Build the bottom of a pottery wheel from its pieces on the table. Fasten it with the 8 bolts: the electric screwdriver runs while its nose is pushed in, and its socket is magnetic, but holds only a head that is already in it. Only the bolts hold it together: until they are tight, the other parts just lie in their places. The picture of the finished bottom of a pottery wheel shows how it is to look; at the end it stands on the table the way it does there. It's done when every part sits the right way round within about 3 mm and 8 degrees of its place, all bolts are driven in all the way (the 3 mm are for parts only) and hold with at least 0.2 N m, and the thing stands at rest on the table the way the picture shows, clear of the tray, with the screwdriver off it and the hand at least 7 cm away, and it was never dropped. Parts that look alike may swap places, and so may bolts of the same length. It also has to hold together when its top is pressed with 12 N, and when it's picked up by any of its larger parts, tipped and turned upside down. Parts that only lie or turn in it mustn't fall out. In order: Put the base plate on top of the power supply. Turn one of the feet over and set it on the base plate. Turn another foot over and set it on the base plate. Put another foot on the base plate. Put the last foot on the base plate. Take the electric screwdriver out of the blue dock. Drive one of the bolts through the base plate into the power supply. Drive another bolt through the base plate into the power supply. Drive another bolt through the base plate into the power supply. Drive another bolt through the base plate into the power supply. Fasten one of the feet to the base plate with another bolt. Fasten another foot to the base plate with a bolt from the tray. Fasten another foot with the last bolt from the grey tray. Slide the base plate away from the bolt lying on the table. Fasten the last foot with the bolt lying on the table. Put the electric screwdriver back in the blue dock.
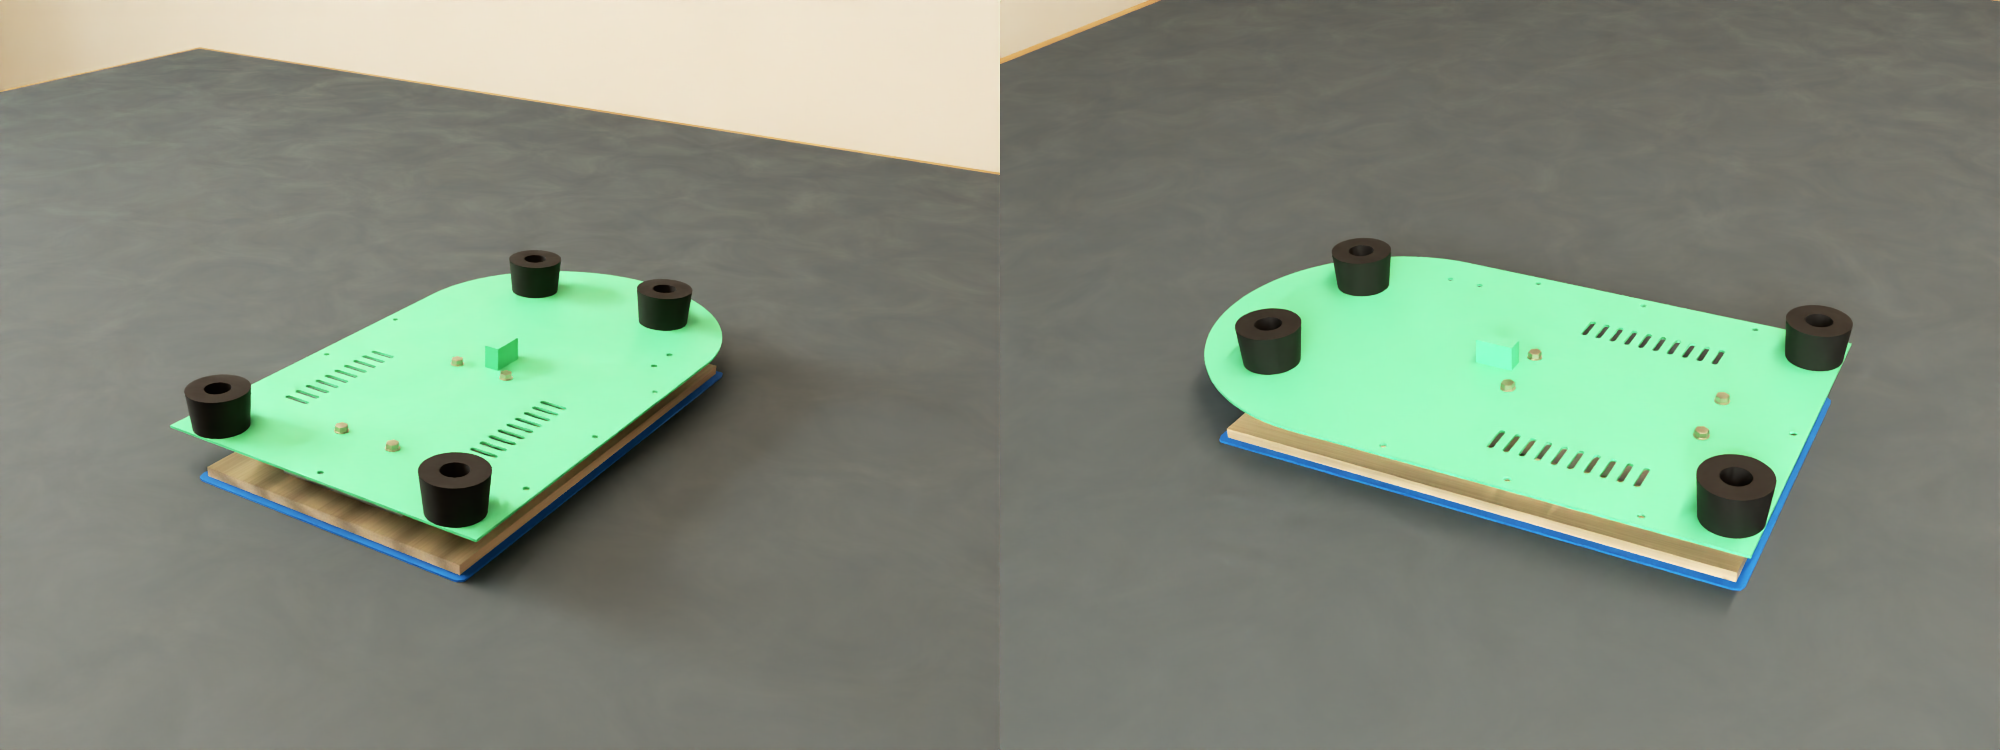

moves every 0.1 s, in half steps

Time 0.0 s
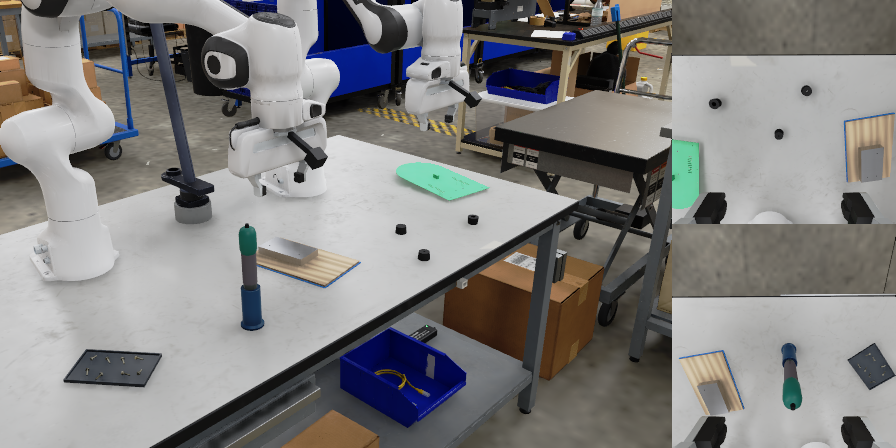C524 R475609538500600500431500428080e375528597 L558609643501600500431500428080e484524731

hold
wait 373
L500504510
L502510524500500500460
L506518547500502500460
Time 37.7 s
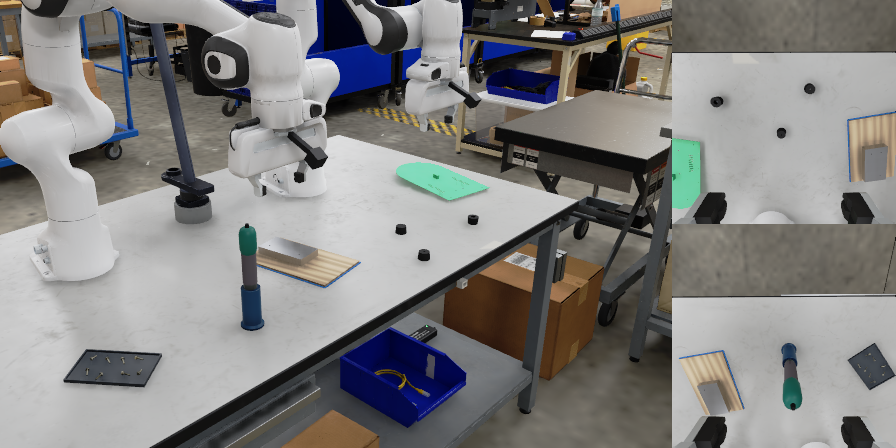C524 R475609538500600500431500428080e375528597 L558611646501600500431500428080e483523732

L508524566500504500460
L515530584501504502460
L518534597501502502467
L519536601501502502500
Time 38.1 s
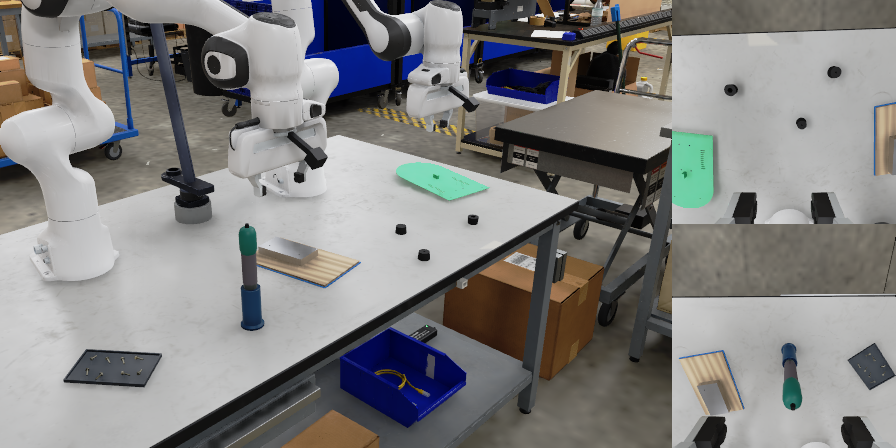C524 R475609538500600500431500428080e375528597 L561617665500600500429500430031e479522738

L519536601501504502500
L520536603
L519536604502504499500
L517540605503504500500
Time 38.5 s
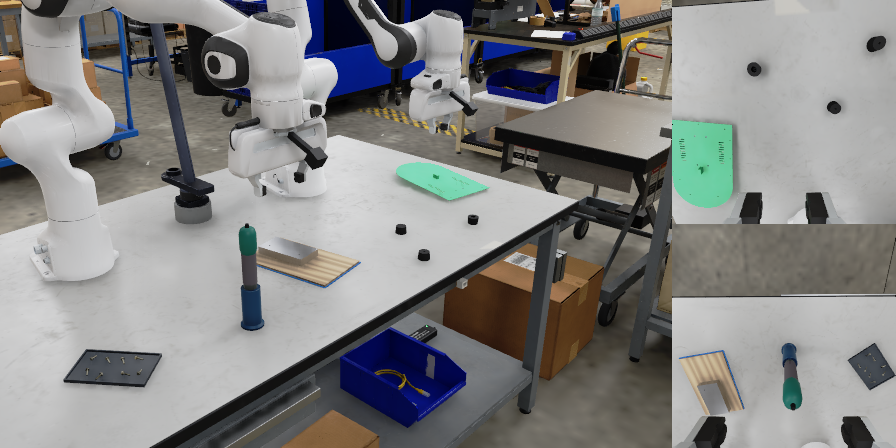C524 R475609538500600500431500428080e375528597 L566625687500600501426500432030e476522744

L517540605
L516540604501502502500
L516538601500504500500
L516540601503504500500
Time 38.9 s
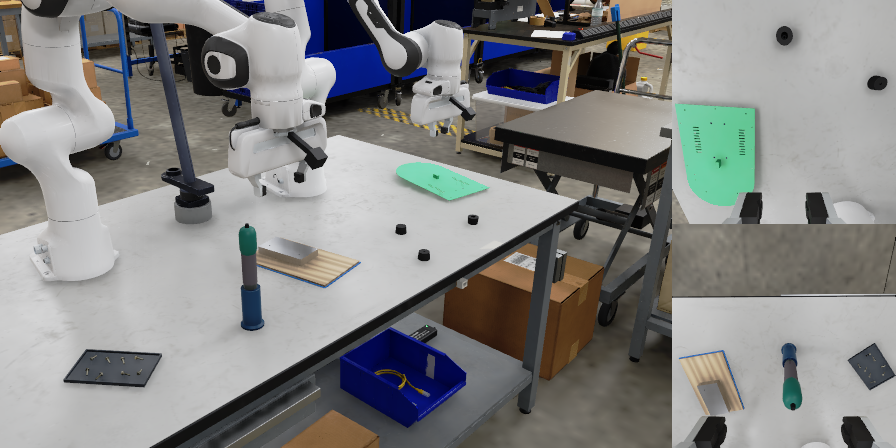C524 R475609538500600500431500428080e375528597 L569634709499600501425500434030e476522748

L518542600503502500500
L518546600503502500500
L516550601503504500500
L516550598
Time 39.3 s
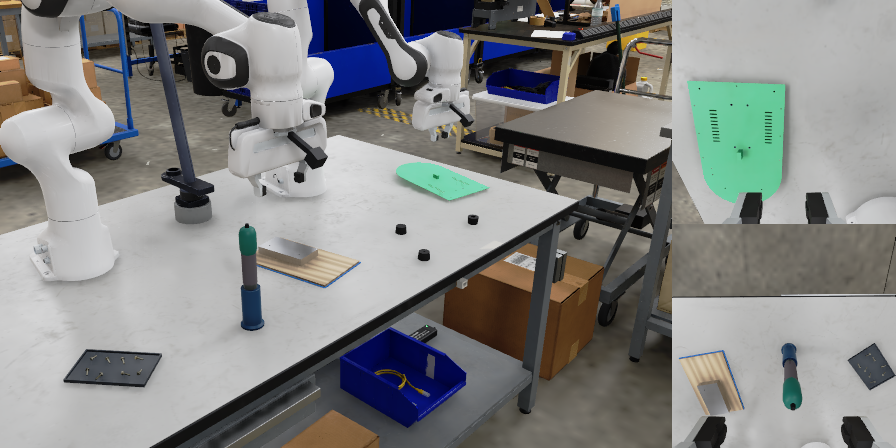C524 R475609538500600500431500428080e375528597 L573644730498600503423500437030e480522748

L515552594503502500500
L513558591503504500500
L510566590
L509570576500502500500
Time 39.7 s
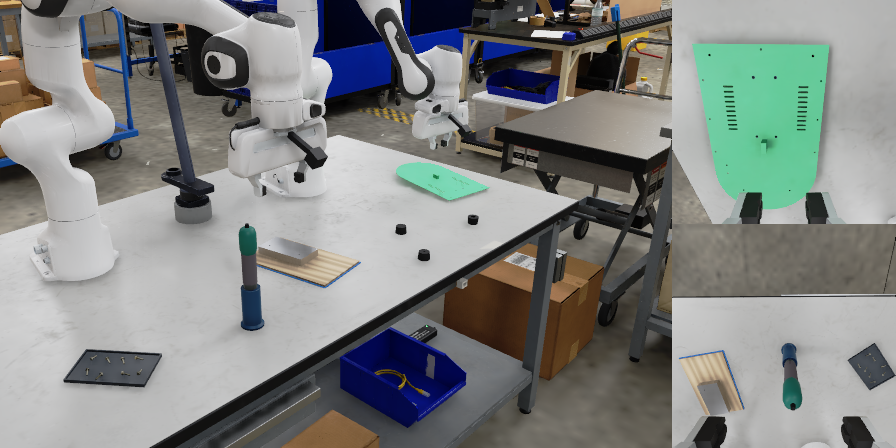C524 R475609538500600500431500428080e375528597 L575657750497600504421500439030e492524745

L509568560500502500500
L509560542
L509552529
L506536513
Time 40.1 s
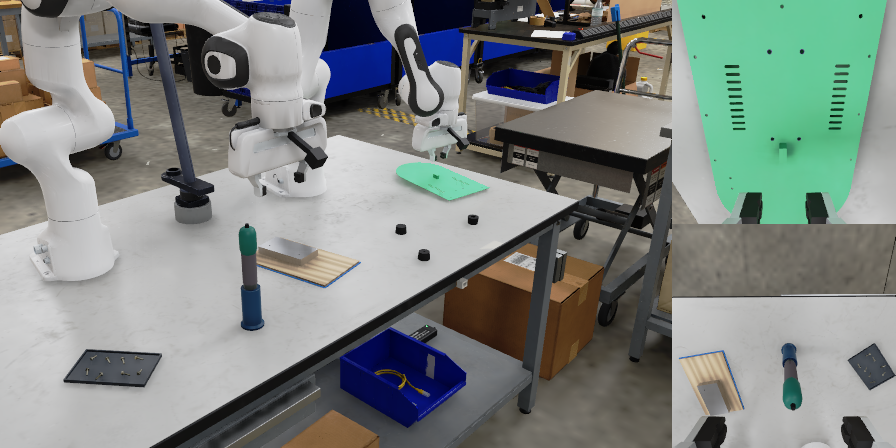C524 R475609538500600500431500428080e375528597 L577669758497600504420500439030e506529741

L502522506502500499500
L503508500
hold
hold
hold
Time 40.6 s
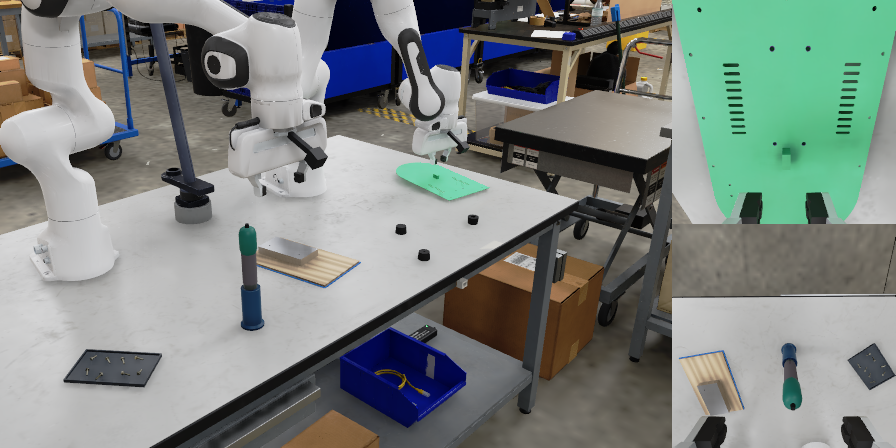C524 R475609538500600500431500428080e375528597 L577670758498600504420501440030e509530740

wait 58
L500502500
L498508501
L496516501501500502500
L496526501
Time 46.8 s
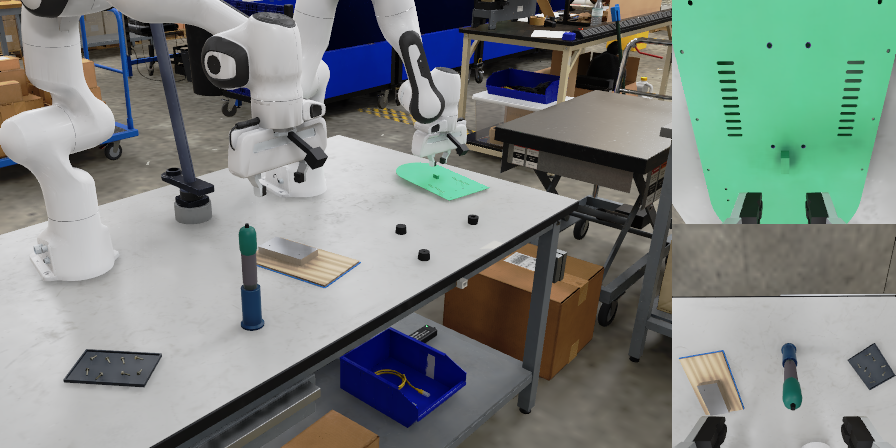C524 R475609538500600500431500428080e375528597 L577673758497600505420500440030e511531739

L497532500
L496538501
L497536500
L497532503
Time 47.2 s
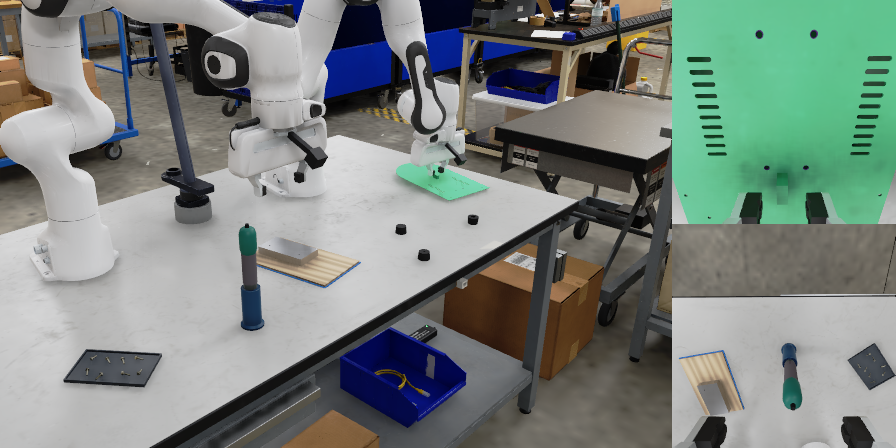C524 R475609538500600500431500428080e375528597 L576680758497600505420500440030e517535738

L500522503
L500514503
L500506500
L498504501
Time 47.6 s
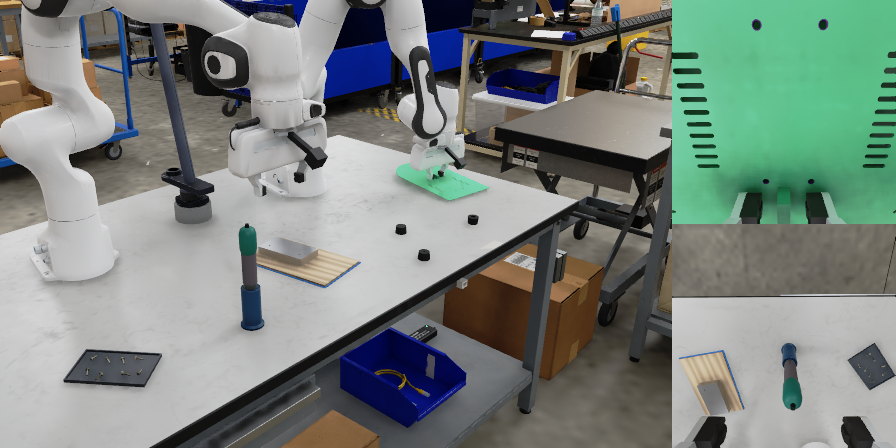C524 R475609538500600500431500428080e375528597 L576683759497600505420500440030e520537738

hold
L500500500
L502498499500500500470
hold
L500500500
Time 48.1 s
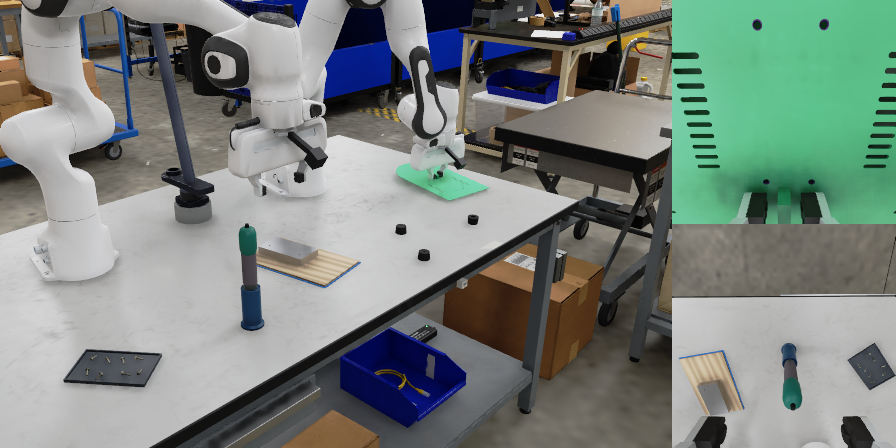C524 R475609538500600500431500428080e375528597 L576683759497600505420500439016e521537738

hold
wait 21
L500496500
L498488501
L495474497
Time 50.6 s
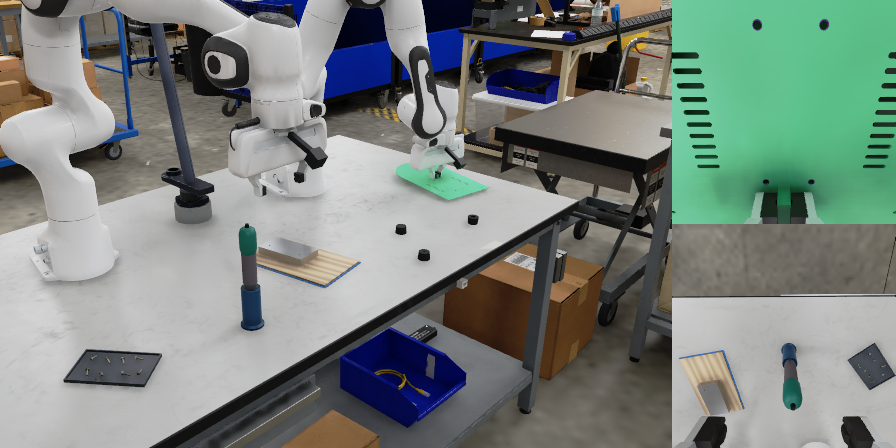C524 R475609538500600500431500428080e375528597 L576682759497600505420500440007e520537738

L487462487
L479452471500502500500
L468448452498506501500
L458450434498514501500
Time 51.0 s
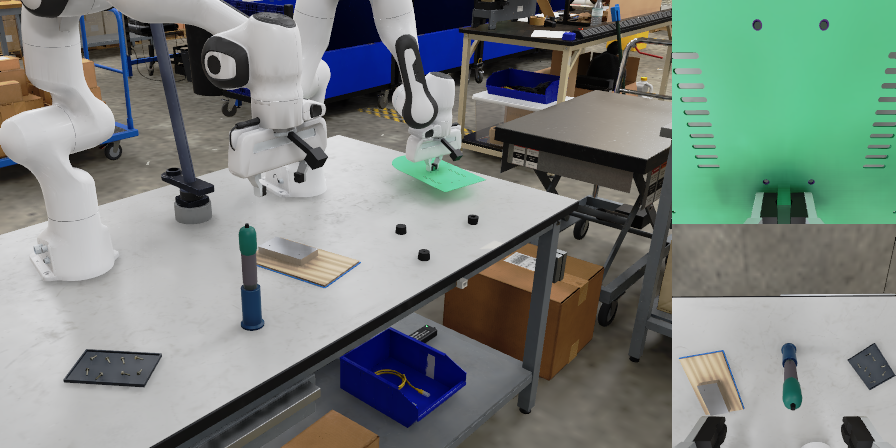C524 R475609538500600500431500428080e375528597 L571673753497600504419500441007e508530738

L452456423498524501500
L449462417498536501500
L449468417498544501500
L449472420498550501500
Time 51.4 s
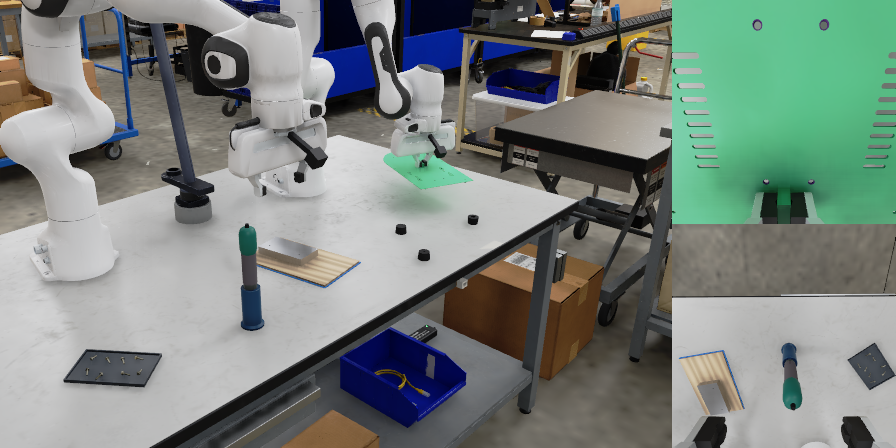C524 R475609538500600500431500428080e375528597 L560666736498600505407500462007e493524743

L451474426498552501500
L453476427497552503500
L451478426497550503500
L451482426497550503500
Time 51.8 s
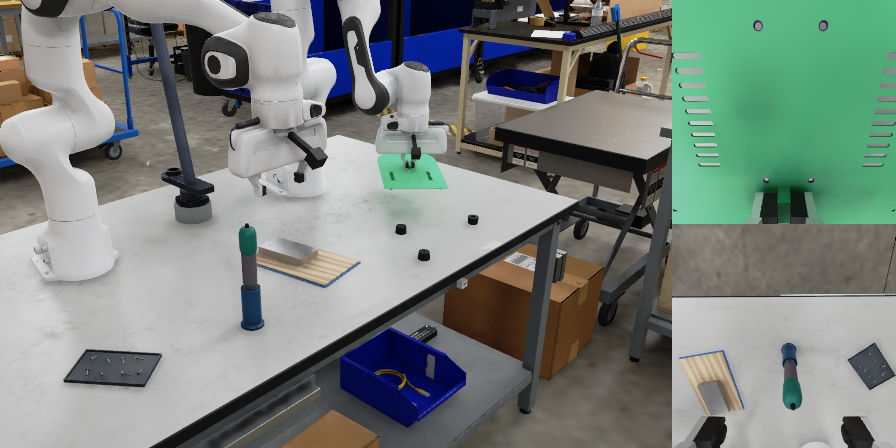C524 R475609538500600500431500428080e375528597 L550661720499600505400499499008e483522747

L453486427498552501500
L451488429498552501500
L451488426497552500500
L450490424497552503500
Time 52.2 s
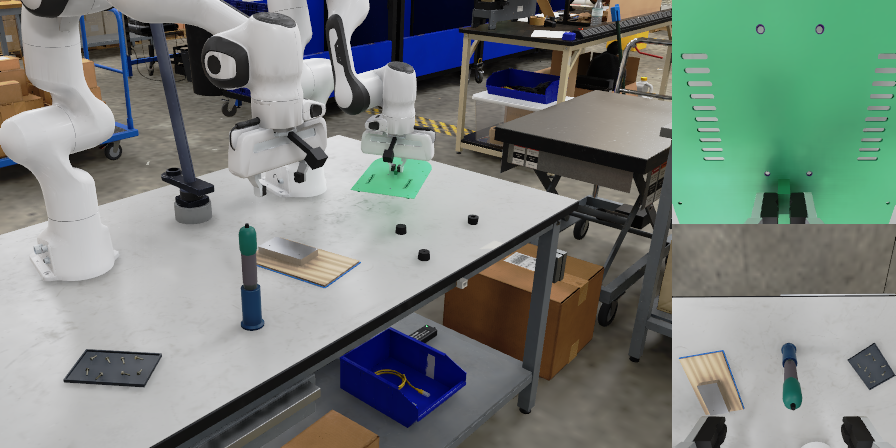C524 R475609538500600500431500428080e375528597 L539659705500600505407498537007e478522748

L450490424497552503500
L453488425498552501500
L453486425498552501500
L451490426497550503500
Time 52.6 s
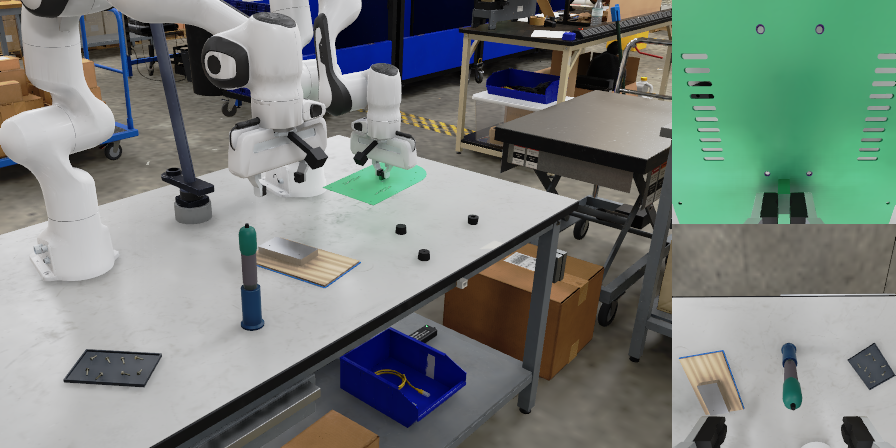C524 R475609538500600500431500428080e375528597 L529657689501600504428498569007e477522747

L452492426497550503500
L453496427498552501500
L454496426498552501500
L453498425497552503500
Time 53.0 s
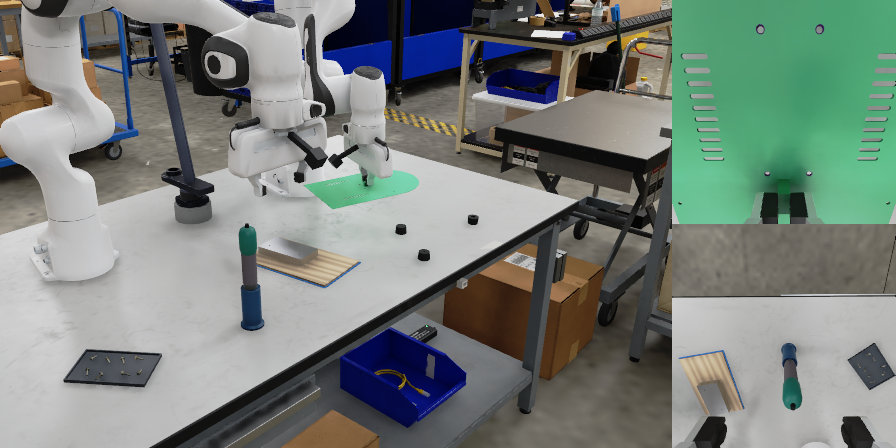C524 R475609538500600500431500428080e375528597 L518657674501600503459498591007e479522742

L450498422497552503500
L448500421498552501500
L445502421498550501500
L443504422497550503500
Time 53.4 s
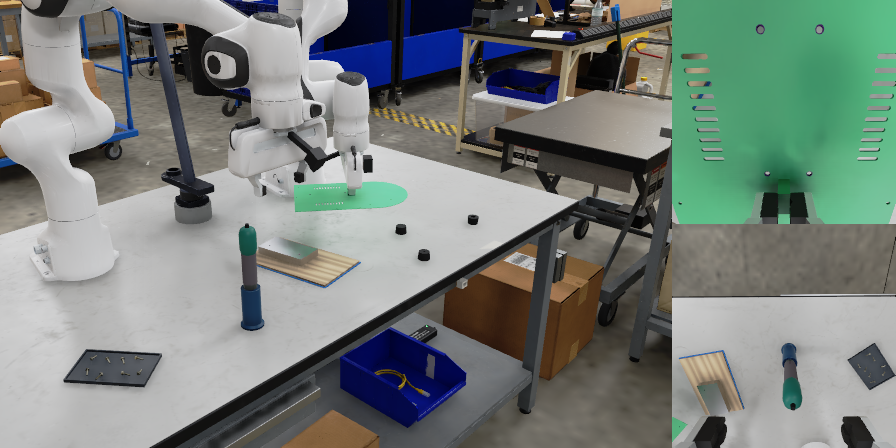C524 R475609538500600500431500428080e375528597 L507657658501600502497498600007e479523732

L444506419497552503500
L445508418496552501500
L445508418497550500500
L445512418498544501500
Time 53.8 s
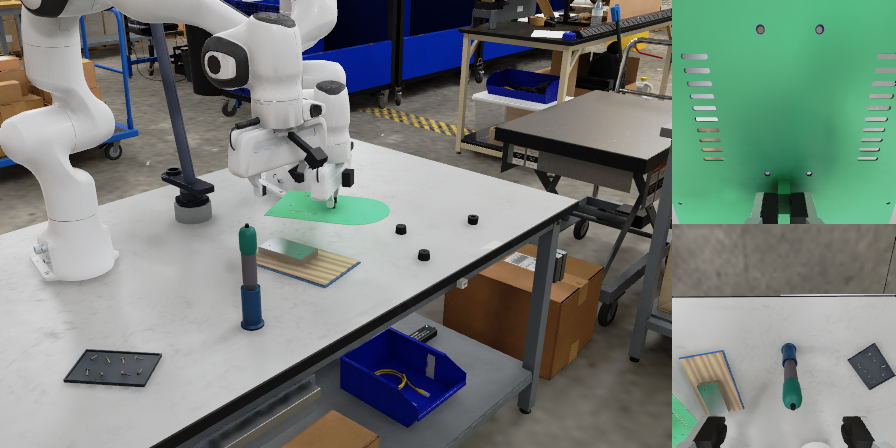C524 R475609538500600500431500428080e375528597 L495659641501600500535499594007e478526719

L446518413498538501500
L449524417498528501500
L456530425498516501500
L467536442497508500500
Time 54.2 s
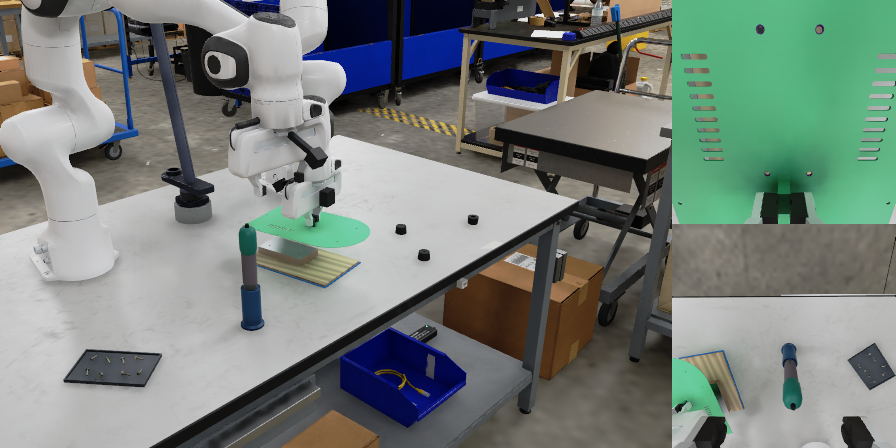C524 R475609538500600500431500428080e375528597 L484665624500600501554499584007e477532705

L477542462
L486542480
L495538494e496522467
L499530498498500501500
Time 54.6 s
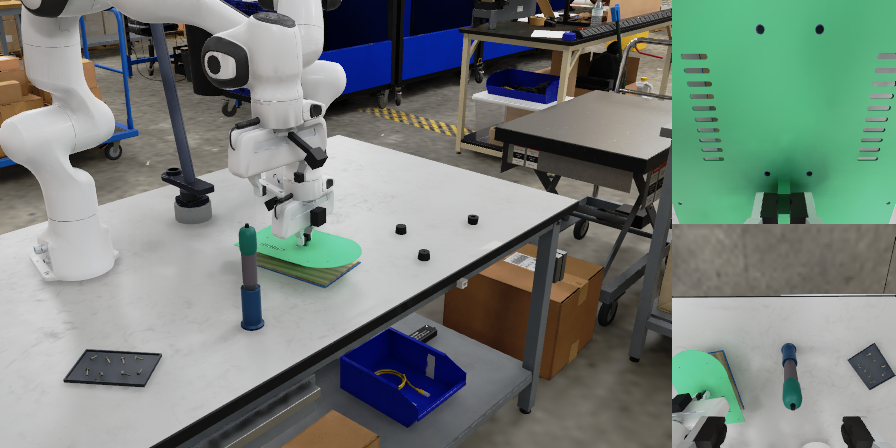C524 R475609538500600500431500428080e375528597 L481674618501600500555500583007e476538695

L503522500
L503512500
hold
hold
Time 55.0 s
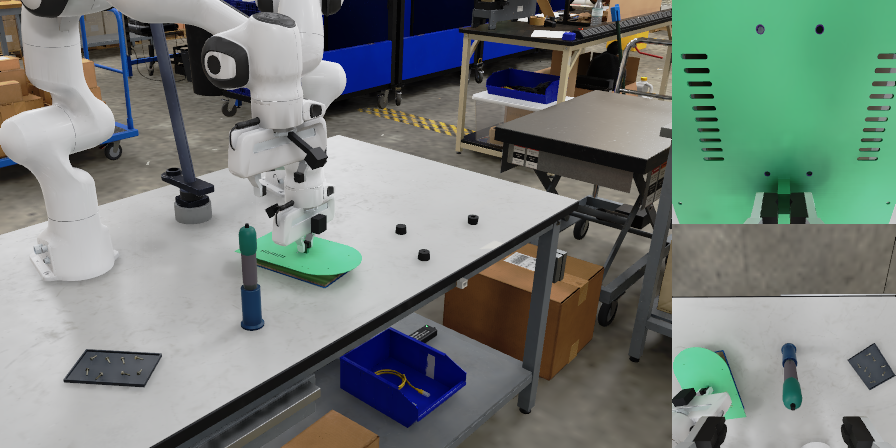C524 R475609538500600500431500428080e375528597 L481677618500600499555501583007e476540693

L500498500
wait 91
L501500502503500503500
L501502502504500505500
L504506502504498507500
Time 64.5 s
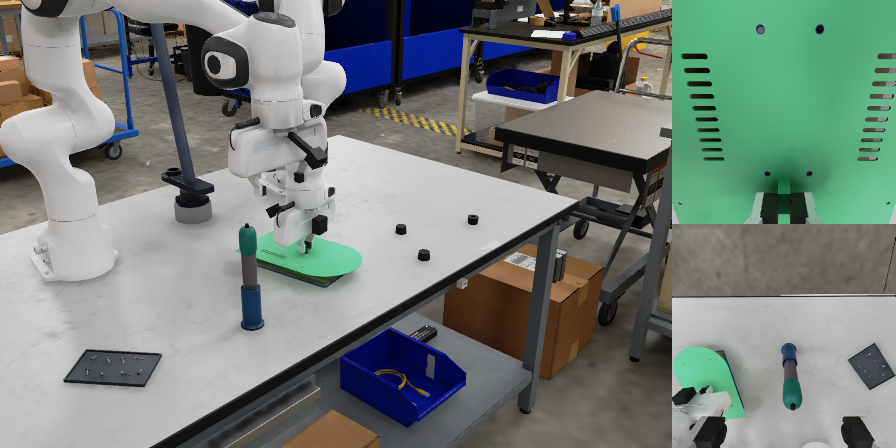C524 R475609538500600500431500428080e375528597 L481678618499600501555500583007e477540692

L503506500504500507500
L504506502504500505500
L503508503
L503508503
L503510503
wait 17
L504510502
L504508502
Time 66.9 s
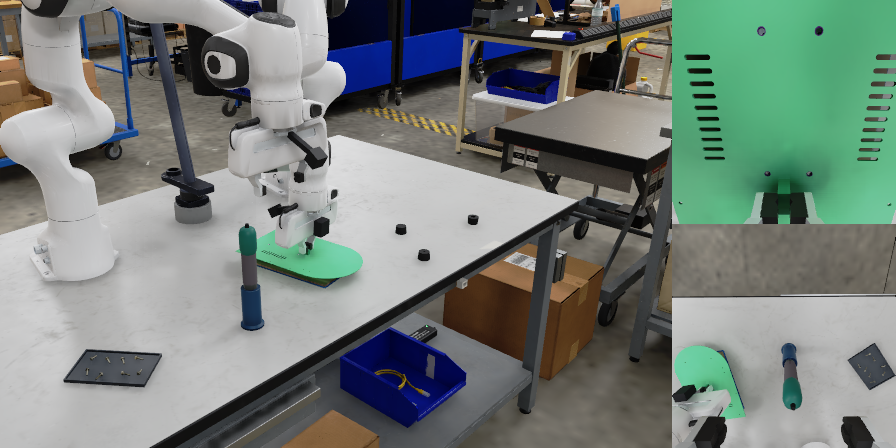C524 R475609538500600500431500428080e375528597 L482678618495600502555501583007e479541692

L506508501501498502500
L507508499
L507510499
L507512499
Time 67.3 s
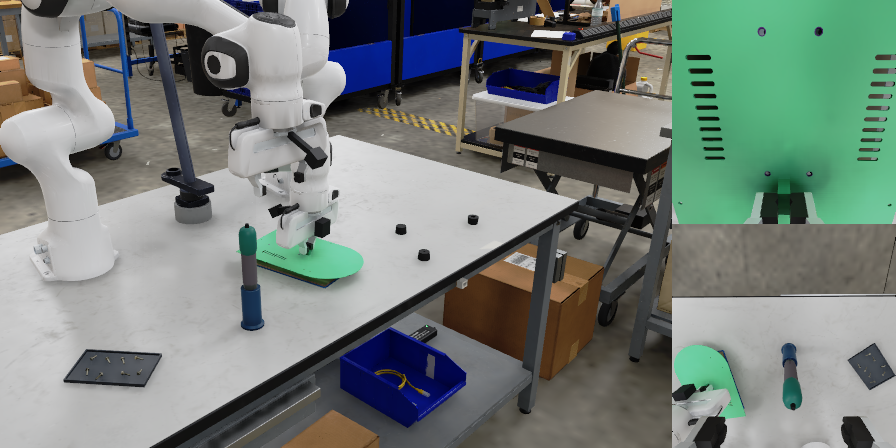C524 R475609538500600500431500428080e375528597 L482678618494600502555501584007e479541692

L505514503
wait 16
L505512503
L505510503502500499500
L505508503
L505510503
hold
L507512502
L507514502
hold
hold
hold
hold
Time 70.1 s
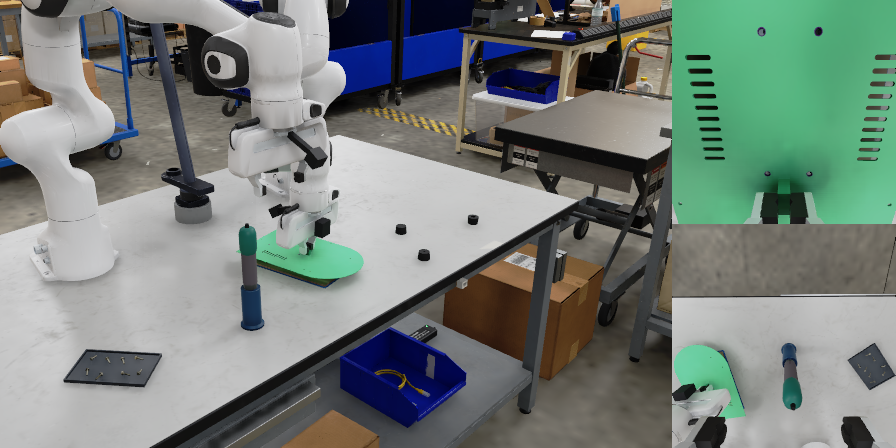C524 R475609538500600500431500428080e375528597 L482678618495600503555501583007e479541692

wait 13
L507512502
L507510502
L507510502500498497500
L507512502
L507514502
hold
hold
hold
hold
hold
hold
hold
L507516502502500499500
hold
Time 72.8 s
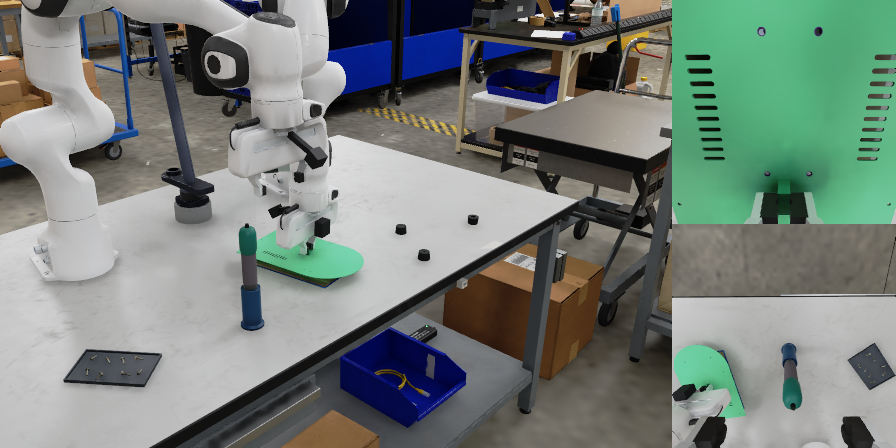C524 R475609538500600500431500428080e375528597 L482678618496600503555500584007e479541692

hold
hold
hold
hold
hold
hold
hold
hold
L507514502
L507512502
L505510503
L505510503500500500500
L507512502
L505514503
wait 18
L505512503
L505508503
hold
L504510502
L504512502
hold
L503514503
hold
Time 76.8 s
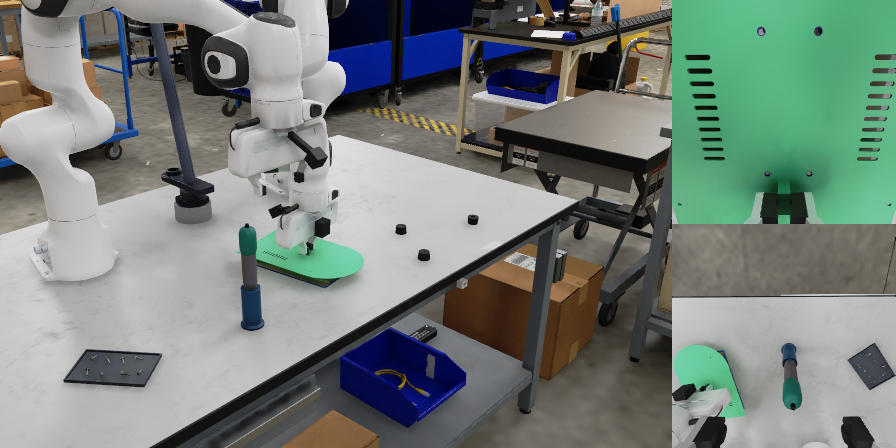C524 R475609538500600500431500428080e375528597 L482678618495600503555500584007e479541692

hold
hold
hold
hold
hold
hold
hold
hold
hold
hold
hold
hold
hold
hold
hold
L503512503
L504510505
L504508505501500502500
L504510505
L504512505
hold
L505514503
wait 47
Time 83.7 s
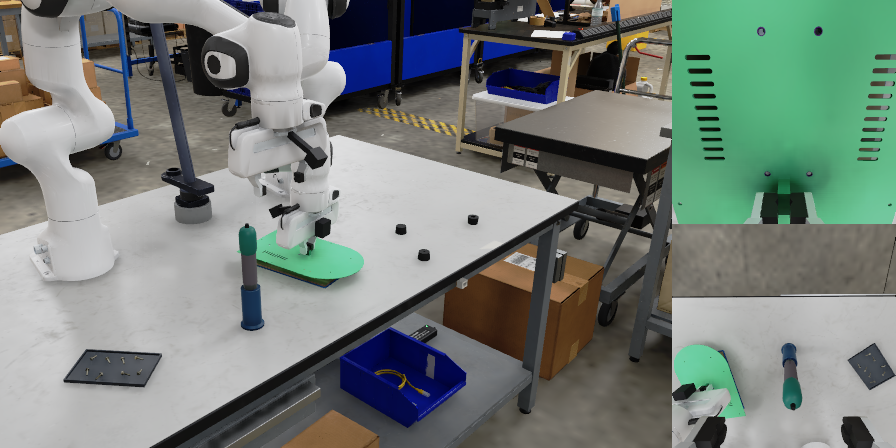C524 R475609538500600500431500428080e375528597 L482678618495600503555501583007e480541692

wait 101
L504512505
L502510506
L501506507
L498502507
L496500508
hold
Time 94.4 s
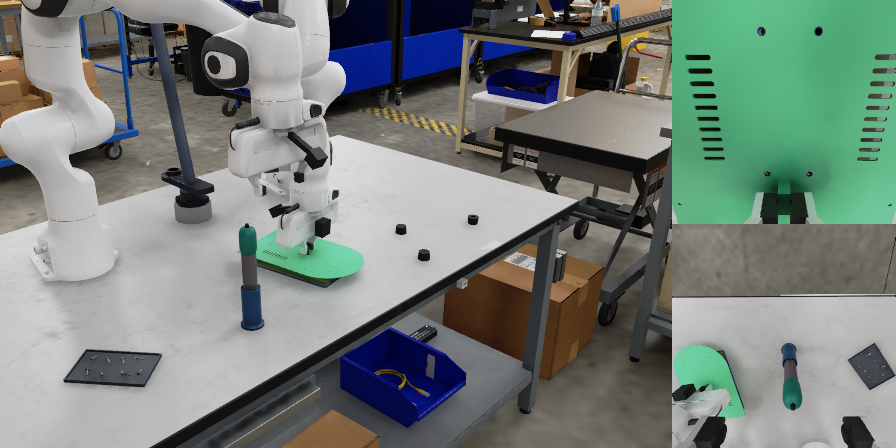C524 R475609538500600500431500428080e375528597 L482678619495600503555501584007e479541692

hold
hold
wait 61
L501498502499500498500
hold
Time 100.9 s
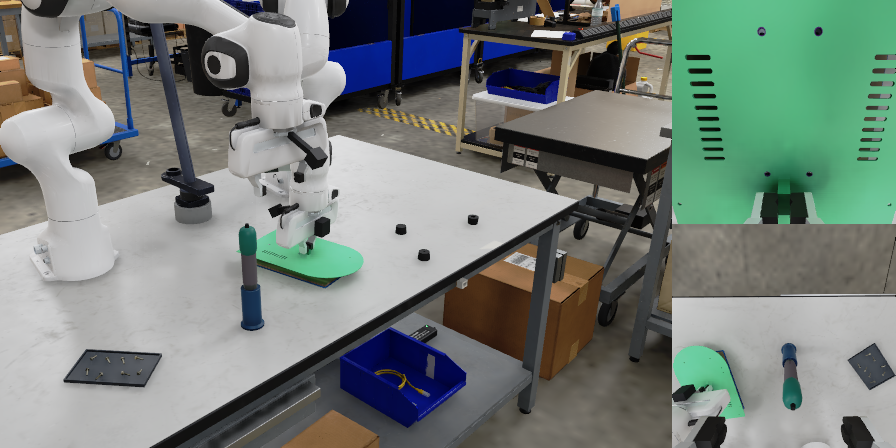C524 R475609538500600500431500428080e375528597 L482678619495600502555500584007e479540692

L500498500499500498500
hold
hold
hold
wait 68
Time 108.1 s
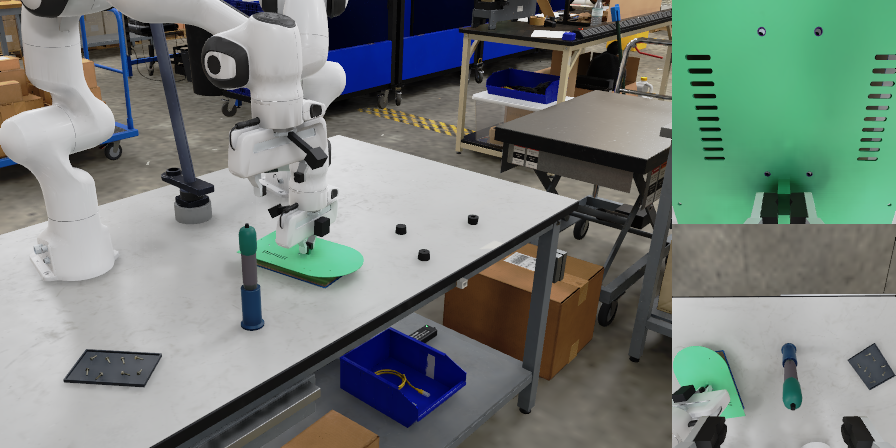C524 R475609538500600500431500428080e375528597 L482678619496600502555501584007e479540692

hold
hold
hold
L502500499
L500500497
hold
hold
L502500499
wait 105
L502500499500500500522
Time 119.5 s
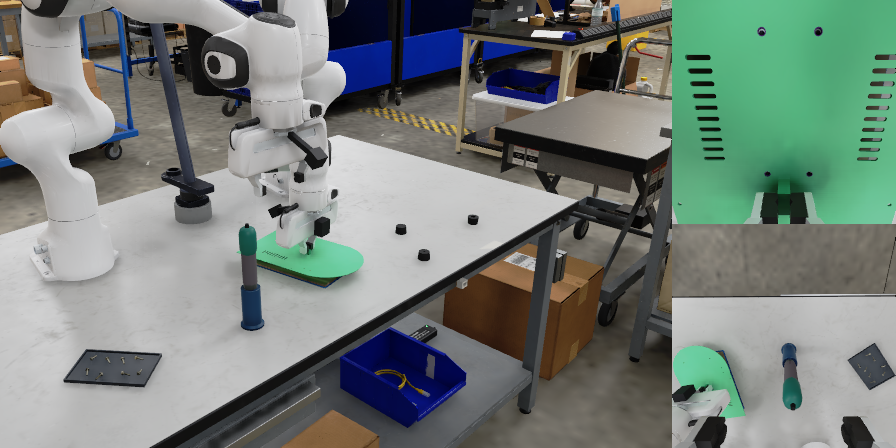C524 R475609538500600500431500428080e375528597 L482678619496600502555500584007e479540692

L500502500
hold
hold
hold
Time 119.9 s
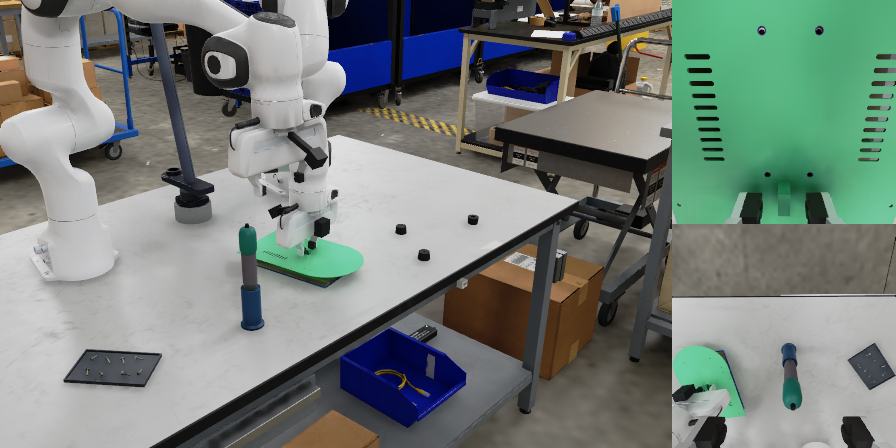C524 R475609538500600500431500428080e375528597 L482679619496600502555501584029e479541692

R501500507504502499500 L500496500
R501498520510504497466 L500488500
R499500537519508492500 L503474500499498498500
R499504555527512488500 L510462502499496498516
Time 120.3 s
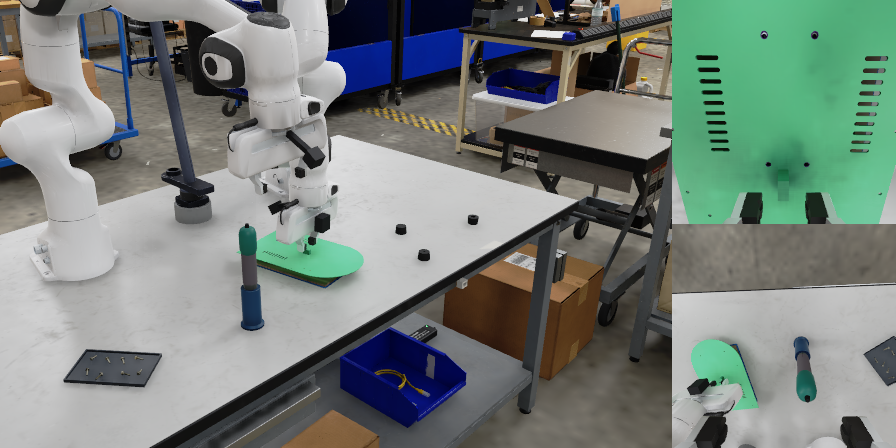C524 R475609544505599510428510431072e374527598 L482675619497600501554501584029e479539694

R498510572538516487500 L524450504500494500500
R498514588546518483500 L542442504502488499500
R497518593552520481500 L562440506502484499500
R498520598552520481500 L581446510500480500500
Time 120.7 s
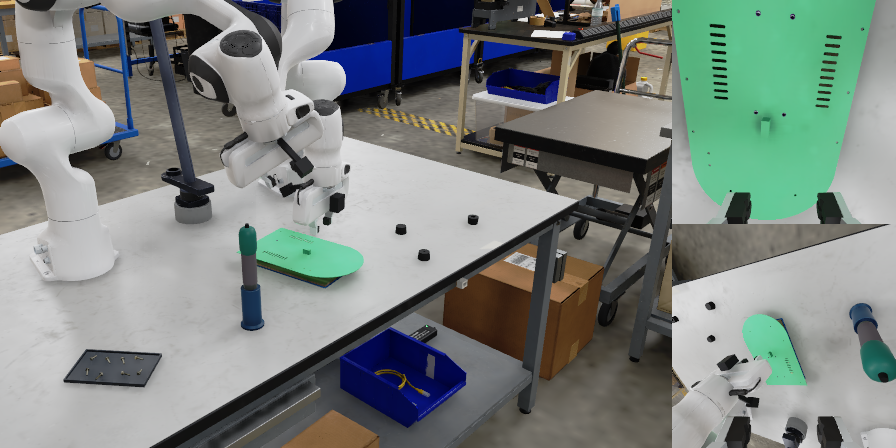C524 R475611560518591536423536447046e369525601 L490664620498600501548500588045e480533702

R498526595552520481500 L594458513500476500500
R500530591552520481500 L597466510499476498500
R498536585552522481500 L601476509500476497500e513498510
R496538583552522481500 L606484508500476497500
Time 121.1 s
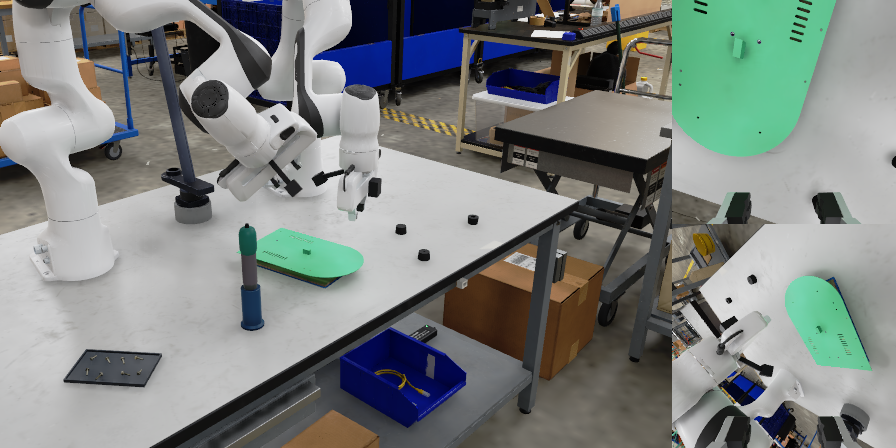C524 R475618582540565564425564482046e367524604 L514656622498600500529500596045e483531707

R494542583552520481500 L606496508502476499500
R491546583552520481500 L607508510499476498500
R493550579552520481500 L603524511499476498500
R496554576552520481500 L600534511500476497500
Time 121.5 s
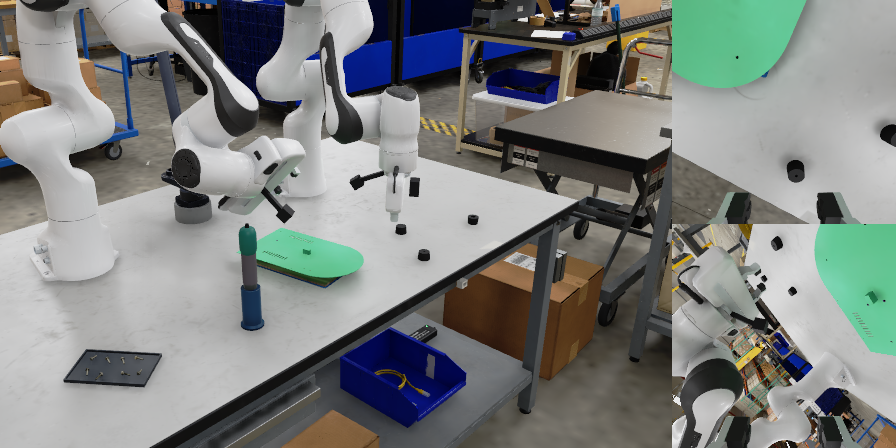C524 R474628599558532575436574518046e371525602 L537659624499600500512500599045e489534704

R497552568549520480500 L586544507500478497500
R496548555543518483500 L573548504499482498500
R498538538532512489500 L551548502499486498500
R500528528523508494500 L533544502500490497500
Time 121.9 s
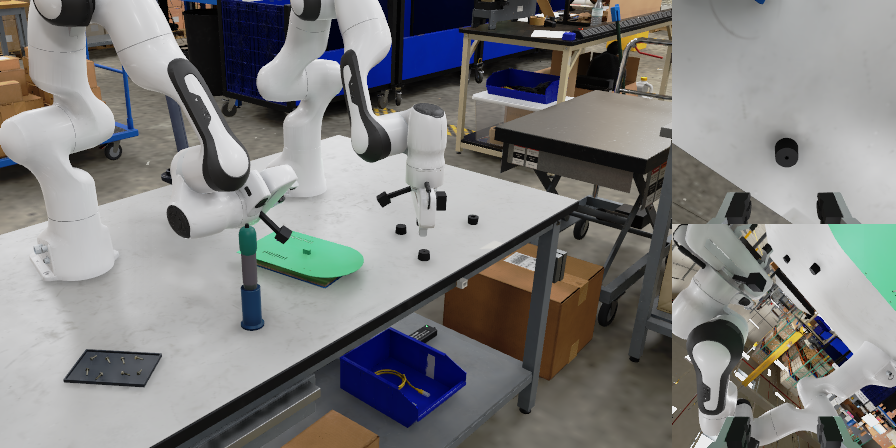C524 R473637609568504573447572545046e381531595 L551669625499600500499500600045e497541696

R501516517515504496500 L514534501
L507524502499498498500
L500512500
hold
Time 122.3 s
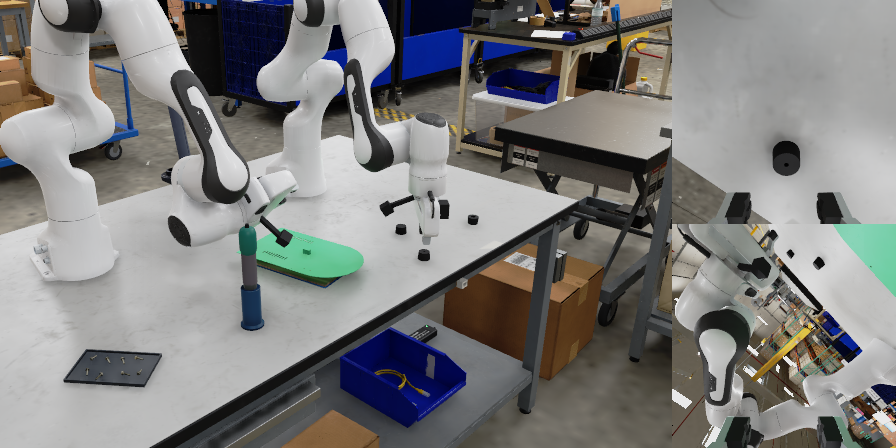C524 R474639611569500572449570549046e385533593 L552673626500600500497500600045e499544694

hold
hold
L500500500
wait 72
L501506502
L503514503
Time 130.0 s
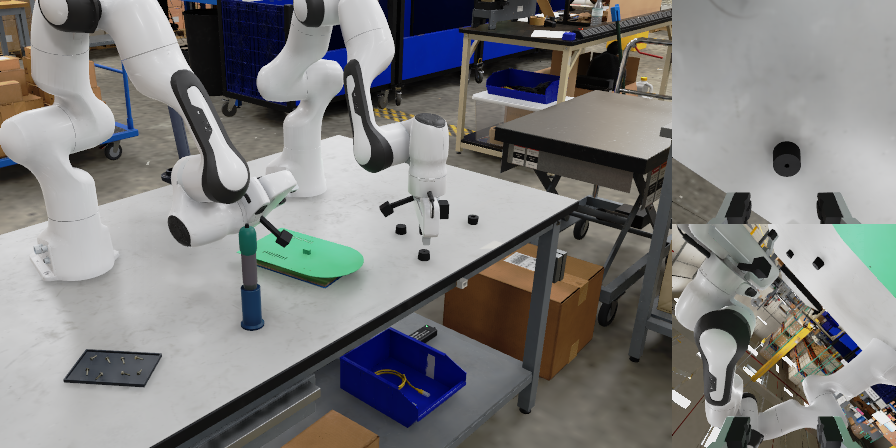C524 R474639611569500572449570549046e385533593 L552674626500600500497500600045e499544693

L503528503
L501534502e505520481
L500538503
L498536501
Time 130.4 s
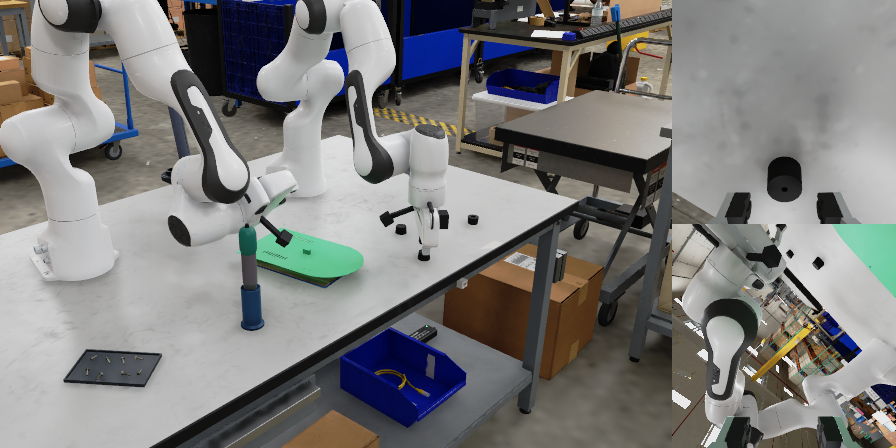C524 R474639611569500572449570549046e385533593 L552681626500600500497500600045e500548690

L498528501
L498516501
L500506500
hold
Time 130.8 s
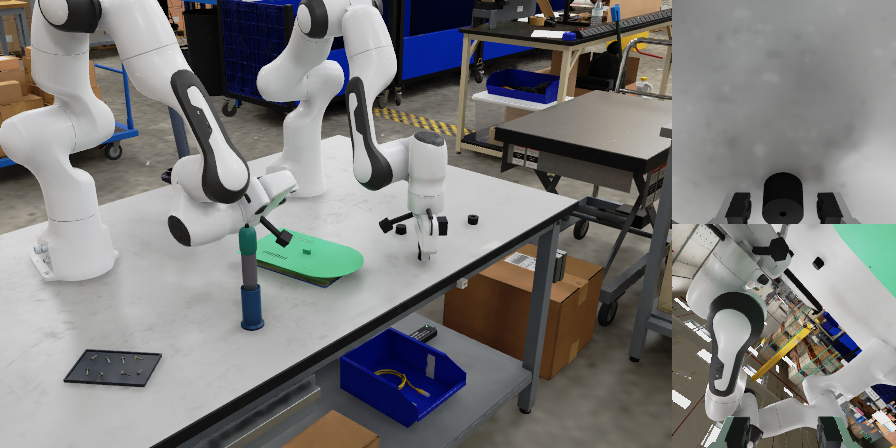C524 R474639611569500572449570549046e385533593 L552685626500600500498500600045e501550688

hold
L500500500500502500460
L500500500500502500460
L500500500500500500460
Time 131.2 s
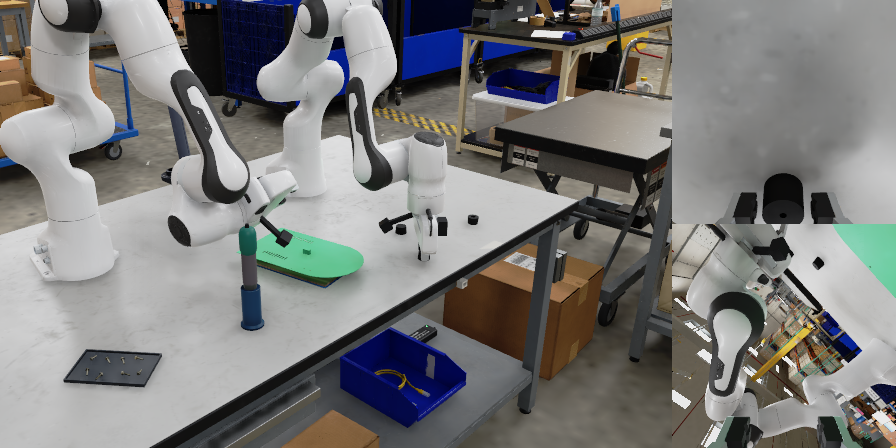C524 R474639611569500572449570549046e385533593 L552685626500600500498500600030e502550688

L500500500500500500463
hold
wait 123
L500498500
L500492500
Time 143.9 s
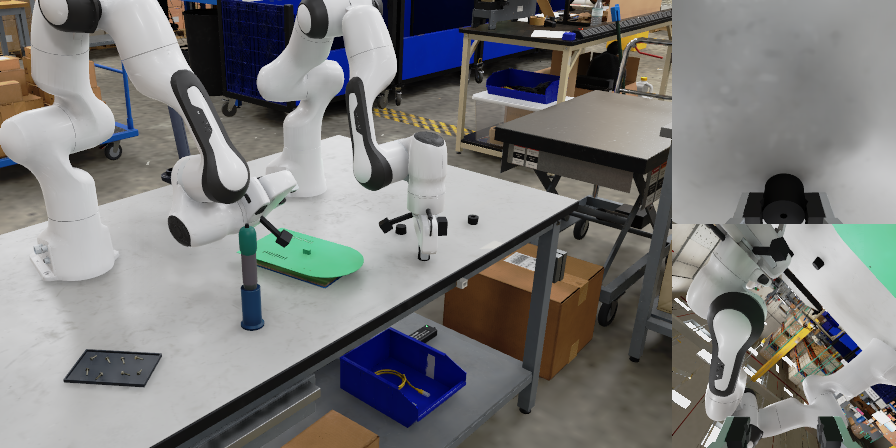C524 R474639611569500572449570549046e385533593 L552684626500600500498500600026e501550688

L500484500
L494470499498498501500
L487454500500496503500
L474440500500492510500
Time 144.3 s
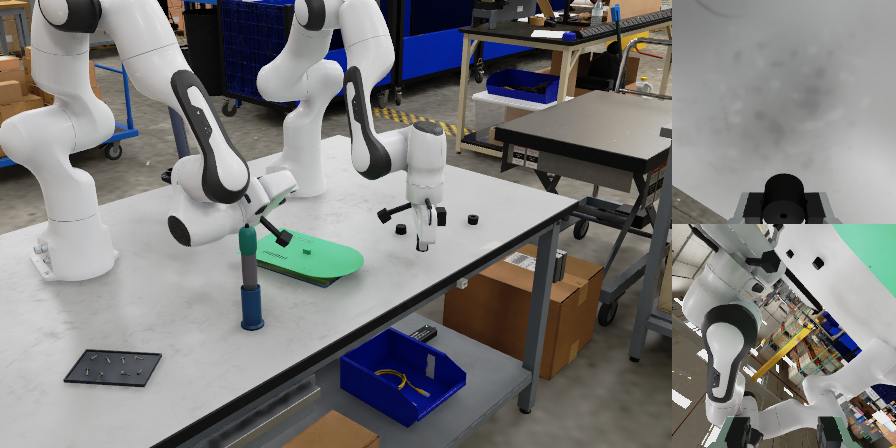C524 R474639611569500572449570549046e385533593 L550677626499600499496501600026e500546692

L463434502501486520500
L453436503500480531500
L446440503500472541500
L440446506498468548500
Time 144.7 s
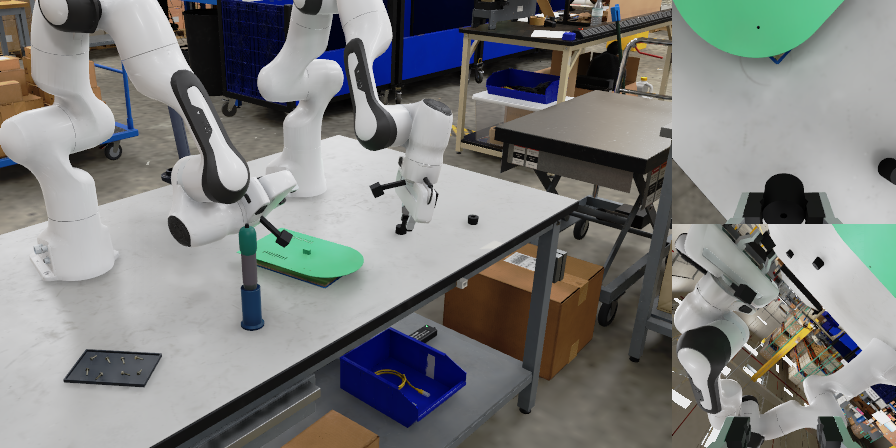C524 R474639611569500572449570549046e385533593 L540664627476597497479498598026e498539700

L440450506498468551500
L437458508498468551500
L437460508498466551500
L437462506498466551500
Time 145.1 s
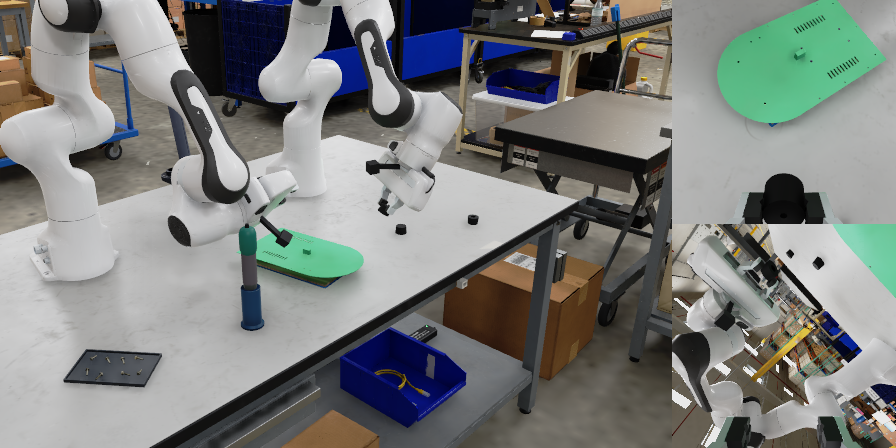C524 R474639611569500572449570549046e385533593 L526655629446583485458489590026e498535707

L439464501498466551500
L436466501498468551500
L436468501498468551500
L435470497498466551500
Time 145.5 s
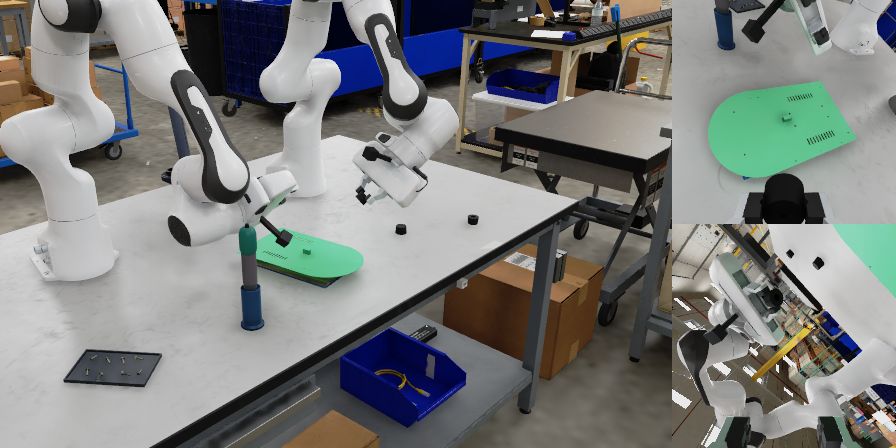C524 R474639611569500572449570549046e385533593 L513648629426560469444472578026e498533711

L432472494498466551500
L433474488497466549500
L433478485497466549500
L432482481498466551500
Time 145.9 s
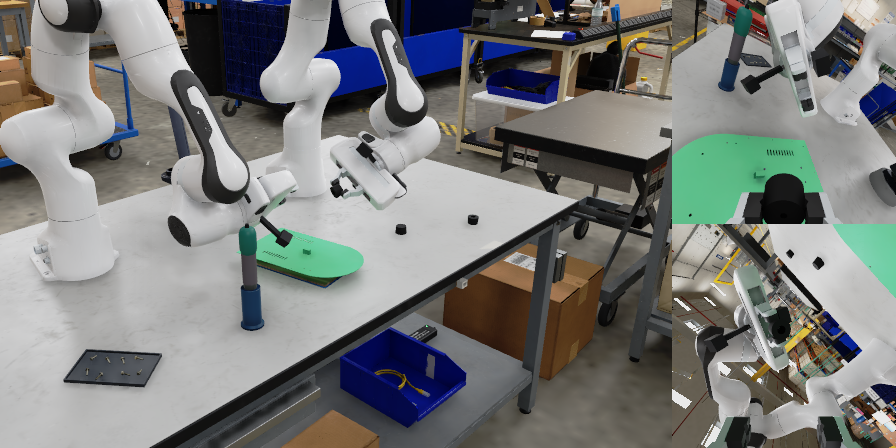C524 R474639611569500572449570549046e385533593 L498643627420531449440451564026e497532713

L435482478498466551500
L440482475499468545500e490502488
L446482472499470540500
L453484471497478531500
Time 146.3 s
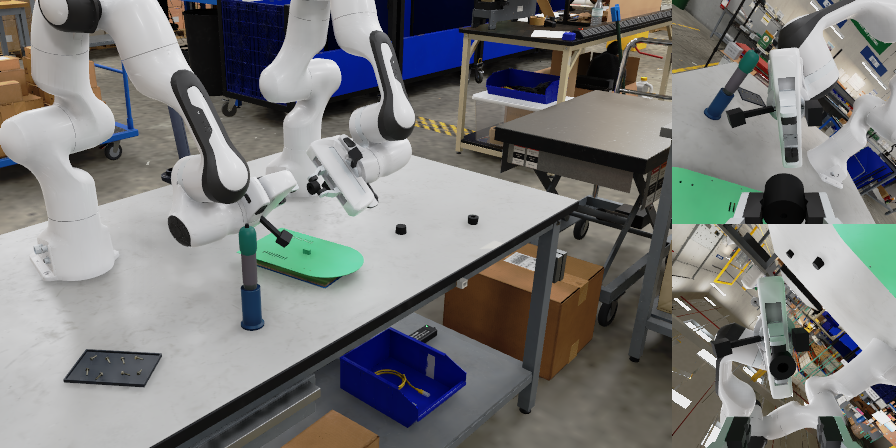C524 R474639611569500572449570549046e385533593 L485639621427507432446433551026e495532711

L464490475498484523500
L475496482500490513500
L485500489499496506500
L493502495
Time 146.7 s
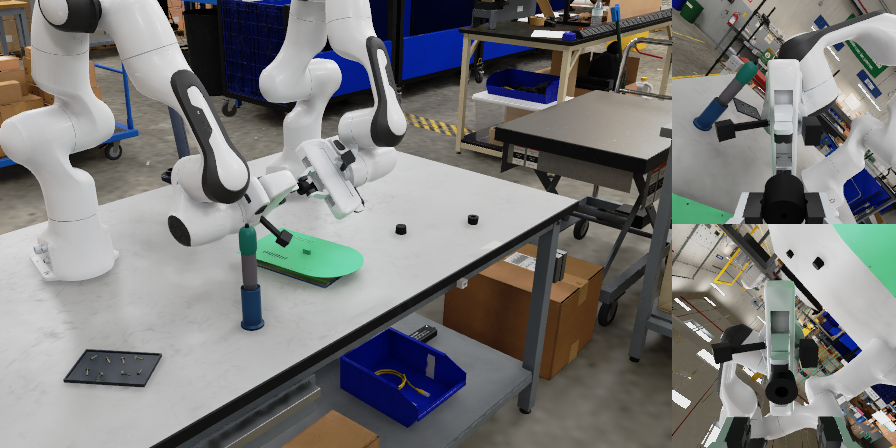C524 R474639611569500572449570549046e385533593 L481638618431500428449430549026e494533709

hold
hold
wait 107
R504500505
R510498509
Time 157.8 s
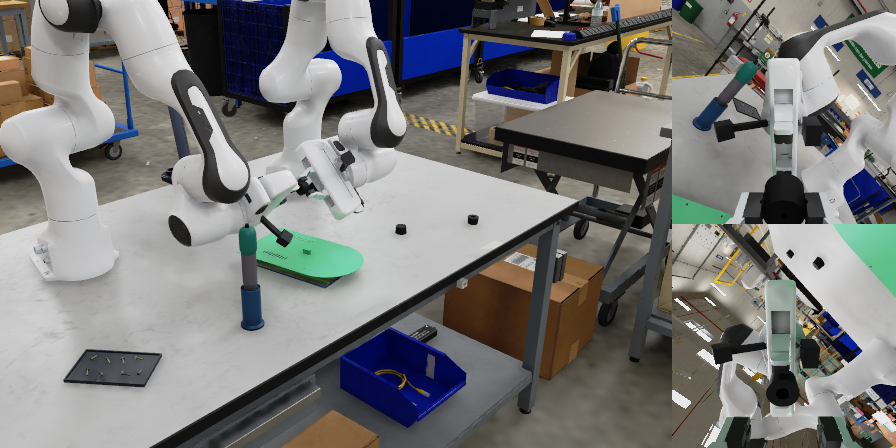C524 R474639612569500572449570549046e385533593 L481638618431500428449430549026e495533709

R518500519
R525500524
R522500526
R518498522499502498500
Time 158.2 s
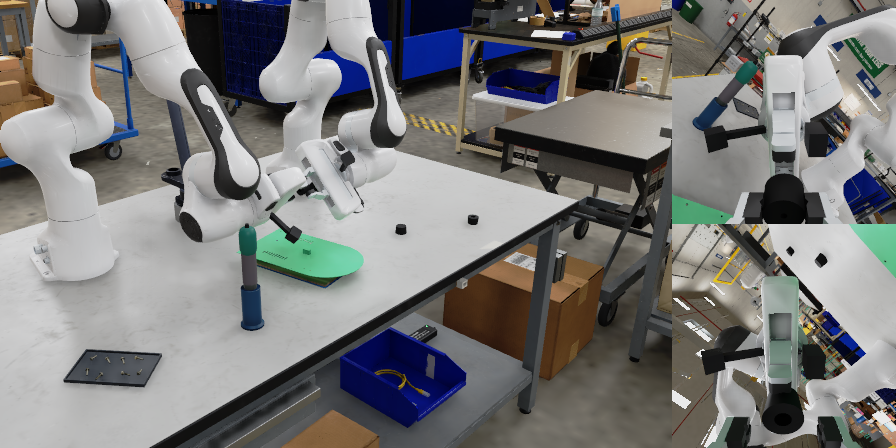C524 R479639616569500572449571549046e387534594 L481638618431500428449430549026e495533709

R511500514
R506500508 L499500498
R503500503
hold
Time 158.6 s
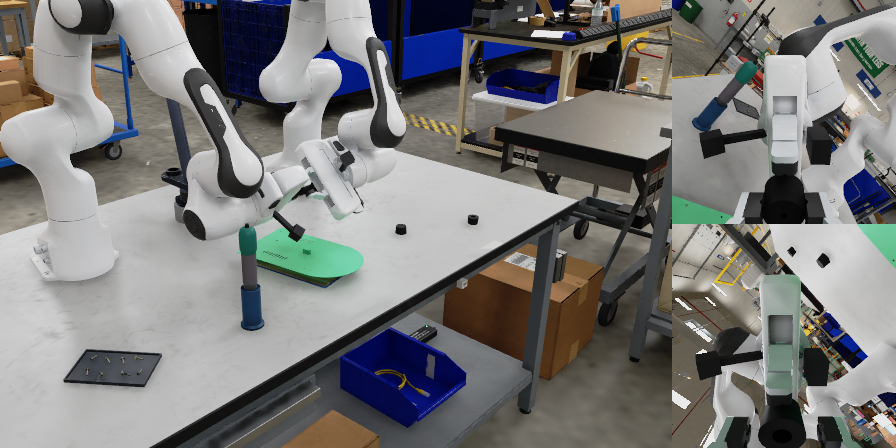C524 R480639618570500572450571549046e387534595 L480638617431500428449430549026e495533709

R500500500500500500460
R500500500500500500460
R500500500500500500460
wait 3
R500500500500500500468
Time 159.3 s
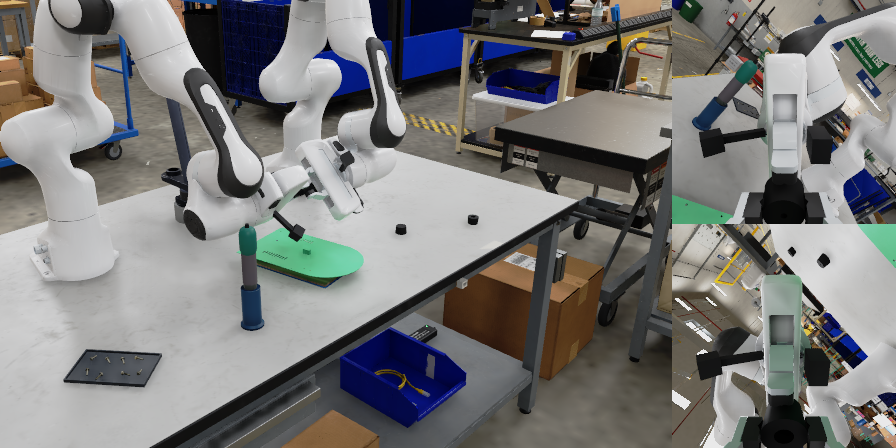C524 R480638618570500572450571549028e387534595 L480638617431500428449430549026e495533708

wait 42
L500498500500500500516
hold
hold
L500500500
hold
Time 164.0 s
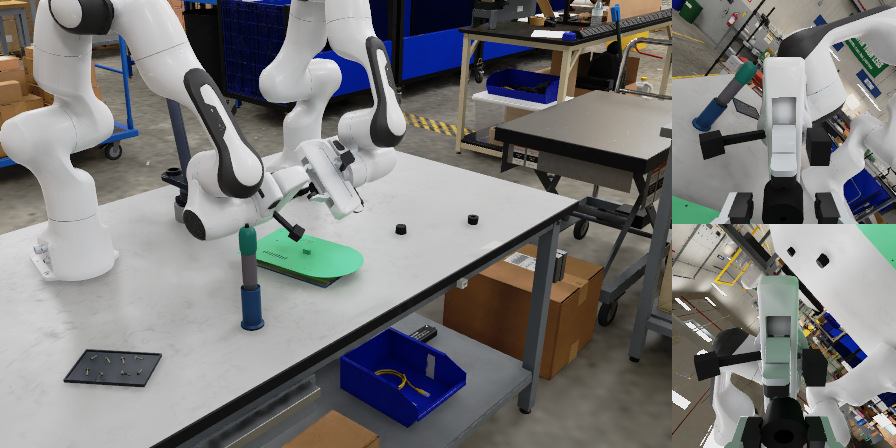C524 R480639618570500572449571549028e387534595 L480638617431500428449430549042e494533709

hold
R499498498 L501500502
R495498494 L506502508
R488498489498498501500 L516502516502500499500
R480496483493492498500 L527504530505502493500
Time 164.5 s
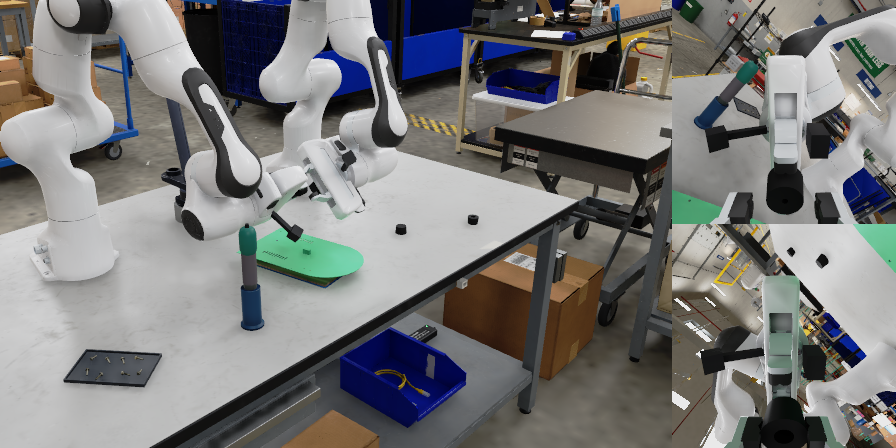C524 R479638617569501572449571549028e387533595 L482638619431501428448430549042e495533709

R472494482486486496500 L540506542508504485504
R465492483476480494500 L555512551515508474500
R460490489470472491500 L564514556520512465500
R458490496463466489500 L572516562528514456500
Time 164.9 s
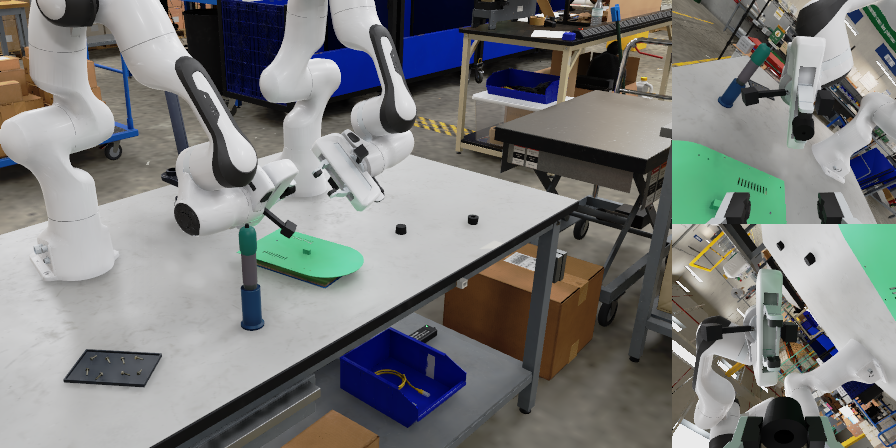C524 R471637613559510580447580529028e381530596 L493640629429520432439435545046e493529717

R459494503460462489500 L576518567532516450500
R461498509459460488500 L581520566533516446500
R463502512457458489500 L584524563533516446500
R465510514457460489500 L584526558533518446500
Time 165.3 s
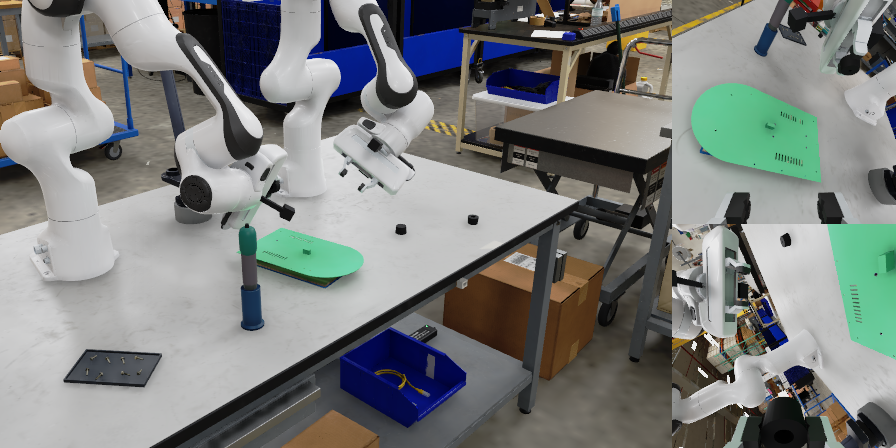C524 R463636615537531588452587489028e375527601 L510645643437558449422451539046e487525726

R466516515456460487500 L584528555535518445500
R467522517456460487500 L582534554534516443500
R470526517457460489500 L577542553532516445500
R473530517457460489500 L574552548533516446500
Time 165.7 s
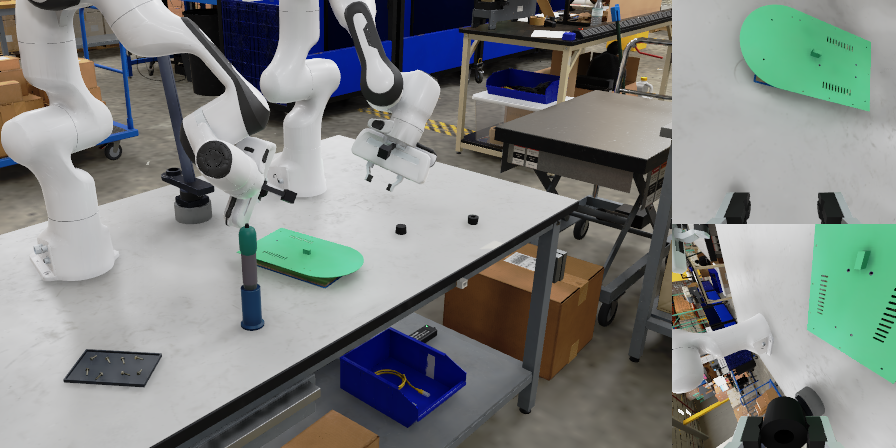C524 R456641618516556581468581451028e371525606 L527652655462588472412474540046e486524728

R474532516456460487500 L566558542533516446500
R476534515456460487500 L555566535530514452500
R479538512456462487500 L543570527524512460500
R481540511456462487500 L527566517517510470500
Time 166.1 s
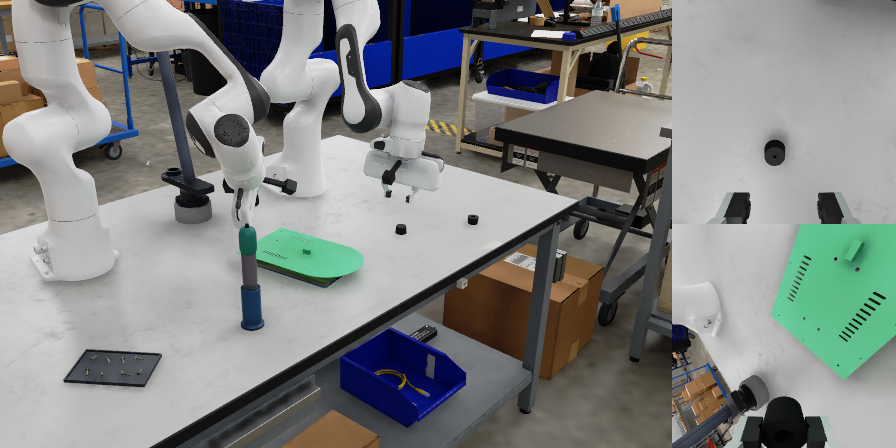C524 R451648621501578562494562422028e368524611 L540665663492600495411495546046e492528721

R482540510456462487500 L515554508510506481500
R485542510457460489500 L507538505505502491500
R489542506456462487500 L503524503
R488542505456462487500
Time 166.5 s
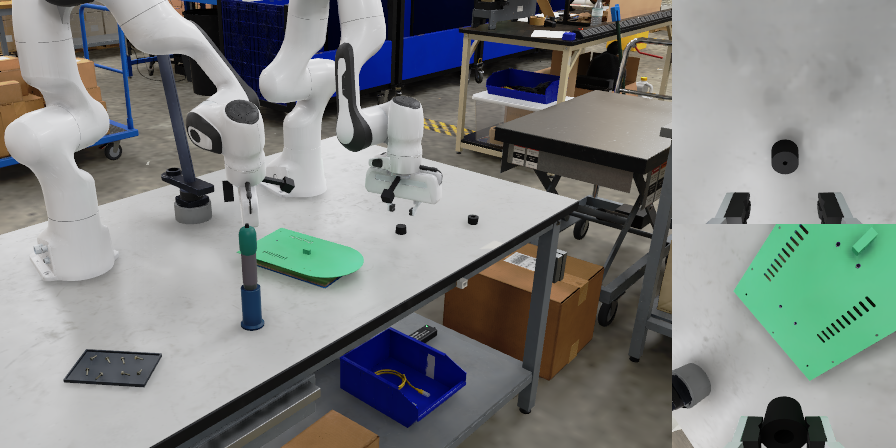C524 R447657622494594533523534409028e369524613 L542673664500600500412500548046e497531714

R490540503459462488500
R491542502463466489500
R493542504471474490500
R497540505481482493500
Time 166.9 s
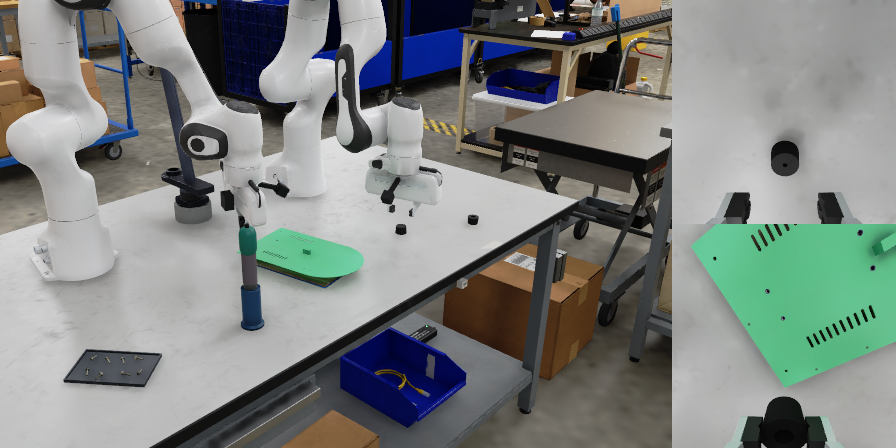C524 R446665622497600505547506412028e375526613 L542674664500600500412500548046e497531714

R498536504489488496500
R498528501
R499518498499498498500
hold
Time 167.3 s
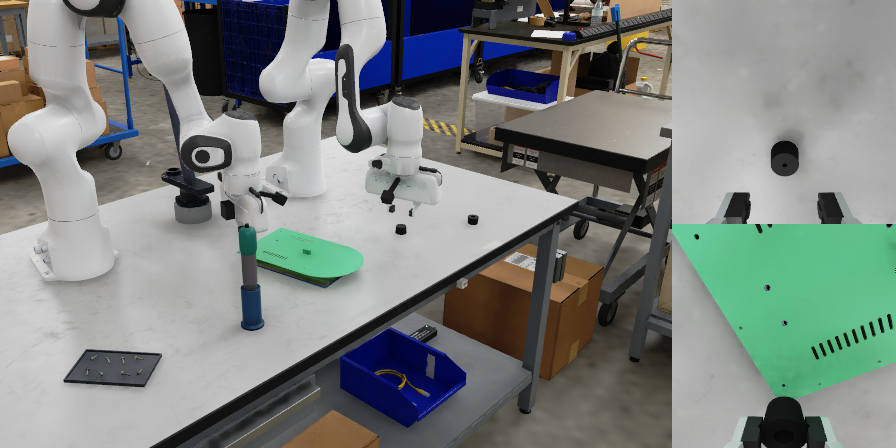C524 R445671623499600500552501414028e381528611 L542674664500600500412500548046e497531714

hold
R500500500
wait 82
R500502500 L500506500
R500506500 L500512500
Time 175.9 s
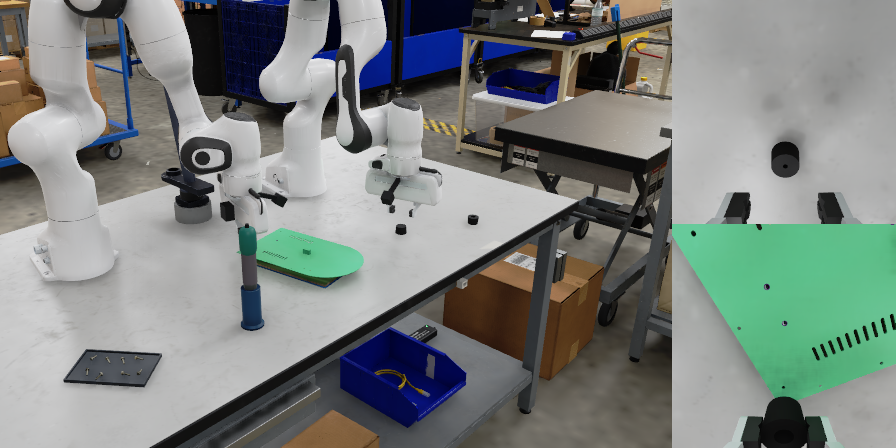C524 R445672623499600500552500414028e381528611 L542674664500600500412500548046e497532713

R498514501 L500524503
R498520501 L501536502499502498500
R497524503 L501540502
R498522501 L498536501
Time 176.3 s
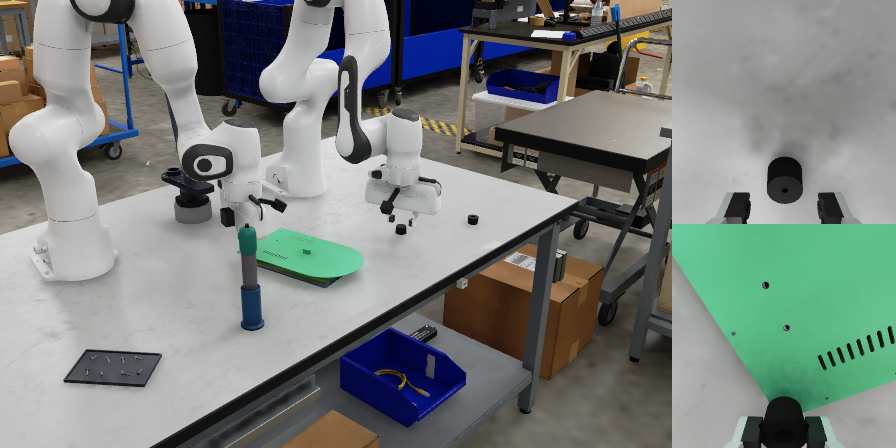C524 R445676623499600500552500414028e386530611 L542682664501600499413501549046e501535709

R500516500 L500524500
R502510499 L500516500
L500506500
hold
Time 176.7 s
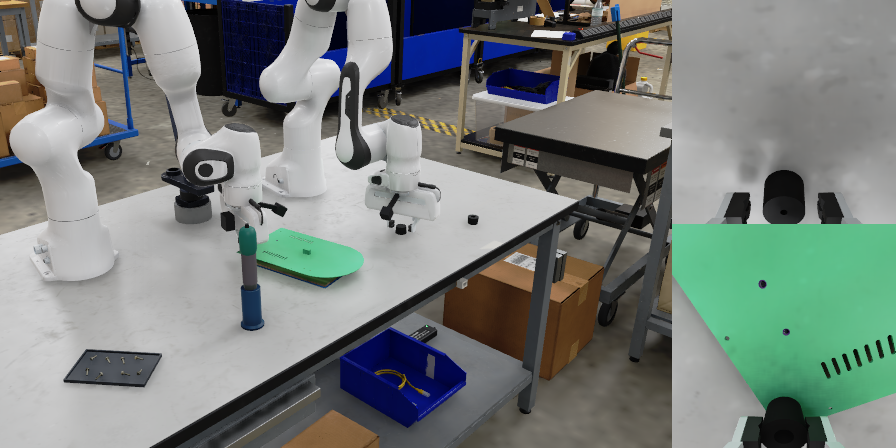C524 R445678623499600500552500414028e388532610 L542685665501600499413501549046e504538706

hold
L500500500500500500460
L500500500500500500460
L500500500500500500460
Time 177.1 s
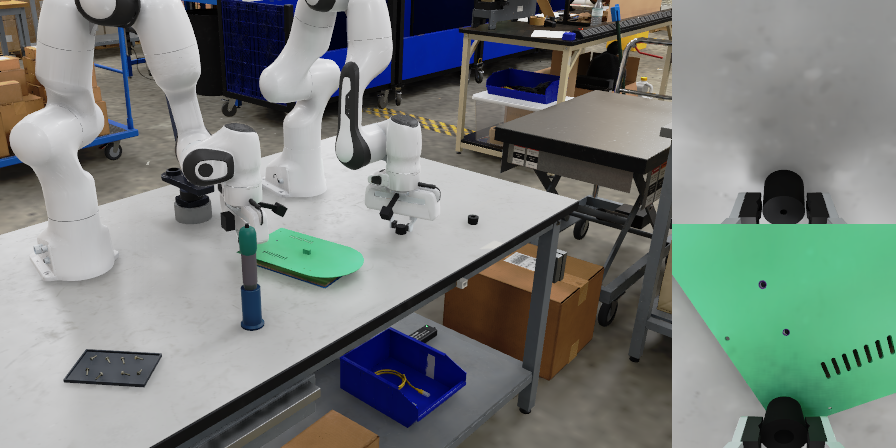C524 R445678623499600500552500414028e388532610 L542685665501600499413501549027e504538706

L500500500500500500469
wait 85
R500500500500500500515
R500500500500500500514
hold
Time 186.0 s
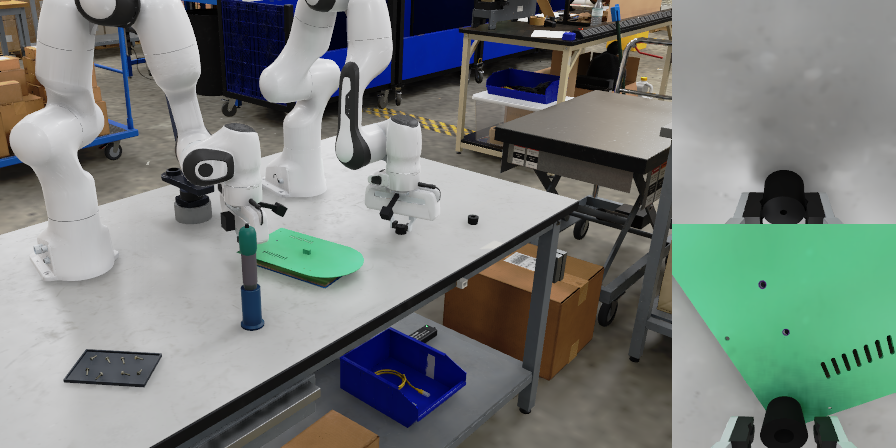C524 R445678623499600500552500414042e388532610 L542685665501600499413501549027e504538706

hold
R500498500 L500496500
R501490502 L499490498
R503480500501502502500 L496476498
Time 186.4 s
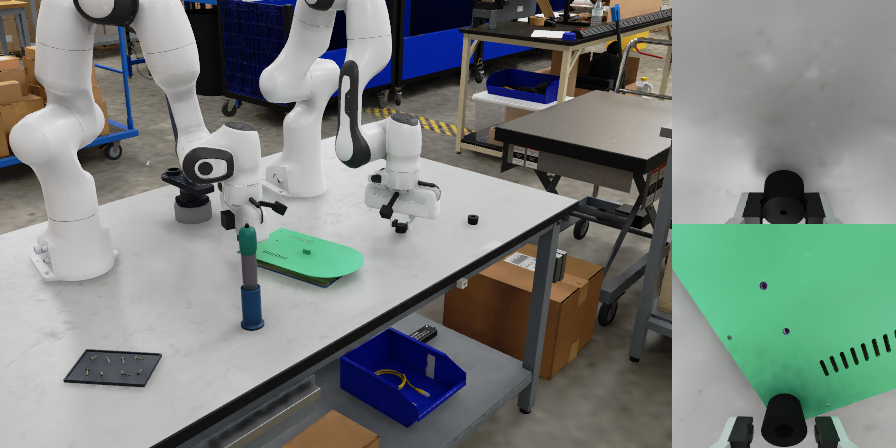C524 R445676623499600500552500414042e387531610 L541683664501600499413501549027e503537707

R502470499507506505500 L489458493500498503500
R500460497514514507504 L479442487496496508500
R502454496520522509500 L464430478494492518500
R502452496529530513500 L453428471489488527500
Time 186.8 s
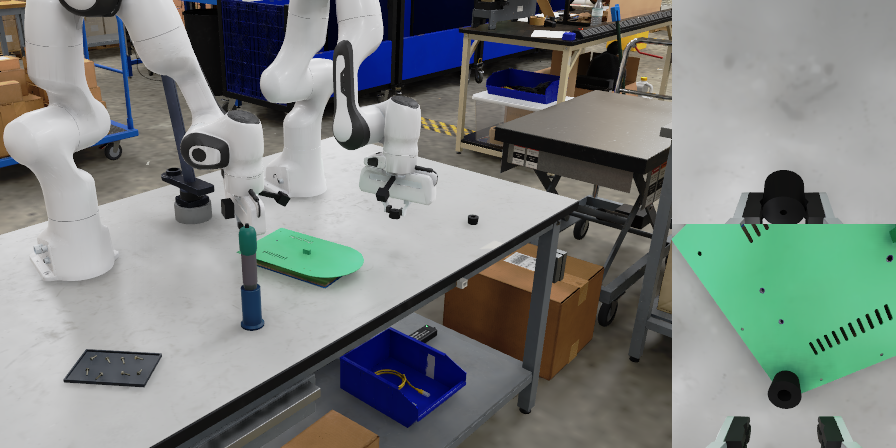C524 R446668622494599512540513409046e379528610 L536670661493600495411495545027e496530715

R503452495537538516500 L445430462484484540500
R506454495541542518500 L441438458480482548500
R509456495542542520500 L439444455478480552500
R511458494542542520500 L436448454477480553500
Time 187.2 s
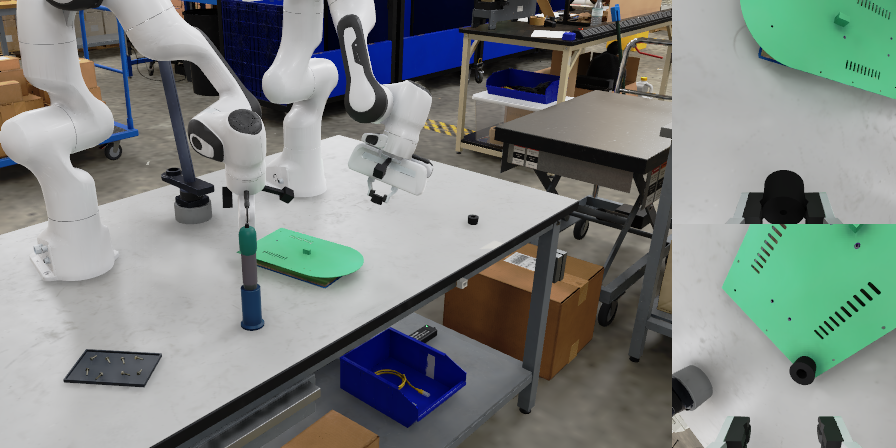C524 R447658621491590543509544410046e373525610 L523658653463590479411471534027e490526723

R512460490542542520500 L432452452475478554500
R513460487542542520500 L427456449474478553500
R514460486543542521500 L425460450475478554500
R516462484542544520500 L428462451475478554500
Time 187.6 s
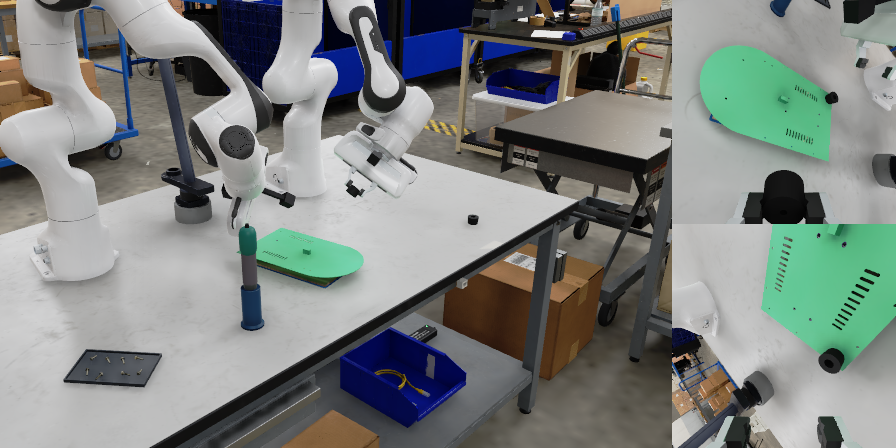C524 R450650619498571570476568430046e373526607 L508649642438565457422444528027e489526724

R516464484542544520500 L429466449475478554500
R517464483544542518500 L431468445475478554500
R519466479544542518500 L433470444475478554500
R522470476544542518500 L436472444475478552500
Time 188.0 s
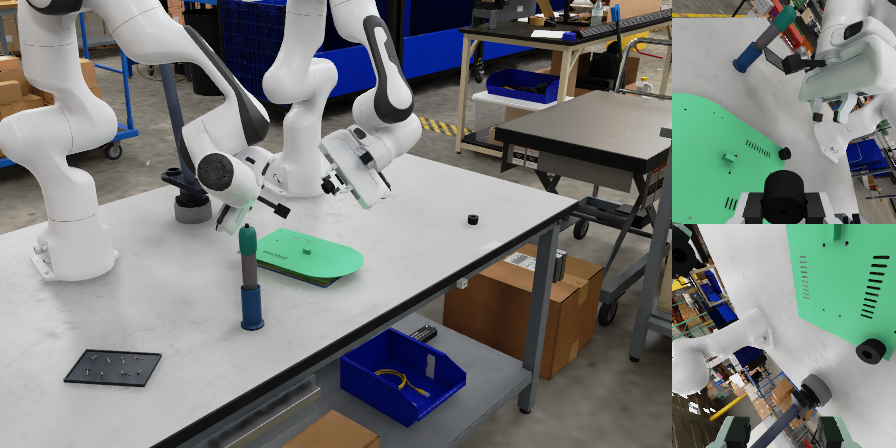C524 R454642616515548587449579466046e374526601 L493642631427530438444423529027e492528720

R525474474544542518500 L440476443479480546500
R528478474544542518500 L447482445482482541500
R532482476542544520500 L456488453486486530500
R535488479542544520500 L467494463491490520500
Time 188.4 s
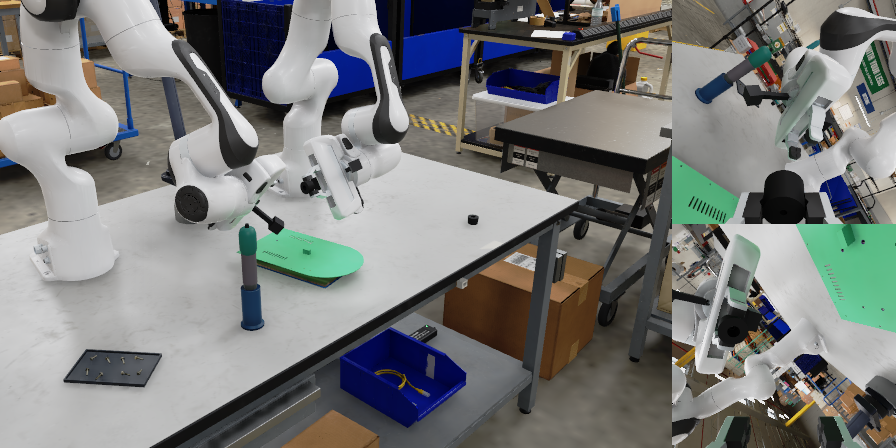C524 R460638611539523589434575509046e376528595 L482639620430503428461414534027e497532713

R536494481544542518500 L480496475
R537500485542542517500 L488500489498498504500
R539504494537538516500 L496500495
R539506504531532516500
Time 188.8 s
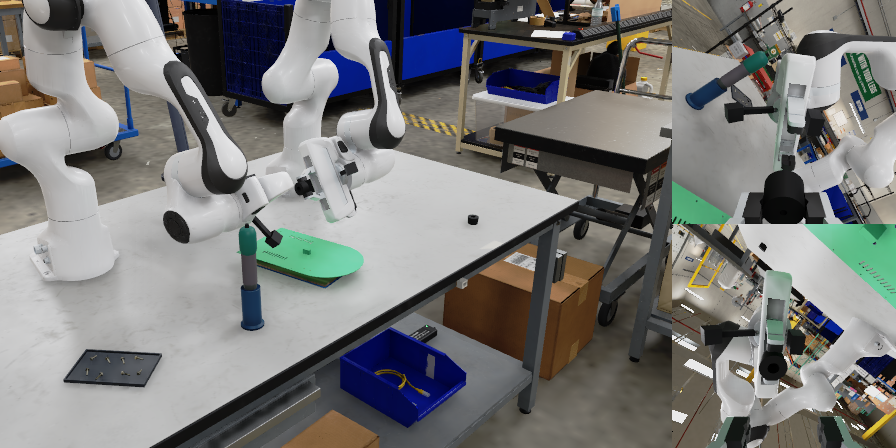C524 R469637608562505579434558548046e379531590 L480638618431500427463414534027e498533710

R533508512525524511500 L500500500
R526508515516516507500
R516506513
R510502509501504502500 L500500500
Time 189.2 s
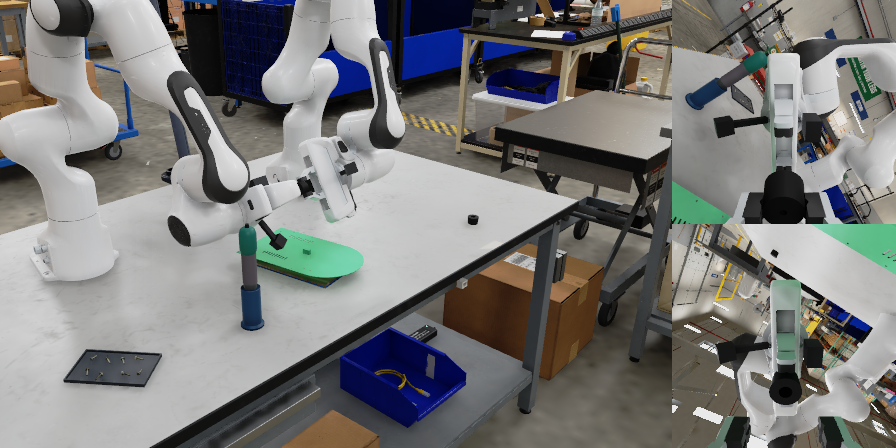C524 R474638611569500572437550560046e382533589 L480639618431500427463414534027e498533710

hold
hold
hold
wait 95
R503500503
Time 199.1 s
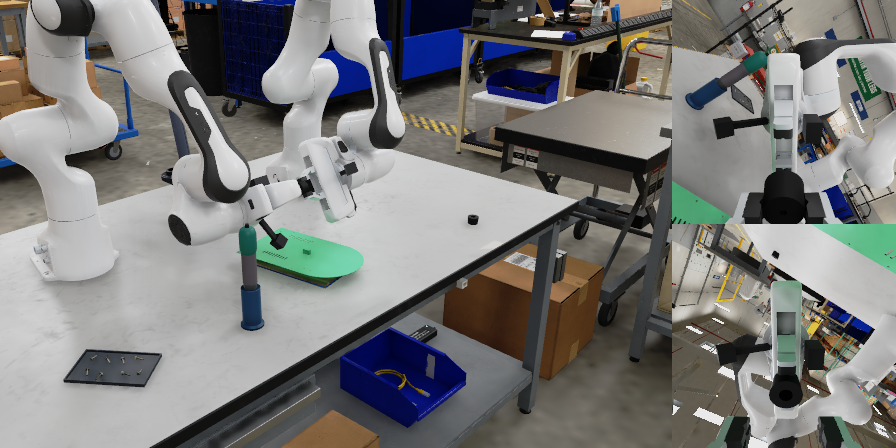C524 R474638611570500572438550560046e383533589 L480639618431500427463414534027e498533710

R506500508
R511500514
R517500520
R520500525500498500500
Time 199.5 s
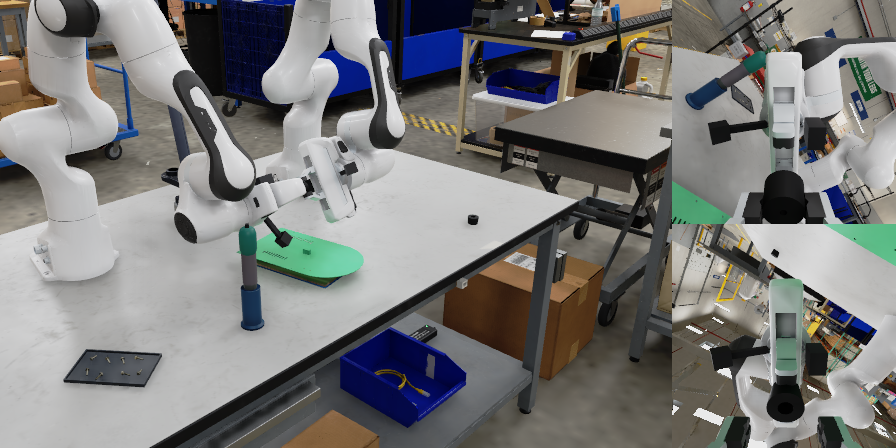C524 R477638614569500572438550560046e384533590 L480639618431500427463414534027e498533710

R521500522
R517500517
R509500511
R504500507
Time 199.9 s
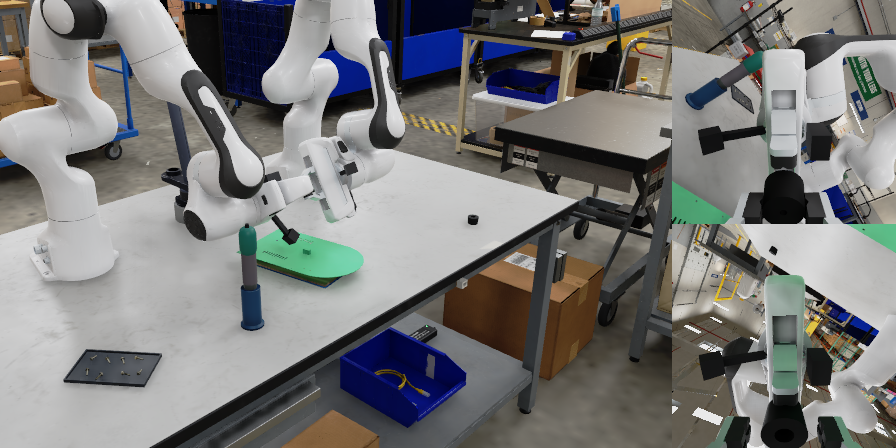C524 R480638618569500572437550560046e386534590 L480639618431500427463414534027e498533710

hold
hold
R499500498500500500460
R500500500500500500460
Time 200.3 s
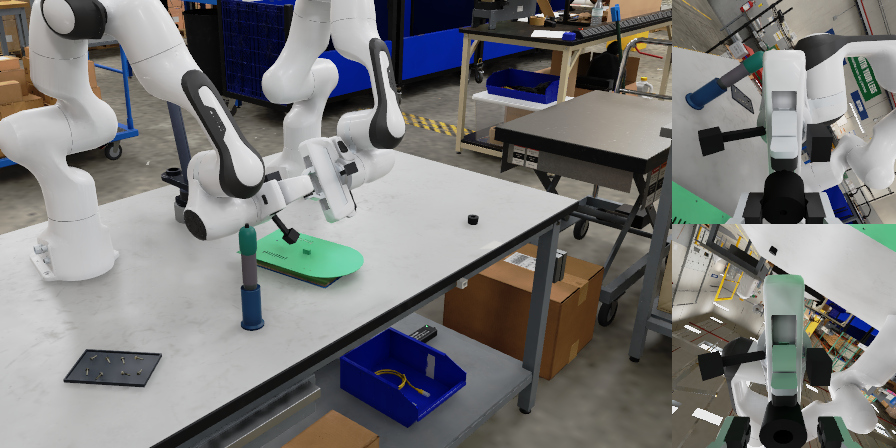C524 R480638618569500572437550560044e386534590 L480639618431500427463414534027e498533710

R502500499500500500460
R500500500500500500464
R500500500
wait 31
L500500500500500500515
hold
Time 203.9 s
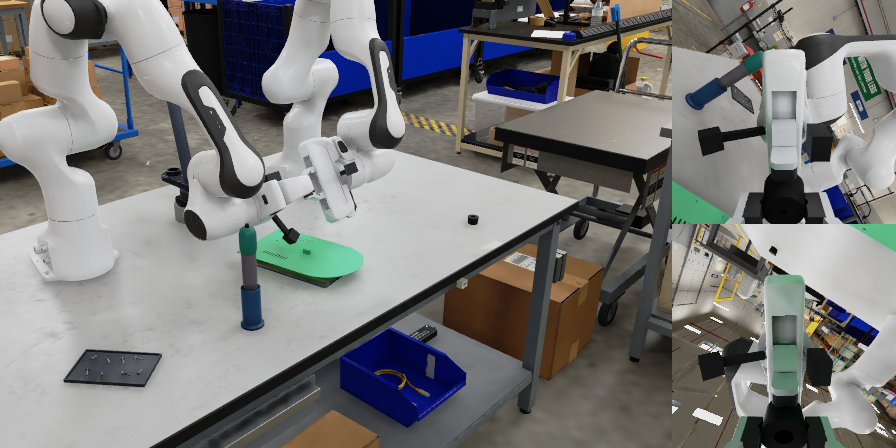C524 R480638618569500572437550560028e386534590 L480639618431500427463414534027e498533710

hold
hold
hold
hold
R499500498 L501500502
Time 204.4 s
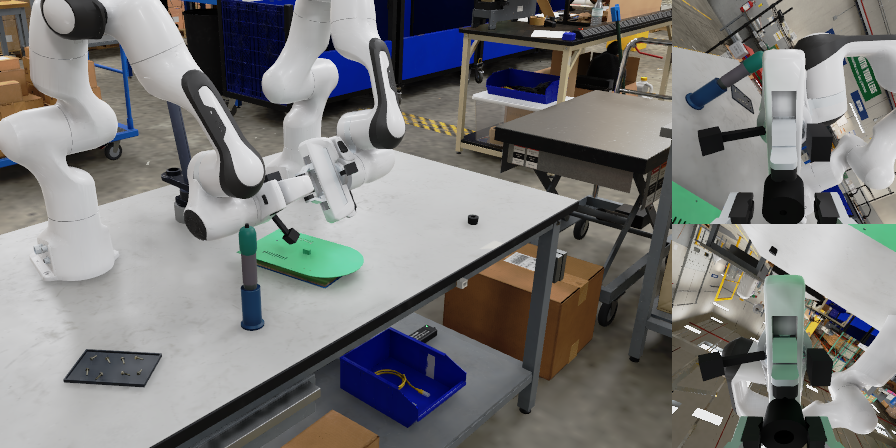C524 R480638618569500572437550560028e386534590 L480639618431500427463414534042e498533710

R492500494 L505500506
R485498489499498498500 L514500514502500499500
R479496487492494496500 L530500527503500495500
R472492492486486493500 L545502538506502492504
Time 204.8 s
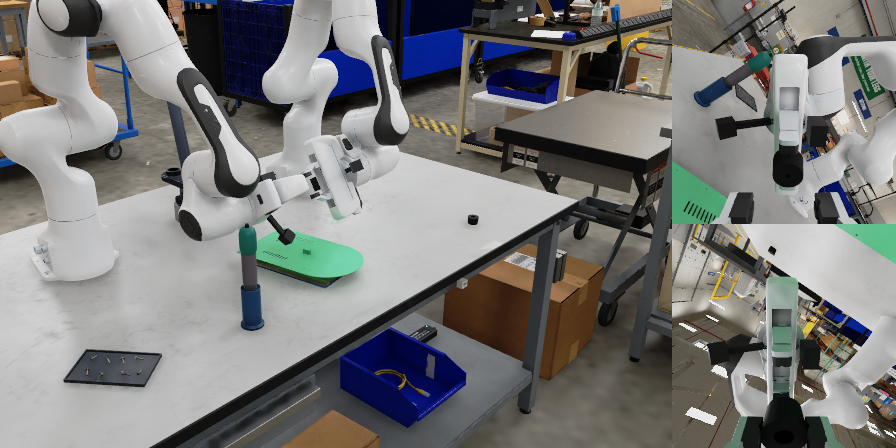C524 R476638616567502574436553556028e384533590 L484639622431503427461414533042e498532712

R469490500480476491500 L562508547511504485500
R468488508471468487500 L577512553518504478500
R471490521463462484500 L588516557524504472500
R476492533459458482500 L595518559526506468500
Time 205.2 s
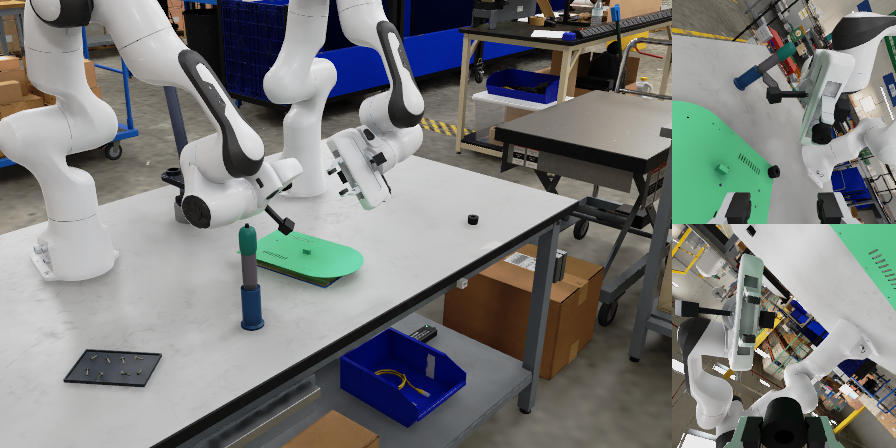C524 R470636618548514586433569526028e380530594 L501641634432524431448418522046e496529719

R480498542458456483500 L601518562527508467500
R484504547458456483500 L601514562527508467500
R488510549459458482500 L598512559529506466500
R490516547459458482500 L598512556529506466500
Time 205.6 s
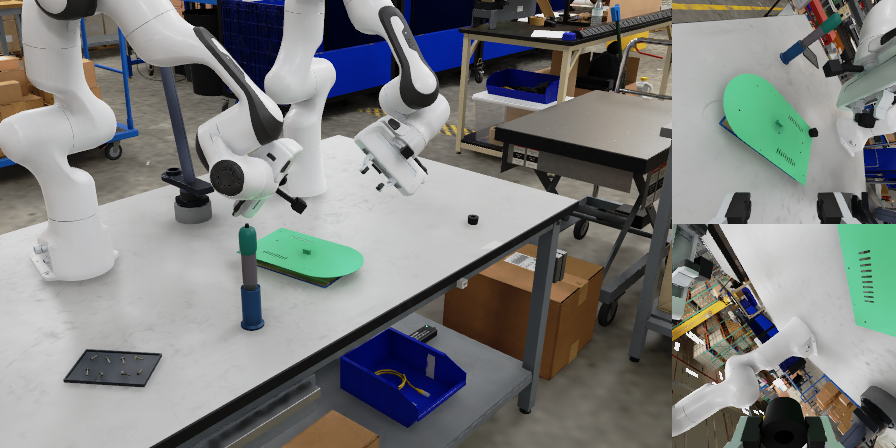C524 R466637628523537590442579482028e378528600 L522644647438553442430429510046e494527725

R491520546456458482500 L602512553527506464500
R493522542456458482500 L606512552529506466500
R493524542458458483500 L603514549529506466500
R496526539459458482500 L601520549529506466500
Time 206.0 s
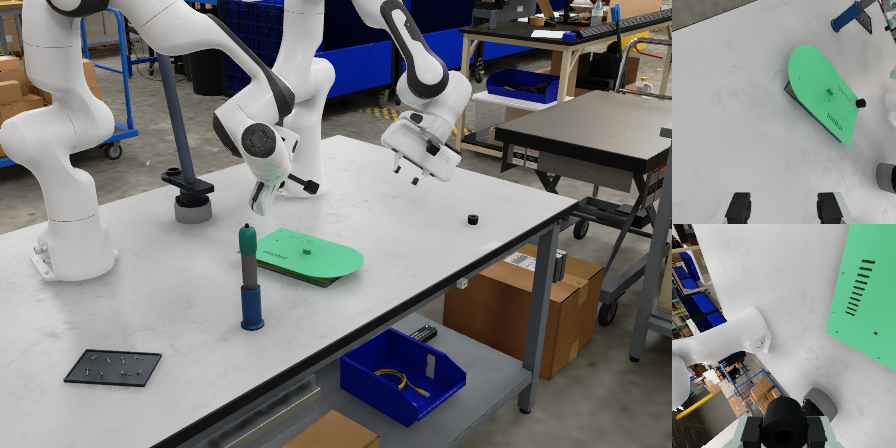C524 R465642637502562578464574442028e378527606 L544647658452577457415447501046e495526728

R497530537458458480500 L599526550529506466500
R496534532458458480500 L602528551527506464500
R494536531458458483500 L602530548526506465500
R495540528458458483500 L602534548527506467500
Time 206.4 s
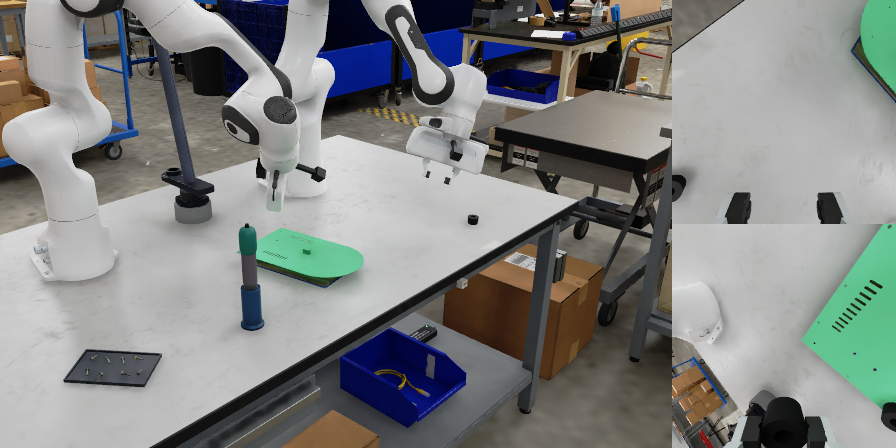C524 R464649644491584554496554416028e380528610 L566653669471592475405470496046e500528726

R496542527458458480500 L599546548529506466500
R498542523458458480500 L596554547529506466500
R498544520458460480500 L583560540524506470500
R497548518459460482500 L572560534520504473500
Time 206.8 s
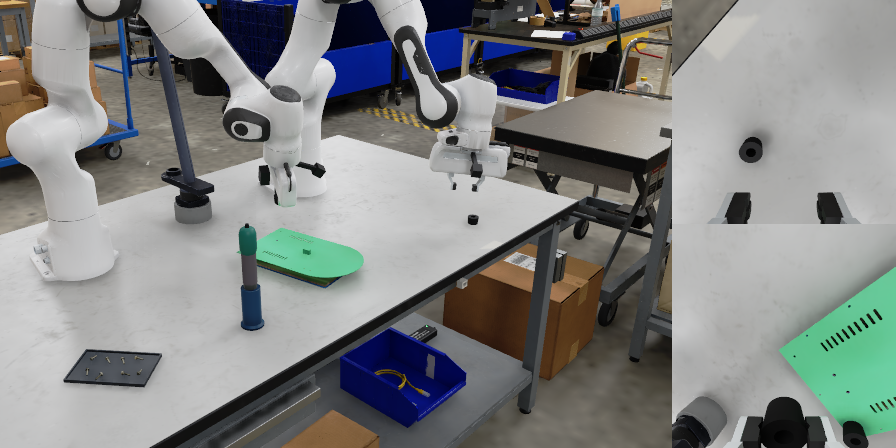C524 R464658648491597522530524408028e384530613 L585664678492599493400492497046e510534721

R496548517463464484500 L549556522515502480500e532532460
R495546512470470486500 L530546511511502485500
R497544505478478489500 L517532502
R498542501486486493500 L507522499
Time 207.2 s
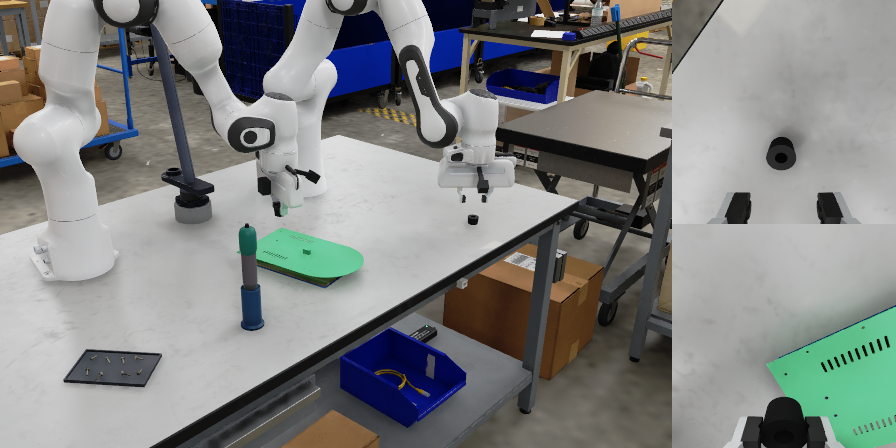C524 R464668651497600501550502413028e391533617 L591672680500600500400500498046e515540715

R499532498493494498500
R497522500 L500504500
R500510500
hold
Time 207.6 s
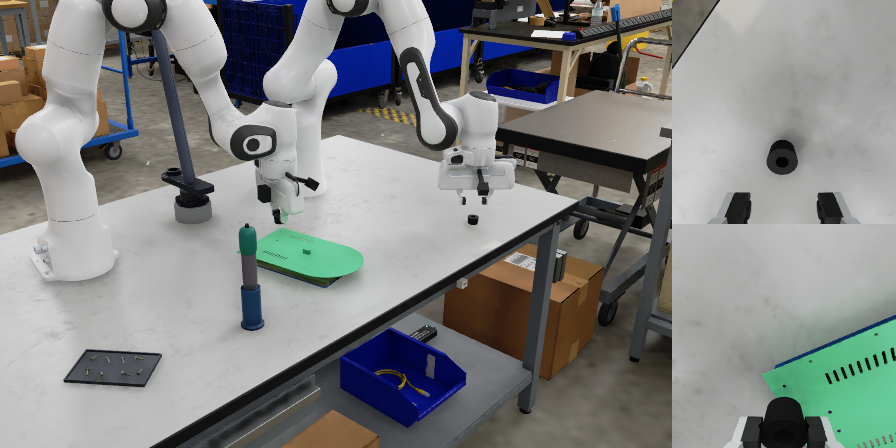C524 R464672651498600499551500414028e394536618 L591673680500600500400500498046e516541714

R500500500
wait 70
R500504500 L500504500
R502508499 L500512500
R502516499 L501524502
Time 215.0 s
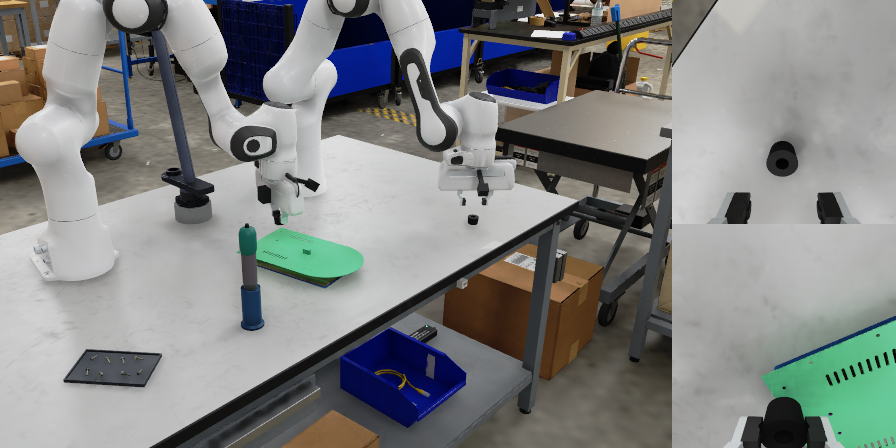C524 R463673651498600499551500414028e395536618 L591674680500600500400500498046e517541714

R501522502 L503536500
R498524501 L502540499
R498518501500500497500 L500538497
R500512500 L500528497
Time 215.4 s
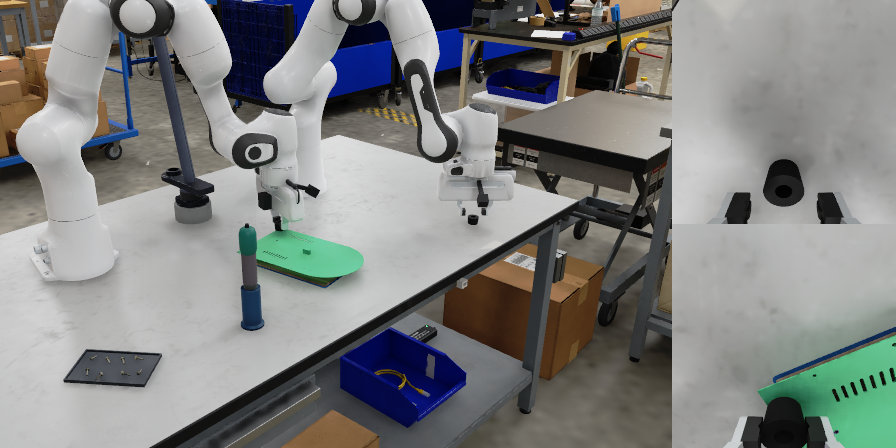C524 R464677651498600499551500414028e398538618 L591682680500600500400500498046e521546711

L500518500
R500502500 L501506502
hold
hold
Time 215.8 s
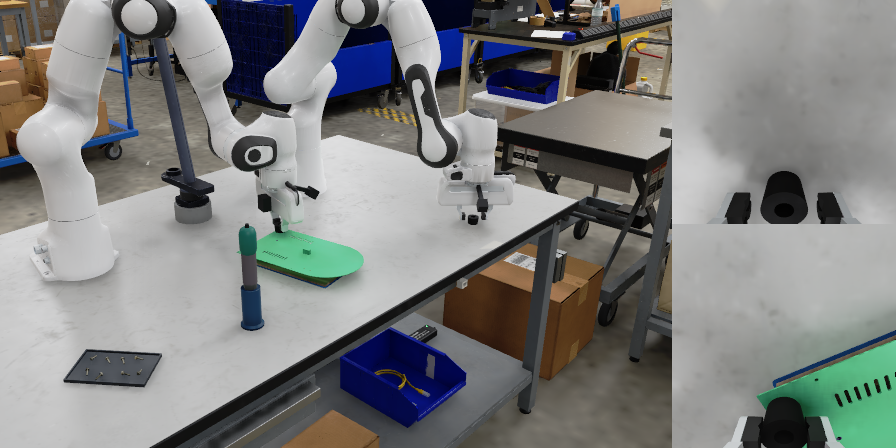C524 R464678651499600499551500414028e399539618 L591684680500600500400500498046e522547710

L500500500499500498460
L500500500499500498460
L500500500500500500460
L500500500500500500469
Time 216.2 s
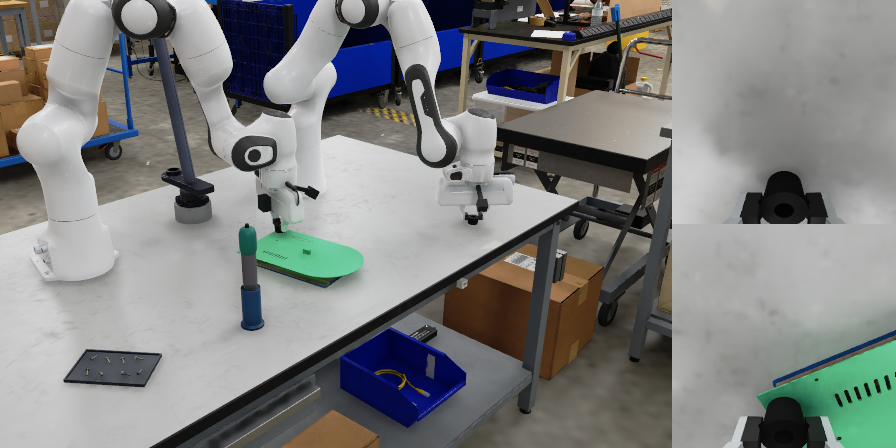C524 R464678651499600499551500414028e399539618 L591684680501600499400501498029e522547711

hold
L500500500
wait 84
R500500500500500500514
hold
hold
hold
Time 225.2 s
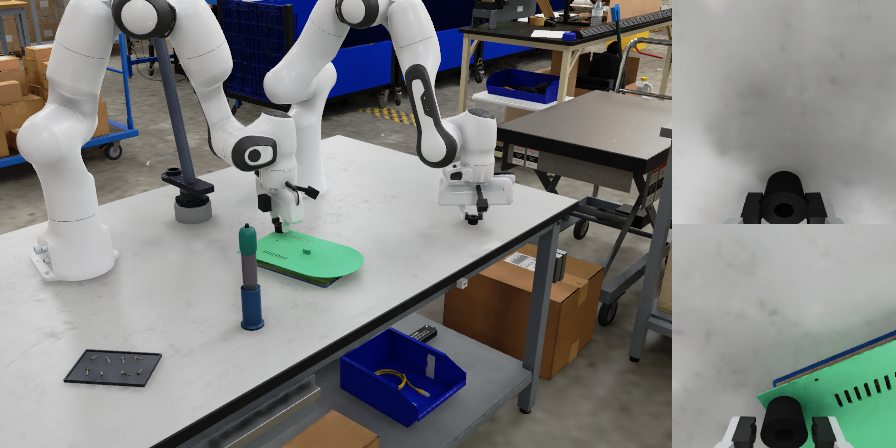C524 R464678651499600499551500414042e399539618 L591684680501600499400501498028e522547711

hold
R500494500 L499494498
R500488500 L497486497
R498474494500502500500 L491472492500504500500
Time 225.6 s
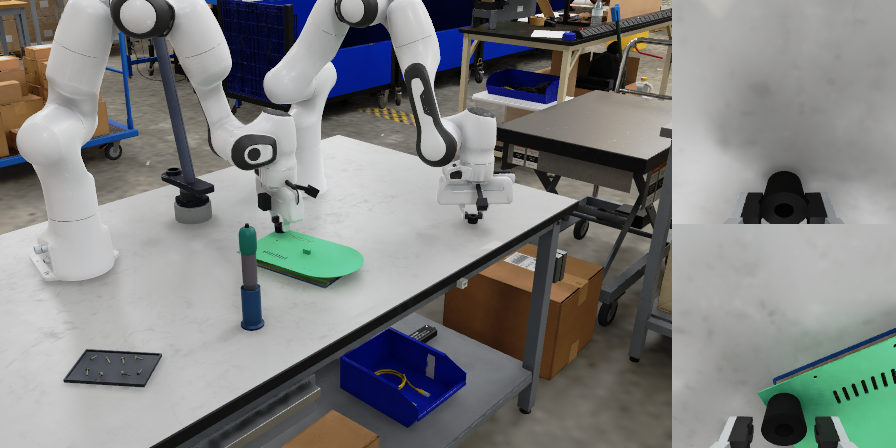C524 R464676651499600499551500414042e398538618 L591683680501600499400501498028e521546711

R493460482500506500500 L483460488501508502500
R490446466500512500500 L470446473502514499500
R483440452501520502504 L453440459500520500500
R472436435500526503500 L437442446500526500500
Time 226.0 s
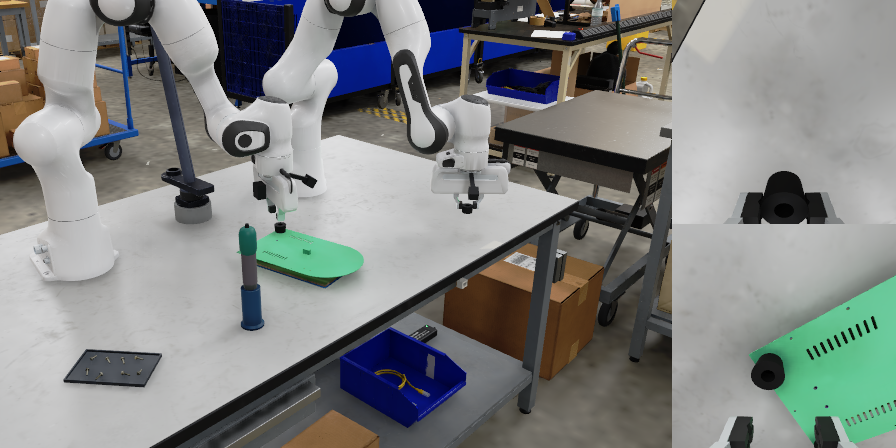C524 R461666644499600500544500410042e387531616 L585673675501600499400502508028e513539713

R463438421498530501500 L426450442501530502500
R460444414498532501500 L418458438501530502500
R457450411498534501500 L416460437500530500500
R453454415500534500500 L415464435498530501500
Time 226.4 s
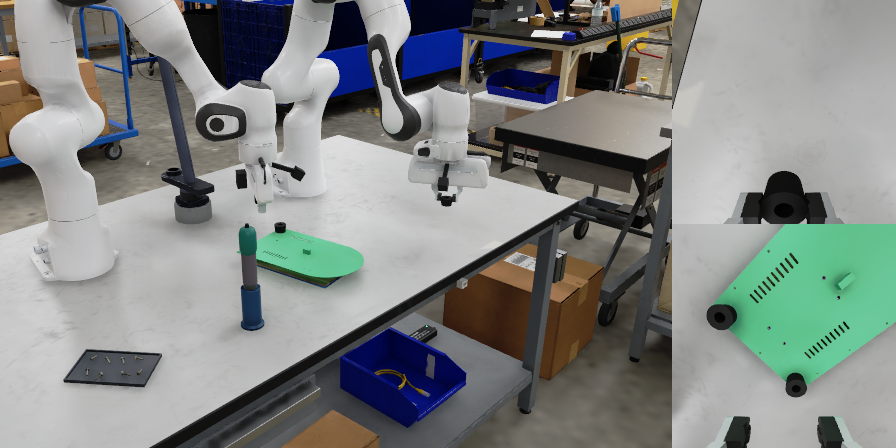C524 R453654627499600500522500402046e368524616 L568663662502600500404502530028e502532716

R447456417500534500500 L411468433500530503500
R442460418498534501500 L410476432501530502500
R439464420500532503500 L413484432500532500500
R438468419500532503500 L411492433498532501500
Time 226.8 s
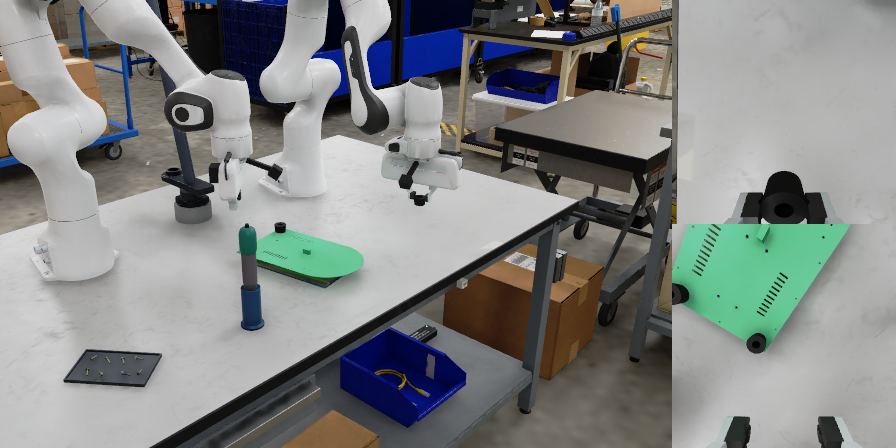C524 R441645610500600501498501400046e349522619 L549658647501600500414501551028e495530716

R437472417498534501500 L410494432498530501500
R432472418498534501500 L409498428498530501500
R428470419498534501500 L409504428498530501500
R426470421498534501500 L409514428500530500500
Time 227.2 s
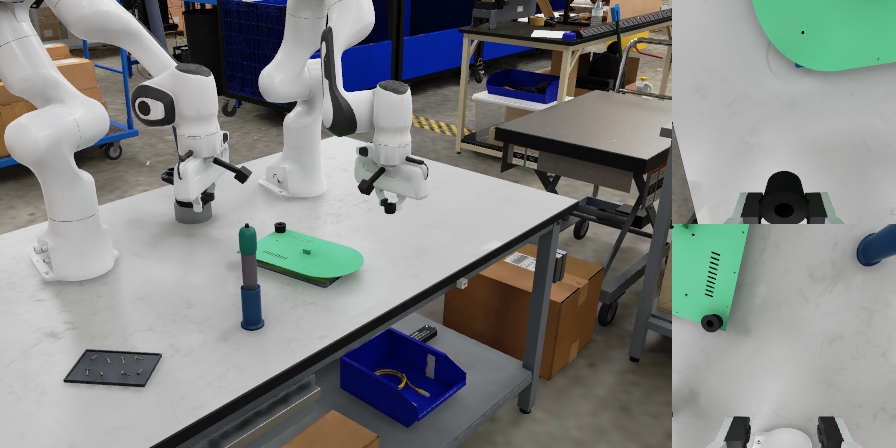C524 R427639593500600501473501404046e332524624 L529657632500600499427501569028e491530712

R428472422500534503500 L413524429500530500500
R425474425500534503500 L422536437498528501500
R419474424498534501500 L435540447498524501500
R416478424497534503500 L454540460498518501500
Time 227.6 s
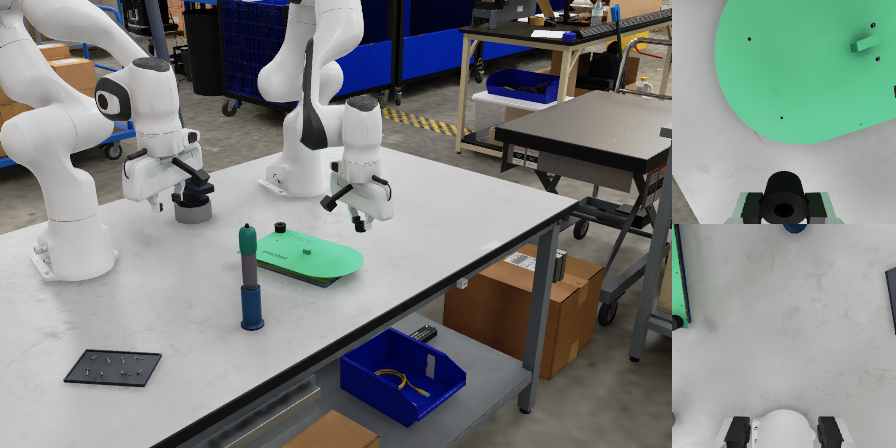C524 R411633577501600501451501413046e320530634 L512664619500600499443501582028e491535703

R418482423498534501500 L471538472498512501500
R419486424500534503500 L486532483498506501500
R419486427500534503500 L494524492
R417484431497534503500e514508530 L499514498
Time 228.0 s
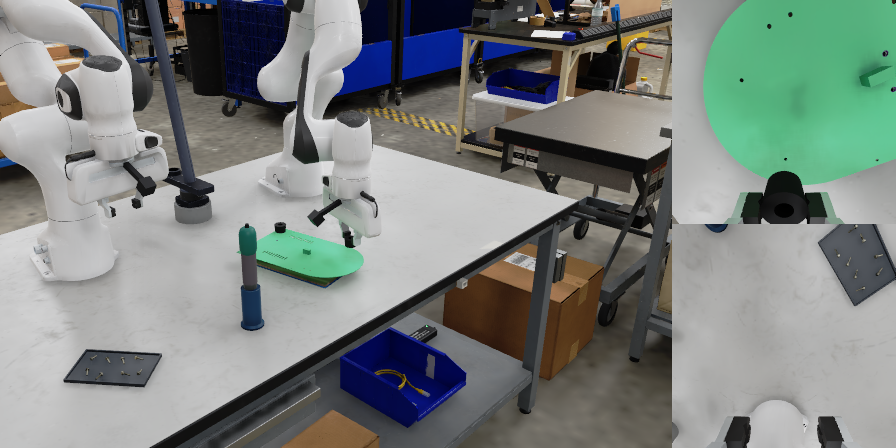C524 R394630561501600502431502428046e319534643 L508671614500600499448501585028e492539697

R413484432497534503500
R409486435498534501500
R408490436498534501500
R406494437500534503500
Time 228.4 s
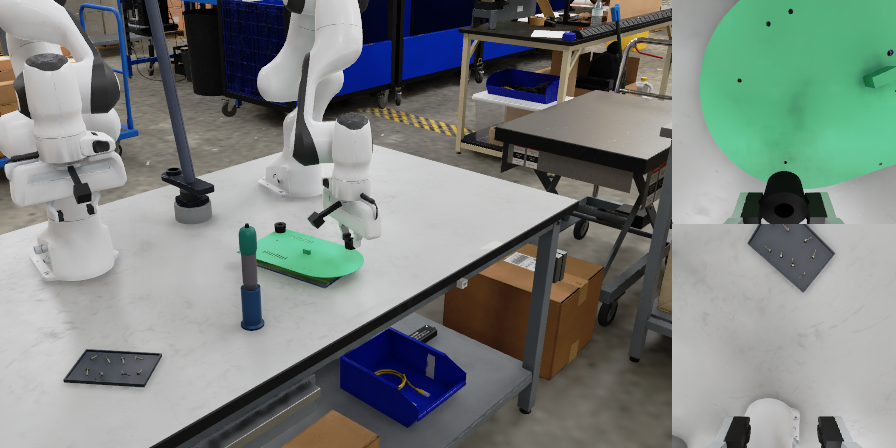C524 R375627547501600501415502447046e324534647 L508671614500600499448501585028e493540696

R405496436500534503500
R405496439498534501500
R405496441497534503500
R401500450498534504500
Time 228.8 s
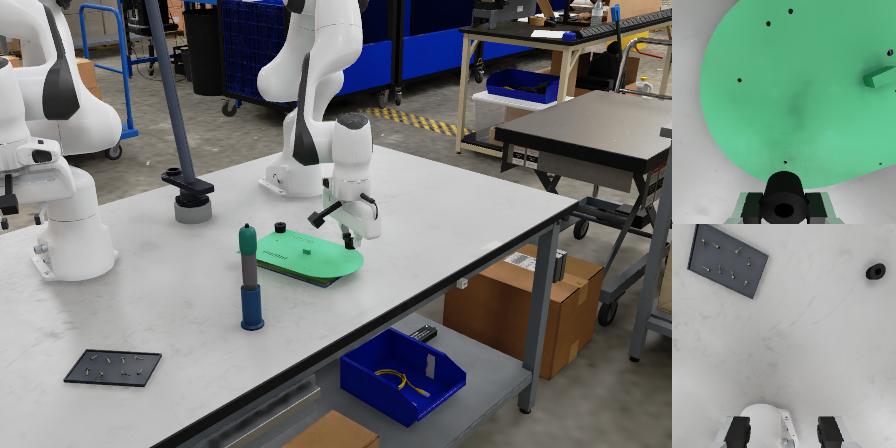C524 R355626535501600500405502469046e332529643 L508671614500600499448501585028e493540696

R399504457500534503500
R404506463498530501500
R416506468498526501500
R436504476498520501500
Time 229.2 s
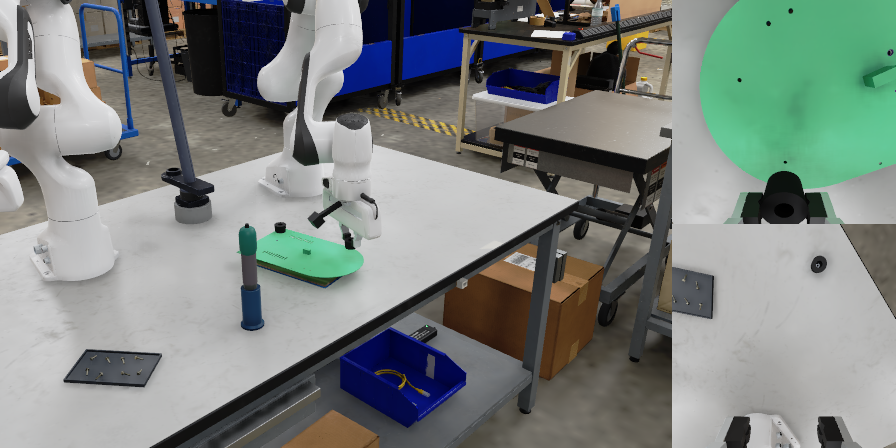C524 R335627527501600500400501491046e336526635 L508671614500600499448501585028e493540696

R456502485500514503500
R475502492500508503500
hold
hold
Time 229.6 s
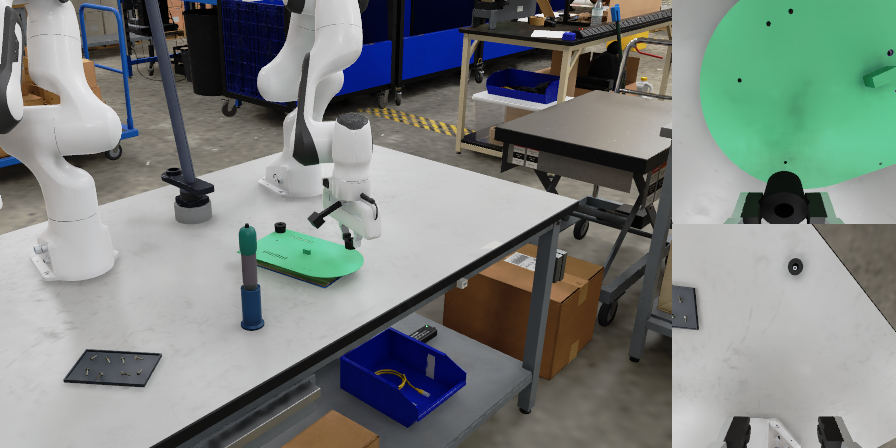C524 R329628525501600500400501498046e336525632 L508671614500600499448501585028e493540696

hold
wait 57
L500502500
L500506500499500498500
L498514501
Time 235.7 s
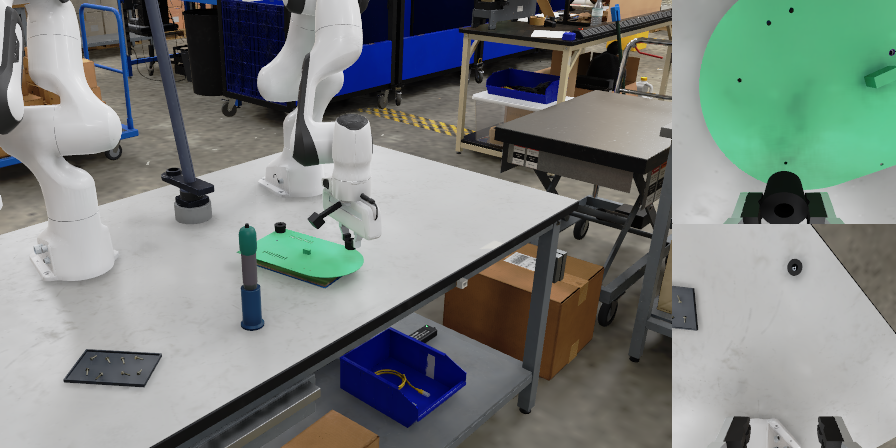C524 R329628525500600500400500498046e336525632 L508672614500600498448502585028e493540696

L498524501
L498526501
L500520500
L500512500
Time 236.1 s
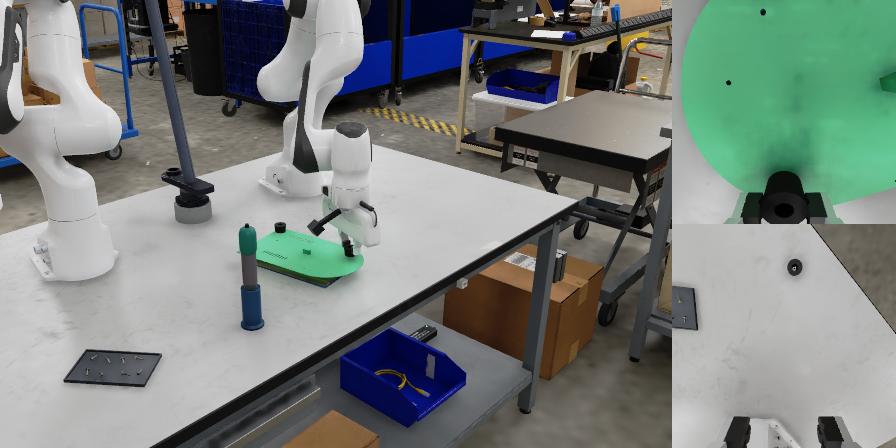C524 R329628525500600500400500498046e336525632 L508676615500600498448502585028e493542693

L500508500
Le492500496
hold
L500498500499500498500
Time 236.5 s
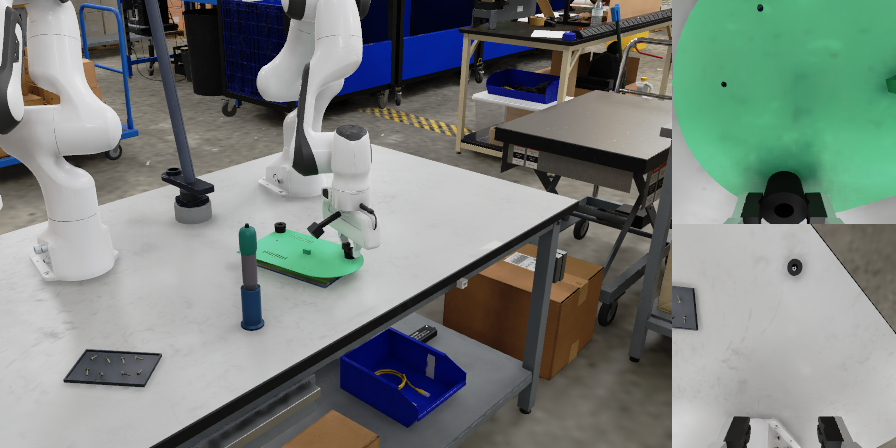C524 R329628525500600500400500498046e336525632 L508678615500600498448502585028e493543692

hold
hold
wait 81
L500500500500500500514
hold
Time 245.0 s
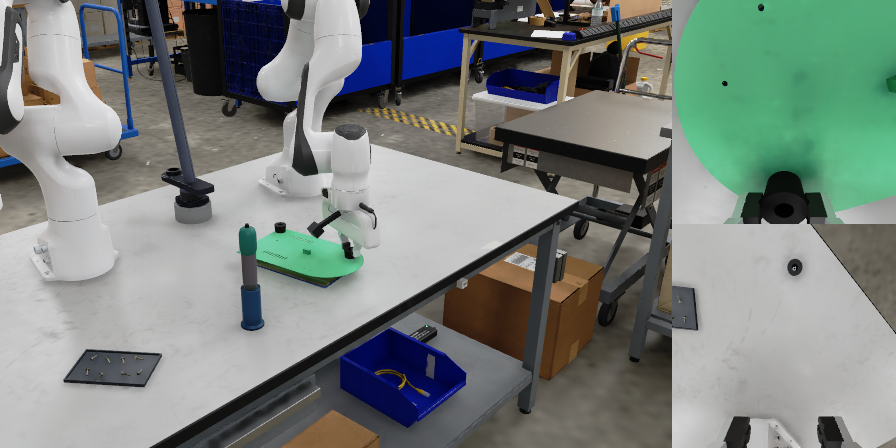C524 R329628525500600500400500498046e336525632 L508677615501600498448502585028e492543693

hold
hold
R499500498
R498508491 L497492500
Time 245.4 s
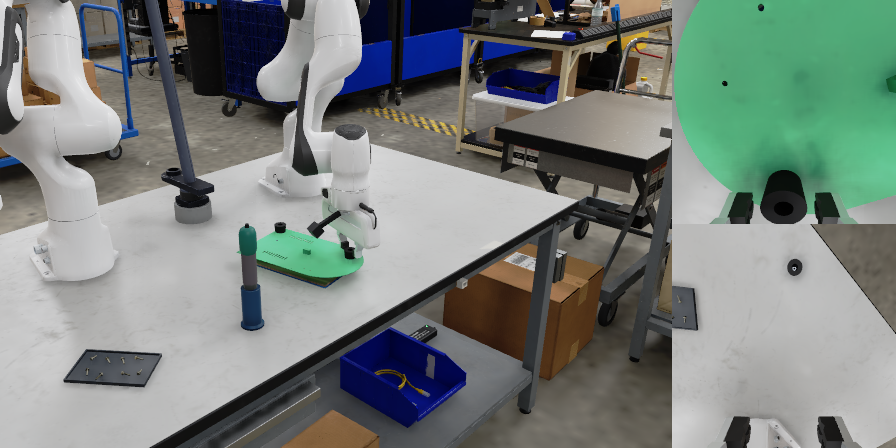C524 R329628525500600500400500498046e336525632 L508677615501600498448502585042e492543693

R497518481 L498482501
R496534467 L504464505
R494546453 L511450514
R491560440 L519432523
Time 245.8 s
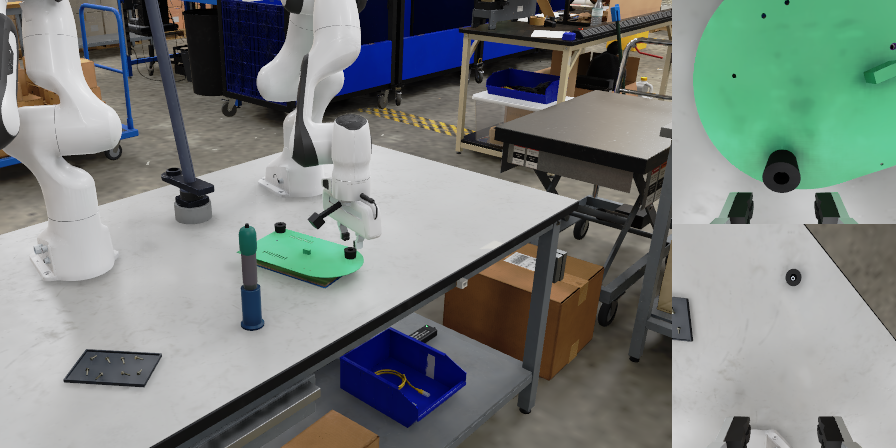C524 R328634518500600500400500498046e338523619 L509670616501600497448503585042e491539697

R491566430 L527424532
R494572430 L534430534
R496574433 L535444533
R494578437 L529462528
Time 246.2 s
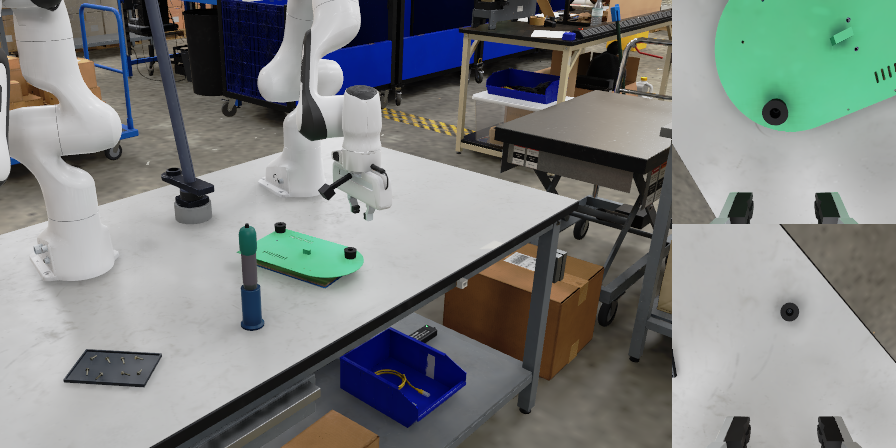C524 R327649503500600501400500498046e345525593 L515656623501600497448503585042e488531710

R491582442 L521474519
R489580452 L509488511
R491574464 L503496503
R495562478
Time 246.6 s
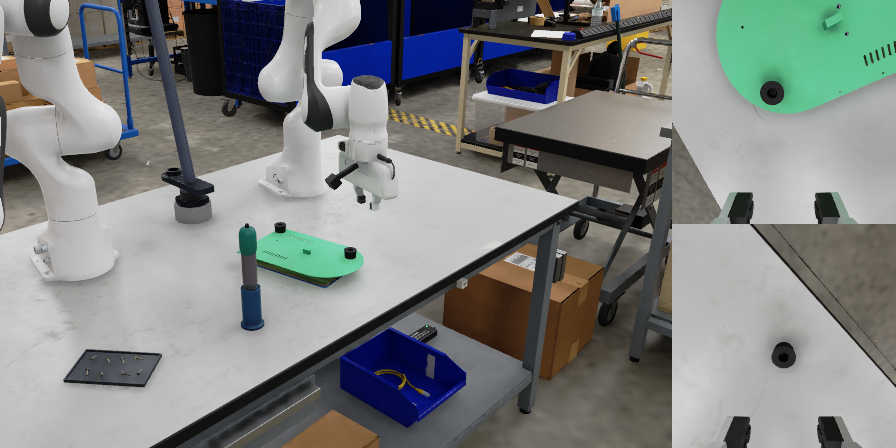C524 R324665493500600501400500498046e352534571 L518653626501600497448503585042e487529713

R501550492
R500532497
R500520500 L500500500
hold
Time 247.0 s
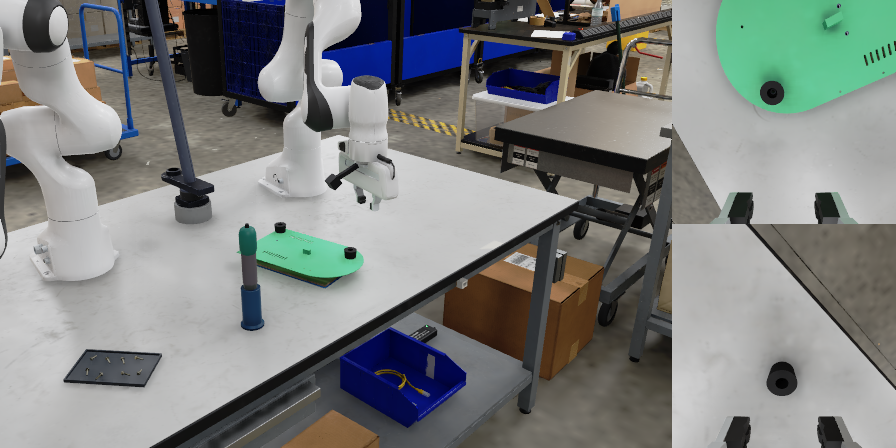C524 R324673492500600500400500498046e353538565 L518653626501600498448503585042e487529713

hold
hold
hold
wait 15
R500504500
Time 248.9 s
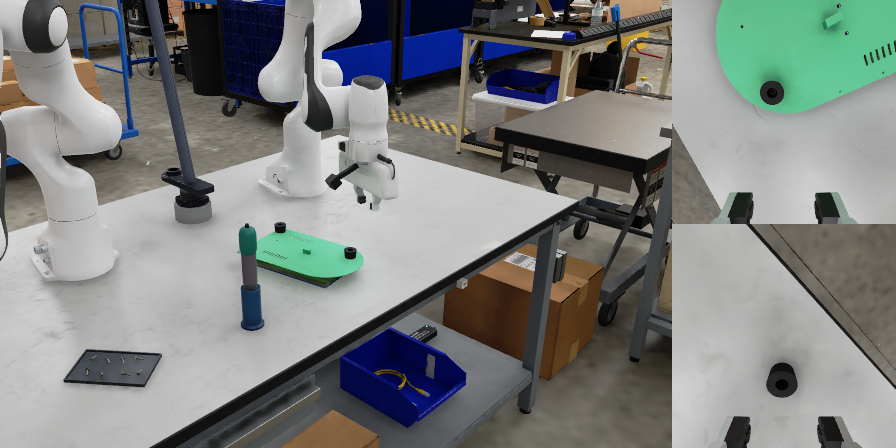C524 R324673492500600500400500498046e353538565 L518653626501600498448503585042e487529713

R501512502
R501524502
R503534497
R502540496
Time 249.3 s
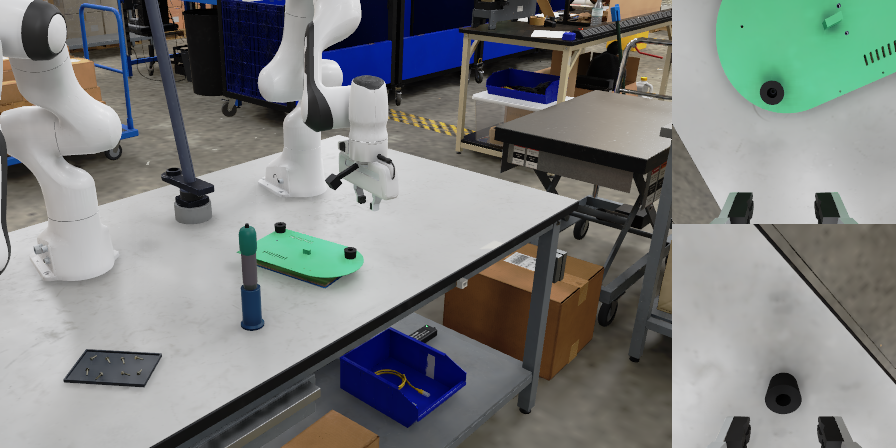C524 R325679492500600500400500498046e353541561 L518653626501600498448503585042e487529713

R501538494499502498500
R499530498
R500520500
hold
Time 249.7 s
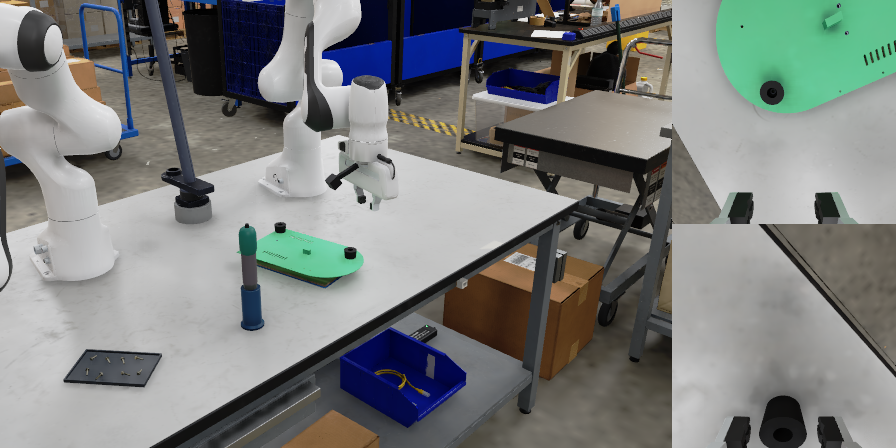C524 R325685491500600500400500499046e353545557 L518653626501600498448503585042e487529713

R500502500
hold
R500500500500500500460
R500500500500500500460
R500500500500500500460
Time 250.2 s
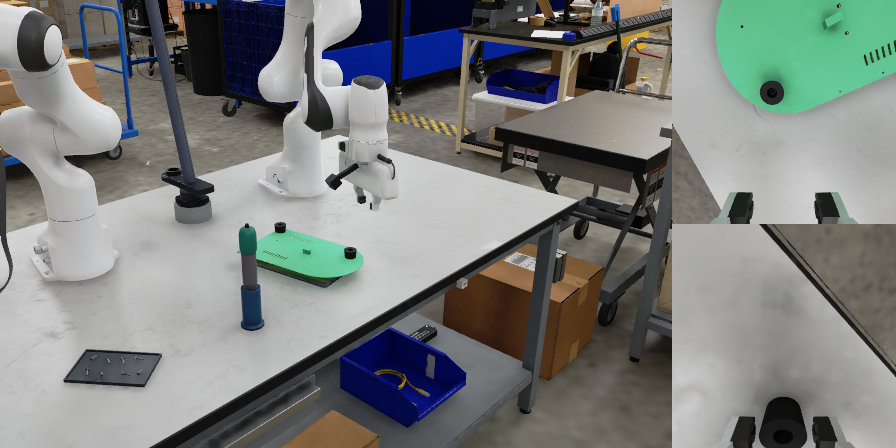C524 R325685491500600500400500499032e353545556 L518653626501600498448503585042e487529713

R500500500500500500461
hold
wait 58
R500494500 L504496505
R500486500 L510492512
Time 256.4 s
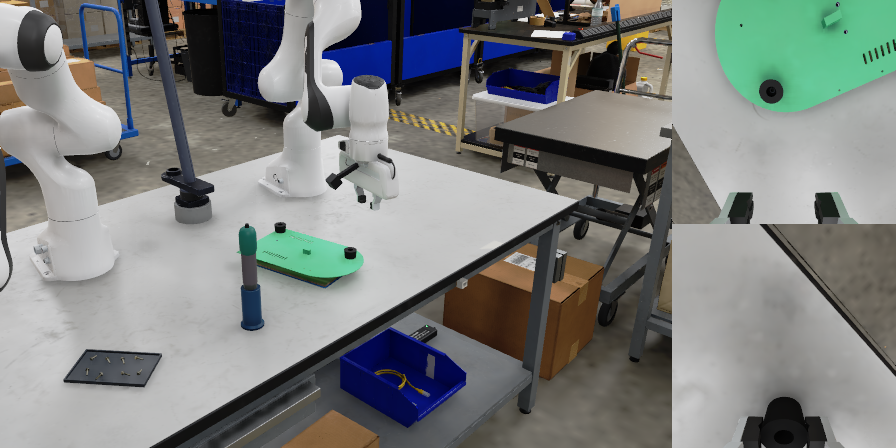C524 R325684491500600499400500499028e353545557 L518652626501600498448503585042e487529713

R505470503500496500500 L522484523
R513454510501492502500 L531478531
R526436515500486500500 L537474535
R535426523500482500500 L535474536
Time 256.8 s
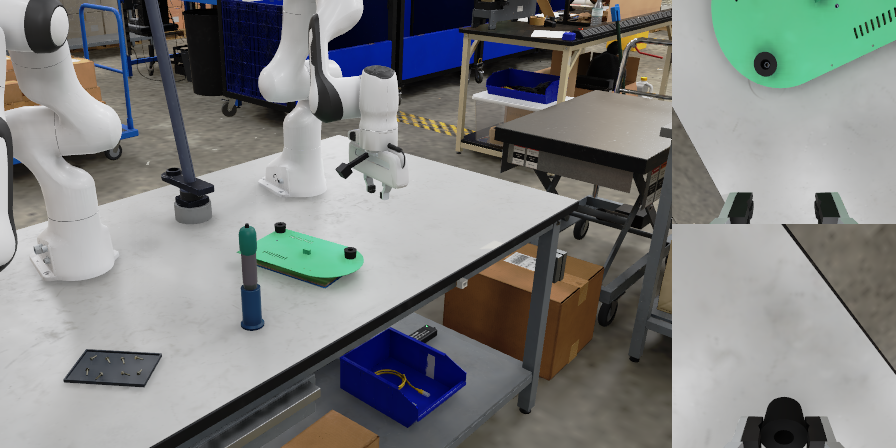C524 R328673494500600499400500491028e354538564 L525648633501600498448503585042e486527719

R546418530500478500500 L528478531
R554416533501474502500 L521486522
R562418537503472500500 L510494512
R567424540503472500500
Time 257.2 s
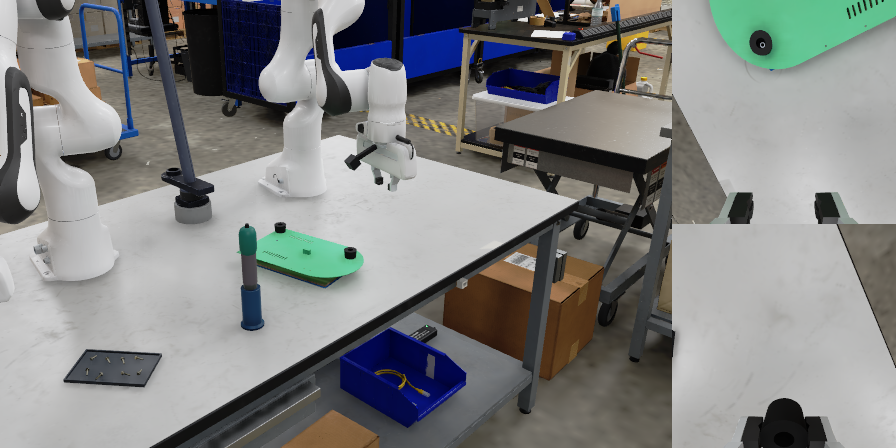C524 R341656501500600499404500472028e351527584 L529645637501600498448502585042e485525723

R570430543502472499500
R571434548502472499500
R573438551502472499500
R577444553502472499500
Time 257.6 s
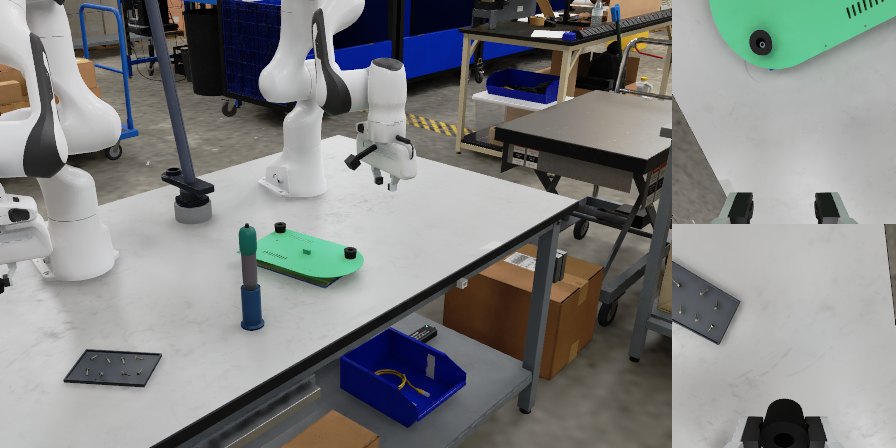C524 R356642511500600499412500453028e344523604 L529645637501600498448502585042e485525723

R583448553503472500500
R586448553503472500500
R587454555502472499500
R589462554502470499500
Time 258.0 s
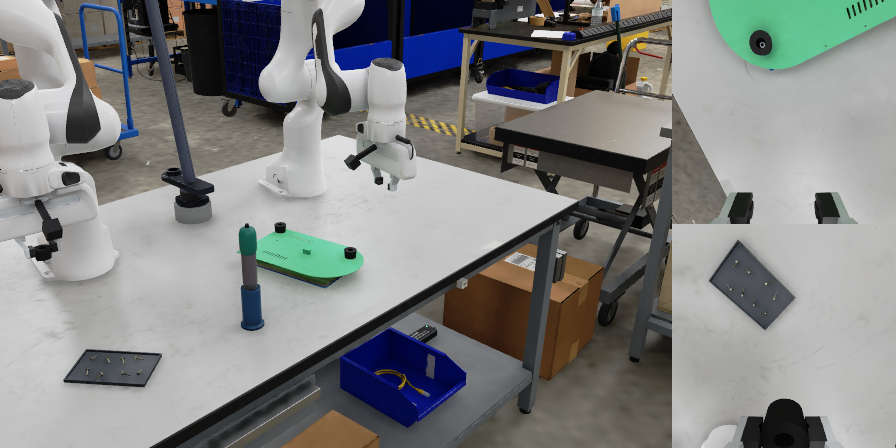C524 R374632523500600499423500436028e339523619 L529645637501600498448502585042e485525723

R592470554503470500500
R595472551502472499500
R594474554502472499500
R591478557502472499500
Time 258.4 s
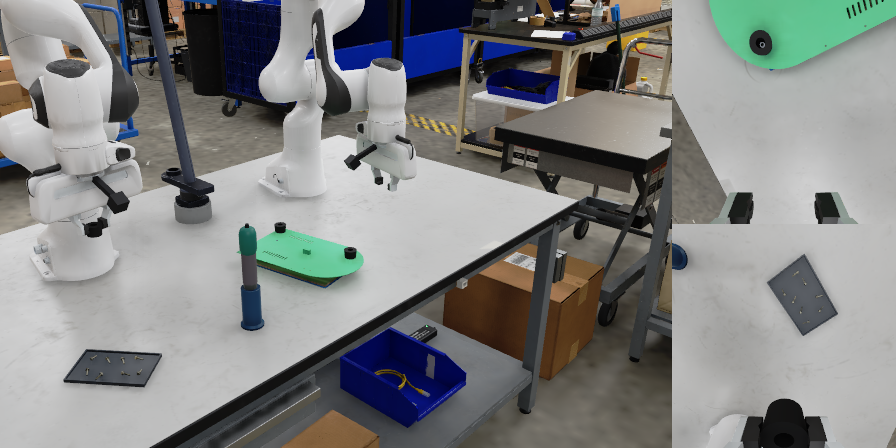C524 R394626534500600500438500421028e336524624 L529645637501600498448502585042e485525723

R591482557502472499500
R596484556502472499500
R598486556502472499500
R598492556502470499500
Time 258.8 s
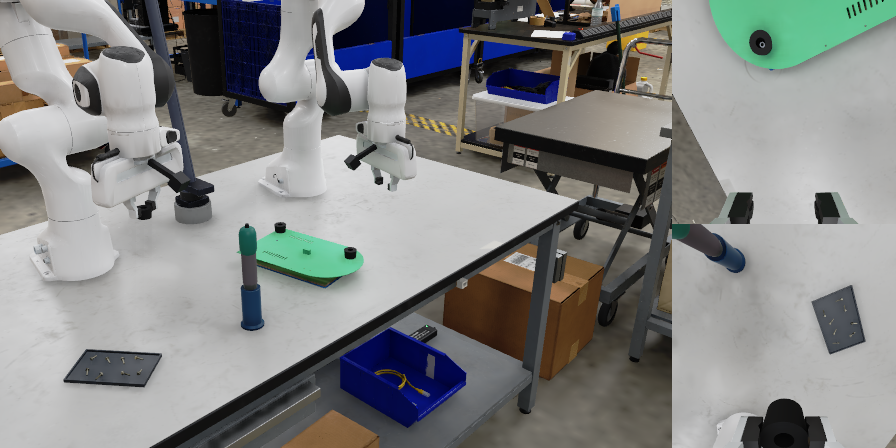C524 R413623546500600500456500410028e336524624 L529645637501600498448502585042e485525723

R596498556502470499500
R594506557502472499500
R595512559502472499500
R597520560502472499500
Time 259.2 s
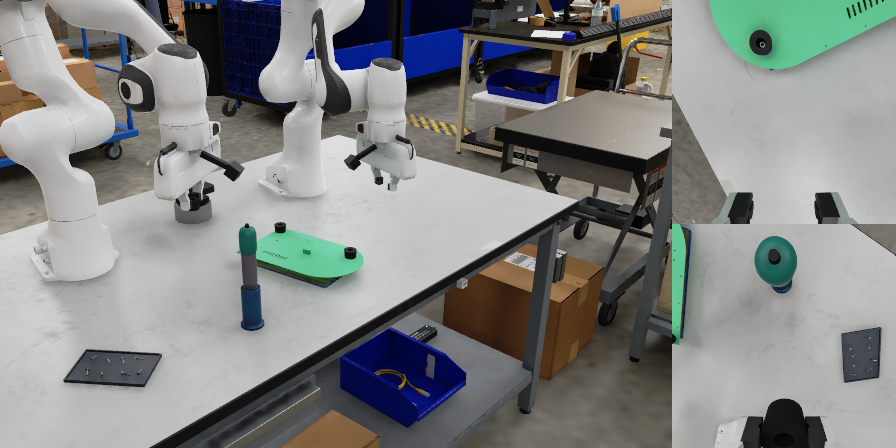C524 R433624558500600501476501403028e342522618 L529645637501600498448502585042e485525723

R597522560500472500500
R597520560499472498500
R594524560500472497500
R588532559502472499500
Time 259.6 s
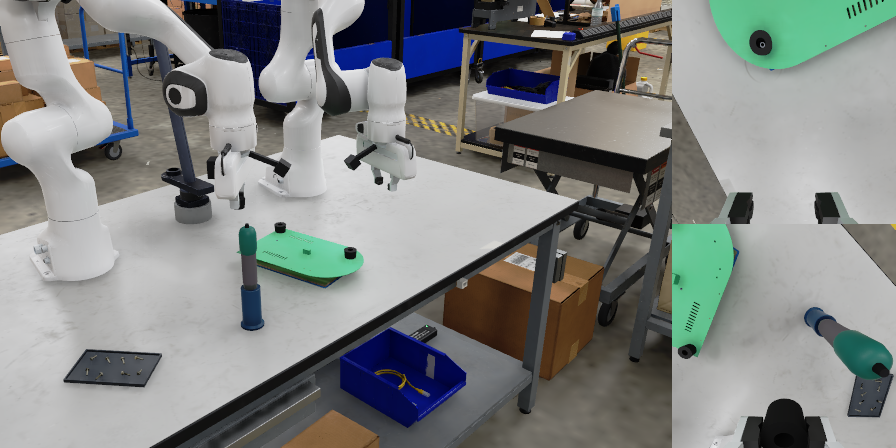C524 R453629570500600500496500400028e355522613 L529645637501600498448503585042e485525723

R584538555502470499500
R585542549500470497500
R585550546502472499500
R585558549502472499500
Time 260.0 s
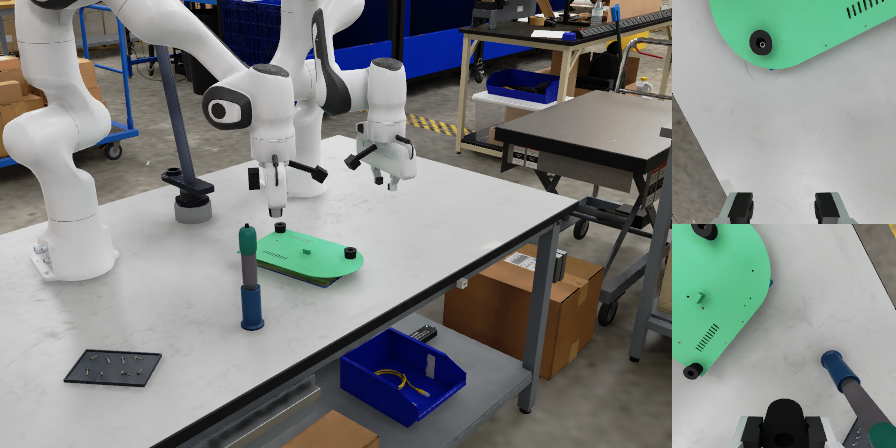C524 R470639581499600501517501401028e371525607 L529645637501600498448503585042e485525723

R581564550502472499500
R578564547500472497500
R575566547500472497500
R574570545500472497500
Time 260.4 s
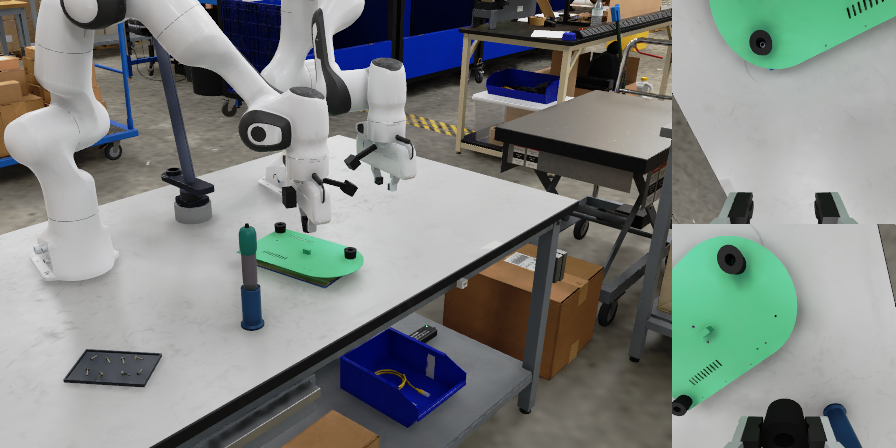C524 R487652590499600501538501407028e388533602 L529645637501600498448503585042e485525723

R560574538500474497500
R547576529500478497500
R532570523502484499500
R521560516500490500500
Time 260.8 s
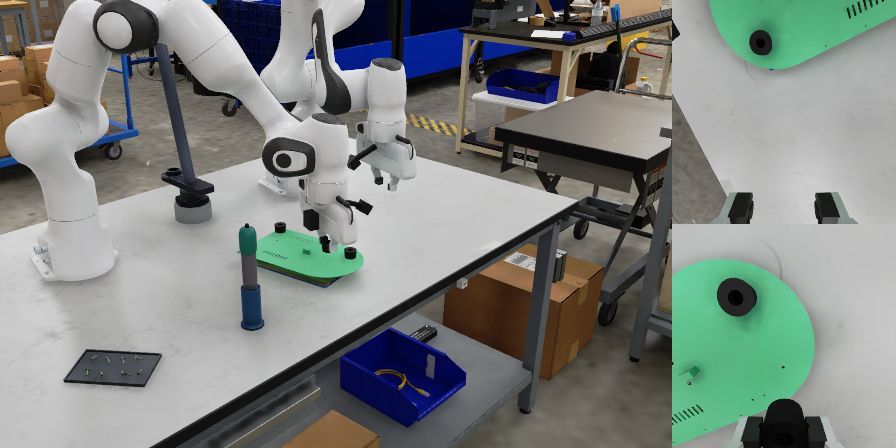C524 R495667596499600501550501414028e402543599 L529645637501600498448503585042e485525723

R514542507
R507528505
R501514502
R498506501
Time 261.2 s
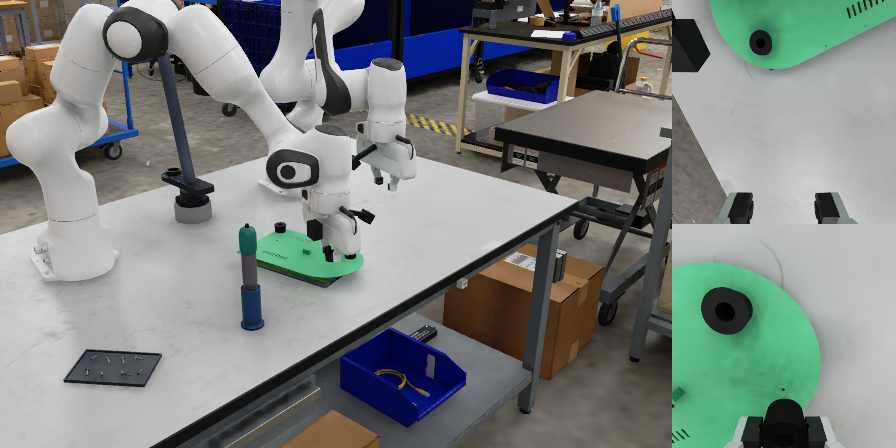C524 R497672597500600500551500414028e406547599 L529645637501600498448502585042e485525723

hold
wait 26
R500502500
R500508500
R498514501503498500500
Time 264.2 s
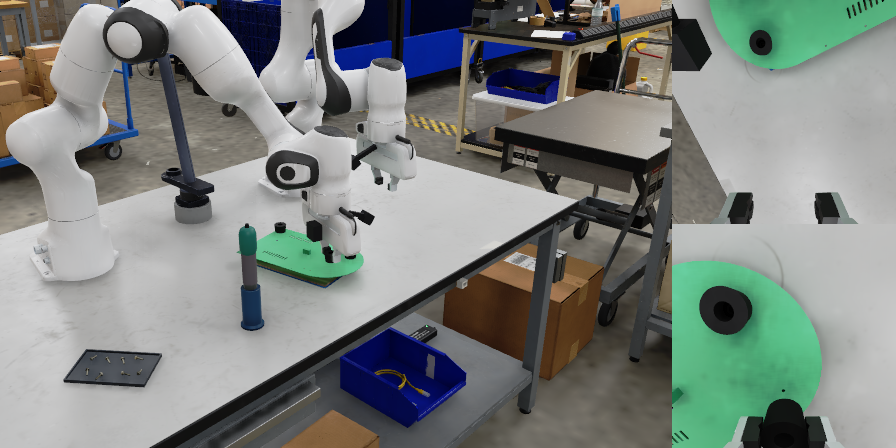C524 R497672597500600500551500414028e406547599 L529645637501600498448502585042e485525723

R498520501504498502500
R499520498
R498518501503502500500
R498514501
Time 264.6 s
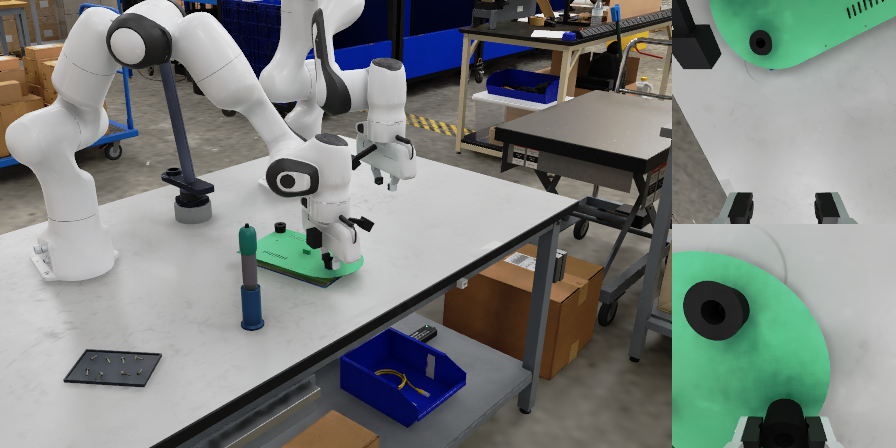C524 R496677597499600503552503414028e408549597 L529645637501600498448502585042e485525723

R500512500500500500500
hold
R500502500
hold
hold
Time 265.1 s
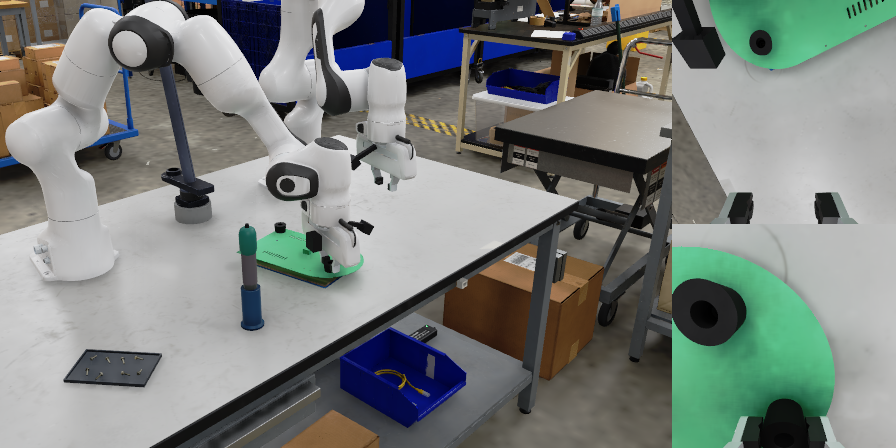C524 R496678597499600503552503414028e409550597 L529645637501600498448502585042e485525723

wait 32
R499500498
R497500497
hold
hold
hold
hold
hold
hold
hold
hold
hold
hold
hold
hold
hold
hold
hold
hold
hold
hold
R501500502
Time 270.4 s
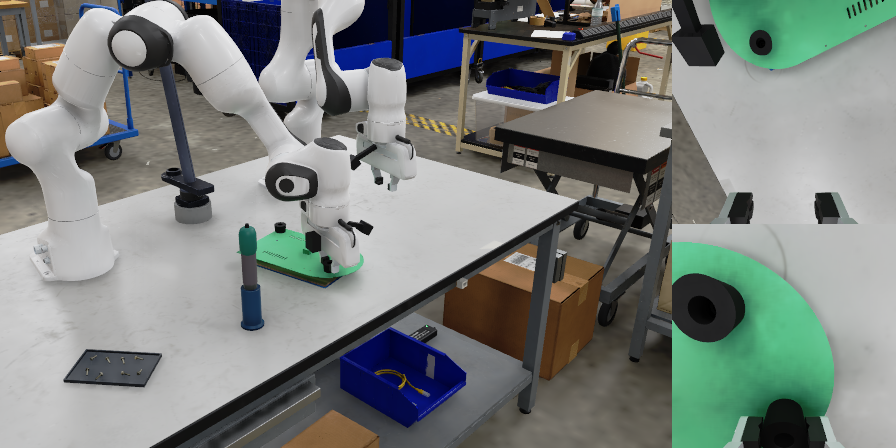C524 R496678597499600503552503414028e409550597 L529645637501600498448502585042e485525723

hold
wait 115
R500500500500500500515
R500500500500500500514
hold
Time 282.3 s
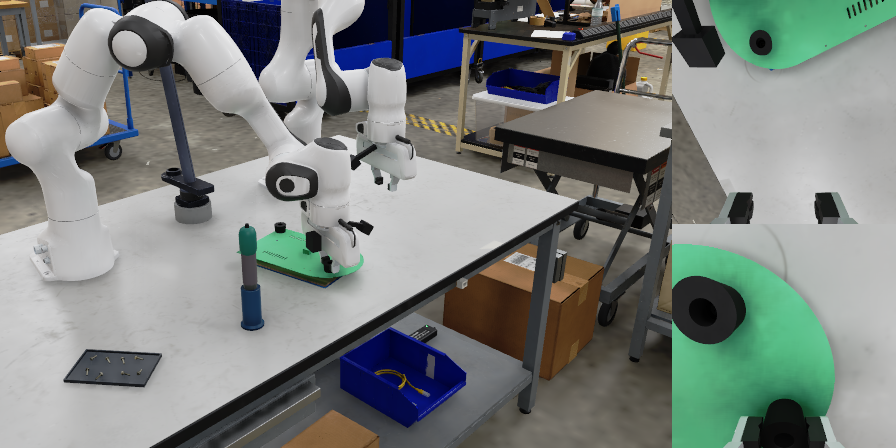C524 R496678597499600503552503414029e409550597 L529645637501600498448502585042e485525723

hold
L499498498
R502492499 L495490497
R502482496 L486478493500498500513
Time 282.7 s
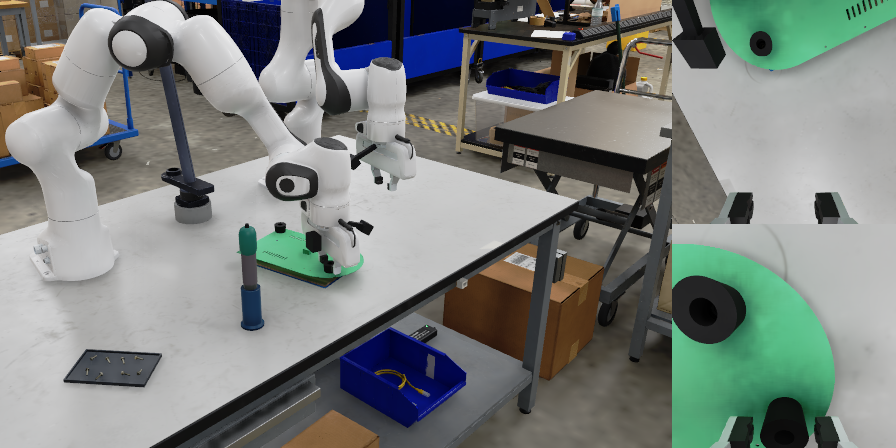C524 R496678597499600503552503414042e409550597 L528644637501600498448502585042e484525723

R504472492504504502500 L471462487500496500500
R506466482509512508500 L458448480501494502500
R512462467516520513500 L447434477501492502500
R517462455522526518512 L440426475502492499500
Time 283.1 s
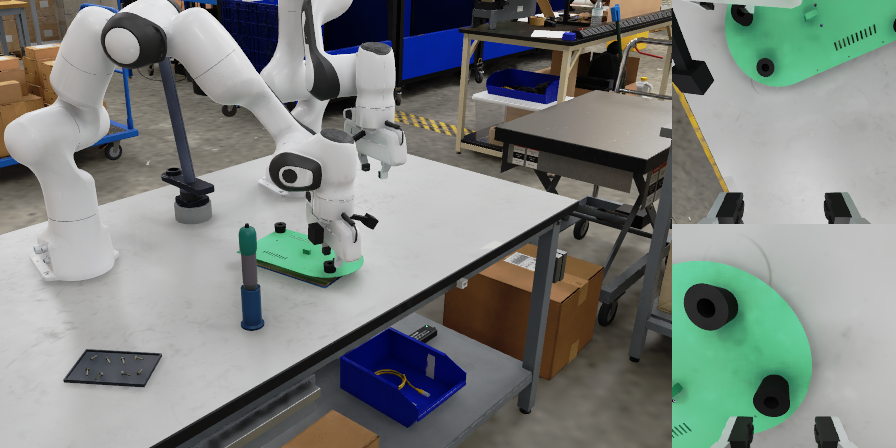C524 R497671593495599509544511411042e407548595 L520634633501600498444502583055e479524728

R520466442528534521500 L436422473502492499500
R523472437533540524500 L433426472501492502500
R518478428536544525500 L433430472501492502500
R510480424537544526500 L430434472501492502500
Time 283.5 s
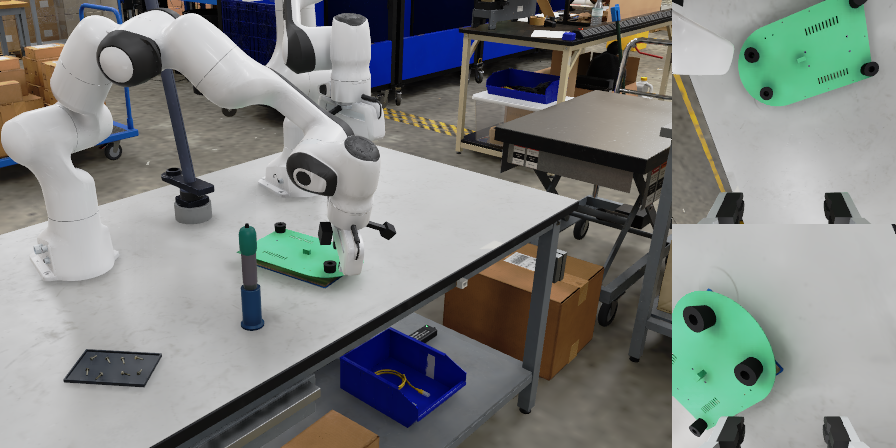C524 R502665580485593535515537408054e409555585 L506618627501600499439502579055e473522734

R503480422536542527500 L426438470500492500500
R499482423535542526500 L426438468500492500500
R489486424535544526500 L422440466501492502500
R480488426537544526500 L422442466501492502500
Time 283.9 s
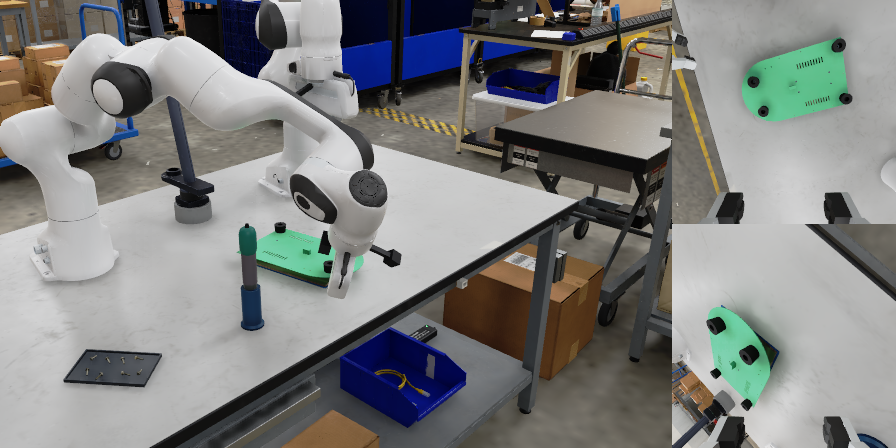C524 R501660564484577562478558422054e410567573 L490605621501600499434502575055e470522736

R474490428537542526500 L417448465501492502500
R468492430536542525500 L414454465501492502500
R461494434535542526500 L419462468500494500500
R455496436536544527500 L431472474500494500500
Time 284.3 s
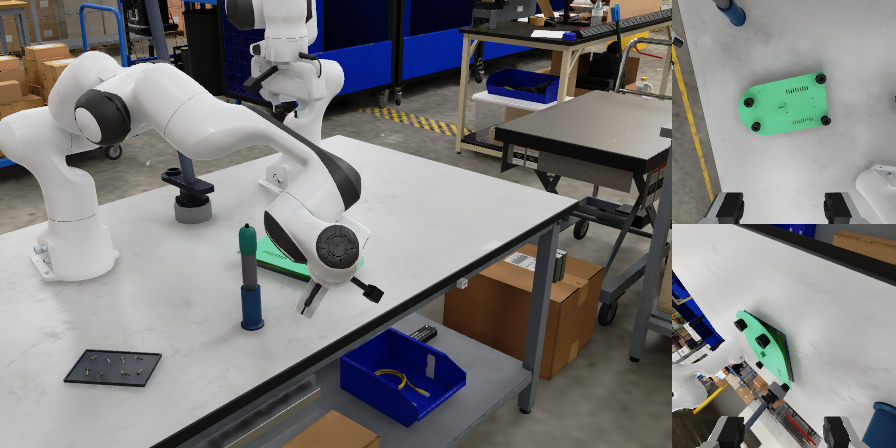C524 R495658549495556583445568451054e406576561 L472594614501600499429501571055e469523732

R450500443537544526500 L452484480
R445504447536542525500 L467492486
R441506450536542525500 L484496493
R435506453536542525500 L494498499498498501500
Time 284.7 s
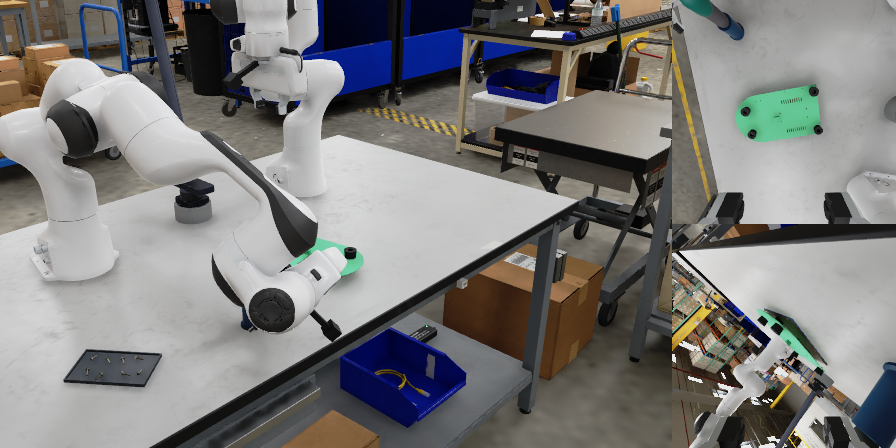C524 R484658538515533593423563490054e397578552 L464592611501600500428501569055e469523729

R430506462536544525500 L500498500
R426506476535542526500 L500500500500500500500
R423504489535542526500
R423502499535542526500 L500500500
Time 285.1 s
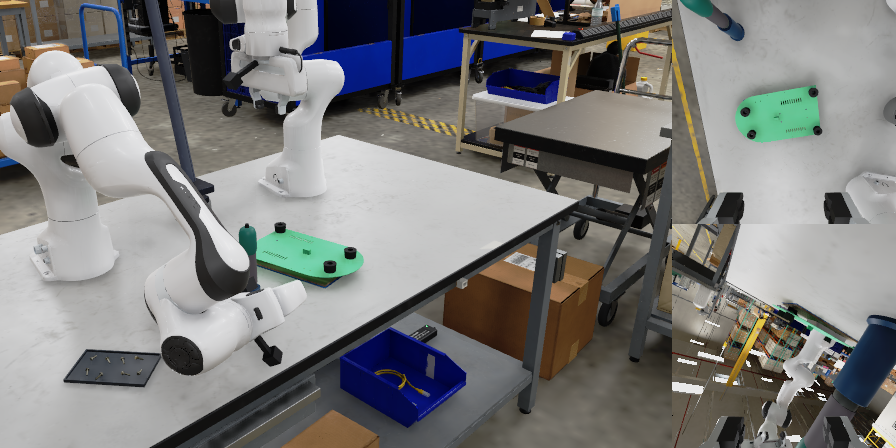C524 R468660532540514590416544531054e385572547 L464592611501600499428501569055e469523730

R424500509533542524500
R427502519533542524500
R433500529532540523500
R444498536529534523500
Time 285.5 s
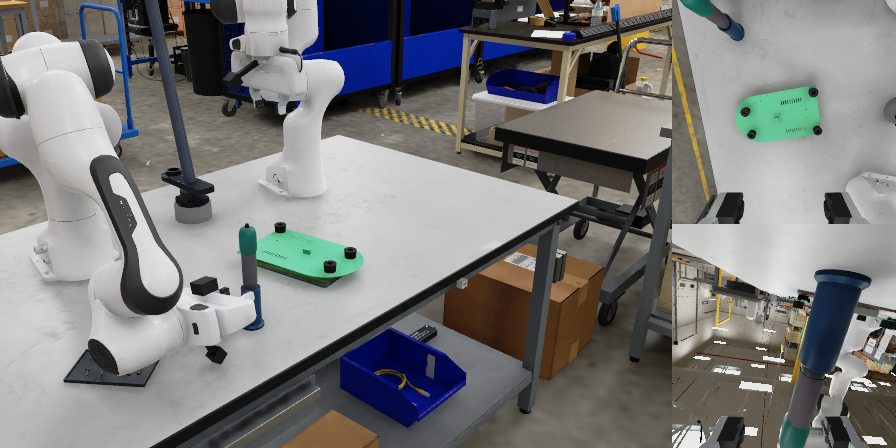C524 R453660536566502575425517564054e375560549 L464592611501600499428501569055e469523730

R461498535522528518500
R478500526516520513500
R494502521511510507500
R503502513505504503500
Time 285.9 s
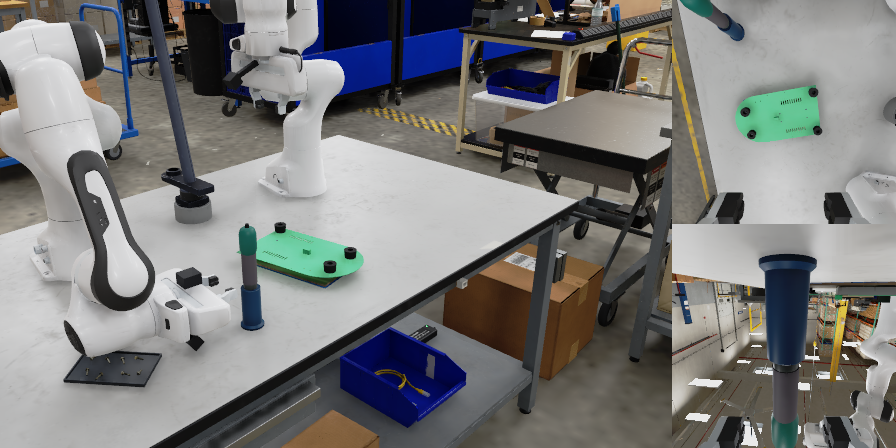C524 R447660542577500564436500577054e371554552 L464592611501600499428501569055e469523730

R505502506
hold
hold
hold
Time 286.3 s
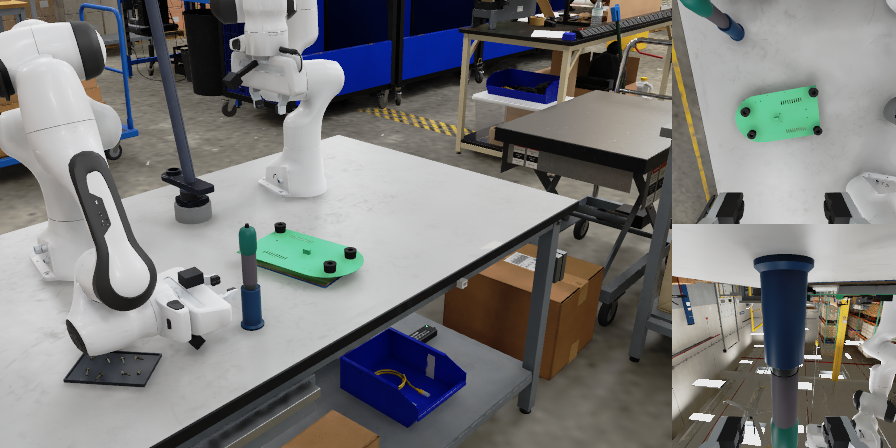C524 R448660543577500563437500577054e372554552 L464592611501600499428501569055e469523730

hold
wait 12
R503500503
R509500508
R517500514
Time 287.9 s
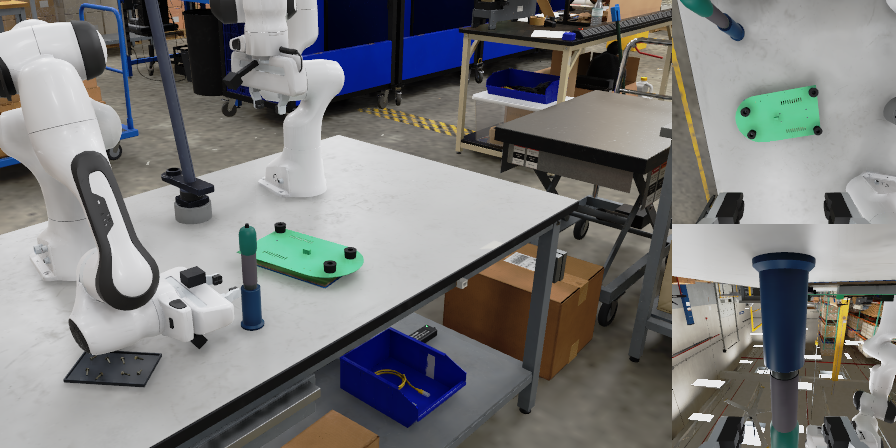C524 R449660544577500563437500577054e372554553 L464592611501600499428501569055e469523730

R525500521498500501500
R532500526
R534500529497500500500
R534500529
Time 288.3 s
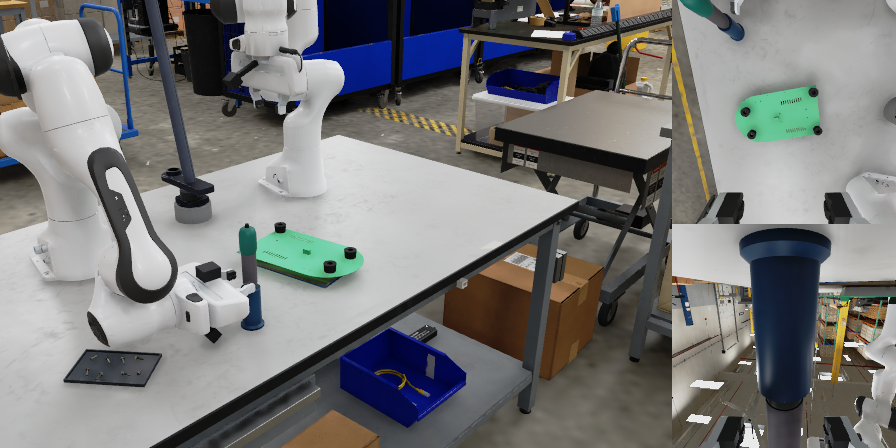C524 R456660549577501564436501577054e375553554 L464592611501600499428501569055e469523730

R532498526
R524498519
R512500511
R506500508
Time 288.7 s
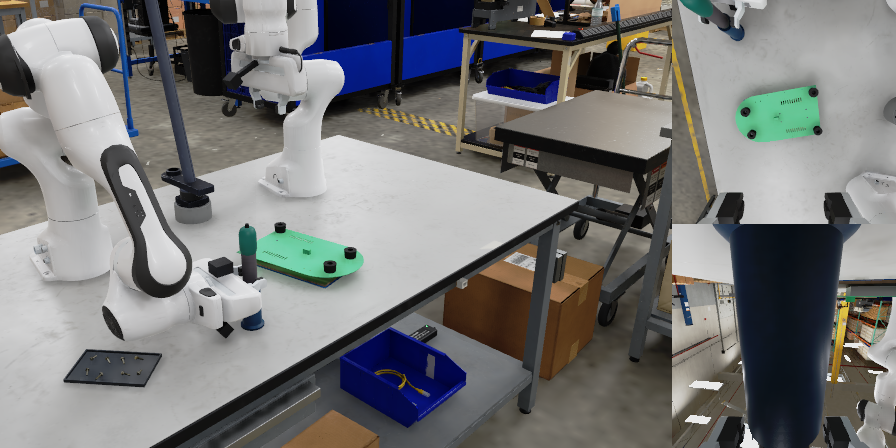C524 R460660553577501564436501577054e377553555 L464592611501600499428501569055e469523730

hold
hold
R499500498500500500460
R499500498500500500460
R500500500500500500460
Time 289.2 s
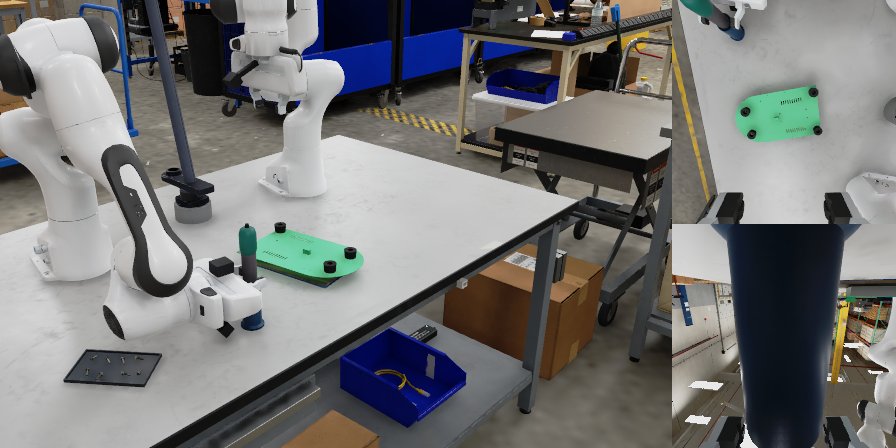C524 R460660553577501564436501577054e377553555 L464592611501600499428501569055e469523730

hold
R500500500500500500460
R500500500500500500461
hold
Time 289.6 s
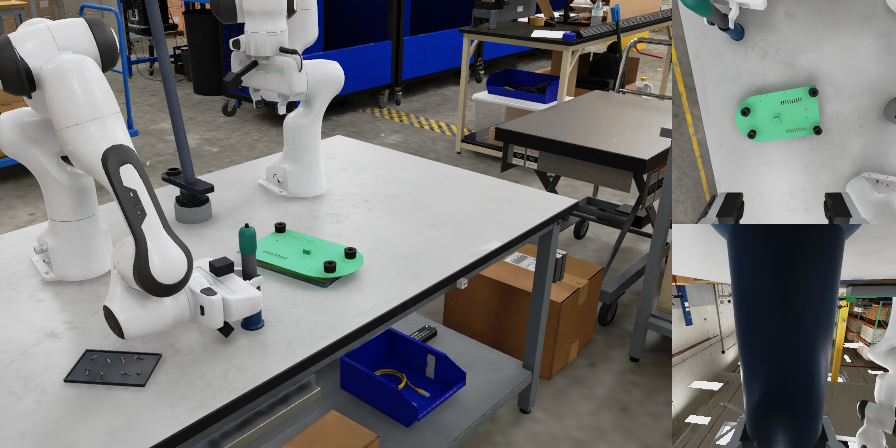C524 R460660553577501564436501577029e377553555 L464592611501600499428501569055e469523730

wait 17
R500496500 L496500495
R500488500 L490502488
R500476500 L477502475
R500462500 L462504464
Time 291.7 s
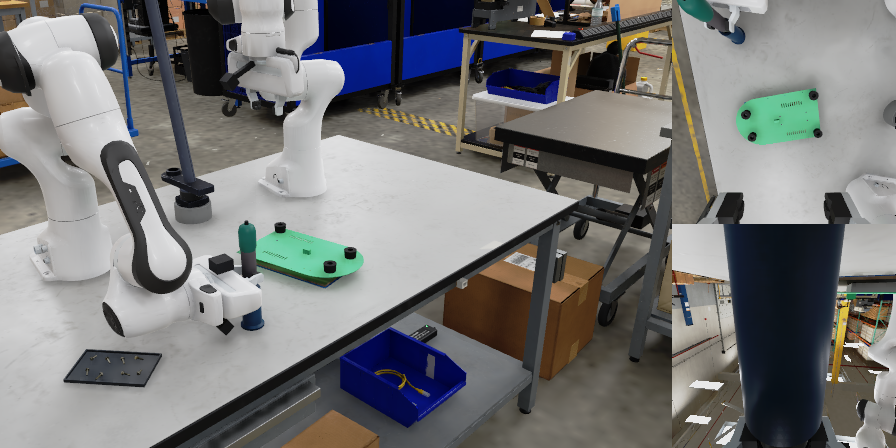C524 R460657553577501563436501577029e376551557 L462592608501600499428501569055e470524727

R500452500 L448504450
R500442497 L440502438
R500436500 L436502429
R497434505500498500500 L432500427
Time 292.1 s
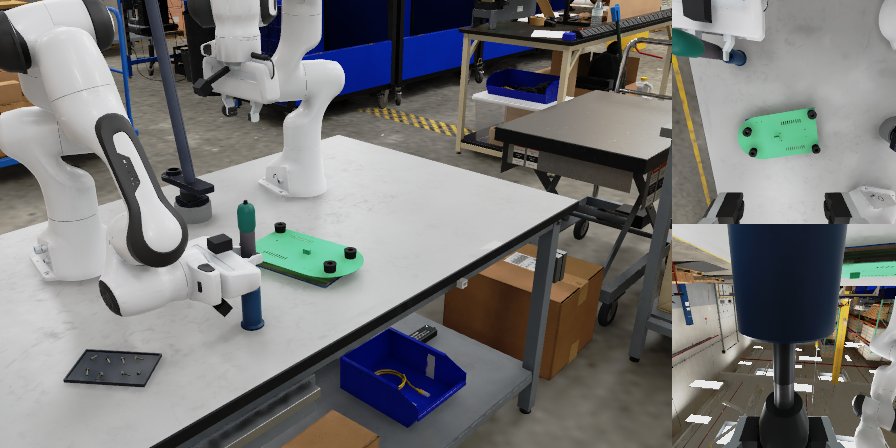C524 R460646553577501563437500577029e373543563 L450592595501600499427501569055e473528712

R492434515 L437502430
R482434522500496500500 L445502439
R471440537500494497500 L456504453
R457452551500492497500 L469502469
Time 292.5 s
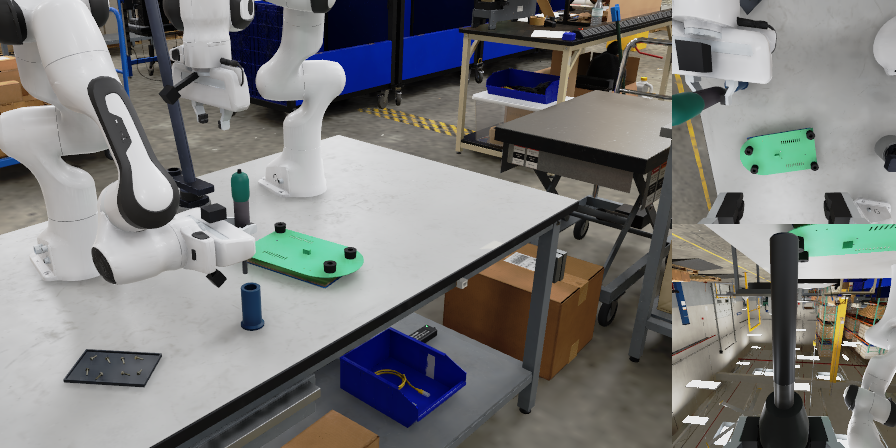C524 R456632558576501565435501576029e369534575 L438593583501600500427501569055e473536697

R446466566502492499500 L480502483
R442478574502490499500 L491502492
R445486577502490499500
R449492571500492500500
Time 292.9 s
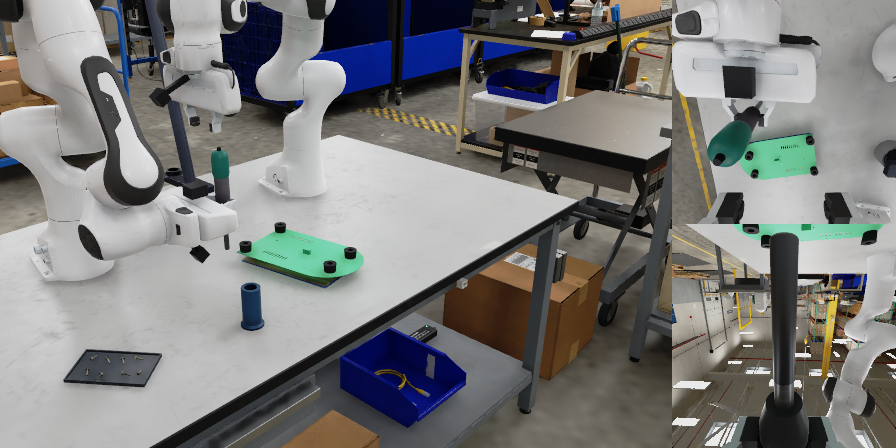C524 R446627571573500569431501573029e364527587 L435593580501600499428501569055e472538694

R459494557500492500500
R469496538
R481498521
R491498508500498500500
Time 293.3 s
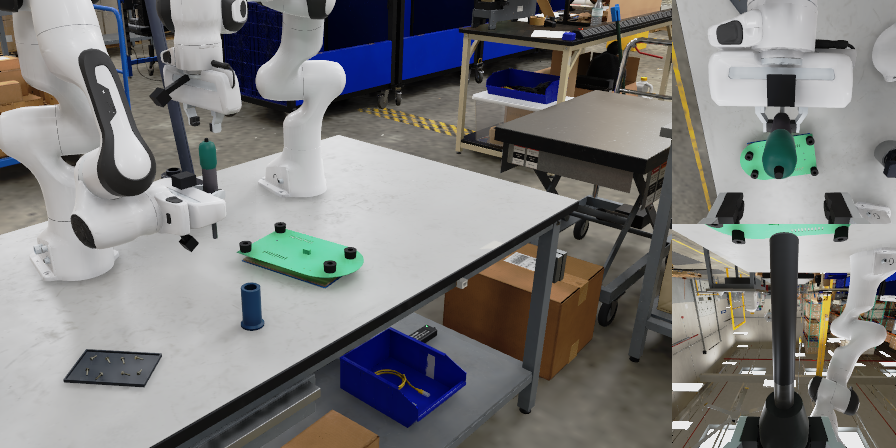C524 R438626582570500571429501570029e362525594 L435593580500600499428501569055e472538694

hold
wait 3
R500500500
hold
hold
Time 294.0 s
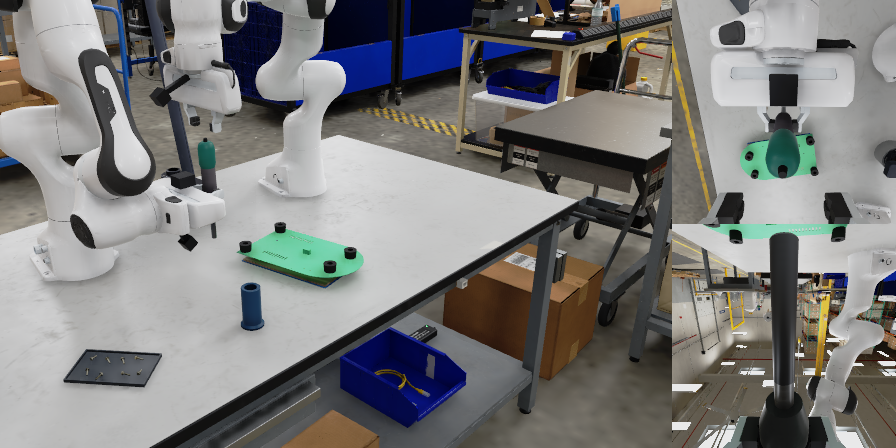C524 R438626582569500572428501569029e362525594 L435593580500600499428501569055e472538695

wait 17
L498508501
L497518500
L497530497502500499500
L499540496
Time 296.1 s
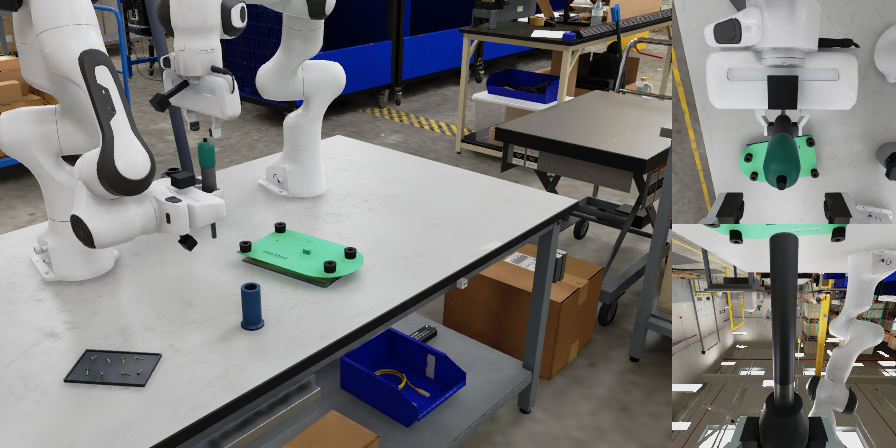C524 R438626582569500572428501569029e362525594 L435596580501600499428501569055e472539694

L499548496
L500548497
L502542499
L503534500500500500500
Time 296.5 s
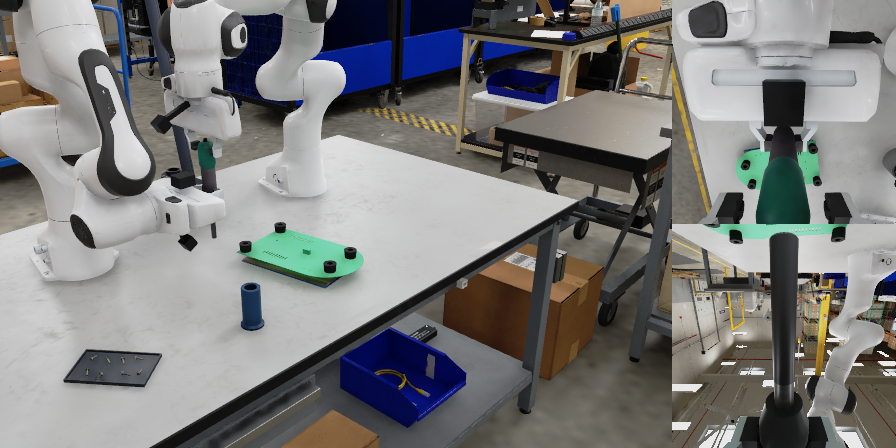C524 R438626582569500572428501569029e362525594 L435606579501600500428501569055e472540692

L500524500
L500514500
hold
hold
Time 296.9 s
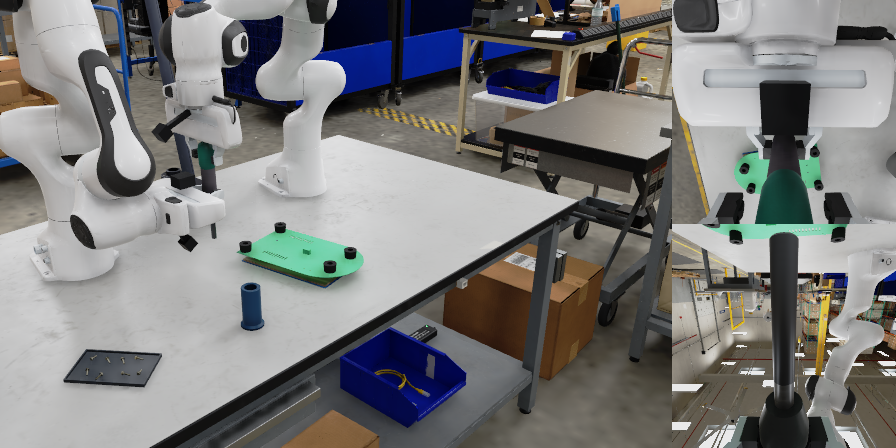C524 R438626582569500572428501569029e362525594 L435609579501600500428501569055e473540692

L500502500502500499460
L500502500502500499460
L500502500500500500460
L500502500501500502460
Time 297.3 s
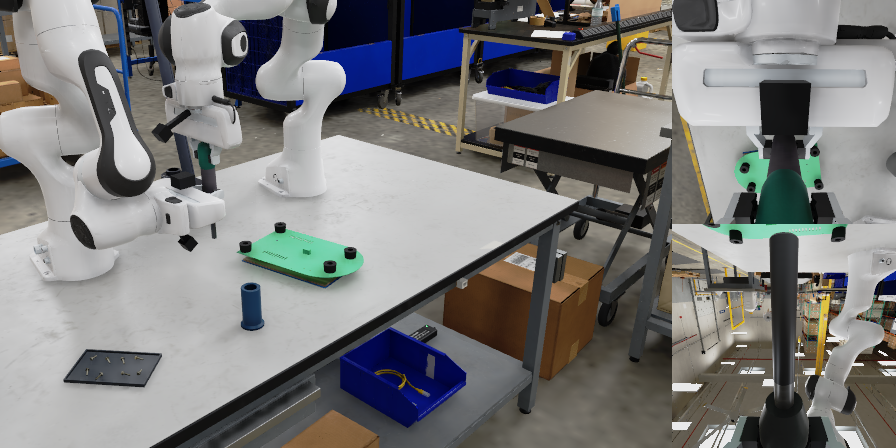C524 R438626582569500572428501569029e362525594 L435609579501600500428501569034e472541692

R501498502 L500502500501500502463
L500504500500500500500
hold
hold
L500502500
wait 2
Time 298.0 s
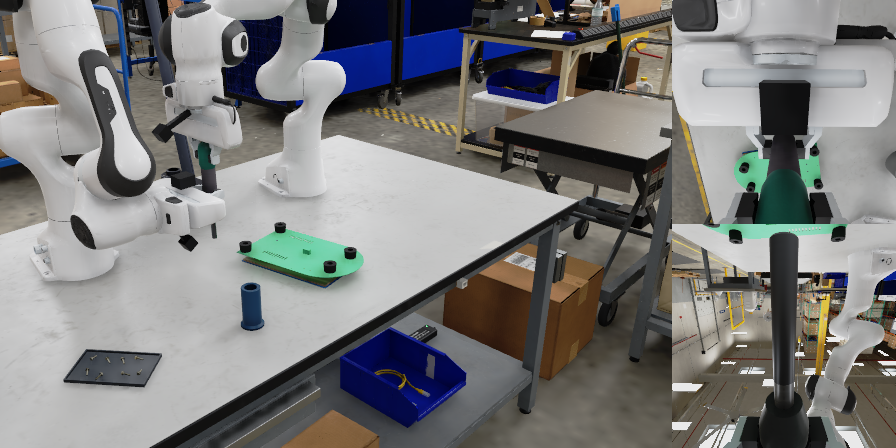C524 R438626582569500572428501569029e362525594 L435609579501600501428501569034e472541691

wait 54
R500500500500500500523
hold
hold
hold
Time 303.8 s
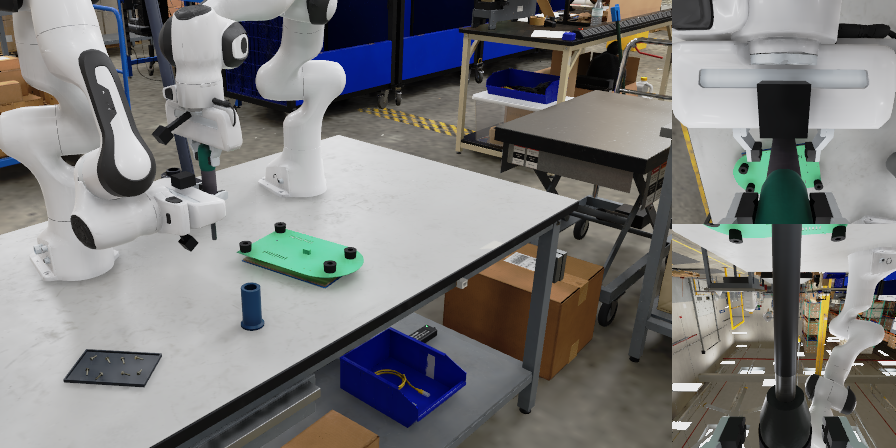C524 R438626582569500572428501569052e362525594 L435610579501600501428500569034e473541691

R500500500
R496500495
R490502491
R478502479
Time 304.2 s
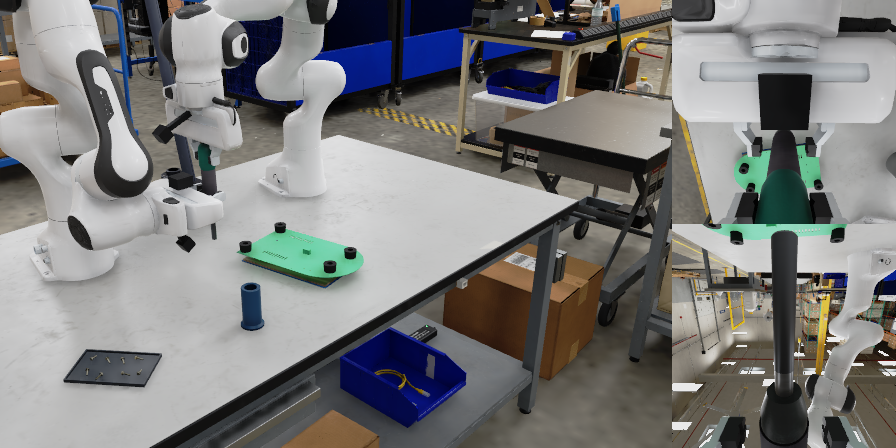C524 R436626581569500572428501569052e361525594 L435610579501600501428500569034e473541691

R469500469498500501460
R459504454491496502460
R450510443483490504460
R444520429472484507465
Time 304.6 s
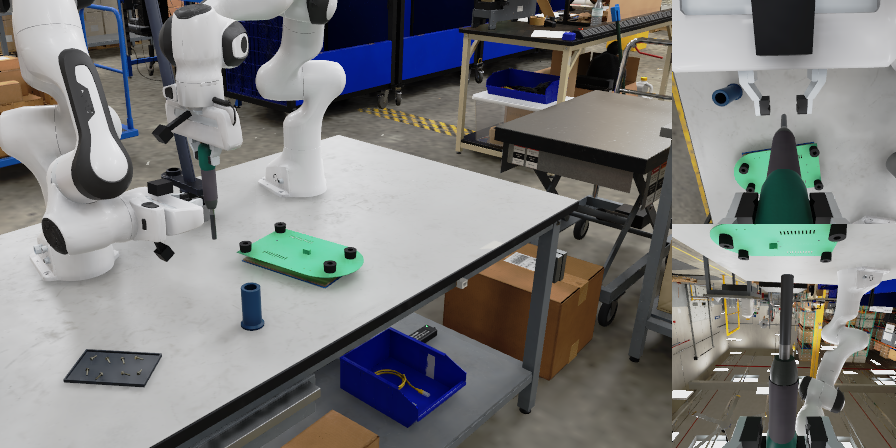C524 R427628570566508575425505566022e359525591 L435610579501600500428500569034e473541691

R441528422459480510500
R443536415451476512500
R445538408446472513500
R449542407445470515500
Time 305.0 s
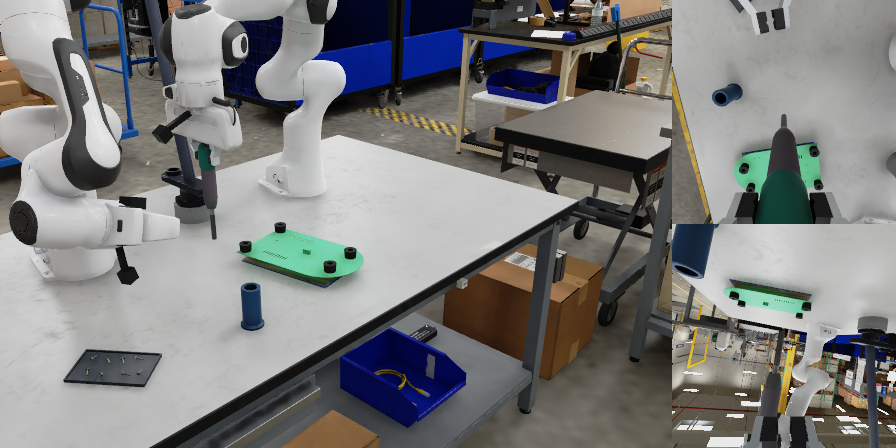C524 R414635552550540576414519547008e358526588 L435610579501600500428500569034e472541691

R451544406443472516500
R452552410443472516500
R453558412442472517500
R457562416442472517500
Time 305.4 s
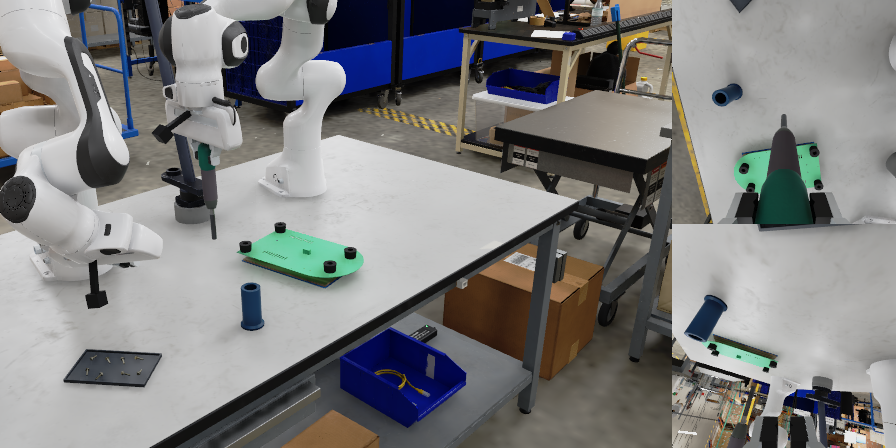C524 R404646533529574561404522520008e358527585 L435610579501600500428500569034e472541691

R456564419442472514500
R458570421442472514500
R460576421440472516500
R464582428443474516500
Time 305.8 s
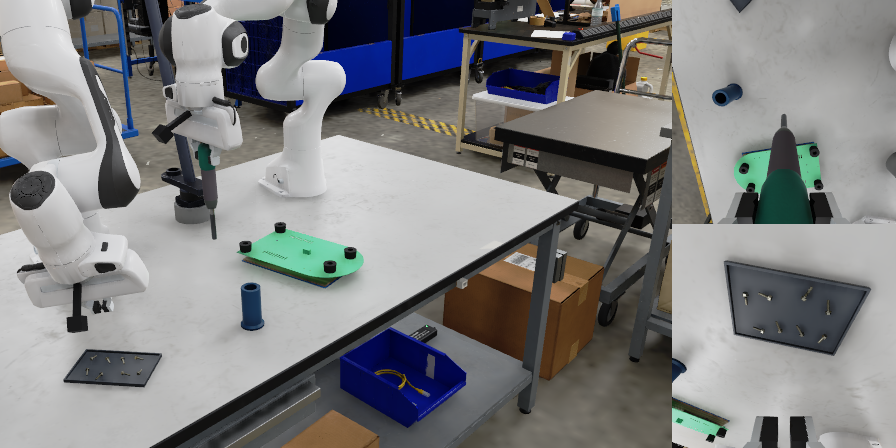C524 R395661516511595530401514492008e360529581 L435610579501600500428501569034e473541691

R467586439446476513500
R473580452455478511500
R480568467465484508500
R489550481475490505500
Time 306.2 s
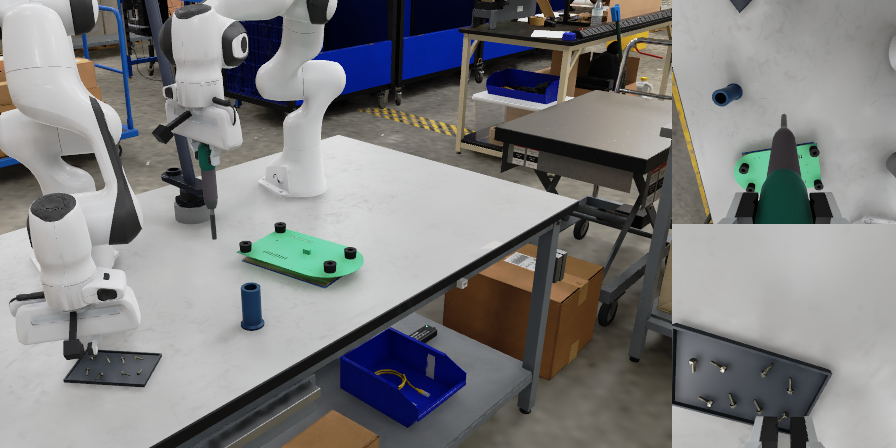C524 R389677507501600504403502476008e364535571 L435610579501600500428500569034e473541691

R492534491
R497516497494498502500
R500506500
hold
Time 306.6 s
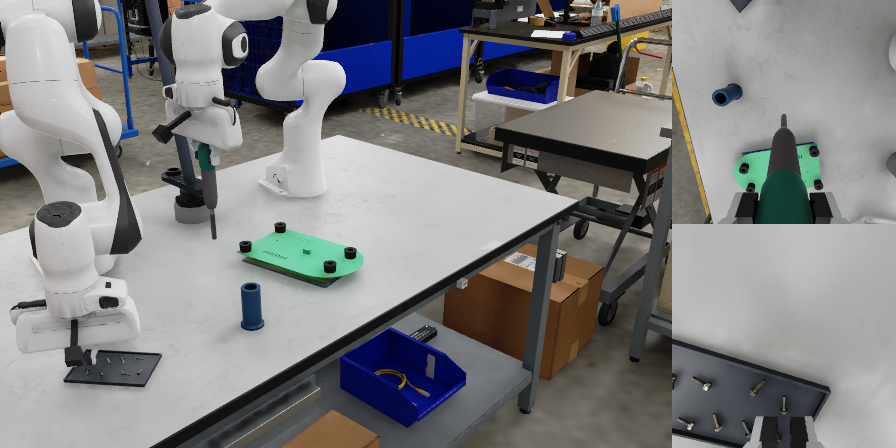C524 R388680506500600500403500475008e366537568 L435610579501600500428500569034e473541691

hold
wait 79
R500504500
R500508500
R499516498
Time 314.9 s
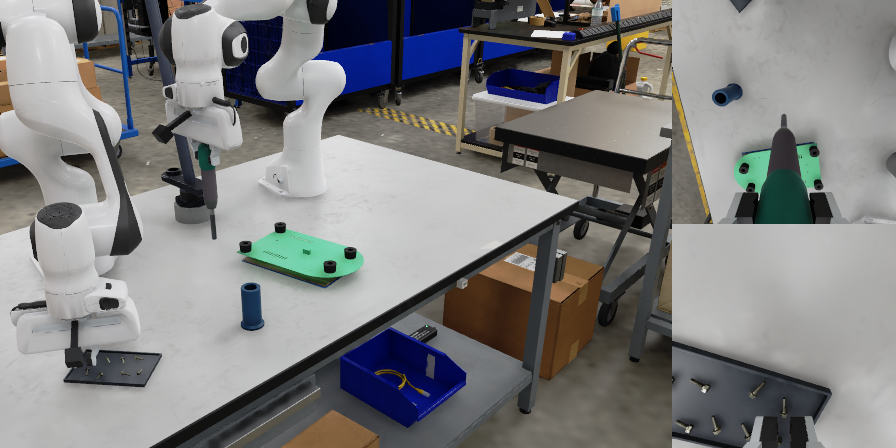C524 R388681506500600500403500475008e367538568 L435610579501600500428500569034e473541691

R499522498500500497500
R499524498
R499518498
R500512500
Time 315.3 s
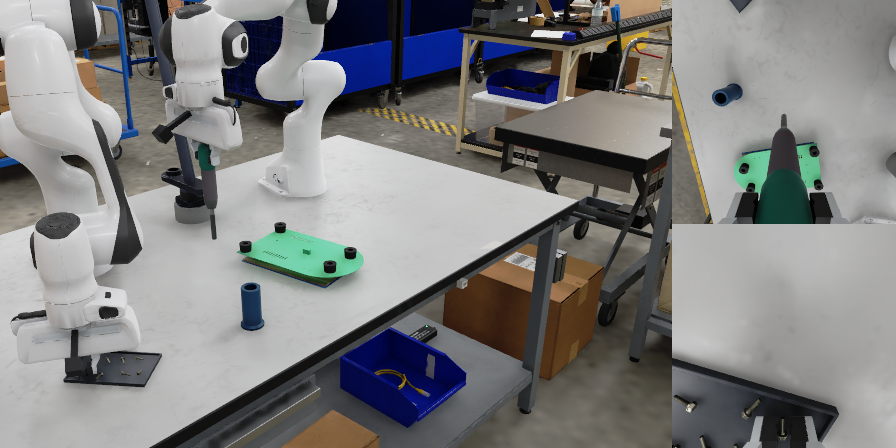C524 R388685506501600500403501475008e367541564 L435610579501600500428500569034e473541691

hold
hold
hold
R501502502500500500492
hold
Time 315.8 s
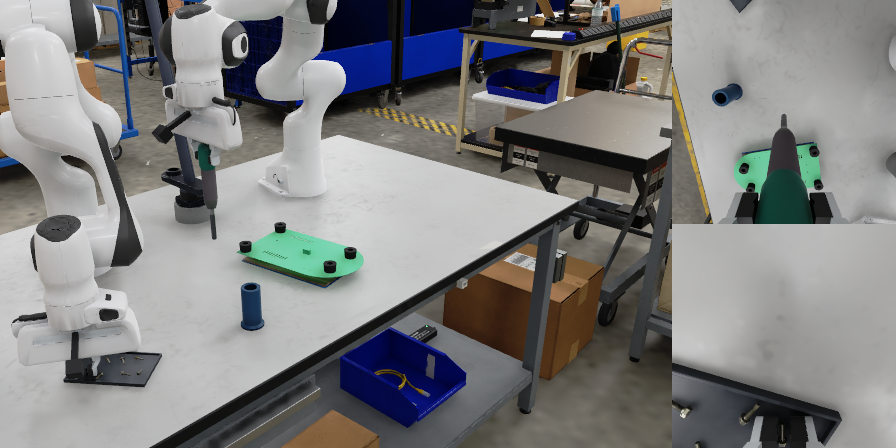C524 R388686506501600500403501475008e367541563 L435610579501600501428500569034e473541691

R500500500
hold
hold
hold
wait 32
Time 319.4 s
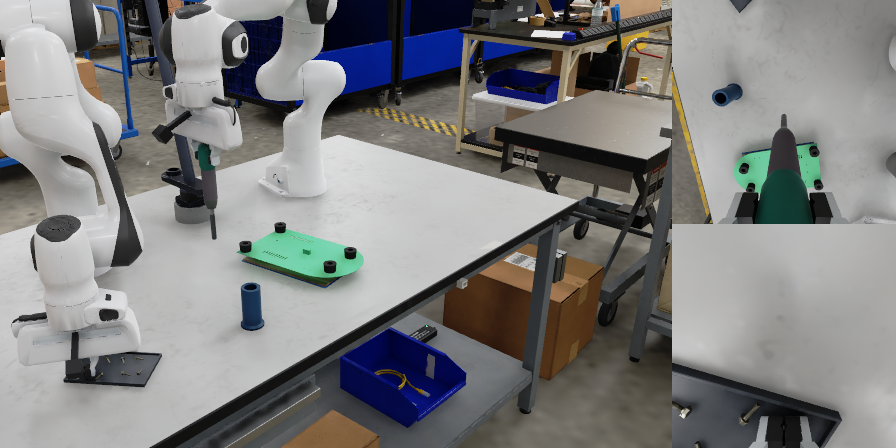C524 R388686506501600500403501475002e367541563 L435610579501600500428500569034e473541691

R501494502
R501484504
R507468512504502499500
R514454523512506498500
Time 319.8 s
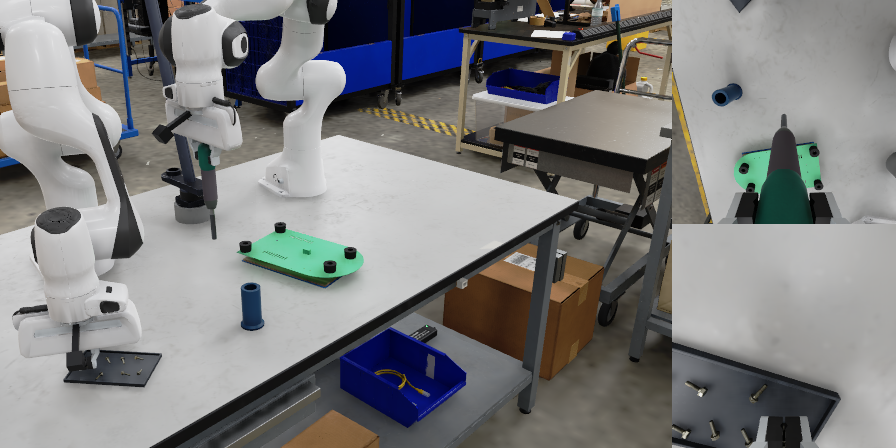C524 R389681508501600502403502476002e366539566 L435610579501600501428500569034e473541691

R521446537520512496500
R525446555529516494500
R536450572539522491500
R543456584548528489500
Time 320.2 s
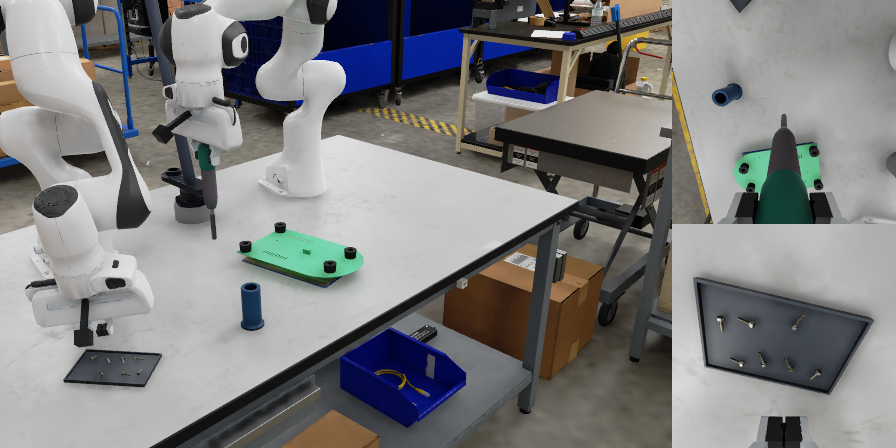C524 R396671520509597523401511491002e363532576 L435610579501600501428500569034e472541691

R551466593554530487500
R554474596555530485500
R558482595557530484500
R559488594557532484500
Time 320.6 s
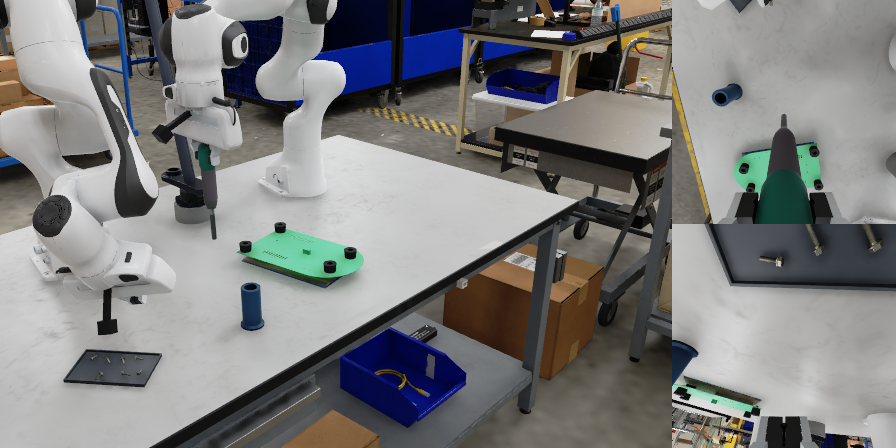C524 R407666540527580554404519520002e362530579 L435610579501600500428500569034e473541691

R558490595557532487500e498512476
R558488595555532485500
R559486594555532485500
R561486589555532485500
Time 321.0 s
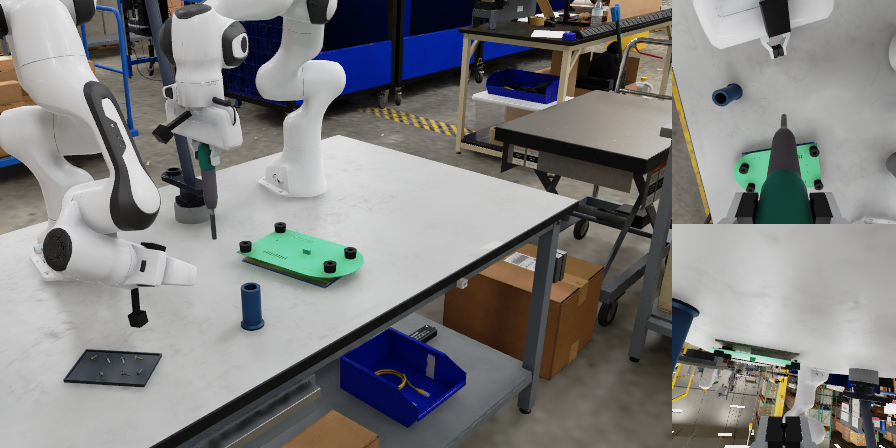C524 R420663560548551571414514548002e363533575 L435610579501600500428500569034e473541691

R559486586553530485500
R558484582550528485500
R552484569542524488500
R542486554530518493500
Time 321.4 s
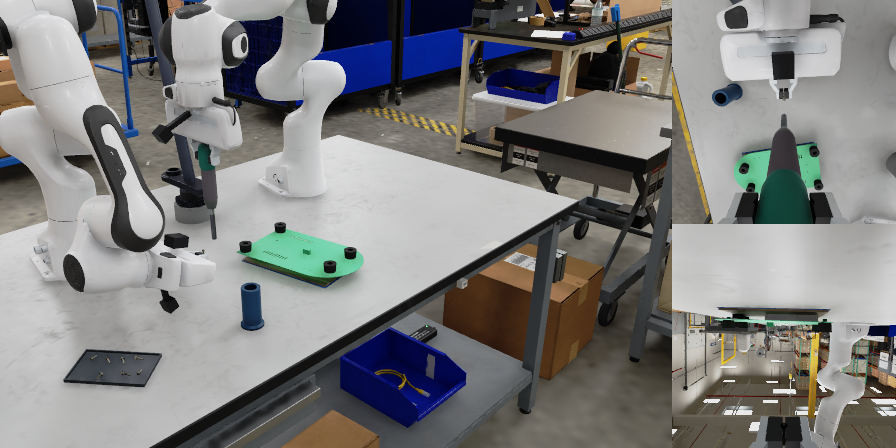C524 R431660576565523573425503566002e365537569 L435610579501600500428500569034e472541691

R531490537519512495500
R519496523
R510498512504502499500
hold
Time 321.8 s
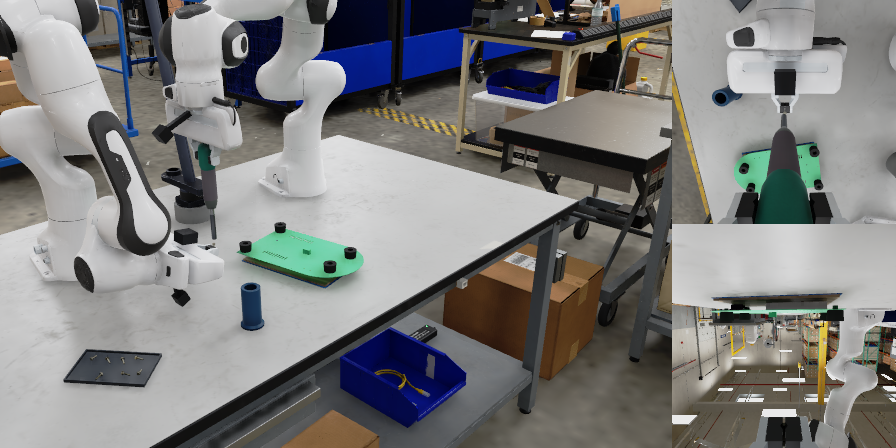C524 R435659580568517571428499569002e366538568 L435610579501600501428500569034e472541691

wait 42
L497500500
L497504500
L497508500
L498510501
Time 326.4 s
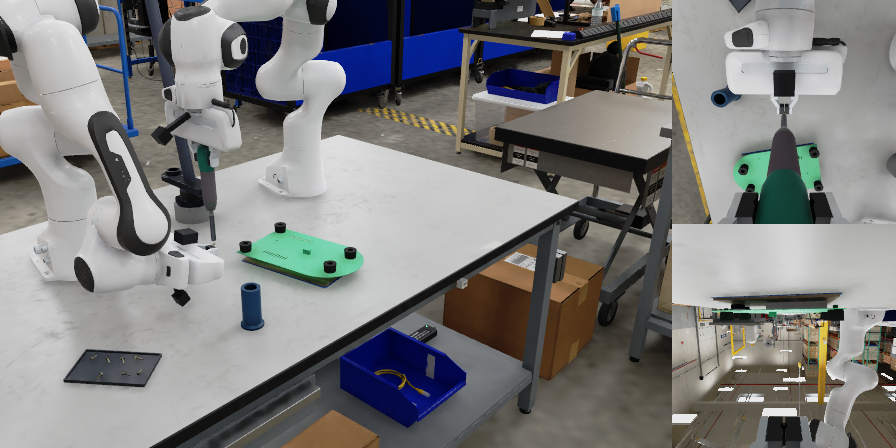C524 R435659580568517571428499569002e366538568 L434611579501600500428500569034e472541691

L498510501
L501506502
L503504500
L503508500
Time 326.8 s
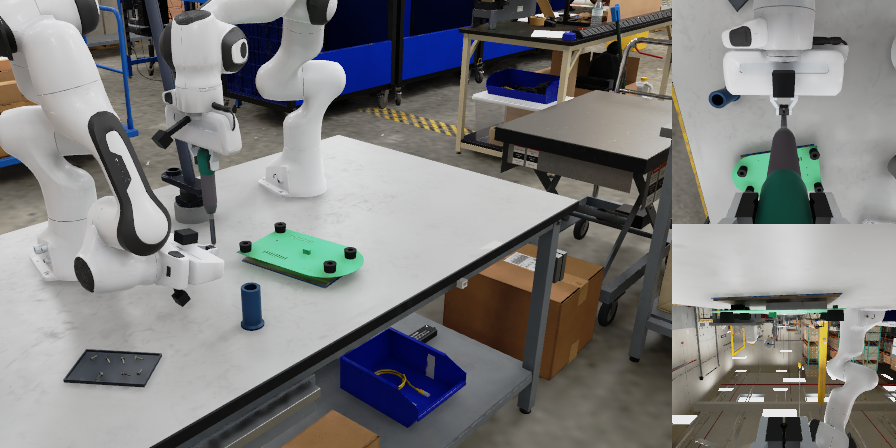C524 R435659580568517571428499569002e366538568 L434613579501600500428500569034e473541691

L500510500
L500512500
L498512501
L500512503
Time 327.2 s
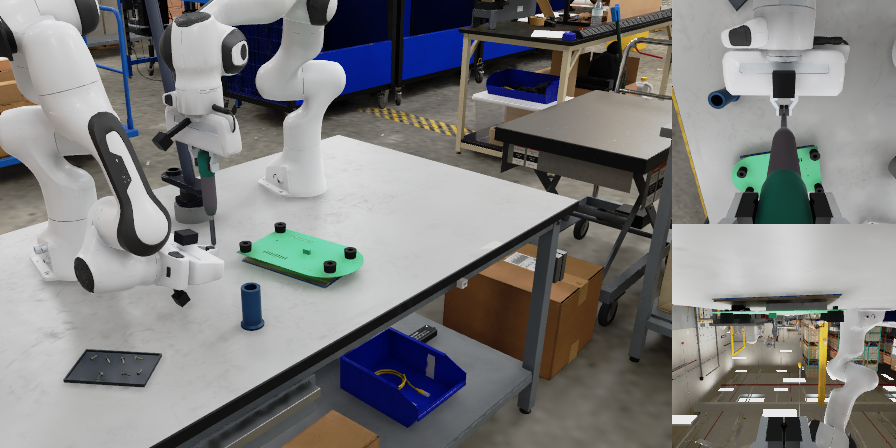C524 R435660580568517571428499569001e366538567 L434613579501600500428500569034e473541691

L500512503
hold
L500506500
L500502500
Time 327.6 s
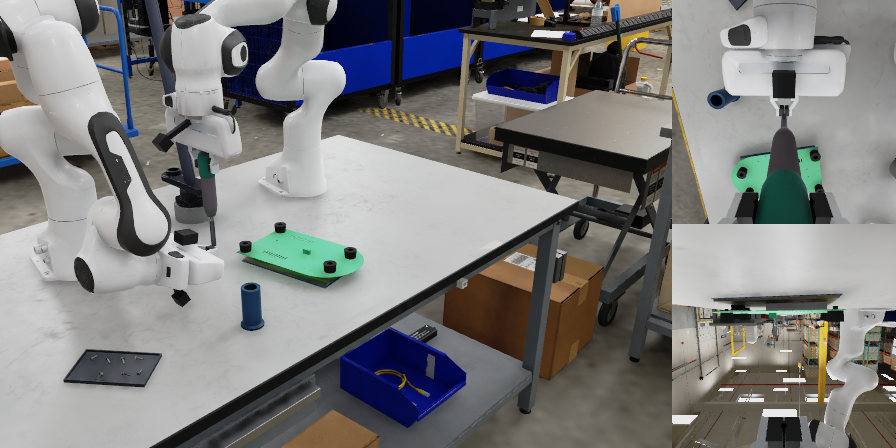C524 R435659580568517571428499569001e366538567 L434614579501600500428501569034e473541691

L498502501
hold
hold
hold
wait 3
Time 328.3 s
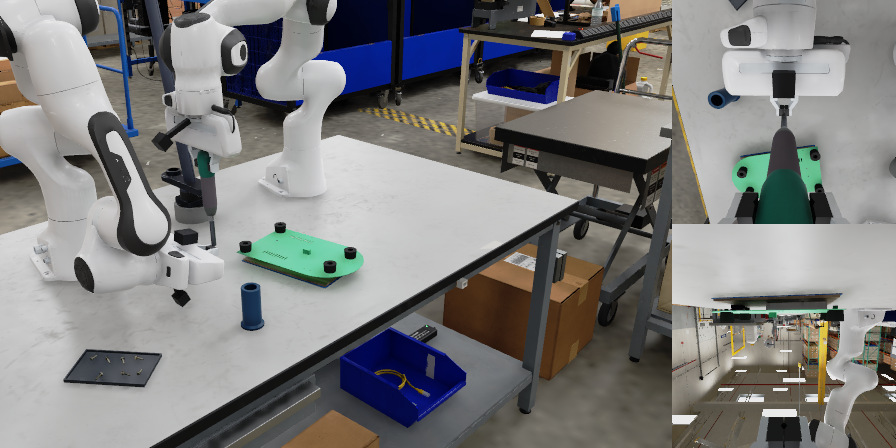C524 R435659580568517571428500569001e366538568 L434614579501600500428501569034e472541691

hold
hold
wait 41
L500504500
hold
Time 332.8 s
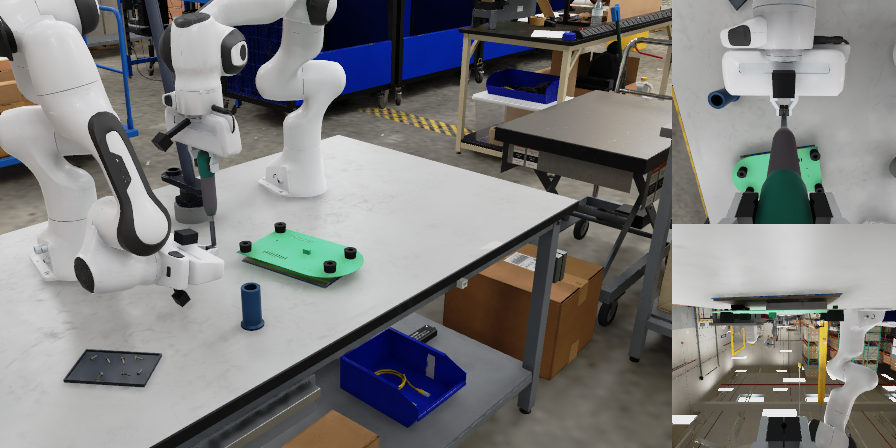C524 R435659580568517571428499569001e366538568 L434614579501600500428501569034e472541691

hold
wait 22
R500498500500500500514
R500498500500500500513
hold
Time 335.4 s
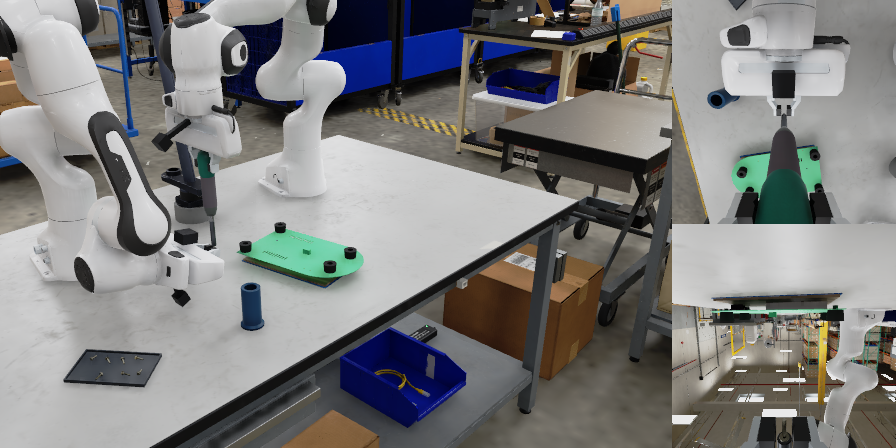C524 R435659580568517571428500569015e366538568 L434614580501600501428500569034e473541691

hold
R499502498
R495500494 L500490500
R489498486497500500495 L503482500
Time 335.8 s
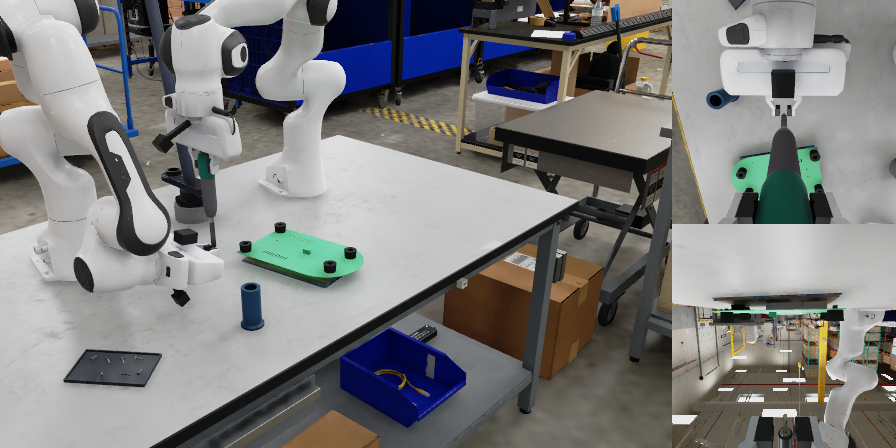C524 R435659580568517571428499569014e366538568 L434614580501600501428500569034e473541691

R477498472490494500500 L509470508
R468500459481488503500 L521462519
R458502444470478504500 L537460532
R452502433458470506500 L549464543
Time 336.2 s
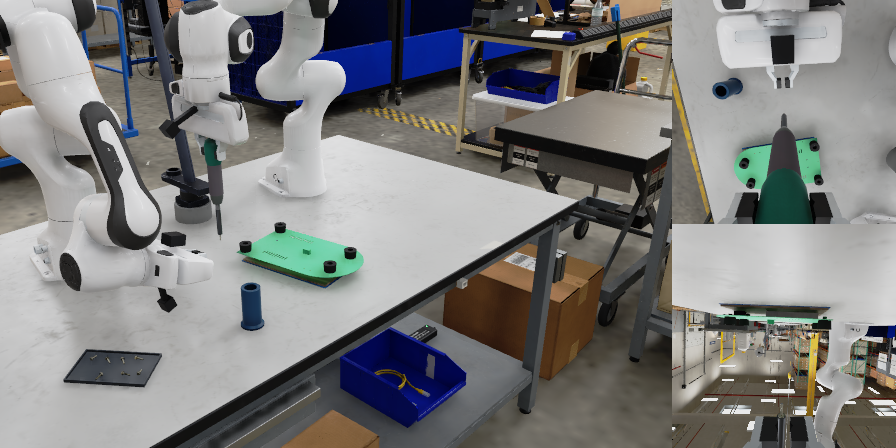C524 R428659571562527574422507562008e364535570 L439607583501600500428501569034e474537696

R448502418448464509500 L560476554
R447504408441460510500 L568490563498500501500
R450506402438458510500 L571506566
R454508403436458511500 L569518565
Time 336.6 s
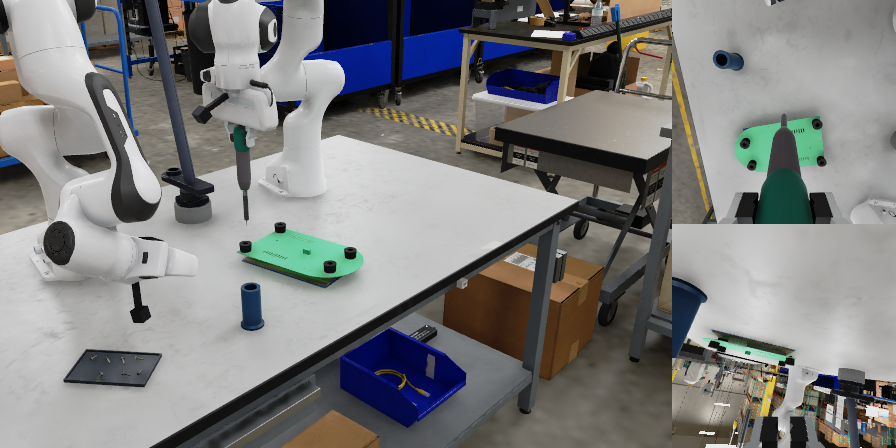C524 R417660553539560570408522532008e363531577 L452605596500600499428501569034e474528712

R457512401436458511500 L571532563
R459516401436458511500 L572540562
R461526405436460511500 L566548557
R468534412436460511500 L556552552500500500500
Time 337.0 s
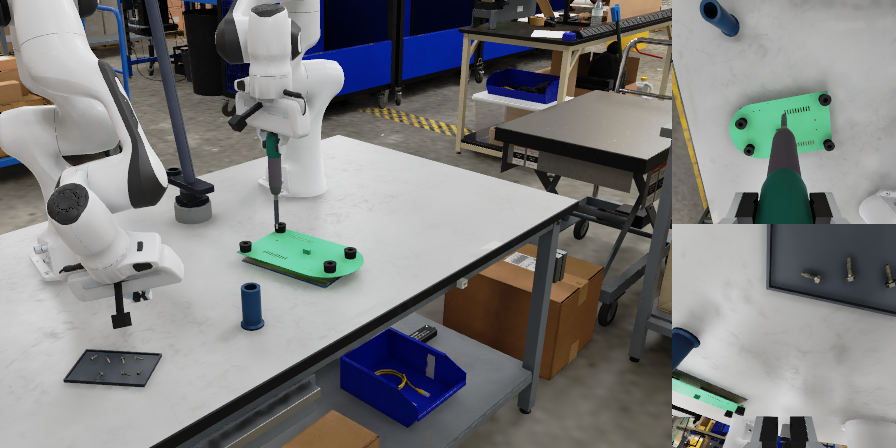C524 R408663532515589544402520493008e363530581 L467614609500600499428501569034e472525723

R474544418439460511500 L551558546
R480552426445464509500 L546560540
R487554443455472506500 L531554528500498500500
R493550464467480504500e516526460 L520544517
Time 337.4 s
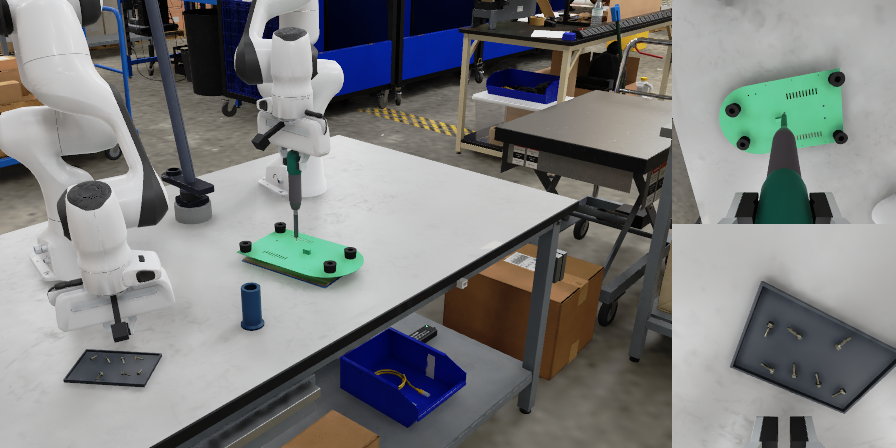C524 R403673516502600510407505463008e366533575 L476627617500600499428501569034e473524725

R497538484480488504500 L511530507500500500500
R497528497490496500500 L503520500
L499508498
R498506501
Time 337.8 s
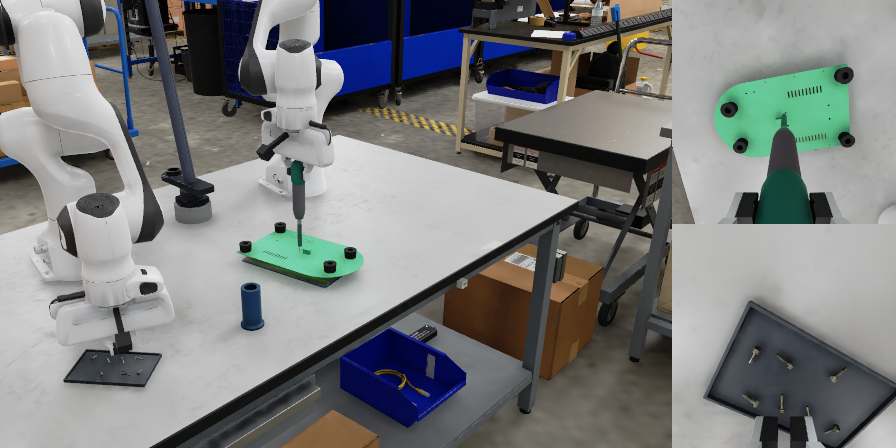C524 R402679514500600501409500458008e368537570 L478632618500600499428501569034e474525723

R503500500
hold
hold
hold
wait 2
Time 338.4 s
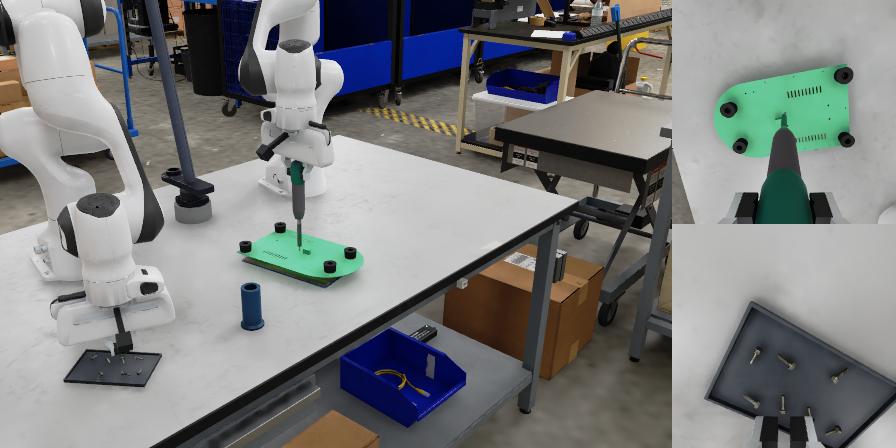C524 R402679514500600500409501458008e368537570 L478632618500600499428501569034e474524723

hold
hold
hold
hold
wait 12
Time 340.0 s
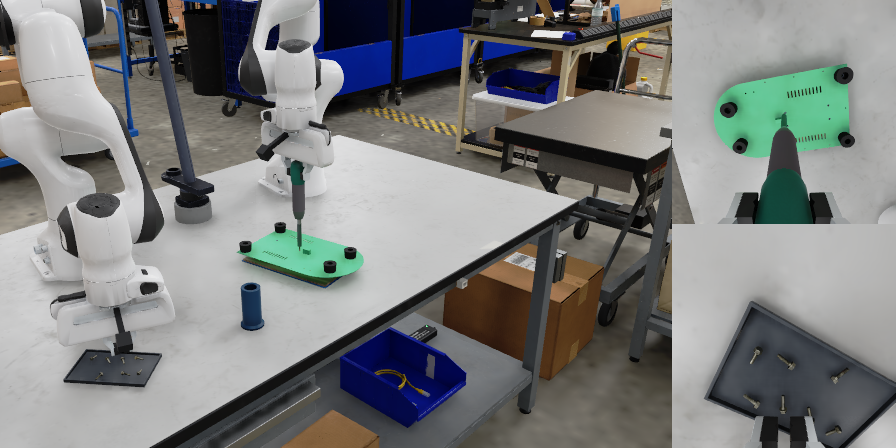C524 R402679514500600500409501458008e368537570 L478632618500600499428501569034e474524723

hold
hold
hold
hold
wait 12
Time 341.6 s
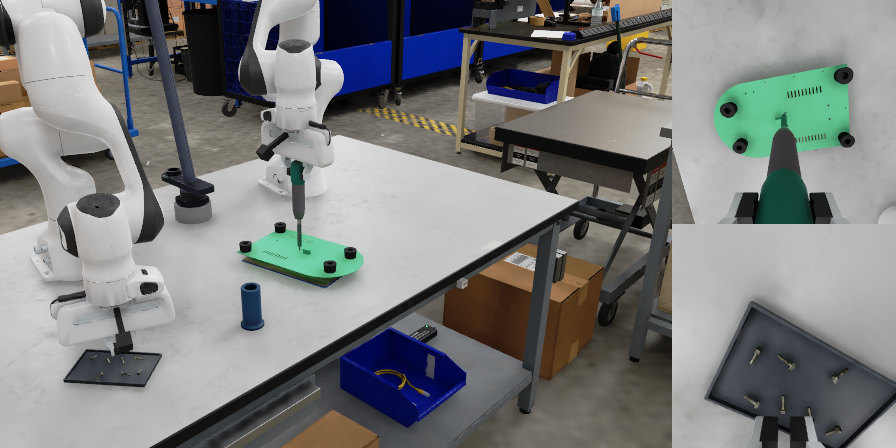C524 R402679514500600500409501458008e368537570 L478632618500600499428501569034e474524723

hold
hold
hold
hold
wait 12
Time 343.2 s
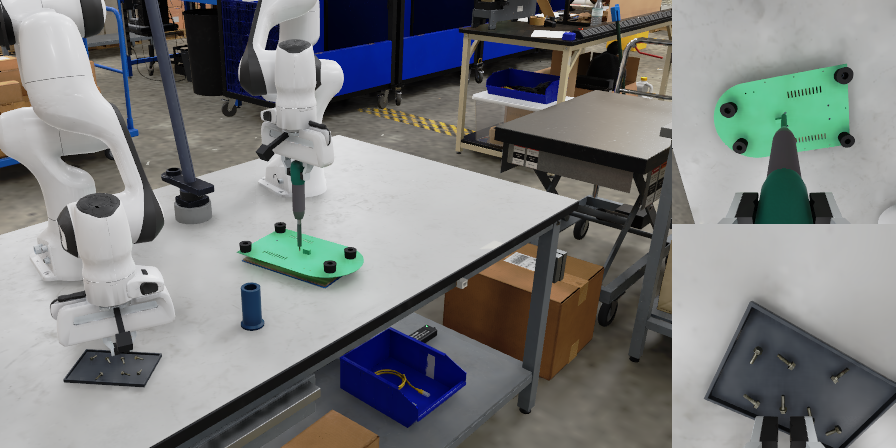C524 R402679514500600500409501458008e368537570 L478632618500600499428501569034e474524723

hold
hold
hold
hold
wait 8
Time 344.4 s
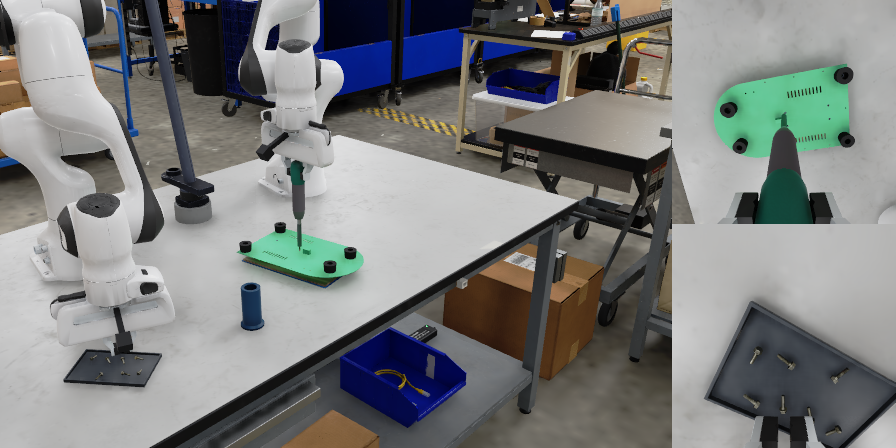C524 R402679514500600500409501458008e368537570 L478632618500600499428501569034e474524723

hold
hold
hold
hold
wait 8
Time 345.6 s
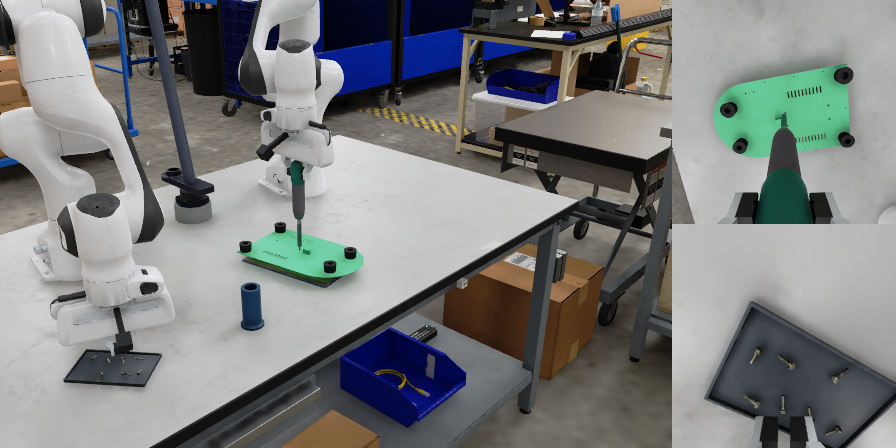C524 R402679514500600500409501458008e368537570 L478632618500600499428501569034e474524723

hold
hold
hold
hold
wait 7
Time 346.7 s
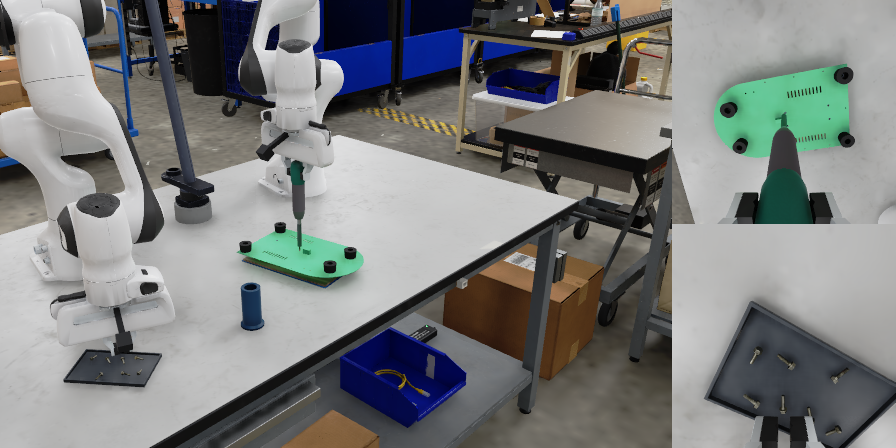C524 R402679514500600500409501458008e368537570 L478632618500600499428501569034e474524723

hold
hold
hold
hold
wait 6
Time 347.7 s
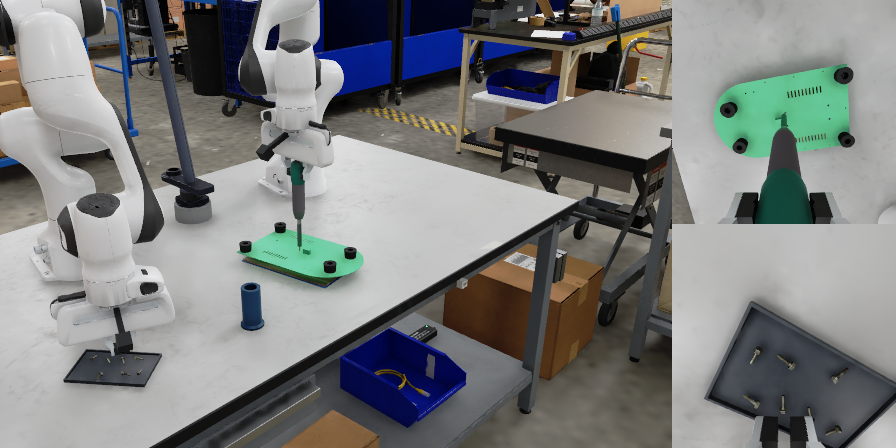C524 R402679514500600500409501458008e368537570 L478632618500600499428501569034e474524723

hold
hold
hold
hold
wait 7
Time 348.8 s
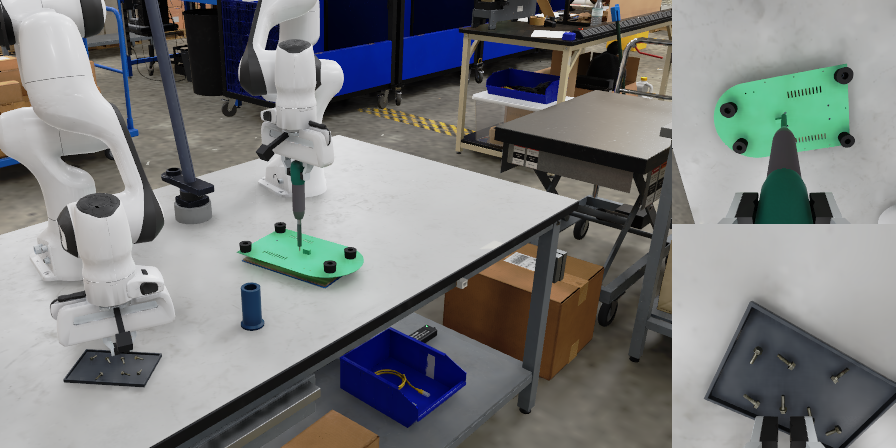C524 R402679514500600500409501458008e368537570 L478632618500600499428501569034e474524723

hold
hold
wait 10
R500502500 L500500500
R500510500 L498504501
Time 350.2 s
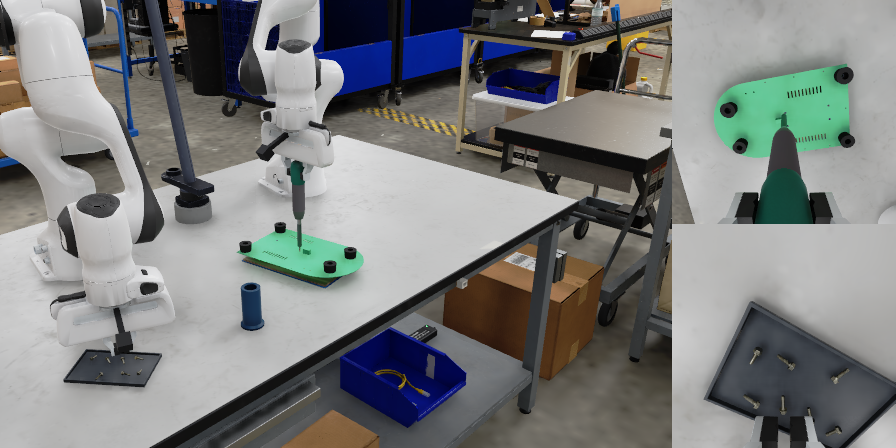C524 R402680514500600500409501458008e368537570 L478632618500600499428501569034e474524723

R501518502 L497508503
R500524503498498501500 L497510503
R501526502 L497510503
R498524501 L498508501
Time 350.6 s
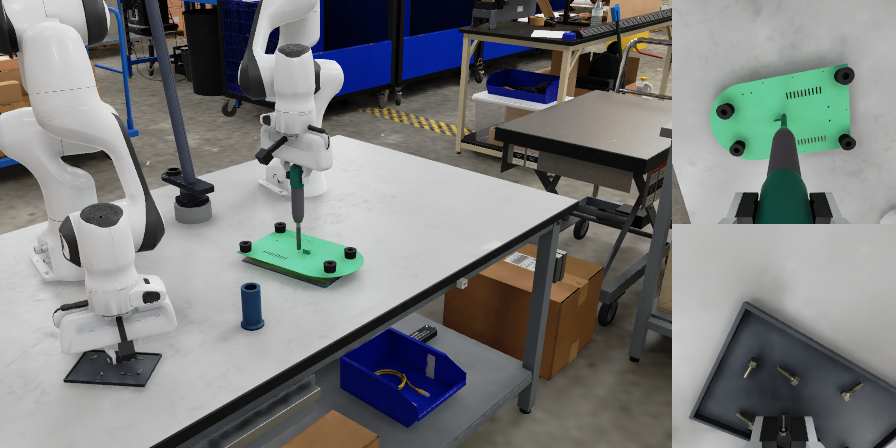C524 R403685515500600500410500457008e370539567 L477635619500600499428501569034e474525722

R500516500 L498506501
R500508500 L500504500
L500504500
R500502500
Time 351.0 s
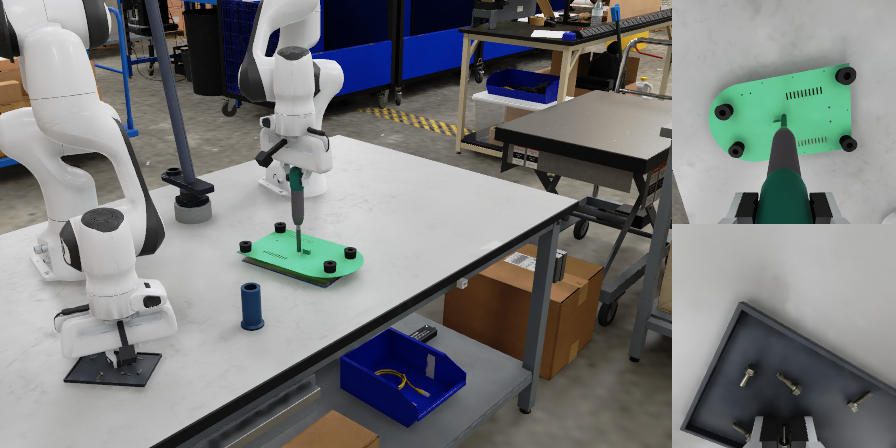C524 R403686515500600500410500457008e371541566 L477636619500600499428501569034e475525722

hold
hold
R500502500500500500492
hold
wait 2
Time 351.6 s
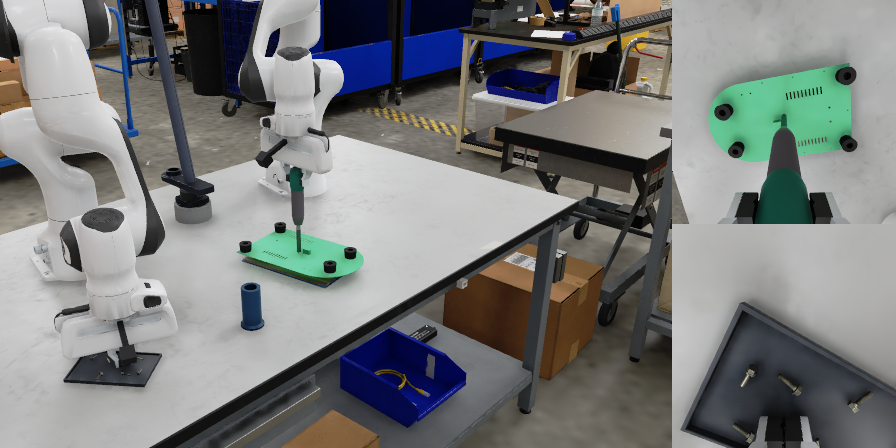C524 R403686515500600500410500457002e371541566 L477636619500600499428501569034e475525721

hold
hold
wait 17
L500500503
L500502503
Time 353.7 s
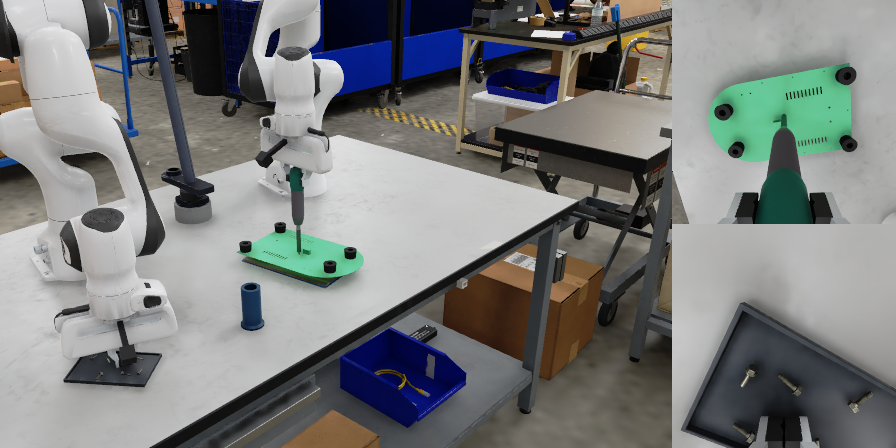C524 R403686515500600500410500457002e371541566 L477636619500600498428501569034e475525722

L500506503
L501508504
L501510504
L501508504
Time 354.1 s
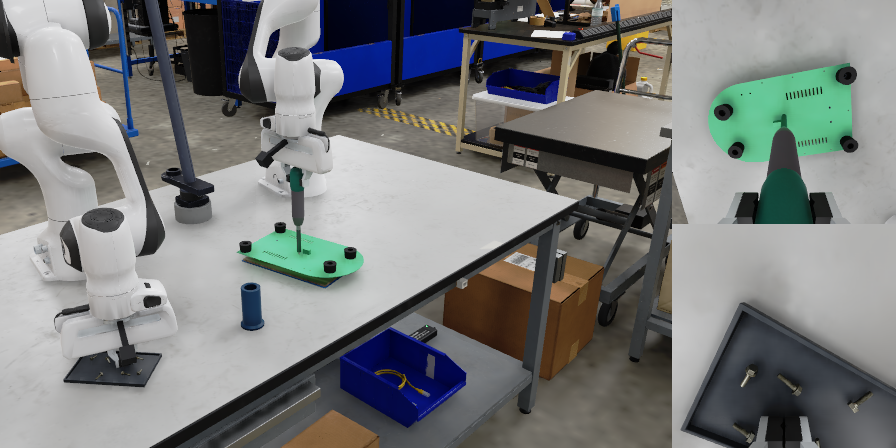C524 R403686515500600500410500457002e371541566 L477636619500600498428502569034e475525722

L501508504
L501508504
hold
hold
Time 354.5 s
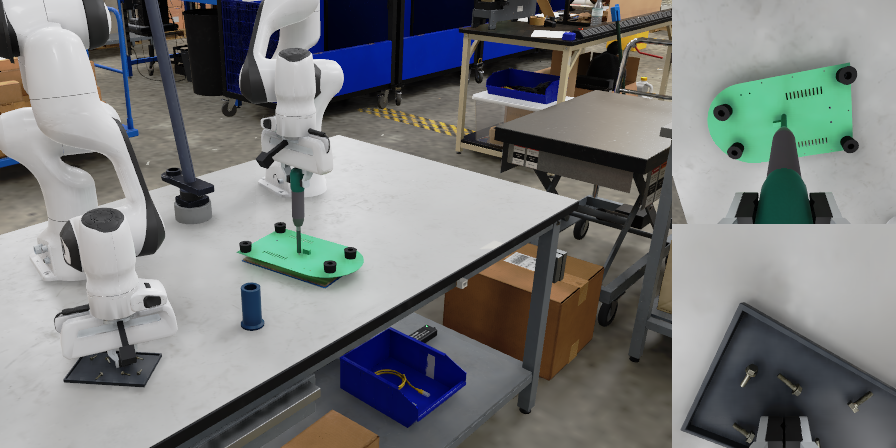C524 R403686515500600500410500457002e371541566 L477637619500600497428502569034e475525722

hold
hold
hold
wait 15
L500508503
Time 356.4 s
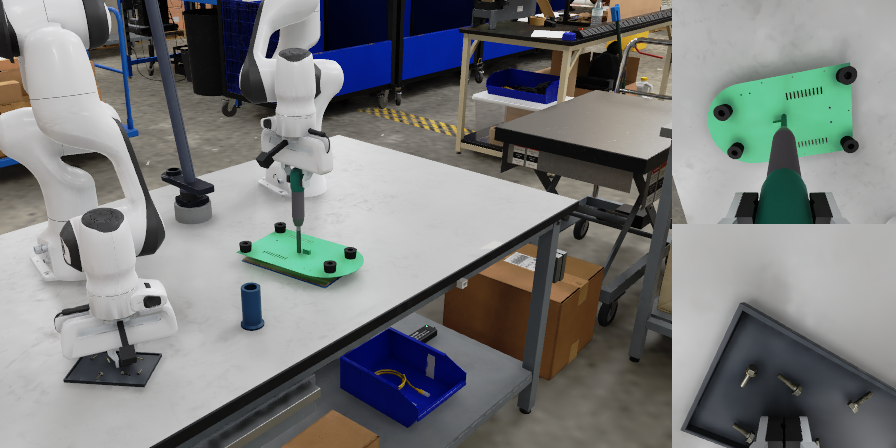C524 R403686515500600500410500457002e371541566 L477637619500600497428502569034e475525722

hold
L498508501
L498508501
hold
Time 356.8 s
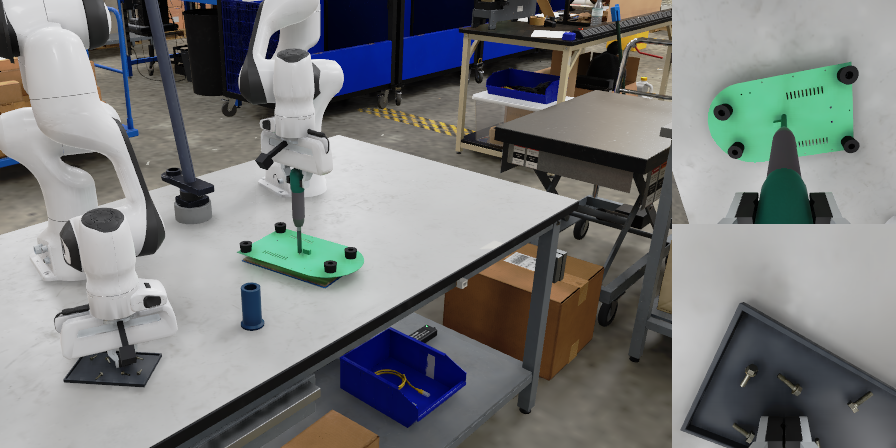C524 R403686515500600500410500457002e371541566 L477637619501600498428502569034e475525721

L498510504
L498510504
hold
hold
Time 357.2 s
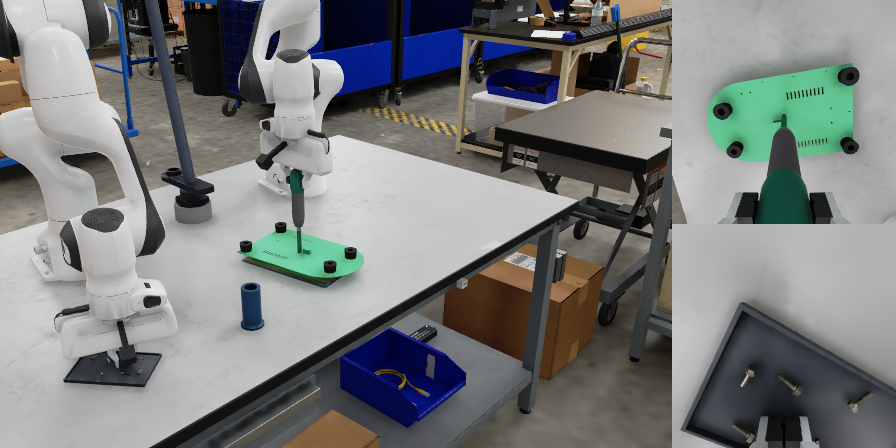C524 R403686515500600500410500457002e371541566 L477637619501600498427502568034e475525721

hold
hold
hold
L497510503
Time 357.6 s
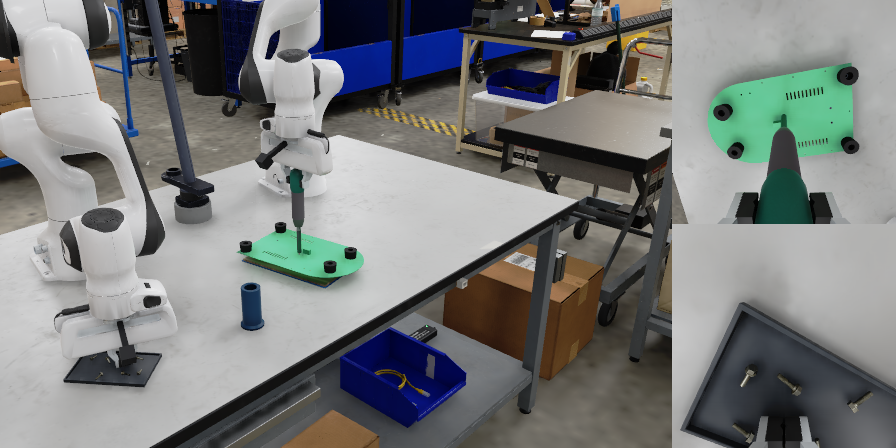C524 R403686515500600500410500457002e371541566 L477637619501600498428502569034e475525721

hold
hold
L500510503
hold
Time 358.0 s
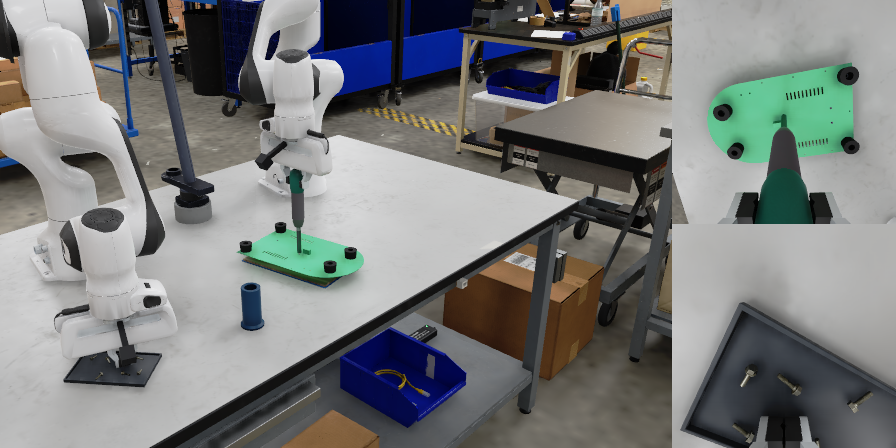C524 R403686515500600500410500457002e371541566 L477637619501600498428502569034e475525721

hold
L498510504
hold
hold
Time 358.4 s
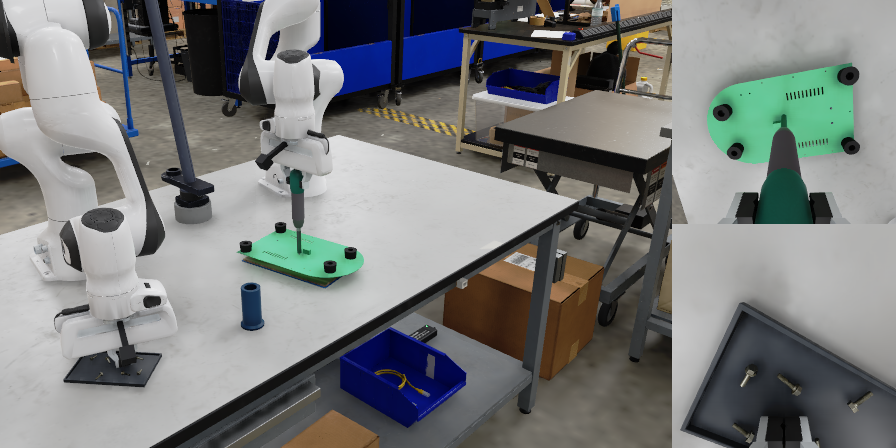C524 R403686515500600500410500457002e371541566 L477638619501600498428502569034e475525721

L500510503
hold
hold
L498510504
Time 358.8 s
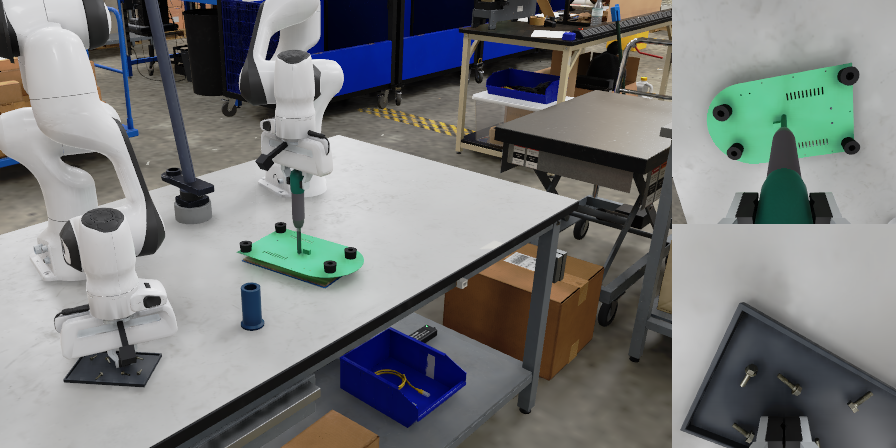C524 R403686515500600500410500457002e371541566 L477638619501600498428502569034e475525721

hold
L498510504
L498510504
hold
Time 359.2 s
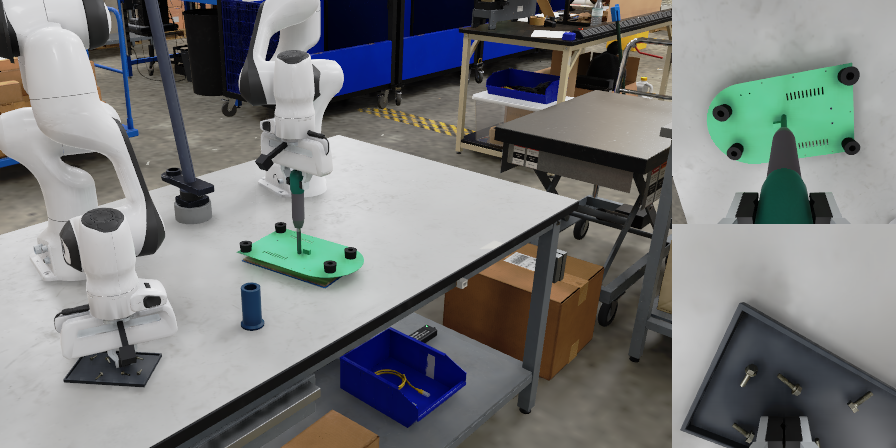C524 R403686515500600500410500457002e371541566 L477638619501600497428502569034e475525721

hold
hold
hold
hold
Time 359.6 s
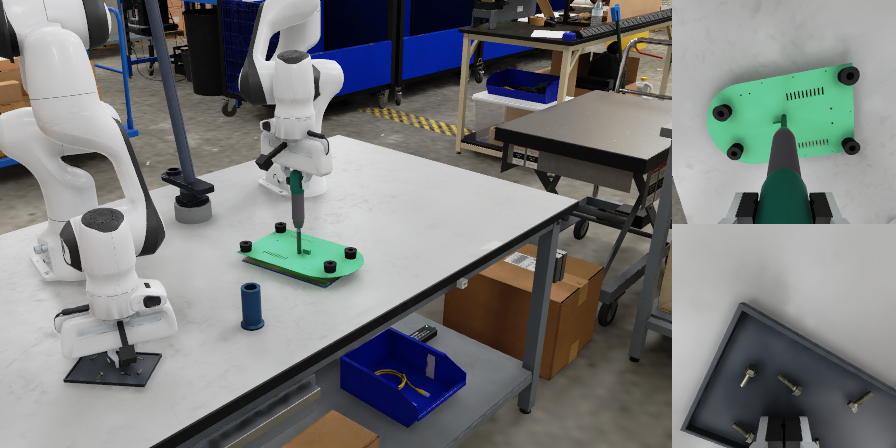C524 R403686515500600500410500457002e371541566 L477638619501600497428502569034e475525721

hold
hold
hold
hold
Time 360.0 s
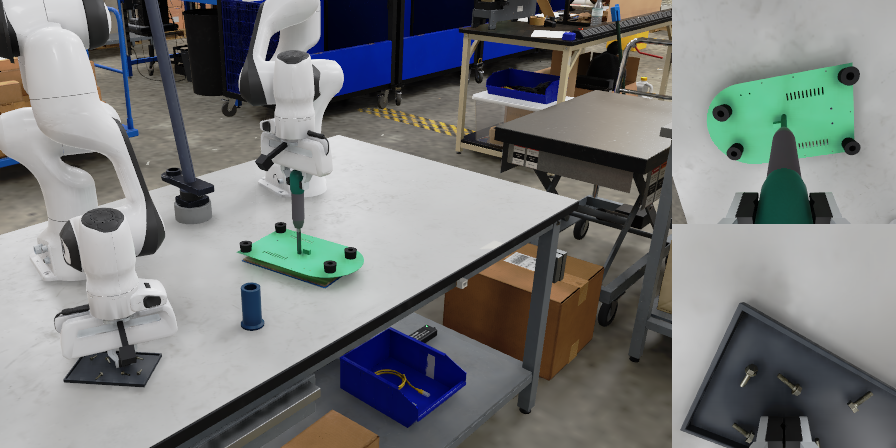C524 R403686515500600500410500457002e371541566 L477638619501600497428502569034e475525721

hold
hold
hold
hold
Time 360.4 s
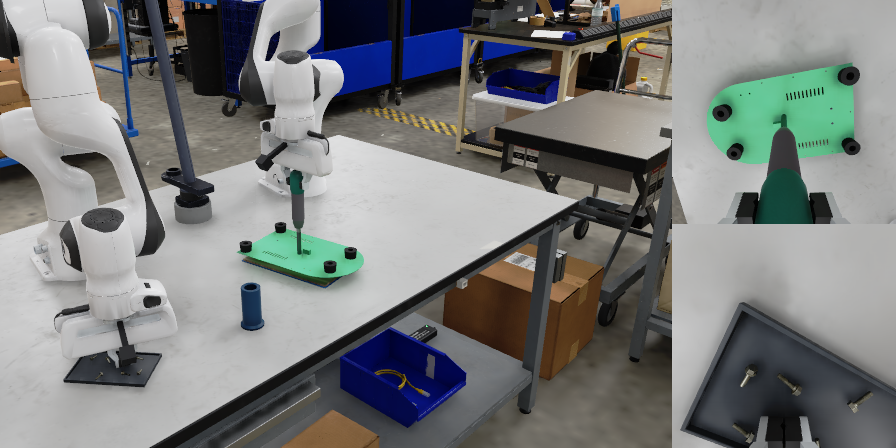C524 R403686515500600500410500457002e371541566 L477638619501600497428502569034e475525721

hold
hold
hold
hold
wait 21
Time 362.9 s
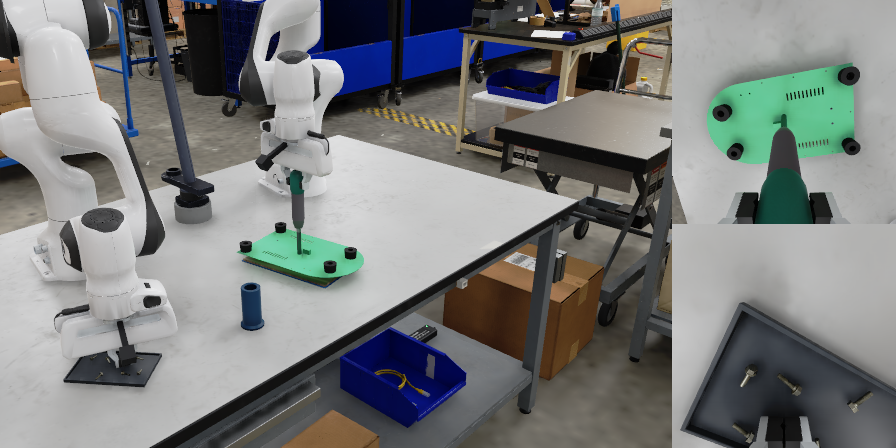C524 R403686515500600500410500457002e371541566 L477638619501600497428503569034e475525721

hold
hold
hold
hold
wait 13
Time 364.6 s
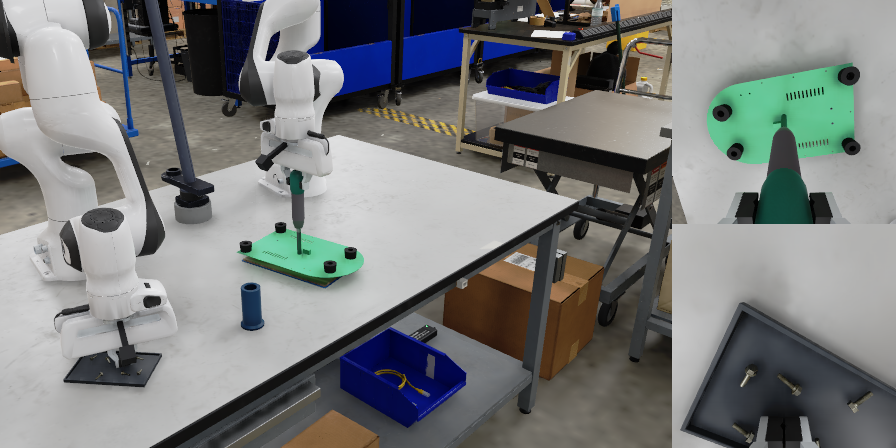C524 R403686515500600500410500457002e371541566 L477638619501600497428503569034e475525721

hold
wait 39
R500496500
R500488500
R504472507504504499500 L497502503
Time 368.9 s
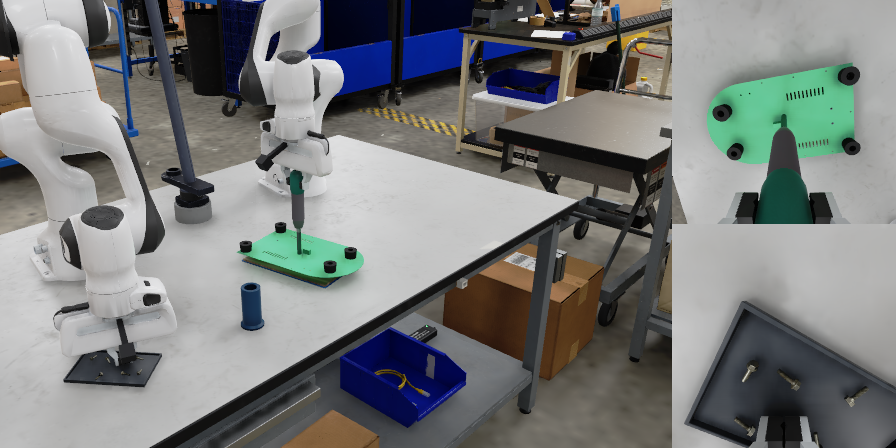C524 R403685515500600500409500458002e371540566 L477638619501600497428502569034e475525721

R507456518512508498500 L498494501
R514444533522514498500 L495478497
R517438548533522496500 L488458489
R524442566545530494500 L475434474
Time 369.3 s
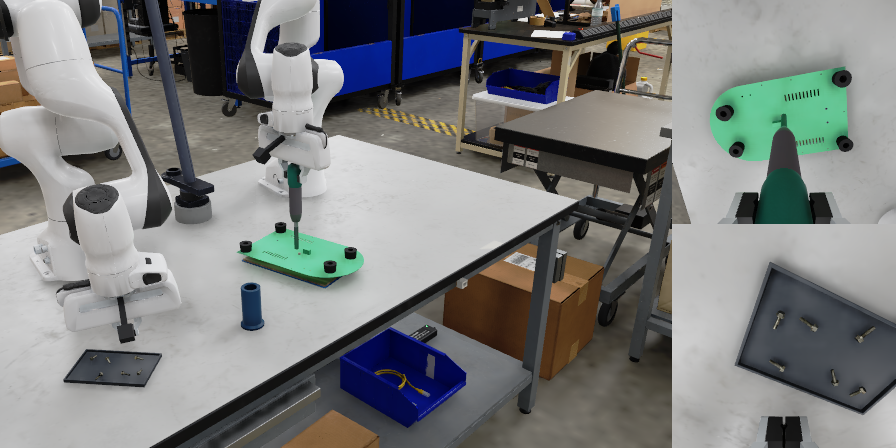C524 R405673523504598517405509471002e365533574 L475632618500600499428501569034e474525722

R531454581555536491500 L468424462
R535468593562538490500 L455420452
R537474594565540488500 L442422446
R539480597566542489500 L433430441
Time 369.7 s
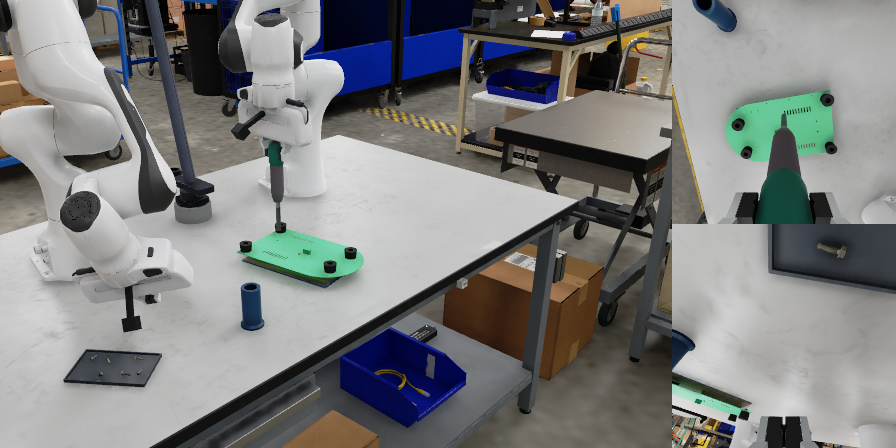C524 R413667542522582553403522507002e363531578 L465616607500600499428501569034e473525721

R543486599566542489500 L431440435
R546490597565542488500 L427450431
R550490588565542488500 L423458426
R553486586564540489500 L423474426
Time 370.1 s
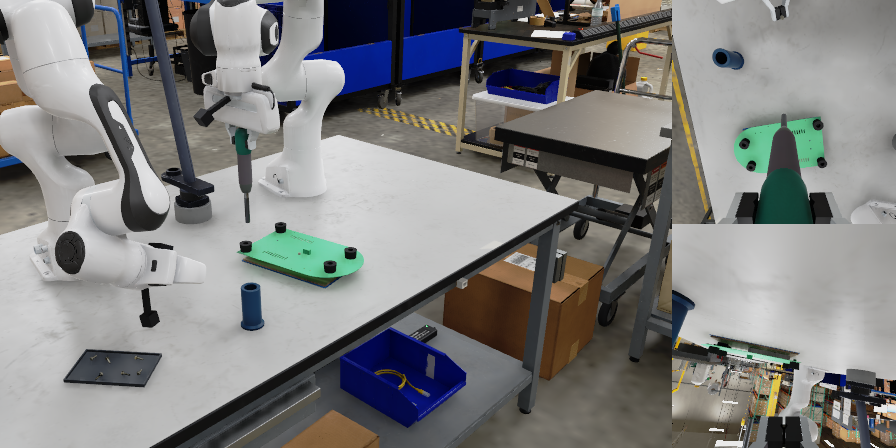C524 R423664562547549573412516545002e363534573 L449606592500600499427501569034e474529710

R552484584561540489500 L427492431
R547482575551534489500 L436508441500500500500
R541484562540528492500 L448516453
R531486544527518495500e497512481 L463518468
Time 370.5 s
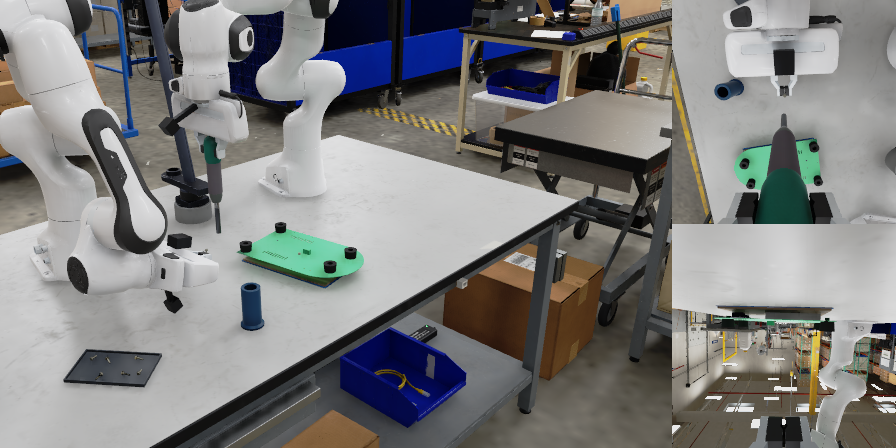C524 R433661577566521572426502567002e363538567 L436608581500600500427501569034e474538695

R521490529516510497500 L479516484
R513494515 L491510495
R506498508502502499500
hold
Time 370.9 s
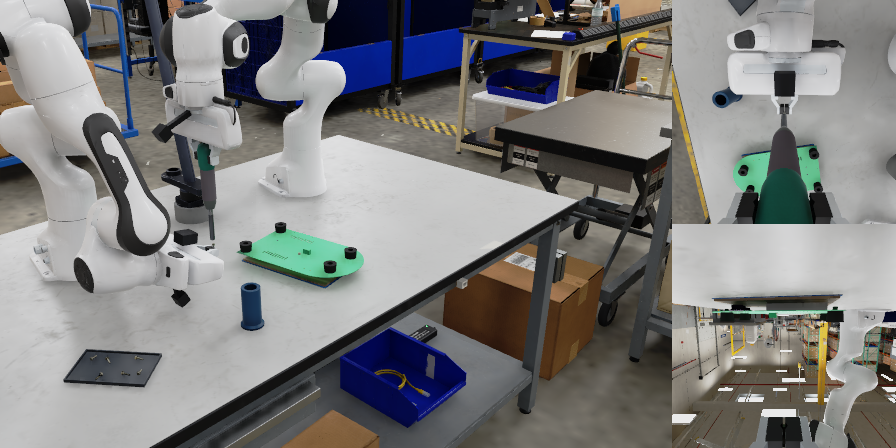C524 R435660580568517571428500569002e363539565 L434610579500600499427501569034e473540692

R499500498
hold
R500500500
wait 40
L498502501
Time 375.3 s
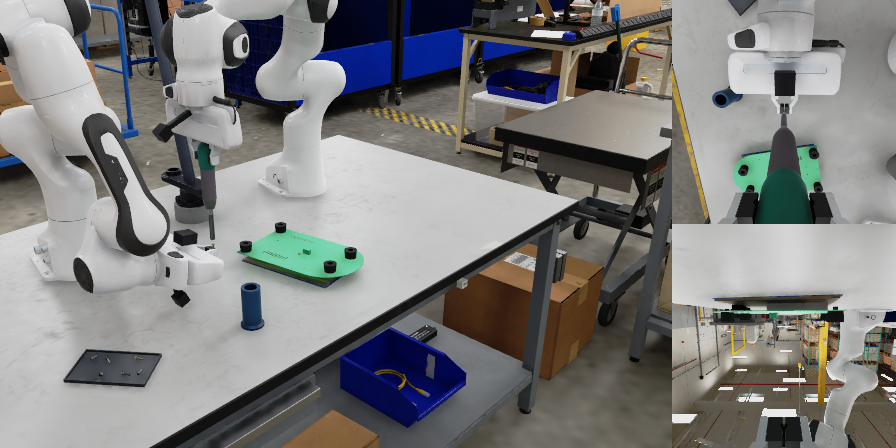C524 R435660580569517571428500570002e363539565 L435610580500600499427501569034e473540692

L498506501
L498508501
L500510503
L501510502
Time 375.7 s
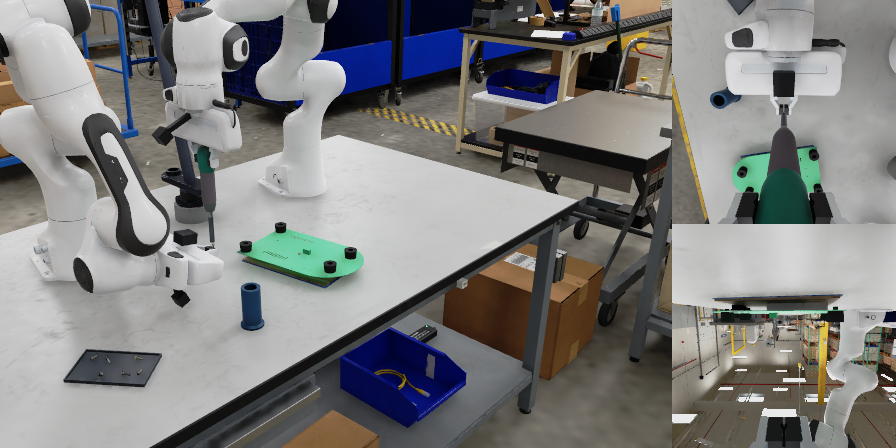C524 R435660580569517571428500570002e363539565 L434612580500600499427501569034e473540692

L503508500
L502506499
R500498500 L500508500
L500510503
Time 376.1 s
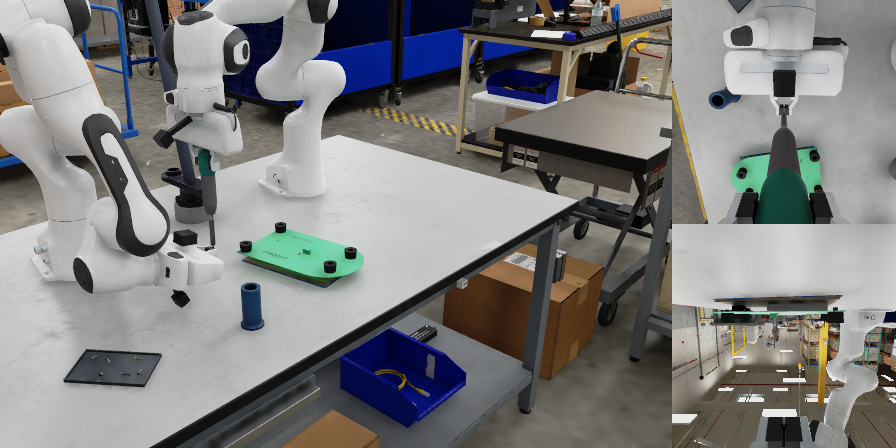C524 R435660580569517571428500570002e363539565 L435613580500600499427501569034e473540692

L501514504
hold
L501512502
hold
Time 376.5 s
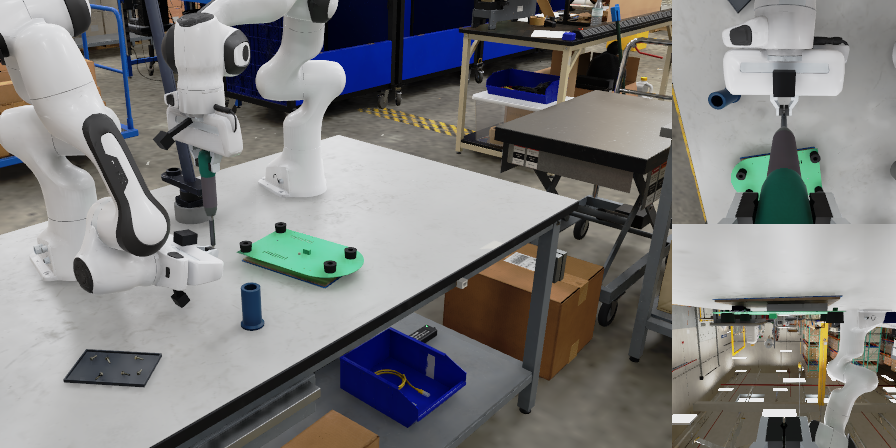C524 R435660580569517571428500570002e363539565 L435614580500600498427501569034e473540692

L500510500
L500506500
L498500501
hold
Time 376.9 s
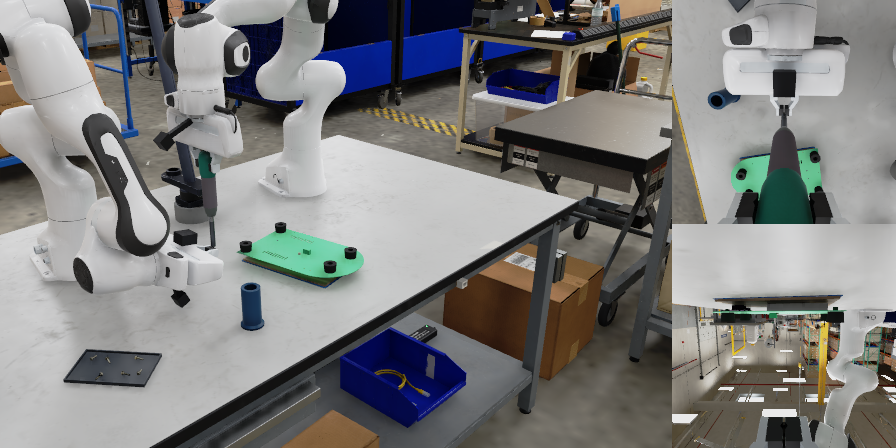C524 R435660580569517571428500570002e363539565 L435614580500600499427501569034e473540692

hold
hold
hold
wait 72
R500498500500500500515
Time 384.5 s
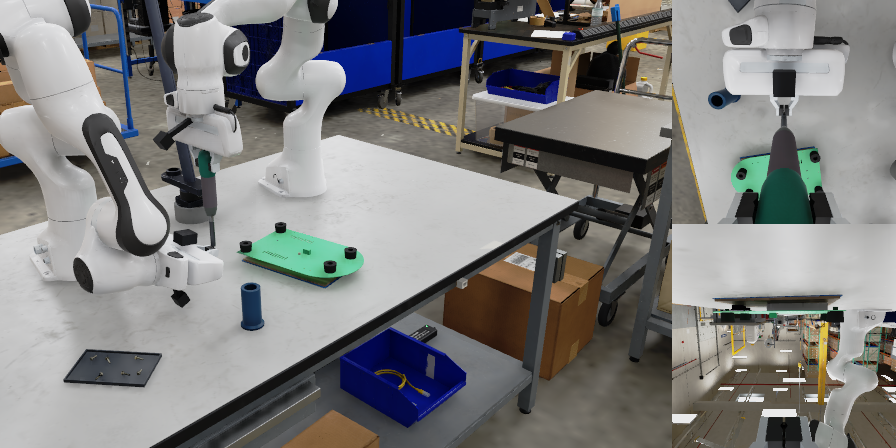C524 R435660580569517571428500570002e363539565 L435614580500600499427501569034e473540692

R500500500500500500512
hold
hold
hold
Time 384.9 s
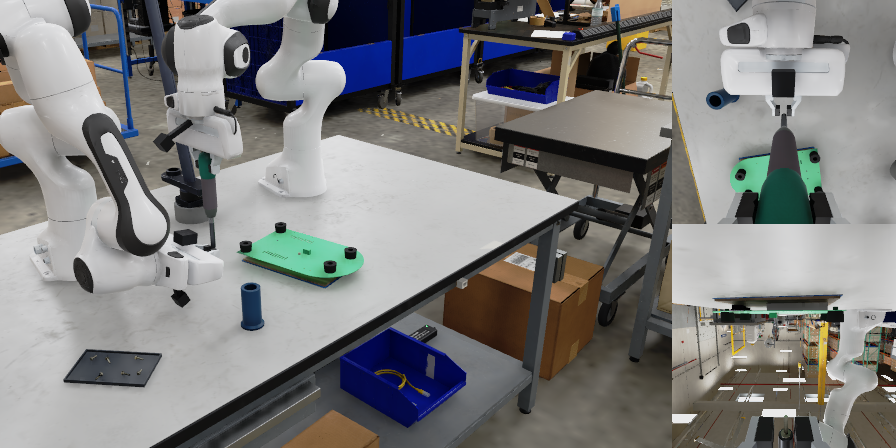C524 R435660580569517571428500569014e363539565 L434615580500600499427501569034e473540692

R496498495 L500490500
R490498491500498500495 L503484500
R479496478494494499500 L506472508
R468496464486488502500 L509462521
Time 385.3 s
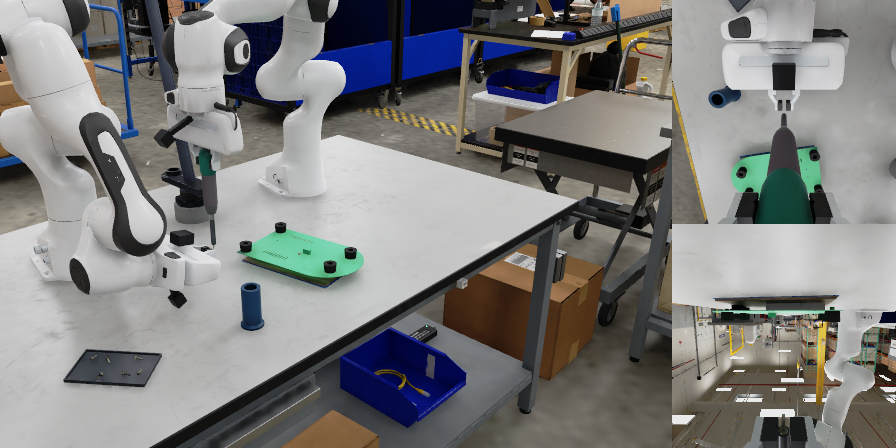C524 R433659578567518572427501568007e362538566 L435612581500600499427501569034e473539693

R458496446473480502500 L518454537
R449498433460470502500 L527456558
R443500422450460502500 L535468577
R441502414441454504500 L541486593
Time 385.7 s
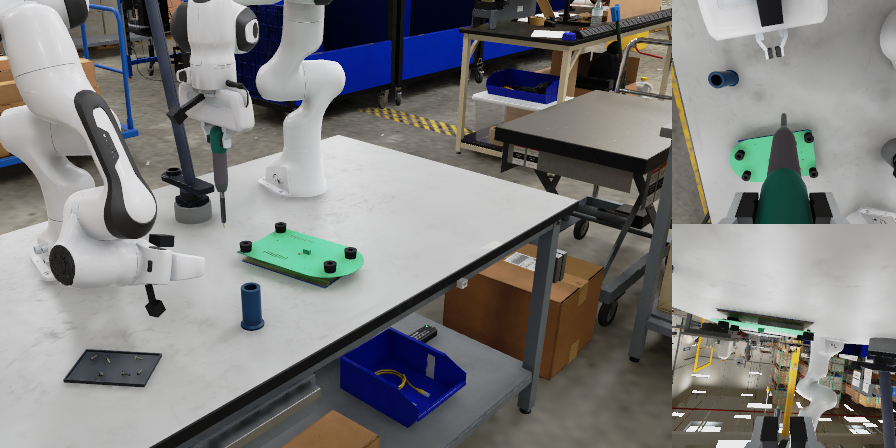C524 R422659564552539576415516549007e360534572 L440604592500600498428501569034e473531707

R443504407437452503500 L546504599
R447504401436450504500 L549514600
R449510404436450504500 L547526594
R450516409436450504500 L543534586502500499500
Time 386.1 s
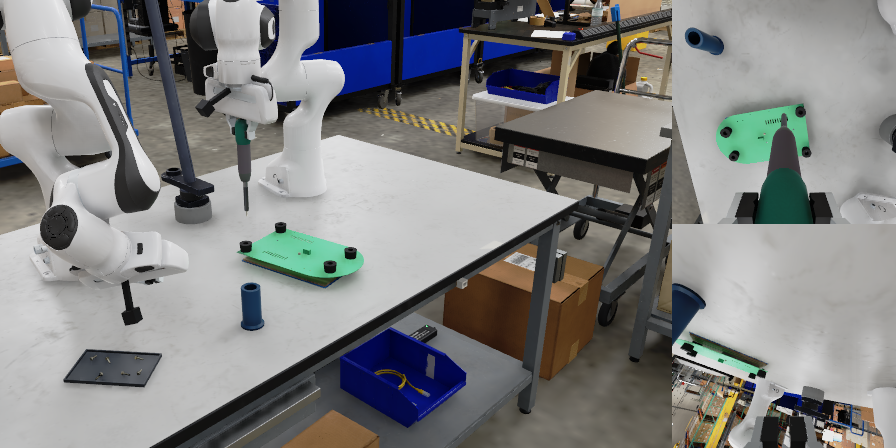C524 R410660544525573564404528506007e360530579 L450607613500600498428501569034e468524728

R452526410436452504500 L540544579
R456532409434452505500 L537552576
R461544415436452504500 L533560571
R466556424439456504500 L531566563
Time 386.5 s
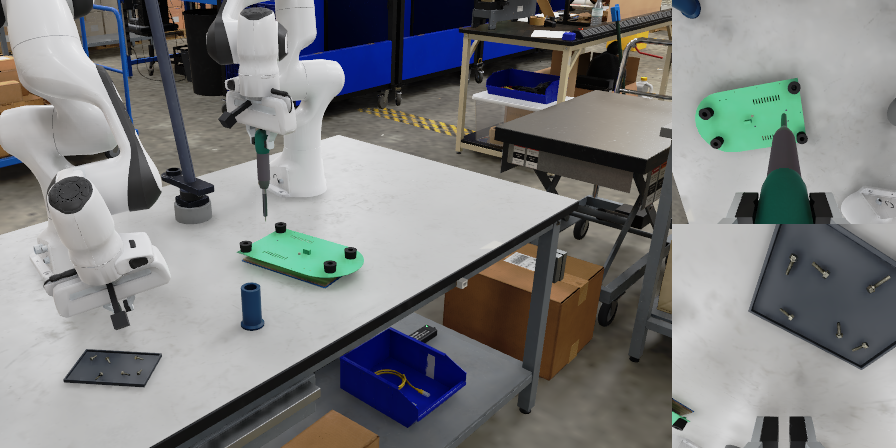C524 R400666525505595530410518461007e361530579 L458618629500600499428501569034e464522741

R476560442449462504500 L524564548
R485552460460472502500 L515556534
R493542480474482500500 L508538519
R496530493487490500500 L505524509
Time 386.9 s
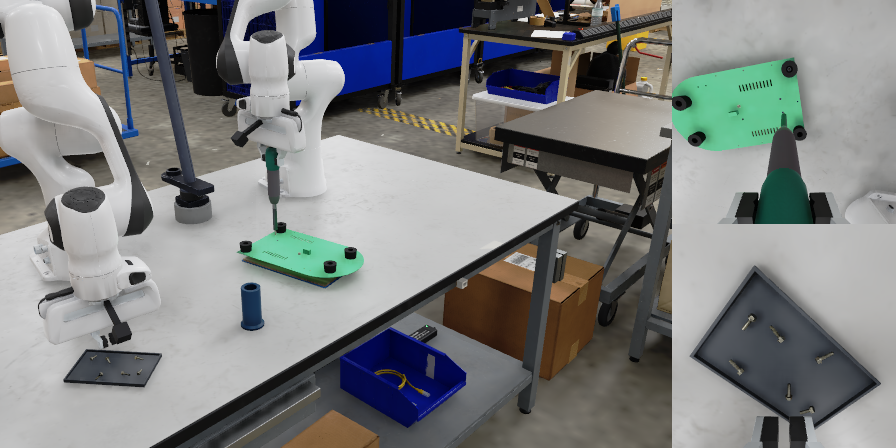C524 R396677516500600503420501440007e363534572 L462631637500600499428501569034e464522742

R500518500494496499500 L504510502
hold
hold
hold
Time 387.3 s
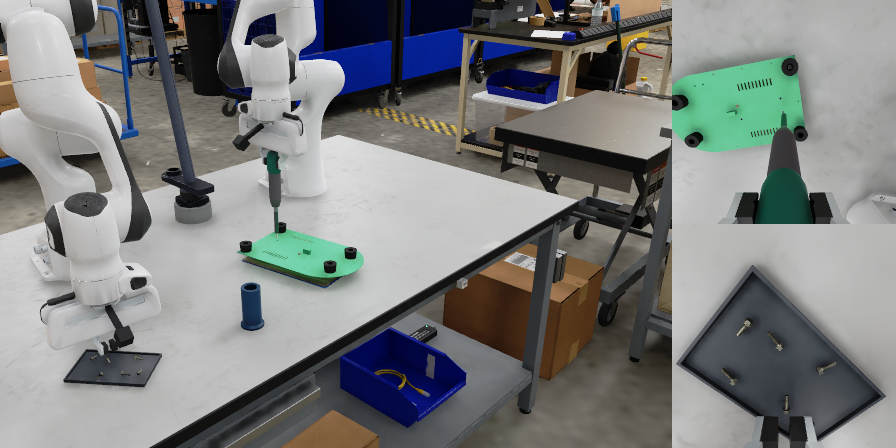C524 R396679516500600500421500438007e364536570 L462632638500600499428501569034e464522741

hold
hold
hold
hold
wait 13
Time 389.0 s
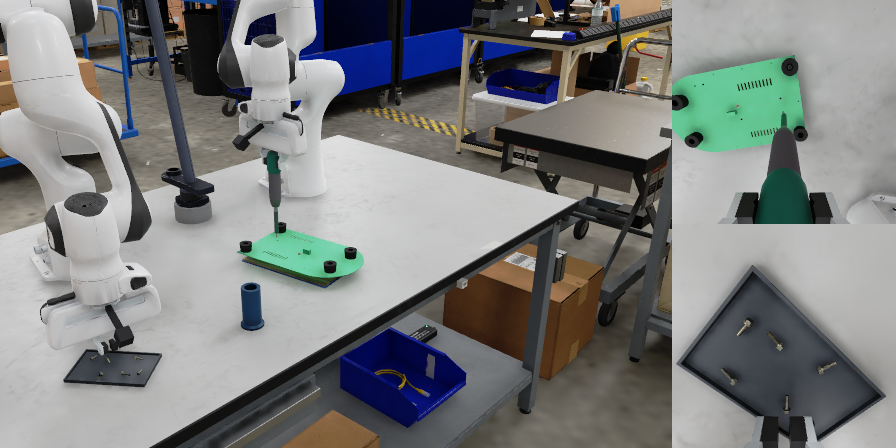C524 R396679516500600500421500438007e364536570 L462632638500600499428501569034e464522741

hold
hold
hold
hold
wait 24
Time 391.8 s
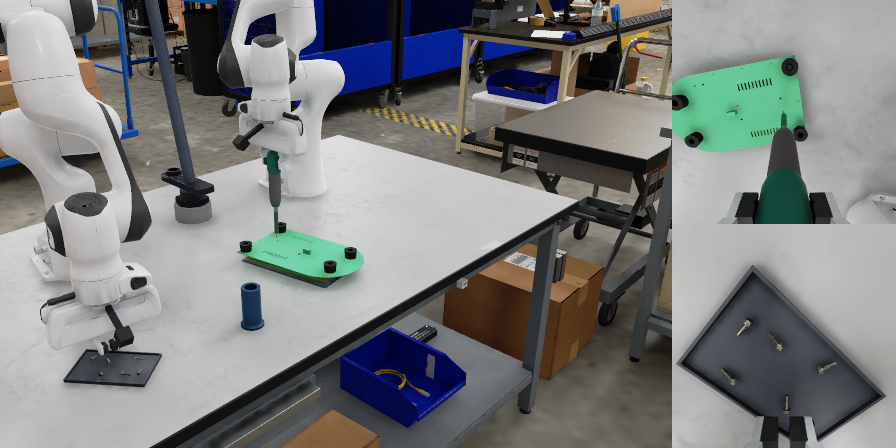C524 R396679516500600500421500438007e364536570 L462632638500600499428501569034e464522741

hold
hold
hold
hold
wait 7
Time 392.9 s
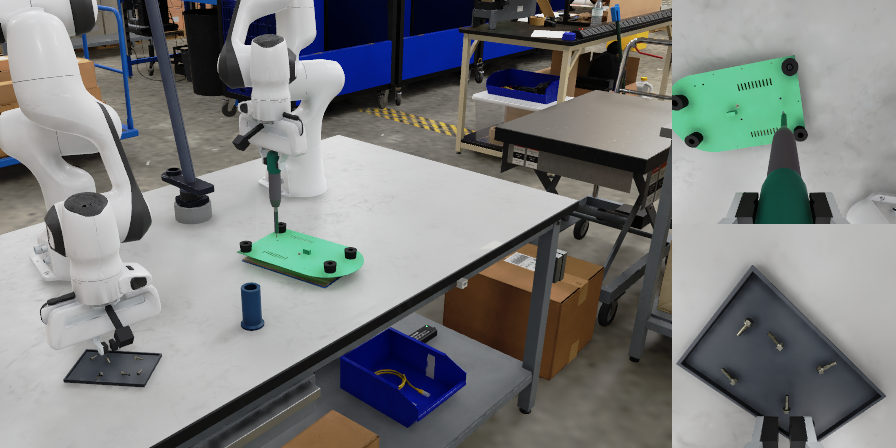C524 R396679516500600500421500438007e364536570 L462632638500600499428501569034e464522741

hold
hold
hold
hold
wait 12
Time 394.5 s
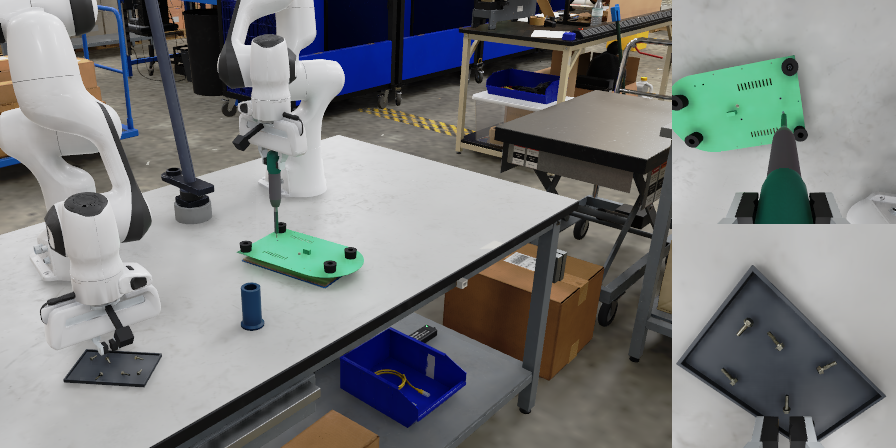C524 R396679516500600500421500438007e364536570 L462632638500600499428501569034e464522741

hold
hold
hold
hold
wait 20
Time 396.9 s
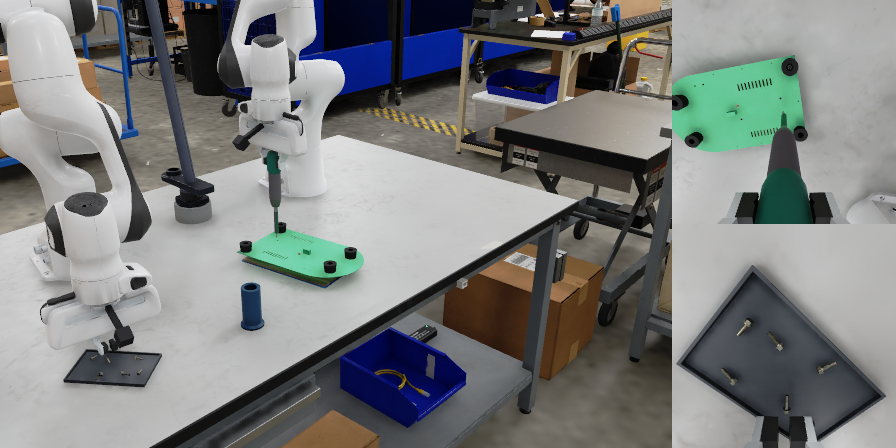C524 R396679516500600500421500438007e364536570 L462632638500600499428501569034e464522741

hold
hold
hold
hold
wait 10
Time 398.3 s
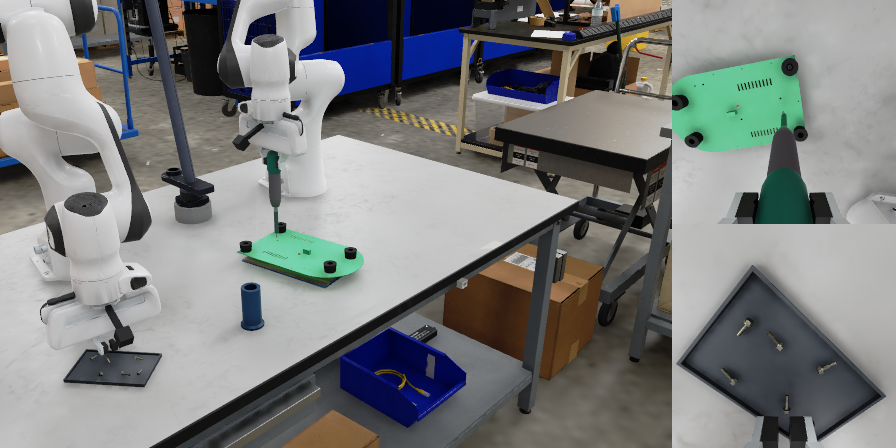C524 R396679516500600500421500438007e364536570 L462632638500600499428501569034e464522741

hold
hold
hold
hold
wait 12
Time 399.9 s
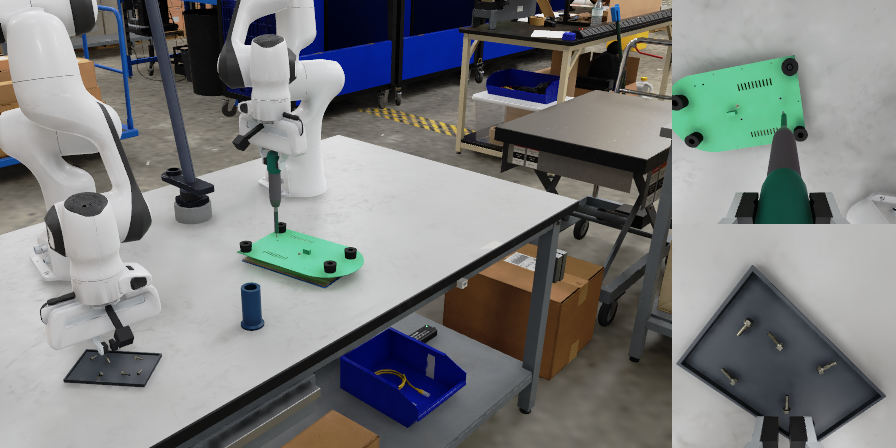C524 R396679516500600500421500438007e364536570 L462632638500600499428501569034e464522741

hold
hold
hold
hold
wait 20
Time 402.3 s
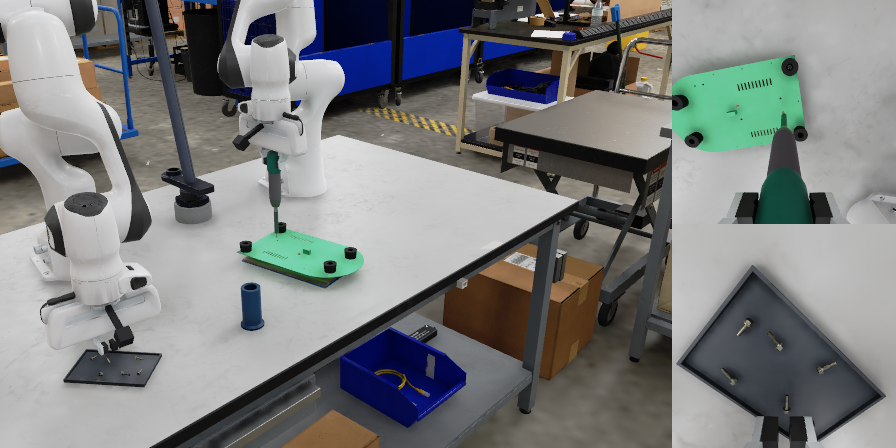C524 R396679516500600500421500438007e364536570 L462632638500600499428501569034e464522741

hold
hold
hold
hold
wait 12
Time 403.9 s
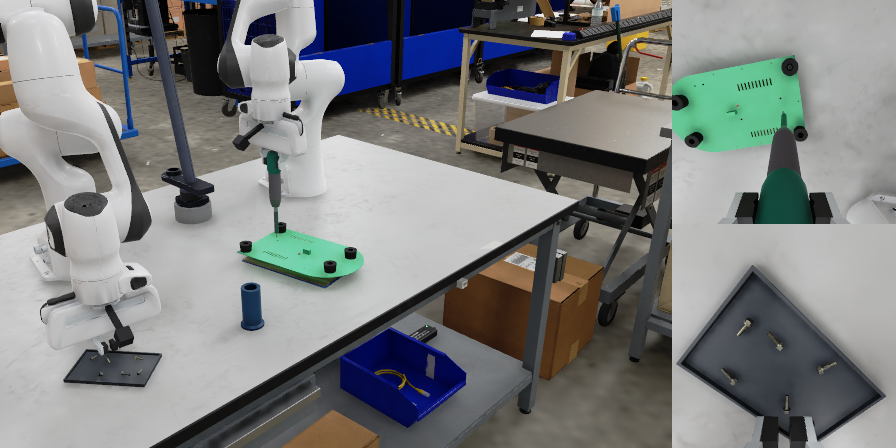C524 R396679516500600500421500438007e364536570 L462632638500600499428501569034e464522741

hold
hold
hold
hold
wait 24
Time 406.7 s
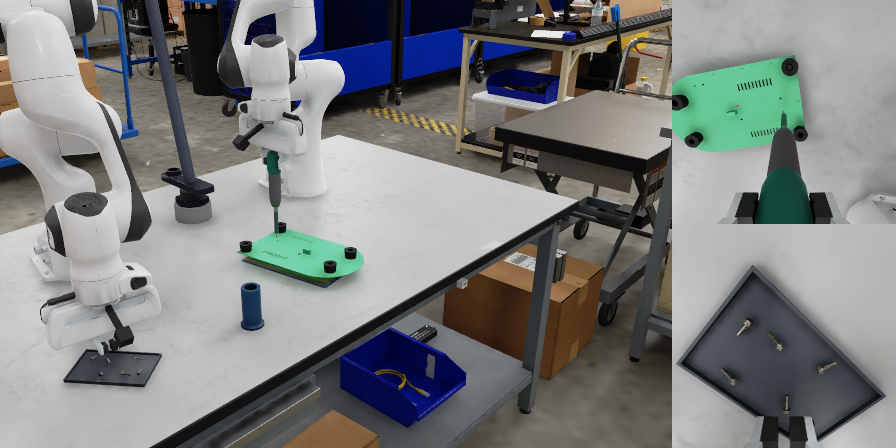C524 R396679516500600500421500438007e364536570 L462632638500600499428501569034e464522741

hold
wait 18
R497502500 L500500500
R497508500500502500500 L502504499
R497516500 L502508499
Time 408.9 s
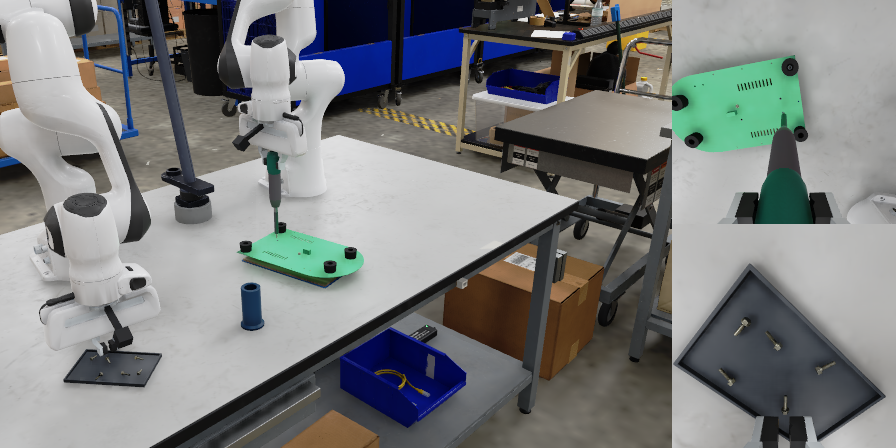C524 R396680516500600500421500439007e364536570 L462633637500600499428501569034e464522740

R499522498500502500500 L502510499
R497524497 L500508500
R499522498499502498500 L500506500
R499514498 L498506501
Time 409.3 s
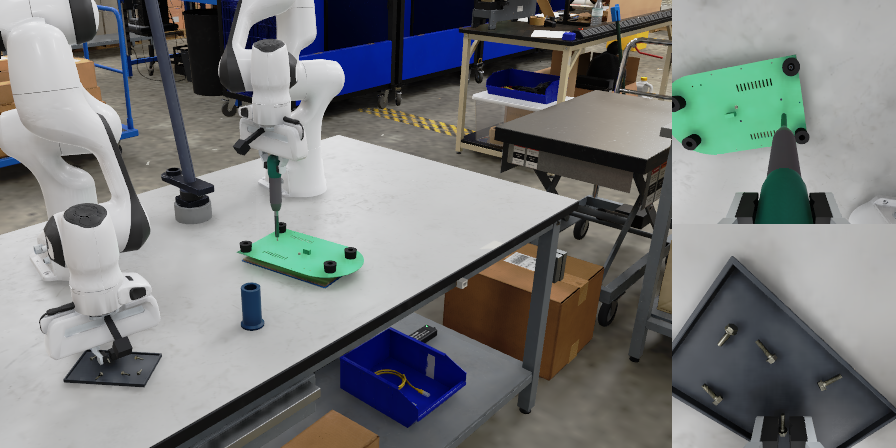C524 R396685515500600500420500440007e366539566 L463635637500600499428501569034e465522739

R500508500
R499504498 L500502500
L500502500
R500502500
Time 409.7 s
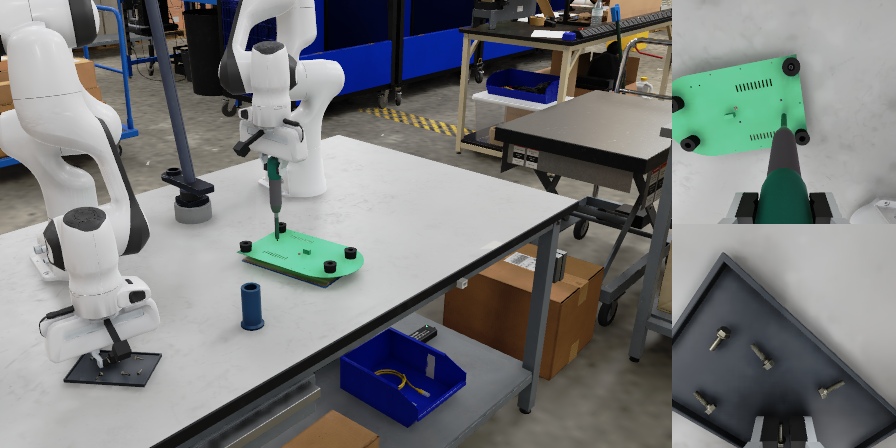C524 R395686515501600500420500440007e366540565 L463636637500600499428501569034e465522738

hold
hold
R500500500500500500493
hold
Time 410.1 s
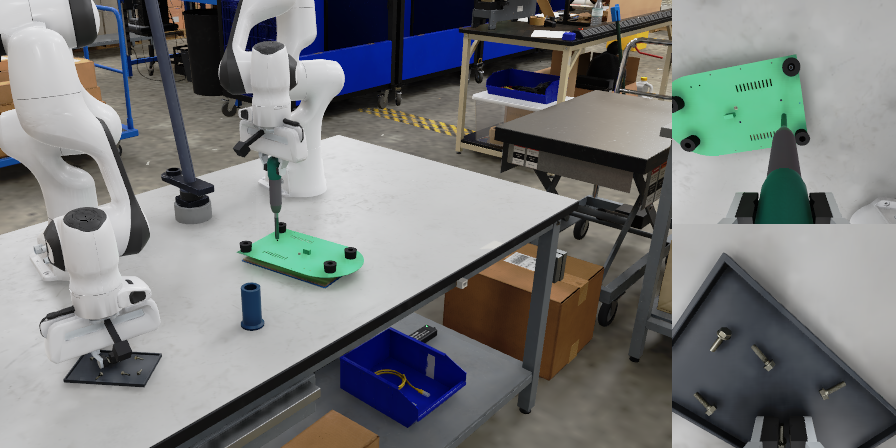C524 R396686515501600500420500440003e366540565 L463636637501600499428501569034e465522738

hold
hold
hold
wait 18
L500502500
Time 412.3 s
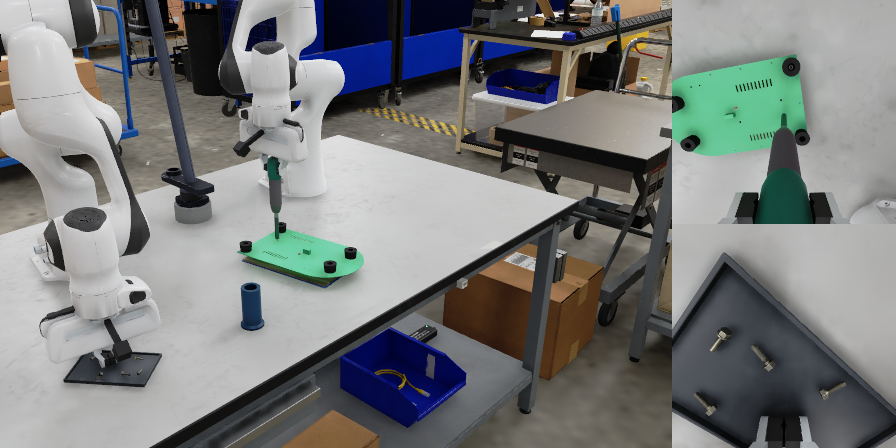C524 R396686515501600500420500440002e366540565 L463636637501600499428501569034e465522738

L500504500
L500506503
L500508503
L500510503
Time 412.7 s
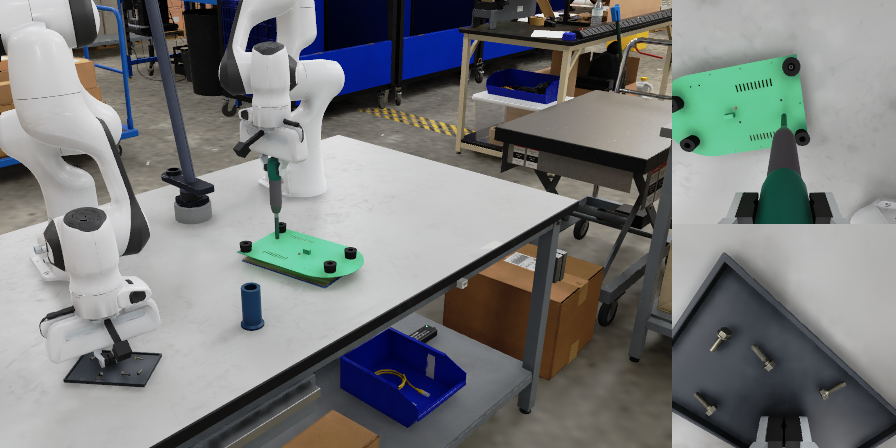C524 R396686515501600500420500440002e366540565 L463636637501600499428501569034e465522738

L500510503
hold
L501508504
hold
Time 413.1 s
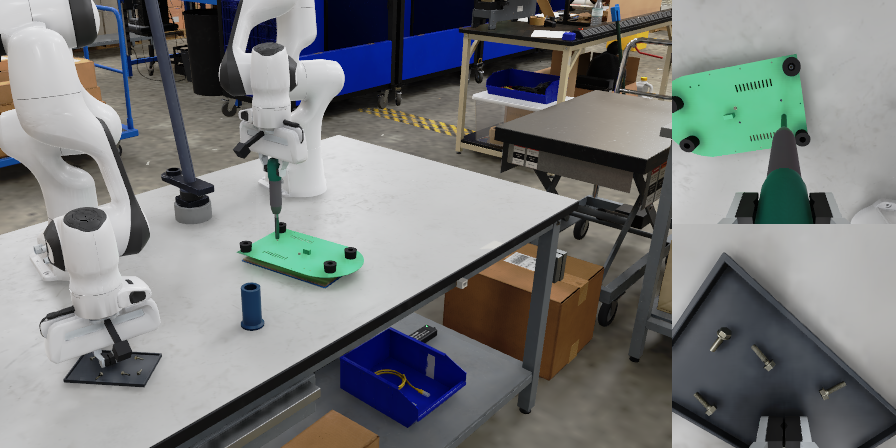C524 R396686515501600500420500440002e366540565 L463637638501600498428502569034e465522738

L500508503
hold
L500508503503500500500
hold
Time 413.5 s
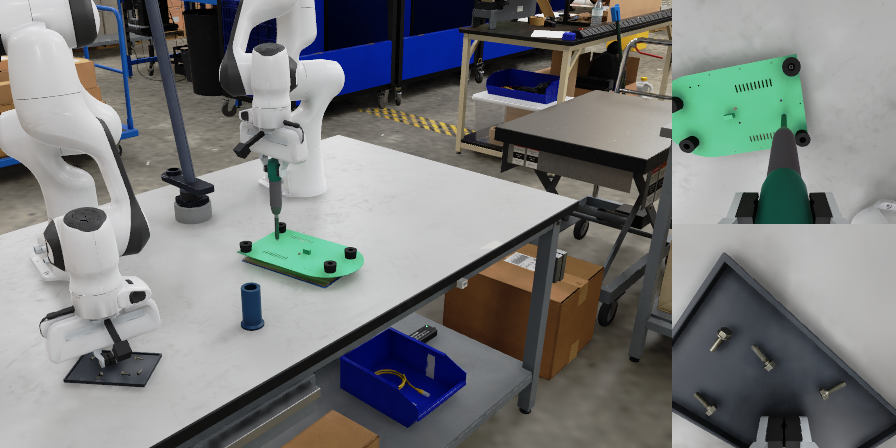C524 R396686515501600500420500440002e366540565 L463637638500600498428502569034e465522738

hold
hold
hold
hold
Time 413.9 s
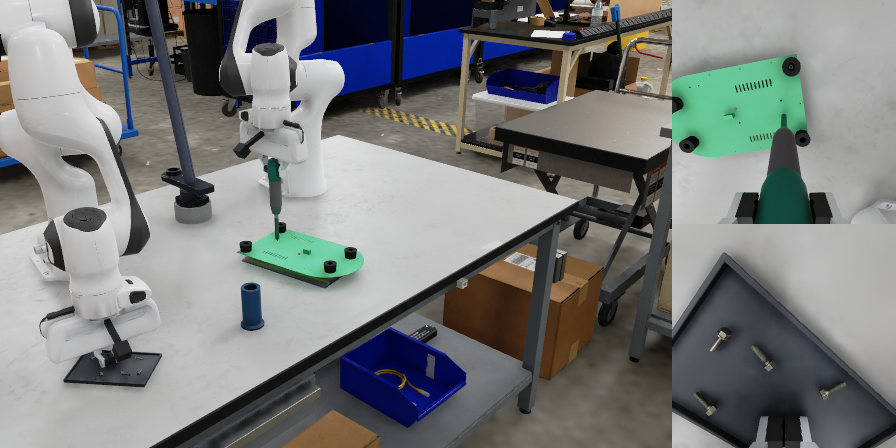C524 R396686515501600500420500440002e366540565 L463637637501600498428502569034e465522738

hold
hold
hold
hold
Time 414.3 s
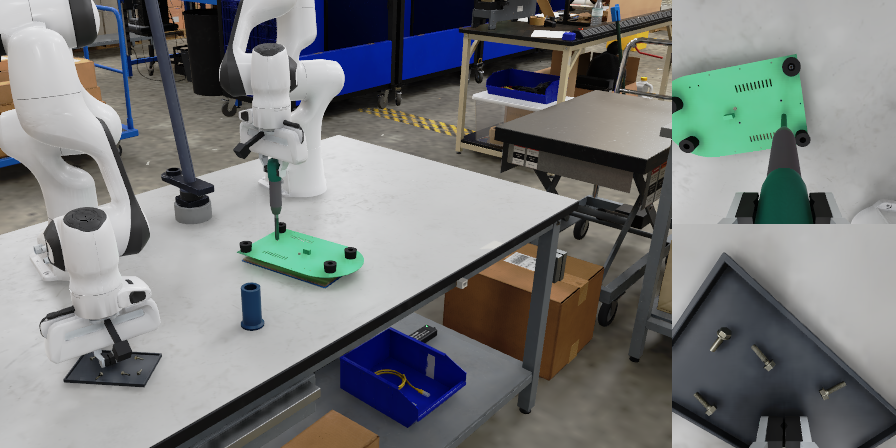C524 R396686515501600500420500440002e366540565 L463637637501600498428502569034e465522738

hold
hold
hold
hold
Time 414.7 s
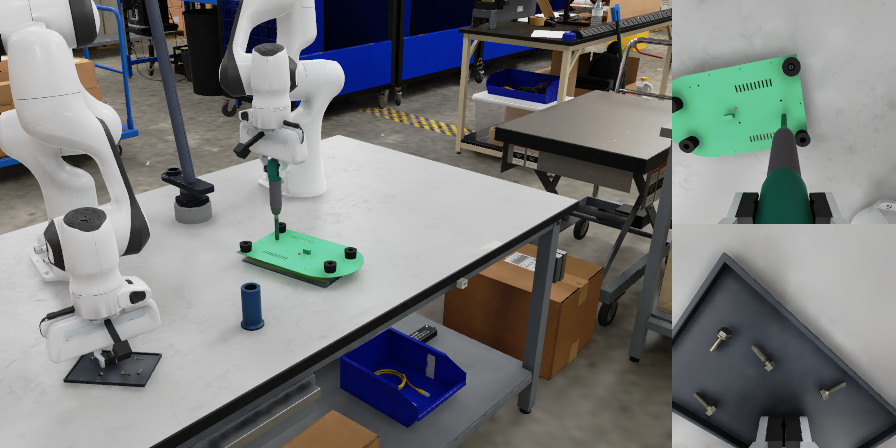C524 R396686515501600500420500440002e366540565 L463637637501600498428502569034e465522738

hold
hold
hold
L500508503
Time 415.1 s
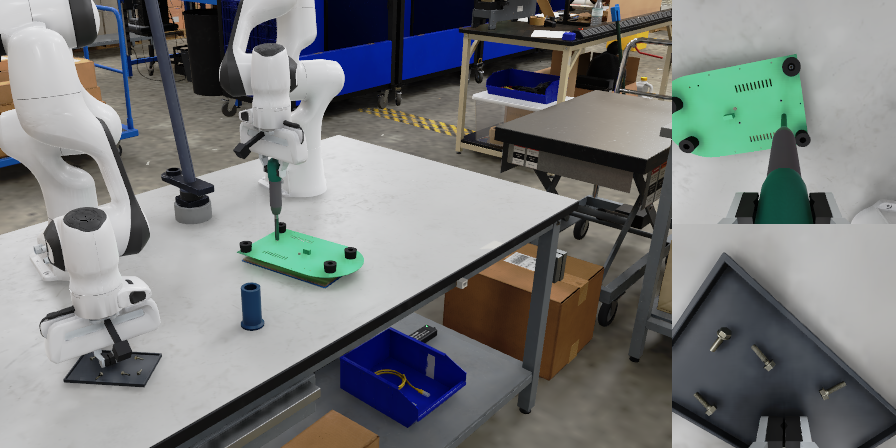C524 R396686515501600500420500440002e366540565 L463637637500600498428502569034e465522738

hold
L501508502
hold
L500508503
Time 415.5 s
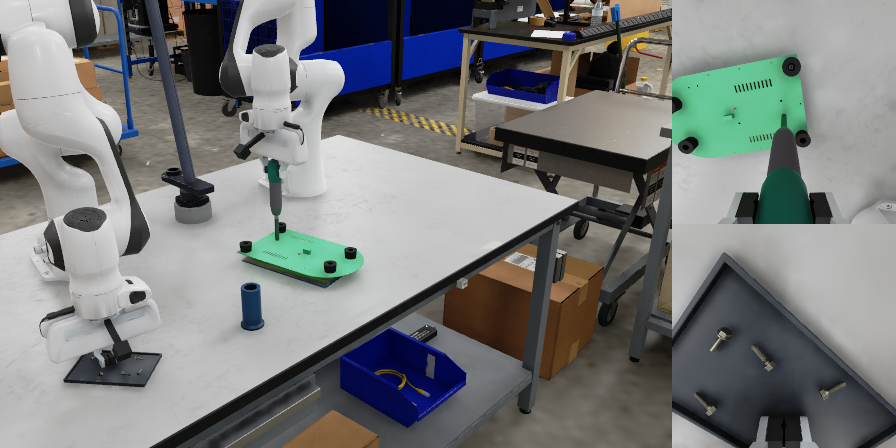C524 R396686515501600500420500440002e366540565 L463638637500600499428501569034e466522737

hold
hold
hold
hold
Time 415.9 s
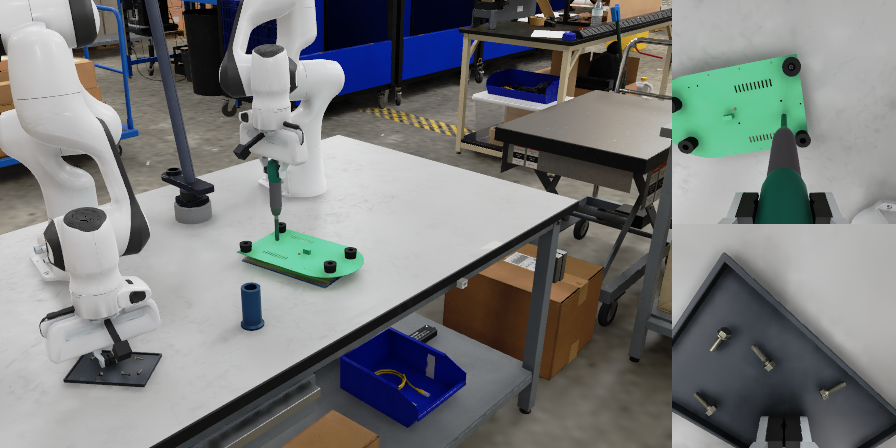C524 R396686515501600500420500440002e366540565 L463638637501600499428501569034e466522737

hold
hold
L500508503
hold
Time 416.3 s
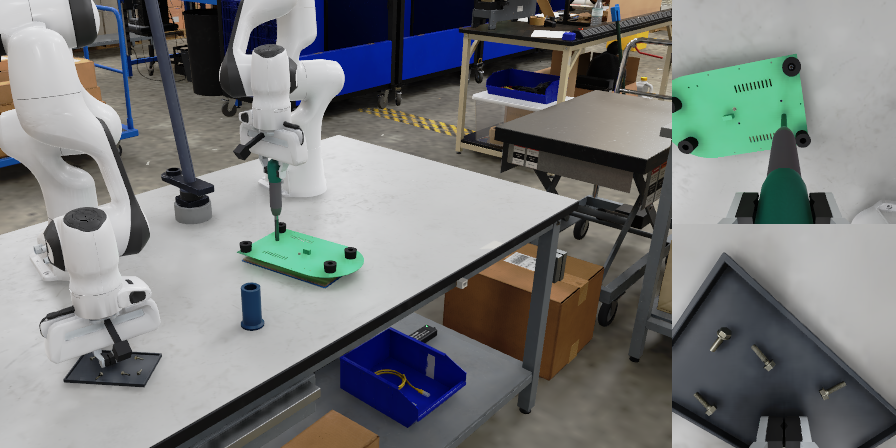C524 R396686515501600500420500440002e366540565 L463638637501600499428501569034e466522737

hold
hold
hold
L498508504
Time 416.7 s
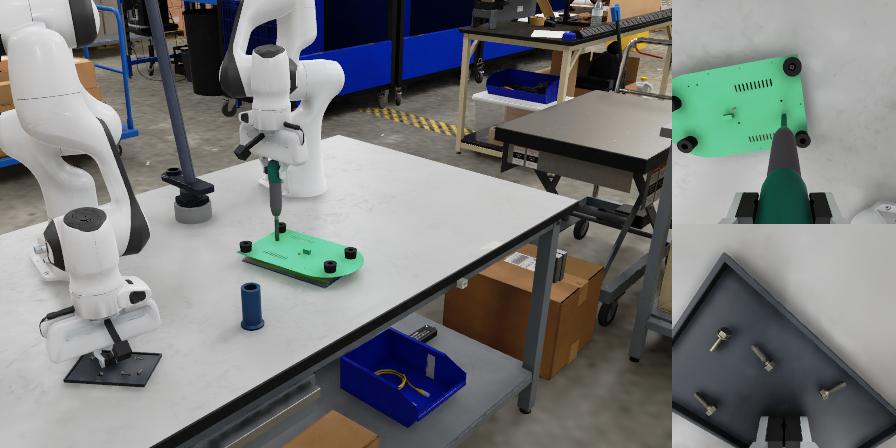C524 R396686515501600500420500440002e366540565 L463638637501600499427501568034e466522737

hold
hold
L500508503
hold
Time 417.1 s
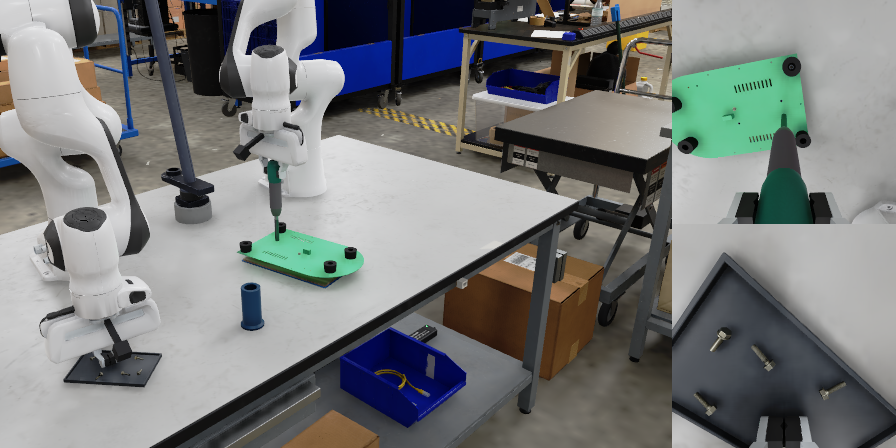C524 R396686515501600500420500440002e366540565 L462638637501600498428502569034e466522737

hold
hold
hold
hold
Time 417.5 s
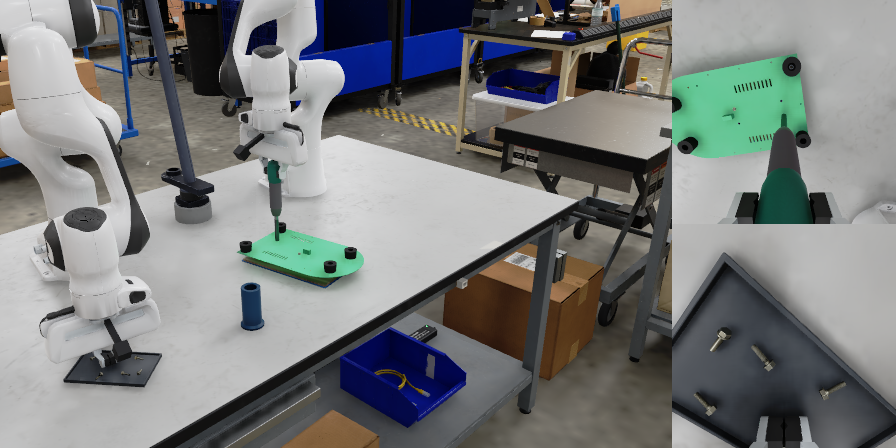C524 R396686515501600500420500440002e366540565 L463638637501600499428502569034e466522737

hold
hold
hold
hold
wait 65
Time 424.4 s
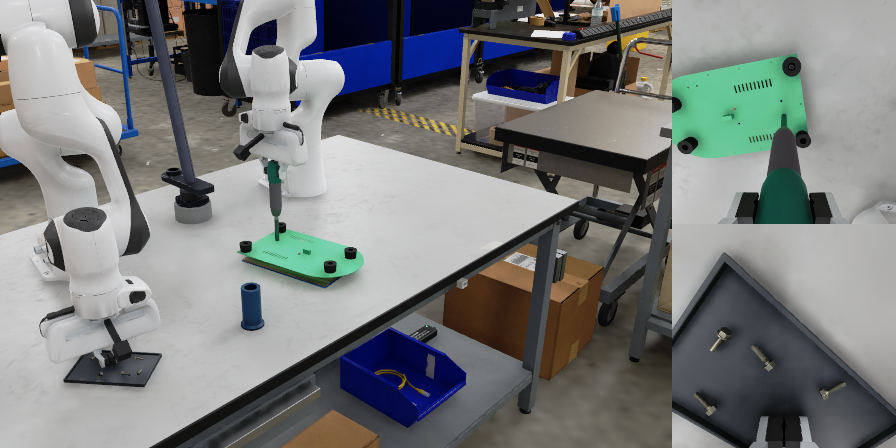C524 R396686515501600500420500440002e366540565 L463638637501600499428502569034e466522737

hold
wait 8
R500496500 L500504503
R500488500 L498496501
R504476505503502500500 L496480498
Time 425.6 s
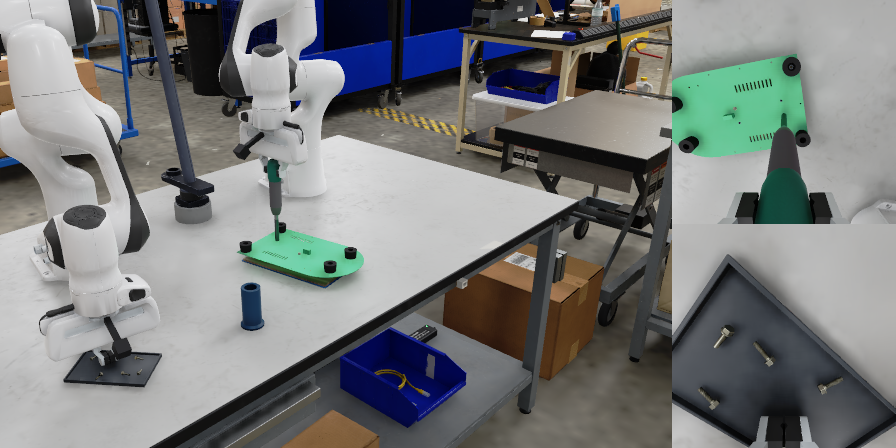C524 R396685515501600500420500440002e366539566 L463637637501600499428501569034e465522737

R509462514508506501500 L492462494
R513452525516512500500 L486438480
R519446542527520498500 L485420466
R524448558538528499500 L483412454
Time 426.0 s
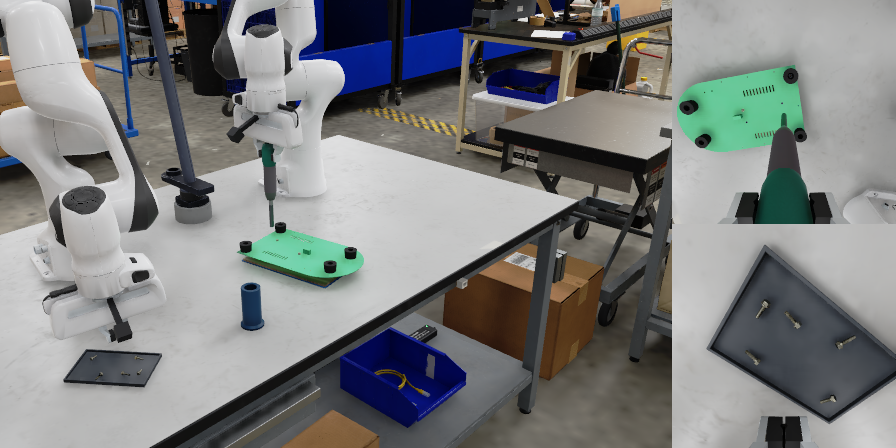C524 R399675522502599514414509451002e362533573 L460624633500600500428500569034e464522740

R532454570548536499500 L478414445
R538464580556540498500 L476422440
R542472582559542496500 L475424438
R543478584559542496500e491506486 L472428432
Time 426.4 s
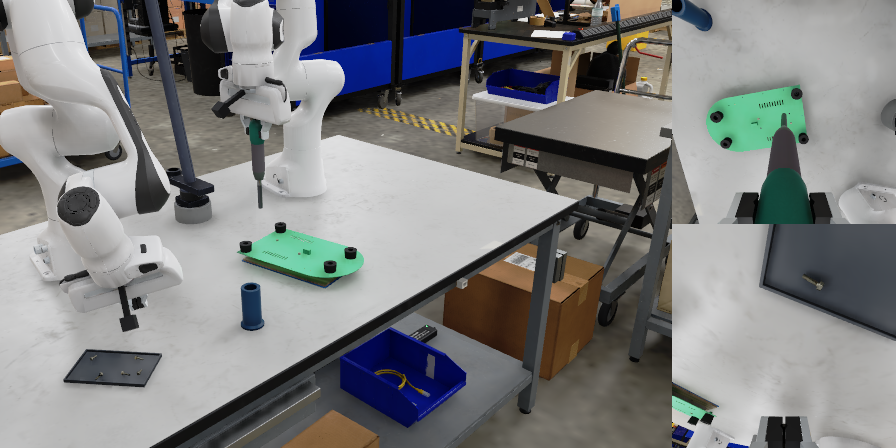C524 R407668539514587548404523485002e361531579 L454607620501600500428501569034e466523736

R542482585559542496500 L466436427
R545486585560542494500 L460448424
R546490581560542494500 L455460423
R547490578559542496500 L456474419
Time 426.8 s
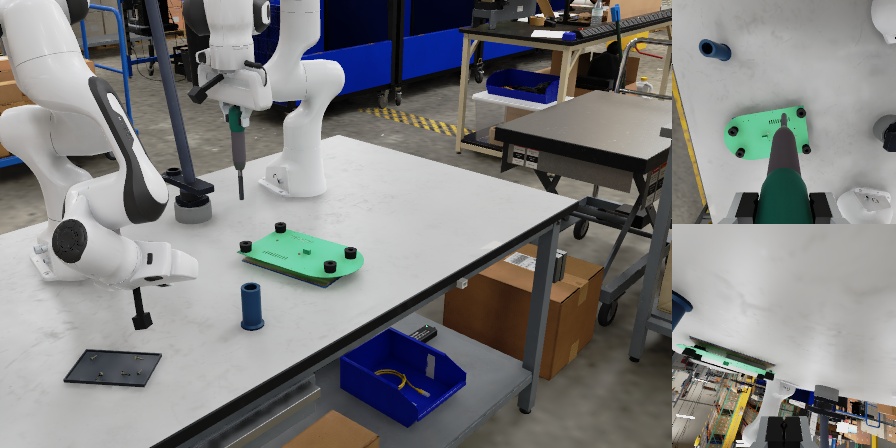C524 R417665556535561571406524525002e360533574 L446597604501600500427501569034e470525722

R547488578559544496500 L457488414
R548486577556544495500 L457508414
R549486571554542497500 L459532422
R548486564549534496500 L466546437
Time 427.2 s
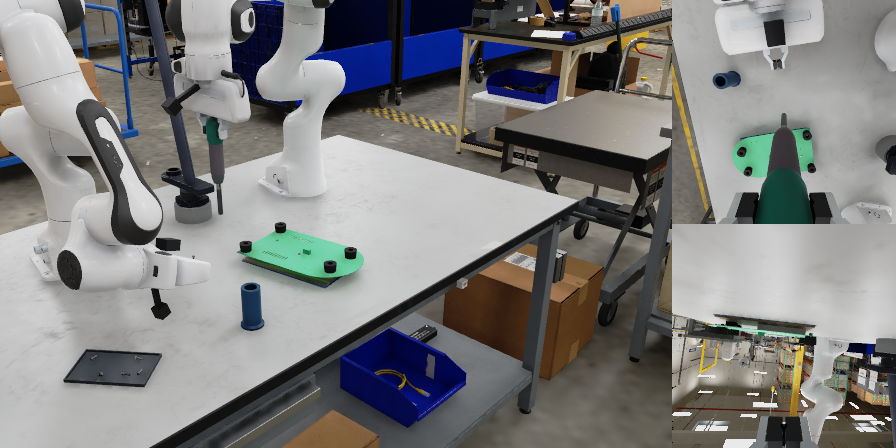C524 R427662572559530575420509559002e360537568 L437601587500600500427500569034e473533702

R542488556539528497500 L476550452
R534490544526520497500e499512483 L486544467
R527492530514512498500 L492534481
R517496514 L495518491
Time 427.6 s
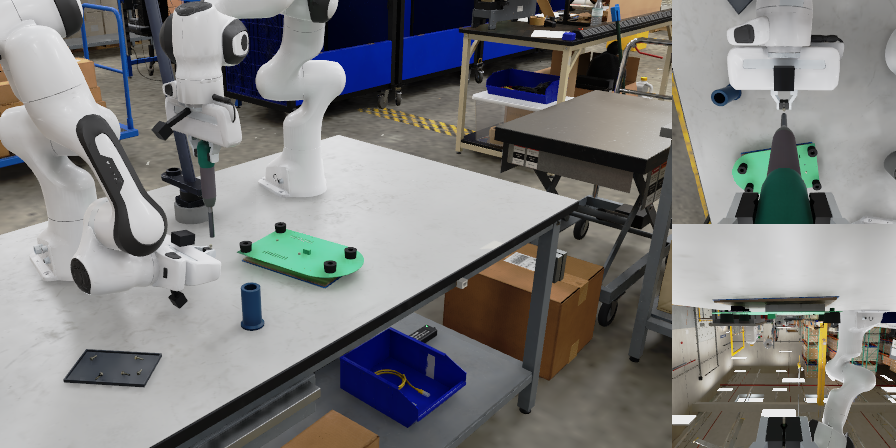C524 R434660580568517571428500569002e360539564 L434609580500600500428500569034e473540693

hold
hold
L501498502
hold
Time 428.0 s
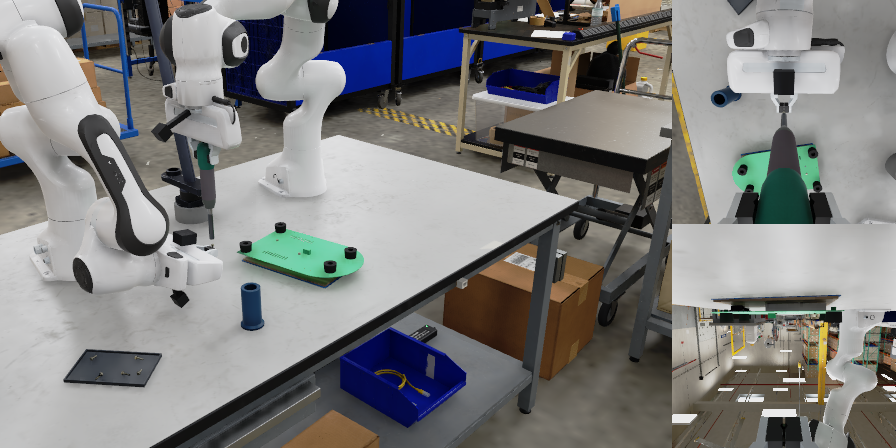C524 R435660580568517571428500569002e360539564 L434610580500600499428501569034e473540692

hold
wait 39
L500500500
L500504500
L500508500
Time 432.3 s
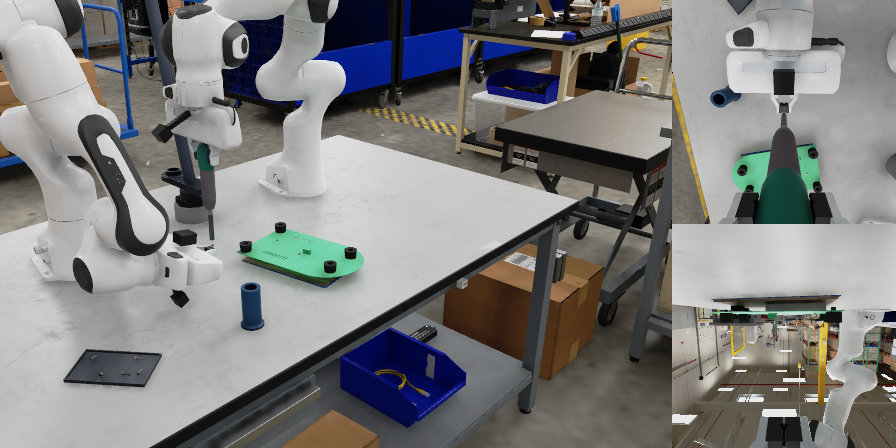C524 R434660580568517571428500569002e360539564 L434610580500600499428501569034e473540692

L499512498
R500498500 L500512500
L500512500
L503508500
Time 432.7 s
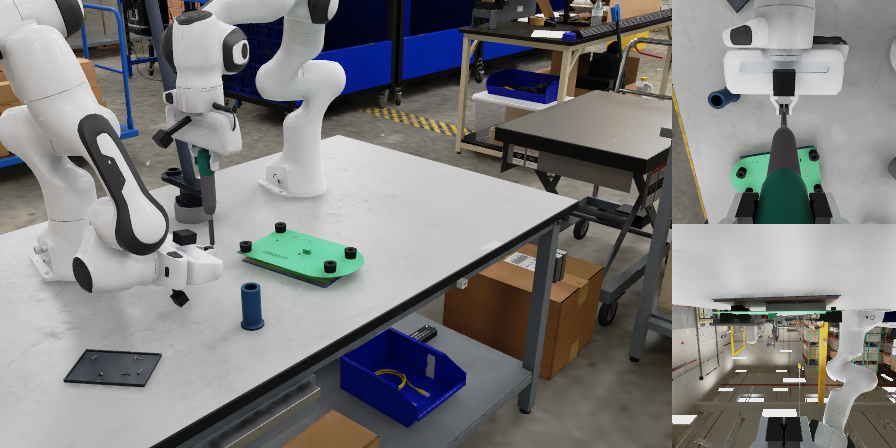C524 R434660580568517571428500569002e360539564 L434613580500600499428501569034e473540692

L501508502
L501510502
L500514500
L500514500
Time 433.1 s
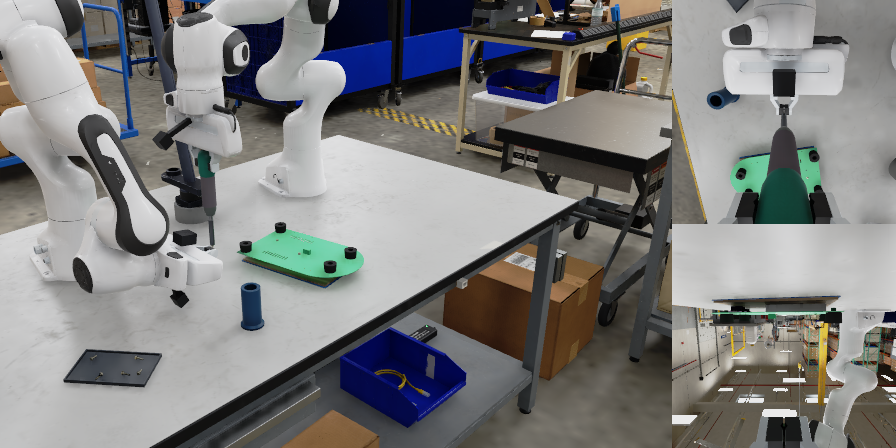C524 R434660580568518571428500569001e360539564 L434614580500600499428500569034e473540692

L499514498
hold
L502512499
L503506500
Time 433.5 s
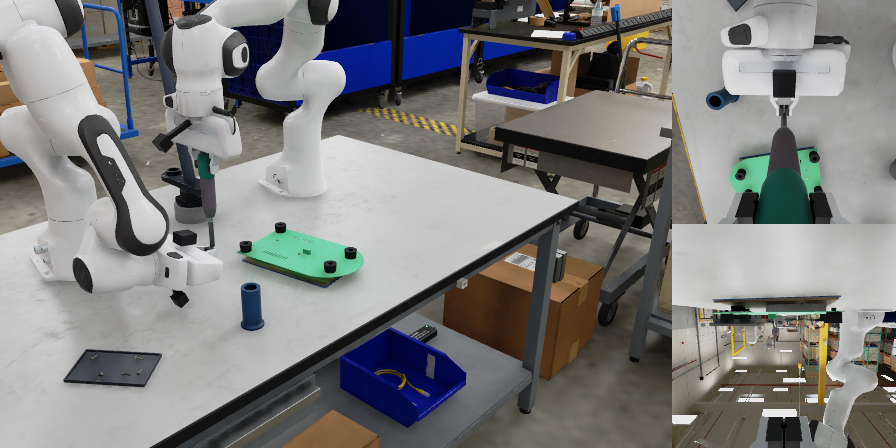C524 R434660580568517571428500570001e360539564 L434615580500600500427500569034e473541691

L503502500
L501500502
hold
hold
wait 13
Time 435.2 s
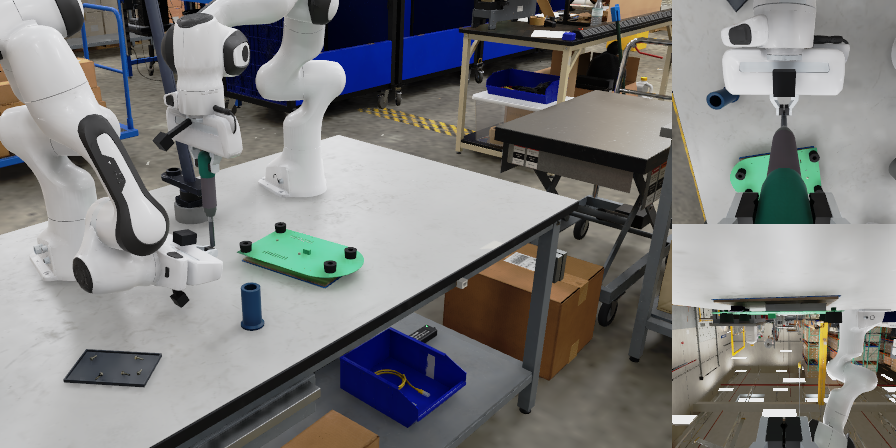C524 R435660580568517571428500569002e360539564 L434614580500600500428500569034e474541691

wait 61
R500500500500500500515
R500500500500500500512
hold
hold
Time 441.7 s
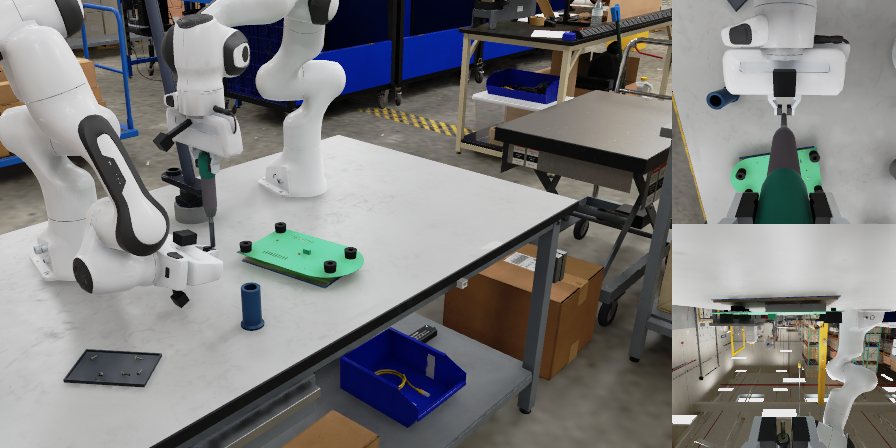C524 R435660580568517571428500569015e360539564 L435615580500600500428500569034e474541691

hold
R498500501
R497500500 L500494500
R495496494 L500488500
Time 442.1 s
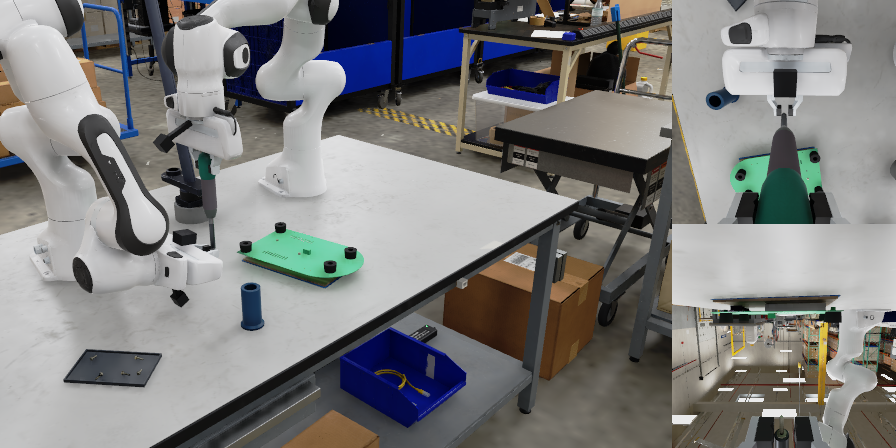C524 R434660580568517571428500569014e360539564 L434615580500600499428501569034e474541691

R487494485499496498500 L503478503
R477494475492490496500 L512468511
R471496465482480494495 L526460522
R470498452471468490500 L540458539
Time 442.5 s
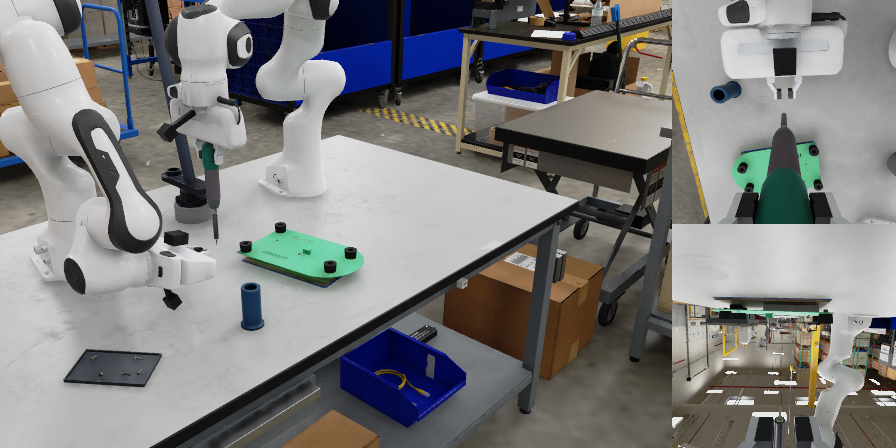C524 R430659575563520575423506564014e359538565 L437609582500600499428501569034e474538695

R468500443463458487500 L553464555
R467502439456450485500 L565478566
R467504439452446483500 L574492571502500499500
R472506438449444482500 L578506575
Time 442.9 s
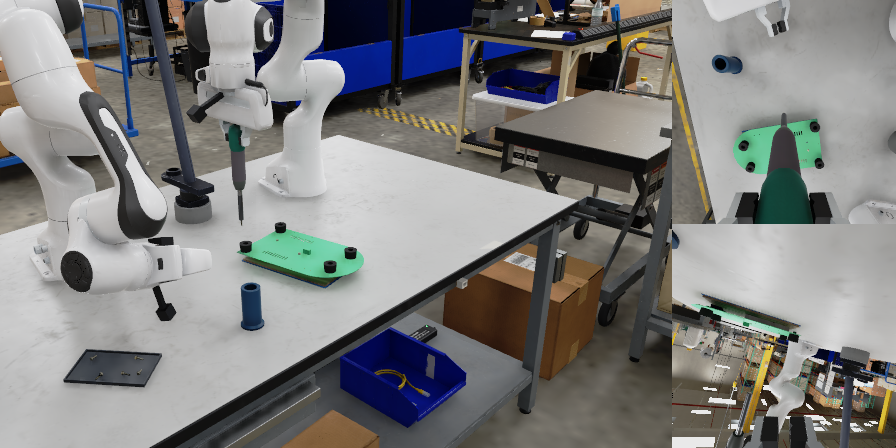C524 R423659563539539583409530529007e359537567 L450605596500600499428501569034e474529711

R475506435449444482500 L577518577
R476506434449442482500 L576528572
R477508431450442484500 L576538567
R482510432448444484500 L574546564
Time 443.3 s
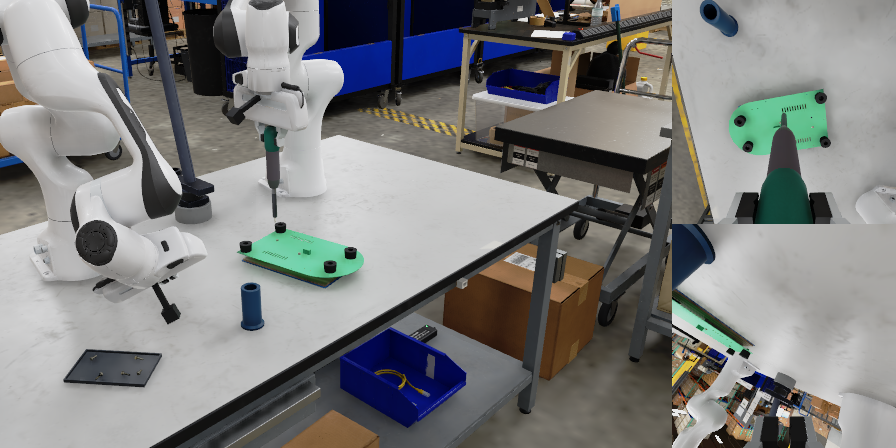C524 R417660548513566574413543476007e361535570 L467611611500600499428501569034e471524726

R485514432448444484500 L567554562
R485518432448444484500 L559560555
R485524432448444484500 L547564547
R486528433448444481500 L532558533
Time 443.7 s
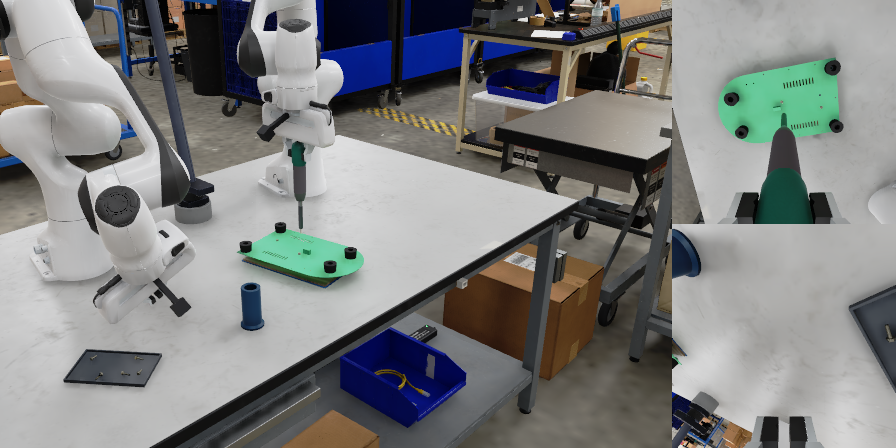C524 R414664534497588547438535430007e363533575 L479624623501600499428501569034e470523731

R489534436449444482500e494500499 L517548520
R491542442450448484500 L506532508
R493548454456454485500 L501518502
R494548468466464487500
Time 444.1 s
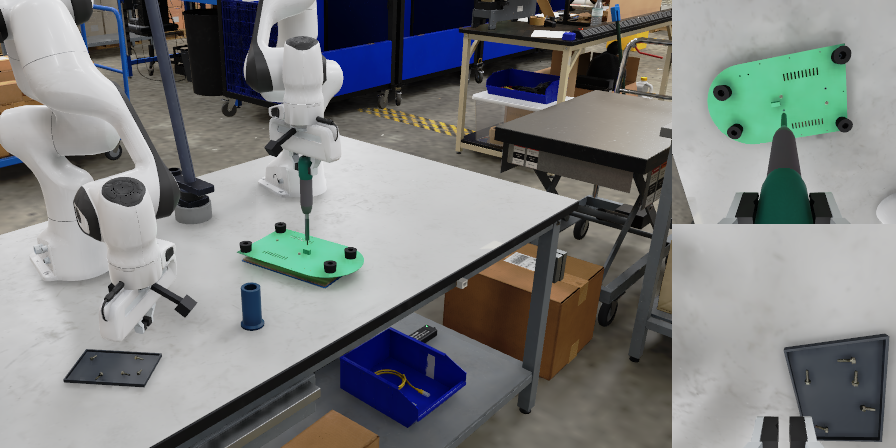C524 R411672521497599512473511404007e362534572 L482632625501600500428501569034e472523729

R496544480475474492500 L500500500
R498534491486486496500
R499522498495494497500
hold
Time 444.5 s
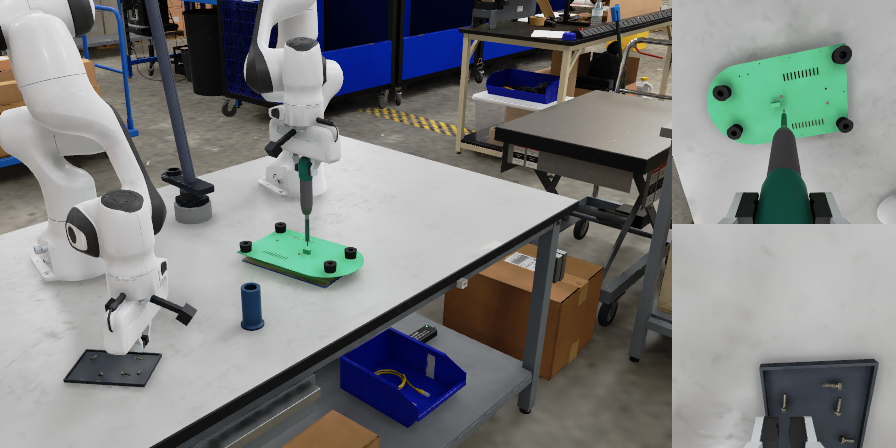C524 R411679518500600501486501401007e364538567 L482632625501600500428501569034e472523729

hold
hold
hold
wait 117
R502504499498502501500 L499502498
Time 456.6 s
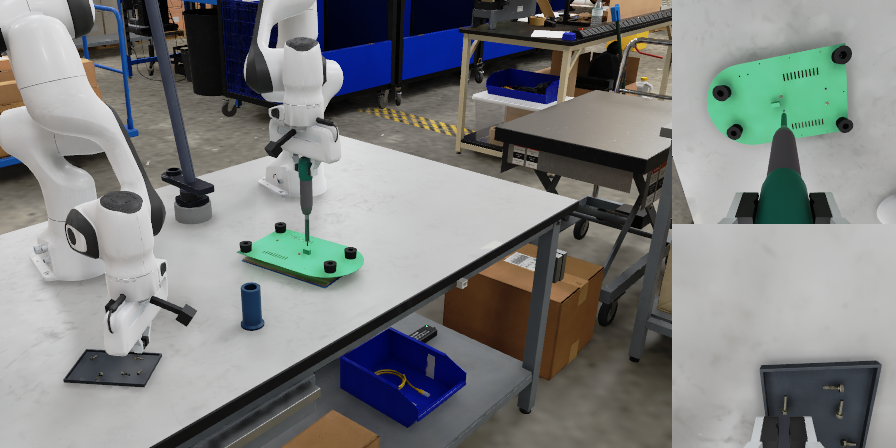C524 R411680518500600500486500401007e364538567 L482632625501600500428501569034e472523729

R502510499498504501500 L497506497
R500518500500506500500 L497510497
R499524498500506500500 L497510497
R500524500499504498500 L499508498
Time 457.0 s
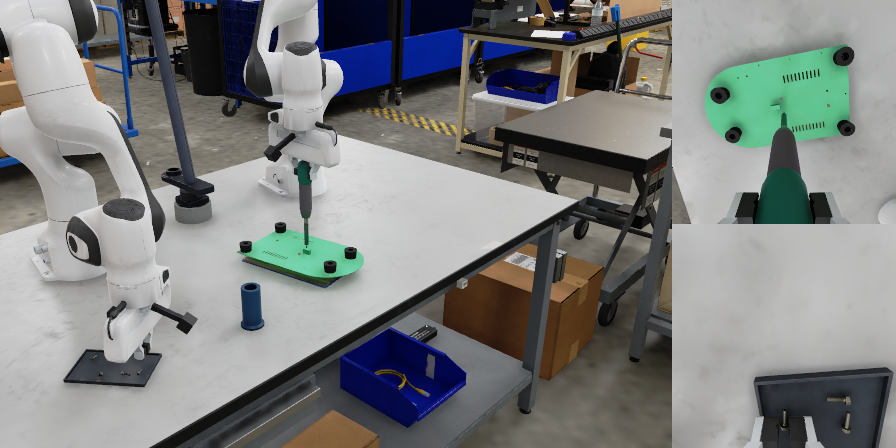C524 R411684518500600500482500402007e366540565 L481634625501600500428501569034e473524727

R499518498499504498500 L500506500
R499512498 L500506500
L498504501
R498504501 L498502501
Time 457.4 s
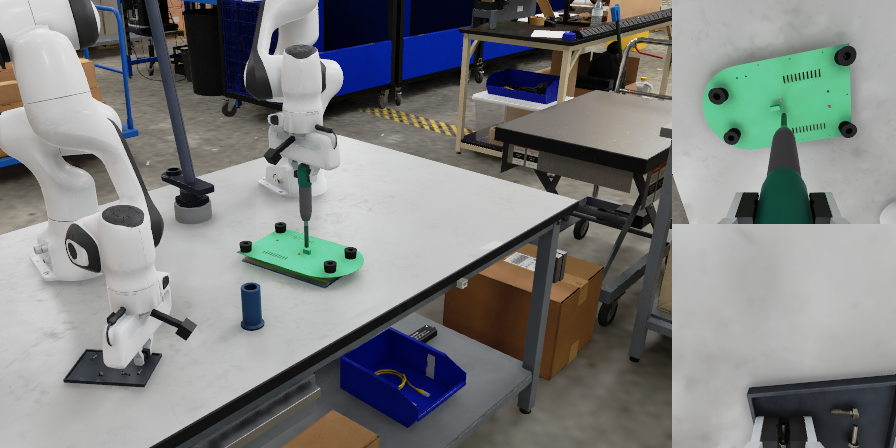C524 R411686518500600500481500402007e367542563 L481636625501600500428501569034e473524726

hold
R500502500
R500500500500500500493
R500500500
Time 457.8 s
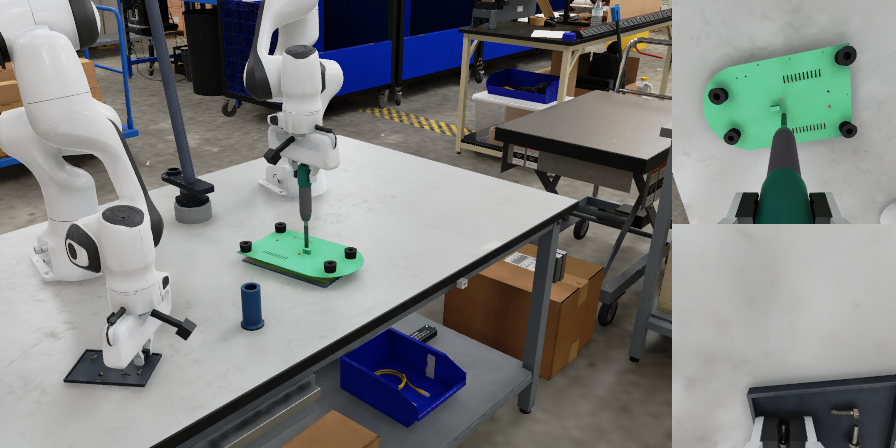C524 R411686518500600500481500402006e367542563 L481636625501600500428501569034e473524726

hold
hold
hold
hold
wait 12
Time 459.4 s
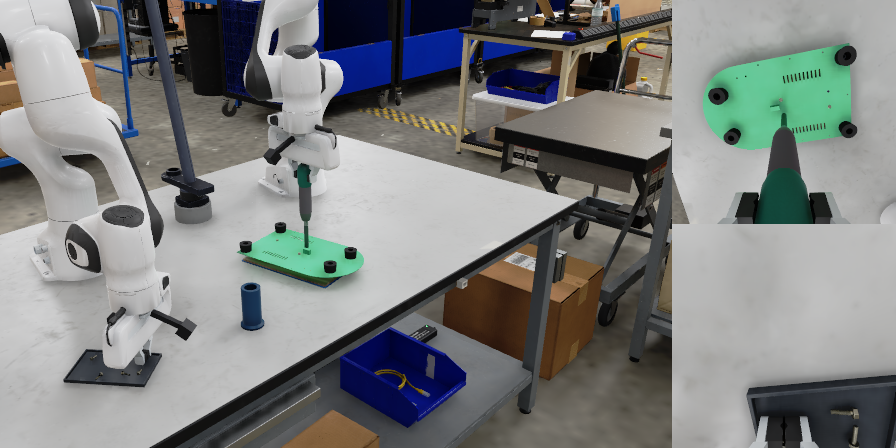C524 R411686518500600500481500402002e367542563 L481636625501600500428501569034e473524726

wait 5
L498500501
L498502501
L498506501
L498508501
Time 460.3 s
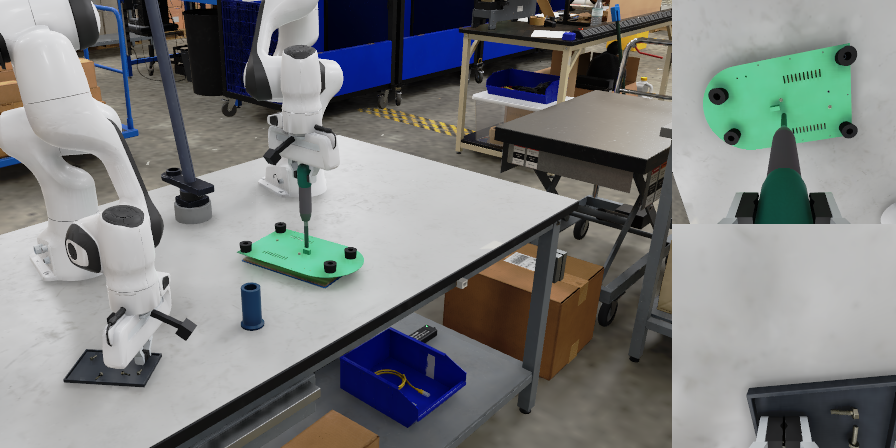C524 R411686518500600500481500402002e367542563 L481636625502600499428502569034e473524726

L500510503
L501510502
L503510503
hold
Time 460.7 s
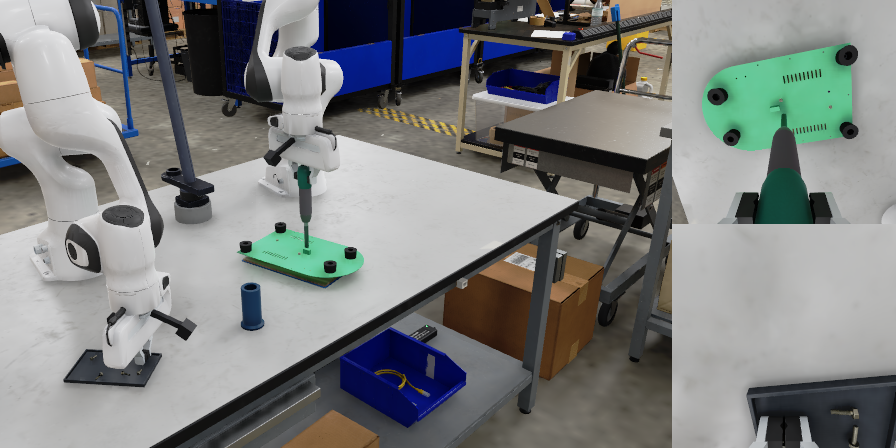C524 R411686518500600500481500402002e367542563 L481637625501600499428501569034e473524726

hold
L500508503
hold
hold
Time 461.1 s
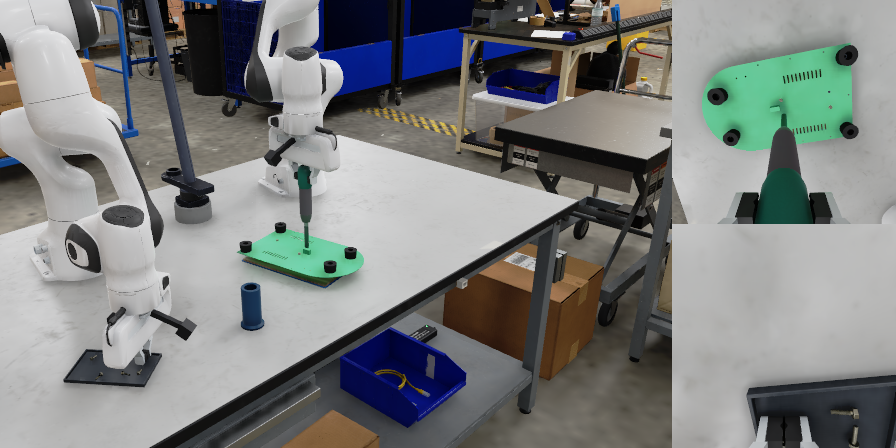C524 R411686518500600500481500402002e367542563 L481637625501600499428501569034e473524726

hold
hold
hold
hold
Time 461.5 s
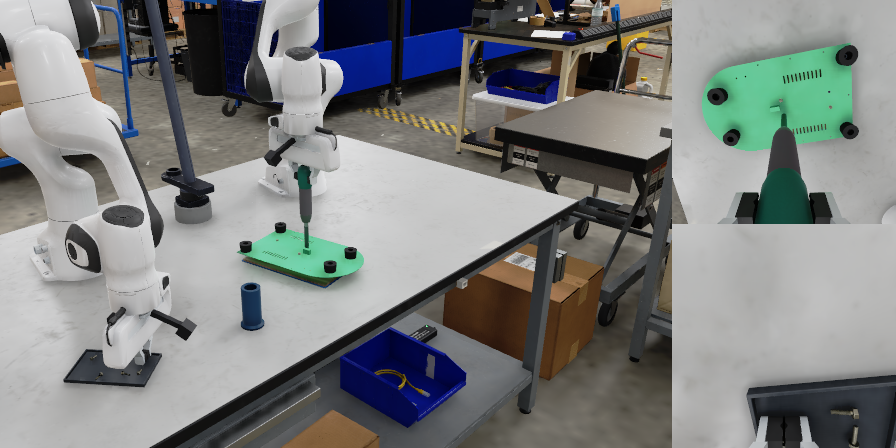C524 R411686518500600500481500402002e367542563 L481637625501600499428501569034e473524726

hold
hold
hold
hold
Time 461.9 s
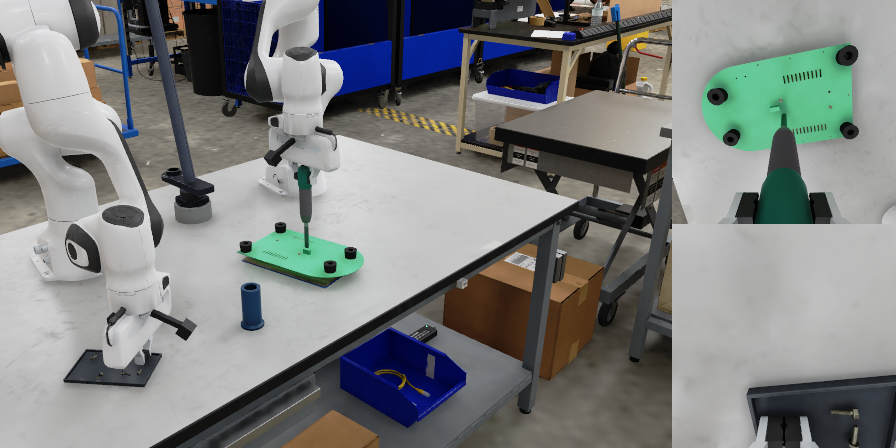C524 R411686518500600500481500402002e367542563 L481637625501600499428501569034e473524726

hold
hold
hold
hold
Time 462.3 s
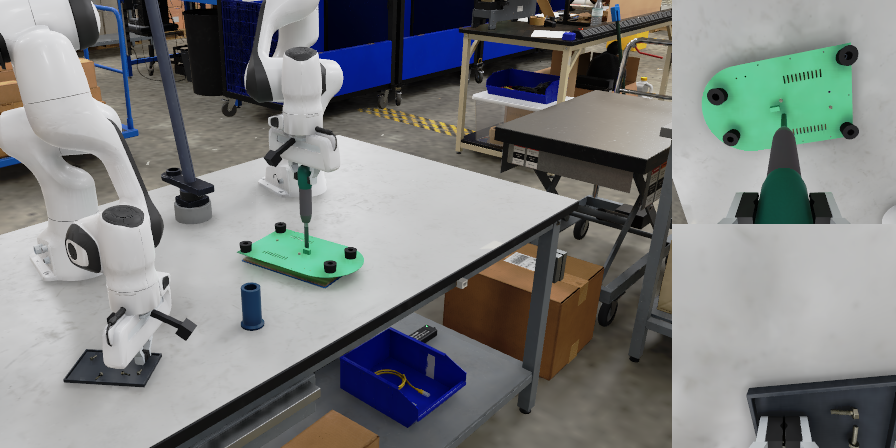C524 R411686518500600500481500402002e367542563 L481637625501600499428501569034e473524726

hold
hold
hold
hold
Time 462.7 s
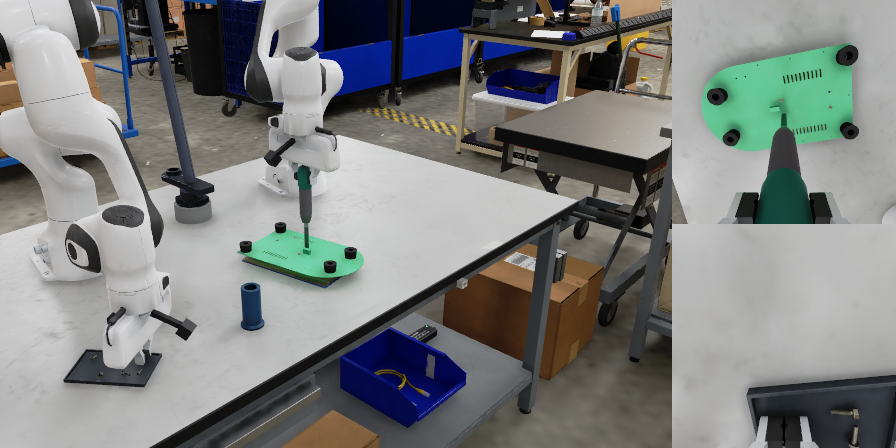C524 R411686518500600500481500402002e367542563 L481637625501600499428501569034e473524725

L500508503
hold
L498508501
L498508501
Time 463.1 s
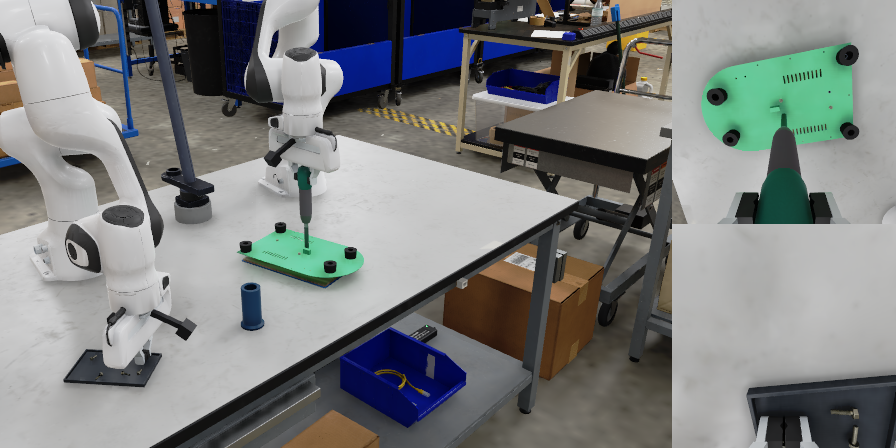C524 R411686518500600500481500402002e367542563 L481637625501600499428501569034e473524725

L500508503501500502500
L500508503
hold
hold
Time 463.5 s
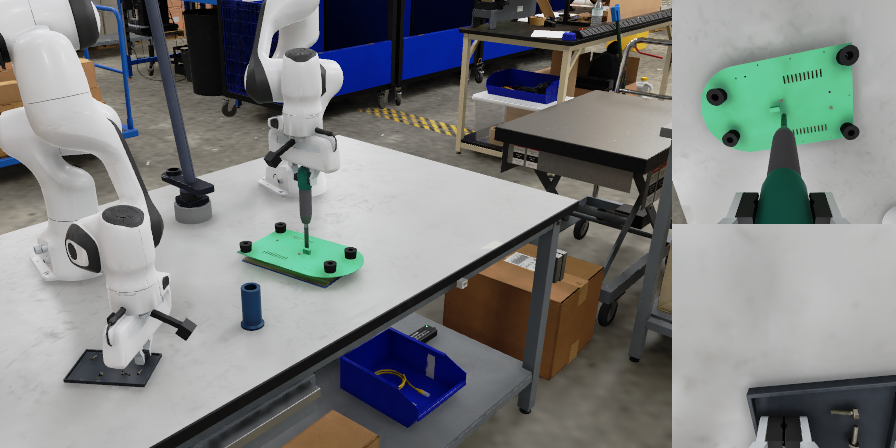C524 R411686518500600500481500402002e367542563 L481638625501600499428501569034e473524725

hold
hold
L498508504
hold
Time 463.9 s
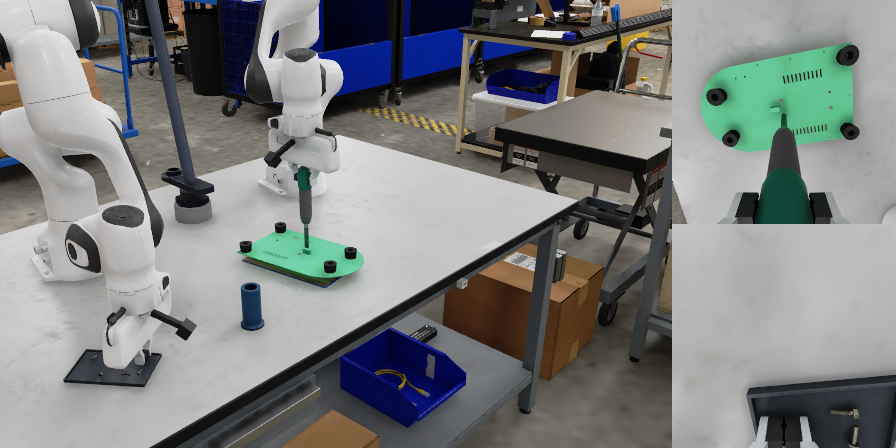C524 R411686518500600500481500402002e367542563 L481638625501600499428501569034e473524725

L497508503
hold
L498510501
hold
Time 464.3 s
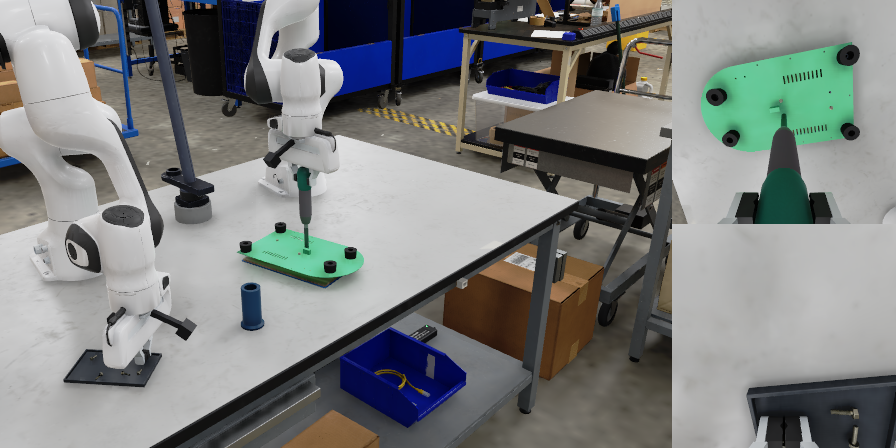C524 R411686518500600500481500402002e367542563 L481638625502600499428502569034e474524725

hold
hold
hold
hold
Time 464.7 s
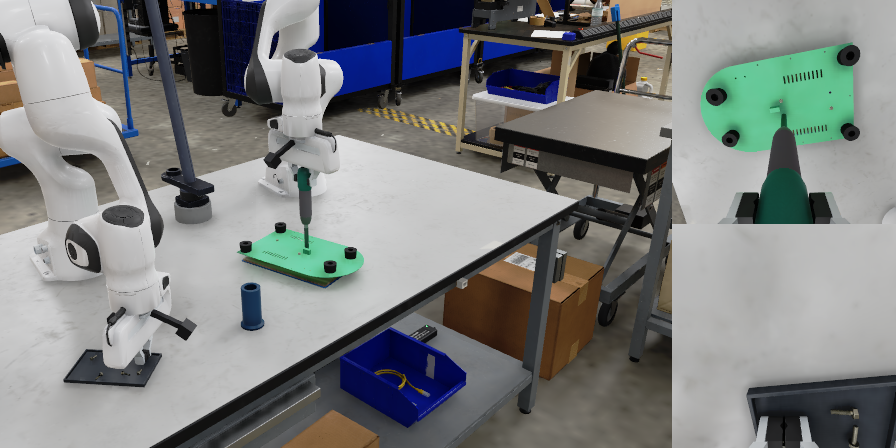C524 R411686518500600500481500402002e367542563 L481638625501600499428501569034e474524725

L500508503
hold
hold
L500510503
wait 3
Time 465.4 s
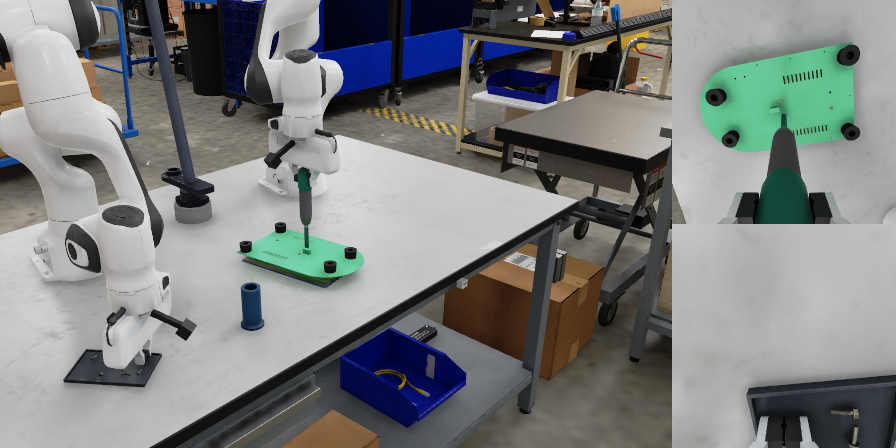C524 R411686518500600500481500402002e367542563 L481638625501600499428501569034e474524725

hold
hold
hold
hold
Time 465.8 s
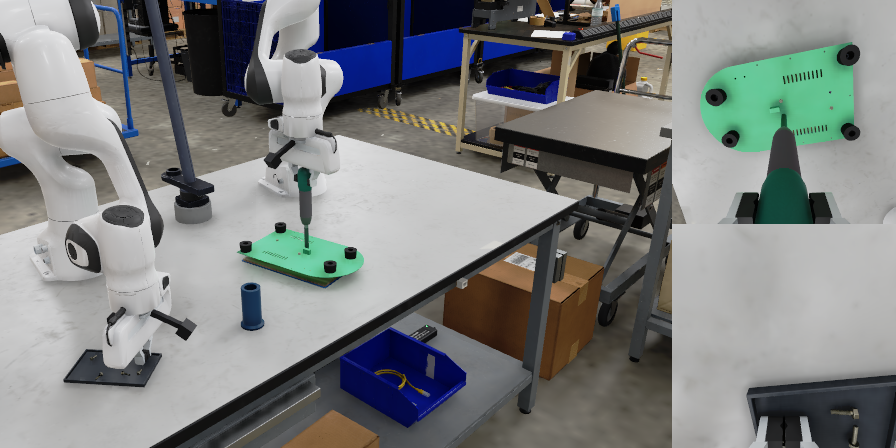C524 R411686518500600500481500402002e367542563 L481638625501600499428501569034e474524725

hold
hold
hold
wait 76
R500498500 L498506504
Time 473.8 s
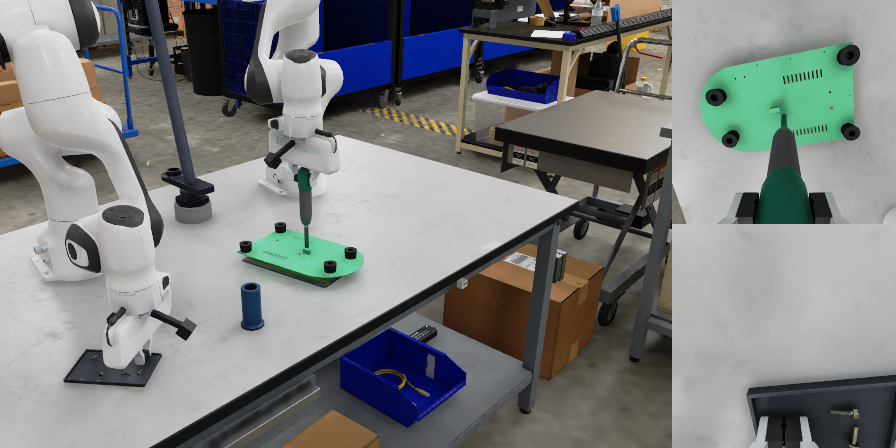C524 R411686518500600500481500402002e367542563 L481638625501600499428501569034e474524725

R500490500 L498498501
R500480503501502502500 L497486500
R503464510508508504500 L495466497
R505452519515516506500 L491442489
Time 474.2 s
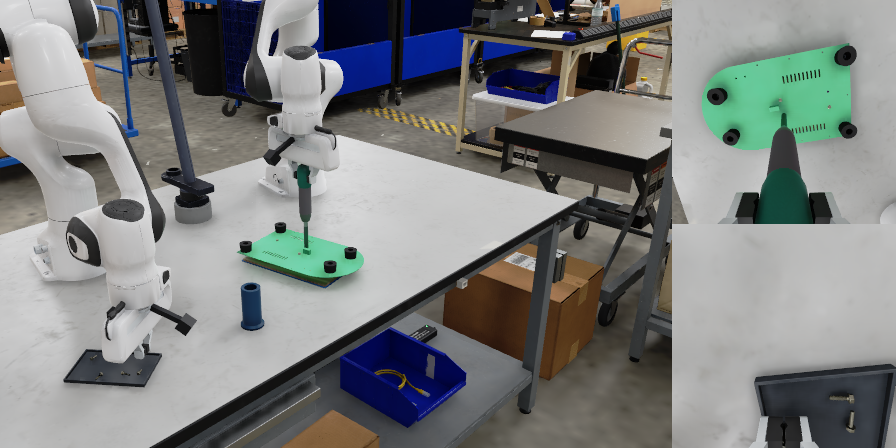C524 R411682519499600502478502402002e365539566 L481635625501600500428501569034e473524726

R507446530525528508500 L485416479
R507450543536538512500 L478404474
R512456555544546515500 L472396469
R514466564550550516500 L468396464
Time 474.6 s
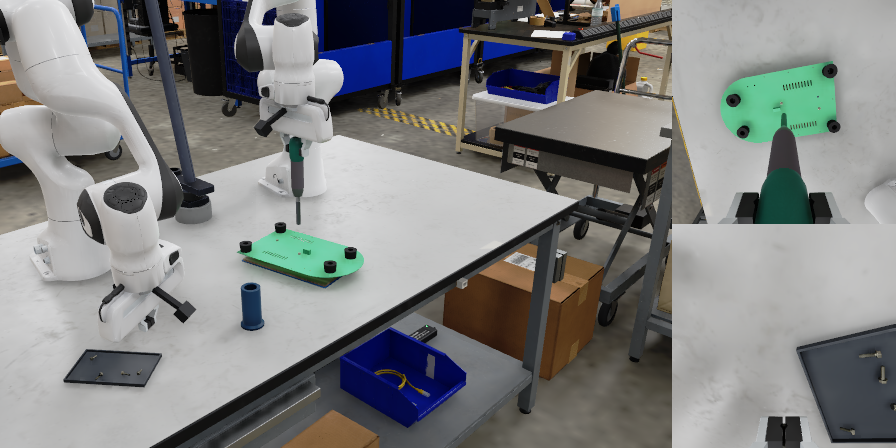C524 R412672528496597526453521414002e363534572 L476616620501600500428500569034e470523731

R518472568551552515500 L461398459
R518476568552554516500 L457404455
R519482570552554516500 L452416452
R520488571554554515500 L448430447
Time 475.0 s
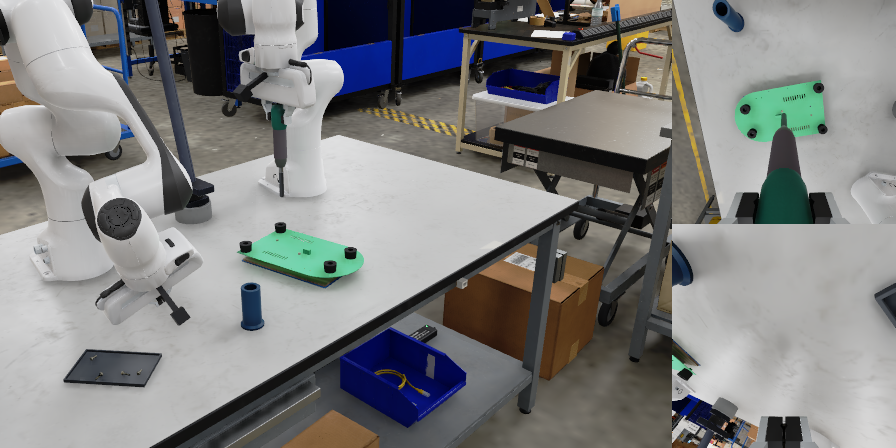C524 R416667540501583555425537446002e363535571 L469598612501600500428501569034e470523728

R523490572554556515500 L441442442
R526490569552556516500 L436454436
R528490568551554515500e484518472 L431472433
R528490568553554513500 L429494434
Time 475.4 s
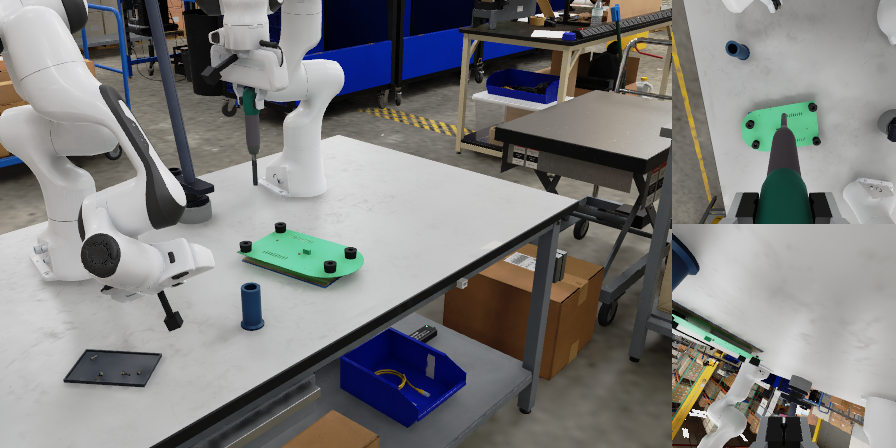C524 R422665557524556580407537501002e361538566 L454586597501600500427501569034e473527715

R528490565553556513500 L428520438
R531488563551556515500 L431544442
R533486558548554514500 L441564450
R532486554546548514500 L453572459
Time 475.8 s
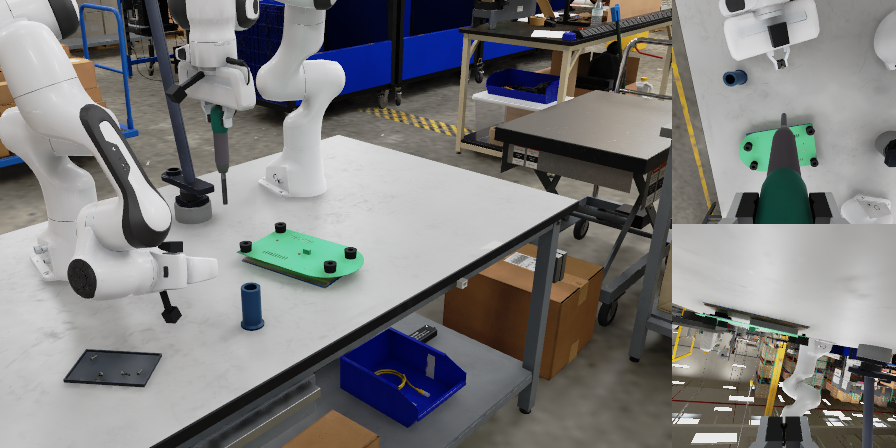C524 R427663569549532581413521544002e358540563 L441592586501600500427500569034e474535699

R530486545537538511500 L467570470
R528488537526528507500 L479560481
R522490526517518504500 L490542491
R514494517 L496526495
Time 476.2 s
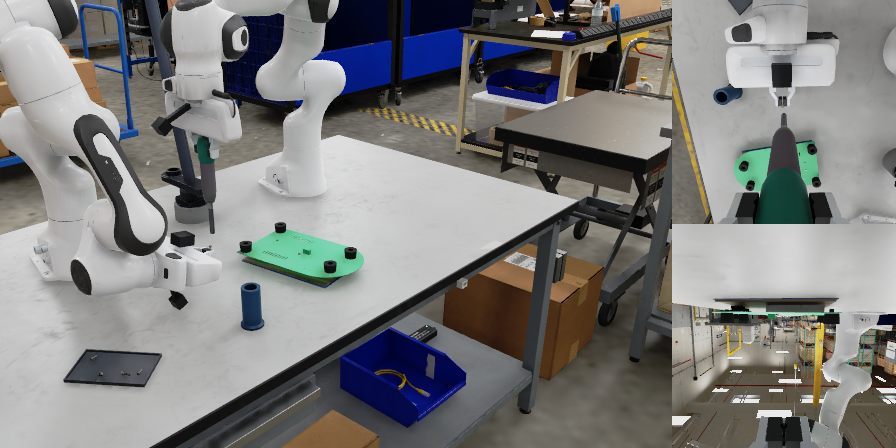C524 R434660579567517572427501568002e358540563 L434607580500600500428500569034e473540692

R506498511503502500500
L500502500
R500500500
hold
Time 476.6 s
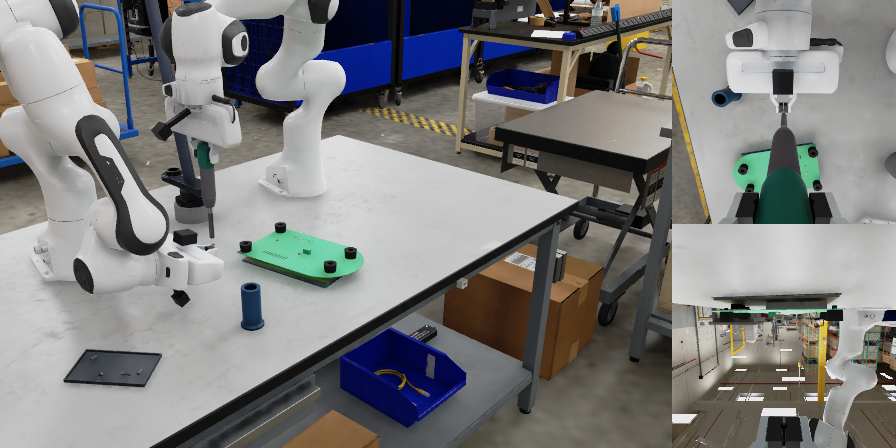C524 R435659580568517571428500569002e359540563 L434609580500600500428500569034e474540692

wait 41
L500502500
L500506500
L502512499
L502514499
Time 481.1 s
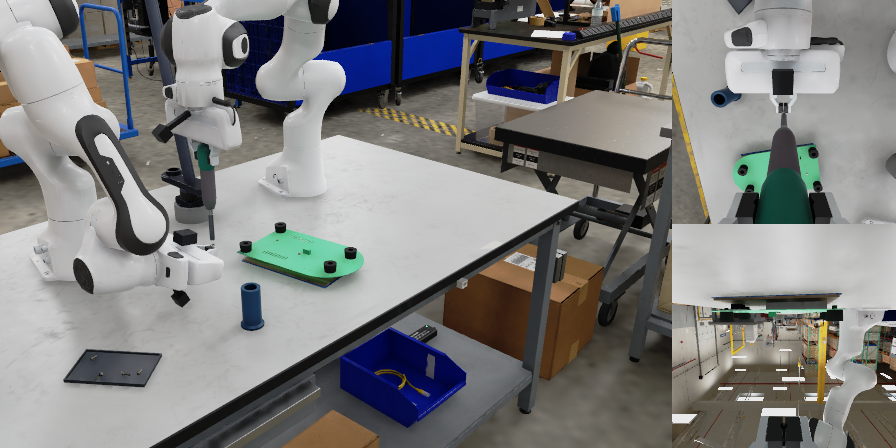C524 R435659580568517571428500569002e359540563 L434610580500600500428500569034e474540692

L500512500
L499508498
L497506500
L498508501
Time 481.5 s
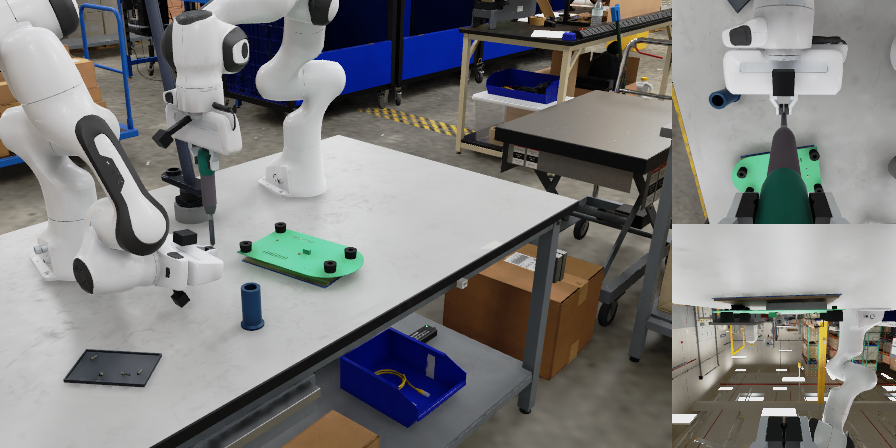C524 R435660580568517571428500569002e359540563 L434612580500600500428500569034e474541691

L500512503
L500514503500500500500
L501514502
hold
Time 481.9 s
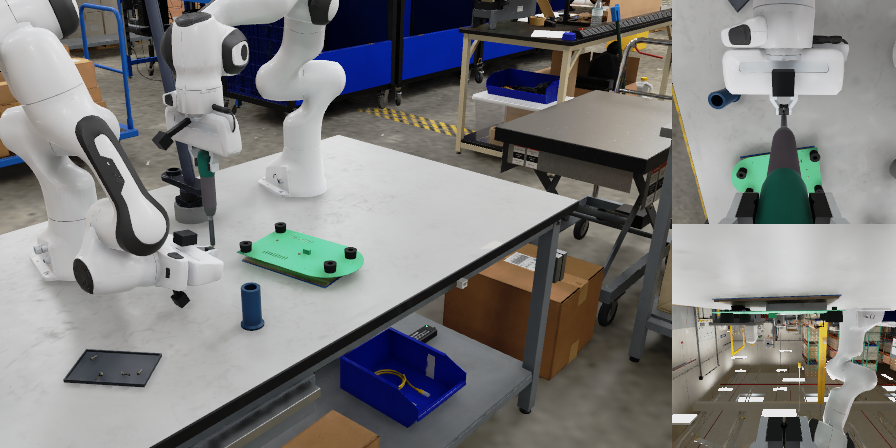C524 R435660580568517571428500569001e359540563 L434614580501600499427501569034e474541691

L501512502
R500496500
L500504500
L502502499
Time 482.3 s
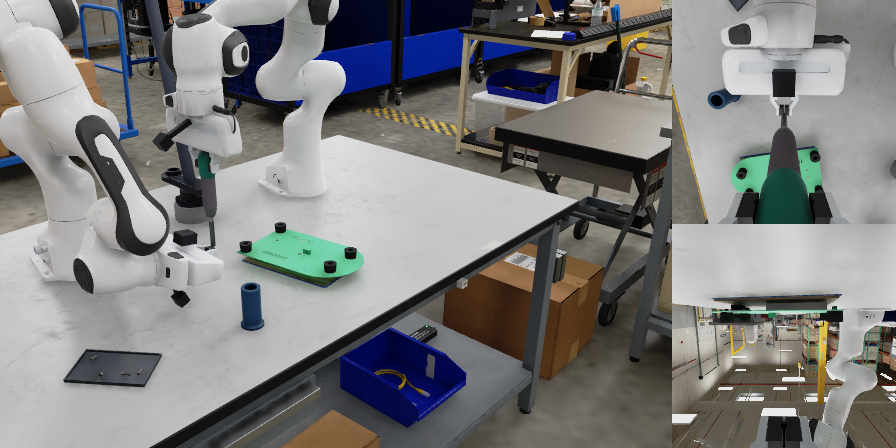C524 R435660580568517571428500569002e359540563 L434614580501600499427501569034e474541691

R500496500500500500500 L502502499
hold
R500498500
hold
hold
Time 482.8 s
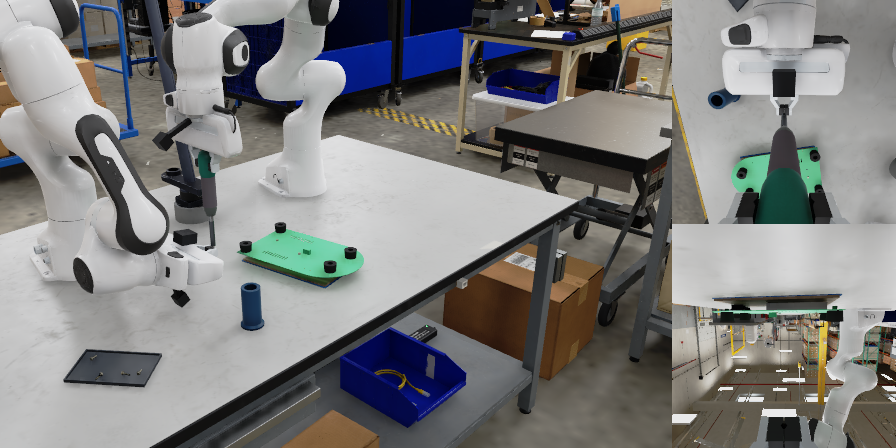C524 R435659580568517571428500569001e359540563 L434614580501600500428501569034e474541691

hold
hold
hold
hold
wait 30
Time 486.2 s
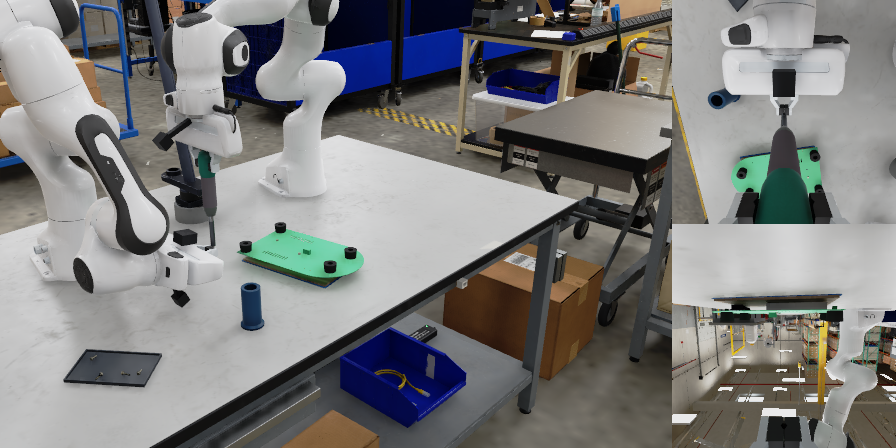C524 R435659580568517571428500569001e359540563 L434614580501600500428501569034e474541691

hold
hold
hold
hold
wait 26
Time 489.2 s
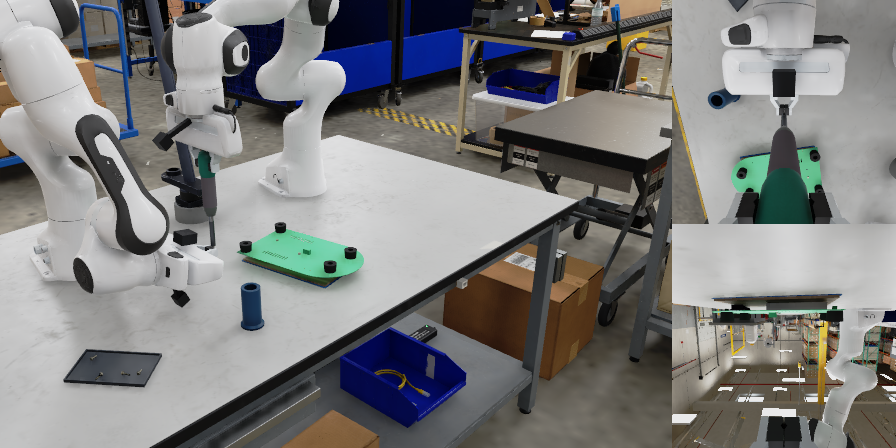C524 R435659580568517571428500569001e359540563 L435614580501600500428501569034e474541691

hold
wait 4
R500498500500500500514
R500498500500500500513
hold
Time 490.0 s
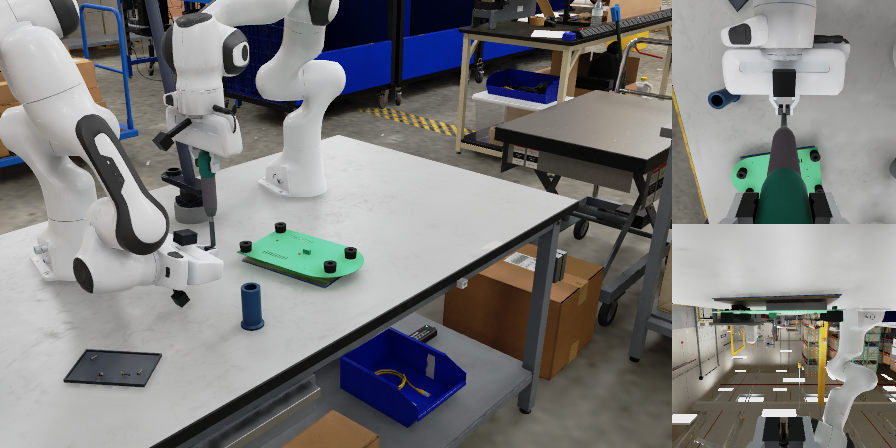C524 R435659580568517571428500569012e359540563 L435614580501600500428501569034e474541691

hold
hold
R496500495 L500490500
R491500489499500498500 L498482501
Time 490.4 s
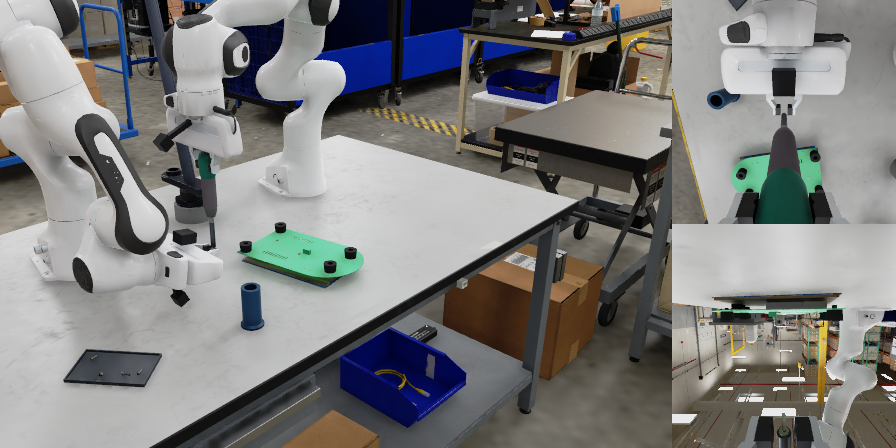C524 R434659579568517571428500569014e359540563 L435614580501600500428501569034e474541691

R485498479492496496500 L505470512
R477496469484492493495 L513462528
R472496463470484486500 L522460549
R471498459458476480500 L531466568
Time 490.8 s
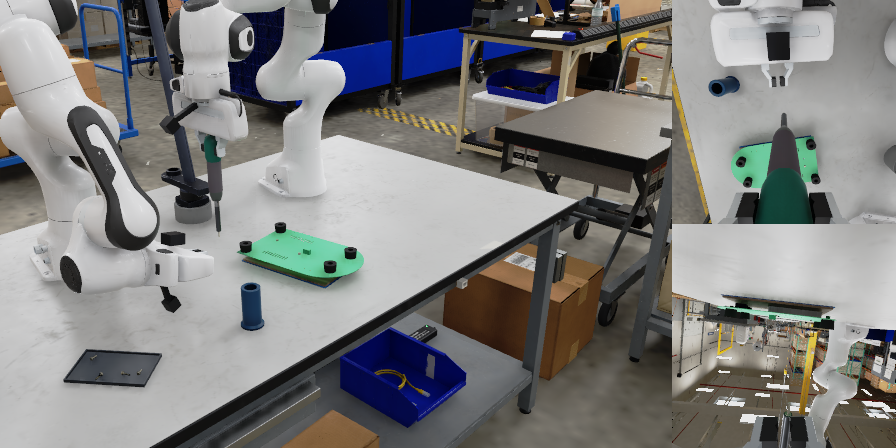C524 R429659573564524573423517561008e357538565 L438607587501600499428501569034e474536698

R473500458450468477500 L539480585
R473502455444464473500 L544496596
R476504455442460470500 L547516601
R480504454442456470500 L549526600
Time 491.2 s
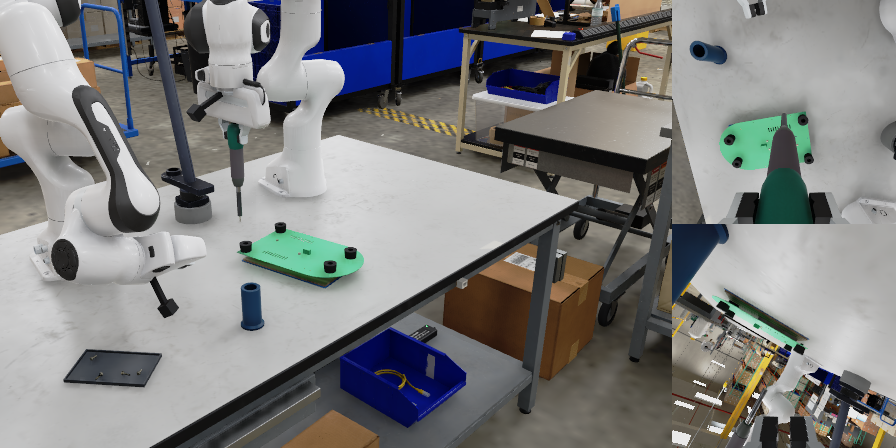C524 R424659563550543575418552525008e357534570 L447608608500600499428501569034e471526719

R482502453444454471500 L545542595
R482502453447452471500 L542554588
R483502449450450471500 L537564576
R485502447453446471500e497496505 L531564563
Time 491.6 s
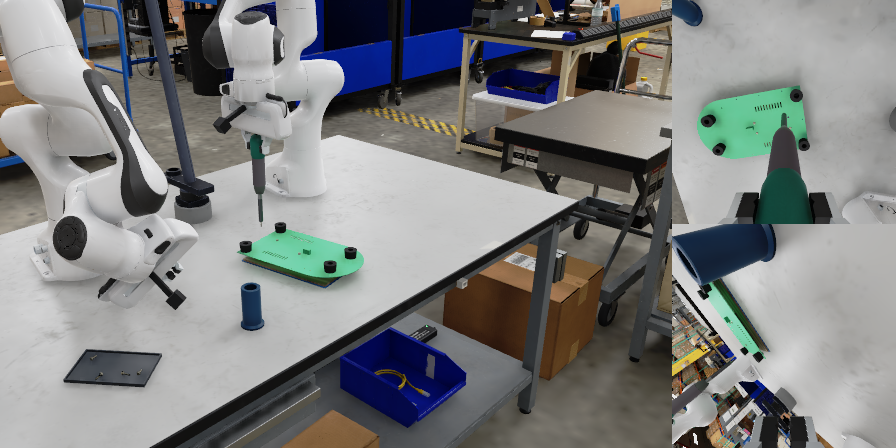C524 R420659552535562570433569473008e358532574 L456620625500600499428501569034e466523734

R487502446453444471500 L520562546
R486502449456444472500 L511556532
R490504451460442474500 L507542518
R492506452461440475500 L504528507
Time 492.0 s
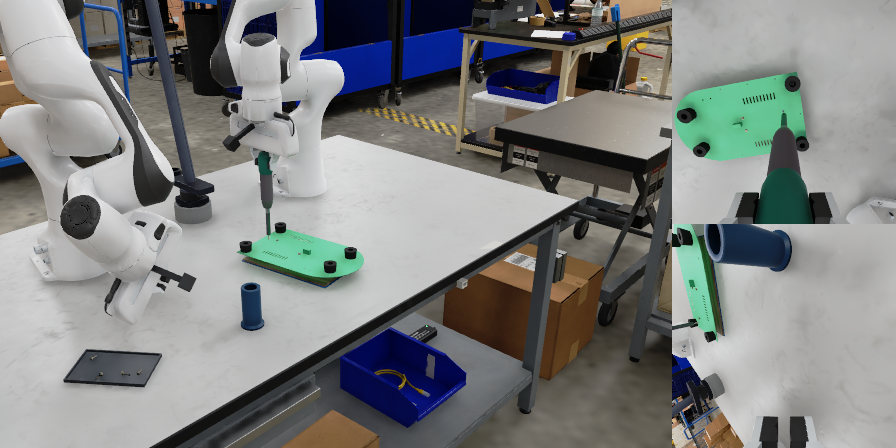C524 R417660541521577560470564429008e358532575 L458631631501600499428501569034e465523735

R493508454462438477500 L501512502
R490506454462438477500
R490510454467436478500
R493514454466436481500 L500498500
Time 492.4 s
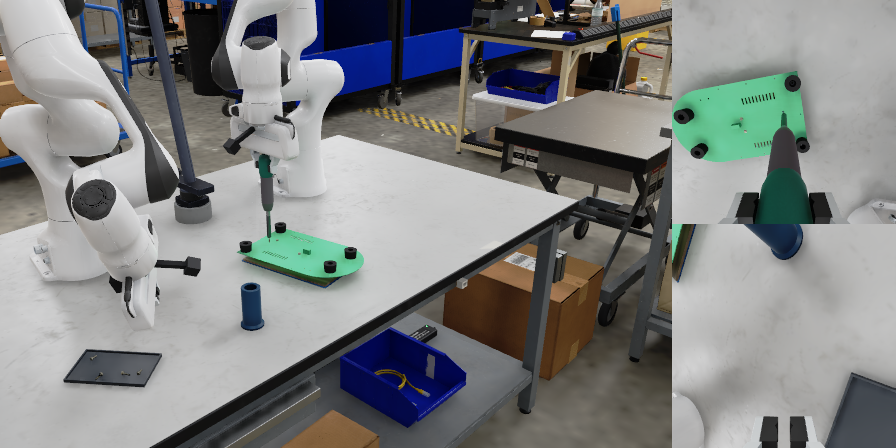C524 R415662531510588545519543412008e358532575 L458632631501600500428501569034e466523734

R494518455468434483500
R494518455469432484500
R493520457472432485500
R495520460473432486500
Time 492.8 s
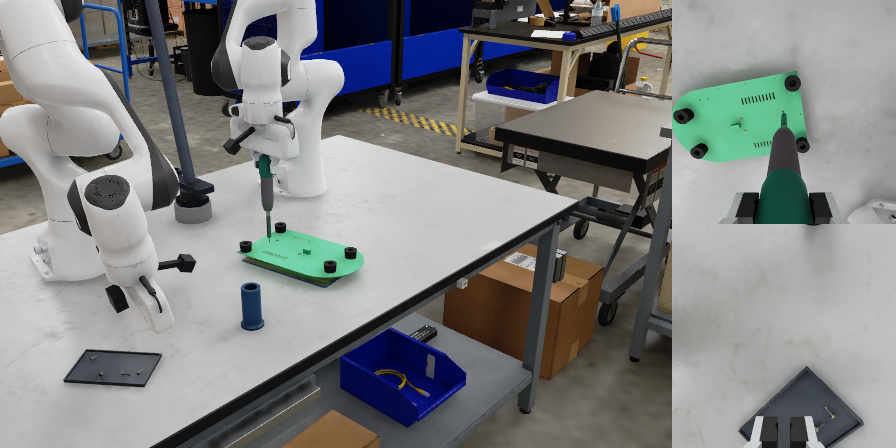C524 R414666522503596528565519427008e358533572 L458632631501600500428501569034e466523734

R494524461473432489500e492512478
R492530462472430492500
R492536465475432492500
R496538470476438494500
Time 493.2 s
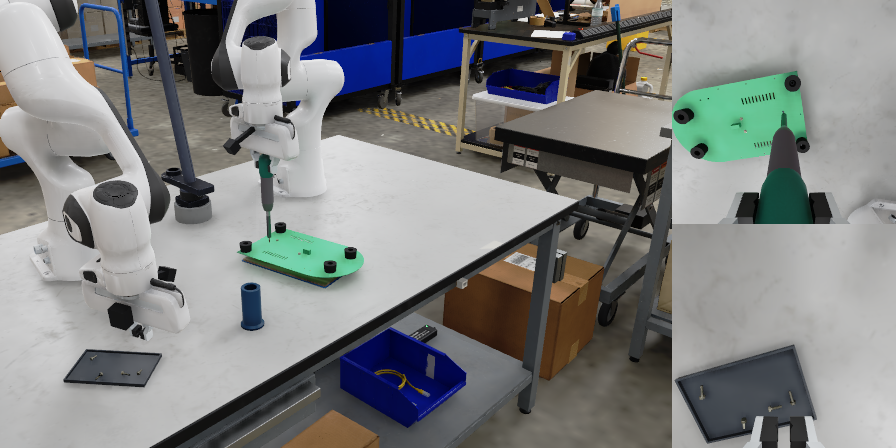C524 R413671514500599512592505462008e357537567 L458632631501600500428501569034e466523734

R495540478481450495500
R497538487486462499500
R498530494492478499500
R500522497496492498500
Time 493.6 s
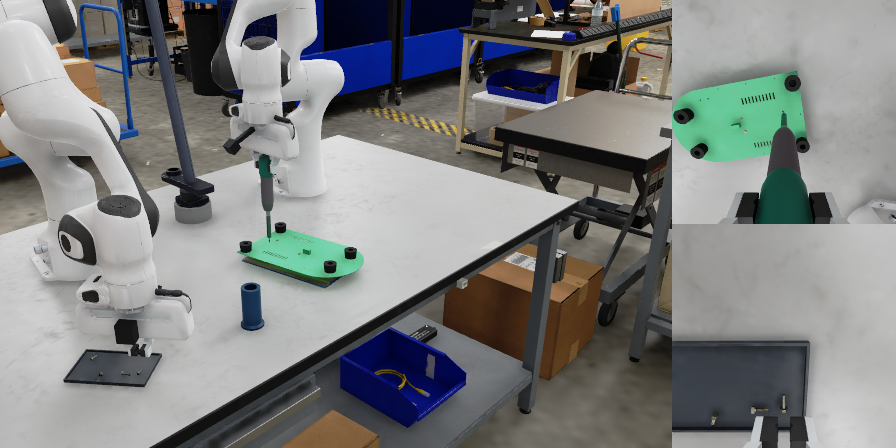C524 R412679511500600501600500492008e358541562 L458632631501600500428501569034e466523734

R499512498
R499504498500500500500
hold
R500500500
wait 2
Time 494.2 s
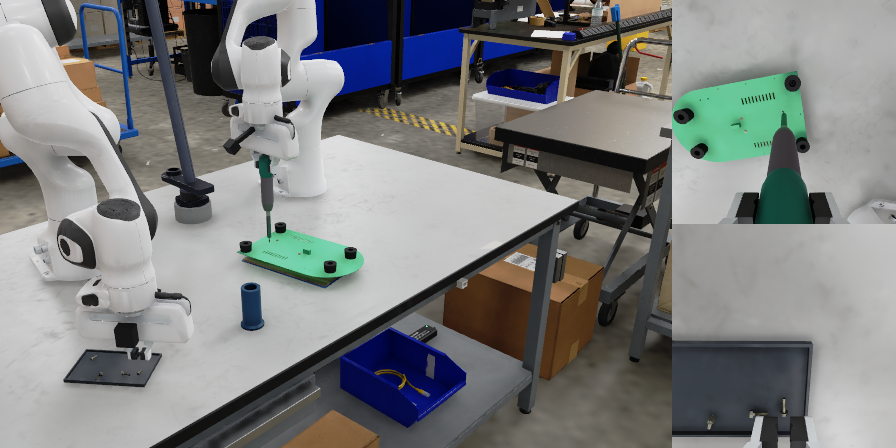C524 R412680511500600501600500492008e358542560 L458632631501600500428501569034e466523734

hold
hold
hold
hold
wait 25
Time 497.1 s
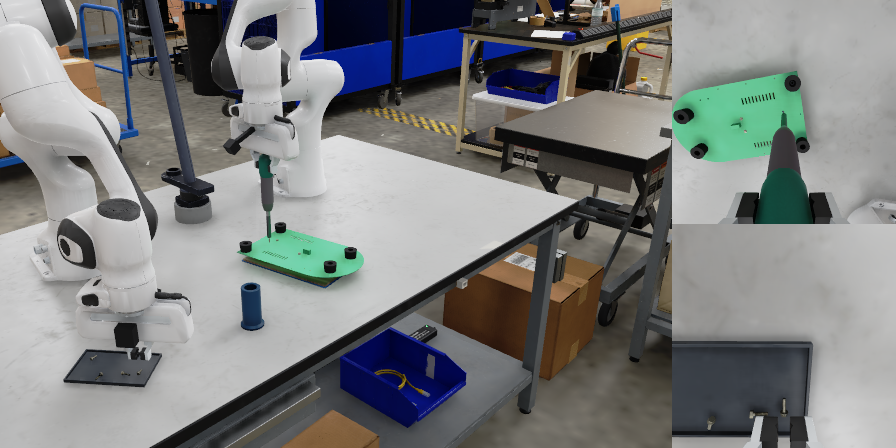C524 R412680511500600501600500492008e358542560 L458632631501600500428501569034e466523734

hold
hold
hold
hold
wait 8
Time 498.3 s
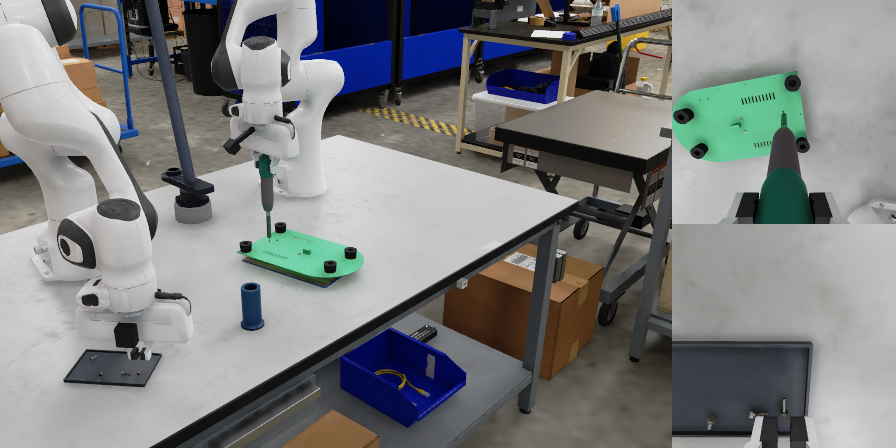C524 R412680511500600501600500492008e358542560 L458632631501600500428501569034e466523734

hold
hold
hold
hold
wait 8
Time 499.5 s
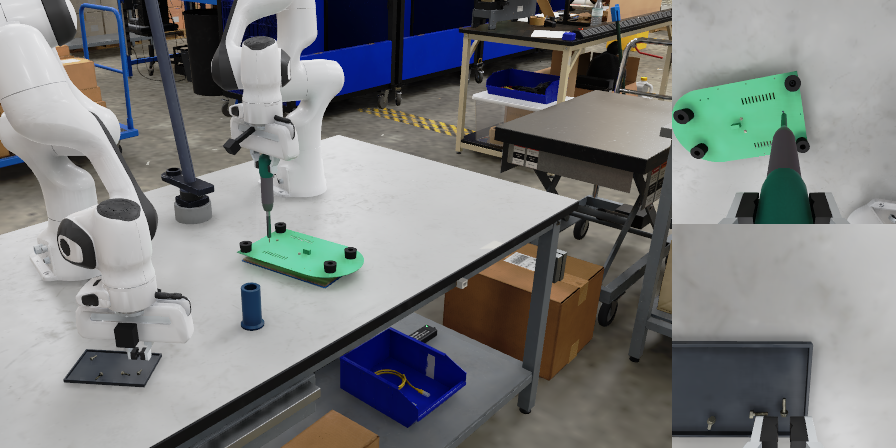C524 R412680511500600501600500492008e358542560 L458632631501600500428501569034e466523734

hold
hold
hold
hold
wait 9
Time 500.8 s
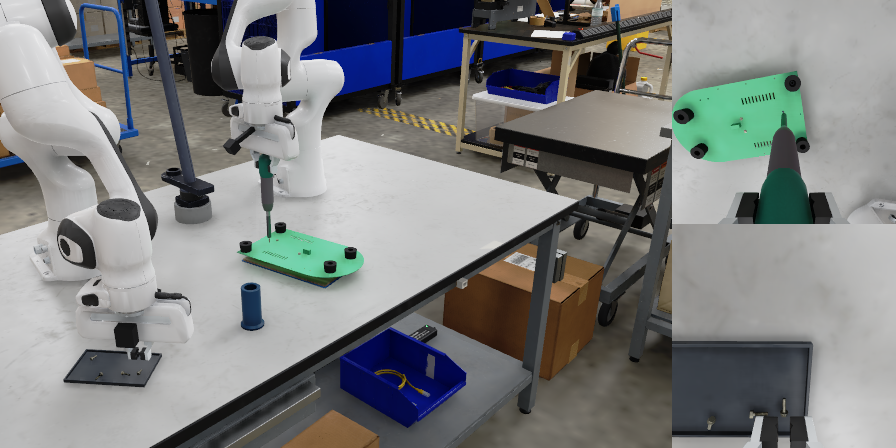C524 R412680511500600501600500492008e358542560 L458632631501600500428501569034e466523734

hold
hold
hold
hold
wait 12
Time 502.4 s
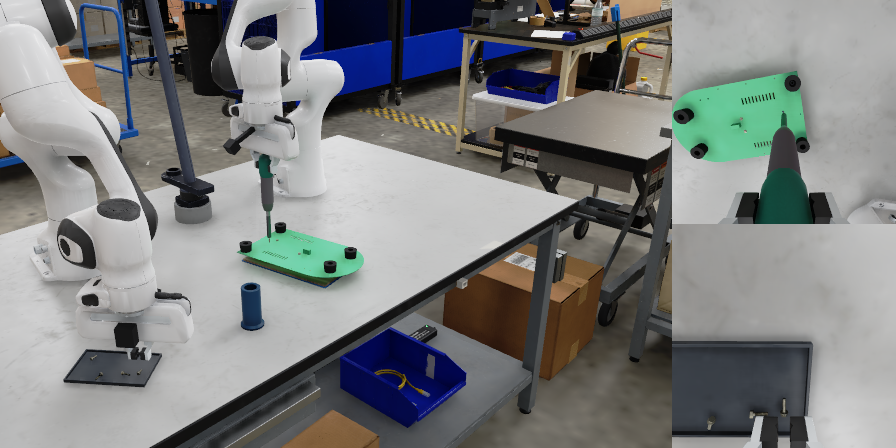C524 R412680511500600501600500492008e358542560 L458632631501600500428501569034e466523734

hold
hold
hold
hold
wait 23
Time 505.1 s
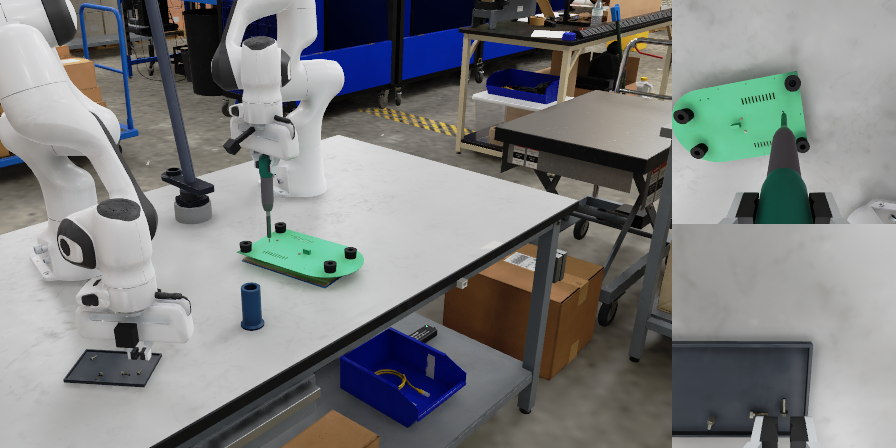C524 R412680511500600501600500492008e358542560 L458632631501600500428501569034e466523734

hold
hold
hold
hold
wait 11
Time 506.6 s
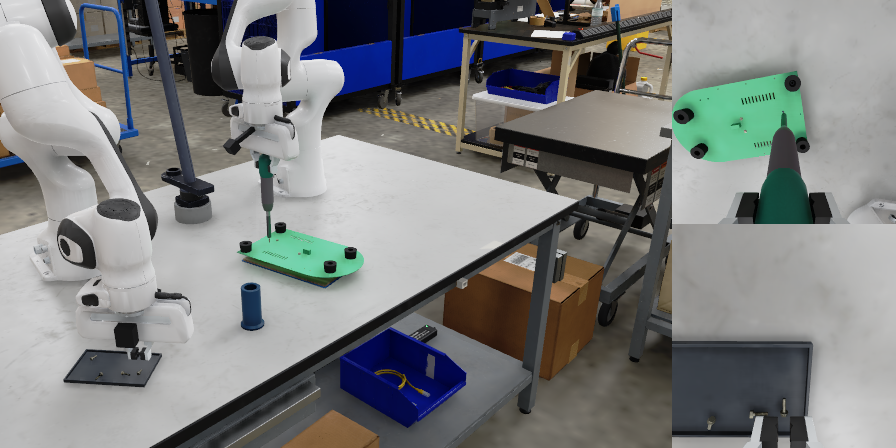C524 R412680511500600501600500492008e358542560 L458632631501600500428501569034e466523734

hold
hold
hold
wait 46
R500502500
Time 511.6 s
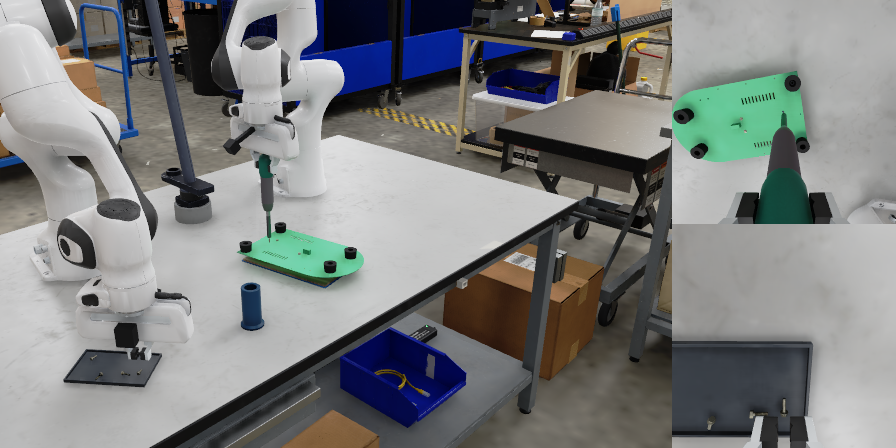C524 R412680511500600501600500492008e358542560 L458632631501600500428501569034e466523734

R500506500 L502502499
R500512500 L500506497
R500520500497500500500 L500510497
R499524498 L500510497
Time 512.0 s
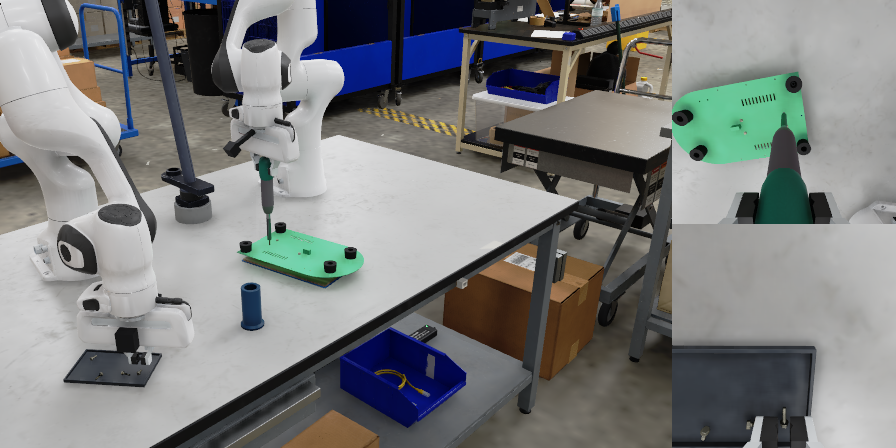C524 R412683511500600500600500492008e359543559 L458634631501600500428501569034e466523733

R500522497 L502508499
R500516497 L500506500
R502510499 L500504500
R500504497 L499502498
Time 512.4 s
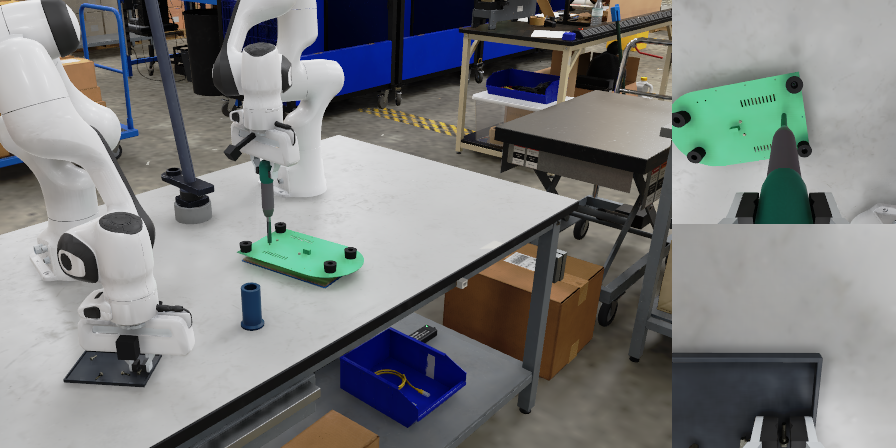C524 R412686510500600499600500492008e360546557 L458636631501600500428501569034e467523731

R500502500 L499500498
R501502502
L500500500
hold
R501502502500500500492
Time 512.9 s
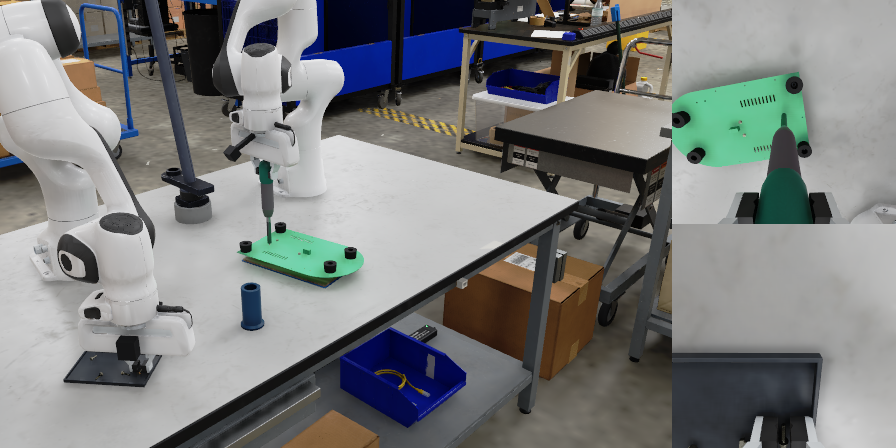C524 R412686510500600499600500492008e360546556 L458636631501600500428501569034e467523731

hold
hold
hold
hold
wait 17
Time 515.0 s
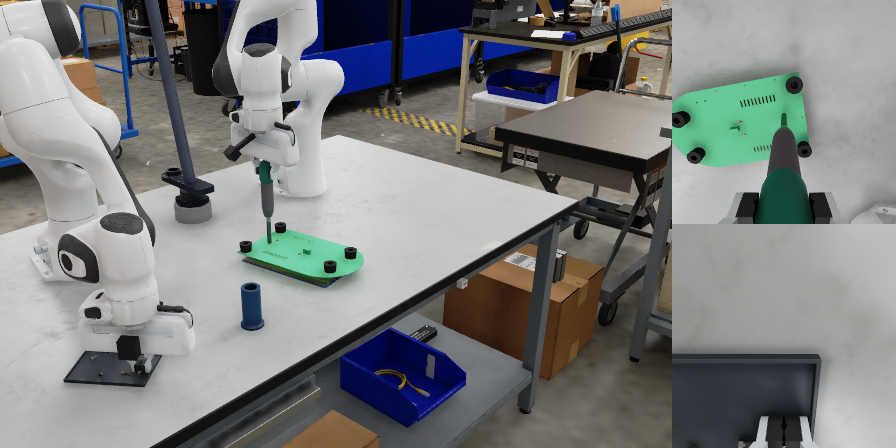C524 R412686510500600499600500492002e360546556 L458636631501600500428501569034e467523731

L500500500
L500502500
L500504503
L500506503
L500508503
L500510503
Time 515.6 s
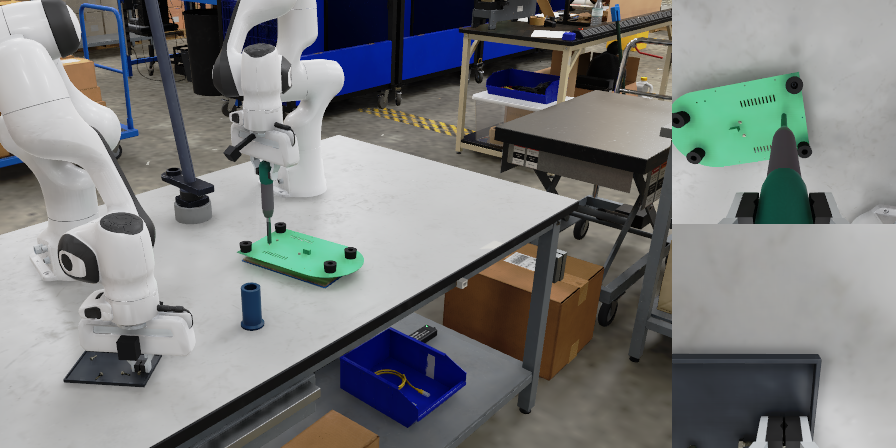C524 R412686510500600499600500492002e360546556 L458636631501600499428501569034e467523731

L500510503
hold
L498508501
hold
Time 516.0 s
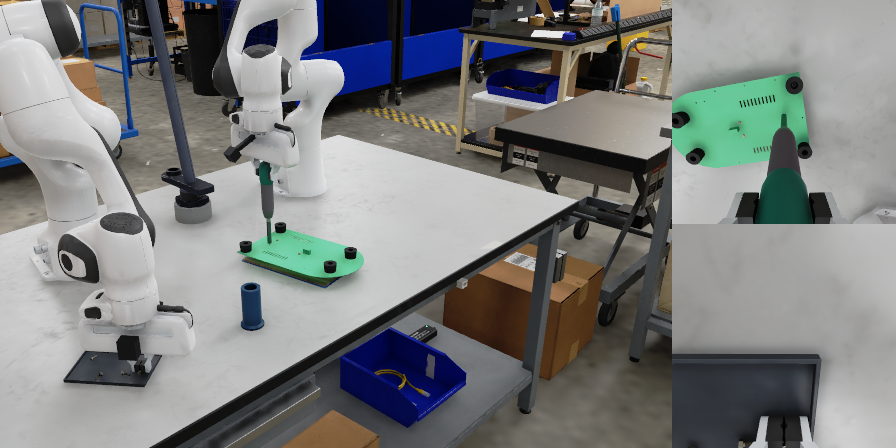C524 R412686510500600499600500492002e360546556 L458637631501600499428501569034e467523731

L500508503
hold
hold
hold
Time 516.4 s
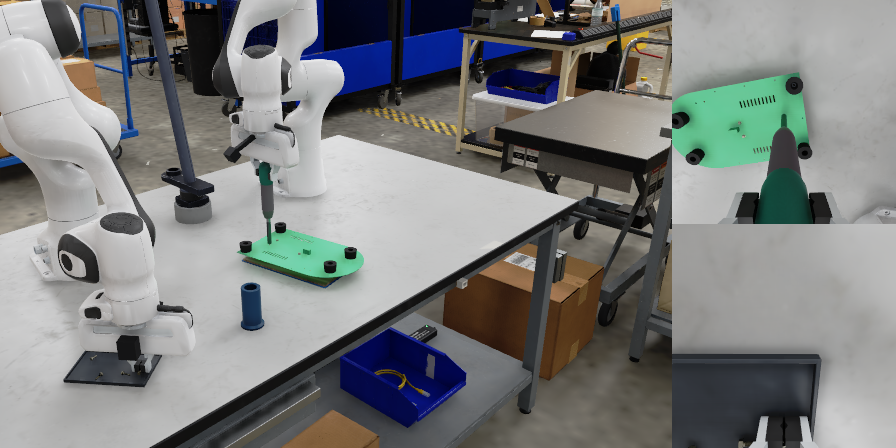C524 R412686510500600499600500492002e360546556 L458637631501600499428501569034e467523731

hold
hold
hold
hold
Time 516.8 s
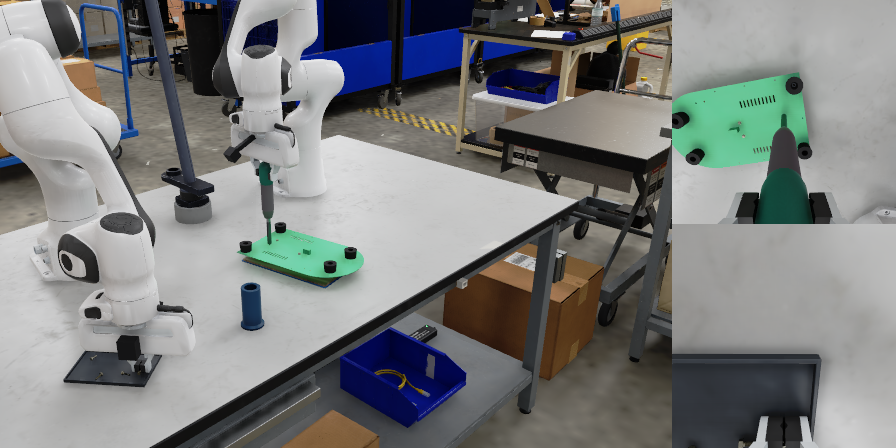C524 R412686510500600499600500492002e360546556 L458637631501600499428501569034e467523731

hold
hold
hold
hold
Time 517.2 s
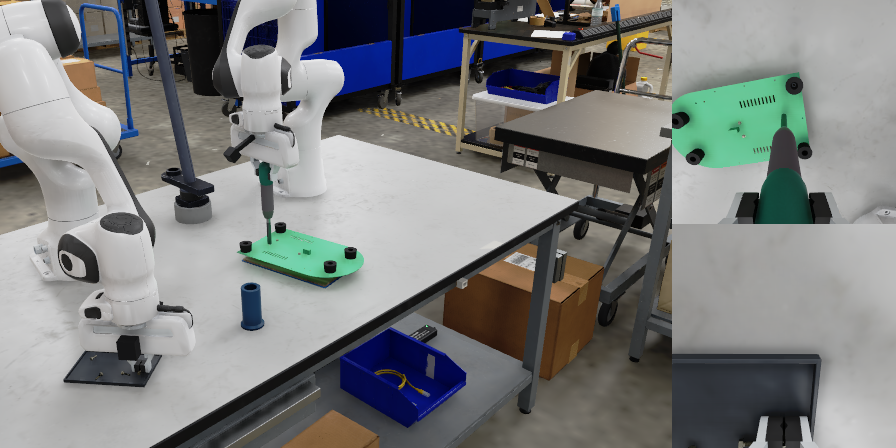C524 R412686510500600499600500492002e360546556 L458637631501600499428501569034e467523731

hold
hold
hold
hold
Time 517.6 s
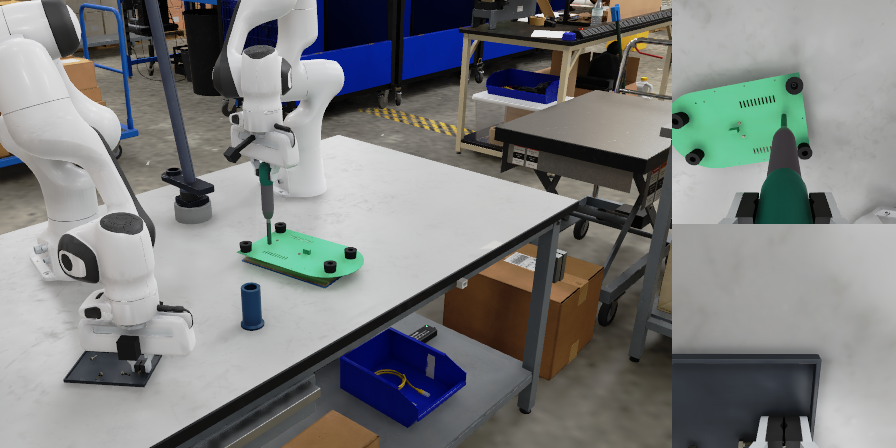C524 R412686510500600499600500492002e360546556 L458637631501600499428501569034e467523731

hold
hold
hold
L501508502
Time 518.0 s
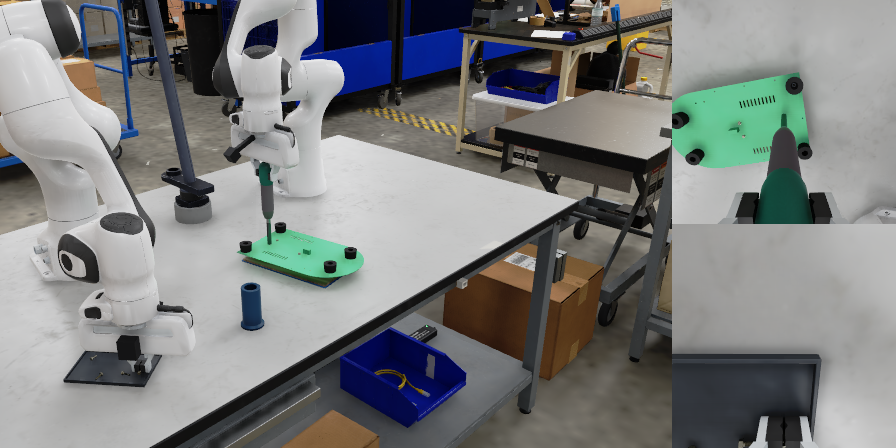C524 R412686510500600499600500492002e360546556 L458637631501600499428501569034e467523731

hold
hold
L500506503
L498508504
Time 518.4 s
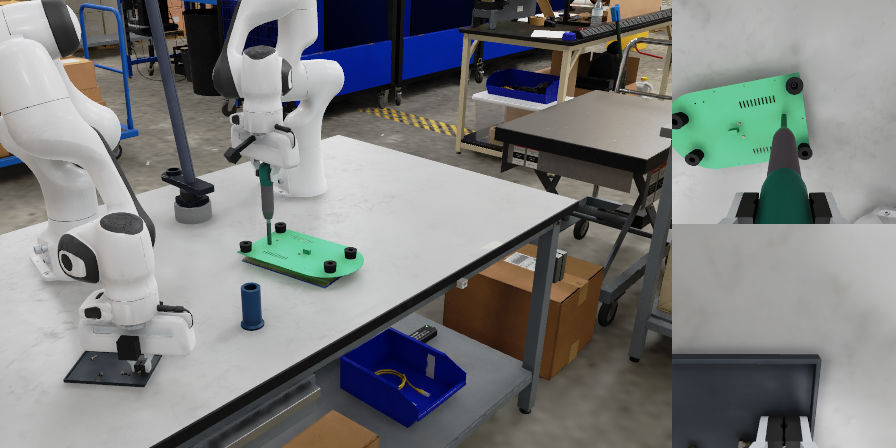C524 R412686510500600499600500492002e360546556 L458637631501600499428501569034e467523730

hold
hold
hold
L500508503
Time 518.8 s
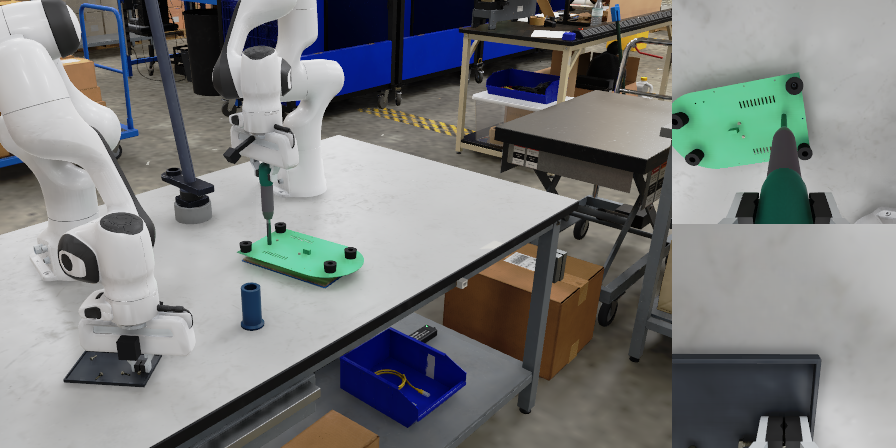C524 R412686510500600499600500492002e360546556 L458637631501600499428502569034e467523731

hold
hold
hold
hold
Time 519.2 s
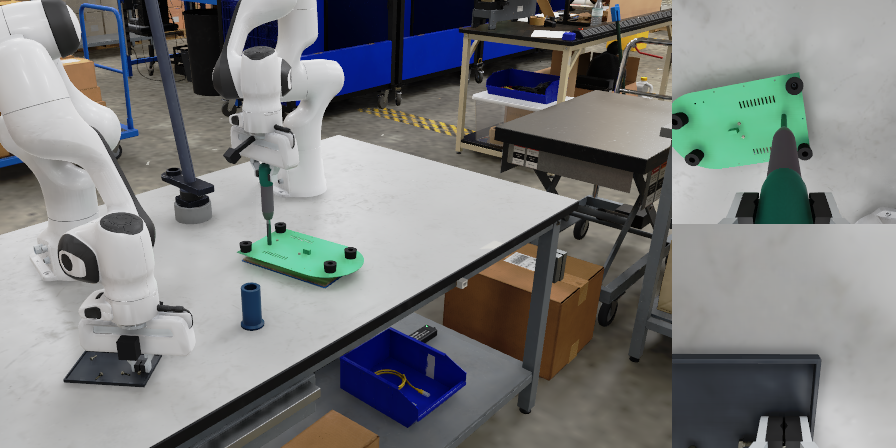C524 R412686510500600499600500492002e360546556 L458638631501600499428501569034e467523730

L500508503
hold
L500508503
hold
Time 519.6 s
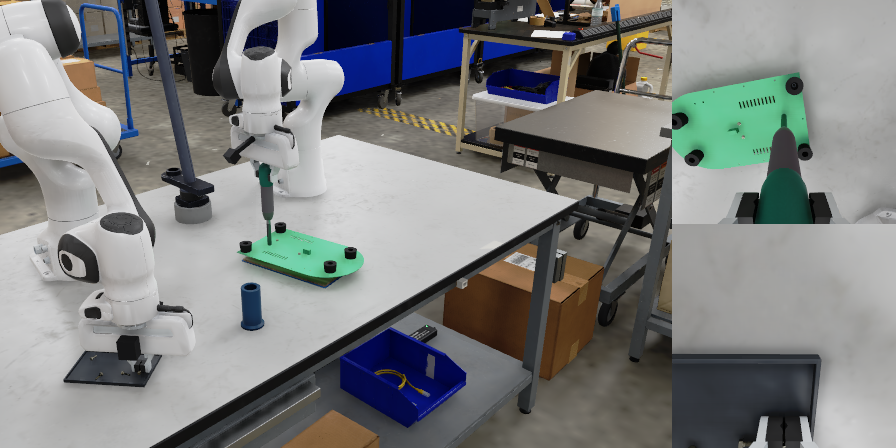C524 R412686510500600499600500492002e360546556 L458638631501600499428501569034e467523730

hold
L500508503
hold
hold
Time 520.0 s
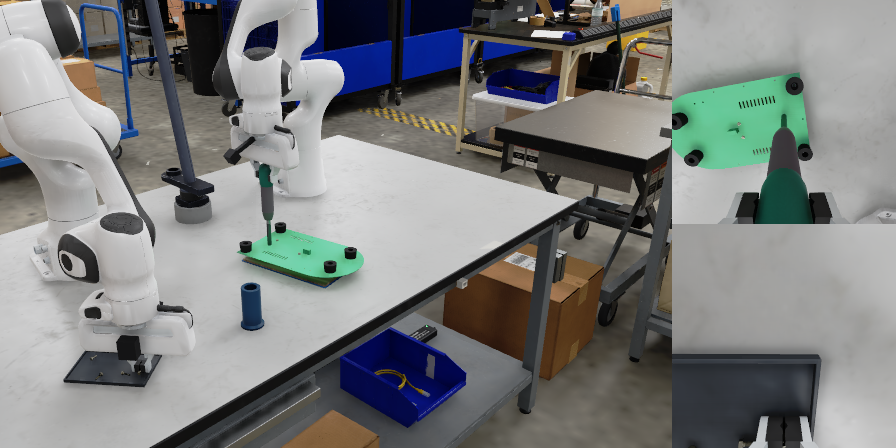C524 R412686510500600499600500492002e360546556 L458638631501600499428501569034e467523730

L501508502
hold
hold
hold
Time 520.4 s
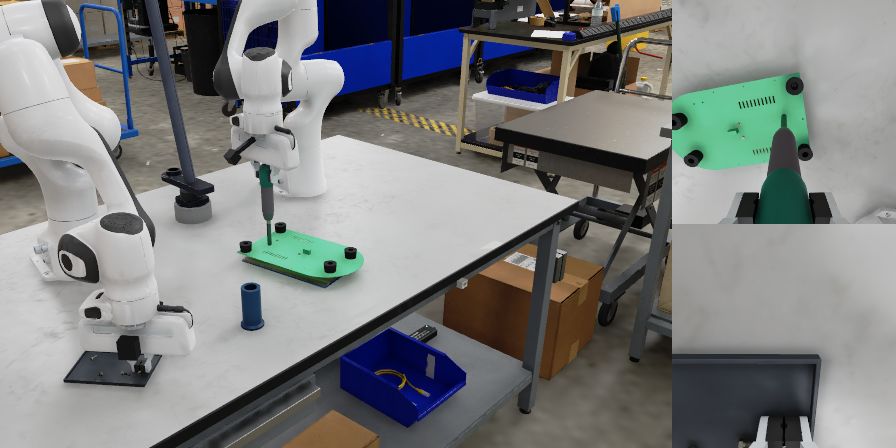C524 R412686510500600499600500492002e360546556 L458638631501600499428501569034e468523730

hold
hold
hold
hold
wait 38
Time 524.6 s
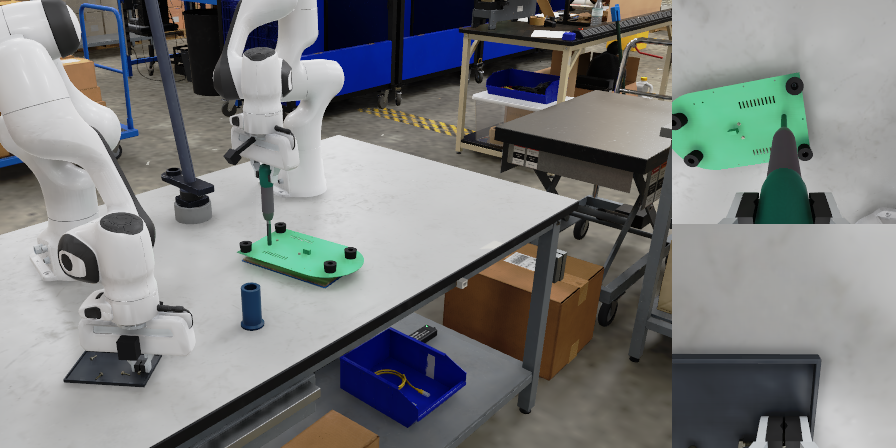C524 R412686510500600499600500492002e360546556 L458638631501600499428501569034e468523730

hold
hold
hold
hold
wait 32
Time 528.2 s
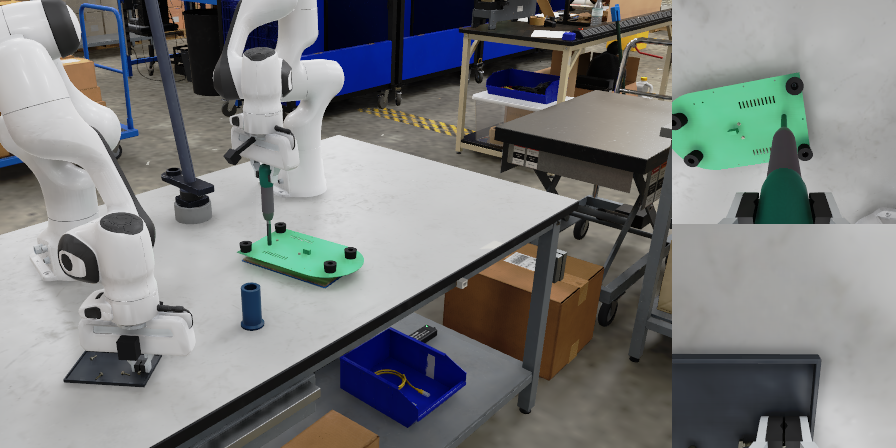C524 R412686510500600499600500492002e360546556 L458638631501600499428501569034e468523730

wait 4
R500498500
R498490501
R500478503501504502500
R503466510504514505500
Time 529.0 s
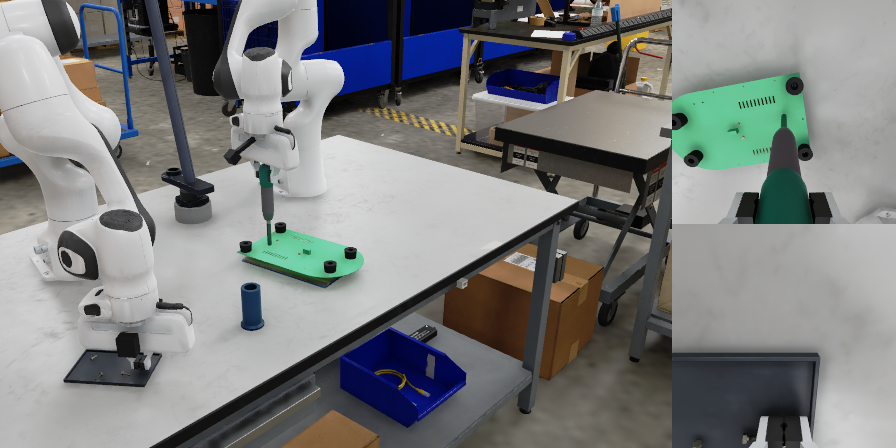C524 R412684511500600500600500491002e360544558 L458638631501600499428501569034e468523730

R505456519508526506500
R503450529512540511500
R502452534516552516500
R506462542518562519500
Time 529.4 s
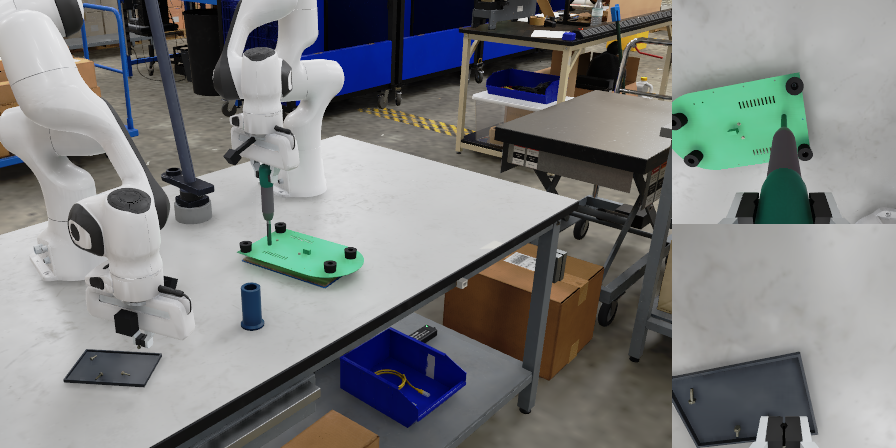C524 R413675516494599508593509463002e360538566 L458638631501600499428501569034e468523730

R506470545521566519500
R506476542521568522500
R508480538521568522500
R509484542522566523500
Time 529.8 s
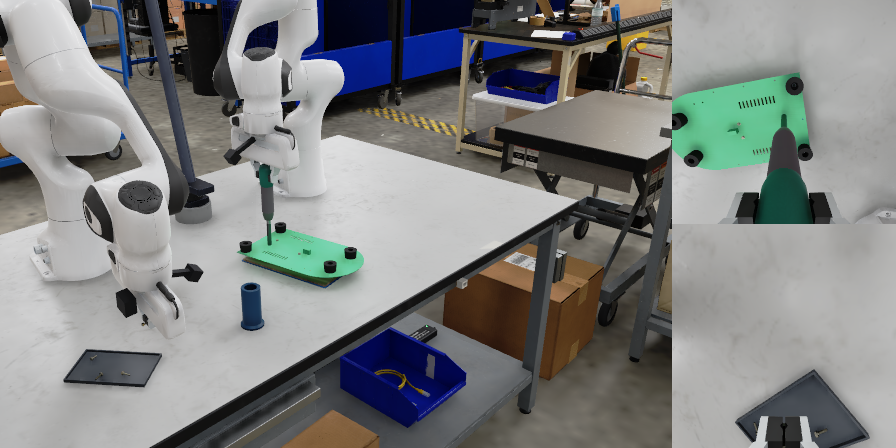C524 R414669525488595528561529426002e363535570 L458638631501600499428501569034e468523730

R507486543520566525500
R508488548522566526500
R507488549523564528500
R508490548523564528500
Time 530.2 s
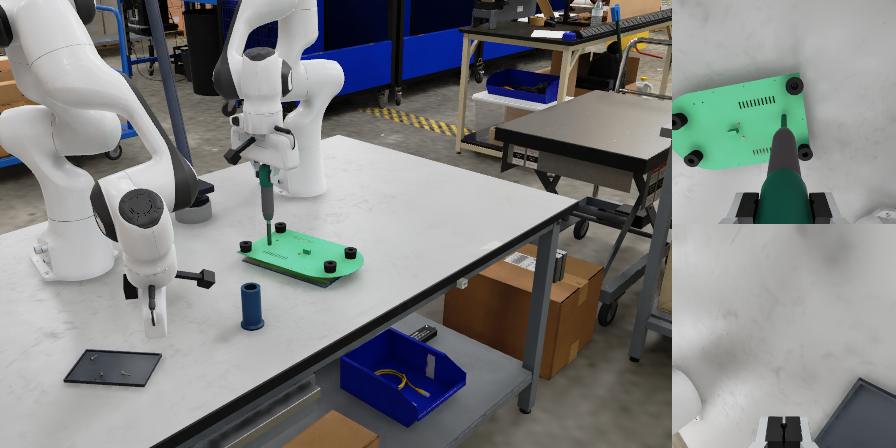C524 R416666535489587548512549414002e364535571 L458638631501600499428501569034e468523730

R511494548524564529500 L500504503
R511496548526562528500 L498496501
R513496547527562530500 L496482498
R514496545527562530500 L494464489
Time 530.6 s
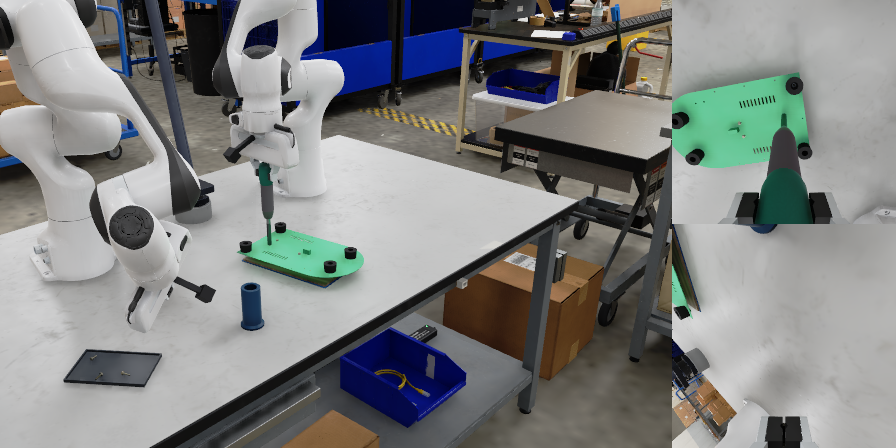C524 R418665545498575566462560430002e365536570 L458637631501600500428501569034e467523731

R516496547530560530500 L489444478
R514498548533558530500e491508486 L484428459
R514498548533558530500 L477422444
R516498547536558530500 L469420432
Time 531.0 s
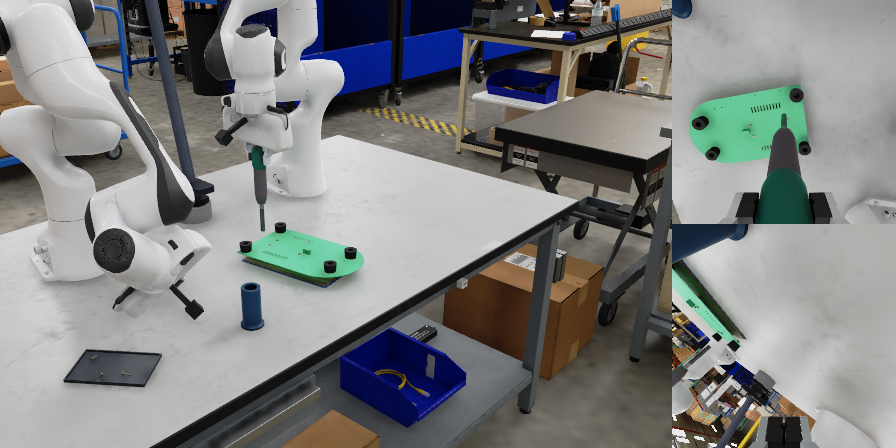C524 R422664555515560579424558470002e364537568 L455623623501600500428501569034e467523731

R516496547537556529500 L465426423
R517496546541554528500 L462432417
R520492546541554528500 L461442415
R521490545544552528500 L457452414
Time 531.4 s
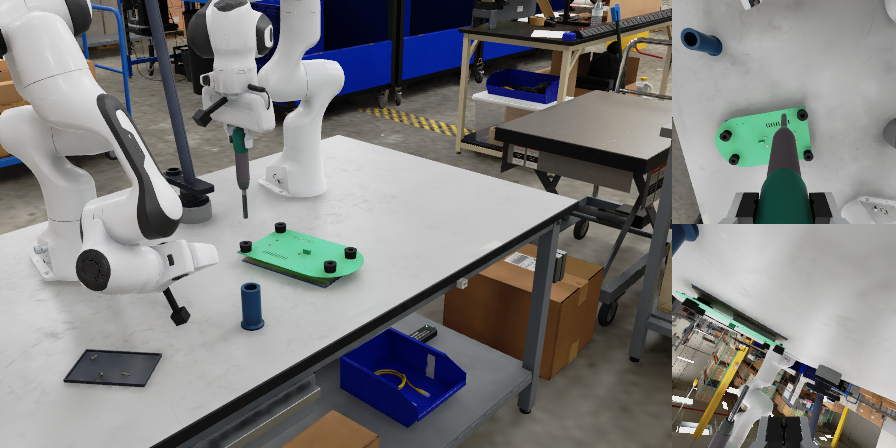C524 R426663566538541583411541520002e363538566 L447609606501600500428501569034e471526719

R523488543546550524500 L456466412
R524490545546548521500 L457484411
R524490542544544518500 L461500415
R523490538536534515500 L468514430
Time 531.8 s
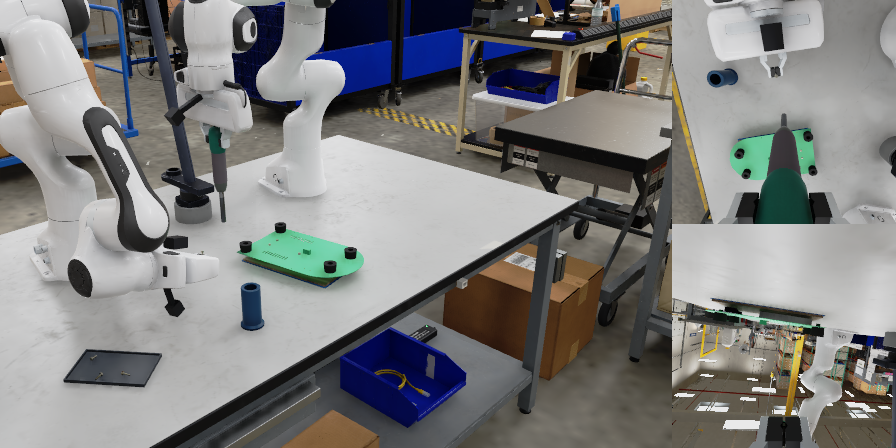C524 R431661575561523576421512560002e362539565 L438604587501600500428500569034e474535700

R521490532525522508500 L476520449
R516492523514512504500 L486522470
R510496512507506502500 L491516486
R505498506 L496506495
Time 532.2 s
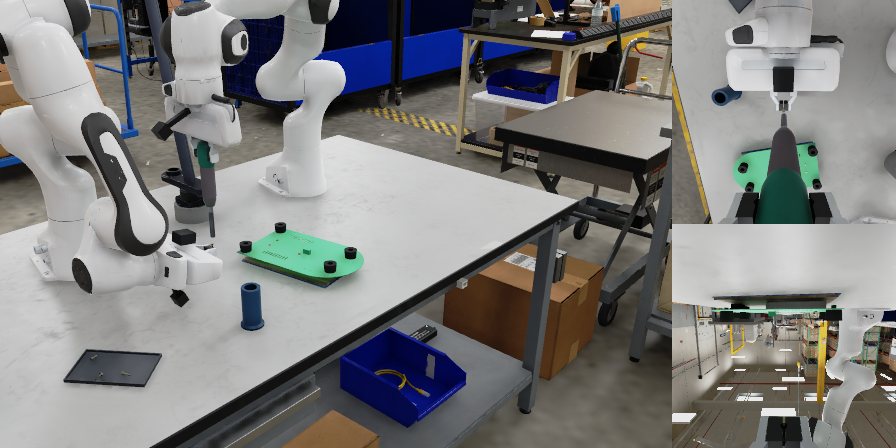C524 R435659580568516571428500569002e363539566 L434609580501600500428501569034e474540692

hold
hold
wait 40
L500500500
L499504498
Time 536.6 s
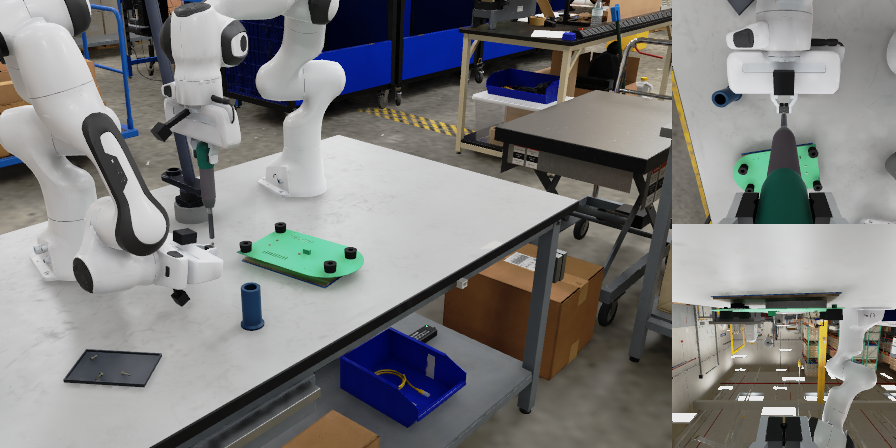C524 R435659580568516571428500569002e363539566 L434609580501600500428501569034e474540692

L499510498
R500498500 L500512500
L500510500
L501506502
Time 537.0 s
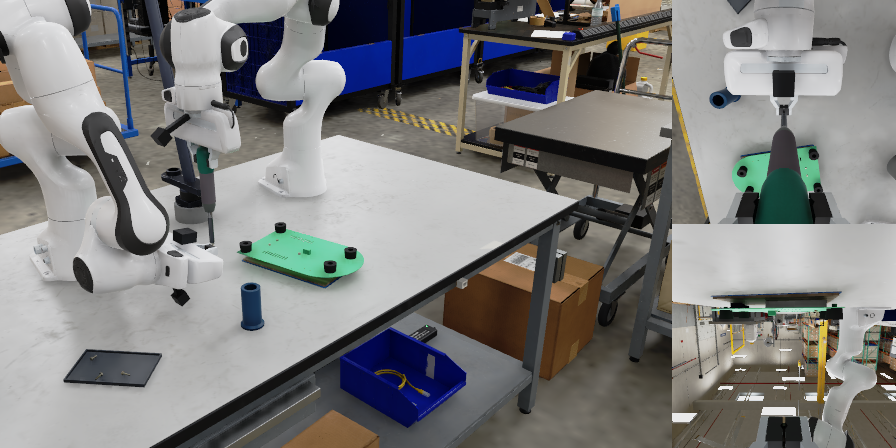C524 R435659580568516571428500569002e363538566 L434612580501600500428501569034e474541691

L500508503
L501510504
L501512502
L503512500
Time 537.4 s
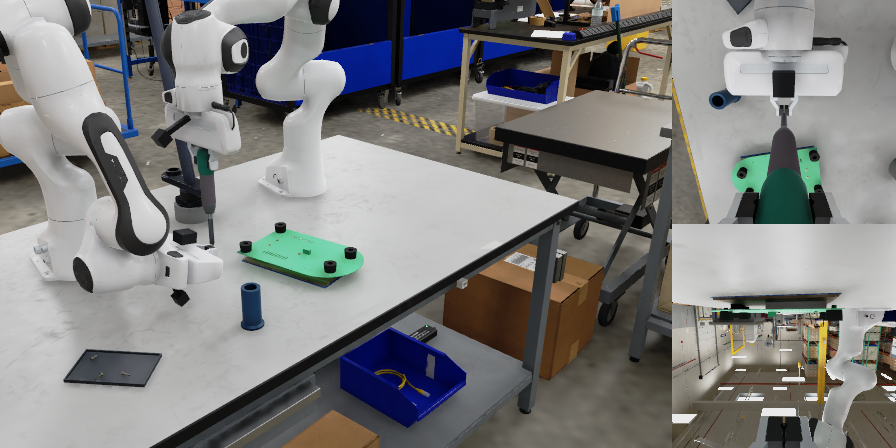C524 R435659580568517571428500569002e363538566 L434613580501600499428501569034e474541692

L503512500
hold
hold
L500504500
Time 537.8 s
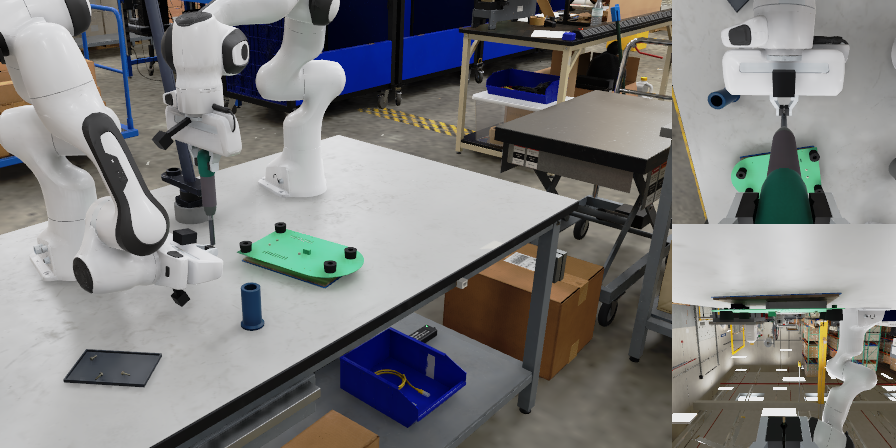C524 R435659580568517571428500569001e363538566 L434613580501600499428501569034e474541691

L500502500
hold
hold
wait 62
R500500500500500500514
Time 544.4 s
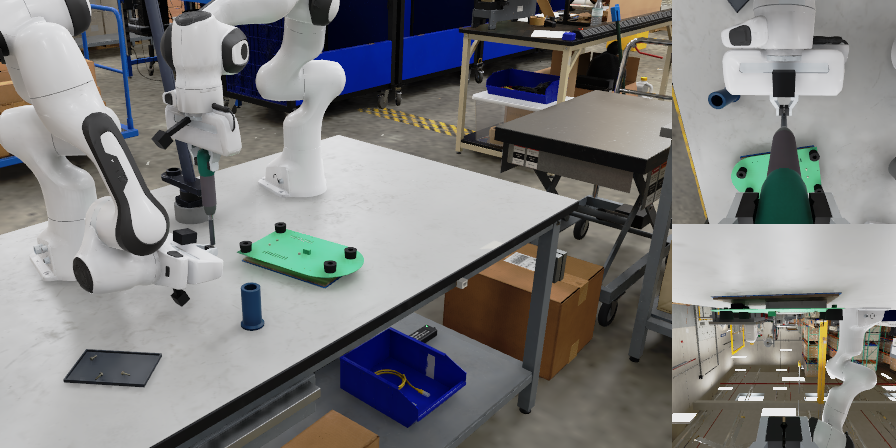C524 R435659580568517571428500569002e363538566 L434613580501600500428501569034e474541691

R500500500500500500512
hold
L500496500
R497500497 L500490500
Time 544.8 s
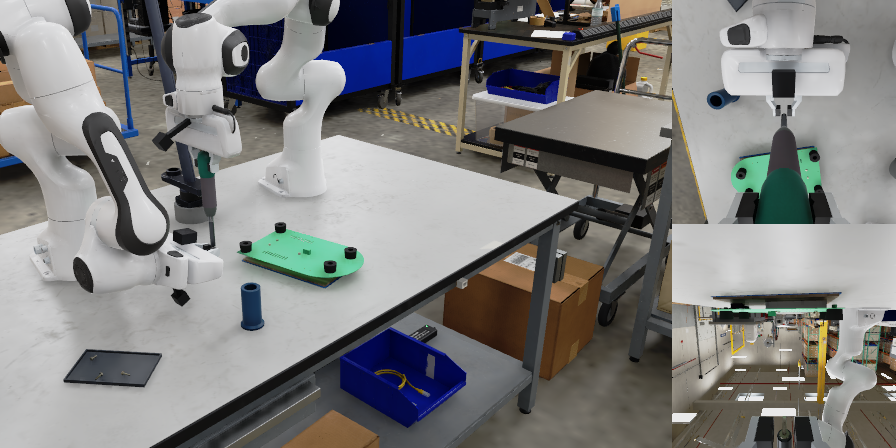C524 R435659580568516571428500569014e363538566 L434614580501600500428501569034e474541691

R494498489 L501484502
R485498479496496498500 L504474507
R476498468489488496500 L508464519
R469498456479478494495 L513456538
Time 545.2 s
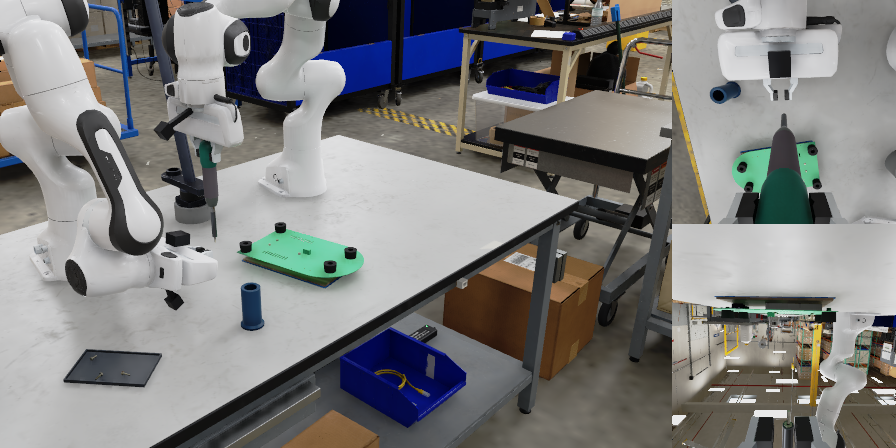C524 R431659575564519574424505565014e362538566 L435608583501600499428501569034e474539694

R461500444470468491500 L520450556
R459502435461458488500 L527454574
R461502428454450486500 L539468587
R464502426449444485500e498496507 L542484598
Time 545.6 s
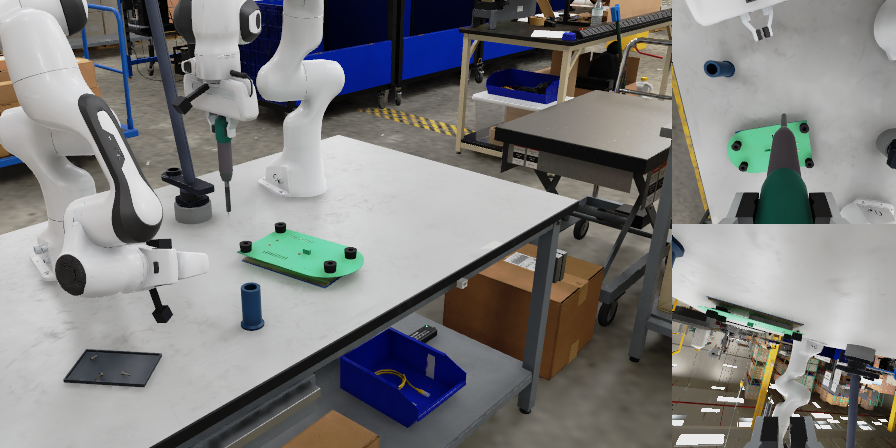C524 R422659561542538583410528532007e361537567 L442601599500600499428501569034e473529711

R467502423449444485500 L539494603
R470504421449446485500 L537506604
R476504421449444485500 L540516602
R479508419449444485500 L541524599
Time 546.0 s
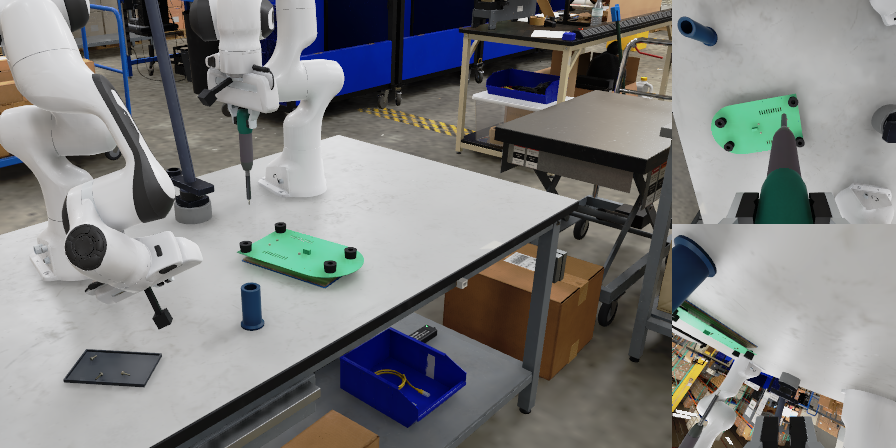C524 R417659546518562577410541488007e361536569 L449602618500600499428501569034e465523734

R479512416449444485500 L542530598
R478516414446446485500 L541538593
R483520413446446485500 L539546587
R485526416446446485500 L534556578
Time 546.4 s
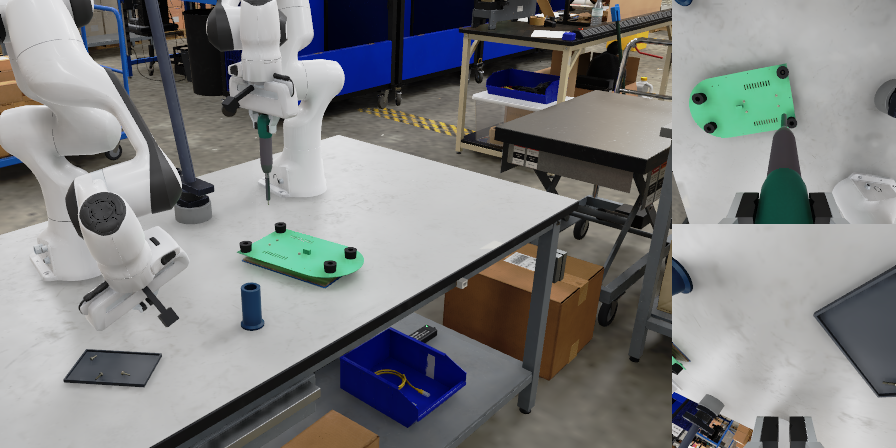C524 R412663526498588548433534434007e363535571 L459612640501600499428501569034e459524753

R485532419448446484500 L529564567
R486540423449448485500 L523562553
R489550431452450486500 L516552538
R495554447459456488500 L508538522
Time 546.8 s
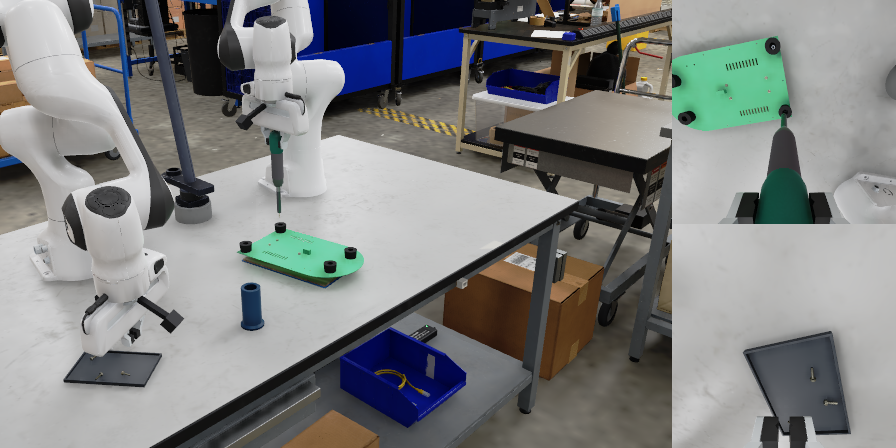C524 R409672510497599513466511407007e363536569 L463625651501600499428501569034e458525759

R498550463468468490500 L505526509
R499542480478480492500 L503514503
R498530491488490495500
R500518497
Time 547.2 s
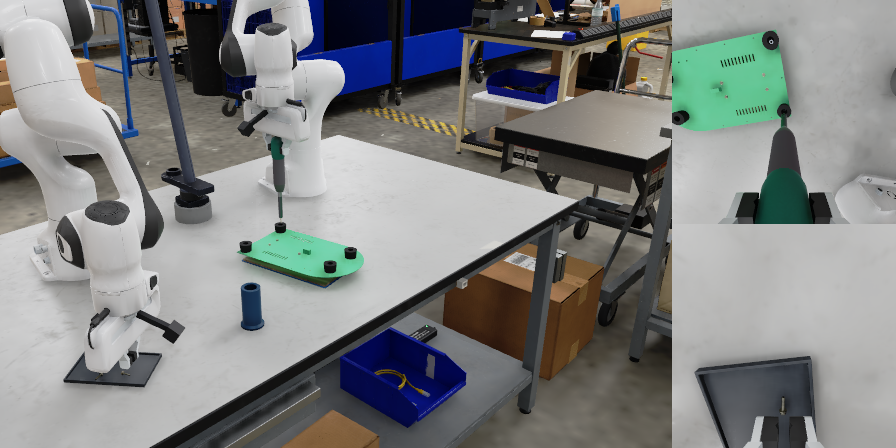C524 R408680506500600500479500402007e364540564 L464628651501600500428501569034e458525758

hold
hold
hold
hold
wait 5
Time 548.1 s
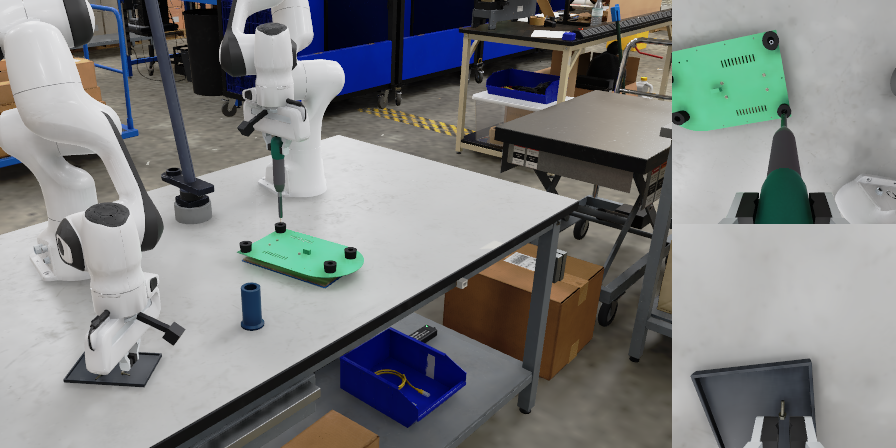C524 R409680506500600500479500402007e365541563 L464628651501600500428501569034e458525758

hold
hold
hold
hold
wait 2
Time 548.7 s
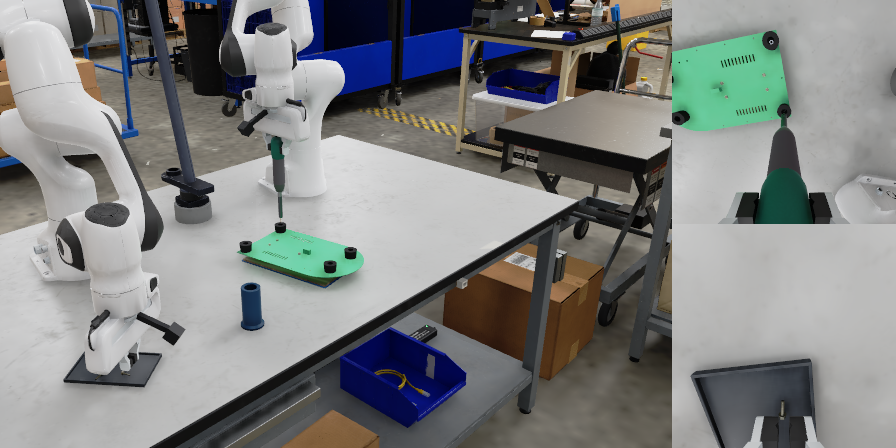C524 R409680506500600500479500402007e365541563 L464628651501600500428501569034e458525758

hold
hold
hold
hold
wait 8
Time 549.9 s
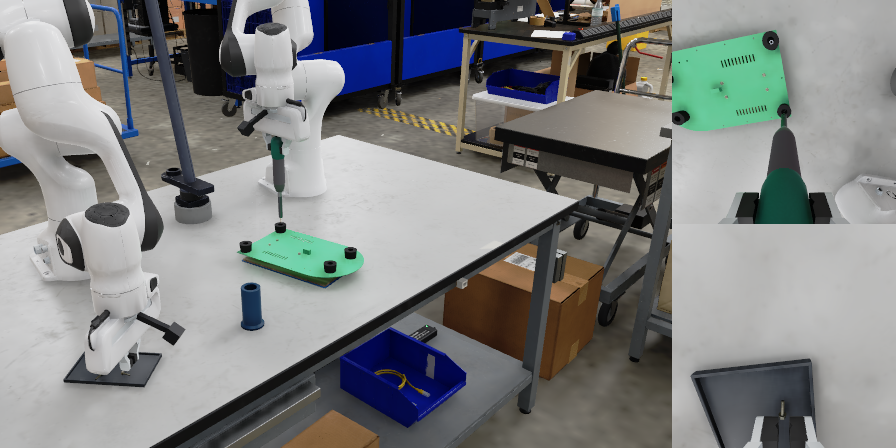C524 R409680506500600500479500402007e365541563 L464628651501600500428501569034e458525758

hold
hold
hold
hold
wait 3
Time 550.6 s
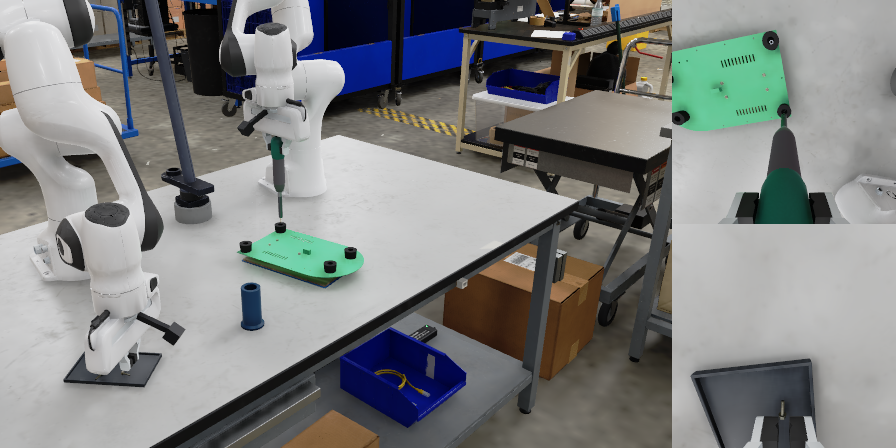C524 R409680506500600500479500402007e365541563 L464628651501600500428501569034e458525758

hold
hold
hold
hold
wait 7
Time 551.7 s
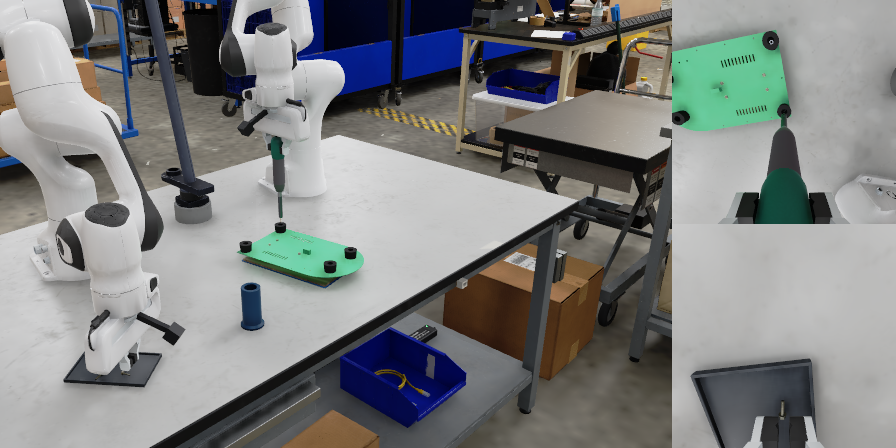C524 R409680506500600500479500402007e365541563 L464628651501600500428501569034e458525758

hold
hold
hold
hold
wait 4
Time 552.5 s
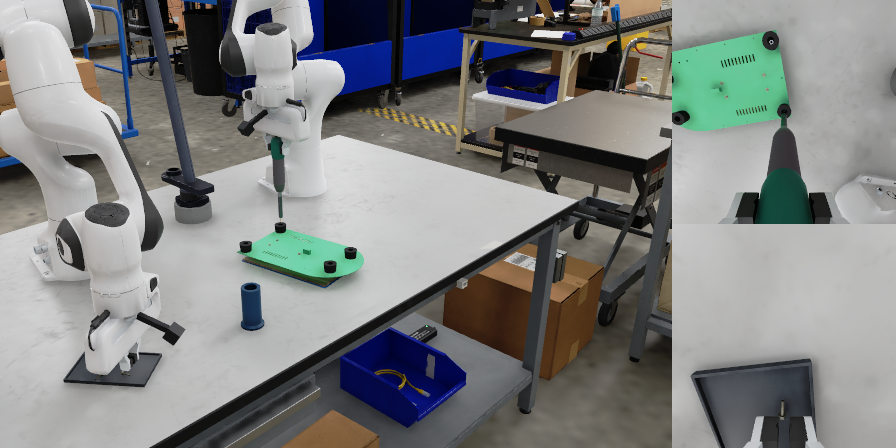C524 R409680506500600500479500402007e365541563 L464628651501600500428501569034e458525758

hold
hold
hold
hold
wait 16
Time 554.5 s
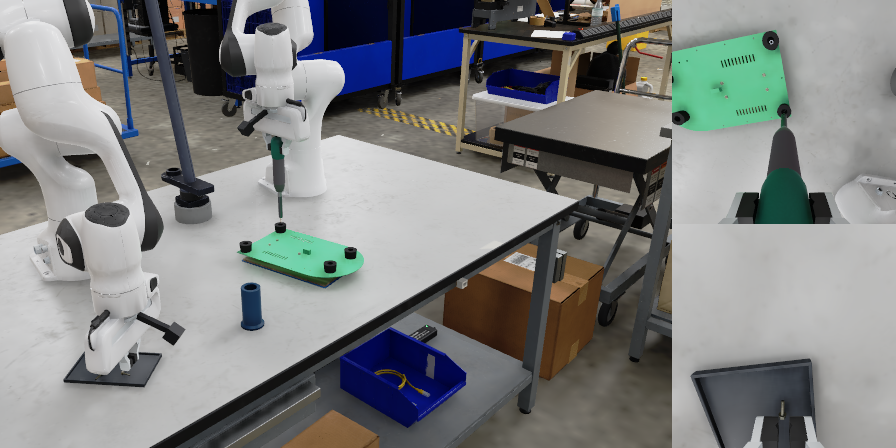C524 R409680506500600500479500402007e365541563 L464628651501600500428501569034e458525758

hold
hold
hold
hold
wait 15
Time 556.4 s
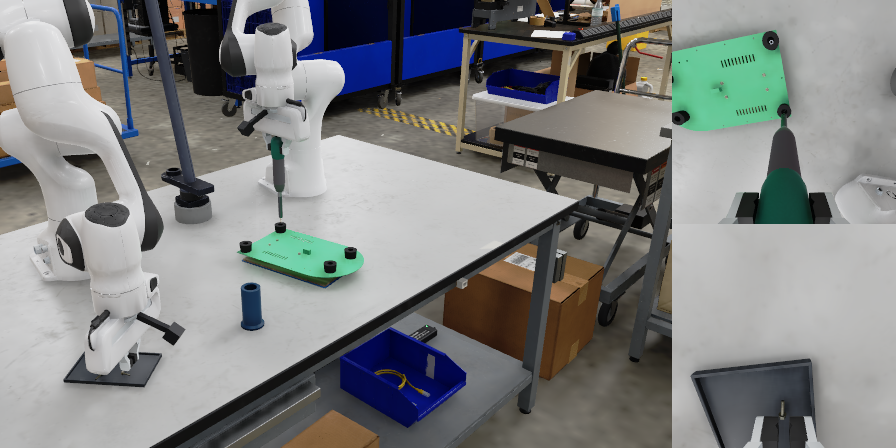C524 R409680506500600500479500402007e365541563 L464628651501600500428501569034e458525758

hold
hold
hold
hold
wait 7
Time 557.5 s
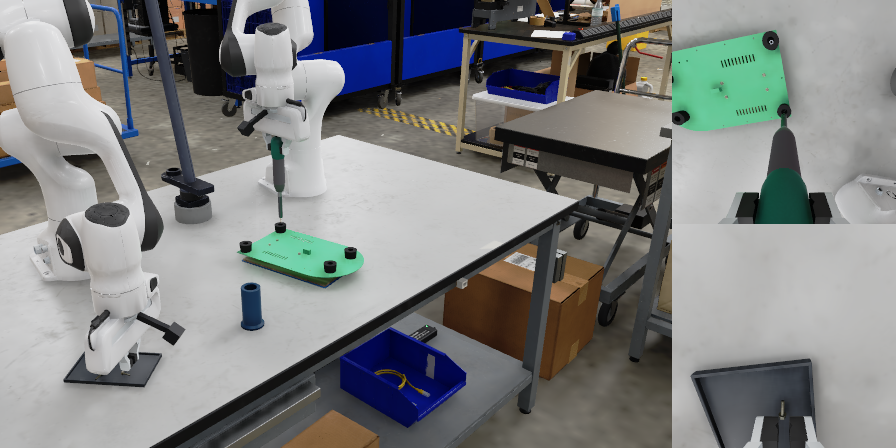C524 R409680506500600500479500402007e365541563 L464628651501600500428501569034e458525758

hold
hold
hold
hold
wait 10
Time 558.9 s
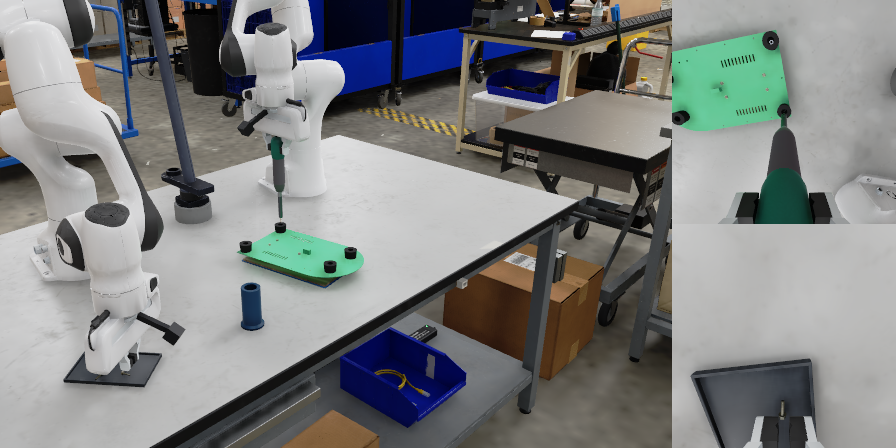C524 R409680506500600500479500402007e365541563 L464628651501600500428501569034e458525758

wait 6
R498504501498500501500 L499504498
R498510501 L497512500
R497520503500502500500 L497518500
R496524501500504500500 L497520500
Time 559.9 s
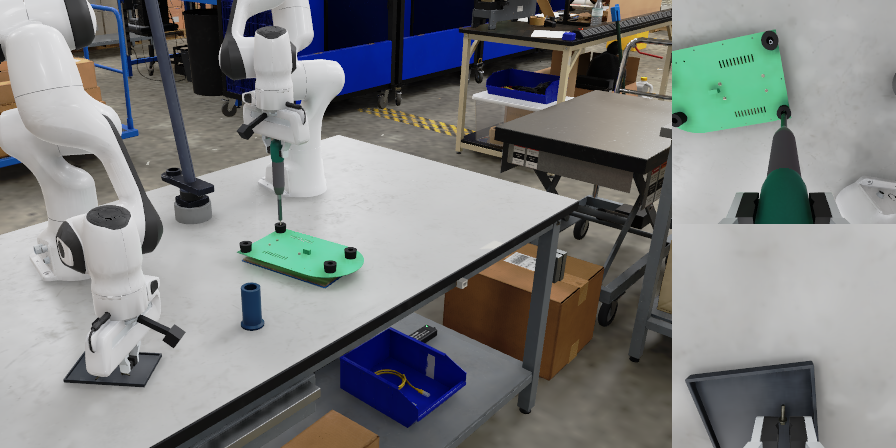C524 R408682506500600499478499402007e366542562 L463630651501600500428501569034e458524756

R497522503 L499518498
R498516501 L500512500
R500512500 L501508502
R500506500 L500510503
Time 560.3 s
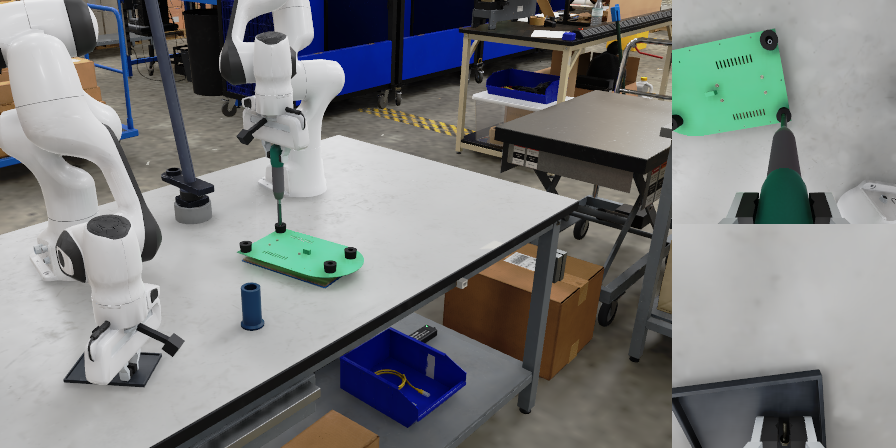C524 R408686506500600499477499403007e367544560 L463633651501600500428501569034e459524754

R499502498
L500508500
hold
hold
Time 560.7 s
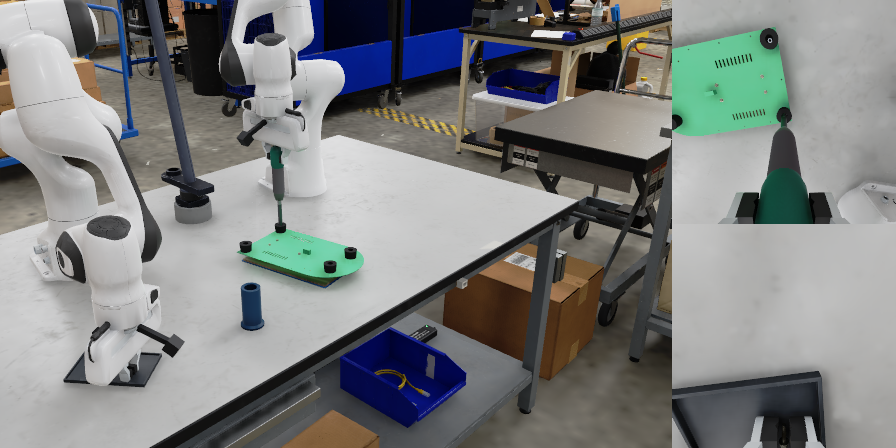C524 R408686506500600499477499403007e367544560 L463634651501600500428501569034e459524753

R498502501500500500493
hold
L500500500
R499502498
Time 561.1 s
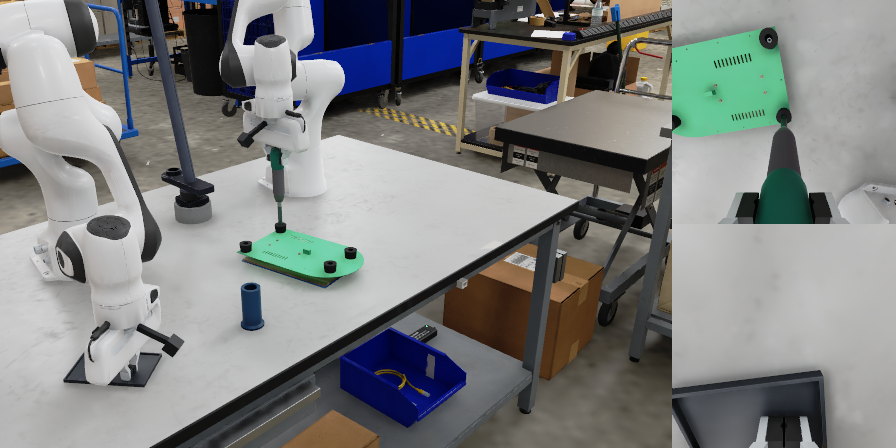C524 R408686506500600499477499403001e367544560 L463634651501600500428501569034e459524753

hold
hold
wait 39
L500502500
L500506503
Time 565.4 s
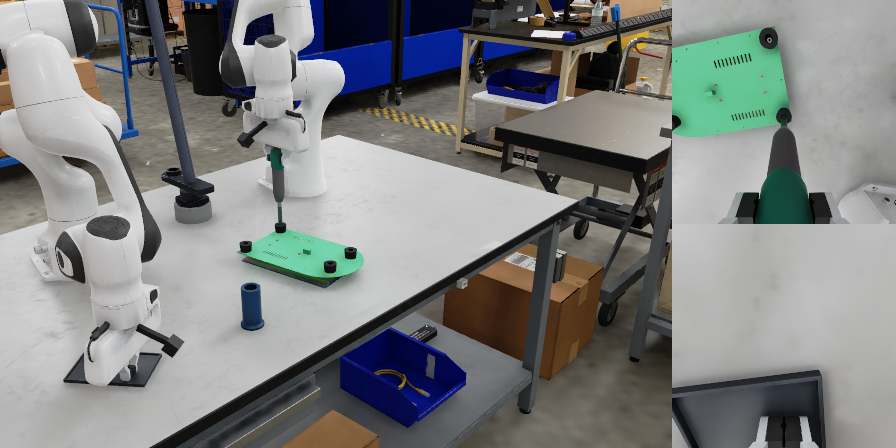C524 R407686506500600499477499403002e367544560 L463634651501600500428501569034e459524753

L500508503
L500508503
L500508503
L500508503
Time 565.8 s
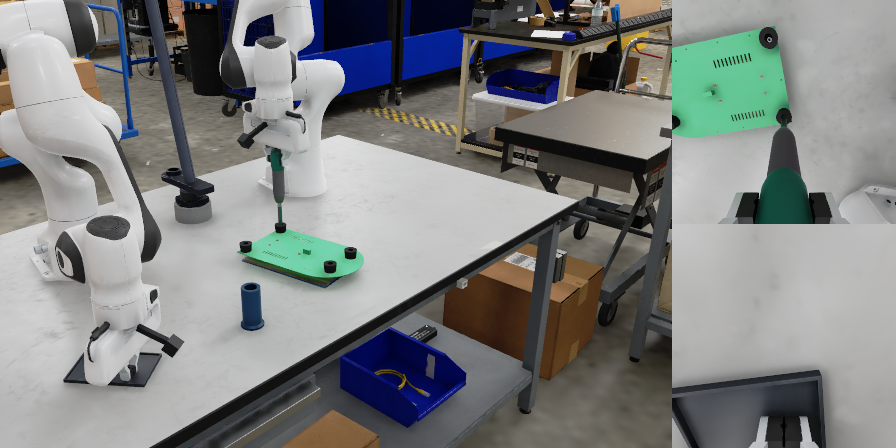C524 R407686506500600499477499403002e367544560 L463635651501600499428501569034e459524753

L500508503
hold
L500508503
hold
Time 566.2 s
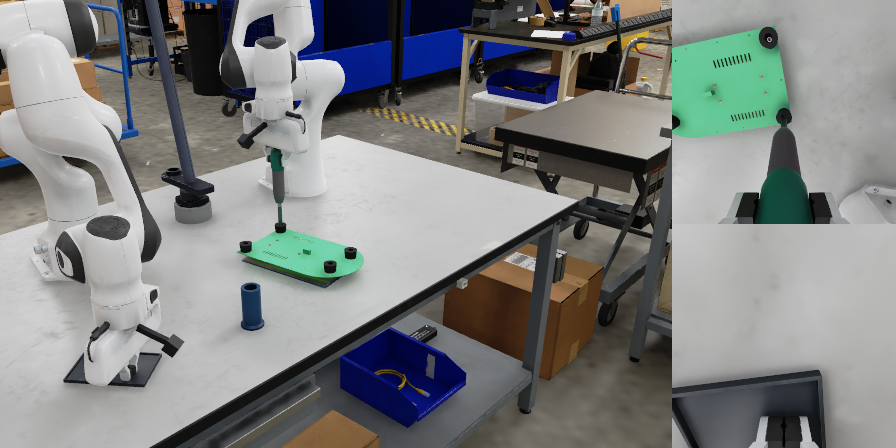C524 R407686506500600499477499403002e367544560 L463635651501600499428502569034e459524753

hold
hold
hold
hold
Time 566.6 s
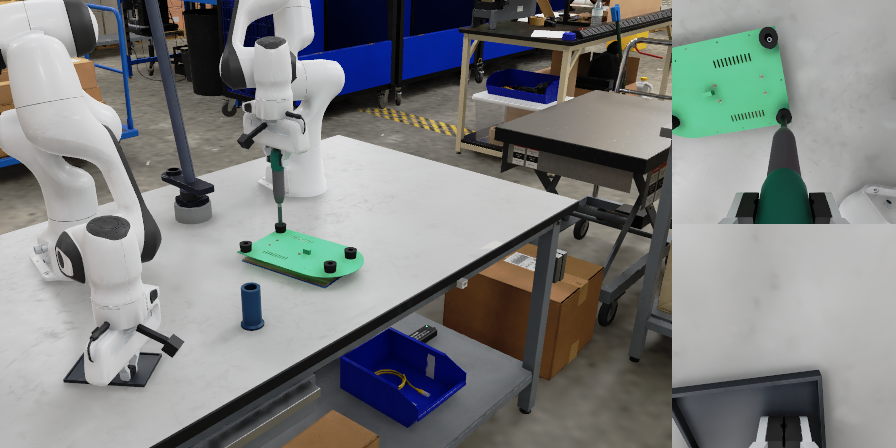C524 R407686506500600499477499403002e367544560 L463635651501600499428501569034e459524753

hold
hold
hold
hold
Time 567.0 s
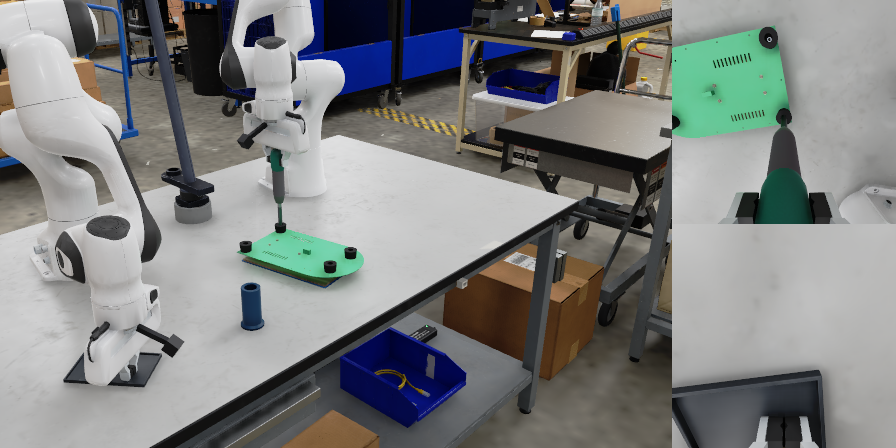C524 R407686506500600499477499403002e367544560 L463635651501600499428502569034e459524753

hold
hold
hold
hold
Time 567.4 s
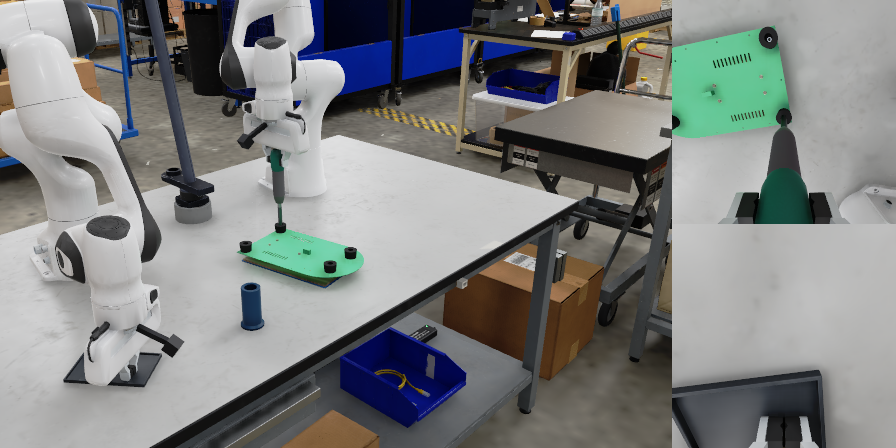C524 R407686506500600499477499403002e367544560 L463635651501600499428502569034e459524753

hold
hold
hold
hold
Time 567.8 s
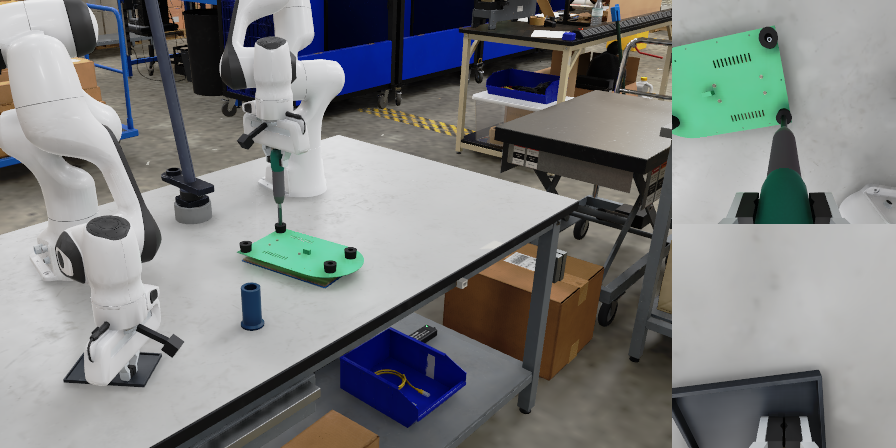C524 R407686506500600499477499403002e367544560 L463636651501600499428502569034e459524753

hold
L501506502
hold
hold
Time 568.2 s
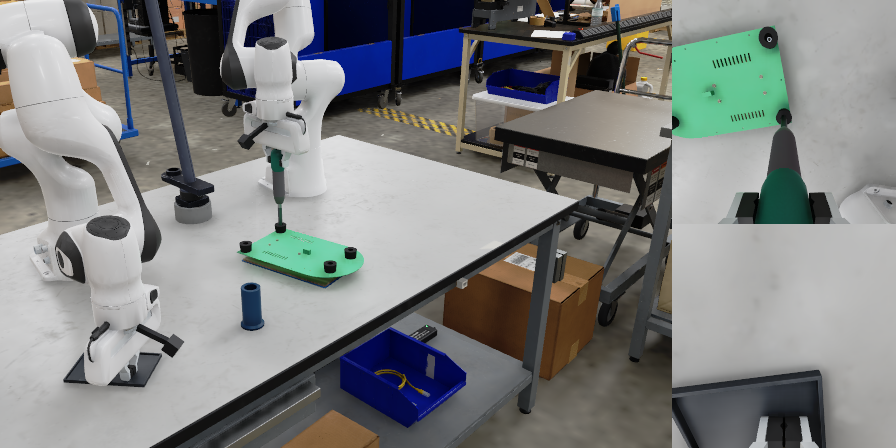C524 R407686506500600499477499403002e367544560 L463636651501600499428501569034e459524753

L500508503
hold
hold
L500506503
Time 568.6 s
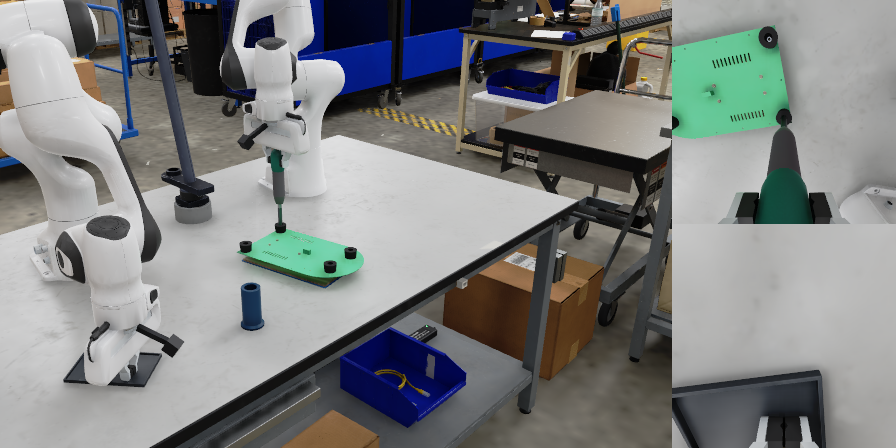C524 R407686506500600499477499403002e367544560 L463636651501600499428501569034e459524753

hold
hold
hold
hold
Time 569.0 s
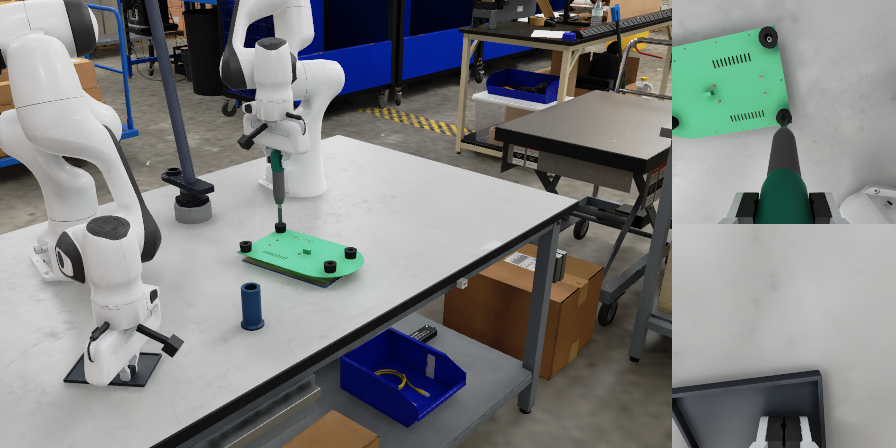C524 R407686506500600499477499403002e367544560 L463636651501600499428501569034e459524753

L500508503
hold
hold
hold
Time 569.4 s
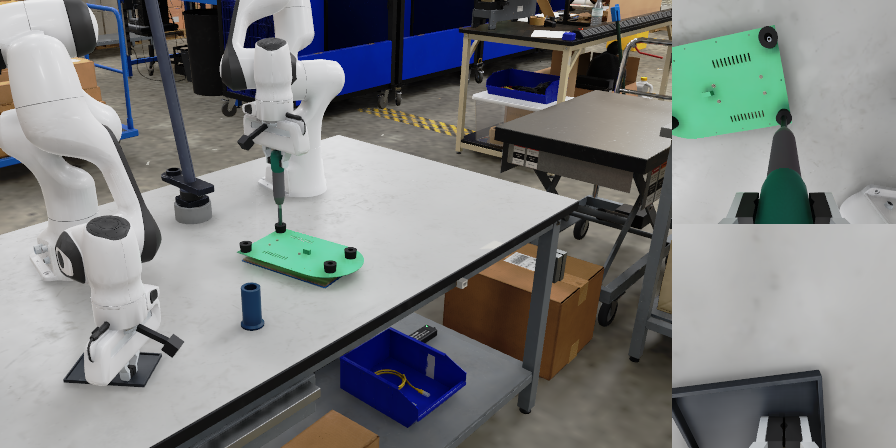C524 R407686506500600499477499403002e367544560 L463636651501600499428502569034e459524753

L500508503
hold
hold
L501506502
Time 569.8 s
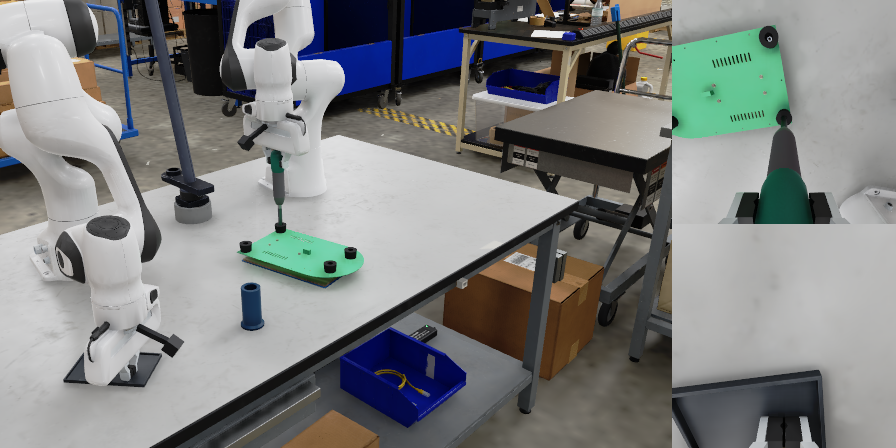C524 R407686506500600499477499403002e367544560 L463636651501600499428502569034e459523752

hold
L501508502
hold
hold
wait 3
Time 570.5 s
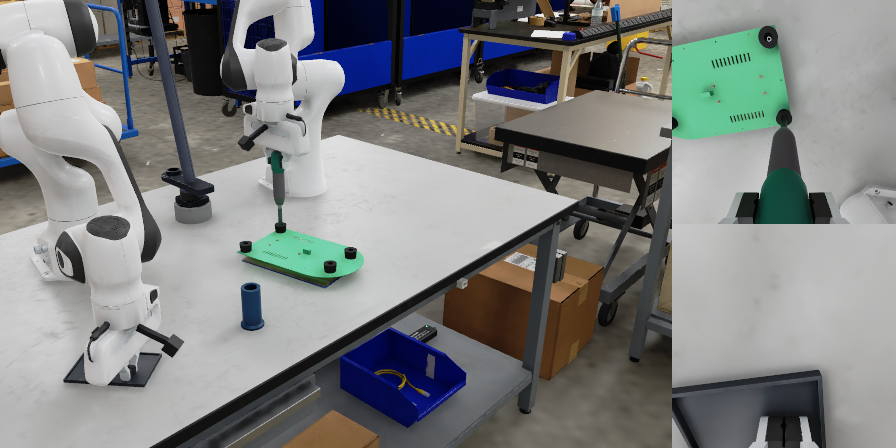C524 R407686506500600499477499403002e367544560 L463636651501600499428501569034e460523752

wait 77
R500500500
R501494502
R501484504501502502500 L500506503
R502468512505506503500 L500500503
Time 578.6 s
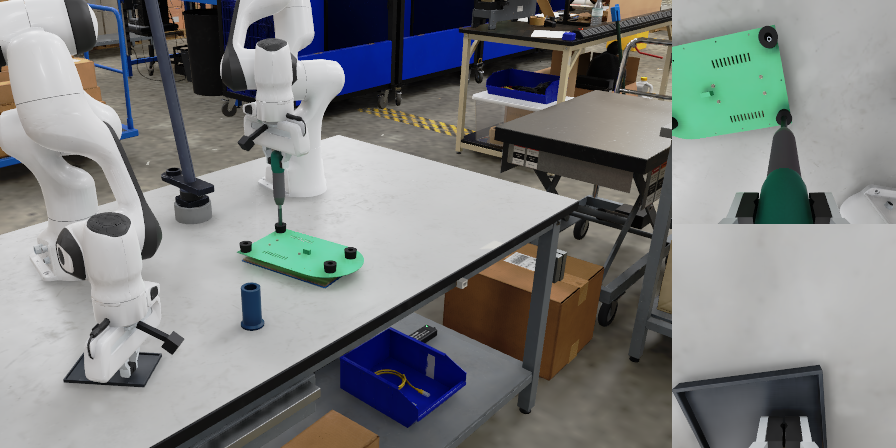C524 R408684507499600500476500403002e367543561 L463636651501600499428501569034e460523752

R504456523511512504500 L500490503
R506450539521522506500 L499474498
R511448554530532509500 L497456490
R514452567540542511500 L493438472
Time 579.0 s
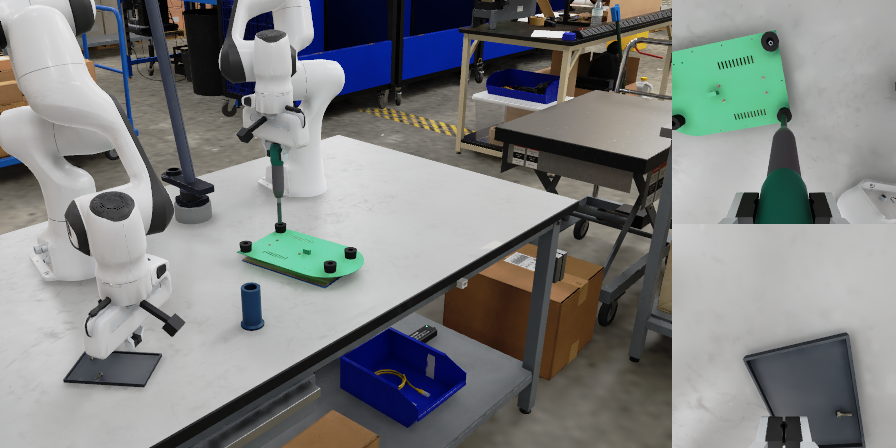C524 R409674516496598517458514410002e364537568 L463630650501600500428501569034e459524755

R513458578548548514500 L487430459
R515468581552552516500 L477428444
R515474578552554516500 L471430433
R520480580554554515500e492510481 L466436422
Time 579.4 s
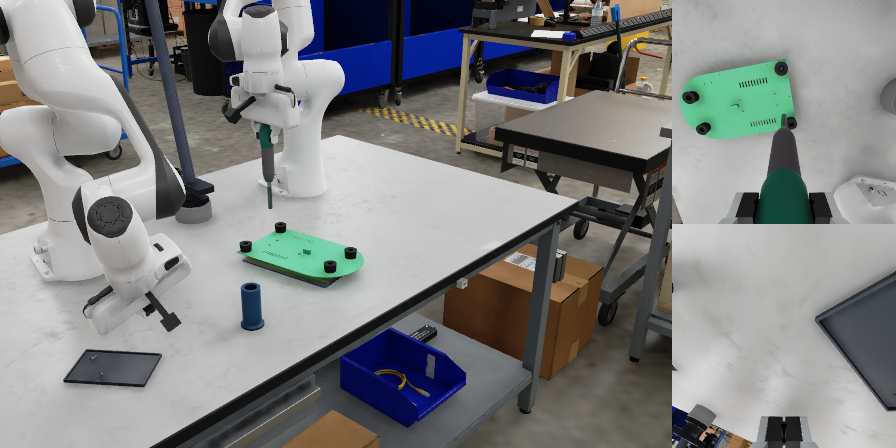C524 R412667533500585552426535443002e364535571 L458615637501600500428501569034e460523751

R525484583553554513500 L464440410498500501500
R528490584554554512500 L462448404
R531494581553554513500 L462456401
R531494578554554515500 L464466403
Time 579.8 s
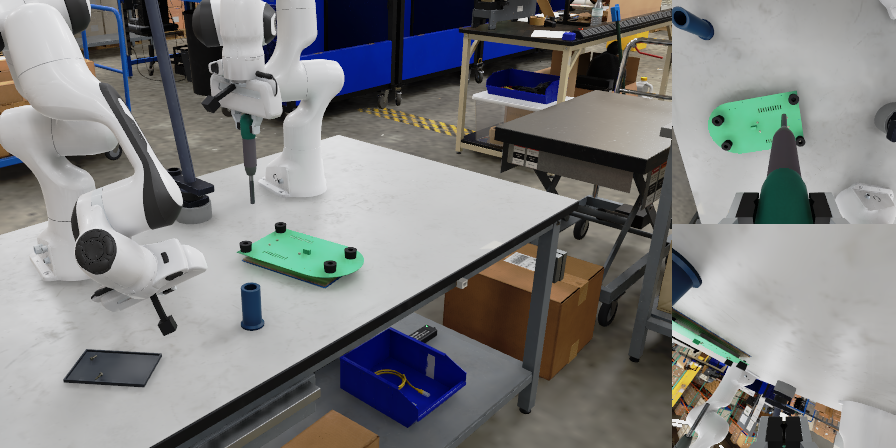C524 R419665550519562576408539491002e362537567 L450605617501600500428501569034e465523734

R533492577553554513500 L463474406
R533490574553556513500 L462482407
R536488572553556513500 L462490407
R539488569550554513500 L463504406
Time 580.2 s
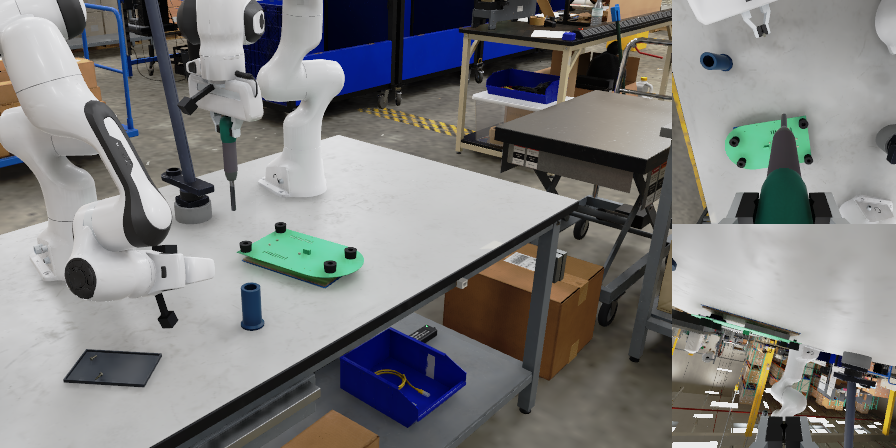C524 R426663566547534582412523541002e361539564 L442602597501600500427501569034e472528714

R543488568547550513500 L463516409
R539488559540542511500 L469526425
R531490550530532509500 L476530442
R522492536519520505500 L482526463
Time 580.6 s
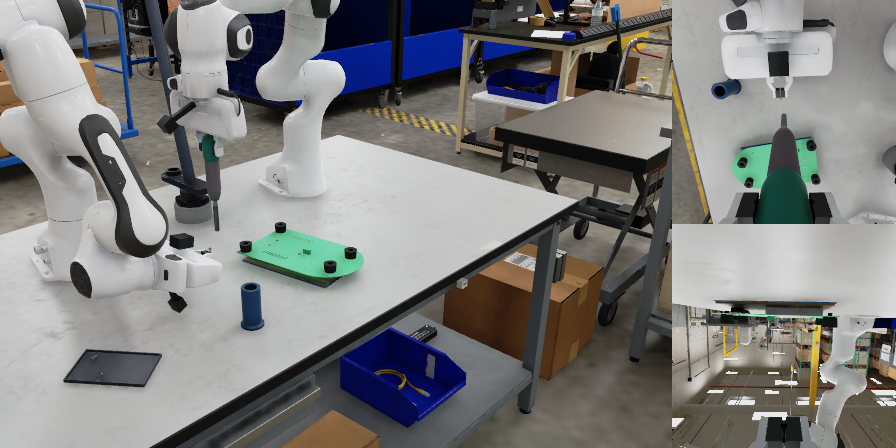C524 R434660578566518573426502567002e361540564 L436607582500600500427500569034e475538695

R513494525510510502500 L491520479
R507498512 L495508491
hold
R500500500 L498498501
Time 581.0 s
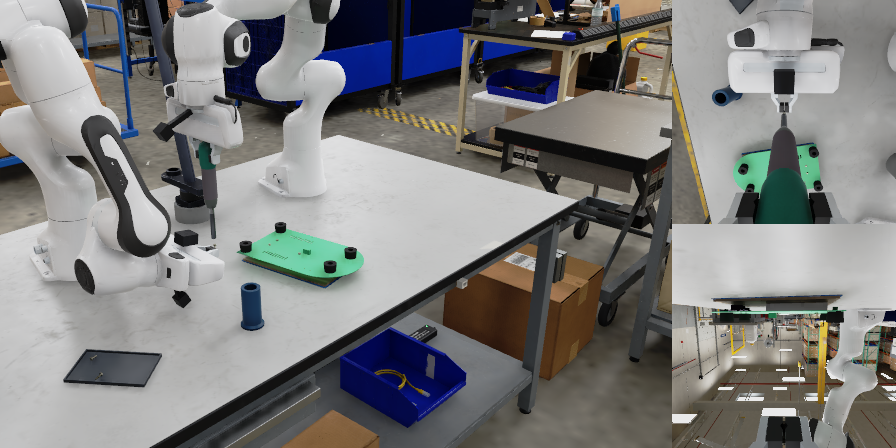C524 R435660580568517571428500569002e362540564 L435609580500600499428501569034e474540692

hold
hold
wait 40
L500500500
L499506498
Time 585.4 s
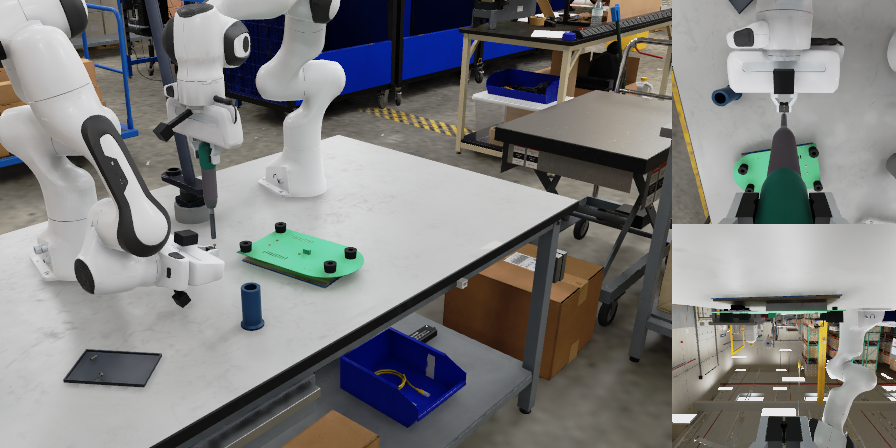C524 R435660580568517571428500569002e362539564 L435610580500600499428501569034e474540692

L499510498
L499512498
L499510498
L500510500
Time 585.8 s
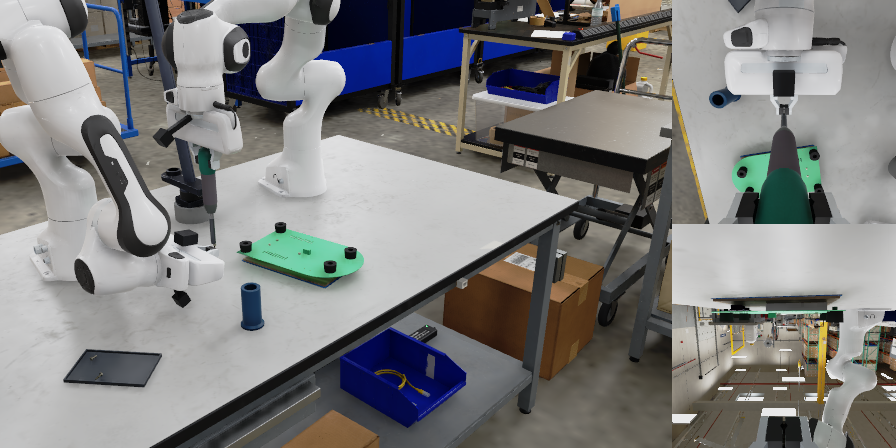C524 R435660580568517571428500569002e362539564 L435613580500600499428501569034e474541692

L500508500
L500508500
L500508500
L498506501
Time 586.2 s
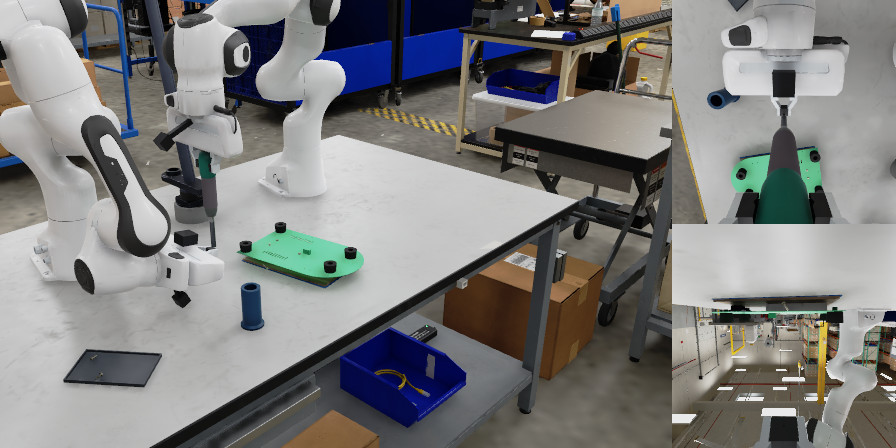C524 R435660580568517571428500569000e362540564 L435614580500600499428501569034e475541691

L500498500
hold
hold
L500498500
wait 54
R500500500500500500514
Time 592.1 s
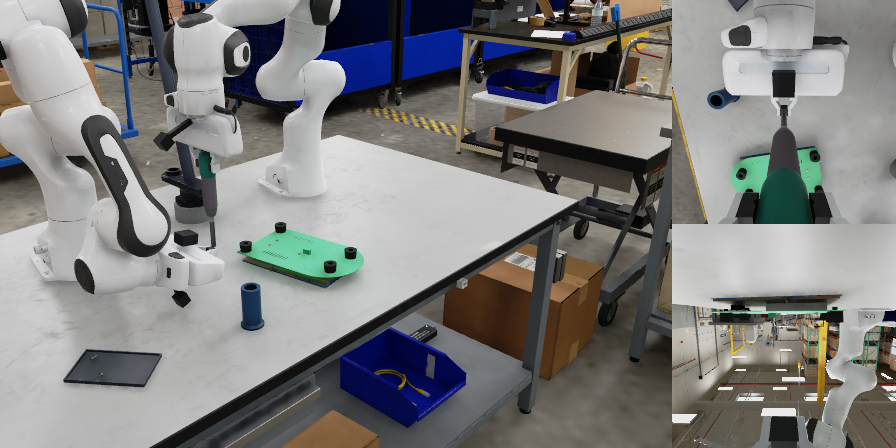C524 R435660580568517571428500569000e362539564 L435614580500600499428501569034e475541691

hold
hold
hold
R499500498 L500496500
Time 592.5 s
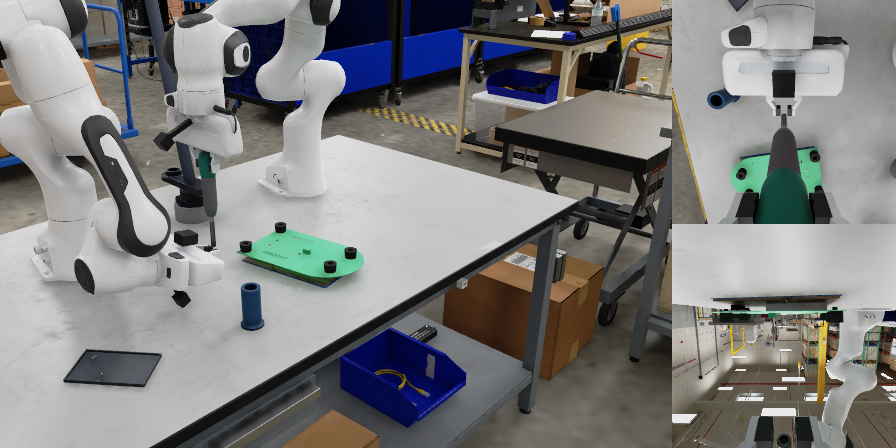C524 R435660580568517571428500569014e362539564 L435614580500600499428501569034e475541691

R494498492 L500490500
R486496483497500503495 L501480504
R473494465492498506500 L503470516
R462494448483496511500 L508464532
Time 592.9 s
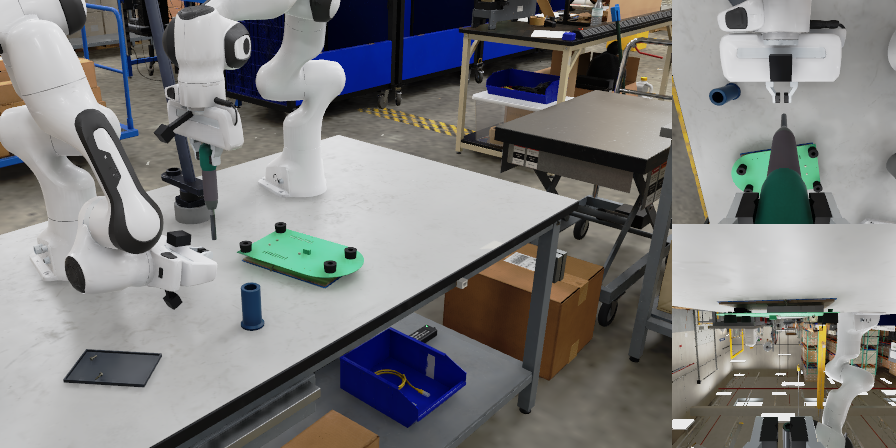C524 R431659575567521571427500569008e361538566 L435610582500600499428501569034e475539693

R450498427473494517500 L513468554
R443502415465494524500 L519476573
R441506404457492530500 L523494590
R445506400453490534500 L523512600
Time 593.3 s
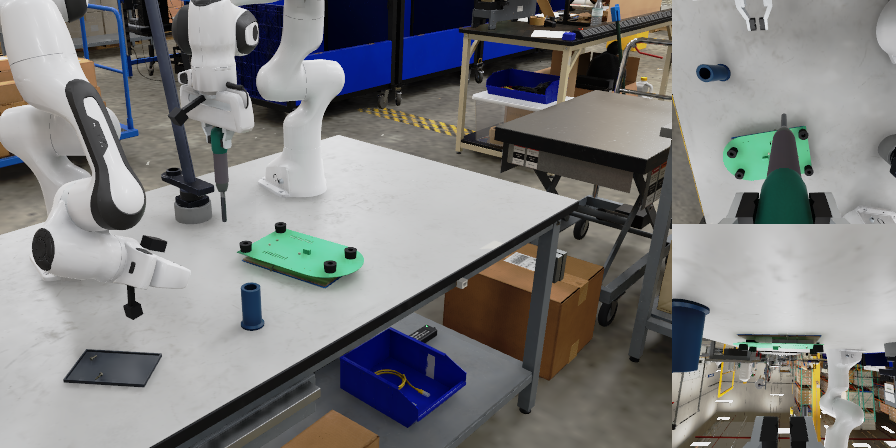C524 R419660556557551564423504564008e359531576 L439607599500600499428501569034e473530709

R450504396451490535500 L523530600
R450506393451490535500 L524542592
R450510393451490535500 L521554581
R449516394451490535500 L517560567
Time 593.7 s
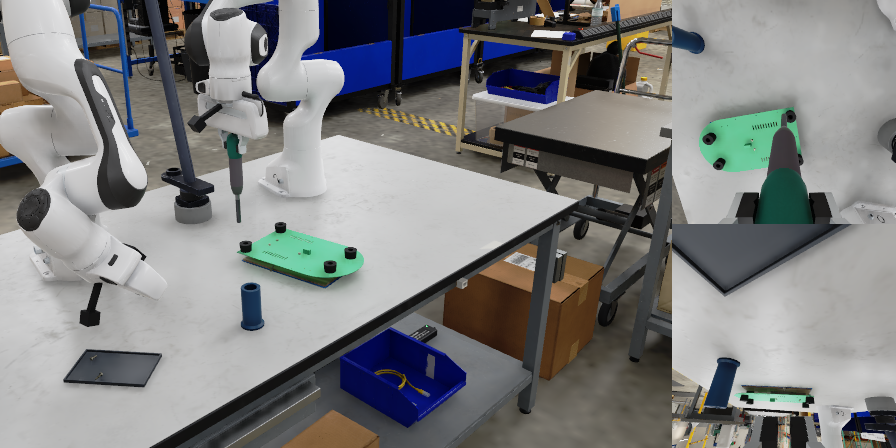C524 R408661534536582545418505557008e359529582 L444617618500600499428501569034e468524726

R451526397450490537500 L511556548
R455538402450490534500 L507548530
R462554410452492532500 L502534514
R466562419457492530500 L498520504
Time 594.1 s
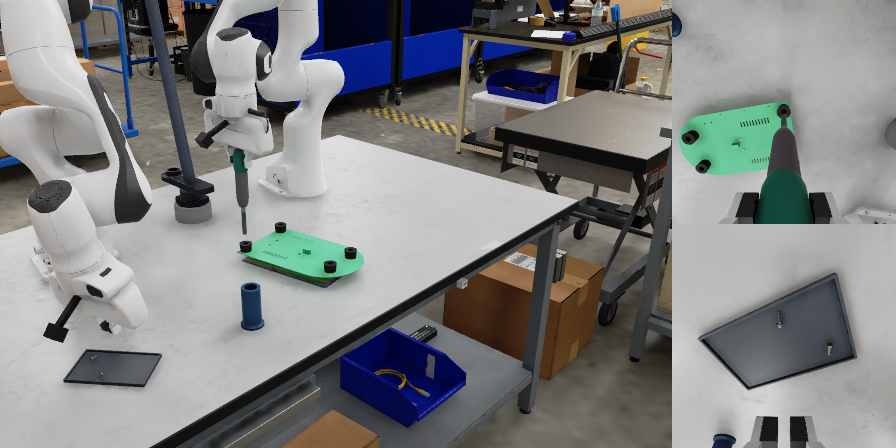C524 R398670513511598516413502550008e361531576 L445627623500600499428501569034e467524728

R476560440465492524500 L499506498
R481550458473494517500
R491536479482498510500
R496524493 L500498500
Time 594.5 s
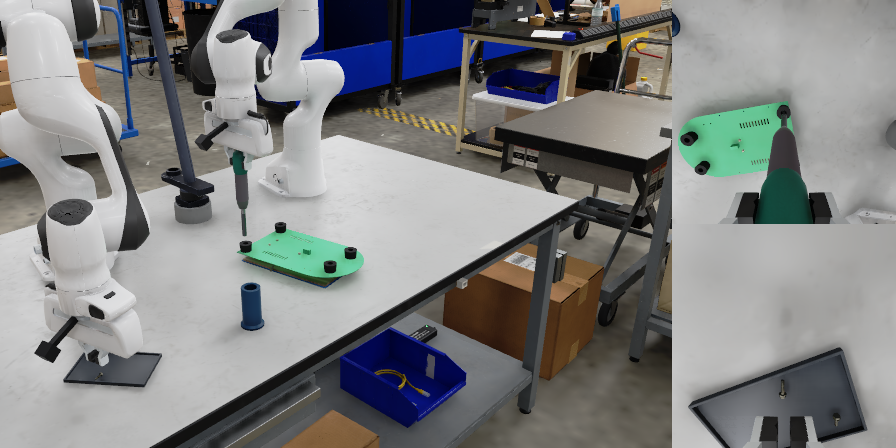C524 R394679506501600501412500547008e366537568 L445627623500600499428501569034e467524728

R500512500
R500506500498498501500
hold
hold
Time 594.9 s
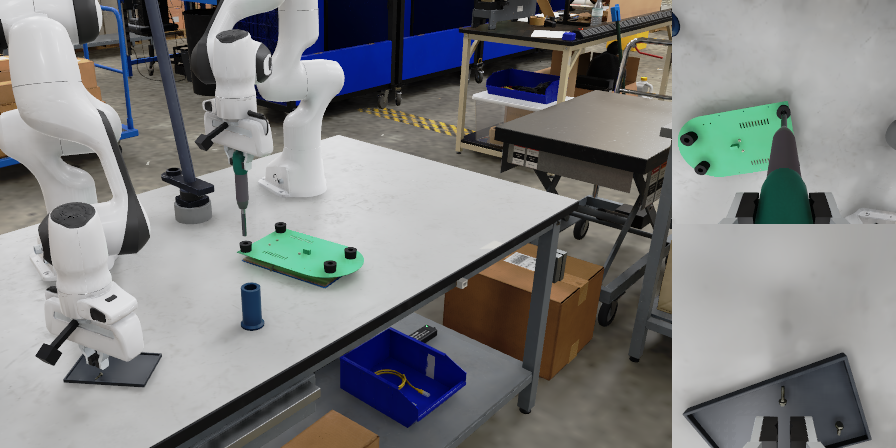C524 R394680505500600500412500547008e367538567 L445628623500600499428501569034e467524728

hold
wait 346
R500500500500500500505
R501504502
R501510502500502500500e497506490
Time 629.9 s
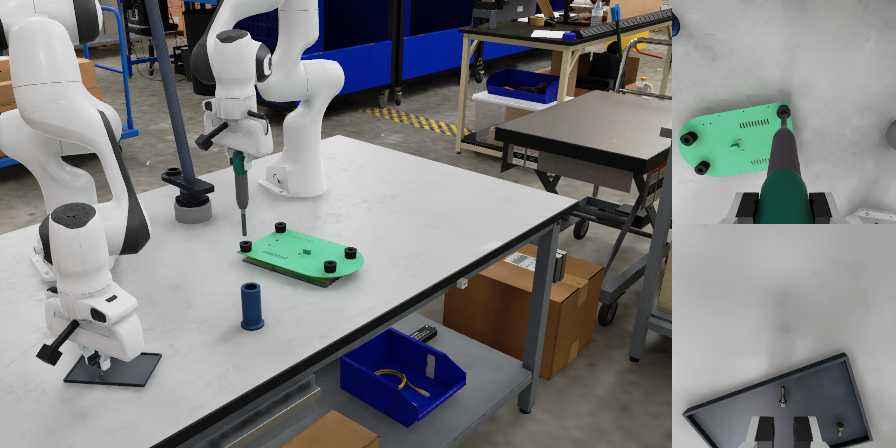C524 R395681506500600500412500547013e367539567 L445628623500600499428501569034e467524728

R501518502
R503520500
R504518502
R501514502
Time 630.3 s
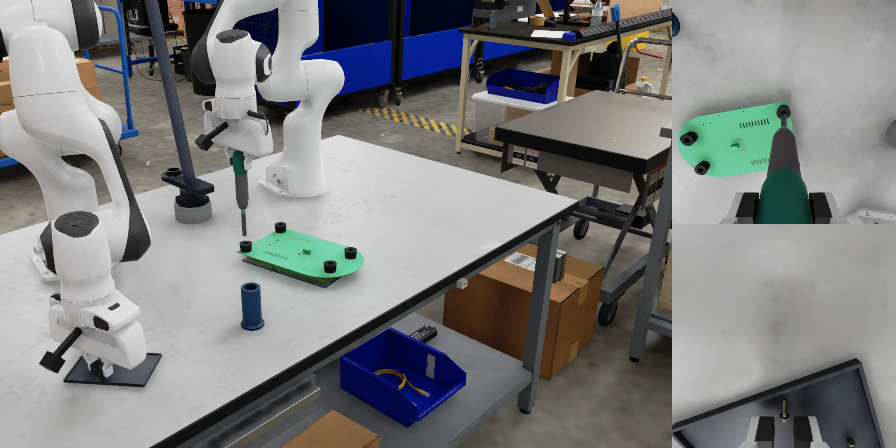C524 R395685506500600500412500547013e368541564 L445628623500600499428501569034e467524728

R500506500500500500503
R500502500
hold
R500500500500500500494
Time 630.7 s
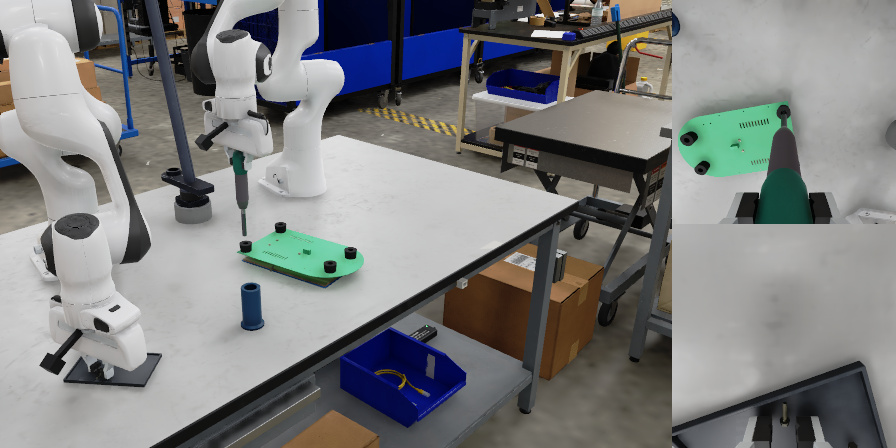C524 R395685506500600500412500547016e368542563 L445628623500600499428501569034e467524728

hold
hold
hold
R498500501500500500497
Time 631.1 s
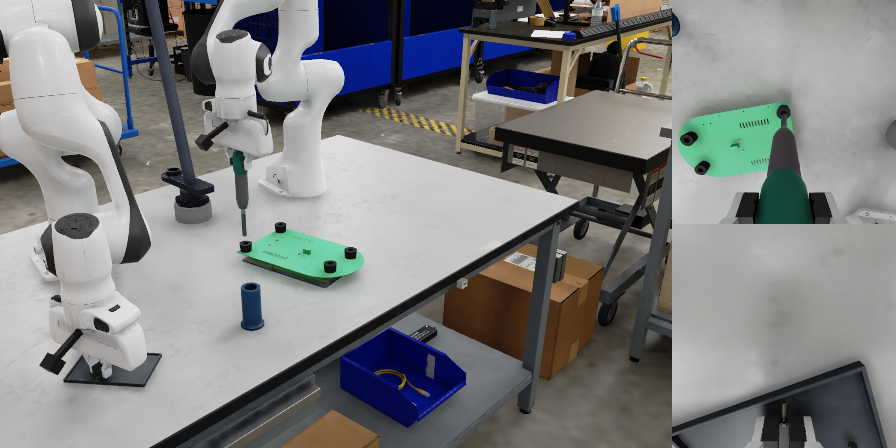C524 R395685506500600500412500547005e368541563 L445628623500600499428501569034e467524728

R501500507
R503506516500500500508
R504502517
R498500494
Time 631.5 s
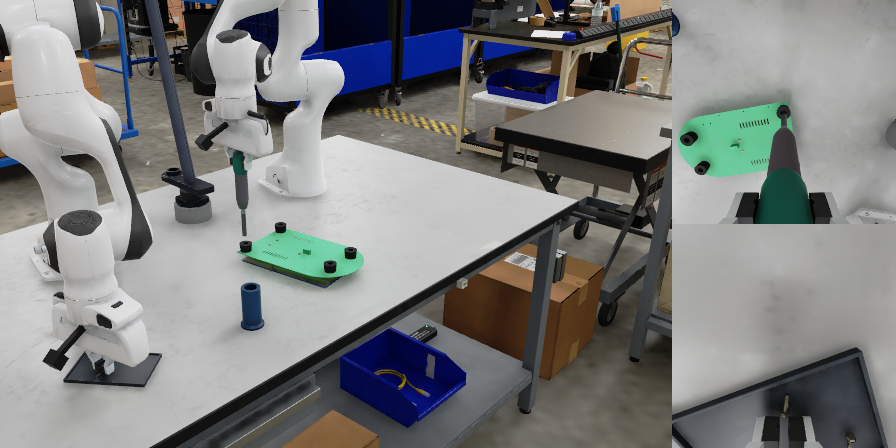C524 R395685508500600499412500547006e368541565 L445628623500600499428501569034e467524728

R497498487
hold
hold
hold
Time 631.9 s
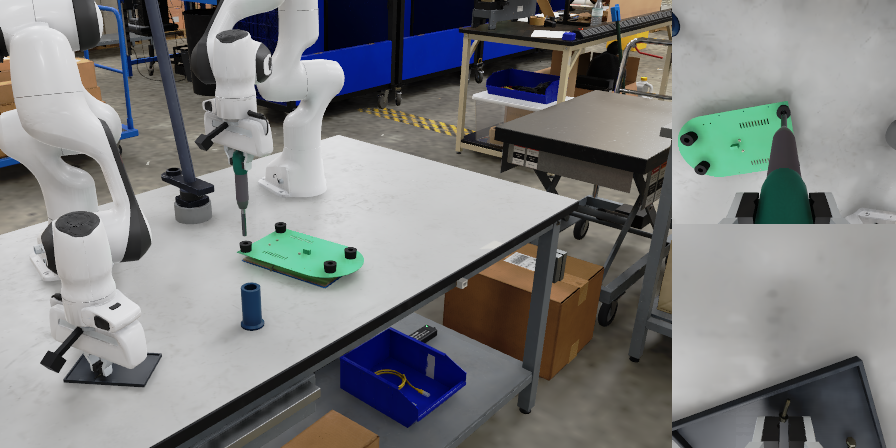C524 R395685507500600499412500547006e368541564 L445628623500600499428501569034e467524728

hold
hold
hold
R500500500500500500504
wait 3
R499496498
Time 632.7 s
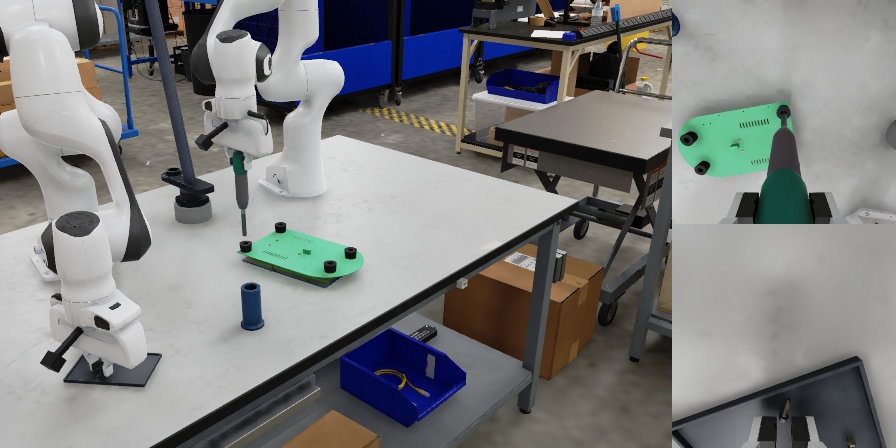C524 R395685507500600499412500547010e368541564 L445628623500600499428501569034e467524728

R497490497
R498484494
R498480494
R498480494
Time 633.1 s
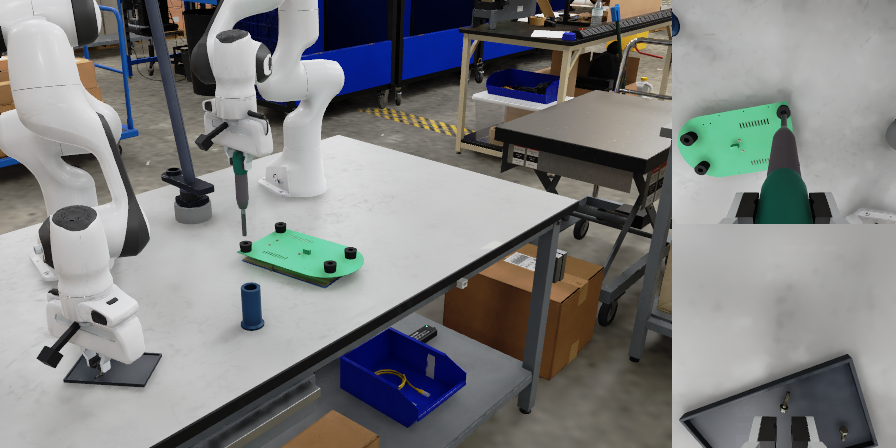C524 R395681505500600499412500547010e367539566 L445628623500600499428501569034e467524728

R496480495
R497486497
hold
hold
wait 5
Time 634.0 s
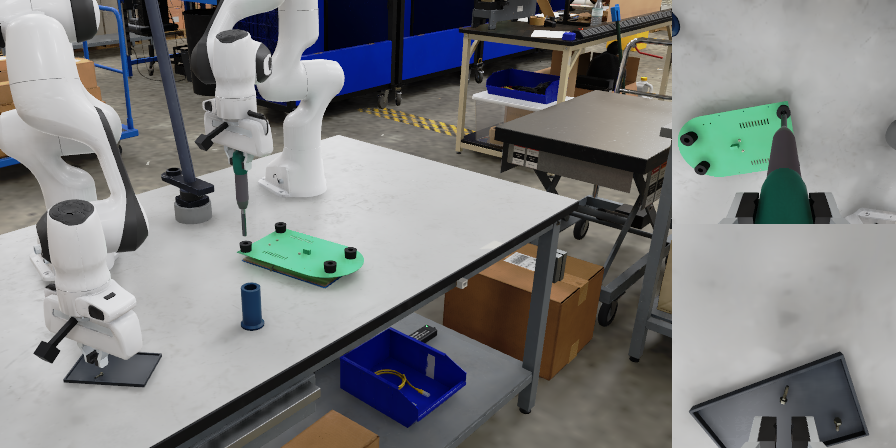C524 R394679505500600499412500547010e366538568 L445628623500600499428501569034e467524728

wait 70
R501504502500508500500
R501508502500516500500
R502516506500524500500
R502522506502532499500
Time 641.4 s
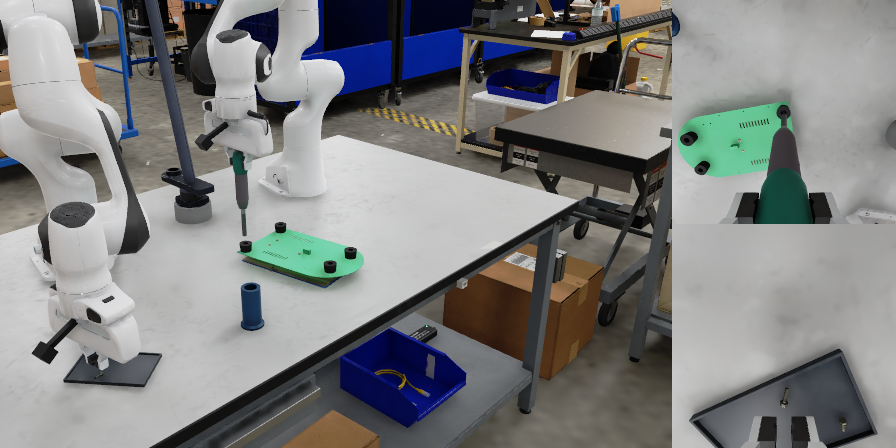C524 R394680505500600499418500557010e367539567 L445628623500600499428501569034e467524728

R502526506502530499500
R501522504500520500500
R501516504500510500500
R501508502
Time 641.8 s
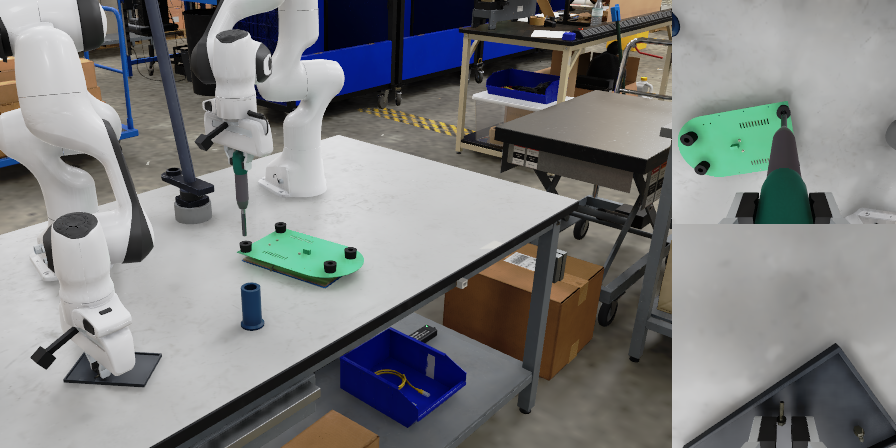C524 R395685507500600500428500569010e370541564 L445628623500600499428501569034e467524728

R502504499
hold
hold
R501500502500500500503
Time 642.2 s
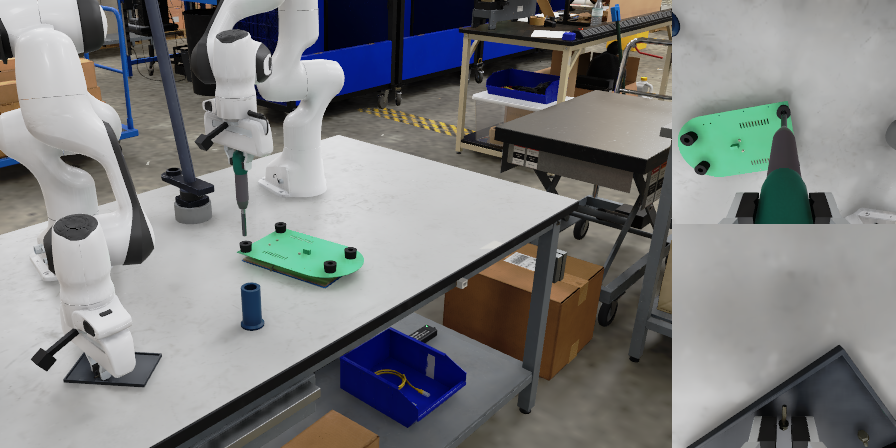C524 R395686506501600500428500569010e370542564 L445628623500600499428501569034e467524728

hold
hold
R500500500500500500495
hold
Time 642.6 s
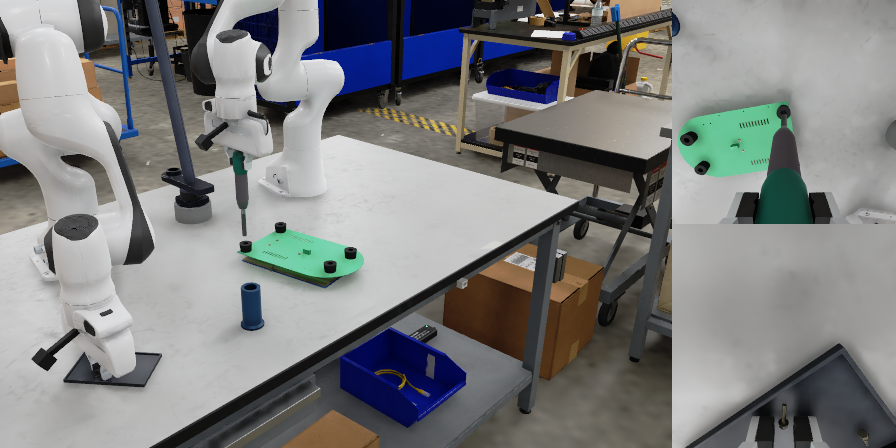C524 R395686507501600500428500570013e370542564 L445628623500600499428501569034e467524728

hold
R500500500500500500497
R504500505
R508500509
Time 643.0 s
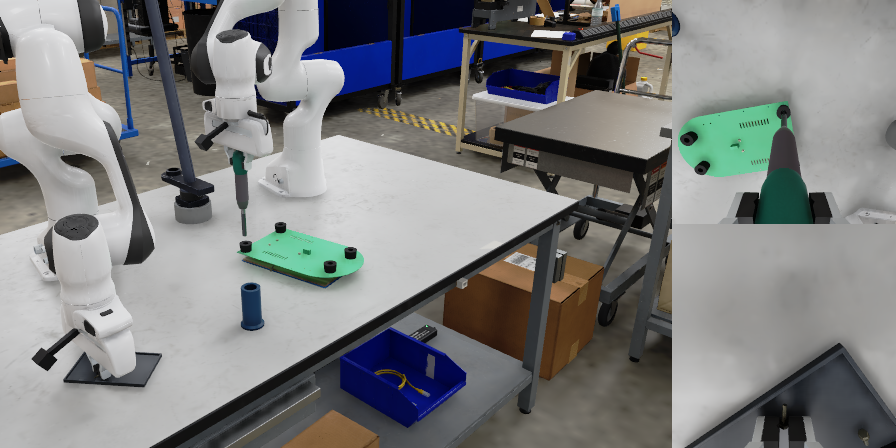C524 R395686507501600500428500570006e370542564 L445628623500600499428501569034e467524728

R509500514
R506500513
hold
R500500503500500500504
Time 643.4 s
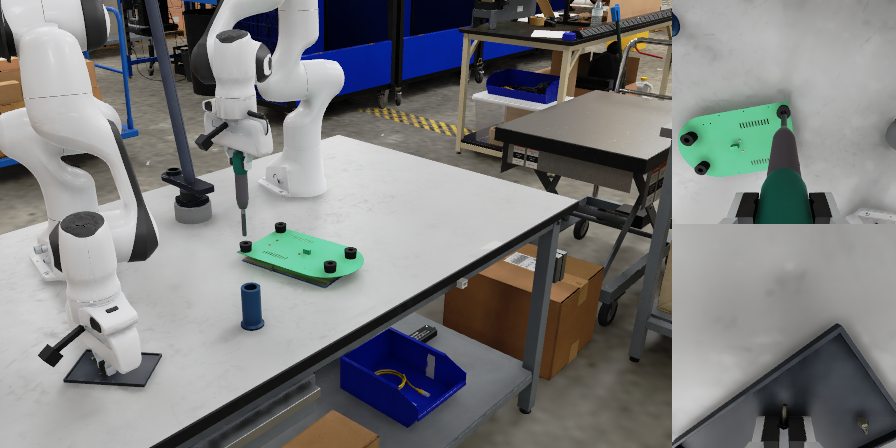C524 R397686509501600500428500570006e371541565 L445628623500600499428501569034e467524728

hold
hold
hold
hold
R498500494
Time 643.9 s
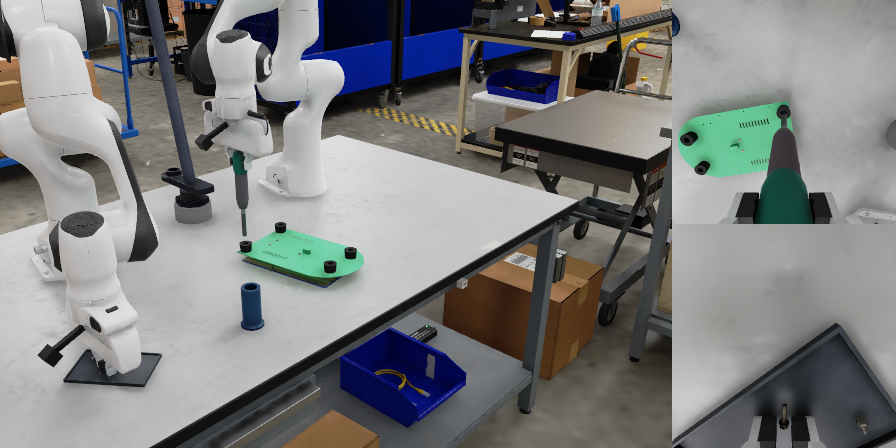C524 R396686509501600500428500569010e371541565 L445628623500600499428501569034e467524728

R494502489
R490502488
R488502489
R491502492
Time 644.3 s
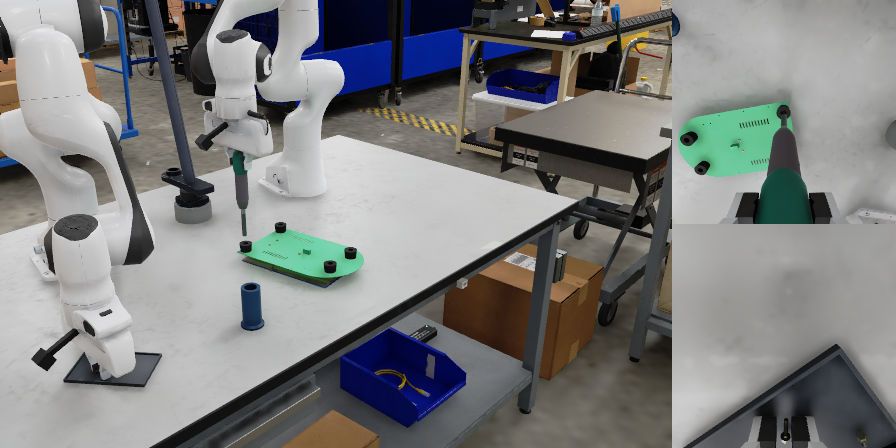C524 R394686507501600500428500570010e370542564 L445628623500600499428501569034e467524728

R495502494
hold
hold
hold
R500500500500500500490
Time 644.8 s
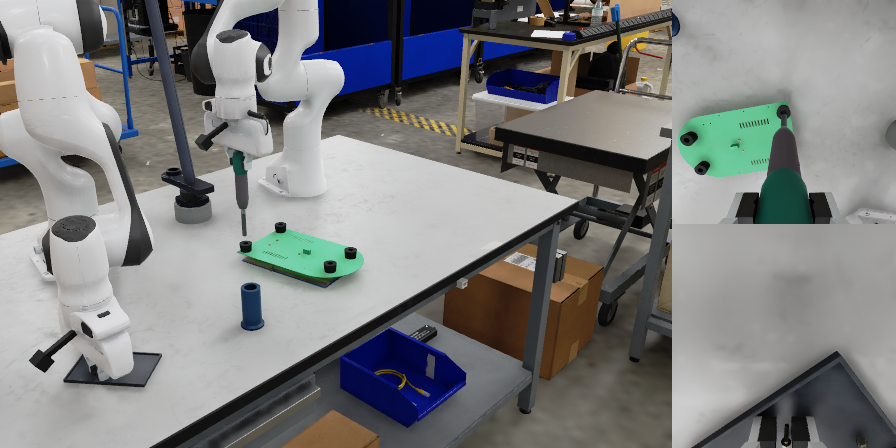C524 R394686506501600500428500569010e370542563 L445628623500600499428501569034e467524728

hold
hold
hold
hold
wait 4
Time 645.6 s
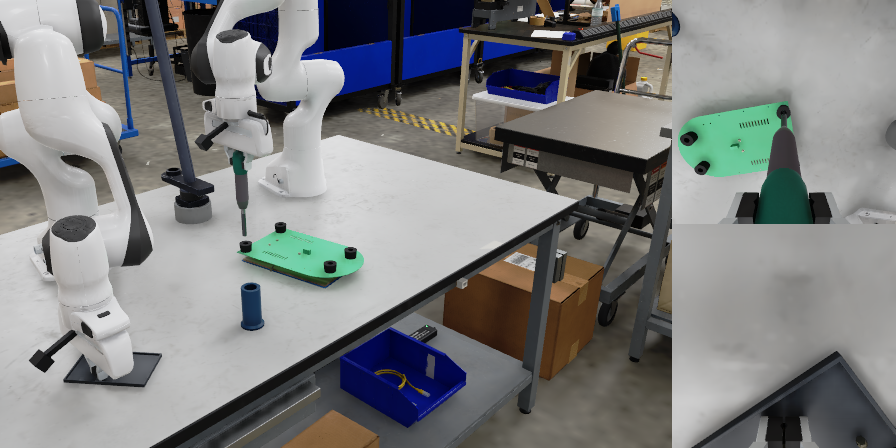C524 R394686506501600500428500569002e370542563 L445628623500600499428501569034e467524728

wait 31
R500496500
R501488502
R504474507502500499500
R508462519506500495500
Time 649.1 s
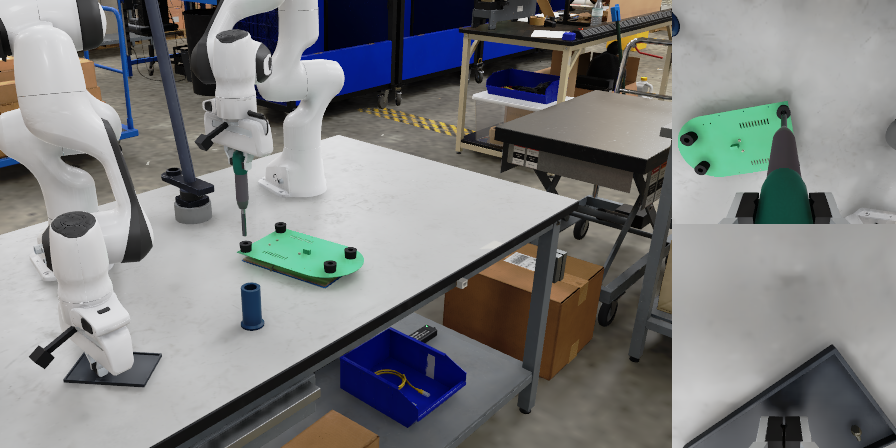C524 R394684507501600501428500569002e369540565 L445628623500600499428501569034e467524728

R517450533512500490500 L500494500
R528442552522500482500 L502486499
R536440572530500473500 L501476494
R541450590539500465500 L496462485
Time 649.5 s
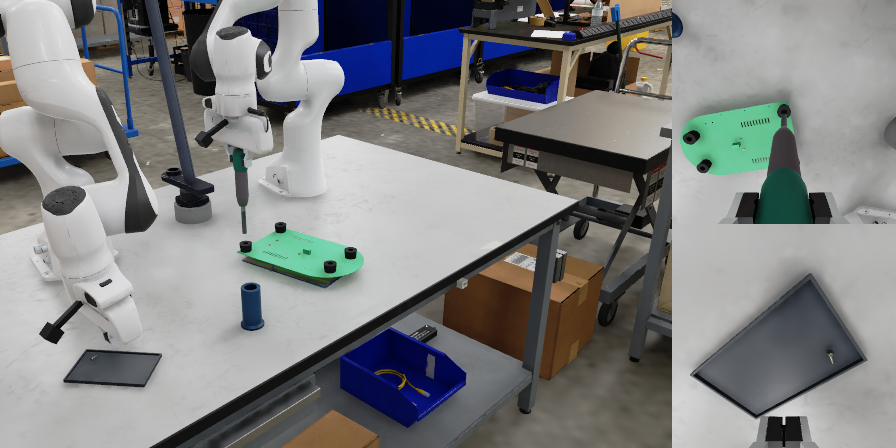C524 R400672517513598513428500570002e362532575 L445625623500600499428501569034e467524729

R547466604545500460500 L490450469
R554476606545500457500 L486440452
R557484606547500456500 L485438437
R558488605547500456500 L484442425
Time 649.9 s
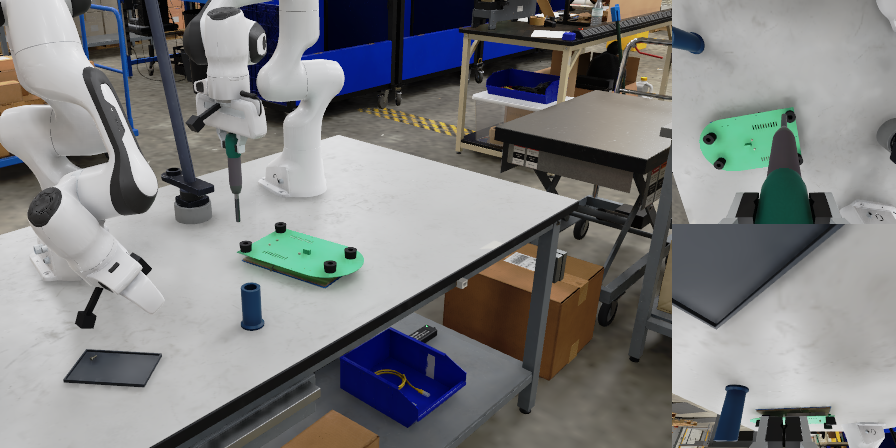C524 R411667539540582541428500570002e360529580 L442613613501600499428501569034e468524724

R558486605547500456500 L485452419
R554482603547500456500e488518461 L484462415
R554482603545500457500 L480474413
R556482602544500459500 L478490411
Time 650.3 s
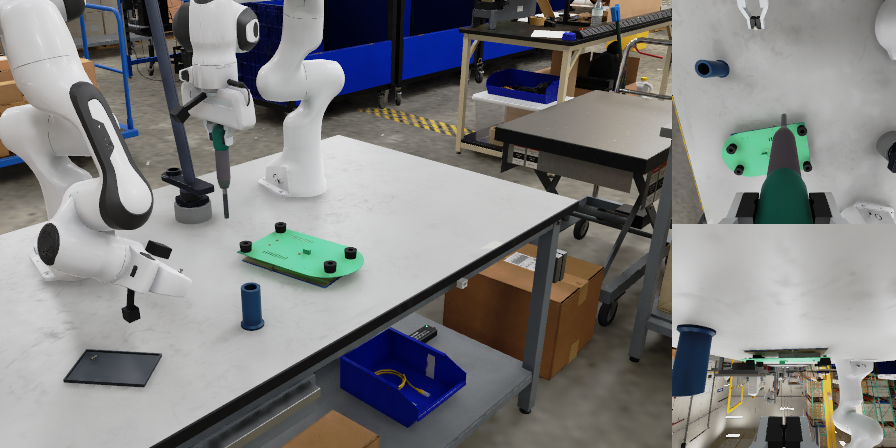C524 R423664561561549562428500570002e358533574 L439605595501600500428501569034e473530708

R555482592539500462500 L480504420
R548486574533500470500 L484516433
R539488556523500478500 L486520452
R526492538513500487500 L491520474
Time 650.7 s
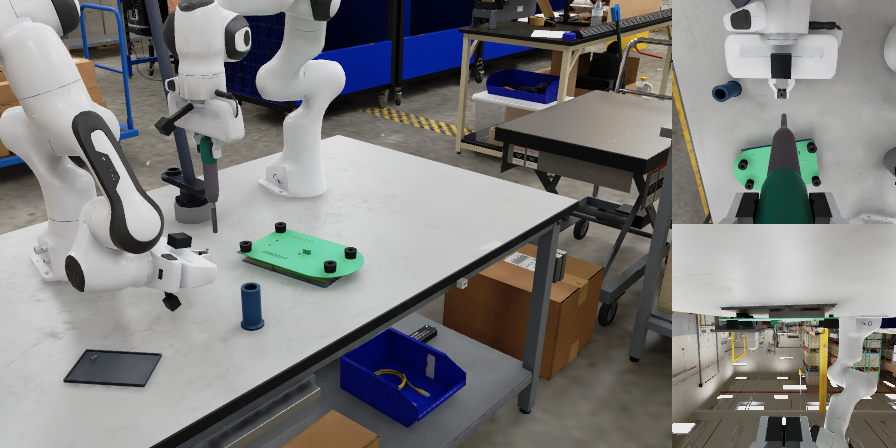C524 R433660578568520570428500570002e359539564 L435608581500600500427500569034e475540693

R515494521506500495500 L494510489
L497502497
hold
L500498500
hold
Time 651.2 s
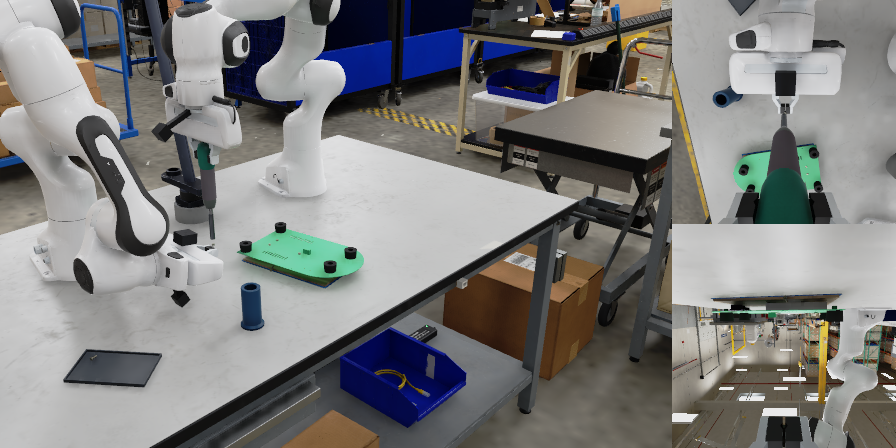C524 R435660580569516571428499570002e359540563 L434609579500600499428501569034e475541691

hold
hold
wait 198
L498502501
L500506503
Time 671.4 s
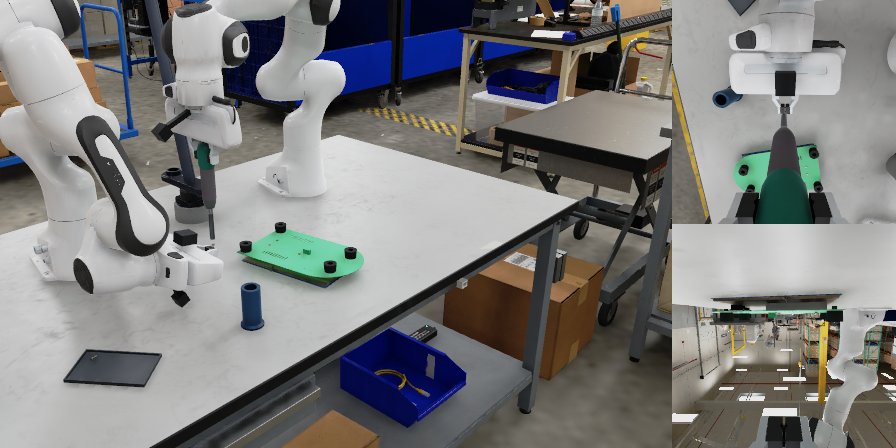C524 R435660580569516571428499570002e359540563 L434610579500600499428501569034e475541691

L498508504
L500510503
L500512503
L500510503
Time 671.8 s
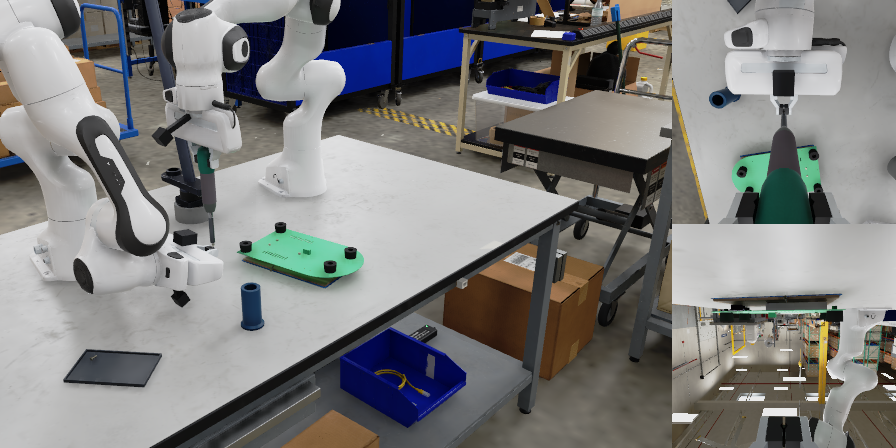C524 R435660580569516571428499570002e359540563 L434612580500600499428501569034e475541692

L498506501
L498506501
L498510501
L500514503
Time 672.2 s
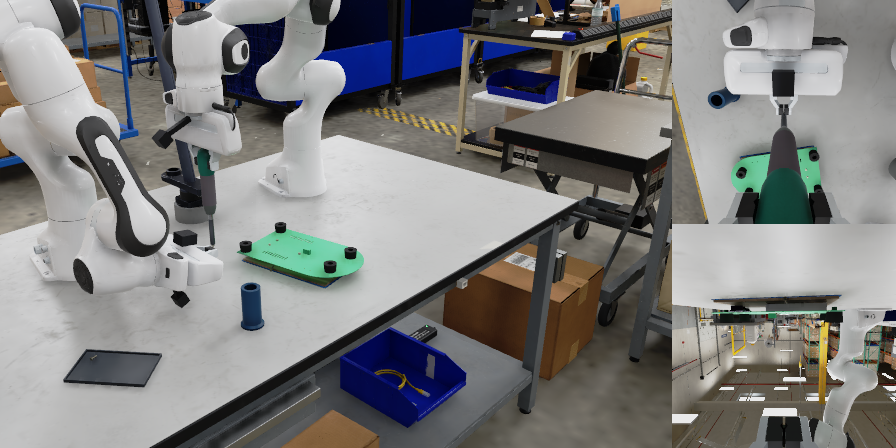C524 R435660580568517571428499570002e359540563 L434613580501600499428501569034e475541692

L500514503
L501514502
hold
hold
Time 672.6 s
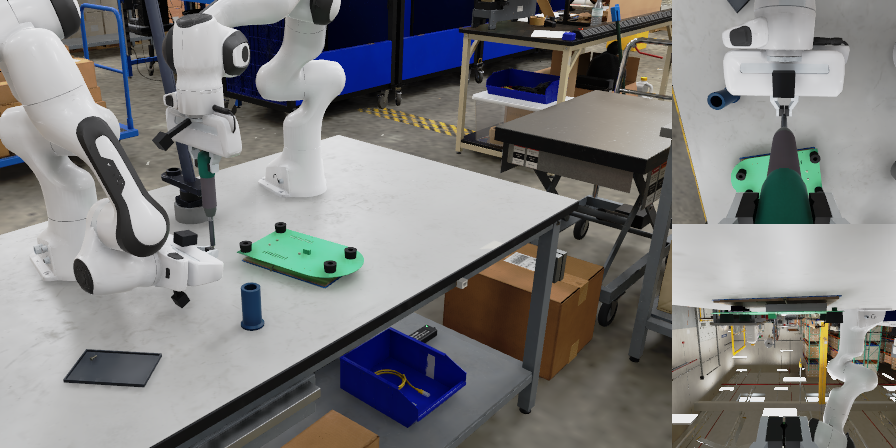C524 R435660580569517571428499570002e359540563 L434614580500600498428501569034e475541692

L501506502
R500496500 L501502502
R500496500502500499500
hold
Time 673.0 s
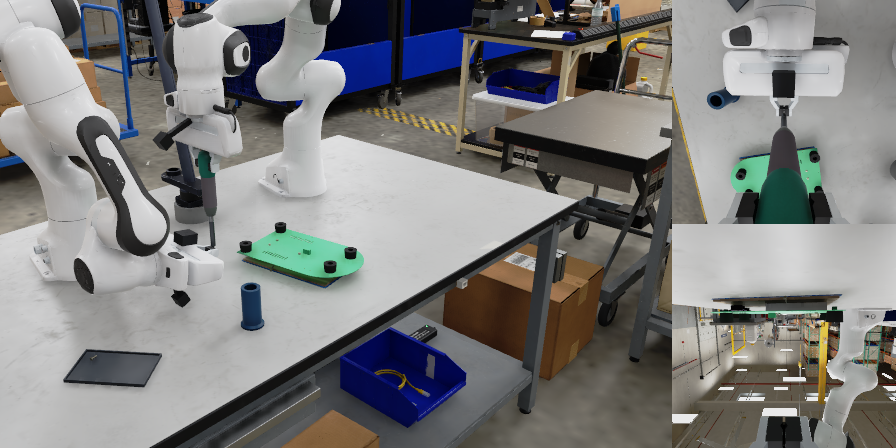C524 R435660580569516571428500570002e359540563 L434614580500600499428501569034e475541692

hold
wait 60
R500500500500500500515
R500500500500500500512
hold
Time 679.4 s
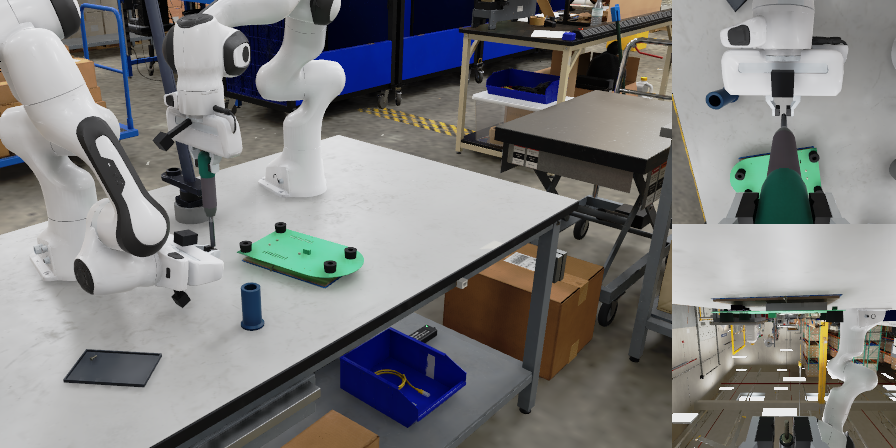C524 R435660580569516571428500569017e359540563 L434615581500600499428501569034e475541691

hold
R499500498 L498494501
R495498494 L498488501
R489496486497498500500 L500480503
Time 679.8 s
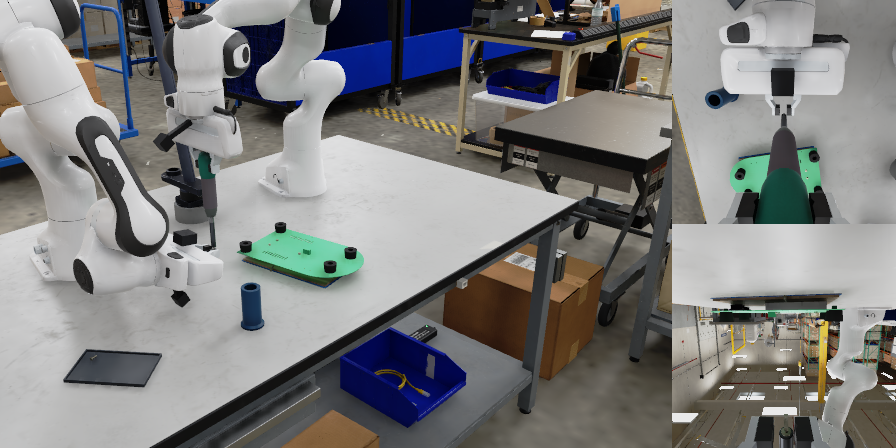C524 R435660580569516571428499570014e359540563 L434614581500600499428501569034e475540692

R481496477489494496500 L505468512
R472496469480490491495 L509462526
R465498461466482487500 L514462551
R460500458455474483500 L519472573
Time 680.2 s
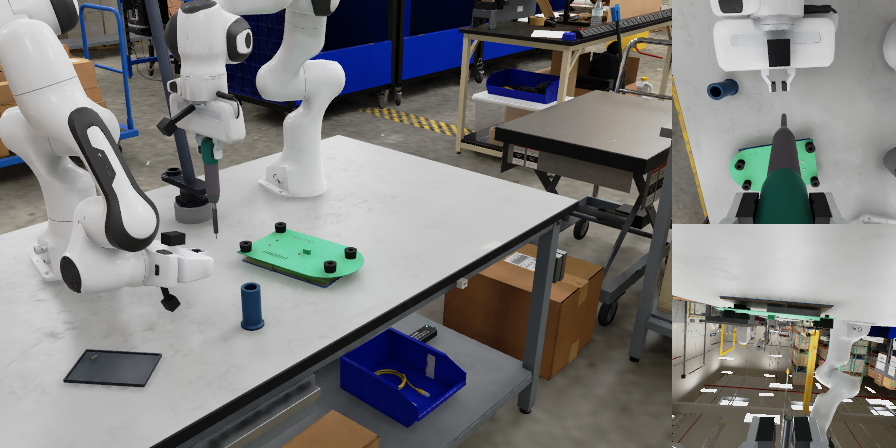C524 R429659574564523573423514563007e358537566 L436608587500600499428501569034e475535699

R461500457445468478500 L523488587
R463500455441462476500 L525508596
R463500455438458476500 L525528602
R461500457440454475500 L522542601
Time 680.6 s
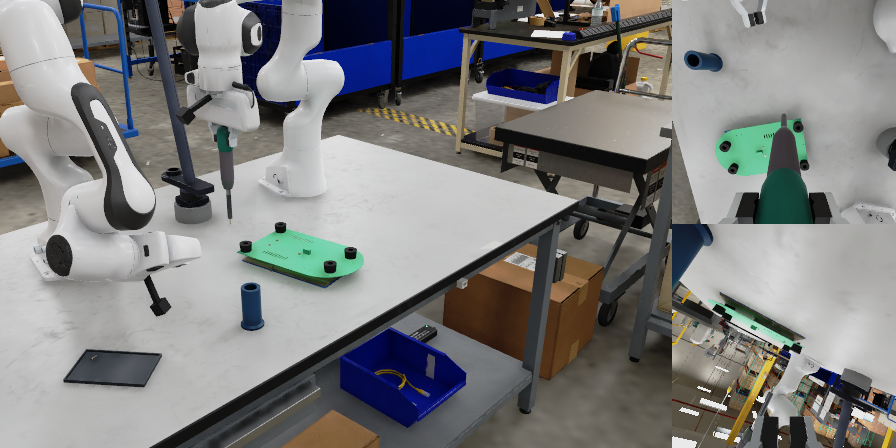C524 R420659564550545574417548528007e357532574 L441609607500600499428501569034e470526719

R461500457444452474500 L519556588
R463498455447448474500 L516562570
R463500455448446475500 L512560549
R466502456450444477500 L509550529
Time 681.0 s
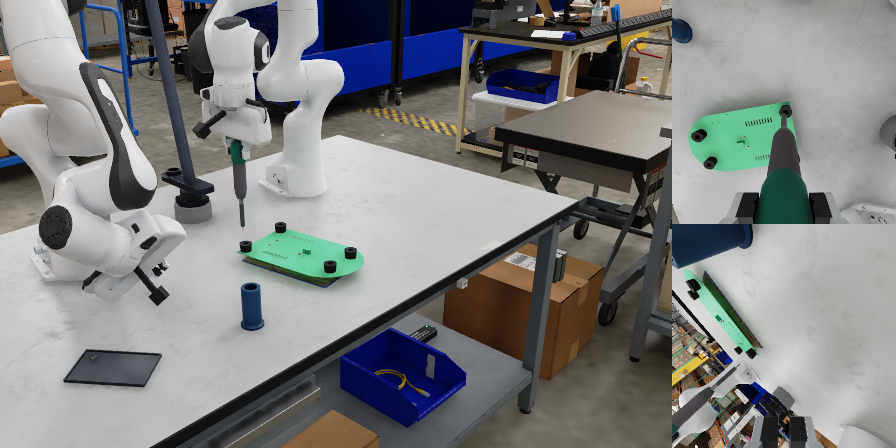C524 R412659554535565567428565474007e358529581 L444622622500600499428501569034e466523730

R466504456455442477500 L503536513
R466504453455440477500 L500522503
R465504451458438478500
R465506454459436479500 L500500500
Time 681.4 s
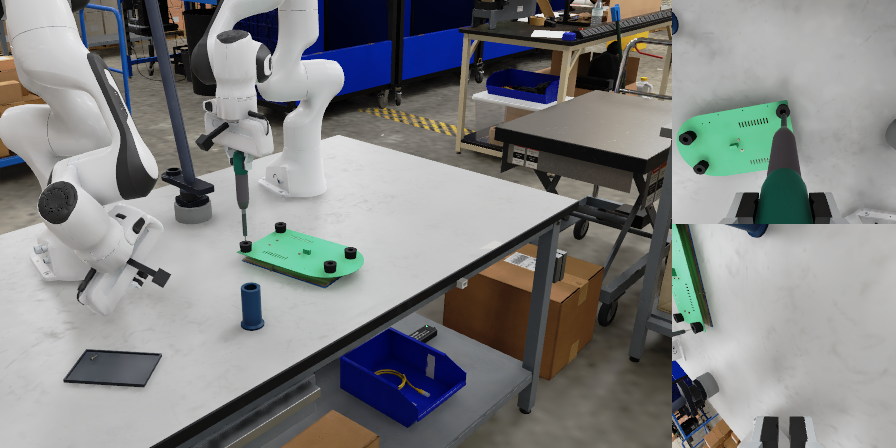C524 R405659545520581555462559428007e358527585 L445628624500600499428501569034e467524728

R467510457462436482500 L500498500
R470512457463434484500
R473516458466432484500
R474520456467430486500
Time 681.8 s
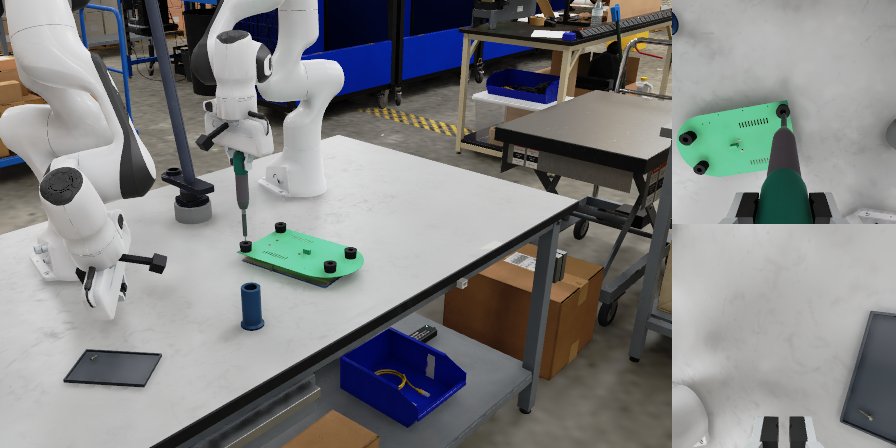C524 R398662535509592539511538408007e358527587 L445628624500600499428501569034e467524728

R474524459469430487500e490504485
R471526462470430489500
R472530463471428490500
R476532465472428492500
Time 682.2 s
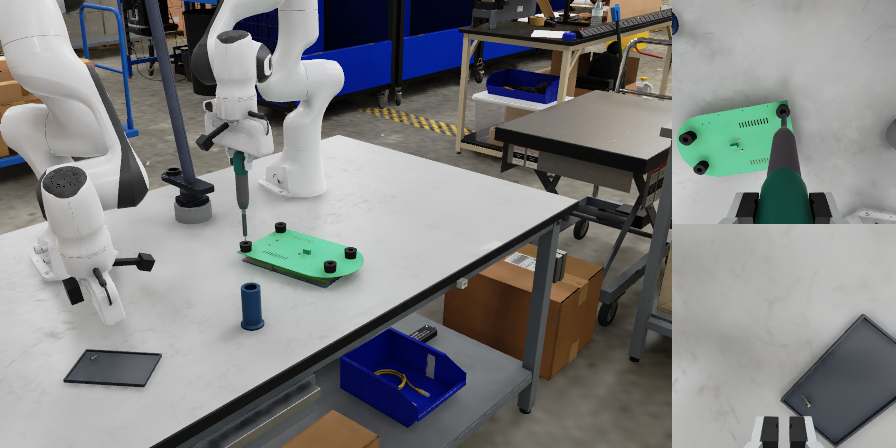C524 R392667526502598520560515422007e356528583 L445628624500600499428501569034e467524728

R480536470474432493500
R481540474478438495500
R485540482482450497500
R490536488486464499500
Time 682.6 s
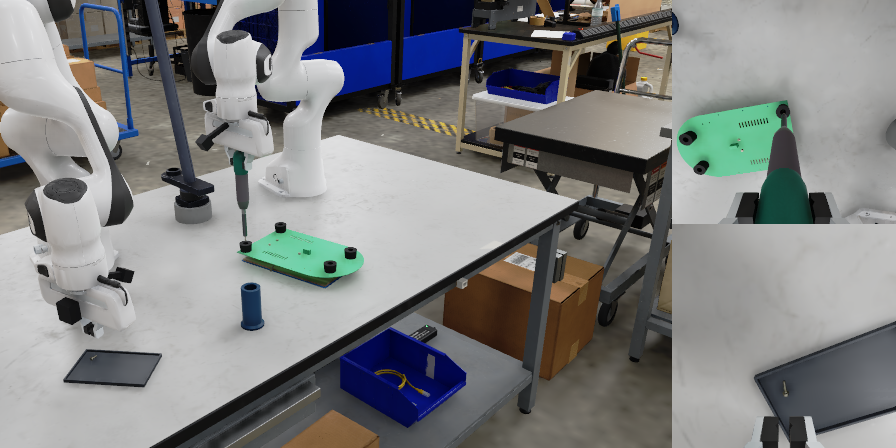C524 R388675520500600504590502456007e353532574 L445628624500600499428501569034e467524728

R496528495492480499500
R499522498496492498500
hold
R500504500
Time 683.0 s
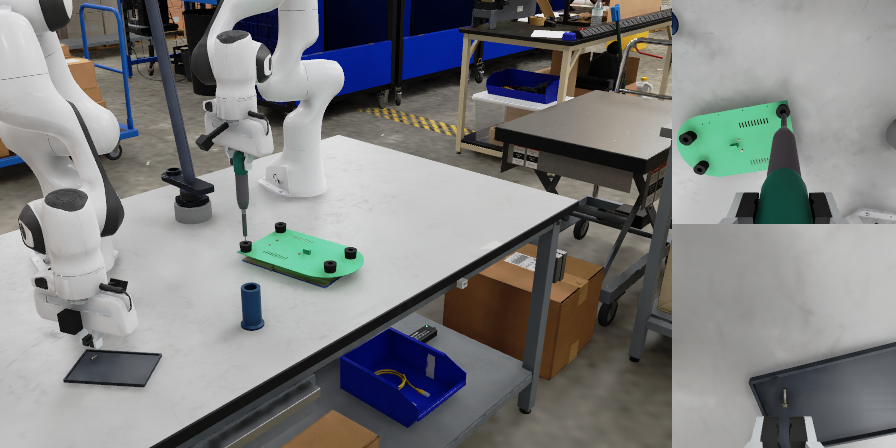C524 R387679520501600500594499465007e353534570 L445628624500600499428501569034e467524728

hold
hold
hold
hold
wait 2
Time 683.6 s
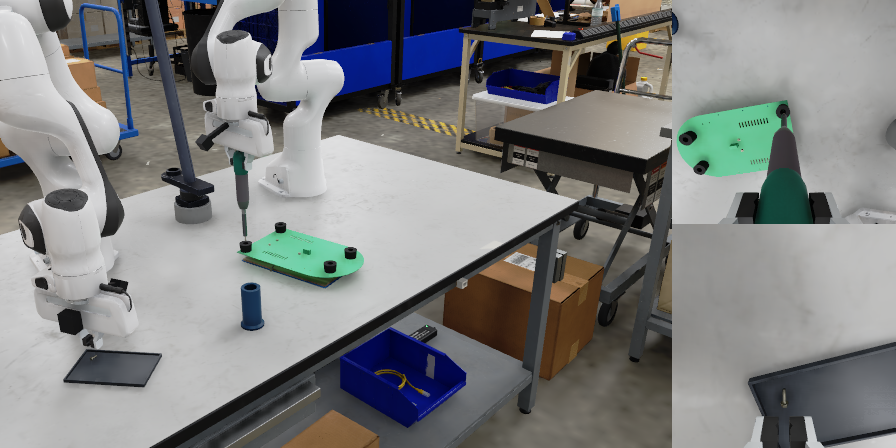C524 R387679520501600500593499464007e353534570 L445628624500600499428501569034e467524728

hold
hold
hold
hold
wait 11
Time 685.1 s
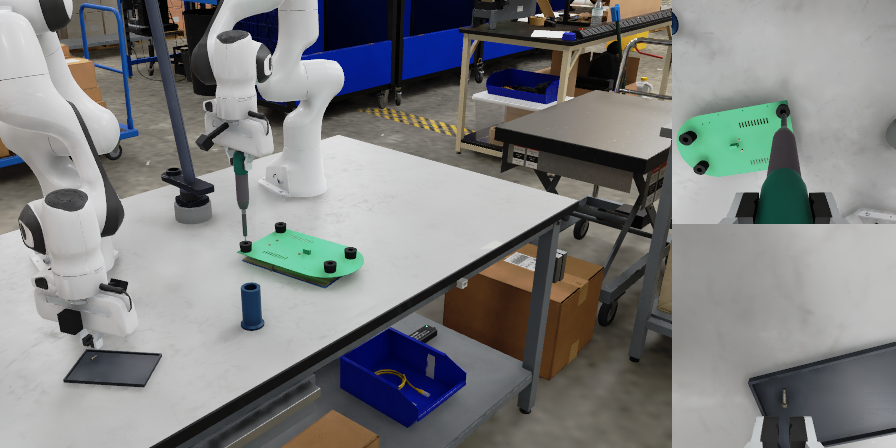C524 R387679520501600500593499464007e353534570 L445628624500600499428501569034e467524728

hold
hold
hold
hold
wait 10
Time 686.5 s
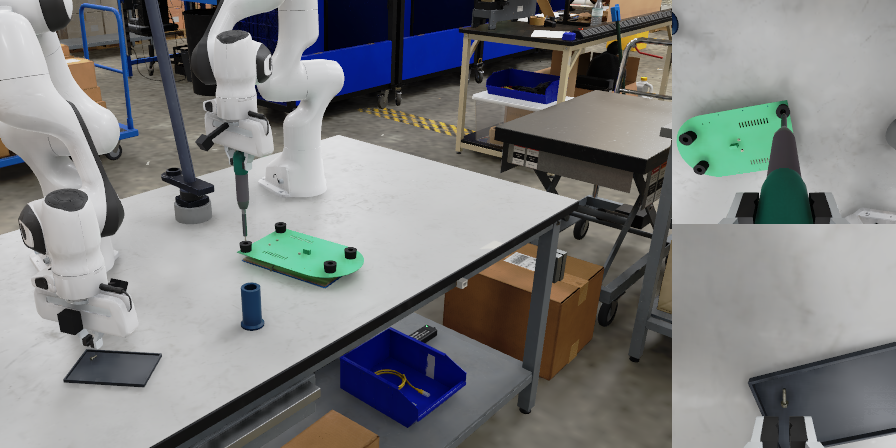C524 R387679520501600500593499464007e353534570 L445628624500600499428501569034e467524728

hold
hold
hold
hold
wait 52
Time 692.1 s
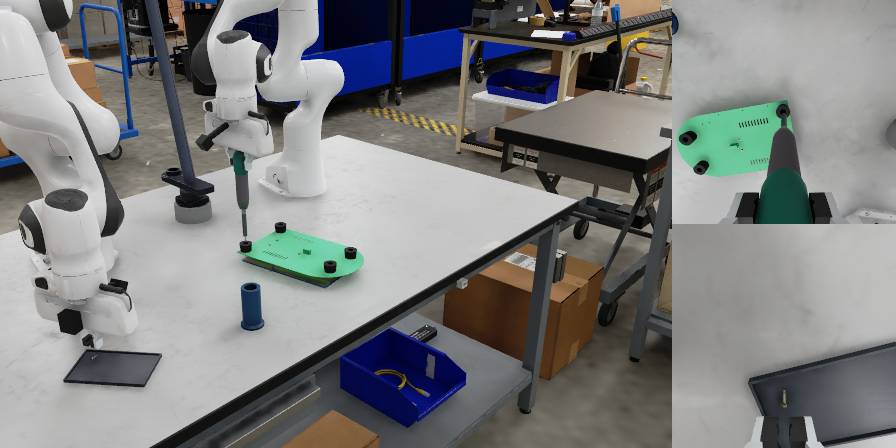C524 R387679520501600500593499464007e353534570 L445628624500600499428501569034e467524728

hold
hold
hold
hold
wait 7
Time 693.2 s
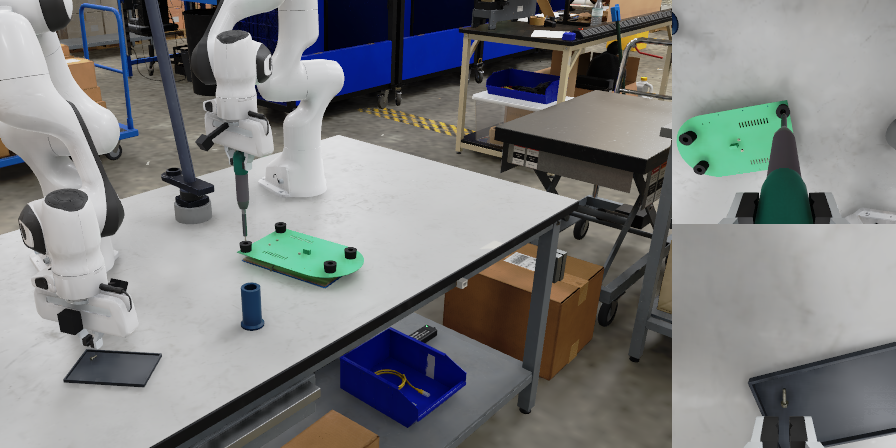C524 R387679520501600500593499464007e353534570 L445628624500600499428501569034e467524728

hold
hold
hold
hold
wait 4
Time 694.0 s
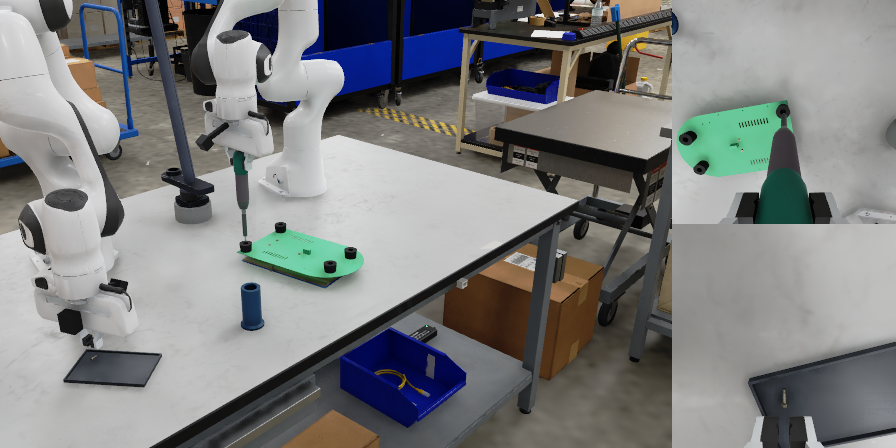C524 R387679520501600500593499464007e353534570 L445628624500600499428501569034e467524728

hold
hold
hold
hold
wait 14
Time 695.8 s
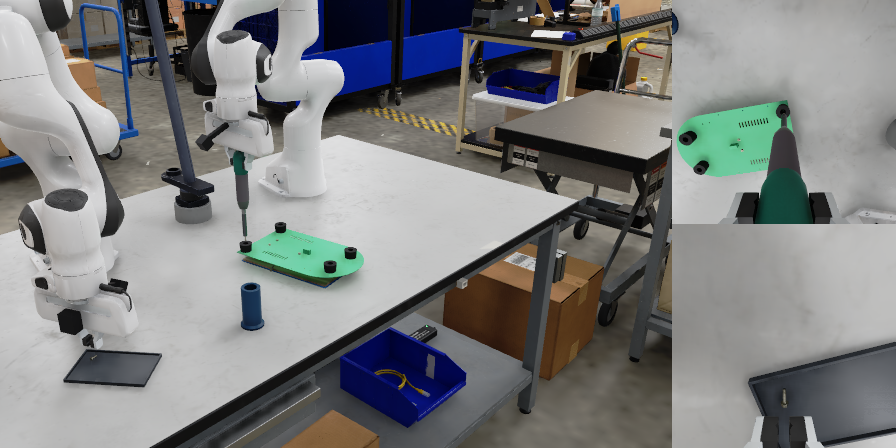C524 R387679520501600500593499464007e353534570 L445628624500600499428501569034e467524728

hold
hold
hold
hold
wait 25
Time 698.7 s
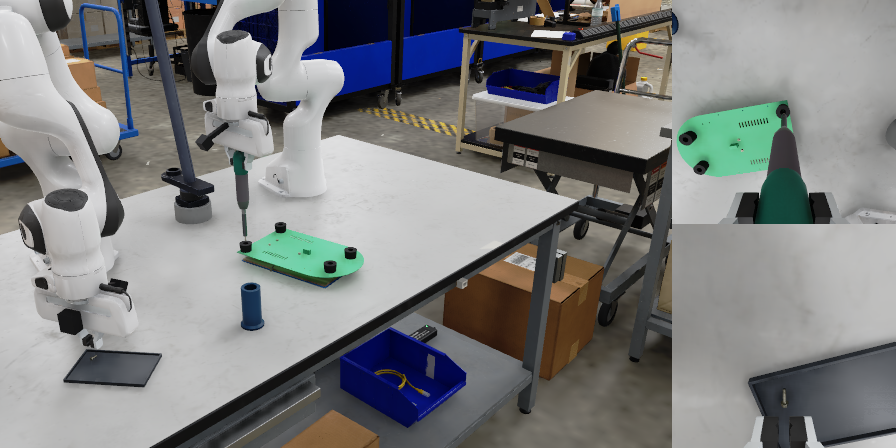C524 R387679520501600500593499464007e353534570 L445628624500600499428501569034e467524728

hold
hold
hold
hold
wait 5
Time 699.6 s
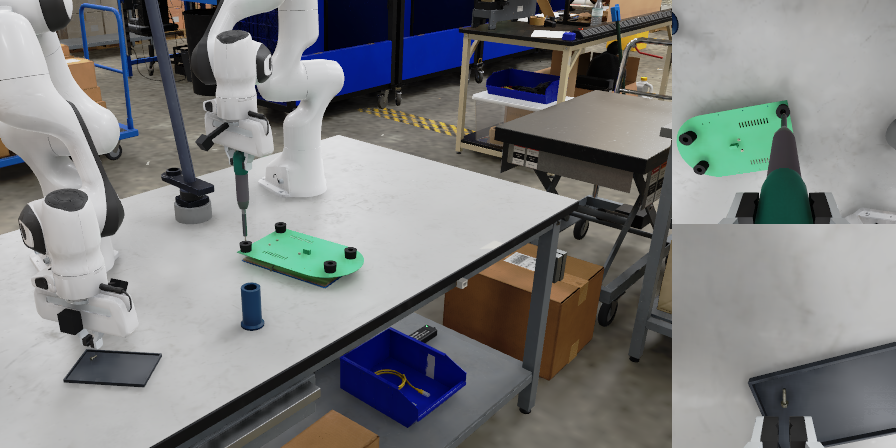C524 R387679520501600500593499464007e353534570 L445628624500600499428501569034e467524728

hold
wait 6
R501504502500494500500 L500502500
R501510504500486500500 L500508500
R501520507501478502500 L500516497
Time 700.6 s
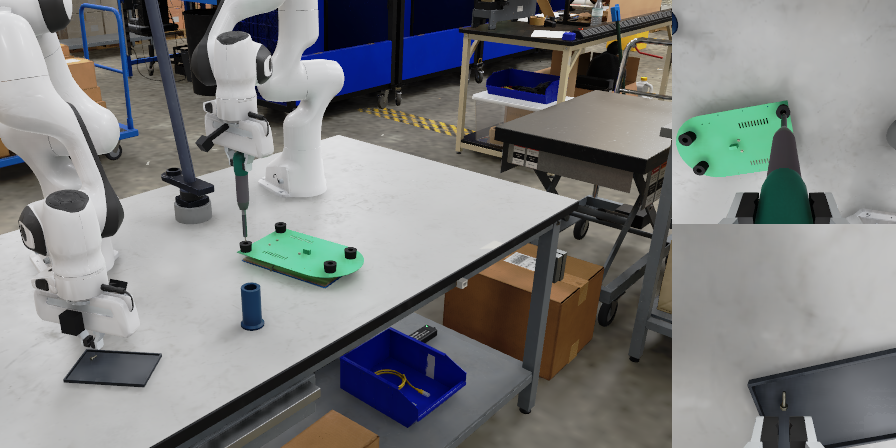C524 R387680520500600500595499469007e353535569 L445629624500600499428501569034e467524727

R499526506500474503500 L499520496
R499526506500478500500 L497518497
R498518504500486500500 L499512498
R500512503500494500500 L502508499
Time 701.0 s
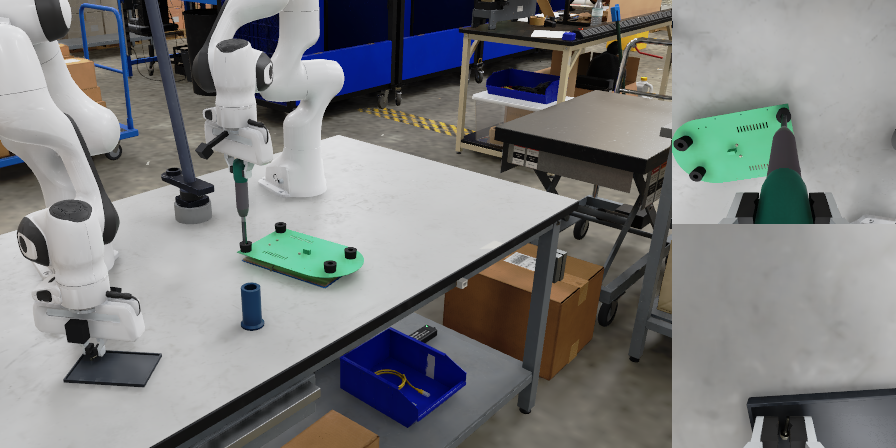C524 R387685521500600500599500484007e354538565 L445633623500600499428501569034e468524724

R503506500 L503508500
R502504499 L503510500
L500508500
R502502499
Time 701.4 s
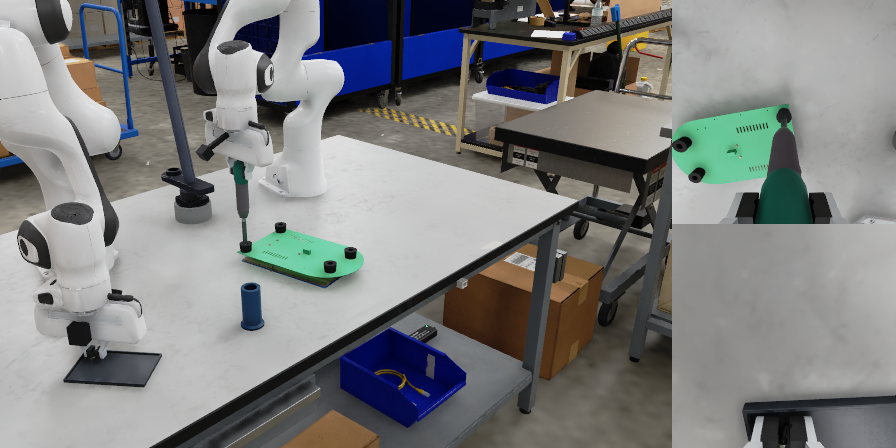C524 R387686521500600500599500485007e355539564 L445633622500600500428501569034e469524724

hold
hold
R500500500500500500493
hold
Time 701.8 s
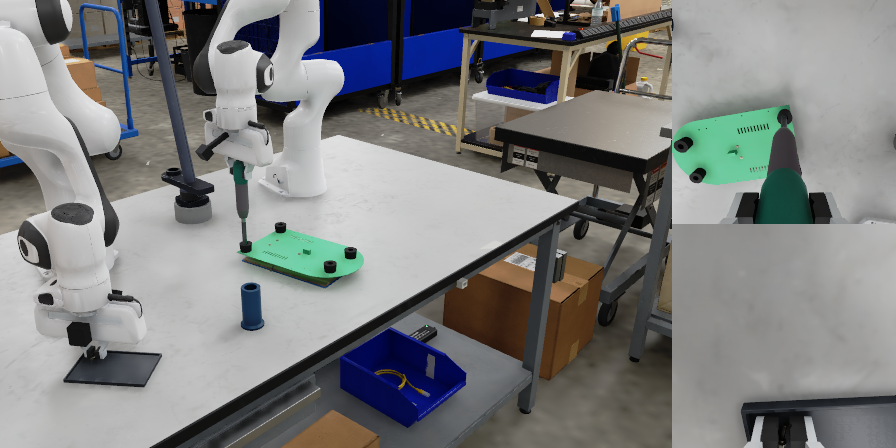C524 R388686521500600500599500485002e355539563 L445633622500600499428501569034e468524724

hold
hold
hold
hold
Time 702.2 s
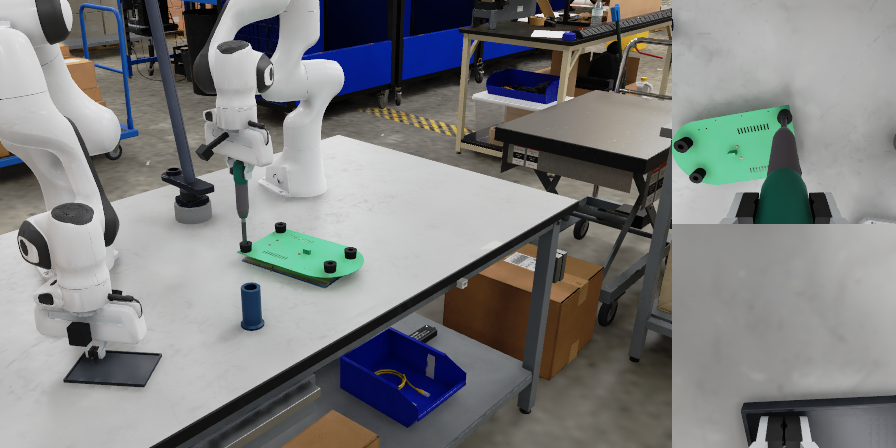C524 R388686521500600500599500485002e355539563 L445633622500600499428501569034e468524724

hold
hold
hold
hold
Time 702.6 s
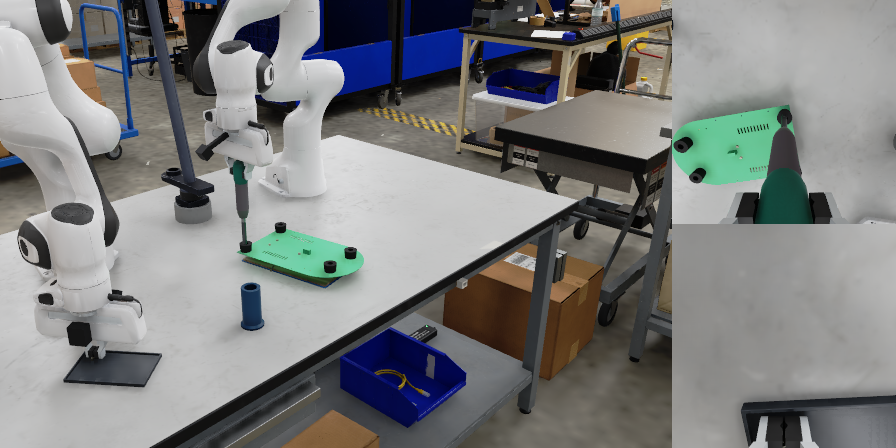C524 R388686521500600500599500485002e355539563 L445633622500600499428501569034e468524724

hold
L500504503
L500498503
L500494503
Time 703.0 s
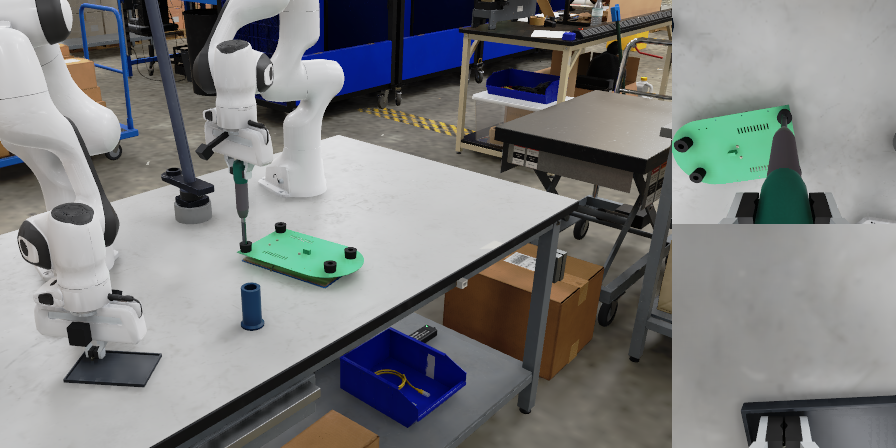C524 R388686521500600500599500485002e355539563 L445633622500600499428501569034e468524724

L501492502
L500490500
L500492500
L500496500
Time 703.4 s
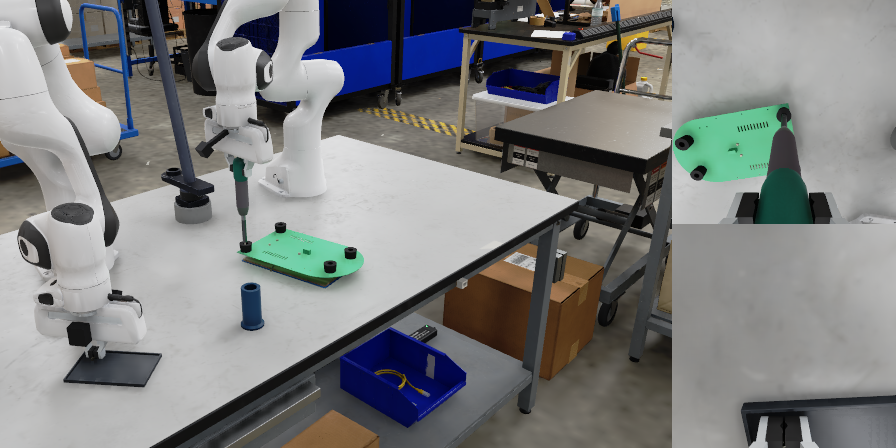C524 R388686521500600500599500485002e355539563 L445631623500600499428501569034e468524725

hold
hold
hold
hold
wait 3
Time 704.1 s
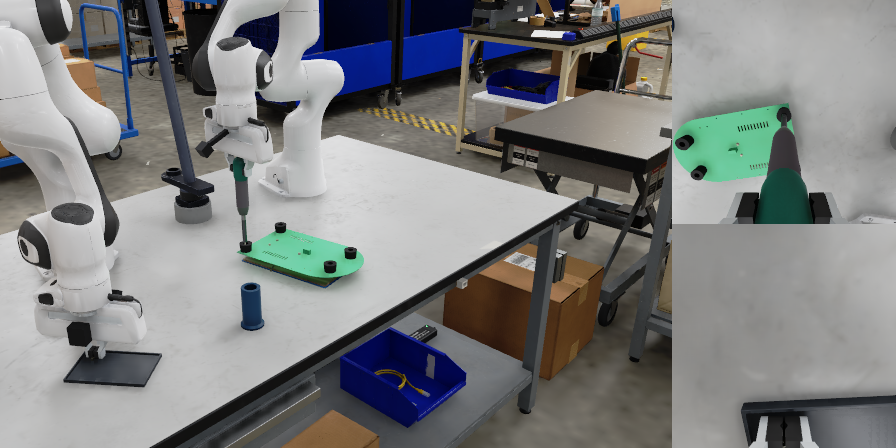C524 R388686521500600500599500485002e355539563 L445631623500600499428501569034e468524725

hold
hold
hold
hold
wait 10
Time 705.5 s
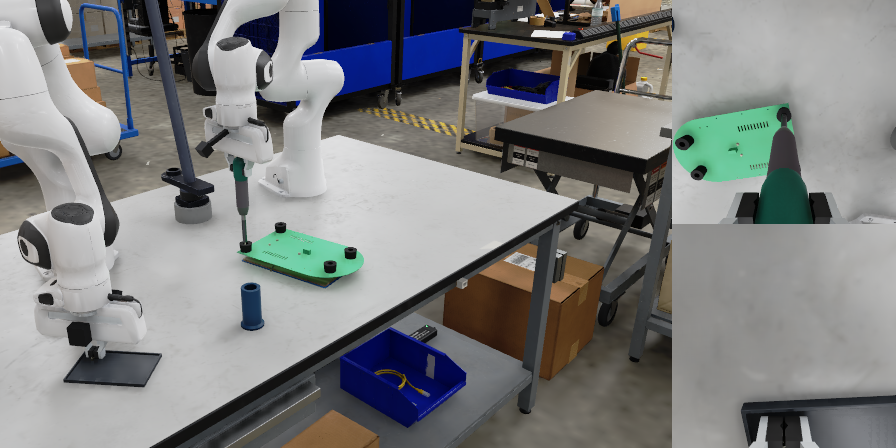C524 R388686521500600500599500485002e355539563 L445631623500600499428501569034e468524725

hold
hold
hold
hold
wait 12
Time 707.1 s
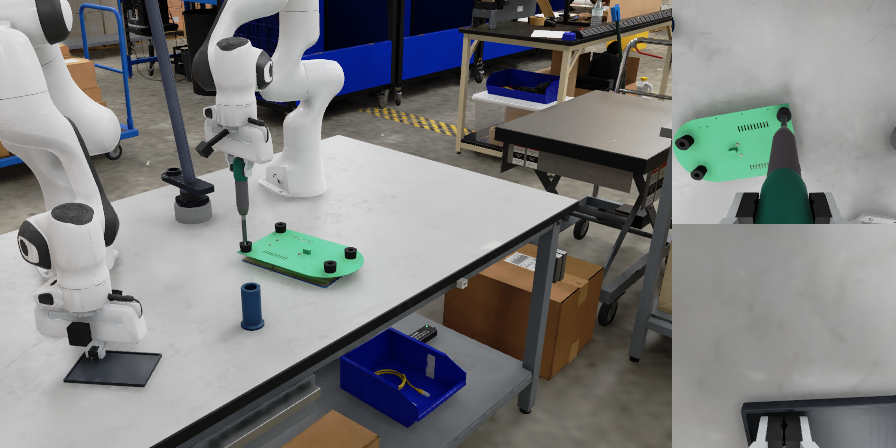C524 R388686521500600500599500485002e355539563 L445631623500600499428501569034e468524725

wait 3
L501500502
L503502503
L503504503
L501506502
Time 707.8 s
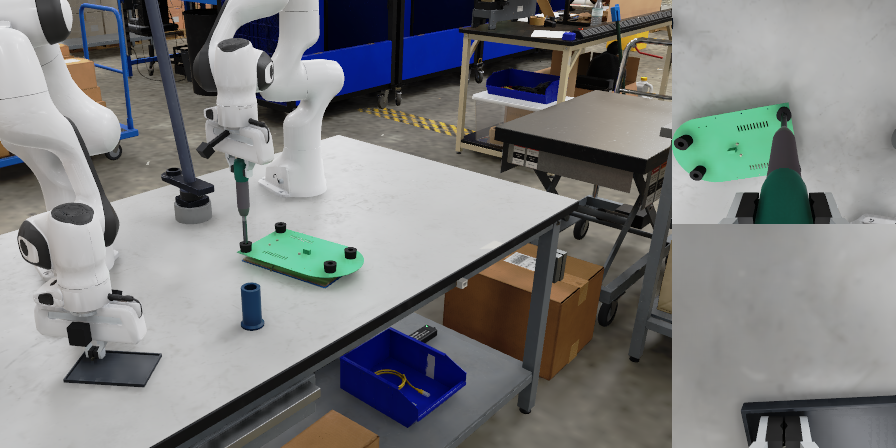C524 R388686521500600500599500485002e355539563 L445632623500600499428501569034e468524725

L500506500
L500506500
L501508502
L503506500
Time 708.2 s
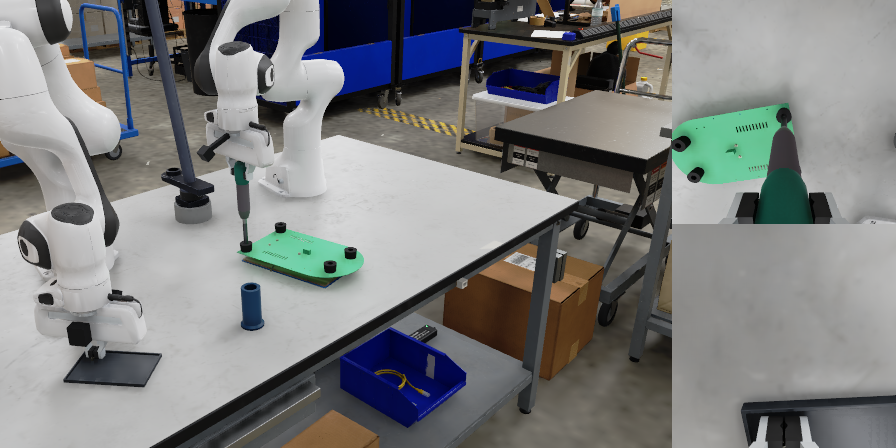C524 R388686521500600500599500485002e355539563 L445634623500600499428501569034e468524724

hold
hold
hold
L499498498
hold
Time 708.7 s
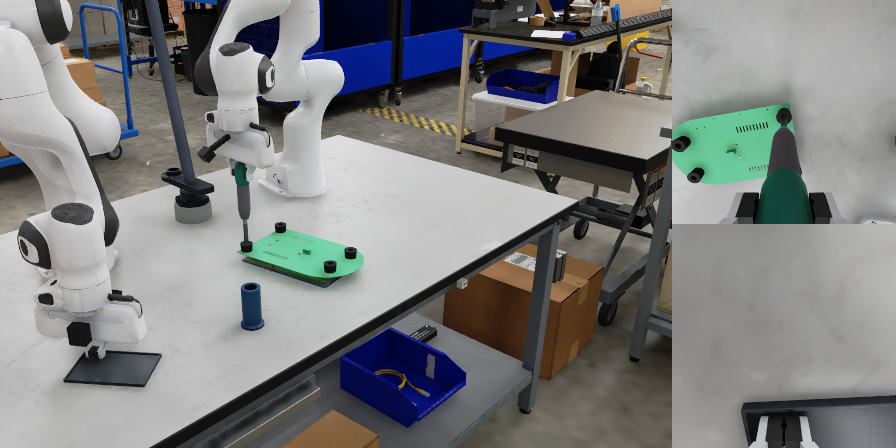C524 R388686521500600500599500485002e355539563 L445634623500600499428501569034e469524724

hold
hold
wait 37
L498496501
L500494500
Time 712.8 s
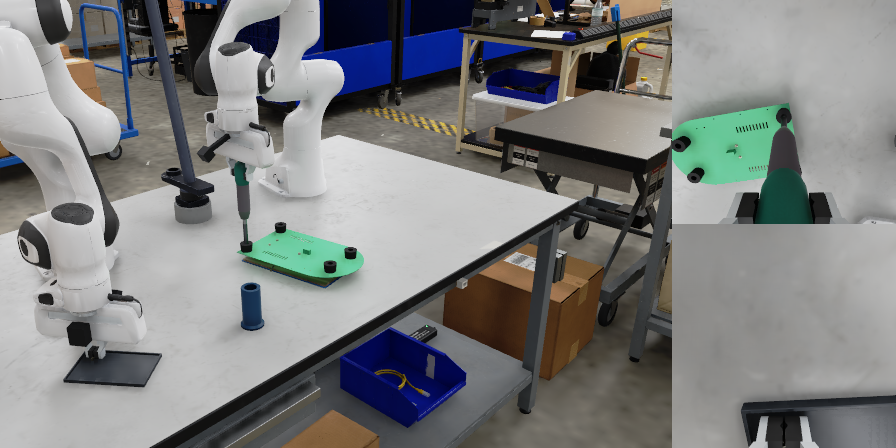C524 R388686521500600500599500485002e355539563 L445634623500600499428501569034e469524724

hold
L499498498
hold
L498502501
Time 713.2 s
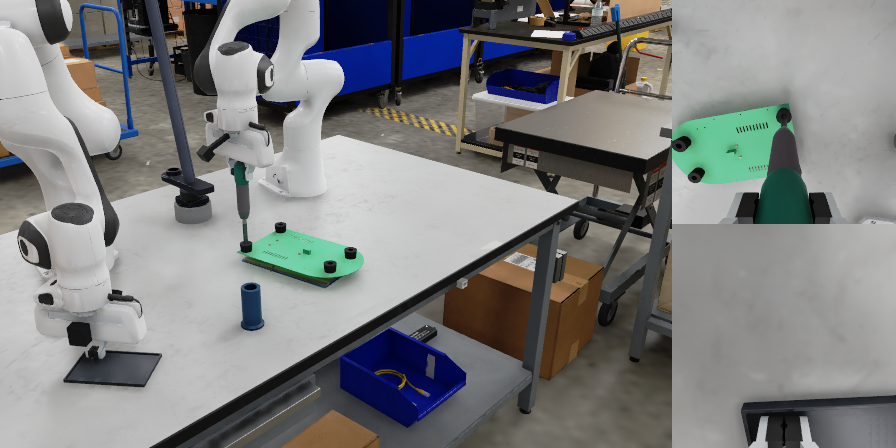C524 R388686521500600500599500485002e355539563 L445634623500600499428501569034e469524724

L500504503
L500504503
L503504503
L503508503
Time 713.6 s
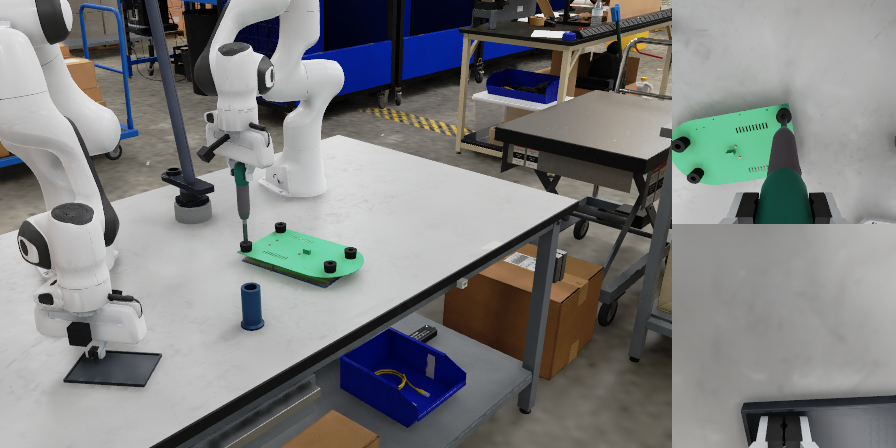C524 R388686521500600500599500485002e355539563 L445634623500600499428501569034e468524724

L503510503
L501510502
hold
hold
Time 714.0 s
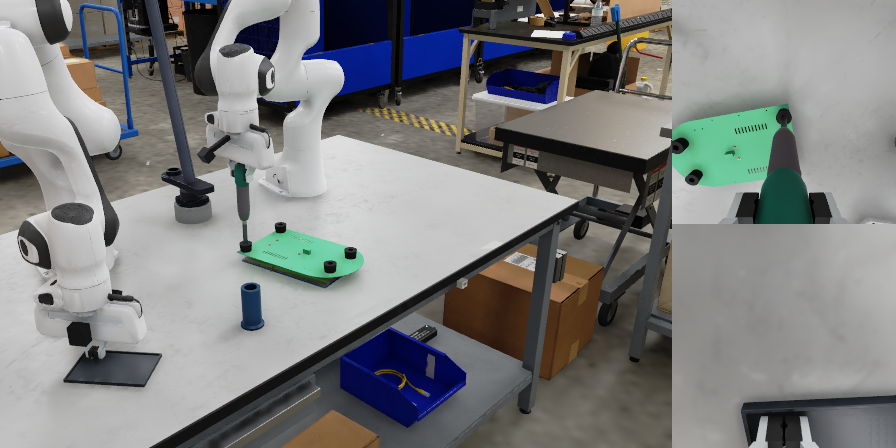C524 R388686521500600500599500485002e355539563 L445635623500600499428500569034e469525723

hold
hold
hold
hold
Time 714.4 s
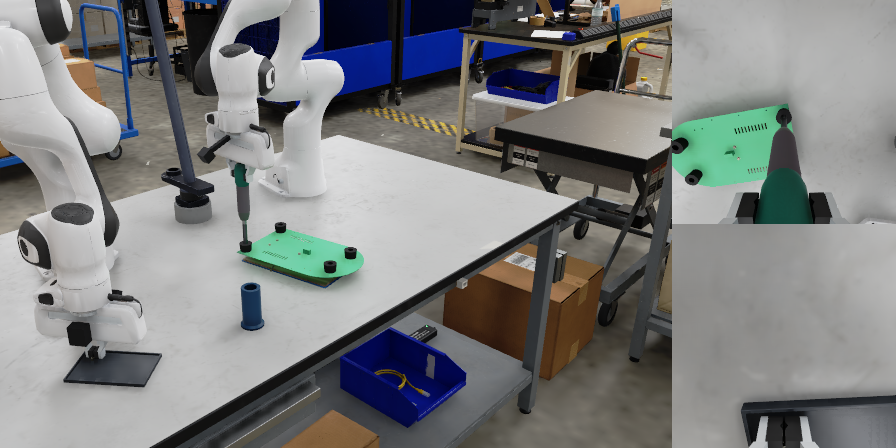C524 R388686521500600500599500485002e355539563 L445635623500600499428500569034e469525723

hold
hold
hold
hold
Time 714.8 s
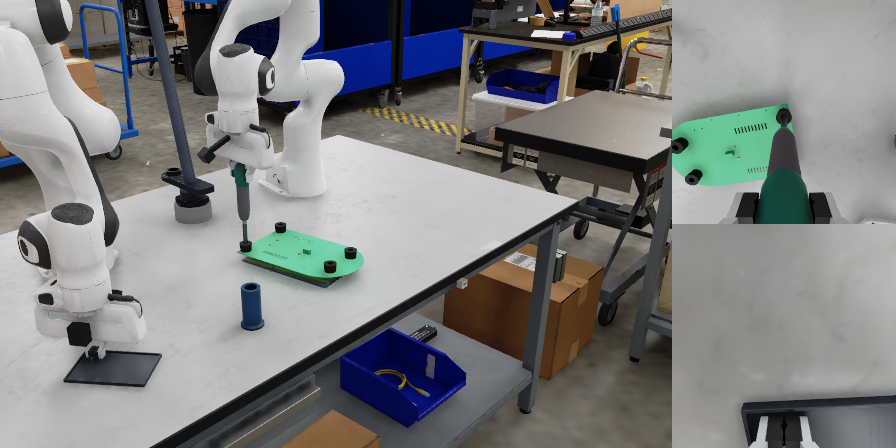C524 R388686521500600500599500485002e355539563 L445635623500600499428500569034e469525723

hold
hold
hold
hold
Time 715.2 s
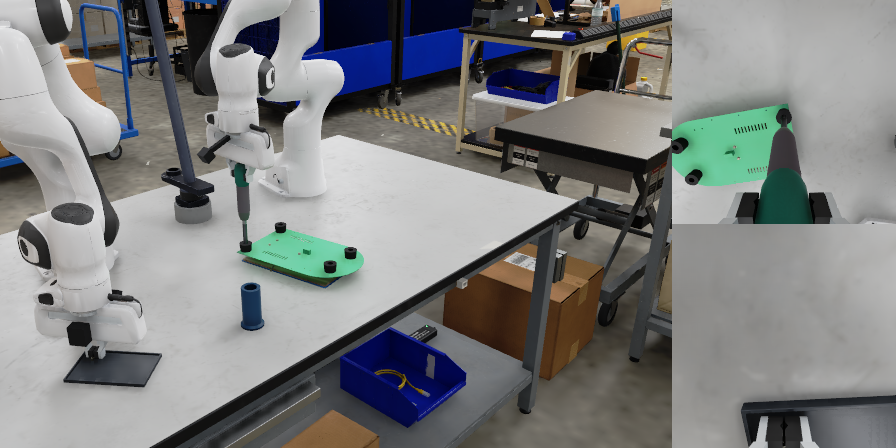C524 R388686521500600500599500485002e355539563 L445635623500600499428500569034e469525723

hold
hold
hold
hold
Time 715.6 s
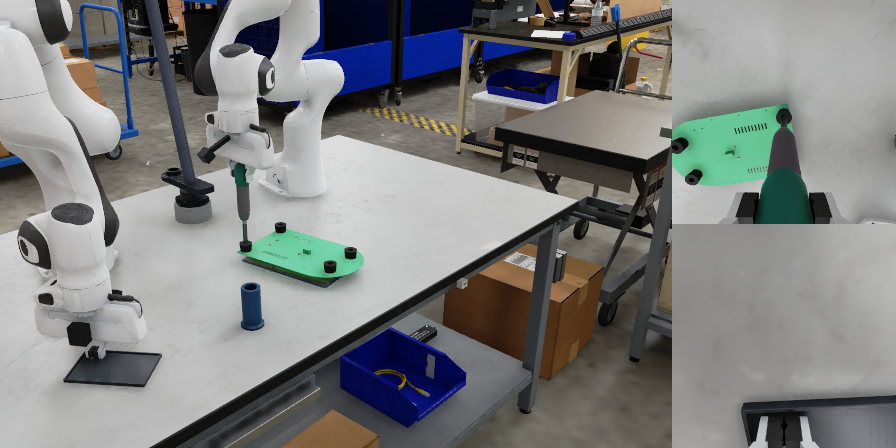C524 R388686521500600500599500485002e355539563 L445635623500600499428500569034e469525723

hold
hold
hold
hold
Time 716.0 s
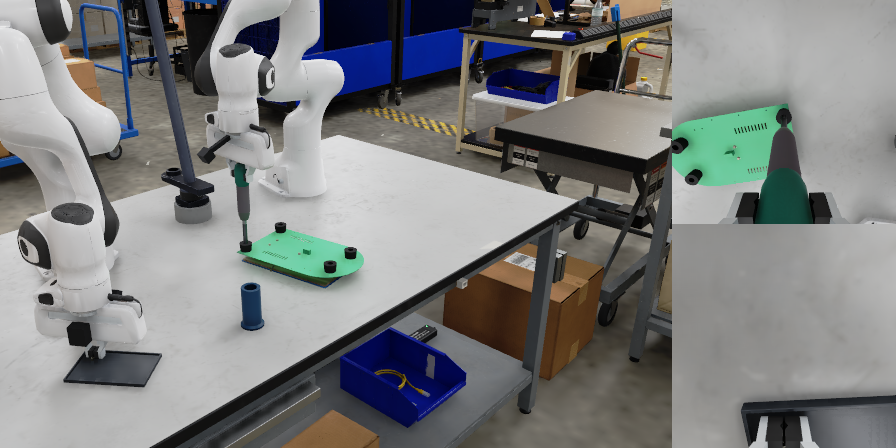C524 R388686521500600500599500485002e355539563 L445635623500600500428500569034e469525723

hold
hold
hold
hold
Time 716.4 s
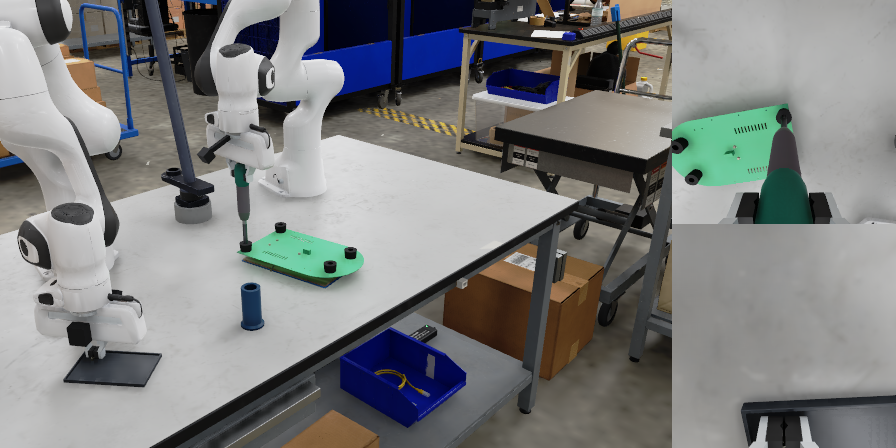C524 R388686521500600500599500485002e355539563 L445635623500600500428500569034e469525723

hold
hold
hold
hold
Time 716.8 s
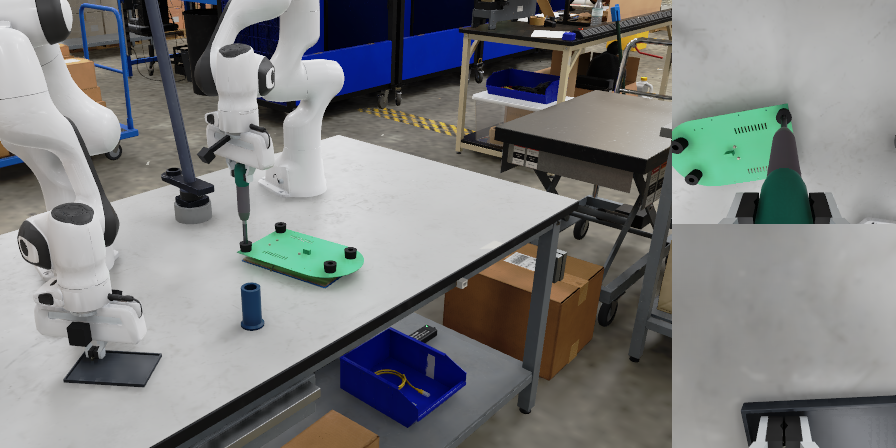C524 R388686521500600500599500485002e355539563 L445635623500600499428500569034e469525723

hold
hold
hold
hold
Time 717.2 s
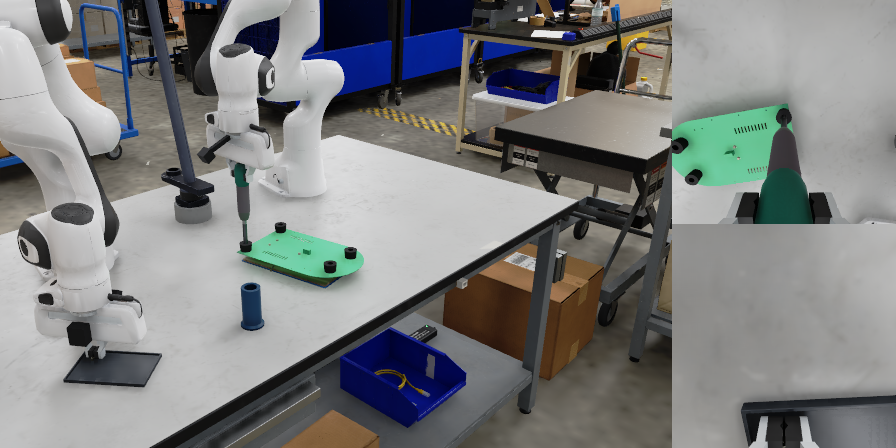C524 R388686521500600500599500485002e355539563 L445635623500600499428500569034e469525723

hold
hold
hold
hold
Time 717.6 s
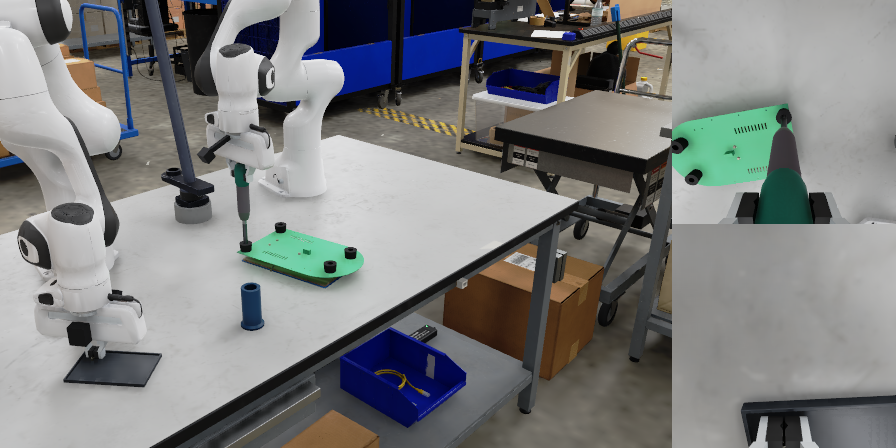C524 R388686521500600500599500485002e355539563 L445635623500600499428500569034e469525723

hold
hold
hold
hold
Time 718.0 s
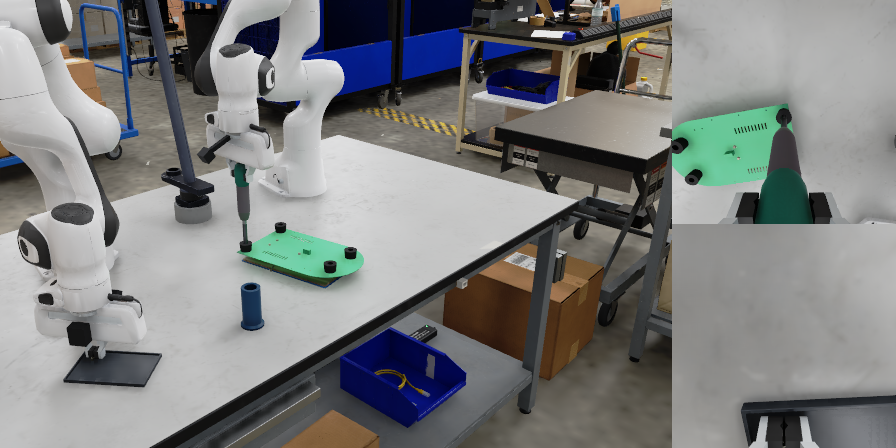C524 R388686521500600500599500485002e355539563 L445635623500600499428500569034e469525723

hold
hold
hold
L503504500
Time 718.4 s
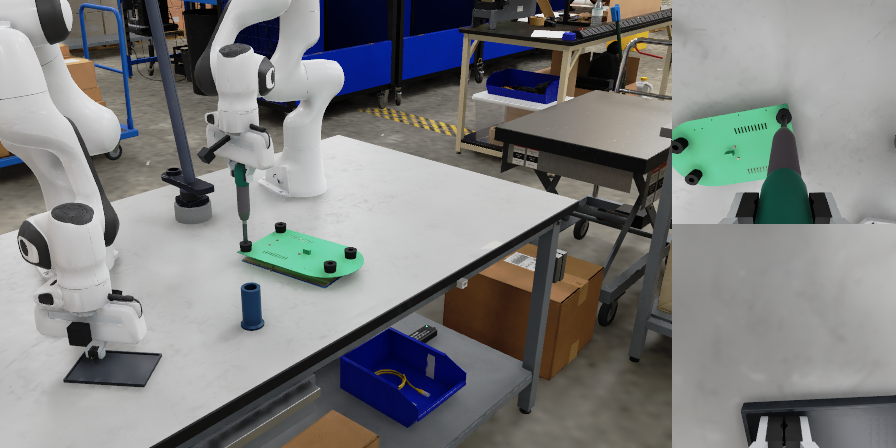C524 R388686521500600500599500485002e355539563 L445635623500600500428500569034e469525723

L502500499
L500496497
L499494498
L499494498
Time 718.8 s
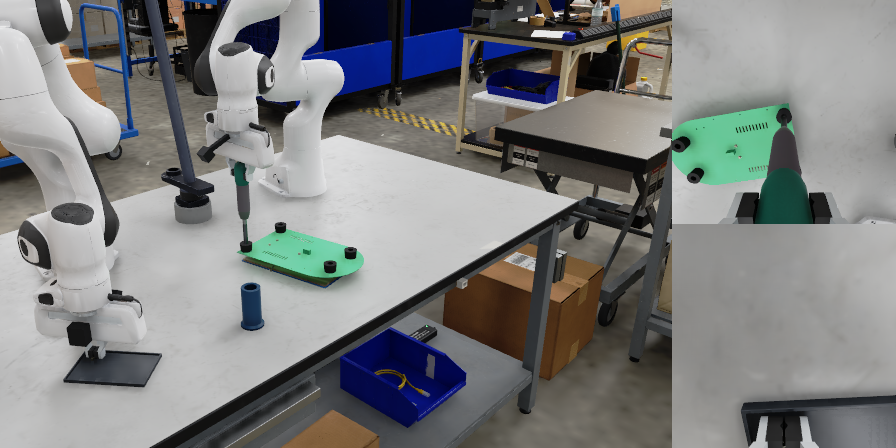C524 R388686521500600500599500485002e355539563 L445634623500600499428501569034e469524724

L499492498
hold
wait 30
L500500500
hold
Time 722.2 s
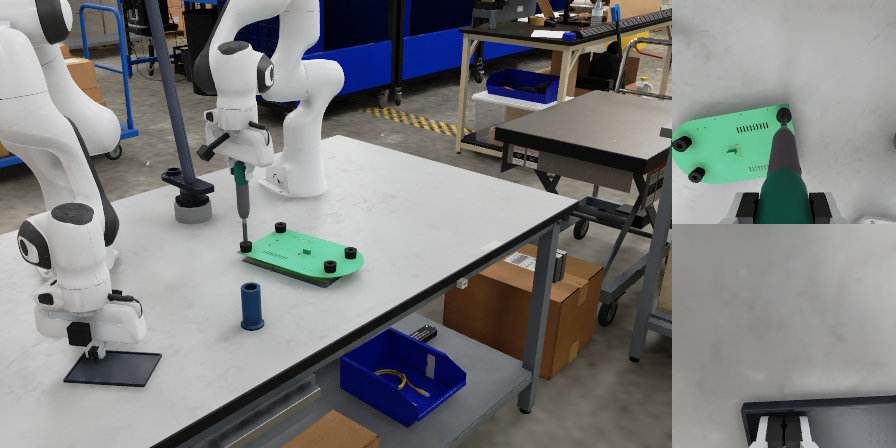C524 R388686521500600500599500485002e355539563 L445634623500600499428501569034e468524724

hold
L500500500
L500502500
L500504503
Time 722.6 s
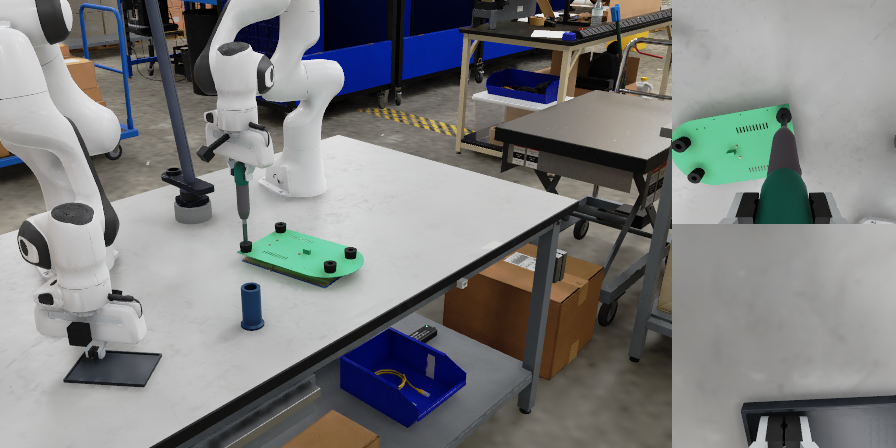C524 R388686521500600500599500485002e355539563 L445634623500600499428501569034e469525723

L500504503
L500504503
L500508503
L501510504
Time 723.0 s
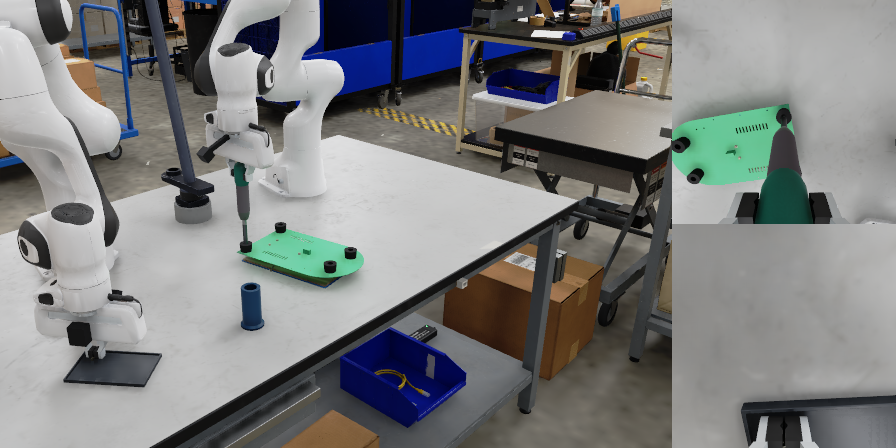C524 R388686521500600500599500485002e355539563 L445635623500600499428501569034e469524724

hold
L503508503
hold
hold
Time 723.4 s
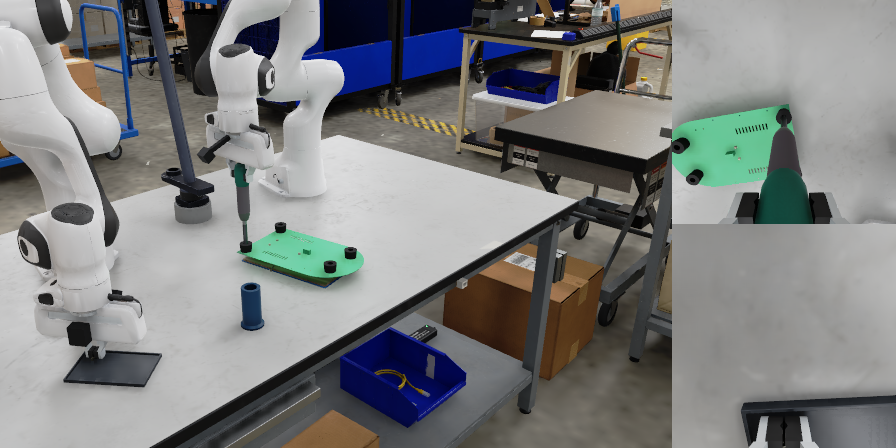C524 R388686521500600500599500485002e355539563 L445635623500600499428501569034e469524724

L500508503
hold
hold
hold
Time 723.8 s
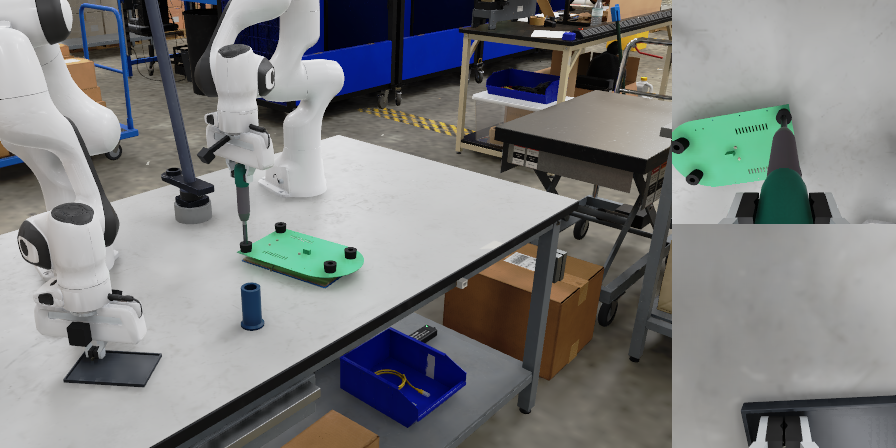C524 R388686521500600500599500485002e355539563 L445635623500600499428501569034e469525723

hold
hold
hold
hold
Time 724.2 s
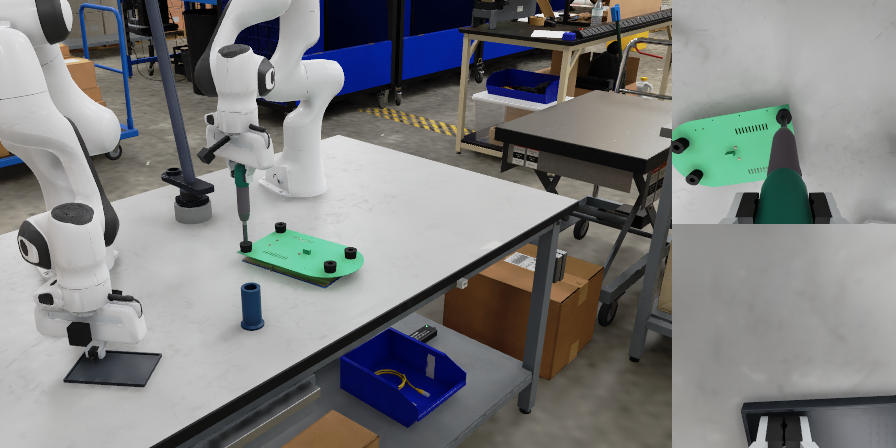C524 R388686521500600500599500485002e355539563 L445635623500600499428501569034e469525723

hold
hold
hold
hold
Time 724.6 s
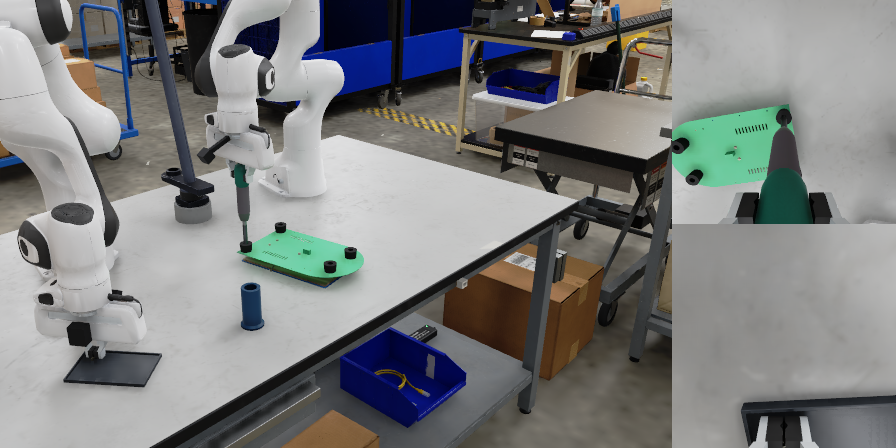C524 R388686521500600500599500485002e355539563 L445635623500600499428501569034e469525723

hold
hold
hold
hold
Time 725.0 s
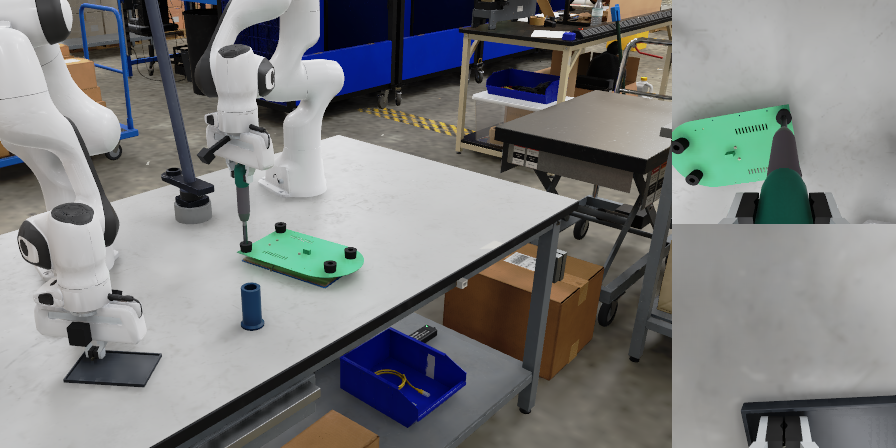C524 R388686521500600500599500485002e355539563 L445635623500600499428501569034e469525723

hold
hold
hold
L503506503
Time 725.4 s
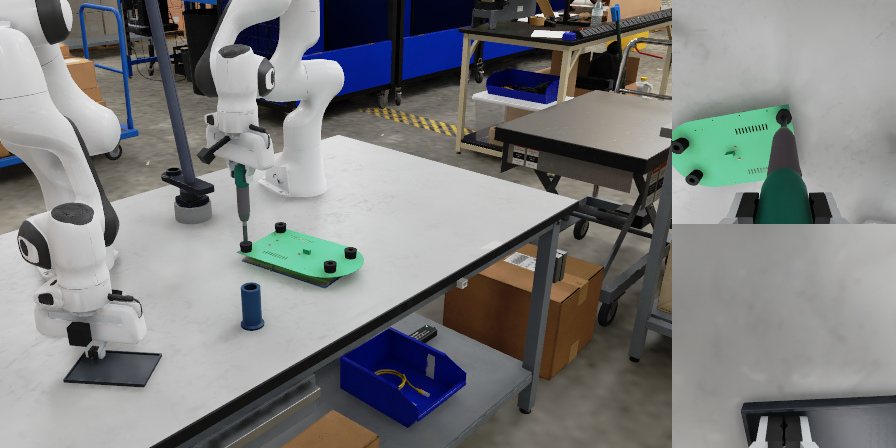C524 R388686521500600500599500485002e355539563 L445635623500600499428501569034e469525723

L503508503
hold
L501508502
hold
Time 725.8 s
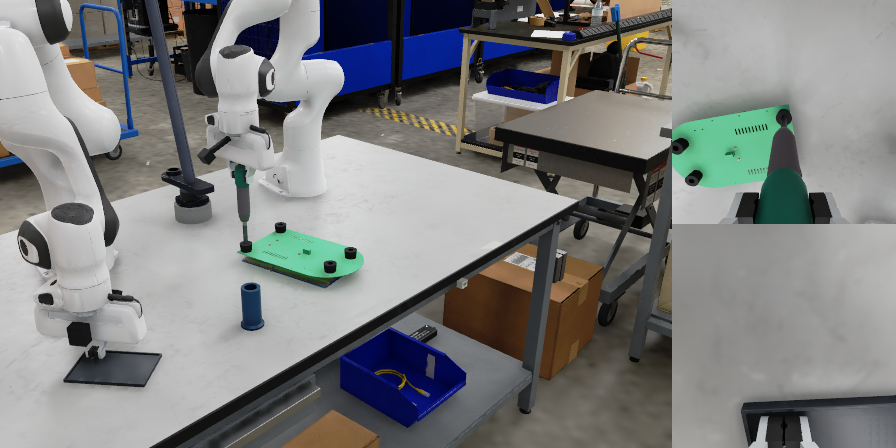C524 R388686521500600500599500485002e355539563 L445636623500600499428501569034e469525723

hold
hold
L500508503
hold
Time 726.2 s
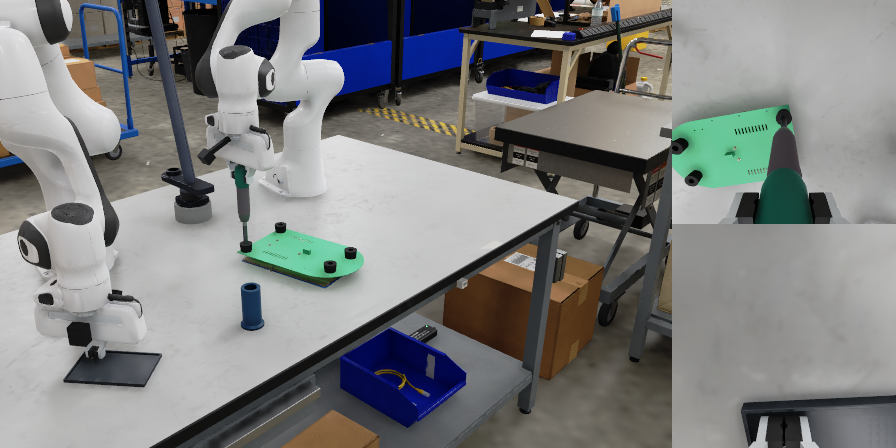C524 R388686521500600500599500485002e355539563 L445636623500600499428501569034e469525723

hold
hold
L501508502
L503508503
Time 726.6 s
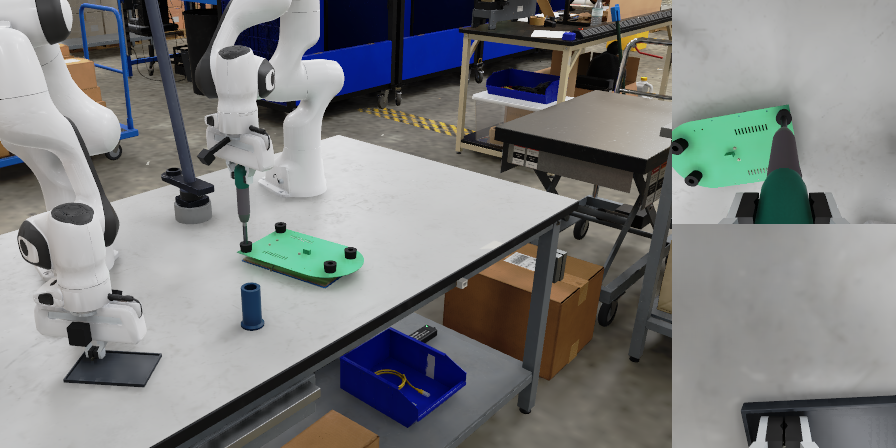C524 R388686521500600500599500485002e355539563 L445636623500600499428501569034e469525723

L503508503
hold
hold
L501508504
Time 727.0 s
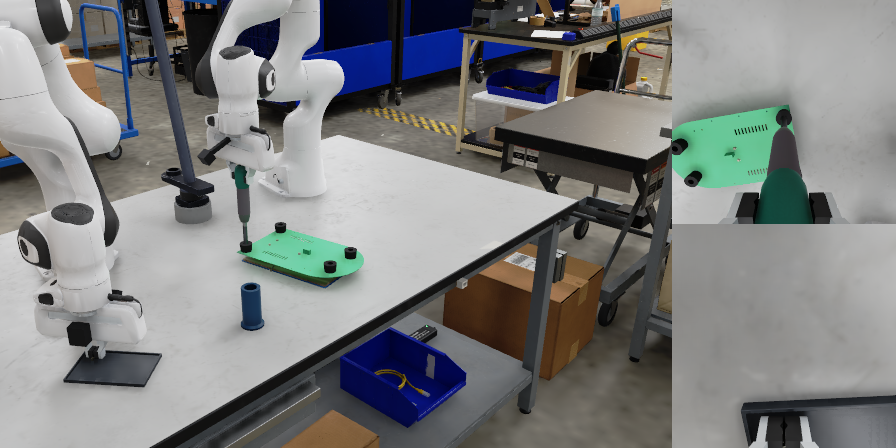C524 R388686521500600500599500485002e355539563 L445636623500600499428501569034e469525723

hold
L500508503
hold
hold
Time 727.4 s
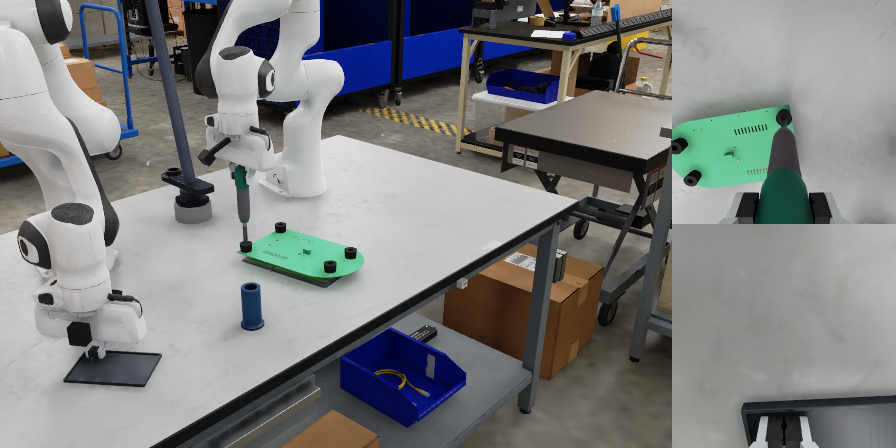C524 R388686521500600500599500485002e355539563 L445636623500600499427501568034e469525723

L501508504
hold
hold
hold
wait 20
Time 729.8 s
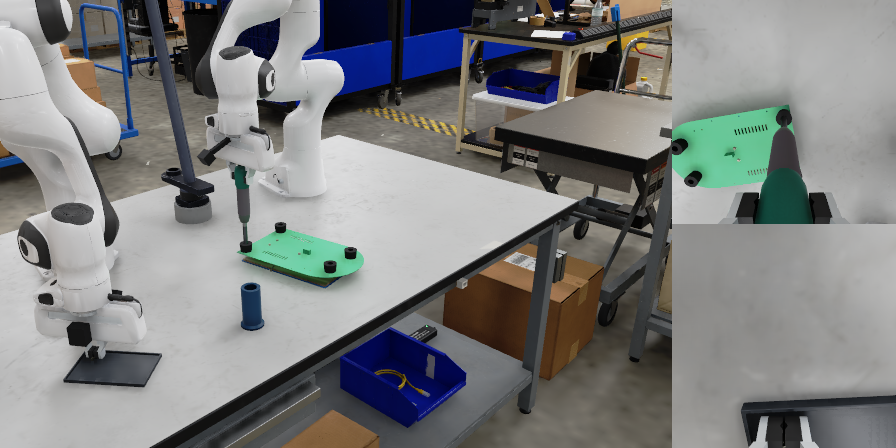C524 R388686521500600500599500485002e355539563 L445636623500600498428501569034e469525723

hold
hold
hold
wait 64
R500498500
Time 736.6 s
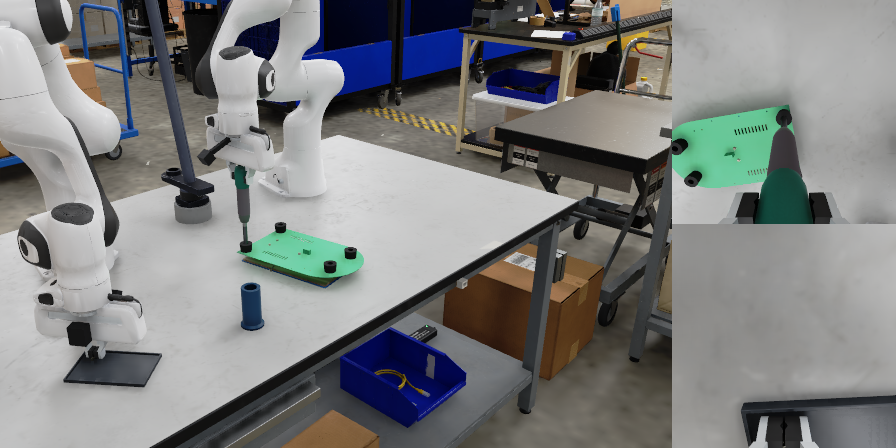C524 R388686521500600500599500485002e355539563 L445636623500600498428501569034e469525723

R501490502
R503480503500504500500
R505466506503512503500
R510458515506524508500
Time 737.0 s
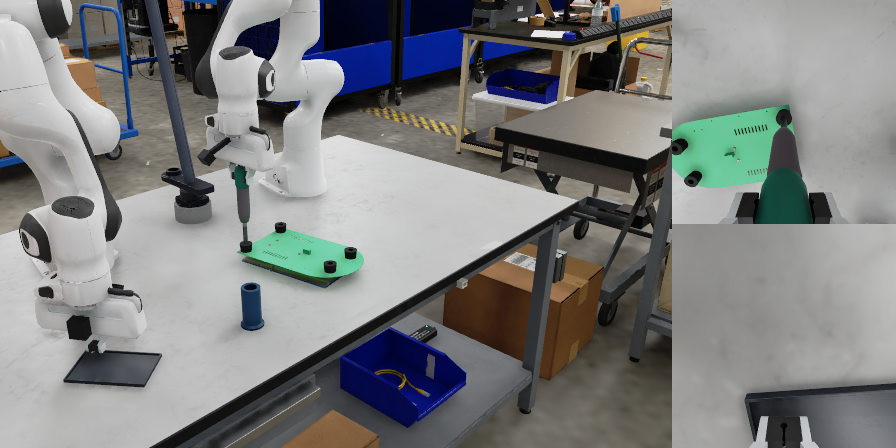C524 R388682522499600501598501481002e354536567 L445636623500600498428501569034e469525723

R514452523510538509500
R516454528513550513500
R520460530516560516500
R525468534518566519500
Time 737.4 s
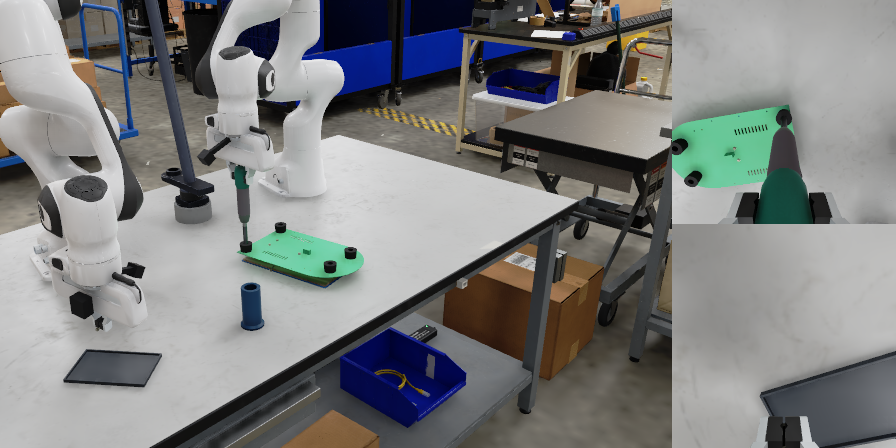C524 R392673527492599511584512448002e356530579 L445636623500600498428501569034e469525723

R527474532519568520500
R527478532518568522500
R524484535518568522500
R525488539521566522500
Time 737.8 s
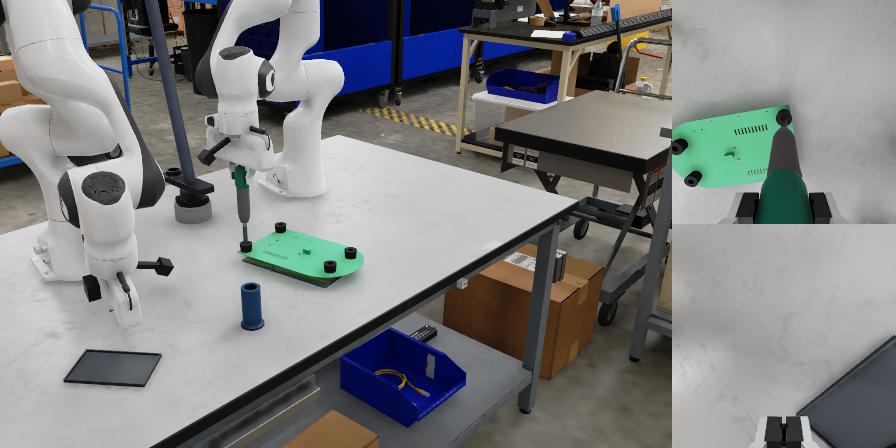C524 R397668535488595529545532416002e360529582 L445636623500600498428501569034e469525723

R526490541521566522500
R529490541522566523500
R529490538522566523500
R529494538523564525500
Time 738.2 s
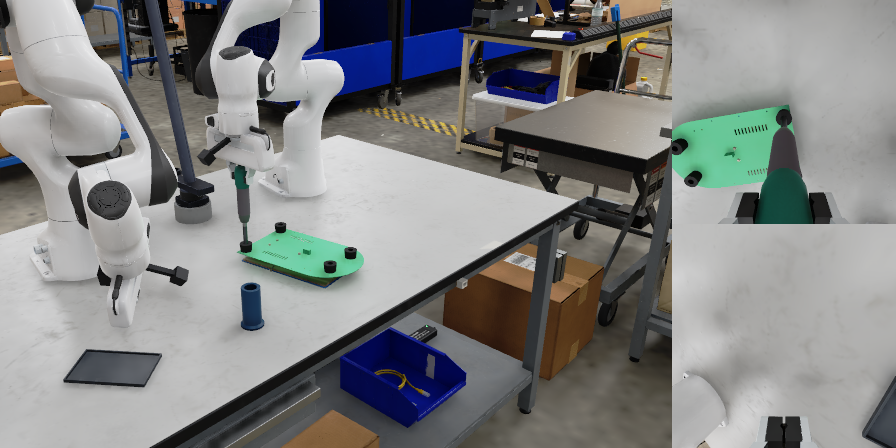C524 R403666543492587549494549413002e361530580 L445636623500600498428501569034e469525723

R529496538525564526500
R530498540526564525500 L501506502
R530496540528562524500e496512477 L500498503
R530498540530562527500 L498486501
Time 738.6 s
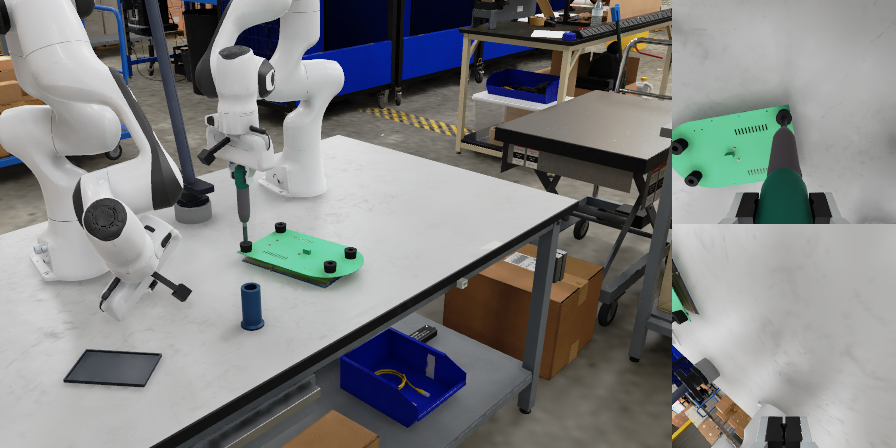C524 R409665552503575566447557437002e362532576 L445636623500600499428501569034e469525723

R532496538533560527500 L497466497
R533496540535558526500 L496444485
R533496540535558526500 L493426467
R533496540537558526500 L490422451
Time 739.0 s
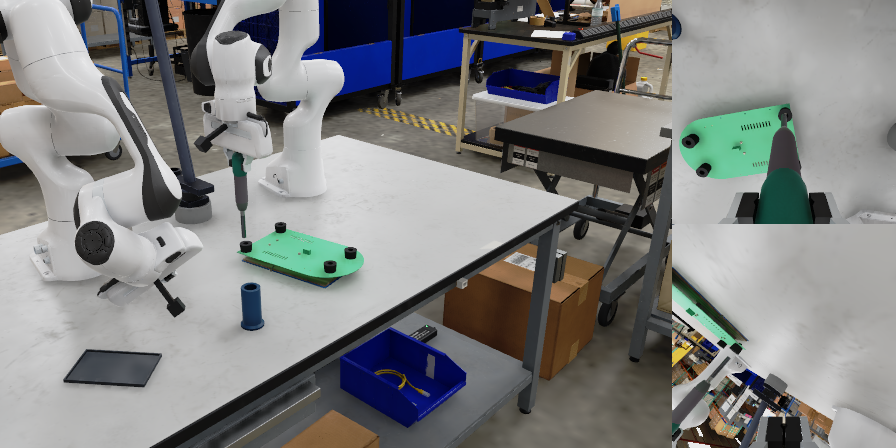C524 R417664560521560577417552482002e362534572 L444626620500600499428501569034e468524726

R533494540540556524500 L488424435
R535494539543554524500 L485432422
R535494539548552523500 L481438409
R535494539548550520500 L478446401
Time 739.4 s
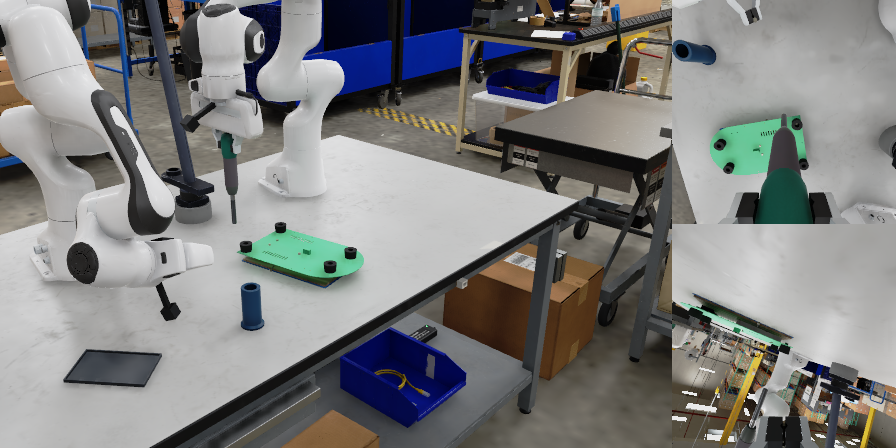C524 R424662569544540580411533532002e362536569 L441611604501600500428501569034e472527715

R536490537548548517500 L477464400
R536488537545542517500 L477482407
R534488534539532512500 L480500423
R530488530529522507500 L487508443
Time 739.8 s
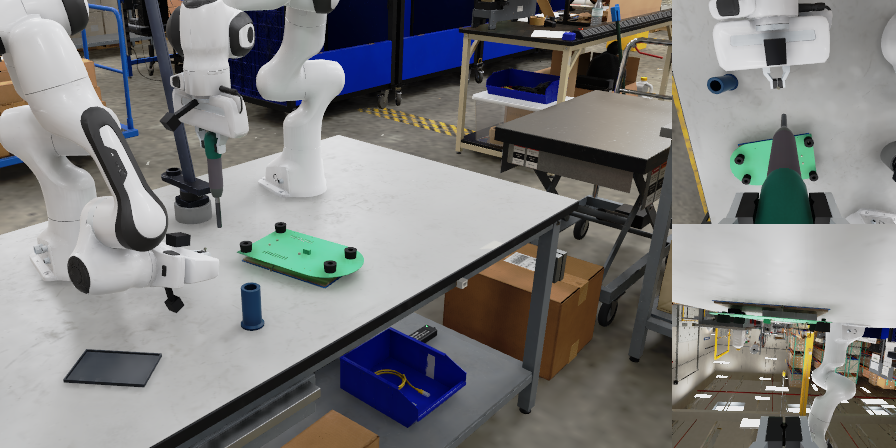C524 R431660576562523575422509562002e362538566 L437606587501600500427500569034e475537697

R521492519517514504500e498504494 L490514466
R511496514507508502500 L494512484
L498508494
hold
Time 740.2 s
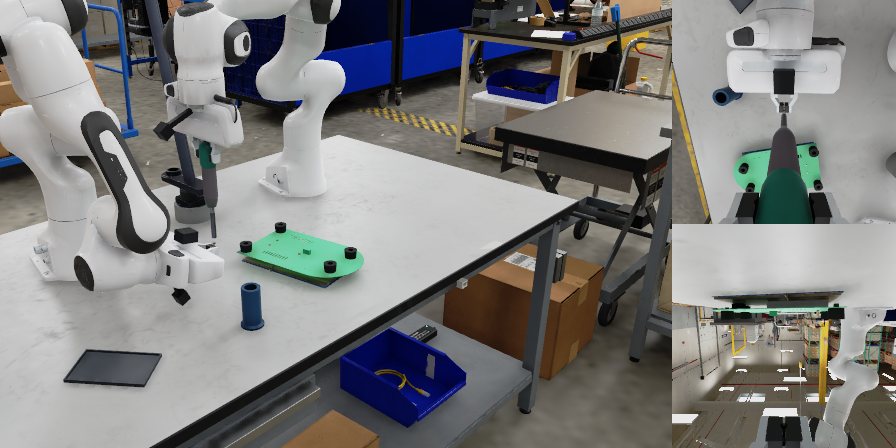C524 R435659580569517571428499570002e362538566 L435609580500600499428501569034e475540692

hold
R500500500
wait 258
L499498498
hold
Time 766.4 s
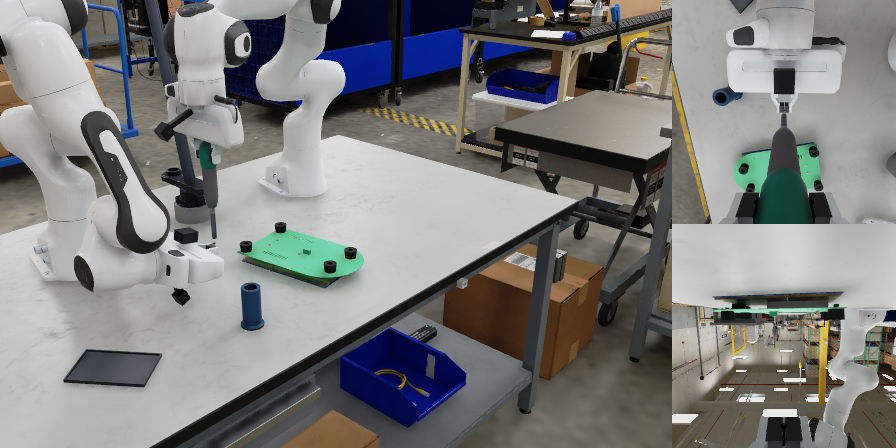C524 R435659580569517571428500570002e362538566 L435609580500600499428501569034e475540692

hold
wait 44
L499500498
L499504498
L499508498
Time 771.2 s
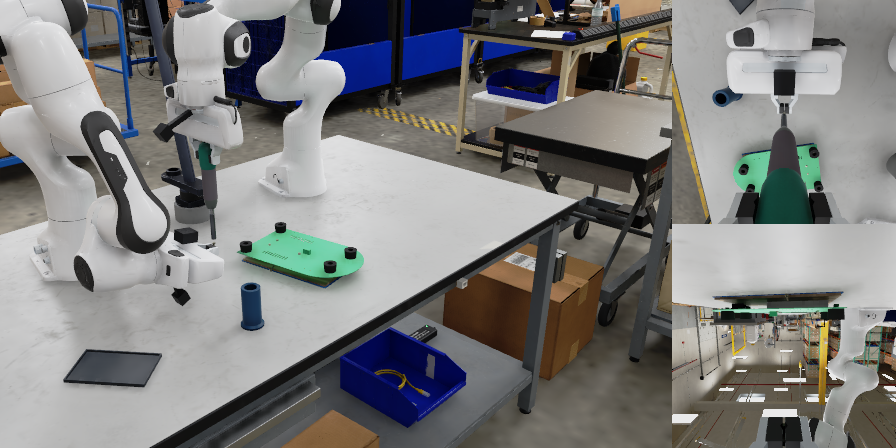C524 R435659580569517571428500570002e362538566 L435610580500600499428501569034e475540692

L499508498
L500508500
L498506501
L498506501
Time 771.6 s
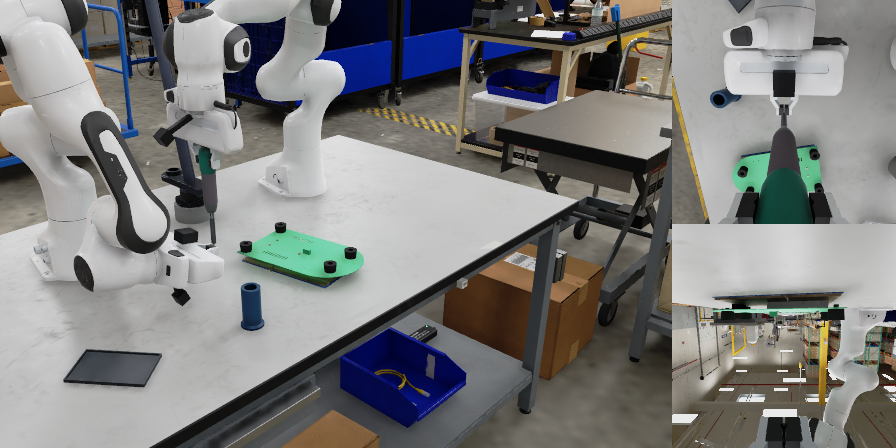C524 R435659580569517571428500570002e362538566 L435612580500600499428501569034e475541691

L500506500
L500510500
L500512500
L500512500
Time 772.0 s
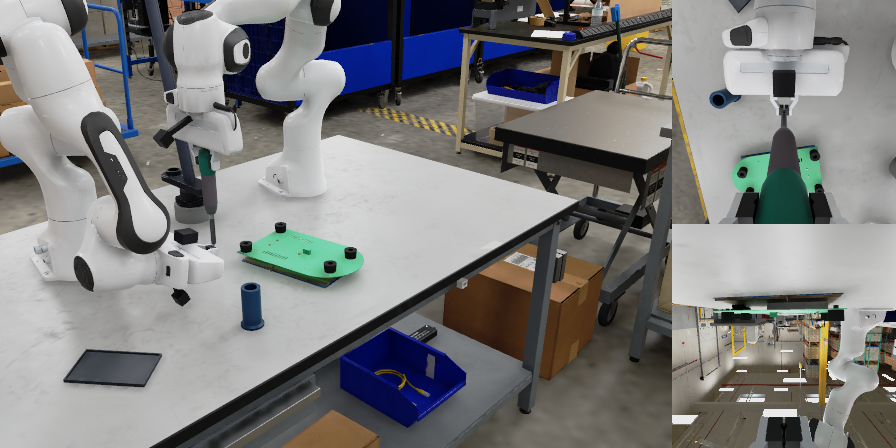C524 R435659580569517571428500570002e362539565 L435613580500600499428501569034e475541691

L500512500
hold
L501508502498500501500
L501504502
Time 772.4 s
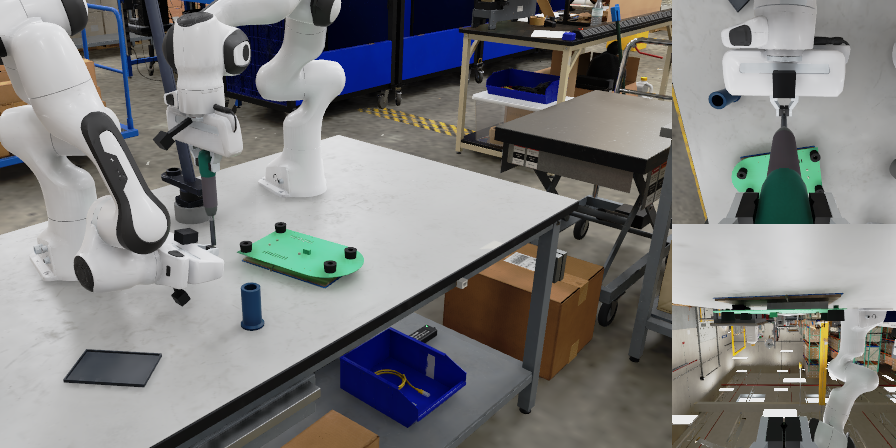C524 R435659580569517571428500570001e362539565 L435613580500600499428501569034e475541691

L503502500
L500500500
L500502500
hold
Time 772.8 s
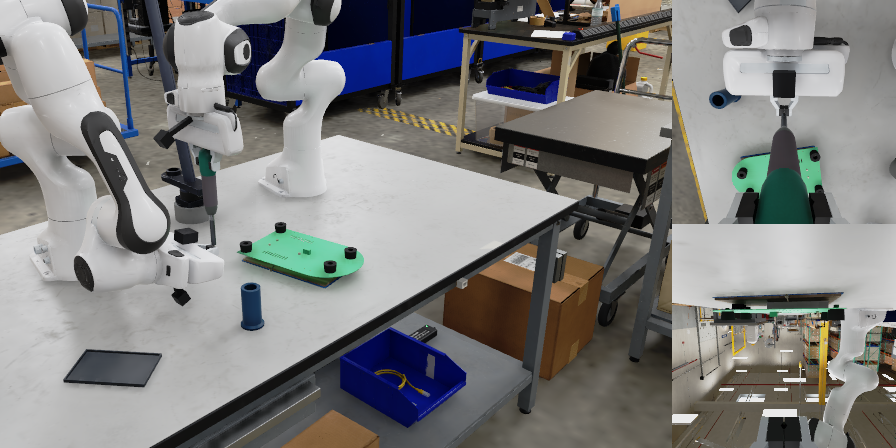C524 R435659580569517571428500570001e362538565 L435613580500600499428501569034e475541691

hold
hold
hold
hold
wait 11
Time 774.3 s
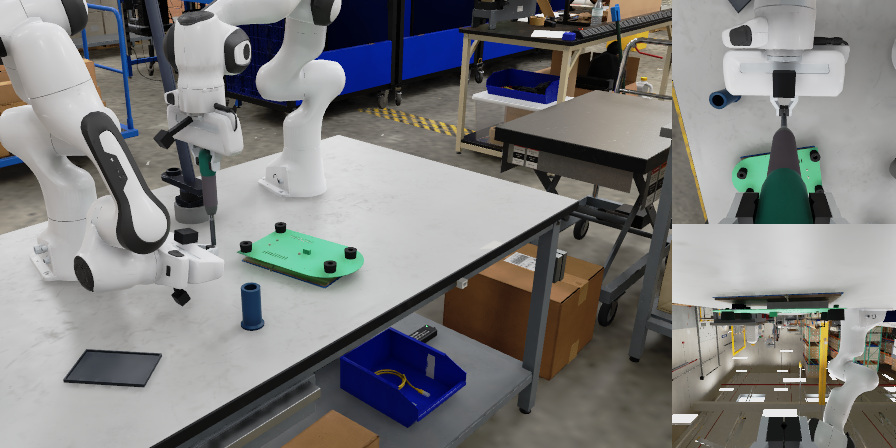C524 R435659580569517571428500570001e362539565 L435613580500600499428501569034e475541691

hold
hold
hold
hold
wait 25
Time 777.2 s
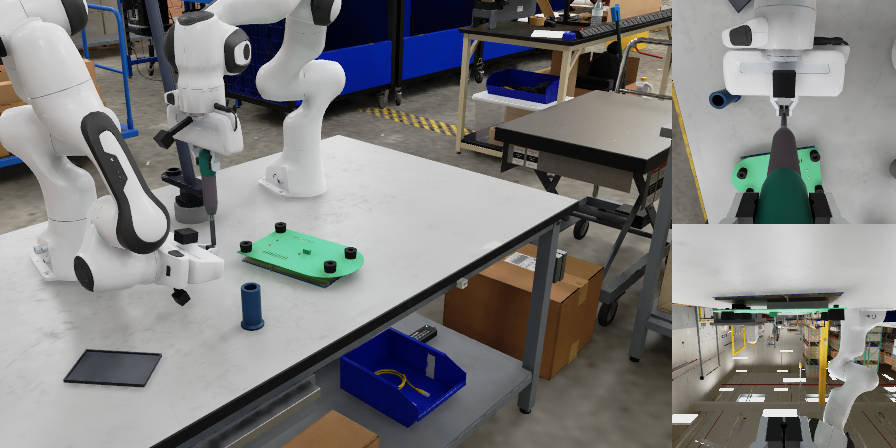C524 R435659580569517571428500570002e362539565 L435613580500600499428501569034e475541691

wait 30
R500498500500500500515
R500498500500500500512
hold
hold
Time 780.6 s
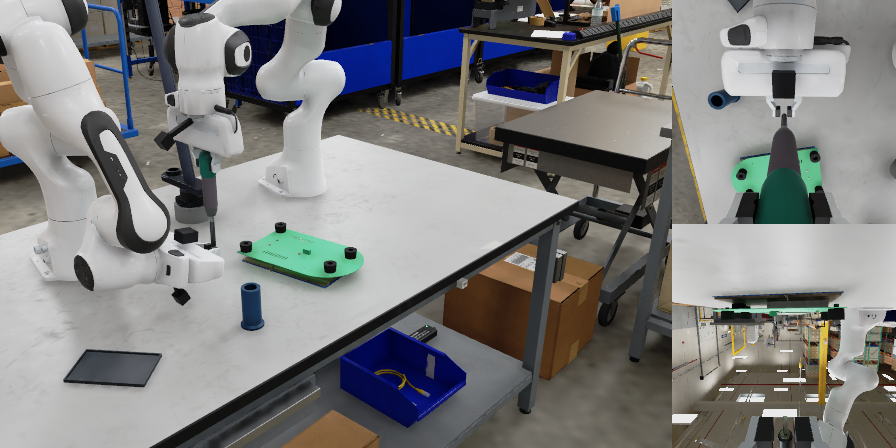C524 R435659580569517571428500570014e362538566 L435614580500600499428501569034e475541691

hold
R495500494 L500488500
R490498488499498498500 L501480502
R483498483494492492500 L511468504
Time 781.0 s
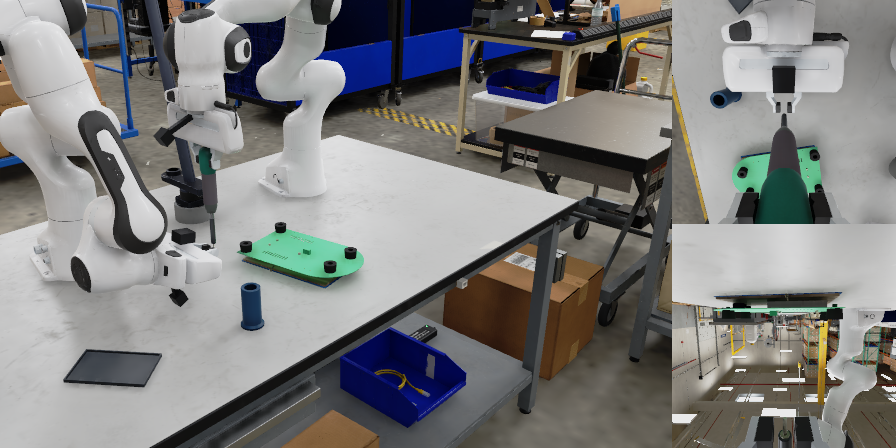C524 R434658578568517571427501569014e361538566 L435611580500600499428501569034e475540692

R479498481487486487540 L525460508
R479500481479478478540 L548456514
R480502483471468472540 L566456520
R483506486463460465540 L582468523
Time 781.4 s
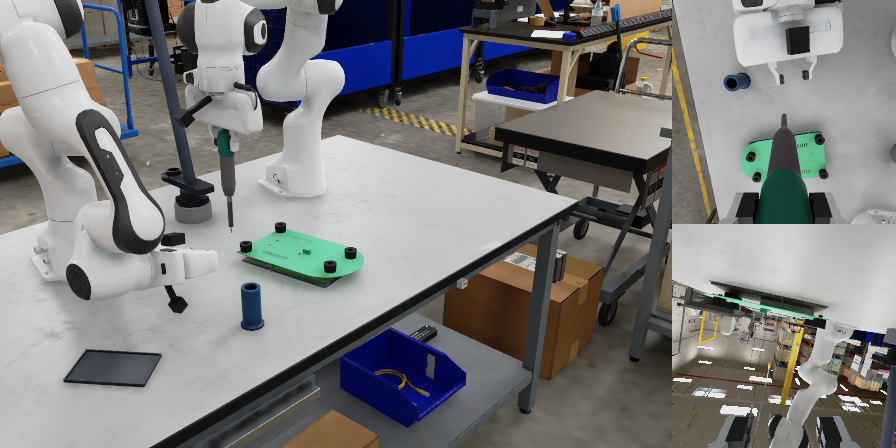C524 R429659574557520580418526551052e360539564 L446603583500600498428501569034e477536698

R485508489460456461535 L589482525
R490510491458456459500 L597500526
R490510491458456459500 L601510525
R491510492457454460500 L600520526
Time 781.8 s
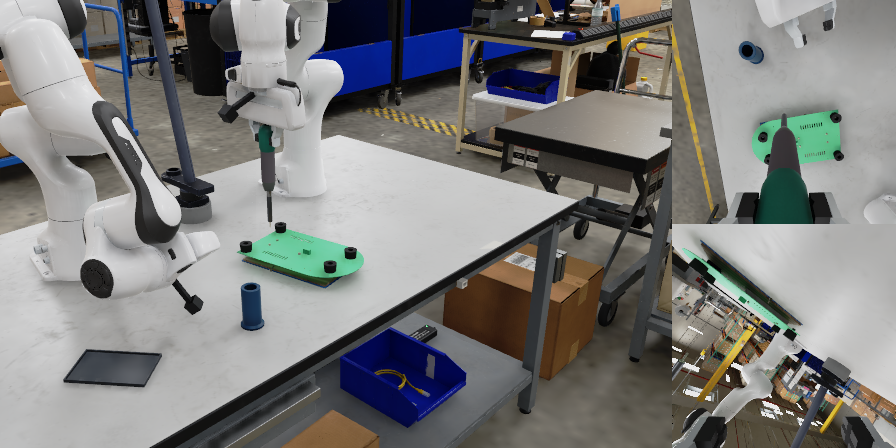C524 R427661572536532587422561510080e362540564 L467604589500600499428501569034e480531706

R491512492457454460500 L595528527
R492512491457456460500 L590540530
R492512491460456461500 L585550528
R492510491458456462500 L577558524
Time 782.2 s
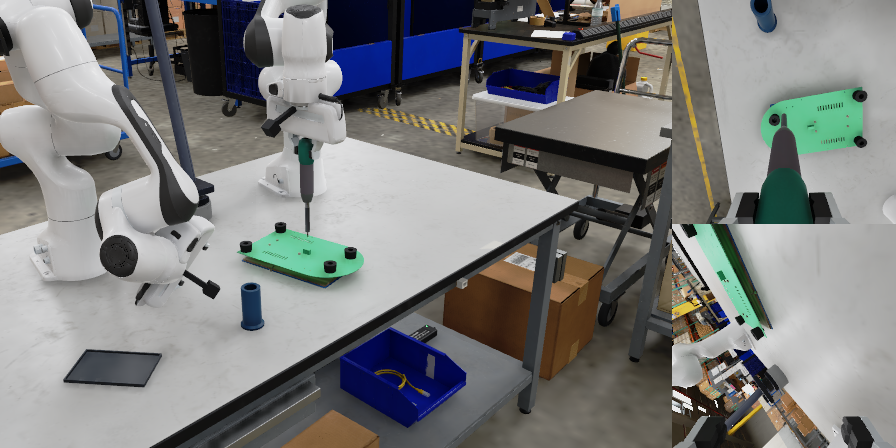C524 R425663570520551584448578465080e364537568 L486613595500600499428501569034e482529711

R494514492457456460500 L568558519
R494514492457456460500e500480534 L553556513
R495514494457454460500 L533550509
R494514492457456460500 L517536504
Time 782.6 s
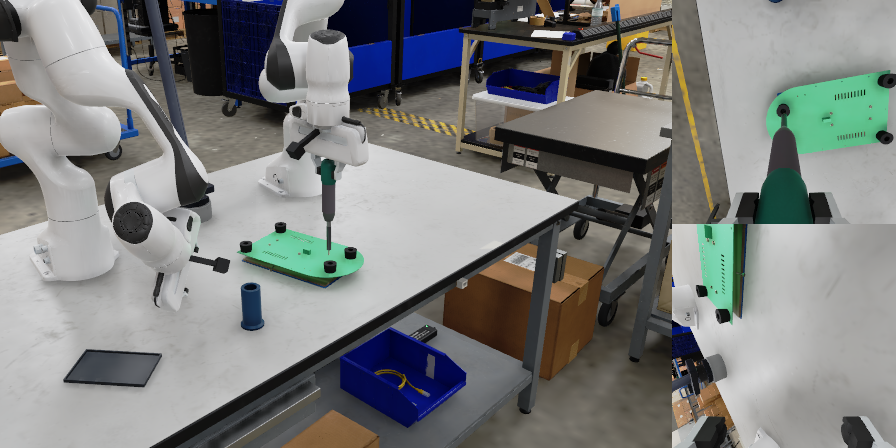C524 R424666568512571569490570429080e364533575 L496625597500600499428501569034e486531709

R495514494458456459500 L507522499
R495514491458456459500 L502510499
R500514490456456459500
R498514491456458459500
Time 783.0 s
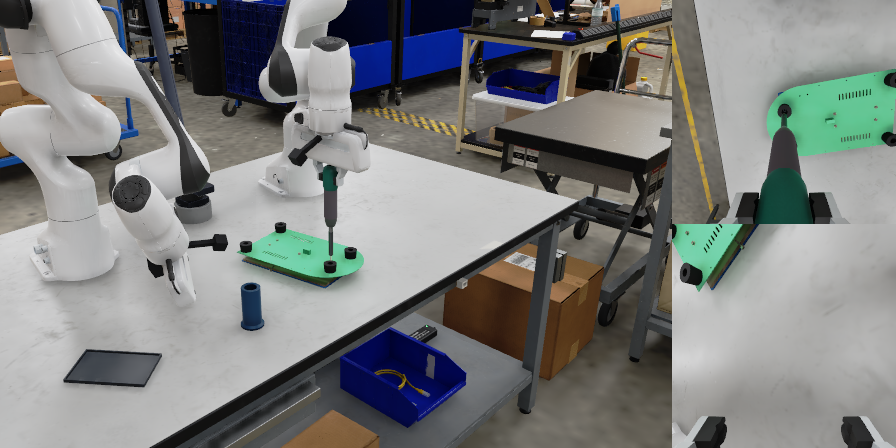C524 R423669566517586548534541415080e365529584 L496627597500600499428501569034e487531708

R498516494458458459500
R499522496463462465500
R499528498469468472500
R497530500476478478500
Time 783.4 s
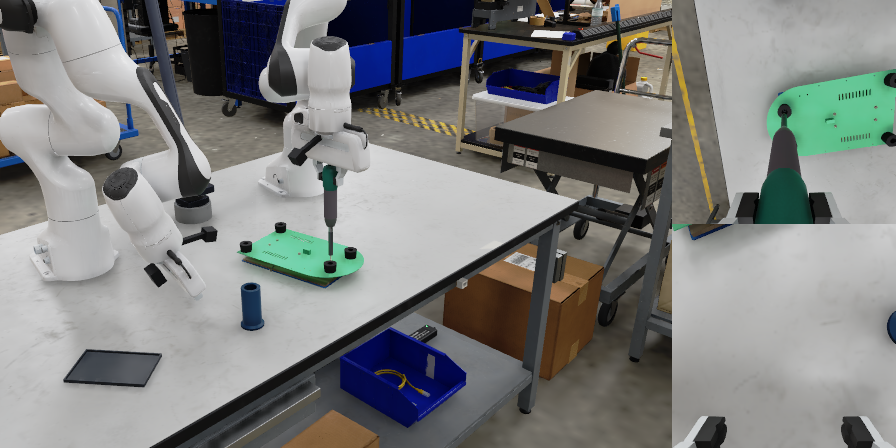C524 R423673565527591532561510421080e365529583 L496627597500600499428501569034e487531708

R498528501486486486500
R500524500495492494500
R502518499499498498500
R500510500
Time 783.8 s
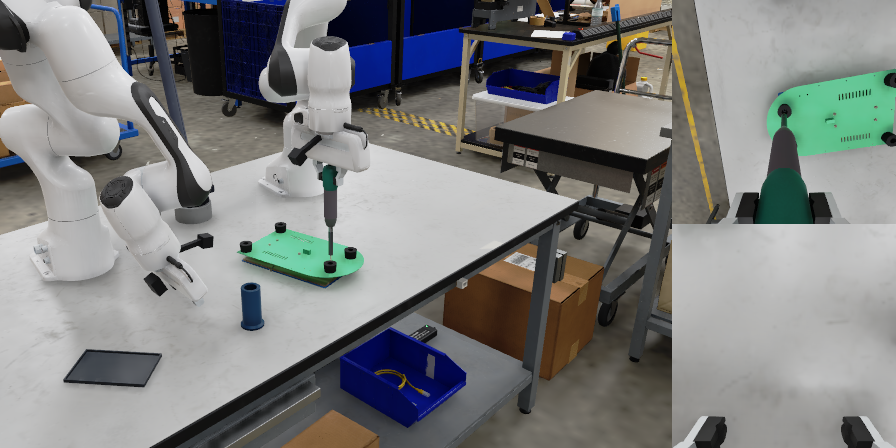C524 R422679565531591528567500426080e363534573 L496627597500600499428501569034e487531708

R501504502
hold
R500500500
hold
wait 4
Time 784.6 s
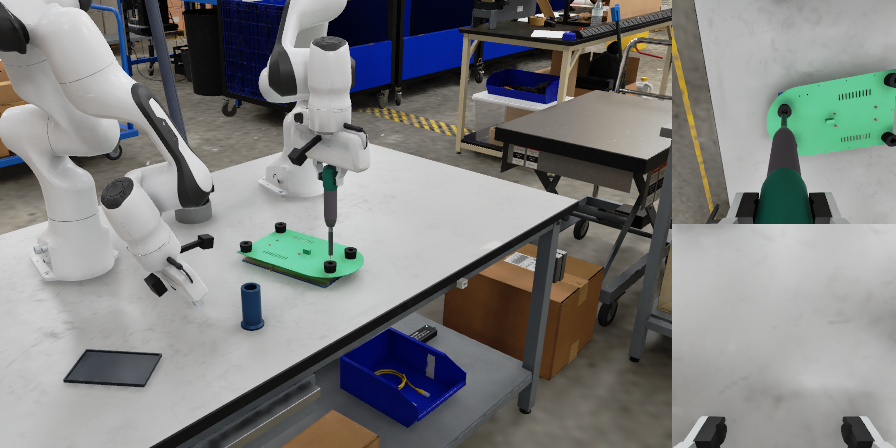C524 R422679566531591528567500425080e363534572 L496627597500600499428501569034e487531708

hold
hold
hold
hold
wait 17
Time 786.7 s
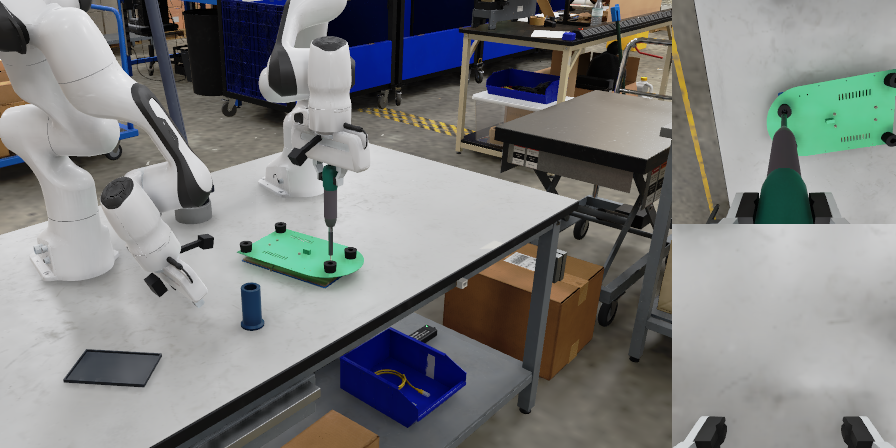C524 R422679566531591528567500425080e363534573 L496627597500600499428501569034e487531708

hold
hold
hold
hold
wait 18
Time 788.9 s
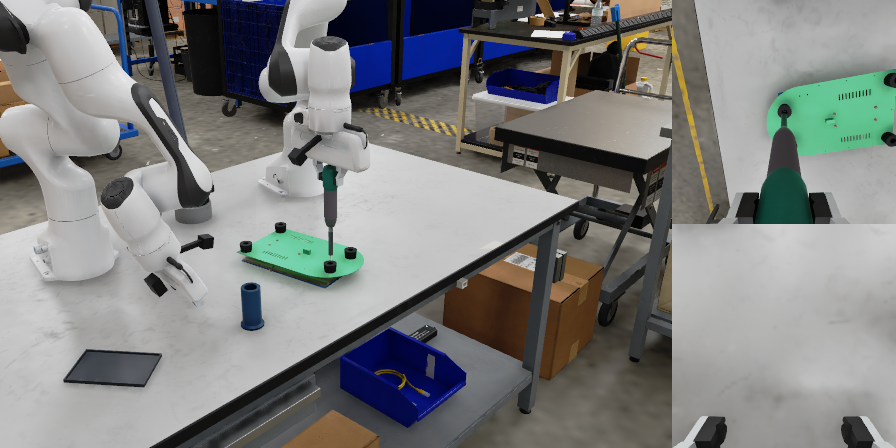C524 R422679565531591528567500425080e363534573 L496627597500600499428501569034e487531708

hold
hold
hold
hold
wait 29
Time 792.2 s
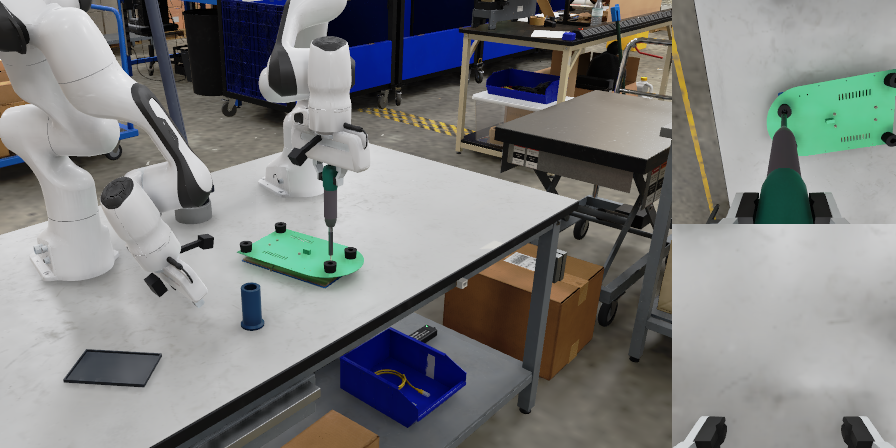C524 R422679566531591528567500425080e363534573 L496627597500600499428501569034e487531708

hold
hold
hold
hold
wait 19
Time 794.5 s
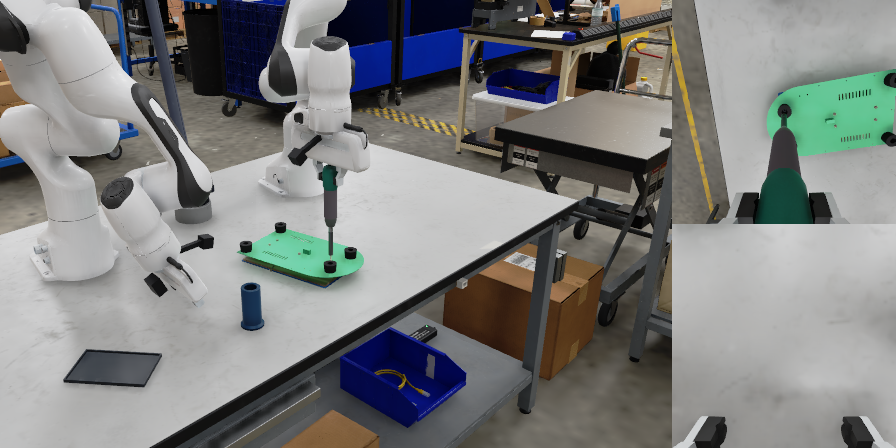C524 R422679565531591528567500425080e363534573 L496627597500600499428501569034e487531708

hold
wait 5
L500502500
L500510500
L501516502
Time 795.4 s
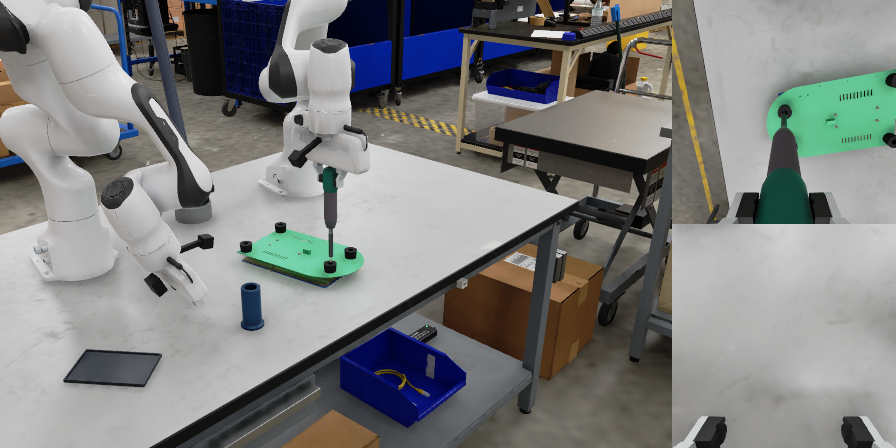C524 R423679566531591528567500425080e363534573 L496629597500600499428501569034e487532708

L500520500
L500518500
L498514501
L500508500
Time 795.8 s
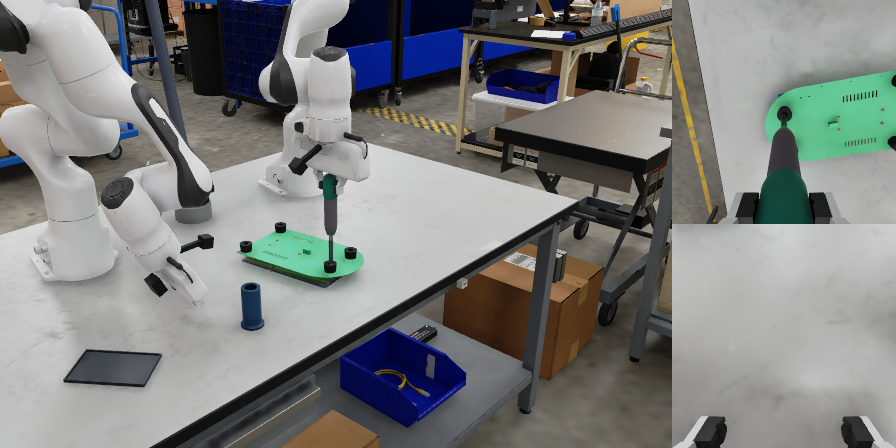C524 R423679566531591528567500425080e363534573 L496632597500600499428501569034e488532706

L499508498
L500508500
L498508501
L498508501
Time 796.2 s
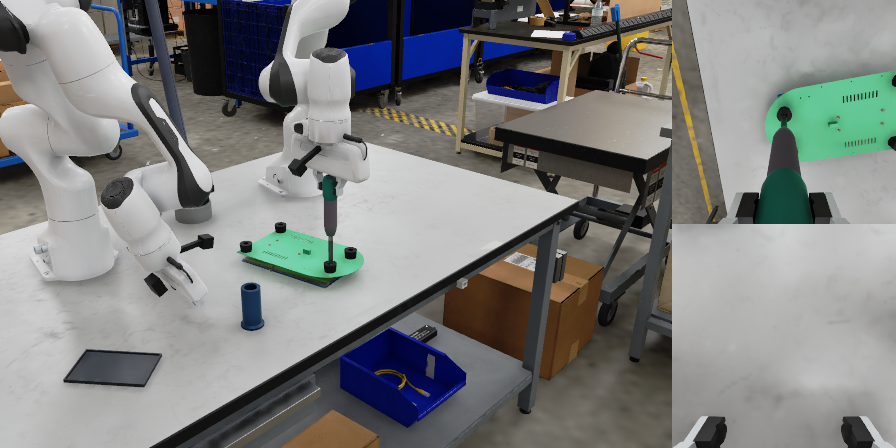C524 R422679565531591528567500425080e363534573 L496633597500600499428501569034e488533706

L498508501
L500508503
hold
hold
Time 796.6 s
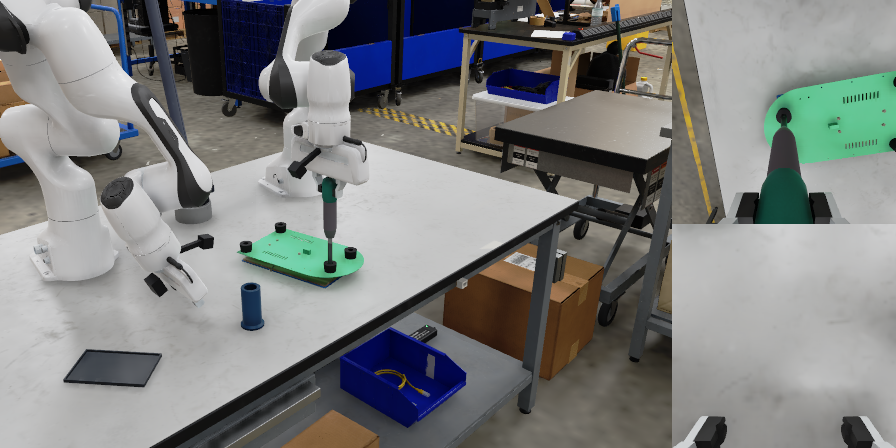C524 R423679566531591528567500425080e363534572 L496634598500600499428501569034e488533706

hold
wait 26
L500496500
hold
L502494499
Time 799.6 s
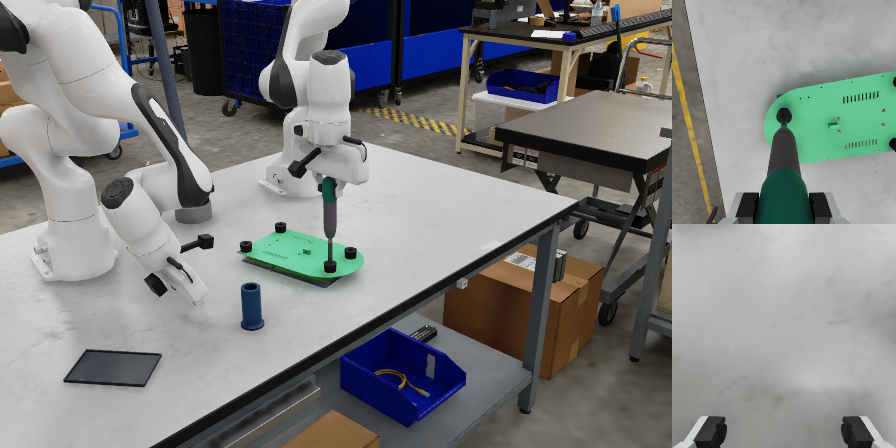C524 R423679566531591528567500425080e363534572 L496634598500600499428501569034e488533706

hold
hold
L499498498
hold
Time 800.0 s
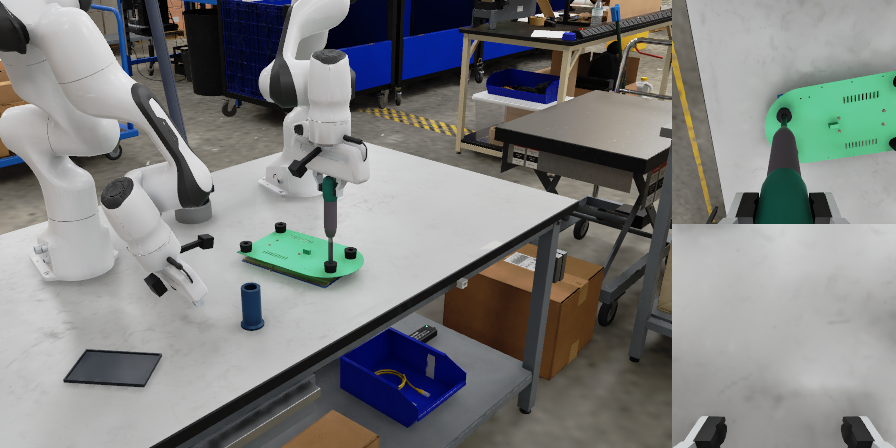C524 R422679566531591528567500425080e363534572 L496634597500600499428501569034e488533706

L500500500
L501504502
L500506503
L500504503
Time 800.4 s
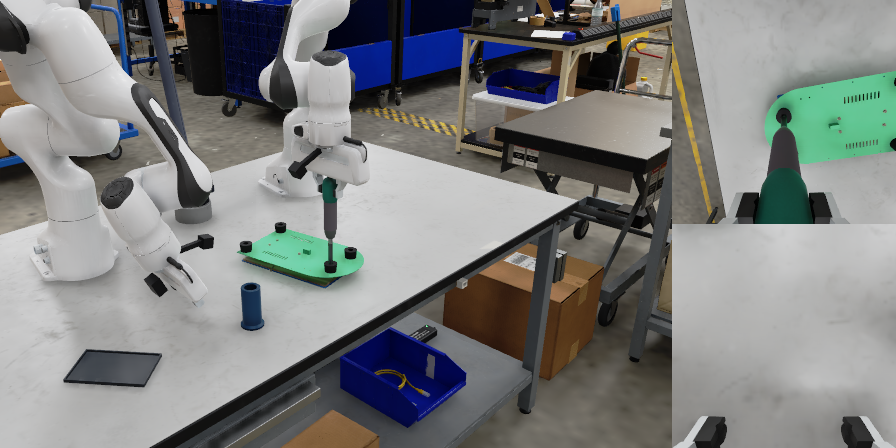C524 R422679566531591528567500425080e363534573 L496634597500600499428501569034e488533706

L498504504
L499506506
L499508506
L501510504
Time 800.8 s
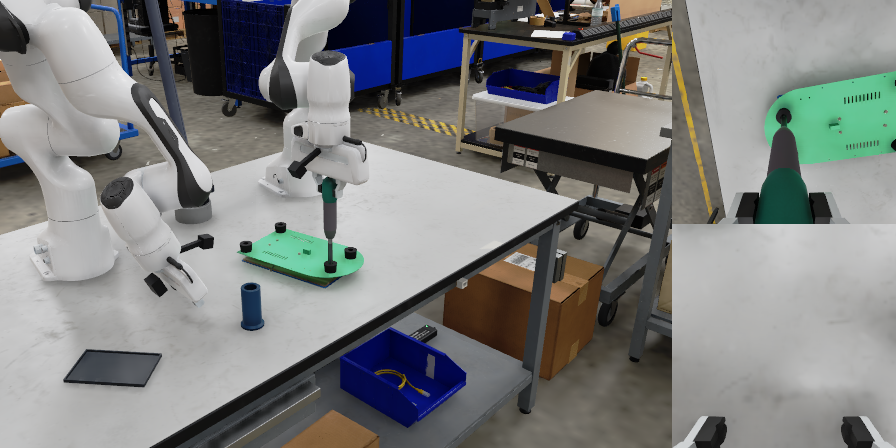C524 R422679565531591528567500425080e363534572 L496635598500600498428502569034e488532706

hold
L500510503
hold
hold
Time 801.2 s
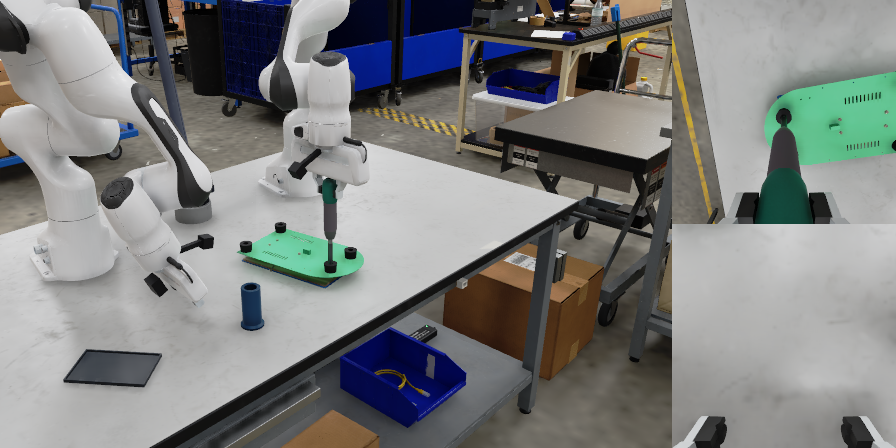C524 R423679566531591528567500425080e363534572 L496635598500600498428502569034e488533706

hold
hold
hold
hold
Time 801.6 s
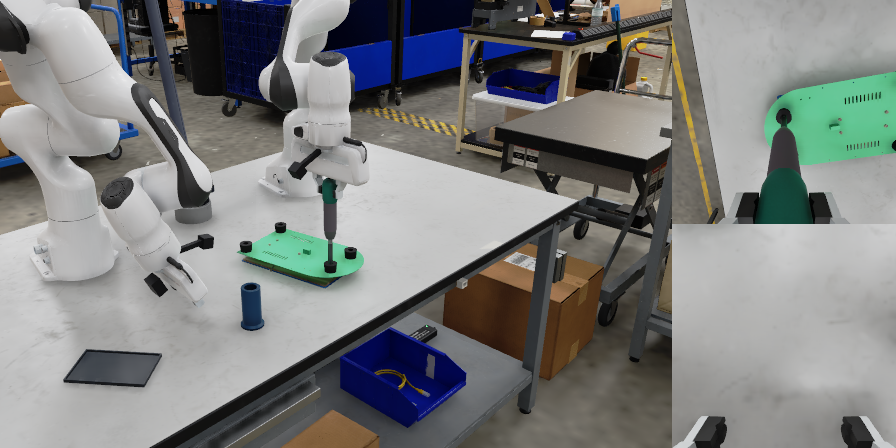C524 R423679566531591528567500425080e363534573 L496635598500600498428502569034e488533706

hold
hold
hold
hold
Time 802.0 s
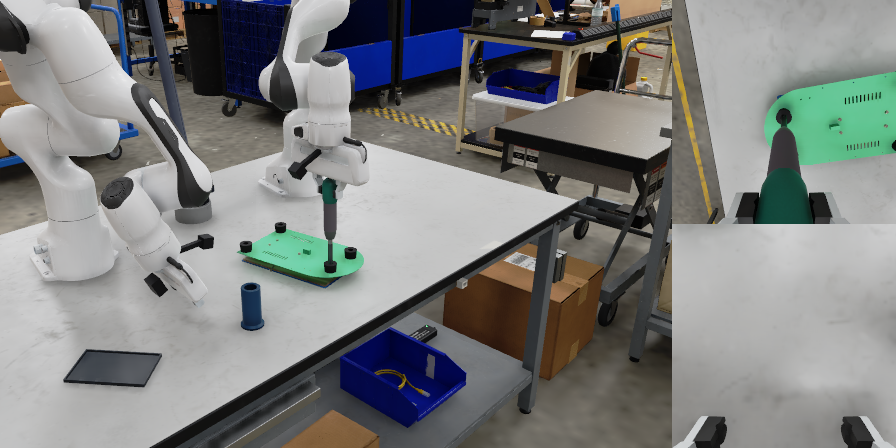C524 R423679566531591528567500425080e363534573 L496635598500600498428502569034e488533706

hold
hold
hold
hold
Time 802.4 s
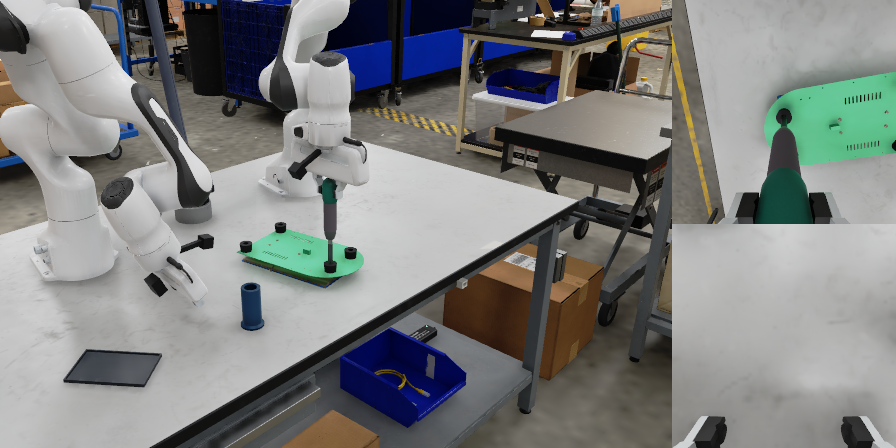C524 R423679566531591528567500425080e363534573 L496635598500600498428502569034e488533706

hold
hold
hold
hold
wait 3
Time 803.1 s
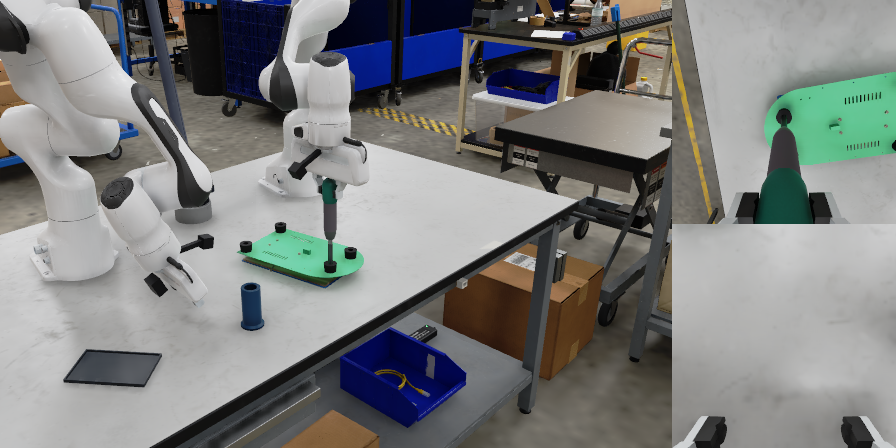C524 R423679566531591528567500425080e363534572 L496635598500600498428502569034e488533706

L500508503
hold
L500510503
hold
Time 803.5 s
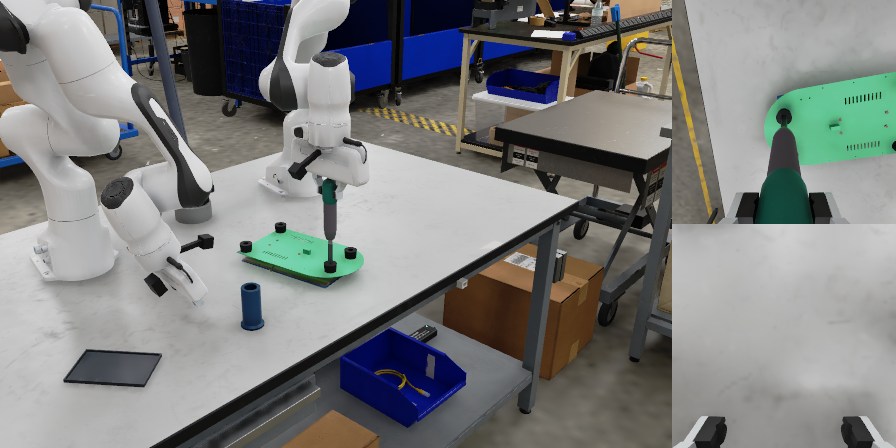C524 R423679566531591528567500425080e363534573 L496635598500600498428502569034e488533706

hold
L498508501
hold
L498510501
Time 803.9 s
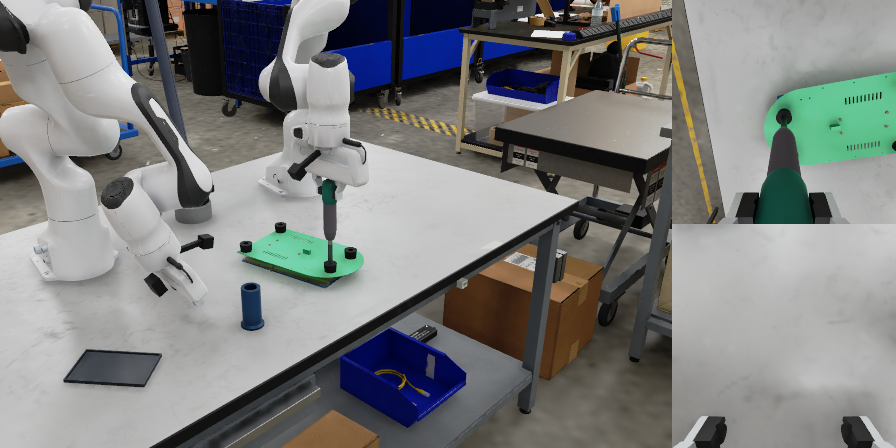C524 R423679566531591528567500425080e363534573 L496635598500600498428502569034e488533706

L500510503
hold
hold
hold
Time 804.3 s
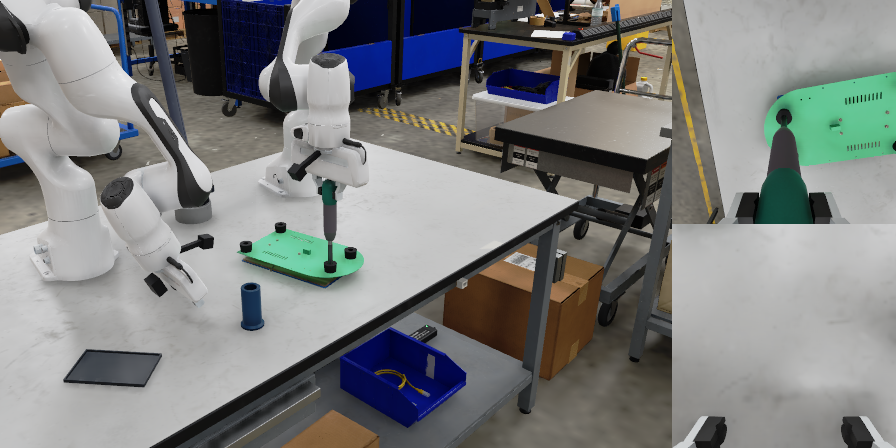C524 R422679565531591528567500425080e363534573 L496636598500600498428502569034e489533705

L500510503
hold
hold
hold
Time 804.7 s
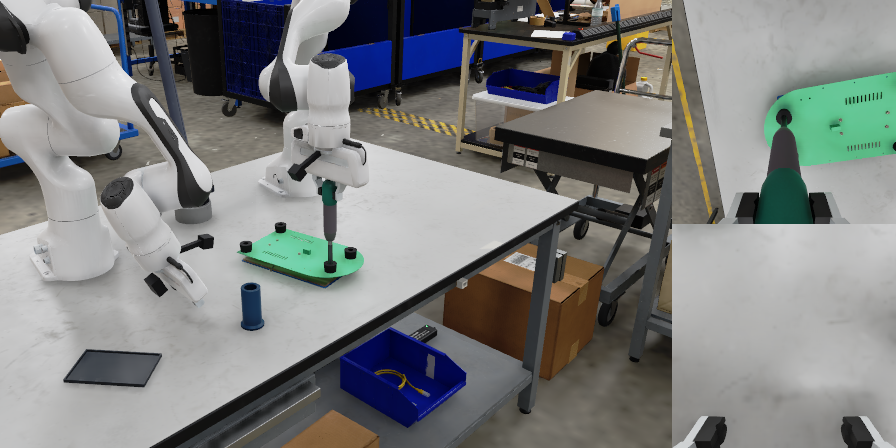C524 R423679566531591528567500425080e363534572 L496636598500600498428502569034e489533705

hold
L500510503
hold
hold
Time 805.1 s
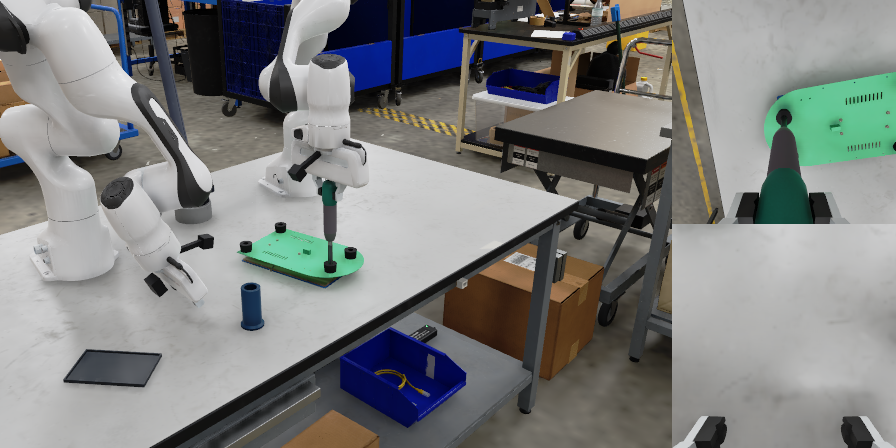C524 R423679566531591528567500425080e363534573 L496636598500600498428502569034e489533705

hold
hold
L500510503
hold
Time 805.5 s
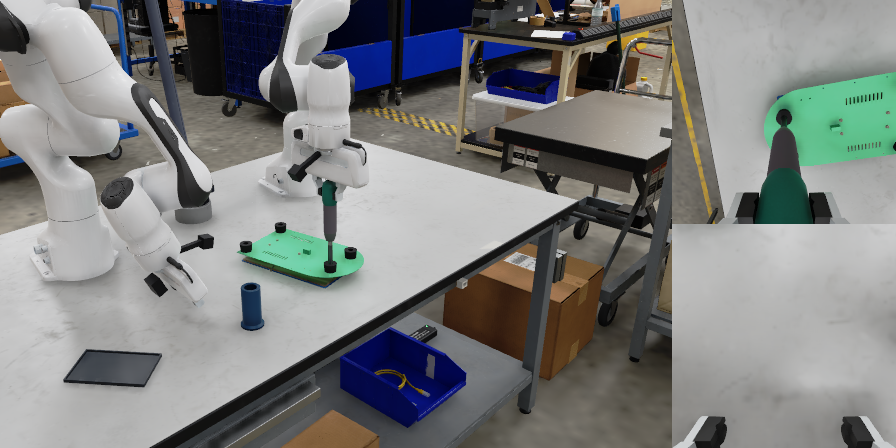C524 R423679566531591528567500425080e363534572 L496636598500600498428502569034e489533705

hold
hold
hold
hold
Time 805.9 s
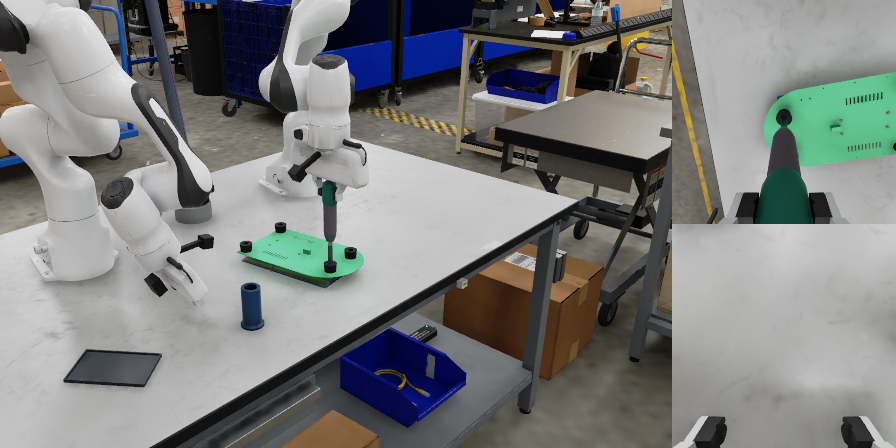C524 R423679566531591528567500425080e363534572 L496636598500600498428502569034e489533705

hold
hold
hold
hold
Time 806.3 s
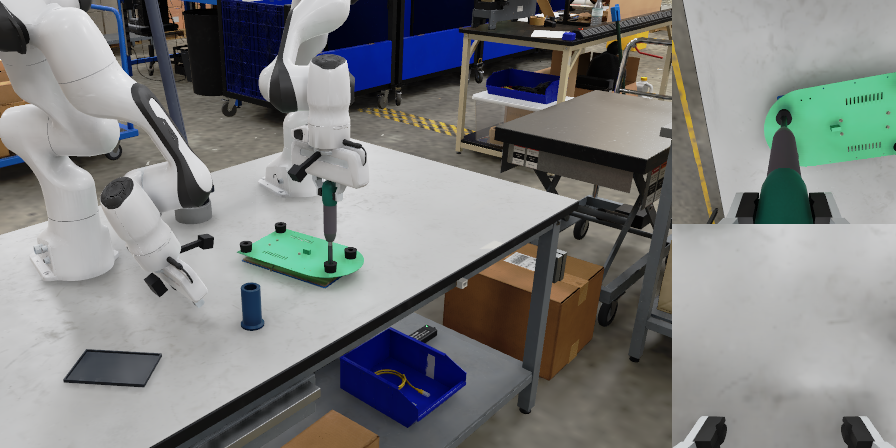C524 R423679566531591528567500425080e363534572 L496636598500600498428502569034e489533705

hold
hold
hold
hold
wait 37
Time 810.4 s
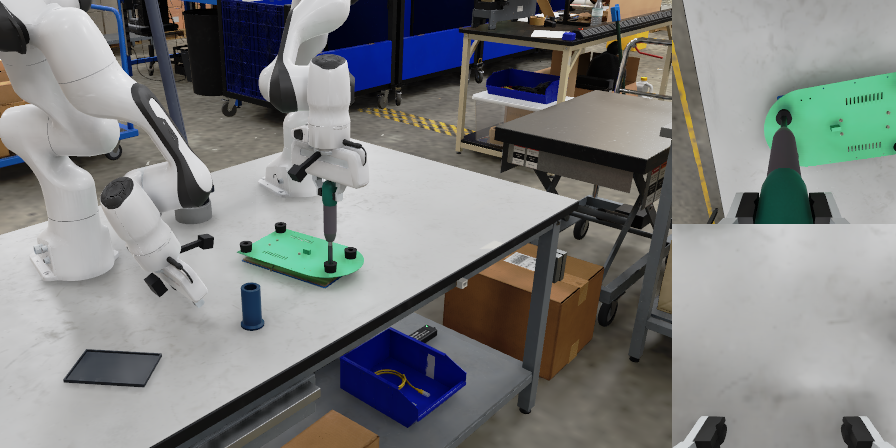C524 R423679566531591528567500425080e363534572 L496636598500600498428502569034e489533705

hold
hold
hold
hold
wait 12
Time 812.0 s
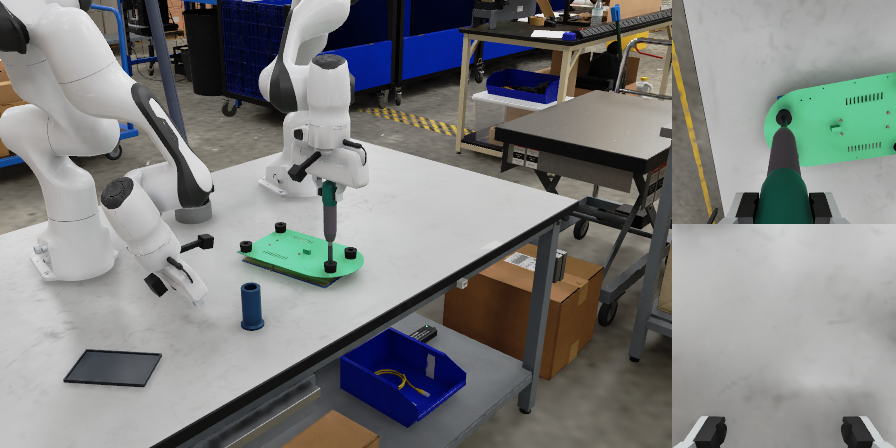C524 R423679566531591528567500425080e363534572 L496636598500600498428502569034e489533705

hold
hold
hold
hold
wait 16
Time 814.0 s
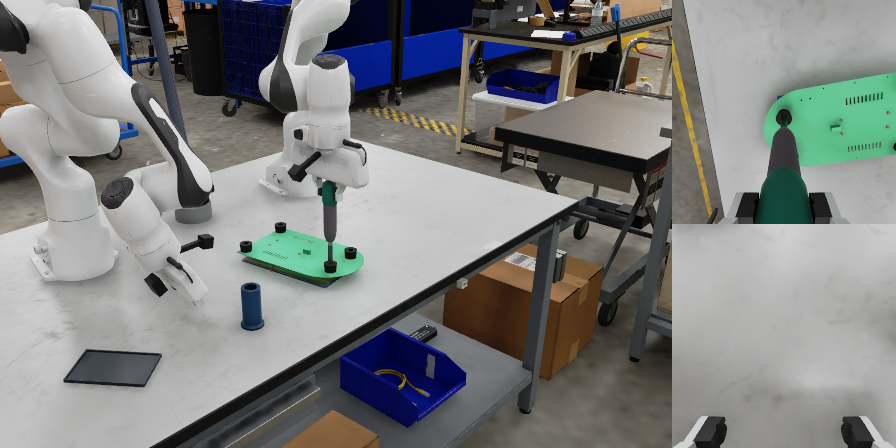C524 R423679566531591528567500425080e363534572 L496636598500600498428502569034e489533705

hold
L500500503
L500492503
L502476506
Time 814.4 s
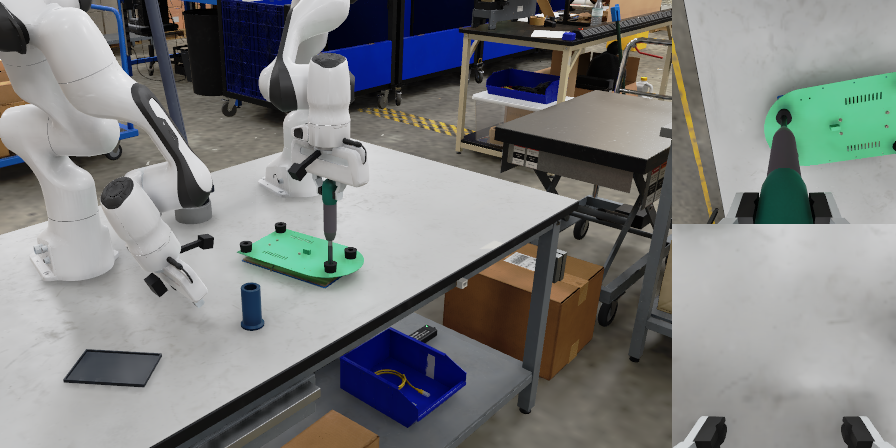C524 R423679566531591528567500425080e363534572 L496635598500600498428502569034e488533706

L506456508
L517438517
L528438531
R505494503498498501500 L541438544
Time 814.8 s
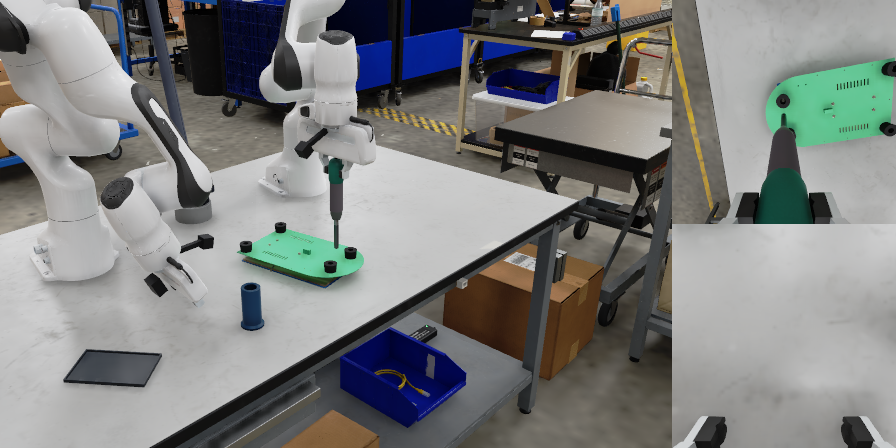C524 R423679566531591528567500425080e363534572 L499625602500600499428501569034e485529712

R511488507497498503492 L551446559
R526482512492496506500 L562458571
R539476519489492509500 L566472580
R558474532486488511500 L572480583
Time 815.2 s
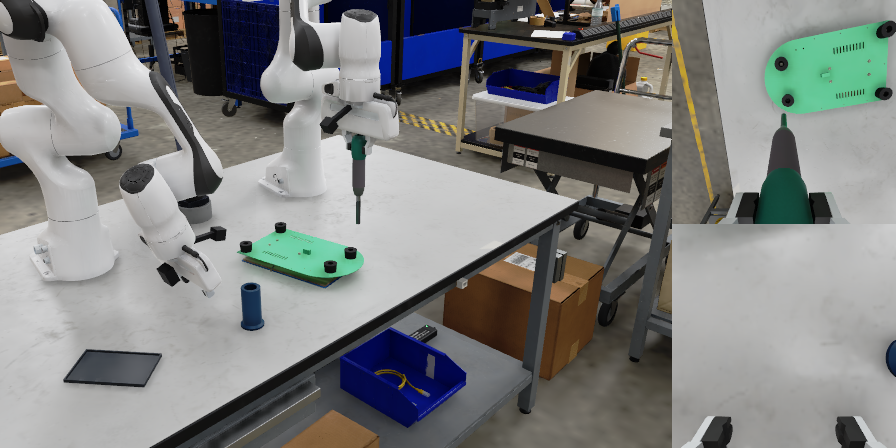C524 R429675569526594524570500428072e368531580 L514616618500600499428501569034e479524724

R569478542483488514500 L571486582
R576492551482486515500 L571492582
R579506554480486514500 L571498582
R578522557480486514500e565522516 L571498579
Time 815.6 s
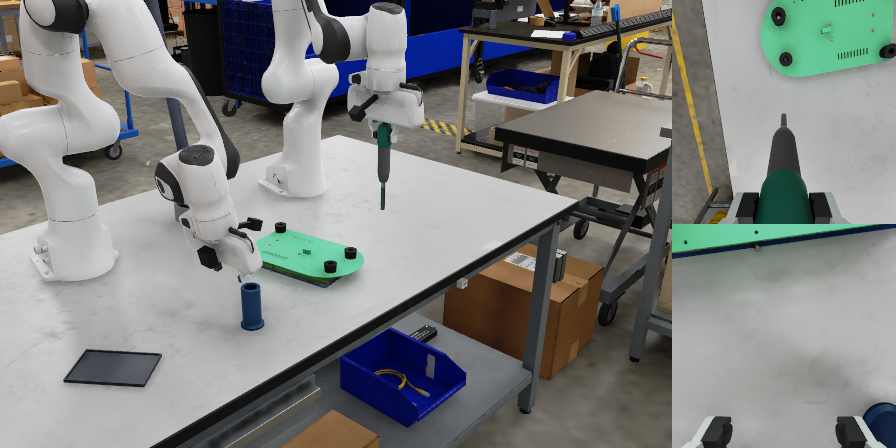C524 R445674579513598514576499436072e379531590 L529615636500600499428501569034e474522733

R574532558480486514500 L572496578
R566538557482486513500 L563494573
R562536553485488510500 L552494563
R550530544488490507500 L536496546
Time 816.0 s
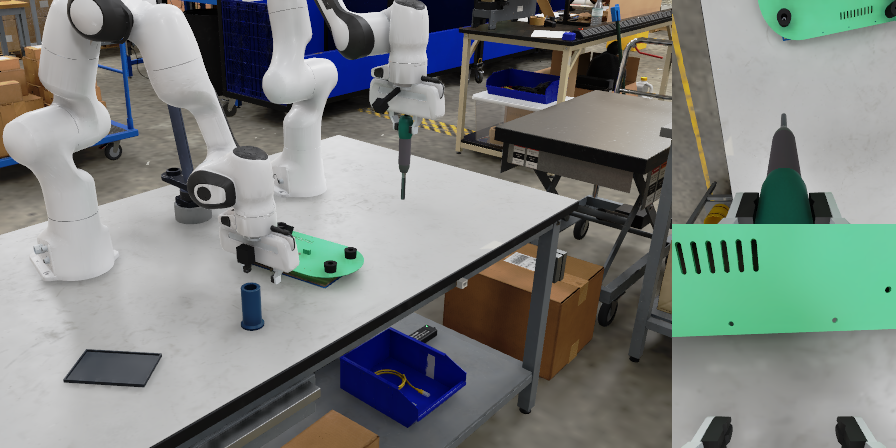C524 R459681591502600503582500443072e394537597 L541614650500600499428501569034e471522739

R539522538491494505500 L525496534
R526512531495496504500 L513496518
R516504523
R510500515
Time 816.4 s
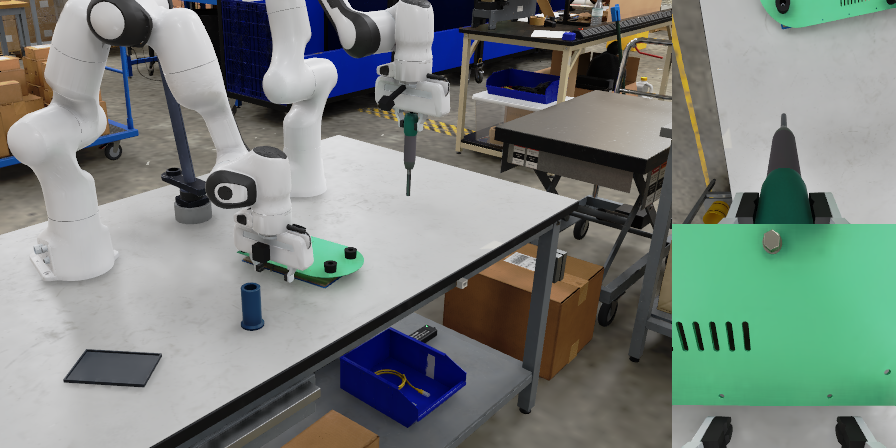C524 R465683597500600500583500445072e399540601 L544614654500600499428501569034e471522740

R506498511
R502498506
hold
L498498501
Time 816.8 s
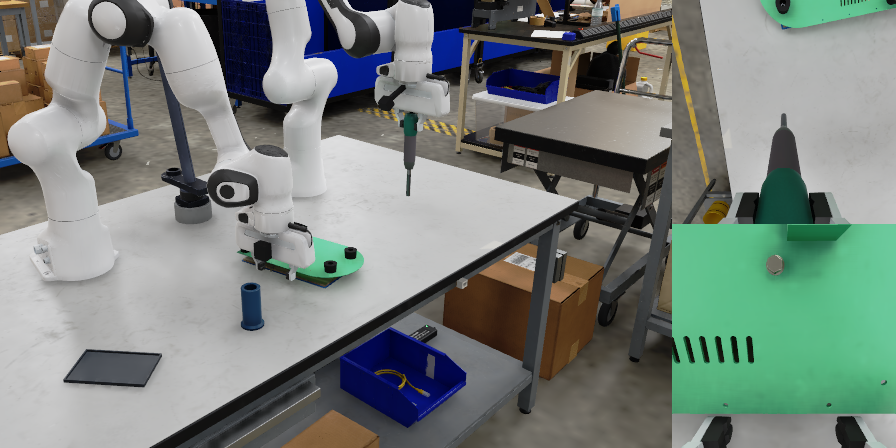C524 R465683598500600500584500445072e400540602 L544614654500600499428501569034e471522740

hold
L500498500
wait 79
R500500503
R502500506
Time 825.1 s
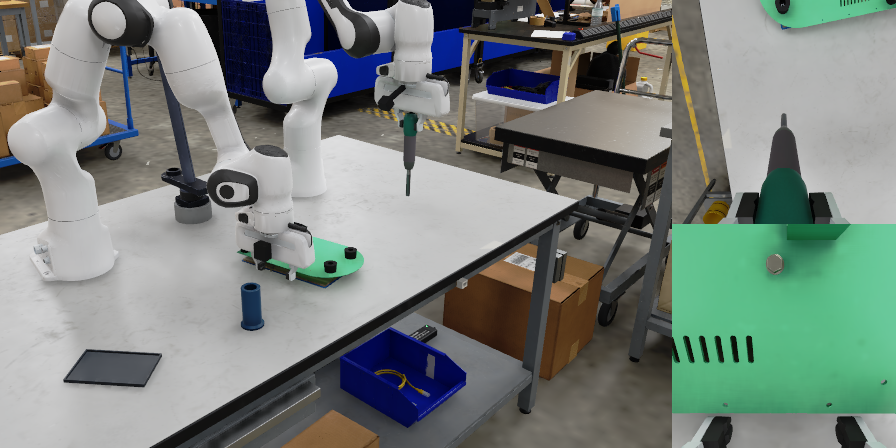C524 R465683598500600500583500445072e400540602 L544614654500600499428501569034e471522740

R504500507
R504500505
R504498505
R504498507
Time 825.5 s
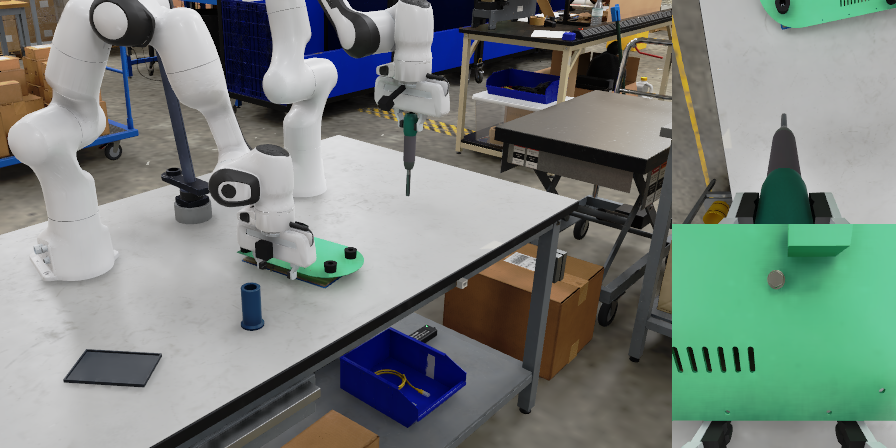C524 R466683599500600500583500445072e400540603 L544614654500600499428501569034e471522740

R504500507
R502500506
R502500506
R504498507
R505498512
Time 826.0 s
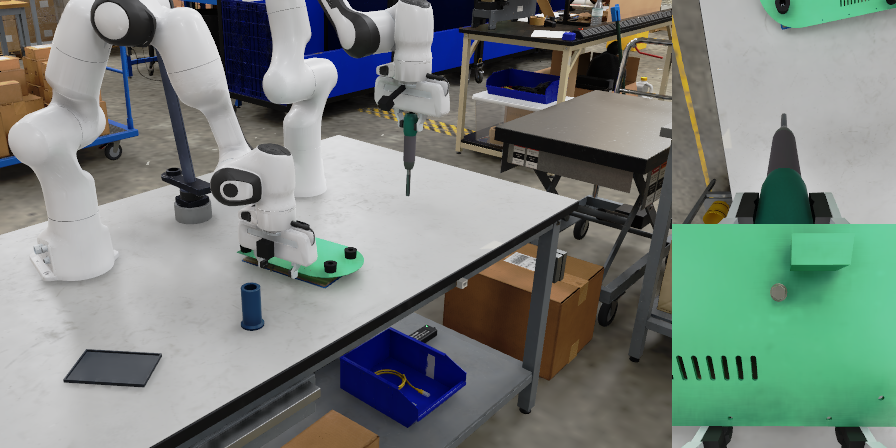C524 R466683600500600500584500445072e400540603 L544614654500600499428501569034e471522740

R507498515
R511498519
R515498524
R519496529
R516496528
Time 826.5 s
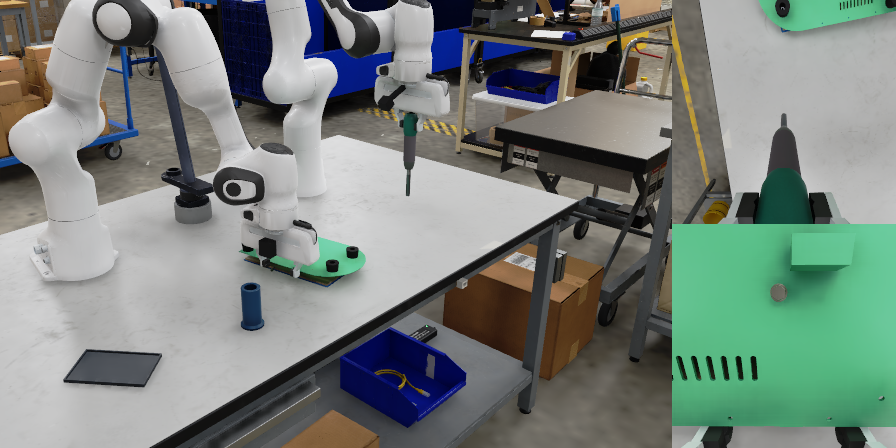C524 R468683601499600500584500445072e401541604 L544614654500600499428501569034e471522740

R515496527
R513496528
R513496528
R513496531
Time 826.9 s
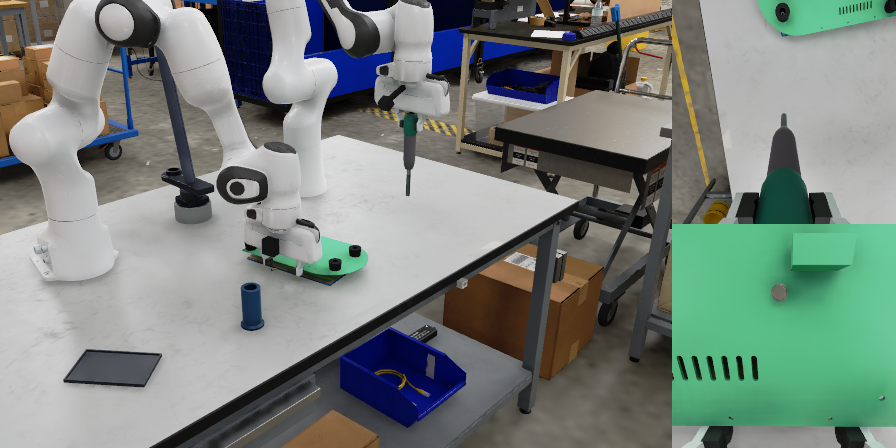C524 R469683603499600500584500445071e401541604 L544614654500600499428501569034e471522740

R513498531
R513498531
R511498532
R511498532
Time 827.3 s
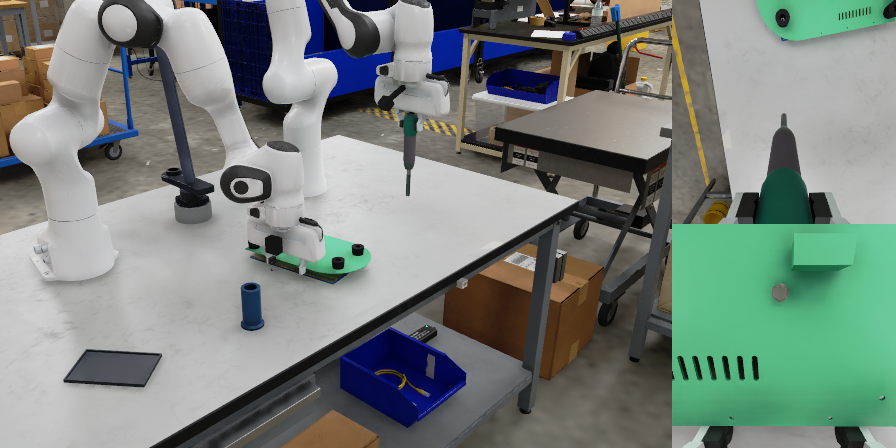C524 R470683605499600500584500445071e402542605 L544614654500600499428501569034e471522740

R511498532
R511498532
R511498532
R510498534
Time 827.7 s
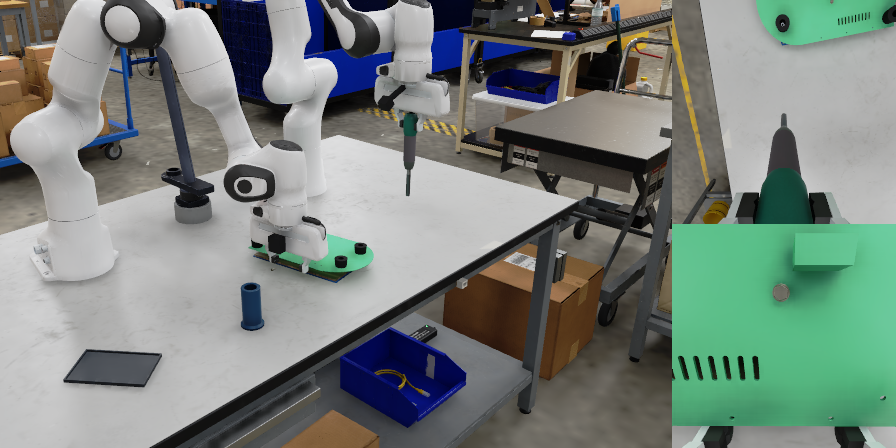C524 R472683607499600500584500445071e403542606 L544614654500600499428501569034e471522740

R510500534
R510498534
R508498532
R510500534
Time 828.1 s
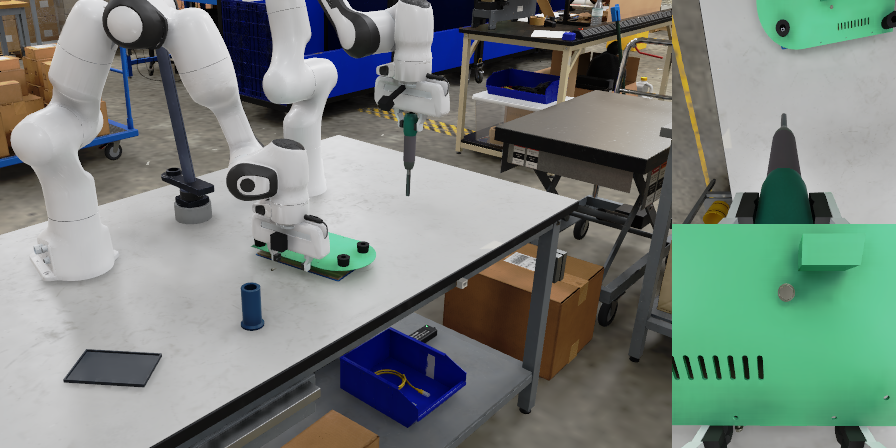C524 R473683609499600500583500445071e403542607 L544614654500600499428501569034e471522740

R510500534
R510500534
R508500535
R508500535
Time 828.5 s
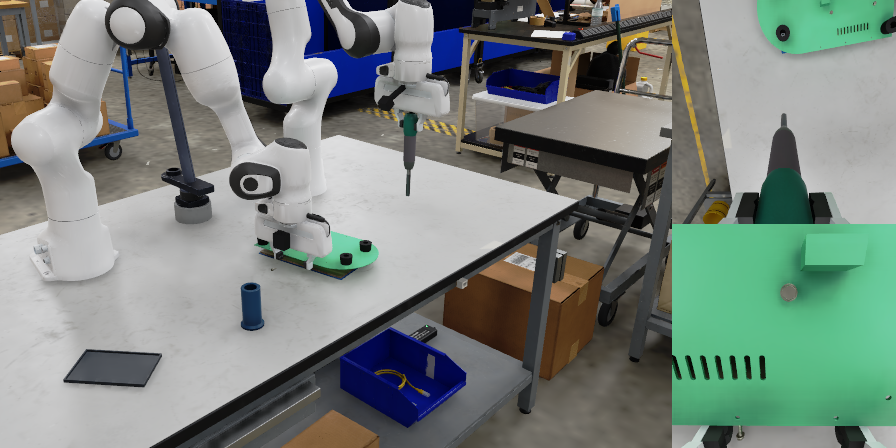C524 R474683611499600500583500444072e404543607 L544614654500600499428501569034e471522740

R510500534
R510500531
R510500531
R509500529
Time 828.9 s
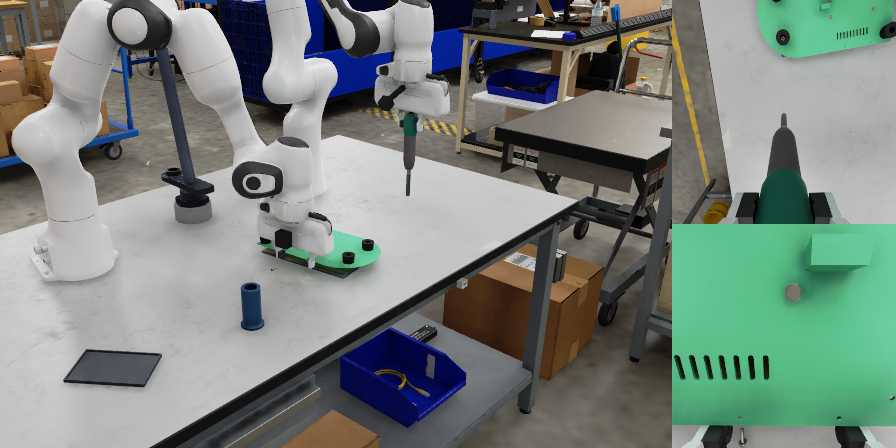C524 R475683613499600500583501444072e404543608 L544614654500600499428501569034e471522740

hold
hold
R506502523
hold
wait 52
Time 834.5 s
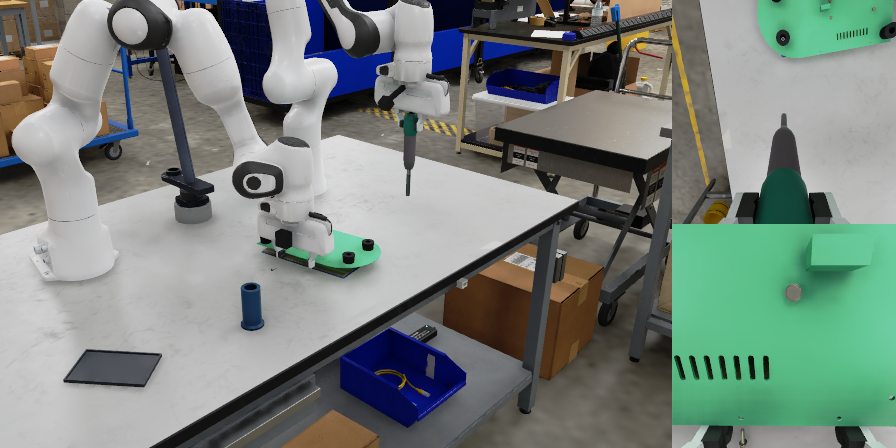C524 R475683613499600500583501444072e404543608 L544614654500600499428501569034e471522740

hold
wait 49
R504500520
R502500514
R498500510
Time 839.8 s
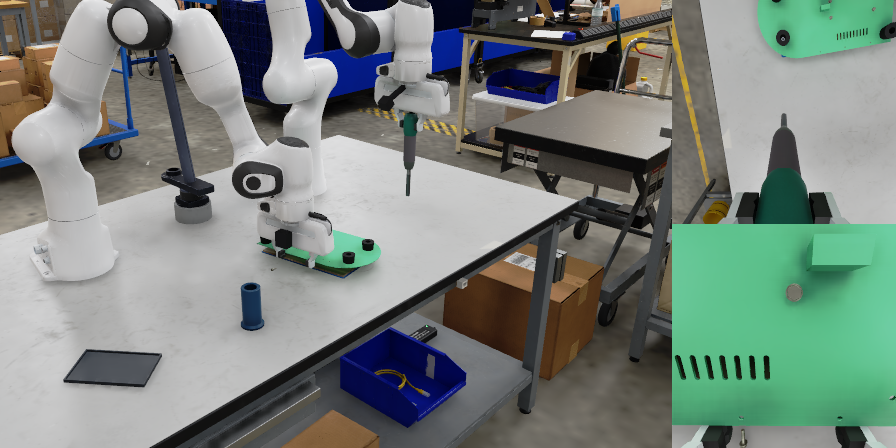C524 R475683613500600500583500444072e404543608 L544614654500600499428501569034e471522740

R493498501499498498460
R486498493499498498460
R480496485500500500460
R473496486501500502460
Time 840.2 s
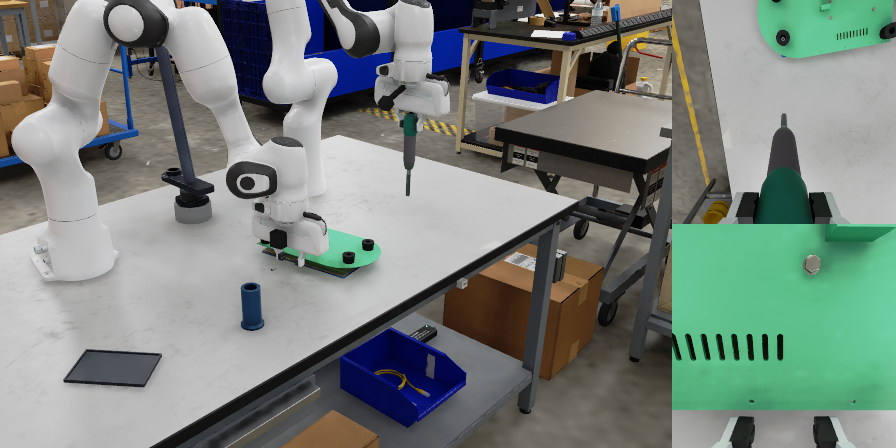C524 R472682611500600500583500444033e403542608 L544614654500600499428501569034e471522740

R469494494500500500468
R467496501500502500500
R473496505
R478500505
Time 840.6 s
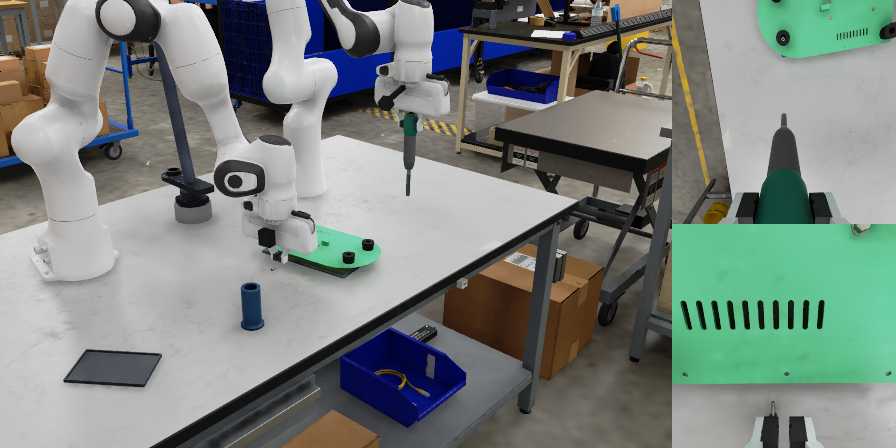C524 R466681611500600500583500444007e399539608 L544614654500600499428501569034e471522740

R485500504
R494500502500502500500
hold
hold
hold
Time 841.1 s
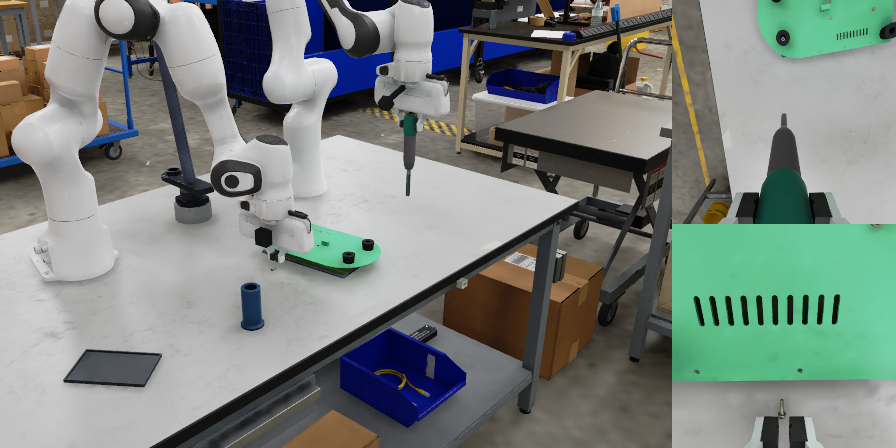C524 R464682612500600500582500443007e399539608 L544614654500600499428501569034e471522740

hold
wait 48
R497504500
R497510500
R497518500
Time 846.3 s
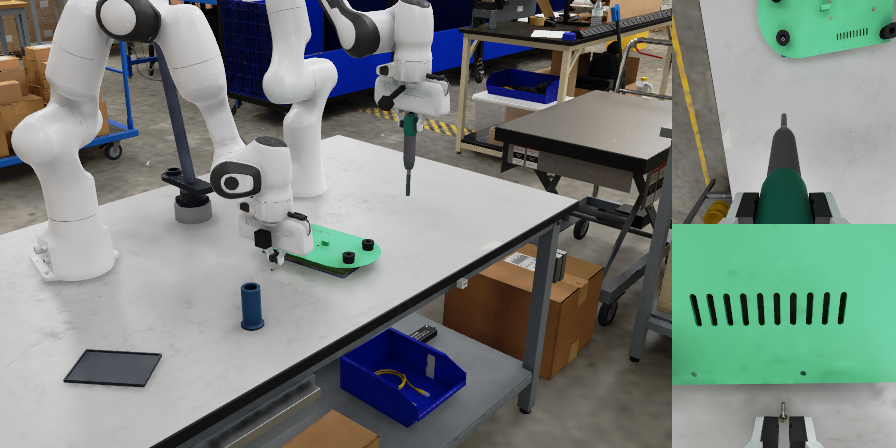C524 R464683612500600500582500443007e399539608 L544614654500600499428501569034e471522740

R498518501
R498514501
R500510500
R499506498
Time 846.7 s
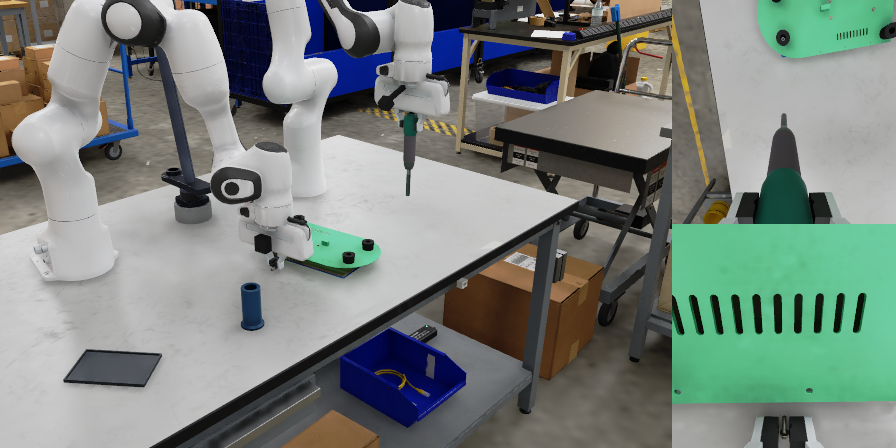C524 R464686612500600500582500443007e402541608 L544614654500600499428501569034e471522740

hold
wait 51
R500502500
R500502500500498500500
hold
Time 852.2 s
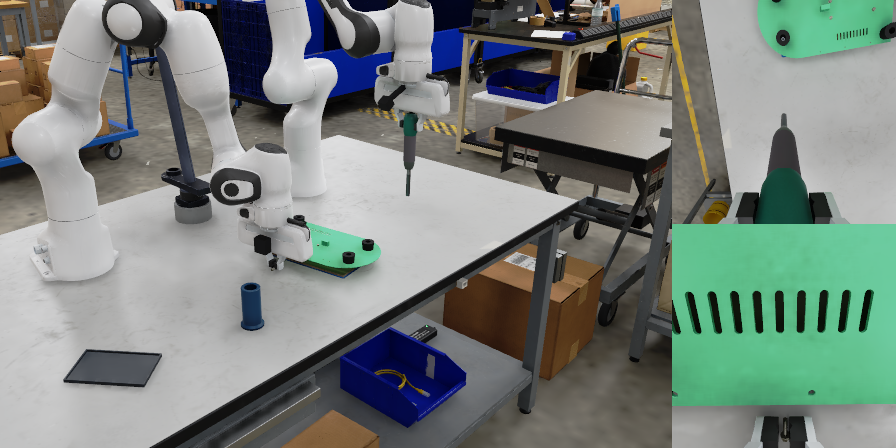C524 R464686612500600500582500443007e402542608 L544614654500600499428501569034e471522740

R503500500500498500500
hold
R500502500500498500500
R500502500
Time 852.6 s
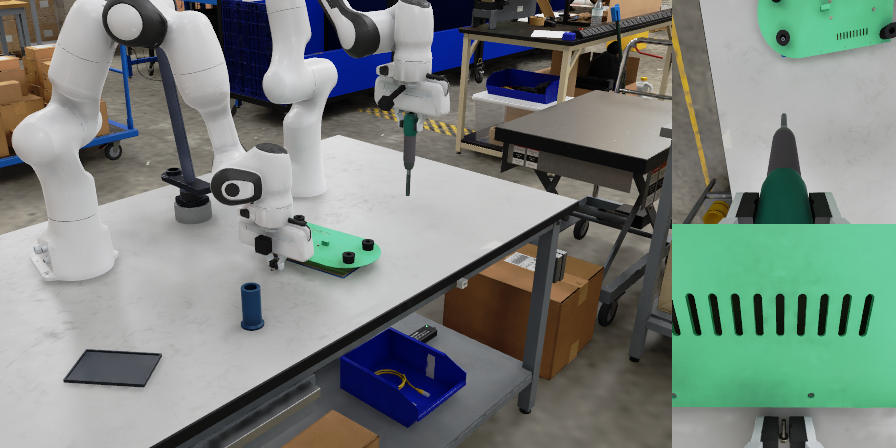C524 R464686612500600500583500445007e402542608 L544614654500600499428501569034e471522740

hold
hold
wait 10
R500504500
hold
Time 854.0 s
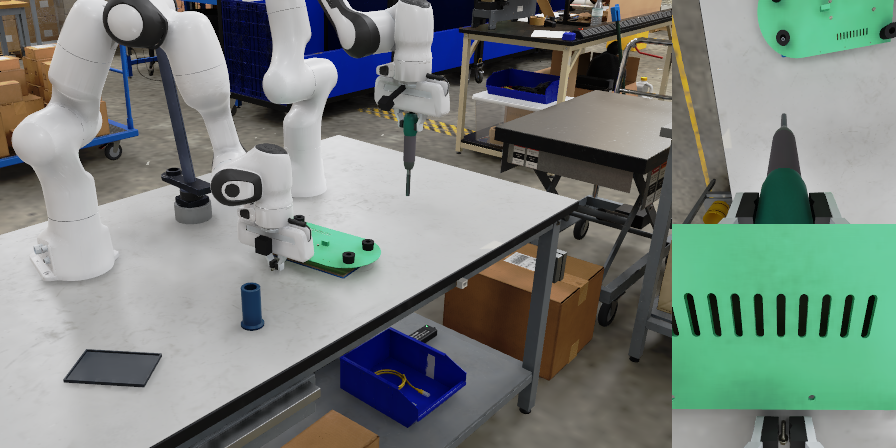C524 R464687612500600500583500445007e403542608 L544614654500600499428501569034e471522740

hold
R502500499
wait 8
R500500500500500500493
hold
hold
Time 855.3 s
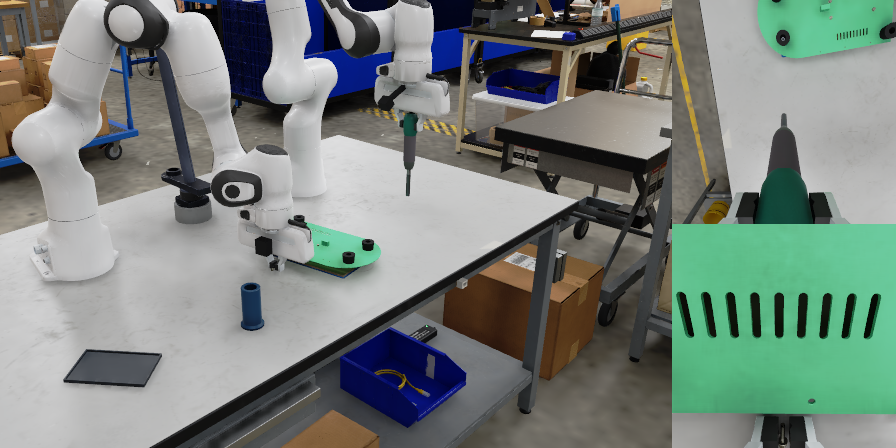C524 R464687612500600500583500445007e403542608 L544614654500600499428501569034e471522740

hold
hold
hold
hold
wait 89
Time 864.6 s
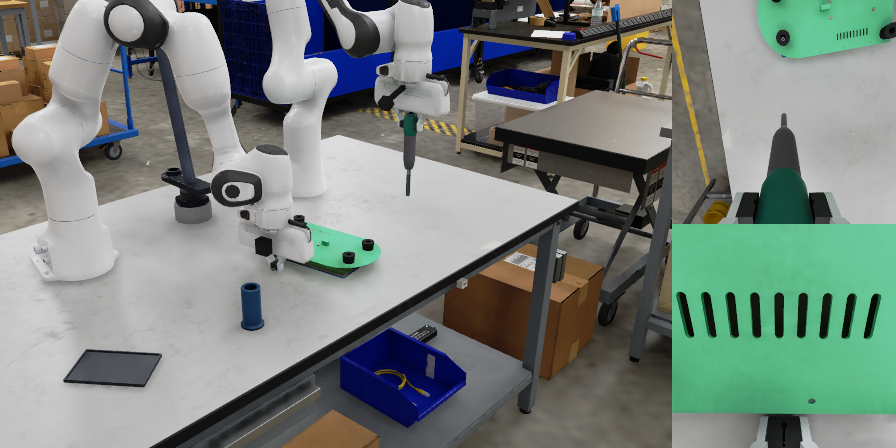C524 R464687612500600500583500445002e403542608 L544614654500600499428501569034e471522740

R499492498
R497484497
R495470491501504502500
R489462486502512506500 L499498498
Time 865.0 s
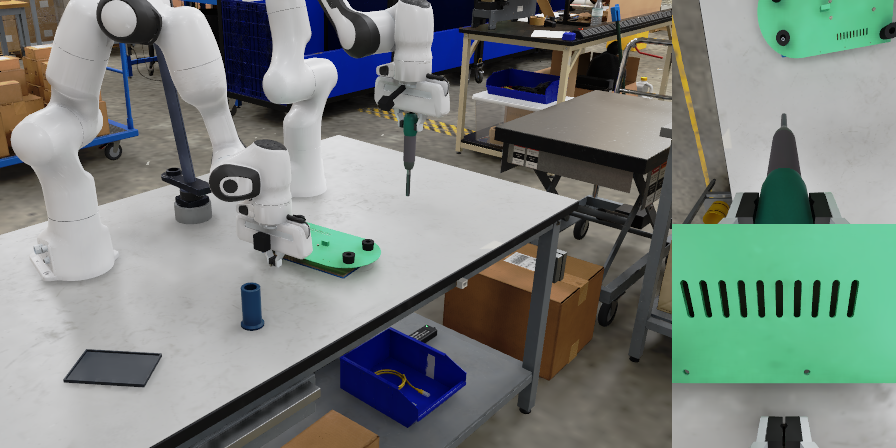C524 R463683610500600500582500443002e400540607 L544614654500600499428501569034e471522740

R486454483500524510500 L489498493
R481454480503536516500 L479496487
R478458477504550520500 L460492474
R475468474505562525500 L442488462
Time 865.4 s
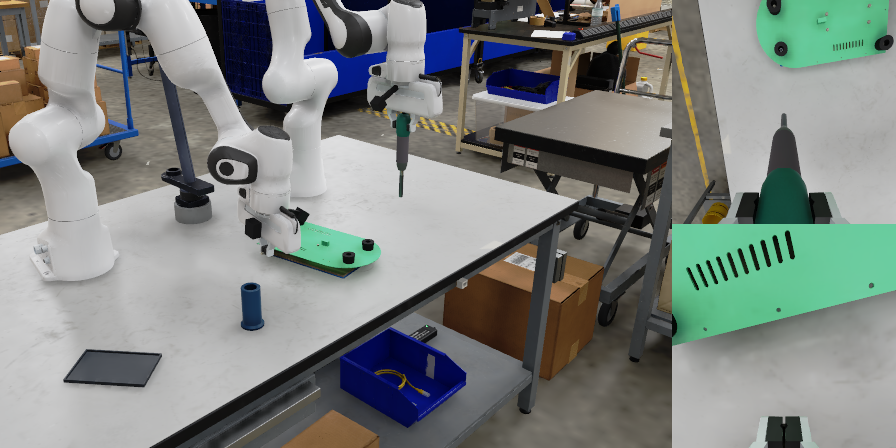C524 R459674606489599505560511421002e392534607 L537613650500600499427501569034e470522740

R475478476506566529500 L425486450
R475484476509568529500 L416486442
R476486478510568531500 L413488439
R478486477511568529500 L412488441
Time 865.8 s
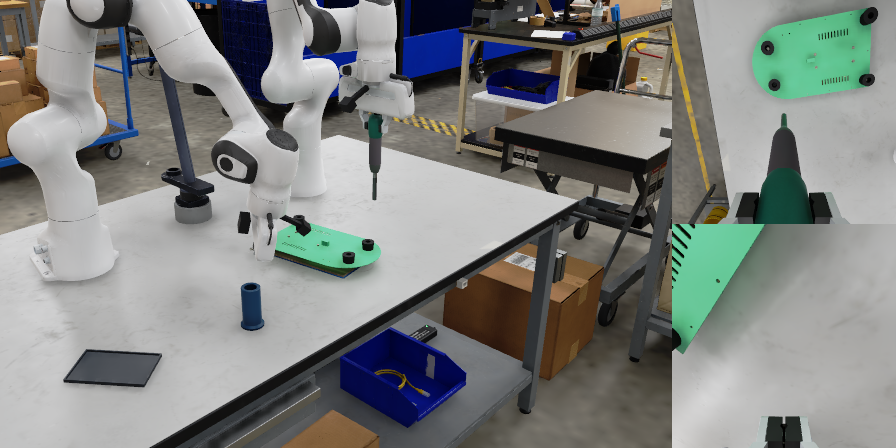C524 R454671602475595518517523404002e390533605 L522611639501600499427501569034e468522740

R476488478514568530500 L413482442
R476490478516566528500 L415474441
R475490479519566529500 L415474438
R476490478519566529500 L413480439
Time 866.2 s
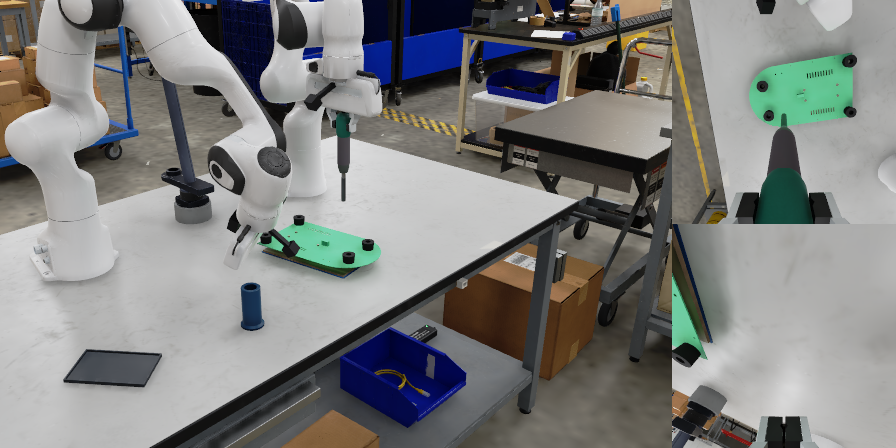C524 R449668597472585546458532415002e389534600 L501606625501600499427501569034e468522737

R475490476520566527500 L413482439
R475492476523566525500 L415480441
R475494476528566524500 L415480441
R474494478530564524500 L415482441
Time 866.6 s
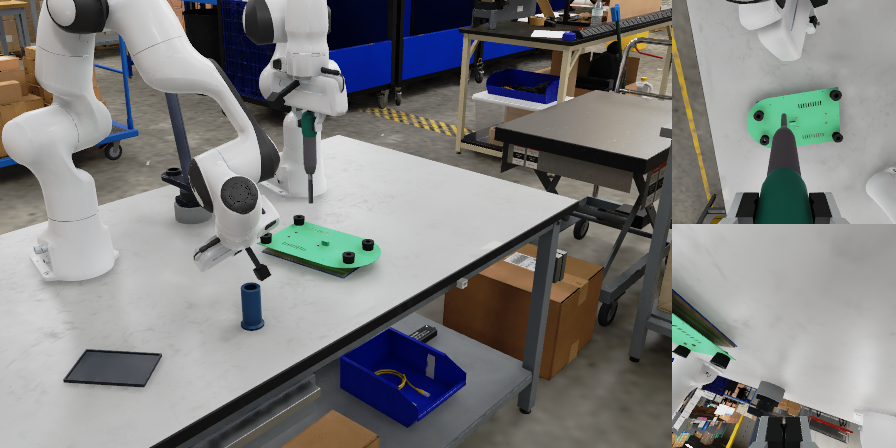C524 R443666592486570570418532452002e388534594 L482602612501600499427501569034e470523730

R475494474529564523500 L415488441
R479492471532564520500 L415492438
R477492472535564517500 L413496439
R477494472537562516500 L412498441
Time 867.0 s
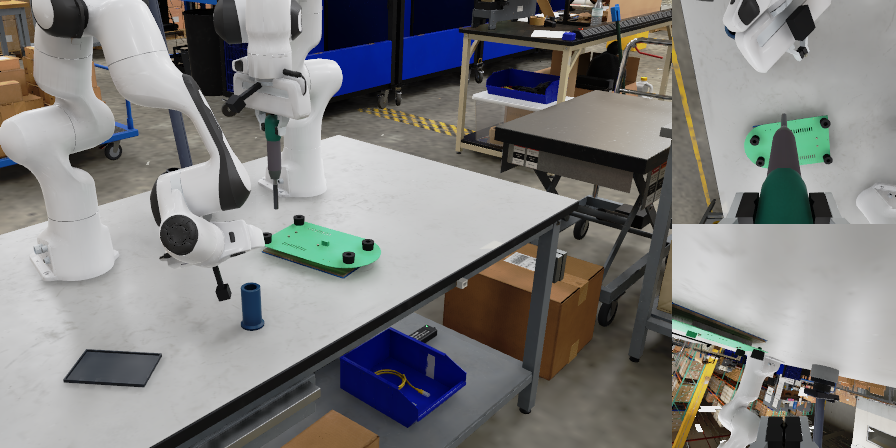C524 R439664586515551585403524503002e386535587 L464601599500600499427501569034e475526718

R479492471539562512500 L410502442
R479492471539562509500 L412510443e521534428
R483488473539560506500 L414516444
R485486479539554504500 L421520446
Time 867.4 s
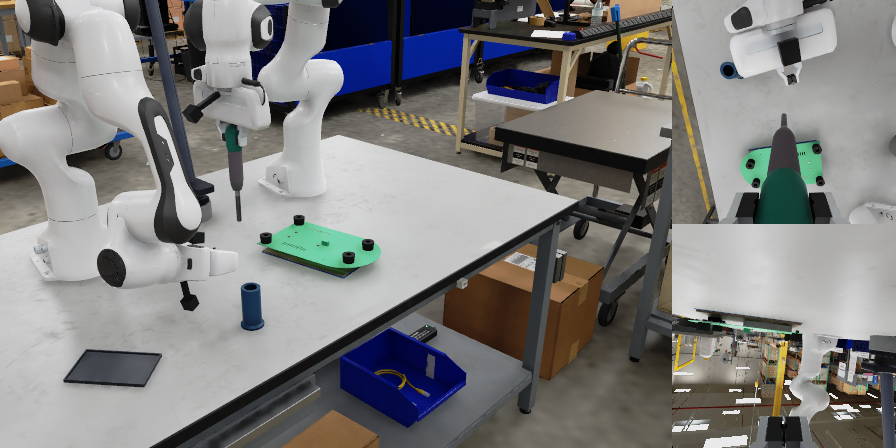C524 R435662581551529581414510550002e382537579 L445603587500600499427501569034e479533703

R491484486534544500500 L432524455
R498486494526534500500 L445526465
R504488502514522498500 L465522477
R508492506507512499500 L480516488
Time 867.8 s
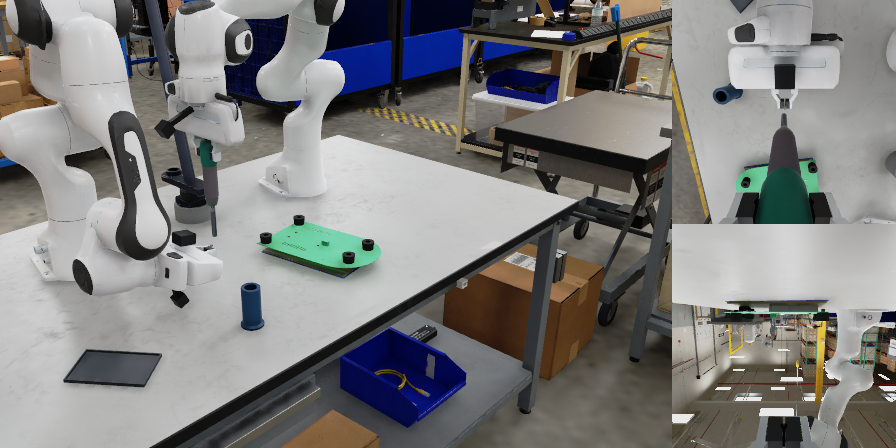C524 R435659580568516571428501569002e380538576 L435609580500600499427501569034e477540692

L493506495
hold
hold
hold
hold
L500498500
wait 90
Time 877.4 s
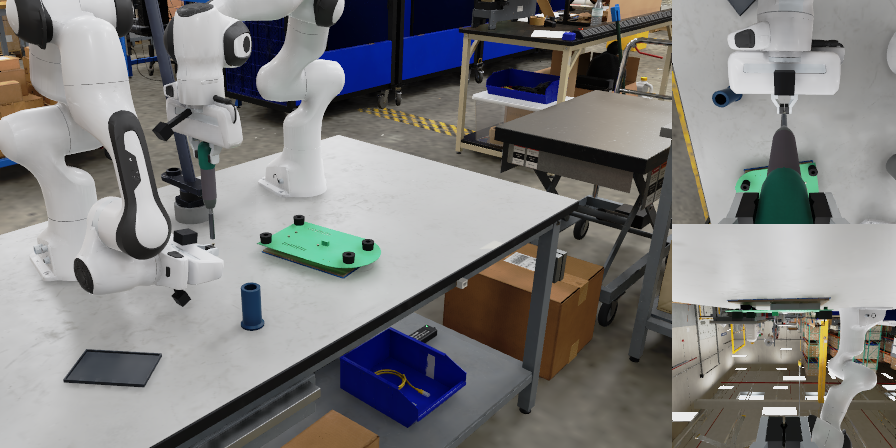C524 R435659580569516571428500570002e380537576 L435609580500600499428501569034e477541692

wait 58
L500500500
L500504500
L500508500
R500498500 L500510500
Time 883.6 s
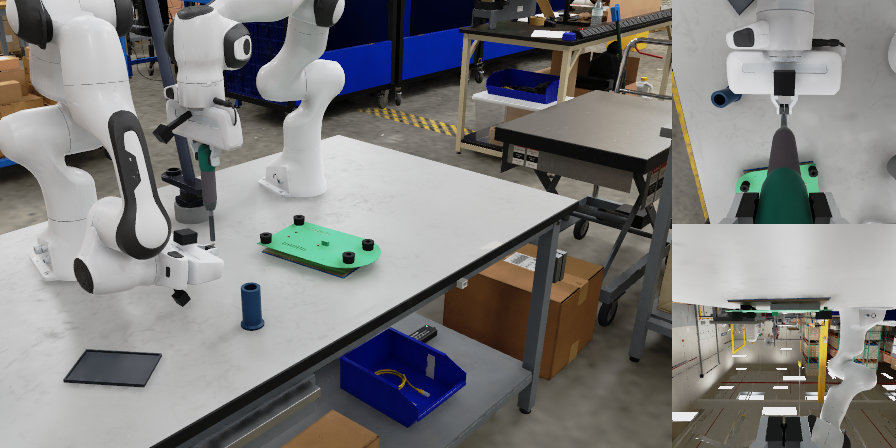C524 R435659580569516571428500570002e380537576 L435611580500600499428501569034e477541691

L501508502
L501506502
L501506502
L501506502
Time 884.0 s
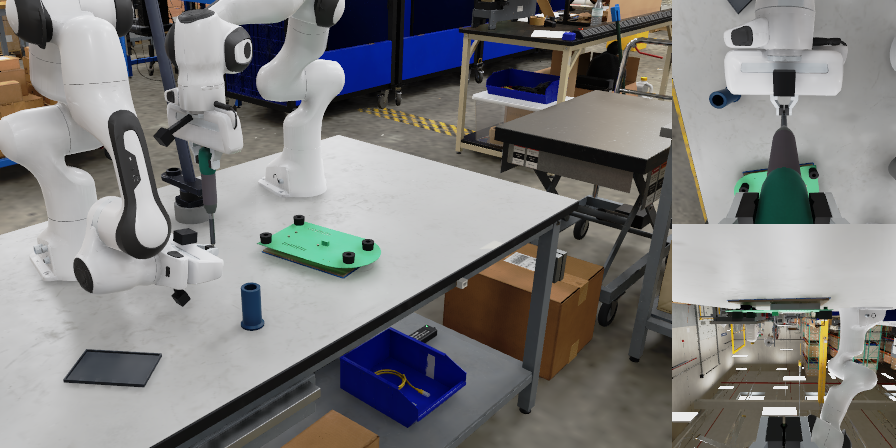C524 R435659580569516571428500570002e379537576 L435612580500600499428501569034e478541691

L503508503
R500498500502500499500 L503510503
L501512502
L500512500
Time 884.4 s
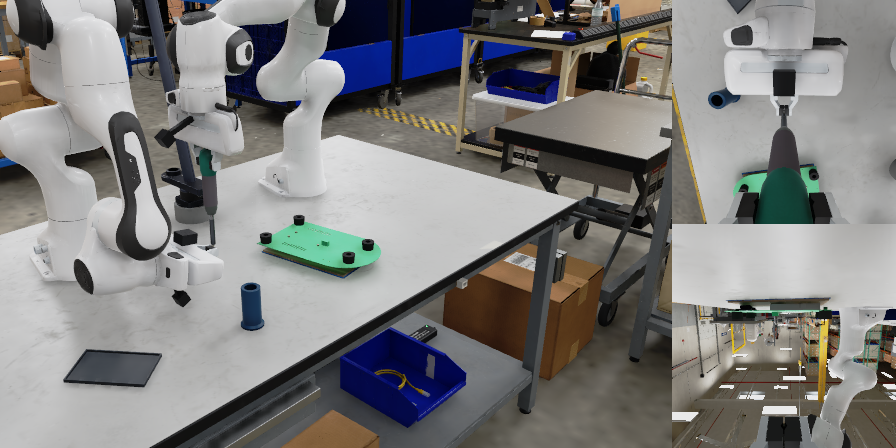C524 R435659580569516571428500570001e380538576 L435613580499600498428501569034e478541692

L500512500
hold
L501506502
L501502502
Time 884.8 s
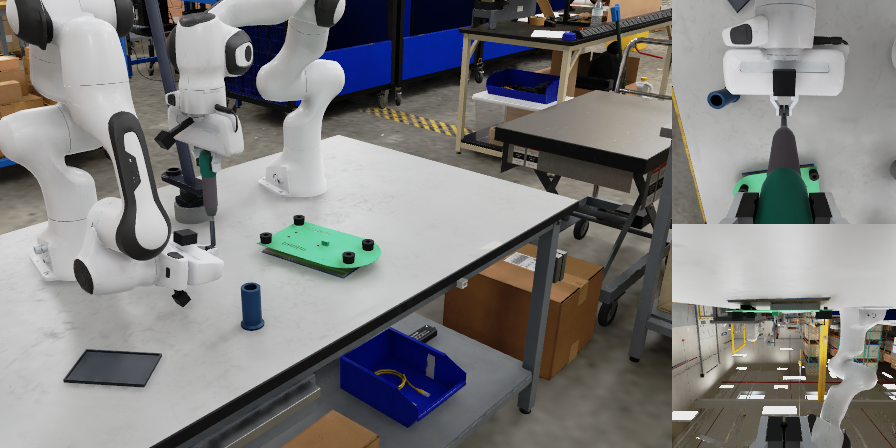C524 R435659580569516571428500570001e380538576 L435614581500600498427501569034e478541691

hold
L498502501
hold
hold
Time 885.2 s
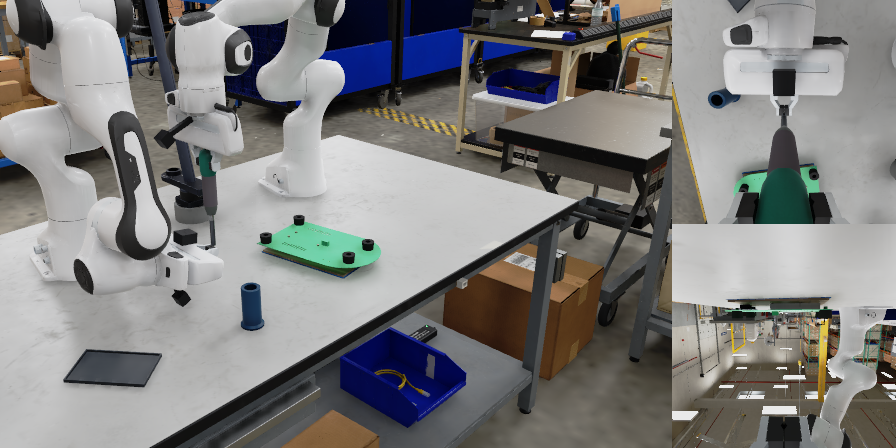C524 R435659580569515571428500570001e380537576 L435613581500600498428501569034e478541692

hold
hold
hold
hold
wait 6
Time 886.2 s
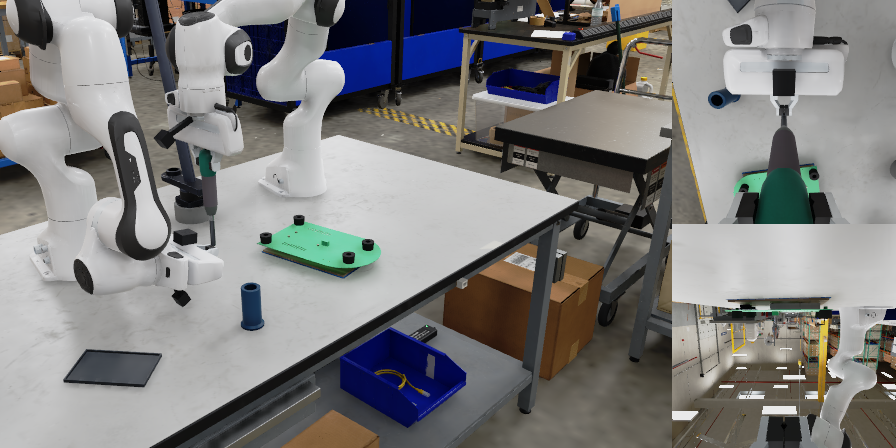C524 R435659580569515571428500570001e380538576 L435613581500600498428501569034e478541692

hold
hold
hold
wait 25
R500500500500500500514
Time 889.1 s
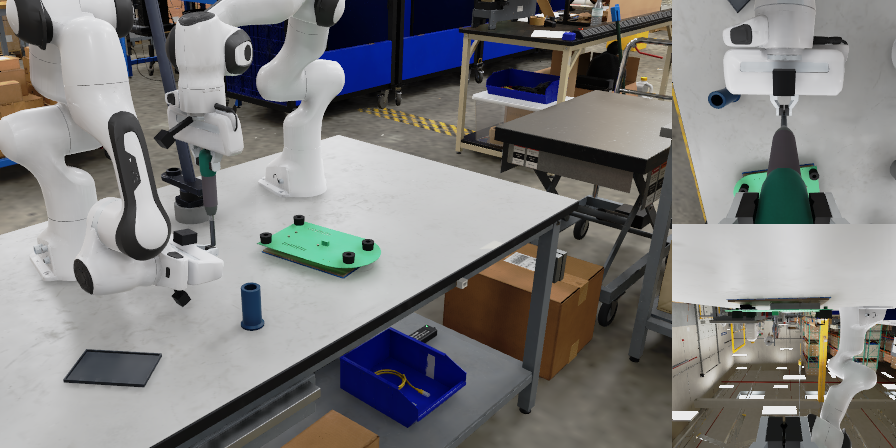C524 R435659580569515571428500570002e380538576 L435613581500600498428501569034e478541692

R500500500500500500512
R500498500
hold
hold
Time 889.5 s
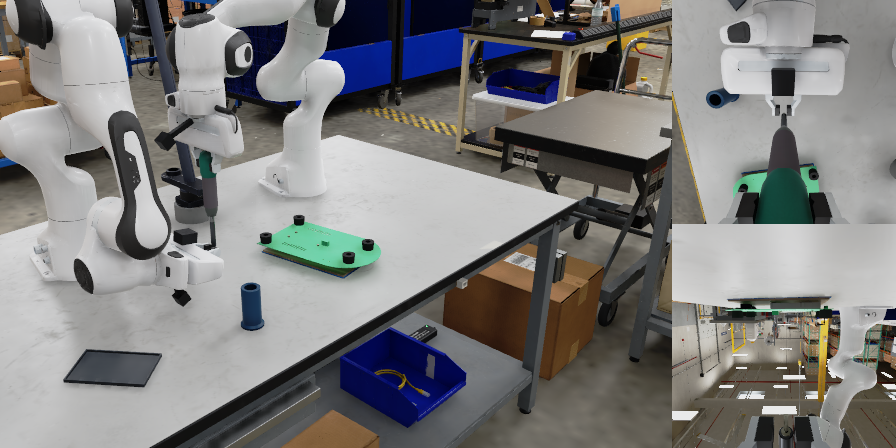C524 R435659580569515571428500570014e380537576 L435614581500600499428501569034e478541691

R496500495 L502490499
R492498491500500500540 L503482500
R485488482 L511472507
R477476475502500499500 L524462514
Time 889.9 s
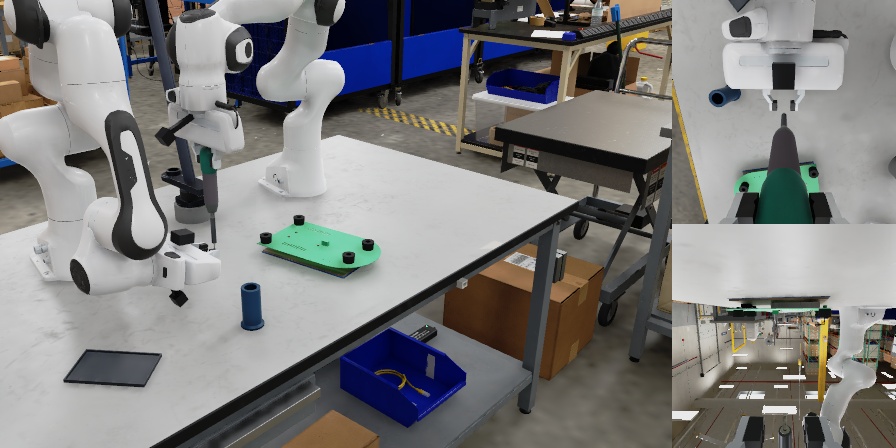C524 R434659579569515571428500570026e378537576 L435612581500600499428501569034e478540693

R474456472505500496500 L542456522
R474440475508500494500 L558456530
R481420480508500491500 L576464538
R488408489508498491500 L588470547
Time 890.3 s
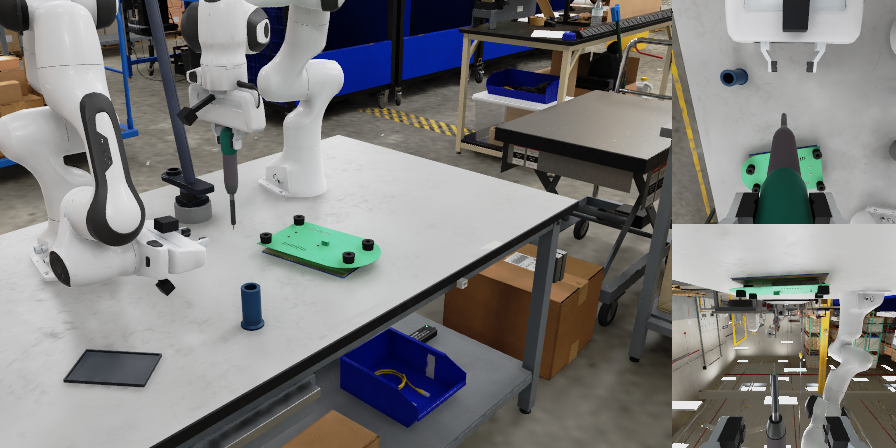C524 R428646573570509571429500570054e370532580 L448603587500600498428501569034e479533703

R495408494508498491500 L596482553
R497422497509498492500 L598490556
R499440496508500494500 L600500555
R500458497505500496500 L597504554
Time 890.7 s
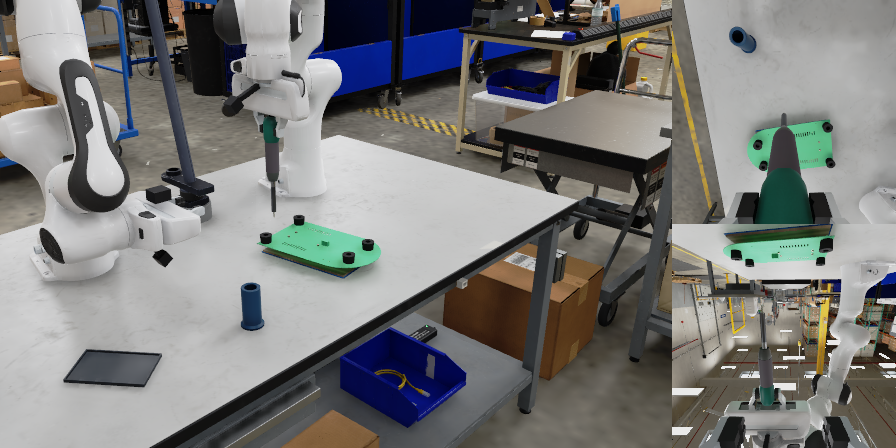C524 R427629572570502572428500570054e362526589 L468601599500600498428501569034e477526717

R500478497503500497500 L596510553
R500492500 L599516553
L600526552
L599532550
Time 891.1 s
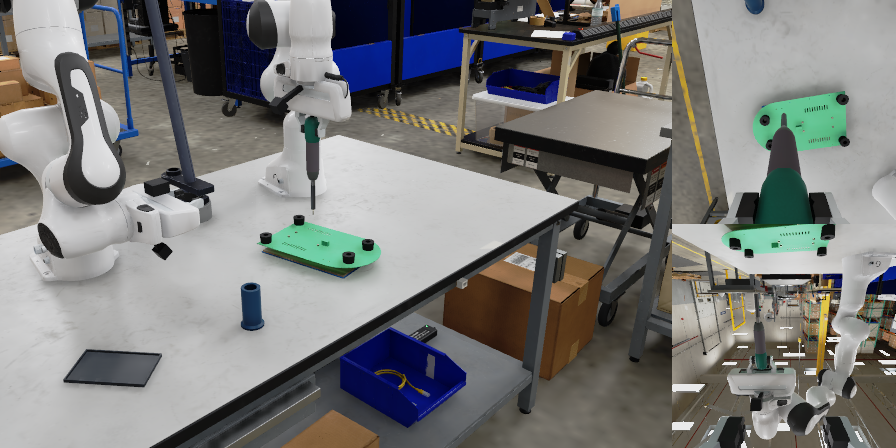C524 R427626572570500572428500570054e360526591 L489605610500600499428501569034e473524726

L596538550
L593542550
L584548545
L570554541
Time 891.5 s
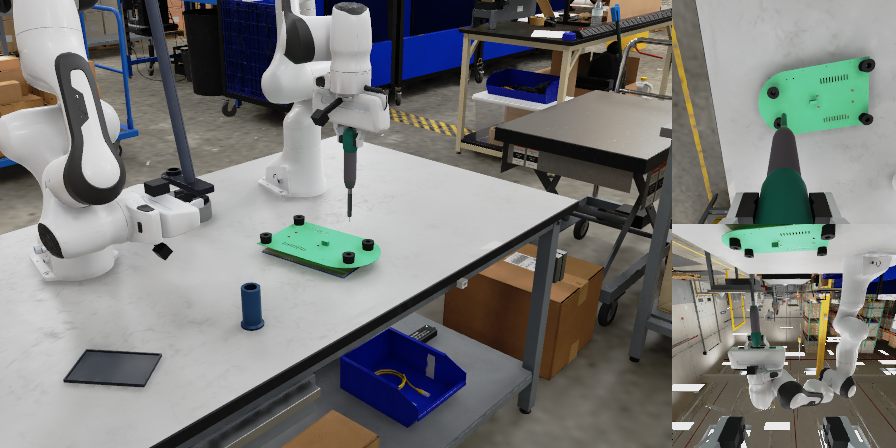C524 R427626572570500572428500570054e361526591 L509615620500600499428501569034e475523728

L552554532502500499500
L538548523
L520536515
L508524506
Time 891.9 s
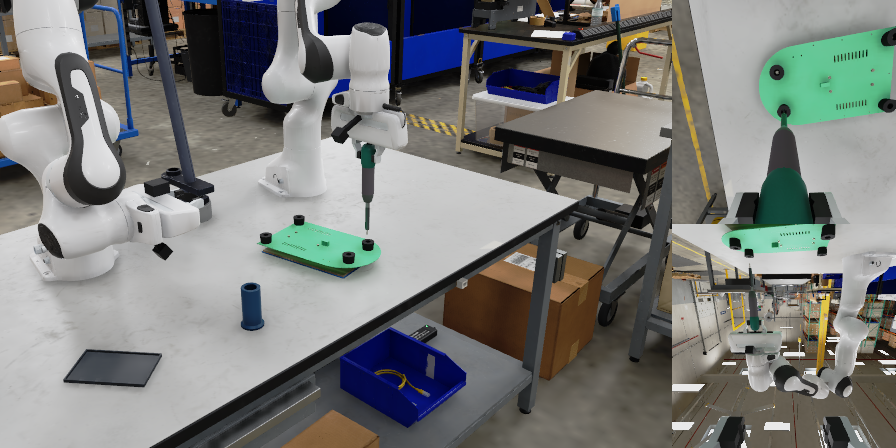C524 R427626572570500572428500570054e361526591 L518625626500600499428501569034e478524727

L501514502
hold
L500498500
hold
hold
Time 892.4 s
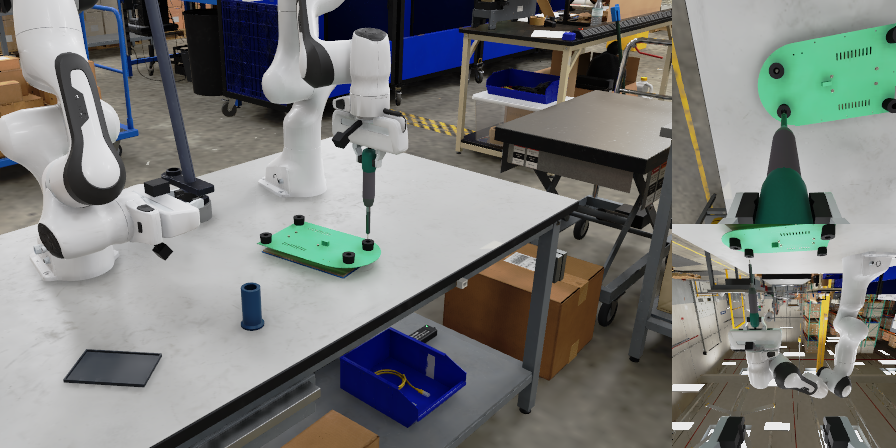C524 R427626572570500572428500570054e361526591 L518627626501600499428501569034e479524726

hold
hold
hold
hold
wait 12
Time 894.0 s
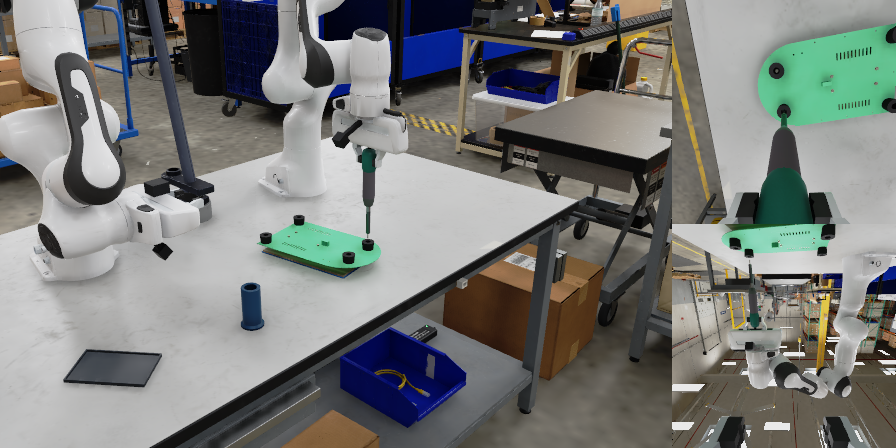C524 R427626572570500572428500570054e361526591 L518627626501600499428501569034e479524726

hold
hold
hold
hold
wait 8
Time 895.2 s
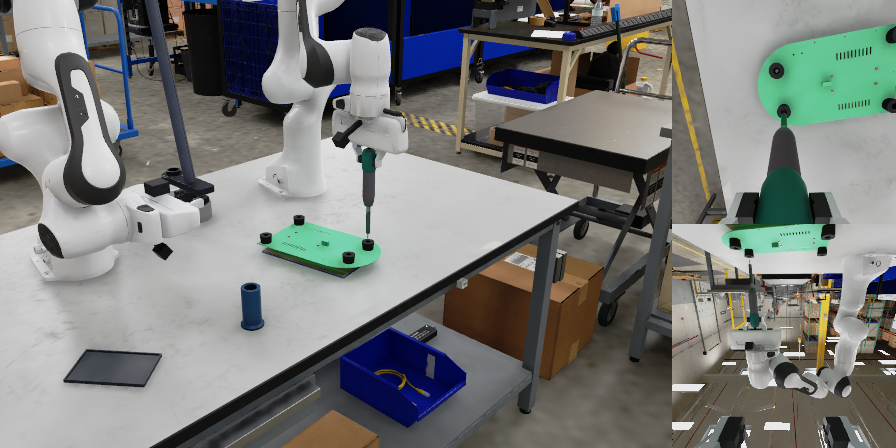C524 R427626572570500572428500570054e361526591 L518627626501600499428501569034e479524726

hold
hold
hold
hold
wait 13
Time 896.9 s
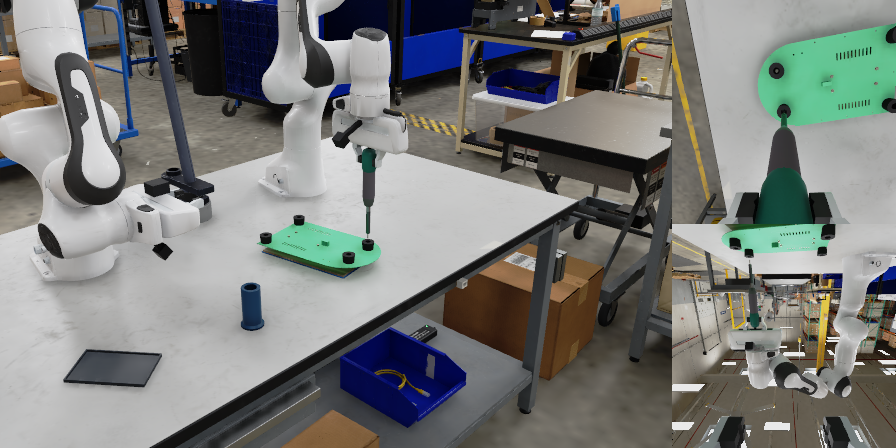C524 R427626572570500572428500570054e361526591 L518627626501600499428501569034e479524726

hold
hold
hold
hold
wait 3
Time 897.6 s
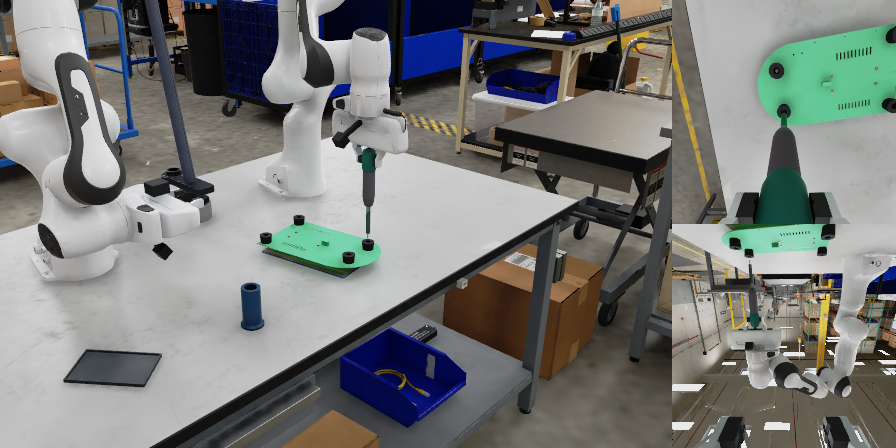C524 R427626572570500572428500570054e361526591 L518627626501600499428501569034e479524726

hold
hold
hold
hold
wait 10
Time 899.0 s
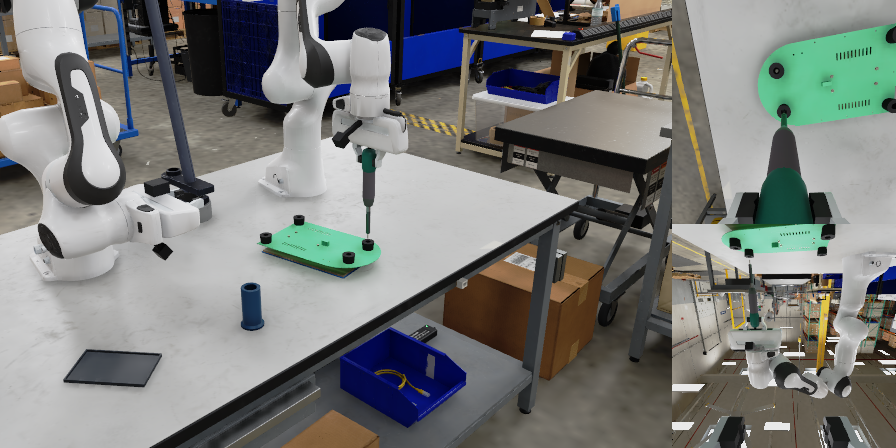C524 R427626572570500572428500570054e361526591 L518627626501600499428501569034e479524726

hold
hold
hold
hold
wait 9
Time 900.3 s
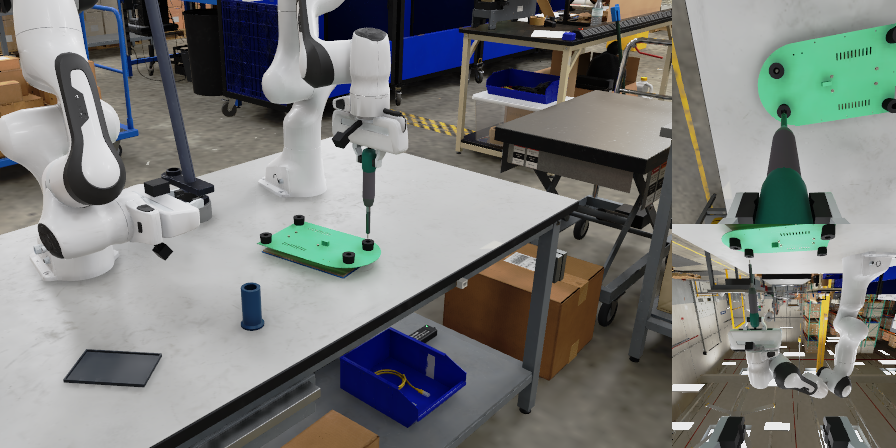C524 R427626572570500572428500570054e361526591 L518627626501600499428501569034e479524726

hold
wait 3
L500500500
L500506500
L501514502
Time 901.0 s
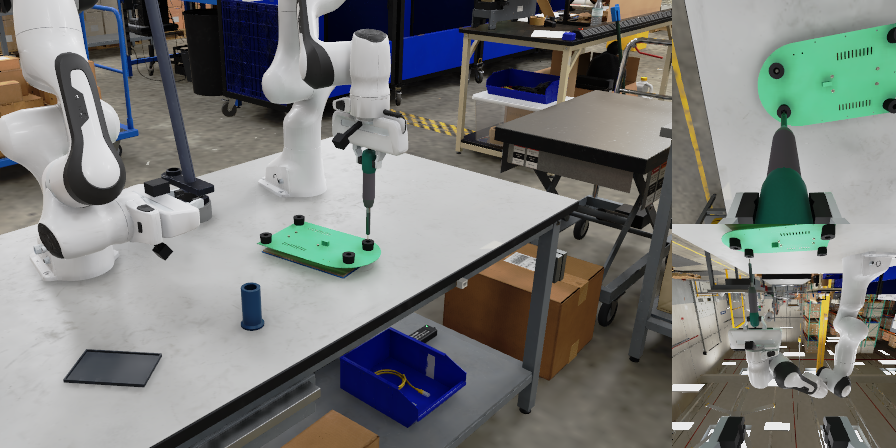C524 R427626572570500572428500570054e361526591 L518628626501600499428501569034e479524726

L500520500
L500522500
L500518500
L500510500
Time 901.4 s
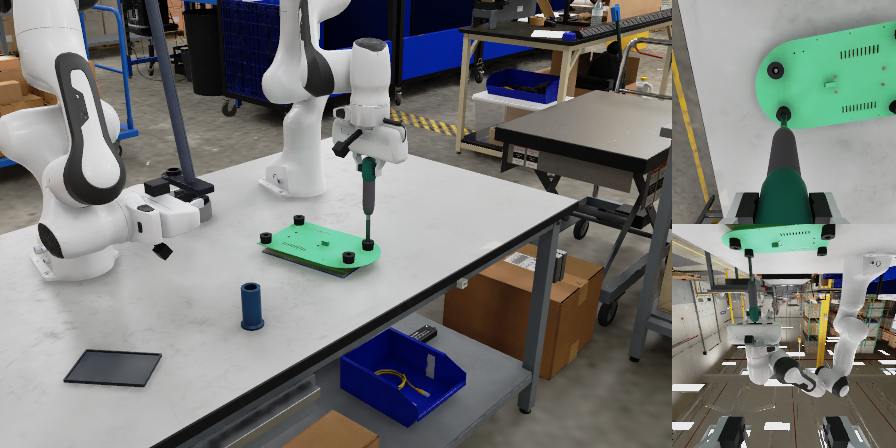C524 R427626572570500572428500570054e361526591 L518633626501600499428501569034e481525724

L500506500
L500506500
L500506500
hold
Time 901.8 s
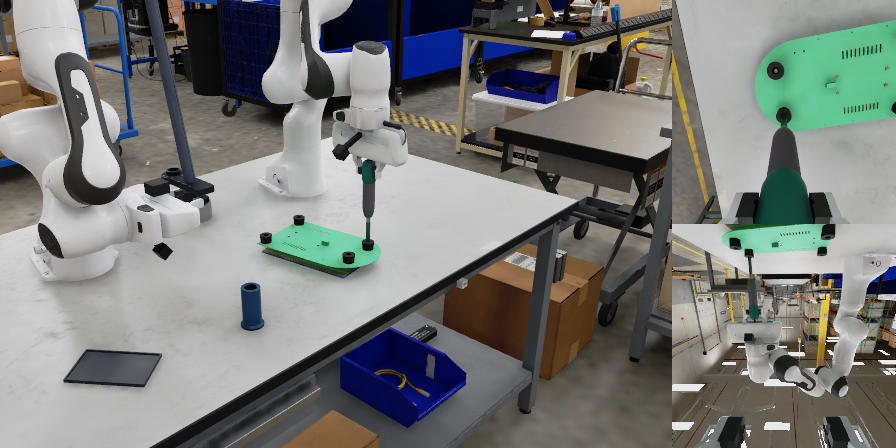C524 R427626572570500572428500570054e361526591 L518634626500600499428501569034e482525723

L500500500
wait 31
L500500500
L498502501
L500504503
L498506504
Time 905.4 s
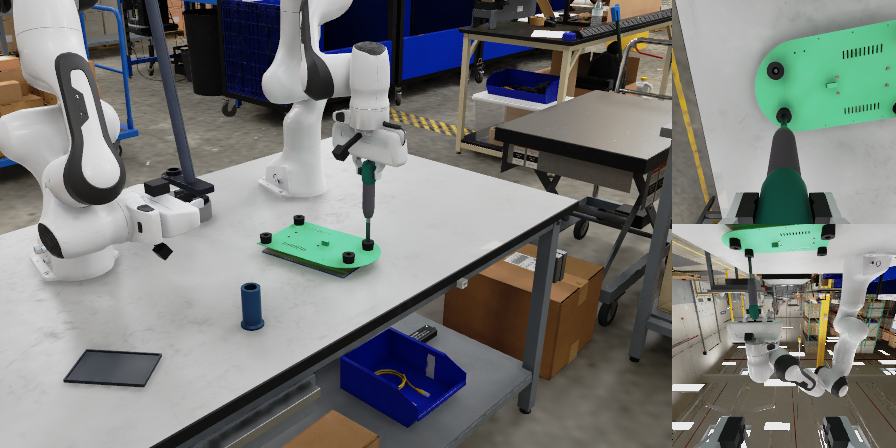C524 R427626572570500572428500570054e361526591 L518634626501600499428501569034e482525723

L498508504
L500510503
L500510503
L500510503
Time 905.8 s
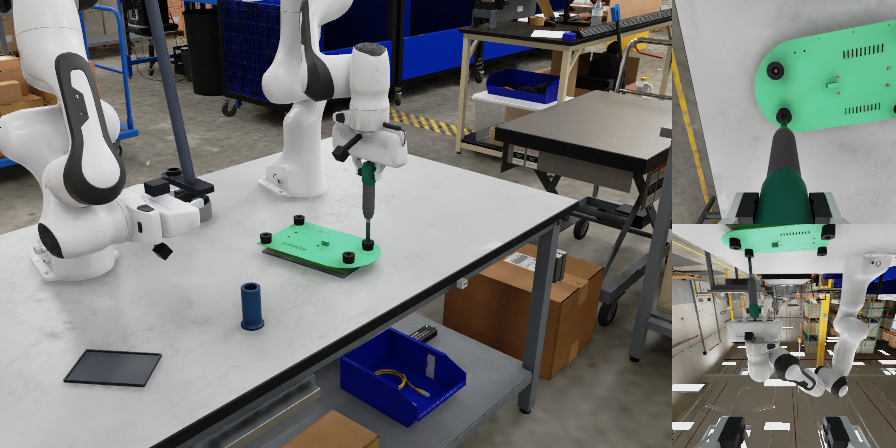C524 R427626572570500572428500570054e361526591 L518635626501600499428501569034e482525723

hold
hold
hold
hold
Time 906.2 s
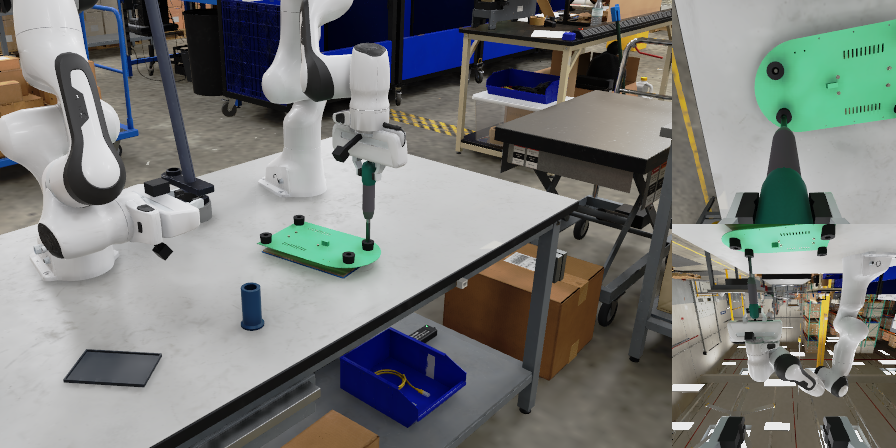C524 R427626572570500572428500570054e361526591 L518635626501600499428501569034e482525723

hold
hold
hold
hold
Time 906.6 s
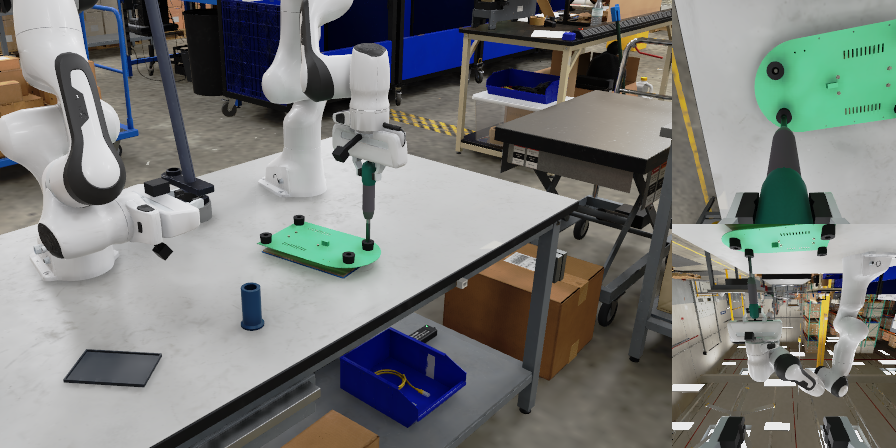C524 R427626572570500572428500570054e361526591 L518635626501600499428501569034e482525723

hold
hold
hold
hold
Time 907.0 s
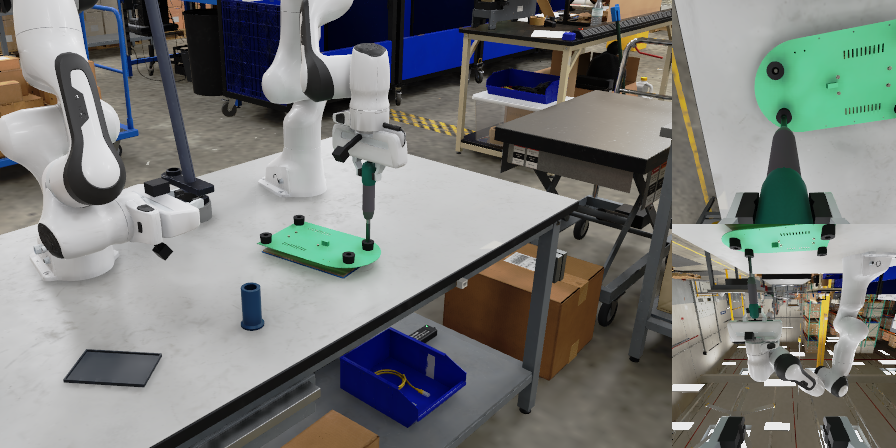C524 R427626572570500572428500570054e361526591 L518635626501600499428501569034e482525723

hold
hold
hold
hold
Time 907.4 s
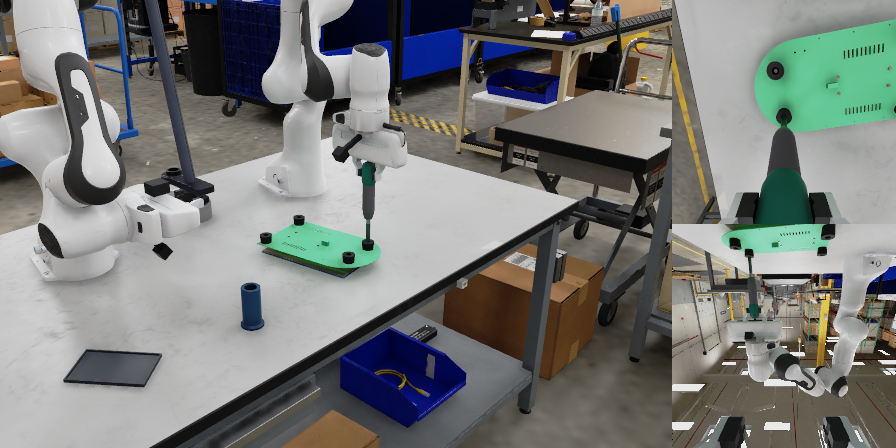C524 R427626572570500572428500570054e361526591 L518635626501600499428501569034e482525723

hold
hold
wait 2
L500508503
hold
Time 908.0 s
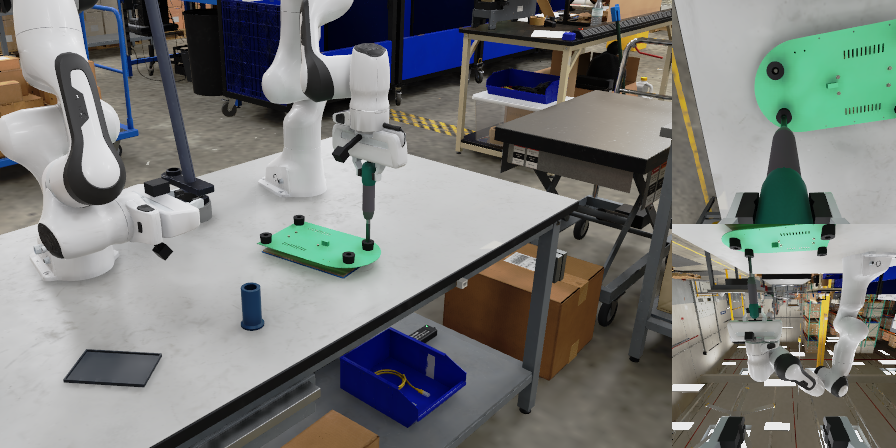C524 R427626572570500572428500570054e361526591 L518635626501600499428501569034e482525723

L500508503
L500508503
hold
L500510503
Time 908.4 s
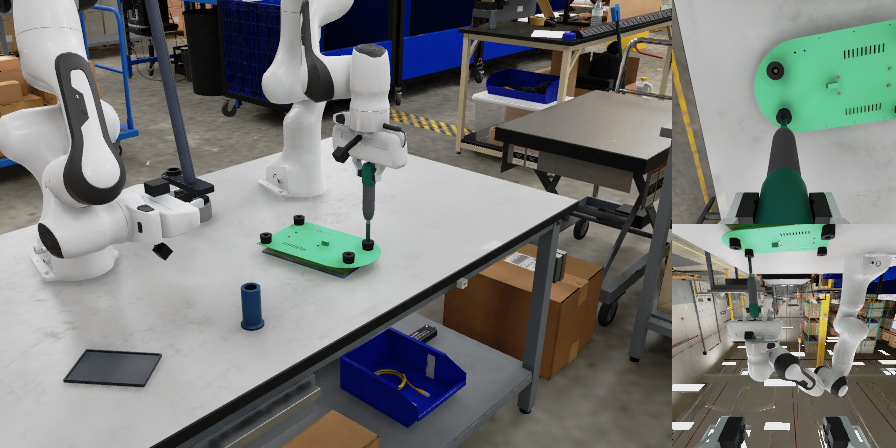C524 R427626572570500572428500570054e361526591 L518636626501600499428501569034e482525723

hold
L498508504
hold
hold
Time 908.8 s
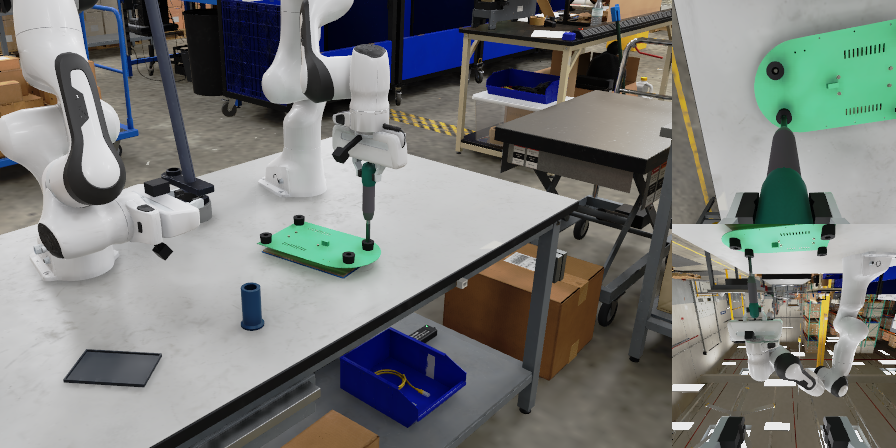C524 R427626572570500572428500570054e361526591 L518636627501600498428502569034e482525723

L498510501
L500510503
hold
hold
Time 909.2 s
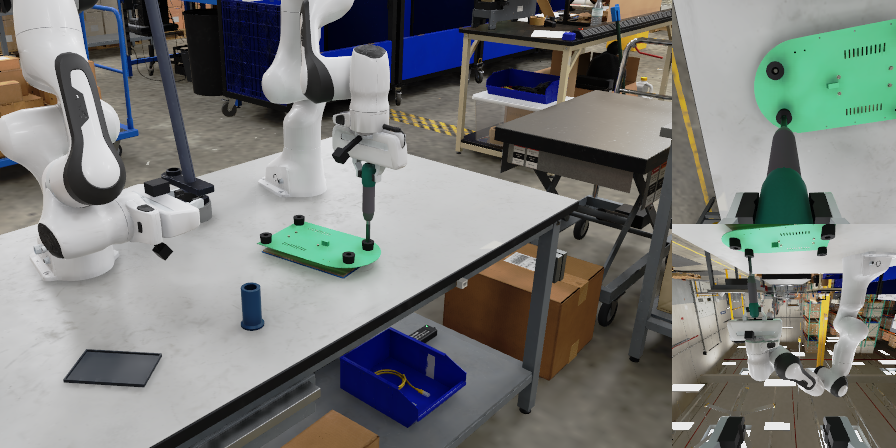C524 R427626572570500572428500570054e361526591 L518636626501600499428501569034e482525723

hold
hold
hold
hold
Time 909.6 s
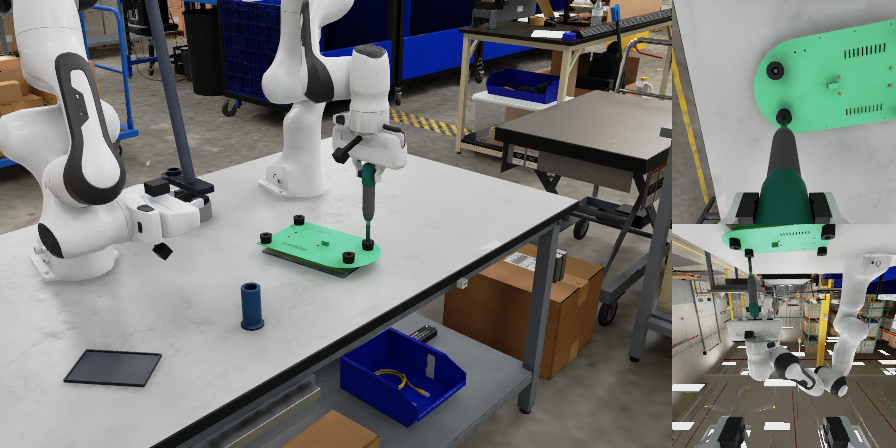C524 R427626572570500572428500570054e361526591 L518636626501600499428501569034e482525723

L500510503
hold
L500510503
hold
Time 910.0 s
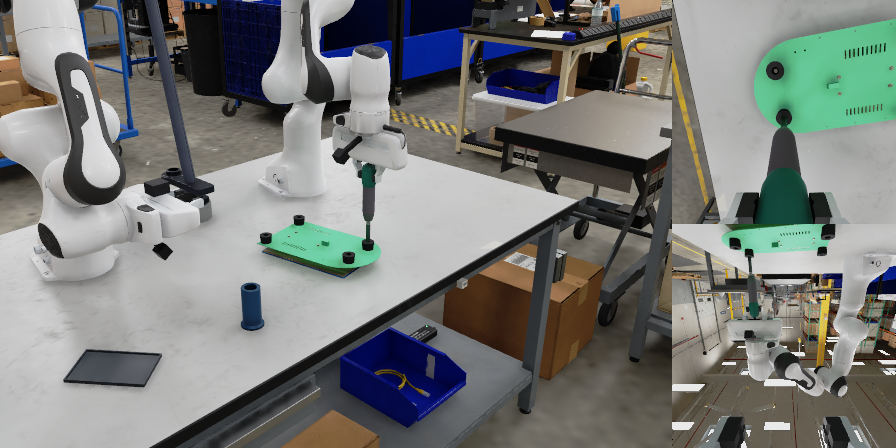C524 R427626572570500572428500570054e361526591 L518636626501600499428501569034e483525723

hold
hold
hold
hold
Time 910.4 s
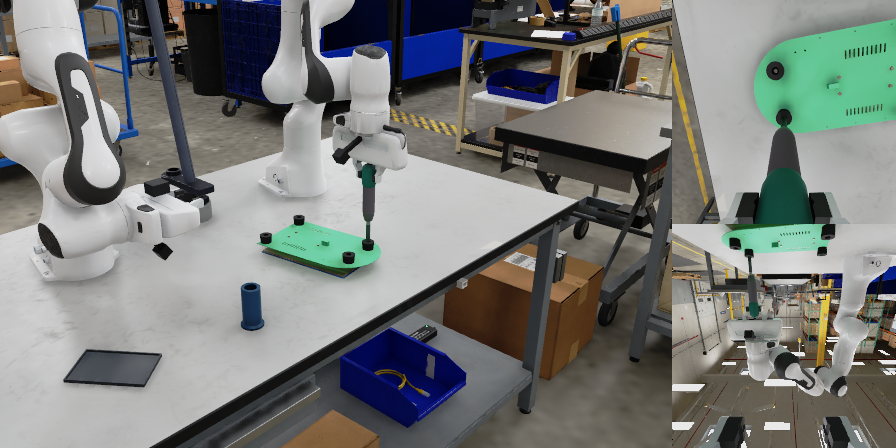C524 R427626572570500572428500570054e361526591 L518636626501600499428501569034e483525723

hold
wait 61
L500502503
L498492501
L496476498
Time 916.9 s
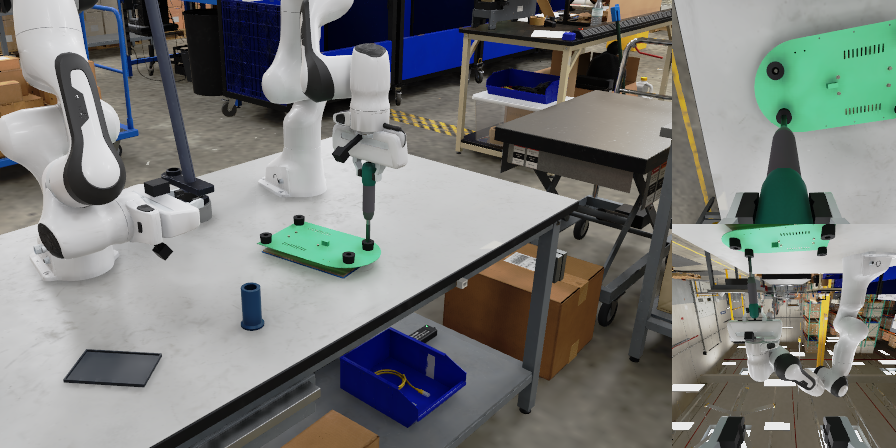C524 R427626572570500572428500570054e361526591 L518635626501600499428501569034e482525723

L489460493
L478440482
L460436474
L441440466
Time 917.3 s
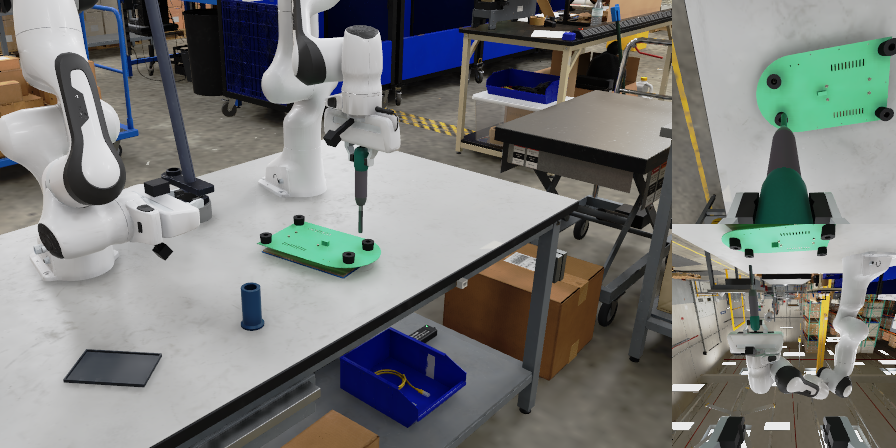C524 R427626572570500572428500570054e361526591 L512624623500600499428501569034e478524726

L427448462
L417456457
L411464452
L410472448
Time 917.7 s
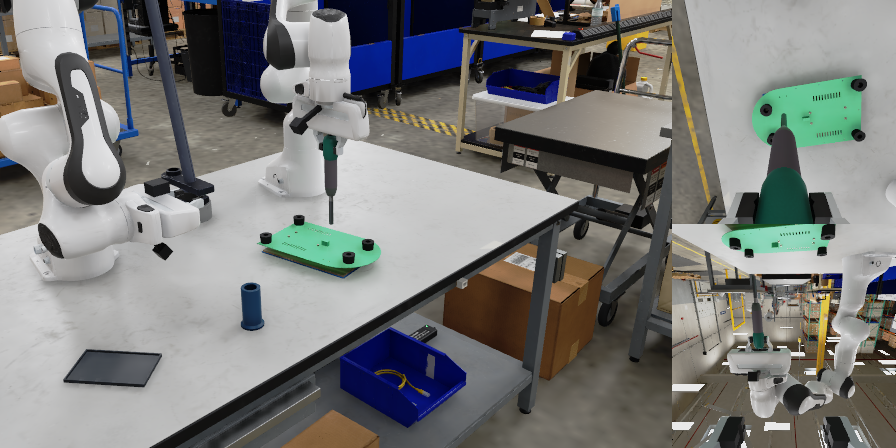C524 R427626572570500572428500570054e361526591 L494615613501600500428501569034e475524725

L411478446
L410482445
L406486446
L407492447
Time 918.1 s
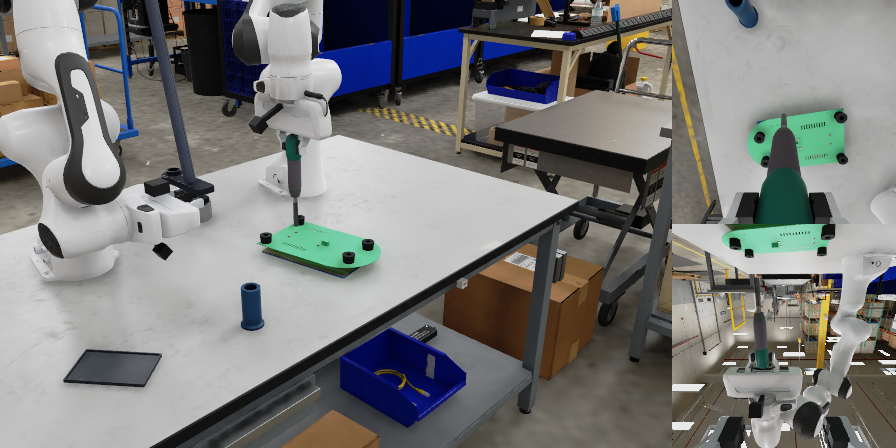C524 R427626572570500572428500570054e361526591 L474612601501600500428501569034e477526718

L410496448
L410498448
L407496450
L404494450
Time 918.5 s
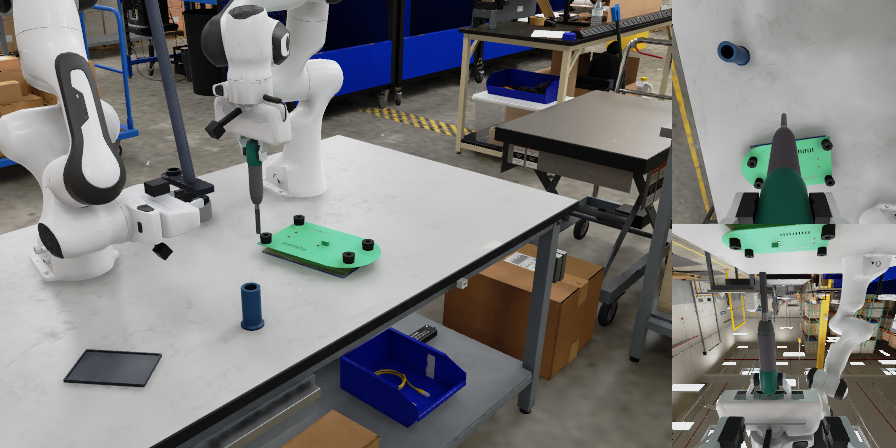C524 R427626572570500572428500570054e361526591 L455611591501600500427501569034e480531706

L407490450
L418490454
L433492460
L450494471
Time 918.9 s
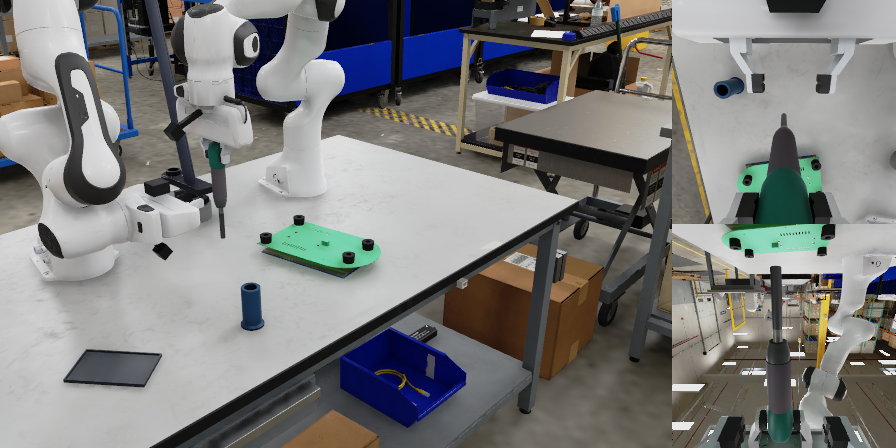C524 R427626572570500572428500570054e361526591 L438610581500600500428501569034e478539694

L468496483
L485496492
L496498498
hold
hold
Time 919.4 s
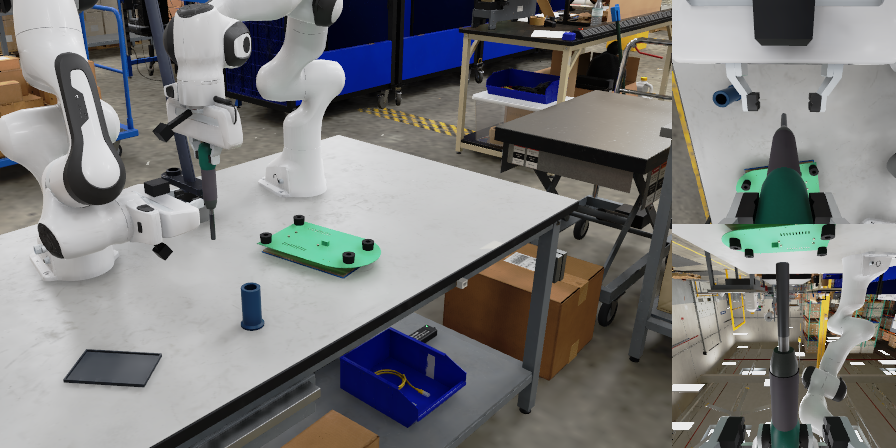C524 R427626572570500572428500570054e361526591 L435610580500600499428501569034e476541691

L500498500
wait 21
R503500503
R508500509
R514502517499500498500
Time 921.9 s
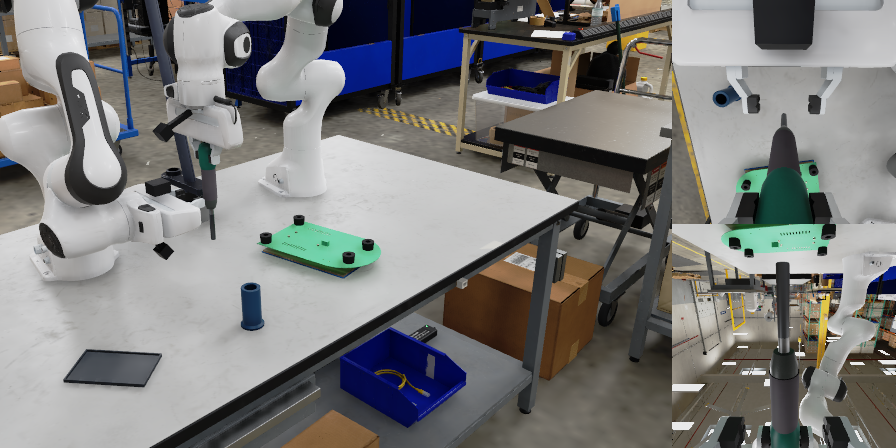C524 R428626572570500572428500570054e361526591 L435610580500600499428501569034e476541691

R521504522497500500500
R527504527
R530502530497500500500
R527500530
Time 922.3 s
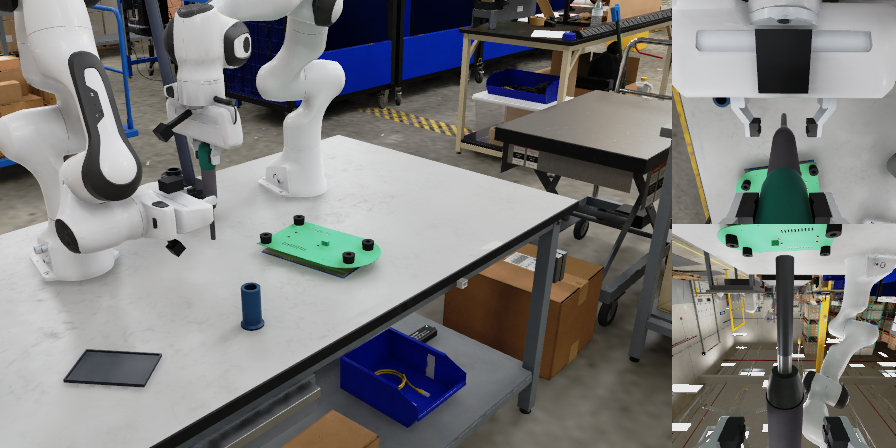C524 R434627578569501572428501569054e362525593 L435610580500600499428501569034e476541691

R522500526
R515500518
R510500509
hold
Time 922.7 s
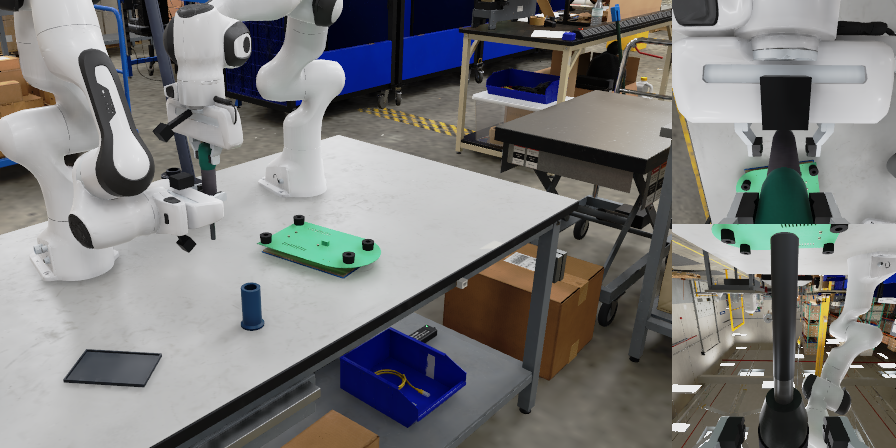C524 R437627582569501572428501569054e362525595 L435610580500600499428501569034e476541691

hold
R500500500500500500460
R500500500500500500460
R500500500500500500460
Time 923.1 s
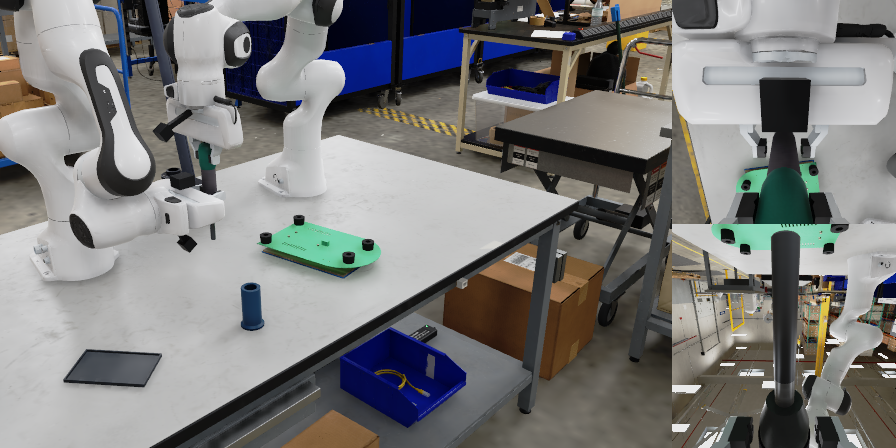C524 R437627582569501572428501569035e362525595 L435610580500600499428501569034e476541691

R500500500500500500460
R500500500500500500471
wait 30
L500500500500500500522
hold
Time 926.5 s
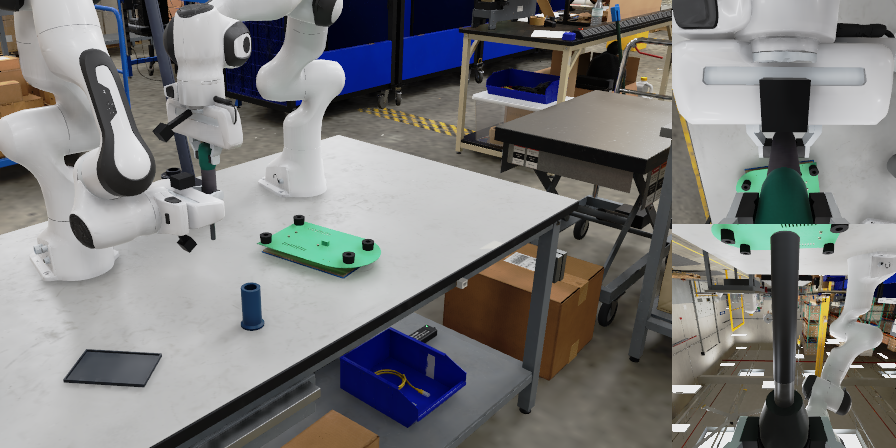C524 R437627582569501572428501569029e362525595 L435610580500600499428501569038e476541691

hold
hold
hold
L500494500
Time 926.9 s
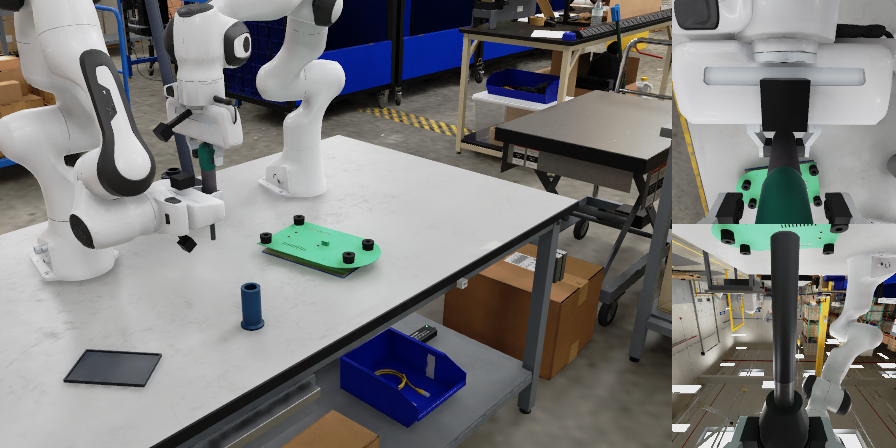C524 R437627582569501572428501569029e362525595 L435609580500600499428501569056e476541691

L500484500
R500498500 L500470500
L499460498
L500454500
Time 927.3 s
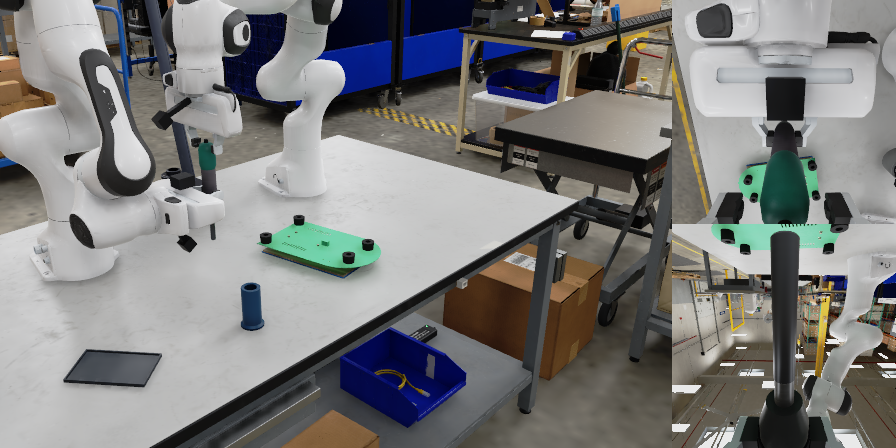C524 R437627582569501572428501569029e362525595 L435603580500600499428501569056e476540692

R503500497 L498456501
R510500487 L500464503
R518500475500502500500 L500476503
R532500458500506500500 L501488502
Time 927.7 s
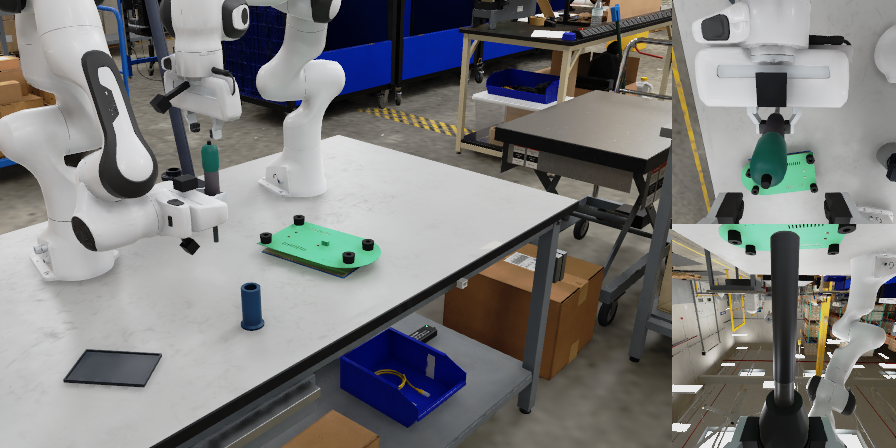C524 R440627578570501571429501570029e364526593 L435596580500600499428501569056e475539693

R545500442500508500500 L500496500
R553502433503506500500
R556504427503508500500
R554516427500510500500
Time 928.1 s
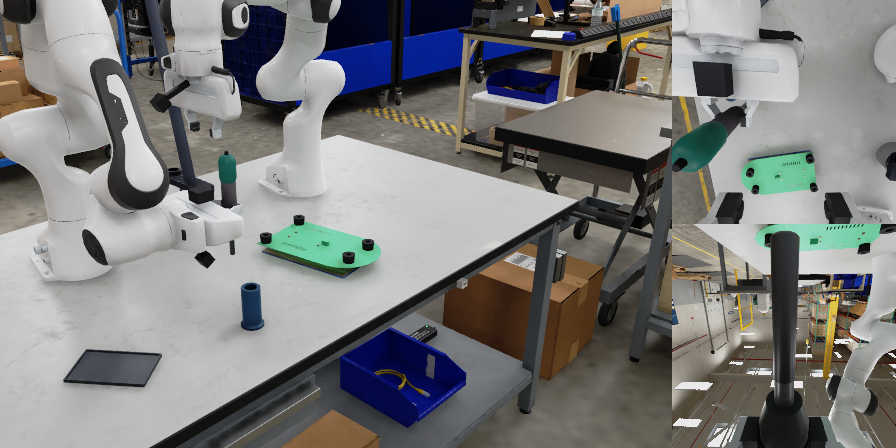C524 R451628564573501568432500573029e371530585 L435596580500600499428501569056e475539693

R549528431500510500500
R541538446502508499500e544536459
R529538463502506499500
R516528482
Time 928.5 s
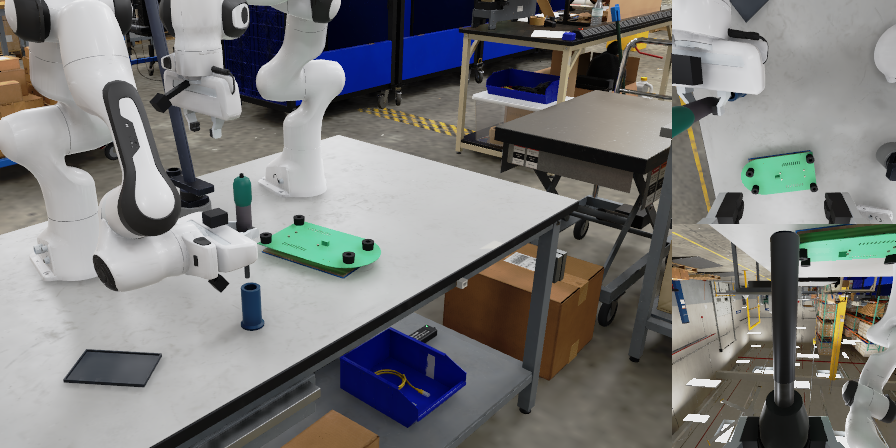C524 R459635553576500565435500576029e379537576 L435596580500600499428501569056e475539693

R506518492
R503508500
R500504500
hold
hold
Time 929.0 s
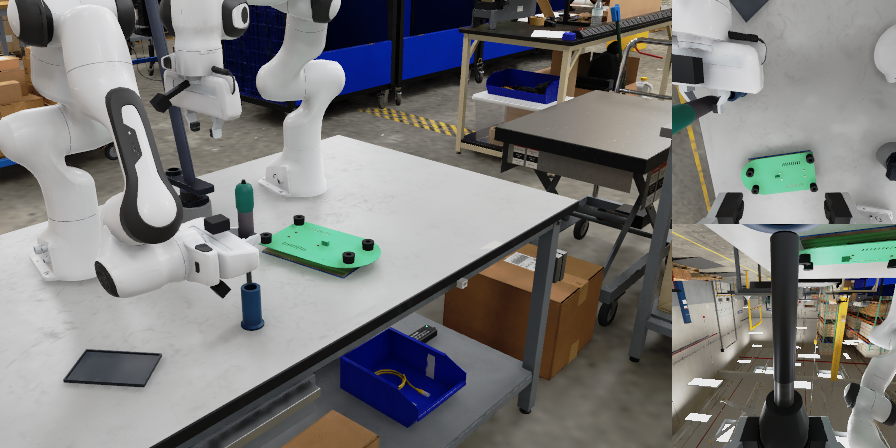C524 R459637553577500564436500577029e381539575 L435596580500600499428501569056e475539693

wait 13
R501502502
R503508500
R503520500
R502532499
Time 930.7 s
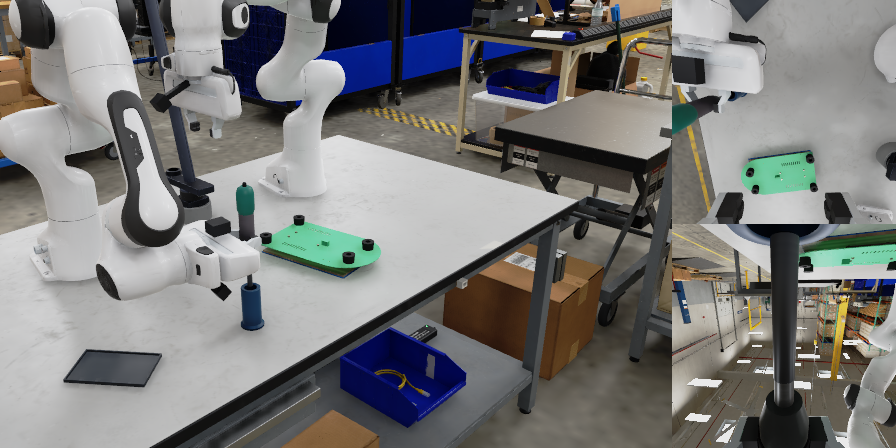C524 R460639553577500564436500577029e382540574 L435596580500600499428501569056e475539693

R500546500
R503554500
R504552502
R501546502
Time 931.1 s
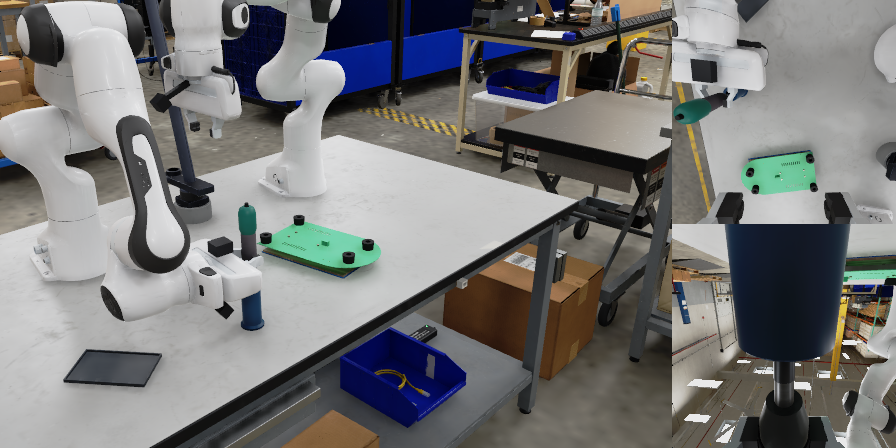C524 R460650553576500565435500576029e387546568 L435596580500600499428501569056e475539693

R500536500500502500500
R500526500
R500516500
R500510500
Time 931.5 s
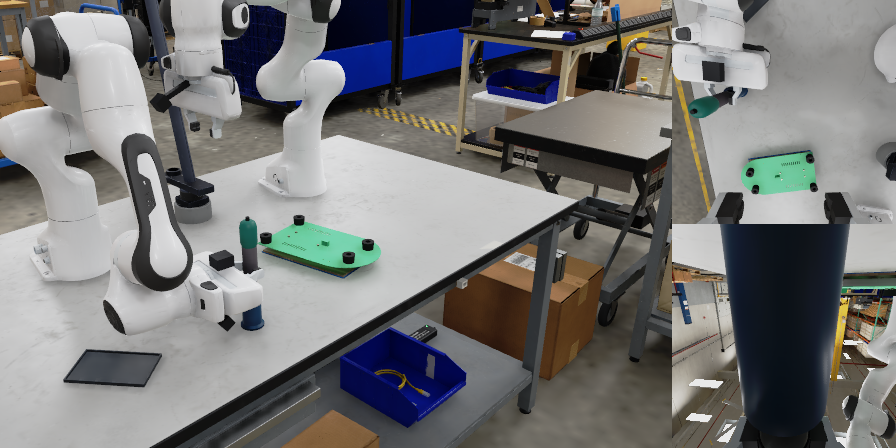C524 R460656553577500564436500577029e389550565 L435596580500600499428501569056e475539693

R500506500
hold
hold
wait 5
R502500499
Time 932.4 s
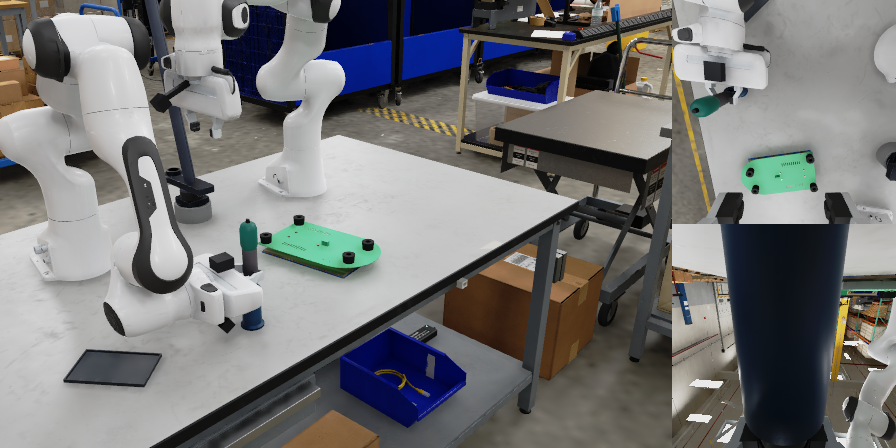C524 R460657553577500564436500577029e389551565 L435596580500600499428501569056e475539693

R502504499
R500506500
R500506500
R501506502
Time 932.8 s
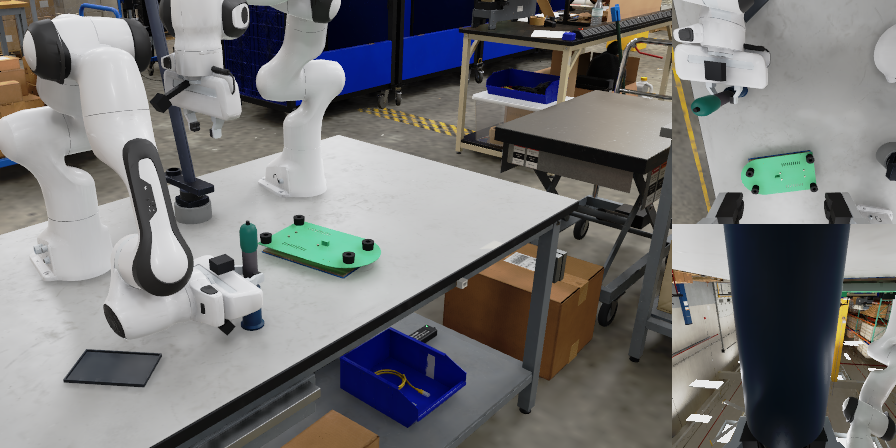C524 R460658553577500564436500577029e390552564 L435596580500600499428501569056e475539693

R501508502
R501498502
hold
hold
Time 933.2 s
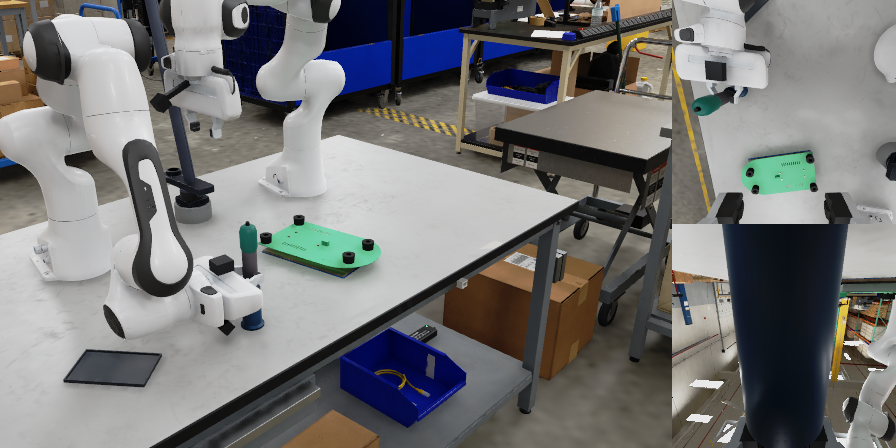C524 R460658553577500564436500577029e389552564 L435596580500600499428501569056e475539693

hold
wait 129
R501502502
R500504500
R500506500
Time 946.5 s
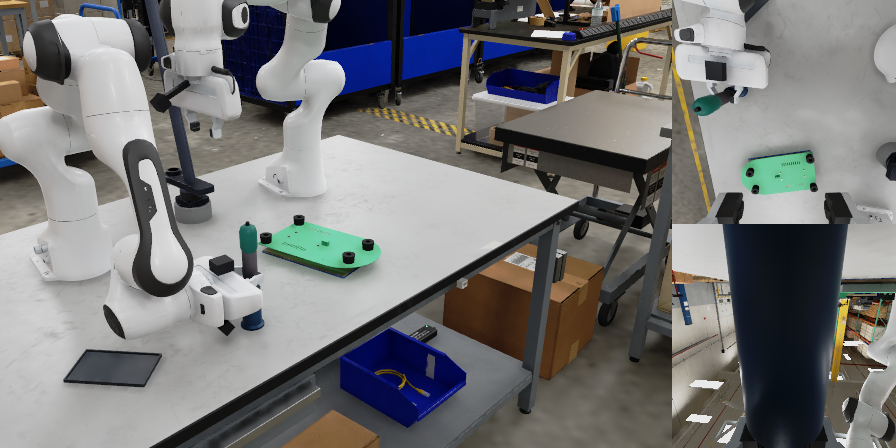C524 R460659553577500564436500577029e390552564 L435596580500600499428501569056e475539693

R503506500
R503506500
R500500500
R503498500
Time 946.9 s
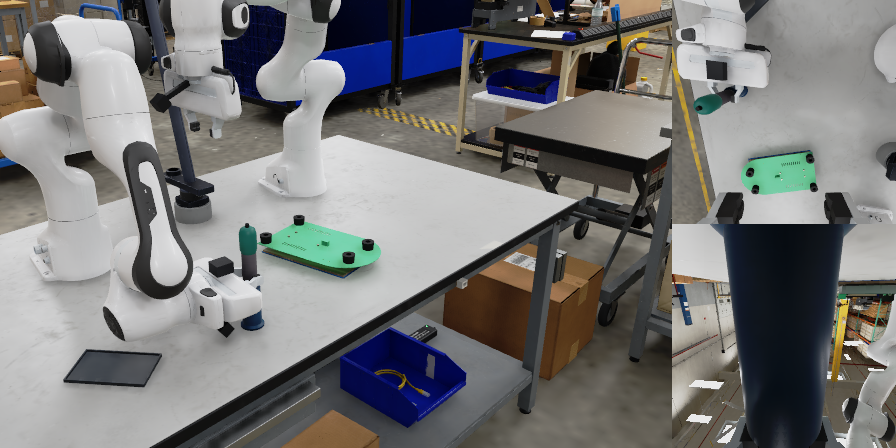C524 R460659553577500564436500577029e390552564 L435596580500600499428501569056e475539693

hold
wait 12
R503498500500500500525
hold
hold
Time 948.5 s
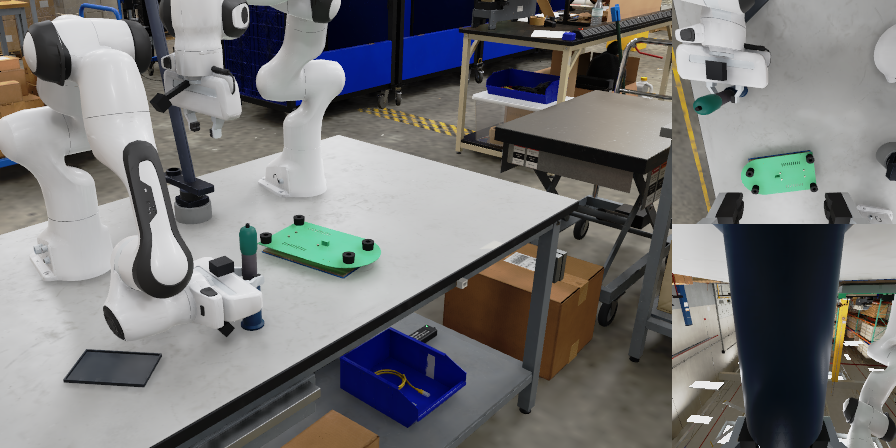C524 R460659553577500564436500577039e390552564 L435596580500600499428501569056e475539693

hold
R500502500
R496502495
R490500491
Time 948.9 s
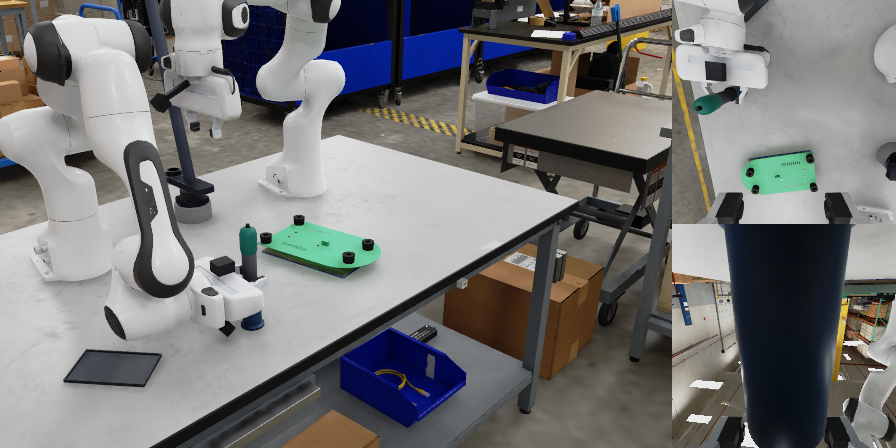C524 R460659553577500564436500577054e390552564 L435596580500600499428501569056e475539693

R478500482
R467500473
R459500466
R459500466
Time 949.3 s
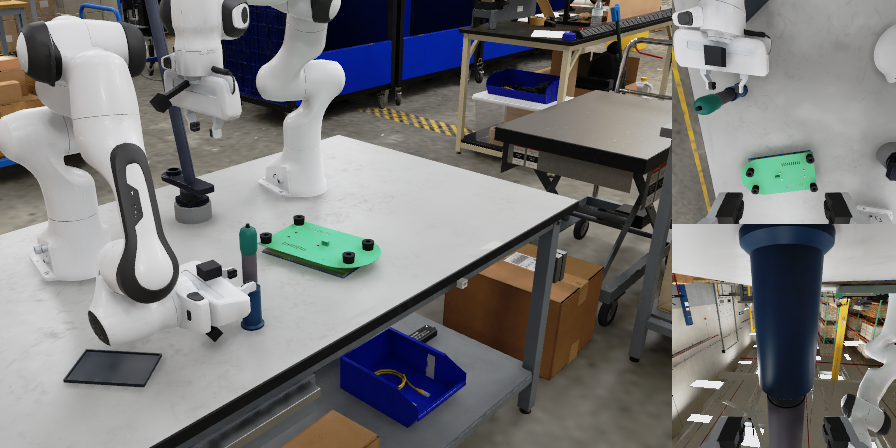C524 R454659548577500564436500577054e387553562 L435596580500600499428501569056e475539693

R469502472
R479500481
R490500491
hold
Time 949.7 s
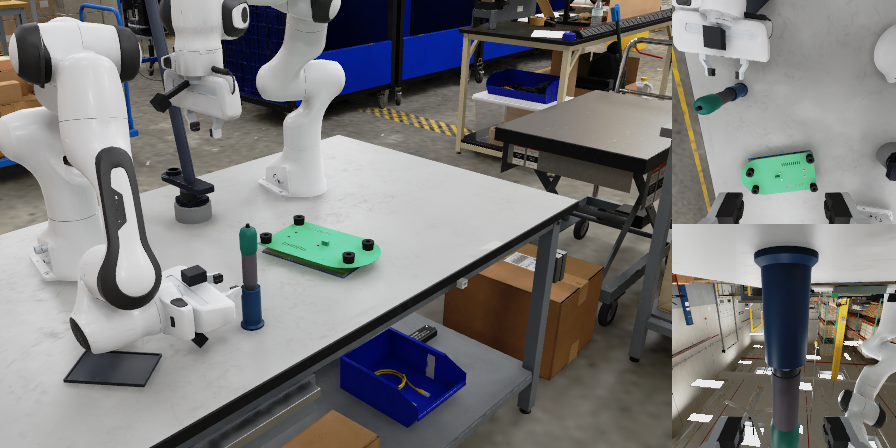C524 R449659543577500564436500577054e385553560 L435596580500600499428501569056e475539693

hold
hold
hold
hold
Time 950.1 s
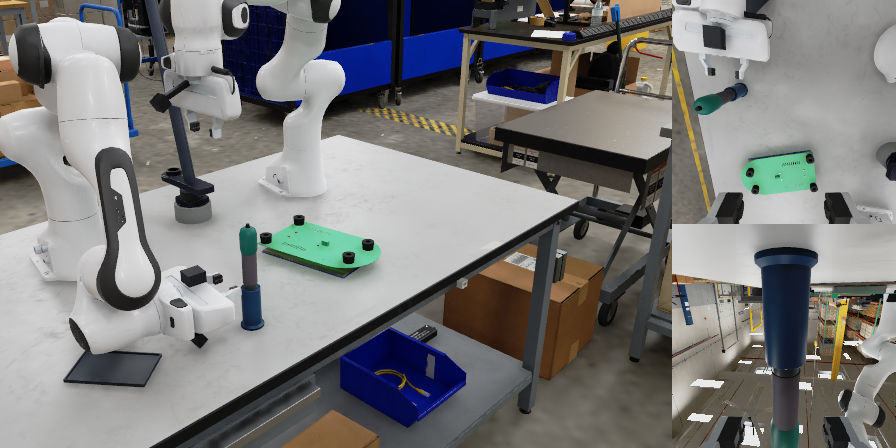C524 R449659543577500564436500577054e385553560 L435596580500600499428501569056e475539693

hold
hold
hold
hold
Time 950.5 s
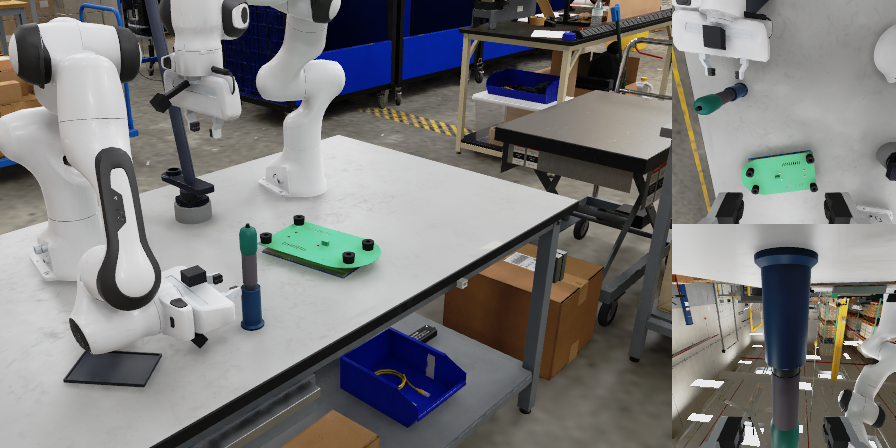C524 R449659543577500564436500577054e385553560 L435596580500600499428501569056e475539693

done
